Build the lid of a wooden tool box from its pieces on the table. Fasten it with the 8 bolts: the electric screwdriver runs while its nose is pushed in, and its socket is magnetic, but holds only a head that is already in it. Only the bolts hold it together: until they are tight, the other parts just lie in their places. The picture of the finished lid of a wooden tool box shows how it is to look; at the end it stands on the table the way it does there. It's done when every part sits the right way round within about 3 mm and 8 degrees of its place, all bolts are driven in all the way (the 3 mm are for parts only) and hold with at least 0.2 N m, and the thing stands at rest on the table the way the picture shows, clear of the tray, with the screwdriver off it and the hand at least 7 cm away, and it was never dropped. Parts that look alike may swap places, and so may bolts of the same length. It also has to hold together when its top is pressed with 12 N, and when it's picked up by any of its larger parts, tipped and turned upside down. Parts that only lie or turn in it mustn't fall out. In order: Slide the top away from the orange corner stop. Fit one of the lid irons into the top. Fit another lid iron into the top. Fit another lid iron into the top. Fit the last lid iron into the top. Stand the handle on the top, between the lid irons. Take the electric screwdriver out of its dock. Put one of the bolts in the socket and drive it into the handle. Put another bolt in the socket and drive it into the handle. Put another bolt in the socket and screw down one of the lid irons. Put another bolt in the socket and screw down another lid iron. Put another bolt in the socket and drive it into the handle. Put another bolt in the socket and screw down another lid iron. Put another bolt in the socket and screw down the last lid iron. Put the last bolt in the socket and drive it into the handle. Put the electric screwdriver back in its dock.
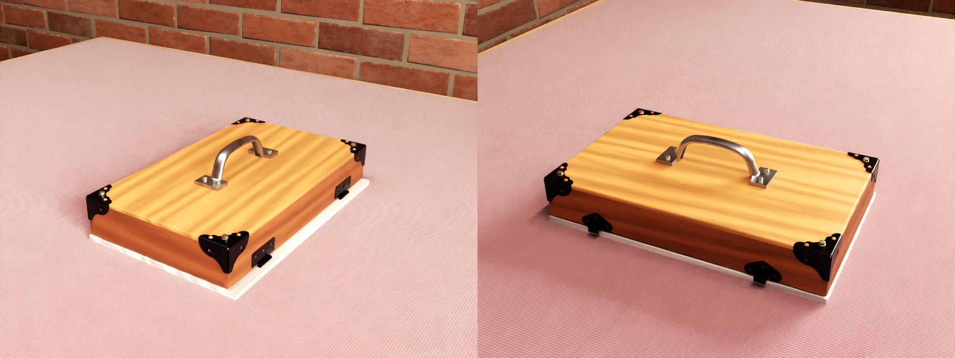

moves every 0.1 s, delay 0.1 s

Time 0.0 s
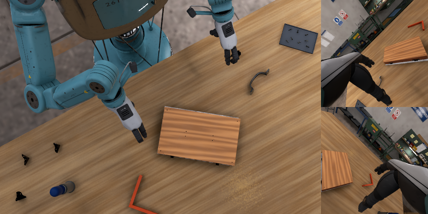C581 R475759277500600500548500412096t515488623i521606624m504606625e408757296 L546777340500600500452500588096t515512623i521394624m504394625e544783408

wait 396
R501503498499499499500 L501501496499501500500
R502507495497497498500e488500500 L502502491498502499500
R503515489495495496500e476500500 L505504483495504498500
R505521483493493494500 L508505475493506498500
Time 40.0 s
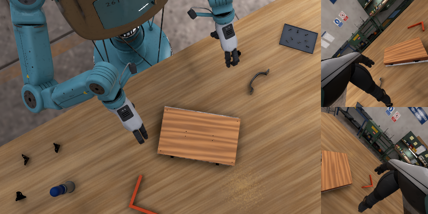C581 R476760276502600497551496414096t515488623i521606624m504606625e405757296 L547778338501600498454502589096t515512623i521394624m504394625e544783408

R507527478491490492500 L510507467491507497500
R508531476489489491500e471519520 L511508460489509496500
R508534475488488490500 L511509458487510496500
R508534476488488490500 L513509458487510496500
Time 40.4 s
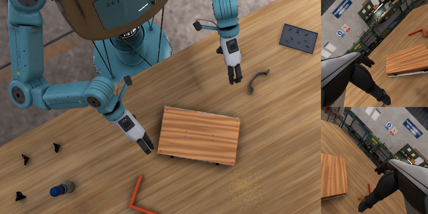C581 R479772266514598485561480423096t515488623i521606624m504606625e394761300 L551781322504599485464516592096t515512623i521394624m504394625e545783408

R507531478489489491500 L513510459487509496500
R506527480490491492500 L512510459487509496500
R504520485492493493500 L510509464489509496500
R503513490495496496500 L508507471490508497500
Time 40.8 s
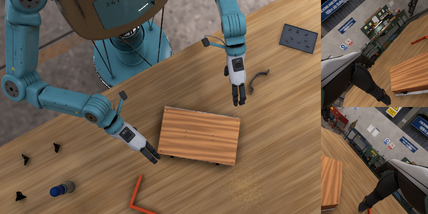C581 R483784257528592474568462437096t515488623i521606624m504606625e386766306 L556785305506594468478533592096t515512623i521394624m504394625e545782406

R501506495498498498500 L506504479492505498500
R501502499499499499500 L504503486495503498500
L502502493
hold
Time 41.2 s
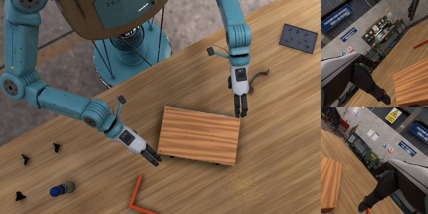C581 R483786255532591472568458440096t515488623i521606624m504606625e384767308 L558786297507591459486541590096t515512623i521394624m504394625e547781404

hold
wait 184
L500499500
Le501504498
R500499500
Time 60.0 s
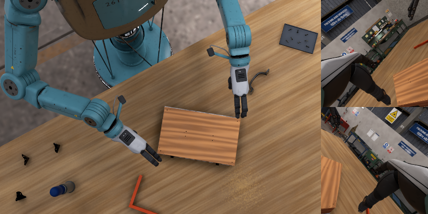C581 R483786255532591472568458441096t515488623i521606624m504606625e384767308 L559786296507591459486542590096t515512623i521394624m504394625e546781404

Re500505495 Le503508496
Le504509495
Re500509494 L500500500e504511495
Re501509494 Le505511494
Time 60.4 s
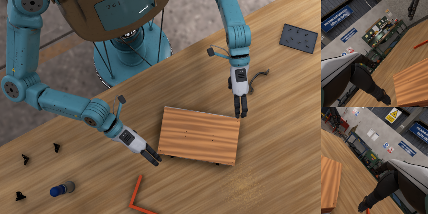C581 R483786255532591472568458440096t515488623i521606624m504606625e384769306 L559786296507591459486542590096t515512623i521394624m504394625e547784403

Re501511493 Le505512493
Re501512492 Le506514492
Re502513491 Le507515491
R500499500e502514491 Le507515490
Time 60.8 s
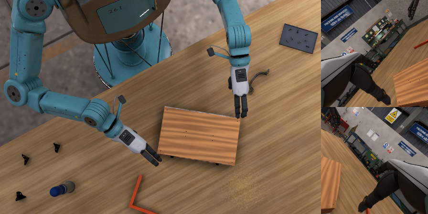C581 R483786255532591472568458441096t515488623i521606624m504606625e385773303 L559786296507591459486542590096t515512623i521394624m504394625e550790400

Re503514490 L500499500e508516489
Re503514489 Le508516488
Re504515488 Le509517487
Re504515488 Le509517486
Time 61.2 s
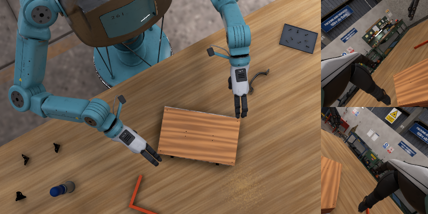C581 R483786255532591472568458440096t515488623i521606624m504606625e386780299 L559786296507591459486542590096t515512623i521394624m504394625e553796395

Re505516487 Le509517485
Re505516487 Le510516484
Re506515486 Le510516483
Re506515486 Le510515483
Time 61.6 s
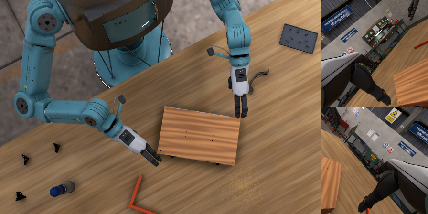C581 R483786255532591472568458440096t515488623i521606624m504606625e388786294 L559786296507591459486542590096t515512623i521394624m504394625e557803389

Re507515486 Le510514482
Re507514487 Le510513482
Re507513487 L500500500e509512483
Re507512487 Le508511483
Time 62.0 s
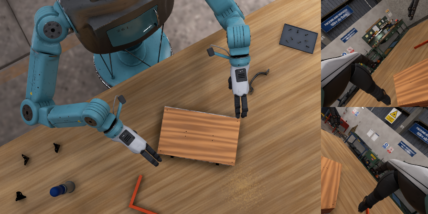C581 R483786255532591472568458440096t515488623i521606624m504606625e390792289 L559786296507591459486542590096t515512623i521394624m504394625e561809382

Re507511488 Le508510484
R500501500e507511489 Le508509485
Re507510490 Le507508486
Re507508490 L500501500e506507487
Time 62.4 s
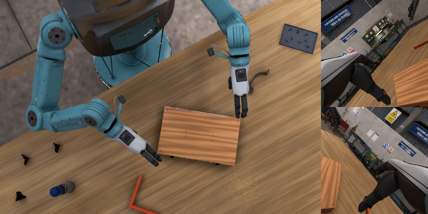C581 R483786255532591472568458440096t515488623i521606624m504606625e393797284 L559786296507591459486542590096t515512623i521394624m504394625e564813375

Re506507491 Le505506489
Le505505490
R500501500
Re503504496 L500501499e503503494
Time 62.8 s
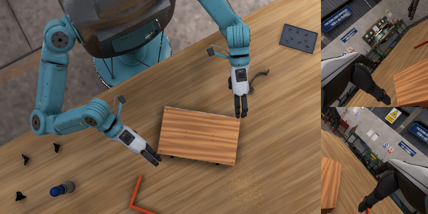C581 R483786255532591472568458441096t515488623i521606624m504606625e396800280 L559786296507591459486542590096t515512623i521394624m504394625e566816370

R500501500
hold
L500500500
hold
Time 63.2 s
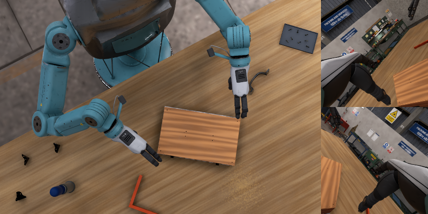C581 R484786255532591472568458441096t515488623i521606624m504606625e397801279 L559786296507591459486542590096t515512623i521394624m504394625e567816368

hold
hold
hold
L500500500
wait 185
Lt508495502i500502501
Lt537472501i501510499m500506498
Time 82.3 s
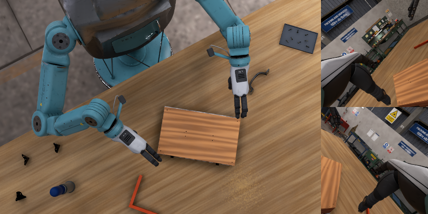C581 R484786255532591472568458441096t515488623i521606624m504606625e397801279 L559786296507591459486542590096t515512623i521394624m504394625e567816368

Lt557440487i501520492m500510496
Lt549415466i502522482m501516491
Lt519418457i501515482m501514490
Lt496445467i501504488
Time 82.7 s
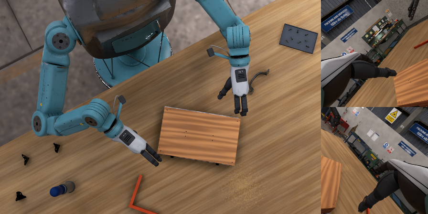C581 R484786255532591472568458441096t515488623i521606624m504606625e397801279 L559786296507591459486542590037t571462614i522415618m504404621e567816368

Lt492476484i500500495m500504496
Lt491490494m500503497
Lt494496499
Lt496496498
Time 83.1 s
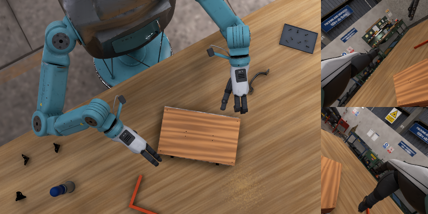C581 R484786255532591472568458441096t515488623i521606624m504606625e397801279 L559786296507591459486542590000t569408582i523420605m505414613e567816368

hold
hold
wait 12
L499501500
L495504499500499500500
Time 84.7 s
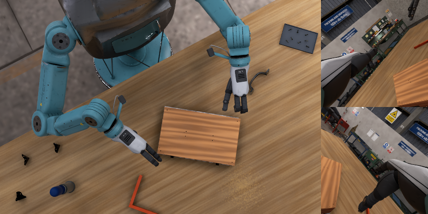C581 R484786255532591472568458441096t515488623i521606624m504606625e397801279 L559786296507591459486542590000t565404580i523420605m505416611e567816368

L490509496501497499500
L482516493503494498500
L475523490504492497500
L471529488504490497500
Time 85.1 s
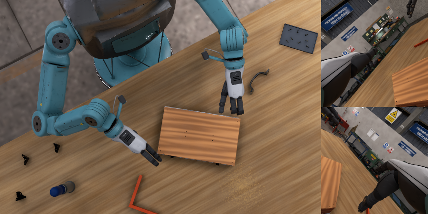C581 R484786255532591472568458441096t515488623i521606624m504606625e397801279 L555790295510591461482540590000t565404580i523420605m505416611e565818367

L471531486504490497500
L477530481504492498500
L486529475504495499500e488504490
L495527470503497500500e500497493
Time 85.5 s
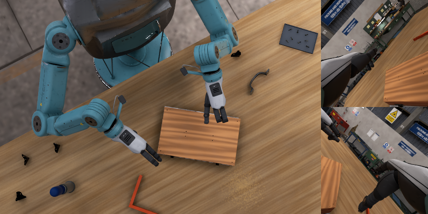C581 R483786255532591472568458440096t515488623i521606624m504606625e397801279 L544802289519593468472536589000t565404580i523420605m505416611e557821363

L503525466502499502500
L510523463501501503500
L513524461501503503500e499496495
L514523460501503503500e507488493
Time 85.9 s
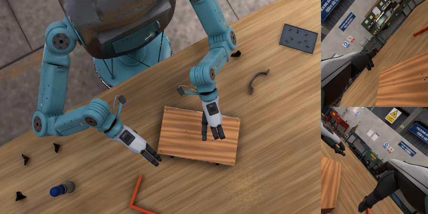C581 R483786255532591472568458441096t515488623i521606624m504606625e397801278 L544813275518595473469531590000t565404580i523420605m505416611e556821360

L514522460501503503500e508485490
L514521460500503504500e508482488
L515521459500503504500
L516521459500502504500e496482483
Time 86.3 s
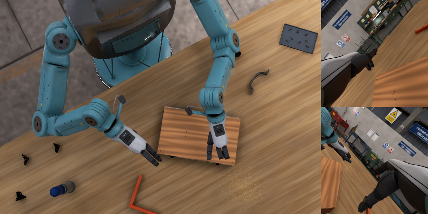C581 R484786255532591472568458440096t515488623i521606624m504606625e397801278 L549823258513596475471528592000t565404580i523420605m505416611e558815356

L514522462500502503500
L510524472499502502500
L506525483499502502500
L504521493
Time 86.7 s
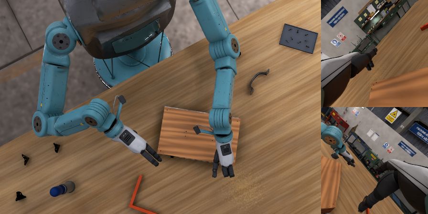C581 R483786255532591472568458440096t515488623i521606624m504606625e397801278 L555833244508597476473525593000t565404580i523420605m505416611e555808349

L502514498
hold
hold
hold
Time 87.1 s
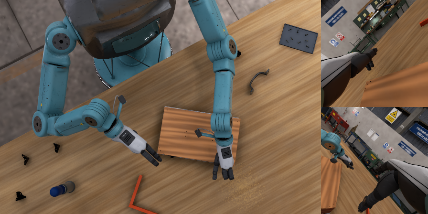C581 R484786255532591472568458441096t515488623i521606624m504606625e397801278 L556839242507597475473526593000t565404580i523420605m505416611e553809348

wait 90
L500501500
L500505501
L501510502
L502518503
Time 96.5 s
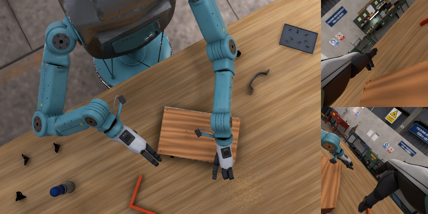C581 R484786255532591472568458441096t515488623i521606624m504606625e397801278 L556841242507597475473526593000t565404580i523420605m505416611e553810349

L503524504500499499500
L502522506
L501513507500500500500
L501505509
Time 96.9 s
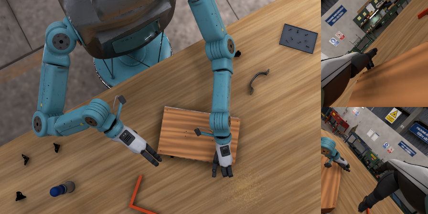C581 R484786255532591472568458440096t515488623i521606624m504606625e397801278 L557849244508597475473526593000t565404580i523420605m505416611e552813351

L501501511
L503500515500498500500
L506500518500495500500
L508500523501492500500
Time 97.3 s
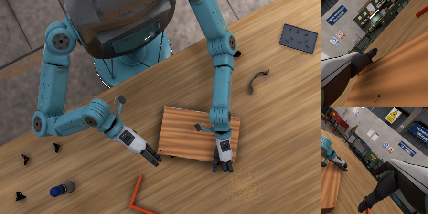C581 R483786255532591472568458440096t515488623i521606624m504606625e397801278 L557850249508597475471526592000t565404580i523419605m505414612e554817355

L509500528501490500500m499503499
L508500531500488500500m499504498
L507500531500488500500m499505498
L506501531500488500500
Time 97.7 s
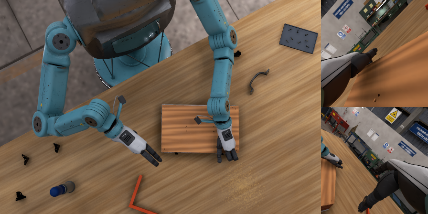C581 R484786255532591472568458441096t515488623i521606624m504606625e397801278 L561850260511597477458526587000t565404580i523419605m505413612e557822363

L505501530500488500500m500505499e503510519
L504501531500488500500
L502500532500488500500m500506498
L500500532501488500500i501501500
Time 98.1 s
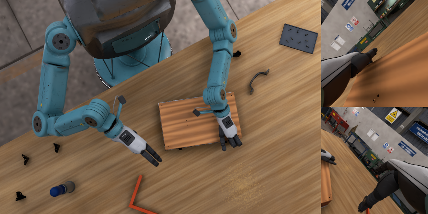C581 R484786255532591472568458441096t515488623i521606624m504606625e397801279 L563850273515597479444526579000t565404580i523419605m505414611e558827371

L499500531501488500500m500506498
L498500529500488500500i500501500m500506499
L497500528500489499500
L497500523501491499500i499500500
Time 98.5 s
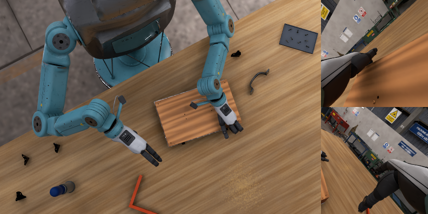C581 R484786255532591472568458441096t515488623i521606624m504606625e397801279 L563849285518597481432526568000t565404580i523420605m505415611e556831378

L497500517501493500500
L498500509500495500500
L499499502500497500500
L501495496
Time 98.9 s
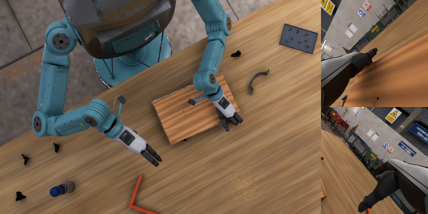C581 R484786255532591472568458441096t515488623i521606624m504606625e397801279 L563849291520597483426526562000t565404580i523420605m505417611e555833382

L502488493
L502476494e506491485
L501464496m500498501
L500458497m500496501
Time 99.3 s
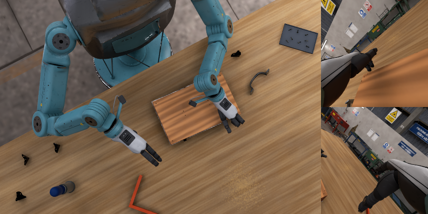C581 R483786255532591472568458441096t515488623i521606624m504606625e397801278 L563842289520597484426526562000t565404580i523420605m505420610e555832378

L499457498
L499465499
L500477499m500499500
L500488499
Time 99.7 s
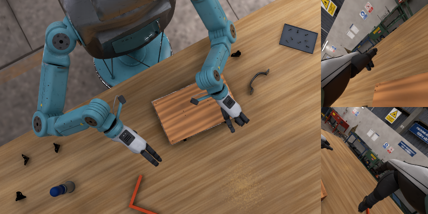C581 R483786255532591472568458441096t515488623i521606624m504606625e397801278 L563827288520597483426526562000t565404580i523420605m505417611e557827370

hold
hold
hold
hold
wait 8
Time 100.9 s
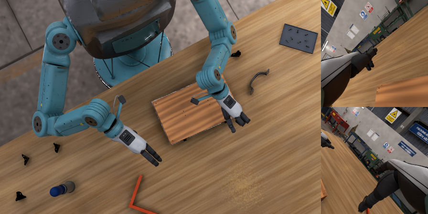C581 R484786255532591472568458441096t515488623i521606624m504606625e397801278 L563825288520597484426526562000t565404580i523420605m505416611e557825368

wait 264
Lt501502501i500499502
Lt510518512i499494510m500509498
Lt508550531i496485518m500524489
Lt483579542i494477515m501534475
Lt449589533i494482508m501531469
Lt448565517i496491502m501518476
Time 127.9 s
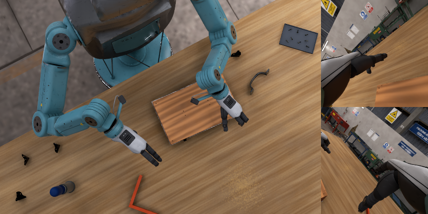C581 R484786255532591472568458441096t515488623i521606624m504606625e397801278 L563825288520597484426526562009t573445607i519404622m505438600e557825368

Lt464535502i498498500m501507487
Lt486516497m500502494
Lt491506498
hold
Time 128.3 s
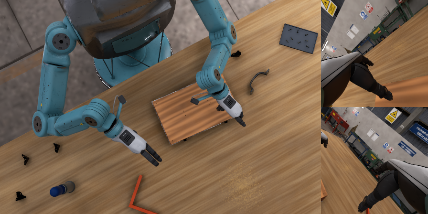C581 R484786255532591472568458441096t515488623i521606624m504606625e397801278 L563825288520597484426526562068t522509624i515397624m506456576e557825368

hold
hold
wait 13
Lt500498501i500499500
L500500501500501500500t500489501i500505500
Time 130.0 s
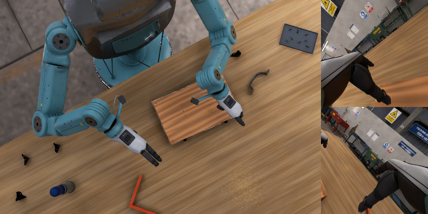C581 R484786255532591472568458441096t515488623i521606624m504606625e397801278 L563825288520597484426526562069t516512623i515399625m506456575e557825368

L501499504500503499500t500484501i500511500
L502497508500507497500t500488501i500511500
L503495512501511496500t500492499i500511499
L504493517501514496500t499496498i499512500e520497523
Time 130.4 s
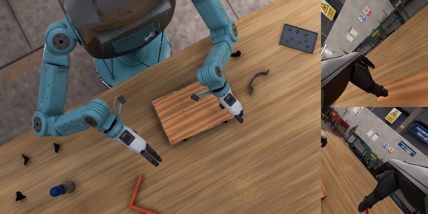C581 R484786255532591472568458441096t515488623i521606624m504606625e397801278 L564824290521596482431528567049t516497626i515410625m506456575e559826371

L504492520501517495500t499492499i499512500
L504492522501518494500t500488500i500513500
L504492522500519494500t500488500i500512500
L505492522501519495500t500489500i500512500
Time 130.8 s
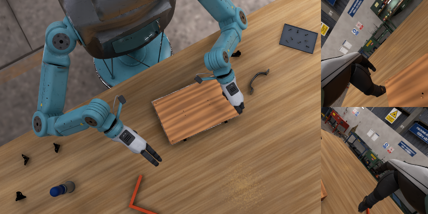C581 R484786255532591472568458441096t515488623i521606624m504606625e397801278 L565820299524595478452531582033t515488624i515424625m506456574e567825382

L506491522501518495500t500491500i500507500
L506491522501518495500t500491500i500505500
L505491522501519494500t500490500i500504500
L505492522500519494500t500499499i500505499
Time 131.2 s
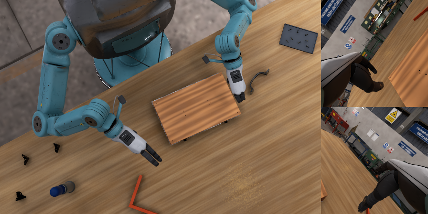C581 R484786255532591472568458441096t515488623i521606624m504606625e397801278 L568817308525593472478533592017t515477624i515433625m506457574e576820397

L505493522500518495500t500495499i501510498m500500498
L505495522501518495500t501490497i502514496m500500497
L505497522501518494500t501486497i502514496m500500497
L505499522501519494500m500500497
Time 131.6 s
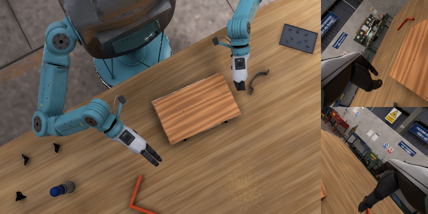C581 R484786255532591472568458441096t515488623i521606624m504606625e397801278 L569814317525591466506533594003t516469623i517445623m506457572e582811415

L505500521501519495500i500502499m500500497
L505501521501518495500t499508503i498486504m500500502
L505503521501518495500m500501503e496475531
L505504521500518494500
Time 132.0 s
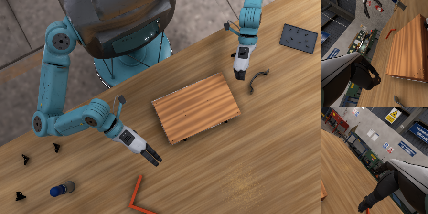C581 R484786255532591472568458441096t515488623i521606624m504606625e397801278 L571814326522589461534530589000t516465623i516444623m506457571e584795432

L505506521500519494500m500500502
L505508521501519494500
L505508521501519494500
L506510521501518494500
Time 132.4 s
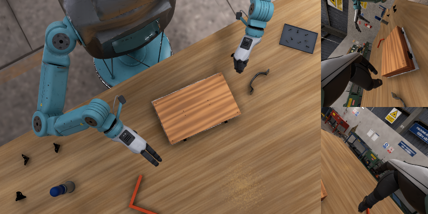C581 R484786255532591472568458441096t515488623i521606624m504606625e397801279 L573816334518588456559526576009t515471624i516436625m506457574e580796441

L506512521501518494500
L505514521502519494500
L505515521502519494500
L505516521501519494500
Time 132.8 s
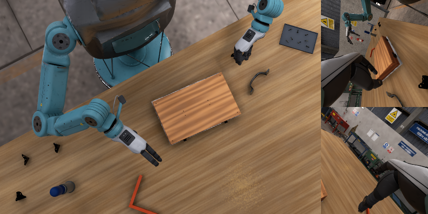C581 R484786255532591472568458441096t515488623i521606624m504606625e397801279 L575821343513587452579520558010t515471624i516436625m506457574e575801444

L505517522501519494500
L506517521501519494500
L506516521501518494500
L506516521501518494500
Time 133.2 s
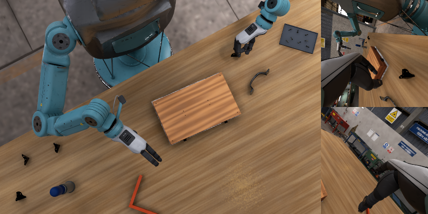C581 R484786255532591472568458441096t515488623i521606624m504606625e397801279 L577828352507586450593512534010t515471624i516436625m506457574e573803445

L505516522501518493500
L505515521501518494500
L505513518502516495500
L504510513501512496500
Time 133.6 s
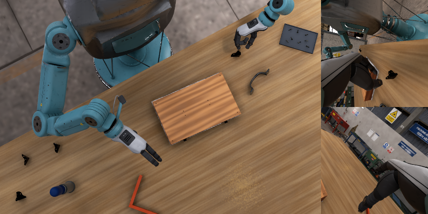C581 R484786255532591472568458441096t515488623i521606624m504606625e397801279 L579834361501586449600504509010t515471624i516436625m506457574e573804446

L503507509501508497500
L502504505501504498500
hold
hold
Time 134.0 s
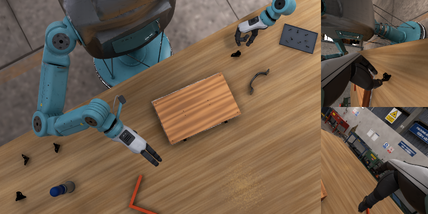C581 R484786255532591472568458441096t515488623i521606624m504606625e397801279 L580837364499587450600500498010t515471624i516436625m506457574e573802445

L499500500500500500500
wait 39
L500502498
L499506495
L498510492
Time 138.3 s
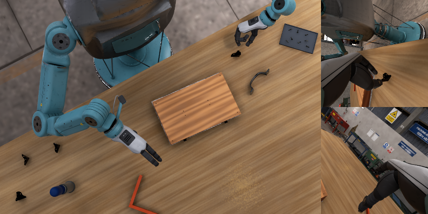C581 R484786255532591472568458441096t515488623i521606624m504606625e397801279 L580837364499587450600500498010t515471624i516436625m506457574e573802445

L497515490
L498516489e506498494
L499515490
L500512492
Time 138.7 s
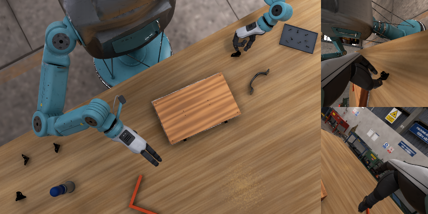C581 R483786255532591472568458440096t515488623i521606624m504606625e397801278 L579843360499587450600500498010t515471624i516436625m506457574e575802443

L500510494
L500508496
hold
hold
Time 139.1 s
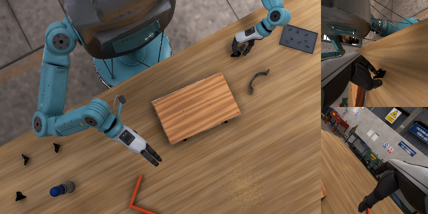C581 R484786255532591472568458441096t515488623i521606624m504606625e397801278 L579847357499587450600500498010t515471624i516436625m506457574e576803441

Lt500497500i500502500
Lt500494500i500504500
Li500505500
Lt500495500i500505500
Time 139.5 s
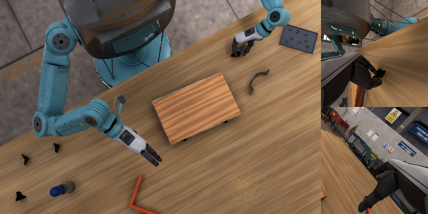C581 R484786255532591472568458441096t515488623i521606624m504606625e397801278 L579848357499587450600500498005t515468624i516438625m506457574e576803441

Lt500495500i500505500
Lt500495500i501505500
Lt500495500i501505500
Lt500495500i501505500
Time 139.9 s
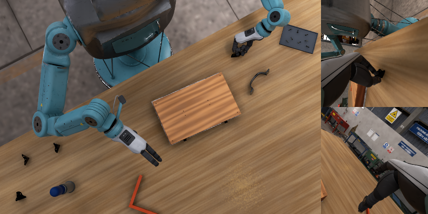C581 R484786255532591472568458441096t515488623i521606624m504606625e397801278 L579848357499587450600500498000t515462625i516444626m506457574e576803441

Lt500499500i500503500
Lt500495498i500506498m500500499
Lt501491496i502509496m500500497
Lt501490496i502509496
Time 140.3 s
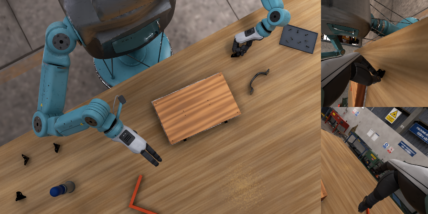C581 R484786255532591472568458441096t515488623i521606624m504606625e397801278 L579848357499587450600500498000t515460624i516447626m506457574e576803441

Lt501490497m500500497
Lm500500497
Lm500500497
Lm500500497
Lm500500497
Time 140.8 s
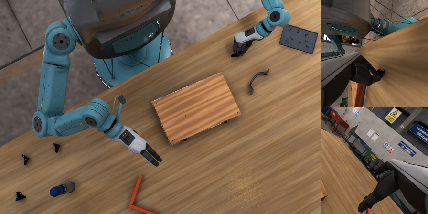C581 R484786255532591472568458441096t515488623i521606624m504606625e397801278 L579848357499587450600500498000t515458624i517447625m506457568e576803441

Lt501492497m500500497
Lm500500497
Lm500500497
Lm500499498
Lm500499498
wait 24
Ri498500500m500487500
Ri496500500m500461491
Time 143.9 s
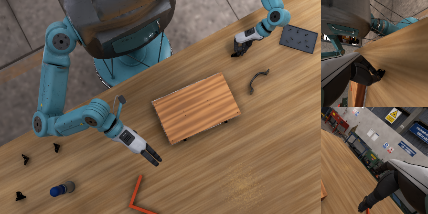C581 R484786255532591472568458441096t515488623i521606624m504606625e397801278 L579848357499587450600500498000t516458624i517447625m506455563e576803441

Ri495500500m501443468
Ri496500500m502452453
Rm502475458
Rm501493477 Lt501491497
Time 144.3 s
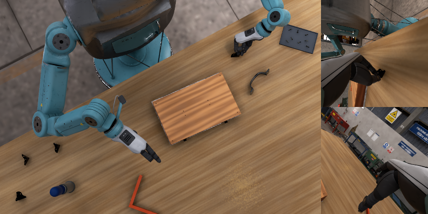C581 R484786255532591472568458441075t515488623i517605624m505551598e397801278 L579848357499587450600500498000t516458624i517447625m506455563e576803441

hold
hold
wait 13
Lt502491497
hold
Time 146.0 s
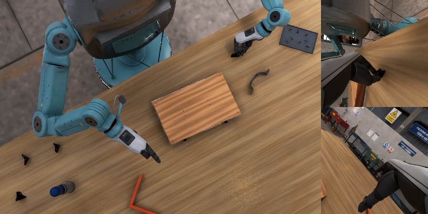C581 R484786255532591472568458441072t515488623i516605624m506544575e397801278 L579848357499587450600500498000t516458624i517447625m506455563e576803441

hold
hold
Li501508497
hold
hold
hold
hold
Lt501491497
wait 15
R501500500501500500500t500504501i500491502 L500499500
R502501499503500500500t500509501i500486501 L499494500
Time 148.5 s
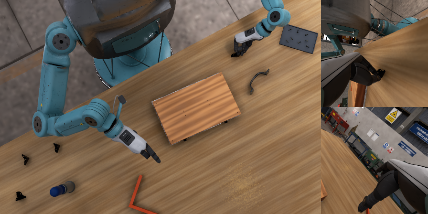C581 R484786255532591472568458440072t515488623i516605624m506544575e397801278 L579848357499587450600500498000t516458624i517447625m506455563e576803441

R505502499505501499500t500511501i500484501 L499487499
R509503499509502499500t500513501i500488500 L499477497
R512505499514503499500t500512500i500488500 L496469493498499499500
R515507498517504499500t500512500i500487500 L489469483495496498500
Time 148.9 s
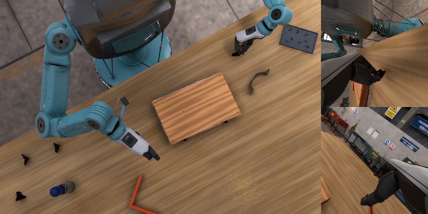C581 R486787255532593481567463435050t515501625i516587625m506544575e400801278 L578840356500586450600499499000t516458624i517447625m506455563e577801441

R516508497518504498500t500511500i500488500 L483472473492494497500
R517509497519504498500t500511500i500488500 L480475466491493497500e505497493
R517509497519504498500t500510500i500488500 L478476464490492497500
R517508498518504498500t500509500i500490500 L477477462489492497500
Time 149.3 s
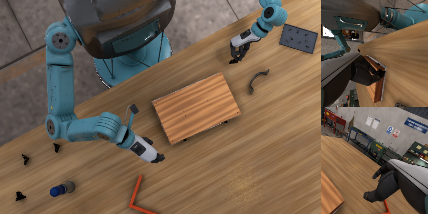C581 R493791255534594505562481424029t515514625i516572625m506543575e409801277 L572829344508581441600495508000t516458624i517447625m506455563e579800439

R517509498519504498500t500509500i500495500 L478479461488492496500
R517509497519504498500t500510500i500497500 L478480461489492496500
R517509497518504498500t500503499i500495499m500500499 L477481462489492496500
R517510497518504499500t501511497i502486496m500500497 L477483462488492496500
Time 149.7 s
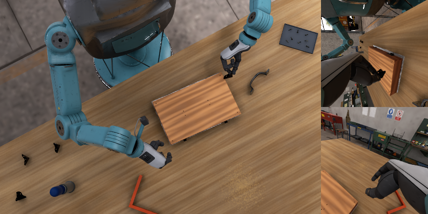C581 R501794255537588528557502418014t515525625i516565626m506543575e417802277 L563820328521570432597491520000t516458624i517447625m506455563e583798433

R517510497519504499500t502520494i503478492 L476485461488492496500
R517510498519504498500t502521494i503481492m500500497 L476487459488491496500
R517510498519504498500t501513496i501490496m500500497 L475488457488491496500
R516510498518504498500t498491503i497516505m500500502 L474489458488491496500
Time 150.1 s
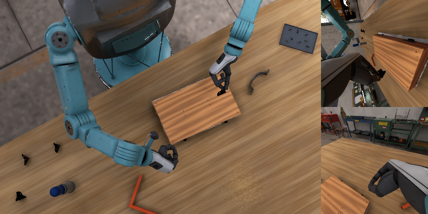C581 R508798255541577549553524419000t517538621i518548620m506544571e425802278 L554813311533557425593490534000t516458624i517447625m506455563e584806418

R516510499518504498500t499491503m500500502 L474490458488491496500e475537445
R516510499518504498500 L473493458488491496500
R516510499519504498500m500500502 L473495456488491496500
R516509498519504498500e512496501 L474496455488491495500
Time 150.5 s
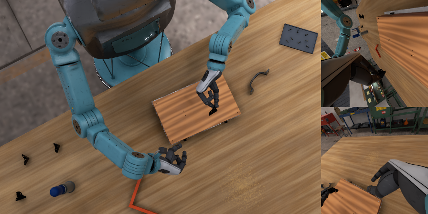C581 R515802255546560565550544425008t515530624i515563625m506544573e431802279 L543809294546542422588492547000t516458624i517447625m506455563e575821395

R516509498518504499500e508493499 L475497457489491495500
R515509498516504499500 L477497461490492495500
R513508499514504499500 L481497468491493496500
R509507500510503499500 L487498478493495497500
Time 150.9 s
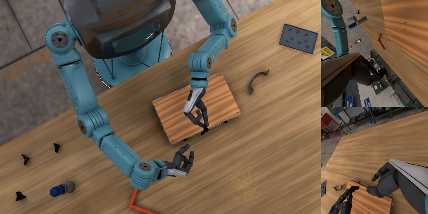C581 R522805254550541576547561436010t515529624i515564625m506544574e436800279 L534807276558527423581495559000t516458624i517447625m506455563e559830378

R505504500506502499500 L492499487496497498500
L496500494
hold
L499501500
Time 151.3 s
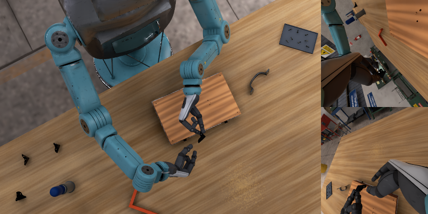C581 R523806254553534578546565440010t515529624i515564625m506544574e438800280 L532806272561522424578496562000t516458624i517447625m506455563e552832373

hold
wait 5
R501500500
hold
hold
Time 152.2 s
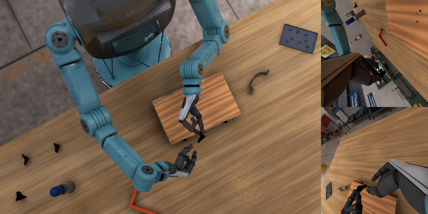C581 R524806254553535578546565440010t515529624i515564625m506544574e438800280 L531806272561522424578496562000t516458624i517447625m506455563e552832373

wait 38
R500501501501499499500
R501503502502498498500
R504507504505497496500
R507509506507496494500
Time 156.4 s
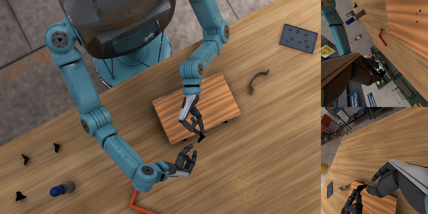C581 R524806255552533579548565441010t515529624i515564625m506544574e439800281 L531806272561522424578496562000t516458624i517447625m506455563e552832373

R507510508507496494500
R506509508506496494500
R506507510504497496500
R507505511
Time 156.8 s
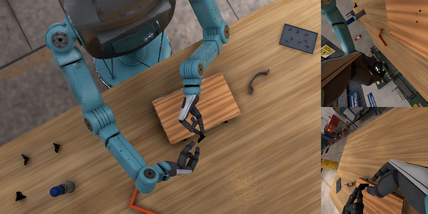C581 R526810258550521584556566450010t515529624i515564625m506544574e441802282 L531806272561522424578496562000t516458624i517447625m506455563e552832373

R506502510501500500500
R505502509
R503502506
hold
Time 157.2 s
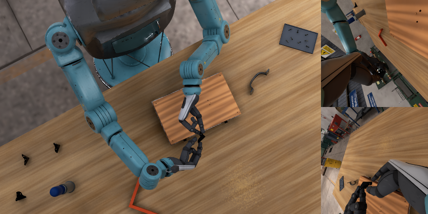C581 R529811262549518585558566452010t515529624i515564625m506544574e442805284 L531806272561522424578496562000t516458624i517447625m506455563e552832373

hold
Rt500502500i500499500
Rt500505500i501495500
hold
Rt500504500i501495500
Rt499504500i500495500
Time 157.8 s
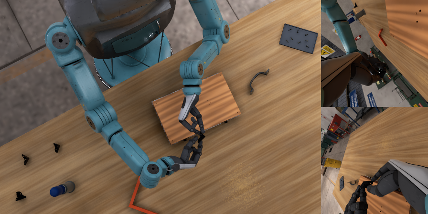C581 R529811263549518585558566452004t516533624i516561625m506544574e442805285 L531806272561522424578496562000t516458624i517447625m506455563e552832373

Ri500496500
Rt499504500i500495500
Rt500504500i500495500
Rt501504500i501495500
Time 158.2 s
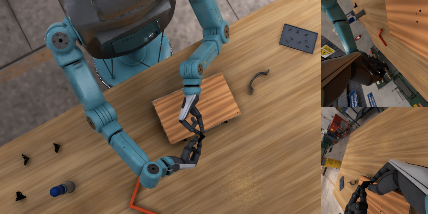C581 R529811263549518585558566452000t515537624i516556626m506544574e442805285 L531806272561522424578496562000t516458624i517447625m506455563e552832373

Rt500504500
Rt500504500i500499499
Rt500502499i500495498m500500499
Rt501506498i501491497m500500497 Lt501492497
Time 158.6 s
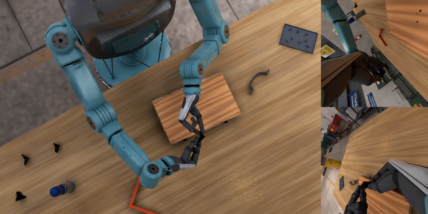C581 R529811263549518585558566452000t515540625i517553626m506544574e442805285 L531806272561522424578496562000t516458624i517448625m506455563e552832373

Rt502509496i502490496
Ri501493497m500500497
Rt501510496m500500497
Rt501509497m500500497
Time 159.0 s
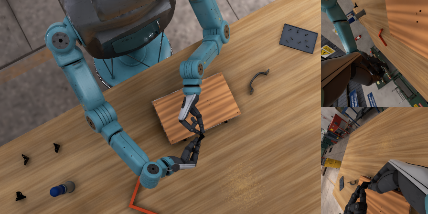C581 R529811263549519585558566452000t515539624i517549625m506544571e442805285 L531806272561522424578496562000t516458624i517448625m506455563e552832373

Rm500500497
Rm500500497
Rm500500497
Rt501510497m500500497
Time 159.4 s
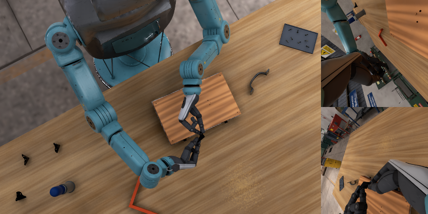C581 R529811263549519585558566452000t515539624i517549625m506544567e442805285 L531806272561522424578496562000t516458624i517448625m506455563e552832373

Ri501495498m500500497
hold
Rm500501498
hold
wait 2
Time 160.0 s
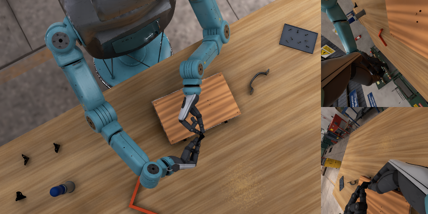C581 R529811263549519585558566452000t515539624i517549625m506545563e442805285 L531806272561522424578496562000t516458624i517448625m506455563e552832373

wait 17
Rt502511496i501496498
hold
hold
hold
hold
hold
hold
hold
hold
hold
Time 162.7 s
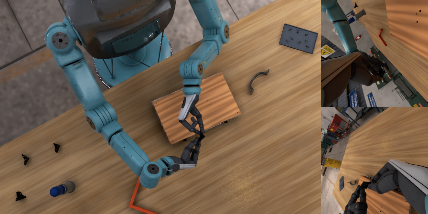C581 R529811263549519585558566452000t516539624i517550625m506545563e442805285 L531806272561522424578496562000t516458624i517448625m506455563e552832373

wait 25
Lt501495499i501505499
Lt500499500i500501500
Lt500501500i500499500
Lt500501499i500498499
Lt500502499i499497499
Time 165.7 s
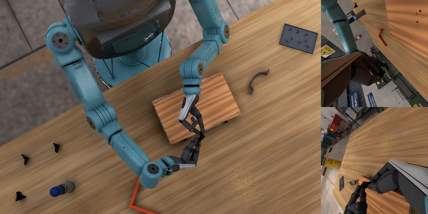C581 R529811263549518585558566452000t516539624i517550625m506545563e442805285 L531806272561522424578496562000t515460624i517447625m506455563e552832373

Lt500503500
Lt500506500i499494500m500501503
Li499493501m500501507
Lt500504500i499493501m500500505
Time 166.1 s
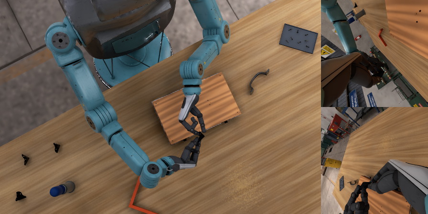C581 R529811263549518585558566452000t516539624i517550625m506545563e442805285 L531806272561522424578496562000t515464624i516443624m506456564e552832373

Li499497501m500500503
Lm500500502
Lm500500502
L498499502m500500502
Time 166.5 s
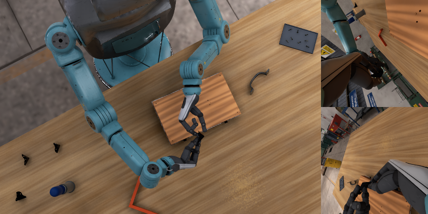C581 R529811263549518585558566452000t516540624i517550625m506545563e442805285 L531806272561522424578496562004t515466624i515438626m506456569e552832373

L495498505m500500502
R502501499 L490496512m500500502
R504502495 L484493520i500501500m500500502
R508501493498502501500 L489492522502500504500t500502501i500499500m500500502
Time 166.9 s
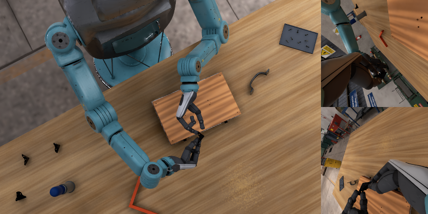C581 R530811262549518585558566453000t516540624i517550625m506545563e443805285 L529805275561522424578496562004t515466624i515438626m506457571e551832373

R512501494495505503500 L505494514505501510500m500500502
R517500495492508505500 L520497506508502514500m500500502
R521499495490511506500 L528498502509502516500t500501500
R524499496488513506500 L530498501510502517500e517489501
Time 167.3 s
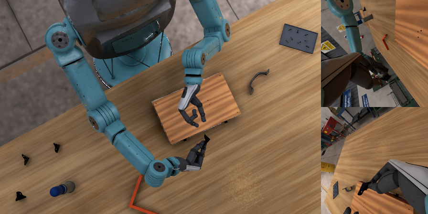C581 R535812259554528579550565443000t516540624i517550625m506545563e445802284 L531803281555536425580503560006t515468625i515437626m506457574e553832374

R526499497487513505500 L529498501510502517500
R527500499486512503500 L529498501510503516500
R527502502485510500500 L530498500510503516500
R527503506484508498500 L530497500509502517500
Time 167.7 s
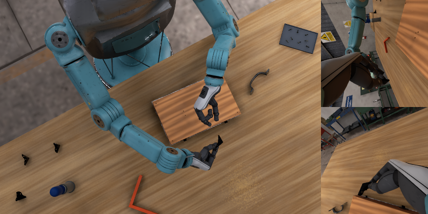C581 R547813258565545562535555424000t516540624i517550625m506545563e449801286 L543803281541559430580513559007t515469625i515437626m506457574e560827375

R527506510483507495500e504511509 L530498500509502517500
R528509515483505493500e500512507 L530500500510502517500
R528514521484501491500 L531499500510502517500
R526518527486498489500e499516510 L531499501510502517500
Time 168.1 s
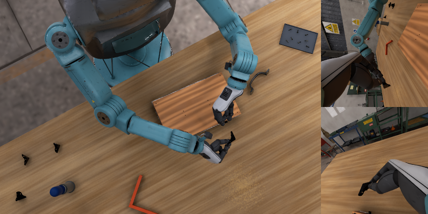C581 R559816262573552544531532410000t516540624i517550625m506545563e451805290 L555804282522576439577525559007t515469625i515437626m506457574e566821374

R524520534488496488500e496515509 L531499501509502517500
R521522538489494488500e497515509 L530499500509502516500
R518523540491493489500e498516511 L530500500510502516500
R514523536493493490500e499511508 L530501501510502516500
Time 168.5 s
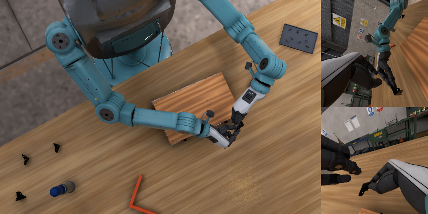C581 R569824276578547540541510409000t516540624i517550625m506545563e450811294 L567803282500586449572535560007t515469625i515437626m506457574e571815372

R510524529495493492500e500505504 L528505502510500515500
R507523518497495495500e501502502 L524510503511498514500
R503518508 L520516503512496512500
R501512502t502510497e501500501 L517522504512495510500
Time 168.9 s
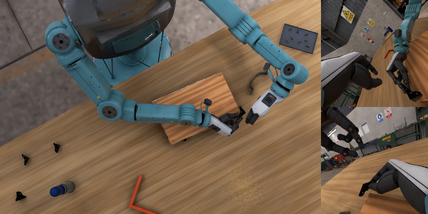C581 R573834287579542544549500413000t516540624i517550625m506545563e451814296 L577807284481591463563540567007t515469625i515437626m506457574e574808368

Ri500495498 L515527505513493508500
R500501500 L513532506514491507500
Rt502509497 L511536508515489505500
L509536508514489504500
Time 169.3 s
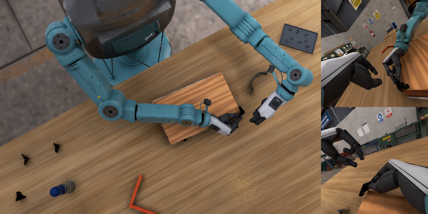C581 R573836287579542544549500413000t515540624i517549625m506545563e451815297 L583818287473594478550533580007t515469625i515437626m506457574e575807369

L507534508513490504500
L505528507511492503500
L504519504507494502500
L502510502504496501500
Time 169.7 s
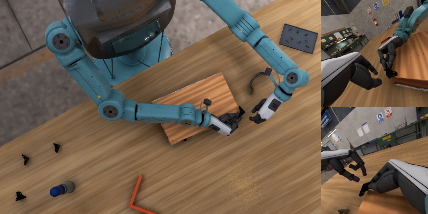C581 R573836287579542544549500413000t515540624i517549625m506545563e451815297 L586831290470595491538521590007t515469625i515437626m506457574e575810372

L501504501
hold
hold
hold
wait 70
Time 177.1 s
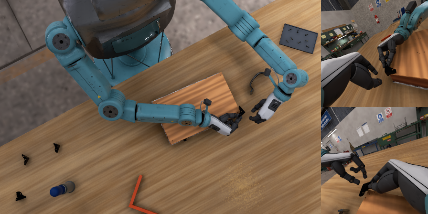C581 R573836287579542544549500413000t515540624i517549625m506545563e451815297 L586833291469595492535519592007t515469625i515437626m506457574e574811372

hold
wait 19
Ri501496499
R500500500501501500500t501508498
R499501500501503499500t501507498i500497499e499504503
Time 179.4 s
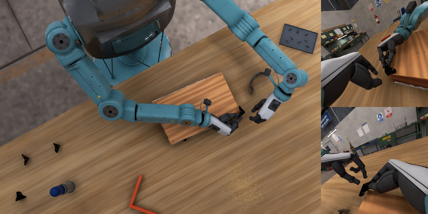C581 R573836287579542544548500413000t515541624i517550625m506545563e451815297 L586833291469595492535519592007t515469625i515437626m506457574e574811372

R498502501502506499500t501505498
R497504502504509499500m500500501e497514511
R497504504505511498500 L497503500
R496504503506512498500e498517518 L493507500
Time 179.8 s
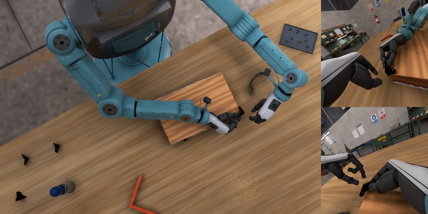C581 R572837288584539538540503408000t515541624i517550625m506545564e450818300 L586833291469595492535519592007t515469625i515437626m506457574e574811372

R496503502505511498500t501505499i500497499m500500501e499513515 L488512500
R497502502504509498500 L484515501500501500500
R497501502502505499500m500500501e499505505 L485513501
R497500501501502500500 L488509502
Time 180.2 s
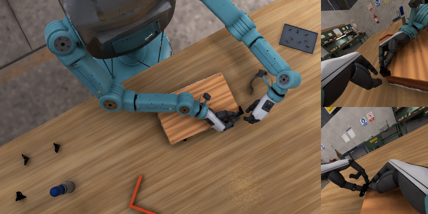C581 R571838288589535528526509404000t515540624i517550625m506545565e449824306 L581838291469595493536519591007t515469625i515437626m506457574e572815374

R498500501m500500501 L491505502
Re499499498 L492504502
L495502501
hold
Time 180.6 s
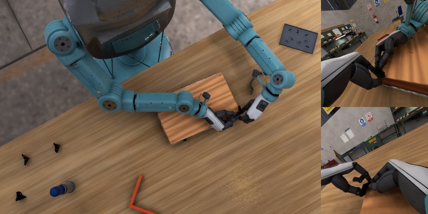C581 R570838289590535527526509404000t515540624i517550625m506545565e449824306 L577840292469595493536519591007t515469625i515437626m506457574e571818376

hold
Lt500495500i501506500
Lt500494500
Li501507500
Ri500498499 Lt500500499i501508499
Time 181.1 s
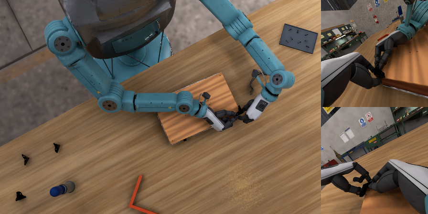C581 R570838289590535527526509404000t515540624i517550625m506545566e449824306 L577840292469595493536519591004t515467625i516439626m506457574e570818376

Lt501500499i501508499
Lt501496499i501504499
Rt502505498 Lt501492499i501505498m500500498
Lm500500497
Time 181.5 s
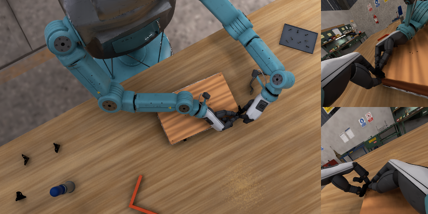C581 R570838289590535527526509404000t515540624i517549625m506545566e448824305 L577840291469595493536519591000t515466624i516445626m506457574e570818376

Lt501493498
Lm500500497
Li501505498m500500497
Lm500500497
Lm500500497
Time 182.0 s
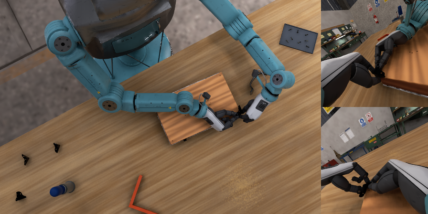C581 R570838289590535527526509404000t515539624i517549625m506545566e449824305 L577841292469595493536519591000t514463624i516445625m506456569e570818376

Lm500500497
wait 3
Rt501504499i500499500
Rt500501500i500500501
Rt500499500 Lt502496499
Rt500499500i500501500
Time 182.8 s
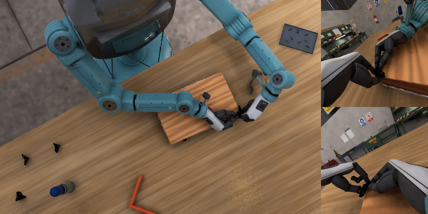C581 R570838289590535527526509404000t515539624i517550625m506545566e448824305 L577841292469595493536519591000t514462624i516445625m506456566e570818376

Rt500498500i499502501
Rt500498500i499503501
Rt501494500i499509502m500500501
Rt501494500i498516502m500499505
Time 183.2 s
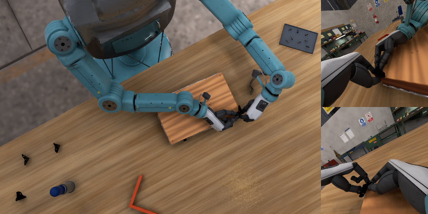C581 R570838289590535527526509404000t515537624i517550625m506545566e448824305 L577841292470595493536519592000t514463624i516445625m506456566e570818376

Rt500496500i498516501m500500506
Rt500499500i499508499m500500506
Rt500501500i500501498m500500504
Rt500502500i501497498 Lt502495499
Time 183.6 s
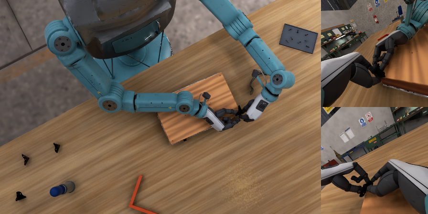C581 R570838289590535527526509404007t515532624i515563627m506544571e449824306 L577841292469595493536519591000t514463624i516445625m506456566e570818376

Rt500502500i500497500
Rt500502500i500498500m500499501
R499500500
R496500498
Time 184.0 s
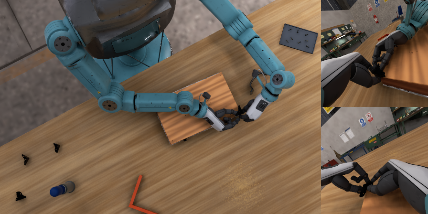C581 R570838289590535527526509404003t515534624i516560626m506544574e449824306 L577841292470595493536519591000t514462624i516445625m506456566e570818376

R492499497e492499492
R489497495e489496486
R487492494
R484485492 Lt503496499
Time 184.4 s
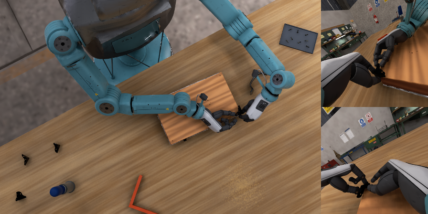C581 R567837287590535527526509404002t515534624i516560626m506543574e446824303 L577841292469595493536519591000t514462624i516445625m506456566e570818376

R482480492e483495483 L499500500
R486482493 L499502500
R491488496 L499505500i500504499
R496494499 L499507500
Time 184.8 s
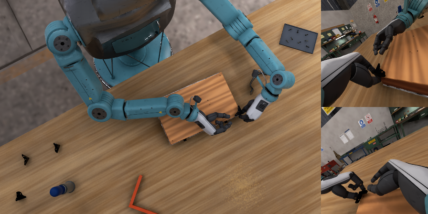C581 R560830284590535527526509404002t515534624i516560626m506543574e440822296 L577841291470595492536519591000t515462624i517445625m506456566e570819376

L499508501
L499508501
L499508500
L499508500
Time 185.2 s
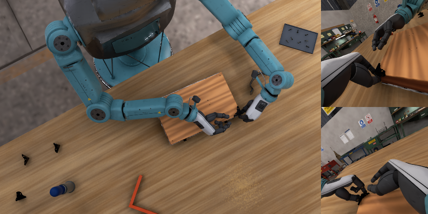C581 R560829284590535527526509404002t515534624i516560626m506543574e439822296 L577844292469595492536519591000t515461624i516445625m506456566e570819376

L498507500t501497499
L498505500
hold
hold
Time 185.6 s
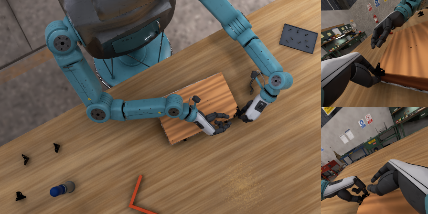C581 R560829284590535527526509404002t515534624i516560626m506543574e439822296 L577846292470595492536519591000t515461624i516446625m506456566e570820376

hold
hold
hold
hold
hold
hold
hold
hold
hold
hold
hold
hold
hold
hold
hold
hold
hold
Li501504498
hold
Li501504499
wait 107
Li501505498
hold
hold
Li500504499
hold
hold
hold
hold
hold
hold
hold
hold
hold
hold
hold
hold
hold
hold
hold
hold
hold
hold
hold
hold
hold
hold
hold
hold
hold
hold
hold
hold
hold
hold
hold
hold
hold
hold
hold
hold
hold
hold
hold
hold
hold
hold
hold
Li501505498
hold
hold
hold
hold
hold
hold
hold
hold
hold
hold
hold
Li501504499
hold
hold
hold
hold
hold
R498500500t500496500i500504500 Lt500499500i500503499
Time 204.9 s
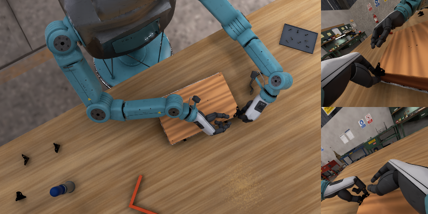C581 R560829284590535527526509404002t515534624i516560626m506543574e439822296 L577846291470595492536519591000t515461624i517446625m506456566e569820376

R495498500502500501500t500495500i500505500 Li500501500
R489497500505499502500 Lt500501500i500499500
R481494502509498505500i499502500 Lt500502500i500498500
R473492503513498507500e479486480 L500500500t501503500i500498500
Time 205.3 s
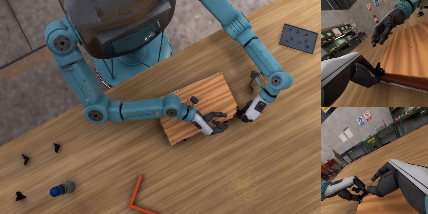C581 R557828284589536530526514405009t515530624i516564626m506543574e437821294 L577846292469595492536519591000t514462624i516445626m506456566e569820376

R468489504516497508500 L503499498t501503500i500497500
R465489504517496509500 L506495497t501503500i500497500
R464489504517496509500 L508490496t500507500i499491500m500500502
R463489503518496509500 L509483497
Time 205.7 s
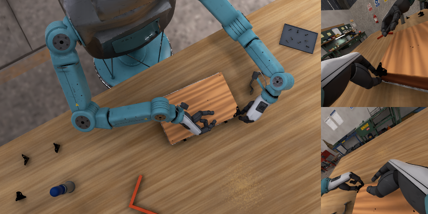C581 R543824286583538541527538412009t515530624i515564626m506543574e427815286 L579845291469595493536519591001t515465624i516442625m506456566e570819375

R463489503518496509500 L509473498m500500502
R463489503518496510500 L509467499m500500502
R463489503518496510500e475482488 L508467500m500500502
R463488502518495509500 L506472500m500500502
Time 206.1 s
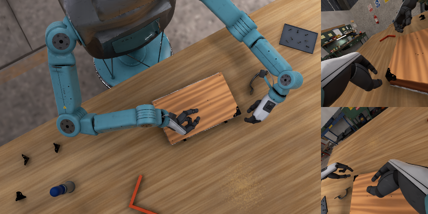C581 R527819288576536554524562426009t515530624i515564626m506543574e416810281 L582833290469595492536519591010t515471624i516435626m507456569e573814373

R463488502518495509500 L503481499m500500502
R463488503518496509500 L502489499t500501501m500500502
R463489503518496509500 L501496500m500500502
R463489503518496509500 Lm500500502
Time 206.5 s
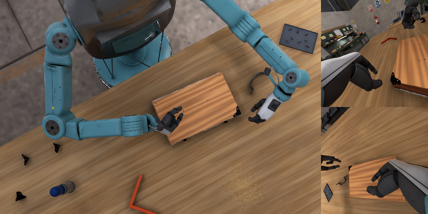C581 R511814290568529567518582445009t515530624i515564626m506543574e406804278 L584826290469595493536519591011t515472624i515434626m507457571e575810371

R463489503518496510500 Lm500500502
R463489503518496510500 Lm500500502
R463490503518496509500
R463491503518496509500
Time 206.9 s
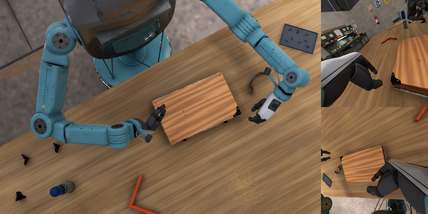C581 R496809292562520576508595469009t515530624i515564626m506543574e397800278 L584826290469595493536519591011t515472625i515434626m507457573e575810371

R464492502517496509500
R464492502516496509500
R463492501515496508500
R462494500513497508500
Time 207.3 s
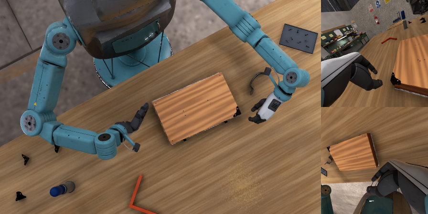C581 R480805293556509583497600492009t515530624i515564626m506543574e389798279 L584826290469595493536519591011t515472625i515434626m507457574e575810371

R463495499511497508500
R464497498509497508500
R465497497507498507500
R464498497505498507500
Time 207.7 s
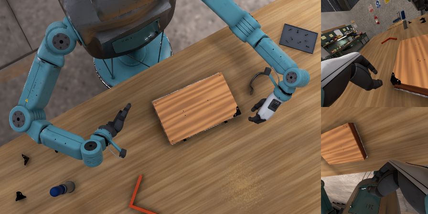C581 R465803293552502585486599506009t515530624i515564626m506543574e381795282 L584826290469595493536519591011t515472625i515434626m507457574e575810371

R464499497502498507500
R464500496500498506500
R463501495498499506500
R463503493496500506500
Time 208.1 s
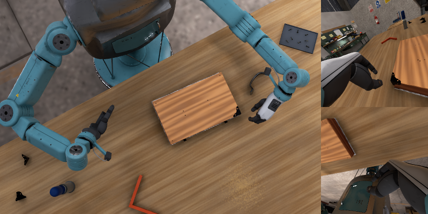C581 R449803291551505586477597508009t515530624i515564626m506543574e372790286 L584826290469595493536519591011t515472625i515434626m507457574e575810371

R463505492494500505500
R464507492492500505500
R464509491489500504500
R464510489487500504500
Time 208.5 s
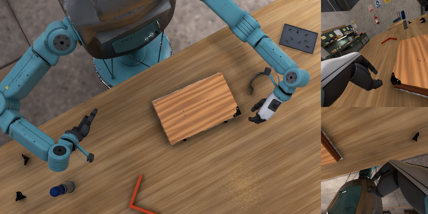C581 R434806288550517585470595499009t515530624i515564626m506543574e362784292 L584826290469595493536519591011t515472625i515434626m507457574e575810371

R464511488485500504500
R464511487483500503500
R464511486482500503500
R464512486481500503500
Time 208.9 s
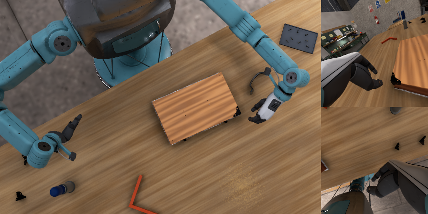C581 R419811282550538578465591478009t515530624i515564626m506543574e353774301 L584826290469595493536519591011t515472625i515434626m507457574e575810371

R465513486480500503500
R465513487480500503500e487468531
R465513487480501503500
R465514486480501503500
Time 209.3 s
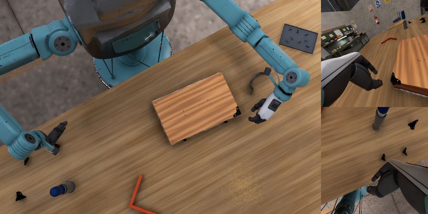C581 R404817276548560565462580454009t515530624i515564626m506543574e346760312 L584826290469595493536519591011t515472625i515434626m507457574e575810371

R464514485480500503500
R464513485479500502500
R464512486479501502500
R464513487480501503500
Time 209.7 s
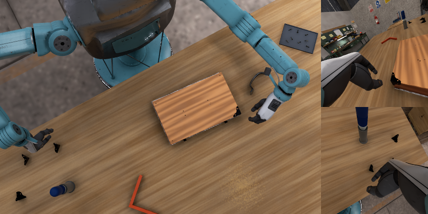C581 R389824269546577544459562433009t515530624i515564626m506543574e344750325 L584826290469595493536519591011t515472625i515434626m507457574e575809371

R464514486480501503500
R464515484480501503500e497499520
R465515485480501503500
R465515486480500503500
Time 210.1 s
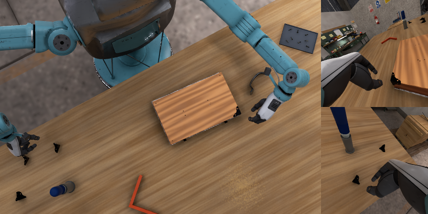C581 R373830262543588520456539419009t515530624i515564626m506543574e343747334 L584826290469595493536519591011t515472625i515434626m507457574e575810371

R465514486480500503500
R466514487480501503500
R469514489482501502500
R473513491485500502500
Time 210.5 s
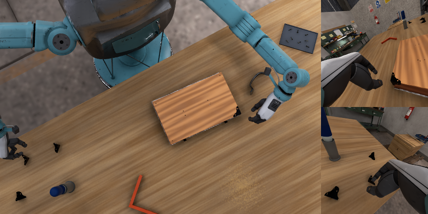C581 R359837255539592494455513412009t515530624i515564626m506543574e341748339 L584826290469595493536519591011t515472625i515434626m507457574e575810371

R481509493489500501500
R489505496493501501500
R495501498
R498500499499500500500
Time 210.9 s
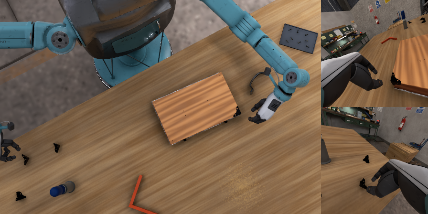C581 R352840252538591481455500411009t515530624i515564626m506543574e340755342 L584826290469595493536519591011t515472625i515434626m507457574e575810371

hold
R500500500500500500500
hold
hold
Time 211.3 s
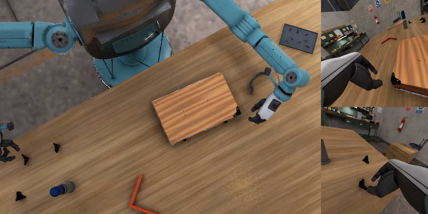C581 R352840252538591481455500411009t515530624i515564626m506543574e339755342 L584826290469595493536519591011t515472625i515434626m507457574e575810371

hold
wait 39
R501504500
R503508500
R505513499
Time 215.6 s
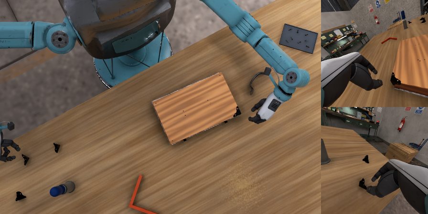C581 R352841252538591481455500411009t515530624i515564626m506543574e339756342 L584826290469595493536519591011t515472625i515434626m507457574e575810371

R505516498
R505516497
R506514497
R505511498
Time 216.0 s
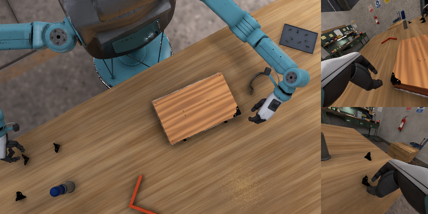C581 R354847251538591481455500411009t515530624i515564626m506543574e338763342 L584826290469595493536519591011t515472625i515434626m507457574e575810371

R504509498
R502505499
R501502500
hold
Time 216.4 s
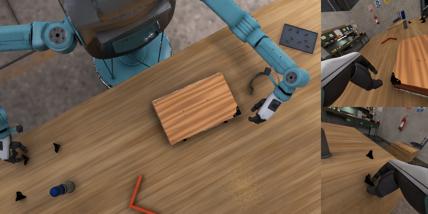C581 R356850251538591481455500411009t515530624i515564626m506543574e338768342 L584826290469595493536519591011t515472625i515434626m507457574e575810371

Rt500503500i500497500
Rt500505500i501495500
Rt500505500i501494500
Rt500505500i501494500
Rt500504500i501494500
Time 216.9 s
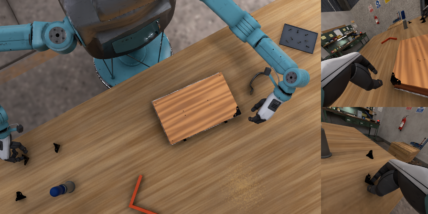C581 R356850251538591481455500411003t515533624i516560626m506543574e338768342 L584826290469595493536519591011t515472625i515434626m507457574e575810371

Rt500504500i501494500
Rt500504500i501494500
Rt500504500
Rt500505500i500497499
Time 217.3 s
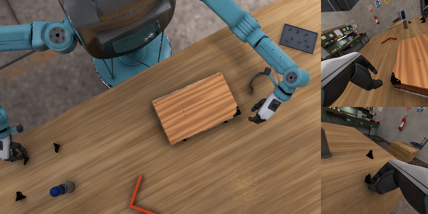C581 R356850251538591481455500411000t515538624i517554626m506543574e338768342 L584826290469595493536519591011t515472625i515434626m507457574e575810371

Rt500502499i500497499
Rt500506498i500494498m500500499
Rt501510496i501491497m500500497
hold
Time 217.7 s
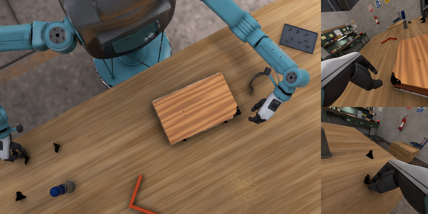C581 R356850251538591481455500411000t515538625i517550625m506543574e338768342 L584826290469595493536519591011t515472625i515434626m507457574e575810371

Rt501512496i502491496m500500497
Rm500500497
Rm500500497
Rm500500497
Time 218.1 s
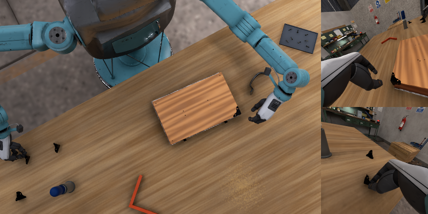C581 R356850251538591481455500411000t515539624i517550625m506543571e338768342 L584826290469595493536519591011t515472625i515434626m507457574e575810371

Ri501489496m500500497
Rm500500497
Rm500500497
Rt502510497m500500497
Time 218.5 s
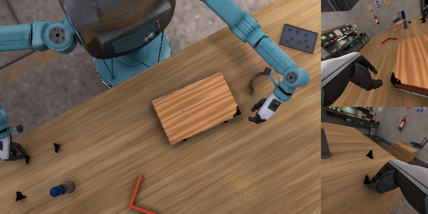C581 R356850251538591481455500411000t515540624i517551625m506543567e338768342 L584826290469595493536519591011t515472625i515434626m507457574e575810371

Rm500501498
Rm500501498
hold
Rm500501499
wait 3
Ri502490496
hold
hold
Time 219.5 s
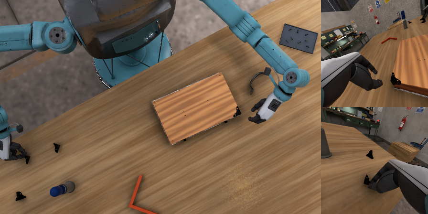C581 R356850251538591481455500411000t515540624i517551625m506545563e338768342 L584826290469595493536519591011t515472625i515434626m507457574e575810371

hold
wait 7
Rt502510496
hold
Rt503510497
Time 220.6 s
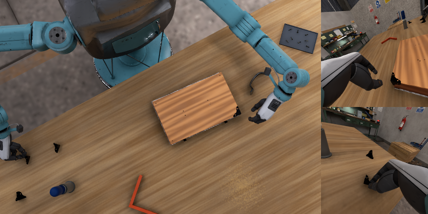C581 R356850251538591481455500411000t515540624i517551625m506545563e338768342 L584826290469595493536519591011t515472625i515434626m507457574e575810371

hold
hold
hold
hold
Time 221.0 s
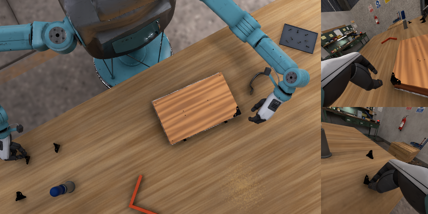C581 R356850251538591481455500411000t516540624i517551625m506545563e338768342 L584826290469595493536519591011t515472625i515434626m507457574e575810371

hold
hold
hold
hold
hold
hold
Rt502511496
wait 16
R500497500t503510497i501490497 Lt500499500i499501500
R500492500 L499498499502498502500
R501482500 L498497498504496505500i500501500
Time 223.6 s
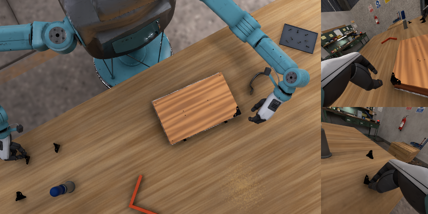C581 R356850251538591481455500411000t515541624i517551626m506545563e338768342 L584826290469595493536519591011t515472625i515435626m507457574e575810371

R502470499500499501500 L496495496506494507500
R509463496498495503500 L495494495508493510500
R519463492497489505500 L494492495510491512500
R526466488496485506500e504479493 L493491494511490513500
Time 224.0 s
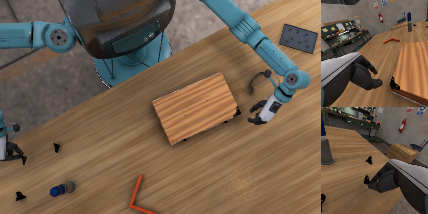C581 R357839250536591481457498410000t516541624i517551626m506545563e339759343 L582824289460592498527514595010t515471625i515435626m507457574e575808368

R531468487495483507500 L492491494511490513500
R532469487495482508500 L492491494511490513500
R531470488495482508500 L493492494511490513500
R531470488495482508500 L494492494511490513500
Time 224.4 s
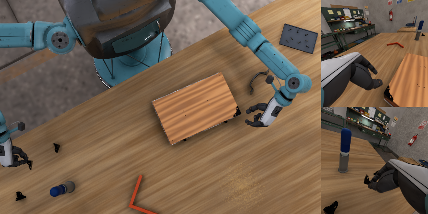C581 R369825245531594483480489403000t516541624i517551626m506545563e340751340 L578820286444582505511502599010t515471625i515435626m507457574e574805364

R532469487495482507500e504490489 L493491495511490513500
R533469488495482507500 L493491495511490512500
R533470489494482507500t502510496 L492492494511490512500
R533472492494482507500 L492493494511490513500
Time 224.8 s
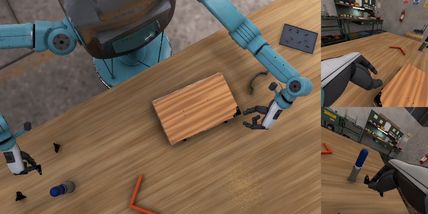C581 R382812240524596483508481402000t516541624i517551626m506545563e342747335 L575816284428569508497487599010t515471625i515435626m507457574e573802361

R534473493493483506500 L492492495510490513500
R535475495493483505500 L491491496510490513500
R535476496492482505500 L489492496511490512500
R536477497492482505500 L487494495512490511500
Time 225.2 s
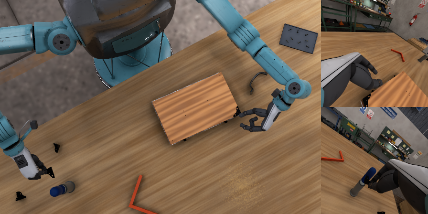C581 R396801237520596480534474410000t516541624i517551626m506545563e343749330 L571812282416554506487470595010t515471625i515435626m507457574e571802360

R538477499492483505500 L485495495512490510500
R539478501492483504500 L482496494512490509500
R540479502491482504500 L479497494512489508500
R540480502491482503500 L475499493513489507500
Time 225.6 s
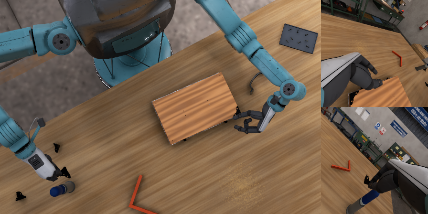C581 R412791236519595474557468425000t516541624i517551626m506545563e343754323 L564809280408540501480452585010t515471625i515435626m507457574e569805359

R539482502490483503500 L473500492514489506500
R539484503490483502500 L470500491514489504500
R540487504489483501500 L467501490515489503500
R541489506489484501500 L464503490516489502500e491503494
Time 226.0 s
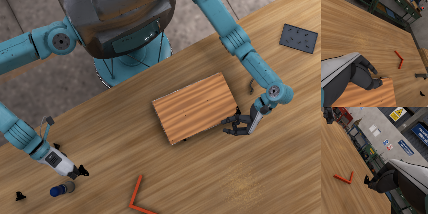C581 R428783237522591466576462447000t516541624i517551626m506545563e346761312 L553809276406533493471435570010t515471625i515435626m507457574e564809357

R541492508488485500500 L462504490516489500500e496499495
R541494511488485499500 L460504490516489500500e498494494
R540494512487484499500 L459502490516489500500e498490491
R539496513487485499500 L461502491516490500500e498487489
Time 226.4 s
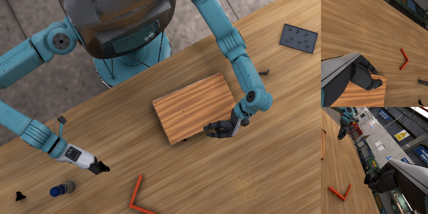C581 R444780239529586457584456469000t516541624i517551626m506545563e352770302 L539810272407534486464422551010t515471625i515435626m507457574e562809354

R538498513487486498500 L465503491514491500500e498485487
R538501514486486497500t501510497 L472503492511492500500e497486489
R537504514485487496500 L481502495508495500500
R536508515485488496500 L489501497504497500500e498493495
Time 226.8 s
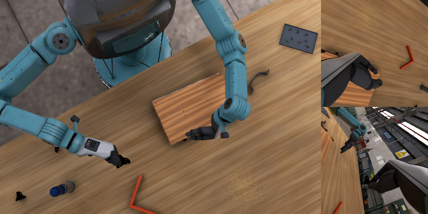C581 R462778245542575448587451500000t516541624i517551626m506545563e358777294 L522811267410538480457413526010t515471625i515435626m507457574e561803350

R536511515485489496500
R535514516484491495500
R533518517483491494500
R530521516483492493500
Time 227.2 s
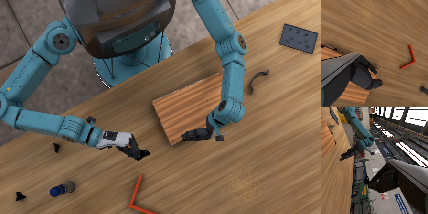C581 R478782251555559441582449525000t515541624i517551626m506545563e365785289 L520812267410539479457412521010t515471625i515435626m507457574e560802348

R528524515483494493500
R525527514483496493500
R522529513482497493500
R519531511482499493500
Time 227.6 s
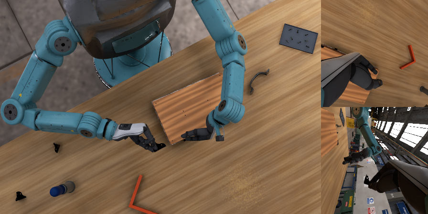C581 R489789257564540435575449543000t515541624i517551626m506545563e373800289 L520812267410539479457412521010t515471625i515435626m507457574e560802348

R517534510482501492500
R515535508482502492500
R513534507484502493500
R510528505487502495500
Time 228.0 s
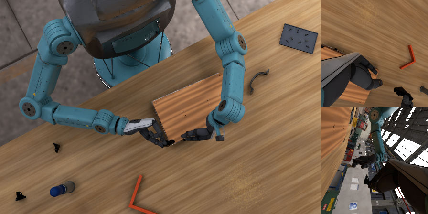C581 R498803261568512428569455557000t515541624i517551626m506545563e380820299 L520812267410539479457412521010t515471625i515435626m507457574e560802348

R506519503492501497500
R503510502496501498500
R501505501
R501501500499500500500
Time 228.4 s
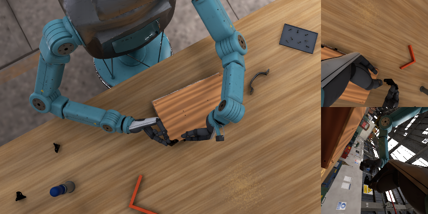C581 R501812263567498426567459562000t515541624i517551626m506545563e384828306 L520812267410539479457412521010t515471625i515435626m507457574e560802348

hold
hold
hold
hold
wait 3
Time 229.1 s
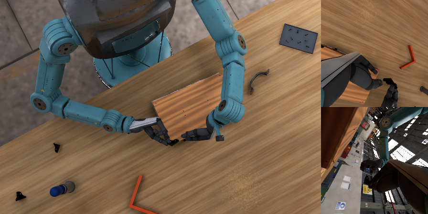C581 R501812263567497426567460562000t515541624i517551626m506545563e384828306 L520812267410539479457412521010t515471625i515435626m507457574e560802348

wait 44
L498500500501501500500
L496500498501502499500
L492501497502502498500e500491495
L489502496502503498500
L488503496502502498500
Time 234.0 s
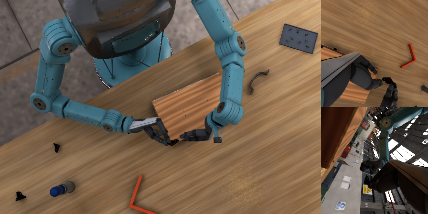C581 R501812263567497426567460562000t515541624i517551626m506545563e384828306 L518812266410541482456413521010t515471625i515435626m507457574e559800347

L487504497501501499500
L488505498
L491505498
L493503498
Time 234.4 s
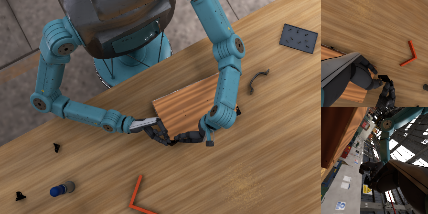C581 R501812263567497426567460562000t515541624i517551626m506545563e384828306 L513814265411542484455413520010t515471625i515435626m507457574e557799345

Le501498500
L499501500
hold
Lt500494500i500506500
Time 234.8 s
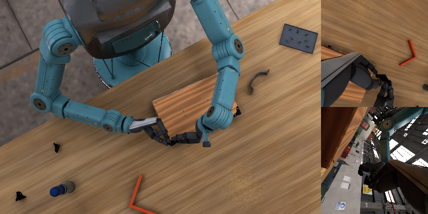C581 R501812263567497426567460562000t515541624i517551626m506545563e384828306 L511815264411542484455413520010t515471625i515435626m507457574e557799344

hold
Lt500494500i500506500
Lt500494500i501507500
Lt500494500i501506500
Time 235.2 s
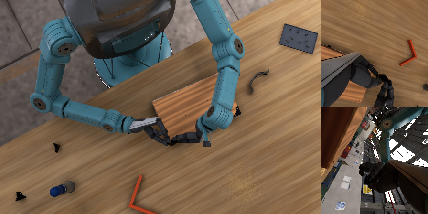C581 R501812263567497426567460562000t515541624i517551626m506545563e384828306 L511815264411542484455413520002t515466625i516441626m507457574e557799344

Lt500494500i501507500
Lt500494499i501505499
Lt501495498i501506498
Lt501492497i502509497m500500497
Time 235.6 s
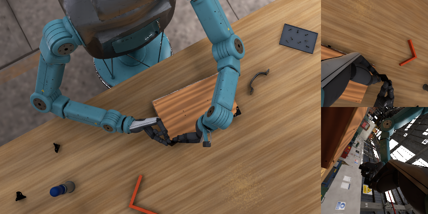C581 R501812263567497426567460562000t515541624i517551626m506545563e384828306 L511815265411542484455413520000t515460625i516447626m507457574e557799345

Lt501490496i502510496
Lm500500497
Lm500500497
Lm500500497
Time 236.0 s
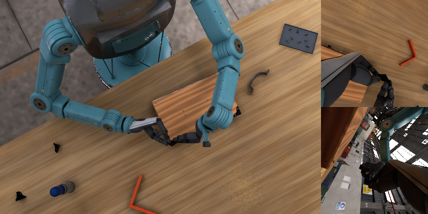C581 R501812263567497426567460562000t515541624i517551626m506545563e384828306 L511815264411542484455413520000t516459624i518448625m507457571e557799344

Lm500500497
Lm500500497
Lm500500497
Lm500500497
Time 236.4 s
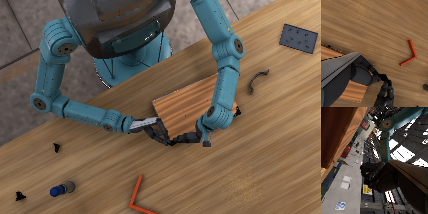C581 R501812263567497426567460562000t515541624i517551626m506545563e384828306 L511815264411542484455413520000t516459624i518448625m507457568e557799344

Lm500500497
Lt501491497m500499498
Lm500499498
hold
Lm500499499
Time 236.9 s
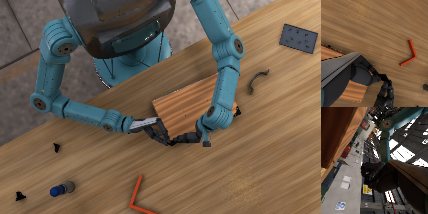C581 R501812263567497426567460562000t515541624i517551626m506545563e384828306 L511815264411542484455413520000t516459624i518448625m507455563e557799344

hold
Rt501510496
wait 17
Lt502491497
hold
hold
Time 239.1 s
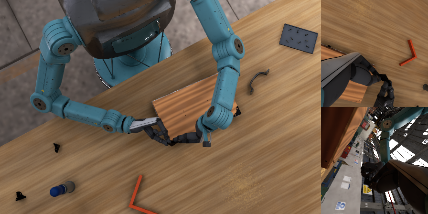C581 R501812263567497426567460562000t515541624i517551626m506545563e384828306 L511815264411542484455413520000t516459624i518448625m507455563e557799344

Lt501491497
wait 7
Rt501505498i501495498
Rt500499500i500499500
Ri500501500
Rt500498500i500501500
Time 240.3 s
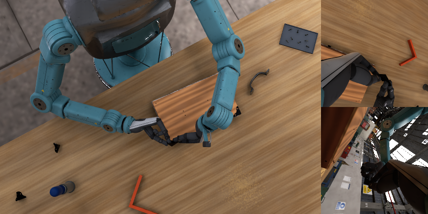C581 R501812263567497426567460562000t515540624i516552626m506545563e384828306 L511815264411542484455413520000t516459624i518448625m507455563e557799344

Rt500498500i500502500
Rt500497500i499503500
Rt500494500i499509499m500498503
Rt500496500i499507499m500498505
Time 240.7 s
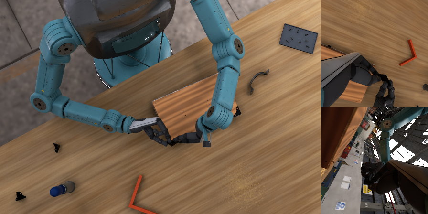C581 R501812263567497426567460562000t515538624i516555626m506545563e384828306 L511815264411542484455413520000t516459624i518448625m507455563e557799344

Ri499505500m500499508
Rm500500506
Rt500499500m500500504
Ri500499500m500500502
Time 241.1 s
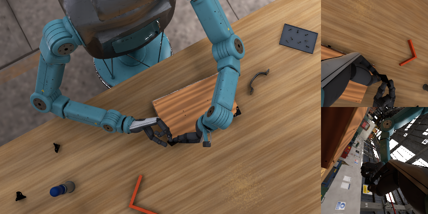C581 R501812263567497426567460562003t515534624i515561626m506543571e384828306 L511815264411542484455413520000t516459624i518448625m507455563e557799344

R498500502m500500502
R494500507m500500502
R488501513m500500502 L502499499t502491497
R482502520501500500500 L504499496
R483502518505500501500t501498501i500502500 L506497495498503499500
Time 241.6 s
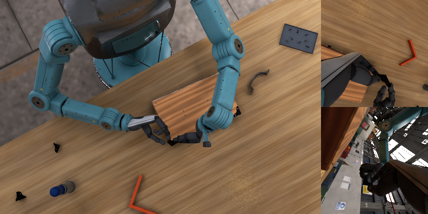C581 R499812266567497426567460562003t515534624i515561626m506543573e382828308 L511815264411542484455413520000t516459624i518448625m507455563e557799344

R491503509511501503500 L505494497495506498500
R499504499515501504500t500498500 L506490500492509497500
R502504495518501505500 L506486503489512496500
R503503494519501506500 L506484504488514495500
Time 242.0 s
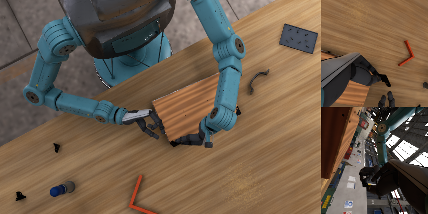C581 R494814270566510426569454556006t515532625i516562626m506543574e377828312 L514812263411544489455415529000t516459624i518448625m507455563e557797344

R503504494519502506500 L506484504488514495500
R503504494519502505500 L506484503488514495500
R503504494519501505500 L506485503488514495500
R503504493518501505500 L506484503488514495500
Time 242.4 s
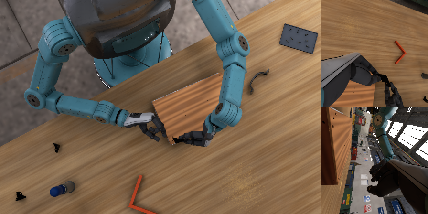C581 R495816268563535430574447540007t515531624i516562626m506543574e379827308 L516806265413549499458426552000t516459624i518448625m507455563e560794345

R503505492518501506500 L506484504488514495500
R503505492519501506500 L506484504488514496500
R503504492519502506500 L506485504489514496500
R502504492519502505500 L506485504489514495500
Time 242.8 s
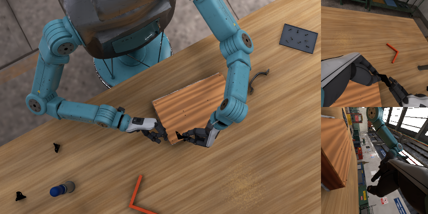C581 R496819265558557442579444524007t515531624i516562626m506543574e382824302 L519799267417555507466440572000t516459624i518448625m507455563e563792346

R502505492519501505500 L507485504488514495500
R503505492518501505500 L506485505488514495500
R504505492518501506500e513495488 L506485505488514496500
R503505492519501506500 L505488504488512497500
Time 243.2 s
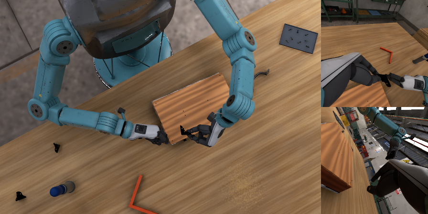C581 R497822262552575459584446507007t515531624i516562626m506543574e386821296 L522793269424563513478455587000t516459624i518448625m507455563e565789347

R503505492519502505500 L503494502489509498500
R503506492519502505500 L501501501490506499500
R504506491519501506500 L499508500490504500500
R504505491518501506500 L498515499490501502500
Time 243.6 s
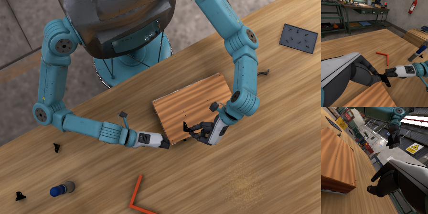C581 R498825260545587481588453491007t515531624i516562626m506543574e392819291 L523791270428568513490471595000t516459624i518448625m507455563e567790348

R504506491518502505500 L497521497491497504500
R503507491518502505500 L494527495492494506500
R503507491519501505500 L492533494492491507500
R502506491519501506500 L490539493492489509500
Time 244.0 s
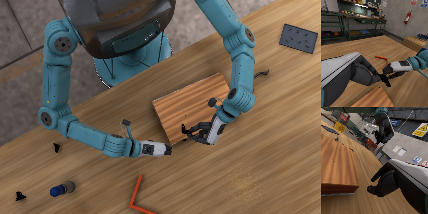C581 R500828257537593504591464478007t515531624i516562626m506543574e399816287 L522799269425566502488483598000t516459624i518448625m507455563e567801354

R502506492518501506500 L488543493493487510500
R503507492518502505500 L487546492493486511500e485540524
R503507491518502505500 L487546491493486511500
R503507491518502505500 L489544491494487510500
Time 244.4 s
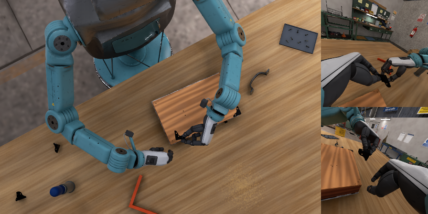C581 R500830255530591529593479469007t515531624i516562626m506543574e406813284 L517816265418554481472491596000t516459624i518448625m507455563e562818363

R503506492516501505500 L491539494495490508500
R503506494512501504500 L494532497497494505500
R502504497508501503500 L498523498499497502500
R501502499505500502500 L499513499
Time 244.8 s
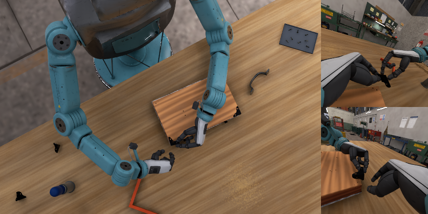C581 R501833252525584549593493464007t515531624i516562626m506543574e414810281 L513832262416543466460494591000t516459624i518448625m507455563e554829370

hold
R500500499 L500501500
hold
hold
hold
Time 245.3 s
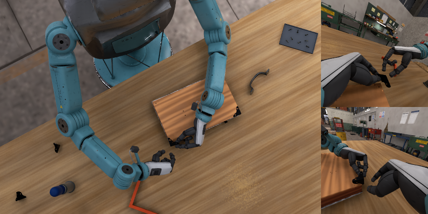C581 R502833252524582552593496464007t515531624i516562626m506543574e416809281 L513835261416542465459494591000t516459624i518448625m507455563e553830371

hold
hold
hold
hold
hold
hold
hold
hold
hold
hold
hold
hold
hold
hold
hold
hold
hold
hold
hold
hold
hold
hold
hold
Lt502491497
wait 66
Lt502492497i500508497
R501503503 L500502501499498501500t502493498i500507498
R503507507 L500505502499496502500
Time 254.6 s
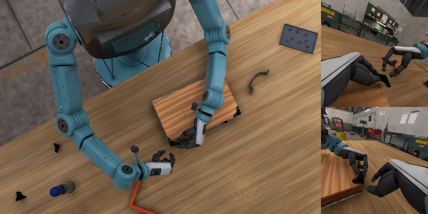C581 R502833252524582552593496464007t515531624i516562626m506543574e416809281 L513835261416542465459494591000t516459624i517448625m507455563e553830371

R505511511 L500507504500494503500t502494498i501506498m500500501
R507513513 L500508505500492504500
R507512513 L500507506500494503500t502494498m500501502
R505508511 L500504505500497502500
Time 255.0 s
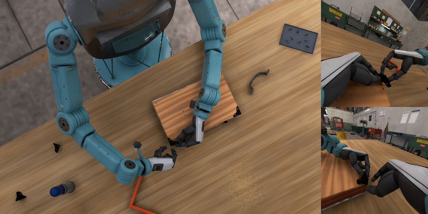C581 R504838257523582552593496464007t515531624i516562626m506543574e415812283 L513838263418538457451492587000t516459624i517448625m507455563e549834375

R504505509
R503503507 L500501501t501495498i501505498m500500501
R502502505
R501501502
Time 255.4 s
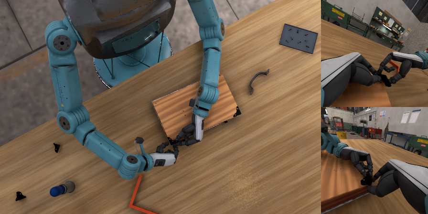C581 R505840260523582552593496464007t515531624i516562626m506543574e415815284 L513838264418537456450492586000t517459624i517448625m507456565e548835377

Lm500500501
Rt500501500i500498500 Lt500495499
Rt500505500i500494500
hold
Ri501494500
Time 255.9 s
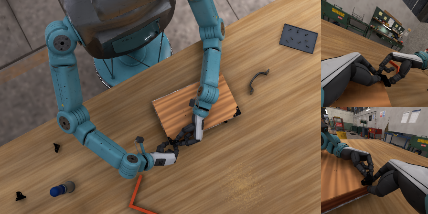C581 R506840260524582552593496464005t515532624i515561626m506543574e415815284 L513838264418537456450492586000t517460624i517448625m507456566e548835377

Rt500504500i500499499
Rt500504500
Rt501502499i501494498
Rt501503498i501492498m500500497
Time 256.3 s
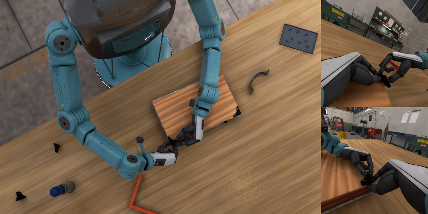C581 R506840260524582552593496464000t515536624i516558626m506543574e415815284 L513838264418537456450492586000t516460624i517448625m507456566e548835377

hold
Rm500500497
Rm500500497
Rm500500497
Rm500500497 Lt500495498
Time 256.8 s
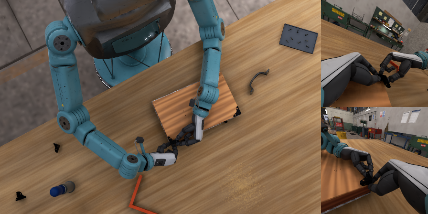C581 R506840260524582552593496464000t515537623i516556625m507543570e415815284 L513838264418537456450492586000t516460624i517448625m507456566e548835377

Rm500500497
Rm500501498
Lt499495499
hold
Rt501502500 Lt499496499i500504499
R500500501500500500500 Lt500499500i500501500
Lt500501500i500499500
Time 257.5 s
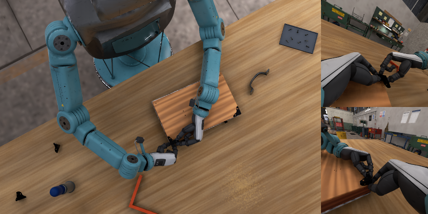C581 R506840260524582552593496464000t515537623i516555625m507544567e415815284 L513838264418537456450492586000t516460625i517448625m507456566e548835377

Lt500502500
Lt500502499i500498499
Lt500503500i500497500
Lt500504500i500496500
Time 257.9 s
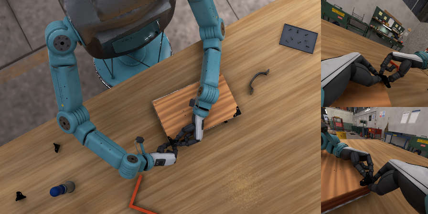C581 R506840260524582552593496464000t515537624i516555625m507544567e415815284 L513839264418537456450492586000t517462624i517447625m507456566e548835377

Lt500504500
Rt501503499
Lt499501500i499498500m500500502
Lt499500500i499498500
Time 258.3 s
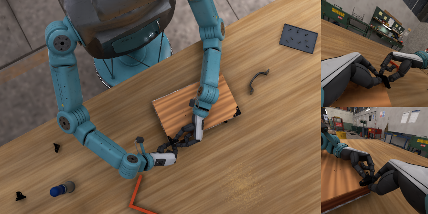C581 R506840260524582552593496464000t515538623i516555625m507544567e415815284 L513839264418537456450492586001t517466624i517443625m507456566e548835377

hold
Lm500500502
L504500502
L508500504i500499500m500500502
L511497505m500500502
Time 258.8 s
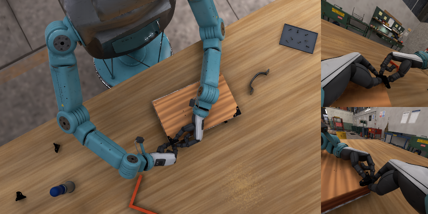C581 R506840260524582552593496464000t515538623i516555625m507544567e415815284 L513839264418537456450492586002t516466624i516441625m507456569e549835377

L513492506t499500500
L516485507m499500502
L518481508m499500502
R500503501 L514483506
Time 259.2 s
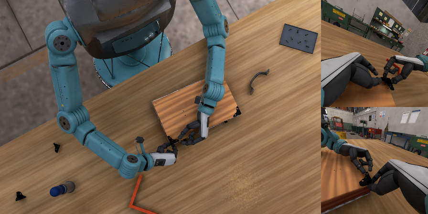C581 R506840260524582552593496464000t515538623i516555625m507544567e415815284 L519836266418537456450492586003t515466624i516441625m507456571e553834379

R500506501 L509489504m500500502
R500508501 L504494502
R501509502
R501510502t501502500 Lm500501501
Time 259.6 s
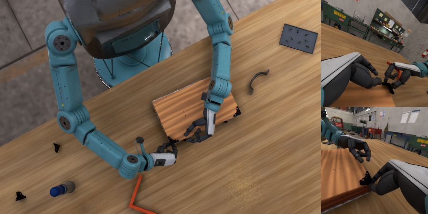C581 R506841260524582552593496464000t515538623i516554625m507544567e415815285 L523830268418537456450492586003t515466624i516441625m506456573e556832380

R500509501i500497499
R500509502
R500508502
L500500500
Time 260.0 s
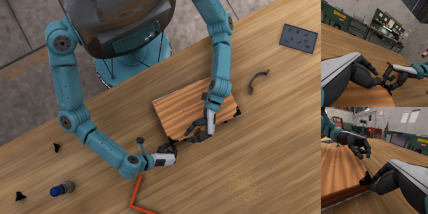C581 R506845260524582552593496464000t515538624i516554625m507544567e415816285 L523830268418537456450492586002t515466624i516441625m506457574e556832380

hold
hold
hold
hold
Rt502502499
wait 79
Rt501502500
hold
hold
hold
hold
hold
hold
hold
hold
hold
Rt501503499
hold
hold
hold
hold
hold
hold
hold
hold
hold
hold
hold
hold
hold
hold
hold
hold
hold
hold
hold
hold
hold
hold
hold
hold
hold
hold
hold
hold
hold
hold
hold
hold
hold
hold
hold
hold
hold
hold
hold
hold
hold
hold
hold
hold
hold
hold
hold
hold
hold
hold
hold
hold
hold
hold
hold
hold
hold
hold
hold
hold
hold
hold
hold
hold
hold
hold
hold
hold
hold
hold
hold
hold
hold
hold
hold
hold
hold
Rt500501500i500498500
Ri500499500
Rt500499500i500501500
Rt500498500i500502500
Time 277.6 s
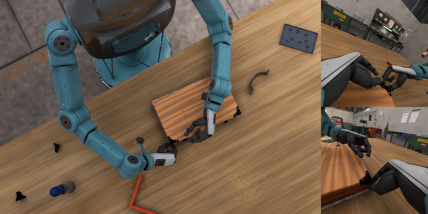C581 R506846260524582552593496464000t515538624i516555625m507544567e415817286 L523830268418537456450492586002t515466624i516441625m506457574e556832380

Ri500502500
Rt501497500i500503500
Rt501497500i500503500
Rt501497500
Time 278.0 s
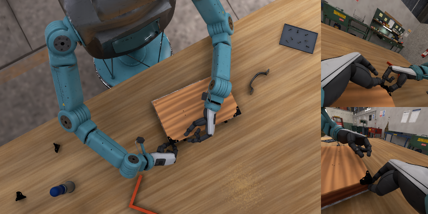C581 R506846260524582552593496464000t515536624i516557625m507544567e415817286 L523830268418537456450492586002t515466624i516441625m506457574e556832380

hold
Ri499502500m500500501
Rm500499503
Rt499499501i499502500m500498504
R499500498m500499504
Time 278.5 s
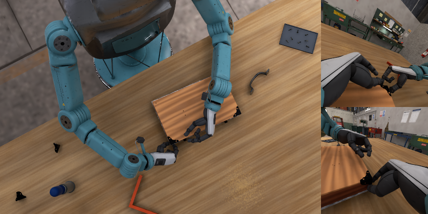C581 R506846260524582552593496464004t516533624i516560625m507544568e415817286 L523830268418537456450492586002t515466624i516441625m506457574e556832380

R498499494i500501500m500499503
R496495490t500496500i500504500m500500502
R495486489m500500502
R494476488
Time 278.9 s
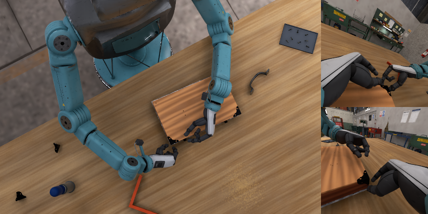C581 R505845258524582552593496464005t515532624i516562625m507543572e416816285 L523830268418537456450492586002t515466624i516441625m506457574e556832380

R494466487m500501502
R493461484499501500500t500501500
R487464479498503499500t500501500
R479472473496506498500
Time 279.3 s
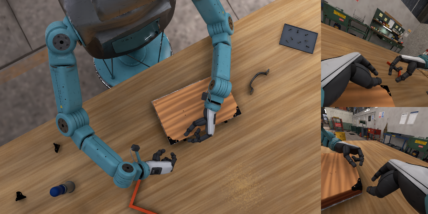C581 R502831251525582551593495463010t515529624i516565625m507543574e416810281 L523830268418537456450492586002t515466624i516441625m506457574e556832380

R474479468494508497500
R471482466493509497500i500499500
R470485466493509497500
R468485466493509497500
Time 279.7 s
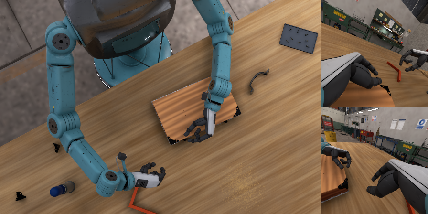C581 R491822238533585541588488453010t515530624i516565625m507544574e409806279 L523830268418537456450492586002t515466624i516441625m506457574e556832380

R466485468493509497500e476491499
R464483470492509498500
R463481471492509498500
R463481472492509498500
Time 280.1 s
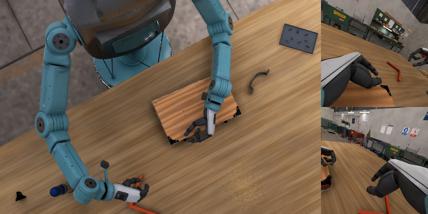C581 R477815224541587526580479444009t515530624i516564625m507544574e399802278 L523830268418537456450492586002t515466624i516441625m506457574e556832380

R462481473492509498500
R461481474492509499500
R460481475492509499500
R460481476492509500500
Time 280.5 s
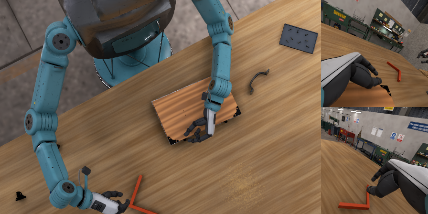C581 R463808213545588513573472438009t515530624i516564625m507544574e391799279 L523830268418537456450492586002t515466624i516441625m506457574e556832380

R459482479492509500500
R458483481492509501500
R456484482492510502500
R454486483493510502500
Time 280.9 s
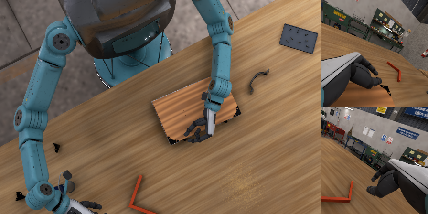C581 R443799202545589494563463432009t515530624i516564625m507544574e383795281 L523830268418537456450492586002t515466624i516441625m506457574e556832380

R454487485493509503500
R454489487494509503500
R454492490494508504500
R454498493496508505500e478490512
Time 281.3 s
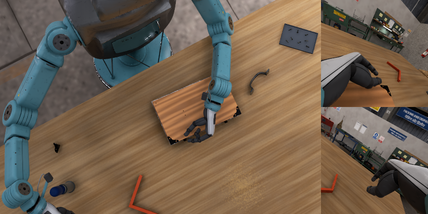C581 R424794196540589480555459428009t515530624i516564625m507544574e375792284 L523830268418537456450492586002t515466624i516441625m506457574e556832380

R456506497498508507500
R458515502501507507500
R462525506504506508500
R463530508505506508500
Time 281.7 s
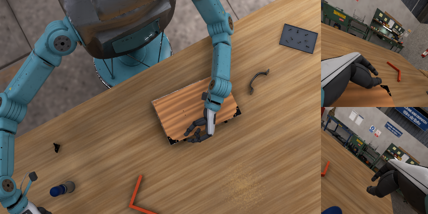C581 R405798195530592475551463423009t515530624i516564625m507544574e366788289 L523830268418537456450492586002t515466624i516441625m506457574e556832380

R464531509506506508500
R464530509506506508500
R464530509506506508500
R464529509506506508500
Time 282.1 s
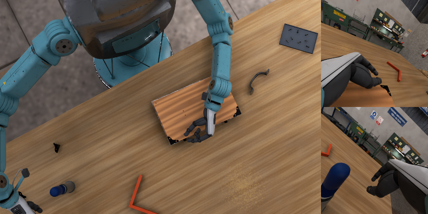C581 R389811199517597481548475416009t515530624i516564625m507544574e359787295 L523830268418537456450492586002t515466624i516441625m506457574e556832380

R463530509506506508500
R463531509506506509500
R463531509506506509500
R464530509506506508500
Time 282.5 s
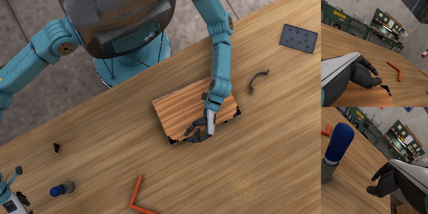C581 R373824203504599488542488410009t515530624i516564625m507544574e355785300 L523830268418537456450492586002t515466624i516441625m506457574e556832380

R466528508506505507500
R470524507505504506500
R479517505503503505500
R488510504502502503500
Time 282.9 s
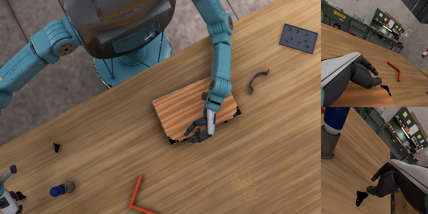C581 R360835206494600496537498407009t515530624i516564625m507544574e354785301 L523830268418537456450492586002t515466624i516441625m506457574e556832380

R495504502501501502500
hold
hold
hold
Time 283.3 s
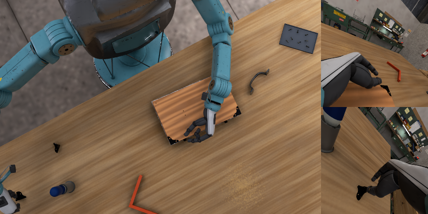C581 R358837207492600497536500407009t515530624i516564625m507544574e354785301 L523830268418537456450492586002t515466624i516441625m506457574e556832380

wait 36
R499503500
R498507501
R497512501
R497515500
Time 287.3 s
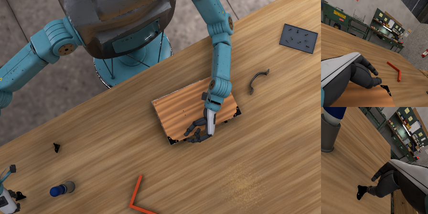C581 R357838207492600497536500407009t515530624i516564625m507544574e354786301 L523830268418537456450492586002t515466624i516441625m506457574e556832380

R497516499
R498514499
R499511500
R499509500
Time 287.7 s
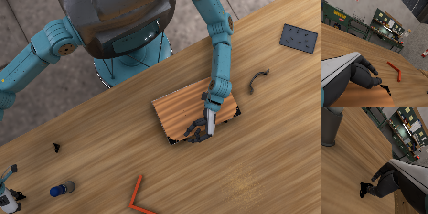C581 R356844207492600497536500407009t515530624i516564625m507544574e355789301 L523830268418537456450492586002t515466624i516441625m506457574e556832380

hold
R500502500
hold
R500500500500500499500t500505500i500495500
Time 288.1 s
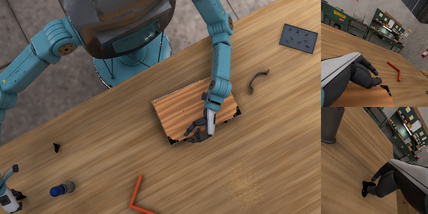C581 R356847207492600497536500407009t515530624i516564625m507544574e356791301 L523830268418537456450492586002t515466624i516441625m506457574e556832380

hold
Ri500495500
Rt500504500i501495500
Rt500504500i501495500
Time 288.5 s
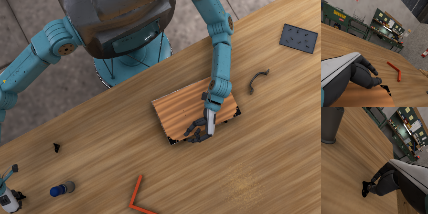C581 R356847207492600497536500407002t515534624i516559625m507544574e356791300 L523830268418537456450492586002t515466624i516441625m506457574e556832380

Rt500504500i501495500
Rt500504500i500495500
Rt500504500i500495500
Rt500504500
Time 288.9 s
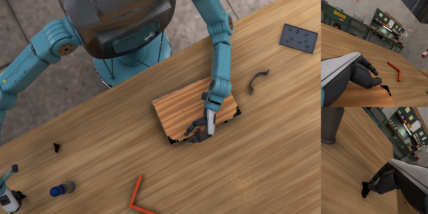C581 R356847207492600497536500407000t515539624i516554626m507544574e356791300 L523830268418537456450492586002t515466624i516441625m506457574e556832380

Rt500501500
Rt500504498i501494498m500500499
Rt501509497i502491497m500500497
Rt501510496
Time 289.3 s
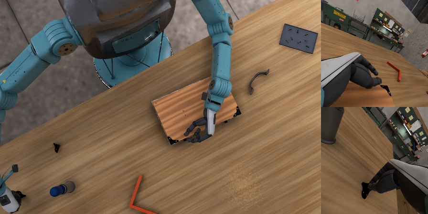C581 R356847207492600497536500407000t515539625i517550625m507544574e356791300 L523830268418537456450492586002t515466624i516441625m506457574e556832380

Rt501514496i501492497m500500497
Rt501513496m500500497
Rm500500497
Rm500500497
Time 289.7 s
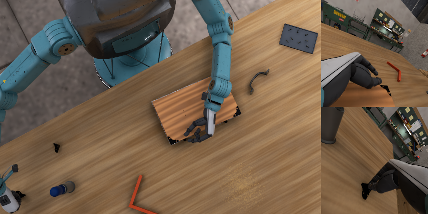C581 R356847207492600497536500407000t515539625i517549625m507544570e356791300 L523830268418537456450492586002t515466624i516441625m506457574e556832380

Rt502512496m500500497
Rm500500497
Rm500500497
Rm500500497
hold
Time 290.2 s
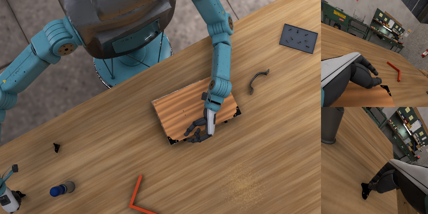C581 R356847207492600497536500407000t515539625i517549625m507544566e356791300 L523830268418537456450492586002t515466624i516441625m506457574e556832380

Rm500501498
hold
Rt503513496
hold
hold
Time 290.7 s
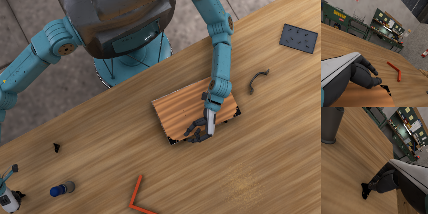C581 R356847207492600497536500407000t515539625i517549625m507545563e356791300 L523830268418537456450492586002t515466624i516441625m506457574e556832380

hold
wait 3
Ri501493498
hold
hold
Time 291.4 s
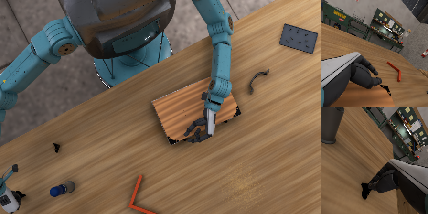C581 R356847207492600497536500407000t515539625i517550625m507545563e356791300 L523830268418537456450492586002t515466624i516441625m506457574e556832380

Ri502491497
hold
hold
Ri501490496
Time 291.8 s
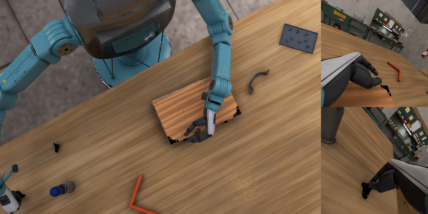C581 R356847207492600497536500407000t516541624i517551626m507545563e356791300 L523830268418537456450492586002t515466624i516441625m506457574e556832380

hold
hold
hold
hold
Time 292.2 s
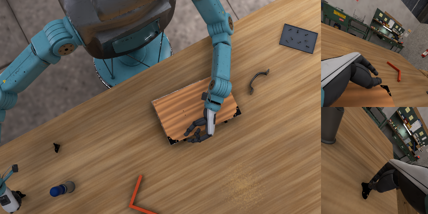C581 R356847207492600497536500407000t516541624i517551625m507545563e356791300 L523830268418537456450492586002t515466624i516441625m506457574e556832380

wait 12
Ri502490497
hold
Rt503511496
hold
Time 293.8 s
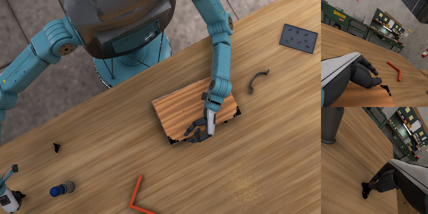C581 R356847207492600497536500407000t516542624i517552626m507545563e356791300 L523830268418537456450492586002t515466624i516441625m506457574e556832380

hold
hold
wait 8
R500498500 L500500500500501499500t500505500i499495500
R500493500 L499499500499502498500
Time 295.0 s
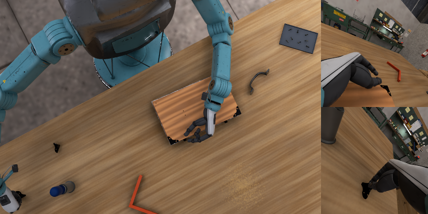C581 R356847207492600497536500407000t516542624i517552626m507545563e356791300 L523830268418537456450492586002t515466624i516441625m506457574e556832380

R500484501 L497497501498504496500
R501474502501501500500 L495494502496507494500
R505471505502504498500 L493493502494511492500
R512477511505508494500 L492493502494513490500
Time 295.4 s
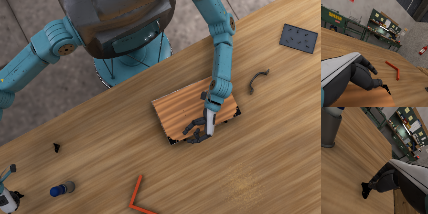C581 R356840207492600498535500406000t516542624i517552626m507545563e354787301 L522829269418541460455497589009t515471624i515436625m506457574e558831379

R518485517508510492500e490460506 L491492502493513489500
R521491519510511491500e496439501 L490491503493513488500e511487492
R520493520510513490500 L491492503493513488500
R522497520510514489500 L491493503494514489500
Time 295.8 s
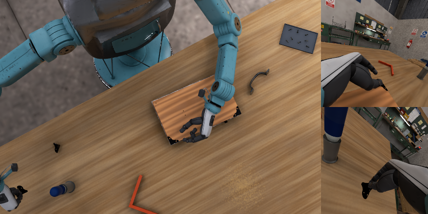C581 R362833214502600507523506403000t516542624i517552626m507545563e351770303 L518826270419550471473512596009t515471624i515436625m506457574e563825377

R519492520510514489500 L490491503493514489500
R519493523510514490500 L488490505493514489500
R521493522510513490500 L488492505493514489500
R521494521511513490500e503478504 L489492504493514489500
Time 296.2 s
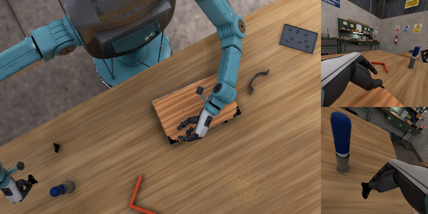C581 R372830223520596519505519402000t516542624i517552626m507545563e352755304 L514823272423561481495524597009t515471624i515436625m506457574e565821372

R521493521511513490500 L489492504493514488500
R521493522510514490500 L489491504493514488500
R521494522510514490500 L490492503493514489500
R521494521510513490500 L490491503493513489500
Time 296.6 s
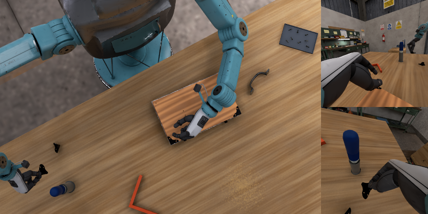C581 R382827232538588527489533406000t516542624i517552626m507545563e353747307 L509820274431572489520533592009t515471624i515436625m506457574e566816367

R522495521510513490500 L489491504493513488500
R522495521510513490500 L489491505493514488500
R522495522511513490500 L490492504493514489500
R522495522511513489500 L490492504493514489500
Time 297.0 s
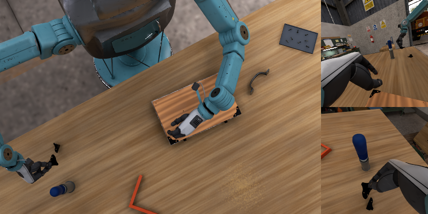C581 R392825241555578530477549416000t516542624i517552626m507545563e354741310 L506817276443582494543536583009t515471624i515436625m506457574e566812362

R522495522510514490500 L489492504493514488500
R522495522510513490500e498495511 L489492504493513488500
R522495523510513490500e495500513 L489492504493513489500
R521496523510513490500 L490492504494514489500
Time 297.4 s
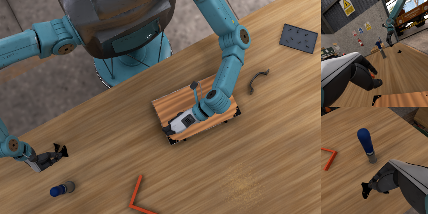C581 R402822251572564528470564429000t516542624i517552626m507545563e354737313 L502814278456590495564535568009t515471624i515436625m506457574e564807356

R521495522510513490500e493501513 L489491504493514488500
R522495523510513490500 L489492505493514488500
R523495523511513490500e494503512 L488492505493514489500
R524496522511512491500 L489492505493513489500
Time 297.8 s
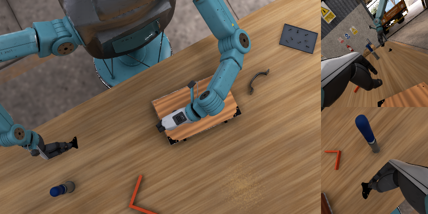C581 R411819260585549520468578445000t516542624i517552626m507545563e351737319 L498811279471595493582529550009t515471624i515436625m506457574e563801350

R526497520512511492500e498502504 L489493505493513489500
R528497519513509493500e498504498 L490493504494512490500
R531498517513507494500 L492495503495510491500
R533500514514506495500 L494496502497507494500
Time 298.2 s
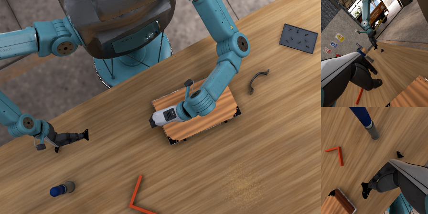C581 R422817268593536513471589465000t516542624i517552626m507545563e350738321 L494808281484598488593519531009t515471624i515436625m506457574e560796345

R535503513515505496500 L497499501498504497500
R537503511515503497500 L499499500
R538504510516501498500
R539504509516500499500
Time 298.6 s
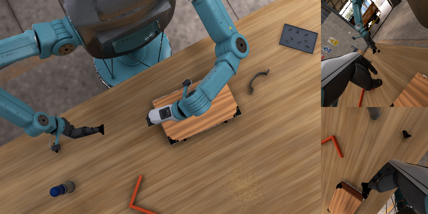C581 R435817273595528512474595484000t516542624i517552626m507545563e353740312 L492807282489598485596514524009t515471624i515436625m506457574e559793344

R538505507515499499500
R536505505514498499500e513526469
R532505503513498500500
R531505502513498500500
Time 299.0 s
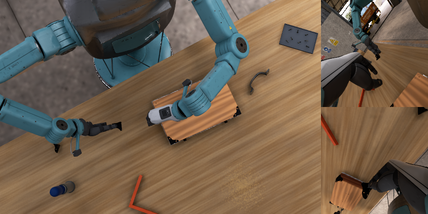C581 R453819278595523520475597508000t516542624i517552626m507545563e359748298 L492807282489598485596514524009t515471624i515436625m506457574e559793344

R538507503514497500500e537505466
R545508504517496500500e542514464
R544508504517496500500
R539507503515496499500e538517474
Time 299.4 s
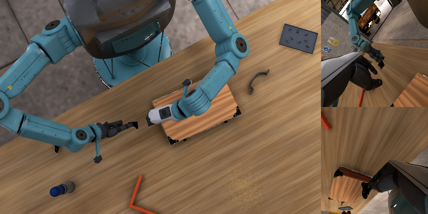C581 R469822279594518528474593527000t516542624i517552626m507545563e373752284 L492807282489598485596514524009t515471624i515436625m506457574e559793343

R529504503511497499500 Le500496502
R519503502507498499500e519509490
R510499501503499499500
R502503501
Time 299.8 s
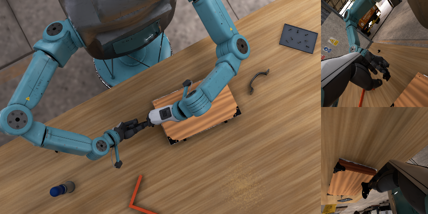C581 R482824280593512535473587541000t516542624i517552626m507545563e386756276 L492806281489598485596515524009t515471624i515436625m506457574e559792343

hold
hold
L500499501
hold
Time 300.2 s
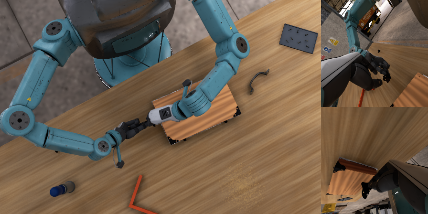C581 R482824281593512535473586542000t517542624i517552626m507545563e387758276 L492807282489598485596515524009t515471624i515436625m506457574e559793344

hold
hold
hold
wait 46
L500501500501500499500
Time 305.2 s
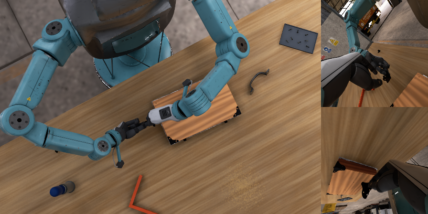C581 R482824281593512535473586542000t517542624i517552626m507545563e387758276 L492807282489598485596515524009t515471624i515436625m506457574e559793344

L499503499502501498500
L497507498503502497500
L495512496505502495500
L494515495506502494500
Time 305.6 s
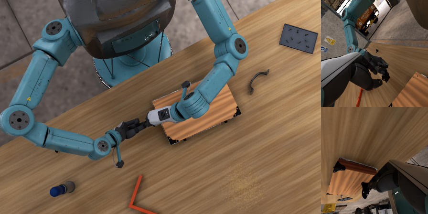C581 R482824281593512535473586542000t517542624i517552626m507545563e387758276 L492809281492599489597511522009t515471624i515436625m506457574e558792343

L495515496
L498514498
L500513499
L500510499500500500500
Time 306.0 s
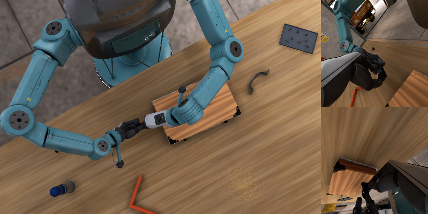C581 R482824281593512535473586542000t517542624i517552626m507545563e387758276 L490815280496600494598505521009t515471624i515436625m506457574e554792340

L500506499
hold
hold
Lt500496500i500503500
Lt500494500i500504500
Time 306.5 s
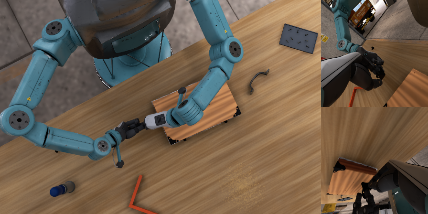C581 R482824281593512535473586542000t517542624i517552626m507545563e387758276 L490817280496600494598505521009t515471624i515436625m506457574e554794341

hold
Lt500495500i501504500
Lt500495500i501504500
Li501504500
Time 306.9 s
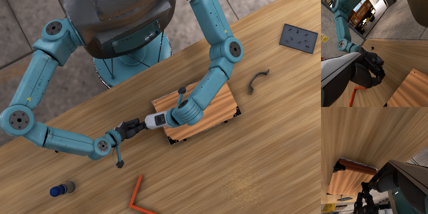C581 R482824281593512535473586542000t517542624i517552626m507545563e387758276 L490817280496600494598505521001t515464624i516441625m506457574e554794341

Lt500495500i500504500
Lt500495500i500504500
Li500504500
Lt500498500i501505500
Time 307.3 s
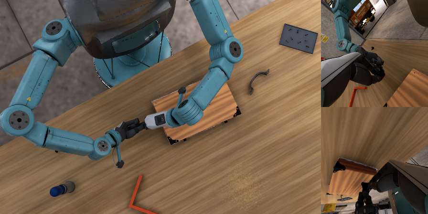C581 R482824281593512535473586542000t517542624i517552626m507545563e387758276 L490817280496600494598505521000t515459625i516445626m506457574e554794341

Lt500496499i500503499
Lt500492497i501506497m500500498
Lt501489496i502508496m500500497
Lm500500497
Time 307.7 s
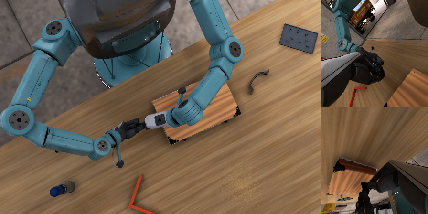C581 R482824281593512535473586542000t516542624i518552626m507545563e387758276 L490817280496600494598505521000t515458625i516447626m506457573e554794341

Lt501489497i502510497m500500497
Lm500500497
Lm500500497
Li501511496m500500497
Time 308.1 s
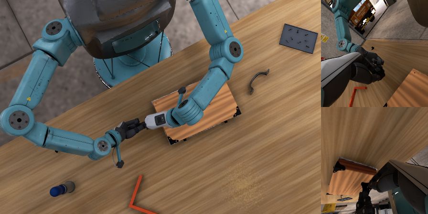C581 R482824281593512535473586542000t516542624i518552626m507545563e387758276 L490817280496600494598505521000t515457625i517446626m506457569e554794341

Lm500500497
Lm500500497
Li501510496m500500497
hold
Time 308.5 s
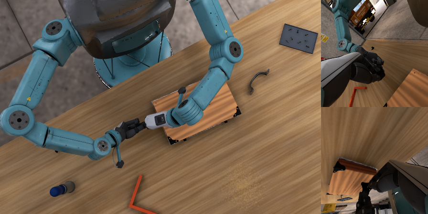C581 R482824281593512535473586542000t516542624i518552626m507545563e387758276 L490817280496600494598505521000t515458625i517447626m506457566e554794341

Lm500499498
hold
hold
Lm500499499
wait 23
Lt502489496
hold
hold
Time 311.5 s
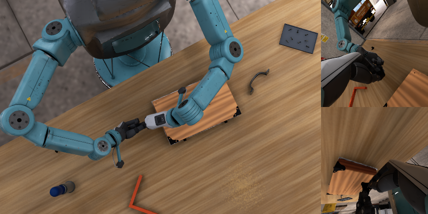C581 R482824281593512535473586542000t516542624i518552626m507545563e387758276 L490817280496600494598505521000t515457625i516447626m506455563e554794341

hold
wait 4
Ri501489496
hold
hold
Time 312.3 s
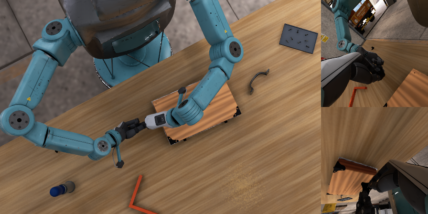C581 R482824281593512535473586542000t516542624i517552626m507545563e387758276 L490817280496600494598505521000t516457625i516447626m506455563e554794341

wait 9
Lt501489497
hold
hold
hold
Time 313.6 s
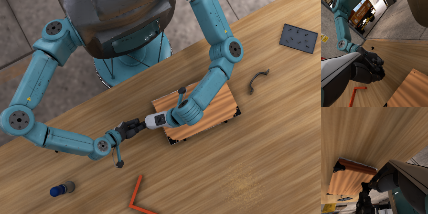C581 R482824281593512535473586542000t516542624i517552626m507545563e387758276 L490817280496600494598505521000t515457625i516447626m506455563e554794341

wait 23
Lt502489496
Rt501505498i501495498
Rt500499500i500499500 Li502510497
Ri500501500
Rt500498500i500501500
Rt500498500i500502500
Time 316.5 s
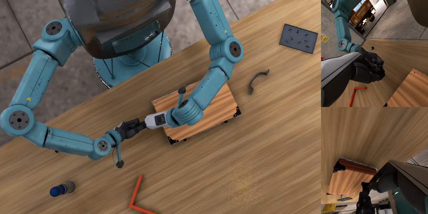C581 R482824281593512535473586542000t516541624i517554626m507545563e387758276 L490817280496600494598505521000t516457625i517446626m506455563e554794341

Rt500497500
Rt500493500i499508499m500499504
Rt500494500m500499506
Ri499505499m500499504
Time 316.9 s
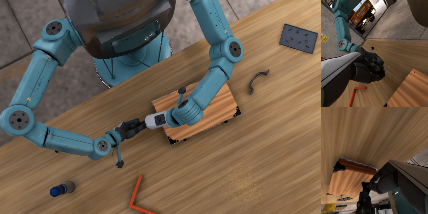C581 R482824281593512535473586542000t516538624i517556626m507545564e387758276 L490817280496600494598505521000t516457625i517446626m506455563e554794341

Rt499498500i499501500m500498505
Rm500498504
hold
R497500499m499500502 Li501511496
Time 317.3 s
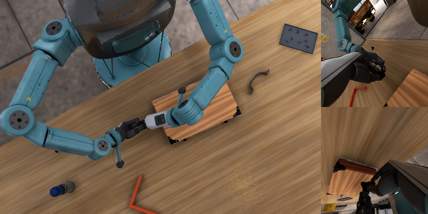C581 R482824281593512535473586542003t515533624i515561625m507542570e387758276 L490817280496600494598505521000t516457625i517446626m506455563e554794341

R493499498m499501502
R484498494 L502500501
R474497491 L506501502
R471497489496498499500t500498500i500502500m500501501 L506501504502498501500
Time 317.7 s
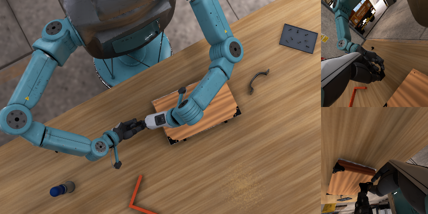C581 R479824280593512535473586542003t515533624i515561625m506542573e384758277 L491817280496600494598505521000t516457625i516446626m506455563e554794341

R474498492491494497500m500501501 L503500505504494504500
R479498494487491496500 L500500506506491507500
R482498495485489496500 L498500507507488509500
R483497496484489496500 L497500508508486509500
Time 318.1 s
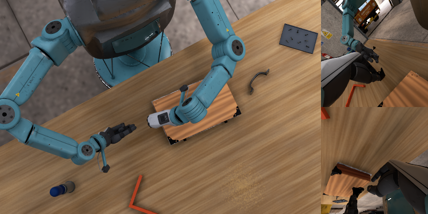C581 R468823276591513541473591531006t515532624i516562625m506543574e376758281 L492817282491600498595509529000t516457625i516446626m506455563e556796343

R482498498485489495500 L497499508509486510500
R481499499486488494500 L497499509509486510500
R481499500486488494500 L497500509509486510500
R482500501486488493500 L497500509509486510500
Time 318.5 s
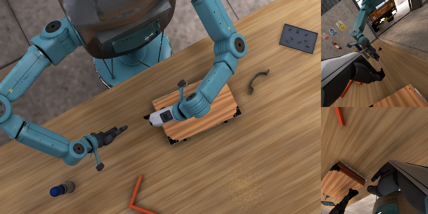C581 R460822275584517552477597505007t515531624i516562625m506544574e369759286 L490817286477597507586517549000t516457625i516446626m506455563e559801348

R483500502487488493500 L497501510509486510500
R483500503487487493500 L497501510508486510500
R483499504487487493500 L497501509508486510500
R484498505487487493500 L497501509509486510500t501490497
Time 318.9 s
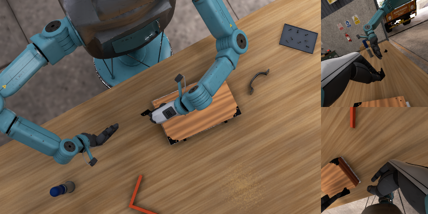C581 R452822277575520562488598483007t515531624i516562625m506544574e362762291 L488817290461591512571521568000t516457625i516446626m506455563e562807354

R485499505488487493500 L498501510509486510500
R487499505487487493500 L498500510509487511500
R488500505487487493500 L497500510509487511500
R488500505487487493500 L497500510509486510500
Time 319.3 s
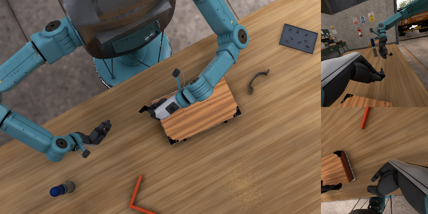C581 R445822279565525571503593464007t515531624i516562625m506544574e356766296 L487817294445583514552521583000t515457625i516446626m506455563e564813360

R489499504487487493500 L497501510508486510500
R491498503487487493500 L496501510508486510500
R492498504488487493500 L496501510509486510500
R492499504488487493500 L497501510509486510500
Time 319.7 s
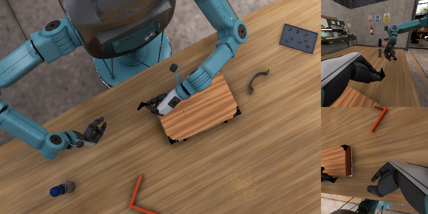C581 R440822281554534577521583449007t515531624i516562625m506544574e352770301 L485817298431572511531516594000t515457625i516446626m506455563e565819368

R492499504487488493500 L497502511509486510500
R493498504487488494500 L498503511508486510500
R495498504487487494500 L500504510507485509500
R496499503487487493500 L503507509506485509500
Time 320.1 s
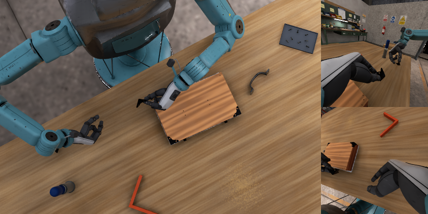C581 R436822283544544579538570440007t515531624i516562625m506544574e349774305 L483817302420560504509507599000t515457625i516446626m506455563e563825376

R496499503487487493500 L505510509504485509500
R496499504487488493500 L508514509503484509500
R497499503486488494500 L511516509502483509500
R498499502486488494500 L513518508501483509500t502490496
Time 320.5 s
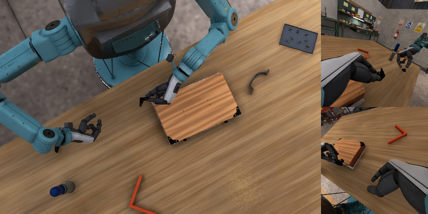C581 R434822284534555576556553437007t515531624i516562625m506544574e348777309 L485820305414549488486500599000t515457625i516446626m506455563e560832389

R498499502486488494500 L514520507501483509500
R498500503487488493500 L513521506501485507500
R499500503487487493500e498503505 L510523505500488505500e484507533
R500500502486487494500 L506522503500492504500
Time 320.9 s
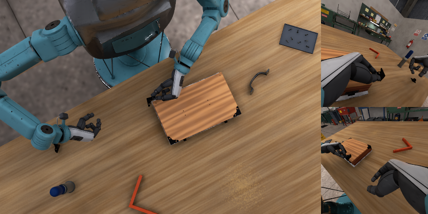C581 R433822285527567569571535439007t515531624i516562625m506544574e346780312 L491828308414539468464495593000t516457625i516447626m506455563e552838407

R500500502486488494500 L503518502
R501500501486489494500 L500511501500499500500
R501500500486489494500
R502500500486488494500
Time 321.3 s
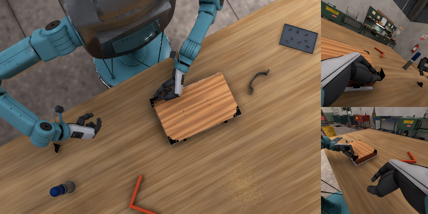C581 R433822285522578558584516447007t515531624i516562625m506544574e346782314 L492835308415536462457494590000t516457625i516447626m506455563e549839414

R502500500486489494500
R503500499485489494500
R503500498485489494500
R503501497485489495500
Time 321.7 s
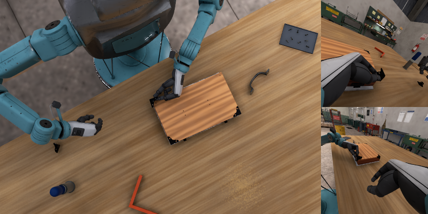C581 R434823284521587544592498461007t515531624i516562625m506544574e345785316 L492836308415536462457494590000t516457625i516447626m506455563e549839414

R504501496485490495500e499501502
R504501496484490495500
R504501495484490495500
R505501495484490494500
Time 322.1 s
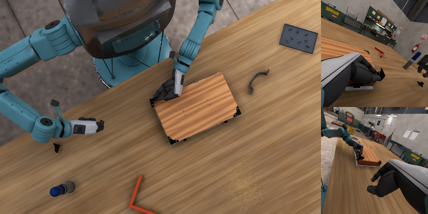C581 R435823282522594527596484477007t515531624i516562625m506544574e345786316 L492835308415536462457494590000t516457625i516447626m506455563e549839414

R505502495484490494500
R505501494484490495500
R506500493484490495500
R507499493484491495500e501500498
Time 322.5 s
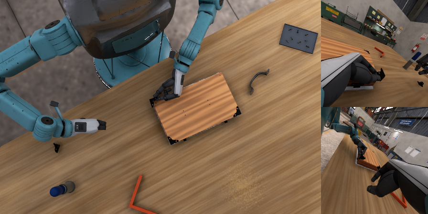C581 R438824279527596508596473497007t515531624i516562625m506544574e346788317 L492836308415536462457494590000t516457625i516447626m506455563e549839414

R508500495484491495500 Lt501490497
R509500496484490496500
R509500496484490496500
R509502497484490496500
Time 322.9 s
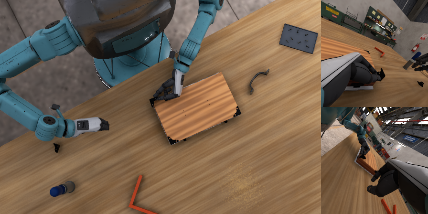C581 R441824276534594490593468517007t515531624i516562625m506544574e346788316 L492836308415536462457494590000t515457625i516447626m506455563e549839414

R510503498484489495500
R512503499485489495500
R514502500485488496500
R515502504486487496500e504492488
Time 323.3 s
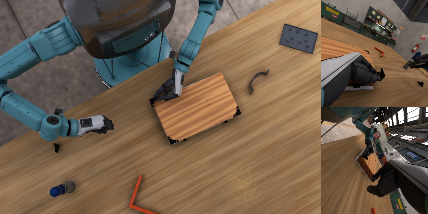C581 R446825275542587475587469538007t515531624i516562625m506544574e347790314 L492836308415536462457494590000t515457625i516447626m506455563e549839414

R516504508488486496500
R518505515490485498500e507493485
R521506521492485501500e510503484
R523507526494485503500
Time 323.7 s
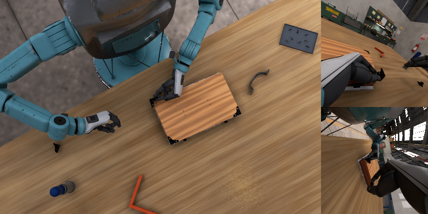C581 R453826278552580470576474560007t515531624i516562625m506544574e349786309 L492835308415536462457494590000t515457625i516447626m506455563e549839414

R526509530495484504500
R528509533494483504500
R528508534494482504500
R528507534494482505500
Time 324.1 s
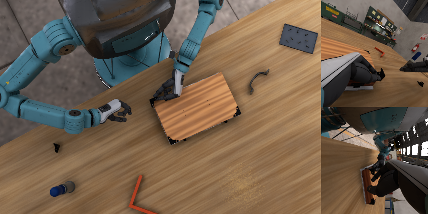C581 R464829290554580474561484578007t515531624i516562625m506544574e358798302 L492836308415537462457494590000t515457625i516447626m506455563e549839414

R526507531495484505500
R523506526495486504500
R516504518497490502500
R510502511498494501500
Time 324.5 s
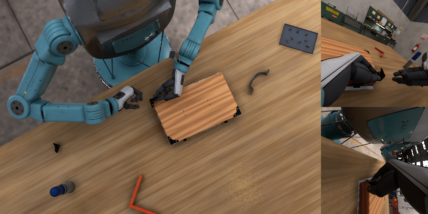C581 R475832303554582481541494591007t515531624i516562625m506544574e373811296 L492836308415537462457494590000t515457625i516447626m506455563e549839414

R505501505
hold
hold
R499500500
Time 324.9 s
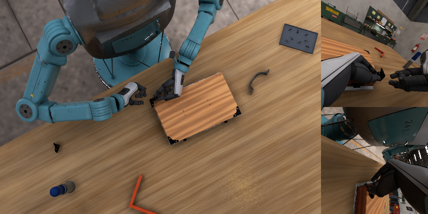C581 R478833306554582482536496593007t515531624i516562625m506544574e378813294 L492836308415536462457494590000t515457625i516447626m506455563e549839414

hold
hold
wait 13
Lt502490497
hold
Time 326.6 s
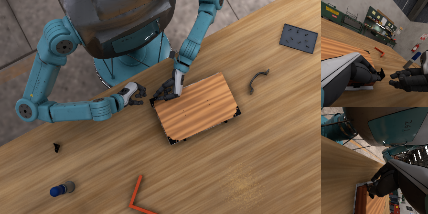C581 R477833306555582482537496593007t515531624i516562625m506544574e378813295 L492836308415536462457494590000t515457625i516447626m506455563e549839414

hold
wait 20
Li502511496
hold
hold
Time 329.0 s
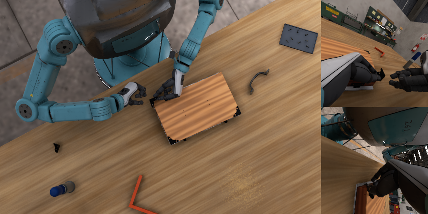C581 R477833306555582482537496593007t515531624i516562625m506544574e378813295 L492836308415536462457494590000t516457625i516447626m506455563e549839414

hold
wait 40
R501501500 L500501500500499500500t501491497i501509497
R505505500 L501502500500498500500t501492497
R509510499500499501500 L501503501500496500500i501508497
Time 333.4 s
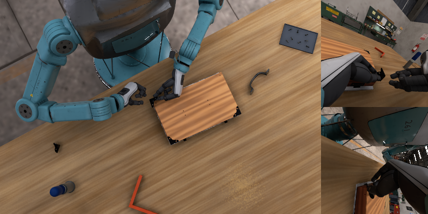C581 R478833306555582482537496593007t515531624i516562625m506544574e378813295 L492836308415537462457494590000t516457625i516447626m506455563e548839414

R513514498 L501505501499495500500t501493498m500500501
R514514497 L502505500499495500500i501507497
R512510497 L503503499t501493498m500501502
R509506497
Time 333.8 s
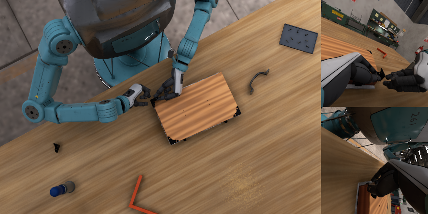C581 R482838305554582483536496593007t515531624i516562625m506544574e383817294 L493837308418536456451495587000t515458625i516447626m506455563e544841417

R507504497 L501500499i501507498
R506503498 Lm500500501
Lt501494498
hold
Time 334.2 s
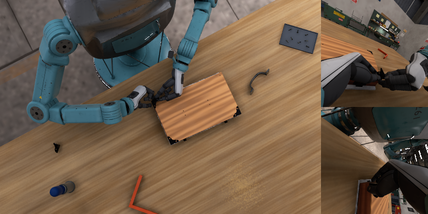C581 R486840304554582483536496593007t515531624i516562625m506544574e386818294 L493838308418536456451495587000t516457625i516446626m506456565e544841417

Rt500501500i500499500
R500500500t500505500i500495500
hold
Ri500495500
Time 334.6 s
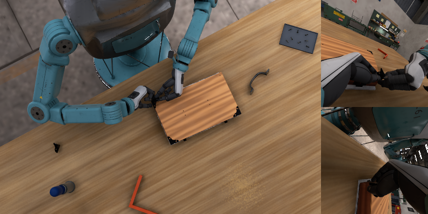C581 R486840304554582482536496593005t515532624i516561625m506544574e386819294 L493838308418536456451495587000t515458625i516446626m506456565e544841417

Rt500504500i501495500
Rt500504500i501495500
Ri500498500
Rt500501500i500497499
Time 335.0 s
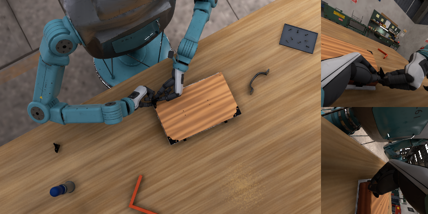C581 R486840304554582483536496593000t515537624i516556626m506544574e386819294 L493838308418536456451495587000t515458625i516446626m506456565e544841417

Rt501504498i501494497m500500498
Ri501494498m500500497
Rt500505498i501494498m500500497
Rm500500497
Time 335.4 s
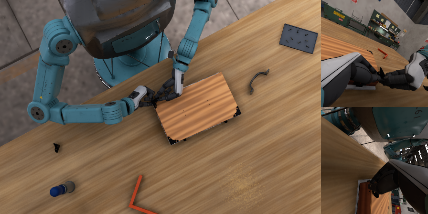C581 R486840304554582483536496593000t516539624i517553625m506544573e386819294 L493838308418536456451495587000t516458625i516446626m506456565e544841417

Rm500500497 Lm500500501
Rm500500497
Rm500500497
Lt501495498i501506498
Rm500500498 Lt500498499i500502499
Rt499504499 Lt500501500i500499500
Lt500501500i500499500
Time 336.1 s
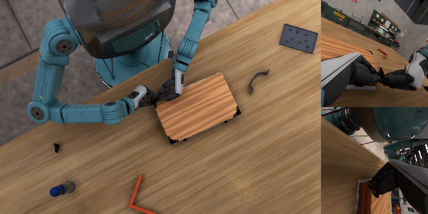C581 R486840304554582483536496593000t516539623i517553625m506544567e386819294 L493838308418536456451495587000t515458625i516446626m506456566e544841417

Ri500497499 Lt500502500i500498500
Lt500503500i500498500
Lt500505500i499496500
Lt500506500i499494499m500500502
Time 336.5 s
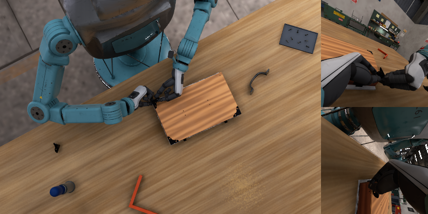C581 R486840304554582483536496593000t516540624i517553625m506544566e386819294 L493838308418536456451495587000t515460625i516444626m506455566e544841417

Ri501496499 Li499496500m500499503
Li500498500m500499504
Li500501500m500500502
L501500500m500500502
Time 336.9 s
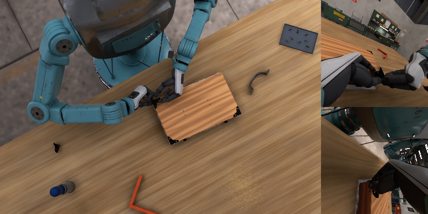C581 R486840304554582483536496593000t516540623i517553625m506544566e386819294 L493838308418536456451495587003t515465625i515439626m506455569e544841417

Lm500500502
L503500501
L507500503
L511497504m500501501
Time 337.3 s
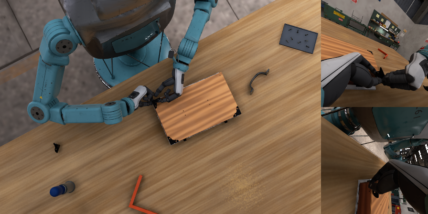C581 R486840304554582483536496593000t516540623i517553625m506544566e386819294 L494838308418536456451495587003t515465625i516440625m506455572e544840417

L513494505
L515487506m500501501
L517481507m500501501
R500502499 L515481506
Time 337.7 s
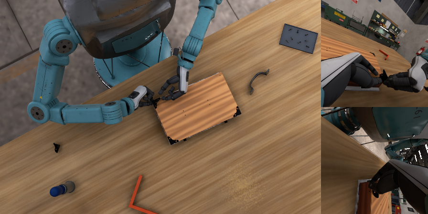C581 R486840304554582483536496593000t516541623i517552625m506544566e386819294 L499835310418536456451495587002t515465625i516441625m506456573e549838419

R501505499t500503499 L510486505m500500501
R501507499 L505493503m500500501
R501508500 L502497500
R501508500
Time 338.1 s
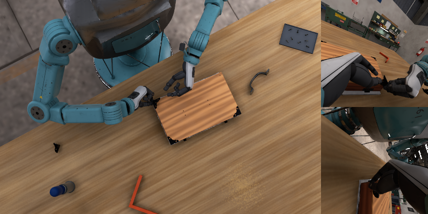C581 R486842304554582483536496593000t516541623i517552625m506544566e386819295 L504829313418536456451495587002t515465625i516441625m506456574e555835420

R501508500
R501508500i500497499
R501507500
R501504499
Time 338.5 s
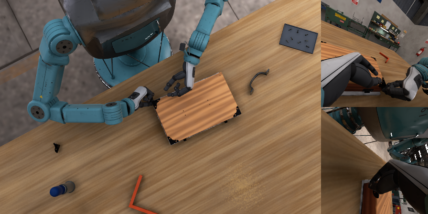C581 R486845304554582483536496593000t516541623i517552625m506544566e386820296 L504829312418536456451495587002t515465625i516441625m506456574e555835420

R501502499
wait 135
Rt500502500i500498500
Rt500501500i500499500
Rt500499500i500501500
Rt500498500i500502500
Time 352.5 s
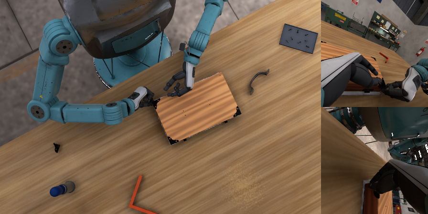C581 R486845304554582483536496593000t516541624i517552625m506544566e385820296 L504829312418536456451495587002t515465625i516441625m506456574e555835420

Rt500497500i500503500
Rt500497500i500503500
Rt500494500i499507500m500500502
Rt499494501i498508500m500501503
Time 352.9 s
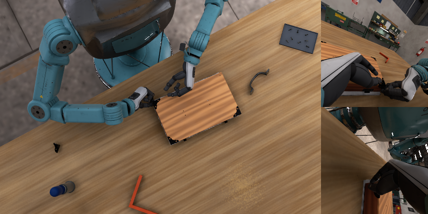C581 R486846304554582482536496593000t516538624i517555625m506544566e386820296 L504829312418536456451495587002t515465625i516441625m506456574e555835420

Ri498508500m500501504
Ri499504500m500501503
Ri500501500m500500502
Rm500500502
R499500501m500500502
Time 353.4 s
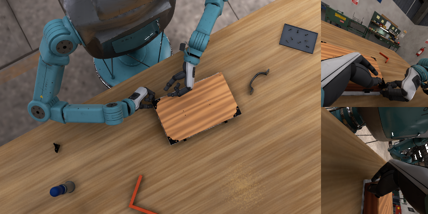C581 R486846304554582482536496593007t515532625i515562625m506545571e386820296 L504829312418536456451495587002t515465625i516441625m506456574e555835420

R496499502m500500502
R493497503t500496500i499503501
R491492503m500499501
R490485503i500503500m500499501
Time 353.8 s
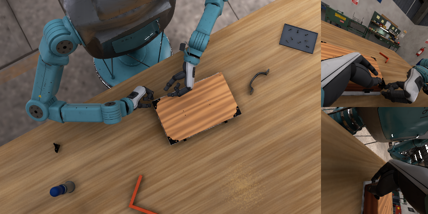C581 R484845305554582482536496593009t515531625i515563626m506545573e384819296 L504829312418536456451495587002t515465625i516441625m506456574e555835420

R490475502500500499500
R491468502
R491468503500500500500
R491473504
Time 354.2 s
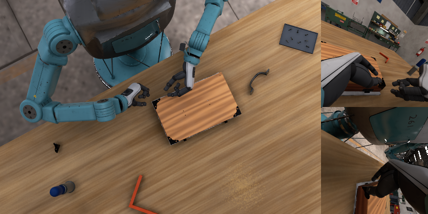C581 R480834306555582482536496593011t515528625i516565625m506544574e381815294 L504829312418536456451495587002t515465625i516441625m506456574e555835420

R493481504
R496489503
hold
R500499500
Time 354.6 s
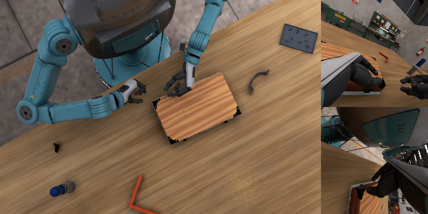C581 R477827307554582482536496593012t515528625i516565625m506544574e379811292 L504829312418536456451495587002t515465625i516441625m506456574e555835420

hold
hold
R500500500
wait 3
B495505500
B486514500
B475524500
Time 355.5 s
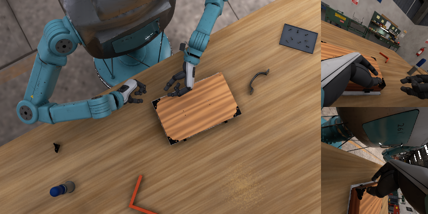C581 R478827308555582483536496593012t515528625i516565625m506544574e380811293 L504829313418536456451494587002t515465625i516441625m506456574e555835421

B466532500
B461537500
B461537500
B465533500
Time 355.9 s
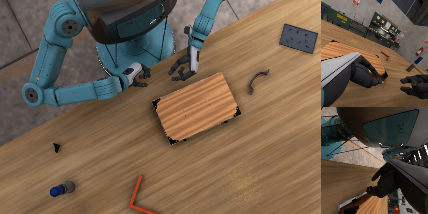C581 R482827326555582482536496593012t515528625i516565625m506544574e384811311 L509829331418536456451495587002t515465625i516441625m506456574e560835439

B472526500
B483516500
hold
hold
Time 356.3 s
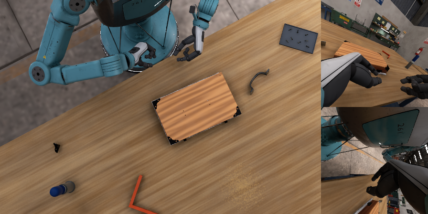C581 R487826344554582482536497593012t515528625i516565625m506544574e389811328 L513828349418536456451495587002t515465625i516441625m506456574e564835456

hold
L500500501
hold
hold
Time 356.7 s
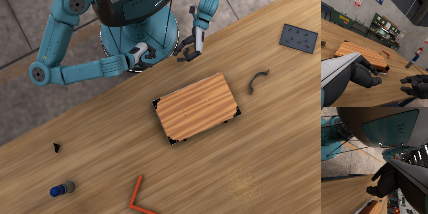C581 R487827343554582482536496593012t515528625i516565625m506544574e389811327 L513829348418536456451495587002t515465625i516441625m506456574e564835456

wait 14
Rt500501500
R499500498500501501500i499499500
R498500495500503502500
R496500490501507503500
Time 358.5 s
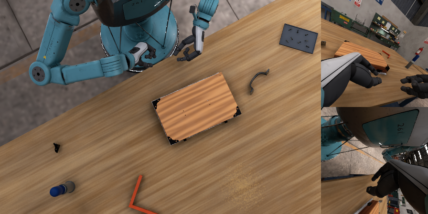C581 R487827343554582482536496593011t515528625i516565625m506544574e389811327 L513829348418536456451495587002t515465625i516441625m506456574e564835456

R494500484501511505500
R492499478502514507500
R490499475502516508500m500500501
R489499473502518509500
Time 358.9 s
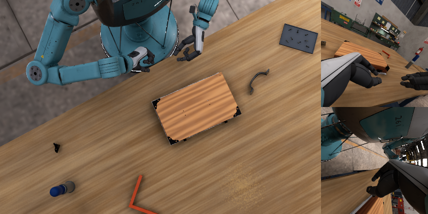C581 R484827336545586477549498587010t515529625i515565625m506544574e387809327 L513829348418536456451495587002t515465625i516441625m506456574e564835456

R489499474502518509500
R490499474502518509500
R489499474501518508500
R488498474501518507500
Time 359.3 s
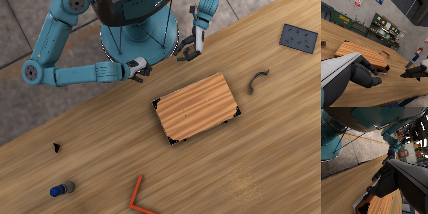C581 R479826325527592470570503571010t515529625i515565625m506544574e385804325 L513829348418536456451495587002t515465625i516441625m506456574e564835456

R487498474502518507500
R486498475502518507500
R486499476501519507500
R485499477501519507500
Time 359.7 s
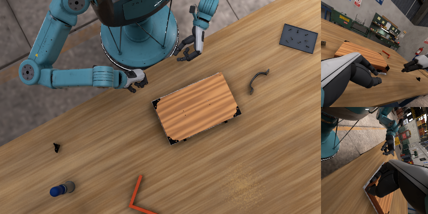C581 R473826315511594468584508554010t515529625i515565625m506544574e383801324 L513829348418536456451495587002t515465625i516441625m506456574e564835456

R484498477501519506500
R482498477501519505500
R482499478501519505500
R481500478501519505500
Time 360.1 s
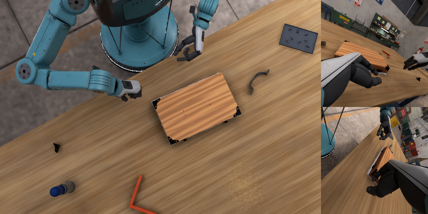C581 R465825304492595470595516526010t515529625i515565625m506544574e382798324 L513829348418536456451495587002t515465625i516441625m506456574e564835456

R482500479500519505500
R481500479500520505500
R482501481500519504500
R482502481500519504500
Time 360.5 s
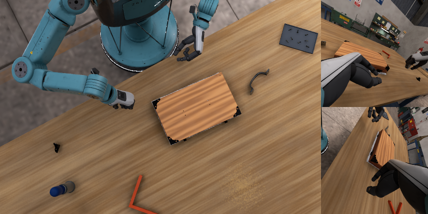C581 R457825296477594475597523499010t515529625i515565625m506544574e380795324 L513829348418536456451495587002t515465625i516441625m506456574e564835456

R481502481499519503500
R480502481499520503500
R479502482498520503500
R480503483498519503500
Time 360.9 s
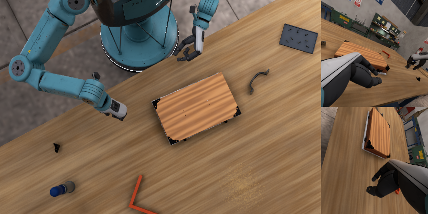C581 R448826288467593483592528472010t515529625i515565625m506544574e378794325 L513829348418536456451495587002t515465625i516441625m506456574e564835456

R479504483498519503500
R479504484498520502500
R479503484497520502500
R479503485497519502500
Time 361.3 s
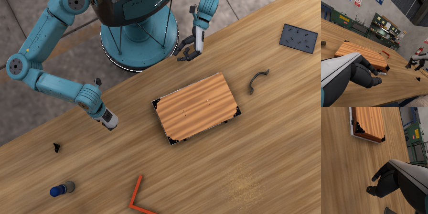C581 R439827281460591491579530446010t515529625i515565625m506544574e376792326 L513829348418536456451495587002t515465625i516441625m506456574e564835456

R478504485497519502500
R477505486496519502500
R476505486496519502500
R476505487496519501500
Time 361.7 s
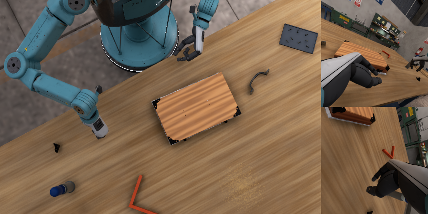C581 R430829275456590499560529425010t515529625i515565625m506544574e374792327 L513829348418536456451495587002t515465625i516441625m506456574e564835456

R476505488495519501500
R476504488494519501500
R476503487494519501500
R476504488494519501500
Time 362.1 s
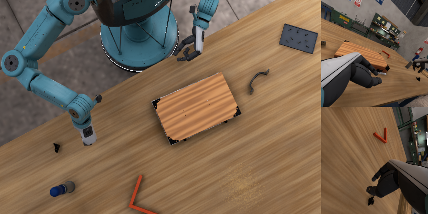C581 R420831270455589506536524410010t515529625i515565625m506544574e372791329 L513829348418536456451495587002t515465625i516441625m506456574e564835456

R476504489494519501500
R476505490494519501500
R475505490493518501500
R475504491492518501500
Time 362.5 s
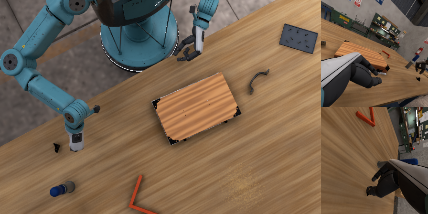C581 R410833265457590511509516402010t515529625i515565625m506544574e371791330 L513829348418536456451495587002t515465625i516441625m506456574e564835456

R475504491492518501500
R477504491493517501500
R479505493494516501500
R484504495495513501500
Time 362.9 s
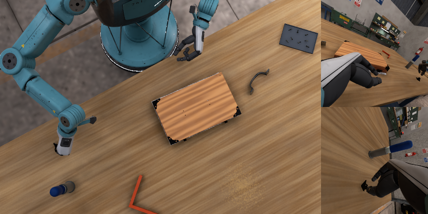C581 R399834262459590512483505402010t515529625i515565625m506544574e371791331 L513829348418536456451495587002t515465625i516441625m506456574e564835456

R489503497496508501500
R494501498498504500500
hold
hold
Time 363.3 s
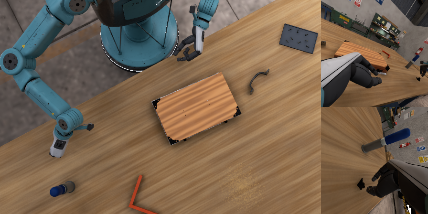C581 R394836260460591513470500405010t515529625i515565625m506544574e371792331 L513829348418536456451495587002t515465625i516441625m506456574e564835456

R500500500
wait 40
R500502500
R499505501
R498510503
R496514503
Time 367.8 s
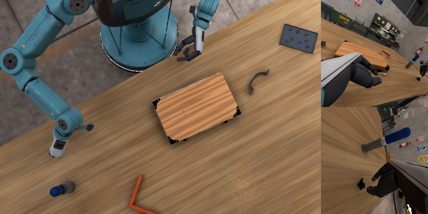C581 R394837260460591513470500405010t515529625i515565625m506544574e371792331 L513829348418536456451495587002t515465625i516441625m506456574e564835456

R495516503
R494515503
R495512502
R496510501
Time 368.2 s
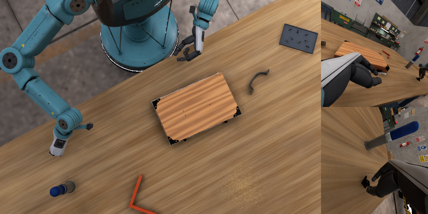C581 R392843261460591513470500405010t515529625i515565625m506544574e369793333 L513829348418536456451495587002t515465625i516441625m506456574e564835456

R497508501
hold
hold
hold
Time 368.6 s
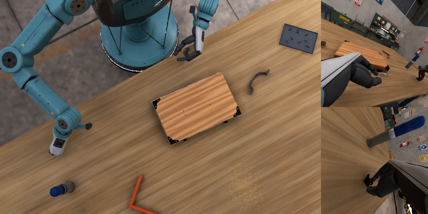C581 R391846262460591513470500405010t515529625i515565625m506544574e369793333 L513829348418536456451495587002t515465625i516441625m506456574e564835456

Rt500505500i500496500
Rt500506500
Ri500495500
Rt500505500i501495500
Rt500505500i501495500
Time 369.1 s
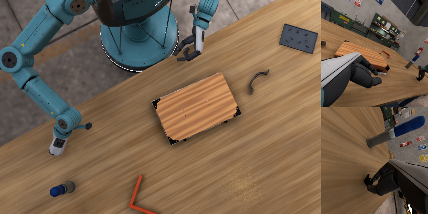C581 R391846262460591513470500405003t515534625i515560625m506544575e369793333 L513829348418536456451495587002t515465625i516441625m506456574e564835456

Rt500505500i501495500
Rt500505500i500495500
Rt500505500i500495500
Rt500502499
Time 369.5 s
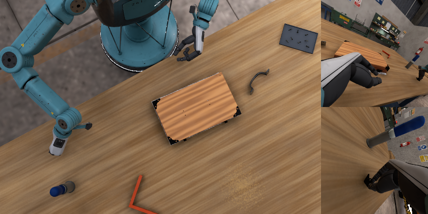C581 R391846262460591513470500405000t515540625i516555626m506544575e369793333 L513829348418536456451495587002t515465625i516441625m506456574e564835456

Rt500506498i501494498m500500499
Rt501510496i502491496m500500497
Rt501511496
Ri501492497m500500497
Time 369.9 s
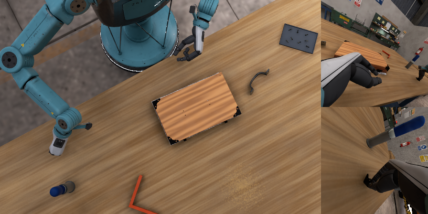C581 R391846262460591513470500405000t515541624i517552625m506544573e369793333 L513829348418536456451495587002t515465625i516441625m506456574e564835456

Rt501510497m500500497
Ri501491497m500500497
Rm500500497
Rm500500497
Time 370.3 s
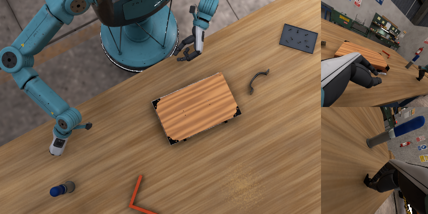C581 R391846262460591513470500405000t515542624i516553625m506544569e369793333 L513829348418536456451495587002t515465625i516441625m506456574e564835456

Rm500500497
Rm500500497
Rm500500497
Rm500500497
Rm500501498
Rm500501498
hold
Rt502509497
hold
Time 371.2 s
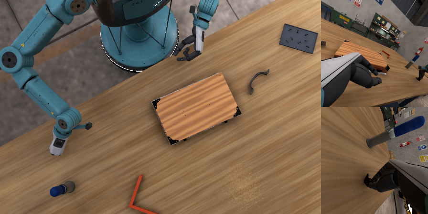C581 R391846262460591513470500405000t515542624i516553625m506545563e369793333 L513829348418536456451495587002t515465625i516441625m506456574e564835456

hold
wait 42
Rt502509497
hold
hold
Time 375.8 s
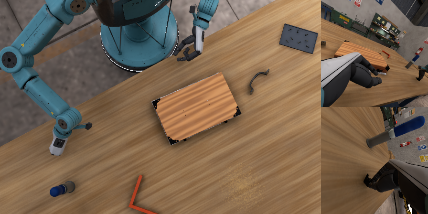C581 R391846262460591513470500405000t515542624i516553625m506545563e369793333 L513829348418536456451495587002t515465625i516441625m506456574e564835456

hold
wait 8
R500499500 L501500499t500503500i500497500
R500494501 L505499497500499499500
R501487501 L510498494501497498500
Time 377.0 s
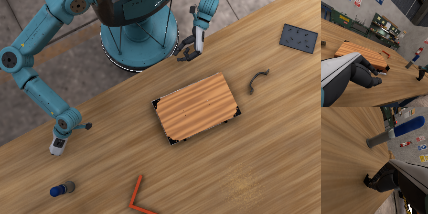C581 R391846262460591513470500405000t515542624i516553625m506545563e369793333 L513829348418536456451495587004t515467625i516440625m506456574e564835456

R503478501 L518498488502494496500
R508472503500499498500 L526497482503492494500
R520475509501498494500e497488498 L533496478504490493500
R532483515501497490500 L536496478505488492500
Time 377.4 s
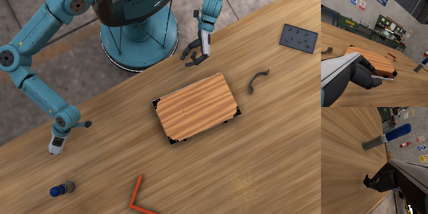C581 R394836263462592512471500404000t515542624i516553625m506545563e368790333 L522828342425543450443496582006t515468625i516438625m506456574e565835452

R539489518501497488500 L538497481506487492500
R543492519502497487500 L538499486507487491500
R545492520502497487500 L536500492508487491500
R545492520502496487500 L535501497509486492500
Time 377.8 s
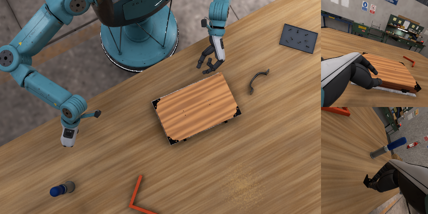C581 R411832271478597512476507403000t515542624i516553625m506545563e368789332 L539827334441556442429496570006t515468625i516438625m506456575e567836443

R545492520502496487500 L533503503510486492500e507494490
R545492520502496486500 L530504508511486492500
R545492521501496486500 L527505513511487493500
R545493522501496487500 L524507516511487494500
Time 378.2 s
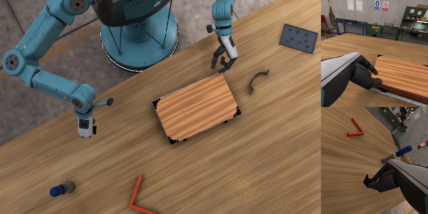C581 R430828279496599514484513402000t515542624i516553625m506545563e372794330 L553829336459570441416496554006t515468625i516438625m506456575e569834438

R545494523502497487500 L521507516511488494500
R544495522502497487500 L518506513510490495500
R544496521501496487500 L513504509507493496500
R545497521501496487500 L508503506504496498500
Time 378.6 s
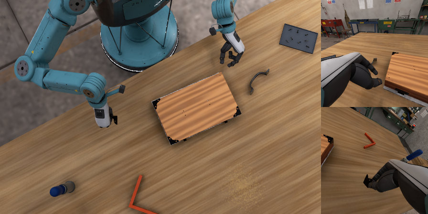C581 R450826289513598515491517402000t515542624i516553625m506545563e380801327 L562832343474580447408496539006t515468625i516438625m506456575e571833437

R545497520502496486500 L503502503502498499500
R544497519502496486500
R543498519501496487500
R544500519501496487500
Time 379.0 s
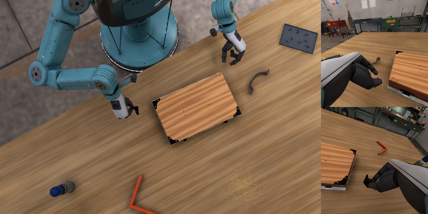C581 R469824297531593519500519402000t515542624i516553625m506545563e390809325 L563833344476582448407496536006t515468625i516438625m506456575e571833437

R545500519501496487500e524516501
R545501520502496486500
R544501521502496486500
R544504521501496487500
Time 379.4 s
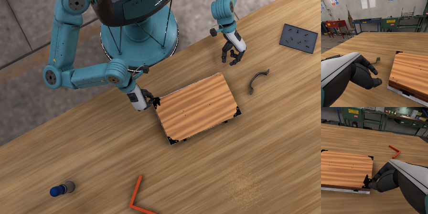C581 R489824306547585523510521403000t515542624i516553625m506545563e400816325 L563833344476582448407496536006t515468625i516438625m506456575e571832437

R545504520501496487500
R546504519501497486500
R547506520501497486500
R546508521501496487500e524517514
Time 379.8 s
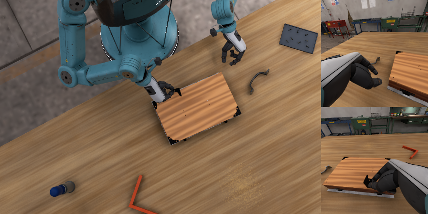C581 R508825314561575527519519404000t515542624i516553625m506545563e411824329 L563833344476582448407496536006t515468625i516438625m506456575e571832437

R546507521501496487500
R545507520501497486500
R544507520501497486500
R544507520501496486500
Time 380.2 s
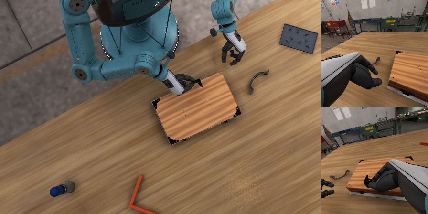C581 R528828323572562532528517405000t515542624i516553625m506545563e422831336 L563833344476582448407496536006t515468625i516438625m506456575e571833437

R544508520501496487500e522510518
R543509519501497487500
R536511516501497489500
R526514512501498492500
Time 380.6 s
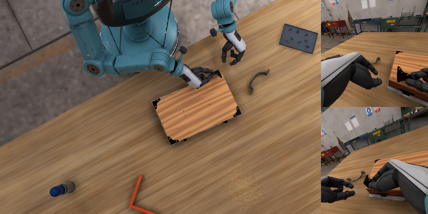C581 R547830332580547537536512407000t515542624i516553625m506545563e432835344 L563833344476582448407496536006t515468625i516438625m506456575e571833436

R513515506
R504514501
R500508499500500499500
hold
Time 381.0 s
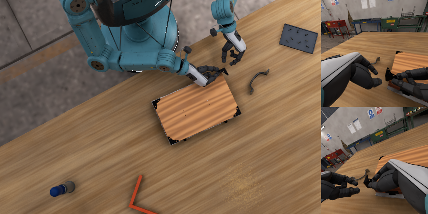C581 R552836334582543538537511408000t515542624i516553625m506545563e435837349 L563833344476582448407496536006t515468625i516438625m506456575e571833437

hold
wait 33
Rt501509497
hold
hold
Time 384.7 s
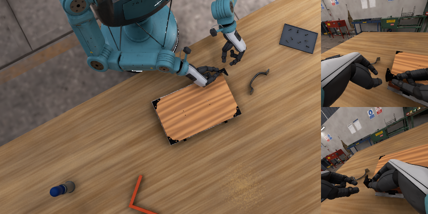C581 R552836334582542539538511408000t515542624i516553625m506545563e435838349 L563833344476582448407496536006t515468625i516438625m506456575e571833437

hold
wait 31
Rt502509497
hold
hold
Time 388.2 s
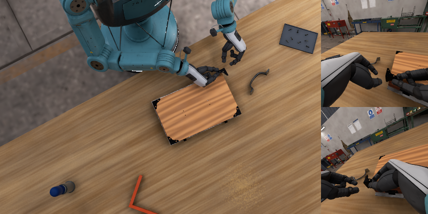C581 R552836334582542539538511408000t515542624i516553625m506545563e435838349 L563833344476582448407496536006t515468625i516438625m506456575e571833437

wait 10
Rt501509497
hold
hold
hold
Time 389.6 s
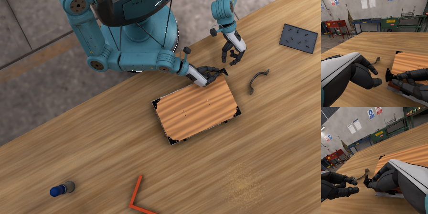C581 R552836334582542539538511408000t515542624i516553625m506545563e435838349 L563833344476582448407496536006t515468625i516438625m506456575e571833437

Rt501508497i501492497 L499501499
R499501500499501499500t501507498i501493498 L498504497
R498502499499503497500t501506498m500500501 L496508494
R498504499498505495500i501494498 L494513491
R498504499498506495500t501505498 L493514489
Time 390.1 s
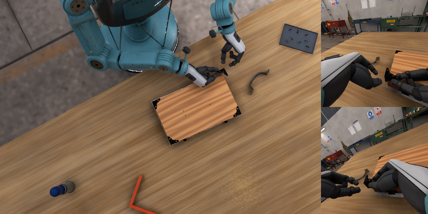C581 R551836334584541537536510407000t515542624i516553626m506545563e434839351 L563834343476582448407496536006t515468625i516438625m506456575e570833436

R497504500498505496500m500500501 L493513489
R497503499498503497500m500500502 L493509490499501501500e497502496
R498502497499502498500i501495498 L495507492
L496505493500500500500
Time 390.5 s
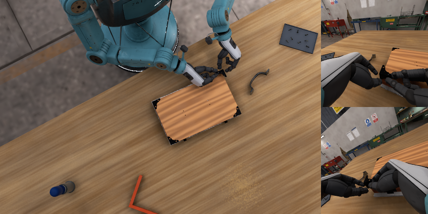C581 R550838333588537530530505405000t515542624i516553625m506545564e433841357 L560839338476582448407496537006t515468625i516438625m506456575e567835434

R500500498m500499501 L497503494
Rt501505499 L498501495
L499501497
hold
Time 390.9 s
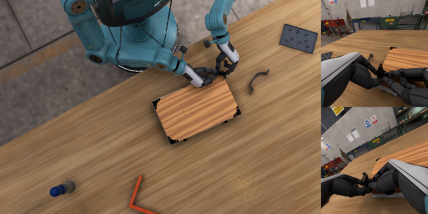C581 R550838332589536529529504405000t515542624i517553625m506544566e432842357 L558841335476582448407496537006t515468625i516438625m506456575e566835432

hold
Lt500493500i500505500
hold
Lt500493500i500505500
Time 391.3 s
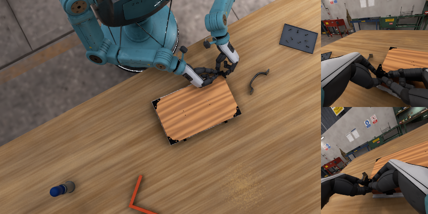C581 R550838332589536529529504405000t515542625i517553625m506544566e432842357 L558841335476582448407496537003t515466625i516440626m506456574e566835432

Lt500499499i500504500
Lt501494498i501505499m500500499
Lt501492497i501506498m500500497
L500500500t501491498i501506498
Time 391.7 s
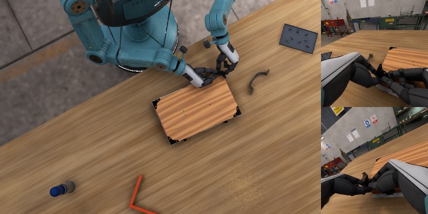C581 R550838332589536529529504405000t515542625i517553625m506544566e432842357 L558841335476582448407496537000t514465625i516442626m506456574e566835432

Lm500500497
Lm500500497
Lt502493498m500500497
Li501506498m500500497
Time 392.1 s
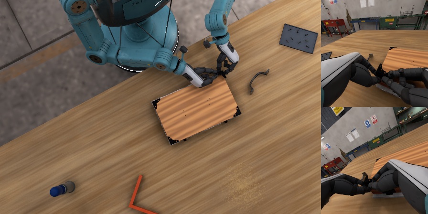C581 R550838332589536529529504405000t515542625i517553625m506544566e432842357 L558841335476582448407496537000t514463625i516443626m506456570e566835432

Lm500500497
Lt503494498
Lm500500498
hold
Rt500503499i500498499
Rt500499500i500499500
Ri500501500
Rt500498500i500502500
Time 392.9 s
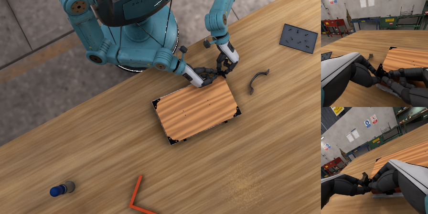C581 R550838332589536529529504405000t515541625i516553625m506544566e432842357 L558841335476582448407496537000t514462624i516444625m507456566e566835432

Rt500498500i500503500
Rt500497500
Rt500495500i499504500m500500502
Rm500498504
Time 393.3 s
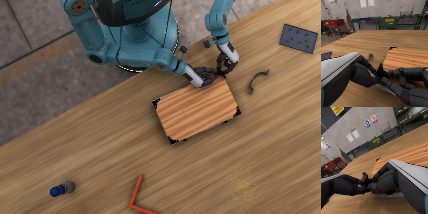C581 R550838332589536529529504405000t515539625i516556625m506544566e432842357 L558841335476582448407496537000t514462624i516444625m507456566e566835432

Rm500498504
Ri500502500m500499504
hold
Rm500500502 Lt503494499
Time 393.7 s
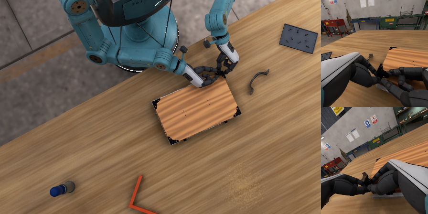C581 R550838332589536529529504405001t515535625i516559625m507542571e432842357 L558841335476582448407496537000t514462624i516444625m507456566e566835432

R498500499m500500502
R494500498m500501502
R490499496e489499492 Li500504499
R487495494
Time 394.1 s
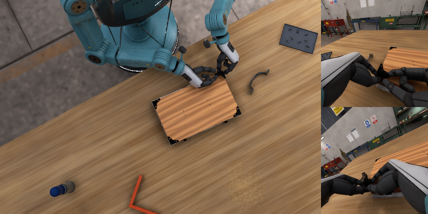C581 R549838332589536529529504405002t515535625i516559625m507543573e431842357 L558841336476582448407496537000t515463625i516444625m507456566e566835432

R485488493
R483481493m500500501
R484481494 L500501499
R488485495 L500504499
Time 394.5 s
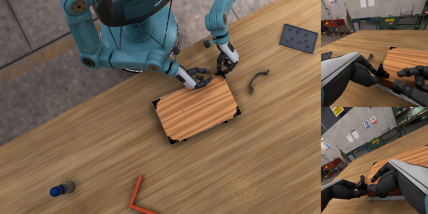C581 R542832329589536529529504404002t515535625i516559625m507543574e426841353 L558841336476582448407496537000t515462625i516444625m507456566e566836432

R494491496 L500506499
L500508499
L500509499
L500509499
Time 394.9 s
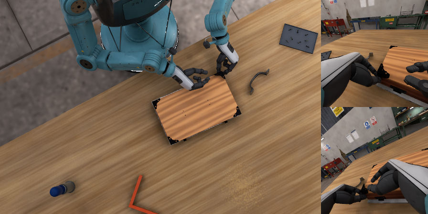C581 R540829328589536529529504405002t515535625i516559625m507543575e424840351 L558843336476582448407496537000t515462625i516445625m507456566e566836433

R500500500 L500509499
L500508499
L500506499
Lt503494498
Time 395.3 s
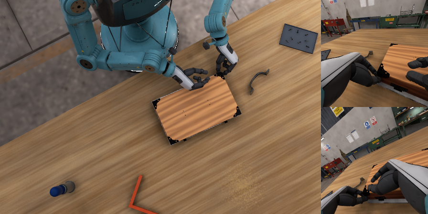C581 R540829328589536529529504405002t515535625i516559625m507543575e424840351 L558846336476582448407496537000t515462625i516445625m507456566e565836435

L500502499
hold
hold
hold
hold
Lt502494499
hold
hold
hold
hold
hold
hold
hold
Lt501494498
hold
hold
hold
hold
hold
hold
hold
hold
hold
hold
hold
hold
hold
hold
hold
hold
hold
hold
Lt502495498
hold
hold
hold
Lt502495499
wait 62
Lt501495499
hold
hold
hold
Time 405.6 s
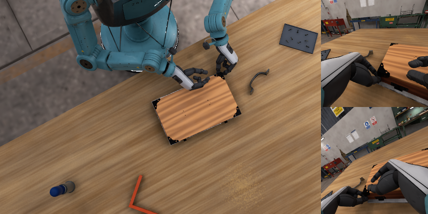C581 R540829328589536529529504405002t515535625i516559625m507543575e424840351 L558847336476582448407496537000t515461624i516445625m507456566e565837435

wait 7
Lt502495498
hold
hold
hold
Lt501496499i500503499
Lt500499500i500501500
Lt500501500i500499500
L500501499t500501500i500498500
Lt501502500i500498500
Lt501502500i500497500
Lt500505500i499495500m500500501
Lt500505500m500500502
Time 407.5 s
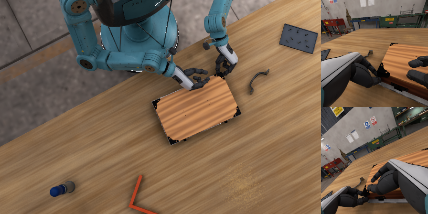C581 R540829328589536529529504405002t515535625i516559625m507543575e424840351 L558847336476582448407496537000t515464625i516443625m507456566e565837435

Lm500499504
Lt500501500
Lm500500502
Lm500500502
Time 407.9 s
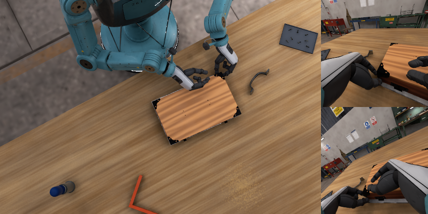C581 R540829328589536529529504405002t515535625i516559625m507543575e424840351 L558847335476582448407496537007t515469624i515439625m507455570e565837435

L501500501m500500502
L503499505
L504496509t500503500i500497500m500500502
L504488512i500496500
L504478513t500503500e511493503
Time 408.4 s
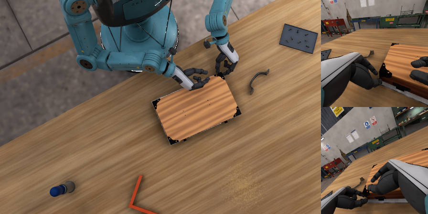C581 R540829328589536529529504405002t515535625i516559625m507543575e424840351 L559846337476582448407496537007t515469625i515438625m507455572e566836437

L506466512m500501501
L507460510501501499500t501502500i500498500
L509470502504503496500
L512486493507506493500t500501500
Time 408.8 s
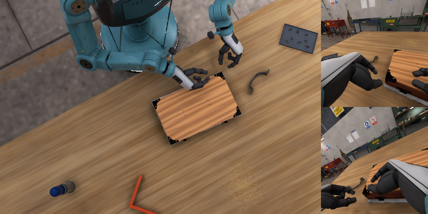C581 R540829328589536529529504405002t515535625i516559625m507543575e424840351 L561833342476582448407496537011t515471624i515435625m507456574e570833435

L517502485510508491500
L522510482512509489500
L525512482513509488500
L527510484513509488500
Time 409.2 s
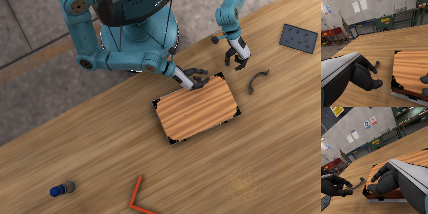C581 R540829328589536529529504405002t515535625i516559625m507543575e424840351 L569832338482591462411502546013t515472624i516434625m507456574e576828427

L531508485513508488500
L535506487513508488500e515480485
L536504489513507489500
L534502492511505490500
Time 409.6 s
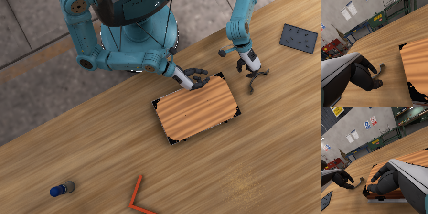C581 R540829328589536529529504405002t515535625i516559625m507543575e424840351 L582836332495598482419506558013t515472624i516434625m507456574e582820421

L525501495508503493500
L516500497505502496500
L508500498502501498500
hold
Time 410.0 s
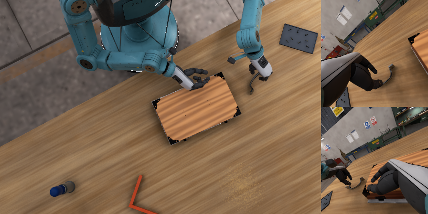C581 R540829328589536529529504405002t515535625i516559625m507543575e424840351 L593837331504600495422506563013t515472624i516434625m507456574e585815417

hold
hold
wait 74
L499504501
L499510502
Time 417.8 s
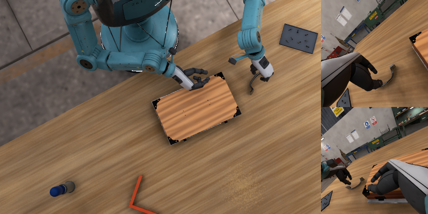C581 R540829328589536529529504405002t515535625i516559625m507543575e424840351 L594837330505600496423507563013t515472624i516434625m507456574e585815417

L498517502500499500500
L498522502501498499500
L498521501
L499518501500499500500
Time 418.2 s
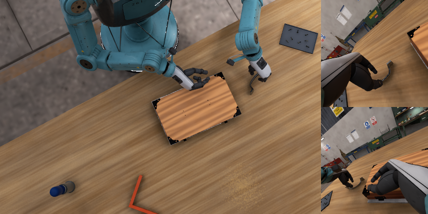C581 R540829328589536529529504405002t515535625i516559625m507543575e424840351 L593843331506600496422507562013t515472624i516434625m507456574e584818418

L500514501
L500511501
L500506500
L500503500
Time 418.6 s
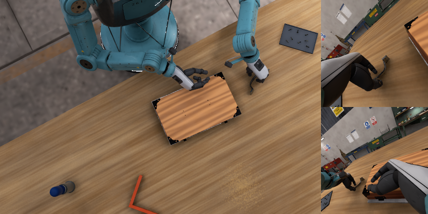C581 R540829328589536529529504405002t515535625i516559625m507543575e424840351 L593850331506600496421507561013t515472624i516434625m507456574e582820420

hold
Lt500497500i499501500
Lt500495500i500504500
hold
Lt500495500i500505500
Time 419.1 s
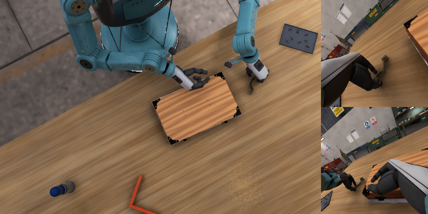C581 R540829328589536529529504405002t515535625i516559625m507543575e424840351 L593850331506600496421507562010t515471625i515434625m507456574e582820420

Lt500495500i500505500
Lt500495500i500505500
Lt500495500i501505500
Lt500495500i501505500
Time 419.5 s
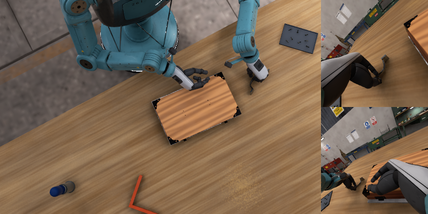C581 R540829328589536529529504405002t515535625i516559625m507543575e424840351 L593850331506600496421507562002t515465625i516440625m507456574e582820420

Lt500495500i500500499
Lt500495500i500499500
Lt500498499i500504499
Lt500495498i501509498m500500498
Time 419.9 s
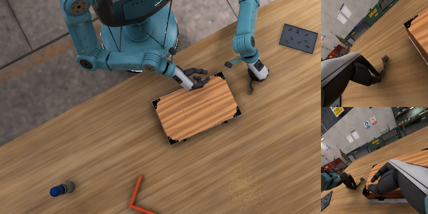C581 R540829328589536529529504405002t515535625i516559625m507543575e424840351 L593850331506600496421507562000t515461625i516441625m507456574e582820420

Lt501493497i502512497m500500497
hold
Lt501492497m500500497
Lm500500497
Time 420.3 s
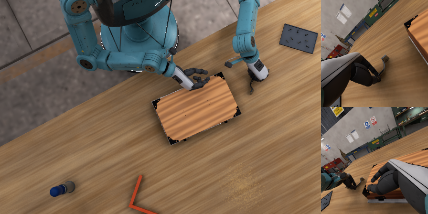C581 R540829328589536529529504405002t515535625i516559625m507543575e424840351 L593850331506600496421507561000t515461624i516443626m507456571e582820420

Lm500500497
Lm500500497
Lm500500497
Lm500500497
Lm500500497
L499500500m500500497
L499499501500502500500m500499498
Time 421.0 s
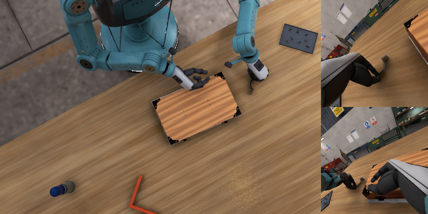C581 R540829328589536529529504405002t515535625i516559625m507543575e424840351 L593850331506600496421507562000t515460624i516443626m507456565e582820420

L498498501500505500500m500499498
L499498503500509500500
L498499505500513500500e510493514
L497499507500516500500
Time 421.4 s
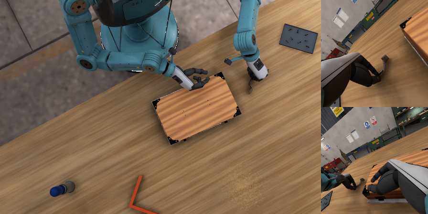C581 R540829328589536529529504405002t515535625i516559625m507543575e424840351 L592850332505600496428507569000t515461624i516444626m507455563e583819422

L496499507500518500500
L496500507500519500500
L497500508500519500500
L496500508500519501500
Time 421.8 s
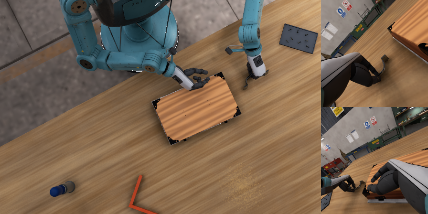C581 R540829328589536529529504405002t515535625i516559625m507543575e424840351 L591850335505600495448507585000t515461624i516444626m507455562e588816429

L496500507499519501500
L496500507499519500500
L497500507500519500500
L496500507501520501500
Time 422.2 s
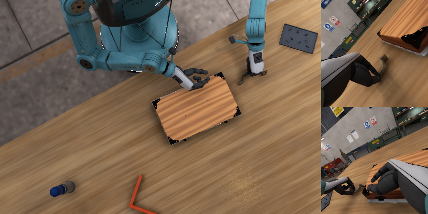C581 R540829328589536529529504405002t515535625i516559625m507543575e424840351 L589850338503600493473507596000t516461624i516444626m507455562e591812436

L497500507500520501500
L497500508500519500500
L496499508500519500500
L496499507500519500500
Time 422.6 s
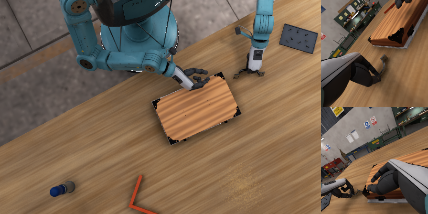C581 R540829328589536529529504405002t515535625i516559625m507543575e424840351 L587850342501600493501506600000t516460624i516444626m507455562e594808440

L497500507500519500500
L497500507500519500500
L497500507500519500500
L497500506500517500500
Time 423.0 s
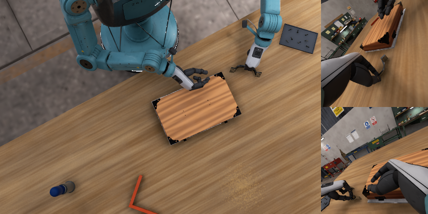C581 R540829328589536529529504405002t515535625i516559625m507543575e424840351 L586850344499600493529507596000t516460624i516444626m507455562e596805442

L498500505500515500500
L498500504500511501500
L498500503500507501500
hold
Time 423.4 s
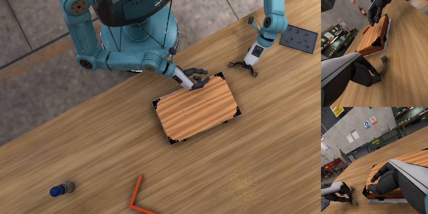C581 R540829328589536529529504405002t515535625i516559625m507543575e424840351 L585850346497600493546507588000t516460624i516444626m507455562e596804441

Lt500493498
hold
hold
hold
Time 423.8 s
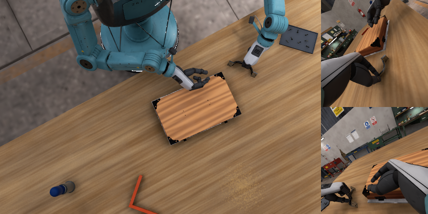C581 R540829328589536529529504405002t515535625i516559625m507543575e424840351 L584850347497600494548507588000t515461624i516444626m507455562e596804441

hold
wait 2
L500500500501500499500t501494498i501507497m500500501
L500499500503500498500i501506498
L499498499505500497500t501495498m500501502
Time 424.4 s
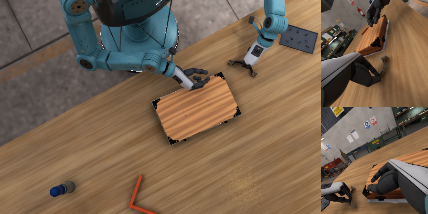C581 R540829328589536529529504405002t515535625i516559625m507543575e424840351 L585850347498600495548506588000t515461624i516444626m507455563e596804440

L499497498509500495500t500496499i500505499m500501502
L498496496513500493500m500501503
L498495495515499492500
L497495495517499491500t501496499m500500502
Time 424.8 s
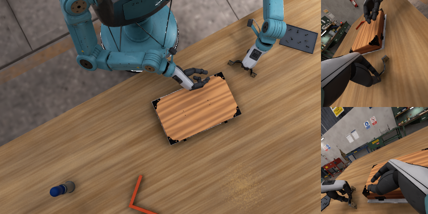C581 R540829328589536529529504405002t515535625i516559625m507543575e424840351 L584849346505599509547489587000t515462625i516444626m507456565e596803434

L496495495517500490500m500500502
L495494493517500490500i501504498
L496495493517500491500
L496495492518500491500
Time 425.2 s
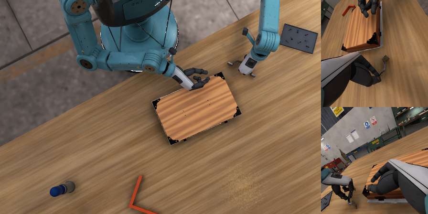C581 R540829328589536529529504405002t515535625i516559625m507543575e424840351 L583846345518593533543462582000t515462625i516444626m507456568e594801420

L495497491518500491500m500500501
L495499490517500491500t500497499i500502500
L495500491515500491500
L501500501497500501500
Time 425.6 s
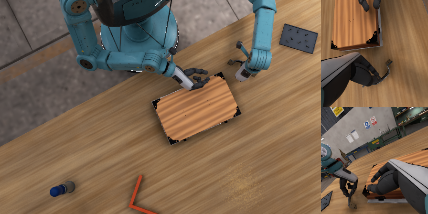C581 R540829328589536529529504404002t515535625i516559625m507543575e424840351 L582845342529578555537438569000t516459624i517446625m507456569e589798403

hold
hold
L499500500
hold
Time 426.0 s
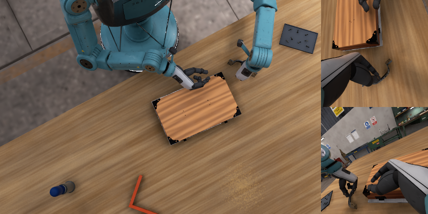C581 R540829328589536529529504405002t515535625i516559625m507543575e424840351 L582845343527582551538442572000t516459624i516446625m507456569e589798404

hold
hold
hold
hold
L500499498501500500500
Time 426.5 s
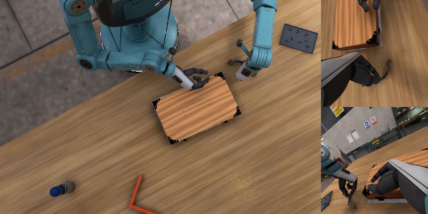C581 R540829328589536529529504405002t515535625i516559625m507543575e424840351 L582845343527582551538442572000t516459624i516446625m507456569e589798404

L499499497503500499500
L497499495508500496500
L496500493511500494500
L495501490511500494500
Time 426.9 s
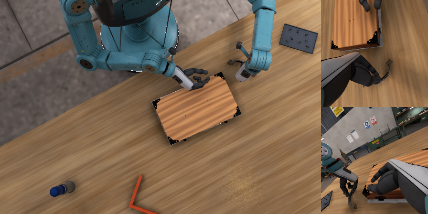C581 R540829328589536529529504405002t515535625i516559625m507543575e424840351 L582844342529578555537438569000t516459624i516446625m507456569e587797401

L495501490509500495500
L495501490506500496500
L495501491504501498500
L496500492
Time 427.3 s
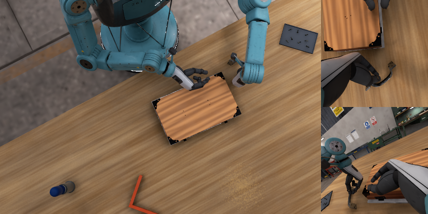C581 R540829328589536529529504405002t515535625i516559625m507543575e424840351 L580844338534568565532427560000t516459624i516446625m507456569e580795390

L497500494
L498500496t499500500i500500499m499500501
Lt500504500i500497500m499500504
Lt499506500i499495500m500500505
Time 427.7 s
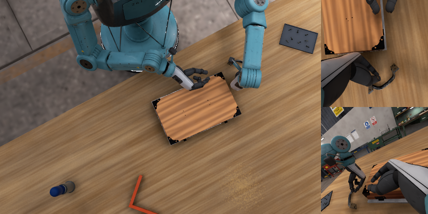C581 R540829328589536529529504405002t515535625i516559625m507543575e424840351 L579844335535567566532426559000t516459624i516446625m507456569e577794387

Li499495501m500501504
Lt500504501m500500502
Lt500503500i499497500
Lt500504500i499496500
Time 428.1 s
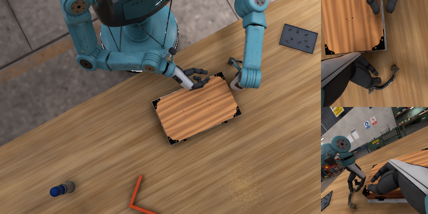C581 R540829328589536529529504405002t515535625i516559625m507543575e424840351 L579844335535567566532426559001t515465624i516441625m506457574e577794387

Lt500503500
hold
Lt501502500i500498500
L500499500498500500500t501504500i500496500
L500499500496499502500t500503500
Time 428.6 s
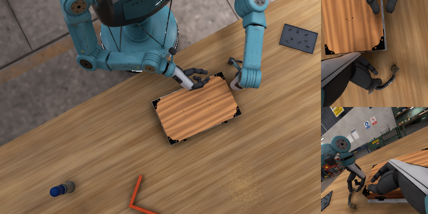C581 R540829328589536529529504405002t515535625i516559625m507543575e424840351 L579844335535567566532426559006t515468624i515438625m506456574e577794387

L500498500493500504500
L500497500490500506500t500502500i500498500
L500496500486500507500t500505500i500496500
L500496501484500509500
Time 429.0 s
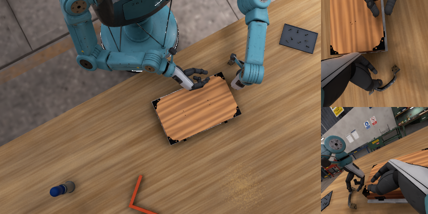C581 R540829328589536529529504405002t515535625i516559625m507543575e424840351 L578844335531575559535433566011t515471624i516435625m506456574e581795391

L501497502483500510500t500503500
L501497501483500509500t500502500i500498500
L501496501484500509500t500502500i500497500
L501496502484500509500
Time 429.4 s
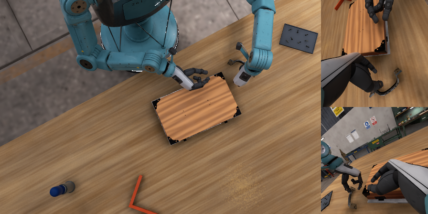C581 R540829328589536529529504405002t515535625i516559625m507543575e424840351 L578843335521590539543456579017t515476624i516431625m506456574e588799403

L502494503483500509500
L502492504483500509500
L502491504485500509500
L502492504487500508500e507502526
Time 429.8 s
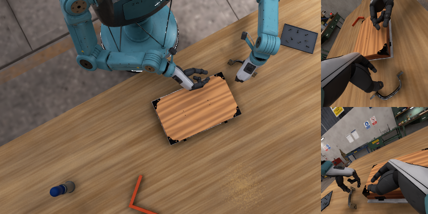C581 R540829328589536529529504405002t515535625i516559625m507543575e424840351 L578841335509598516547482587020t515477624i516429625m506456574e593803416

L502494502490500506500
L501497502494500503500
L500499501497500502500
hold
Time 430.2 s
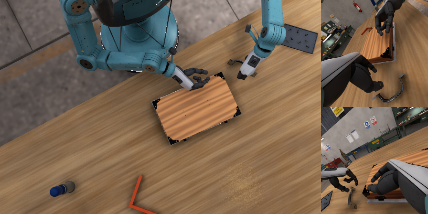C581 R540829328589536529529504405002t515535625i516559625m507543575e424840351 L578838335501600501548499588020t515477624i516429625m506456574e594804424

hold
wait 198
Lt500499500
L501501502t500496500i499504500
L503502506499500500500
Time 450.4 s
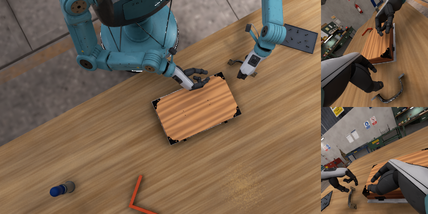C581 R540829328589536529529504405002t515535625i516559625m507543575e424840351 L578838336499600500548500588020t515477624i516429625m506456574e595804425

L506503513498500501500i500505500
L510505521497500502500t500496499i500504499
L512508523497500502500t501491498i502509498m500500497
L512511521497500502500t501485496i502514496
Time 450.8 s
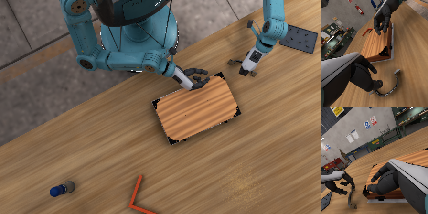C581 R540829328589536529529504405002t515535625i516559625m507543575e424840351 L580839339499600498548502588014t515473624i515433625m506456574e596804432

L508514515m500500497
L505518508499500500500t500492498m500500497
L502518503499500500500t499511503i498489503m500500502
L500514501t499513504m500501503
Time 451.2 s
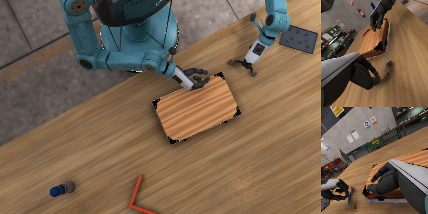C581 R540829328589536529529504405002t515535625i516559625m507543575e424840351 L584845347497600494548506588000t516460621i517446622m506456570e596804440

L500508500
L500504500m500500502
hold
hold
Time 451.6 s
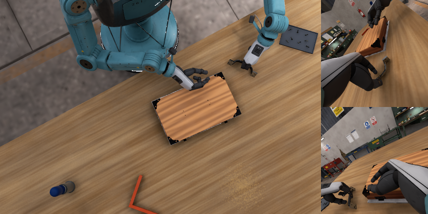C581 R540829328589536529529504405002t515535625i516559625m507543575e424840351 L584849347496600494548507588011t515472624i515434625m506457573e595806441

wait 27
L501501500
L501503500501499500500
L500504500
L500504500
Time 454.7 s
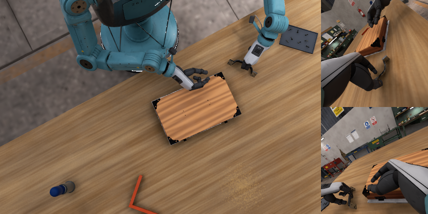C581 R540829328589536529529504405002t515535625i516559625m507543575e424840351 L585850347496600494547507588012t515473625i515434625m506457574e595806441

L500503499
L500500500
hold
hold
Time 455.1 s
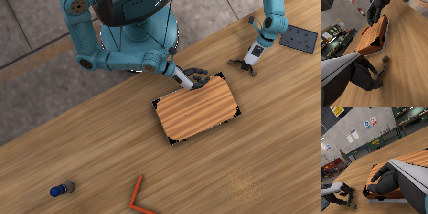C581 R540829328589536529529504405002t515535625i516559625m507543575e424840351 L585850347497600495547506588012t515473625i515434625m506457574e595806440

hold
hold
hold
hold
hold
hold
hold
hold
Lt500500499
hold
hold
hold
Lt500500501
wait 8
Lt500500499
hold
hold
hold
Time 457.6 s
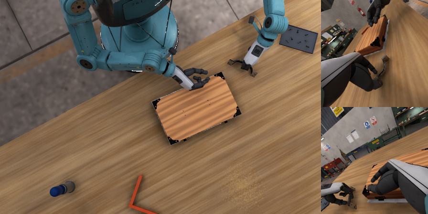C581 R540829328589536529529504405002t515535625i516559625m507543575e424840351 L585850347497600495547506588012t515473624i515434625m506457574e595806441

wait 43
Lt500497500i500504500
hold
Lt500497501i500504500
Lt500497501i500504500
hold
Lt500499500i500501500
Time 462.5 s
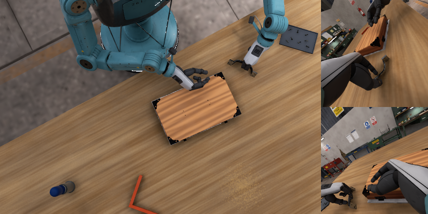C581 R540829328589536529529504405002t515535625i516559625m507543575e424840351 L585850347497600495547506588007t515470624i515438625m506457574e595806441

Lt500495499i501505499m500500499
Lt500492498i501508498m500500497
Lt500493498i501507498
Lt500494498i500505498m500500497
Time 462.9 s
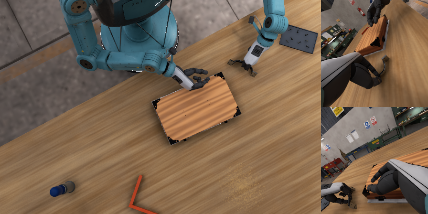C581 R540829328589536529529504405002t515535625i516559625m507543575e424840351 L585850347497600495547506588000t515464624i516444624m506457572e595806441

Lm500500497
Lm500500497
Lm500500497
Li501504499m500500497
L500501500m500500497
Lm500500497
Lm500500497
L500500500i500504499
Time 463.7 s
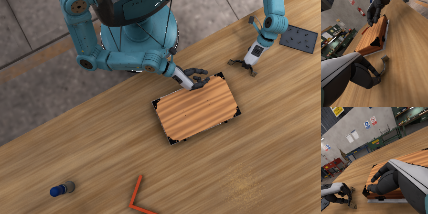C581 R540829328589536529529504405002t515535625i516559625m507543575e424840351 L585850347497600495547506588000t515463623i517445624m507456565e595806441

Lm500499498
hold
Lt501496499
hold
hold
hold
hold
hold
Li501505498
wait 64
Li500504499
L500500499501500499500t500497499i500503499
L500499498503500498500t500498500m500500501
L498497497507500496500i500502499m500500502
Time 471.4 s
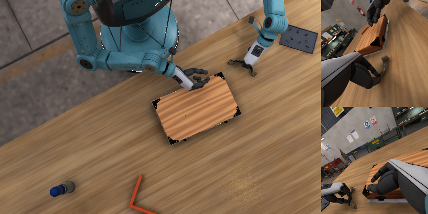C581 R540829328589536529529504405002t515535625i516559625m507543575e424840351 L585850347497600495547506588000t516463623i516445624m507455563e595806440

L497494496511500494500t500498500
L496493495514500492500i500501500m500501502
L497493495516499491500m500501502
L497493494517499490500
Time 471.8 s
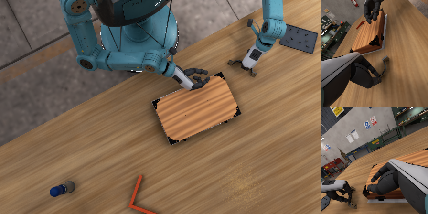C581 R540829328589536529529504405002t515535625i516559625m507543575e424840351 L584848346505599509547489588000t516463624i516446624m507455565e595805432

L497494493517500490500m500500502
L501501501497500502500t500499500
hold
hold
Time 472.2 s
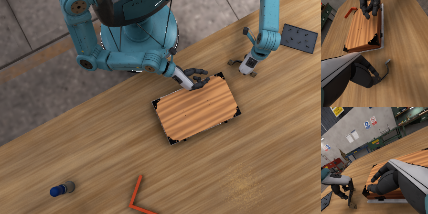C581 R540829327589536529529505405002t515535625i516559625m507543575e424840351 L583847344513596524545473585000t516462623i516446624m507456567e594803423

Li500501500
hold
L500500501
Lt500499500
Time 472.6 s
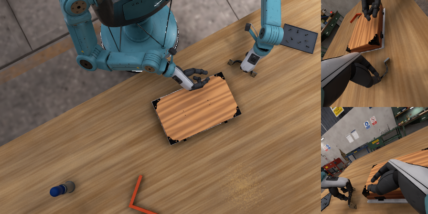C581 R540829328589536529529504405002t515535625i516559625m507543575e424840351 L584847345510598519545478587000t516461624i517447624m507456567e595804427

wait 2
Li500501500
hold
L500500500502500499500
L499499497508500496500
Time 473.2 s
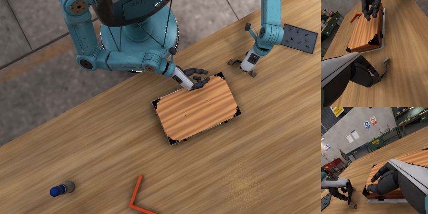C581 R540829328589536529529504405002t515535625i516559625m507543575e424840351 L584847346510598519545478587000t516461624i517447625m507456567e595804427

L497497494514501493500i500501500
L496496492517501491500
L496495493517500490500t499499500
L495496492517500490500t499498500
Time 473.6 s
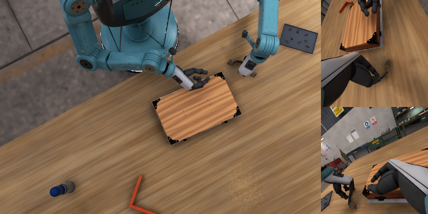C581 R540829328589536529529504405002t515535625i516559625m507543575e424840351 L583846344520590538542457580000t516461624i517447625m507456567e593802416

L495497490517500491500i500502499
L495499490516500492500t500498499
L495499491514500492500
L495501491511500493500i500502500
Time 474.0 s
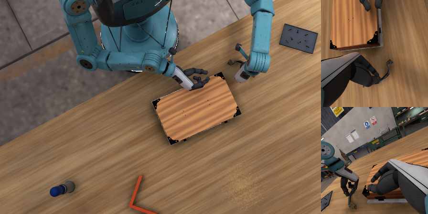C581 R540829328589536529529504405002t515535625i516559625m507543575e424840351 L582844341530576558535435567000t515460624i517448624m507456568e587798400

L495501490508500495500
L495501490505500497500
L495501491503500498500t500498500
L496501493
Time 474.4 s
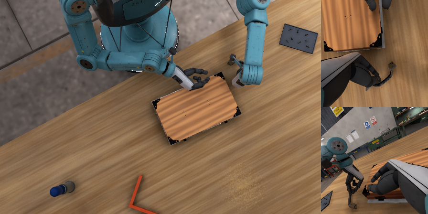C581 R540829328589536529529504405002t515535625i516559625m507543575e424840351 L580844338534567566531426560000t515460624i517448625m507456568e580796390

L497500495
L498500497t500497499
hold
hold
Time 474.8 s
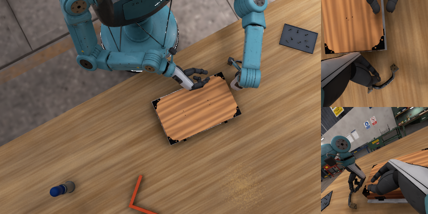C581 R540829328589536529529504405002t515535625i516559625m507543575e424840351 L579844336535566566530425559000t515460624i517448625m507456568e577795387

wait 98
Lm500500501
L501500501498500501500t500501500i500498500m500500502
L501499503496500503500t500507500i499492500m500500505
L503499505492500505500t500510500i499489500m500500506
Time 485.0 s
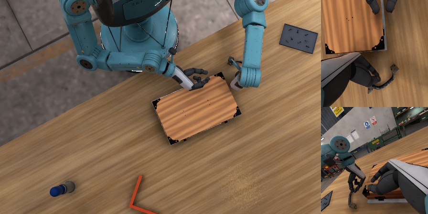C581 R540829328589536529529504405002t515535625i516559625m507543575e424840351 L579845336535567565531426560000t515460624i517447625m507456568e578795388

L504498506488500506500t500509501m500500502
L505498509485500507500m499500502
L505498510484500509500i499497500
L506499510483500509500t500501500
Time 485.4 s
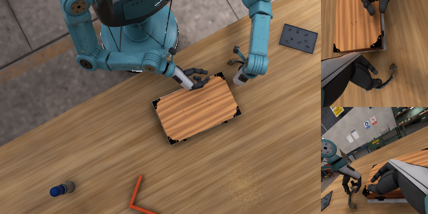C581 R540829328589536529529504405002t515535625i516559625m507543575e424840351 L580844338528581551538442572008t515470625i516437625m506456573e585798398

L506499510483500509500m500500501
L506499511483500509500
L506499511483500510500
L506499511483500510500
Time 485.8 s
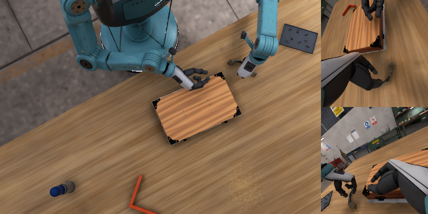C581 R540829328589536529529504405002t515535625i516559625m507543575e424840351 L582844342516594529544467584009t515470624i515436625m506456574e592802414

L506499511483500509500e509502542
L505500511484500509500
L505500511485500509500
L504503509488500507500
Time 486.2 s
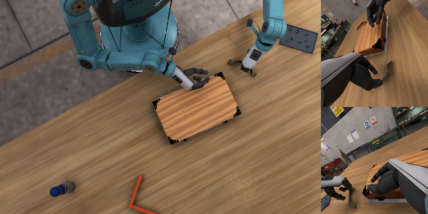C581 R540829328589536529529504405002t515535625i516559625m507543575e424840351 L583844345503600505547494588010t515471624i515436625m506456575e596804432

L504506506491500505500
L502511503
L501514501498500501500
L500512500
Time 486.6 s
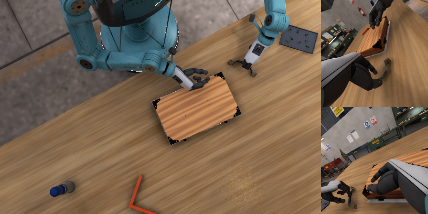C581 R540829328589536529529504405002t515535625i516559625m507543575e424840351 L585847347497600495547506588010t515471624i515436625m506456575e595805441

L500508500
L500504500
hold
Lt500499500i500499500
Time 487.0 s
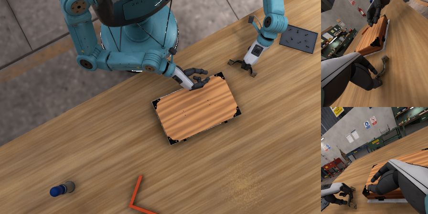C581 R540829328589536529529504405002t515535625i516559625m507543575e424840351 L585850347497600494547507588009t515470624i515436625m506456575e595807441

hold
L500500499t501495499i501503499m500500499
Lt501491498i501507499m500500497
Lt501490497i501509498
Lm500500497
Lt500495499i500505499m500500497
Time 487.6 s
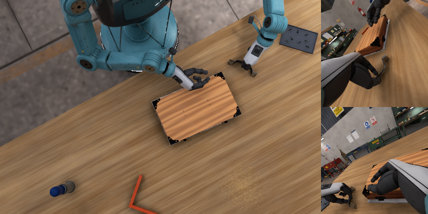C581 R540829328589536529529504405002t515535625i516559625m507543575e424840351 L585850347497600494547507588000t516462623i516443624m506456572e595807441

L500501500t500498500i500502500m500500497
Lt500496499i501503499m500500497
Lt500495499i501505499m500500497
Lt500494498m500500497
L500501500m500500497
Li500505498m500500497
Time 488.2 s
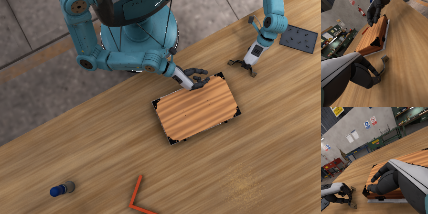C581 R540829328589536529529504405002t515535625i516559625m507543575e424840351 L585850347497600494547507588000t516461623i517444624m506456567e595807441

Li501506498m500500497
hold
Lm500499498
Lt501494499
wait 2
Lt501493498
L500501500502500499500
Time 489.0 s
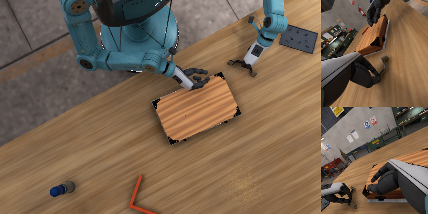C581 R540829328589536529529504405002t515535625i516559625m507543575e424840351 L585850347497600494547507588000t516461623i517444624m506455563e595807441

L500500499504500498500
L499499498508500496500i501507498
L498497496511500494500
L497496495514500492500
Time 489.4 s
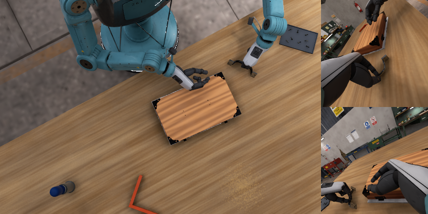C581 R540829328589536529529504405002t515535625i516559625m507543575e424840351 L585850347501600502547498588000t516461623i517444624m506455563e595806438

L496494494516500491500
L496494494518500491500t501493498
L497495494518500491500t499500500i499500500m500500501
L497496494516500491500t499499500i499500500m500501502
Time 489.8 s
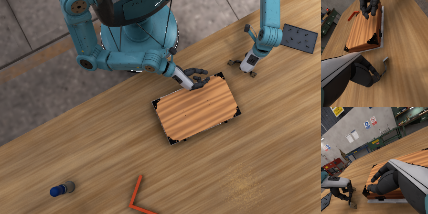C581 R540829328589536529529504405002t515535625i516559625m507543575e424840351 L584848346513596526545471585000t517457622i517448623m506455562e594804425

L497497494515500492500t500498500i500501500
L501501502494500503500t500496499i500503499m500500501
Lt500496499i501504499
Lt500496498i501505498m500499499
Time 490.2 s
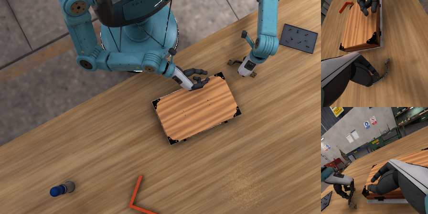C581 R540829328589536529529505405002t515535625i516559625m507543575e424840351 L584847345516594531543465583000t516456622i517447624m506456564e593803416

hold
Lm500500499
Lt500496499
hold
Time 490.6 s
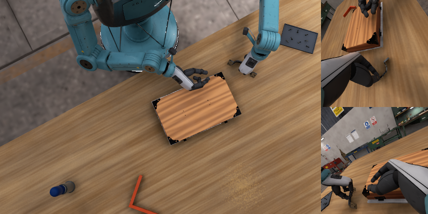C581 R540829328589536529529504405002t515535625i516559625m507543575e424840351 L583847345515595529544467584000t516456622i517448623m506455563e594804420

hold
L500500499502500500500
L500499498504500499500
L498498496506500497500
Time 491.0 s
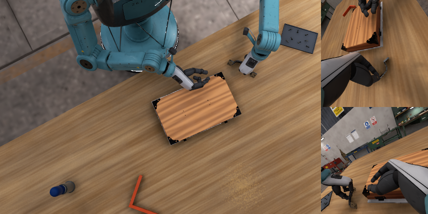C581 R540829328589536529529504405002t515535625i516559625m507543575e424840351 L584847345515594531544466583000t516456622i517448623m506455563e594803420

L497498496510500494500
L497498496511500494500
L498498497509500495500
L499499498
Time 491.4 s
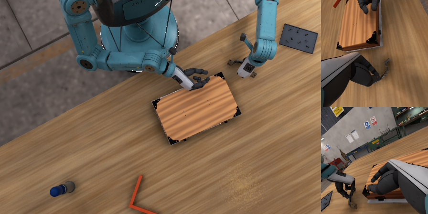C581 R540829328589536529529504405002t515535625i516559625m507543575e424840351 L583846344522588542541452578000t516456622i517448623m506455563e591802412

hold
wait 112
Lt501493498i501506498
L501499501499500501500t501491497i501508497
L501498501497500502500t501491496i501509496
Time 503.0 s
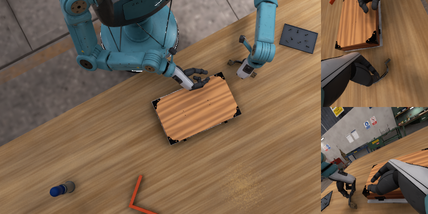C581 R540829328589536529529504405002t515535625i516559625m507543575e424840351 L583846344523587544541450577000t516456623i517448623m506455563e591801410

L502496502493500504500t501491496
L502494503489500506500i502510496
L503493505486500507500
L504492505485500508500
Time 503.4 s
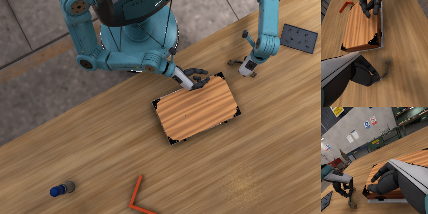C581 R540829328589536529529504405002t515535625i516559625m507543575e424840351 L583844344517593533543462582000t515455622i517449623m506455563e593802415

L505492505484500509500
L504492505484500509500
L503493505486500507500
L503494504488500506500
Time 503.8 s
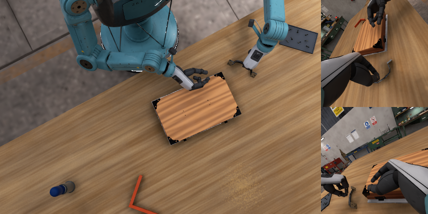C581 R540829328589536529529504405002t515535625i516559625m507543575e424840351 L584841346506599512547487588000t515455622i517449623m506455563e596803428

L502496503492500505500
L502498502495500503500
hold
L500499500
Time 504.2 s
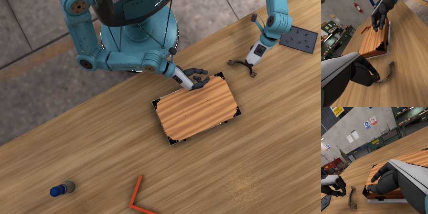C581 R540829328589536529529504405002t515535625i516559625m507543575e424840351 L585840346500600501547499588000t515455622i517449623m506455563e596804436

hold
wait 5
Lt501492497i501507497
Lt500504501i499493502m500500501
Lt500522505i498473505m500499503
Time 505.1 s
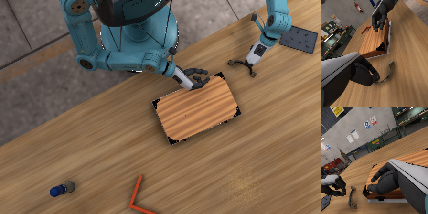C581 R540829328589536529529504405002t515535625i516559625m507543575e424840351 L585839346500600501547499588000t515455622i517449624m506455563e596804436

Lt498543504i498461504m500501507
Lt500546502i498459500m500501509
Lt501536497i500473497
Lt501522496i500482496m500501505
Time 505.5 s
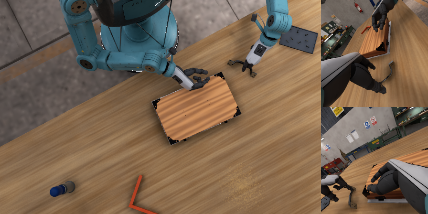C581 R540829328589536529529504405002t515535625i516559625m507543575e424840351 L585839346500600501547499588050t515497627i515407627m506456571e596804436

hold
hold
hold
hold
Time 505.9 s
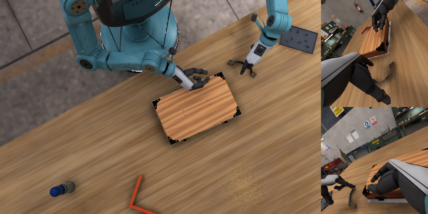C581 R540829328589536529529504405002t515535625i516559625m507543575e424840351 L585839346500600501547499588070t515512623i515397624m506457574e596804436

hold
Lt500491502i500506501
Lt500485502i500511501
Lt500484499i500512500
Lt500488495i500507499
Lt500491490i500507491
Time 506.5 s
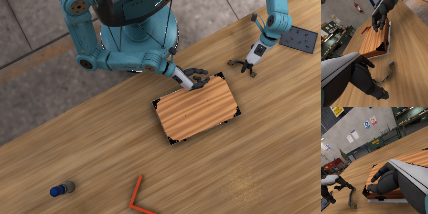C581 R540829328589536529529504405002t515535625i516559625m507543575e424840351 L585839346500600501547499588052t515499625i515408626m506457574e596804436

Lt500489484i500511484
Lt501490486i501511483
Lt501488491i501510489
Lt501489496i501510496
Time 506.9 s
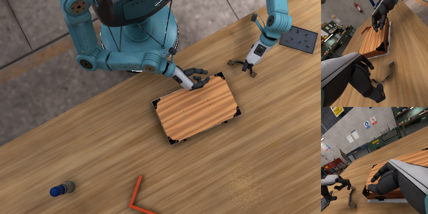C581 R540829328589536529529504405002t515535625i516559625m507543575e424840351 L585839346500600501547499588032t516486610i516421612m506457574e596804436

Lt501489499i501510499
Lt500499500i500501500
Lt500500499i500501499m500500498
Lt500497498i501504498m500500497
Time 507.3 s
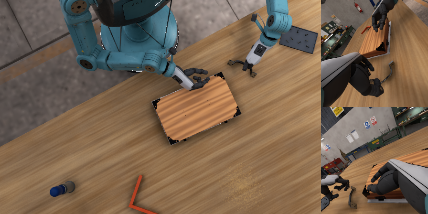C581 R540829328589536529529504405002t515535625i516559625m507543575e424840351 L585839346500600501547499588015t517474606i517431608m506457574e596804436

Lt500493498i501508497m500500497
Lt500493498i501508498m500500497
Lt501494499i501506499m500500497
Lt501495499i501504499m500500497
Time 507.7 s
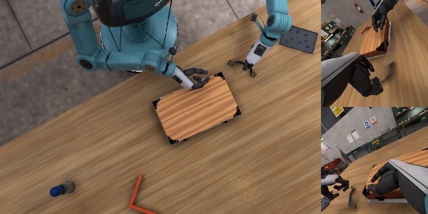C581 R540829328589536529529504405002t515535625i516559625m507543575e424840351 L585839346500600501547499588009t517470605i518436605m507457571e596804436

Lt501496500i501504500m500500497
Lt500505502i499495503m500500505
hold
L500501500
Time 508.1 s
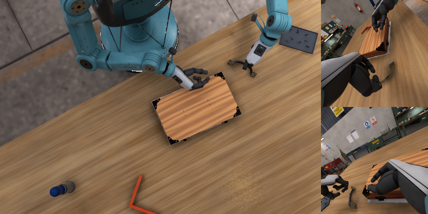C581 R540829328589536529529504405002t515535625i516559625m507543575e424840351 L585839346500600501547499588003t518466604i519440605m507457568e596804436

L500504500
L500507500
L500509501
L500509501
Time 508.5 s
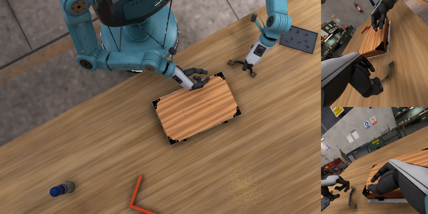C581 R540829328589536529529504405002t515535625i516559625m507543575e424840351 L585841346500600501547499588011t518472606i518434608m507457574e596804436

L500509500
L500509500
L500509500
L500509500
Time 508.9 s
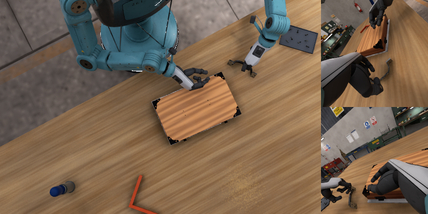C581 R540829328589536529529504405002t515535625i516559625m507543575e424840351 L585845346500600501547499588011t518472606i518434608m507457574e595805436

L500509500
L500509500
L500508500
L499506500
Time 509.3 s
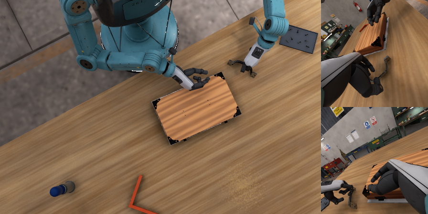C581 R540829328589536529529504405002t515535625i516559625m507543575e424840351 L585848346500600501547499588011t518472606i518434608m507457574e595807437

hold
hold
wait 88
L500501500
L500504499
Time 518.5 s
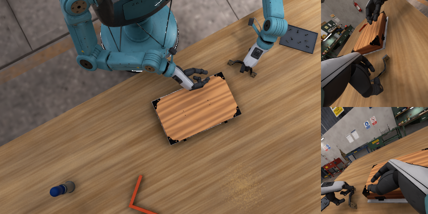C581 R540829328589536529529504405002t515535625i516559625m507543575e424840351 L585850346500600501547499588011t518472606i518434608m507457574e594807437

L500506499
L500506499500501500500
L500506499
L500506500
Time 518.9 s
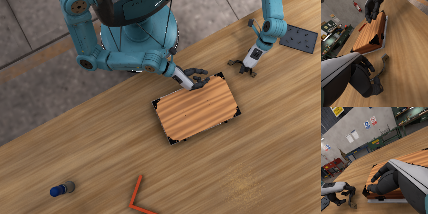C581 R540829328589536529529504405002t515535625i516559625m507543575e424840351 L585852346500600501547499588011t518472606i518434608m507457574e594808436

L500506500
L501506500
L501506500
L500506500
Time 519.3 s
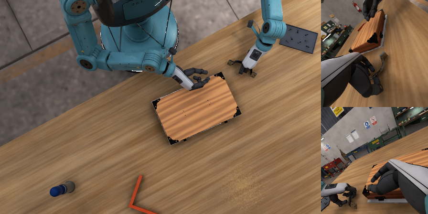C581 R540829328589536529529504405002t515535625i516559625m507543575e424840351 L585854346500600501548499588011t518472606i518434608m507457574e593809436

L500504500
L500500500
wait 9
Lt500497501i500503501
L499501499t500498500i500502500
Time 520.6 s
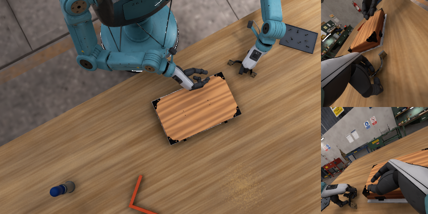C581 R540829328589536529529504405002t515535625i516559625m507543575e424840351 L585855346500600501548499588011t518472606i518434607m507457574e593809436

Lt500496499i500504499m500500497
L500501500t500495498i501504498
Lm500500497
Li500503499m500500497
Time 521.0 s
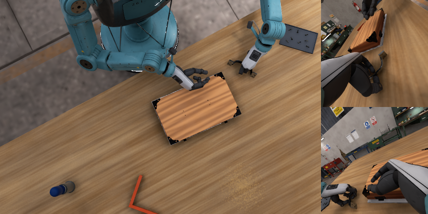C581 R540829328589536529529504405002t515535625i516559625m507543575e424840351 L585856346500600501548499588004t518467605i518439606m507457571e593809436

Lt500499500m500500497
Lt500498500i500502500m500500497
Lt500497500i500502500m500500497
Lt500497499i500503500m500500497
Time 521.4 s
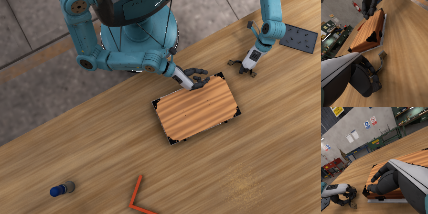C581 R540829328589536529529504405002t515535625i516559625m507543575e424840351 L585856346500600501548499588001t518465605i518441606m507457568e593809436

Li500502500m500500497
Lt500498499i500502500
Lm500499498
Lt500496499i500503499
hold
Lm500499499
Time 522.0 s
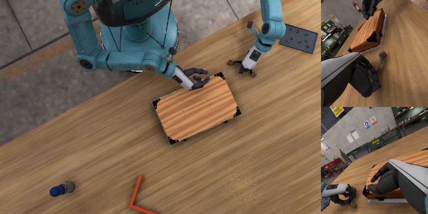C581 R540829328589536529529504405002t515535625i516559625m507543575e424840351 L585855346500600501548499588000t517464605i519443606m507456563e593809436

Lt501496499
hold
Li501503499
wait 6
L499499499i500503499
L499496499501500499500
L498494498502501499500t500497499
L499493497503500498500
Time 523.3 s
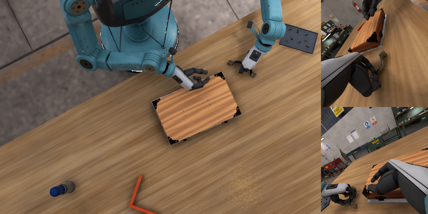C581 R540829328589536529529504405002t515535625i516559625m507543575e424840351 L585855346501600501548499588000t518463606i519443607m507455563e593809436

L499494497505500497500
L499494498508500496500m500500501
L498496497510500495500
L498496496512500493500
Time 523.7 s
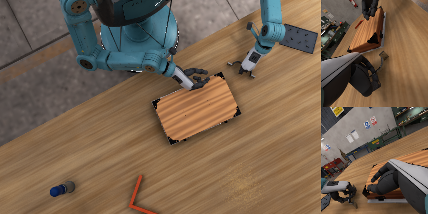C581 R540829328589536529529504405002t515535625i516559625m507543575e424840351 L584852345504600508548490587000t518462605i519443607m507455563e594808431

L498496497511500493500
L499497498508500495500
L499498499505500498500
L500499500
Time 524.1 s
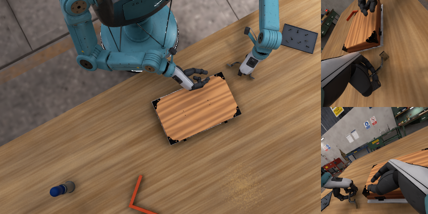C581 R540829328589536529529504405002t515535625i516559625m507543575e424840351 L584851344513596523546474585000t518462605i519443607m507455564e593806423

hold
hold
Lt500499500
hold
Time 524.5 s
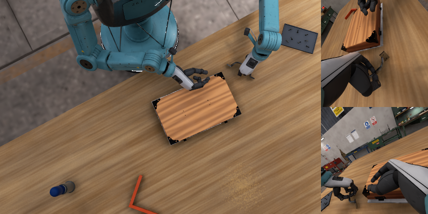C581 R540829328589536529529504405002t515535625i516559625m507543575e424840351 L584850344513596525546472584000t518462605i519443607m507455564e593806422

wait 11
Li500504498
hold
Li501504498
hold
hold
hold
Lt500499501
hold
hold
hold
Lt501498499
hold
hold
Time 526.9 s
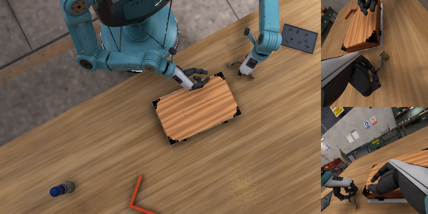C581 R540829328589536529529504405002t515535625i516559625m507543575e424840351 L584850344513596525546472584000t518463606i519444607m507455564e593806422

hold
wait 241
Li500503498
L500500500501500499500i500502498m500500501
L500500499503501498500
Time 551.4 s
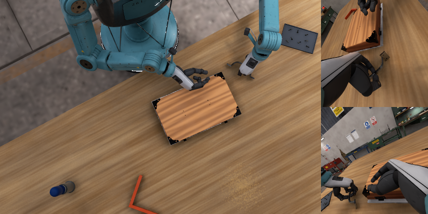C581 R540829328589536529529504405002t515535625i516559625m507543575e424840351 L584850344513596525546472584000t518463606i519444607m507455564e593806422

L499499498506501496500t500499500m500501502
L498498496509501495500i500502499
L497498495512502493500
L497498494514502492500m500500501
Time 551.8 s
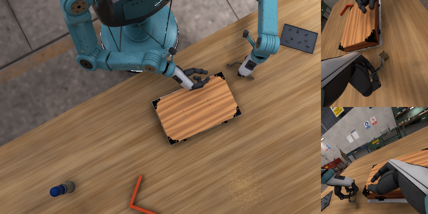C581 R540829328589536529529504405002t515535625i516559625m507543575e424840351 L584850344518593532546463581000t518463606i519444607m507456565e592805417

L496498493515502491500
L495498493515501491500
L495499493513500492500t500498499
L496499494511500493500m500500501
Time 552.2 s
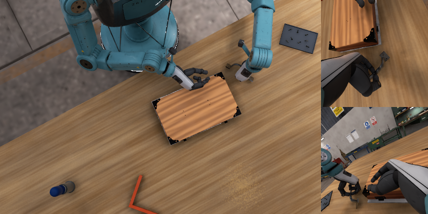C581 R540829328589536529529504405002t515535625i516559625m507543575e424840351 L583848342529581550542442570000t518463607i519444607m507456566e587801403

L497499495508500495500
L497500494505500497500
L496500494503500498500
L496500494502501498500
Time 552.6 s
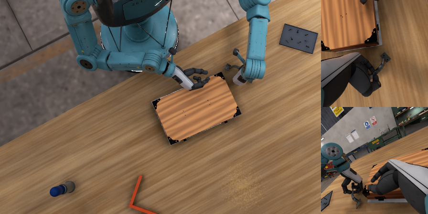C581 R540829328589536529529504405002t515535625i516559625m507543575e424840351 L582848340535572560537431562000t518463606i519444607m507456567e582799395

L498500496
L499500498500500500500
hold
hold
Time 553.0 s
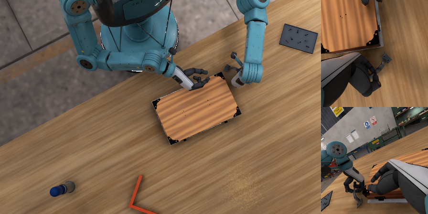C581 R540829328589536529529504405002t515535625i516559625m507543575e424840351 L581848338536571561536429561000t518463606i519444607m507456567e581799392

hold
hold
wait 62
L500500499t500499500i500501500
L499500498499500501500t500501500i500499500
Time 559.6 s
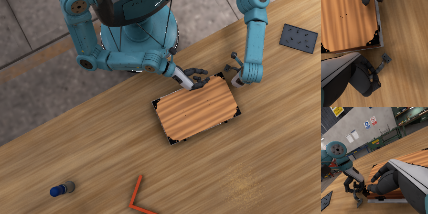C581 R540829328589536529529504405002t515535625i516559625m507543575e424840351 L581848338536571561536429561000t518463606i519444607m507456567e581799392

L498500497497500502500t500502500i500498500
L498501497496500503500t500501500i500500499
L498501497494500504500t500501500i500500499
L498500497492500504500t500502500i500498499
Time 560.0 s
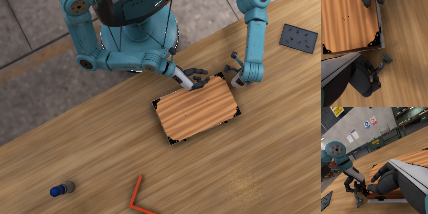C581 R540829328589536529529504405002t515535625i516559625m507543575e424840351 L580848337534574558538432563000t518464606i518442608m507456567e581799393

L498499497491500505500t500506500i499494500m500500502
L499500498490500506500t500503500i499496500m500501503
L500500499488500507500t500506501i499493500m500500505
L500500501486500509500t500503500m500500504
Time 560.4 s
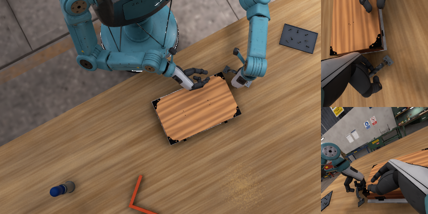C581 R540829328589536529529504405002t515535625i516559625m507543575e424840351 L579848335529583549542444571007t518468606i518437607m507456569e584801398

L500499501485500510500t500505501i499494500m500500504
L500498501484500510500i499495500
L501498501484500509500t499504500i499496500
L501497501485500509500t499503500i499497500
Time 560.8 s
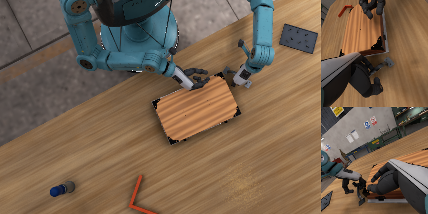C581 R540829328589536529529504405002t515535625i516559625m507543575e424840351 L578849335517594529548466581014t518472607i517430608m507457573e588805409

L500497500489500507500i500498500
L500497500493500504500i500501500
L500496500494500504500i500503500
L501494501492500505500t500502500i500501500
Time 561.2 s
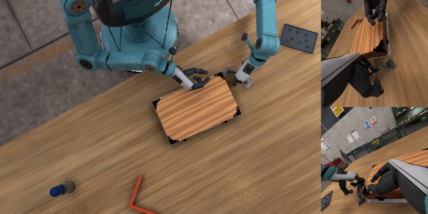C581 R540829328589536529529504405002t515535625i516559625m507543575e424840351 L578847334508599513551484585018t517475607i517427608m507457574e590808417

L501492501491500505500
L500489501492500505500
L500484500
L500479500e506491501
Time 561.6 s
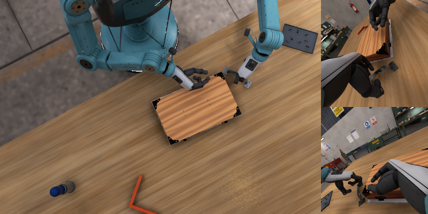C581 R540829328589536529529504405002t515535625i516559625m507543575e424840351 L578845334502600503551496586019t517477607i517428608m507457574e591809423

L501481500
L500488500500500500500
L500494499
L500498500
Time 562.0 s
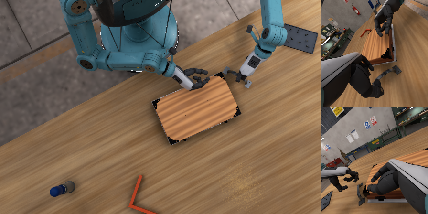C581 R540829328589536529529504405002t515535625i516559625m507543575e424840351 L578837334500600500551499586020t517477607i517428608m507457574e593806422

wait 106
Lt500501500i500499501
Lt501505507i499494509
Lt501516516i498481517
Lt500526517i498475515
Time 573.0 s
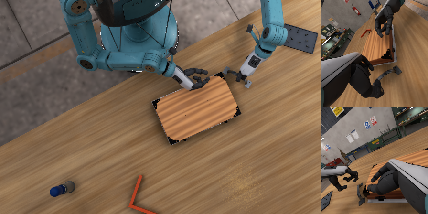C581 R540829328589536529529504405002t515535625i516559625m507543575e424840351 L578837334500600500551499586022t517478608i516426610m507457574e593806422

Lt500529510i500474507
Lt499520502i501485500
Lt498509499
Lt498504499i500498500
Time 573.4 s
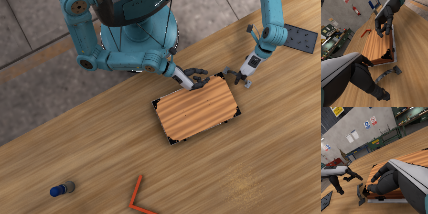C581 R540829328589536529529504405002t515535625i516559625m507543575e424840351 L578837334500600500551499586067t517508624i515397624m507457574e593806422

hold
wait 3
Lt500499500i500502501
Lt500494501i500508501
Lt500489501i500512501
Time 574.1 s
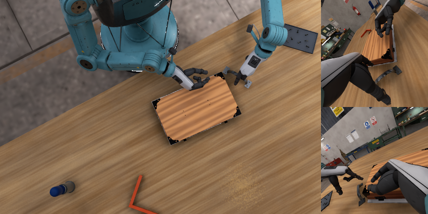C581 R540829328589536529529504405002t515535625i516559625m507543575e424840351 L578837334500600500551499586070t515512623i515397624m507457574e593806422

Lt500485501i500512500
Lt500487500i500511499
Lt500488500i500511500
Lt500488500i500512500
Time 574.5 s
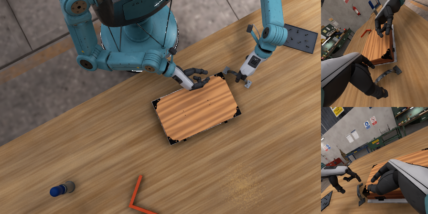C581 R540829328589536529529504405002t515535625i516559625m507543575e424840351 L578837334500600500551499586048t516497625i515411625m507457574e593806422

Lt500487500i500513500
Lt500489500i500511500
Lt500491500i500505500
Lt500501500i500501500
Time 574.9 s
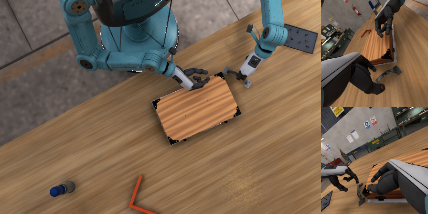C581 R540829328589536529529504405002t515535625i516559625m507543575e424840351 L578837334500600500551499586027t516483624i515426625m507457574e593806422

Lt500498499i501506499
Lt500492498i501512498m500500497
Lt501485497i502517496
Lt500486498i501513497m500500497
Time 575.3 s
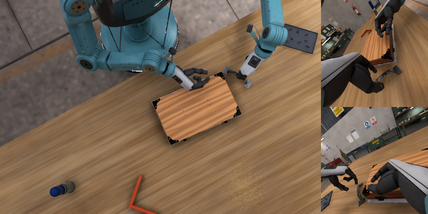C581 R540829328589536529529504405002t515535625i516559625m507543575e424840351 L578837334500600500551499586019t516479624i516433625m507457573e593806422

Lt500503502i499492502m499500500
Lm499500502
hold
Lm500500502
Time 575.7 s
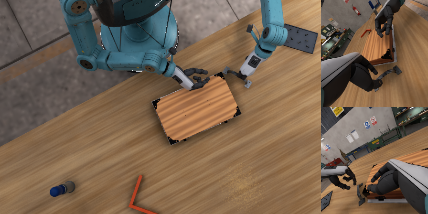C581 R540829328589536529529504405002t515535625i516559625m507543575e424840351 L578837334500600500551499586013t516473624i516435625m506457572e593806422

Lm500500502
hold
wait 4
L499500498500501500500
L497499495500502500500
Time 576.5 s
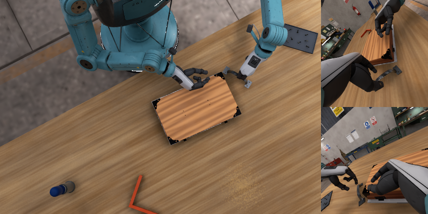C581 R540829328589536529529504405002t515535625i516559625m507543575e424840351 L578837334500600500551499586019t515477625i515430626m506457574e593806422

L496499494500503500500
L496499494500504500500
L497499496
hold
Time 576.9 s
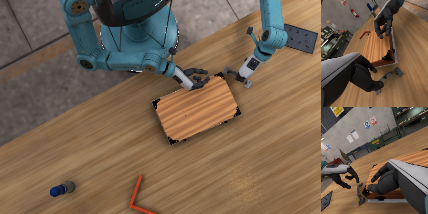C581 R540829328589536529529504405002t515535625i516559625m507543575e424840351 L577836332500600500555499583019t515477625i515430626m506457574e592806419

hold
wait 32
L500504500
L500510499
L500517499
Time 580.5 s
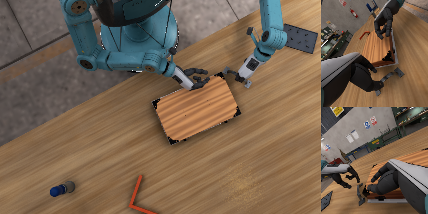C581 R540829328589536529529504405002t515535625i516559625m507543575e424840351 L577836332500600500556499583019t515477625i515430626m506457574e592806419

L500521500
L500522500
L501520500
L500517500
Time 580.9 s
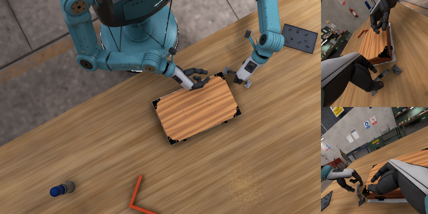C581 R540829328589536529529504405002t515535625i516559625m507543575e424840351 L576844331500600500556500583019t515477625i515430626m506457574e591809420

L500513501
L500509501
L500504500
hold
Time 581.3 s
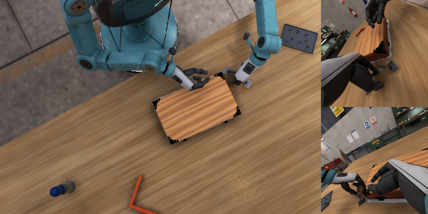C581 R540829328589536529529504405002t515535625i516559625m507543575e424840351 L577850332500600500556499583019t515477625i515430626m506457574e590811420

Lt500496500i500501500
Lt500492500i500505500
hold
Lt500493500i500505500
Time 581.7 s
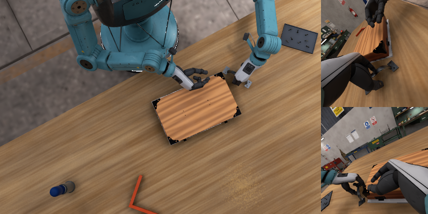C581 R540829328589536529529504405002t515535625i516559625m507543575e424840351 L577850332500600500556499583015t516474625i516431626m506457574e589811420

Lt500494500i500506500
Lt500494500i500505500
Lt499494500i500506500
Lt499494500i500506500
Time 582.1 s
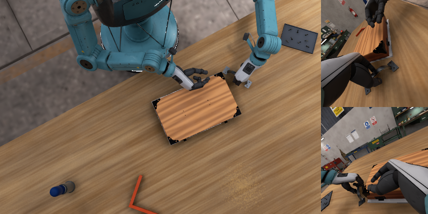C581 R540829328589536529529504405002t515535625i516559625m507543575e424840351 L577850332500600500556500583004t516466625i516438626m506457574e589811420

Lt499494499i500506500
Lt500494499i501506500
Lt500498499i501506499
Lt501496499i501504499m500500499
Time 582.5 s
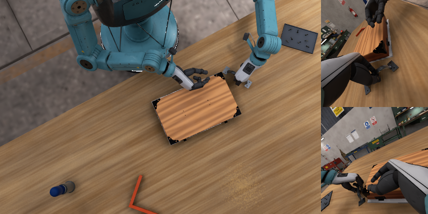C581 R540829328589536529529504405002t515535625i516559625m507543575e424840351 L577850332500600500556499583000t515460625i516444626m506457574e589811420

Lt501496498i501503498m500500497
Lt500495499i500503499
Lt500495499i500503499m500500497
Lm500500497
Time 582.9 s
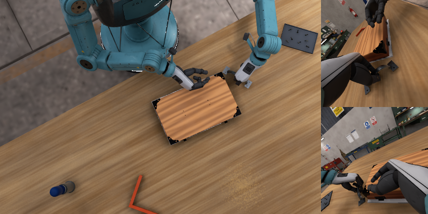C581 R540829328589536529529504405002t515535625i516559625m507543575e424840351 L577850332500600500556500583000t515458624i517447625m506457573e589811420

hold
Lm500500498
hold
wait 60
R499499499500500501500 L500498500
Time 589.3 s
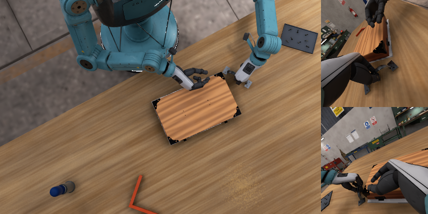C581 R540829328589536529529504405002t515535625i516559625m507543575e424840351 L577850332500600500556500583000t515458624i516446626m506457569e589811420

R498495497500499502500 L500493500
R495489494501498505500 L500485500
R491481490501497510500 L499474499500499500500
R486476486501497513500 L495464497500497500500
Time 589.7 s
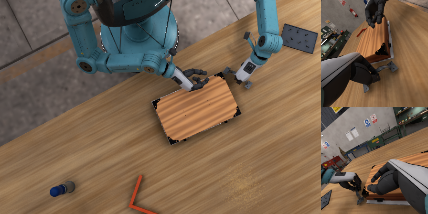C581 R538826326586541531531507405002t515535625i516559625m507543575e424838347 L577846332500600500555499583000t515458624i516446626m506457569e590810420

R482474483501496513500 L489458492500492500500
R478477482501497511500 L484456488500489500500
R472483482 L481455486500487500500
R466492482500500499500e465491493 L480456485500486500500
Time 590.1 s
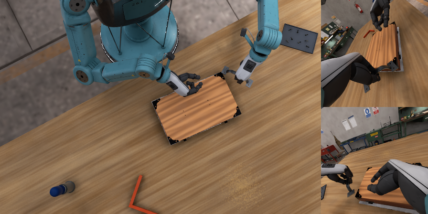C581 R530817319577554535533513407002t515535625i516559625m507543575e424829333 L572829328501600500545499589000t515458624i516446626m506457569e592805416

R459501483499502492500 L479456485500485500500
R456507483499503488500 L479459484500485500500
R459510484499503487500 L479465484500485500500
R467509486499503489500 L479473483500485501500
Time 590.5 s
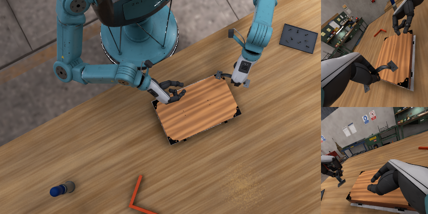C581 R513817312584545532531509405002t515535625i516559625m507543575e405828336 L563811321501600500525500597000t515458624i516446626m506457569e590799406

R477506491499502492500 L479483483500485500500
R486503495499501495500 L479494483500485500500
R494502498500501498500 L478505483499484500500
L477515482499483500500
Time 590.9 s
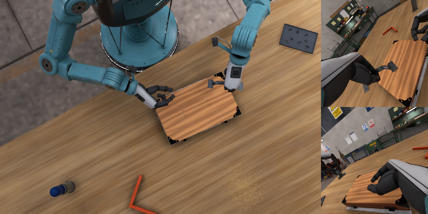C581 R505819308589536529530504405002t515535625i516559625m507543575e391827342 L554806314500600500503500600000t515458624i516446626m506457569e585794395

L477525481500483500500
L477532480500483500500
L477538480500483500500
L478539482499484500500e475513487
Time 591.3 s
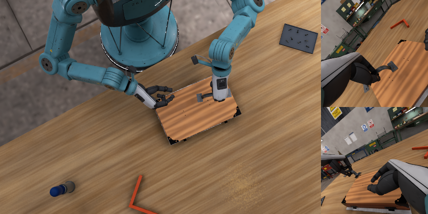C581 R505819308589536529529504404002t515535625i516559625m507543575e391828343 L545817306500600501478499597000t515458624i516446626m506457569e576798387

L481535485499487499500
L486529490499491499500
L493522496500495500500
L499514499
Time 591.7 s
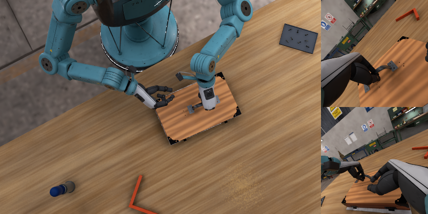C581 R505819308589536529529505404002t515535625i516559625m507543575e391827343 L538831300501600500461500592000t515458624i516446626m506457569e566803383

hold
hold
hold
hold
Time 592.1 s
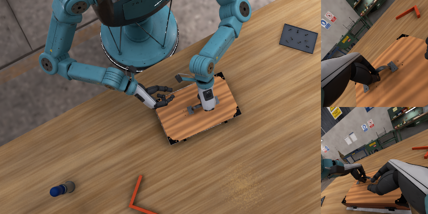C581 R505819308589536529529505404002t515535625i516559625m507543575e391827343 L538833300500600500461500592000t515458624i516446626m506457569e565805383

hold
hold
hold
hold
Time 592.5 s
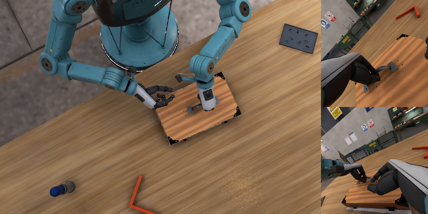C581 R505819308589536529529505404002t515535625i516559625m507543575e391827343 L538833300500600500461500592000t515458624i516446626m506457569e565805383

hold
hold
hold
hold
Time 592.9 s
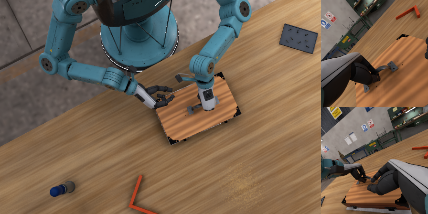C581 R505819308589536529529505404002t515535625i516559625m507543575e391827343 L538833300500600500461500592000t515458624i516446626m506457569e565805383

hold
hold
hold
hold
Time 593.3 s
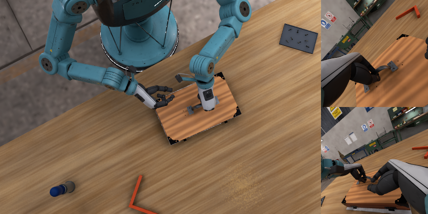C581 R505819308589536529529505404002t515535625i516559625m507543575e391827343 L538833300500600500461500592000t515458624i516446626m506457569e565805383

hold
hold
hold
hold
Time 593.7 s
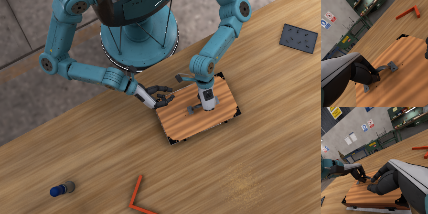C581 R505819308589536529529505404002t515535625i516559625m507543575e391827343 L538833300500600500461500592000t515458624i516446626m506457569e565805383

hold
hold
hold
hold
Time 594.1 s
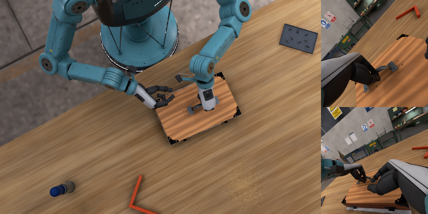C581 R505819308589536529529505404002t515535625i516559625m507543575e391827343 L538833300500600500461500592000t515458624i516446626m506457569e565805383

hold
hold
hold
hold
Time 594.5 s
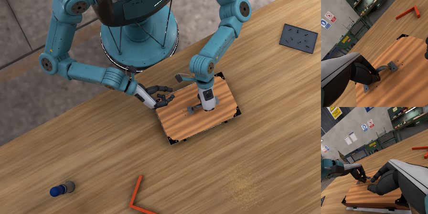C581 R505819308589536529529505404002t515535625i516559625m507543575e391827343 L538833300500600500461500592000t515458624i516446626m506457569e565805383

hold
hold
hold
hold
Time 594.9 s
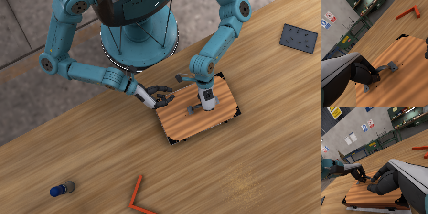C581 R505819308589536529529505404002t515535625i516559625m507543575e391827343 L538833300500600500461500592000t515458624i516446626m506457569e565805383

hold
hold
hold
hold
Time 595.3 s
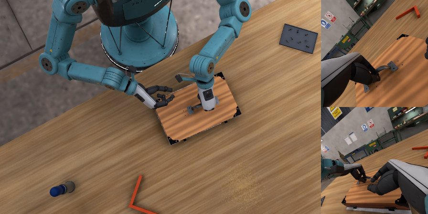C581 R505819308589536529529505404002t515535625i516559625m507543575e391827343 L538833300500600500461500592000t515458624i516446626m506457569e565805383

hold
hold
hold
hold
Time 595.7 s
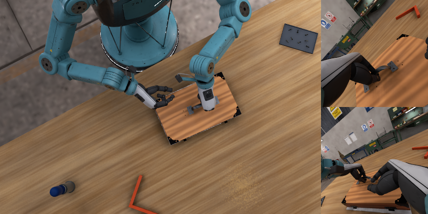C581 R505819308589536529529505404002t515535625i516559625m507543575e391827343 L538833300500600500461500592000t515458624i516446626m506457569e565805383

hold
hold
hold
hold
hold
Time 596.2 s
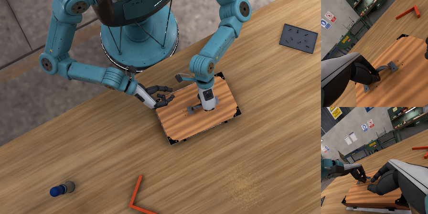C581 R505819308589536529529505404002t515535625i516559625m507543575e391827343 L538833300500600500461500592000t515458624i516446626m506457569e565805383

hold
hold
hold
hold
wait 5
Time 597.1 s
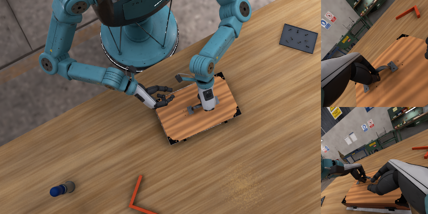C581 R505819308589536529529505404002t515535625i516559625m507543575e391827343 L538833300500600500461500592000t515458624i516446626m506457569e565805383

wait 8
L499500500
L496501499500499501500
L492503498500498502500
L488504496501497503500
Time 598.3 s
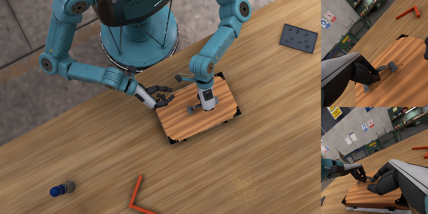C581 R505819308589536529529505404002t515535625i516559625m507543575e391827343 L537833300500600500460500592000t515458624i516446626m506457569e565805383

L487505495501497504500
L490504496
L496504498500499501500
L498504500
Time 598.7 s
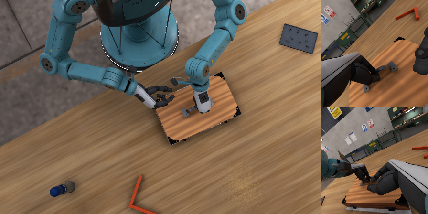C581 R505819308589536529529505404002t515535625i516559625m507543575e391827343 L532835299495600501457497590000t515458624i516446626m506457569e561806381

L499503500
L500502500
L501501500
hold
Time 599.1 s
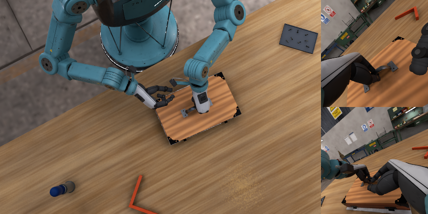C581 R505819308589536529529505404002t515535625i516559625m507543575e391827343 L532836298495600501457497590000t515458624i516446626m506457569e561807381

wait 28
Lt500500499i500501499
Lt500506500i499496500m500500503
Lt500510500i499492500m500500505
Lt500510501i499492501m500500502
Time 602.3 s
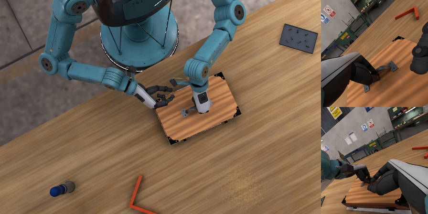C581 R505819308589536529529505404002t515535625i516559625m507543575e391827343 L532837299495600501457497590000t515458624i516447625m506457569e561807381

Lm500500502
Lm500500502
Lm500500502
hold
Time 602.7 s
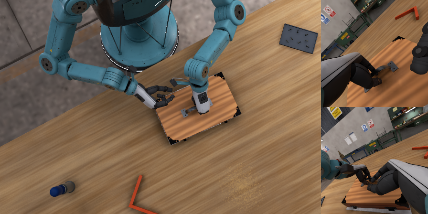C581 R505819308589536529529505404002t515535625i516559625m507543575e391827343 L532837299495600501457497590004t515467625i516439626m506457574e561807381

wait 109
Rt500494501i499508502m499500505
Rt499479502i500524503m498505523
Rt500464501i502538501m498529544
Rt501464499i503532499m499551545
Rt501471496i502525495m500557527
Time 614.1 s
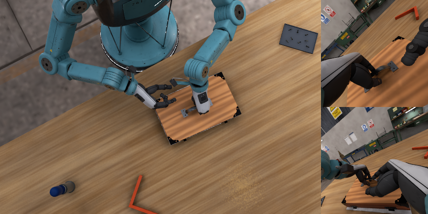C581 R505819308589536529529505404032t514517627i517581629m505548598e391827343 L532837299495600501457497590004t515467625i516439626m506457574e561807381

Rt500484496i502512496m499540508
Ri503507498
Rm499507500
hold
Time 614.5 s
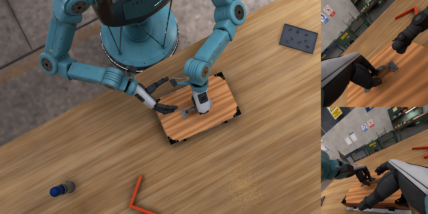C581 R505819308589536529529505404096t515489623i519605624m505604625e391827343 L532837299495600501457497590004t515467625i516439626m506457574e561807381

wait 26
Rt500506501i500495501m500498499
R498500499499500501500t500513502i500489502m500492500 Lt500506500i499494500
R495500496498499503500t500517502i500485501m500488500 Lt500507500i499492500
R490499492496499507500t500514501i500488500m500488500
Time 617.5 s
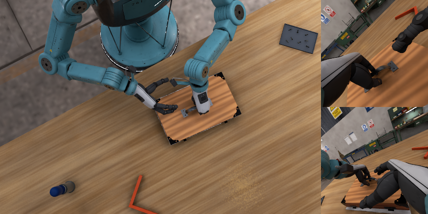C581 R504819308588537529529504404089t515496624i521598626m504602625e391827343 L532837299495600501457497590008t515470625i515437626m506456574e561807381

R486499487495499511500t500510500i500490500m500488500 Li500496500
R483499483493498514500t500503500i500497500m500489500 L500497500
R480499480492498516500t500503500i500496500m500495500 L500492500
R479498480491498517500m500495500 L500484500
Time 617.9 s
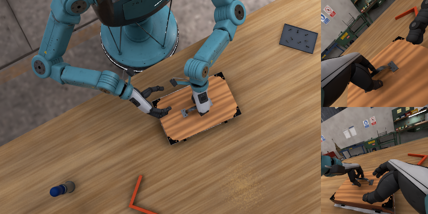C581 R498819302580554527531501405065t515507625i521587626m504587625e387820337 L532836299495600501457497590015t515474625i515432626m506456574e561806381

R478498480491498517500t500506500m501500500 L499477500
R478497480491498517500t501516499i500492500m500496500 L499472500
R478497481491498517500t501524496i500486499m500493499 L500469500
R479497481491497518500t500496500i500501500m500499500 L501475500e503486493
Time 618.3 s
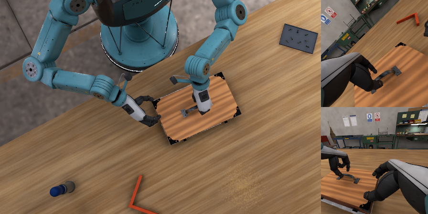C581 R488819294564574520534497406051t515517625i521581626m504585625e383810330 L532826299495600501457497590015t515474625i515432626m506456574e561803379

R479498481491497518500 L501484500
R480499481491498517500 L501493500
R479499480491498517500t500493500 L500497500
R479499480491498517500
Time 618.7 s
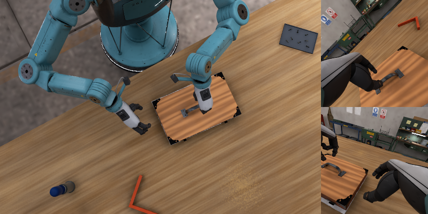C581 R478819285542590511539494408059t515511625i521584626m504584625e383802325 L532820299495600501457497590015t515474625i515432626m506456574e562799377

R479499481491498517500
R480499481491498517500 L500500500
R480500481491498517500
R480500481491498517500
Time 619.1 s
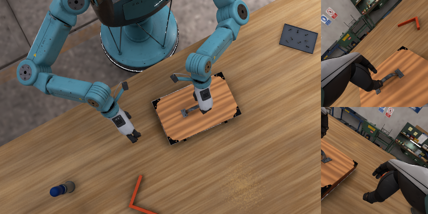C581 R469819277519598500543492410060t515509625i521584626m504584625e383798323 L532820299495600501457497590015t515474625i515432626m506456574e562799377

R479501481491498517500
R479501481491498517500
R479501481491498517500
R480501481491498518500
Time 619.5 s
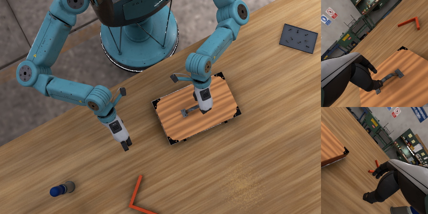C581 R459820268494599487548492413060t515509625i521584626m504584625e384795321 L532820299495600501457497590015t515474625i515432626m506456574e562799377

R480501481491498518500
R480501481491497517500
R479502481491497517500
R479502482490498517500
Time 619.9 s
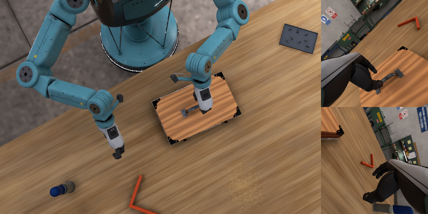C581 R449820259471592474553493416060t515509625i521584626m504584625e385793320 L532820299495600501457497590015t515474625i515432626m506456574e562799377

R479502482490498517500e498495500
R479502482491498517500
R478502481491498517500
R478502481491498517500
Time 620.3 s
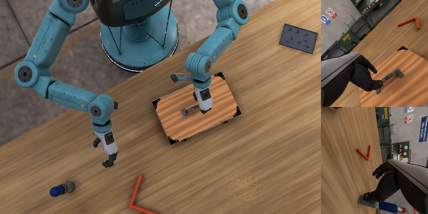C581 R439820251450578461557496418060t515509625i521584626m504584625e384792320 L532820299495600501457497590015t515474625i515432626m506456574e562798377

R478502481491498517500
R478503480491498517500
R478503480491497517500
R478503480491497517500
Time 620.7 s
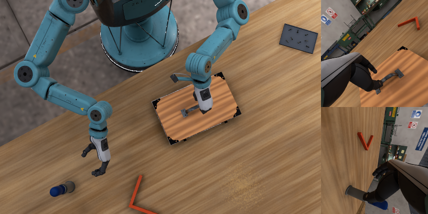C581 R430820242435558451560500420060t515509625i521584626m504584625e383792320 L532820299495600501457497590015t515474625i515432626m506456574e562798377

R478502481491498517500
R479502481491498517500
R479503481491498517500
R480504482492498516500
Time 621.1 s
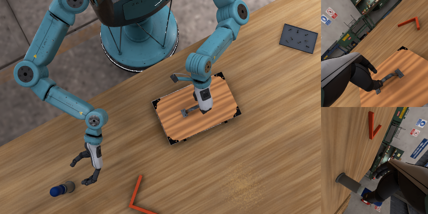C581 R420820234425533443562505422060t515509625i521584626m504584625e383793321 L532820299495600501457497590015t515474625i515432626m506456574e562798377

R482504484493498514500
R487503488494498510500
R491501492496498506500
R496501496498499503500
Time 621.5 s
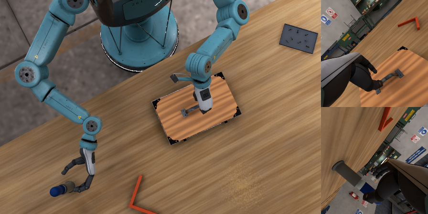C581 R413821228423514438563509423060t515509625i521584626m504584625e382794322 L532820299495600501457497590015t515474625i515432626m506456574e562798377

R498500499
hold
hold
hold
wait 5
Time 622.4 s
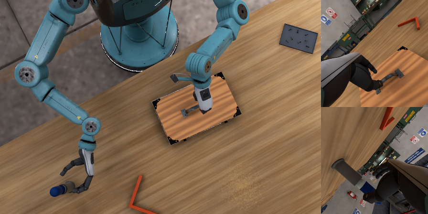C581 R412821227423512438563509423060t515509625i521584626m504584625e382794322 L532820299495600501457497590015t515474625i515432626m506456574e562798377

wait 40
R497502498
R493503495499500501500
R487506490
R481508485499500501500e500498499
R475507480499500500500
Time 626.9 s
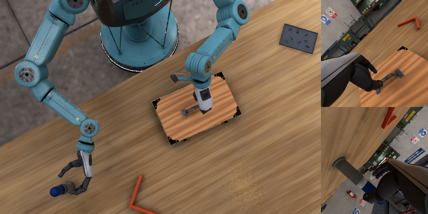C581 R410822225422511438563509423060t515509625i521584626m504584625e382795322 L532820299495600501457497590015t515474625i515432626m506456574e562798377

R472504477t500503500i500498500m500498500
R475503480t500508500i500493500m500492500
R480502484t500512500i500489500m500488500
R484500487t500506500i500492500m500492500
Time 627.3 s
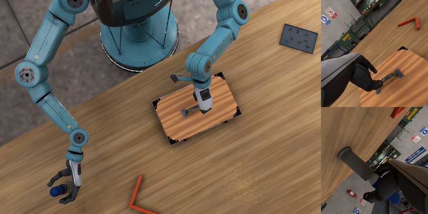C581 R399824216422510438563508423056t515512625i521582626m504582625e383794322 L532820299495600501457497590015t515474625i515432626m506456574e562798377

R485499489t500507499i500496499m500498499
R488499491t501516497i500490498m500495499
R491500493t502526493i500484496m500492497
R495500496t502526492i500483496m500490498
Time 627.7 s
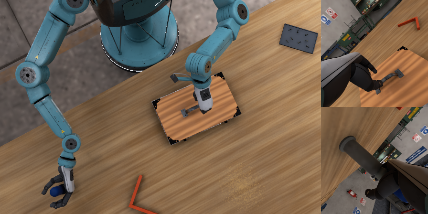C581 R393824211422510438563508423036t515523624i521573625m504574625e383794321 L532820299495600501457497590015t515474625i515432626m506456574e562798377

Rt499491502i500504501m500501501
hold
Ri500512503
hold
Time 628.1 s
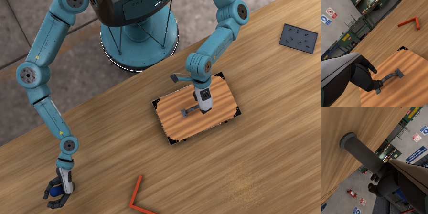C581 R392824210422510438563508423022t516531623i521567624m504570625e384794321 L532820299495600501457497590015t515474625i515432626m506456574e562798377

hold
hold
hold
Rt501502500i500494498m500498500
Rt507512498i500478485m500486491
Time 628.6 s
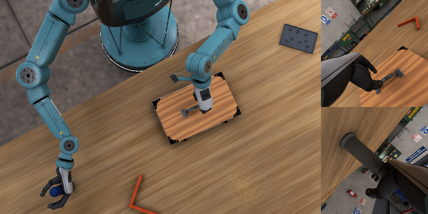C581 R392824210422510438563508423034t515523624i521571625m504571625e384794321 L532820299495600501457497590015t515474625i515432626m506456574e562798377

Rt512523492i499467462m501469469
Rt516534484i499477446m501470451
Rt513531481m501483452
Rt509521485
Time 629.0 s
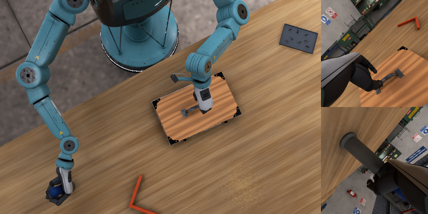C581 R391824210422510438563508423000t529549615i520538580m505539587e384794321 L532820299495600501457497590015t515474625i515432626m506456574e562798377

Rt502510492i501505488
Rt499508494i501504486m500501489
Rt500505496i501505485m500502488
Rt501504498i501507486m500503487
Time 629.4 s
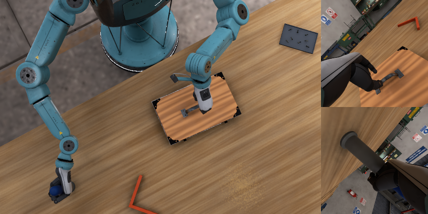C581 R391824210422510438563508423000t533560605i520538575m505537575e384794321 L532820298495600501457497590015t515474625i515432626m506456574e562798377

Rt501502499i501507484m500504487
Rt500503498i501509485m500504486
R502499501i501510484m500505485
R501495501i501510484m500506485
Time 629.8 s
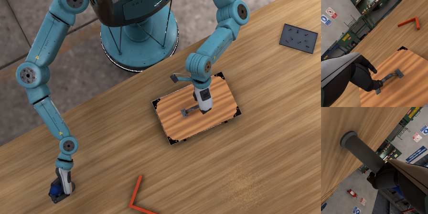C581 R391824210422510438563508423000t535561605i520537574m505536574e384794321 L532820298495600501457497590015t515474625i515432626m506456574e562798377

R501488500t500503498i501510483m500507484
R500477500501500499500m500508484
R498467499502500499500m500508484
R498461499502500499500i501511483m500508484
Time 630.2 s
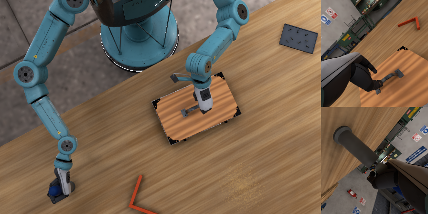C581 R391818210422511438563509423000t535561604i520536573m505536572e383792321 L532820299495600501457497590015t515474625i515432626m506456574e562798377

R498458499m500508483
R500460500
R500465501e495485500
R501475501
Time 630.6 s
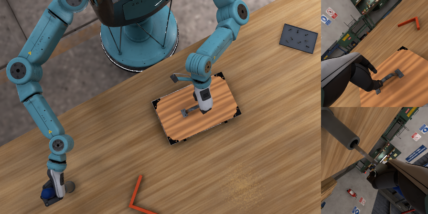C581 R391802210422512438563509423000t535561604i520535572m505535571e379786321 L532820298495600501457497590015t515474625i515432626m506456574e562798377

R500484500
Rm500508483
Ri500511484
R500499500
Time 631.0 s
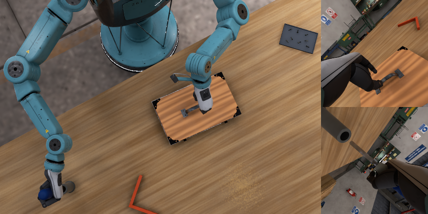C581 R391796210422512438563509423000t535561604i520535571m505535571e379783321 L532820298495600501457497590015t515474625i515432626m506456574e562798377

hold
hold
hold
hold
hold
hold
Ri501512485
hold
hold
hold
hold
Ri502512485
hold
Rm501509484
hold
hold
hold
hold
Ri501512485
Rm500509484
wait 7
Ri501512486
hold
hold
hold
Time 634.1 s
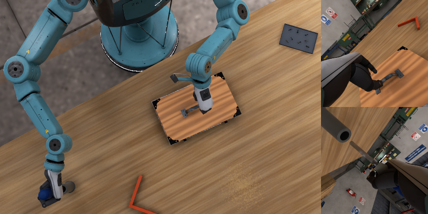C581 R391796210422511438563509423000t536561604i520535571m506534571e379783321 L532820298495600501457497590015t515474625i515432626m506456574e562798377

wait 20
Rm500509485
hold
hold
hold
hold
hold
hold
hold
hold
hold
hold
hold
hold
Rm500509484
hold
hold
hold
hold
hold
hold
hold
hold
hold
hold
hold
hold
hold
Ri501513486
hold
hold
hold
hold
hold
hold
hold
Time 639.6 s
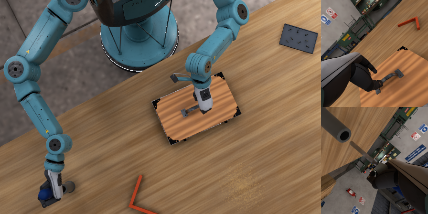C581 R391796210422511438563509423000t535562604i519535572m505534571e379783321 L532820298495600501457497590015t515474625i515432626m506456574e562798377

hold
Ri502512486
Rm501509485
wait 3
Ri501512485
Rm500509485
hold
hold
Ri502511485
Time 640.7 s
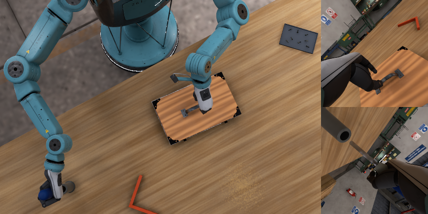C581 R391796210422511438563509423000t535562604i520535572m506534570e379783321 L532820298495600501457497590015t515474625i515432626m506456574e562798377

hold
hold
hold
hold
hold
Ri501511485
hold
hold
hold
hold
Rm500510486
Ri501511484
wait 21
Ri502511485
hold
Rm500510487
hold
hold
hold
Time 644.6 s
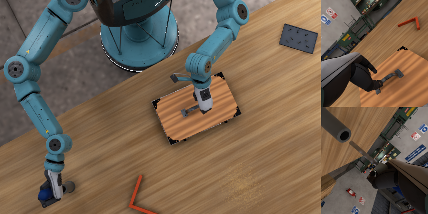C581 R391796210422511438563509423000t536562604i520535571m505535571e379783321 L532820298495600501457497590015t515474625i515432626m506456574e562798377

hold
hold
Rm500509485
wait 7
Rm500509484
Ri501511484
hold
Rm500509484
Ri501512485
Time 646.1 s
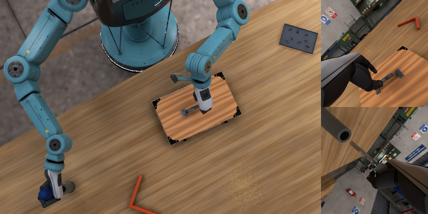C581 R391796210422511438563509423000t536562604i520535571m505535571e379783321 L532820298495600501457497590015t515474625i515432626m506456574e562798377

hold
Lt500501500
Lt500505501i499494501
Lt500517502i499481502
Lt501527501i500471500
Lt501530499i501472498
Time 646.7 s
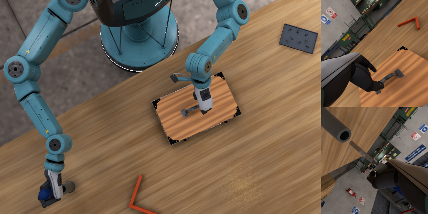C581 R391796210422511438563509423000t536562604i519535571m505534571e379783321 L532820298495600501457497590030t515483626i514420628m506456574e562798377

Lt500524496i501480496
Lt500514497
Rm501509484
hold
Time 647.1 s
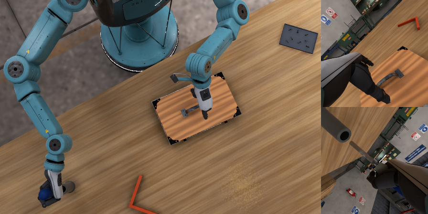C581 R391796210422511438563509423000t536562604i519535571m505534571e379783321 L532820298495600501457497590070t515511623i515395624m506456574e562798377

hold
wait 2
Ri502512486
L501500501t500498501i500508502
Rm500510486 L505500503500498500500t500492501i500513501
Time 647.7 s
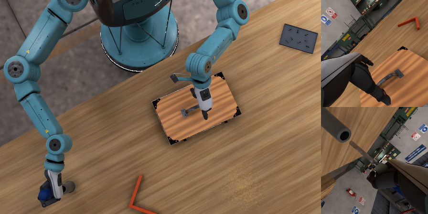C581 R391796210422511438563509423000t536562604i519535571m506534570e379783321 L532820298495600501457497590072t515512623i515395624m506456574e562798377

L510501507500497500500t500489501i500516498
L520504515499495501500t500487501i500512494e521501513
L529506522499492501500t500490500i500511486
L536507528499490501500t500494499i501511485e531506525
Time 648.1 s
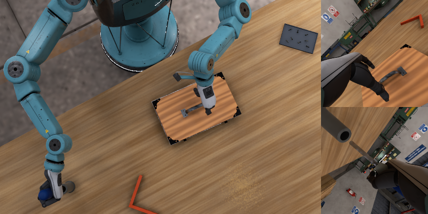C581 R391797210422511438563509423000t536562604i520535571m506534570e379783321 L536820302495600500453497588053t515503625i515412623m506456574e566799380

L538509531499489501500i501510489
L541509532499488500500t500496494i501510495
L542508531499488500500t500490487i501510499
Rm500510486 L541508532500489500500t500488483i501511499
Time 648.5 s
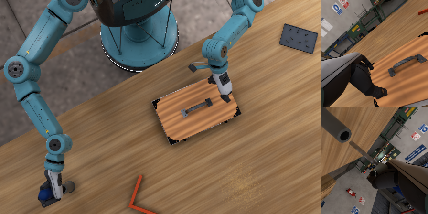C581 R391796210422511438563509423000t536562604i520535571m506534570e379783321 L552824314494600497440499580040t516495624i516425608m506456574e578803392

L541509532500489501500t501490487i501505500
R500499501501500499500 L541510532499488501500t501491493i501505500e521503538
L542510531499488500500t501491497i500504500
Rm500510487 L542510531499489500500t501489499
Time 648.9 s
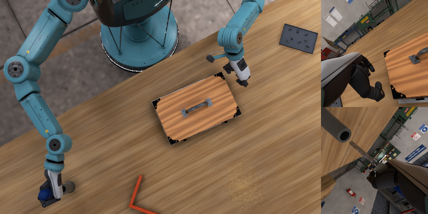C581 R391796210422512438563509423000t536562604i520535571m506534570e379783321 L569828327494600494427499569022t516482607i518434608m506457574e587806407

L541510531499489500500t501491500i500502500
R501500500i501511485 L541509531499489501500t500498500i500501499
L541509530499488501500t500501499i501504498m500500499
L542510530499488500500t500498498i501507497m500500497e511491537
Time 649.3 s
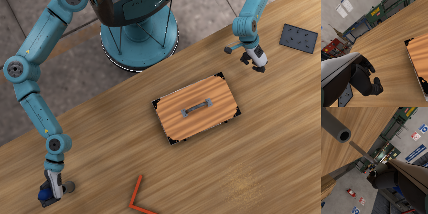C581 R391796210422512438563509423000t536562604i520535572m505534571e379783321 L587831340494599492417500556009t517471607i518437608m506457574e593806424

L542510531499488500500t500494497i501508496
L542509531499489500500t501493498i501506498m500500497e505492535
L541508531499489500500i501502499m500500497
L540509532499488500500t500500502i498493504m500500502
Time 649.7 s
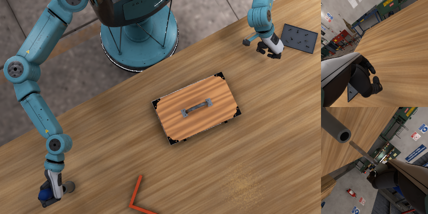C581 R391796210422512438563509423000t536562604i519535571m505534571e379783321 L604835353495599489409500541002t517468604i519445604m506457571e597803440

L540509532499488501500m500500502
L540509533499489501500
L540509533499489500500i500498501m500500502
L540510532499488500500m500500502
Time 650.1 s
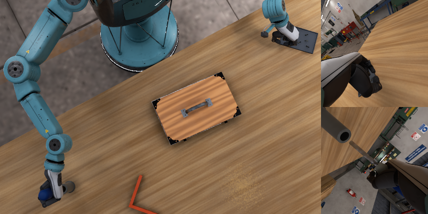C581 R391796210422512438563509423000t536562604i519535571m505534571e379783321 L621839366496599487403499526005t518467606i518439608m506457572e598797453

L537511529499489500500
L526516520499493500500
L514521510499496500500
L505520502
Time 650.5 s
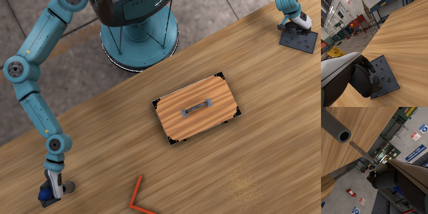C581 R391796210422512438563509423000t536562604i519535571m505534571e379783321 L636844377498599485401499512005t517468606i518438608m506457574e598792460

Ri502511484 L501515498
L499508498
hold
hold
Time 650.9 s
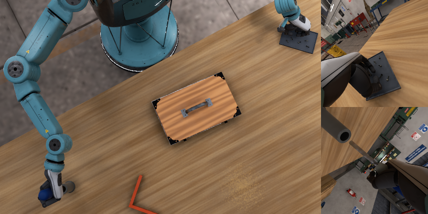C581 R391796210422512438563509423000t536562604i520535571m505534570e379783321 L637851377498599484401499510005t517468606i518438608m506457574e597795459

hold
hold
hold
hold
hold
hold
hold
hold
hold
hold
hold
hold
hold
Ri501511484
hold
hold
hold
hold
Ri501511485
hold
hold
hold
hold
Ri502511485
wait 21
L500501500
L499503498
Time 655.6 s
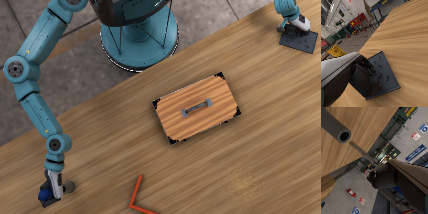C581 R391796210422512438563509423000t536562604i520535571m505534570e379783321 L637851377498599484401500510005t517468606i518438608m506457574e597795459

L499504497
L499504496501500499500
L499504497
L499505498
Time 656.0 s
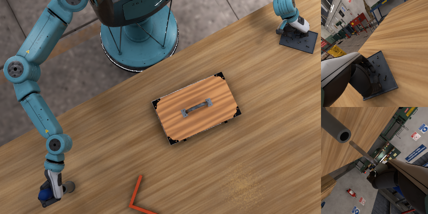C581 R391796210422512438563509423000t536562604i520535571m505534570e379783321 L636852376499599485401500510005t517468606i518438608m506457574e597797458

L499506499
L500507500
L500506500
hold
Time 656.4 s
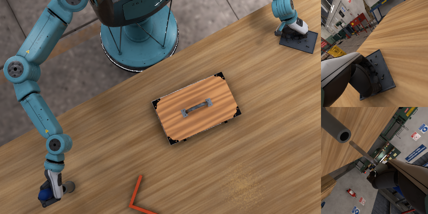C581 R391796210422512438563509423000t536562604i520535571m505534570e379783321 L636855376499599485401500510005t517468606i518439608m506457574e596799457

L500500500
Lt500501501i499499500
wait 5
L500501501
Lt500495500i500505500
Rm501510486
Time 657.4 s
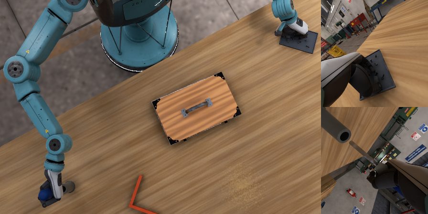C581 R391796210422512438563509423000t536562604i520535571m505534570e379783321 L636855376499599485401500510006t518468606i518438608m506457574e596799457

Li501505500
Li501505500
L500501500i500505500
Li500505500
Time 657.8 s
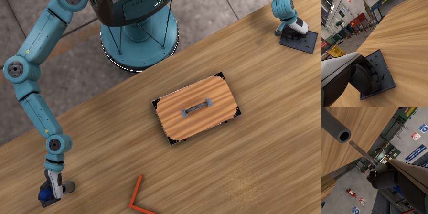C581 R391796210422512438563509423000t536562604i520535571m506534570e379783321 L636855376499599485401500510000t517463606i519444608m506457574e596799457

Lt500498500i500504500
hold
Rm500510486 Lt500496500
Lt500501500
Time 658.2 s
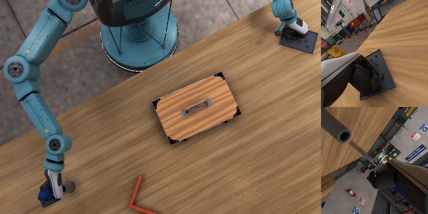C581 R391796210422512438563509423000t536562604i520535571m506534570e379783321 L636855376499599485401500510000t517462606i519448608m506457574e596799457

Lt500499499i500502499
Lt501497498i501505497m500500497
Lt501496498
Lm500500497
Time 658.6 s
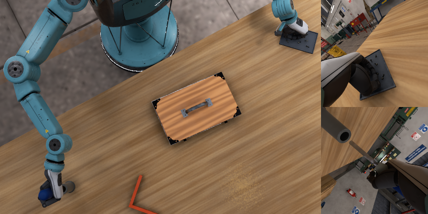C581 R391796210422512438563509423000t536562604i520535571m506534570e379783321 L636855376499599485401500510000t517461606i519448608m506457573e596799457

Lm500500497
Lm500500497
Rm500510486 Lm500500497
Lm500500497
Lm500500497
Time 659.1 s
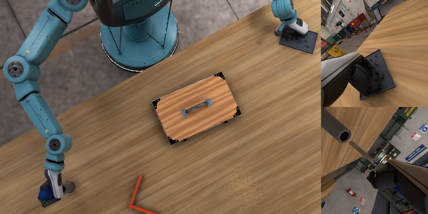C581 R391796210422512438563509423000t536562604i520535571m506534570e379783321 L636855376499599485401500510000t518461606i519448608m506457568e596799457

Ri501512485 Lm500500497
Lm500500497
Lm500499498
Lm500499498
hold
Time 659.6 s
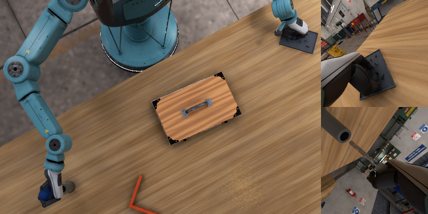C581 R391796210422512438563509423000t536562604i519535571m506534570e379783321 L636855376499599485401500510000t518461606i519448608m507456563e596799457

Li501505497m500499499
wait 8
Rm499510487
hold
hold
Rm500510487 Lt500496498
Ri502511485
hold
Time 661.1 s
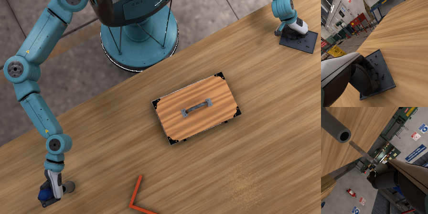C581 R391796210422512438563509423000t535562604i519535571m505534570e379783321 L636855376499599485401500510000t518461606i519448608m507455562e596799457

hold
Rm501510487
hold
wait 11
L500498500t500497499i501504498
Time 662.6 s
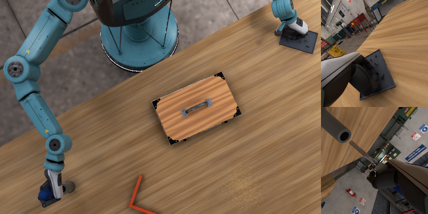C581 R391796210422512438563509423000t536562604i520535571m506534570e379783321 L636855376499599485401500510000t518461606i519448608m507455562e596799457

Rm500510487 L500495500
L501493500t500498499m500500501
L501493500t500498499i500503498m500500502
L501495500m500501502
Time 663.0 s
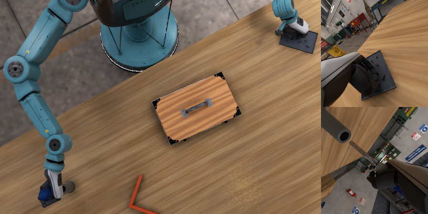C581 R391796210422512438563509423000t536562604i520535571m506534570e379783321 L636853376499599485401500510000t518461606i520449608m507455563e596798457

Lm500501502
hold
Lm500500502
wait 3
Ri502512486
Lm500500501
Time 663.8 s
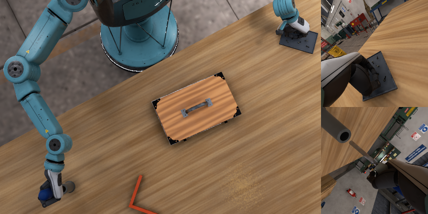C581 R391796210422512438563509423000t536562604i520535571m506534570e379783321 L636852376499599485401500510000t517462606i519449608m507456566e596798457

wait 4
Rm499509486
hold
hold
Ri502511485
hold
Rm500510486
Ri501511485
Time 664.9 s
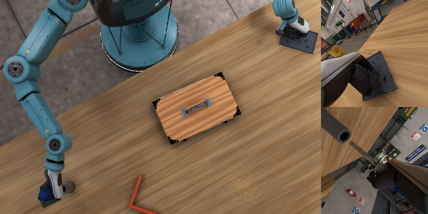C581 R391796210422512438563509423000t536562604i520535571m505534570e379783321 L636852376499599485401500510000t517462606i519449608m507456567e596798457

hold
Rm501510487
Rt499503498
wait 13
Rm500510487
hold
hold
Ri502511484
hold
hold
hold
hold
hold
hold
hold
hold
hold
Lt501499500
hold
Ri502511485
hold
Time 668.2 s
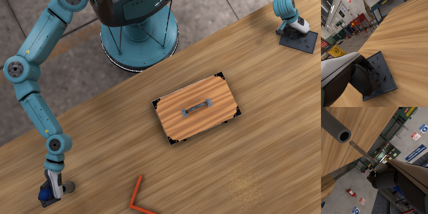C581 R391796210422512438563509423000t536562603i520535571m506534570e379783321 L636852376499599485401500510000t518462606i519449608m507456567e596798457

Lt500498499
hold
hold
hold
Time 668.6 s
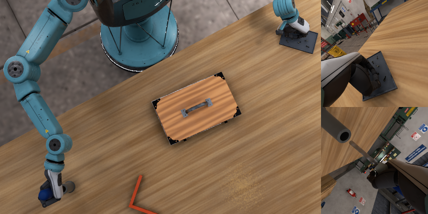C581 R391796210422512438563509423000t536562603i520535571m506534570e379783321 L636852376499599485401500510000t518462606i519449608m507456567e596798457

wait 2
Ri501511485
R503499503501500498500 L500496500
R508500507501499497500 L499491500
R517499514502498494500 L492488497498502501500
R526499520502498491500m499509487 L482488491497505502500
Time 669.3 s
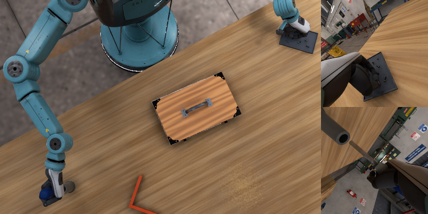C581 R392797211423514438564509423000t536562603i519535571m506535570e378783321 L636850375499599485401500510000t518462606i519449608m507456567e597797458

R533499526503497488500 L471488485495509504500
R537500529504496486500 L462488481494511505500
R538500531504496486500 L459489480493512505500
R539501531504496486500 L460489480493512505500
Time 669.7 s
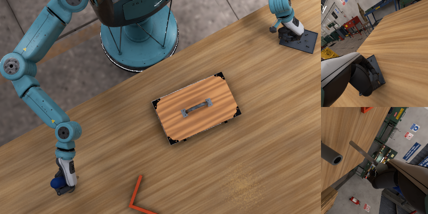C581 R405797221429527435568501427000t536562603i519535571m505535570e375782323 L625845370492598479402497521000t518462606i519449608m507456567e597796459

R541501531504496485500i502511485m501509487 L460490479493513505500
R541500531504497485500 L459490479493513505500t499498499
R540502532504497486500e503500497 L458491479493513505500e499506494
R540505532504496486500 L458491479493512506500
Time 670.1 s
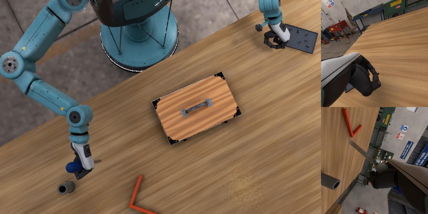C581 R422798234440544433571491431000t536562603i520535571m505534570e375782324 L607841361482594472408494539000t518462606i519449608m507456567e596798458

R540505531504496485500 L459491479493512506500
R540505530504496485500 L459490479493513505500
R539504530504496486500 L459489478493513505500t500498499
R538505531504496486500 L459488478493512505500
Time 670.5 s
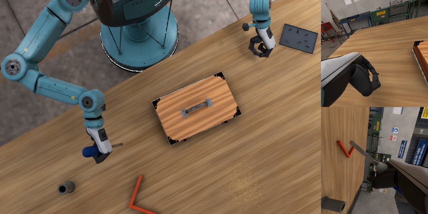C581 R440801247455558432572479434000t536562603i520535571m506534570e377784323 L589837352469589468417492556000t517462606i519449608m507456567e596802453

R538506531504496486500 L460489478493512505500
R538507531504496487500e514511493 L459489478492513505500
R539509530504496487500 L459490478492513505500i500502499e495512480
R539511530503496486500 L460489479493512505500
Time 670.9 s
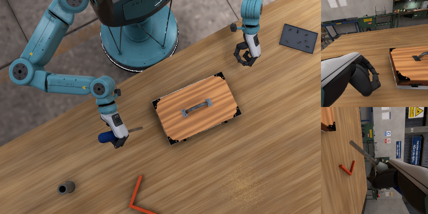C581 R456804260471568433571468437000t536563603i520536571m506535570e382789320 L572832342457584466430493571000t518462606i519449608m507456567e593809446

R539512530503496486500 L460489479493512505500
R539513531504496487500m500510488 L459490479493512506500
R539514530504496487500e524520497 L462491480493512505500
R538515529504496487500 L465492482494511504500
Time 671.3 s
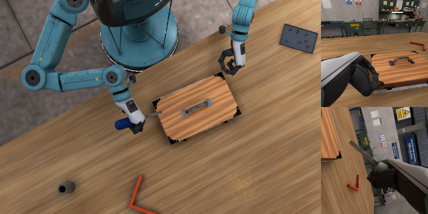C581 R473810272489575435567458439000t536563603i520536571m506535570e390797318 L554827333445576466444496582000t518462606i519449608m507456567e590814436

R538515529503496487500 L473494487496508503500
R538517530504496487500 L482497491497505503500
R537517530503496487500e524525506 L492498495
R536516530503496487500 L497499499
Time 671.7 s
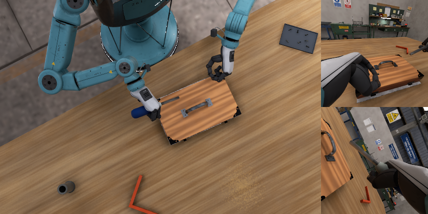C581 R490817285507579439562448440000t536563603i520536571m505535570e400807319 L542825327438572469454499589000t517462606i519449608m507456567e587817428

R535514529503496487500
R534513527503496489500e523521510
R531510523502497492500
R529507519502498495500
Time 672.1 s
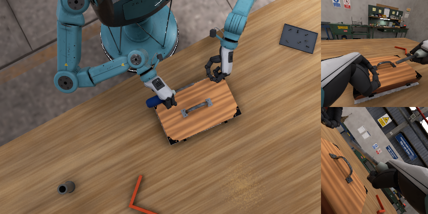C581 R506823297524578443555440441000t536563603i520536570m505535569e410817323 L541824327437571468455499589000t517462606i519449608m507456567e586817428

R523505514
R516503509
R509501505
hold
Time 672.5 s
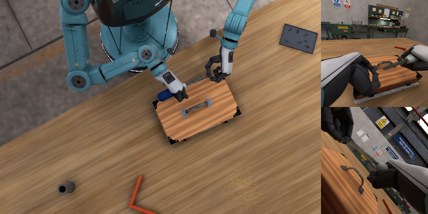C581 R516826303529578444553439441000t536563603i520536570m505535569e420822326 L541824327437571468455499589000t517462606i519449608m507456567e586817428

hold
hold
hold
R500499500500500501500
hold
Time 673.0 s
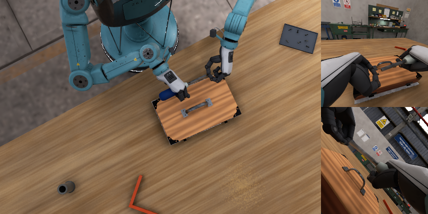C581 R517826304529578444553439441000t536563603i520536570m505535569e421822326 L541824327437571468455499589000t517462606i519449608m507456567e586817428

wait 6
Rm500510489
hold
hold
hold
hold
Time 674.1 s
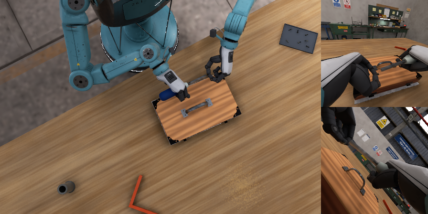C581 R517826303528578444553439441000t536563603i520536570m505535570e421822326 L541824327437571468455499589000t517462606i519449608m507456567e586817428

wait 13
Rm500509488
hold
hold
Ri501511486
hold
hold
hold
hold
hold
hold
hold
hold
hold
hold
Rm501510488
hold
hold
hold
Ri502511485
hold
hold
hold
hold
hold
hold
Rm500509488
hold
hold
hold
hold
hold
hold
hold
Rm500510488
hold
hold
hold
hold
hold
hold
hold
hold
hold
hold
Rm499510489
hold
hold
hold
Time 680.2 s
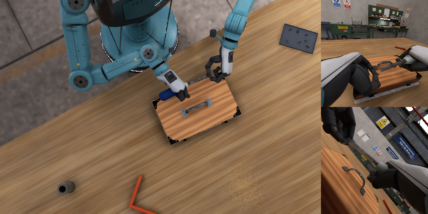C581 R517826303528578444553439441000t535563603i520536570m505535570e421822326 L541824327437571468455499589000t517462606i519449608m507456567e586817428

hold
Rm501509488
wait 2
R499502500
R499507500 L500500499
R500508501e498501500 L500501499499500501500
R502506502
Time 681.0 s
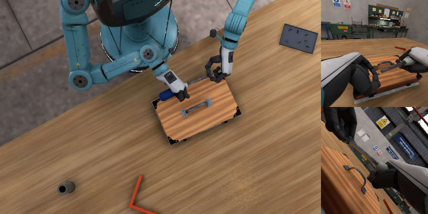C581 R516828303528578444553439441000t535563603i520536570m506535570e420822326 L541824326437571468455499589000t517462606i519449608m507456567e586817428

R503503502 L500500500
R504501503 L500499500500500501500
R503500502
R502499502
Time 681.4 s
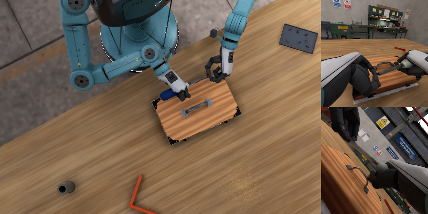C581 R518829304528578444553439441000t535563603i520536570m506535569e421823327 L541824326436570468455499589000t517462606i519449608m507456567e586818428

R502498501 L499500500t501498499
R502498501
L499500500501500497500
L499499500503501493500
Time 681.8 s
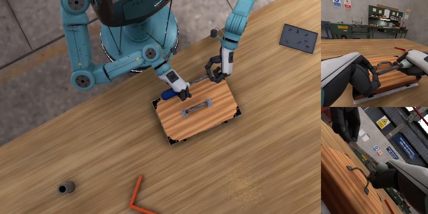C581 R518829304528578444553439441000t535563603i520536570m506535569e422823327 L541825326436570468454499589000t518462606i519449608m507456567e586818428

L499498499505503489500
L499498499507503486500
L499498499508503484500
L499497499508503484500
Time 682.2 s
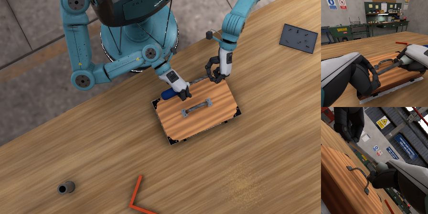C581 R518829305528578444553439442000t535563603i520536570m506535569e422823327 L542824327448582476457499590000t518462606i519449608m507456567e587815422

Rm500510489 L499497499508503485500
L499498499507503486500
L498498499506503487500
L498498499506502488500
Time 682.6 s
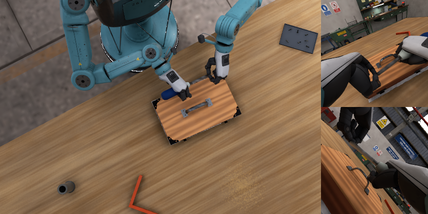C581 R518829305528578444553439442000t535563603i520536570m505535569e422823327 L542824327465593487461499592000t518462606i519449608m507456567e587810413

L498498499506502488500
L498498499506502489500
L499499499503501495500
L499500500499500502500
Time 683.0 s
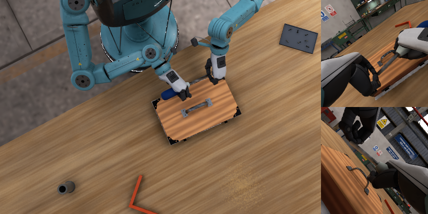C581 R518829304528578444553439441000t535563603i520536570m505535569e422823327 L542823327480598495463497593000t518462606i519449608m507456567e586806405

L500501501496499507500
R499499500 L500501501495499510500e505505516
R497499499 L500501501496499508500
R496498499
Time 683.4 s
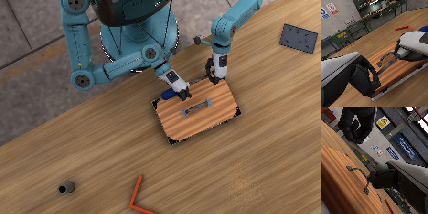C581 R518829304528578444553439442000t535563603i520536570m505535569e422823327 L542823327471595490462498592000t518462606i519449608m507456567e587807408

R496499498
R497499498
hold
Lt499497499
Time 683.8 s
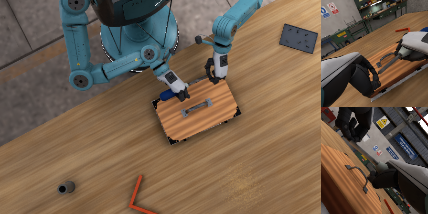C581 R517829304528578444553439442000t535563603i520536570m505535569e421823327 L542823327469595489462498592000t518462606i519449608m507456567e587807410

hold
hold
hold
Lt501497498
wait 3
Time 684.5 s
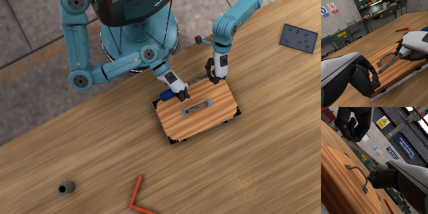C581 R517829304528578444553439441000t535563603i520536570m505535569e421823327 L542823327469595489462498592000t517461606i519449608m507456567e587807410

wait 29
Li500501500
hold
hold
hold
hold
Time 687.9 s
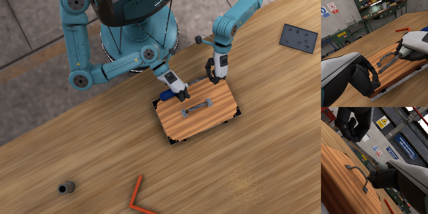C581 R517829304528578444553439441000t535563603i520536570m505535569e421823327 L542823327469595489462498592000t517461606i519449608m507456567e587807410

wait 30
Rm500509488
hold
hold
hold
hold
hold
Rm501510489
hold
hold
hold
hold
hold
Rm500510489
hold
hold
hold
hold
Rm500510490
hold
hold
hold
hold
hold
hold
hold
hold
Ri502510486m499509489
hold
hold
hold
hold
Rm500509489
hold
L502498501t500498499
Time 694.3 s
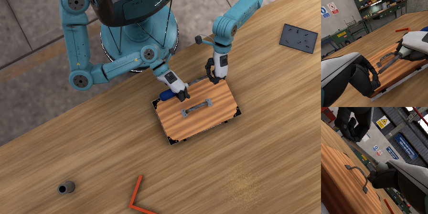C581 R517829304528578444553439441000t535563603i520536570m505535569e421823327 L542823327469595489462498592000t517461606i519449608m507456567e587807410

R499499500m501509489 L505495502t500499500i500501500
R495498498 L512493503501497500500t500501500i500499500
R489497495 L520493503503493501500t500505501i499493500m500500502
R487495492500500502500 L527494502504488501500t500510501i499488500
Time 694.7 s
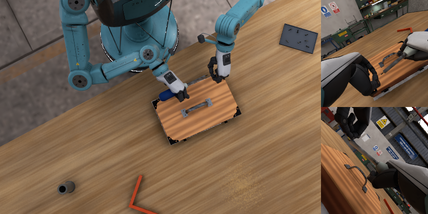C581 R516828303528578444553439442000t536563603i520536570m506535569e420822326 L545821328469595489459497591000t518461606i519449608m507456567e588806410

R490491489500499505500i501510486 L532495501505484501500t500510500i499488500m500500502
R500487489500498510500 L535497500506482501500t500506500i499492500m500500502
R515484491499497515500e526481482 L537498500506481501500m500500505
R526482494498496518500 L538499502506481501500
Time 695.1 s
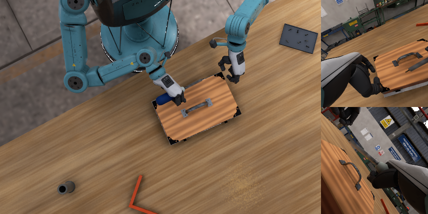C581 R513825299522580444560444443000t535563603i520536570m506535569e417819323 L559820328470595489440490579010t517471607i518436608m507456570e590804411

R530481496498496519500 L539499504506481500500
R530482497499496519500 L538499505505481500500
R531482496499496519500 L538501507505481500500
R531482496498496519500 L538502509504481500500
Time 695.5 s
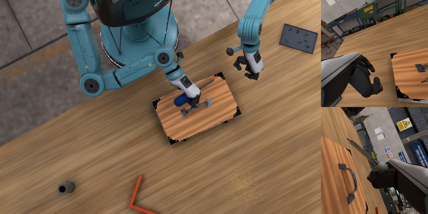C581 R523819297505582443575459448000t535563603i520536570m506535569e435810318 L573819329472595489423484561010t518471607i518435608m507456574e592801412

R530482497498496519500m500510490 L538503510504481499500
R529483497499496519500 L537504512504481499500e505493507
R529483497499496519500 L537505513504481499500
R529483497498495518500 L538507514503481498500
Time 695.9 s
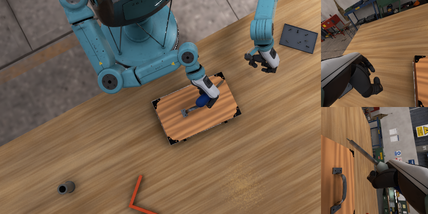C581 R537811295482578440587484453000t535563603i520536570m506535569e454798318 L591821334475596487408481533010t518471607i518435608m507456574e594799415

R528485497498494517500e535467511 L538509516503481498500
R526486497497494516500e530465512 L538510518503481498500
R523487497496493515500e525466512 L537511519503481497500
R520488497496492513500e520470512 L536511520502481497500
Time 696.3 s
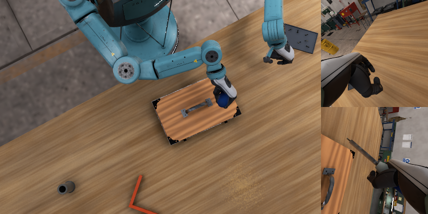C581 R547805293468569435592505461000t535563603i520536570m506535569e469784323 L608825341481597485402482506010t518471607i518435608m507456574e595798418

R517491497496491512500e514475510 L536512521502481497500
R514492497495489510500e509480507 L535512523502481496500
R510494497494488509500m499509489 L534514525502481496500
R506495498493487507500e496492497 L533514526502481496500
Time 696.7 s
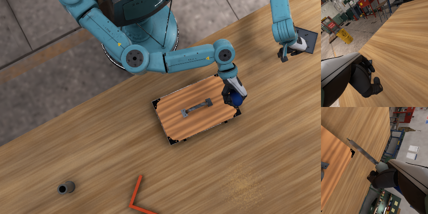C581 R554801291466558425594519473000t535563603i520536570m506535569e476773328 L623830350490598484403487478010t518471607i518435608m507456574e597799422

R502499499492486506500 L532515527502481496500
R500500498492485504500 L531515527502481495500
R497502497492484503500 L530517529502481495500
R495502497493483503500i502510486m500509489 L529517530502481495500e501501508
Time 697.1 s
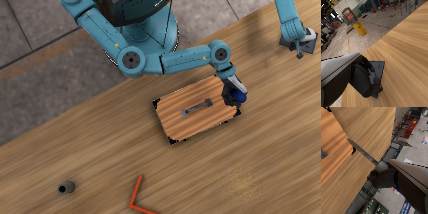C581 R555800290479546413596525490000t535563603i520536570m505535569e473771325 L637836361500599486413493452010t518471607i518435608m507456574e597799426

R494502497492482503500 L529517529501482495500
R495503498492483502500 L525519523501485495500
R495505497493484502500 L517524514501490497500
R496509498495487502500 L510524505501495498500
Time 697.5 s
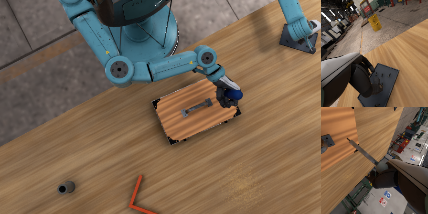C581 R554801289498535406595529508000t535563603i520536570m505535569e463773317 L647843372509599488425499434010t518471607i518435608m507456574e597800429

R497517500497492501500m501509490 L504519501
R499521502499496501500 L501512500
R499518501
R499512500 L500501499
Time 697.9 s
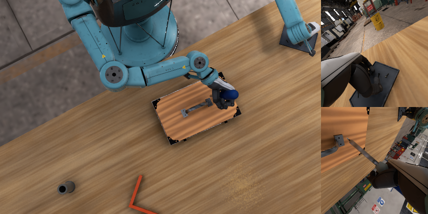C581 R554808289510529405593532519000t535563603i520536570m506535569e458777314 L650851373511599490428501430010t518471607i518435608m507456574e595803427

R499505500501500499500
R500501500
hold
hold
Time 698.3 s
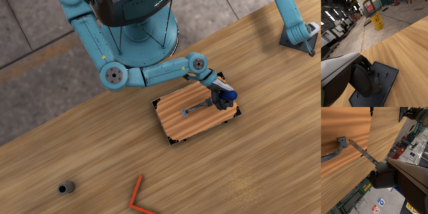C581 R553810288510529405593531520000t535563603i520536570m506535569e457779314 L650851373511599490428501431010t518471607i518435608m507456574e595803427

Ri501510486
Rm499509490
hold
hold
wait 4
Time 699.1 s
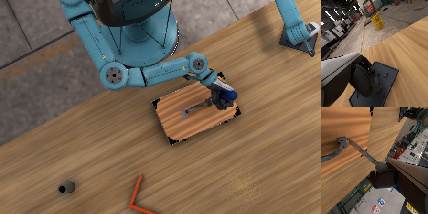C581 R554810288510529405593531520000t535563603i520536570m505535569e457779314 L650851373511599489428501431010t518471607i518435608m507456574e595803427

R500499500
Rm501509490
hold
hold
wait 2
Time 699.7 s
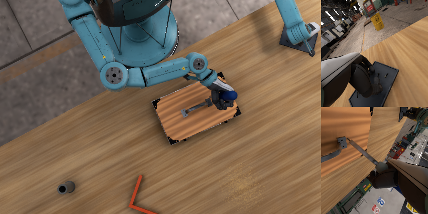C581 R554810288510529405593531520000t535563603i520536570m506535569e457779314 L650851373511599490428501431010t518471607i518435608m507456574e595803427

hold
hold
hold
Ri502510486
hold
Rm500510490
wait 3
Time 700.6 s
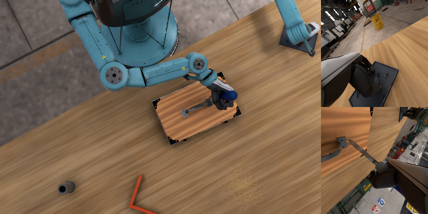C581 R554810288510529405593531520000t535563603i520536570m506535569e457779314 L650851373511599489428501431010t518471607i518435608m507456574e595803427

Rm499509490
hold
hold
Ri501510486
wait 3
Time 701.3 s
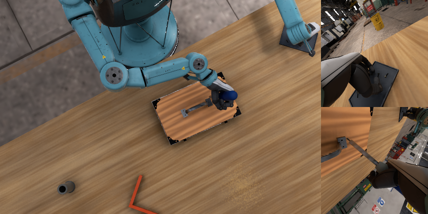C581 R554810288510529405593531520000t535563603i520536570m505535569e457779314 L650851373511599489428501431010t518471607i518435608m507456574e595803427

Rt499502499m501509490
hold
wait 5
Rm500509489
hold
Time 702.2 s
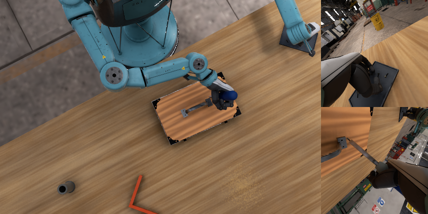C581 R554810288510529405593531520000t535563603i520536570m506535569e457779314 L650851373511599489428501431010t518471607i518435608m507456574e595803427

Ri502510486
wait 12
Ri501510486
hold
Rm499510490
hold
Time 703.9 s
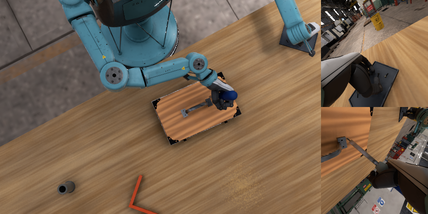C581 R554810288510529405593531520000t535563603i520536570m506535569e457779314 L650851373511599489428501431010t518471607i518435608m507456574e595803427

hold
hold
Rm500509490
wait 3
Rm501509490
Ri502510486
hold
hold
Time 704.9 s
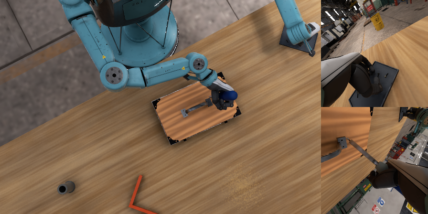C581 R554810288510529405593531520000t535563603i520536570m506535569e457779314 L650851373511599489428501431010t518471607i518435608m507456574e595803427

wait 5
Rm500509489
hold
hold
hold
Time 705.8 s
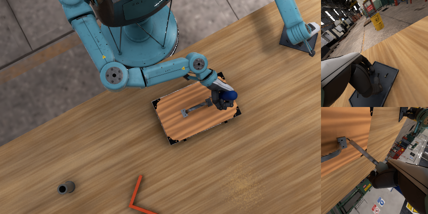C581 R554810288510529405593531520000t535563603i520536570m506535569e457779314 L650851373511599489428501431010t518471607i518435608m507456574e595803427

hold
hold
hold
Rm499509490
hold
Ri501510486
hold
hold
Rm500509490
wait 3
Rm501509490
hold
Ri502510486
hold
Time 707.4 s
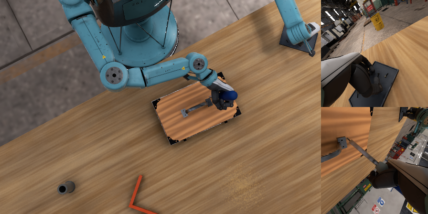C581 R554810288510529405593531520000t535563603i520536570m506535569e457779314 L650851373511599489428501431010t518471607i518435608m507456574e595803427

hold
hold
hold
hold
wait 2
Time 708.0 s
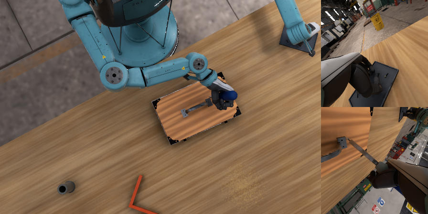C581 R554810288510529405593531520000t535563603i520536570m506535569e457779314 L650851373511599489428501431010t518471607i518435608m507456574e595803427

Rm500509490
hold
hold
hold
hold
Rm499509490
Ri501510486
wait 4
Rm500509490
hold
Rm501509490
hold
hold
R499500499i502510486
R495500496
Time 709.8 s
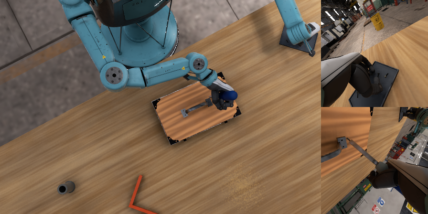C581 R554810288510529405593531520000t535563603i520536570m506535569e457779314 L650851373511599489428501431010t518471607i518435608m507456574e595803427

R493502494
R496504495
R500505497
hold
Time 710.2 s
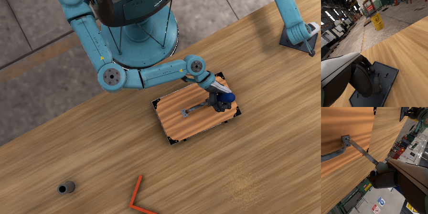C581 R552811286510529405593531520000t535563603i520536570m506535569e455779314 L650851373511599489428501431010t518471607i518435608m507456574e595803427

hold
R499499500
hold
hold
R500499500
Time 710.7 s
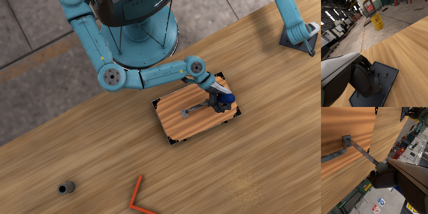C581 R552812286510529405593531520000t535563603i520536570m506535569e456780314 L650851373511599489428501431010t518471607i518435608m507456574e595803427

Rm499509490
hold
hold
Ri501510486
hold
hold
Rm500509490
hold
hold
Rm501509490
hold
hold
Ri502510486
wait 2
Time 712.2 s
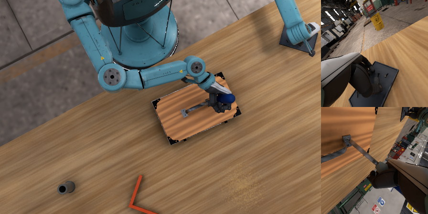C581 R552812286510529405593531520000t535563603i520536570m506535569e456780314 L650851373511599489428501431010t518471607i518435608m507456574e595803427

hold
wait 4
R500500500
R501501499m499509490
hold
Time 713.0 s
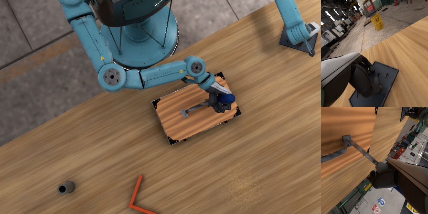C581 R552812286510529405593531520000t535563603i520536570m506535569e456780314 L650851373511599489428501431010t518471607i518435608m507456574e595803427

R501501500
R501501500
R501501500i501510486
R501500499
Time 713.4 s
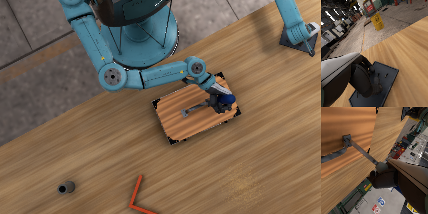C581 R552813286510529405593531520000t535563603i520536570m505535569e456780314 L650851373511599489428501431010t518471607i518435608m507456574e595803427

R501500499
R501501499
Rm501509490
R500501500
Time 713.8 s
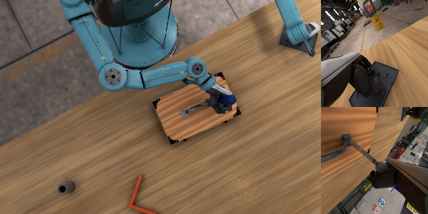C581 R553813285510530405593531520000t535563603i520536569m505535569e456780314 L650851373511599489428501431010t518471607i518435608m507456574e595803427

hold
hold
hold
R501500500
hold
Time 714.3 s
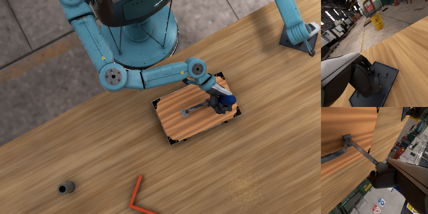C581 R553813285510530405593531520000t535563603i520536569m506535569e456781314 L650851373511599489428501431010t518471607i518435608m507456574e595803427

R501500500
R500499500
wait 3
Ri502510487
hold
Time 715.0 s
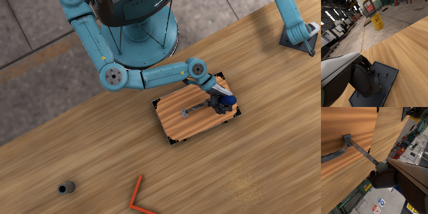C581 R553814285510530405593531520000t535563603i520536569m506535569e457781314 L650851373511599489428501431010t518471607i518435608m507456574e595803427

Rm500510490
R500500500
hold
R498499501499500497500
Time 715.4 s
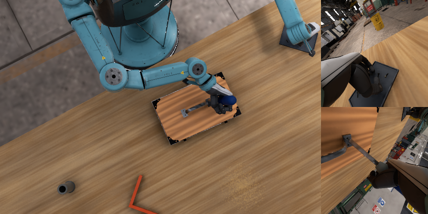C581 R553814285510530405593531520000t535563603i520536570m506536569e457781314 L650851373511599489428501431010t518471607i518435608m507456574e595803427

R495497503497500494500
R491496505495500491500
R489495506494500489500
R487496507494500488500m499509490
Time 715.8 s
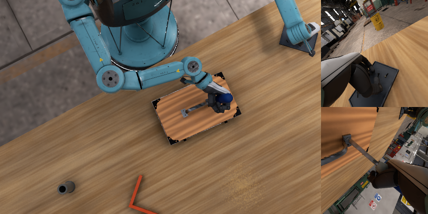C581 R551812286513524404596523518000t535563603i520536570m506536569e454783313 L650851373511599489428501431010t518471607i518435608m507456574e595803427

R487497507494500488500
R489497506494501490500
R491497505495501492500
R494499504497500495500
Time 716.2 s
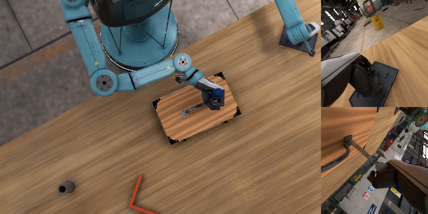C581 R546810289515513402598509517000t535563603i520536570m505536569e447789312 L650851373511599489428501431010t518471607i518435608m507456574e595803427

R496500502
R498500500500500499500m500509489
hold
R500500500m501509489
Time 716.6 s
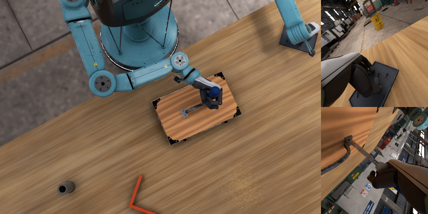C581 R545810290516511402598506517000t535563603i520536570m505536569e445791312 L650851373511599489428501431010t518471607i518435608m507456574e595803427

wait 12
Rm500509490
hold
hold
hold
hold
hold
hold
hold
hold
hold
hold
Ri501510487
hold
hold
hold
hold
hold
hold
hold
R500501501
R500502501
hold
R500504500
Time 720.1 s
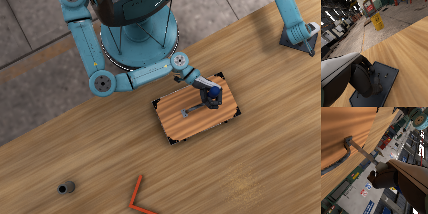C581 R544810290516511402598506517000t535563603i520536570m505535569e445791312 L650851373511599489428501431010t518471607i518435608m507456574e595803427

hold
R500504500m500509490
R500504500
hold
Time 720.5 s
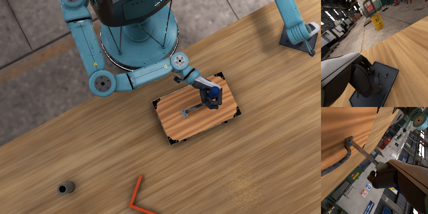C581 R545811290516511402598506517000t535563603i520536570m505535569e445791312 L650851373511599489428501431010t518471607i518435608m507456574e595803427

hold
R500504500
hold
hold
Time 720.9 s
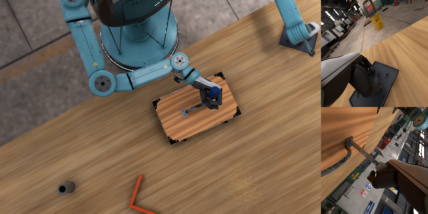C581 R545811290516511402598506517000t535563603i519536570m505535569e445791312 L650851373511599489428501431010t518471607i518435608m507456574e595803427

hold
hold
Ri502510486
hold
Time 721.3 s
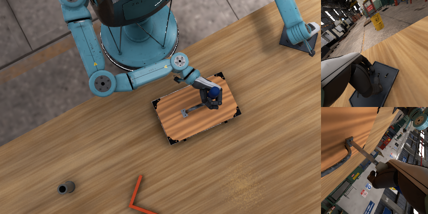C581 R545811290516511402598506517000t535563603i520536570m505535569e445792312 L650851373511599489428501431010t518471607i518435608m507456574e595803427

R500504501
hold
R500504501500500501500
hold
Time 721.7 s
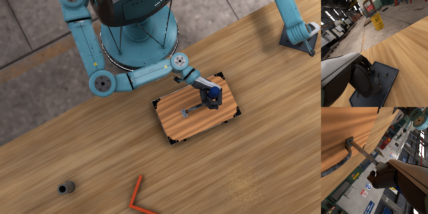C581 R545811290516511402598506517000t535563603i520536569m505535569e445792312 L650851373511599489428501431010t518471607i518435608m507456574e595803427

hold
hold
R500504500
hold
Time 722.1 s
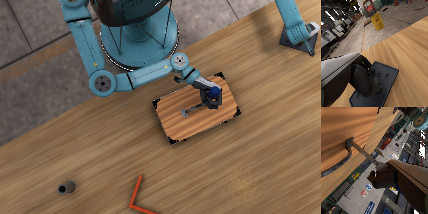C581 R545811290516512402598507517000t535563603i520536569m505535569e445791312 L650851373511599489428501431010t518471607i518435608m507456574e595803427

hold
hold
R500504501
hold
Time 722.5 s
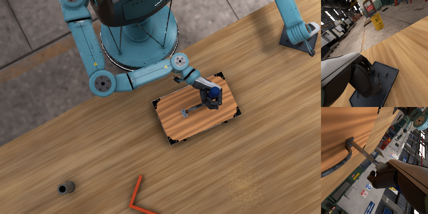C581 R545811290516512402598506517000t535563603i520536569m505535569e445792312 L650851373511599489428501431010t518471607i518435608m507456574e595803427

Ri502510487
hold
hold
R499504501
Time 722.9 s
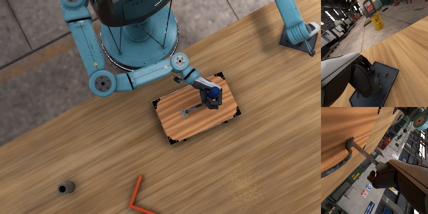C581 R545811290516512402598507517000t535563603i520536570m505535569e445792312 L650851373511599489428501431010t518471607i518435608m507456574e595803427

hold
hold
R500504500
hold
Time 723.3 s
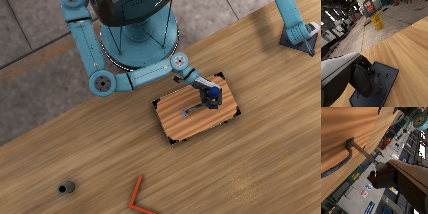C581 R544812290516512402598506517000t535563603i520536570m505535569e445792312 L650851373511599489428501431010t518471607i518435608m507456574e595803427

hold
hold
hold
hold
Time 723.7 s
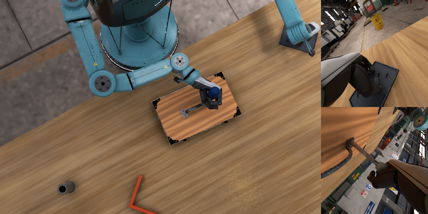C581 R545812290516512402598506517000t535563603i520536570m505535569e445792312 L650851373511599489428501431010t518471607i518435608m507456574e595803427

hold
hold
hold
hold
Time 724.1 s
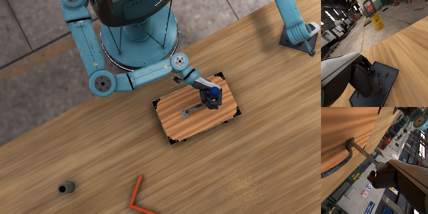C581 R545812290516512402598506517000t535563603i520536570m505535569e445792312 L650851373511599489428501431010t518471607i518435608m507456574e595803427

R500504500
hold
R500504501
hold
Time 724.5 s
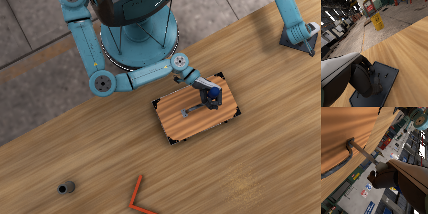C581 R545812290516512402598506517000t535563603i520536569m505535569e445792312 L650851373511599489428501431010t518471607i518435608m507456574e595803427

hold
hold
Rm501509490
R499504500
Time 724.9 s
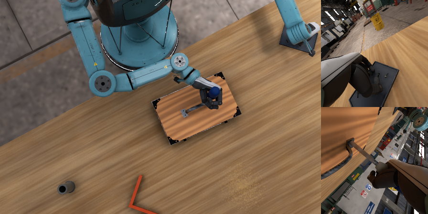C581 R545812290517512402598506517000t535564602i520537570m505536569e445792312 L650851373511599489428501431010t518471607i518435608m507456574e595803427

Ri501510486
Rm500509489
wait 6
Ri502509485
hold
hold
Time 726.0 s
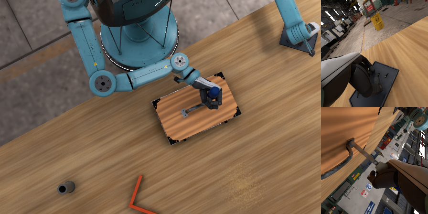C581 R545812290516512402598506517000t535564602i520537570m505536569e445792312 L650851373511599489428501431010t518471607i518435608m507456574e595803427

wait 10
Rm501509489
hold
hold
Rm500509489
hold
hold
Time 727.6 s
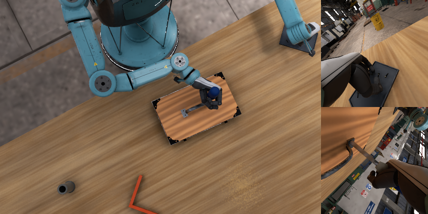C581 R545812290516512402598506517000t535563602i520536569m506536569e445792312 L650851373511599489428501431010t518471607i518435608m507456574e595803427

hold
hold
hold
hold
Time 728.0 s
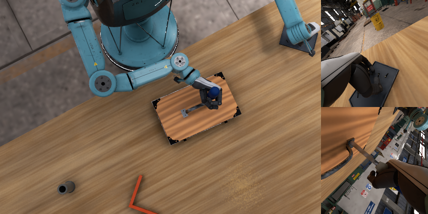C581 R545812290516512402598506517000t535563603i520536569m506535568e445792312 L650851373511599489428501431010t518471607i518435608m507456574e595803427

R500501501
R500498501
R500496501e501494499
R500494501
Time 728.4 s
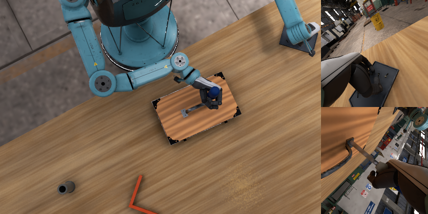C581 R545811290516512402598507517000t535563603i520536569m506535568e445792312 L650851373511599489428501431010t518471607i518435608m507456574e595803427

R500493501
R500491500i501510486
R499492500
R499490499
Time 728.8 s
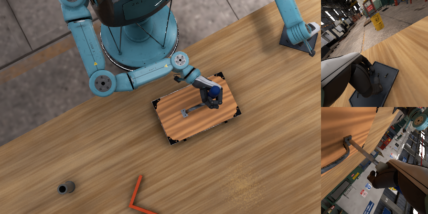C581 R545809290516511402598507517000t535563603i520536569m506535569e446790312 L650851373511599489428501431010t518471607i518435608m507456574e595803427

R500484500
R501478500
R501479500
R500485501m500509490
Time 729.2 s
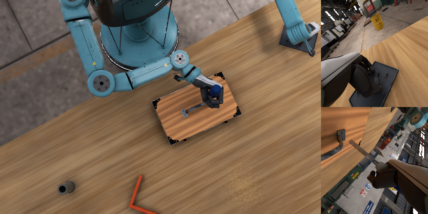C581 R545803290516511402598507517000t535563603i520536569m506535569e445787311 L650851373511599489428501431010t518471607i518435608m507456574e595803427

R499492501
R499496500
hold
hold
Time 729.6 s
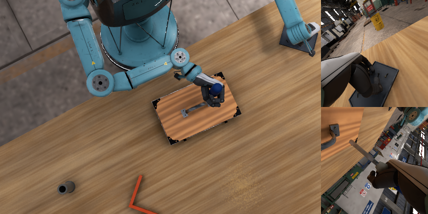C581 R544799290516511402598507517000t535563603i520536569m506536569e445785310 L650851373511599489428501431010t518471607i518435608m507456574e595803427

hold
hold
hold
hold
hold
Ri502510486
hold
hold
hold
hold
hold
hold
hold
hold
hold
hold
hold
hold
Ri501510486
hold
hold
hold
hold
hold
hold
hold
hold
hold
hold
hold
hold
hold
Ri502510486
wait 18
Rm499509490
hold
hold
Rm500509490
hold
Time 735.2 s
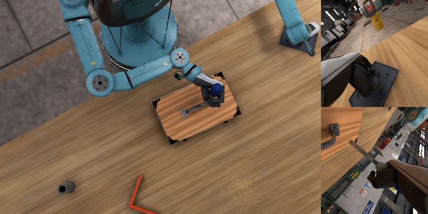C581 R544799290516511402598507517000t535563603i520536570m505536569e445785310 L650851373511599489428501431010t518471607i518435608m507456574e595803427

hold
hold
hold
Ri501510487
Rm501509490
hold
hold
hold
hold
hold
hold
Rm500509489
hold
Ri502510486
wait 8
Ri501510486
hold
hold
hold
L501502500
L501505500
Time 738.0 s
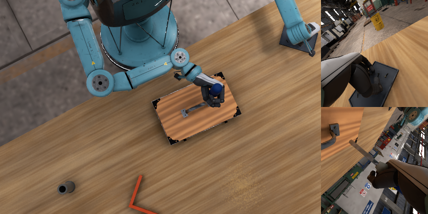C581 R544799290516511402598507517000t535563603i520537570m506536569e445785310 L650851373511599489428501431010t518471607i518435608m507456574e595803427

L502506499
L501506500
L501505500
L500505500
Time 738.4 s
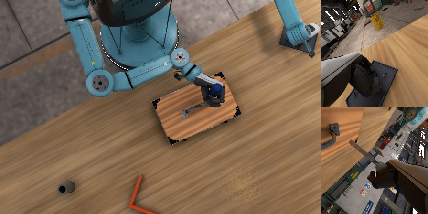C581 R544799290516511402598507517000t535563603i520537570m506536569e445785310 L651854373511599490428501431010t518471607i518435608m507456574e595804426

L500504500
L500500500
Ri502510486
hold
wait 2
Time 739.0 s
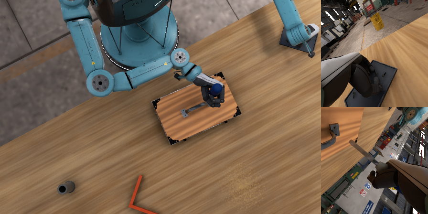C581 R544799290516511402598507517000t535563603i520537570m506536569e445785310 L651855373511599489428501431010t518470607i518435608m507456574e595804426

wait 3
L499501500i500501500
Lt500495500i501505500
hold
Li501505500
Li500505500
Li500505500
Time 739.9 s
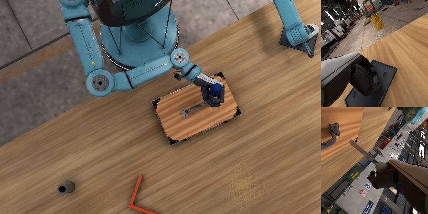C581 R544799290516511402598507517000t535563603i520537570m506536569e445785310 L651855372511599489428501431003t518466606i519440608m507456574e595804426

Lt500499500i500505500
Lt500498500i501505500
Lt500497500i501505500
Lt500497500
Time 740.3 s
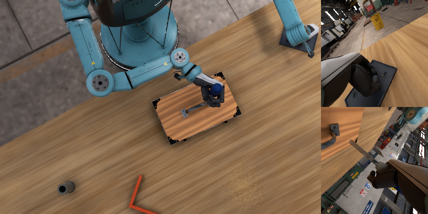C581 R544799290516511402598507517000t535563603i520537570m506536569e445785310 L651855373511599489428501431000t518465606i519446608m507456574e595804426

Rm499509489 Lt500497500
Lt500496500
Lt500500499i500502499
Rm500509489 Lt500498498i500504497m500500499
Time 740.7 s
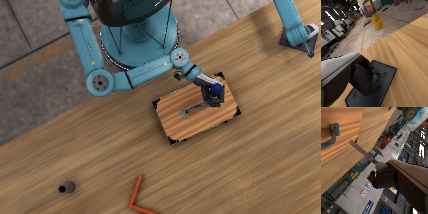C581 R544799290516511402598507517000t535563603i520537570m505536569e445785310 L651855373511599489428501431000t518462606i520449608m507456574e595804426

Lt501497497i501506496m500500497
Li501505497
Lt501495498m500500497
Lm500500497
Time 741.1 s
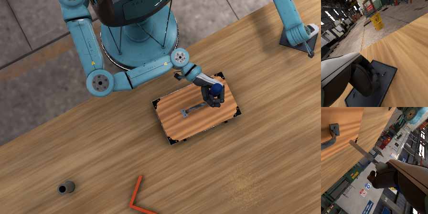C581 R544799290516511402598507517000t535563603i520537570m505536569e445785310 L651855373511599490428501431000t518462606i519450607m507456571e595804426

Lm500500497
Rm501509489 Lm500500497
Lm500500497
Ri501510485 Lt500496498m500500497
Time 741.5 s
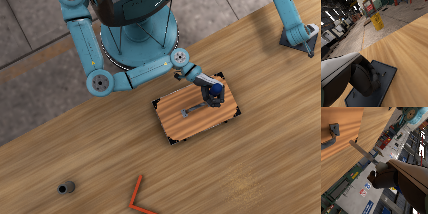C581 R544799290516511402598507517000t535563603i520537570m505536569e445785310 L651855373511599489428501431000t518462606i519450608m507456568e595804426

Lm500500497
Lm500500497
hold
Lm500499498
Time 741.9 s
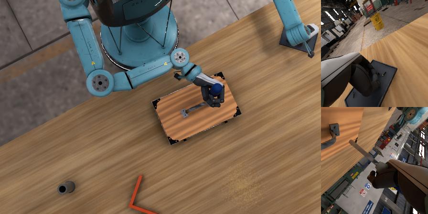C581 R544799290516511402598507517000t535563603i520536569m506535569e445785310 L651855373511599489428501431000t518462606i519450608m507456564e595804426

hold
hold
hold
hold
Rm500509490
hold
Ri502510486
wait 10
Ri501510486
hold
hold
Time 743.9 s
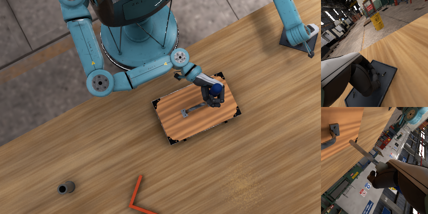C581 R544799290516511402598507517000t535563603i520536569m506536569e445785310 L651855373511599489428501431000t518462606i519450608m507455562e595804426

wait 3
Rm499509490
hold
hold
Ri502510486
hold
Rm501509490
hold
hold
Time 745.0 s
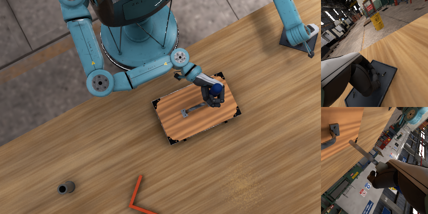C581 R544799290516511402598507517000t535563603i520536569m505536569e445785310 L651855373511599489428501431000t518462606i519450608m507455562e595804426

L500498500i501504498
L500495500t500497499m500500501
L500492500i501503499
L500492501m500501502
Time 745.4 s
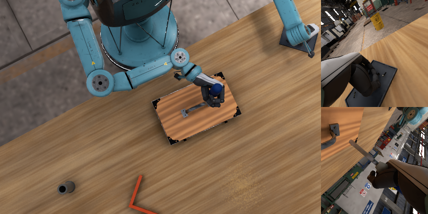C581 R544799290516511402598507517000t535563603i520536569m506536569e445785310 L651854373511599490428501431000t518462606i520450608m507455563e595804426

L500495500t500497499
Li500502498m500501502
Rm500509489
hold
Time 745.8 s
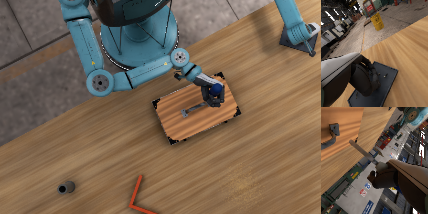C581 R544799290516511402598507517000t535563603i520536569m506536569e445785310 L650852373511599489428501431000t518462606i520450608m507456565e595803426

Lt500498499m500500501
hold
hold
Li500502499m500500501
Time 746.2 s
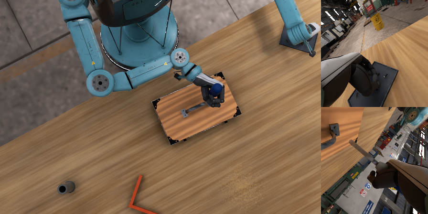C581 R544799290516511402598507517000t535563603i520536569m505536569e445785310 L651852373511599489428501431000t517462606i520450608m507456566e595803426

hold
hold
hold
hold
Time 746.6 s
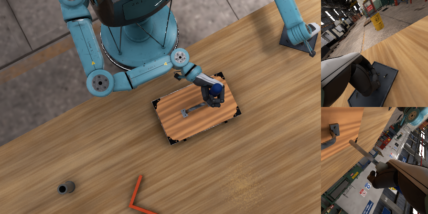C581 R544799290516511402598507517000t535563603i520536569m505536569e445785310 L651852373511599489428501431000t517462606i519450608m507456567e595803426

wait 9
Rm500509490
Ri501510487
hold
hold
hold
hold
hold
hold
hold
Ri502510486
hold
hold
hold
hold
hold
hold
hold
hold
Rm501509489
hold
hold
hold
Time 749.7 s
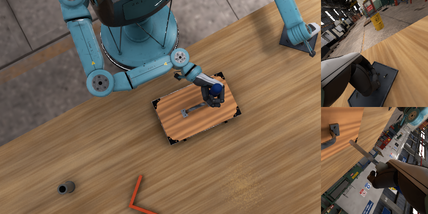C581 R544799290516511402598507517000t535563603i520536569m506536569e445785310 L651852373511599489428501431000t517462606i519450608m507456567e595803426

hold
Rm500509489
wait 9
Rm499509489
hold
hold
hold
hold
L500499500
R500499501502500499500 L500495500
R499499502504501497500m501509490 L499490500499501500500
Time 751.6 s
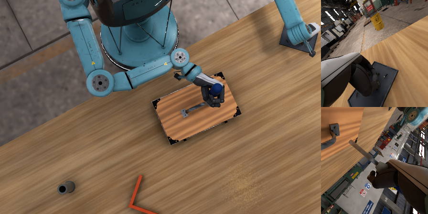C581 R544799290516511402598507517000t535563603i520536569m505536569e445785310 L651852373511599490428501431000t517462606i519450608m507456567e595803426

R498500503507502495500 L491488497497504500500
R498500504510502492500 L480488494495509500500
R498500505513502489500 L471489490494514501500
R497500506515503488500 L467489489493517501500
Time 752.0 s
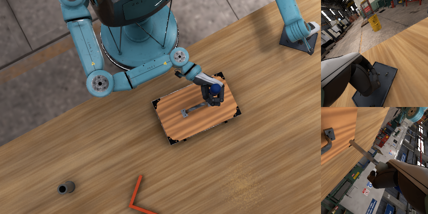C581 R544799291515518403599498515000t535563603i520536569m506536569e445787311 L647847371510598485424498435000t517462606i519450608m507456567e596803430

R496500506515503488500 L465490488492518501500
R496501506515503488500 L464491488492518501500e502496523
R496502506515503488500 L464492487492518501500
R496504506515503488500i501510486e495512502 L464492487492518501500
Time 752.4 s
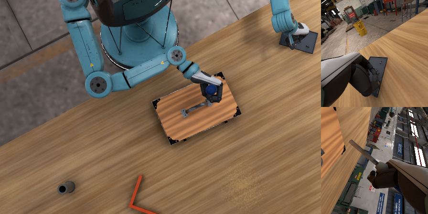C581 R543800294516536408597478509000t535563603i520536569m506536569e443792312 L632843366505596473410492457000t517462606i519450608m507456567e597802440

R496507506515503488500 L465491488492518501500
R496508506515503487500 L466491489492518501500
R496509505515503487500 L466491489491518501500
R496511505515503488500e493516505 L465492489491518501500
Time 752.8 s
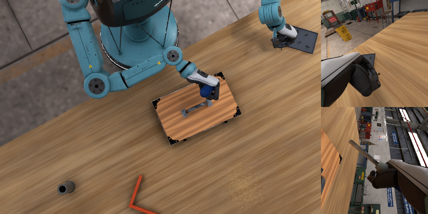C581 R541804296520551417592460498000t535563603i520536570m506536569e441798313 L617839360496592462402488483000t517462606i519450608m507456567e597801447

R496514505515504488500m500509489 L464491488492518501500t501497498
R496516505515504488500 L464491487492518501500e501495508
R496519506515503488500 L465491487492518501500
R496520506515503488500 L465491487492518501500
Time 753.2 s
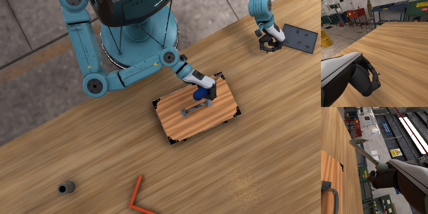C581 R540810299527564428583447483000t535563603i520536570m506536569e438806316 L602835354484587454401487510000t518462606i519450608m507456567e597800451

R496521505515503488500 L466491486491518501500
R496520505515503488500i502510486e488518511 L466491485491518500500
R497519506513503489500 L466491486492518500500
R499517507512502490500 L465491486492518501500
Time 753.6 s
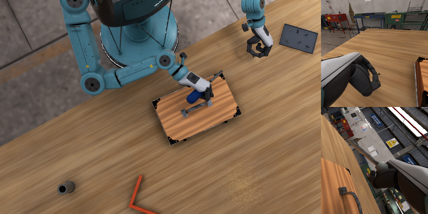C581 R538819302536573442571438467000t535563603i520536570m505536569e434815321 L587832348471581450408490537000t518462606i519450608m507456567e597800453

R506513511508501493500 L466492486492518501500
R513508515504501496500 L466491486492518501500
R514504515 L468491487492517501500
R511502511 L472493489493515501500
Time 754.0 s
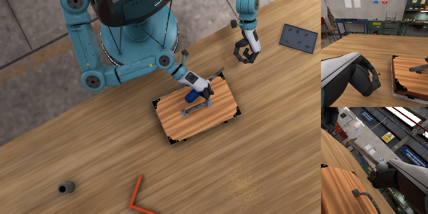C581 R541825306543575450564435458000t535563603i520536570m506536569e434821326 L572828342457575450420494560000t518462606i519450608m507456567e596803450

R506501505 L479495491494511500500
L487496494496506500500e501500496
L494498498498503500500
hold
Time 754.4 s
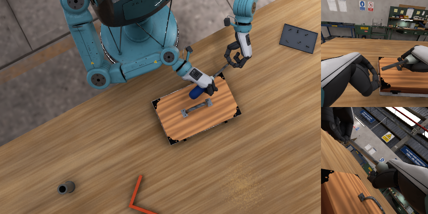C581 R544826309543575450563435458000t535563603i520536570m506536569e438822328 L562825339449571452431500573000t518462606i519450608m507456567e595805448

hold
hold
hold
hold
L500500500
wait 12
Lt500497498
Rm499509490
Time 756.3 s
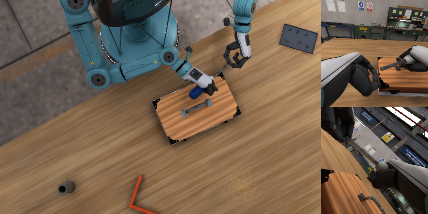C581 R544826309543575450563435458000t535563603i520536570m506536569e437822328 L562825339448571452432500573000t518462606i519450608m507456567e595804448

hold
Ri501510486
hold
Rm500509489
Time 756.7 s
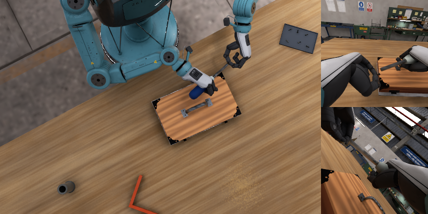C581 R544826309543575450563435458000t535563603i520536570m505536569e437822328 L562825339448571452432500573000t518462606i519450608m507456567e595804448

hold
Rm501509489
hold
Ri502510486
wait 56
Ri502509485
R500499501501500501500
R499499501502500502500e501496496
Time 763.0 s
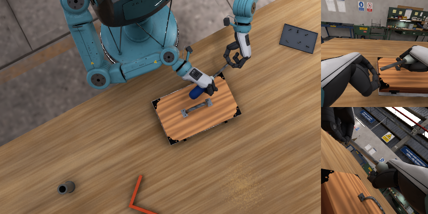C581 R544826309543575450563435458000t535563603i520536569m505536569e437822328 L562825339448571452432500573000t518462606i519450608m507456567e595804448

R498499501503501503500
R497501501506502506500
R496501502509502508500
R496502502512503510500
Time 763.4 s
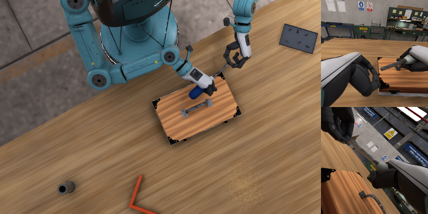C581 R543827309538580454566442453000t535563603i520536569m506536569e439821327 L562825339448571452432500573000t518462606i519450608m507456567e596804448

R495503502514504512500
R495503502513503512500e513489495
R495503503511502511500
R496502502508502508500i501510486
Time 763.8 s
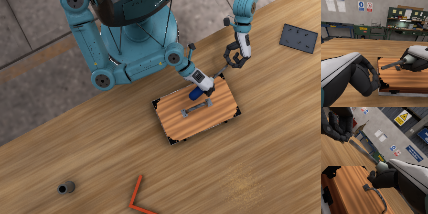C581 R540829311522592468572462441000t535563603i520536569m506536569e443817325 L562825339448571452432500573000t518462606i519450608m507456567e596804448

R498501501506502505500
hold
R499499500
hold
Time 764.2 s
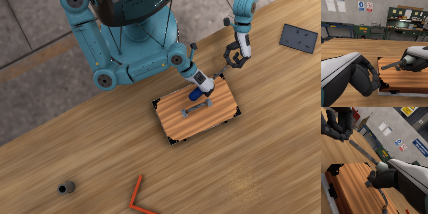C581 R539830311516595474572471438000t535563603i520536569m506536569e446816325 L562825339448571452432500573000t517462606i519450608m507456567e596804448

hold
hold
Ri502510486
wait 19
Ri501510487
hold
hold
hold
hold
hold
hold
hold
hold
hold
hold
hold
hold
hold
hold
hold
hold
hold
hold
Ri502510486
hold
hold
hold
hold
hold
hold
hold
Rm499509490
hold
hold
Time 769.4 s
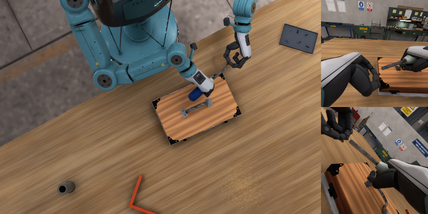C581 R539830311516595474572471438000t535563603i520536569m505536569e446816325 L562825339448571452432500573000t518462606i519450608m507456567e596804448

Rm500509490
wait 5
Rm501509489
hold
hold
hold
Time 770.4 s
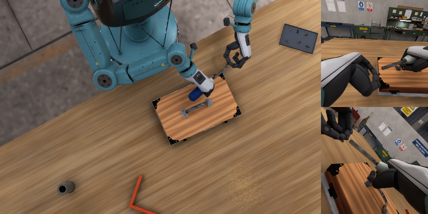C581 R539830311516595474572471438000t535563603i520536569m506536569e446816325 L562825339448571452432500573000t517462606i519450608m507456567e596804448

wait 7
Ri501510486
hold
hold
hold
Rm500509490
hold
hold
hold
hold
hold
hold
Rm500509489
hold
R500500501 L500500500500500501500
R499504503499499499500 L500500500498499503500
R499507505498499499500 L500501500496499505500
R499507505498500499500 L500501501495499506500
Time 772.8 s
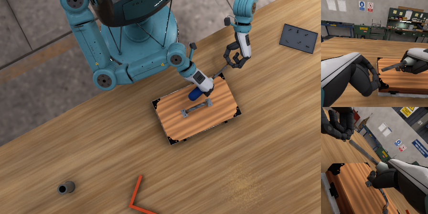C581 R539831312517595473573469438000t535563603i520536569m505536569e445816325 L562825338447569451432499573000t517462606i519450608m507456567e595804448

R501504505 L501501501495498506500
R503501504 L500501501495498506500
R503499503 L499501500496499505500
R502499502
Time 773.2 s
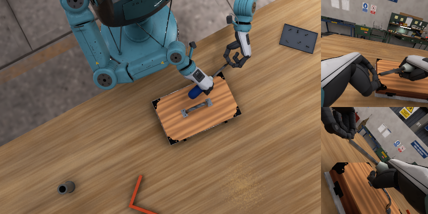C581 R540833314518594472572468439000t535563603i520536569m505536569e445818326 L561825338442560445430498572000t517462606i519450608m507456567e594805452

R502499501i502510486 L500500500
R502498501 L500500500499500500500
L500500500500500499500
L500499500504501495500
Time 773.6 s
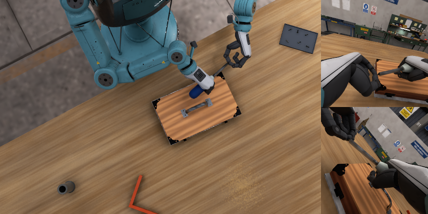C581 R540832314518594472572468439000t535563603i520536569m505536569e446818327 L562825338442559444430499572000t517462606i519449608m507456567e594806453

L500497499507502491500
L500497498510503489500
L499497499511503488500
L499496500511503487500
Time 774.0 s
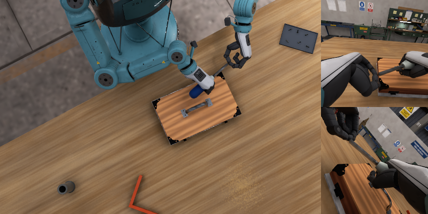C581 R540832314518594472572468439000t535563603i520536569m505536569e446818327 L562825338448571453432499573000t517462606i519449608m507456567e595804448

R500500501 L499496500511504487500
L500497499510503488500
R501499501 L501497499510503489500
L500497499509503489500
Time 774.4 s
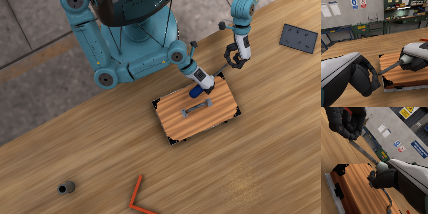C581 R541833314518594472572468439000t535563603i520536569m505536569e446818327 L562824339461586467435500576000t517462606i519449608m507456567e597803439

R500499501 L499497499509503490500
L499498499508502491500
L500498499506501493500
L500499500501500499500
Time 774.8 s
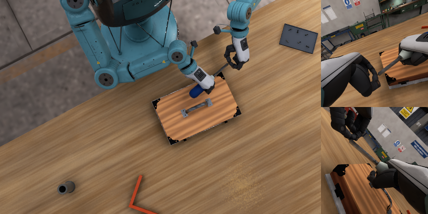C581 R541832314518594472572468438000t535563603i520536569m505536569e446818327 L563824339472594479438499579000t517462606i519449608m507456567e597802430

L500500500496499505500
R499499500 L501501501493498508500
R498499499 L501501501493498507500
R497499497 L500501501496499504500
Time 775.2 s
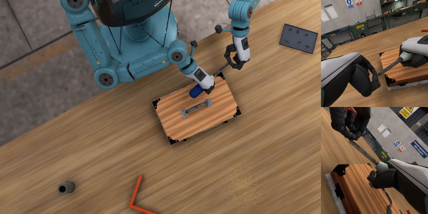C581 R540832314518594472572468438000t535563603i520536569m505536569e446818327 L563824339467590473437499578000t517462606i519449608m507456567e597802432

R497499497 L500500500
R497498497
R498498498
Lt500499500
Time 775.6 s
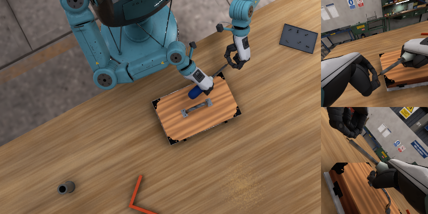C581 R539832313518594472572468439000t535563603i520536569m505536569e445818326 L563824339465589471436500577000t517461605i519450608m507456567e597803435

hold
R500499500
hold
hold
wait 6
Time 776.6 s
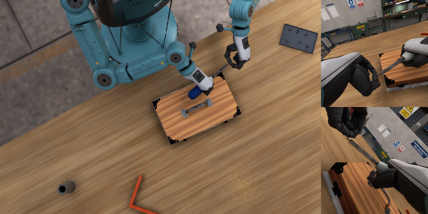C581 R539832313518594472572468439000t535563603i520536569m505536569e445818326 L562824339465589471436500577000t517461605i519450608m507456567e597803435

hold
hold
hold
Ri501510486
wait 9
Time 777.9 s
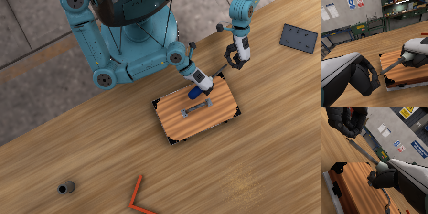C581 R539832313518594472572468439000t535563603i520536569m505536569e445818326 L562824339465589471436500577000t517461605i519450608m507456567e597803435

hold
hold
hold
hold
hold
hold
hold
hold
hold
hold
Ri502510486
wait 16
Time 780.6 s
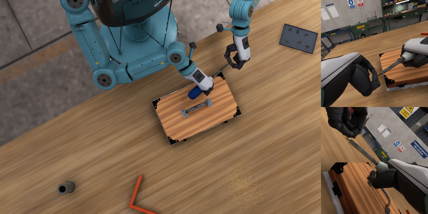C581 R539832313518594472572468439000t535563603i520536569m505536569e445818326 L562824339465589471436500577000t517461605i519450608m507456567e597803435

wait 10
Rm501509489
hold
hold
hold
Rm500509489
hold
hold
hold
hold
hold
hold
hold
hold
hold
Rm500509489
hold
hold
Ri501510486
hold
hold
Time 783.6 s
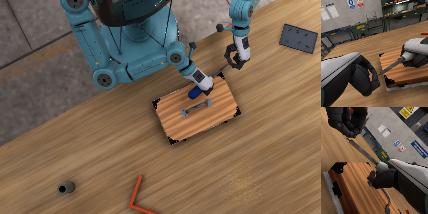C581 R539832313518594472572468439000t535563603i520536569m506536569e445818326 L562824339465589471436500577000t517461605i519450608m507456567e597803435

hold
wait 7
Rm500509490
hold
hold
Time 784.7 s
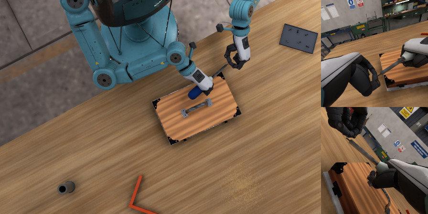C581 R539832313518594472572468439000t535563603i520536569m505536569e445818326 L562824339465589471436500577000t517461605i519450608m507456567e597803435

hold
hold
hold
hold
Rm500509489
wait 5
Ri502510486
hold
hold
hold
R499499500 L501499501i500501499m499500501
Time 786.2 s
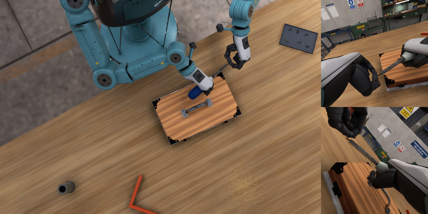C581 R539832313518594472572468439000t535563603i520536569m505536569e445818326 L562824339465589471436500577000t517461605i519450608m507456567e597803435

L504496504t500502501i499496500m499500502
R496498497 L511496507500501500500i499494500m499499504
R492497493 L522499510501502499500t500505501i499491500m500499504
R488492488499499501500e487493490 L533503513502503497500m500499503e507481526
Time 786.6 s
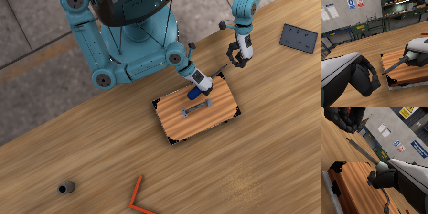C581 R538832312518594472572468439000t535563603i520536569m505536569e444818326 L566823341465589472437500578000t517462606i519446607m506456569e597801437

R486484484496497502500 L540507515502504496500m500500502
R488473483493494504500 L543509516502505496500m500500502
R494464486490491507500 L545511516503505496500
R499457488487489508500 L545511516503504495500m500501501
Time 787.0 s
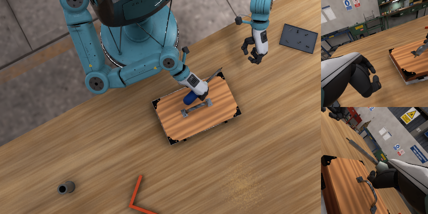C581 R533824305516593466577467446000t535563603i520536569m505536569e439814321 L582826347468592477442500582003t517465606i518441608m506455572e600793448

R500456490486488509500 L545512516502504495500m500501501
R499457490486488509500e502467484 L544513517502505496500
R500458489486489508500 L544512518502505496500m500501501
R502461489487489508500 L544512519503505495500
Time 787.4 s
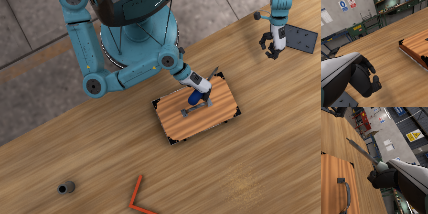C581 R533806300512585450589468467000t535563603i520536569m505536569e440801314 L601831354472594482448501585002t517466606i518440608m506456574e600787456

R502465490487488509500 L545512518503505495500
R500469490486488509500 L546512517503505495500
R499475490486489508500 L546511517503504495500
R499480490487489508500 L544511516502504495500
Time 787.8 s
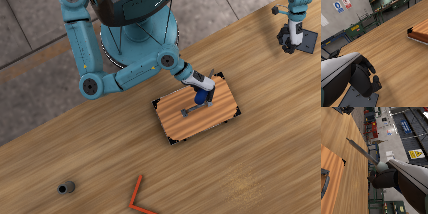C581 R533792295512575435596475489000t535563603i520536569m505536569e440789310 L621836362477597488454500589002t517466606i518440608m506457574e600785459

R499485489487488508500 L544512515502505495500
R499490488487488508500e488486495 L544513515503505495500
R498497488487488508500 L543513515503505495500
R498503489486488508500 L534516512502504496500
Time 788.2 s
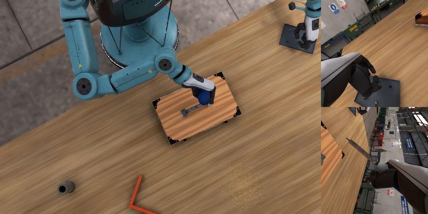C581 R533786290516563424599486509000t535563603i520536569m505536569e437783308 L639841368483598492460500592002t517466606i518440608m506457574e600788455

R498508489486488508500m501509489 L520521507
R499512488487489508500 L508522502501501498500
R499516488487489508500 L502518500
R499519489487488508500 L500511500
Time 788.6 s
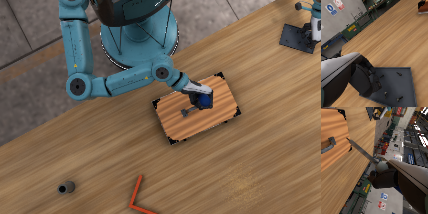C581 R533790285523548415596502527000t535563603i520536569m506535569e431782307 L647850371485599494464500593002t517466606i518440608m506457574e600793449

R499520489487488508500 L500505500
R499520489487488508500
R498520489487489508500
R499522491489491507500m500509490
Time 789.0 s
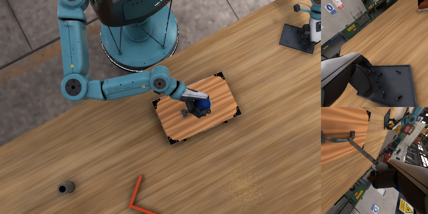C581 R533798280533534412589520541000t535563603i520536569m506535569e426784307 L647852371486599495464500593002t517466606i518440608m506457574e599794449

R499525494494494504500
R500524497498497502500
R500519499
R500512500
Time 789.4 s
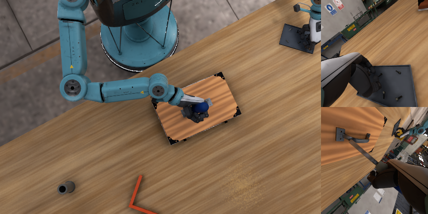C581 R533807277538528412585528545000t535563603i520536569m506536569e424787307 L647852371486599495463500593002t517466606i518440608m506457574e599794449

R500506501m499509490
hold
hold
hold
hold
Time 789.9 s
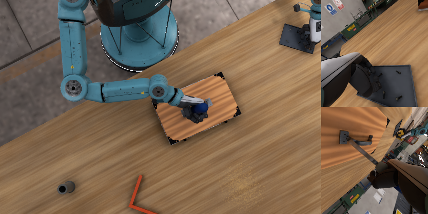C581 R533810277538528412585528545000t535563603i520536569m505536569e424789308 L647852371486599495463500593002t517466606i518440608m506457574e599794449

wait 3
Rm501509490
hold
Ri501510487
hold
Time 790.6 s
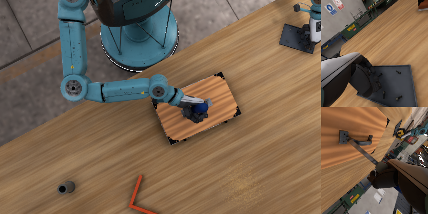C581 R533810277538528412585528545000t535563603i520536569m506536569e424789308 L647852371486599495463500593002t517466606i518440608m506457574e599794449

hold
hold
Ri501510486
hold
Rm500509489
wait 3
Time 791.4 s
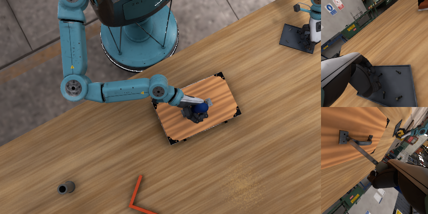C581 R533810277538528412585528545000t535563603i520537570m506536569e424789308 L647852371486599495463500593002t517466606i518440608m506457574e599794449

hold
hold
hold
hold
Ri502510486
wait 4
Rm499509490
hold
hold
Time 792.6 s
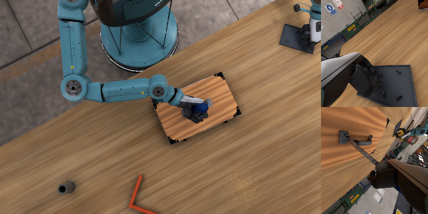C581 R533810277538528412585528545000t535563603i520536570m505536569e424789308 L647852371486599495463500593002t517466606i518440608m506457574e599794449

hold
hold
hold
Rm500509489
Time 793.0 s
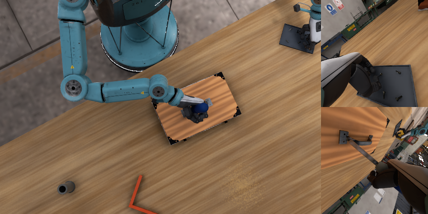C581 R533810277538528412585528545000t535563603i520536570m505536569e424789308 L647852371486599495463500593002t517466606i518440608m506457574e599794449

hold
Rm501509489
hold
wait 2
Ri501510486
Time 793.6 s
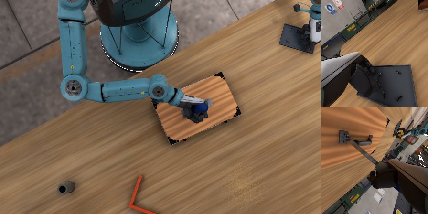C581 R533810277538528412585528545000t535563603i520536570m506536569e424789308 L647852371486599495463500593002t517466606i518440608m506457574e599794449

hold
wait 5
Rm500509490
hold
hold
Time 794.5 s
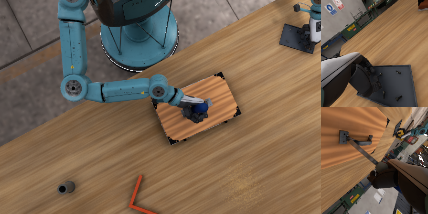C581 R533810277538528412585528545000t535563603i520537570m506536569e424789308 L647852371486599495463500593002t517466606i518440608m506457574e599794449

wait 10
Ri502510486
hold
hold
hold
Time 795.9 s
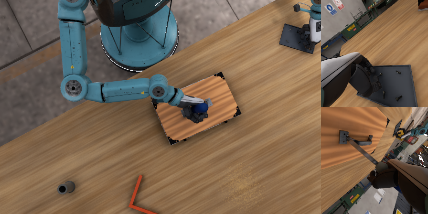C581 R533810277538528412585528545000t535563603i520537570m506536569e424789308 L647852371486599495463500593002t517466606i518440608m506457574e599794449

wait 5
Rm499509489
hold
hold
hold
hold
Rm500509490
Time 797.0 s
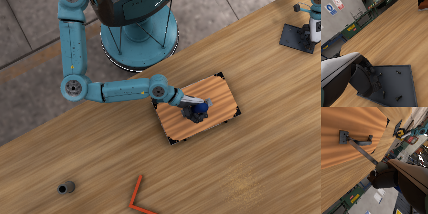C581 R533810277538528412585528545000t535563603i520536570m505536569e424789308 L647852371486599495463500593002t517466606i518440608m506457574e599794449

hold
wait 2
Rm501509490
Ri501510485
hold
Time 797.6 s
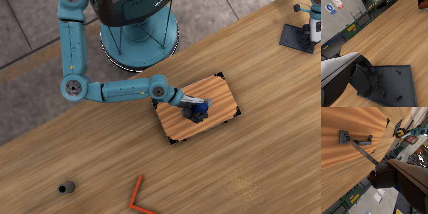C581 R533810277538528412585528545000t535563603i520536570m505536569e424789308 L647852371486599495463500593002t517466606i518440608m506457574e599794449

R499499499
R499500495
R499501491
R501502493
R502503497
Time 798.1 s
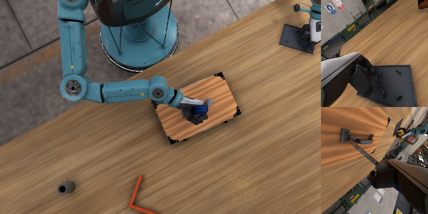C581 R533810275538528412585528545000t535563603i520536569m506536569e424789308 L647852371486599495463500593002t517466606i518440608m506457574e599794449

R502502500
hold
hold
hold
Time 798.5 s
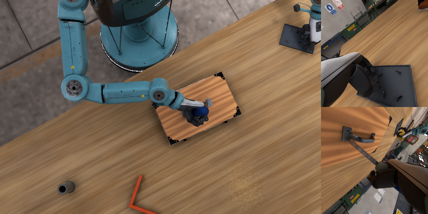C581 R533811274538528412585528545000t535563603i520536569m506536569e424789308 L647852371486599495463500593002t517466606i518440608m506457574e599794449

Rm500509489
Ri502510486
hold
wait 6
Ri501510486
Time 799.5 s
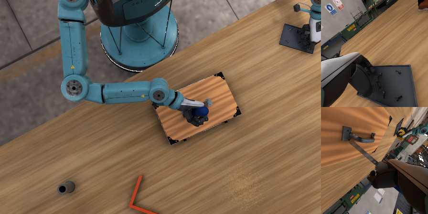C581 R533811274538528412585528545000t535563603i520536569m506535569e424789308 L647852371486599495463500593002t517466606i518440608m506457574e599794449

Rm499509490
hold
hold
Rm500509490
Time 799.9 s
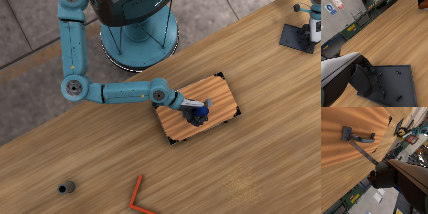C581 R533811274538528412585528545000t535563603i520536569m505536569e424789308 L647852371486599495463500593002t517466606i518440608m506457574e599794449

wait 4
Ri502510486m501509490
hold
hold
hold
R501500500
R501501500
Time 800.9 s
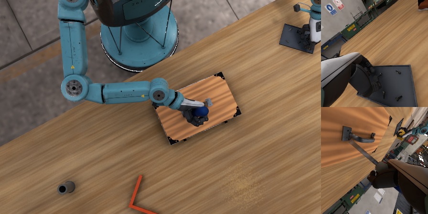C581 R533811274538528412585528545000t535563603i520536569m506536569e424789308 L647852371486599495463500593002t517466606i518440608m506457574e599794449

R501501500
R500501500
R501501500m500509490
R501501500
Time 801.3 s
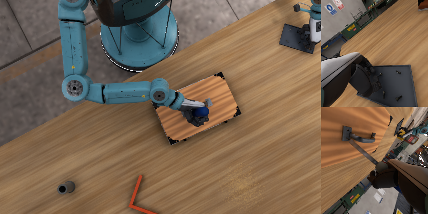C581 R534812274538528412585528545000t535563603i520536569m506536569e425789308 L647852371486599495463500593002t517466606i518440608m506457574e599794449

R501501500
R501501500
hold
R501501500
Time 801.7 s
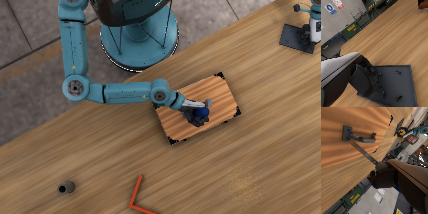C581 R534812274538528412585528545000t535563603i520536569m506536569e425790308 L647852371486599495463500593002t517466606i518440608m506457574e599794449

R501501500e501497499
R501501500
R499499500
hold
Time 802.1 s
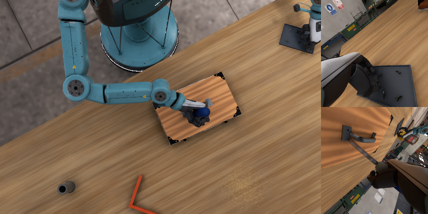C581 R535813274538528412585528545000t535563603i520536569m506536569e426789308 L647852371486599495463500593002t517466606i518440608m506457574e599794449

hold
hold
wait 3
R501500500
R502500500m499509490
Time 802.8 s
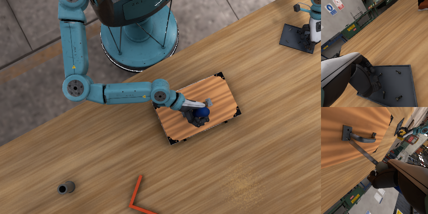C581 R534812274538528412585528545000t535563603i520536569m506536569e425789308 L647852371486599495463500593002t517466606i518440608m506457574e599794449

R502500501
hold
R501500500m500509490
R499499500500500499500
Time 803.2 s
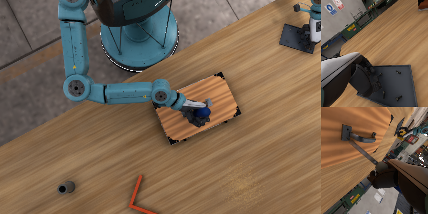C581 R535813274538528412585528545000t535563603i520536569m505536569e426789308 L647852371486599495463500593002t517466606i518440608m506457574e599794449

R496498501499500496500i501510487
R492496502499500492500
R489496503498500489500
R487495503498500488500
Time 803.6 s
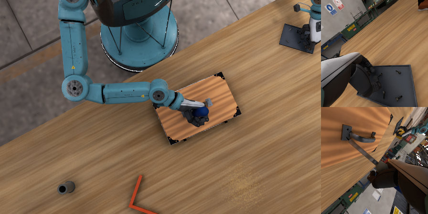C581 R533812274539525411586524545000t535563603i520536569m505536569e423792309 L647852371486599495463500593002t517466606i518440608m506457574e599794449

R486496502498500488500
R488496502498500489500m501509490
R490497502498500491500
R492498501499500494500
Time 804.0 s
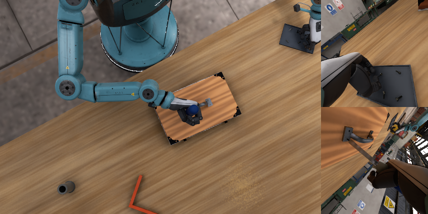C581 R528810275543515411589510544000t535563603i520537570m505536569e415801312 L647852371486599495463500593002t517466606i518440608m506457574e599794449

R495500501500500497500
hold
R499500500500500500500
hold
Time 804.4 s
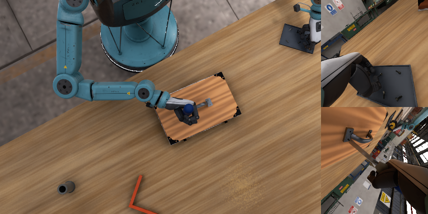C581 R526810276544511411589505544000t535563603i520537570m506536569e413805315 L647852371486599495463500593002t517466606i518440608m506457574e599794449

hold
R500500500i502510486
Rm500509489
hold
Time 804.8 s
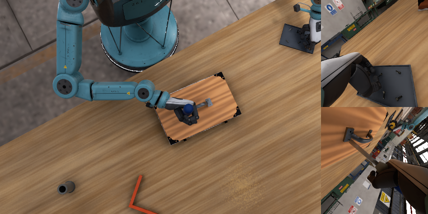C581 R526810275544511411590505544000t535563603i520537570m506536569e412805315 L647852371486599495463500593002t517466606i518440608m506457574e599794449

hold
hold
hold
hold
Ri501510486
hold
hold
Rm499509490
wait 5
Rm500509490
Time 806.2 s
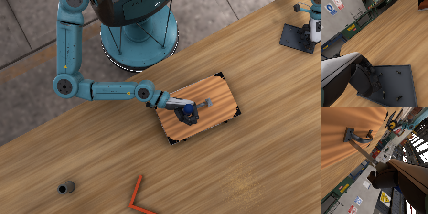C581 R526810275543511411590505544000t535563603i520537570m505536569e412805315 L647852371486599495463500593002t517466606i518440608m506457574e599794449

hold
hold
hold
Rm501509490
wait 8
Ri502510486
R500501501m500509489
R500503501
R500504501
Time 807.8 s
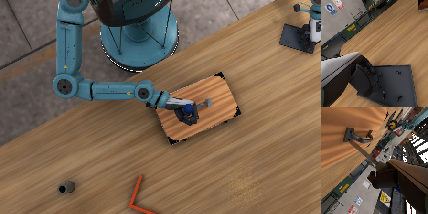C581 R526810275543511411590505544000t535563603i520537569m506536569e412805315 L647852371486599495463500593002t517466606i518440608m506457574e599794449

R500504501
R500506500
R500507500
R500506500m499509490
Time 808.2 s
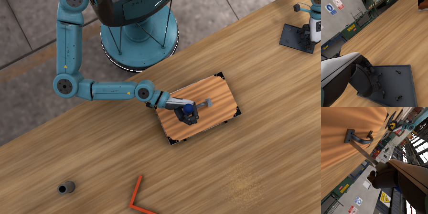C581 R526811276544511411589505544000t535563603i520536569m506535569e412805315 L647852371486599495463500593002t517466606i518440608m506457574e599794449

hold
hold
Rm500509490
hold
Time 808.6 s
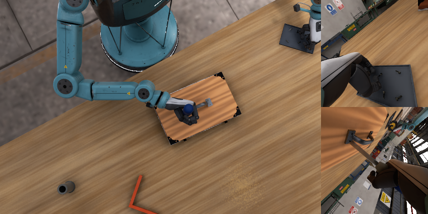C581 R526811276544512411589505544000t535563603i520536569m505535569e413806315 L647852371486599495463500593002t517466606i518440608m506457574e599794449

hold
hold
Ri501510486m501509490
R500505500499500501500
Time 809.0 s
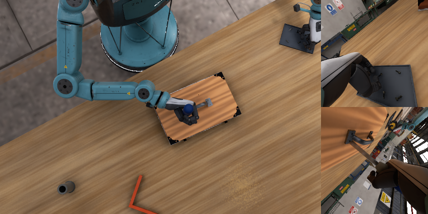C581 R526811276544512411589505544000t535563603i520536569m505535569e413806315 L647852371486599495463500593002t517466606i518440608m506457574e599794449

hold
hold
hold
R500505500
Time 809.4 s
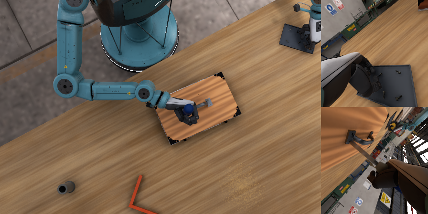C581 R526811276544512411589506544000t535563603i520536569m506535569e413805315 L647852371486599495463500593002t517466606i518440608m506457574e599794449

R500505500499500501500
hold
R499505501
hold
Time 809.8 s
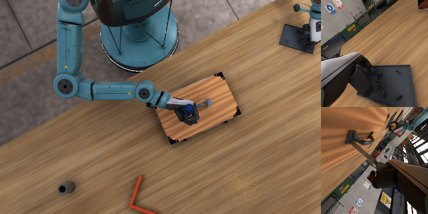C581 R526811276544512411589506544000t535563603i520537569m506536569e413805315 L647852371486599495463500593002t517466606i518440608m506457574e599794449

hold
hold
hold
Ri502510486
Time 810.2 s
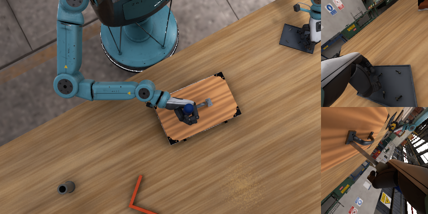C581 R526811276544512411589506544000t535563603i520537570m506535569e413805315 L647852371486599495463500593002t517466606i518440608m506457574e599794449

R500505500
hold
hold
R499505500
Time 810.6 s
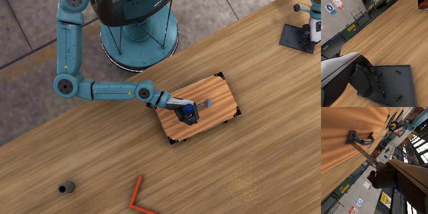C581 R526812276543512411589506544000t535563603i520536569m506535569e413805315 L647851371486599495463500593002t517466606i518440608m506457574e599794449

hold
Rm500509490
hold
R499505500
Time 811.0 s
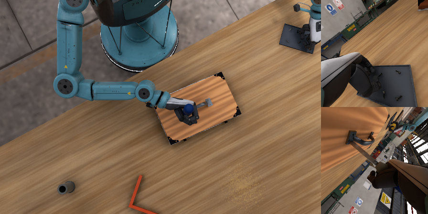C581 R526812276544512411589506544000t535563603i520536569m506535569e413805315 L647851371486599495463500593002t517466606i518440608m506457574e599794449

hold
R499505500
hold
hold
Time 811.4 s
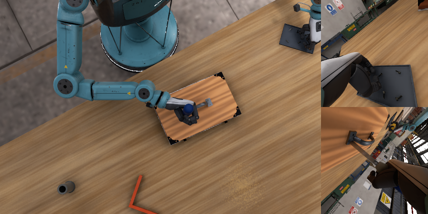C581 R526812276543512411589506544000t535563603i520536570m505535569e413806315 L647851371486599495463500593002t517466606i518440608m506457574e599794449

R499505501
hold
R499506500i502509485
hold
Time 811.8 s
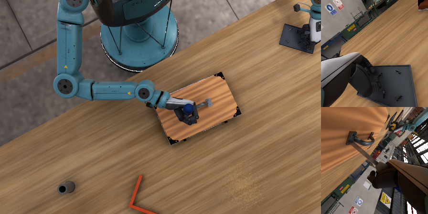C581 R526812276543512411589506544000t535563603i520536570m505535569e413806315 L647851371486599495463500593002t517466606i518440608m506457574e599794449

hold
R500505500
hold
hold
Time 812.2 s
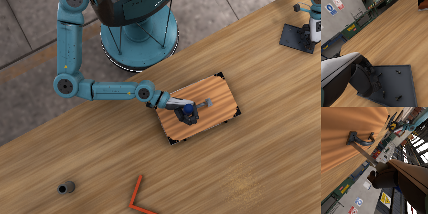C581 R526812276544512411589506545000t535563603i520537570m505536569e413806315 L647852371486599495463500593002t517466606i518440608m506457574e599794449

hold
Ri501510486
hold
hold
hold
hold
hold
hold
hold
hold
hold
hold
hold
Ri502510486
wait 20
Ri501510487
hold
R500502500
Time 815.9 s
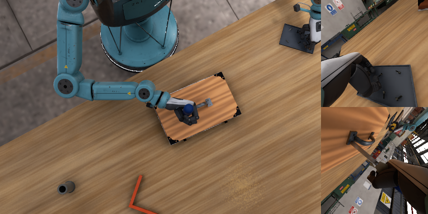C581 R526812276543512411589506544000t535563603i520536569m505536569e413806315 L647851371486599495463500593002t517466606i518440608m506457574e599794449

R500498500
R500496500
R499496500
R499494500
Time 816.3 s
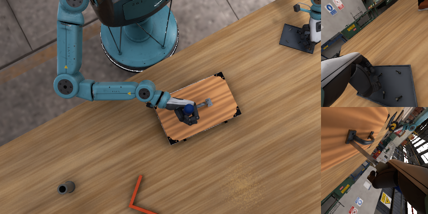C581 R526811276543512411589507544000t535563603i520537569m506536569e413805315 L647852371486599495463500593002t517466606i518440608m506457574e599794449

R500492501
R500492501
R500489500i502510486
R500482500
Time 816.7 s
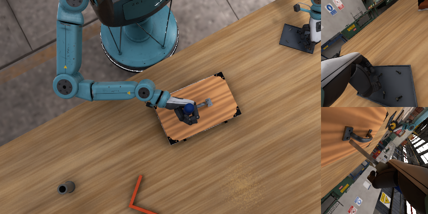C581 R526808276543511411589507544000t535563603i520537569m506536569e413804314 L647851371486599495463500593002t517466606i518440608m506457574e599794449

R500478501
R500481501501500501500
R500487500
R500493500
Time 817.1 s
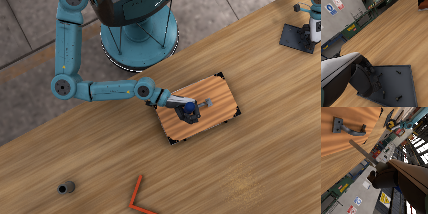C581 R526800276543511411589507544000t535563603i520537569m506536569e413799312 L647851371486599495463500593002t517466606i518440608m506457574e599794449

hold
hold
R500499500
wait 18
Ri501510486
hold
hold
hold
hold
hold
hold
hold
hold
hold
hold
hold
hold
hold
hold
Ri502510486
hold
hold
hold
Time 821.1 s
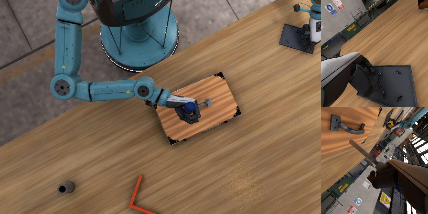C581 R526799276543511411589507544000t535563603i520537569m506536569e413797311 L647852371486599495463500593002t517466606i518440608m506457574e599794449

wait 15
Ri501510486
hold
hold
hold
hold
hold
hold
hold
hold
hold
hold
Ri502510486m499509490
hold
hold
L499501500
Rm500509490 L497502499
L496503499499500500500
L496504499
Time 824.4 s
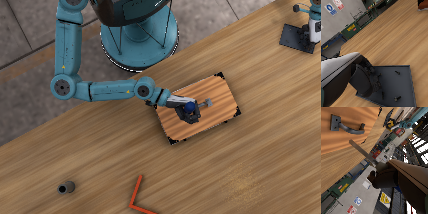C581 R526799276543511411589507544000t535563603i520536569m505536569e413797311 L646852371486599495464500593002t517466606i518440608m506457574e599795449

Rm501509490 L497504500
L498505500
L500506500
L500506500
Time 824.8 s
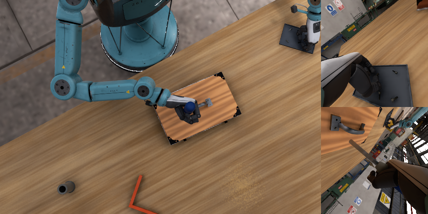C581 R526799276543511411589507544000t535563603i520537569m506536569e413797311 L645854370486599494463501593002t517466606i518440608m506457574e599795450

hold
L500500500
hold
Lt500500501
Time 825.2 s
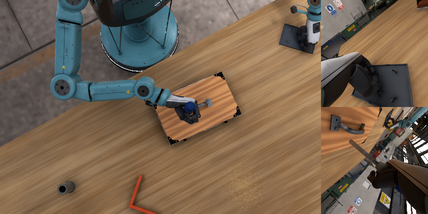C581 R526799276543511411589507544000t535563603i520537569m506536569e413797311 L645855370486599494463501593002t517466606i518441608m506457574e599796449

Rm500509489
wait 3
L499501501
Ri501510486 Lt500497500i500504500
L500501500t500496500i500505500
hold
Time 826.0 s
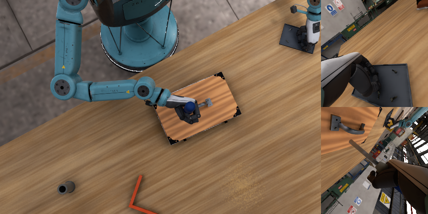C581 R526799276543511411589507544000t535563603i520537569m506536569e413797311 L645855371486599494463501593000t517464606i518442608m506457574e599796450

L500501500i500505500
Li500505500
Lt500499500
Lt500497500i500502500
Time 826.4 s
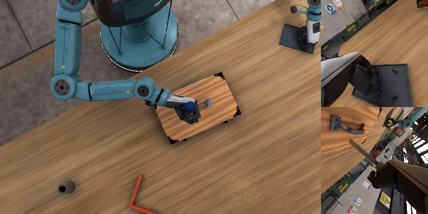C581 R526799276543511411589507544000t535563603i520537569m506536569e413797311 L645855370486599494463501593000t517461606i519447608m506457574e599796450

Lt500500499i500501499
Lt501497498i501503498m500500498
Lt501497497i501505497m500500497
Lm500500497
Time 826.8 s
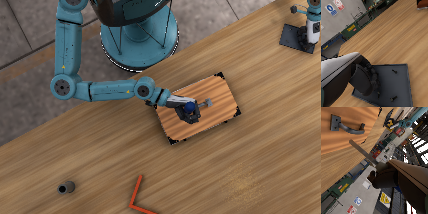C581 R526799276543511411589507544000t535563603i520537569m506536569e413797311 L645855370486599494463501593000t518461606i519448608m506457573e599796450

Ri502510486m499509490 Lt501496498m500500497
Lt500497500i500503499m500500497
Lm500500497
Lm500500497
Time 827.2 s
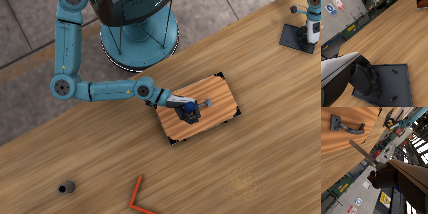C581 R526799276543511411589507544000t535563603i520536569m505536569e413797311 L645855370486599494463501593000t518461606i519448608m506457569e599796450

hold
Rm500509490 Li501503498m500499498
hold
Rm501509489
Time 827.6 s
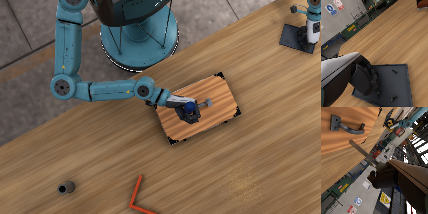C581 R526799276543511411589507544000t535563603i520536569m505536569e413797311 L645855370486599494463501593000t518461606i519448608m506456567e599796450

Lt500498499
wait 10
Ri501510486
Rm500509490
Lt501498499
hold
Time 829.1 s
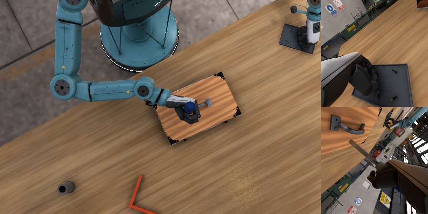C581 R526799276543511411589507544000t535563603i520537569m506536569e413797311 L645855370486599494463501593000t518461606i520448608m506456566e599796450

hold
hold
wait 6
Ri502510486
Li500503498
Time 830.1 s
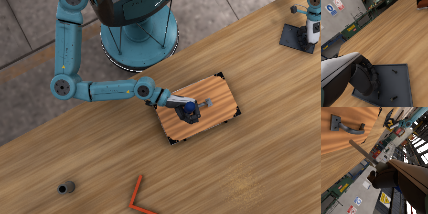C581 R526799276543511411589507544000t535563603i520537569m506536569e413797311 L645855370486599494463501593000t518461606i520448608m506456566e599796450

hold
hold
hold
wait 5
L500498500
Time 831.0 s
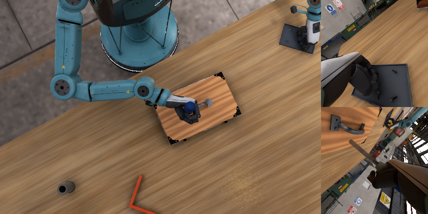C581 R526799276543511411589507544000t535563603i520537569m506536569e413797311 L645855370486599494463501593000t518461606i519448608m506456566e599796450

L500495500m500500499
L501493499
Rm499509489 L501492499
L500495500t500499500
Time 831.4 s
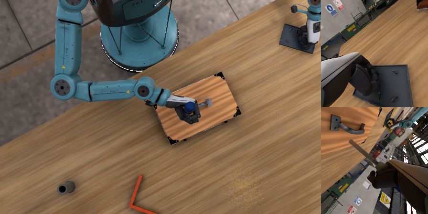C581 R526799276543511411589507544000t535563603i520537569m506536569e413797311 L645853370486599494464500593000t518461606i519448608m507456565e599795450

hold
Lm500500501
hold
Rm500509490
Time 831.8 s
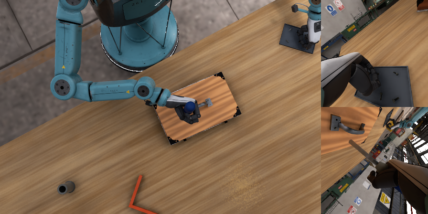C581 R526799276543511411589507544000t535563603i520536569m505536569e413797311 L645852370486599494463501593000t518461606i519448608m507456566e599795450

Li501502499m500500501
hold
Ri501510486m501509489
Lt500498499
hold
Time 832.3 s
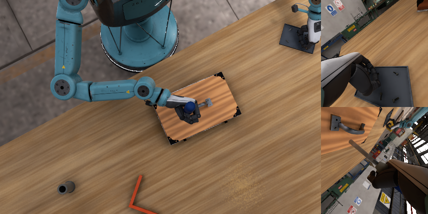C581 R526799276543511411589507544000t535563603i520537569m505536569e413797311 L645852370486599494463501593000t518461606i520449608m507456567e599795450

hold
hold
hold
hold
hold
hold
hold
Ri502510486
hold
hold
hold
hold
Rm500509490
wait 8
Rm499509490
hold
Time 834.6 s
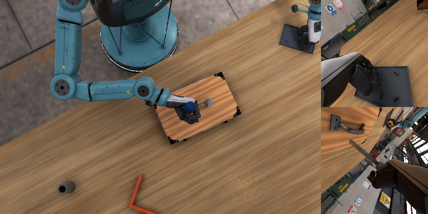C581 R526799276543511411589507544000t535563603i520537569m506536569e413797311 L645852370486599494463501593000t518461606i520448608m507456567e599795450

hold
hold
Ri501510486
hold
Rm500509489
hold
Rm501509489
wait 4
Ri502510486
hold
hold
hold
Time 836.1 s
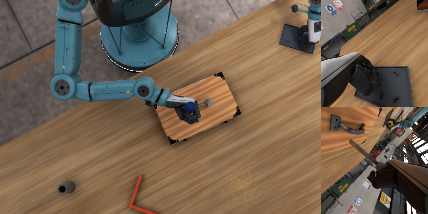C581 R526799276543511411589507544000t535563603i520537569m506536569e413797311 L645852370486599494463501593000t518461606i520448608m507456567e599795450

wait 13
R500499501501500500500 L500497500
R501498502503501499500 L500492500
R502496504506502497500 L494488498499499501500
R503494506509503495500 L483486494498498503500
R504492508511504493500 L471486489497496505500
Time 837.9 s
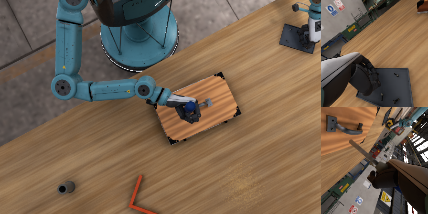C581 R527799276543514411590504543000t535563603i520537569m506536569e414798311 L644849370485599493463501593000t518461606i520448608m507456567e599793451

R505490511514505492500 L462488485495495507500
R506490512515506491500m500509490 L457489484495495508500
R506489512516506490500 L455489484495495509500
R505491512516506490500 L455489484495495509500
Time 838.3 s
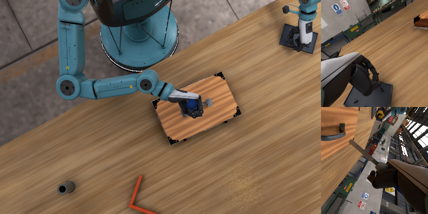C581 R528796280539525411592486536000t535563603i520537569m506536569e418802313 L629844364478596486457503590000t518461606i520448608m507456567e599790457

R505492512515506491500 L455489484494494509500
R506496513515506491500 L455489484494494509500
R506499513516506490500 L457488484495495509500
R505503513516506490500 L458488483495495510500
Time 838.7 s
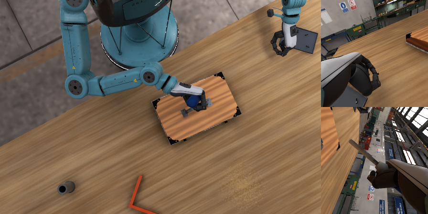C581 R531793286536539415591466523000t535563603i520537569m506536569e424807315 L610839357468592477449504586000t518461606i520449608m507456567e599788460

R505507512515506491500 L457487481495494510500
R506510512515506491500 L456487481494494509500
R506513511515506491500 L455487482494495509500e499512490
R506517511515506491500 L455487483495495509500
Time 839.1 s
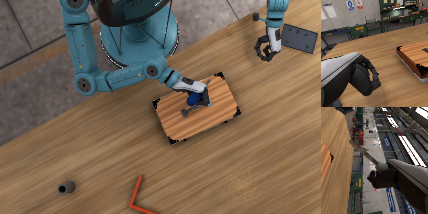C581 R533797291535553423587450506000t535563603i520537569m506536569e430815320 L592834349459585467442503581000t518461606i520449608m507456567e598792458

R505521511515506491500 L455486483495494509500
R505525511515506490500 L457486484495494508500
R505528511515506490500 L461488486495495508500
R506529511516506491500e503518523 L469491489496496506500
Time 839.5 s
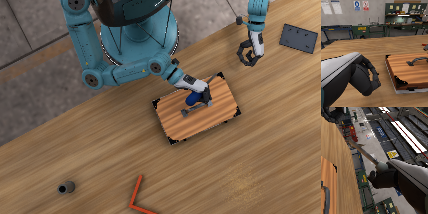C581 R535806296537564432579440487000t535563603i520537569m506536569e435824329 L573828341452577458435501576000t518461606i520449608m507456567e597800452

R506529511516506491500e500512517 L478495494497498504500
R505528511514506491500 L487497497499499502500
R505526512512505492500i501510486m499509489e502515520
R508520513510503494500 L499500500500500501500
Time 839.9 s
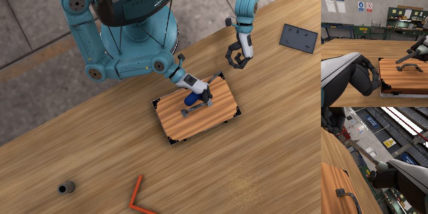C581 R538819301541572444568435466000t535563603i520537569m506536569e435831338 L563825338449572452432500573000t518461606i520449608m507456567e594806447

R513513515506502497500
R515507515502501499500 L500500500
R513504512
R508501508m501509489
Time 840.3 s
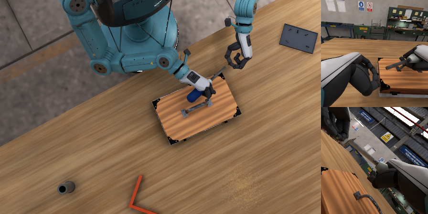C581 R543825307544574449562434458000t535563603i519536569m505536569e439835345 L563825338448571452432500573000t518461606i520449608m507456567e594806447

R504499504
hold
hold
hold
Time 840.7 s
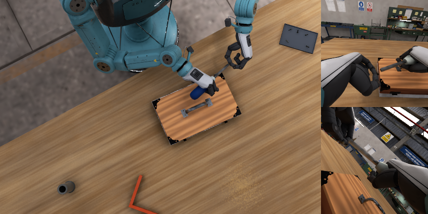C581 R545826309544574449562434458000t535563603i520537569m505536569e442835347 L563825338448571452432500573000t518461606i520449608m507456567e594806447

hold
hold
hold
Ri502510486
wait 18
Lt501498499
hold
hold
hold
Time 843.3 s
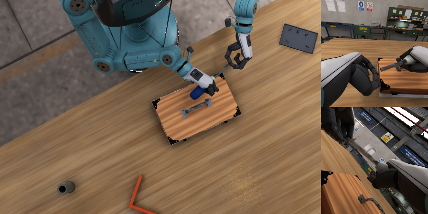C581 R545826309544574449562434458000t535563603i520536569m506536569e441835347 L563825338448571452432500573000t519461606i520449608m507456567e594806447

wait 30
Lt500498499
hold
hold
hold
hold
hold
hold
hold
hold
hold
hold
hold
hold
hold
hold
R500500500501500500500
R499500501502500501500
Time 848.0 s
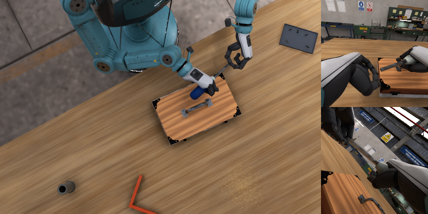C581 R545826309544574449562434458000t535563603i520536569m506536569e441835347 L563825338448571452432500573000t518461606i520449608m507456567e594806447

R499500501503501503500
R499501501505501505500
R498502501508502507500m499509489
R497503501509502509500e509490489
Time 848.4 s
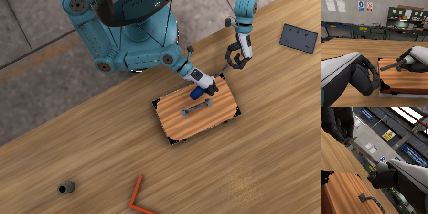C581 R545827309541578452564438455000t535563603i520537569m506536569e443835346 L563825338448571452432500573000t518461606i520449608m507456567e594806447

R498502501509502509500i501510485e507486483
R498502500508502507500
R499501500505501504500
R499500500503500502500m501509490
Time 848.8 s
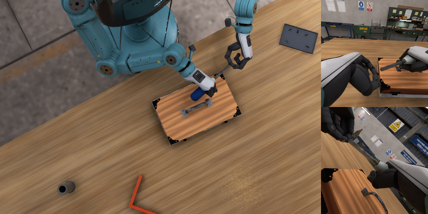C581 R543828309531587461569451446000t535563603i519536569m505536569e446831342 L563825338448571452432500573000t518461606i520449608m507456567e594806447

R499499500501500501500
Ri502510486
hold
hold
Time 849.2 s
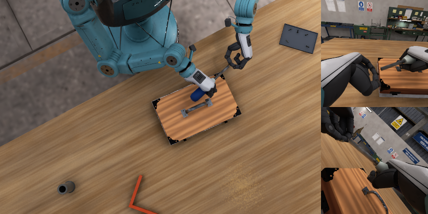C581 R543829309529588463569454445000t535563603i520536569m505536569e446830342 L563825338448571452432500573000t518461606i520449608m507456567e594806447

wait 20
Ri502510487
hold
hold
hold
hold
Rm500509489
hold
hold
hold
Ri501510487
hold
hold
hold
hold
hold
hold
hold
hold
hold
hold
hold
Ri502510486
hold
hold
hold
hold
hold
hold
hold
hold
hold
hold
hold
hold
Ri501510486
hold
hold
hold
hold
hold
hold
hold
hold
Rm501509489
hold
hold
hold
Ri502510486
Rm500509489
hold
hold
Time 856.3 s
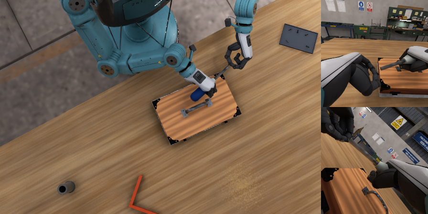C581 R543829309529588463569454445000t535563603i520536569m506536569e446830342 L563825338448571452432500573000t518461606i520449608m507456567e594806447

hold
R499502501 L500500500499499501500
R498506502499500499500 L499501501497499502500
R498507504 L499501501496499504500
R500505504 L500501501496498505500
R503502504 L501502500496498505500
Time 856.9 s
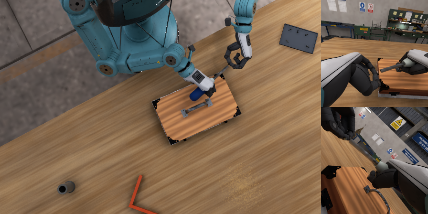C581 R542831310530587462569453445000t535563603i520536569m506536569e445832343 L562825338447568450431500573000t518461606i520449608m507456567e594807449

R503501504500500500500 L501502500496499505500
R503499503 L501501500496499504500
R502499502
R502498501
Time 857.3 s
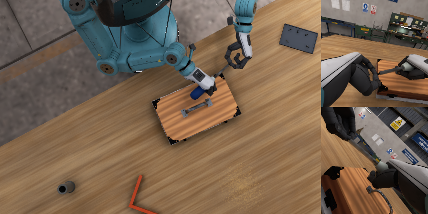C581 R544832311530587462569452446000t535563603i520536569m506536569e446832344 L563825338443561445430499571000t518461606i520449608m507456567e592808452

R501499501
L499499500502500498500
R500499501m500509489 L499499500505501495500
L499498499508503491500
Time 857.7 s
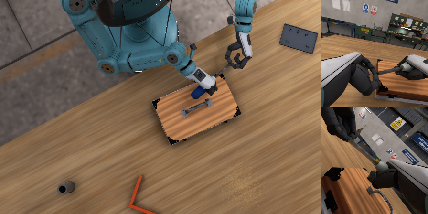C581 R544832312530587461569452446000t535563603i520536569m506536569e446832344 L563825338444562445430500571000t518461606i520449608m507456567e592808452

L500497499510504488500
L499497499511504487500
L499497499511504487500
L499497499511504488500
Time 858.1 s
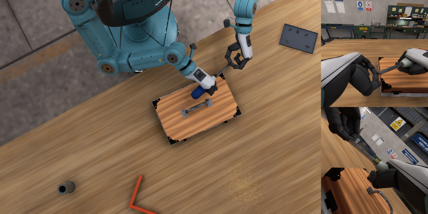C581 R544831312530587462569452446000t535563603i520536569m505536569e446832344 L563825338452576456433500574000t518461606i520449608m507456567e595806445

R500499501 L499497500510504489500
L499497500509504490500
L500498499509503490500
Ri501510486 L500498499509503490500
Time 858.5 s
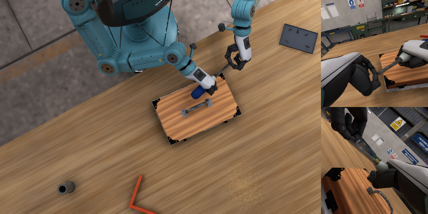C581 R544831312530587462569452446000t535563603i520536569m505536569e446832344 L563824338462587469437500577000t518461606i520448608m507456567e596804436

L499498498508503490500e501493479
R500499500 L499499499505502494500
L500500500500500501500
Rm500509489 L501501501495498506500
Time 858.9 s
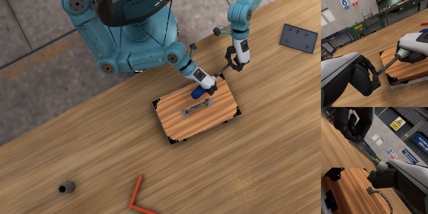C581 R544831312530587462569452446000t535563603i520537569m505536569e446832344 L563824338474595482440499580000t518461606i520449608m507456567e596802428

R499499500 L501502501493498508500
R498498499 L500502501494498506500
R497498498
R497498497 L500500500499500501500
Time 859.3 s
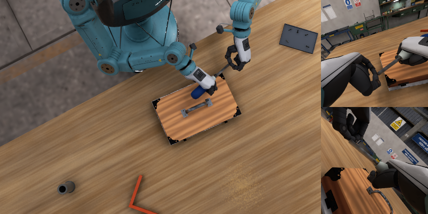C581 R544831312530587461569452446000t535563603i520537569m505536569e446832344 L563824338467591474438500579000t518461606i520449608m507456567e596803433

R497499497
R498499498i502510486
hold
hold
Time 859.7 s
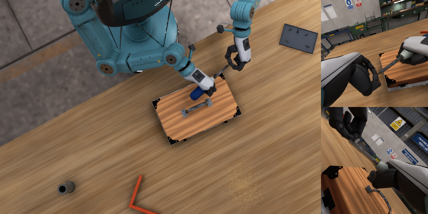C581 R543831311530587461569452446000t535563603i520537569m505536569e445832343 L563824338466590473438500579000t518461606i520449608m507456567e596803434

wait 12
Lt500497499
hold
hold
hold
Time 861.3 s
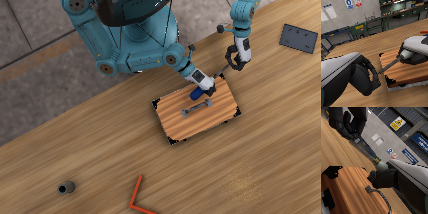C581 R543831311530587462569452446000t535563603i520537569m505536569e445832343 L563824338466590473438500579000t518461606i520449608m507456567e596803434

hold
hold
hold
hold
hold
hold
hold
hold
hold
hold
Rm501509489
hold
hold
hold
hold
Rm500509489
hold
hold
hold
hold
hold
hold
hold
hold
Rm500509489
hold
hold
Ri501510486
hold
hold
hold
hold
hold
hold
hold
hold
Ri502510486
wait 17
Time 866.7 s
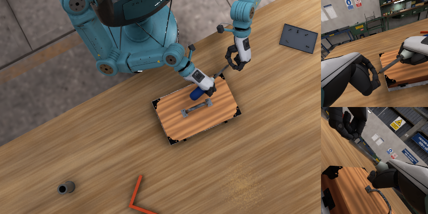C581 R543831311530587462569452446000t535563603i520537569m505536569e445832343 L563824338466590473438500579000t518460606i520449608m507456567e596803434

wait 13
Ri501510486
hold
hold
hold
hold
hold
hold
hold
Ri502510486
hold
hold
hold
hold
hold
hold
hold
hold
hold
hold
hold
Li500501500
R499499500 L502497502t500499500
R499499499e498499496 L506494505t500501500i500499500
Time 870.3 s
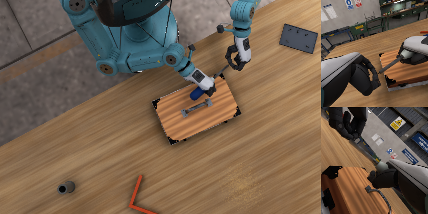C581 R543831311530587462569452446000t535563603i520537569m505536569e445832343 L563824338466590473438500579000t518460606i520449608m507456567e596803434

R495498496 L515495510501498499500
R491496492 L524499514502497499500t500505500i500494500m500500502
R488491489498499501500 L533503517502496498500t500510501i499489500m500501504
R489486489496497502500 L540506519502496498500t500510500i498488500m500500505
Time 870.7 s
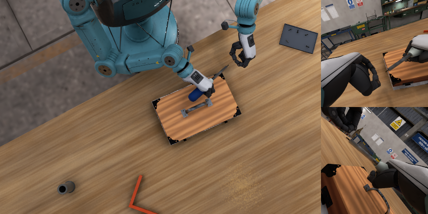C581 R541831309530587462569452446000t535563603i520537569m505536569e443832342 L569823342467591474436499577000t518462606i520447608m507456567e598800439

R496477494492494504500 L544510520503495497500t500506500m500500505
R506469502489491506500 L545512521503495497500
R513464507487489508500 L544511521503495497500m500500502
R514462508487489508500e516475480 L544511522503494497500m500500501
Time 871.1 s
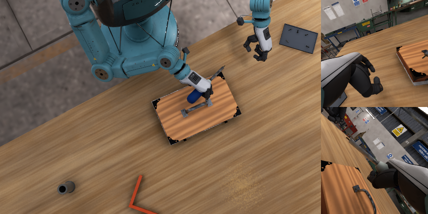C581 R539822306529584455575450457000t535563603i520537569m505536569e442828336 L587827350472593475431499573009t518470606i518436608m507456573e599793452

R514463508487489508500 L544511521503494497500
R514463508487489507500 L543510520503495497500
R514465508487489507500 L543510520503495497500
R514467507487489507500 L542509520503495496500
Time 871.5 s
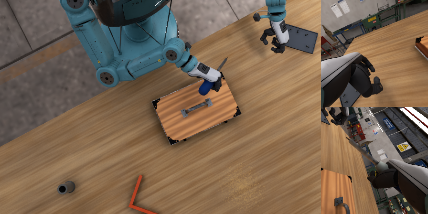C581 R545807309529577443586453479000t535563603i520536569m505536569e449817328 L605831359478595477426499567010t518470606i518435608m507456574e599785460

R513472508487488507500 L542510520503495497500
R513476508487488507500i501510486 L543511520503494497500
R512480507487489507500 L544511522504494497500
R512483507487489507500 L544510522504495496500
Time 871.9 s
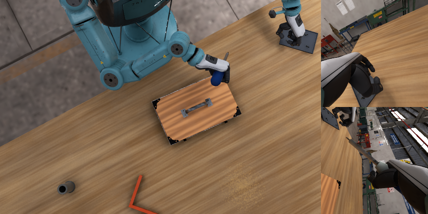C581 R551794312531568434592460503000t535563603i520537569m505536569e455807323 L624836367483597480421499561010t518470606i518435608m507456574e599781464

R513489507487489507500 L543509521503495496500
R513493507487489507500 L542510520503495497500
R512497507487489508500 L541510519503495497500
R512500507487488507500 L539511517503495497500
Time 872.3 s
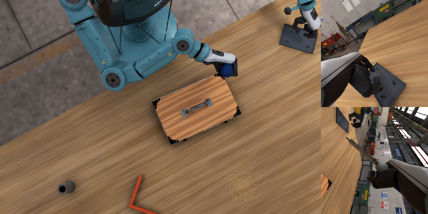C581 R557789314536557426593473524000t535563603i520537569m505536569e457800321 L642840376489598484417500556010t518470606i518435608m507456574e599781465

R513505507487488507500 L528516511502496497500e501508492
R513511507487489507500 L515522504
R512514507487489507500i502510486 L505521499
R512517507487489508500 L500517498
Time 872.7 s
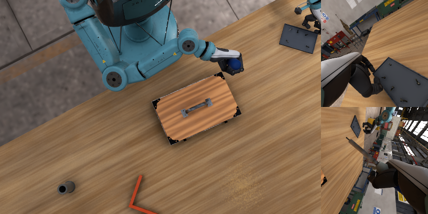C581 R562791317543546422590490543000t535563603i520537569m505536569e458795320 L654847381493599486414501551010t518470606i518435608m507456574e599785462

R512519506487489508500 L499510499
R513519507487488507500m499509489
R513519507487488507500e503493498
R512519507488489507500
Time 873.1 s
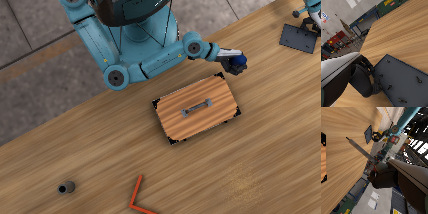C581 R568798320551535422581509557000t535563603i520536569m505536569e459794320 L654851381493599486414501551010t518470606i518435608m507456574e599787460

R510519506489491507500m500509489
R507520505492492505500
R503518502496495503500
R501515500
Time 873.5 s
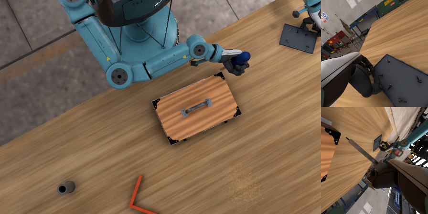C581 R573806322559527424572526565000t535563603i520536569m505536569e461792320 L654851381493599486414501551010t518470606i518435608m507456574e599787460

R500509500
hold
Rm501509489
hold
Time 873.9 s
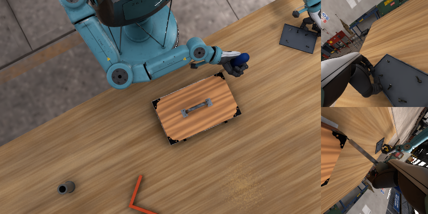C581 R573811322560527425570528566000t535563603i520536569m505536569e461794320 L654851381493599486414501551010t518470606i518435608m507456574e599787460

hold
hold
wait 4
Rm500509489
Ri501510486
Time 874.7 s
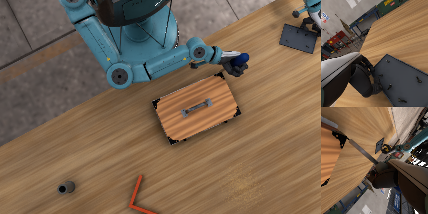C581 R573811322560527425570527566000t535563603i520537569m506536569e461794320 L654851381493599486414501551010t518470606i518435608m507456574e599787460

hold
hold
hold
hold
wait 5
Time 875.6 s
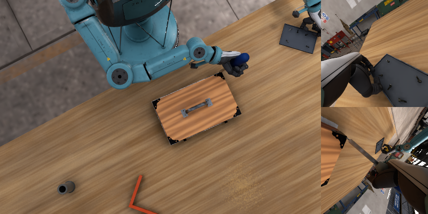C581 R573811322560527425570527566000t535563603i520537569m506536569e461794320 L654851381493599486414501551010t518470606i518435608m507456574e599787460

hold
hold
Ri502510486
hold
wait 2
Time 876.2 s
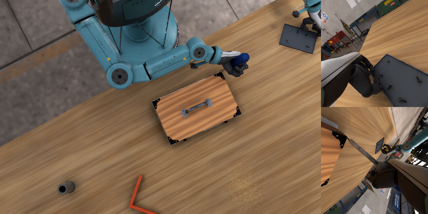C581 R573811322560527425570527566000t535563603i520537569m506536569e461794320 L654851381493599486414501551010t518470606i518435608m507456574e599787460

hold
hold
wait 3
Rm499509489
hold
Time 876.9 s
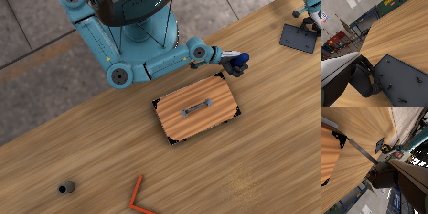C581 R573811322560527425570527566000t535563603i520537569m506536569e461794320 L654851381493599486414501551010t518470606i518435608m507456574e599787460

hold
Rm500509489
hold
hold
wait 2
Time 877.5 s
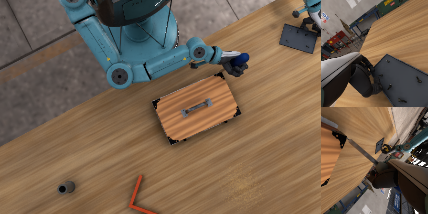C581 R573811322560527425570527566000t535563603i520536569m505536569e461794320 L654851381493599486414501551010t518470606i518435608m507456574e599787460

hold
Rm501509489
Ri501510486
hold
hold
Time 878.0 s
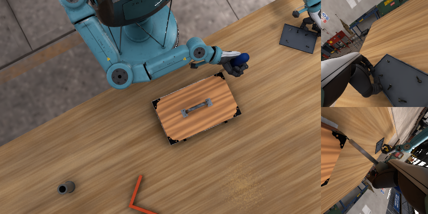C581 R573811322560527425570527566000t535563603i520537569m506536569e461794320 L654851381493599486414501551010t518470606i518435608m507456574e599787460

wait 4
Rm500509489
hold
hold
hold
Ri502510486
hold
hold
hold
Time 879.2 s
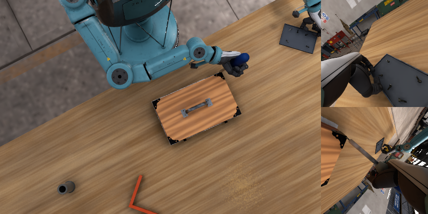C581 R573811322560527425570527566000t535563603i520537569m506536569e461794320 L654851381493599486414501551010t518470606i518435608m507456574e599787460

hold
hold
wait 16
Ri501510486
hold
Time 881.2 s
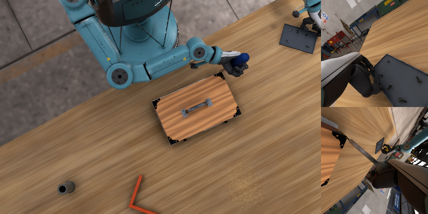C581 R573811322560527425570527566000t535563603i520537569m506536569e461794320 L654851381493599486414501551010t518470606i518435608m507456574e599787460

hold
hold
hold
hold
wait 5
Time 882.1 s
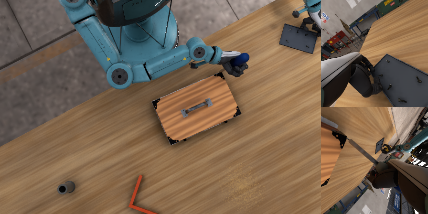C581 R573811322560527425570527566000t535563603i520537569m506536569e461794320 L654851381493599486414501551010t518470606i518435608m507456574e599787460

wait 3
Rm499509489
Ri502510486
hold
Rm500509489
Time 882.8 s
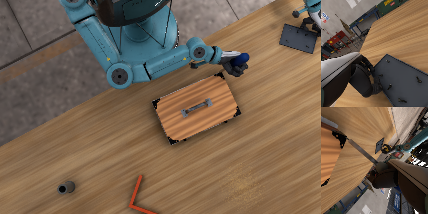C581 R573811322560527425570527566000t535563603i520537569m505536569e461794320 L654851381493599486414501551010t518470606i518435608m507456574e599787460

hold
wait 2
Rm501509489
hold
hold
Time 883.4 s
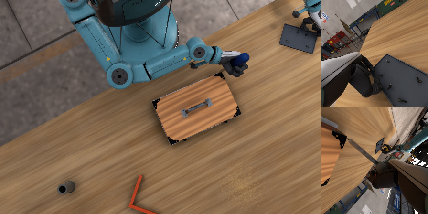C581 R573811322560527425570527566000t535563603i520537569m505536569e461794320 L654851381493599486414501551010t518470606i518435608m507456574e599787460

R498500496
R497500491
R498502491
R501503495
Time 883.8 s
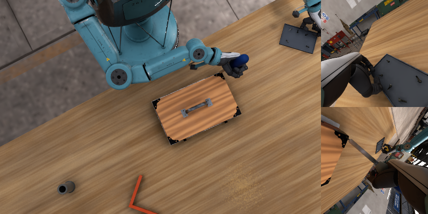C581 R572811320560527425570527566000t535563603i520537569m506536569e460794320 L654851381493599486414501551010t518470606i518435608m507456574e599787460

L500500500
Rm500509489
hold
hold
hold
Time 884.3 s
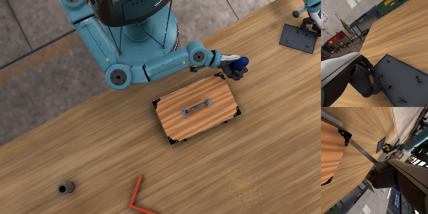C581 R573812319560527425570527566000t535563603i520537569m506536569e460794320 L654851381493599486414501551010t518470606i518435608m507456574e599787460

hold
hold
hold
hold
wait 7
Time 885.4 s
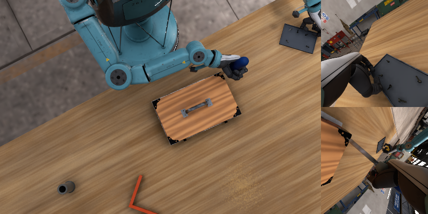C581 R573812319560527425570527566000t535563603i520537569m506536569e460794320 L654851381493599486414501551010t518470606i518435608m507456574e599787460

Ri501510486
hold
Rm499509489
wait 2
Rm500509489
hold
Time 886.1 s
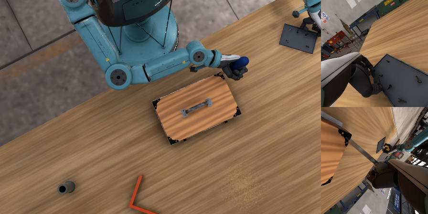C581 R573812319560527425570527566000t535563603i520537569m505536569e460794320 L654851381493599486414501551010t518470606i518435608m507456574e599787460

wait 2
Rm501509489
R501500500
R501501500
R502502500
hold
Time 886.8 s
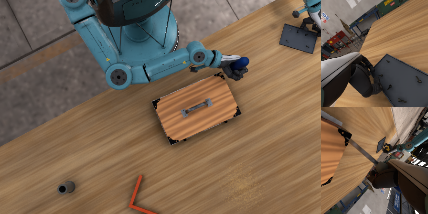C581 R573812319560527425570527566000t535563603i520537569m506536569e460794320 L654851381493599486414501551010t518470606i518435608m507456574e599787460

R501501500
R501501500i502510486
R501502500
hold
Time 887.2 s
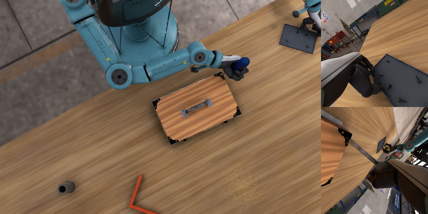C581 R574813319560527425570527566000t535563603i520537569m506536569e460795320 L654851381493599486414501551010t518470606i518435608m507456574e599787460

R501501501
R500499500
R499499500
hold
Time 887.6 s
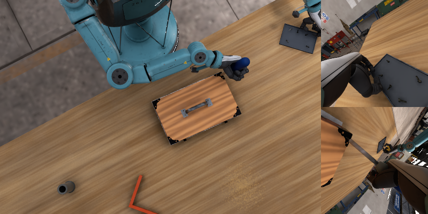C581 R574813319560527425570527566000t535563603i520537569m506536569e461795321 L654851381493599486414501551010t518470606i518435608m507456574e599787460

hold
Rm500509489
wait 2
R501500500
hold
R501500500
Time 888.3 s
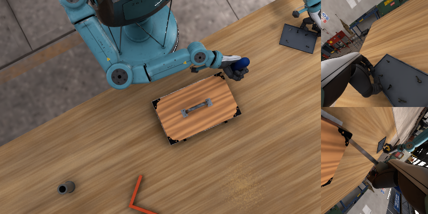C581 R574813319560527425570527566000t535563603i520537569m506536569e461795320 L654851381493599486414501551010t518470606i518435608m507456574e599787460

R501500501
R501500501
R499500501500500499500
R496498500501500496500
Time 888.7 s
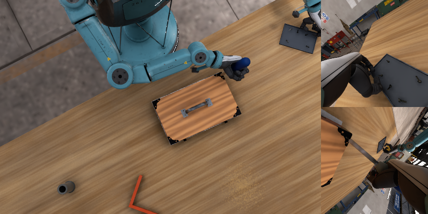C581 R574813319560527425570527566000t535563603i520537569m506536569e461795321 L654851381493599486414501551010t518470606i518435608m507456574e599787460

R492496500501500492500
R489495499501500489500
R487495499501500488500
R487496499501500488500
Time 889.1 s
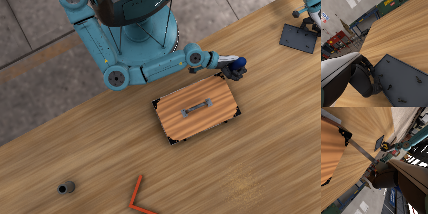C581 R572812319563521425572520566000t535563603i520536569m506536569e456800320 L654851381493599486414501551010t518470606i518435608m507456574e599787460

R488497500501500489500
R489497500501500491500
R492498500501500494500
R495499500501501496500
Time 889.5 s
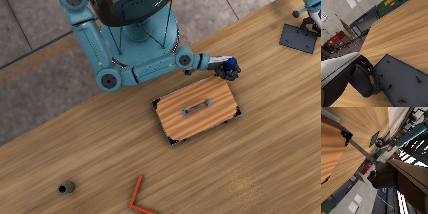C581 R567810319565512425574508566000t535563603i520536569m506536569e449810322 L654851381493599486414501551010t518470606i518435608m507456574e599787460

hold
R499500501500500500500
hold
hold
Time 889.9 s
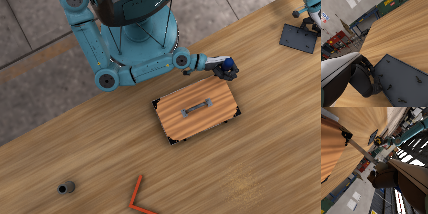C581 R565810319565510425575505566000t535563603i520536569m506536569e447812323 L654851381493599486414501551010t518470606i518435608m507456574e599787460

hold
hold
hold
Ri501510486
Rm499509489
hold
hold
hold
hold
Rm501509489
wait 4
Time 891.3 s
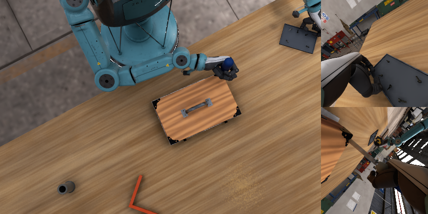C581 R565810319565509425575505566000t535563603i520536569m506536569e447812323 L654851381493599486414501551010t518470606i518435608m507456574e599787460

hold
Ri502510486
hold
hold
Rm500509490
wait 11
R500501500
R500503501
R499504501
R499505500
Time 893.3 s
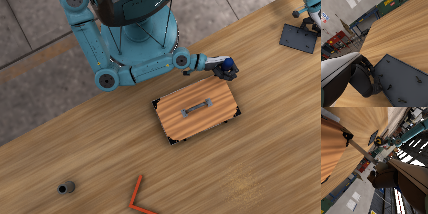C581 R565811319566509425575505566000t535563603i520536569m505536569e447813323 L654851381493599486414501551010t518470606i518435608m507456574e599787460

R500506500
R500507500
hold
hold
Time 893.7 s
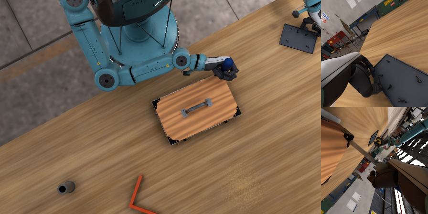C581 R565812319566510425575505566000t535563603i520536569m505536569e447813324 L654851381493599486414501551010t518470606i518435608m507456574e599787460

hold
hold
hold
hold
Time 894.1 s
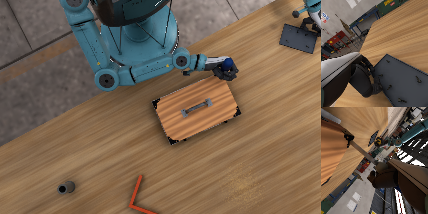C581 R565812319566510425575505566000t535563603i520536569m505536569e447813324 L654851381493599486414501551010t518470606i518435608m507456574e599787460

hold
hold
R499505500500500501500
hold
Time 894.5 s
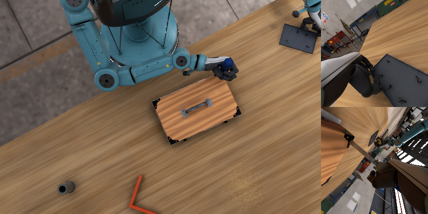C581 R565812319566510425575505566000t535563603i520536569m505536569e447813324 L654851381493599486414501551010t518470606i518435608m507456574e599787460

hold
hold
hold
R499504500500500501500
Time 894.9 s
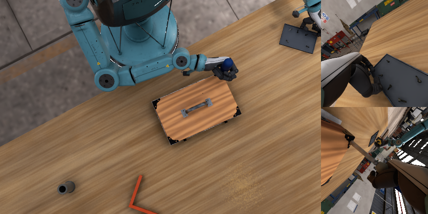C581 R565812319566511425575505566000t535563603i520536569m505536569e447813323 L654851381493599486414501551010t518470606i518435608m507456574e599787460

R500504500
R500504500499501501500
hold
R499504500500500501500
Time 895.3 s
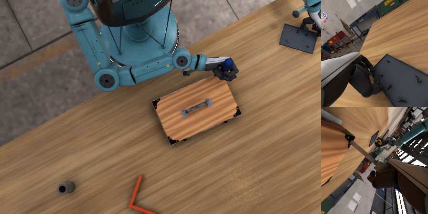C581 R566812319565511425575506566000t535563603i520536569m505536569e447812323 L654851381493599486414501551010t518470606i518435608m507456574e599787460

R499505500
hold
hold
hold
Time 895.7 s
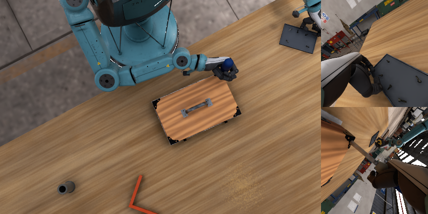C581 R565812319565511425575506566000t535563603i520537569m505536569e447812323 L654851381493599486414501551010t518470606i518435608m507456574e599787460

Rm501509489
hold
R499505500
hold
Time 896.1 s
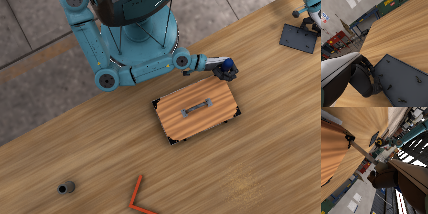C581 R565812319565511425575506566000t535563603i520536569m506535568e447812323 L654851381493599486414501551010t518470606i518435608m507456574e599787460

hold
hold
Rm500509490
hold
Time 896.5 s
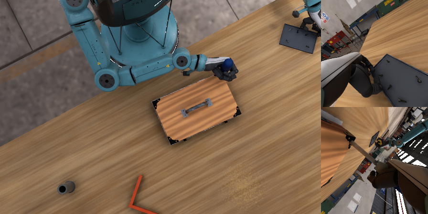C581 R565813318565511425575506566000t535563603i520536569m506535568e447812323 L654851381493599486414501551010t518470606i518435608m507456574e599787460

hold
hold
hold
hold
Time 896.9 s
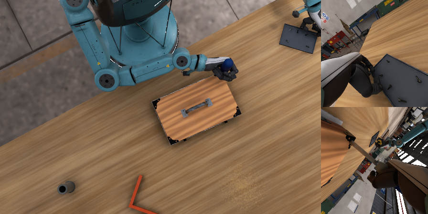C581 R565813318565511425575506566000t535563603i520536569m506536568e447812323 L654851381493599486414501551010t518470606i518435608m507456574e599787460

hold
R499505500
hold
hold
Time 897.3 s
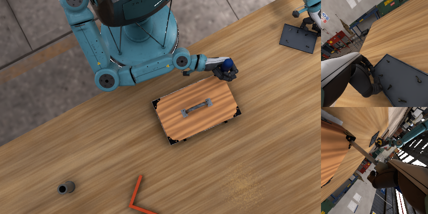C581 R565813318565511425575506566000t535563603i520536569m506536568e447812323 L654851381493599486414501551010t518470606i518435608m507456574e599787460

Rm500509490
hold
R499505500
hold
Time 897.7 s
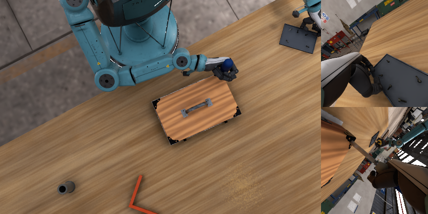C581 R565813319566511425575506566000t535563603i520537570m505536569e447812323 L654851381493599486414501551010t518470606i518435608m507456574e599787460

hold
hold
R499505500499500501500
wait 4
Rm500509489
hold
hold
hold
R499504500
hold
hold
hold
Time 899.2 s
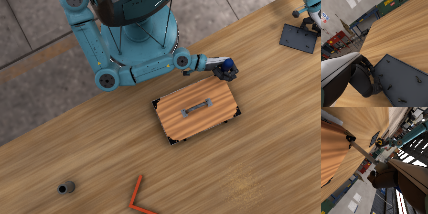C581 R566813319565511425575507566000t535563603i520537569m506536569e447812323 L654851381493599486414501551010t518470606i518435608m507456574e599787460

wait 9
Rm501509490
hold
hold
hold
hold
hold
hold
Ri501510486
hold
hold
hold
R499503500m500509490
R499500500
R498497500
R498496500
R499495500
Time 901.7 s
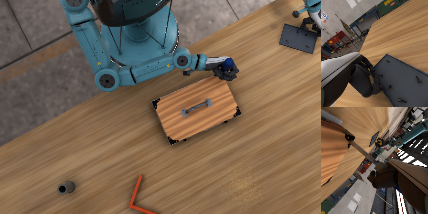C581 R566812319565511425575507566000t535563603i520537569m506536569e447812323 L654851381493599486414501551010t518470606i518435608m507456574e599787460

R499493500
R499491500
R500491500i502510486
R501485500
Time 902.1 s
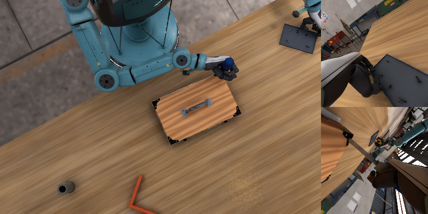C581 R565810319565510425575507566000t535563603i520537569m506536569e447811322 L654851381493599486414501551010t518470606i518435608m507456574e599787460

R501478501
R500478501
R500482501
R500490500
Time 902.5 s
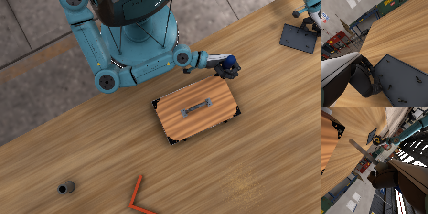C581 R565802319565511425575507566000t535563603i520537569m506536569e449806320 L654851381493599486414501551010t518470606i518435608m507456574e599787460

hold
hold
R500499501
hold
Rm499509489
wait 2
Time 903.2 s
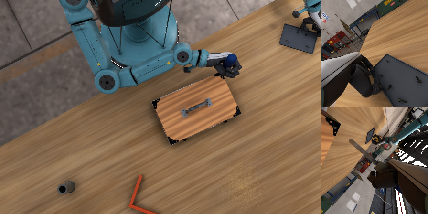C581 R565800319565511425575507566000t535563603i520537569m505536569e449804319 L654851381493599486414501551010t518470606i518435608m507456574e599787460

hold
Rm500509489
hold
hold
hold
Rm501509489
hold
hold
hold
hold
hold
hold
Rm500509489
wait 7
Ri501510486
hold
hold
hold
Rm499509489
hold
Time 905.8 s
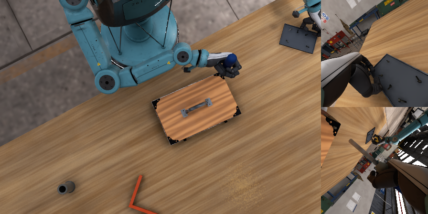C581 R565800319565511425575507566000t535563603i520536569m506536569e449804319 L654851381493599486414501551010t518470606i518435608m507456574e599787460

hold
Rm500509489
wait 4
Ri502510486m501509489
hold
hold
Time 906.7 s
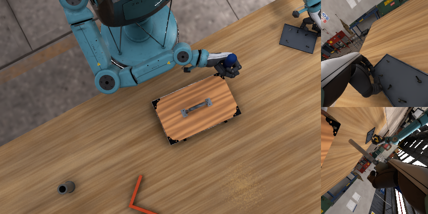C581 R565800319565511425575507566000t535563603i520536569m505536569e449804319 L654851381493599486414501551010t518470606i518435608m507456574e599787460

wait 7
Ri502510487
hold
hold
hold
hold
Rm499509489
hold
hold
Ri501510487
hold
hold
hold
Rm501509490
hold
hold
hold
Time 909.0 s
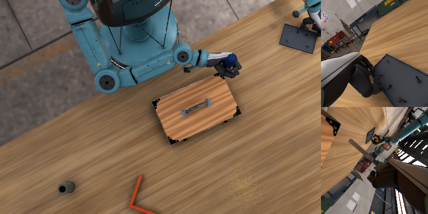C581 R565800319565511425575507566000t535563603i520537569m506536569e449804319 L654851381493599486414501551010t518470606i518435608m507456574e599787460

hold
hold
Rm500509489
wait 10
Ri502510487
hold
hold
L499501499
L498502497
L497503496500499501500
L497504496
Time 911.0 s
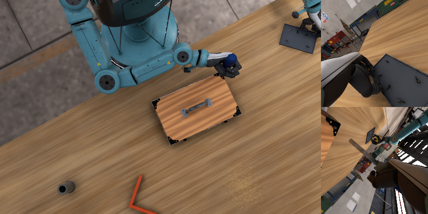C581 R565800319565511425575507566000t535563603i520537569m506536569e449804319 L654852380493599486414501551010t518470606i518435608m507456574e599788460

L499505497
L500505499
L500505500
L499505500
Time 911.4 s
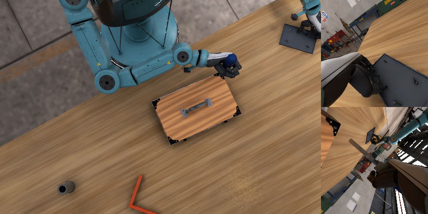C581 R565800319565511425575507566000t535563603i520537569m506536569e449804319 L653854379492599486414500550010t518470606i518435608m507456574e599789459

L500504500
L500500500
Lt499500500
Lt499501500
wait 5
Rm499509489 L500501500501500500500
Lt500495500i500505500
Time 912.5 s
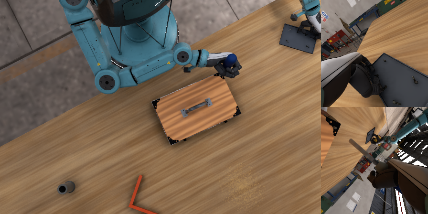C581 R565800319565511425575507566000t535563603i520537569m506536569e449804319 L653855379492599486414500550010t517471606i518435608m507456574e599790459

hold
hold
Li500505500
Rm500509489
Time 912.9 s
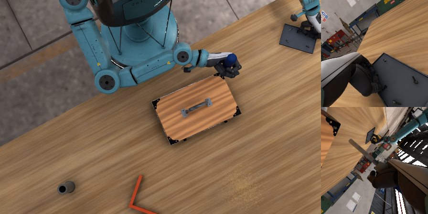C581 R565800319565511425575507566000t535563603i520537569m505536569e449804319 L653855379492599487414500550004t517467606i518440608m507456574e599790458

Lt500499500i500505500
Ri501510487 Lt500498500i500505500
Rm501509489 Lt500497500
Lt500497500i500504500
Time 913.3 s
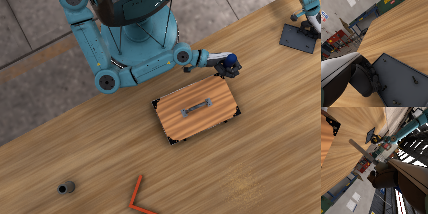C581 R565800319565511425575507566000t535563603i520537569m505536569e449804319 L653855379492599487414500550000t517465606i519445608m507456574e599790458

Lt500497500
Lt500497500i500502500
Lt500497500
Lt500501500
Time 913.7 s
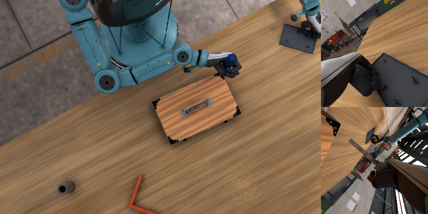C581 R565800319565511425575507566000t535563603i520537569m506536569e449804319 L653855379492599487414500550000t517462606i519448608m507456574e599790458

Lt501499499i501503499m500500499
Lt501497498i501505497m500500497
hold
Lt500495498m500500497
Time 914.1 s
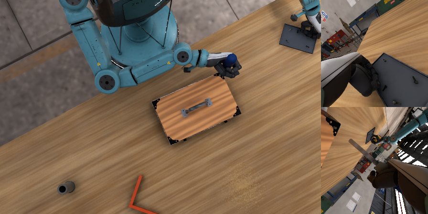C581 R565800319565511425575507566000t535563603i520537569m506536569e449804319 L653855379492599487414500550000t518462606i519449608m507456573e599790458

Lm500500497
Lm500500497
Lm500500497
Lm500500497
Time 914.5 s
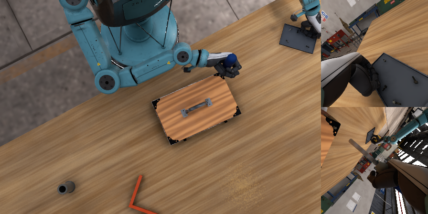C581 R565800319565511425575507566000t535563603i520537569m506536569e449804319 L653855379492599487414500550000t518462605i519449608m507456569e599790458

Lm500500497
Rm500508489 Lm500500497
Lm500500497
Lm500499498
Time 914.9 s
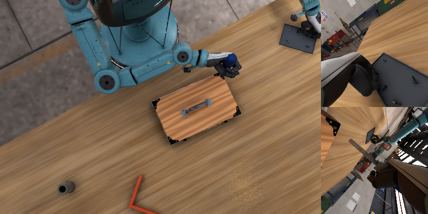C581 R565800319565511425575507566000t535563603i520537569m506536569e449804319 L653855379492599487414500550000t518462605i519449608m507456566e599790458

Lm500499498
hold
Ri502510487
Li501505497
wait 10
Rm499509489 Lt500496499
hold
hold
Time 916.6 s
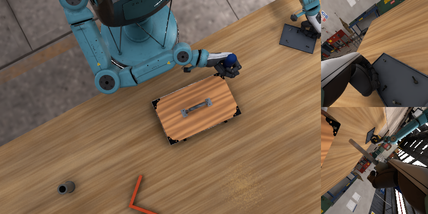C581 R565800319565511425575507566000t535563603i520537569m505536569e449804319 L653855379492599487414500550000t518462606i519449608m507455563e599790458

hold
hold
Rm500509489
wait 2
Rm501509490
hold
L500500501t500497499i501504497
L500497501t500498499
L500494500i501504498m500500501
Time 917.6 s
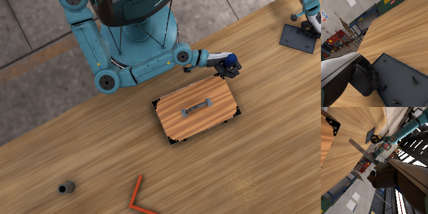C581 R565800319565511425575507566000t535563603i520537569m506536569e449804319 L653855379492599487414500550000t518461606i519449608m507455563e599790459

L500492500
Rm500509489 L500493500i500503498m500500502
hold
Lm500501502
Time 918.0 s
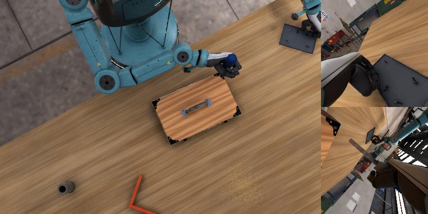C581 R565800319565511425575507566000t535563603i520537569m506536569e449804319 L653852379492599487414500550000t517462606i519449608m507455564e599789459

hold
Lm500501502
Lt500499500
hold
hold
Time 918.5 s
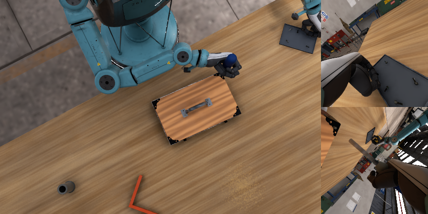C581 R565800319565511425575507566000t535563603i520537569m506536569e449804319 L653852379492599487414500550000t517462606i519449608m507456566e599789459

hold
hold
hold
Ri501510486
hold
hold
hold
Rm499509489
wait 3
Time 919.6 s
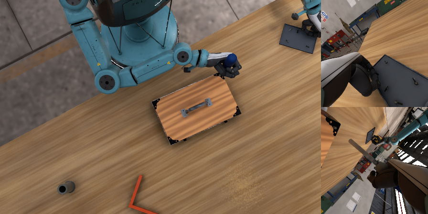C581 R565800319565511425575507566000t535563603i520537569m505536569e449804319 L653852379492599487414500550000t517462606i519449608m507456566e599789459

Rm500509489
hold
Rm501509489
Ri502510487
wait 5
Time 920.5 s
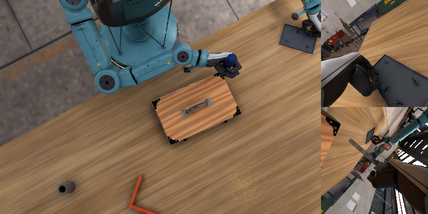C581 R565800319565511425575507566000t535563603i520537569m506536569e449804319 L653852379492599487414500550000t517462606i519449607m507456566e599789459

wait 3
Li500502499
hold
Lt500498500
hold
Lt500498499
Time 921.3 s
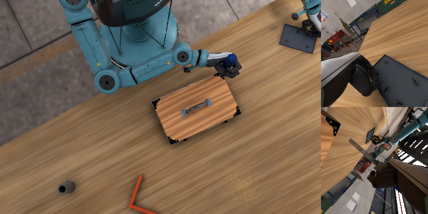C581 R565800319565511425575507566000t535563603i520537569m506536569e449804319 L653852379492599487414500550000t517462606i519449608m507456566e599789459

Li501503498
hold
hold
hold
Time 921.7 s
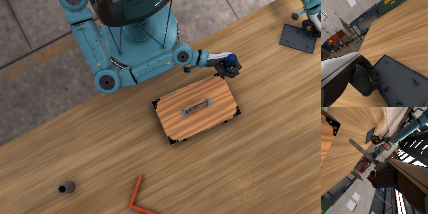C581 R565800319565511425575507566000t535563603i520537569m506536569e449804319 L653852379492599487414500550000t517462606i520449608m507456566e599789459

hold
hold
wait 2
Lt501498499
Ri501510487m499509489
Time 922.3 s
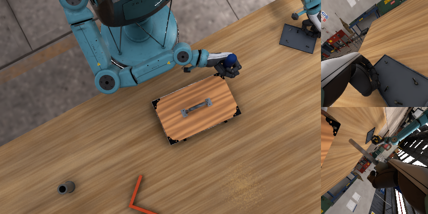C581 R565800319565511425575507566000t535563603i520537569m506536569e449804319 L653852379492599487414500550000t517462606i520449608m507456566e599789459

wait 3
Rm500509489
hold
Rm501509489
hold
Ri502510487
hold
hold
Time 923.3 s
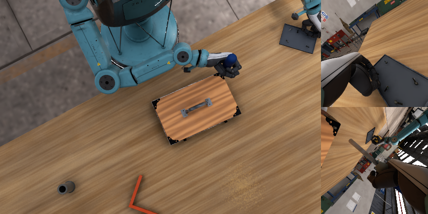C581 R565800319565511425575507566000t535563603i520537569m506536569e449804319 L653852379492599487414500550000t518462606i520449608m507456566e599789459

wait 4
L500499500
R500499500503501501500 L499495500
R500499499505503502500 L499493500
R500498497509505504500 L500493500
R501497496512507505500 L500496500
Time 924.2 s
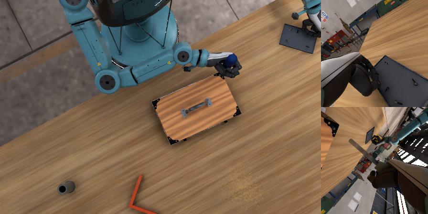C581 R565800319564514424576506565000t535563603i520537569m506536569e450804319 L653850379492599487414500550000t518462606i520449608m507456566e599788460

R501496495515508505500 L497497499499500501500
R501497495516509506500 L492497497
R501497494517510506500 L485494494498501502500
R500497494517510506500 L478491491496502503500
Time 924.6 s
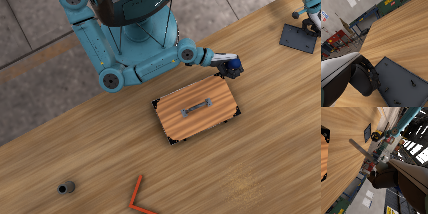C581 R565800316554533422582500557000t535563603i520537569m506536569e454801320 L651849379491599486414500550000t518462606i520449608m507456566e599787460

R499498494516510504500 L468489486494503504500i500502499
R497499493515510503500 L460489482494504505500
R496501494515510501500 L457489481493505506500
R494503493515510499500 L456489481493505506500
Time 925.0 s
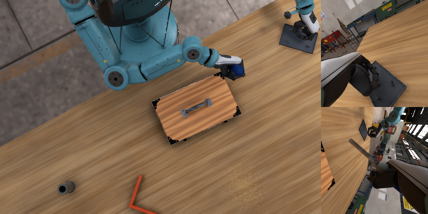C581 R565800314540553425590494544000t535563603i520537569m506536569e459799321 L639845373486597480416499554000t518462606i520449608m507456566e599784463

R492505494514509497500 L455488481493504506500
R491506493513510495500 L455487480493504506500
R489508493512510493500m499509489 L455488481493504506500
R488510494511510492500 L455489482493504507500
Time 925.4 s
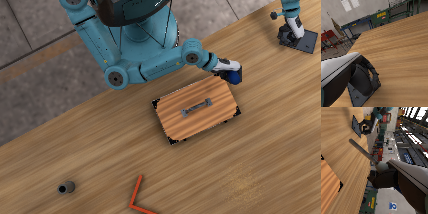C581 R561803311532566432594482528000t535563603i520537569m506536569e459802323 L620839364477593471419498559000t518462606i520449608m507456566e599783464

R486511494511511490500 L456489481493504506500
R485513495511511489500 L457489480493505506500
R484514494510511488500 L457490481493505506500
R483515493509511488500m500509489 L458490482493504506500e500512490
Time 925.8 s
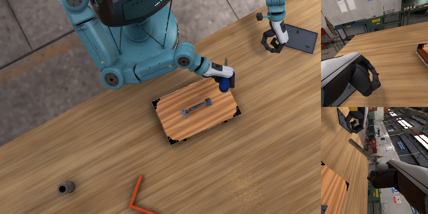C581 R556808309532572439594466509000t535563603i520537569m505536569e453812326 L601835356467587464423498564000t518462606i520449608m507456566e598786463

R483515493509512488500 L457489481493504506500
R483514494509512487500m501509489 L457489480493504506500
R483514494509512487500 L457489480493504506500
R482515494509511488500 L457489480493504506500
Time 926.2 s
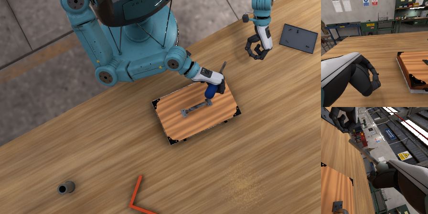C581 R549814306536574443586449489000t535563603i520537569m505536569e446823332 L583830348458580458427498569000t518462606i520449608m507456566e598793457

R482515495509511488500e483519517 L461490482493504505500
R483515496509511488500e482514513 L467492485494503504500
R486513496509511489500e486512512 L477494490496502503500
R492512500507509491500e492509510 L486497494498502502500
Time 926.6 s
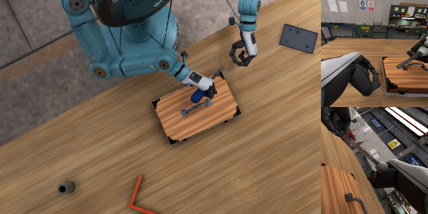C581 R542821304541574447572438468000t535563603i520537569m506536569e439831339 L566826340450573453431500572000t518462606i520449608m507456566e596803450

R503508507504506494500i501510487e501504507 L494499498
R511506513
R513503513501501499500
R510502510
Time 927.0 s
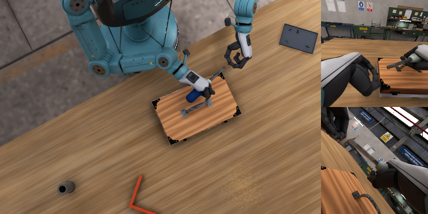C581 R542825306544574448562434458000t535563603i520537569m506536569e438834343 L562825338448571452432500573000t518462606i520449608m507456566e595805448

hold
R501500502500499501500 L500500500
Lt500497499
hold
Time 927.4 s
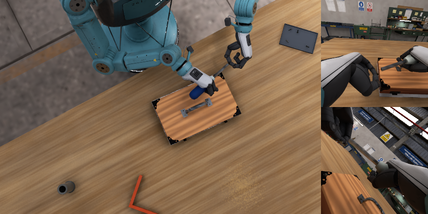C581 R544826309544574449562434457000t535563603i520537569m506536569e441834345 L563825338448571452432500573000t518462606i520449608m507456566e595805448

hold
hold
Ri502510487
Rm500509489
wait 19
Ri501510487
Rm499509489
hold
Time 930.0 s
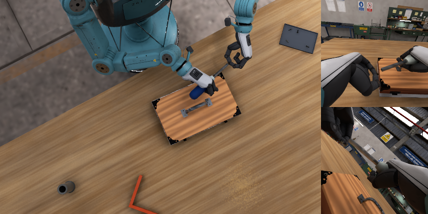C581 R544826309544574449562434458000t535563603i520537569m506536569e440834345 L563825338448571452432500573000t518461606i519449608m507456566e595805448

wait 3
Rm501509489
Ri502510487
hold
hold
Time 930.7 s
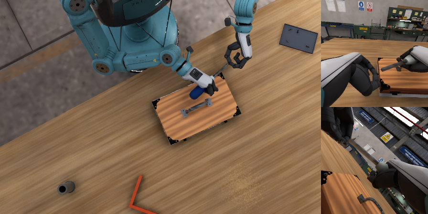C581 R544826309544574449562434458000t535563603i520537569m505536569e440834345 L563825338448571452432500573000t518461606i519449608m507456566e595805448

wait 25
Lt500497498
hold
hold
hold
hold
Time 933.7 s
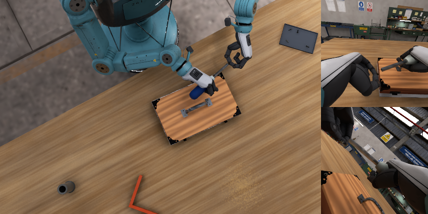C581 R544826309544574449562434458000t535563603i520537569m506536569e440834345 L563825338448571452432500573000t518461606i519449608m507456566e595805448

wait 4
R500500501501501501500 L500500500498500501500
R499502501502501502500 L500501500496501504500
R499505501504501504500 L501502500494502506500
R498508501507501507500 L501502500494503506500
R498509501508502508500 L500502500494503506500
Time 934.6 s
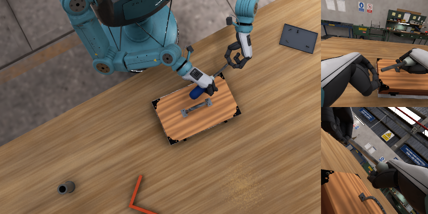C581 R544827309541576450563437455000t535563603i520537569m506536569e441834345 L562825338444566450433500574000t518461606i519449608m507456566e595805450

R498508501507502507500 L500502500493503506500
R499506502505501505500 L500501500495502505500
R501503502
R502501503
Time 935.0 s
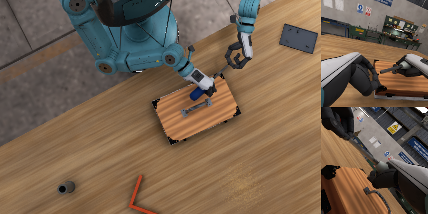C581 R543831310533584457568447448000t535563603i520537569m506536569e444833345 L562825338437557447436501577000t518461606i519449608m507456566e594805453

R503500503
R503500503
R502499503
hold
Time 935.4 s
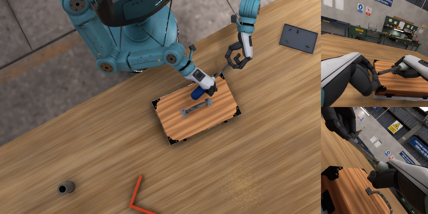C581 R544832311532585457568448448000t535563603i520537569m506536569e445833346 L562825338437556447436501577000t518461606i519449608m507456566e594804453

R500498502
R500498501 L499500500502499498500
R500498501 L499499500505498495500
L499497500508496492500
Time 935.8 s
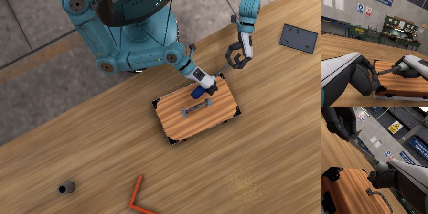C581 R544831311533584457568448448000t535563603i520537569m506536569e445833346 L562825338438557447436501577000t517461606i519449608m507456566e594805453

L499497500511495489500
L498498500512495488500
R501499500 L498498500512495488500t501498499
R501500500 L498497500511495489500
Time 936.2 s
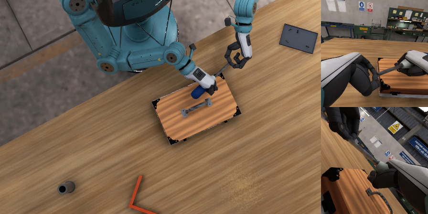C581 R544831311533584457568448448000t535563603i520537569m506536569e445833346 L563825338450572453431500573000t517461606i519449608m507456566e595806447

L498497500511496490500
R500500501 L498498499510496491500
R500499501 L498498499510496491500
L498498500510496491500e499496472
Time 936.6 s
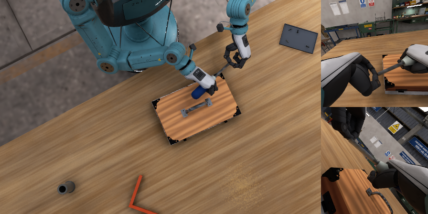C581 R545831311533584458568448448000t535563603i520537569m506536569e445833346 L563824339464585462426499568000t518461606i519449608m507456566e594807436

L498498500509497491500
L499499499
Rm500509489 L499501499499501501500
R500499500 L500502500495502505500
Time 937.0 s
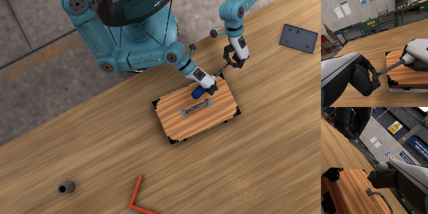C581 R545831311533584458568448448000t535563603i520537569m506536569e445833346 L563824339476592471423500564000t518461606i519449608m507456566e594805427

R499499500 L500502501493503507500
R498498499 L499501500494503506500
R497498498
R497499497 L500500500
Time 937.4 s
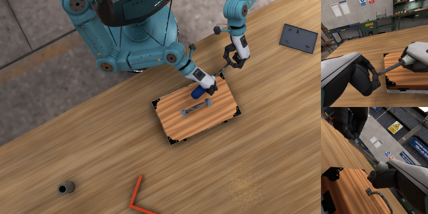C581 R544831311533584457568448449000t535563603i520537569m505536569e445833346 L563824339467587464426499567000t518461606i519449608m507456566e595806433

R497499497
hold
hold
hold
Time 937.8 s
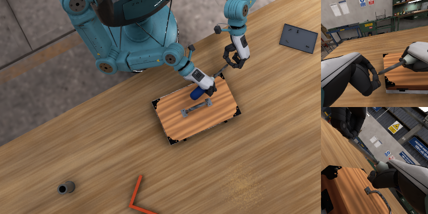C581 R543831310532584457568448448000t535563603i520537569m505536569e444833345 L562824339467587464426499567000t518461606i519449608m507456566e595806434

hold
hold
R500499500501500500500
hold
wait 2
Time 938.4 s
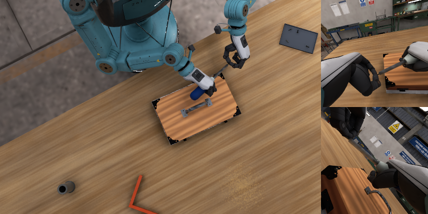C581 R543831310533585458568448448000t535563603i520537569m505536569e444833345 L563824339467587464426499567000t518461606i519449608m507456566e595806434

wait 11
Ri501510488
hold
hold
hold
hold
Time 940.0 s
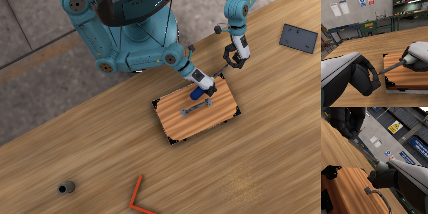C581 R543831310533585458568448448000t535563603i519537570m505536569e444833345 L563824339467587464426499567000t518461606i519449608m507456566e595806434

hold
Lt499497499
hold
hold
Ri502510487
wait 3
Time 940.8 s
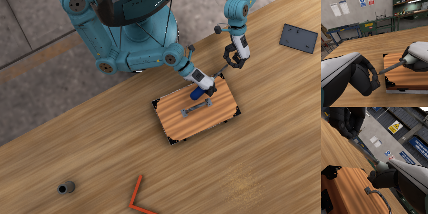C581 R543831310533585458568448448000t535563603i520537569m505536569e444833345 L563824339467587464426499567000t517461606i519449608m507456566e595806434

hold
hold
hold
Lt501498498
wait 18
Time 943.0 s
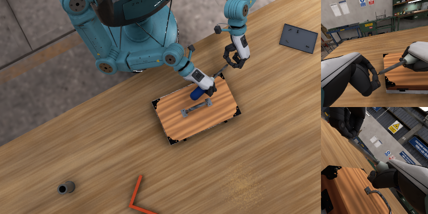C581 R543831310533585458568448448000t535563603i520537569m505536569e444833345 L563824339467587464426499567000t517462606i519449608m507456566e595806434

hold
Rm501509489
hold
hold
hold
hold
hold
Rm500509489
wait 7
Rm500509489
hold
hold
hold
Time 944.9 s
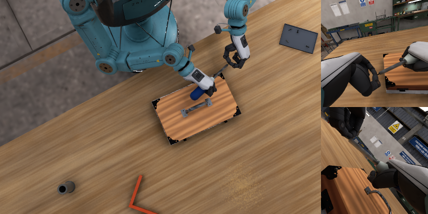C581 R543831310533585458568448448000t535563603i520537569m506536569e444833345 L563824339467587464426499567000t517462606i520449608m507456566e595806434

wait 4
Ri501510486
hold
Lt501497498
hold
hold
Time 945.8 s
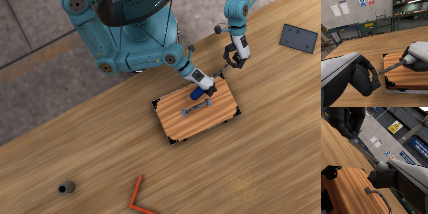C581 R543831310533585458568448448000t535563603i520537569m505536569e444833345 L563824339467587464426499567000t517462606i519449608m507456566e595806434

hold
Ri502510487
hold
hold
Rm500509489
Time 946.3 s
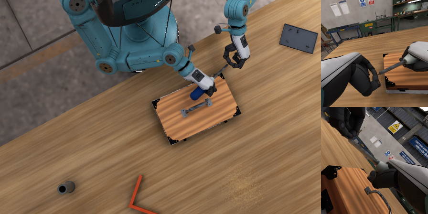C581 R543831310533585458568448448000t535563603i520537569m505536569e444833345 L563824339467587464426499567000t518462606i519449608m507456566e595806434

hold
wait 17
L501499501t501498499i500501500
R499499500 L503497504t500499500
R498498498e498499495 L510495505500501499500t500501500i500499500
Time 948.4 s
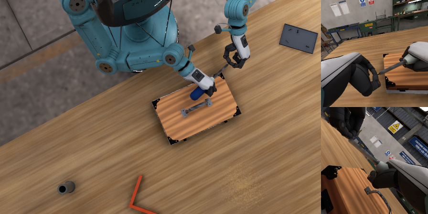C581 R543831310533585458568448448000t535563603i520537569m505536569e444833345 L563824339467587464426499567000t518462606i519449608m507456566e595806434

R493497494 L522495504502502497500t500502500i500498500
R489495489500501501500 L534497501505504494500t500507501i499491500m500500502
R485490482499501503500 L542499501507507491500i499491500m500500505
R483482478498500506500e490483472 L547501503508509490500t500503500i499493500m499500506
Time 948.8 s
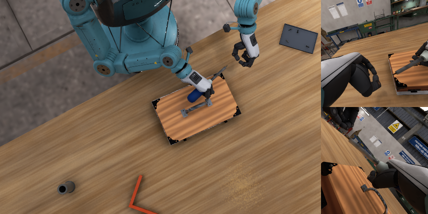C581 R540830307532585457568448448000t535563603i520537569m505536569e442833343 L573823340470591470429501571000t518465606i519444608m507456567e597802438

R484470477496500510500e496472463 L549502507509511490500m499500505
R486461478494501513500 L548503511509513490500
R488459479494501515500 L547504515509515491500m500500502
R488459478494501516500 L546503517508516491500
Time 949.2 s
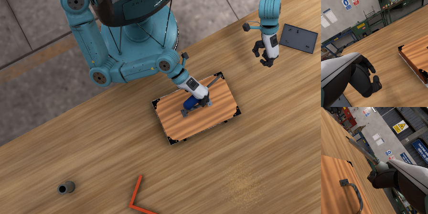C581 R533817297519585451575455451000t535563603i520537569m505536569e441824331 L594824344480597486442500582003t518466606i518440608m506457573e600794442

R489458477494501516500 L544504520507517492500
R489458476494501515500e512462477 L542505523506517493500
R489461477494501515500 L541507524505518494500
R488467476494501515500 L539507524503519494500
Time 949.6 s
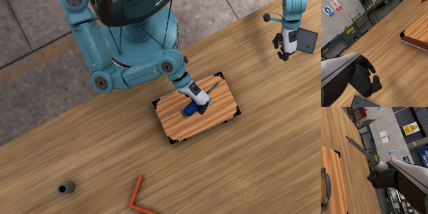C581 R528800287500582443583468454000t535563603i520537569m505536569e447809321 L612826354488599500464496593003t518466606i518439608m506457574e601789447

R489472477493501516500 L536508524502519494500
R488478477493501516500 L533509525501519494500
R488484476493501516500 L530509525499519495500
R488491474493501515500 L527510524498519495500
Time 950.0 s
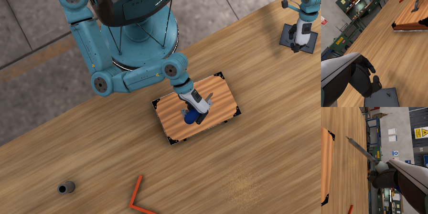C581 R522790276481574435588483455000t535563603i520537569m505536569e449796315 L627830364496600504490496599003t518466606i518439608m506457574e601787451

R488498474493501515500 L523513525497517496500
R487505474493501516500 L519517528497514498500
R486512474493501517500 L515523533499509500500
R486517473493501517500 L510527534500505501500
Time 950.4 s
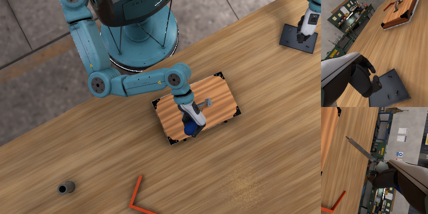C581 R516789265464560429589500454000t535563603i520537569m505536569e448790313 L636836375501600500512500599003t518466606i518439608m506457574e600787455

R486521473492501517500 L505530525
R486523473492501517500 L503529513500501500500
R487525474493501516500 L500524505e499505498
R488525475494501515500 L500515502
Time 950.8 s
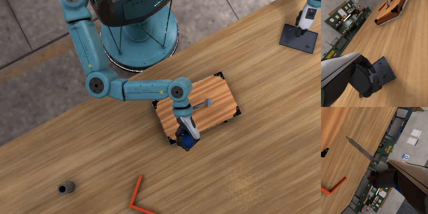C581 R510798253450540424586517452000t535563603i520537569m505536569e446791312 L639848384500600500516500599003t518466606i518439608m506457574e599788459

R490525480495500513500 L500506501
R492524486496500509500
R496519494498500504500
R498513499
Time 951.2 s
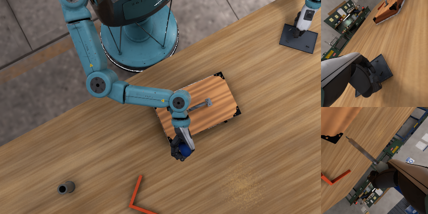C581 R505808245443525422582527449000t535563603i520537569m505536569e445793313 L639851384500600500516500599003t518466606i518439608m506457574e599788459

hold
hold
hold
hold
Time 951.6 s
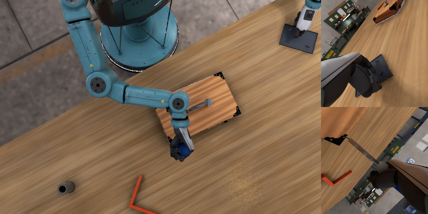C581 R505810245443525422582527449000t535563603i520537569m505536569e445795314 L639850384500600500516500599003t518466606i518439608m506457574e599788459

hold
hold
hold
hold
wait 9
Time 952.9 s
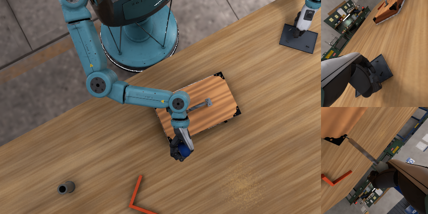C581 R505810245443525422582527449000t535563603i520537569m505536569e445795313 L638850384500600500516500599003t518466606i518439608m506457574e599788459

hold
hold
Rm501509489
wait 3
Ri501510488
Rm500509489
hold
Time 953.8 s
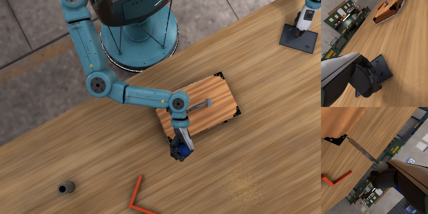C581 R505810245443525422582527449000t535563602i520537569m506536569e445795313 L638850384500600500516500599003t518466606i518439608m506457574e599788459

hold
hold
hold
Rm500509489
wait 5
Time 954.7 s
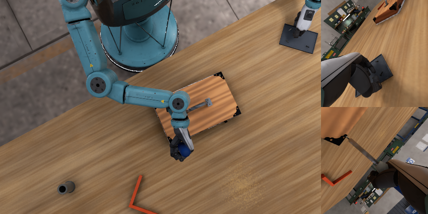C581 R505810245443525422582527449000t535563602i520537569m506536569e445795313 L639850384500600500516500599003t518466606i518439608m506457574e599788459

hold
Ri502510487
hold
hold
hold
Ri501510487m499509489
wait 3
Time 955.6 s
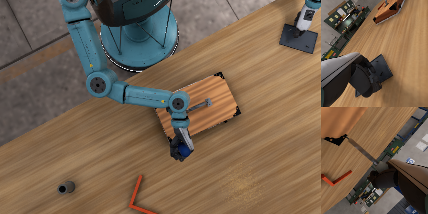C581 R505810245443525422582527449000t535563602i520537569m505536569e445795313 L639850384500600500516500599003t518466606i518439608m506457574e599788459

hold
hold
Rm501509489
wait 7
Ri502510487
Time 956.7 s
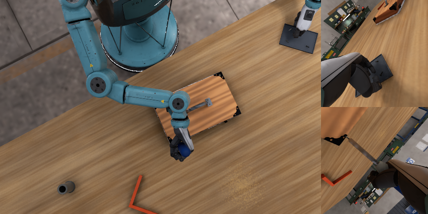C581 R505810245443525422582527449000t535563602i520537569m506536569e445795313 L639850384500600500516500599003t518466606i518439608m506457574e599788459

hold
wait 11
Ri501510486
hold
Rm499509489
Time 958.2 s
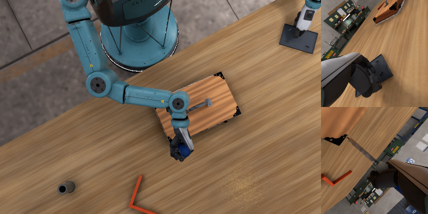C581 R505810245443525422582527449000t535563602i520537569m506536569e445795313 L639850384500600500516500599003t518466606i518439608m506457574e599788459

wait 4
Rm501509489
hold
hold
hold
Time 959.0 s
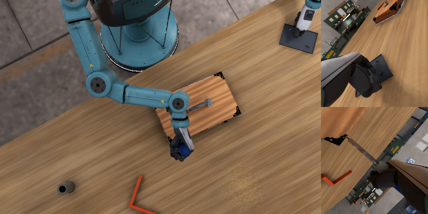C581 R505810245443525422582527449000t535563602i520537569m506536569e445795313 L639850384500600500516500599003t518466606i518439608m506457574e599788459

hold
Ri502510487
hold
hold
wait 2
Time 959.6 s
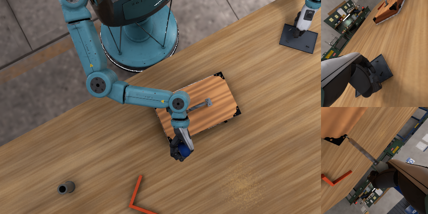C581 R505810245443525422582527449000t535563602i520537569m506536569e445795313 L639850384500600500516500599003t518466606i518439608m506457574e599788459

hold
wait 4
R500500500
R497501500
R493502501
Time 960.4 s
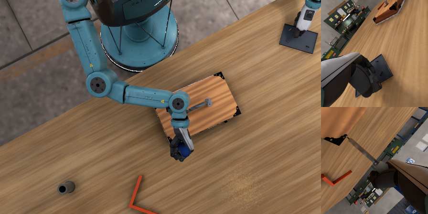C581 R505810245443525422582527449000t535563602i520537569m506536569e445795313 L639850384500600500516500599003t518466606i518439608m506457574e599788459

R489502501
R489502500m499509489
R492502498i501510487 L500500500
R497502497
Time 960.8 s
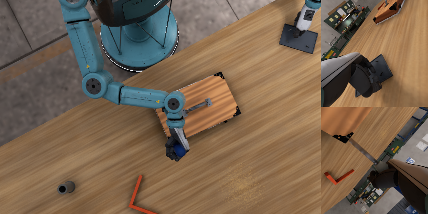C581 R501811245443525422582527449000t535563602i520537569m505536569e441796313 L638850384500600500516500599003t518466606i518439608m506457574e599788459

hold
hold
hold
Rm501509489
hold
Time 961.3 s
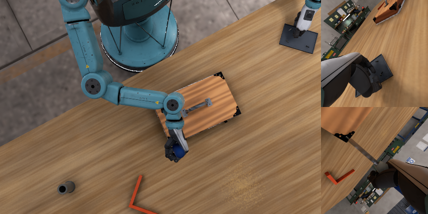C581 R500812245443525422582527449000t535563602i520537569m505536569e440796313 L639850384500600500516500599003t518466606i518439608m506457574e599788459

hold
hold
hold
Ri502510487
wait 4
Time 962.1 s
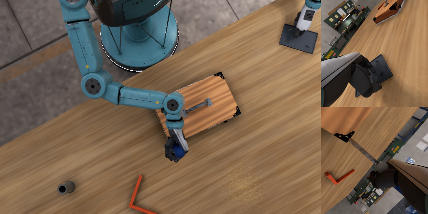C581 R500812245443525422582527449000t535563602i520537569m506536569e440796313 L639850384500600500516500599003t518466606i518439608m506457574e599788459

hold
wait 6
Ri501510487
hold
hold
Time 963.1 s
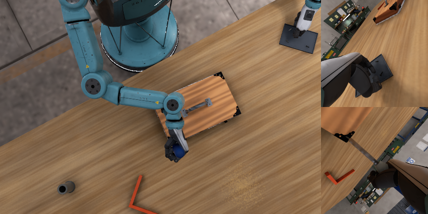C581 R500812245443525422582527449000t535563602i520537569m506536569e440796313 L639850384500600500516500599003t518466606i518439608m506457574e599788459

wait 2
Rm499509489
R500500500
hold
R500501499
R501501499m500509489
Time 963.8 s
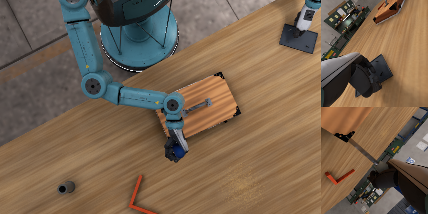C581 R500812245443525422582527449000t535563602i520537569m505536569e440796313 L639850384500600500516500599003t518466606i518439608m506457574e599788459

R501501498
R501501499m501509489
R500501499i502510487
R500501499
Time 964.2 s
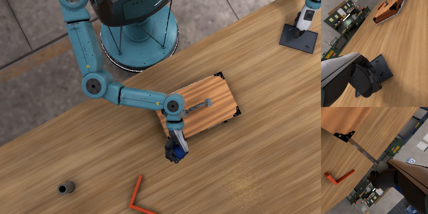C581 R501813244443525422582527449000t535563602i520537569m505536569e440797313 L639850384500600500516500599003t518466606i518439608m506457574e599788459

R500501498
hold
R500501499
hold
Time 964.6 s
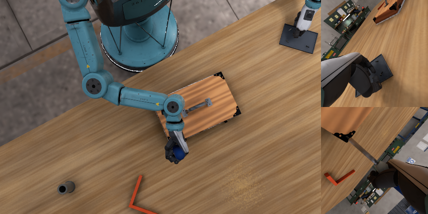C581 R501813243443525422582527449000t535563602i520537569m506536569e441797313 L639850384500600500516500599003t518466606i518439608m506457574e599788459

hold
R500500500
hold
R500501499
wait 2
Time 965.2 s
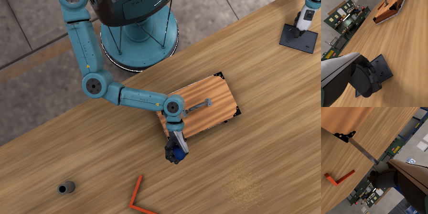C581 R501814243443525422582527450000t535563602i520537569m506536569e441797313 L639850384500600500516500599003t518466606i518439608m506457574e599788459

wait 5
Rm500509489
hold
hold
R500499500499500499500
R499498502497500498500
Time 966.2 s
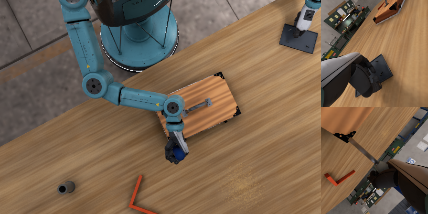C581 R501814243443525422582527450000t535563602i520537569m506536569e441797313 L639850384500600500516500599003t518466606i518439608m506457574e599788459

R498497506494500497500
R497495509491500497500
R496494511488500496500
R496495513487500495500
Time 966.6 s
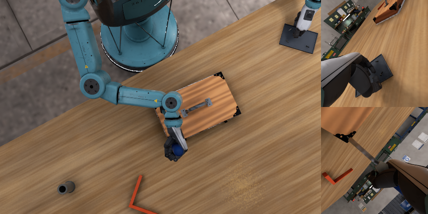C581 R500812246445520419583520448000t535563602i520537569m506536569e438799313 L639850384500600500516500599003t518466606i518439608m506457574e599788459

R495496513488501496500
R496497512490501496500
R497498509492501497500
R497499506495501498500i501510487
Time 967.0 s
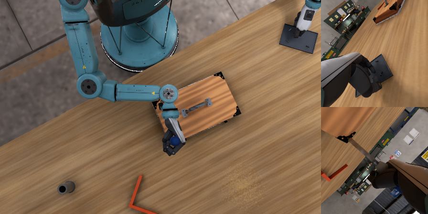C581 R498811251445510417584506446000t535563603i520537569m506536569e434802314 L639850384500600500516500599003t518466606i518439608m506457574e599788459

R499500503497500499500
R500501501
R500501501
hold
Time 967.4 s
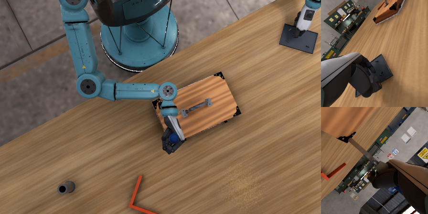C581 R498810252446507416584503446000t535563602i520537569m505536569e433804315 L638850384500600500516500599003t518466606i518439608m506457574e599788459

hold
hold
hold
hold
hold
hold
hold
hold
Ri502510488
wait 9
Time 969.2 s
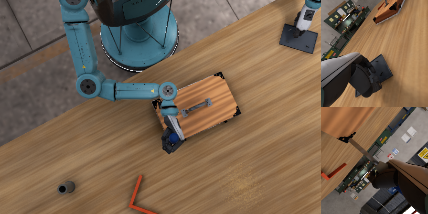C581 R498810252445508417584503445000t535563602i520537569m505536569e433804315 L638850384500600500516500599003t518466606i518439608m506457574e599788459

Ri501510487
hold
hold
hold
hold
hold
Ri502510487
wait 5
R500502500
R500503501
R500504501
R500505500
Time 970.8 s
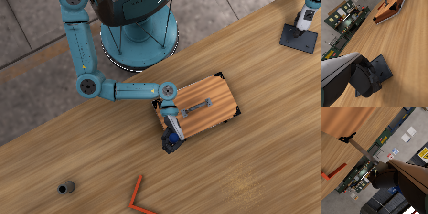C581 R498811252445508417584503445000t535563602i520537569m505536569e433804315 L638850384500600500516500599003t518466606i518439608m506457574e599788459

R500505500
R500505500
R500505500
hold
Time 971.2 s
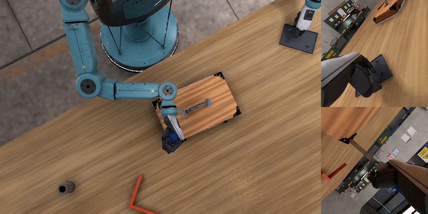C581 R498811252445508417584503445000t535563602i520537569m505536569e433804315 L638850384500600500516500599003t518466606i518439608m506457574e599788459

hold
hold
hold
R500505500
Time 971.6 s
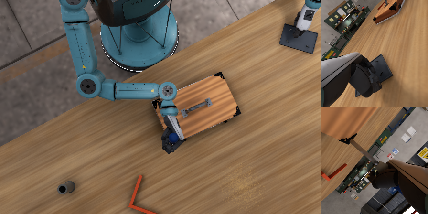C581 R498811252445508417584503445000t535563602i520537569m505536569e433804315 L638850384500600500516500599003t518466606i518439608m506457574e599788459

hold
R501505499500500501500
hold
R500504500501500502500
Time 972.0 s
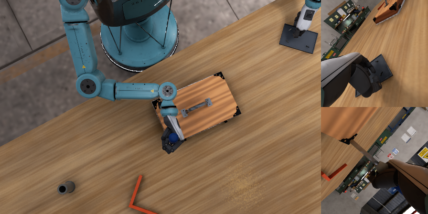C581 R497812252445508417584503445000t535563602i520537569m505536569e433804315 L638850384500600500516500599003t518466606i518439608m506457574e599788459

hold
R500504500
R500505500501501501500
hold
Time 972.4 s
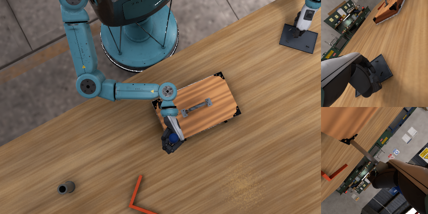C581 R498812252445509417584504446000t535563602i520537569m505536569e433804315 L638850384500600500516500599003t518466606i518439608m506457574e599788459

R500504500501500502500
hold
R500504501501500502500
hold
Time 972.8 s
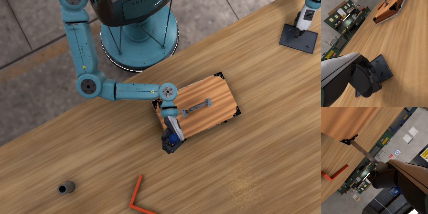C581 R498812252445510417583505445000t535563602i520537569m505536569e433804315 L638850384500600500516500599003t518466606i518439608m506457574e599788459

hold
R500505500
hold
hold
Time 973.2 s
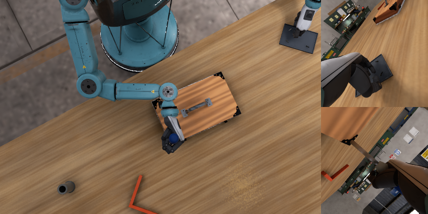C581 R498812252445511417583506445000t535563602i520537569m505536569e434804315 L638850384500600500516500599003t518466606i518439608m506457574e599788459

hold
hold
hold
hold
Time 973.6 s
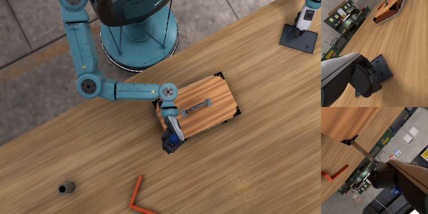C581 R498812252445511417583506445000t535563602i520537569m505536569e434804315 L638850384500600500516500599003t518466606i518439608m506457574e599788459

R500505501
hold
hold
hold
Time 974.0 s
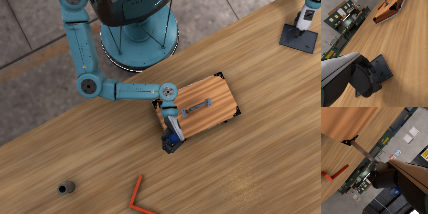C581 R498813252445511417583506445000t535563602i520537569m505536569e434804315 L638850384500600500516500599003t518466606i518439608m506457574e599788459

hold
hold
Ri501510486
hold
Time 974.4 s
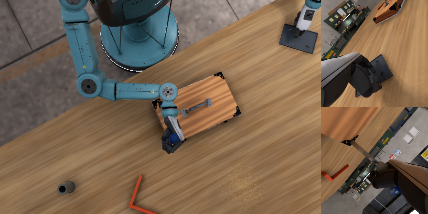C581 R498813252445511417583506445000t535563602i520537569m505536569e434804315 L638850384500600500516500599003t518466606i518439608m506457574e599788459

hold
hold
hold
R500505500
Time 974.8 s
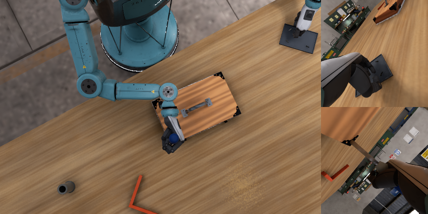C581 R498813252445511417583506445000t535563602i520537569m505536569e434804315 L638850384500600500516500599003t518466606i518439608m506457574e599788459

hold
hold
hold
hold
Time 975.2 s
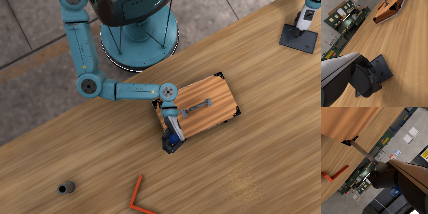C581 R498813252445511417584506445000t535564602i519537570m505536569e433804315 L638850384500600500516500599003t518466606i518439608m506457574e599788459

hold
hold
hold
Ri502510486
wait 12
Ri502509486m500508489
hold
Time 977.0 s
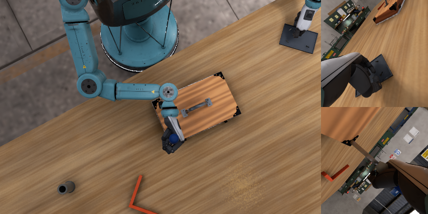C581 R498813252445511417583506445000t535564602i520537569m505536569e434804315 L638850384500600500516500599003t518466606i518439608m506457574e599788459

hold
hold
hold
hold
hold
Rm501509489
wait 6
Rm500509489
hold
hold
hold
hold
R500503501
R500500501
R500498501
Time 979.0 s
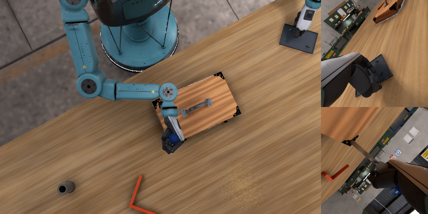C581 R498813252445511417583506445000t535564602i520537569m506536568e434804315 L638850384500600500516500599003t518466606i518439608m506457574e599788459

R500496501i501510486
R500495501
R500494500
R500491500
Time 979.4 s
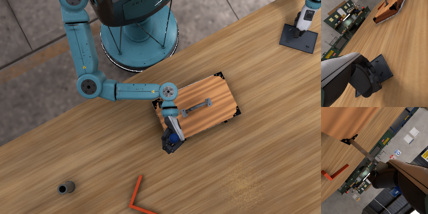C581 R498812252444510417583507445000t535564602i520537569m506536568e434804315 L639851384500600500516500599003t518466606i518439608m506457574e599788459

R500489501
R500487501m500509490
R501481501e500489495
R501478500
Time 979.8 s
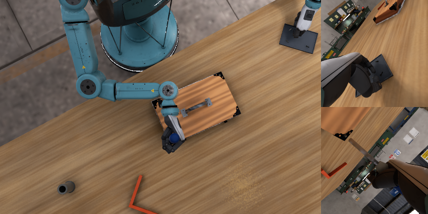C581 R498807252445510417583507445000t535564602i520537569m506536569e434802314 L639850384500600500516500599003t518466606i518439608m506457574e599788459

R500481500501500499500
R500489500
R500494500
hold
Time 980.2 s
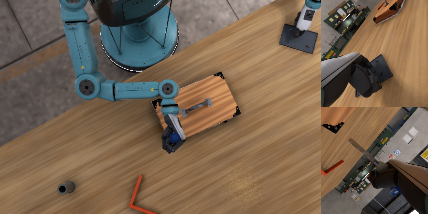C581 R498800252445510417583507445000t535564602i520537569m506536569e434799312 L639850384500600500516500599003t518466606i518439608m506457574e599788459

Ri502510487
hold
hold
hold
hold
hold
hold
Rm500509489
hold
hold
hold
hold
hold
hold
hold
hold
hold
Ri501510487
hold
hold
Rm500508489
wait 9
Ri502510487
hold
hold
hold
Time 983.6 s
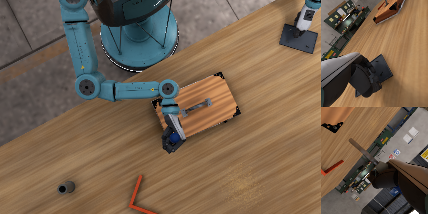C581 R498800252445510417583507445000t535564602i520537569m505536569e434798312 L639850384500600500516500599003t518466606i518439608m506457574e599788459

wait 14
Ri501510487
hold
hold
hold
hold
hold
hold
hold
hold
hold
Ri502510487
hold
hold
hold
hold
hold
hold
hold
hold
hold
hold
L497503501
L494506502
L494508502500501500500
L497508501
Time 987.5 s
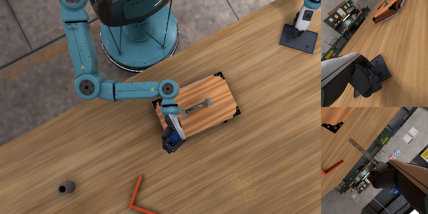C581 R498800252445510417583507445000t535564602i520537569m505536569e434798312 L637852384500600500516500599003t518466606i518439608m506457574e599788459

L499505498500501500500
L500501496500502500500
L500500494500503500500
Ri501510487 L500500494500504500500
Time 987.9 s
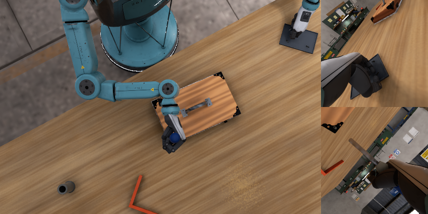C581 R498800252445510417583507445000t535564602i520537569m505536569e434798312 L636854384500600500518500598003t518466606i518439608m506457574e599790459

L499500493500505500500
L499499493500506500500
L498499493500507500500
L497499494500507500500
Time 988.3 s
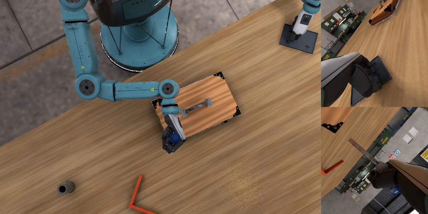C581 R498800252445510417583507445000t535564602i520537569m505536569e434798312 L636854381500600500525500597003t518466606i518439608m506457574e599792455

L496500495500505500500
L496500497500504500500
L498496499
L500492500
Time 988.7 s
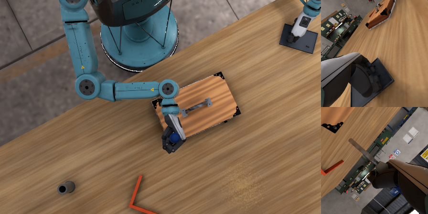C581 R498800252445510417583507445000t535564602i520537569m505536569e434798312 L635854379500600500532500595003t518466606i518439608m506457574e599793452

L500493500500496500500i500501500
Ri502510487 L500496500500492500500
L500498501500487500500
L500499502500484500500
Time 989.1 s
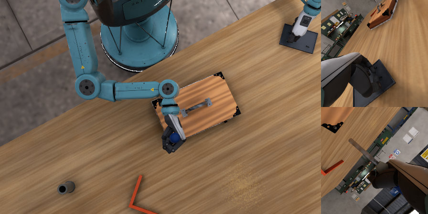C581 R498800252445510417583507445000t535564602i520537569m505536569e434798312 L635851379500600500528500596003t518466606i518440608m506457574e599792453

L499500502500482500500
L499500501500481500500
L499500501500480500500
L499500502500480500500
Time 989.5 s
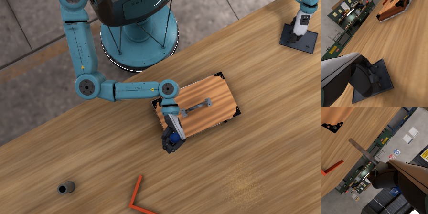C581 R498800252445510417583507445000t535564602i520537569m505536569e434798312 L635851379500600500507500600003t518466606i518440608m506457574e599788460

L499500502500481500500
L499500501500481500500
L500500500499480500500
L499500501499480500500
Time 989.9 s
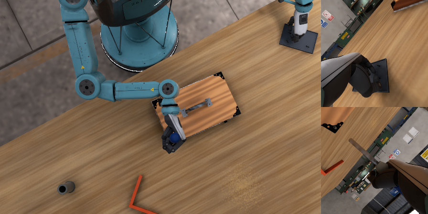C581 R498800252445510417583507445000t535564602i520537569m505536569e434798312 L634851380500600501475499597003t518466606i518440608m506457574e598783464

L499500501500480500500
L499500501500480500500
L499500501499480500500
L499499502499481500500
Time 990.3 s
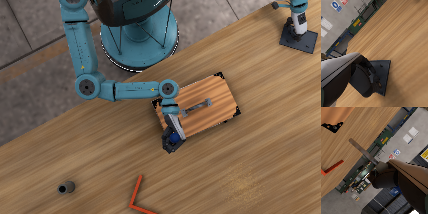C581 R498800252445510417583507445000t535564602i520537569m505536569e434798312 L634851380500600501448500586003t518466606i518440608m506457574e598781466

L500499502499481500500
L499500501499480500500
L499501501499480500500
L499500501499480500500
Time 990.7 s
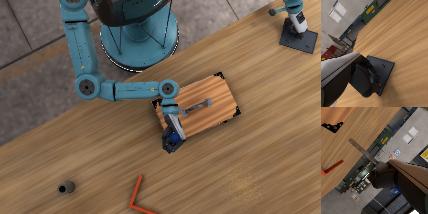C581 R498800252445510417583507445000t535564602i520537569m505536569e434798312 L634851381500600499427501568003t518466606i518440608m506457574e598782466

L499500501499481500500
L499500501498481500500
L500500502498481500500
L499501502499481501500e501508492
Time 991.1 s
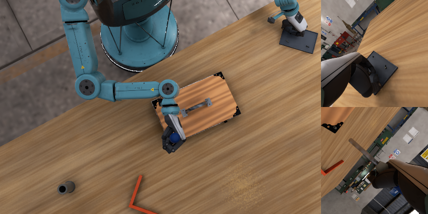C581 R498800252445510417583507445000t535564602i520537569m505536569e434798312 L634851381501600497411502545003t518466606i518440608m506457574e598785464

L499500502499480500500
L499500501498480500500
L499500501498481500500
Rm501508489 L499500501498481500500
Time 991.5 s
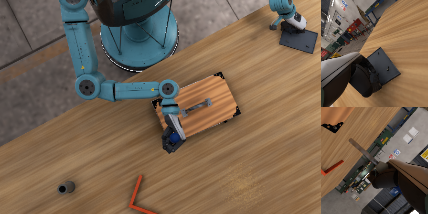C581 R498800252445510417583507445000t535564602i520537569m505536569e434799312 L633851382502600495402503521003t518466606i518440608m506457574e598789461

L498500501498481500500
L499500502498481500500
L499500502498481500500
L498501501498481500500
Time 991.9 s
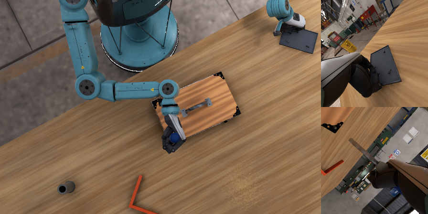C581 R498800252445510417583507445000t535564602i520537569m506536569e434799312 L633851382503600492400503493003t518466606i518440608m506457574e598795456

L499501501498481500500
Ri501510488 L499500501498481499500
Rm500509489 L499500502498481499500
L499500501498481500500
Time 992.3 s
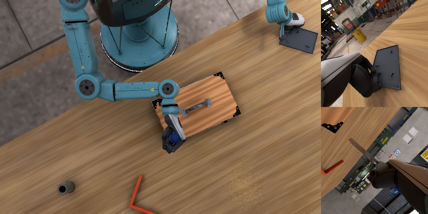C581 R498800252445510417583507445000t535564602i520537569m506536569e434799312 L633851383506599490407502462003t518466606i518440608m506457574e597800451

L499500501498482500500
Ri501510487 L499500501498484500500
L500500501498489500500
L500500500499493500500
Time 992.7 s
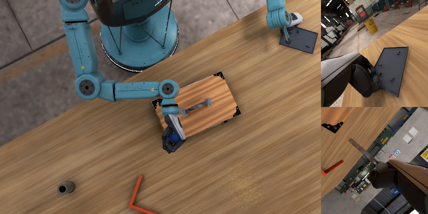C581 R498800252445510417583507445000t535564602i520537569m506536569e434799312 L632851383509599489420501440003t518466606i518440608m506457574e595804445

Rm500508489
hold
L500500501
hold
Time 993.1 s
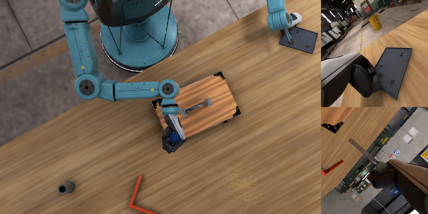C581 R498800252445510417583507445000t535564602i520537569m506536569e434799312 L632851383510599488424500435003t518466606i518440608m506457574e595805444

hold
hold
Ri502510487
hold
hold
Rm499509489
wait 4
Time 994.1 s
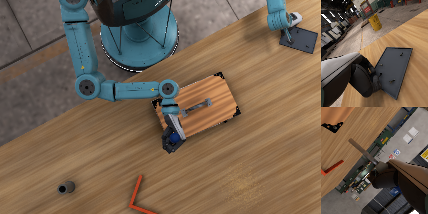C581 R498800252445510417583507445000t535564602i520537569m505536569e434799312 L632851383510599488424500435003t518466606i518440608m506457574e595805444

Rm500509489
hold
hold
Rm501509489
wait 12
Ri501510486m500509489
hold
hold
hold
L500500500500499500500
L500500499500498500500
L500501499500497499500
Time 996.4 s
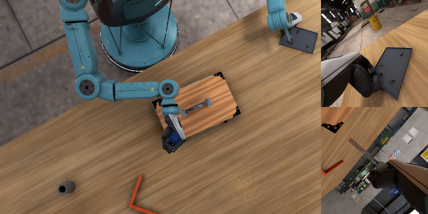C581 R498800252445510417583507445000t535564602i520537569m506536569e434799312 L632851383510599489424500435003t518466606i518440608m506457574e595805444

L501502498501494499500
L502503497501491499500e499502486
Rm499509489 L502504496501490499500
L501504497501491499500
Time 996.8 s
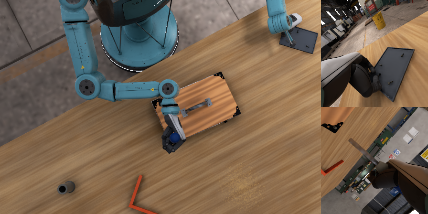C581 R498800252445510417583507445000t535564602i520537569m506536569e434799312 L633852382512599490430501429003t518466606i518440608m506457574e595806440

L500505498
L499506499
Ri502510487m500509489 L500506500
L500504501
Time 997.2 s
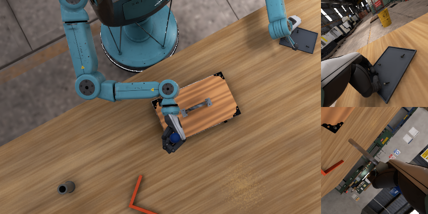C581 R498800252445510417583507445000t535564602i520537569m505536569e434799312 L633854381513599492436502423003t518466606i518440608m506457574e594808436

Rm501509489 L500500500t500499500
hold
L500500500
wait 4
L500500501
L500501501t500501501i500501500
Lt499496501i500505500
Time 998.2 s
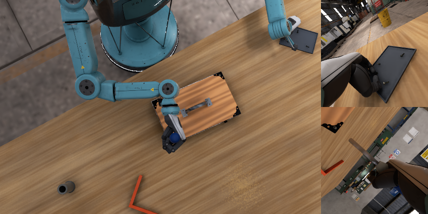C581 R498800252445510417583507445000t535564602i520537569m506536569e434799312 L633855381513599492436503423002t518466606i518440608m506457574e594808436

hold
Lt500496500i501505500
Li501505500
Lt500499500
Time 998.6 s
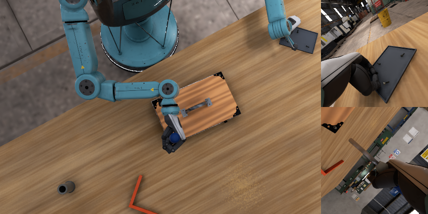C581 R498800252445510417583507445000t535564602i520537569m506536569e434799312 L633855381513599492436503423000t517462606i519445608m506457574e594808437

Lt500499500
hold
Lt500500499i500502498
Lt500498498i500504497m500500497
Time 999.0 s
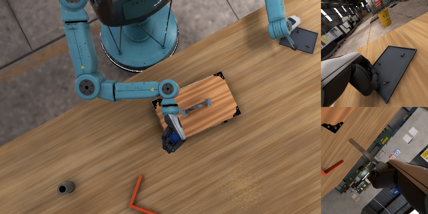C581 R498800252445510417583507445000t535564602i520537569m506536569e434799312 L633855382514599492436503423000t518461606i519448608m506457574e594808437

hold
Lt501496499i501504498m500500497
Lt501496499i501505498m500500497
Lm500500497
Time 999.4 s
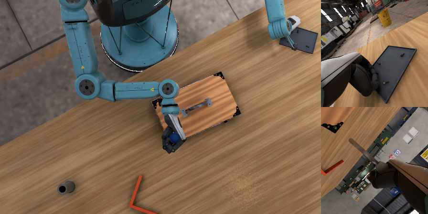C581 R498800252445510417583507445000t535564602i520537569m506536569e434799312 L633855382513599492436503423000t518461605i519448608m506456571e594808437

Lt500498499i500503498m500500497
Lm500500497
hold
Rm499509489 Lm500499498
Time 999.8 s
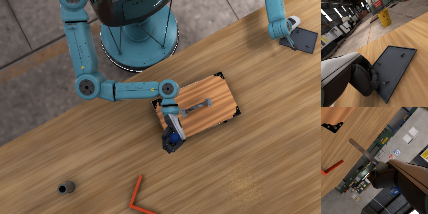C581 R498800252445510417583507445000t535564602i520537569m506536569e434799312 L633855381513599492436503423000t518461605i519449608m506456567e594808437

hold
hold
hold
Lm500500501
Rm500509490
hold
hold
Rm501509489
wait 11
Ri501510487
Rm500508489
hold
hold
hold
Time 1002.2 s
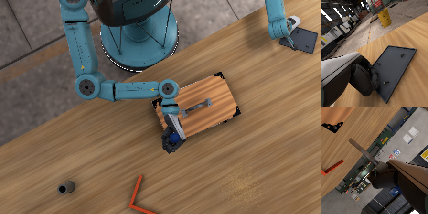C581 R498800252445510417583507445000t535564602i520537569m506536569e434799312 L633855381513599492436503423000t518461605i519448608m506456567e594808437

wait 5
L500500500
L501498500m500500499
Ri502510487m499509489 L501495500
L500493500
L500493500
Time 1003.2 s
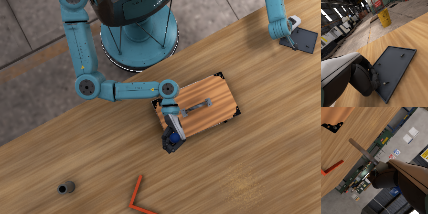C581 R498800252445510417583507445000t535564602i520537569m505536569e434799312 L633854381513599492436503423000t518461606i519449607m506455566e594807436

L500495500t500498500
hold
Rm500508489
Lm500500501
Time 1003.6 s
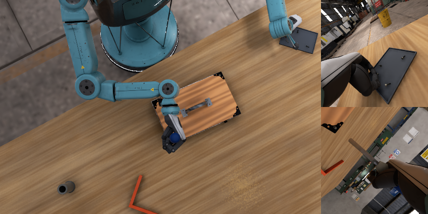C581 R498800252445510417583507445000t535564602i520537569m505536569e434799312 L633852381513599492436503423000t518461606i519449608m506455566e594807436

Lt500499499
Rm501509489
hold
Li501502499
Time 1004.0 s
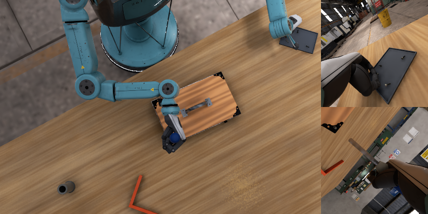C581 R498800252445510417583507445000t535564602i520537569m505536569e434799312 L633852381513599492436503423000t518461606i519449608m507456567e594807436

hold
hold
Li500502499
hold
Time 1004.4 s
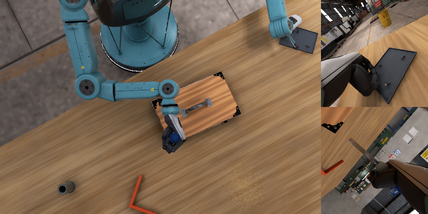C581 R498800252445510417583507445000t535564602i520537569m506536569e434799312 L633852381513599492436503423000t518462606i520449608m506455567e594807436

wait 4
Ri501510487
hold
hold
Rm500509489
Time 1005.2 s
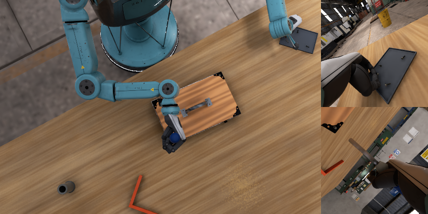C581 R498800252445510417583507445000t535564602i520537569m506536569e434799312 L633852381513599492436503423000t518462606i519449608m507455567e594807436

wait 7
Rm499509489
hold
hold
Ri502510487
hold
Rm501509489
hold
hold
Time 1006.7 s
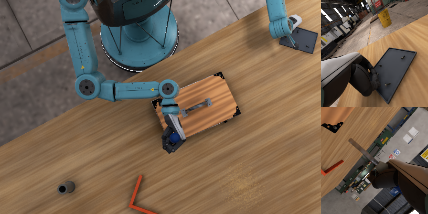C581 R498800252445510417583507445000t535564602i520537569m505536569e434799312 L633852381513599492436503423000t518462606i519449608m507455567e594807436

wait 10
Lt500498499
hold
hold
hold
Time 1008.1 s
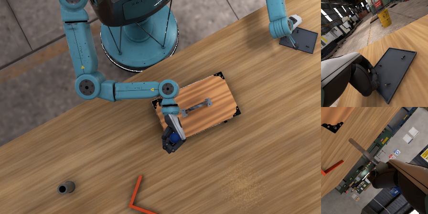C581 R498800252445510417583507445000t535564602i520537569m505536569e434799312 L633852381513599492436503423000t517462606i519449608m507455567e594807436

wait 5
Rm499509489
hold
hold
hold
hold
R500499501501500499500m500509489 L500497500
R500499503502499497500 L500492500
R499499505504498493500 L493488497499502500500
R498499507505497489500m501509489 L481488491497507500500e504494505
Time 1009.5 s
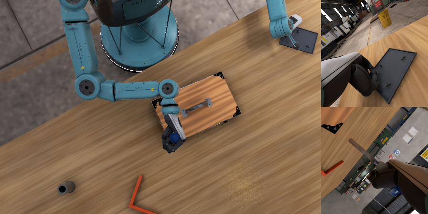C581 R498800253445512417584506446000t535564602i520537569m505536569e434799312 L633851381513599492436503423000t517462606i519449608m507455567e594807436

R497499509507496486500 L470489484495512500500
R497499512508495484500 L464490479493515500500
R497498513509495483500 L460492477492517501500e498502502
R497499512509495483500 L459492476492518501500
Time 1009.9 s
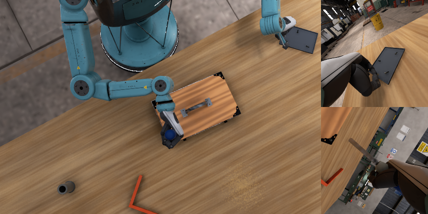C581 R497801257454529416587495451000t535564602i520537569m506536569e429801313 L622846375512598484425498434000t517462606i519449608m507455567e595806438

R496500512509495482500 L458492476493518501500
R496503512509495482500 L458491477493518501500
R496505512509495482500i501510488 L458491477492518500500e497505493
R496507512509495483500 L458491476492517500500
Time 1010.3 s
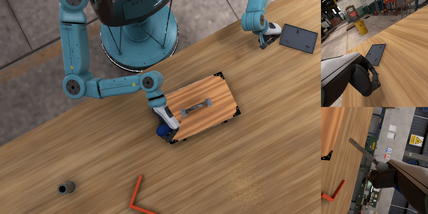C581 R496802262470549418587479456000t535564602i520537569m506536569e421804314 L605842364505596471411492456000t517462606i519449608m507455567e594808437

R496509512509495483500e477509507 L458491475492517501500
R496511512508495483500 L458492474492518501500
R496513512508495483500 L458492475492518500500
R496515511509495482500i501510487m500509489 L458492477493518500500e495505486
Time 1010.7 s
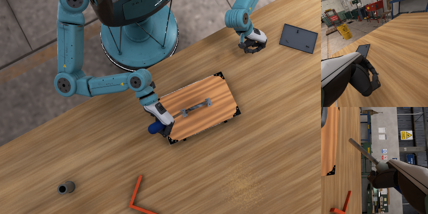C581 R496806267490563423583463458000t535564602i520537569m506536569e412809317 L587838353496591460402488481000t517462606i519449608m507455567e592811433

R496516511509495482500 L458492477492518501500
R496517512509494483500 L457492476492518501500
R496518512509494483500 L458492475492517501500
R495520511509495483500 L458491476492518500500e492504482
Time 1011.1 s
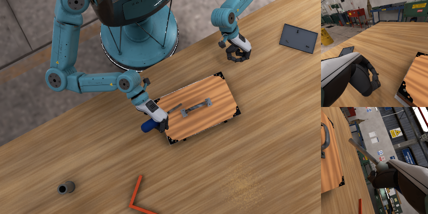C581 R495814272513572432575448459000t535564602i519537569m506536569e402814324 L568835343485587453401487508000t517462606i519449608m507455567e589813426

R496520511508495484500i502510487 L458491476492518500500
R498519512507495485500 L458492475492518500500
R503515513506496488500 L458493474492517501500
R510510516504498493500e503511511 L458493475493518501500e490502481
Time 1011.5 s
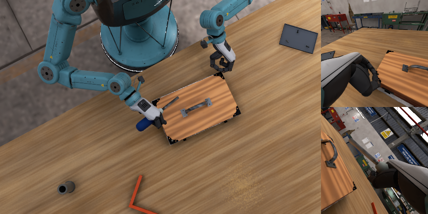C581 R494822277535574442564436457000t535564602i520537569m506536569e393820333 L550831332472581449407490535000t517462606i519449608m507455567e584816418

R514505515 L459491475492518500500
R514503513 L460491475492518500500
R509502509m499509489 L461492476492517501500e490500482
R504500505 L464492479493515501500
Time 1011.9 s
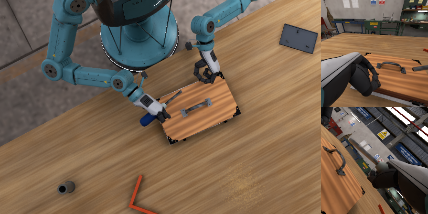C581 R499825283541573445560433456000t535564602i520537569m506536569e396824336 L532828322459576450419495558000t517462606i519449608m507455567e579817410

L472494484495512501500
L482496489496508500500
R500499500 L490498495497505500500
Rm500509489
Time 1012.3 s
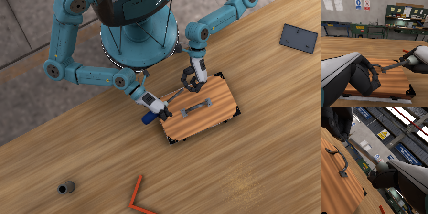C581 R501826284541573445560433456000t535564602i520537569m505536569e397825336 L520825314450572452431499572000t517462606i519449608m507455567e576817404

L499500500
hold
Rm501509489
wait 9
Rm500509489
hold
hold
Lt501498499
hold
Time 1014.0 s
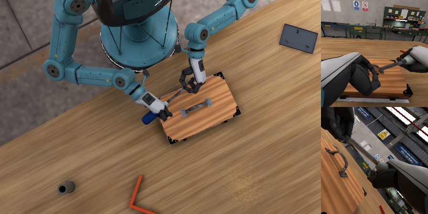C581 R501826284541573445560433456000t535564602i520537569m506536569e397825336 L519825314448571452432500573000t517462606i519449608m507455567e576817404

hold
hold
Ri502510486
Rm499509489
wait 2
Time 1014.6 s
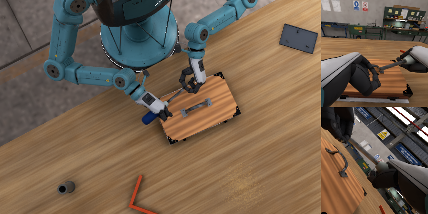C581 R501826284541573445560433456000t535564602i520537569m505536569e397825336 L519825314448571452432500573000t518462606i519449608m507455567e576817404

hold
hold
Rm500509489
hold
Ri501510487
Lt500498499
hold
Rm501509489
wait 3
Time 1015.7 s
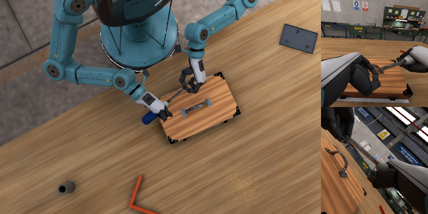C581 R501826284541573445560433456000t535564602i520537569m506536569e397825336 L519825314448571452432500573000t518462606i519449608m507455567e576817404

hold
hold
hold
Ri502510487
Rm500509489
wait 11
Rm499509489
hold
hold
hold
hold
Rm500509489
hold
hold
hold
Rm501509489
hold
hold
hold
hold
hold
hold
hold
Rm500509489
hold
hold
hold
hold
hold
R499501501502500501500 L500500500500500501500
R498503501503500503500i501510487m499509489 L501500500499500502500
R497506502505501505500 L501501501498500502500
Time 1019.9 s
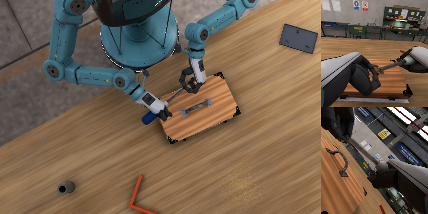C581 R500826285540574446561434455000t535563602i520537569m506536569e397825336 L519825314448570452432499573000t518462606i519449608m507455567e576817404

R496508503508502507500 L501501501498500502500
R496509504509502507500 L500500500498499503500
R496507503507502507500 L500500500498499503500
R498505503504501505500
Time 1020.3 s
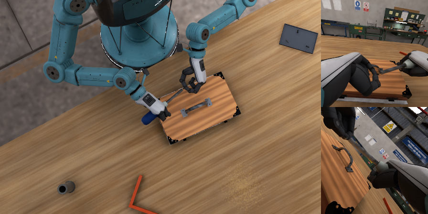C581 R498830286532582453565445448000t535564602i519537569m505536569e397823334 L519825314446567450431499573000t518462606i519449608m507455567e576818406

R500501503502500502500i502510487m501509489
R502500504
R503499503
R503499502
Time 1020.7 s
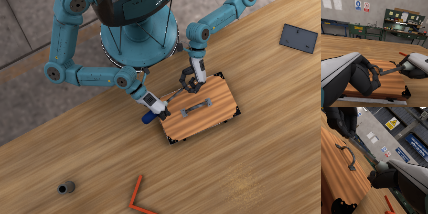C581 R498831287530584455566448446000t535564602i520537569m505536569e398823333 L519825314445566449431499573000t518462606i519449608m507455567e576819407

R502499502
R501499502
R501498501
L500499500502501497500
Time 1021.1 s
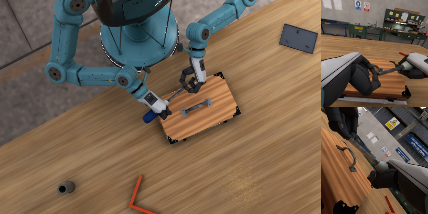C581 R499831288530584455566448446000t535564602i520537569m506536569e399823333 L519825314445566449431499573000t518462606i519449608m507455567e576819407

L499499500506501493500
L499498500509500489500e499484479
R500500501 L499497500511500487500
L500497500512501487500
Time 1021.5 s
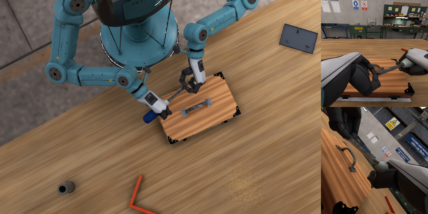C581 R499831288530584455566448446000t535564602i520537569m506536569e399823333 L519825314453576456432500573000t518462606i519449608m507455567e576815402

L500497500512501487500
L499497500511500488500
L499497500510500488500
R500499500 L499497499509501489500
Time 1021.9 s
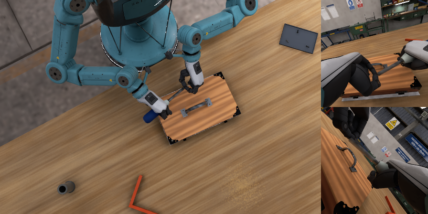C581 R500831288530584455566448446000t535564602i520537569m506536569e400823333 L519824315468590470432500573000t518462606i519449608m507455567e572808392

L499498499509501490500
L499498499508501490500e494480483
L499497500507500491500e497475484
L500498500503500497500
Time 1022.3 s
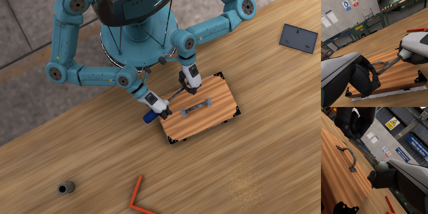C581 R500831288530584455566448446000t535564602i520537569m506536569e400823333 L520824315481597482433501575000t518462606i519449608m507455567e569802384

L500500500498500503500
R499500500 L501502501494500507500
R498499499 L501501501493499508500
R497498498m499509489 L500501501495500506500
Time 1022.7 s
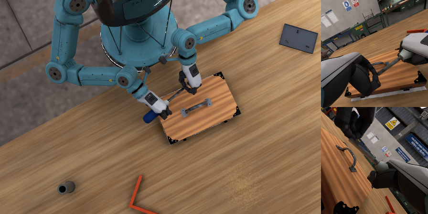C581 R499831288530584456566448446000t535564602i520537569m506536569e399823333 L519824315477595478433501574000t518462606i519449608m507455567e570800384

R497498498 L500500500
R497498498
R498499498
R499499499
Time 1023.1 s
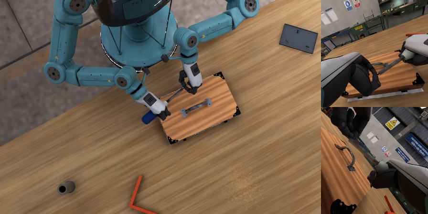C581 R498831287530584455566448446000t535564602i520537569m505536569e398823333 L519824315474593475433501574000t518462606i519449608m507455567e572802387

R499499500
Rm501509489
Li500502499
hold
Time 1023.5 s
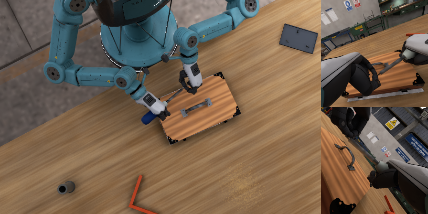C581 R498831287530584455566448446000t535564602i520537569m505536569e398822333 L519824315474593475433501574000t518461605i519449607m507455567e572802387

hold
hold
hold
hold
hold
hold
hold
hold
hold
hold
hold
hold
hold
hold
hold
hold
Rm500509489
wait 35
Ri502510488
hold
hold
Rm499509489
hold
hold
hold
Rm500509489
hold
Ri501510487
Rm501509489
hold
hold
Ri502510487
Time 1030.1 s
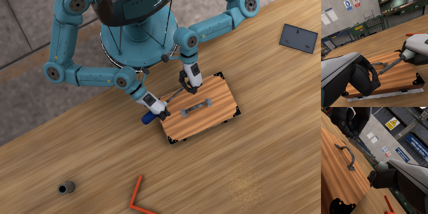C581 R498831287530584455566448446000t535564602i520537569m506536569e398822333 L519824315474593475433501574000t518461605i519450607m507455567e572802387

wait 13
Rm500509489
hold
hold
hold
hold
hold
hold
hold
hold
Ri501510486
hold
hold
hold
hold
hold
hold
Ri502510487
hold
hold
hold
hold
hold
L501499501t500499500i500501499m500501501
R499499499 L504496504t500501500i500497500m500501503
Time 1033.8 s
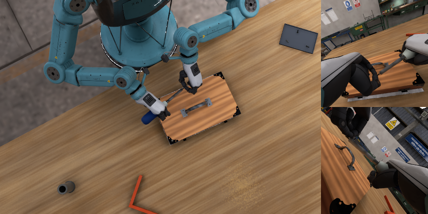C581 R498831287530584455566448446000t535564602i520537569m505536569e398822333 L519824315474593475433501574000t518461605i519450607m507456567e572802387

R496499497 L510495508500499500500t500502501i499495501m500501504
R492497493 L520497512501498500500t500505501i499491501m500501504e516497512
R489495489500500501500 L529501517501497499500m500501504
R490492487498500504500 L537504522501495499500m500500502
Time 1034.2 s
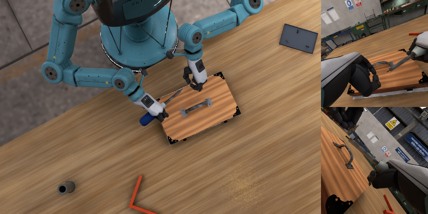C581 R496830285530584455566448446000t535564602i520537569m505536569e396821333 L525823319475594475432501573000t518464606i519443608m507457571e575801390

R494489489495499509500 L540507525502495499500m500500502e526500532
R504486494492498513500 L542507525503495499500m500499502
R511485498491498516500 L543507524502495499500
R515485500491498517500 L543507524502494499500
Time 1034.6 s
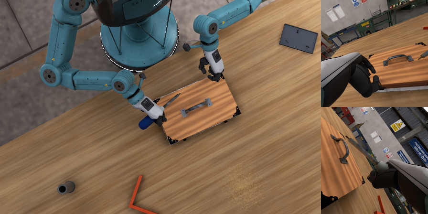C581 R495826280519583448574453452000t535564602i520537569m505536569e397817328 L542825329478595476427500568002t518466606i518440608m507457574e586801402

R515485500490497517500 L543507524502494499500e521493539
R515485499490497517500 L541507524502495499500
R515485499490498517500 L541507524502495499500
R516485500490498517500e530486485 L542507524502495499500
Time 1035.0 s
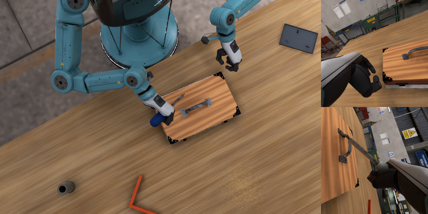C581 R500820279501577437586467461000t535564602i520537569m505536569e408814321 L560828339481595477422499562003t518466606i518440608m507457574e595799419

R516486501490498517500 L543507525502495499500
R516486500491498517500 L542507525502494498500
R515486500491498517500 L541507524502494498500e507482537
R515486500490497517500 L542508525502495499500
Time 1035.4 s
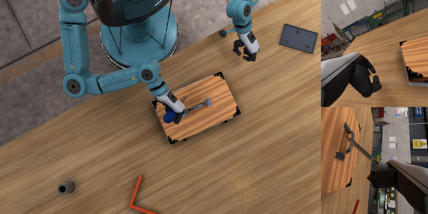C581 R506814279485566426593484467000t535564602i520537569m505536569e421808316 L578831349485596478417499556003t518466606i518440608m507457574e600795436

R514487500490497517500 L543507525502495499500
R514487499491497517500 L543508525502494499500
R514486499491498516500 L543508524502494499500
R513485499491498516500 L543507525502495499500
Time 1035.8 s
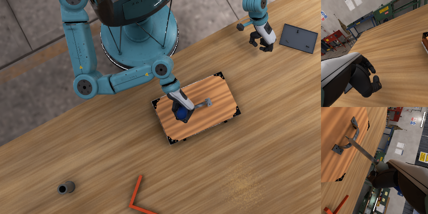C581 R512808278474549417596503472000t535564602i520537569m505536569e432802314 L596835360487597480413499549003t518466606i518440608m507457574e601787451

R513486500491497516500 L543506525502495499500
R514488500491497516500 L542507524502495498500
R512495500492498513500 L542507523502494498500
R507508500495499508500 L542506523502494499500
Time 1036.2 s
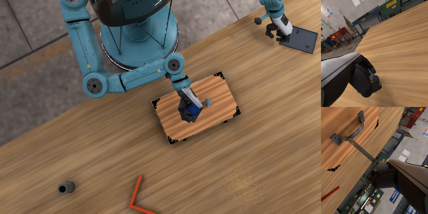C581 R517802277468529410594522473000t535564602i520537569m505536569e441795313 L614838370491598482409499542003t518466606i518440608m507457574e600780461

R503518500498499504500m500508489 L541505524502495499500
R501519500 L541507525502495499500
R500513500 L541508525502495499500
R499507500 L541509524502495498500
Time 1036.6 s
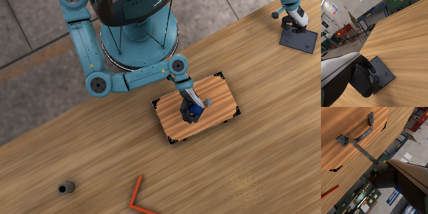C581 R518808277467524409593526474000t535564602i520537569m505536569e443797314 L631840380493598484406499535003t518466606i518440608m507457574e598775467

L535512519501495498500
L522518510
L509522502
R500499500 L502519499
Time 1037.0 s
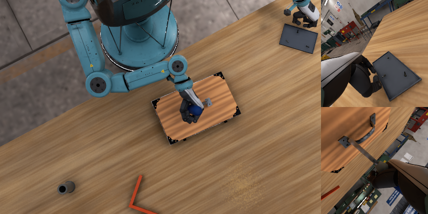C581 R518809277467524409593526474000t535564602i520537569m505536569e443798314 L644847387495599485405500530003t518466606i518440608m507457574e598775467

L500513499
L499506499
L499502499
hold
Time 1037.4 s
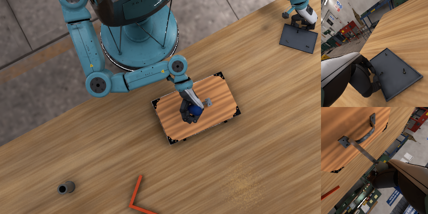C581 R518809277467524409593526474000t535564602i520537569m505536569e443798314 L644851386495599485405500530003t518466606i518440608m507457574e599778466

hold
hold
hold
hold
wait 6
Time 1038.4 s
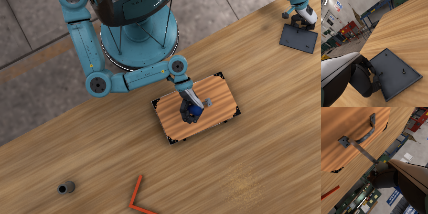C581 R518809277467524409593526474000t535564602i520537569m505536569e443798314 L644851386495599485405500530003t518466606i518440608m507457574e599778466

hold
hold
hold
hold
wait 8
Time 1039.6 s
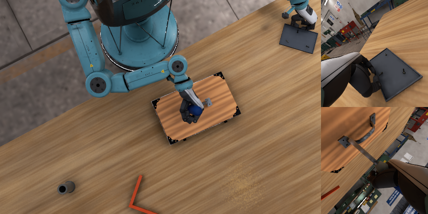C581 R518809277467524409593526474000t535564602i520537569m505536569e443798314 L644851386495599485405500530003t518466606i518440608m507457574e599778466

hold
hold
hold
hold
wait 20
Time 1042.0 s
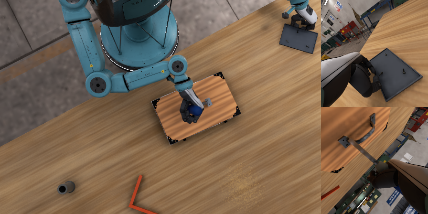C581 R518809277467524409593526474000t535564602i520537569m505536569e443798314 L644851386495599485405500530003t518466606i518440608m507457574e599778466

hold
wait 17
R498500497e498496497
R495501493
R495502492
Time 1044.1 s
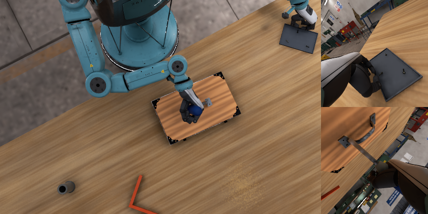C581 R518809277467524409593526474000t535564602i520537569m505536569e442797314 L644851386495599485405500530003t518466606i518440608m507457574e599778466

R498503494
hold
R501501499
hold
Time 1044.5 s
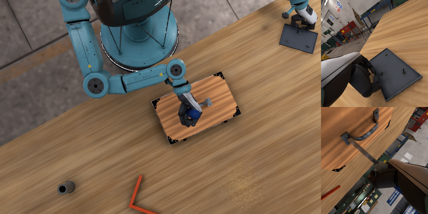C581 R517810274467524409593526474000t535564602i520537569m505536569e441797313 L644851386495599485405500530003t518466606i518440608m507457574e599778466

hold
hold
hold
hold
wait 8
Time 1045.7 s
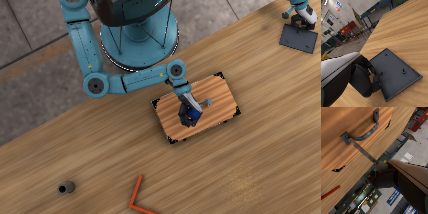C581 R517811274467524409593526474000t535564602i520537569m505536569e441797313 L644851386495599485405500530003t518466606i518440608m507457574e599778466

hold
hold
hold
hold
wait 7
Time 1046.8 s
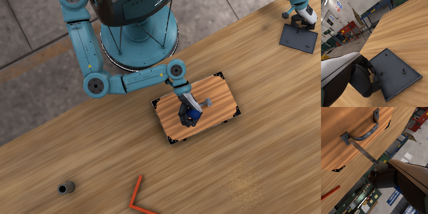C581 R517811274467524409593526474000t535564602i520537569m505536569e441797313 L644851386495599485405500530003t518466606i518440608m507457574e599778466

hold
R500500499
R500501499
R500502498
hold
R501501499
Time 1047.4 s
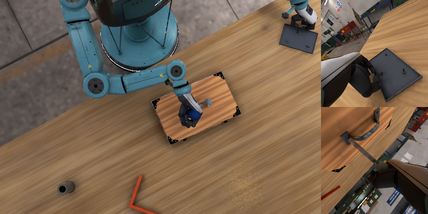C581 R517811273467524409593526474000t535564602i520537569m505536569e441798313 L644851386495599485405500530003t518466606i518440608m507457574e599778466

R501501499i501510487
R501501499
R501501499
R501501499
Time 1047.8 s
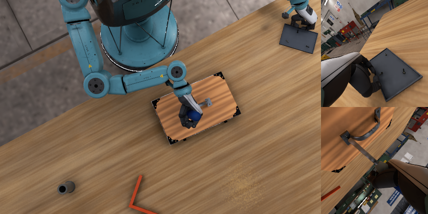C581 R517812273467524409593526474000t535564602i520537569m505536569e441798313 L644851386495599485405500530003t518466606i518440608m507457574e599778466

R501501499
hold
R501500499
Ri502510487
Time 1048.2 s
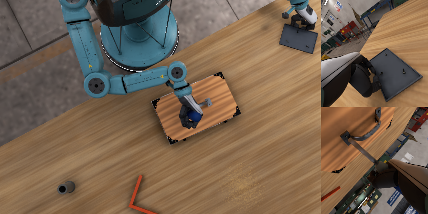C581 R518812272467524409593526474000t535564602i520537569m505536569e441798314 L644851386495599485405500530003t518466606i518440608m507457574e599778466

R500500500
R500500500
R500501499
R500499500
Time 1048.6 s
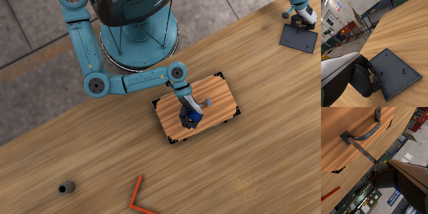C581 R518812272467524409593526474000t535563602i520537569m505536569e441798314 L644851386495599485405500530003t518466606i518440608m507457574e599778466

R500500501
hold
R500500500
hold
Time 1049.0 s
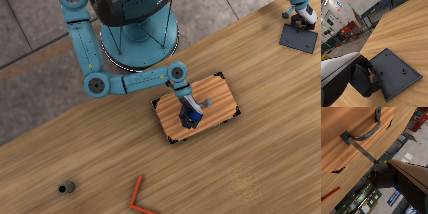C581 R518812272467525409593526474000t535563602i520537569m505536569e441798314 L644851386495599485405500530003t518466606i518440608m507457574e599778466

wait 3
R500501499
R499500501498501498500
R497498504495501497500m500508488
R495497508493500495500
R493496510491500493500
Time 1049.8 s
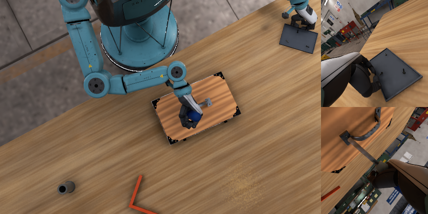C581 R517812273467523408593524473000t535563602i520537569m505536569e441799314 L644851386495599485405500530003t518466606i518440608m507457574e599778466

R492496511490500492500
R493497512489500493500
R494496511490500493500
R494497509492500494500
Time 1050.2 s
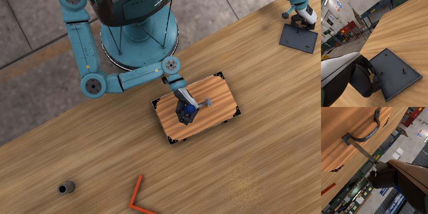C581 R514810277470514406595511471000t535563602i520537569m505536568e437802314 L644851386495599485405500530003t518466606i518440608m507457574e599778466

R495498506495501496500
R498500504497501498500
Rm501509489
hold
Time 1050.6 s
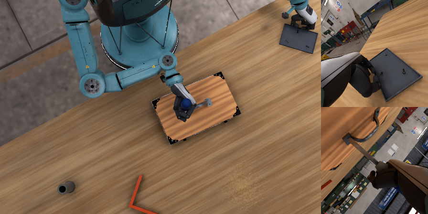C581 R512809280470507405595503470000t535563602i520537569m505536568e435804315 L644851386495599485405500530003t518466606i518440608m507457574e599778466

R500501500
hold
hold
hold
Rm500509489
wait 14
Rm500509490
hold
hold
hold
hold
hold
hold
hold
hold
hold
hold
hold
R500501500m500508489
R499502500
R499503500
R499503500
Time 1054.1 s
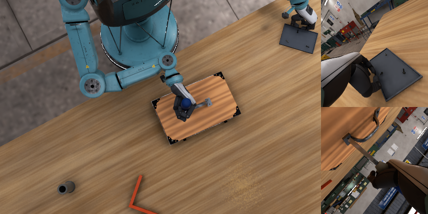C581 R512809280470507405595503470000t535564602i520537569m505536569e435804315 L644851386495599485405500530003t518466606i518440608m507457574e599778466

R500504500
R500504500
R500504500
hold
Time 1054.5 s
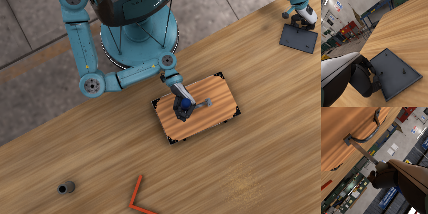C581 R512810280470508405595502470000t535564602i520537569m505536569e435804315 L644851386495599485405500530003t518466606i518440608m507457574e599778466

hold
R500504501
hold
hold
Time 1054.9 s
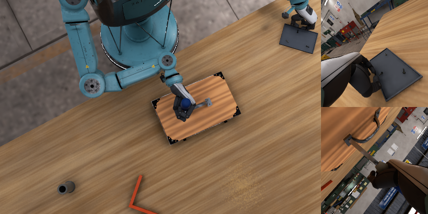C581 R512810280470508405595502470000t535564602i520537569m505536569e435804315 L644851386495599485405500530003t518466606i518440608m507457574e599778466

R500503500
R500503500500500501500
hold
R500503500501500501500
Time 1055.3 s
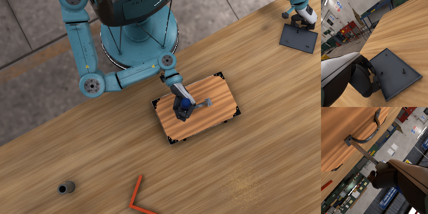C581 R512810280470508405595502470000t535564602i520537569m505536569e435805315 L644851386495599485405500530003t518466606i518440608m507457574e599778466

hold
R500504501500500502500
R500504501500500502500m501509489
R500504501501500502500
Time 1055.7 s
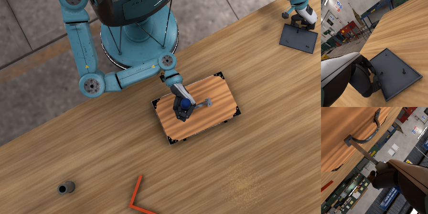C581 R512811280470509405595503470000t535564602i520537569m505536569e435804315 L644851386495599485405500530003t518466606i518440608m507457574e599778466

R500503500
R500503500501500501500
R500504500501500502500
hold
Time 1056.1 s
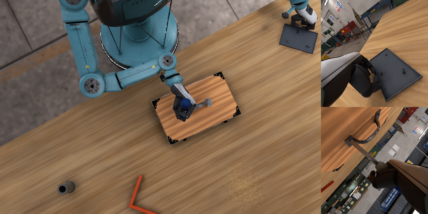C581 R512811280470510405595505470000t535564602i520537569m506536569e435804315 L644851386495599485405500530003t518466606i518440608m507457574e599778466

hold
R499504501
hold
hold
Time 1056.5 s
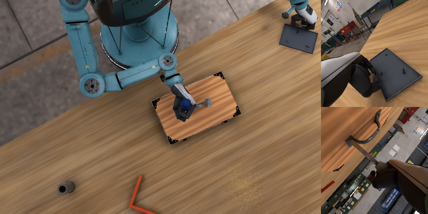C581 R512811280469510405595505470000t535564602i520537569m506536569e435804315 L644851386495599485405500530003t518466606i518440608m507457574e599778466

hold
hold
Rm500509489
hold
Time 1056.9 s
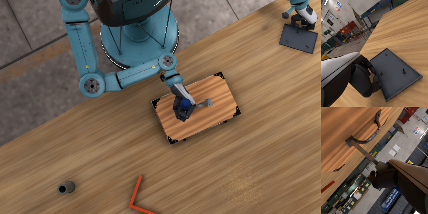C581 R512811280469510405595505470000t535564602i520537569m506536569e435804315 L644851386495599485405500530003t518466606i518440608m507457574e599778466

hold
R500504501
hold
hold
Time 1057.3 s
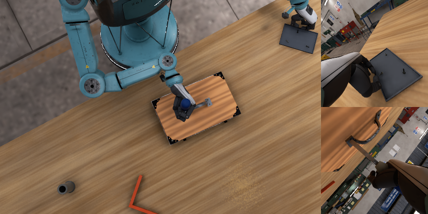C581 R512811280469510405595505470000t535564602i520537569m506536569e435804315 L644851386495599485405500530003t518466606i518440608m507457574e599778466

hold
hold
hold
Rm499509489
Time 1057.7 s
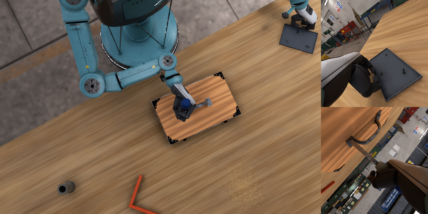C581 R512811280469510405595505470000t535564602i520537569m506536569e435804315 L644851386495599485405500530003t518466606i518440608m507457574e599778466

hold
R500504501
hold
hold
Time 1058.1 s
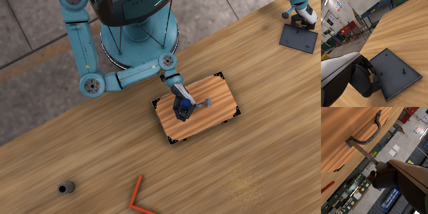C581 R512811280469510405595505470000t535564602i520537569m505536569e435805315 L644851386495599485405500530003t518466606i518440608m507457574e599778466

hold
Rm501509489
hold
hold
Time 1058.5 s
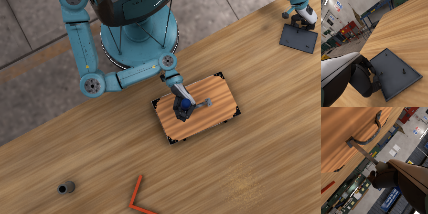C581 R512812280469510405595505470000t535564602i520537569m505536569e435805315 L644851386495599485405500530003t518466606i518440608m507457574e599778466

hold
R499504500
hold
R500504501
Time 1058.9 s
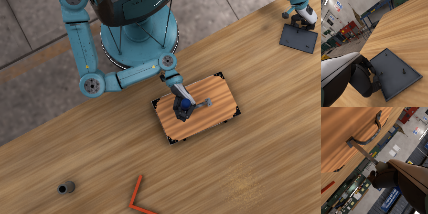C581 R512812280470510405595505470000t535564602i520537570m506536569e435805315 L644851386495599485405500530003t518466606i518440608m507457574e599778466

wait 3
Ri501509486
Rm500508488
hold
hold
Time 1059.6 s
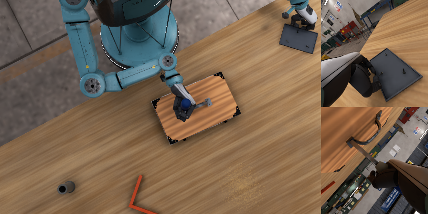C581 R512812280469510405595505470000t535564602i520537570m506536569e435805315 L644851386495599485405500530003t518466606i518440608m507457574e599778466

hold
hold
hold
Rm500509489
hold
hold
Ri502509486
hold
hold
hold
hold
hold
hold
hold
Rm501509490
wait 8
R500500501
R500497501
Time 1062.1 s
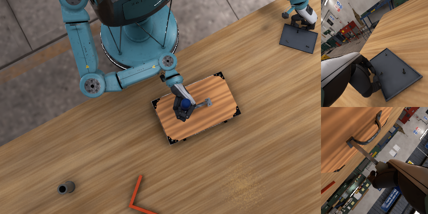C581 R512812280469510405595506470000t535564602i520537569m506536569e435805315 L644851386495599485405500530003t518466606i518440608m507457574e599778466

R500495501
R500495501m500509489
R500493501e500493497
R499491501
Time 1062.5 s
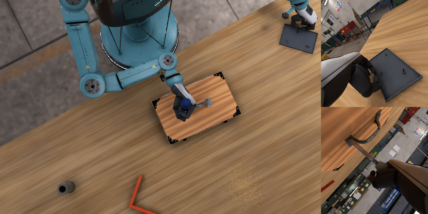C581 R512810280469509405595506470000t535564602i520537569m506536569e435804315 L644851386495599485405500530003t518466606i518440608m507457574e599778466

R499491500502500500500
R500490499m499509489
R501484499
R500478500
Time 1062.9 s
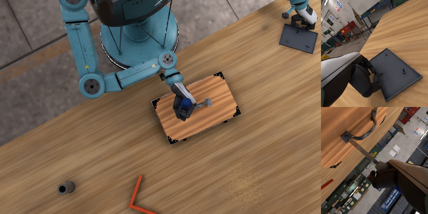C581 R512806280469510405595507470000t535563602i520537569m505536569e435802314 L644851386495599485405500530003t518466606i518440608m507457574e599778466

R500479500
R500485501
R500492501
hold
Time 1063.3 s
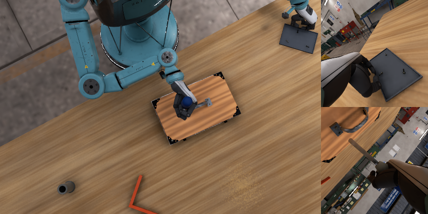C581 R512799280470510405595507470000t535563602i520537569m505536569e436799313 L644851386495599485405500530003t518466606i518440608m507457574e599778466

hold
Ri501510486m501509490
hold
hold
hold
Rm500509489
hold
R500499500
hold
hold
hold
hold
hold
hold
hold
hold
Ri502510486
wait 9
Rm500508488
hold
hold
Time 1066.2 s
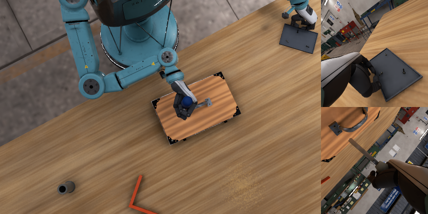C581 R512799280469510405595507470000t535563602i520537569m506536569e436798313 L644851386495599485405500530003t518466606i518440608m507457574e599778466

hold
hold
hold
hold
hold
Ri501510487m500509489
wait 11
Ri502510487m500509490
hold
hold
hold
hold
hold
hold
hold
hold
hold
Rm500509489
hold
hold
hold
hold
hold
hold
hold
hold
hold
hold
L500502498
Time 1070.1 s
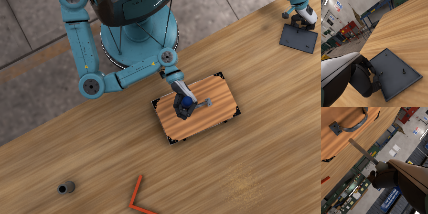C581 R512799280469510405595507470000t535563602i520537569m505536569e436798313 L644851386495599485405500530003t518466606i518440608m507457574e599778466

L499503495
L499503494500501500500
L500503495
L500505497
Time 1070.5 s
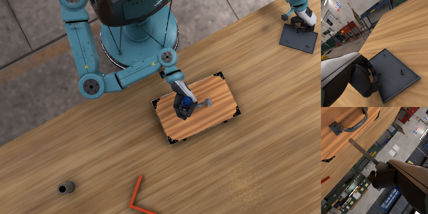C581 R512799280469510405595507470000t535563602i520537569m505536569e436798313 L643852384495599485405500531003t518466606i518440608m507457574e599780464

L500506499
Ri501510486 L499506500
L499505500
hold
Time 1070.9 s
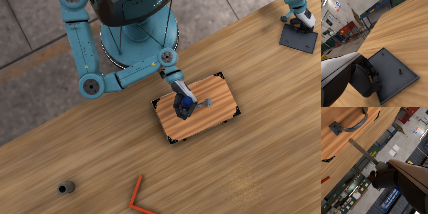C581 R512799280469510405595507470000t535564602i520537569m505536569e436798313 L643855384495599485405500531003t518466606i518440608m507457574e599781463

L500500500
hold
Rm500508488
hold
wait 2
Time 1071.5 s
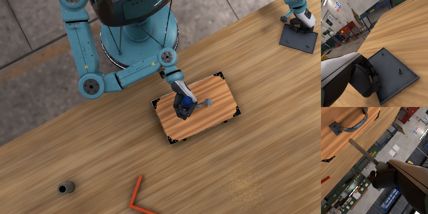C581 R512799280469510405595507470000t535564602i520537569m505536568e436798313 L643855383495599485405500531002t518466606i518440608m507457574e599781463

hold
Rm500509489
hold
Li499500500
L500501500
Lt500495500i501505500
hold
Ri502510487 Lt500496500i501505500
Li500505500
Lt500499500i500504500
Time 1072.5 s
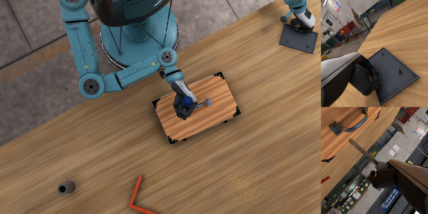C581 R512799280469510405595507470000t535563602i520537569m505536568e436798313 L643855383495599485405500531000t518461606i519445608m507456574e599781463

hold
Lt500502500i500501500
Lt500499499i500502499m500500499
Lt500497498i501504498m500500497
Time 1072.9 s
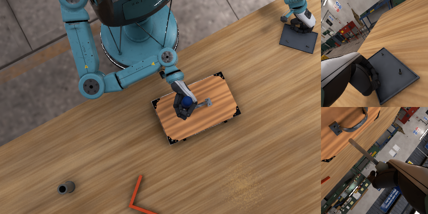C581 R512799280469510405595507470000t535563602i520537569m505536568e436798313 L643855383495599485405500531000t518461606i519448608m507457574e599781463

Lt500495498i501505497
Lm500500497
Rm500509490 Lm500500497
Lm500500497
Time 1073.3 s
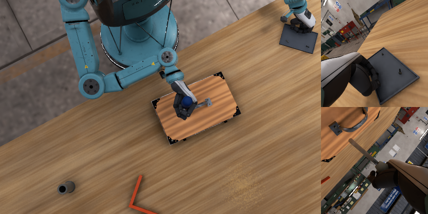C581 R512799280469510405595507470000t535563602i520537569m505536568e436798313 L643855383495599485405500531000t518461606i519448608m507456571e599781463

Lm500500497
Lm500500497
Lm500500497
Lm500500497
Lm500500497
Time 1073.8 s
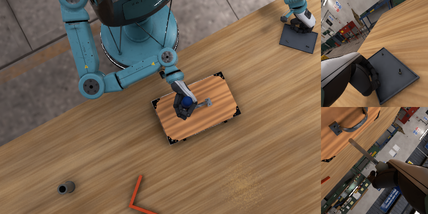C581 R512799280469510405595507470000t535563602i520537569m505536569e436798313 L643855383495599485405500531000t518461606i519448608m507456567e599781463

hold
Rm501509489 Lm500499498
hold
hold
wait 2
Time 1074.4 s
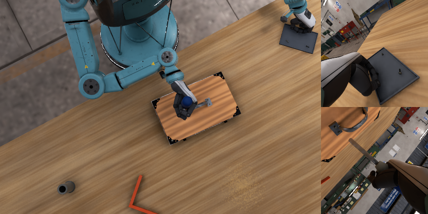C581 R512799280469510405595507470000t535563602i520537569m506536569e436798313 L643855383495599485405500531000t518461606i519448608m507455563e599781463

hold
Rm500509489
hold
hold
hold
hold
Rm499509489
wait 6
Ri501510487
Rm500508489
hold
Rm501508489
hold
hold
L500500500t501497499i501504498
L500497501
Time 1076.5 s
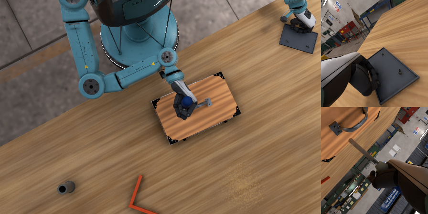C581 R512799280469510405595507470000t535564602i520537569m506536569e436798313 L643855383495599485405500531000t518461606i519448608m507455563e599781463

L499495501t501498499i501503498
L500493500m500500501
L500493500t500498499
Lm500500502
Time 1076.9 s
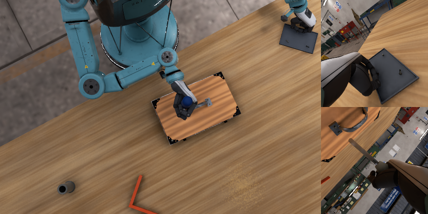C581 R512799280469510405595507470000t535564602i520537569m506536569e436798313 L643853384495599485405500531000t518461606i520449608m507455563e599781464

hold
Lm500501502
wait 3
Lm500500501
hold
Ri502510486m500508488 Lt500499500
Li500502499
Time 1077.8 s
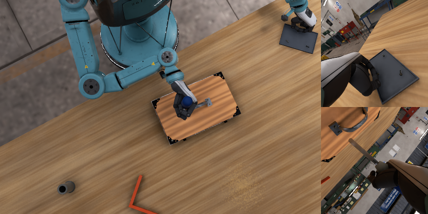C581 R512799280469510405595507470000t535564602i520537569m506536569e436798313 L643852384495599485405500531000t518461606i520449608m507456567e599780464

hold
hold
Lt500498499
hold
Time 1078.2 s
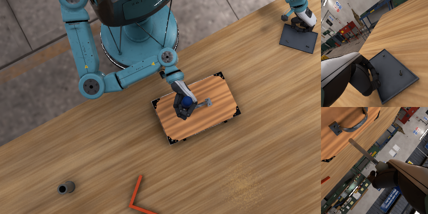C581 R512799280469510405595507470000t535563602i520537569m506535568e436798313 L643852384495599485405500531000t518461606i519449608m507456567e599780464

Rm500509489
hold
hold
hold
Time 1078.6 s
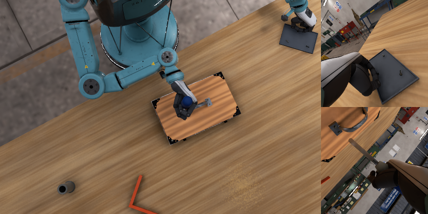C581 R512799280469510405595507470000t535563602i520537569m506535568e436798313 L643852384495599485405500531000t518461606i519449608m507456567e599780464

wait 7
Ri501510487m499509490
hold
hold
hold
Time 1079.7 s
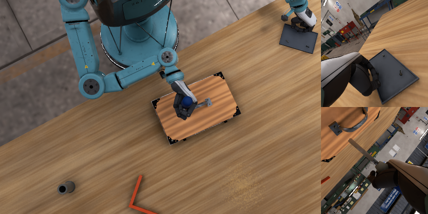C581 R512799280469510405595507470000t535564602i520537569m505536569e436798313 L643852384495599485405500531000t518461606i519449608m507456567e599780464

Rm500509489
Ri502510487
hold
Rm501509489
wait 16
Rm499509489
hold
hold
hold
hold
Lt501498499
Rm501509489
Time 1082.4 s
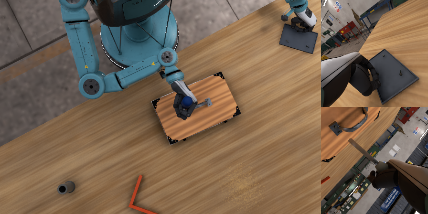C581 R512799280469510405595507470000t535563602i520537569m505536569e436798313 L643852384495599485405500531000t518461606i519449608m507456567e599780464

hold
hold
L500499500
R501499501501500498500 L500496500
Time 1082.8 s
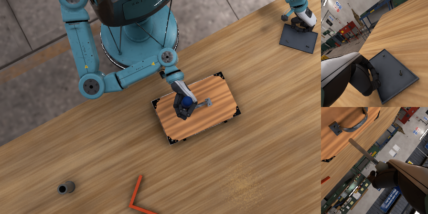C581 R512799280469510405595507470000t535563602i520537569m506536569e436798313 L643852384495599485405500531000t519461606i519449608m507456567e599780464

R503499503502500496500 L500491500
R506499507503499493500 L492487497498502502500
R509499511504499489500 L480486490495506504500
R511499515505499485500 L469486484492509507500t500498499
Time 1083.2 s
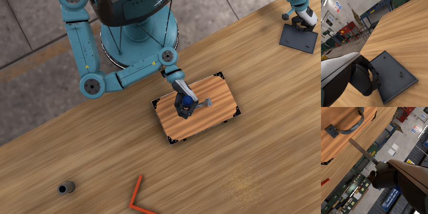C581 R513799282471514405596502471000t535563602i520537569m506536569e437799313 L642849383494599484405499532000t519461606i519449608m507456567e599779465

R513500517505498482500 L461486479490510509500
R514500518506498481500 L459487477490511509500
R513501518507499481500 L458488476489512509500
R512502518507499481500m500508488 L458489475489512510500
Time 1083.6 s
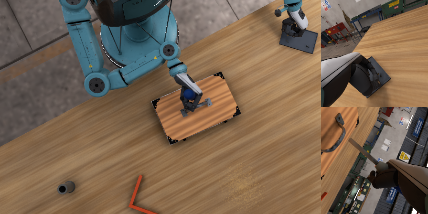C581 R519799288478527406594481472000t535563602i520537569m506536569e441804316 L627843375481595474411495545000t518461606i519449608m507456567e598776467

R511503518508499482500e508511509 L458488476489511510500
R510506518509499482500 L458487476489511510500
R510507518509500482500 L459488476489512510500
R509510517510501483500 L459489476489512509500
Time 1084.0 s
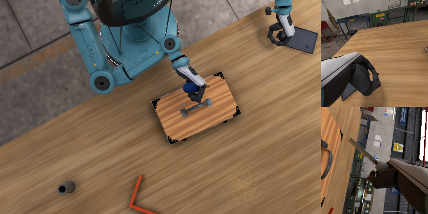C581 R524801296488542410587460470000t535563602i520537569m506535568e444809321 L608838364463586464421491560000t518461606i519449608m507456567e598776467

R508511516511501484500m499509489 L459489476489511509500
R506513516511501484500 L458489476489511510500
R505514518512502484500e503515514 L457489476489512510500
R505515518512502485500 L457489476489512509500
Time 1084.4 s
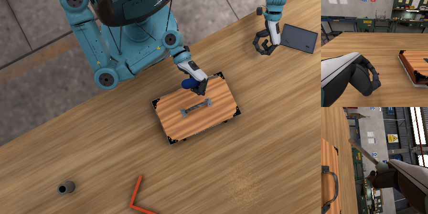C581 R528807303499556417575446462000t535563602i520537569m505536568e446817327 L590833353446574459433492574000t518461606i519449608m507456567e599781463

R506514516511502487500m500509489 L457488476489511509500e502517481
R509513514508502490500 L459489476490511509500
R514513513505501495500i501510486 L462489478491510509500
R516510512502501498500 L471491483492508507500
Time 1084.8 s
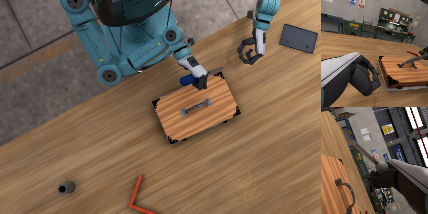C581 R531814310508567426562439451000t535563602i520537569m505536569e448823333 L572828343430559460447496585000t518461606i519449608m507456567e600789455

R515507510 L481494488495505504500
R510504506m501509489 L490498493497503502500
hold
L499500500
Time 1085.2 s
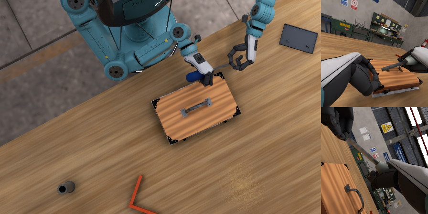C581 R537817314509568427560438449000t535564602i520537569m505536568e453824337 L563824338423551462455500589000t518461606i519449608m507456567e599794450

R500499500501499500500
hold
hold
hold
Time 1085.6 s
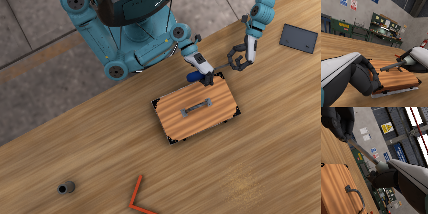C581 R537817314509569428561439450000t535564602i520537569m506536568e453824337 L562824338423551461455500590000t518461606i519449608m507456567e599794450

hold
Ri502510487
hold
Rm500509490
hold
hold
hold
hold
hold
hold
Rm500509489
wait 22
Ri501510487
hold
hold
hold
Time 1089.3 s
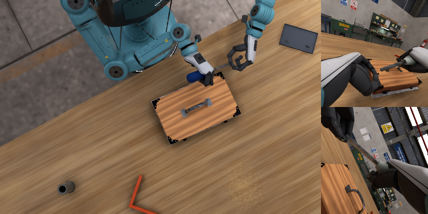C581 R537817314509569428561439450000t535564602i520537569m505536569e453824337 L562824338423551461455500590000t518461606i519449608m507456567e599794450

hold
hold
Rm500508488
hold
hold
hold
hold
hold
Rm500509489
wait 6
Lt499498499
Ri502510487
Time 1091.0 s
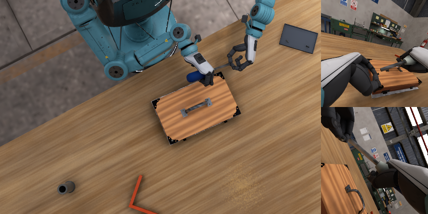C581 R537817314509569428561439450000t535564602i520537569m505536568e453824337 L562824338423551461455500590000t518461606i519449608m507456567e599794450

hold
Lt500498499
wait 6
Rm500509490
hold
hold
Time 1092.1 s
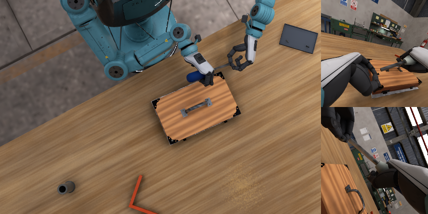C581 R537817314509569428561439450000t535563602i520537569m505536569e453824337 L562824338423551461455500590000t518461606i519449608m507456567e599794450

hold
R499501501502501501500
R498502502504502502500
R497505503507503503500e505497504
R495506503509504504500
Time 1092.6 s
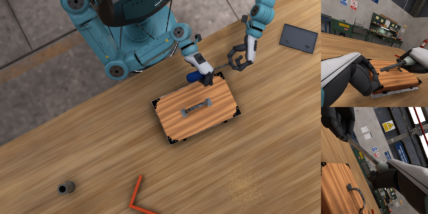C581 R537818314507570429561441447000t535563602i520537569m505536569e454824337 L562824338423551461455500590000t518461606i519449608m507456567e599794450

R495506504509505504500e507497502 Lt501498499
R497505504507504504500 L500501499501500499500
R500503502504502502500e505494497
R502501502502501501500 L500500500500500500500
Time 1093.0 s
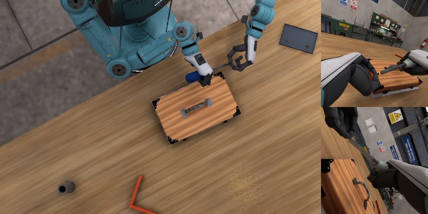C581 R535821316499578438561451437000t535563602i520537569m505536569e456823339 L562825337423552462455500590000t518461606i519449608m507456567e599794449

R503501502m501509489e503493494
R504501502 L500500500
Re502493493
R502498501
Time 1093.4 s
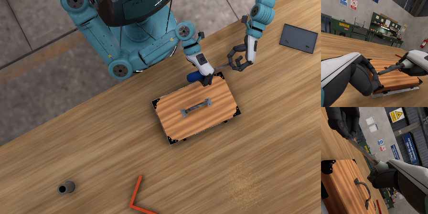C581 R536822317498579438560452436000t535563602i520537569m506536569e458820337 L562825337423551462455500589000t518461606i519449608m507456567e599794449

hold
R502498501 L500500500500500499500
L500499500502501495500
Ri501510486m500509489 L500498500504502491500
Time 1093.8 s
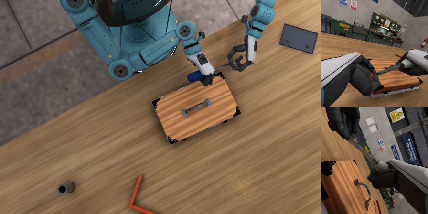C581 R536822317498579438561452437000t535563602i520537569m506536569e458819336 L563825337424552462455500590000t518461606i519449608m507456567e599794449

L500498499505503487500
L500498499506503484500
L500498499506503484500
L499497500506503484500
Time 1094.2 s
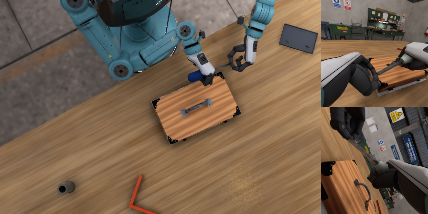C581 R536822317498579438561452437000t535564602i520537569m506536569e458819336 L563824337434569469459502591000t518461606i519449608m507456567e600792447

R500500501m500508489 L499497500506503485500
L500498499505502486500
L500498499505502487500
L499498499505502487500
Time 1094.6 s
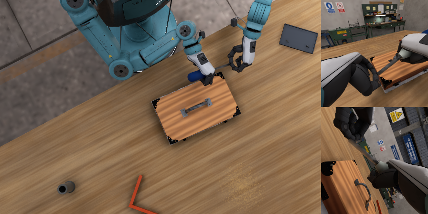C581 R536822317498579438560452437000t535564602i520537569m506536569e458819336 L564824338449583477463503593000t518461606i519449608m507456567e601791442

L499497499504502488500
L499498499503502491500
L499499500501501498500
L500501501499500505500
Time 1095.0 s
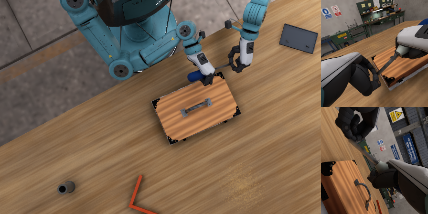C581 R536822317498579439560452436000t535564602i520537569m506536569e458819336 L564824337462591483466503594000t518462606i519449608m507456567e601790437

R500499500 L501501501497498509500
R498498500 L501501501496498509500
R497498499 L501500500497499506500
R497498499
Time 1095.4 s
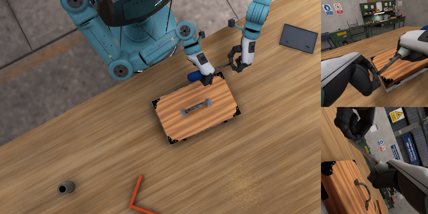C581 R536822317498579439560452436000t535564602i520537569m506536569e458819336 L564824338452585479464503593000t519462606i519449608m507456567e601791440

R497498499 L500500500
R497498500i502510487
R498499500
hold
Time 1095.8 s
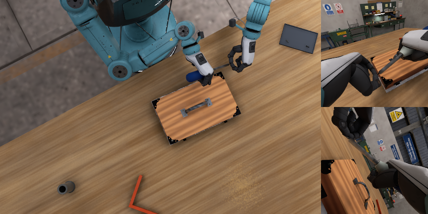C581 R535821317498579438560452436000t535564602i520537569m506536569e457819335 L564824338451585479464503593000t519462606i520449608m507456567e601791440

hold
Rm499509489 Lt500497499
hold
hold
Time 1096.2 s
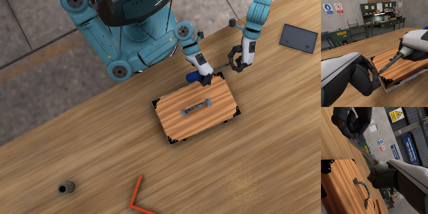C581 R535821316498579439560452436000t535563602i520537569m505536569e457819335 L564824338451585479464503593000t518461606i520449608m507456567e601791440

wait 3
Rm500508489
hold
hold
Rm501509489
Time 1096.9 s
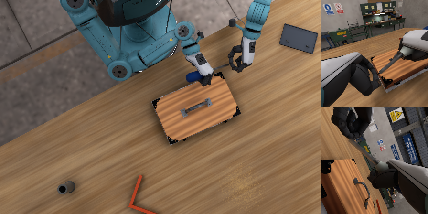C581 R535821316498579439560452436000t535563602i520537569m505536569e457819335 L564824338451585479464503593000t518461606i519449608m507456567e601791440

hold
hold
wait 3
Lt500497498
hold
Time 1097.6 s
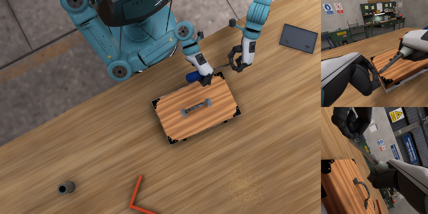C581 R535821316498579439560452436000t535563602i520537569m506536569e457819335 L564824338451585479464503593000t518461606i519449608m507456567e601791440

hold
Rm500508488
Ri501510486
hold
hold
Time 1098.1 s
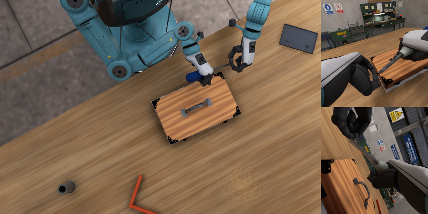C581 R535821316498579439560452436000t535563602i520537569m506535569e457819335 L564824338451585479464503593000t518461606i519449608m507456567e601791440

hold
Rm499509489
hold
hold
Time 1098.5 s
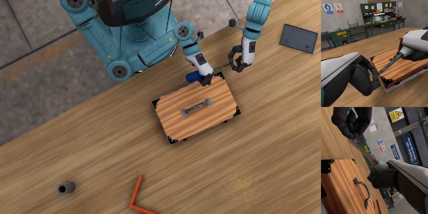C581 R535821316498579439560452436000t535563602i520537569m505535568e457819335 L564824338451585479464503593000t518461606i519449608m507456567e601791440

Rm500509489
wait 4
Ri502510487
hold
Rm501509489
hold
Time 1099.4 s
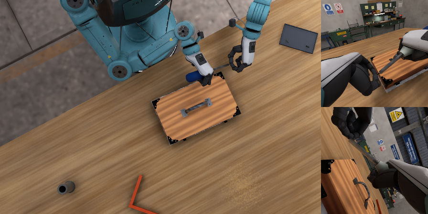C581 R535821316498579439560452436000t535563602i520537569m505535568e457819335 L564824338451585479464503593000t518461606i519449608m507456567e601791440

hold
hold
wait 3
Rm500509490
Ri501510487
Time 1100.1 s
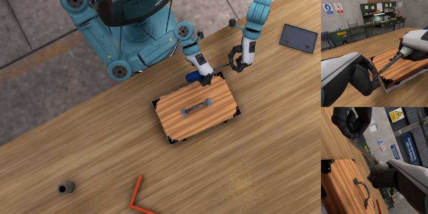C581 R535821316498579439560452436000t535563602i520537569m506535569e457819335 L564824338451585479464503593000t518461606i519449608m507456567e601791440

hold
hold
hold
hold
hold
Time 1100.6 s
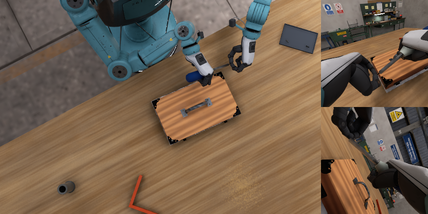C581 R535821316498579439560452436000t535564602i520537569m506536569e457819335 L564824338451585479464503593000t518461606i519449608m507456567e601791440

Rm499509489
hold
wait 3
Rm500509489 Li500501500
hold
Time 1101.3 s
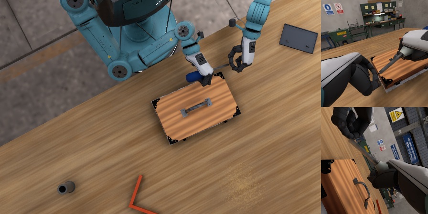C581 R535821316498579439560452436000t535564602i520537569m505536569e457819335 L564824338451585479464503593000t518461606i519449608m507456567e601791440

Rm501509489
hold
hold
Li500502499
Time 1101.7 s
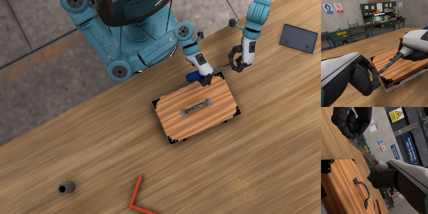C581 R535821316498579439560452436000t535564602i520537569m506536569e457819335 L564824338451585479464503593000t518461606i519449608m507456567e601791440

Lt500497498
hold
hold
hold
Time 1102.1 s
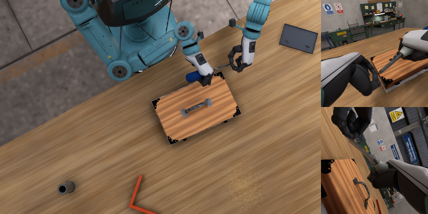C581 R535821316498579439560452436000t535564602i520537569m506536569e457819335 L564824338451585479464503593000t518461606i519448608m507456567e601791441

hold
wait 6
Ri502510486
Rm500508489
hold
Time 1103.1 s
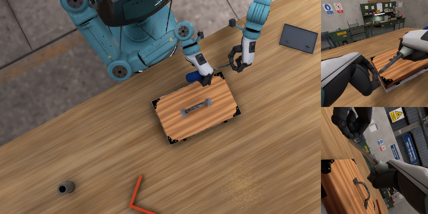C581 R535821316498579439560452436000t535564602i520537569m506536569e457819335 L564824338451585479464503593000t518461606i519448608m507456567e601791440

hold
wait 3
Rm499509489
hold
hold
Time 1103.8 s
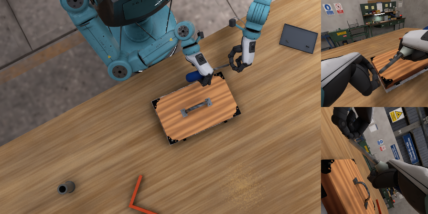C581 R535821316498579438560452436000t535563602i520537569m506536569e457819335 L564824338451585479464503593000t518461606i519448608m507456567e601791441

hold
Lt500499500i501502498
hold
Rm500508489
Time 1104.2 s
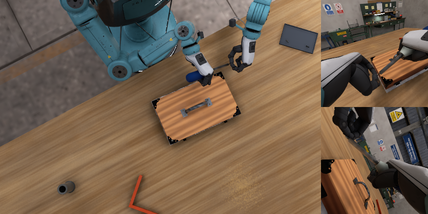C581 R535821316498579438560452436000t535563602i520537569m505536569e457819335 L564824338451585479464503593000t518460605i520449608m507456567e601791440

Li500502499
hold
Rm501509489
hold
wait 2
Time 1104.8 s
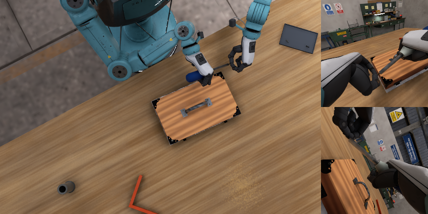C581 R535821316498579438560452436000t535563602i520537569m506536569e457819335 L564824338451585479464503593000t518460605i519449608m507456567e601791440

Ri501510487
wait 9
Rm500509489
hold
hold
hold
R499499500 L502499501i500501499m499500501
R499498499 L505497502t500503501i499496500m499500502
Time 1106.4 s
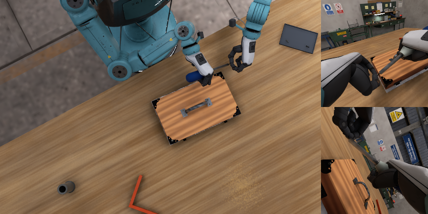C581 R535821316498579438560452436000t535564602i520537569m506536569e457819335 L564824338451585479464503593000t518460605i519449608m507456567e601791440

R495496497 L510491504t500506501i499492500m499499504
R490493495 L514484507t500507502i499491500m500499504
R484489492499498501500 L514483507t500505500m500499504
R481484490497496503500m499508489 L510487506
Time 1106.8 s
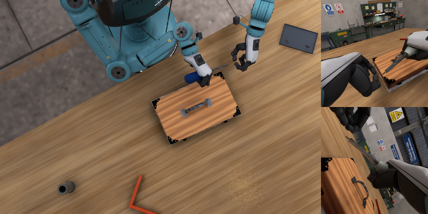C581 R533820315498579438560452436000t535564602i520537569m506536569e455819334 L567820339451585479464503593000t518464606i519443608m506456570e601789443

R482480490495493506500 L505492504m500500502
R486477491493490509500i502510487
R489476492491488511500 Lm500501501
R490476491490487511500 Lm500501501
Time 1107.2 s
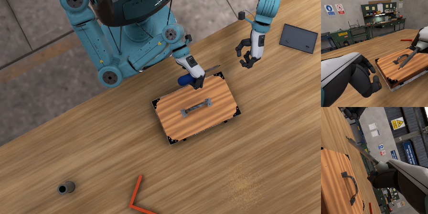C581 R526812311499574433570453447000t535564602i520537569m505536569e449816328 L570817341451585479464503593004t518466606i518440608m506455573e602786445

R490476491491487511500m500509489
R489475491491487511500 L500500500
R489477492491487511500m501509489
R490482492491487511500
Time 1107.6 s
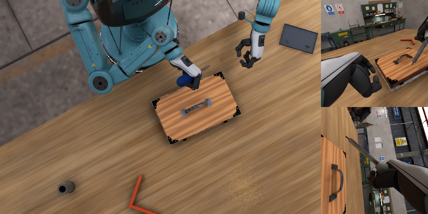C581 R521802307501563422585459468000t535563602i520537569m505536569e442809320 L570817341451585479464503593003t518466606i518440608m506456574e602786445

R490486491491487511500e475481485
R489488491491487511500
R489491492491487511500
R489495491491487511500
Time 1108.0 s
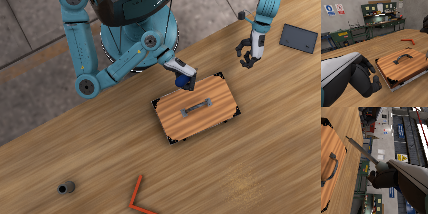C581 R517795303507552415595471491000t535563602i520537569m506536569e431802313 L570817341451585479464503593003t518466606i518440608m506456574e602786445

R489499491491487511500
R489503491491487511500
R489506491491487511500
R490509491491487511500
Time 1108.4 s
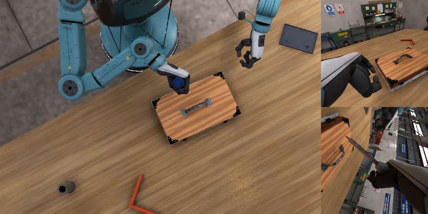C581 R513794299517541410598487512000t535563602i520537569m506536569e419797311 L570817341451585479464503593003t518466606i518440608m506456574e602786445

R489512491491487511500
R489513491491487511500
R489514490491486511500
R489514490491486511500
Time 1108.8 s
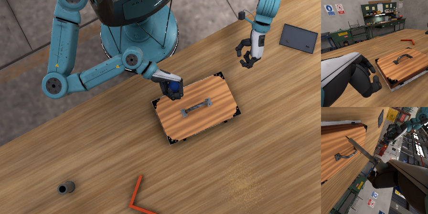C581 R509799295528532409595506531000t535563602i520537569m506536569e406792311 L570817341451585479464503593003t518466606i518440608m506456574e602786445

R490515491492488510500
R492516492493491509500
R495517495496494506500
R498516498e495500502
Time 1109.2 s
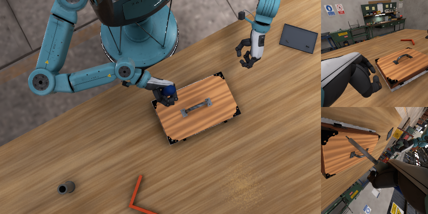C581 R506805291539525411586524545000t535563602i520537569m506536569e396789313 L570817341451585479464503593003t518466606i518440608m506456574e602786445

R500511500
Rm499509489
R500501501
hold
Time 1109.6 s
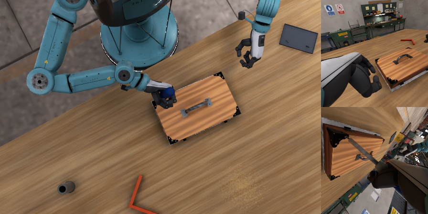C581 R505810291541524412585526546000t535563602i520537569m506536569e395789314 L570817341451585479464503593003t518466606i518440608m506456574e602786445

Ri501510486
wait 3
Rm501509489
hold
hold
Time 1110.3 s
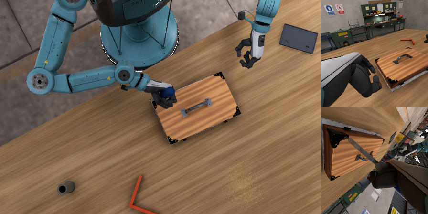C581 R505810291541524412585526546000t535564602i520537569m505536569e395789314 L570817341451585479464503593003t518466606i518440608m506456574e602786445

hold
hold
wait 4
Ri502510487
hold
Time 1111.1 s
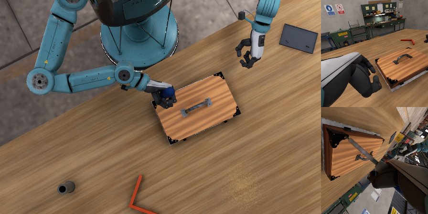C581 R505810291541524412585526546000t535563602i520537569m506536569e395789314 L570817341451585479464503593003t518466606i518440608m506456574e602786445

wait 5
Ri501510487
hold
Rm499509489
hold
hold
hold
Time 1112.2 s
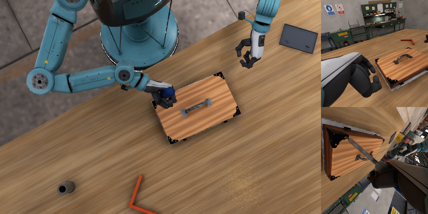C581 R505810291541524412585526546000t535564602i520537569m505536569e395789314 L570817341451585479464503593003t518466606i518440608m506456574e602786445

hold
hold
Rm501509489
hold
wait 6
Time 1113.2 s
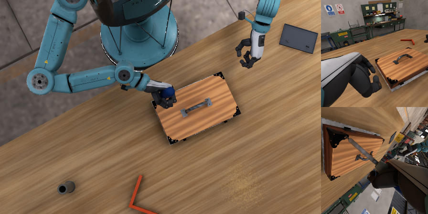C581 R505810291541524412585526546000t535564602i520537569m506536569e395789314 L570817341451585479464503593003t518466606i518440608m506456574e602786445

hold
hold
hold
hold
Ri502510487
hold
hold
hold
hold
Rm499509489
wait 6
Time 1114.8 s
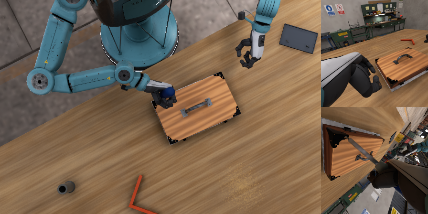C581 R505810291541524412585526546000t535563602i520537569m505536569e395789314 L570817341451585479464503593003t518466606i518440608m506456574e602786445

Rm500509489
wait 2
Rm501509489
Ri501510487
hold
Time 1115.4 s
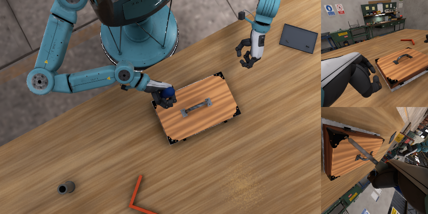C581 R505810291541524412585526546000t535563602i520537569m505536569e395789314 L570817341451585479464503593003t518466606i518440608m506456574e602786445

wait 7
Rm500509489
hold
hold
hold
hold
R499499499
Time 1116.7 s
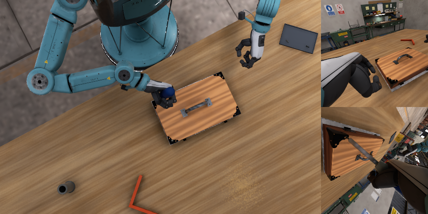C581 R505810291541524412585526546000t535564602i520537569m506536569e395789314 L570817341451585479464503593003t518466606i518440608m506456574e602786445

R498500497
R497501494
R496502492m499509489
R497502492
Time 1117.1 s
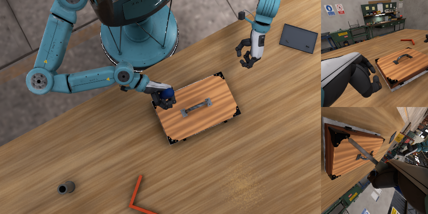C581 R504810289541524412585526546000t535564602i520537569m506536569e394789314 L570817341451585479464503593003t518466606i518440608m506456574e602786445

R499503495
R501503498
hold
Rm500509489
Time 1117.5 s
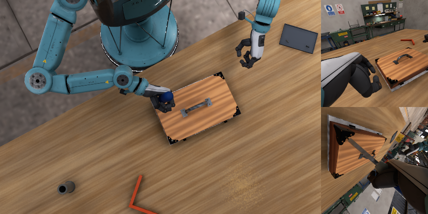C581 R504811287541524412585526546000t535564602i520537569m505536569e393789314 L570817341451585479464503593003t518466606i518440608m506456574e602786445

hold
Ri502510487m501509489
hold
hold
hold
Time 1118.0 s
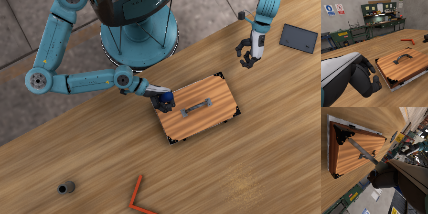C581 R504811287541524412585526546000t535563602i520537569m506536569e394789314 L570817341451585479464503593003t518466606i518440608m506456574e602786445

hold
hold
hold
hold
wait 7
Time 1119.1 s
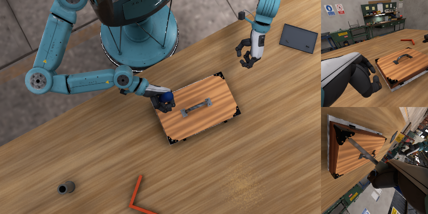C581 R504811287541524412585526546000t535563602i520537569m506536569e394789314 L570817341451585479464503593003t518466606i518440608m506456574e602786445

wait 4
Rm499509489
hold
hold
hold
R501500500
R502501500
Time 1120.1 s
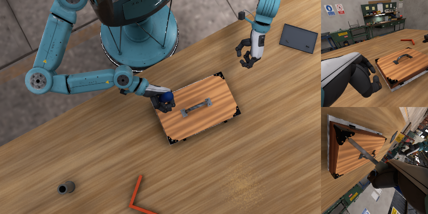C581 R504811287541524412585526546000t535563602i520537569m505536569e394789314 L570817341451585479464503593003t518466606i518440608m506456574e602786445

R502502500m500509489
hold
R501501500
R501501500i501510487m501509489
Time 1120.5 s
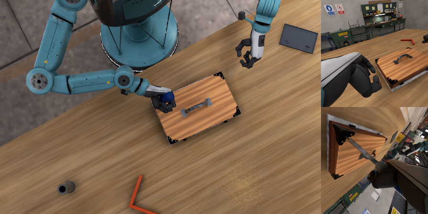C581 R505812287541524412585526546000t535563602i520537569m505536569e394790314 L570817341451585479464503593003t518466606i518440608m506456574e602786445

R501501499
R501501499
R501501500
R500499500
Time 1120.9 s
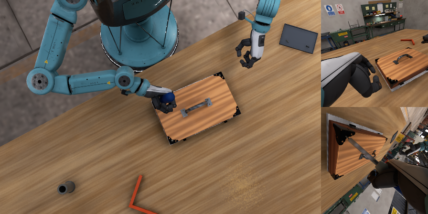C581 R505812287541524412585526546000t535564602i520537569m506536569e395790314 L570817341451585479464503593003t518466606i518440608m506456574e602786445

R499499500
hold
hold
hold
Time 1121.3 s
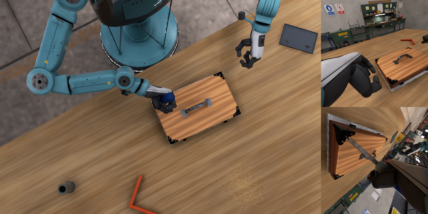C581 R505812287541525412585526546000t535564602i520537569m506536569e395790314 L570817341451585479464503593003t518466606i518440608m506456574e602786445

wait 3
Rm500509489
hold
hold
R501500501
R501500500
R501500500
R501500500
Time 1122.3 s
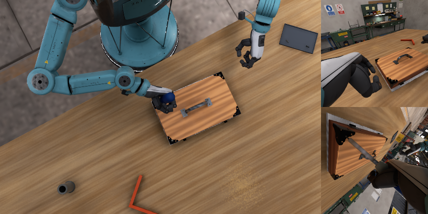C581 R505813287541524412585526546000t535564602i520537569m506536569e395790314 L570817341451585479464503593003t518466606i518440608m506456574e602786445

R501500500
R499499500500500498500
R496497501499500495500i502510487
R491496502499500492500
R489496502499500489500
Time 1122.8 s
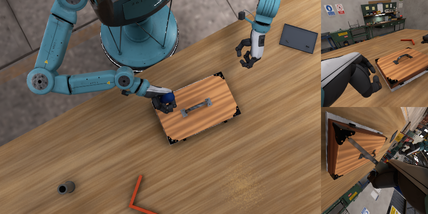C581 R505812287541522412585524546000t535564602i520537569m506536569e394791315 L570817341451585479464503593003t518466606i518440608m506456574e602786445

R488496502498500488500m499509489
R487496502498500488500
R488497502498500489500
R490498502498500491500
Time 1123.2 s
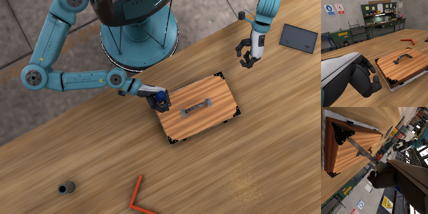C581 R500810287544513411588511546000t535563602i520537569m505536569e386796321 L570817341451585479464503593003t518466606i518440608m506456574e602786445

R493499502499500494500
R495499501m500509489
R498499501500500499500
hold
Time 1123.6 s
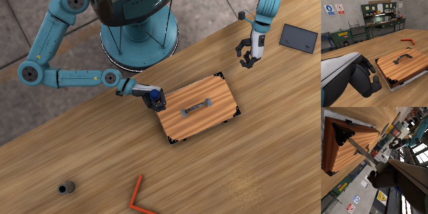C581 R497810288546508411589504546000t535563602i520537569m505536569e382800325 L570817341451585479464503593003t518466606i518440608m506456574e602786445

R500500500
Rm501509489
hold
hold
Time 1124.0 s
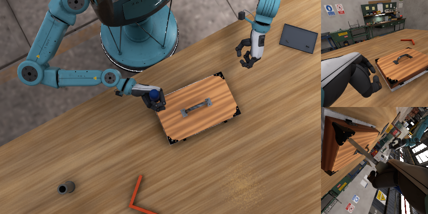C581 R497810288546507411589503546000t535563602i520537569m505536569e382800326 L570817341451585479464503593003t518466606i518440608m506456574e602786445

hold
hold
hold
hold
hold
hold
Rm500509489
hold
Ri501510487
hold
hold
Rm499509489
hold
hold
hold
hold
hold
Rm500509489
hold
Rm501509489
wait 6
R500501501
R500502501
R500503501
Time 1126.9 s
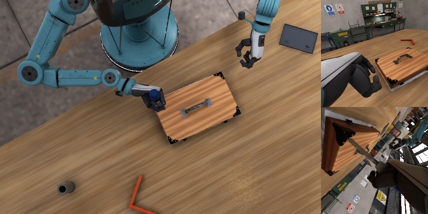C581 R497810288546507411589504546000t535564602i520537569m506536569e382800326 L570817341451585479464503593003t518466606i518440608m506456574e602786445

R500504500
R500505500
R500506500
R500506500
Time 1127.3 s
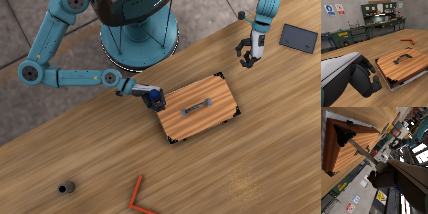C581 R497811288546507411589504546000t535564602i520537569m506536569e382801326 L570817341451585479464503593003t518466606i518440608m506456574e602786445

hold
hold
R499505501
Ri502510487
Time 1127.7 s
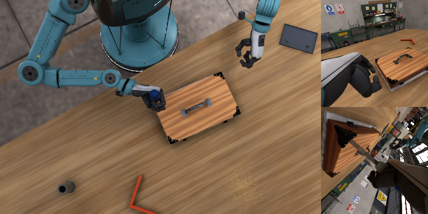C581 R497811288546508411589503546000t535564602i520537569m506536569e382801326 L570817341451585479464503593003t518466606i518440608m506456574e602786445

hold
Rm500509489
R500505500500500501500
hold
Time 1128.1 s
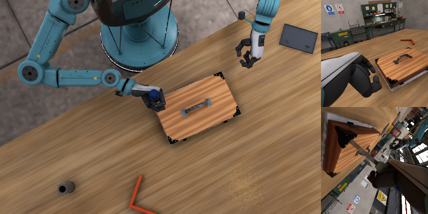C581 R496811288546508411589504546000t535563602i520537569m505536569e382801326 L570817341451585479464503593003t518466606i518440608m506456574e602786445

R500504500500500501500
hold
R500505501500500501500
hold
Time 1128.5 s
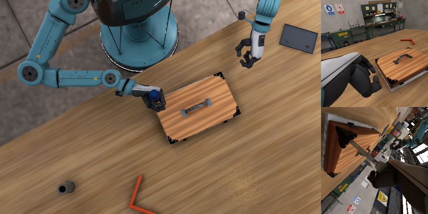C581 R497812288546509412589504546000t535563602i520537569m505536569e382800325 L570817341451585479464503593003t518466606i518440608m506456574e602786445

R499505501500500502500
hold
hold
R499504500500500501500
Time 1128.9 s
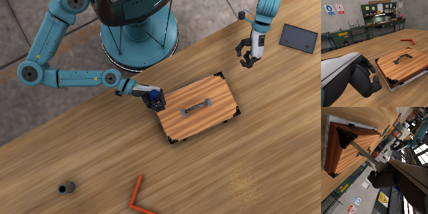C581 R497812288546510412589506546000t535564602i520537569m505536569e382799325 L570817341451585479464503593003t518466606i518440608m506456574e602786445

R499504500500500502500
hold
R499505501
hold
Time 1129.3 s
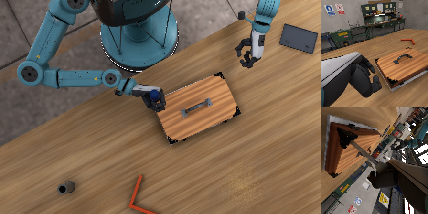C581 R497812288545511411589507546000t535564602i520537569m505536569e382799325 L570817341451585479464503593003t518466606i518440608m506456574e602786445

hold
hold
hold
R499505501
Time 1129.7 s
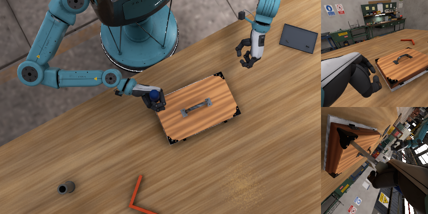C581 R497812288545510411589507546000t535564602i520537569m505536569e382799325 L570817341451585479464503593003t518466606i518440608m506456574e602786445

hold
hold
Ri502510486
R499505500
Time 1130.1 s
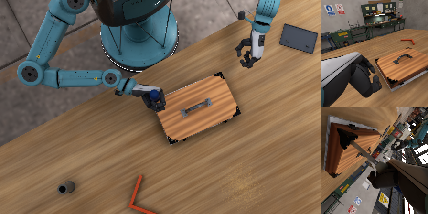C581 R497812288545510411589507546000t535564602i520537569m505536569e382799325 L570817341451585479464503593003t518466606i518440608m506456574e602786445

hold
hold
hold
hold
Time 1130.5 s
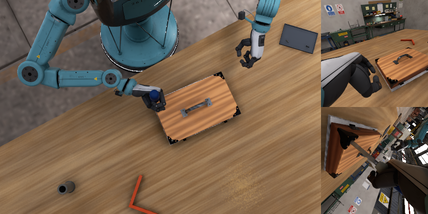C581 R497812288545511411589506546000t535563602i520537569m505536569e382799325 L570817341451585479464503593003t518466606i518440608m506456574e602786445

hold
R499505501
hold
hold
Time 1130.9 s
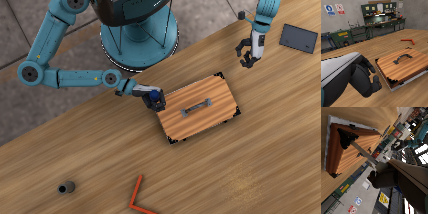C581 R497813288545511411589507546000t535563602i520537569m505536569e382799325 L570817341451585479464503593003t518466606i518440608m506456574e602786445

hold
hold
Ri501509486
hold
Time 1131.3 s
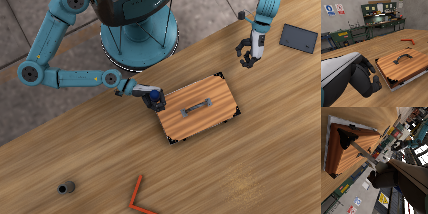C581 R497813288546510412588507547000t535564602i520537570m505536569e382799325 L570817341451585479464503593003t518466606i518440608m506456574e602786445

hold
hold
R499505501
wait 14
Rm501509489
hold
Ri502509485
hold
hold
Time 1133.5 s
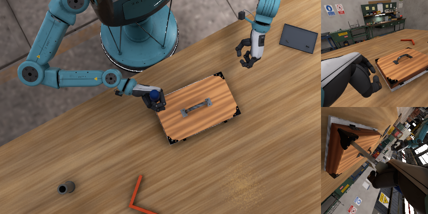C581 R497813288545511411589507546000t535564602i520537569m506536569e382799325 L570817341451585479464503593003t518466606i518440608m506456574e602786445

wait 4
R498505501500500501500
Rm500509490
hold
hold
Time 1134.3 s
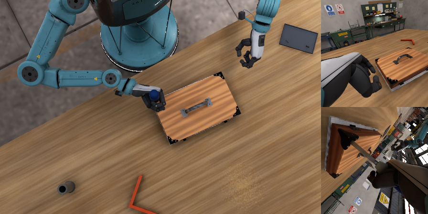C581 R497813288545511411589507546000t535563603i520537569m506535568e382799325 L570817341451585479464503593003t518466606i518440608m506456574e602786445

hold
hold
Ri501510486
hold
Rm500509490
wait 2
R499502500
R499499501
R499498501
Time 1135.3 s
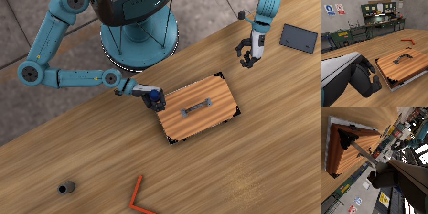C581 R497812288545511411589507546000t535563602i520537569m505536569e382799325 L570817341451585479464503593003t518466606i518440608m506456574e602786445

R499497501
R499495501
R499493501
R499491501
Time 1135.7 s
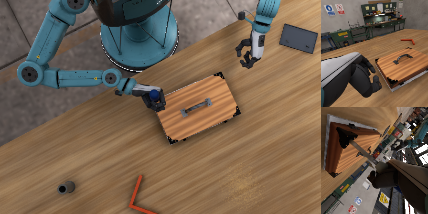C581 R497811288545510411589507546000t535563602i520537569m506536569e382799324 L570817341451585479464503593003t518466606i518440608m506456574e602786445

R500490500i502510486
R500485500
R499479500
R499480500
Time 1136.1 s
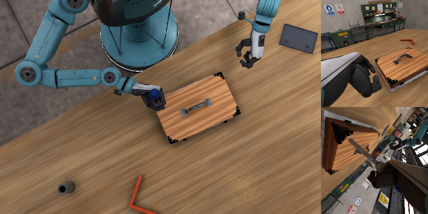C581 R496807288545510411589507546000t535563603i520537569m506536569e382796323 L570817341451585479464503593003t518466606i518440608m506456574e602786445

R500485500
R501491499
hold
R500499500
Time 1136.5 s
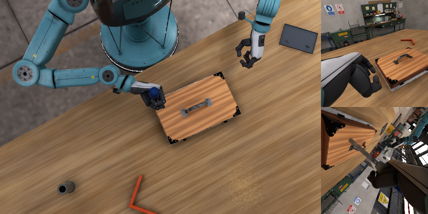C581 R496800288545510411588508546000t535563603i520537569m506536569e382792322 L570817341451585479464503593003t518466606i518440608m506456574e602786445

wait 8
Rm499509489
hold
hold
Rm500509489
hold
Ri501510487
hold
hold
hold
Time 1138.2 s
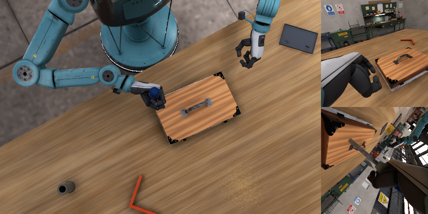C581 R496800288545510411589507546000t535563602i520537569m505536569e382792322 L570817341451585479464503593003t518466606i518440608m506456574e602786445

hold
hold
Rm501509489
hold
hold
hold
hold
hold
hold
hold
hold
Rm500509489
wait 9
Ri502510487
hold
hold
hold
Rm499509489
hold
hold
hold
hold
hold
R500498500m500508489
R500494500
R500488500
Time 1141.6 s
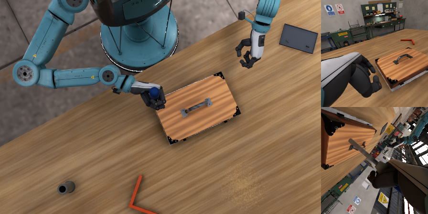C581 R496800288545510411589507546000t535563603i520537569m505536569e382792322 L570817341451585479464503593003t518466606i518440608m506456574e602786445

R499482501i501510486m501509489
R499481501
R500484501
R501490500
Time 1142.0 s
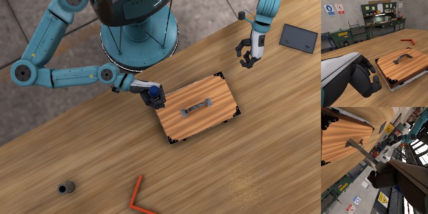C581 R496794288545510411589507546000t535563602i520537569m506536569e382788320 L570817341451585479464503593003t518466606i518440608m506456574e602786445

hold
hold
hold
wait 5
B506505500
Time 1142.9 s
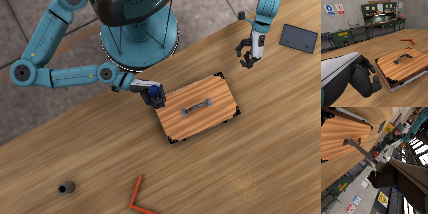C581 R496791288545510411589507546000t535563602i520537569m506536569e382787320 L570817341451585479464503593003t518466606i518440608m506456574e602786445

Rm500509489 B516515500
B527525500
B535532500
B539536500
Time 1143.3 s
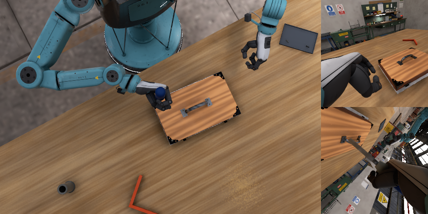C581 R504791286545510411588507546000t535563602i520537569m506536569e390787317 L578816338452585479464503593003t518466606i518440608m506456574e610786442

B539535500
Ri502510486 B534531500
B525523500
B513512500
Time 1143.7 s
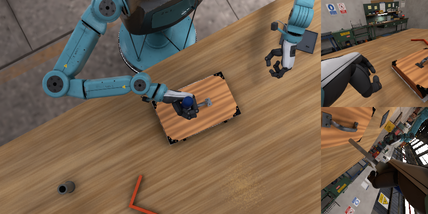C581 R526792278545511411588508546000t535563603i520537569m506536569e411787310 L600817331451585479464502593003t518466606i518440608m506456574e631786435

hold
hold
Rm499509489
hold
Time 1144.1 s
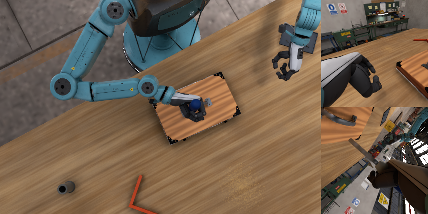C581 R530791277545510411589507546000t535563603i520537569m506536569e416787308 L604816330451585479464503593003t518466606i518440608m506456574e635786434

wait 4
Rm500508489
hold
hold
Rm501509489
hold
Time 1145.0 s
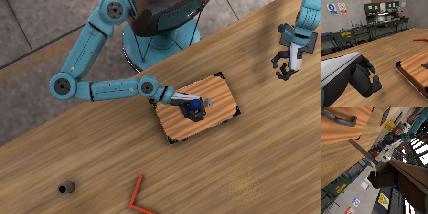C581 R530791277545510411588507546000t535563603i520537569m505536569e416787309 L604817330451585479464503593003t518466606i518440608m506456574e635786434

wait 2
L502501502500501499500
L506503504500503498500
L511506507499508497500
Ri501510487 L516508510499512495500
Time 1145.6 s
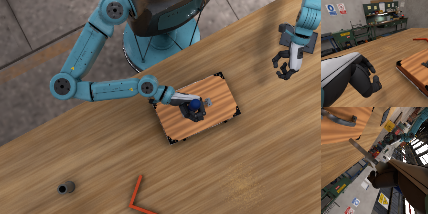C581 R530791277545510411588507546000t535563603i520537569m506536569e416787309 L605817330452585480466503594003t518466606i518440608m506456574e635786434

L521510513499514493500
L524511515498516492500
Rm500509489 L526512516498517491500
L526513517498518491500
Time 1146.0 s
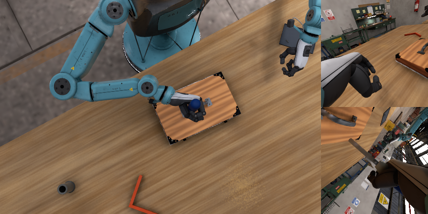C581 R530791277545510411588507546000t535563602i520537569m506536569e416787309 L613821336457589487485507599003t518466606i518440608m506456574e635785438

L526513517499518491500
L525512517498518491500
L525513517498518490500
L525513517499518490500
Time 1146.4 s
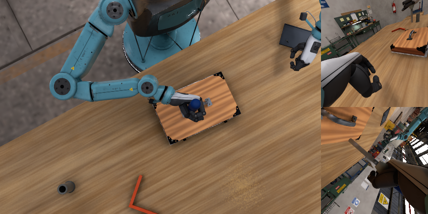C581 R530791277545510411588507546000t535563602i520537569m506536569e416787309 L624827343466594494512510599003t518466606i518440608m506456574e635785440

L525513517499518491500
L525513517499517491500
Rm499509489 L525513517498517491500
L525513517498518491500
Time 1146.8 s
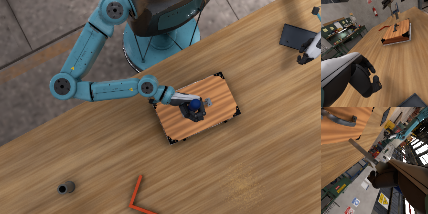C581 R530791277545510411588507546000t535563602i520537569m506536569e416787308 L635832351478597499537509592003t518466606i518440608m506456574e635787439

L525513517499518490500
L525513517499517490500
L524513517499517491500
Rm500509489 L523514517499516492500e501500493
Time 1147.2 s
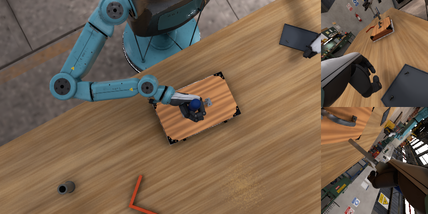C581 R530791277545510411589507546000t535563602i520537569m505536569e416787309 L646838358491600501560505580003t518466606i518440608m506456574e634788436

L517518512499512493500
Rm501509489 L510523507500507496500
L503522503500503498500
L500517501500501499500
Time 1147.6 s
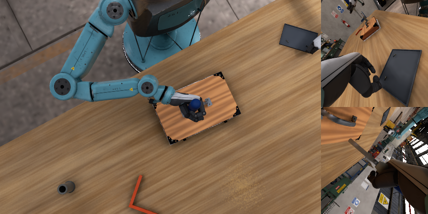C581 R530791277545510411589507546000t535563602i520537569m505536569e416787308 L654845363499600500574500568003t518466606i518440608m506456574e634790434

L499509500
L500504500
hold
hold
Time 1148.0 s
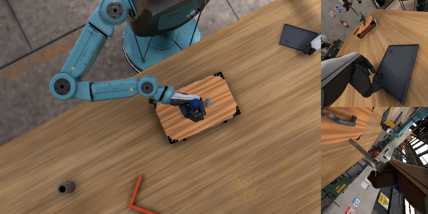C581 R530791277545510411589507546000t535563602i520537569m506536569e416787308 L654850363500600500574500567003t518466606i518440608m506456574e634792433

hold
hold
hold
hold
hold
hold
hold
hold
hold
hold
Ri502510486
hold
Rm500509489
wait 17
Ri501510487m499509489 L499501501
L498502503
L496504504
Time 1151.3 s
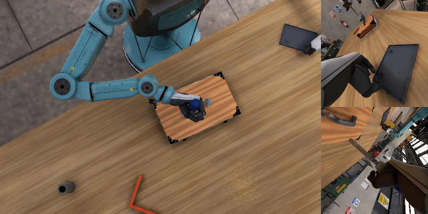C581 R530791277545510411589507546000t535563603i520537569m505536569e416787308 L654850363500600500574500567003t518466606i518440608m506456574e634792433

Rm500509489 L496506505
L497507505
L499506503
L500505502
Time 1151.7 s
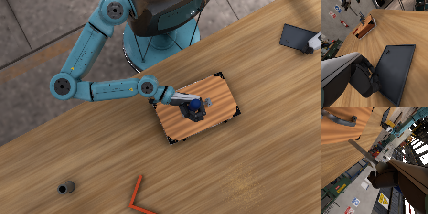C581 R530791277545510411588507546000t535563602i520537569m505536569e416787308 L652852365500600500574500567003t518466606i518440608m506456574e634792435

L501503502
L503501503
Rm501509489 L504499504
L504500504
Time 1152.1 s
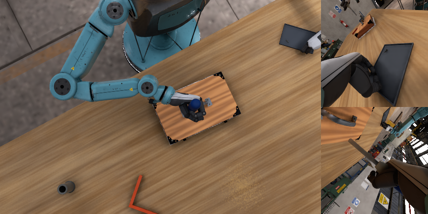C581 R530791277545510411588507546000t535563602i520537569m505536569e416787308 L653854366500600500574500567003t518466606i518440608m506456574e634792436

L504501504
L503498503
L501494502
L501492500501500501500t500499501i500501500
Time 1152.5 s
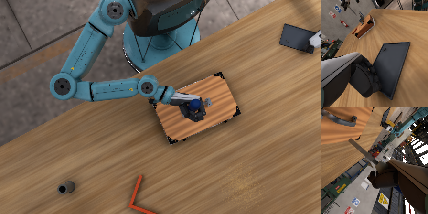C581 R530791277545510411588507546000t535563602i520537569m506536569e416787308 L654854367500600500574500567003t518466606i518440608m506456574e634792436

L501494497502500504500
L502497494503500507500
L503500492505500509500
L503501492505501508500
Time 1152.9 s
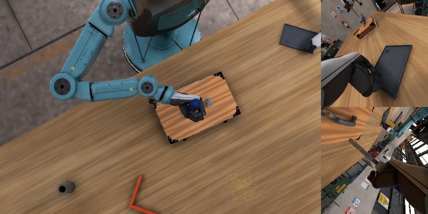C581 R530791277545510411589508546000t535563602i520537569m506536569e416787308 L655851367495600502574502567002t518466607i518440608m506456574e634792432

L502501494504501506500
L501500497502500503500
Rm500509489
hold
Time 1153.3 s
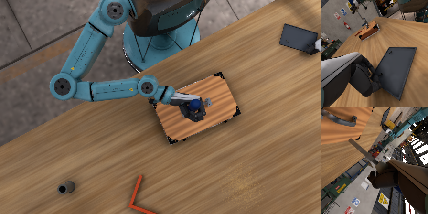C581 R530791277545510411589507546000t535563602i520537569m506536569e416787308 L655851364485599508574506567002t518465607i518440608m506456574e633794421

hold
hold
hold
hold
hold
Ri502510486
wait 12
Rm499509490
Ri501510487
hold
hold
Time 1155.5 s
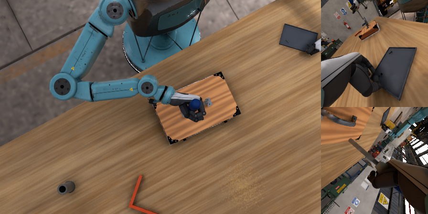C581 R530791277545510411589507546000t535563603i520537569m505536569e416787308 L655851364486599508574505567002t518465607i518440608m506456574e633794422

Rm500509489
hold
hold
Rm501509489
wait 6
L499501501500500501500
Ri502510486 L498502503
L497503504499499501500
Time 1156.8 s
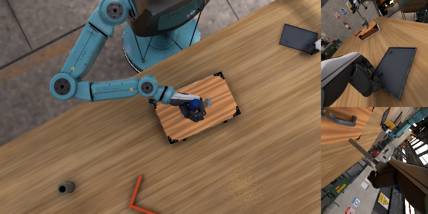C581 R530791277545510411589507546000t535563602i520537569m506536569e416787308 L655851364485599508574506567002t518465607i518440608m506456574e633794421

L497503504
L498504503
L499505501
L499506500
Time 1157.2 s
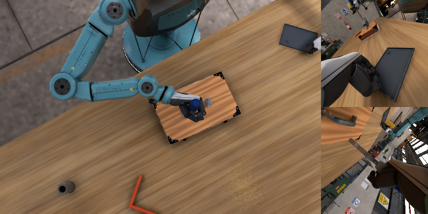C581 R530791277545510411588507546000t535563603i520537569m506536569e416787308 L654853366484599507573507567002t518465607i518440608m506456574e633795424

L500505500
L500504501
L500500501
hold
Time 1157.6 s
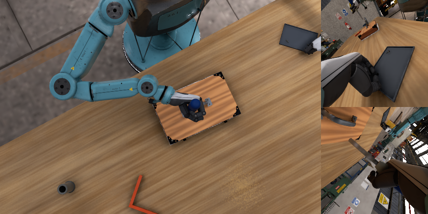C581 R530791277545510411589507546000t535563603i520537569m506536569e416787308 L654854366485599507574507567002t518465607i518440608m506456574e633795424

L500500500t500501500
Rm499508488
hold
hold
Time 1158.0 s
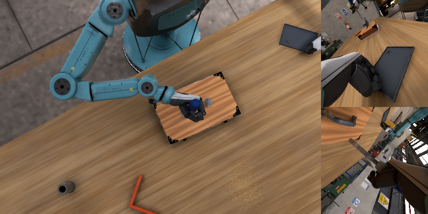C581 R530791277545510411589507546000t535563603i520537569m505536569e416787308 L654854366484599507574507567002t518466607i518440608m506456574e633795424

L500500501
Rm500509489 L500501501
Ri501510487 Lt500495500i501505500
hold
Li501505500
Li500505500
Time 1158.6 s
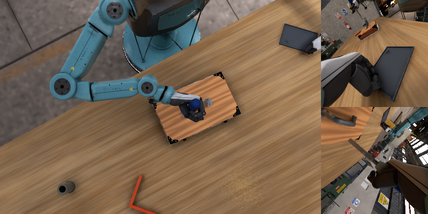C581 R530791277545510411588507546000t535563602i520537569m505535568e416787308 L654854366484599507574507567000t518463607i519444608m506456574e633795424

Li500504500
Rm501509489 Lt499499500
Lt499501500i500501500
Lt500498498i501503498
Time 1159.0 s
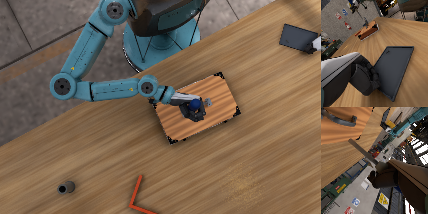C581 R530791277545510411589507546000t535563602i520537569m505535568e416787308 L654854366484599507574507567000t518461607i519448608m506456574e633795424

Lt500496497i501505497m500500497
Lt501495497i501505497
Lm500500497
Ri502510487 Lm500500497
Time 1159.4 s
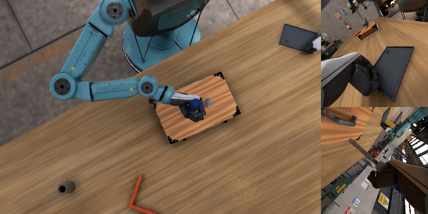C581 R530791277545510411589507546000t535563602i520537569m506535568e416787308 L654854366484599507574507567000t518461606i519448608m506456572e633795424

Lm500500497
Lm500500497
Rm500509490 Lm500500497
Lm500500497
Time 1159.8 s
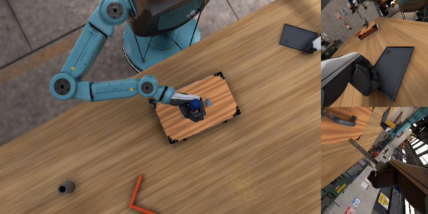C581 R530791277545510411589507546000t535563603i520537569m506535569e416787308 L654854366484599507574507567000t518461606i520449608m506456568e633795424

Lm500500497
Lm500500497
hold
Lm500499498
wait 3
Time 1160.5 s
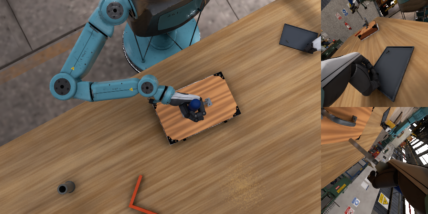C581 R530791277545510411588507546000t535563603i520537569m506536569e416787308 L654854366484599507574507567000t518461606i520449608m506455563e633795424

hold
hold
Rm499509489
hold
hold
Ri501510487
hold
Rm500509489
hold
hold
Rm501509489
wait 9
Ri502510486
hold
hold
hold
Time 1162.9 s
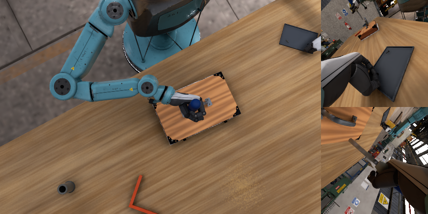C581 R530791277545510411589507546000t535563603i520537569m505536569e416787308 L654854366484599507574507567000t518461606i520449608m506455563e633795424

hold
hold
Rm499508489
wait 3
L500499500t500496498
Ri501510486 L500496500i500504498
Rm500509489 L500494500t500497499i500503498
L500493500m500500501
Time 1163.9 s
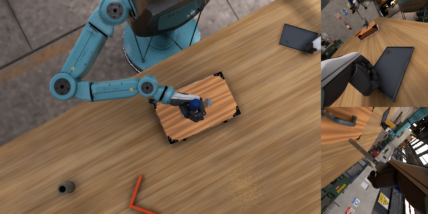C581 R530791277545510411589507546000t535563603i520537569m505536569e416787308 L654854366484599507574507567000t518461606i519449608m506455563e633795424

L500495500m500500502
Rm501509489 L500497500
Lm500500502
hold
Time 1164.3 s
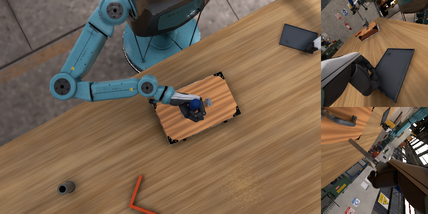C581 R530791277545510411589507546000t535563602i520537569m505536569e416787308 L654852366484599507574507567000t518461606i519448608m506455564e633794425

hold
Lt500498499m500500501
hold
hold
Lm500500501
hold
hold
Ri502510487
hold
hold
hold
hold
Rm500509489
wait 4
Rm499509489
Ri501510487
hold
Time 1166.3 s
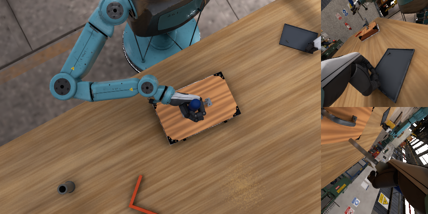C581 R530791277545510411589507546000t535563603i520537569m505536569e416787308 L654852366484599507574507567000t518461606i519448608m506456567e633794425

hold
hold
hold
Rm501509489
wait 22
Rm500509489
hold
hold
hold
hold
hold
Ri502510486
hold
hold
hold
R501499501501500500500 L500498501
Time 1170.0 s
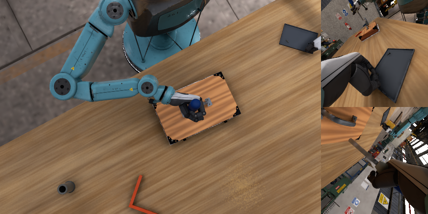C581 R530791277545510411589507546000t535563603i520537569m505536569e416787308 L654852366484599507574507567000t518461606i519448608m506456567e633794425

R502498502502501499500 L500494501
R505496504504503497500 L497489498500498501500
R508493507507506494500 L491487493501495504500
R512491509510508492500 L485487489502491508500
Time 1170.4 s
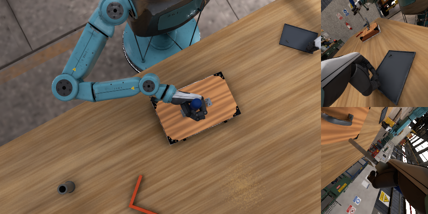C581 R531791278544512411589505544000t535563603i520537569m505536569e417788308 L653849366484598507573507568000t518461606i519448608m506456567e634794426

R514489510511510491500 L480489485502488510500
R516487510512511490500 L476490483503486512500
R517487511512511489500 L475491483503485512500
R517489511512510489500 L475491483503485512500
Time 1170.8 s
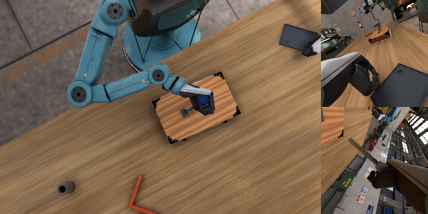C581 R537786282532521408594484529000t535563603i520537569m505536569e429795304 L643844359468594507557514581000t518461606i519448608m506456567e633794428

R517493512513510490500 L475490483503485512500
R516497512513511490500 L475490482502485512500e500499511
R516501511512511489500 L476491483502484512500
R516505511512511489500i501510487 L476491484503484512500
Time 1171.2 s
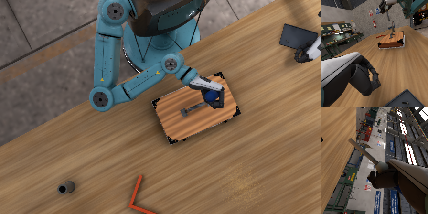C581 R544785286523534409593466511000t535563603i520537569m505536569e446802302 L632840351452587502535518592000t518461606i519448608m506456567e633795432

R516510511512511489500 L475491484503485512500
R516514511512511490500 L475491483502485512500
R516519510512511490500 L475491483502485512500
R516522510512510489500 L475491483503485512500
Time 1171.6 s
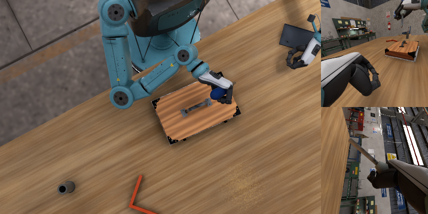C581 R550790291515546412587452489000t535563602i520537569m505536569e463811307 L621835344438578493511518598000t518461606i519448608m506456567e633795436

R516526511512510489500e523520521 L475492483503485512500
R516528511512511489500 L475492483503485512500
R516530510513511490500 L474490484502485512500
R516530510512510490500 L474490485502485512500
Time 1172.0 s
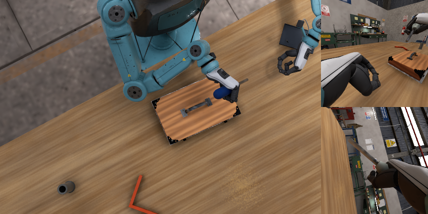C581 R557802295510559420575442467000t535563602i520537569m505536569e473820316 L611831336428567482487513598000t518461606i519448608m506456567e632795439

R516528510511509491500 L474490485503485512500
R517524510509507492500 L475490485503485511500
R519519511505504495500e515505514 L477491486503486510500e504488495
R518513511502502498500 L481493489502489509500
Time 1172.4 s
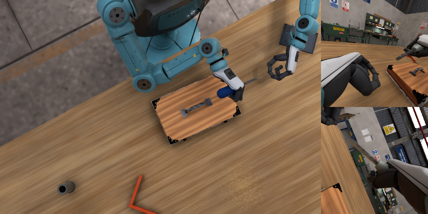C581 R564814300509569428562440450000t535563602i520537569m505536569e481826326 L600827329424556468465505593000t518461606i519448608m506456567e633793439

R514508508 L487495492501492507500
R510505506 L492498495501495504500
L496499498
hold
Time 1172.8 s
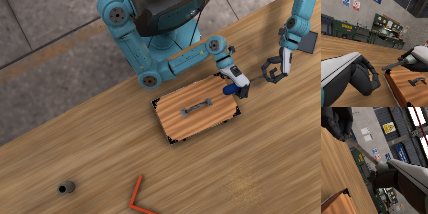C581 R569817303508569428561440449000t535563602i520537569m505536569e485827329 L595825326423551461455500589000t518461606i519449608m506456567e634790437

hold
hold
hold
hold
hold
hold
hold
Ri502510487
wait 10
Rm499509489
hold
hold
hold
hold
Rm500508489
hold
hold
Rm501509489
hold
hold
Ri501510487
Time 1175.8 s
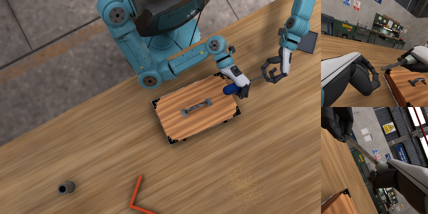C581 R569817303508569428561440449000t535563602i520537569m506536569e485827329 L595825326423551461455500589000t518461606i519449608m506456567e634790437

hold
hold
hold
hold
hold
hold
hold
hold
hold
hold
hold
Rm500509489
hold
hold
hold
hold
hold
hold
hold
hold
Rm499509489
hold
hold
hold
hold
Rm501509489
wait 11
Ri502510486
Li500502499
hold
hold
hold
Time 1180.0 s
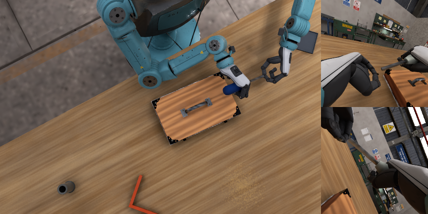C581 R569817303508569428561440449000t535563603i520537569m506536569e485827329 L595825326423551461455500589000t518461606i519448608m506456567e634790437

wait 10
Ri501510487
hold
hold
hold
hold
hold
hold
hold
hold
hold
Rm499509489
hold
R501499500499499499500
R501499500496498498500
R502498499492496496500
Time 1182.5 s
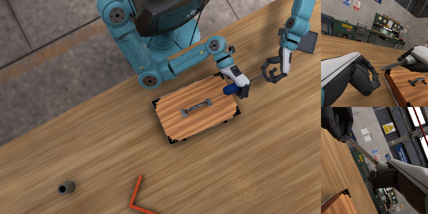C581 R569817303509568428561439450000t535563602i520537569m505536569e485827329 L595825326423551461455500589000t518461606i519448608m506456567e634790437

R503496499489494495500m501509489
R503495499487492493500
R504495498485491493500i502510487
R504495497485492493500e483497488
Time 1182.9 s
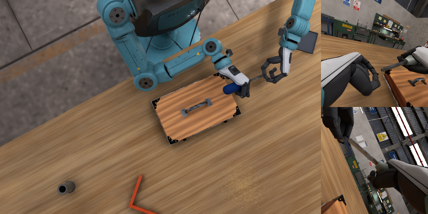C581 R571816302518558421560430462000t535563602i520537569m505536569e480827327 L595825326423551461455500589000t518461606i519448608m506456567e634790437

R504495497487493494500
R502497499491494495500
R501498499494496497500
R501499499
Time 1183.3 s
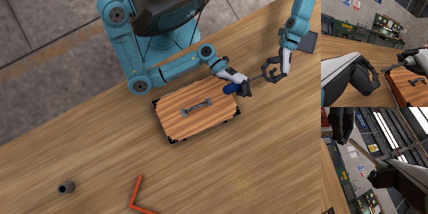C581 R573813301533537413556418486000t535563603i520537569m506536569e474826323 L595825326423551461455500589000t518461606i519448608m506456567e634790437

hold
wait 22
Ri501510487
Rm499509489
hold
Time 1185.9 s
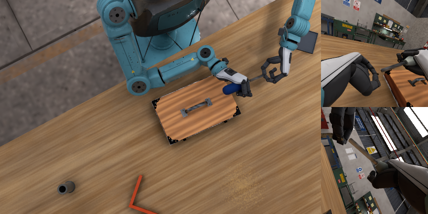C581 R573813300534535413555417489000t535563603i520537569m506536569e474826323 L595825326423551461455500589000t518461606i519448608m506456567e634790437

hold
hold
Rm500509489
hold
Rm501509489
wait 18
Ri502510487
hold
hold
hold
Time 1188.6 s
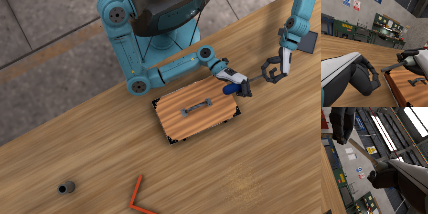C581 R573813300534535413555417489000t535563603i520537569m506536569e474826323 L595825326423551461455500589000t518461606i519448608m506456567e634790437

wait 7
Li501503498
hold
hold
hold
hold
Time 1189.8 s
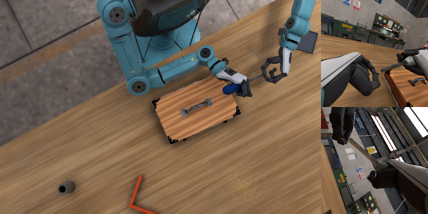C581 R573813300534535413555417489000t535563603i520537569m506536569e474826323 L595825326423551461455500589000t518461606i520449608m506456567e634790437

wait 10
Rm499509489
hold
Ri501510487
hold
Rm500509489
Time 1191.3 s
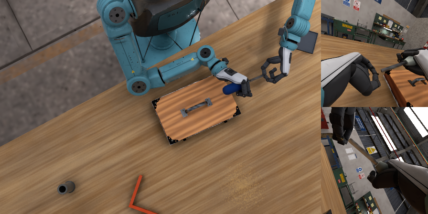C581 R573813300534535413555417489000t535563602i520537569m505536569e474826323 L595825326423551461455500589000t518461606i520449608m506456567e634790437

hold
R499501500m501509489
R498505500 L500500500499500501500
R499508500 L500500500499500502500
R501507501 L500500500499500503500
R503505501
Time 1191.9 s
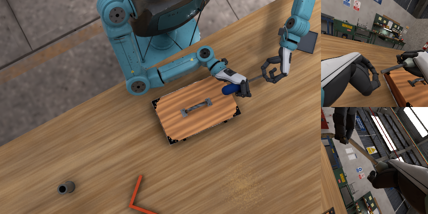C581 R573815300534534413555417489000t535563602i520537569m506536569e473827323 L595825326422549461455500589000t518461606i520449608m506456567e634790437

R503503502 L500501501499499502500
R503501502
hold
R502499501 Li500502499
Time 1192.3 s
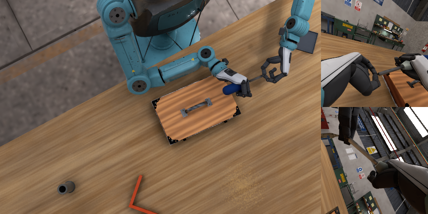C581 R574816301534535413555417489000t535563602i520537569m506536569e474827324 L595825326421547460454500589000t518461606i520449608m506456567e634791437

R502499500
L499499500501501499500t501498499
R501499501 L499499500503501494500
L499498500504502489500
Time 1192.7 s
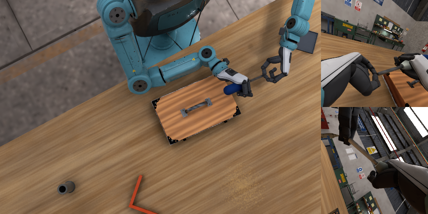C581 R575816301535535413555417489000t535563602i520537569m506536569e474827324 L595825326421547460455500589000t517461606i519449608m506456567e634791437

L499497500505503486500
L499497500506503484500
L499497499506502484500
L499497498506502484500
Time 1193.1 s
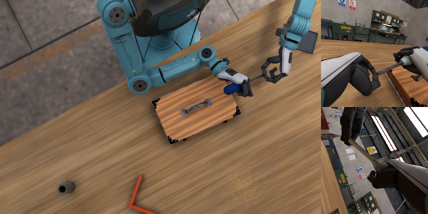C581 R575816301535535413555417489000t535563602i520537569m506536569e474827324 L595825327430564467458501591000t518461606i519449608m506456567e635787435

L499497499506502485500e502493488
L499497499505502486500
R501500501 L499497499505502487500
L499498499505502487500
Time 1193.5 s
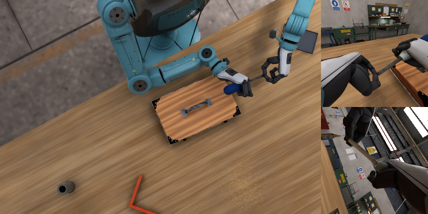C581 R575816301535535413555417489000t535563602i520537569m506536569e474827324 L596825326445579474460502592000t518461606i519449608m506456567e636785431

L498498499505502488500
R500500500 L498498499503501492500
L498499499500500500500
Ri502510486 L499500500497499506500
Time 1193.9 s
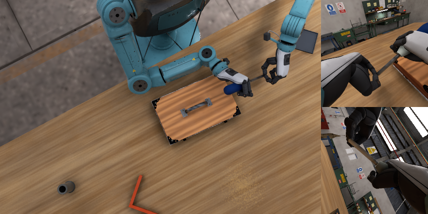C581 R575816301535535413555417489000t535563602i520537569m506536569e474827324 L596825326457588481463502593000t518461606i519449608m506456567e636784427

R499499500 L499500500496499510500
R498498500 L499500501496499509500
R497498499 L500500500
R497498499
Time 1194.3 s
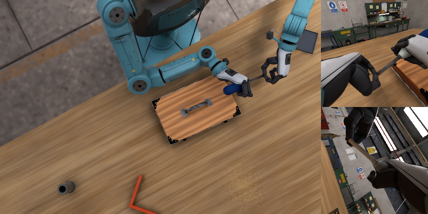C581 R574816301535535413555417489000t535563603i520537569m506536569e474827324 L595824326448582476461503592000t518461606i519449608m506456567e636785430

R497497499
R497498500
hold
R499499500i502510487
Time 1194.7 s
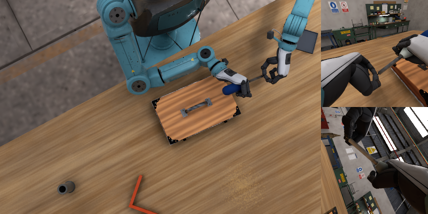C581 R573815300534535413555417489000t535563603i520537569m506536569e473827324 L595825326448582475461503592000t518461606i519449608m506456567e636785430

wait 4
Ri501510487
hold
hold
Rm499509489
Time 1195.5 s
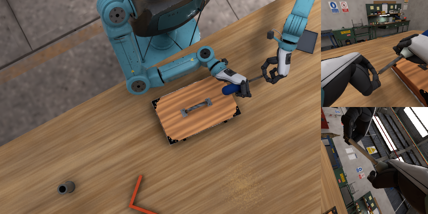C581 R573815300534534413555417489000t535563602i520537569m506536569e473827324 L596825326448582475461503592000t518461606i519449608m506456567e636785430

hold
hold
Rm500509489
hold
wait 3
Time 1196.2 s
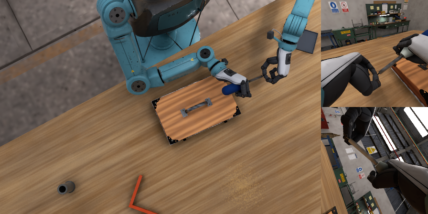C581 R573815300534535413555417489000t535563602i520537569m505536569e473827324 L596825326448582475461503592000t518461606i519449608m506456567e636785430

hold
Rm501509489
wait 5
Lt499497499
Rm500509489
hold
Lt500497498
hold
Lt501497498
hold
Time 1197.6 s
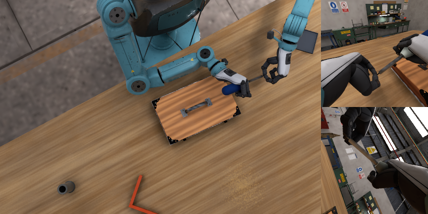C581 R573815300534535413555417489000t535563602i520537569m506536569e473827324 L596825326448582475461503592000t517461607i519449608m506456567e636785430

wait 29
Rm499509489
hold
hold
Lt501497498
Rm500509489
Ri502510487
hold
Rm501509489
hold
hold
hold
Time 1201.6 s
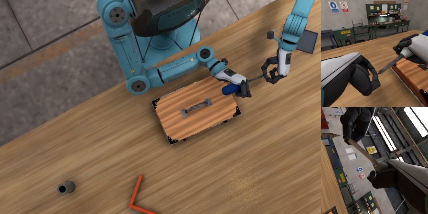C581 R573815300534535413555417489000t535563602i520537569m506536569e473827324 L596825326448582475461503592000t517461606i519449608m506456567e636785430

hold
hold
hold
hold
hold
hold
hold
hold
hold
Ri501510487
hold
Rm500509489
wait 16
Ri502510487
hold
hold
hold
hold
hold
L502498501t501499499i500501500
R499499500 L505496504t500501500i500499500
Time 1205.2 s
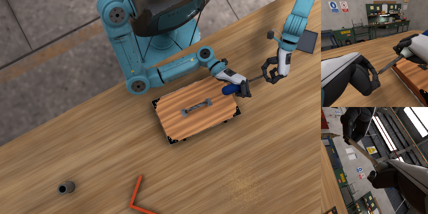C581 R573815300534535413555417489000t535563602i520537569m506536569e473827324 L596825326448582475461503592000t517461606i519449608m506456567e636785430

R495497498e496497495 L509497507500503499500
R489493494 L511500509499508497500t500503500i500495500m500500501
R486490489500501503500i501510487m499509489 L512503511498513495500t500507501i499491500m500500502
R488489485499502506500 L512504512497516494500t500505500
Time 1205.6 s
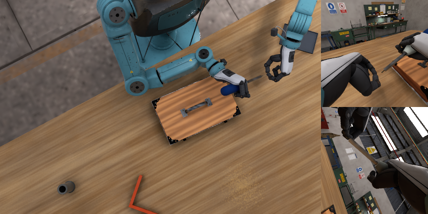C581 R571814299534535413555417489000t535563603i520537569m506536569e471826322 L599824329448583478466504594000t518462606i519447608m506456567e636783433

R495490483497504511500 L512506513497517494500i499495500m500500505
R505492481496505515500 L512507514497518493500m500501505
R511492482496505518500e517483488 L512507515497518493500m500501505
R511491483496505519500m501509489 L512506516497518493500m500500502
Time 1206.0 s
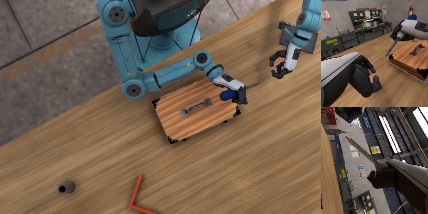C581 R568810292525535410565425489000t535563602i520537569m505536569e470823318 L604826335451586486490510599004t518467606i518440608m506456571e636782437

R511490485496504519500 L512506516497518493500m500500501
R511490485496504519500 L512507515497519493500
R510490486497503520500 L512508515497519493500
R508491487498502520500 L512508515497518493500m500500501
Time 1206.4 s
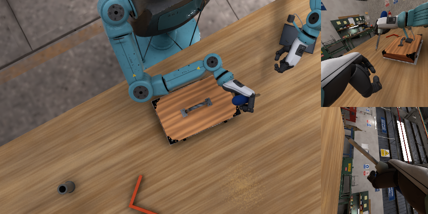C581 R573807285509533406583445489000t535563602i520537569m505536569e478815314 L609829341458590494517514598004t518467606i518439608m506456574e635783439

R508492489498501519500e514479491 L512507515497518493500
R507494489498501519500 L512507515497518493500
R507497490499501520500 L512507515497518493500
R506498492500500520500 L512507516497518493500
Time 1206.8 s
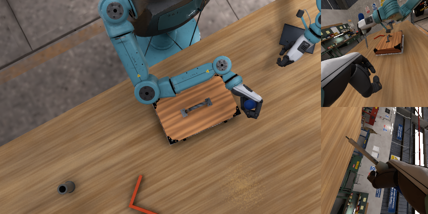C581 R575804280498530404595470489000t535563602i520537569m506536569e484807310 L614832348466594500543516589004t518467606i518439608m507457574e635784438

R506499494500498520500 L512507516497518493500
R507500495501497519500i502510487 L512506515497518493500
R507502496501497519500 L511506514497518493500
R506502497502496519500 L511507515498517493500e501497497
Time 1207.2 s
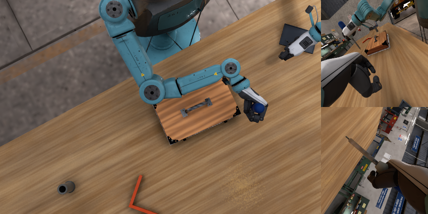C581 R578803277491527404600499490000t535563602i520537569m506536569e489800309 L620835355476597503566514574004t518467606i518439608m507457574e635785438

R505505498502495518500 L512507516498517493500
R504508498502496514500 L512507516497518493500
R502512499501498509500 L511507516497518493500
R501513500501499504500e500500500 L511507516497518493500
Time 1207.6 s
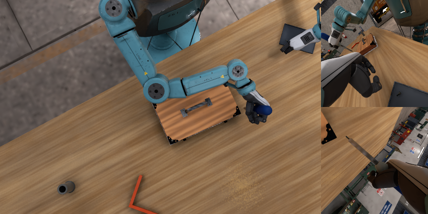C581 R580806275490525404597524496000t535563603i520537569m506536569e493795309 L625838361486599503584510554004t518467606i518439608m507457574e635784437

R500510500 L511507516497517493500
R499504500 L511508515497516493500
R499500501501500499500 L510512512498513494500
Ri501510487 L507519507499508497500
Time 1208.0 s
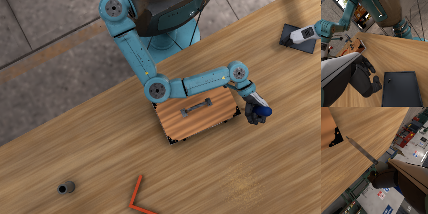C581 R580810275490525404596528497000t535563603i520537569m506536569e493796309 L630841368497600501595503531004t518467606i518439608m507457574e635784437

L503521503500503499500
L500517501
L499511501
R500499500
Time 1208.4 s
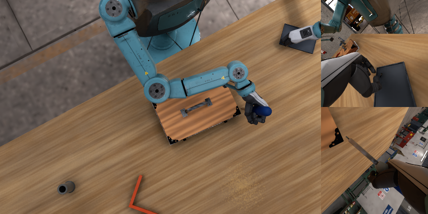C581 R580810275490525404596527497000t535563602i520537569m506536569e493796309 L632849370499600500597501524004t518467606i518439608m507457574e635786437

L500501500
hold
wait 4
Rm499509489
hold
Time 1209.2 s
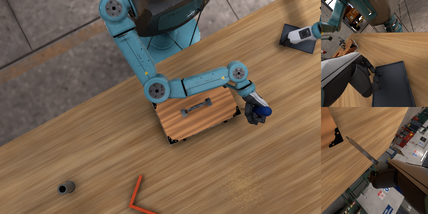C581 R580810275490525404596527497000t535563602i520537569m506536569e493796309 L632850370500600500597500525004t518467606i518439608m507457574e635787436

hold
hold
hold
Rm501509490
Ri502510487
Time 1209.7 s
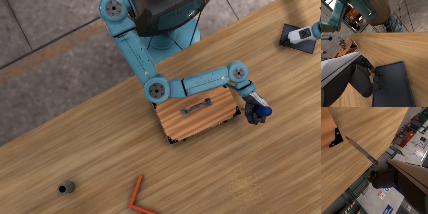C581 R580810275490525404596527497000t535563602i520537569m505536569e493796309 L632850370500600500597500525004t518467606i518439608m507457574e635787436

hold
Rm500509489
hold
hold
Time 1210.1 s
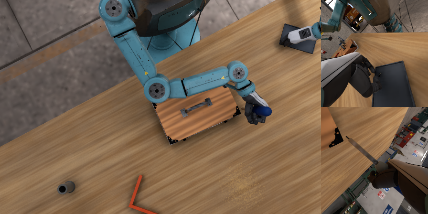C581 R580810275490525404596527497000t535563603i520537569m505536569e493796309 L632850370500600500597500525004t518467606i518439608m507457574e635787436

hold
hold
hold
hold
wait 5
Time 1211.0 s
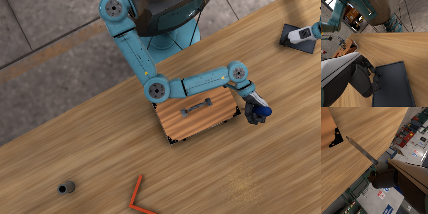C581 R580810275490525404596527497000t535563603i520537569m505536569e493796309 L632850370500600500597500525004t518467606i518439608m507457574e635787436

hold
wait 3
Rm500508488
hold
hold
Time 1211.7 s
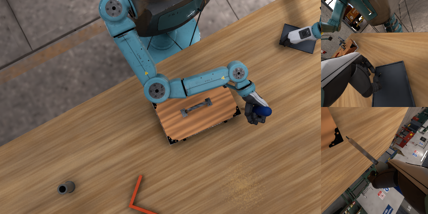C581 R580810275490525404596527497000t535563603i520537569m505536569e493796309 L632850370500600500597500525004t518467606i518439608m507457574e635787436

hold
Ri501510487
hold
hold
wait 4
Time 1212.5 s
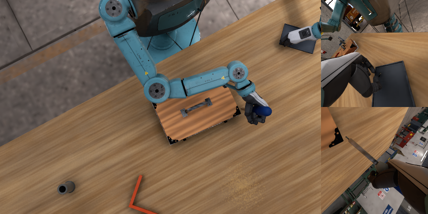C581 R580810275490525404596527497000t535563602i520537569m505536569e493796309 L632850370500600500597500525004t518467606i518439608m507457574e635787436

hold
Rm501509489
hold
hold
Rm500509489
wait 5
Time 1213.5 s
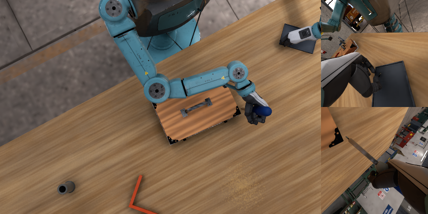C581 R580810275490525404596527497000t535563602i520537569m506536569e493796309 L632850370500600500597500525004t518467606i518439608m507457574e635787436

hold
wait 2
Ri502510486
hold
hold
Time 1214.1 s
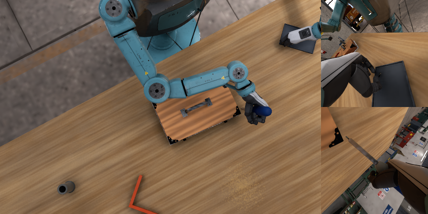C581 R580810275490525404596527497000t535563603i520537569m506536569e493796309 L632850370500600500597500525004t518467606i518439608m507457574e635787436

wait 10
Ri501510487
hold
hold
hold
hold
hold
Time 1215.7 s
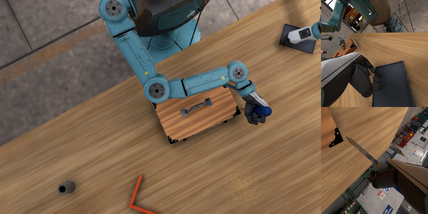C581 R580810275490525404596527497000t535563602i520537569m506536569e493796309 L632850370500600500597500525004t518467606i518439608m507457574e635787436

hold
Rm499509490
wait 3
Rm500509489
hold
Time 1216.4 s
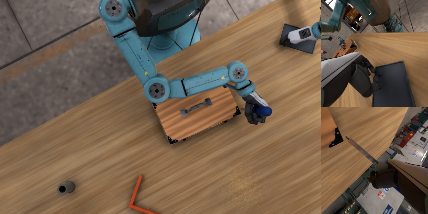C581 R580810275490525404596527497000t535563602i520537569m505536569e493796309 L632850370500600500597500525004t518467606i518439608m507457574e635787436

Rm501509489
hold
hold
hold
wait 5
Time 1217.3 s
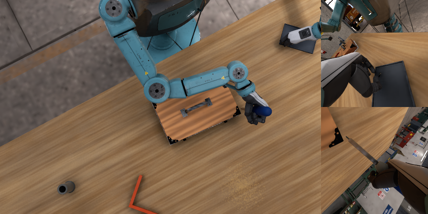C581 R580810275490525404596527497000t535563602i520537569m506536569e493796309 L632850370500600500597500525004t518467606i518439608m507457574e635787436

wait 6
Ri502510486
hold
hold
hold
hold
Rm500508488
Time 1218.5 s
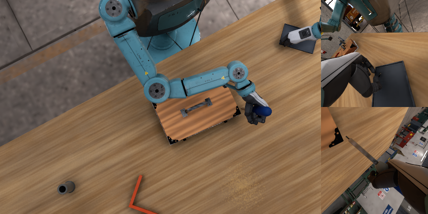C581 R580810275490525404596527497000t535563603i520537569m506536569e493796309 L632850370500600500597500525004t518467606i518439608m507457574e635787436

hold
R497500499
R494500498
R490501496
R489502495
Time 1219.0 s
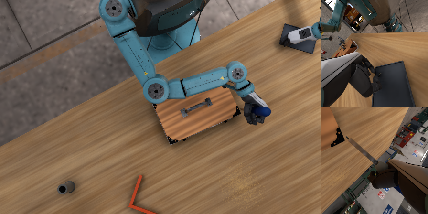C581 R579810275490525404596527497000t535563603i520537569m506535568e492796308 L632850370500600500597500525004t518467606i518439608m507457574e635787436

R492503495m500509489
R498503497
hold
R501501500i501510487
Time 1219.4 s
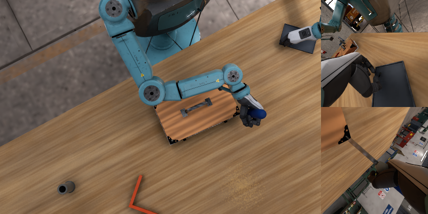C581 R576811273490525404596527497000t535563603i520537569m505535569e489797307 L632850370500600500597500525004t518467606i518439608m507457574e635787436

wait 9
Ri502510487
hold
hold
hold
hold
hold
Rm500509490
hold
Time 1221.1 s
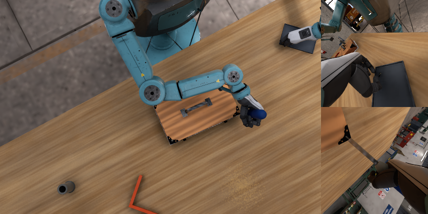C581 R576812273490525404596527497000t535563603i520537569m505536569e489797307 L632850370500600500597500525004t518467606i518439608m507457574e635787436

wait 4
Ri501510487m500509489
hold
hold
hold
R500500500
hold
R501501499
R501501499
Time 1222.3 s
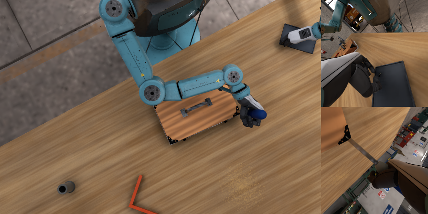C581 R576812273490525404596527497000t535563602i520537569m505536569e489797307 L632850370500600500597500525004t518467606i518439608m507457574e635787436

R501501499
R501501499
hold
R501501500
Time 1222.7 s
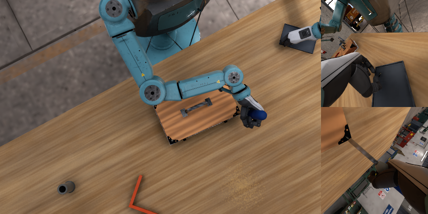C581 R577813272490525404596527497000t535563602i520537569m505536569e489797308 L632850370500600500597500525004t518467606i518439608m507457574e635787436

R501501500
hold
R500500499
R500500499
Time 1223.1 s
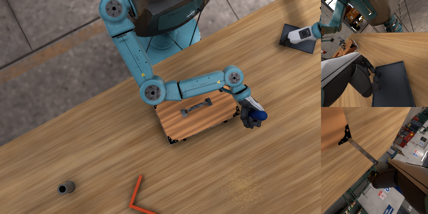C581 R577813272490525404596527497000t535563602i520537569m505536569e489798308 L632850370500600500597500525004t518467606i518439608m507457574e635787436

hold
R501500500
hold
hold
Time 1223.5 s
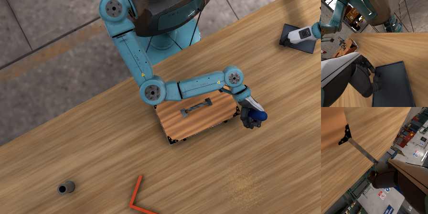C581 R577813272490526404596527497000t535563602i520537569m505536569e489798308 L632850370500600500597500525004t518467606i518439608m507457574e635787436

R500500499
Ri502510487m501508488
R500501499
R501501499
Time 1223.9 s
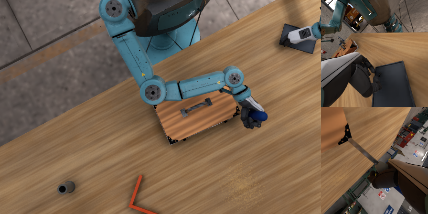C581 R577814272490526404596527497000t535563602i520537569m505536569e489798308 L632850370500600500597500525004t518467606i518439608m507457574e635787436

R500499500
hold
hold
hold
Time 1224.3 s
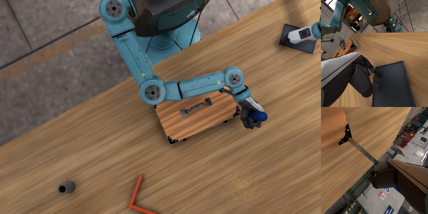C581 R577814272490526404596528497000t535563603i520537569m506536569e489798308 L632850370500600500597500525004t518467606i518439608m507457574e635787436

Rm500509489
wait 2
R498499502498500498500
R496498504496500495500
R493497506495500492500
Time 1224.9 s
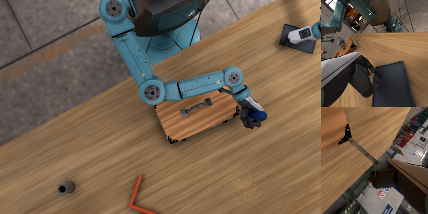C581 R577813272491524403597526497000t535563603i520537569m506536569e489798308 L632850370500600500597500525004t518467606i518439608m507457574e635787436

R492495508493500491500
R490495509492501491500
R490496510492501490500
R491497509493500491500m499508488
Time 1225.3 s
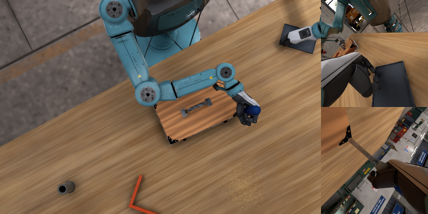C581 R573811275493515401599513495000t535563603i520537569m506536569e484802307 L632850370500600500597500525004t518467606i518439608m507457574e635787436

R493498508494500493500
R495498505496501496500
R497500503498501498500
Ri501510487m500509489
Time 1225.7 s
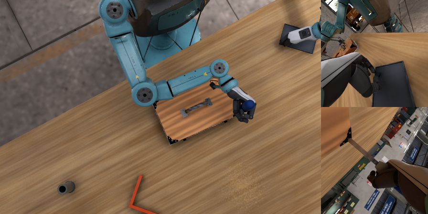C581 R570810278494508400600505494000t535563603i520537569m505535568e481805308 L632850370500600500597500525004t518467606i518439608m507457574e635787436

hold
R500500500
Rm501509489
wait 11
R500500500500500499500i502510487
hold
hold
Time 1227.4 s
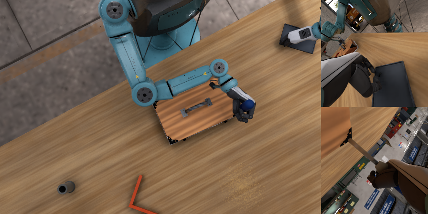C581 R570810278494508400600504494000t535563603i520537569m506536569e481805308 L632850370500600500597500525004t518467606i518439608m507457574e635787436

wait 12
Rm500509490
hold
hold
hold
R500501500
R500503500m500509489
R500504500
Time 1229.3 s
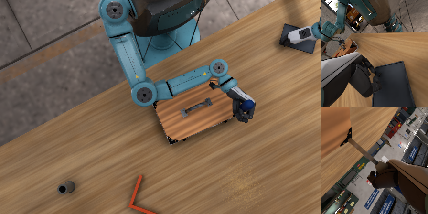C581 R570810278494508400600504494000t535563603i520537569m505536569e480806308 L632850370500600500597500525004t518467606i518439608m507457574e635787436

R500505500
R500506500
R500506500
hold
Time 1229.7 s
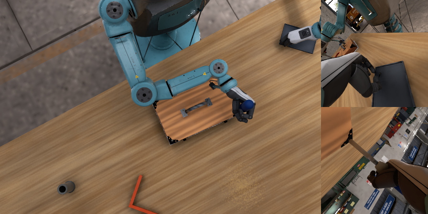C581 R570811278494508401600503494000t535563603i520537569m505536569e480806308 L632850370500600500597500525004t518467606i518439608m507457574e635787436

R500505499
hold
R500504500
hold
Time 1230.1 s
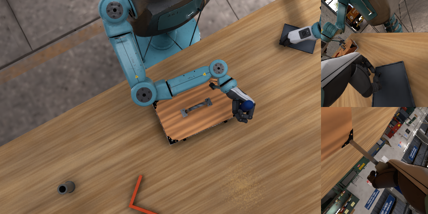C581 R570812278494509401600503494000t535563603i520537569m505536569e480806308 L632850370500600500597500525004t518467606i518439608m507457574e635787436

hold
R500504500
R500504500500500501500
hold
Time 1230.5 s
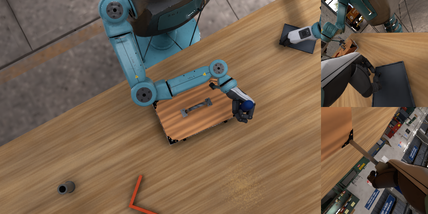C581 R570812278494509401600503494000t535563603i520537569m505536569e480806308 L632850370500600500597500525004t518467606i518439608m507457574e635787436

R500504500500501501500
hold
R500505500500500501500
hold
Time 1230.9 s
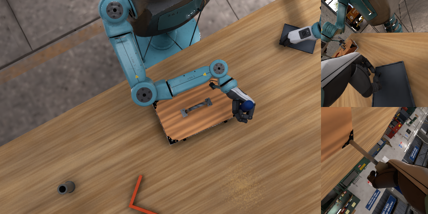C581 R570812278494510401600504494000t535563603i520537569m505536569e480806308 L632850370500600500597500525004t518467606i518439608m507457574e635787436

R500504500500500502500m501508489
R500504501
R500505501
R500505500500500501500
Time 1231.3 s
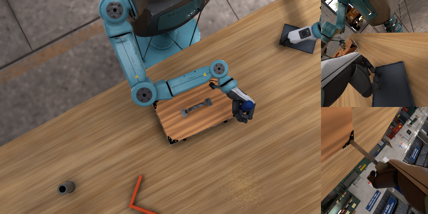C581 R570812278494510401600506495000t535563603i520537569m506536569e480806308 L632850370500600500597500525004t518467606i518439608m507457574e635787436

hold
hold
hold
hold
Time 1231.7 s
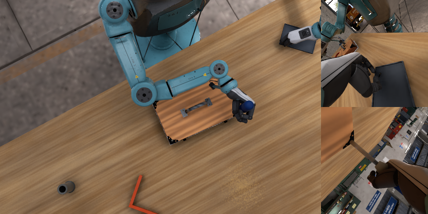C581 R570812278494511401600506495000t535563603i520537569m506536569e480806308 L632850370500600500597500525004t518467606i518439608m507457574e635787436

hold
hold
hold
R500505501
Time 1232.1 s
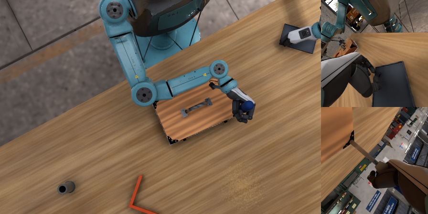C581 R570812278494511401600506495000t535563603i520537569m506536569e480806308 L632850370500600500597500525004t518467606i518439608m507457574e635787436

Ri501510486
hold
hold
hold
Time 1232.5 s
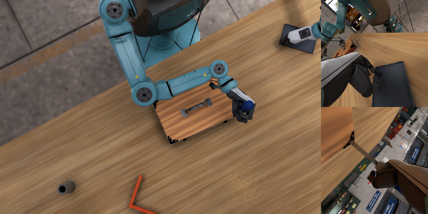C581 R570812278494511401600506495000t535563603i520537569m506536569e480806308 L632850370500600500597500525004t518467606i518439608m507457574e635787436

hold
hold
hold
R499505501i502510486
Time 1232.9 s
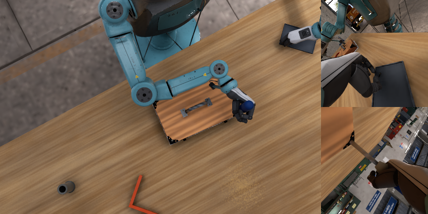C581 R570813278494511401600506495000t535563603i520537569m506536569e480806308 L632850370500600500597500525004t518467606i518439608m507457574e635787436

hold
Rm500509489
hold
hold
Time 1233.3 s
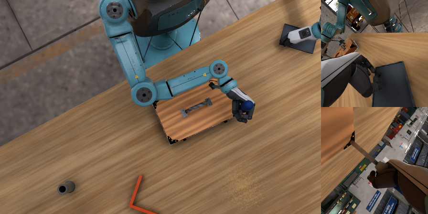C581 R570813278494511401600506495000t535563603i520537569m506536569e480806308 L632850370500600500597500525004t518467606i518439608m507457574e635787436

hold
hold
R500505500500501501500
hold
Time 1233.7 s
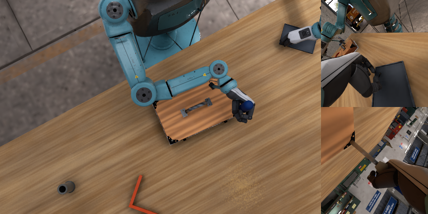C581 R570813278494511401600506495000t535564602i520537569m505536569e480806308 L632850370500600500597500525004t518467606i518439608m507457574e635787436

hold
R499504501
hold
hold
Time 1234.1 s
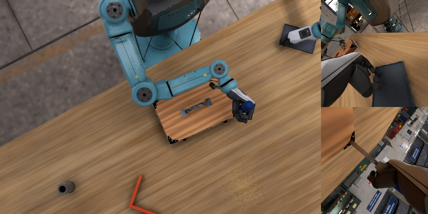C581 R570813278494511401600506494000t535564602i520537569m505536569e481806308 L632850370500600500597500525004t518467606i518439608m507457574e635787436

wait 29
Rm501508488
hold
hold
R500501501m501509489
R500498501
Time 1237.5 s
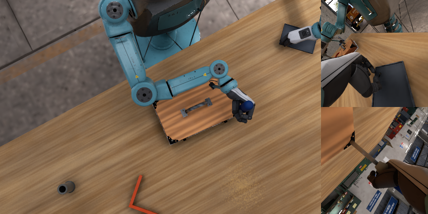C581 R570813278494511401600506494000t535564602i520537569m506535568e480806308 L632850370500600500597500525004t518467606i518439608m507457574e635787436

R500496501
R500496501
R500495501m500509489
R500493501e501494497
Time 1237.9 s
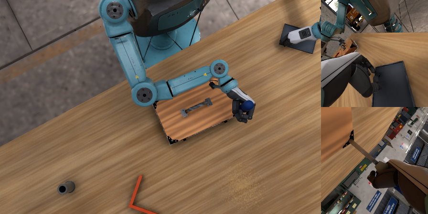C581 R570812278493511401600507494000t535563602i520537569m506535568e481806308 L632850370500600500597500525004t518467606i518439608m507457574e635787436

R500489501
R499488500
R499483500
R500478500
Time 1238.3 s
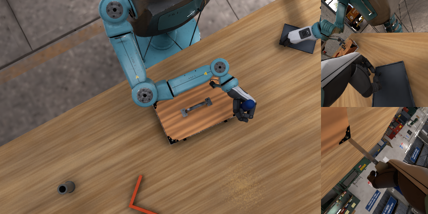C581 R570808278494510401600507494000t535563602i520537569m506535569e481804307 L632850370500600500597500525004t518467606i518439608m507457574e635787436

R500479501
R501486501
R500493500
Rm499509489
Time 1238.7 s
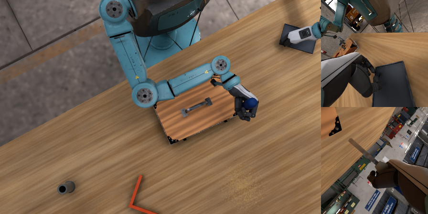C581 R570801278494510401600507494000t535563602i520537569m506535569e482800306 L632850370500600500597500525004t518467606i518439608m507457574e635787436

hold
hold
Rm500509490
hold
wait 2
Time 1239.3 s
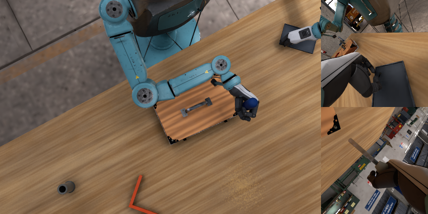C581 R570800278493510401600507494000t535563602i520537569m505536569e482800306 L632850370500600500597500525004t518467606i518439608m507457574e635787436

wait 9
Rm501509489
hold
hold
hold
Rm500509489
hold
hold
hold
hold
hold
hold
hold
Ri501510487
Rm499509489
hold
hold
hold
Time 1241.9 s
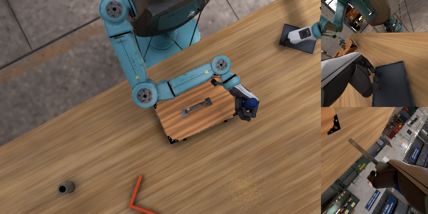C581 R570800278493510401600507494000t535563602i520537569m505536569e482800306 L632850370500600500597500525004t518467606i518439608m507457574e635787436

hold
hold
hold
Rm501509489
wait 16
Rm500508488
hold
hold
hold
hold
hold
Ri502510487
hold
hold
Rm500509489
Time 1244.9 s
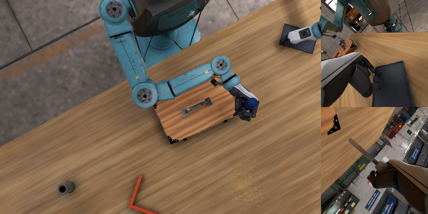C581 R570800278493510401600507494000t535563602i520537569m506535569e482800306 L632850370500600500597500525004t518467606i518439608m507457574e635787436

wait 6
L499501501
L497504504
Rm499509489 L496506506500499500500
L497508505
L499507503
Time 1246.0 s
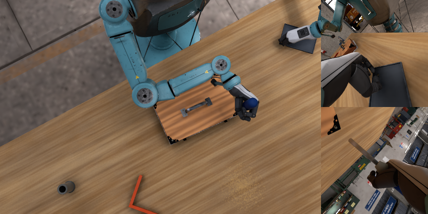C581 R570800278494510401600507494000t535563602i520537569m505535569e482800306 L631852371500600500597500525004t518467606i518439608m507457574e635787438

L501504502
L503501502
Rm500509490 L504500502
L505500502
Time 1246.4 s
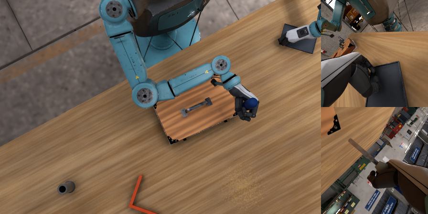C581 R570800278493510401600507494000t535563602i520537569m505535569e482800306 L632853372500600500597500525004t518467606i518439608m507457574e635787438

L505500502
L504499502
Rm501509489 L503495501
Ri501510486 L502492499501500500500i500501500
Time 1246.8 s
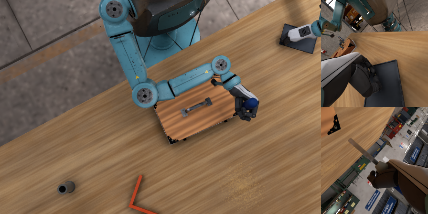C581 R570800278493510401600507494000t535563602i520537569m505536569e482800306 L633853373500600500597500525004t518467606i518439608m507457574e635787438

L500493497503500500500t500497499i500503499m500500498
L499496494506500501500m500500497
L499498492509500502500t500499500i500501500m499500500
L499500492509500502500i500499501m500500502
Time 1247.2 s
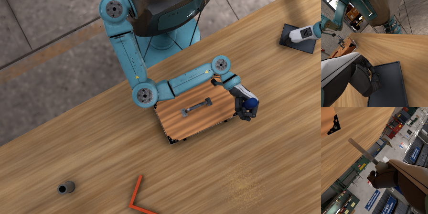C581 R570800278493510401600507494000t535563602i520537569m506536569e482800306 L634851371499600506597500525001t518465606i518442607m507457572e635787436

Rm500509489 L499500493507500502500m500500502
L499500496505500501500i500499500
L500500498
hold
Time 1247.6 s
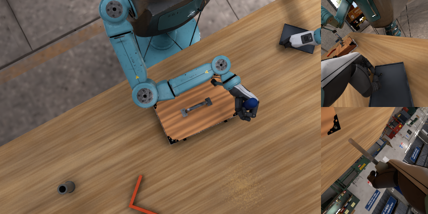C581 R570800278493510401600507494000t535563602i520537569m506536569e482800306 L633851369496599515597500525002t518465606i518440608m506457574e635790428

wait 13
Rm499509488
hold
hold
hold
Rm500509489
Ri502510487
hold
Rm501509489
hold
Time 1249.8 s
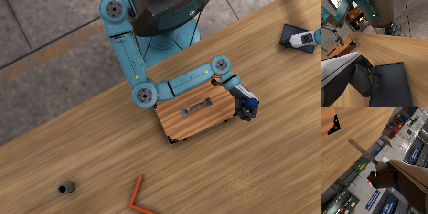C581 R570800278493510401600507494000t535563602i520537569m505536569e482800306 L633851369496599515597500525002t518465606i518440608m506457574e635790428

hold
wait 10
L499502502500500501500
Rm499509489 L499503503
Ri501510487 L499504504500500501500
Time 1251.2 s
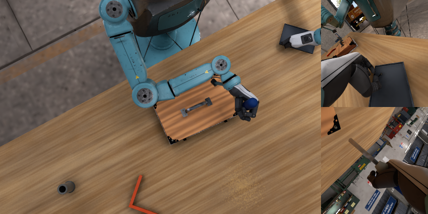C581 R570800278493510401600507494000t535563602i520537569m506536569e482800306 L633851369496599515597500525002t518465606i518440608m506457574e635790428

L499504504499500502500
Rm500509489 L499505503
L499506501
L499506500
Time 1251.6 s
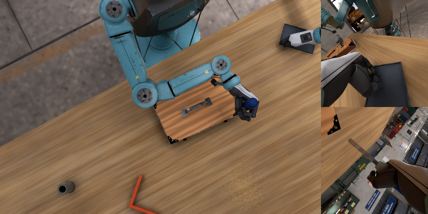C581 R570800278493510401600507494000t535563602i520537569m505536569e482800306 L633853371494599515597502525002t518465606i518440608m506457574e635790429

L499505501
L500504501
L500500500
hold
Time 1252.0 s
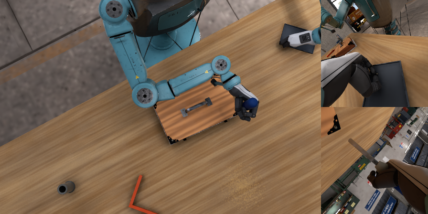C581 R570800278493510401600507494000t535563602i520537569m505536569e482800306 L632855371493599514597503525002t518465606i518440607m506457574e634791429

hold
Rm501509489
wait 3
L500501501i499500501
Rm500509489 Lt500498500i500502500
Lt500495500i500505500
Lt500496500
Lt500497500i501505500
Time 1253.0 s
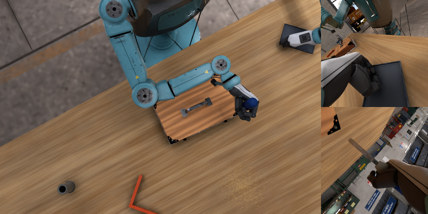C581 R570800278493510401600507494000t535563602i520537569m506536569e482800306 L632855371494599514597503525000t518464606i518442608m506457574e634791429

Li501505500
hold
Lt500497500
Lt500501499i500501499
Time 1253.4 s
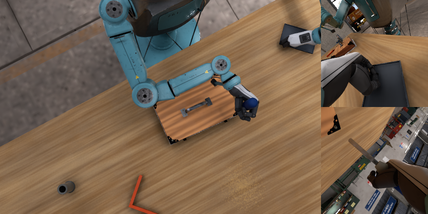C581 R570800278493510401600507494000t535563602i520537569m506536569e482800306 L632855371494599515597502525000t518461606i519448608m506457574e634791429

Lt500498498i500503498m500500498
L500501500t501497498i501504497m500500497
Lm500500497
Lt501496498m500500497
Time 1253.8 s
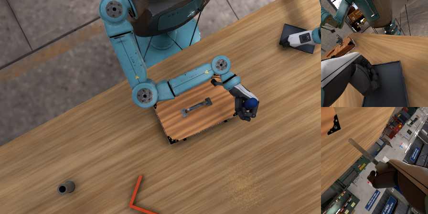C581 R570800278493510401600507494000t535563602i520537569m506536569e482800306 L632855371494599515597502525000t518461605i519448608m506457573e634791429

Ri502510487 Li500504497m500500497
Li500504498m500500497
Lm500500497
Lt500498500i501503499m500500497
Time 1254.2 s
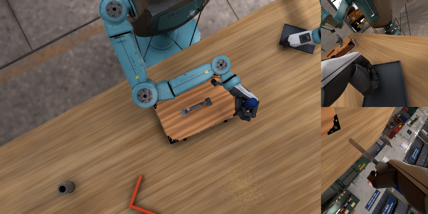C581 R570800278493510401600507494000t535563602i520537569m506536569e482800306 L632855371494599515597502525000t518461605i519448607m507457569e634791429

Lm500500497
Lm500499498
Lt500497499i500503498
hold
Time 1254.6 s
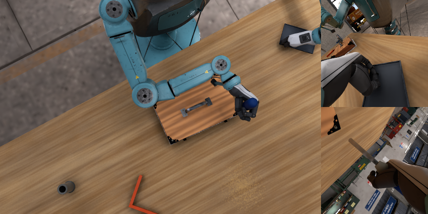C581 R570800278493510401600507494000t535563602i520537569m506536569e482800306 L632855371494599515597502525000t518461606i520448608m507456566e634791429

Rm499509489 Lt500496498i500504497m500500499
hold
Lm500499498
hold
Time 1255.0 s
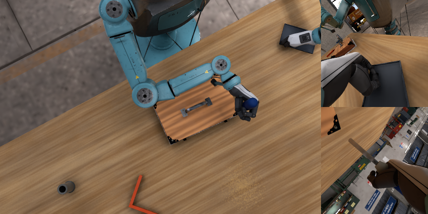C581 R570800278493510401600507494000t535563602i520537569m505536569e482800306 L632855371494599515597502525000t518461606i519448608m507456565e634791429

hold
Rm500509490
Ri501510487
hold
hold
Rm501509489
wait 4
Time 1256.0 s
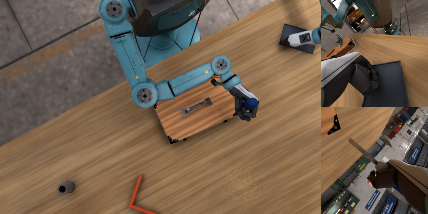C581 R570800278493510401600507494000t535563602i520537569m506536569e482800306 L632855371494599515597502525000t518461606i519448608m507455563e634791429

hold
hold
hold
Rm500509489
hold
hold
hold
Li501505497
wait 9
Ri502510486
Rm499508488
hold
L500500500t500497499i501504498
L500497500t500498499
Rm500509489 L500494500i501503498
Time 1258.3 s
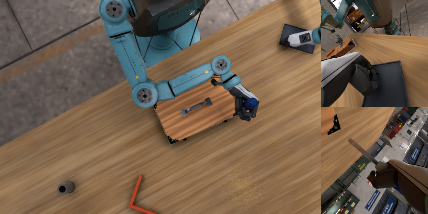C581 R570800278493510401600507494000t535563603i520537569m505535569e482800306 L632855371494599515597502525000t518461606i519448608m507455563e634791429

L500493501m500501501
L500494501t500498499
Lm500501502
L500499500
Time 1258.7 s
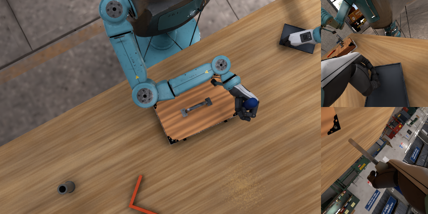C581 R570800278493510401600507494000t535563603i520537569m505535569e482800306 L632852371494599515597502525000t518461606i520448608m507456564e635790430

Lt500499500m500500502
Rm501509489
hold
Lm500500501
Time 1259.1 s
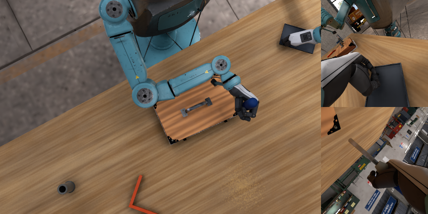C581 R570800278493510401600507494000t535563603i520537569m506535569e482800306 L632852371494599515597502525000t518461606i520448608m507456566e635790430

hold
hold
Ri501510487
Rm500509489
Li500502499
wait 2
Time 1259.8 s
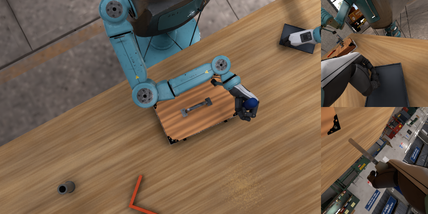C581 R570800278493510401600507494000t535563602i520537569m506535569e482800306 L632852371494599515597502525000t518461606i520449608m507456567e635790430

Lt500498499
hold
hold
hold
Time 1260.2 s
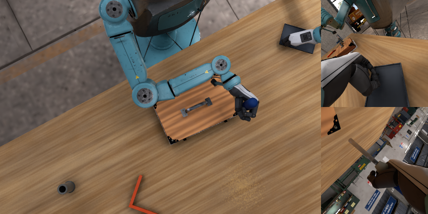C581 R570800278493510401600507494000t535563602i520537569m506535569e482800306 L632852371494599515597502525000t518461606i519449608m507456567e635790430

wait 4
Rm499509490
hold
hold
hold
Rm500509489
hold
hold
Rm501509489
hold
hold
hold
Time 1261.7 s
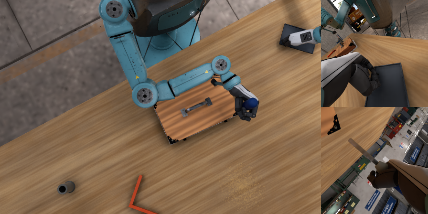C581 R570800278493510401600507494000t535563602i520537569m506536569e482800306 L632852371494599515597502525000t518461606i519449608m507456567e635790430

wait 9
Lt501498499
Rm500509489
hold
hold
hold
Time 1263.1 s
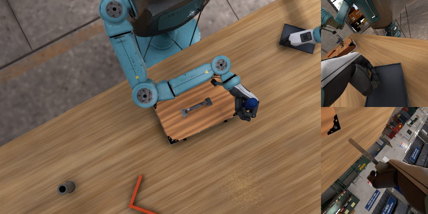C581 R570800278493510401600507494000t535563602i520537569m506536569e482800306 L632852371494599515597502525000t518461606i519449608m507456567e635790430

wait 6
Rm500508488
hold
Ri502510487
hold
hold
hold
hold
L500499500
R500500501502500498500 L500495500
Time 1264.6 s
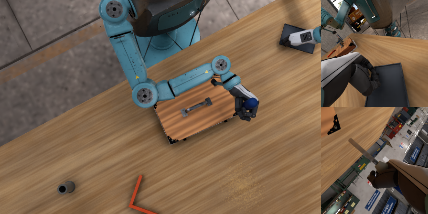C581 R570800278493510401600507494000t535563603i520537569m505535569e482800306 L632852371494599515597502525000t518461606i519449608m507456567e635790430

R499500503503501496500 L500490499
R498502506505503493500m500509489 L499488494501495499500
R497504509508504489500 L498490489501490498500
R496505511510504486500 L497492484501485497500
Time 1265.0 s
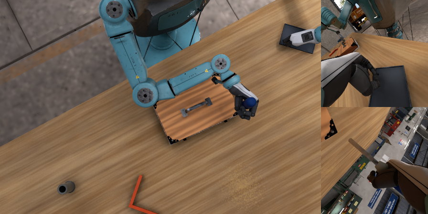C581 R570801280492516402600500492000t535563603i520537569m505535569e482802306 L632848370494599515595501530000t518461606i519449608m507456567e635789430

R495505512511504484500 L497493482502482497500
R495505512511505483500 L496492480501481497500
R495506512511505483500 L495491479500481498500
R495506512511505484500 L494489478499480499500
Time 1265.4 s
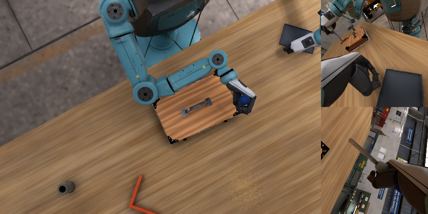C581 R568804285491532406596479484000t535563603i520537569m505535569e482808310 L631845362495599516585496553000t518461606i519449608m507456567e635788430

R495506512511505484500e500513509 L493488478499480500500
R495506512511505484500i501510487 L493488478499480501500
R495506512511505484500 L492489479498481503500
R495506511511506484500 L491489480498481504500
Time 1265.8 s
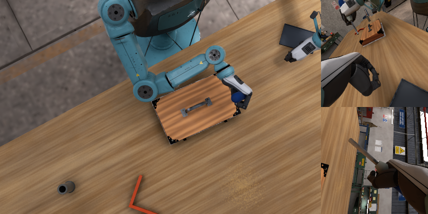C581 R566808290495548413588460473000t535563602i520537569m505535569e482814314 L628840352490599513566497575000t518461606i519449608m507456567e635787431

R495507511511506484500 L491489481498481505500
R495507511510505484500 L490490481498481506500e501495503
R495506511510505484500 L489492481497482507500
R495506511510505484500e497511511 L487492482497482508500
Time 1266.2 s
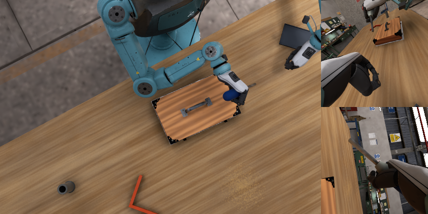C581 R564811295501561421574446459000t535563602i520537569m505535569e482821320 L623836344480598506543503590000t518461606i519449608m507456567e636786432

R498507511509504486500 L486492483498482509500
R505508511506503491500m500509490 L486492484498483510500
R513509511504502496500 L485492485498484511500t500498499
R516509510 L486493486497485512500
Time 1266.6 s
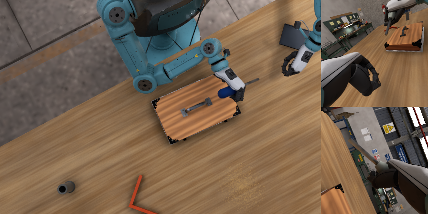C581 R565815300509569428561439449000t535563602i520537569m505536569e481825325 L617833336467594496518510598000t518461606i519449608m507456567e636786432

R513506507 L486494487498485513500
R507503504 L485494488498486514500
L483494490498487514500
R501500501500499499500m500509489 L483495491499487515500
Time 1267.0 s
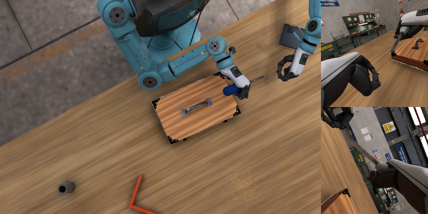C581 R569817302508569428561440449000t535563602i520537569m505536569e486826328 L610830330451586485495514599000t518461606i519449608m507456567e635787433

L483496492499488516500
R500499500 L482497494499489516500
L482498496500489516500
L483498497500490517500
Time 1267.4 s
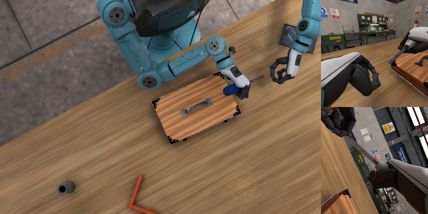C581 R569817302509569428561439449000t535563602i520537569m505536569e485826328 L602827327437573475475512596000t518461606i519449608m507456567e635788434

L484498498500490518500
L487497499500491516500
L490497500500492514500
L493498500500494511500
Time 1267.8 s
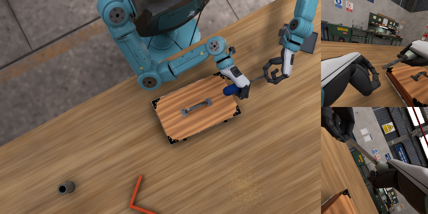C581 R569817302510569428561439449000t535563602i520537569m505536569e485826328 L596826326425557465460504592000t518461606i519449608m507456567e634790435

L496499500500496507500
hold
hold
hold
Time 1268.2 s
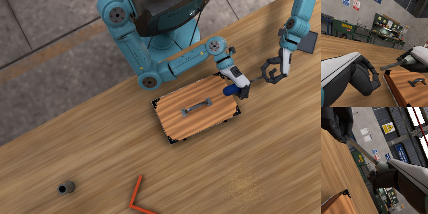C581 R569817302510569428561439449000t535563602i520537569m505536569e485826328 L594825325423550462456500590000t518461606i519449608m507456567e634790436

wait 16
Ri502510486m501508488
hold
hold
hold
Rm500509489
hold
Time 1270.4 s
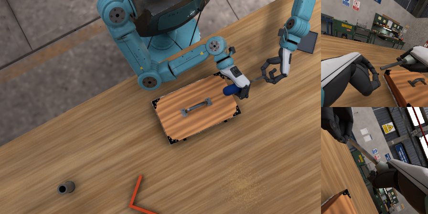C581 R569817302510569428561439449000t535563603i520537569m506535569e485826328 L594825325423550462456500590000t518461606i519449608m507456567e634790436

hold
hold
hold
hold
Ri501510487
hold
Rm499509489
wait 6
Rm501509489
hold
hold
Li500503498
hold
hold
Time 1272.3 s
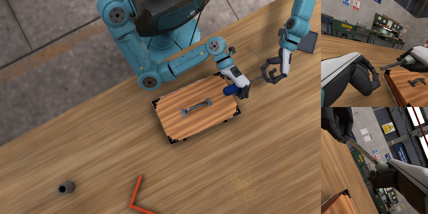C581 R569817302510569428561439449000t535563603i520537569m506535569e485826328 L594825325423550462456500590000t518461606i519449608m507456567e634790436

Rm500509490
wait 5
Ri502510487m500509489
hold
hold
hold
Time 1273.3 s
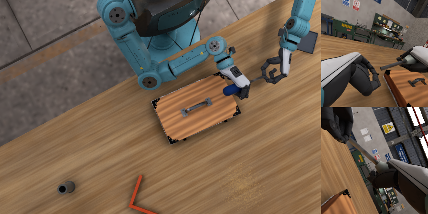C581 R569817302510569428561439449000t535563603i520537569m506536569e485826328 L594825325423550462456500590000t518461606i519449608m507456567e634790436

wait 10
Ri501510487
hold
Lt499498499
hold
hold
hold
hold
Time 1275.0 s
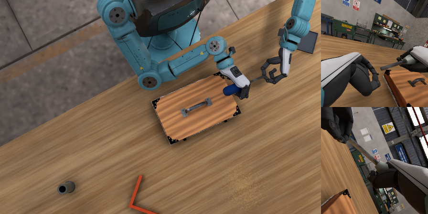C581 R569817302510569428561439449000t535563603i520537569m505536569e485826328 L594825325423550462456500590000t517461606i519449608m507456567e634790436

hold
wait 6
R500500500499499500500 L500500500499500501500
R500501500497498499500 L500500500499500502500
R499503499494497497500 L500501500499500502500
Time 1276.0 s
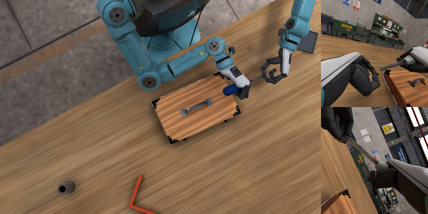C581 R569817302510568427561438451000t535563603i520537569m505536569e485826328 L594825325422549461456500590000t517461606i519449608m507456567e634790436

R499503498491496495500m500508488 L500500500499499502500
R500504498491495495500 L500500501499499502500
R501503499493496497500
R502502500496498498500 L500500500500500501500
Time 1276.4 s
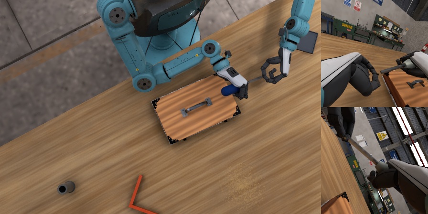C581 R570819301519558421560429462000t535563603i520537569m505535569e479827326 L594825326421547460455500589000t517461606i519449608m507456567e634791437

R502501501m500509489
R503502502
R503501502
R502500502 Lt501498499
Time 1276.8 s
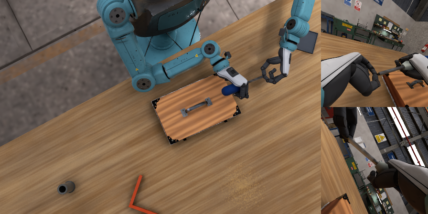C581 R571820301520556419559427465000t535563603i520537569m505535569e479828326 L594825325421546460455499589000t517461606i519449608m507456567e634791437

R502499501
R502499501
R502498501 L500500500500500499500
L499499500502501495500
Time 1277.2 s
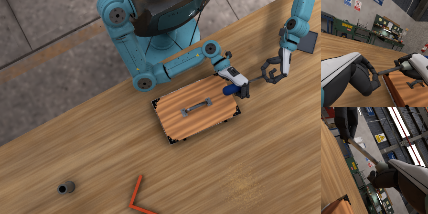C581 R572820302520556419559427465000t535563603i520537569m505535569e479828327 L594825325421546460455500589000t518461606i519449608m507456567e634791437

L499498500504502491500
L499497500505502487500e504486493
L499497500506502485500
L500497499507502484500
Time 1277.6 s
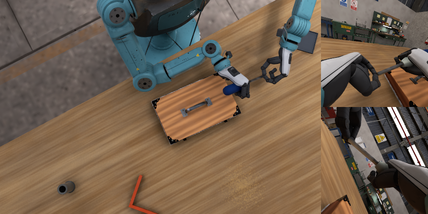C581 R572819302520556419559427465000t535563603i520537569m505535569e480828327 L595825326428559465457501590000t518461606i519449608m507456567e635788435

R499500500 L499497499507502484500
Ri502510486 L499497499506502485500
L499497499505502486500
R500499501 L500498500505502487500
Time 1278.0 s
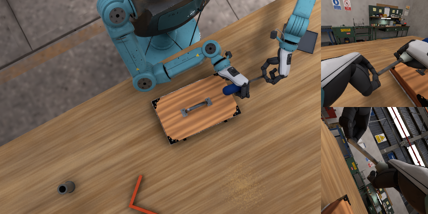C581 R572819302520556419559427465000t535563603i520537569m505535569e479828327 L595825326442577473460502592000t518461606i519449608m507456567e636785431

R501500501 L500497500505502487500
Re501498497 L499497500505502488500
L498498499504501491500
R500500500500500501500 L499499499501500498500
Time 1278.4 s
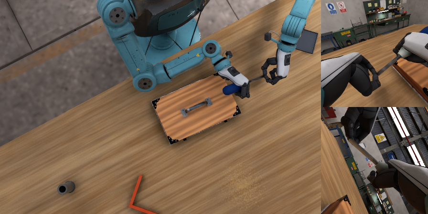C581 R572819302521556419559427465000t535563603i520537569m505535569e480828327 L596824326456588480462502593000t518461606i519449608m507456567e636784427

R500500500 L499500500498500505500t500498499
R500499500m500509490 L500501501496499509500
R499499499 L500501501496499509500
R498499499 L501500500497499506500
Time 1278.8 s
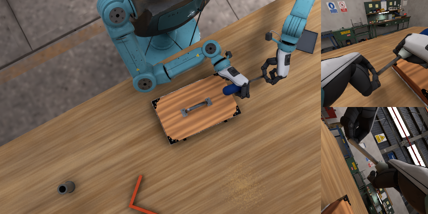C581 R572819302521556420559427465000t535563603i520537569m505536569e480827326 L595824326451584477461502592000t518462606i519449608m507456567e636785428

R497498499
R496498499
R496498499
hold
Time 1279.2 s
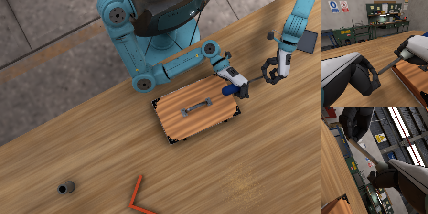C581 R570819301520556419559427465000t535563603i520537569m505536569e479827326 L595824326448582476461502592000t518462606i519449608m507456567e636785429

Ri501510487 Lt500497499
Li500502499
L500499501
hold
hold
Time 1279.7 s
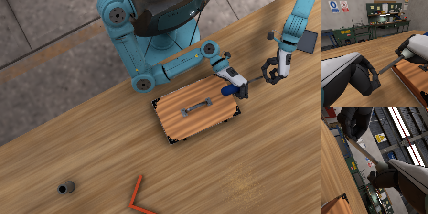C581 R570819301520556419559427465000t535563603i520537569m505536569e478827326 L596824326448582476461502592000t517461606i519449608m507456567e636785429

hold
Rm500509489
L500500500
hold
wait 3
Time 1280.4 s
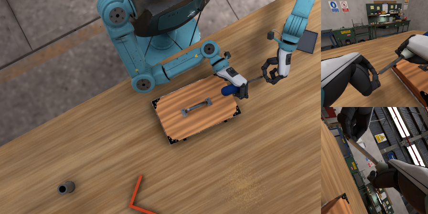C581 R570819301520556419559427465000t535563603i520537569m505536569e478827326 L596824326448582476461502592000t517461606i519449608m507456567e636785429

hold
hold
hold
hold
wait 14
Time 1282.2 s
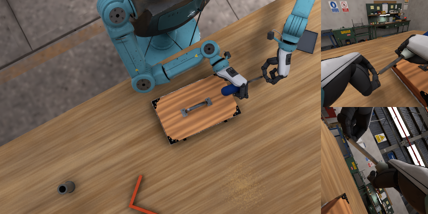C581 R570819301520556419559427465000t535563603i520537569m505536569e478827326 L595824326448582476461502592000t517461606i519449608m507456567e636785429

hold
Li500501499
hold
Lt500497498i500502499
Rm501508488
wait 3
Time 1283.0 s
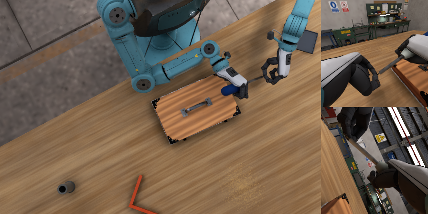C581 R570819301520556419559427465000t535563603i520537569m506535569e478827326 L596824326448582476461502592000t517461606i519449608m507456567e636785429

Rm500509489 Lt501497498
Ri502510487
hold
L500500500
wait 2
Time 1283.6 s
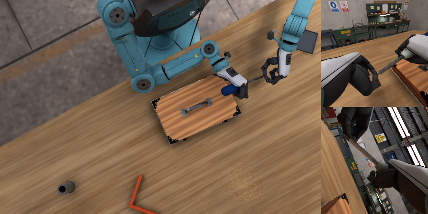C581 R570819301520556419559427465000t535563603i520537569m506535569e478827326 L596824326448582476461502592000t518461606i519449608m507456567e636785429

hold
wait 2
Rm499509489
hold
hold
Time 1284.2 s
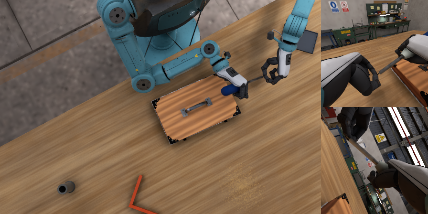C581 R570819301520556419559427465000t535563603i520537569m506535569e478827326 L596824326448582476461502592000t518461606i519449608m507456567e636785429

L500499500
hold
Ri501510487
Rm500509489
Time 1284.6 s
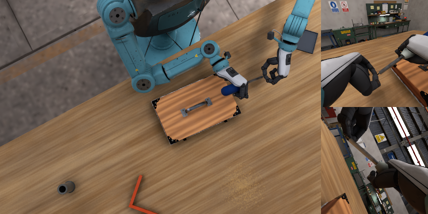C581 R570819301520556419559427465000t535563603i520537569m505535569e478827326 L596824326448582476461502592000t518461606i519449608m507456567e636785429

hold
hold
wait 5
Rm501509490
hold
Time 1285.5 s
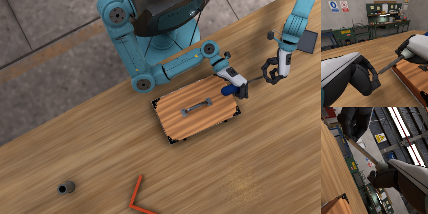C581 R570819301520556419559427465000t535563603i520537569m505535569e478827326 L596824326448582476461502592000t518461606i519449608m507456567e636785429

hold
L500500500
R500499500 L501500501t500498499i500501500
R499499499m500509489 L503498502t500499500i500501500
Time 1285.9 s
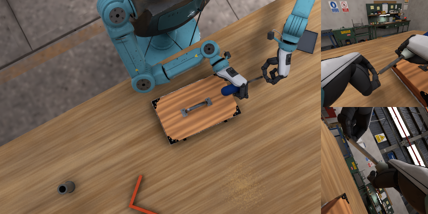C581 R570819301520556419559427465000t535563602i520537569m506536569e478827326 L596824326448582475461502592000t518461606i519449608m507456567e636785429

R496497498 L507493505t500501500i500499500
R491494496 L512485507t500505501i499494500m500500502
R486491493500500502500 L514482508t500508501i499491500
R482489490499500505500 L511486507t500505500m500499503
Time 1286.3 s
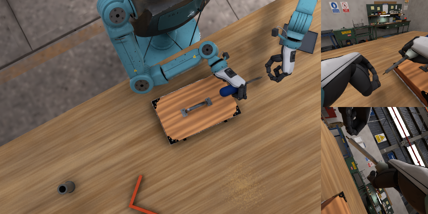C581 R568817300520556419559428465000t535563603i520537569m506536569e477827325 L599820328448582475461503592000t518463607i519446608m507456568e636783432

R482489488498501509500 L507491504m500499503
R487492487498502515500e497488486 Lm500500502
R492495487497502519500 Lm500500502
R494496488497502520500 L500500500m499500502
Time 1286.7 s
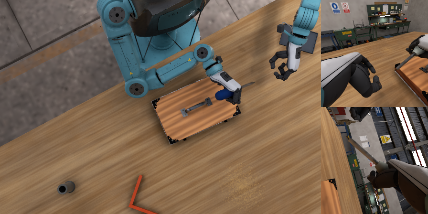C581 R561814294510555417570437466000t535563603i520537569m506536569e473824320 L602817329448582475461503592004t518467606i518440608m507455571e636781435

R494496489497502519500
R493493491497502519500m499509489 Lm500500502
R492493492497501520500
R493493492498500520500e506484488 Lm500501501
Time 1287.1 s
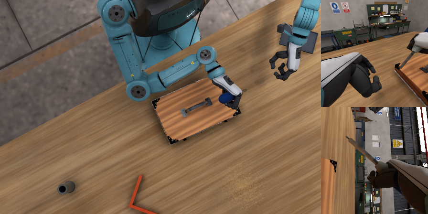C581 R557812290492551414584457467000t535563603i520537569m505536569e475819316 L602817329448582476461502592004t518467606i518439608m506455573e636781435

R493492492498500520500 Lm500501501
R492491493498500519500
R492491494498500519500m500509489
R491490494498500519500i502510486
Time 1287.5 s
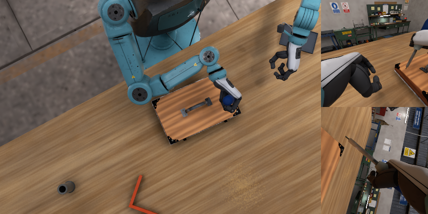C581 R554809287479543412593482469000t535563603i520537569m505536569e477813311 L602817329448582476461502592004t518467606i518440608m506456574e636781435

R491489495499499520500
R491488495499499520500m501509489
R491488495499498519500
R492489495499498518500
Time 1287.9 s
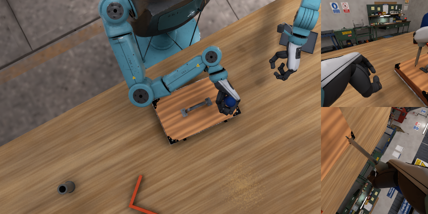C581 R549804284469532410595508471000t535563603i520537569m505536569e479807308 L602817329448582476461502592004t518467606i518440608m506456574e636781435

R493495496499499516500
R496509498500500510500e499496497
R498518500501500504500
R499519500501500501500
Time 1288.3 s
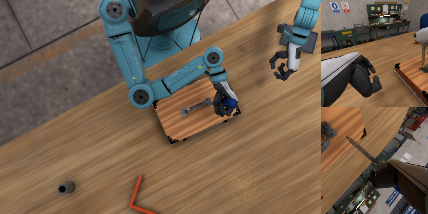C581 R547803283466525409593525472000t535563603i520537569m506536569e480802306 L602817329448582476461502592004t518467606i518440608m506456574e636781435

R499513500
R499506500i501510486
hold
Rm500509489
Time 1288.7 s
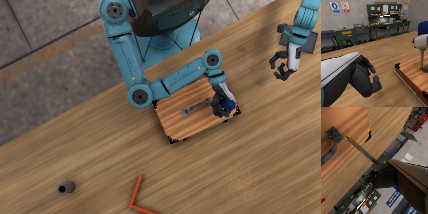C581 R547809283465524409592527472000t535563603i520537569m506536569e478805306 L602817329448582476461502592004t518467606i518440608m506456574e636781435

hold
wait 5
Rm499508488
hold
hold
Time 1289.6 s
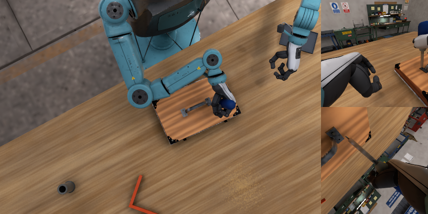C581 R547809283465525409592527472000t535563603i520537569m505535569e478805306 L602817329448582476461502592004t518467606i518440608m506456574e636781435

Rm500509489
hold
hold
hold
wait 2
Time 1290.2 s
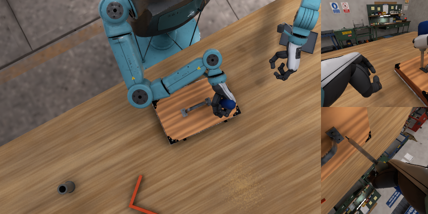C581 R547809283465525409592527472000t535563603i520537569m505535569e478805306 L602817329448582476461502592004t518467606i518440608m506456574e636781435

Ri502510487
Rm501509489
hold
hold
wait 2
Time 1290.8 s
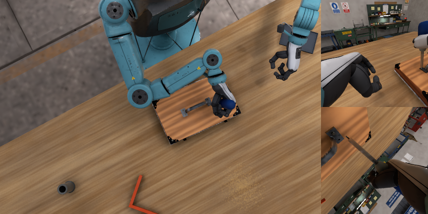C581 R547809283465525409592527472000t535563603i520537569m506535569e478805306 L602817329448582476461502592004t518467606i518440608m506456574e636781435

Ri501510487
hold
hold
Rm500509489
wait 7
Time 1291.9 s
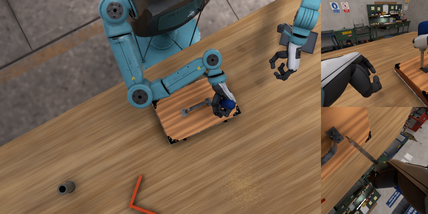C581 R547809283465525409592527472000t535563603i520537569m506535569e478805306 L602817329448582476461502592004t518467606i518440608m506456574e636781435

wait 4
Rm499509490
hold
hold
hold
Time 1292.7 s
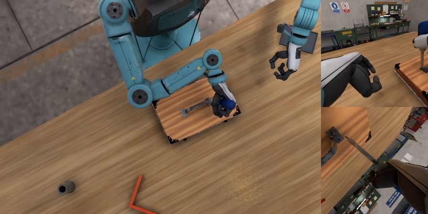C581 R547809283465525409592527472000t535563603i520537569m505536569e478805306 L602817329448582476461502592004t518467606i518440608m506456574e636781435

Rm500509489
hold
hold
Rm501509489
hold
Ri502510487
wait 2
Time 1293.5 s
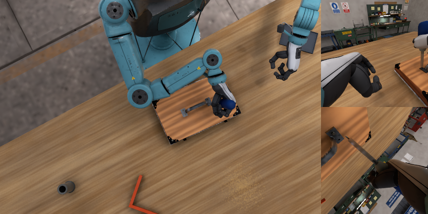C581 R547809283465525409592527472000t535563603i520537569m506536569e478805306 L602817329448582476461502592004t518467606i518440608m506456574e636781435

hold
hold
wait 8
Ri501510487m499509489
hold
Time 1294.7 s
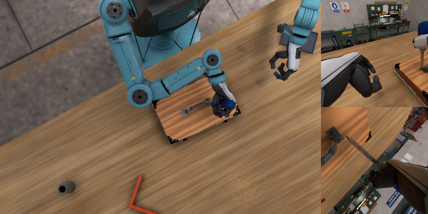C581 R547809283465525409592527472000t535563603i520537569m506536569e478805306 L602817329448582476461502592004t518467606i518440608m506456574e636781435

hold
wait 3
Rm501508489
hold
hold
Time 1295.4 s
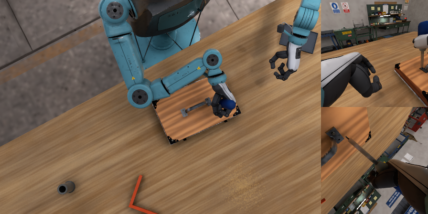C581 R547809283465525409592527472000t535563603i520537569m505536569e478805306 L602817329448582476461502592004t518467606i518440608m506456574e636781435

hold
hold
R499499500
R496500499
R493500498
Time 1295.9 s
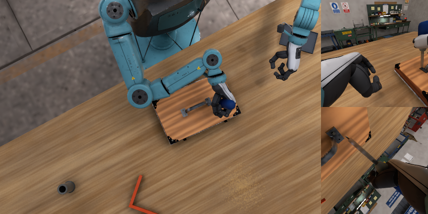C581 R546809283465525409592527472000t535563603i520537569m506536569e478805306 L602817329448582476461502592004t518467606i518440608m506456574e636781435

R491501498m500509488
R492502498
R496502498
R499502498
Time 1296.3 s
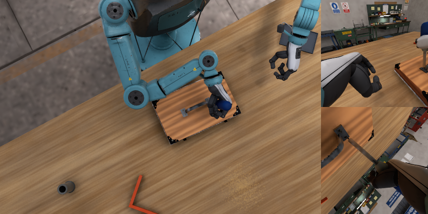C581 R543810282466525409592527472000t535563603i520537569m506536569e475806306 L602817329448582476461502592004t518467606i518440608m506456574e636781435

R500501498
hold
hold
hold
hold
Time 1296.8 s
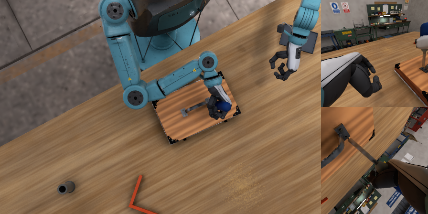C581 R543810281465525409592527472000t535563603i520537569m506536569e474806305 L602817329448582476461502592004t518467606i518440608m506456574e636781435

hold
hold
Ri502510486
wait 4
Rm500509489
hold
hold
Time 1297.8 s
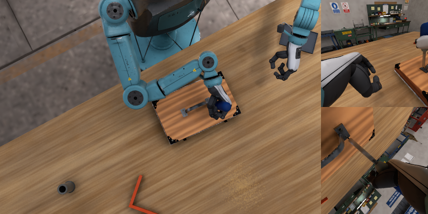C581 R543810281465525409592527472000t535563603i520537569m506536569e474806305 L602817329448582476461502592004t518467606i518440608m506456574e636781435

hold
hold
hold
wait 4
Ri501510487
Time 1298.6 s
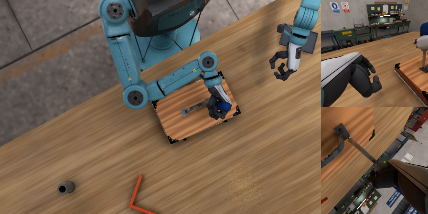C581 R543810281465525409592527472000t535563603i520537569m506536569e474806305 L602817329448582476461502592004t518467606i518440608m506456574e636781435

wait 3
R501500500
R501501500
R501501499
R500501499
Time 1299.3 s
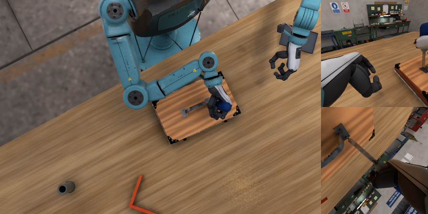C581 R543811281465525409592527472000t535563603i520537569m505536569e474806306 L602817329448582476461502592004t518467606i518440608m506456574e636781435

R500501499
R500501499
R501501499
R501501500
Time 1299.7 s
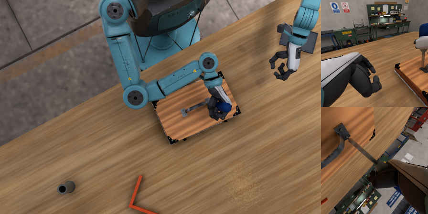C581 R543811280465525409592527472000t535563603i520537569m505536569e474806306 L602817329448582476461502592004t518467606i518440608m506456574e636781435

R501501500
R500501499
hold
R500500499
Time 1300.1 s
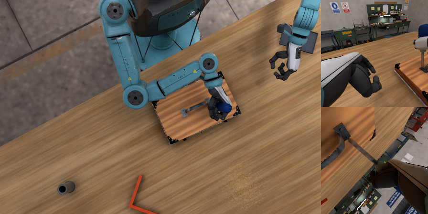C581 R544812280466525409592527472000t535563603i520537569m505536569e474806306 L602817329448582476461502592004t518467606i518440608m506456574e636781435

hold
R500500500
R500501500
R500501499
R500499500
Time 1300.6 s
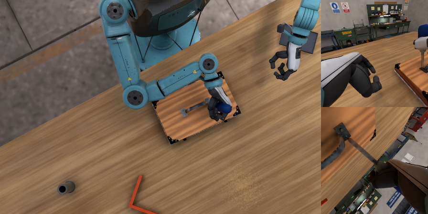C581 R544812280466525409592527472000t535563603i520537569m505536569e474806306 L602817329448582476461502592004t518467606i518440608m506456574e636781435

hold
hold
hold
hold
R500500500
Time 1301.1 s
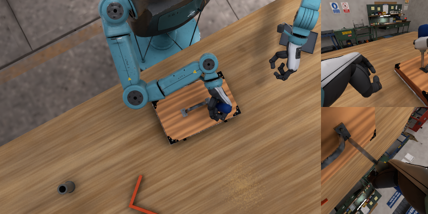C581 R544812280465525409592527472000t535563603i520537569m505536569e474806306 L602817329448582476461502592004t518467606i518440608m506456574e636781435

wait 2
R500501499
hold
R500501500500500499500i502510487
R499499502497500498500
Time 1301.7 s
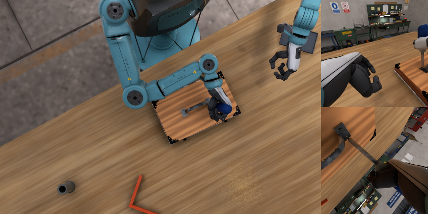C581 R544812280466525410592527472000t535563603i520537569m505536569e474806306 L602817329448582476461502592004t518467606i518440608m506456574e636781435

R497498505494500496500
R495497508492500495500
R494497510490500494500
R493497511489500493500
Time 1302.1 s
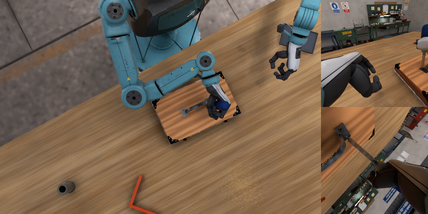C581 R542811282467520408594519471000t535563603i520537569m505536569e472807306 L602817329448582476461502592004t518467606i518440608m506456574e636781435

R492496511489501493500
R493496510491501494500
R495497509493500495500
R497498506496500497500
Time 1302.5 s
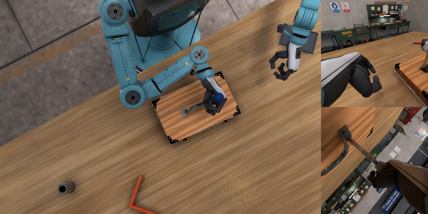C581 R539810286468510406595507469000t535563603i520537569m505536569e470810307 L602817329448582476461502592004t518467606i518440608m506456574e636781435

R499499503498501498500e500505503
R500500501
R500500501500500500500
hold
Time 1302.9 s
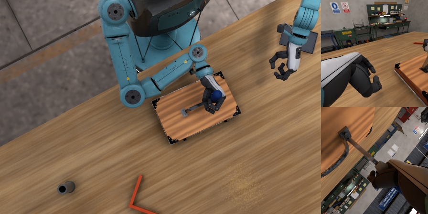C581 R539809287468507406595504468000t535563603i520537569m505536569e469811308 L602817329448582476461502592004t518467606i518440608m506456574e636781435

hold
hold
hold
hold
hold
hold
hold
hold
hold
hold
Ri501510487
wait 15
Rm500509490
hold
hold
R500501500
R500502500
R500504500
R501505500
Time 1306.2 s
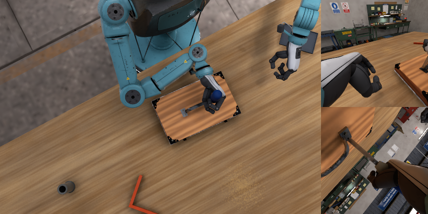C581 R539809287468507405595504468000t535563603i520537569m505536569e469811308 L602817329448582476461502592004t518467606i518440608m506456574e636781435

R500505500m501509489
R500505501
R500505501
hold
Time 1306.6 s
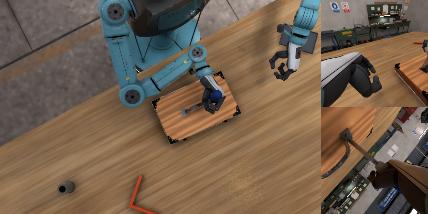C581 R539810287468508406595504468000t535563603i520537569m506536569e469812308 L602817329448582476461502592004t518467606i518440608m506456574e636781435

hold
R500505500i502510486
hold
hold
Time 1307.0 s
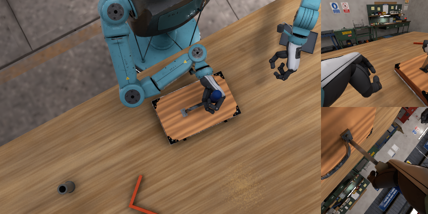C581 R539810288468508405595504469000t535563603i520537569m506536569e469812308 L602817329448582476461502592004t518467606i518440608m506456574e636781435

hold
R501505500
R501505500500500501500
hold
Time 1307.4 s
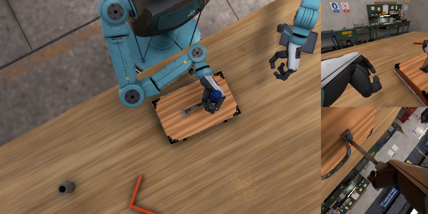C581 R539811287468508406595504469000t535563603i520537569m506536569e469812308 L602817329448582476461502592004t518467606i518440608m506456574e636781435

R500505501500500502500m500509489
hold
R500505501500501501500
R501505500500501501500
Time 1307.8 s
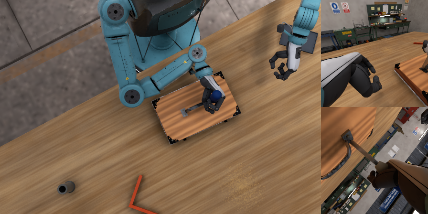C581 R539811287469509405595505469000t535563603i520537569m505536569e469812308 L602817329448582476461502592004t518467606i518440608m506456574e636781435

hold
R501505501501500502500
hold
hold
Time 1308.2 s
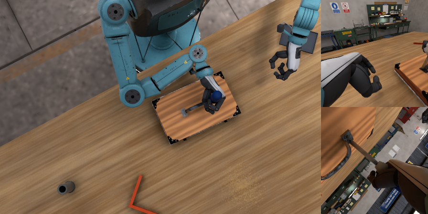C581 R539811287468510406595506468000t535563603i520537569m505536569e469812308 L602817329448582476461502592004t518467606i518440608m506456574e636781435

hold
R500505501
Ri502510487
hold
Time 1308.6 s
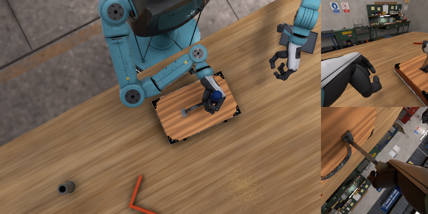C581 R539811287468510406595506468000t535563603i520537569m505536569e469812308 L602817329448582476461502592004t518467606i518440608m506456574e636781435

hold
hold
hold
hold
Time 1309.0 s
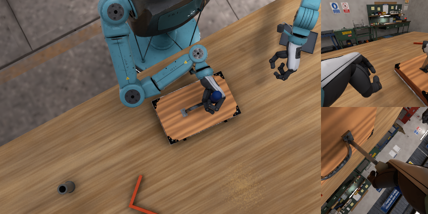C581 R539811287468511406595506468000t535563603i520537569m505536569e469812308 L602817329448582476461502592004t518467606i518440608m506456574e636781435

hold
hold
hold
hold
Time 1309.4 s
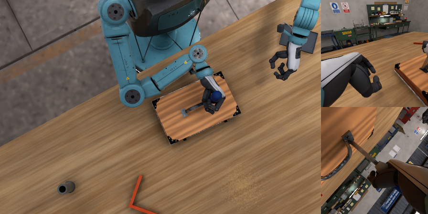C581 R539811287468510406595506468000t535563603i520537569m505536569e469812308 L602817329448582476461502592004t518467606i518440608m506456574e636781435

R500505501
hold
hold
hold
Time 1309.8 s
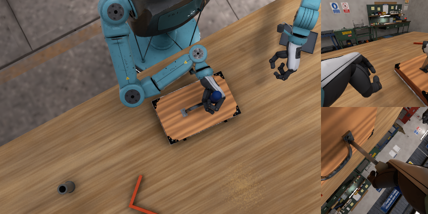C581 R539812287468510406595506468000t535563603i520537569m505536569e469812308 L602817329448582476461502592004t518467606i518440608m506456574e636781435

Ri502510486
hold
hold
hold
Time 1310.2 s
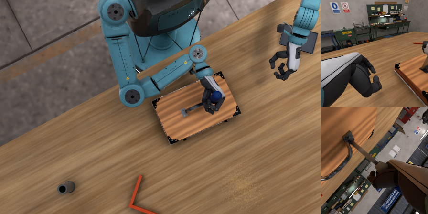C581 R539812287468510406595506468000t535563603i520537569m505536569e469812308 L602817329448582476461502592004t518467606i518440608m506456574e636781435

hold
hold
hold
R500505501
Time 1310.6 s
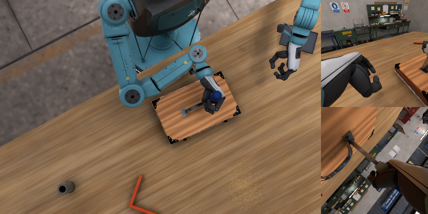C581 R539812287468510406595506468000t535563603i520537569m505536569e469812308 L602817329448582476461502592004t518467606i518440608m506456574e636781435

Rm501508488
hold
hold
hold
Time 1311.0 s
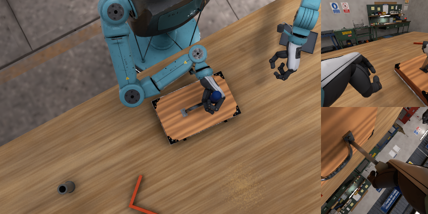C581 R539812287468511406595506468000t535563603i520537569m506535569e469812308 L602817329448582476461502592004t518467606i518440608m506456574e636781435

hold
hold
hold
hold
Ri501510486m500509489
hold
hold
hold
hold
hold
hold
hold
hold
hold
hold
hold
hold
Ri502510486
hold
hold
hold
hold
hold
hold
hold
hold
hold
hold
hold
hold
Rm500509490
hold
hold
hold
hold
hold
hold
hold
Rm501509489
hold
hold
hold
hold
hold
Ri502509486
hold
hold
hold
hold
hold
Rm500509489
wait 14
Ri501509486
hold
hold
hold
hold
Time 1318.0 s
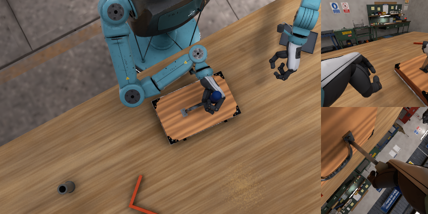C581 R539812287468511406595506468000t535563602i520537569m505536569e469812308 L602817329448582476461502592004t518467606i518440608m506456574e636781435

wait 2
R500502501 L499497501t500506501i499494500
R500499501 L498493502501501499500t499511500i498489499
R500497501 L495483505502502497500t498516501i498485499
R500496501 L491473507503502496500t497516506i498482507
R500495502 L494468505t497515512i498482515
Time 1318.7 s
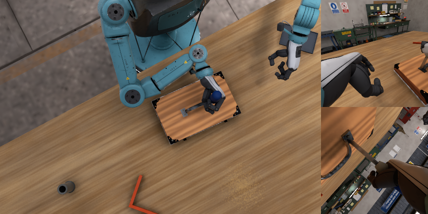C581 R539811287468511406595506468000t535563602i520537569m505536569e469812308 L601813330449583477462502592018t517476607i517430608m506456574e637780435

R500494501 L501468498499500500500t499517516i499484516
R500488501 L506475494498499503500t502520512i500483510
R500482500 L507484493498498504500t503521505i500485503
R499476493502500499500 L506493494t501514500i500489499
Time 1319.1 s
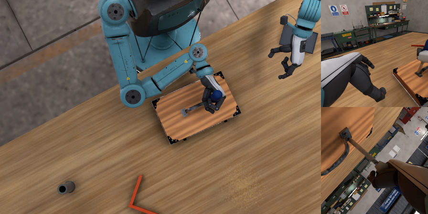C581 R538808288468509406595507468000t535563603i520537569m506536569e470811308 L600801331449583477462502593051t515498623i515407625m506456574e637776433

R497475483503500498500 Lt499507499i501494499
R493480471503501495500 Lt498503499
R489488461503503493500e478489491 L500500500
R482494456503504492500 Li500499500
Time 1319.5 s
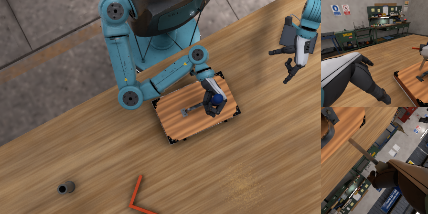C581 R537799281468513406595504468000t535563603i520537569m506536569e468807305 L602799329448582476461502592071t516512623i515395624m506456574e637776432

R476495457503505493500
R471496460503507494500
R469495462502508494500
R467496464502508494500e473492497
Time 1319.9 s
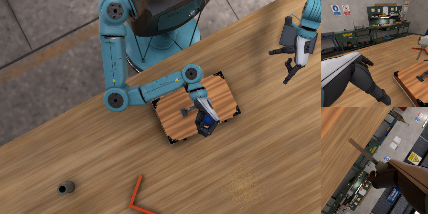C581 R528797263462519410592497460000t535563603i520537569m506536569e457804302 L602799329448582476461502592072t515512623i516395624m506456574e637776432

R466496464502508495500
R464496466502508495500
R462497468501508495500
R460496471501508496500
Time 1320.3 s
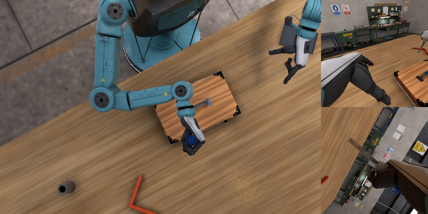C581 R515796250454524415587492451000t535563603i520537569m506536569e446801302 L602799329448582476461502592072t515512623i516395624m506456574e637776432

R460495473501508497500
R460495474501508497500e475490502
R459496474500508497500
R457497475500508497500
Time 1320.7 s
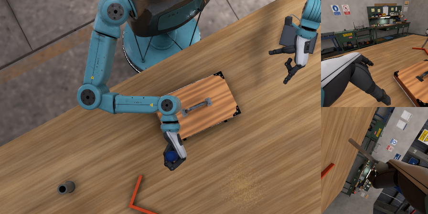C581 R496794237444528422579487440000t535563603i520537569m506536569e435798303 L602799329448582476461502592072t515512623i516395624m506456574e637776432

R456498477500507498500
R455498480500507499500i502510486m499509489
R455498481500506499500e475489508
R455499483500506500500
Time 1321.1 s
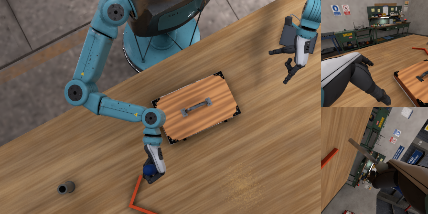C581 R477794227437529428571485432000t535563603i520537569m505536569e425795305 L602799329448582476461502592072t515512623i516395624m506456574e637776432

R453499484500506501500
R452499488500506502500
R451500493500506503500m500509489
R452501497501506505500
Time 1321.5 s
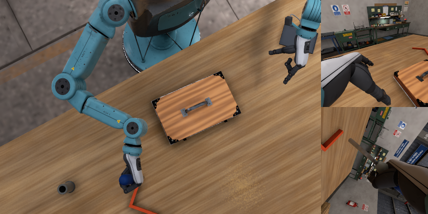C581 R457793220430527434565486426000t535563603i520537569m505536569e415791310 L602799329448582476461502592072t515512623i516395624m506456574e637776432

R452500500501506506500i501510486
R452500501501506506500
R451501501501506506500
R450501501502507506500m501509489
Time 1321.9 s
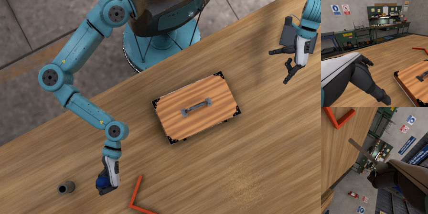C581 R437794220423521440560492420000t535563603i520537569m505536569e405785316 L602799329448582476461502592072t515512623i516395624m506456574e637776432

R450501502502507506500
R451502503502506506500
R451502503502506506500
R454502503501506505500
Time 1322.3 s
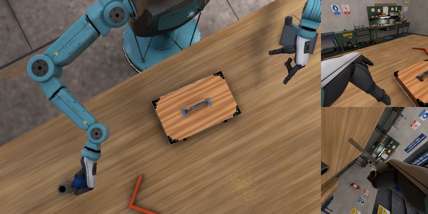C581 R416794221416514448553499415000t535563603i520537569m506536569e398779322 L602799329448582476461502592072t515512623i516395624m506456574e637776432

R458502502501505505500
R467501501501504504500
R478500500501503502500
R489500499
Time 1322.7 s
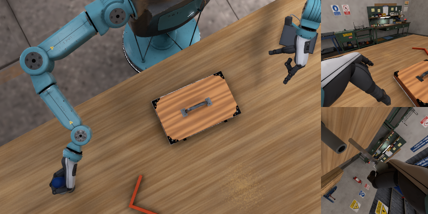C581 R398795222411508454546504411000t535563603i520537569m506536569e394773326 L602799329448582476461502592072t515512623i516395624m506456574e637776432

R496499500
hold
Rm500509489
hold
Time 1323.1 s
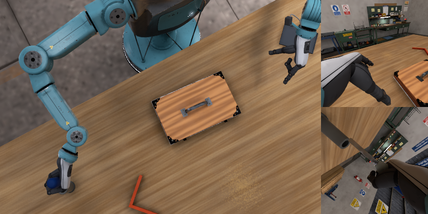C581 R395795222411507455545504411000t535563603i520537569m506536569e394773327 L602799329448582476461502592072t515512623i516395624m506456574e637776432

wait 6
Rm499509489
Ri502510487
hold
hold
hold
hold
Rm500508488
hold
hold
Rm501509489
hold
hold
hold
hold
hold
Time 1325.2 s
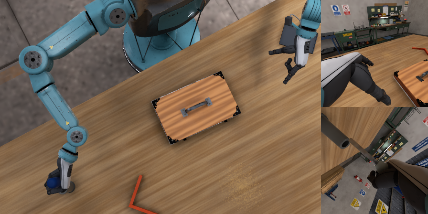C581 R395795222411507455545504411000t535563603i520537569m506535569e394773327 L602799329448582476461502592072t515512623i516395624m506456574e637776432

Rm500509489
hold
hold
Ri501510487
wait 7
Rm499509489
hold
hold
hold
Rm500509490
hold
hold
hold
Rm501509489
R498500498
R495500495
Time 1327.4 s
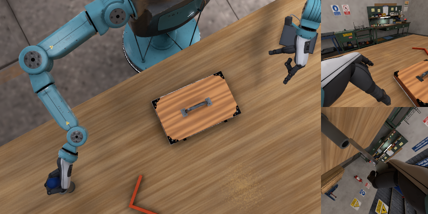C581 R395795222411507455545504411000t535563602i520537569m505536569e394773327 L602799329448582476461502592072t515512623i516395624m506456574e637776432

R492500489
R488501483
R488507482
R491515486
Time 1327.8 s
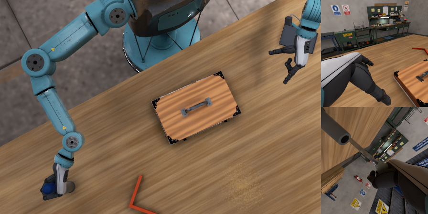C581 R391796216411507456545504411000t535563603i520537569m506536569e395775325 L602799329448582476461502592072t515512623i516395624m506456574e637776432

R495523492501500500500
R498528497m500509489
R500530500e505509496
R501530501500500499500
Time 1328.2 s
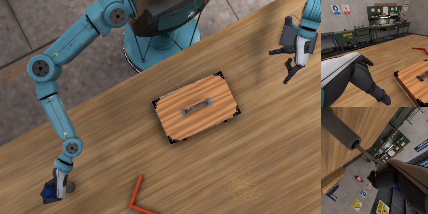C581 R389806213411507456544505411000t535563602i520537569m506536569e398781322 L602799329448582476461502592072t515512623i516395624m506456574e637776432

R501527500
R500525500
R500519500
R500514501
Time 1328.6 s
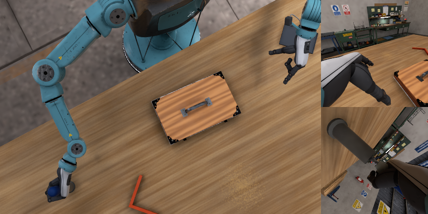C581 R389817213411507456544505411000t535563602i520537569m506536569e401785321 L602799329448582476461502592072t515512623i516395624m506456574e637776432

R500508500
R500504500
hold
hold
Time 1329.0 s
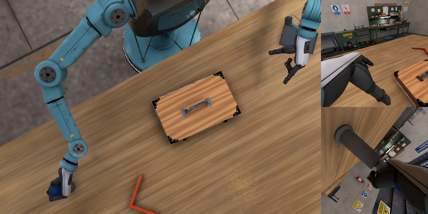C581 R389821213411507456545505411000t535563602i520537569m506536569e402788320 L602799329448582476461502592072t515512623i516395624m506456574e637776432

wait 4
Rm499509489
R500501500
R500503500
R501505501
R501505501
R501506501
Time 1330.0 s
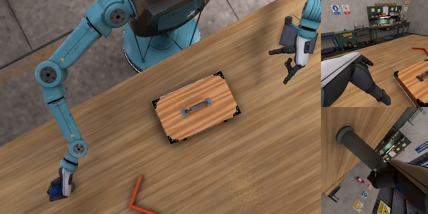C581 R389822213411507456545505411000t535563602i520537569m505536569e402788320 L602799329448582476461502592072t515512623i516395624m506456574e637776432

R501498500m501508488
Ri502510486
R501496501
hold
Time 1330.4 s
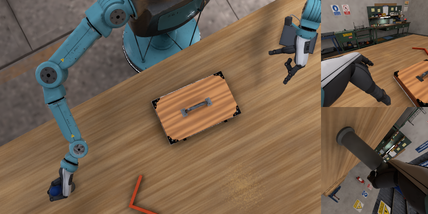C581 R389822213410508456544505410000t535563603i520537569m505535569e402788320 L602799329448582476461502592072t515512623i516395624m506456574e637776432

Rm500509489
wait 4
R501501501
R501503502
R501505502
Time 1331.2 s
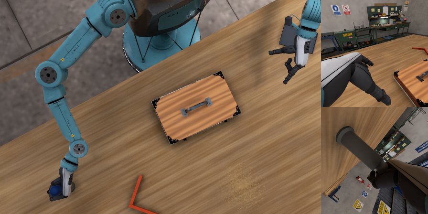C581 R389822213410507456544505410000t535563603i520537569m506535569e402788320 L602799329448582476461502592072t515512623i516395624m506456574e637776432

R501499500
hold
hold
hold
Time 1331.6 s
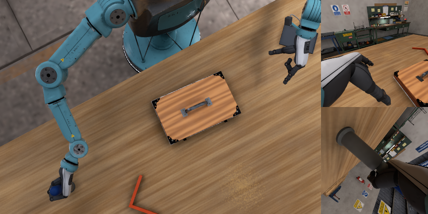C581 R389822213410508456544505410000t535563603i520537569m506535569e402788320 L602799329448582476461502592072t515512623i516395624m506456574e637776432

hold
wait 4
R500499501500500500500t499500501i500502499m500502499
Rt499490510i500497517m500502508
Rt496463522i501516546m499515537
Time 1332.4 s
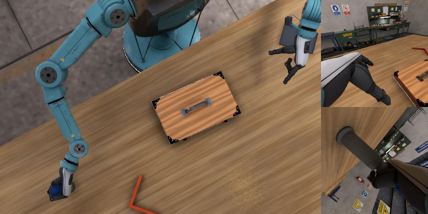C581 R389822213410507456544505410000t535563603i520537571m506535570e402788320 L602799329448582476461502592072t515512623i516395624m506456574e637776432

Rt485441522i503552555m499545552
Rt481439511i504565540m498566545
Rt485460501i500550512m499557522
Rt491476496i499525498m500526504
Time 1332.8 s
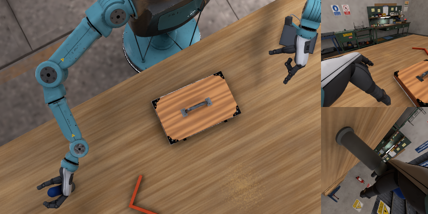C581 R389822213410507456544505410068t521504627i523588628m504585625e402788320 L602799329448582476461502592072t515512623i516395624m506456574e637776432

Ri498511497m500513499
hold
Ri500504499
hold
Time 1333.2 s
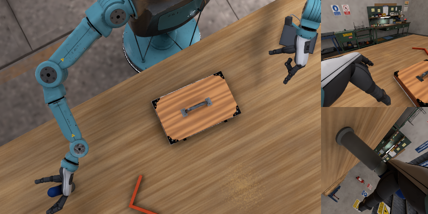C581 R389822213410507456544505410096t515488623i521604625m504605625e402788320 L602799329448582476461502592072t515512623i516395624m506456574e637776432

hold
R501500500
R505500502
R511499505
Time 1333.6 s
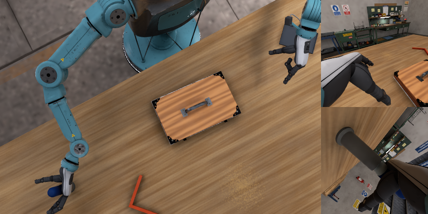C581 R390822214410507456544505410096t515488623i521606624m504606625e402788320 L602799329448582476461502592072t515512623i516395624m506456574e637776432

R521498510
R529497513
R532496515
R531494516
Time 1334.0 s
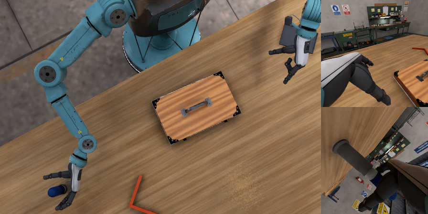C581 R399821218411507456544505411096t515488623i521606624m504606625e401788321 L602799329448582476461502592072t515512623i516395624m506456574e637776432

R530489515
R526485513
R519487509
R511492505
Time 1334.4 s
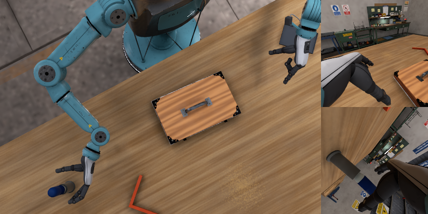C581 R411816224411508456544505411096t515488623i521606624m504606625e401787321 L602799329448582476461502592072t515512623i516395624m506456574e637776432

R505496502
hold
hold
hold
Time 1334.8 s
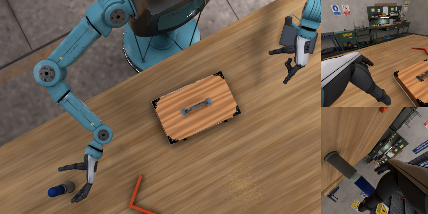C581 R413814225410507456544505410096t515488623i521606624m504606625e401787321 L602799329448582476461502592072t515512623i516395624m506456574e637776432

hold
hold
hold
hold
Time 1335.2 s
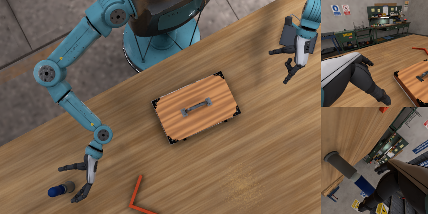C581 R413814225410507456544505410096t515488623i521606624m504606625e401787321 L602799329448582476461502592072t515512623i516395624m506456574e637776432

hold
hold
hold
hold
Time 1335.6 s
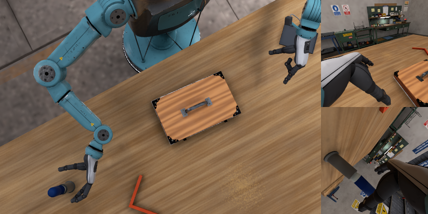C581 R413814225410507456544505410096t515488623i521606624m504606625e401787321 L602799329448582476461502592072t515512623i516395624m506456574e637776432

done
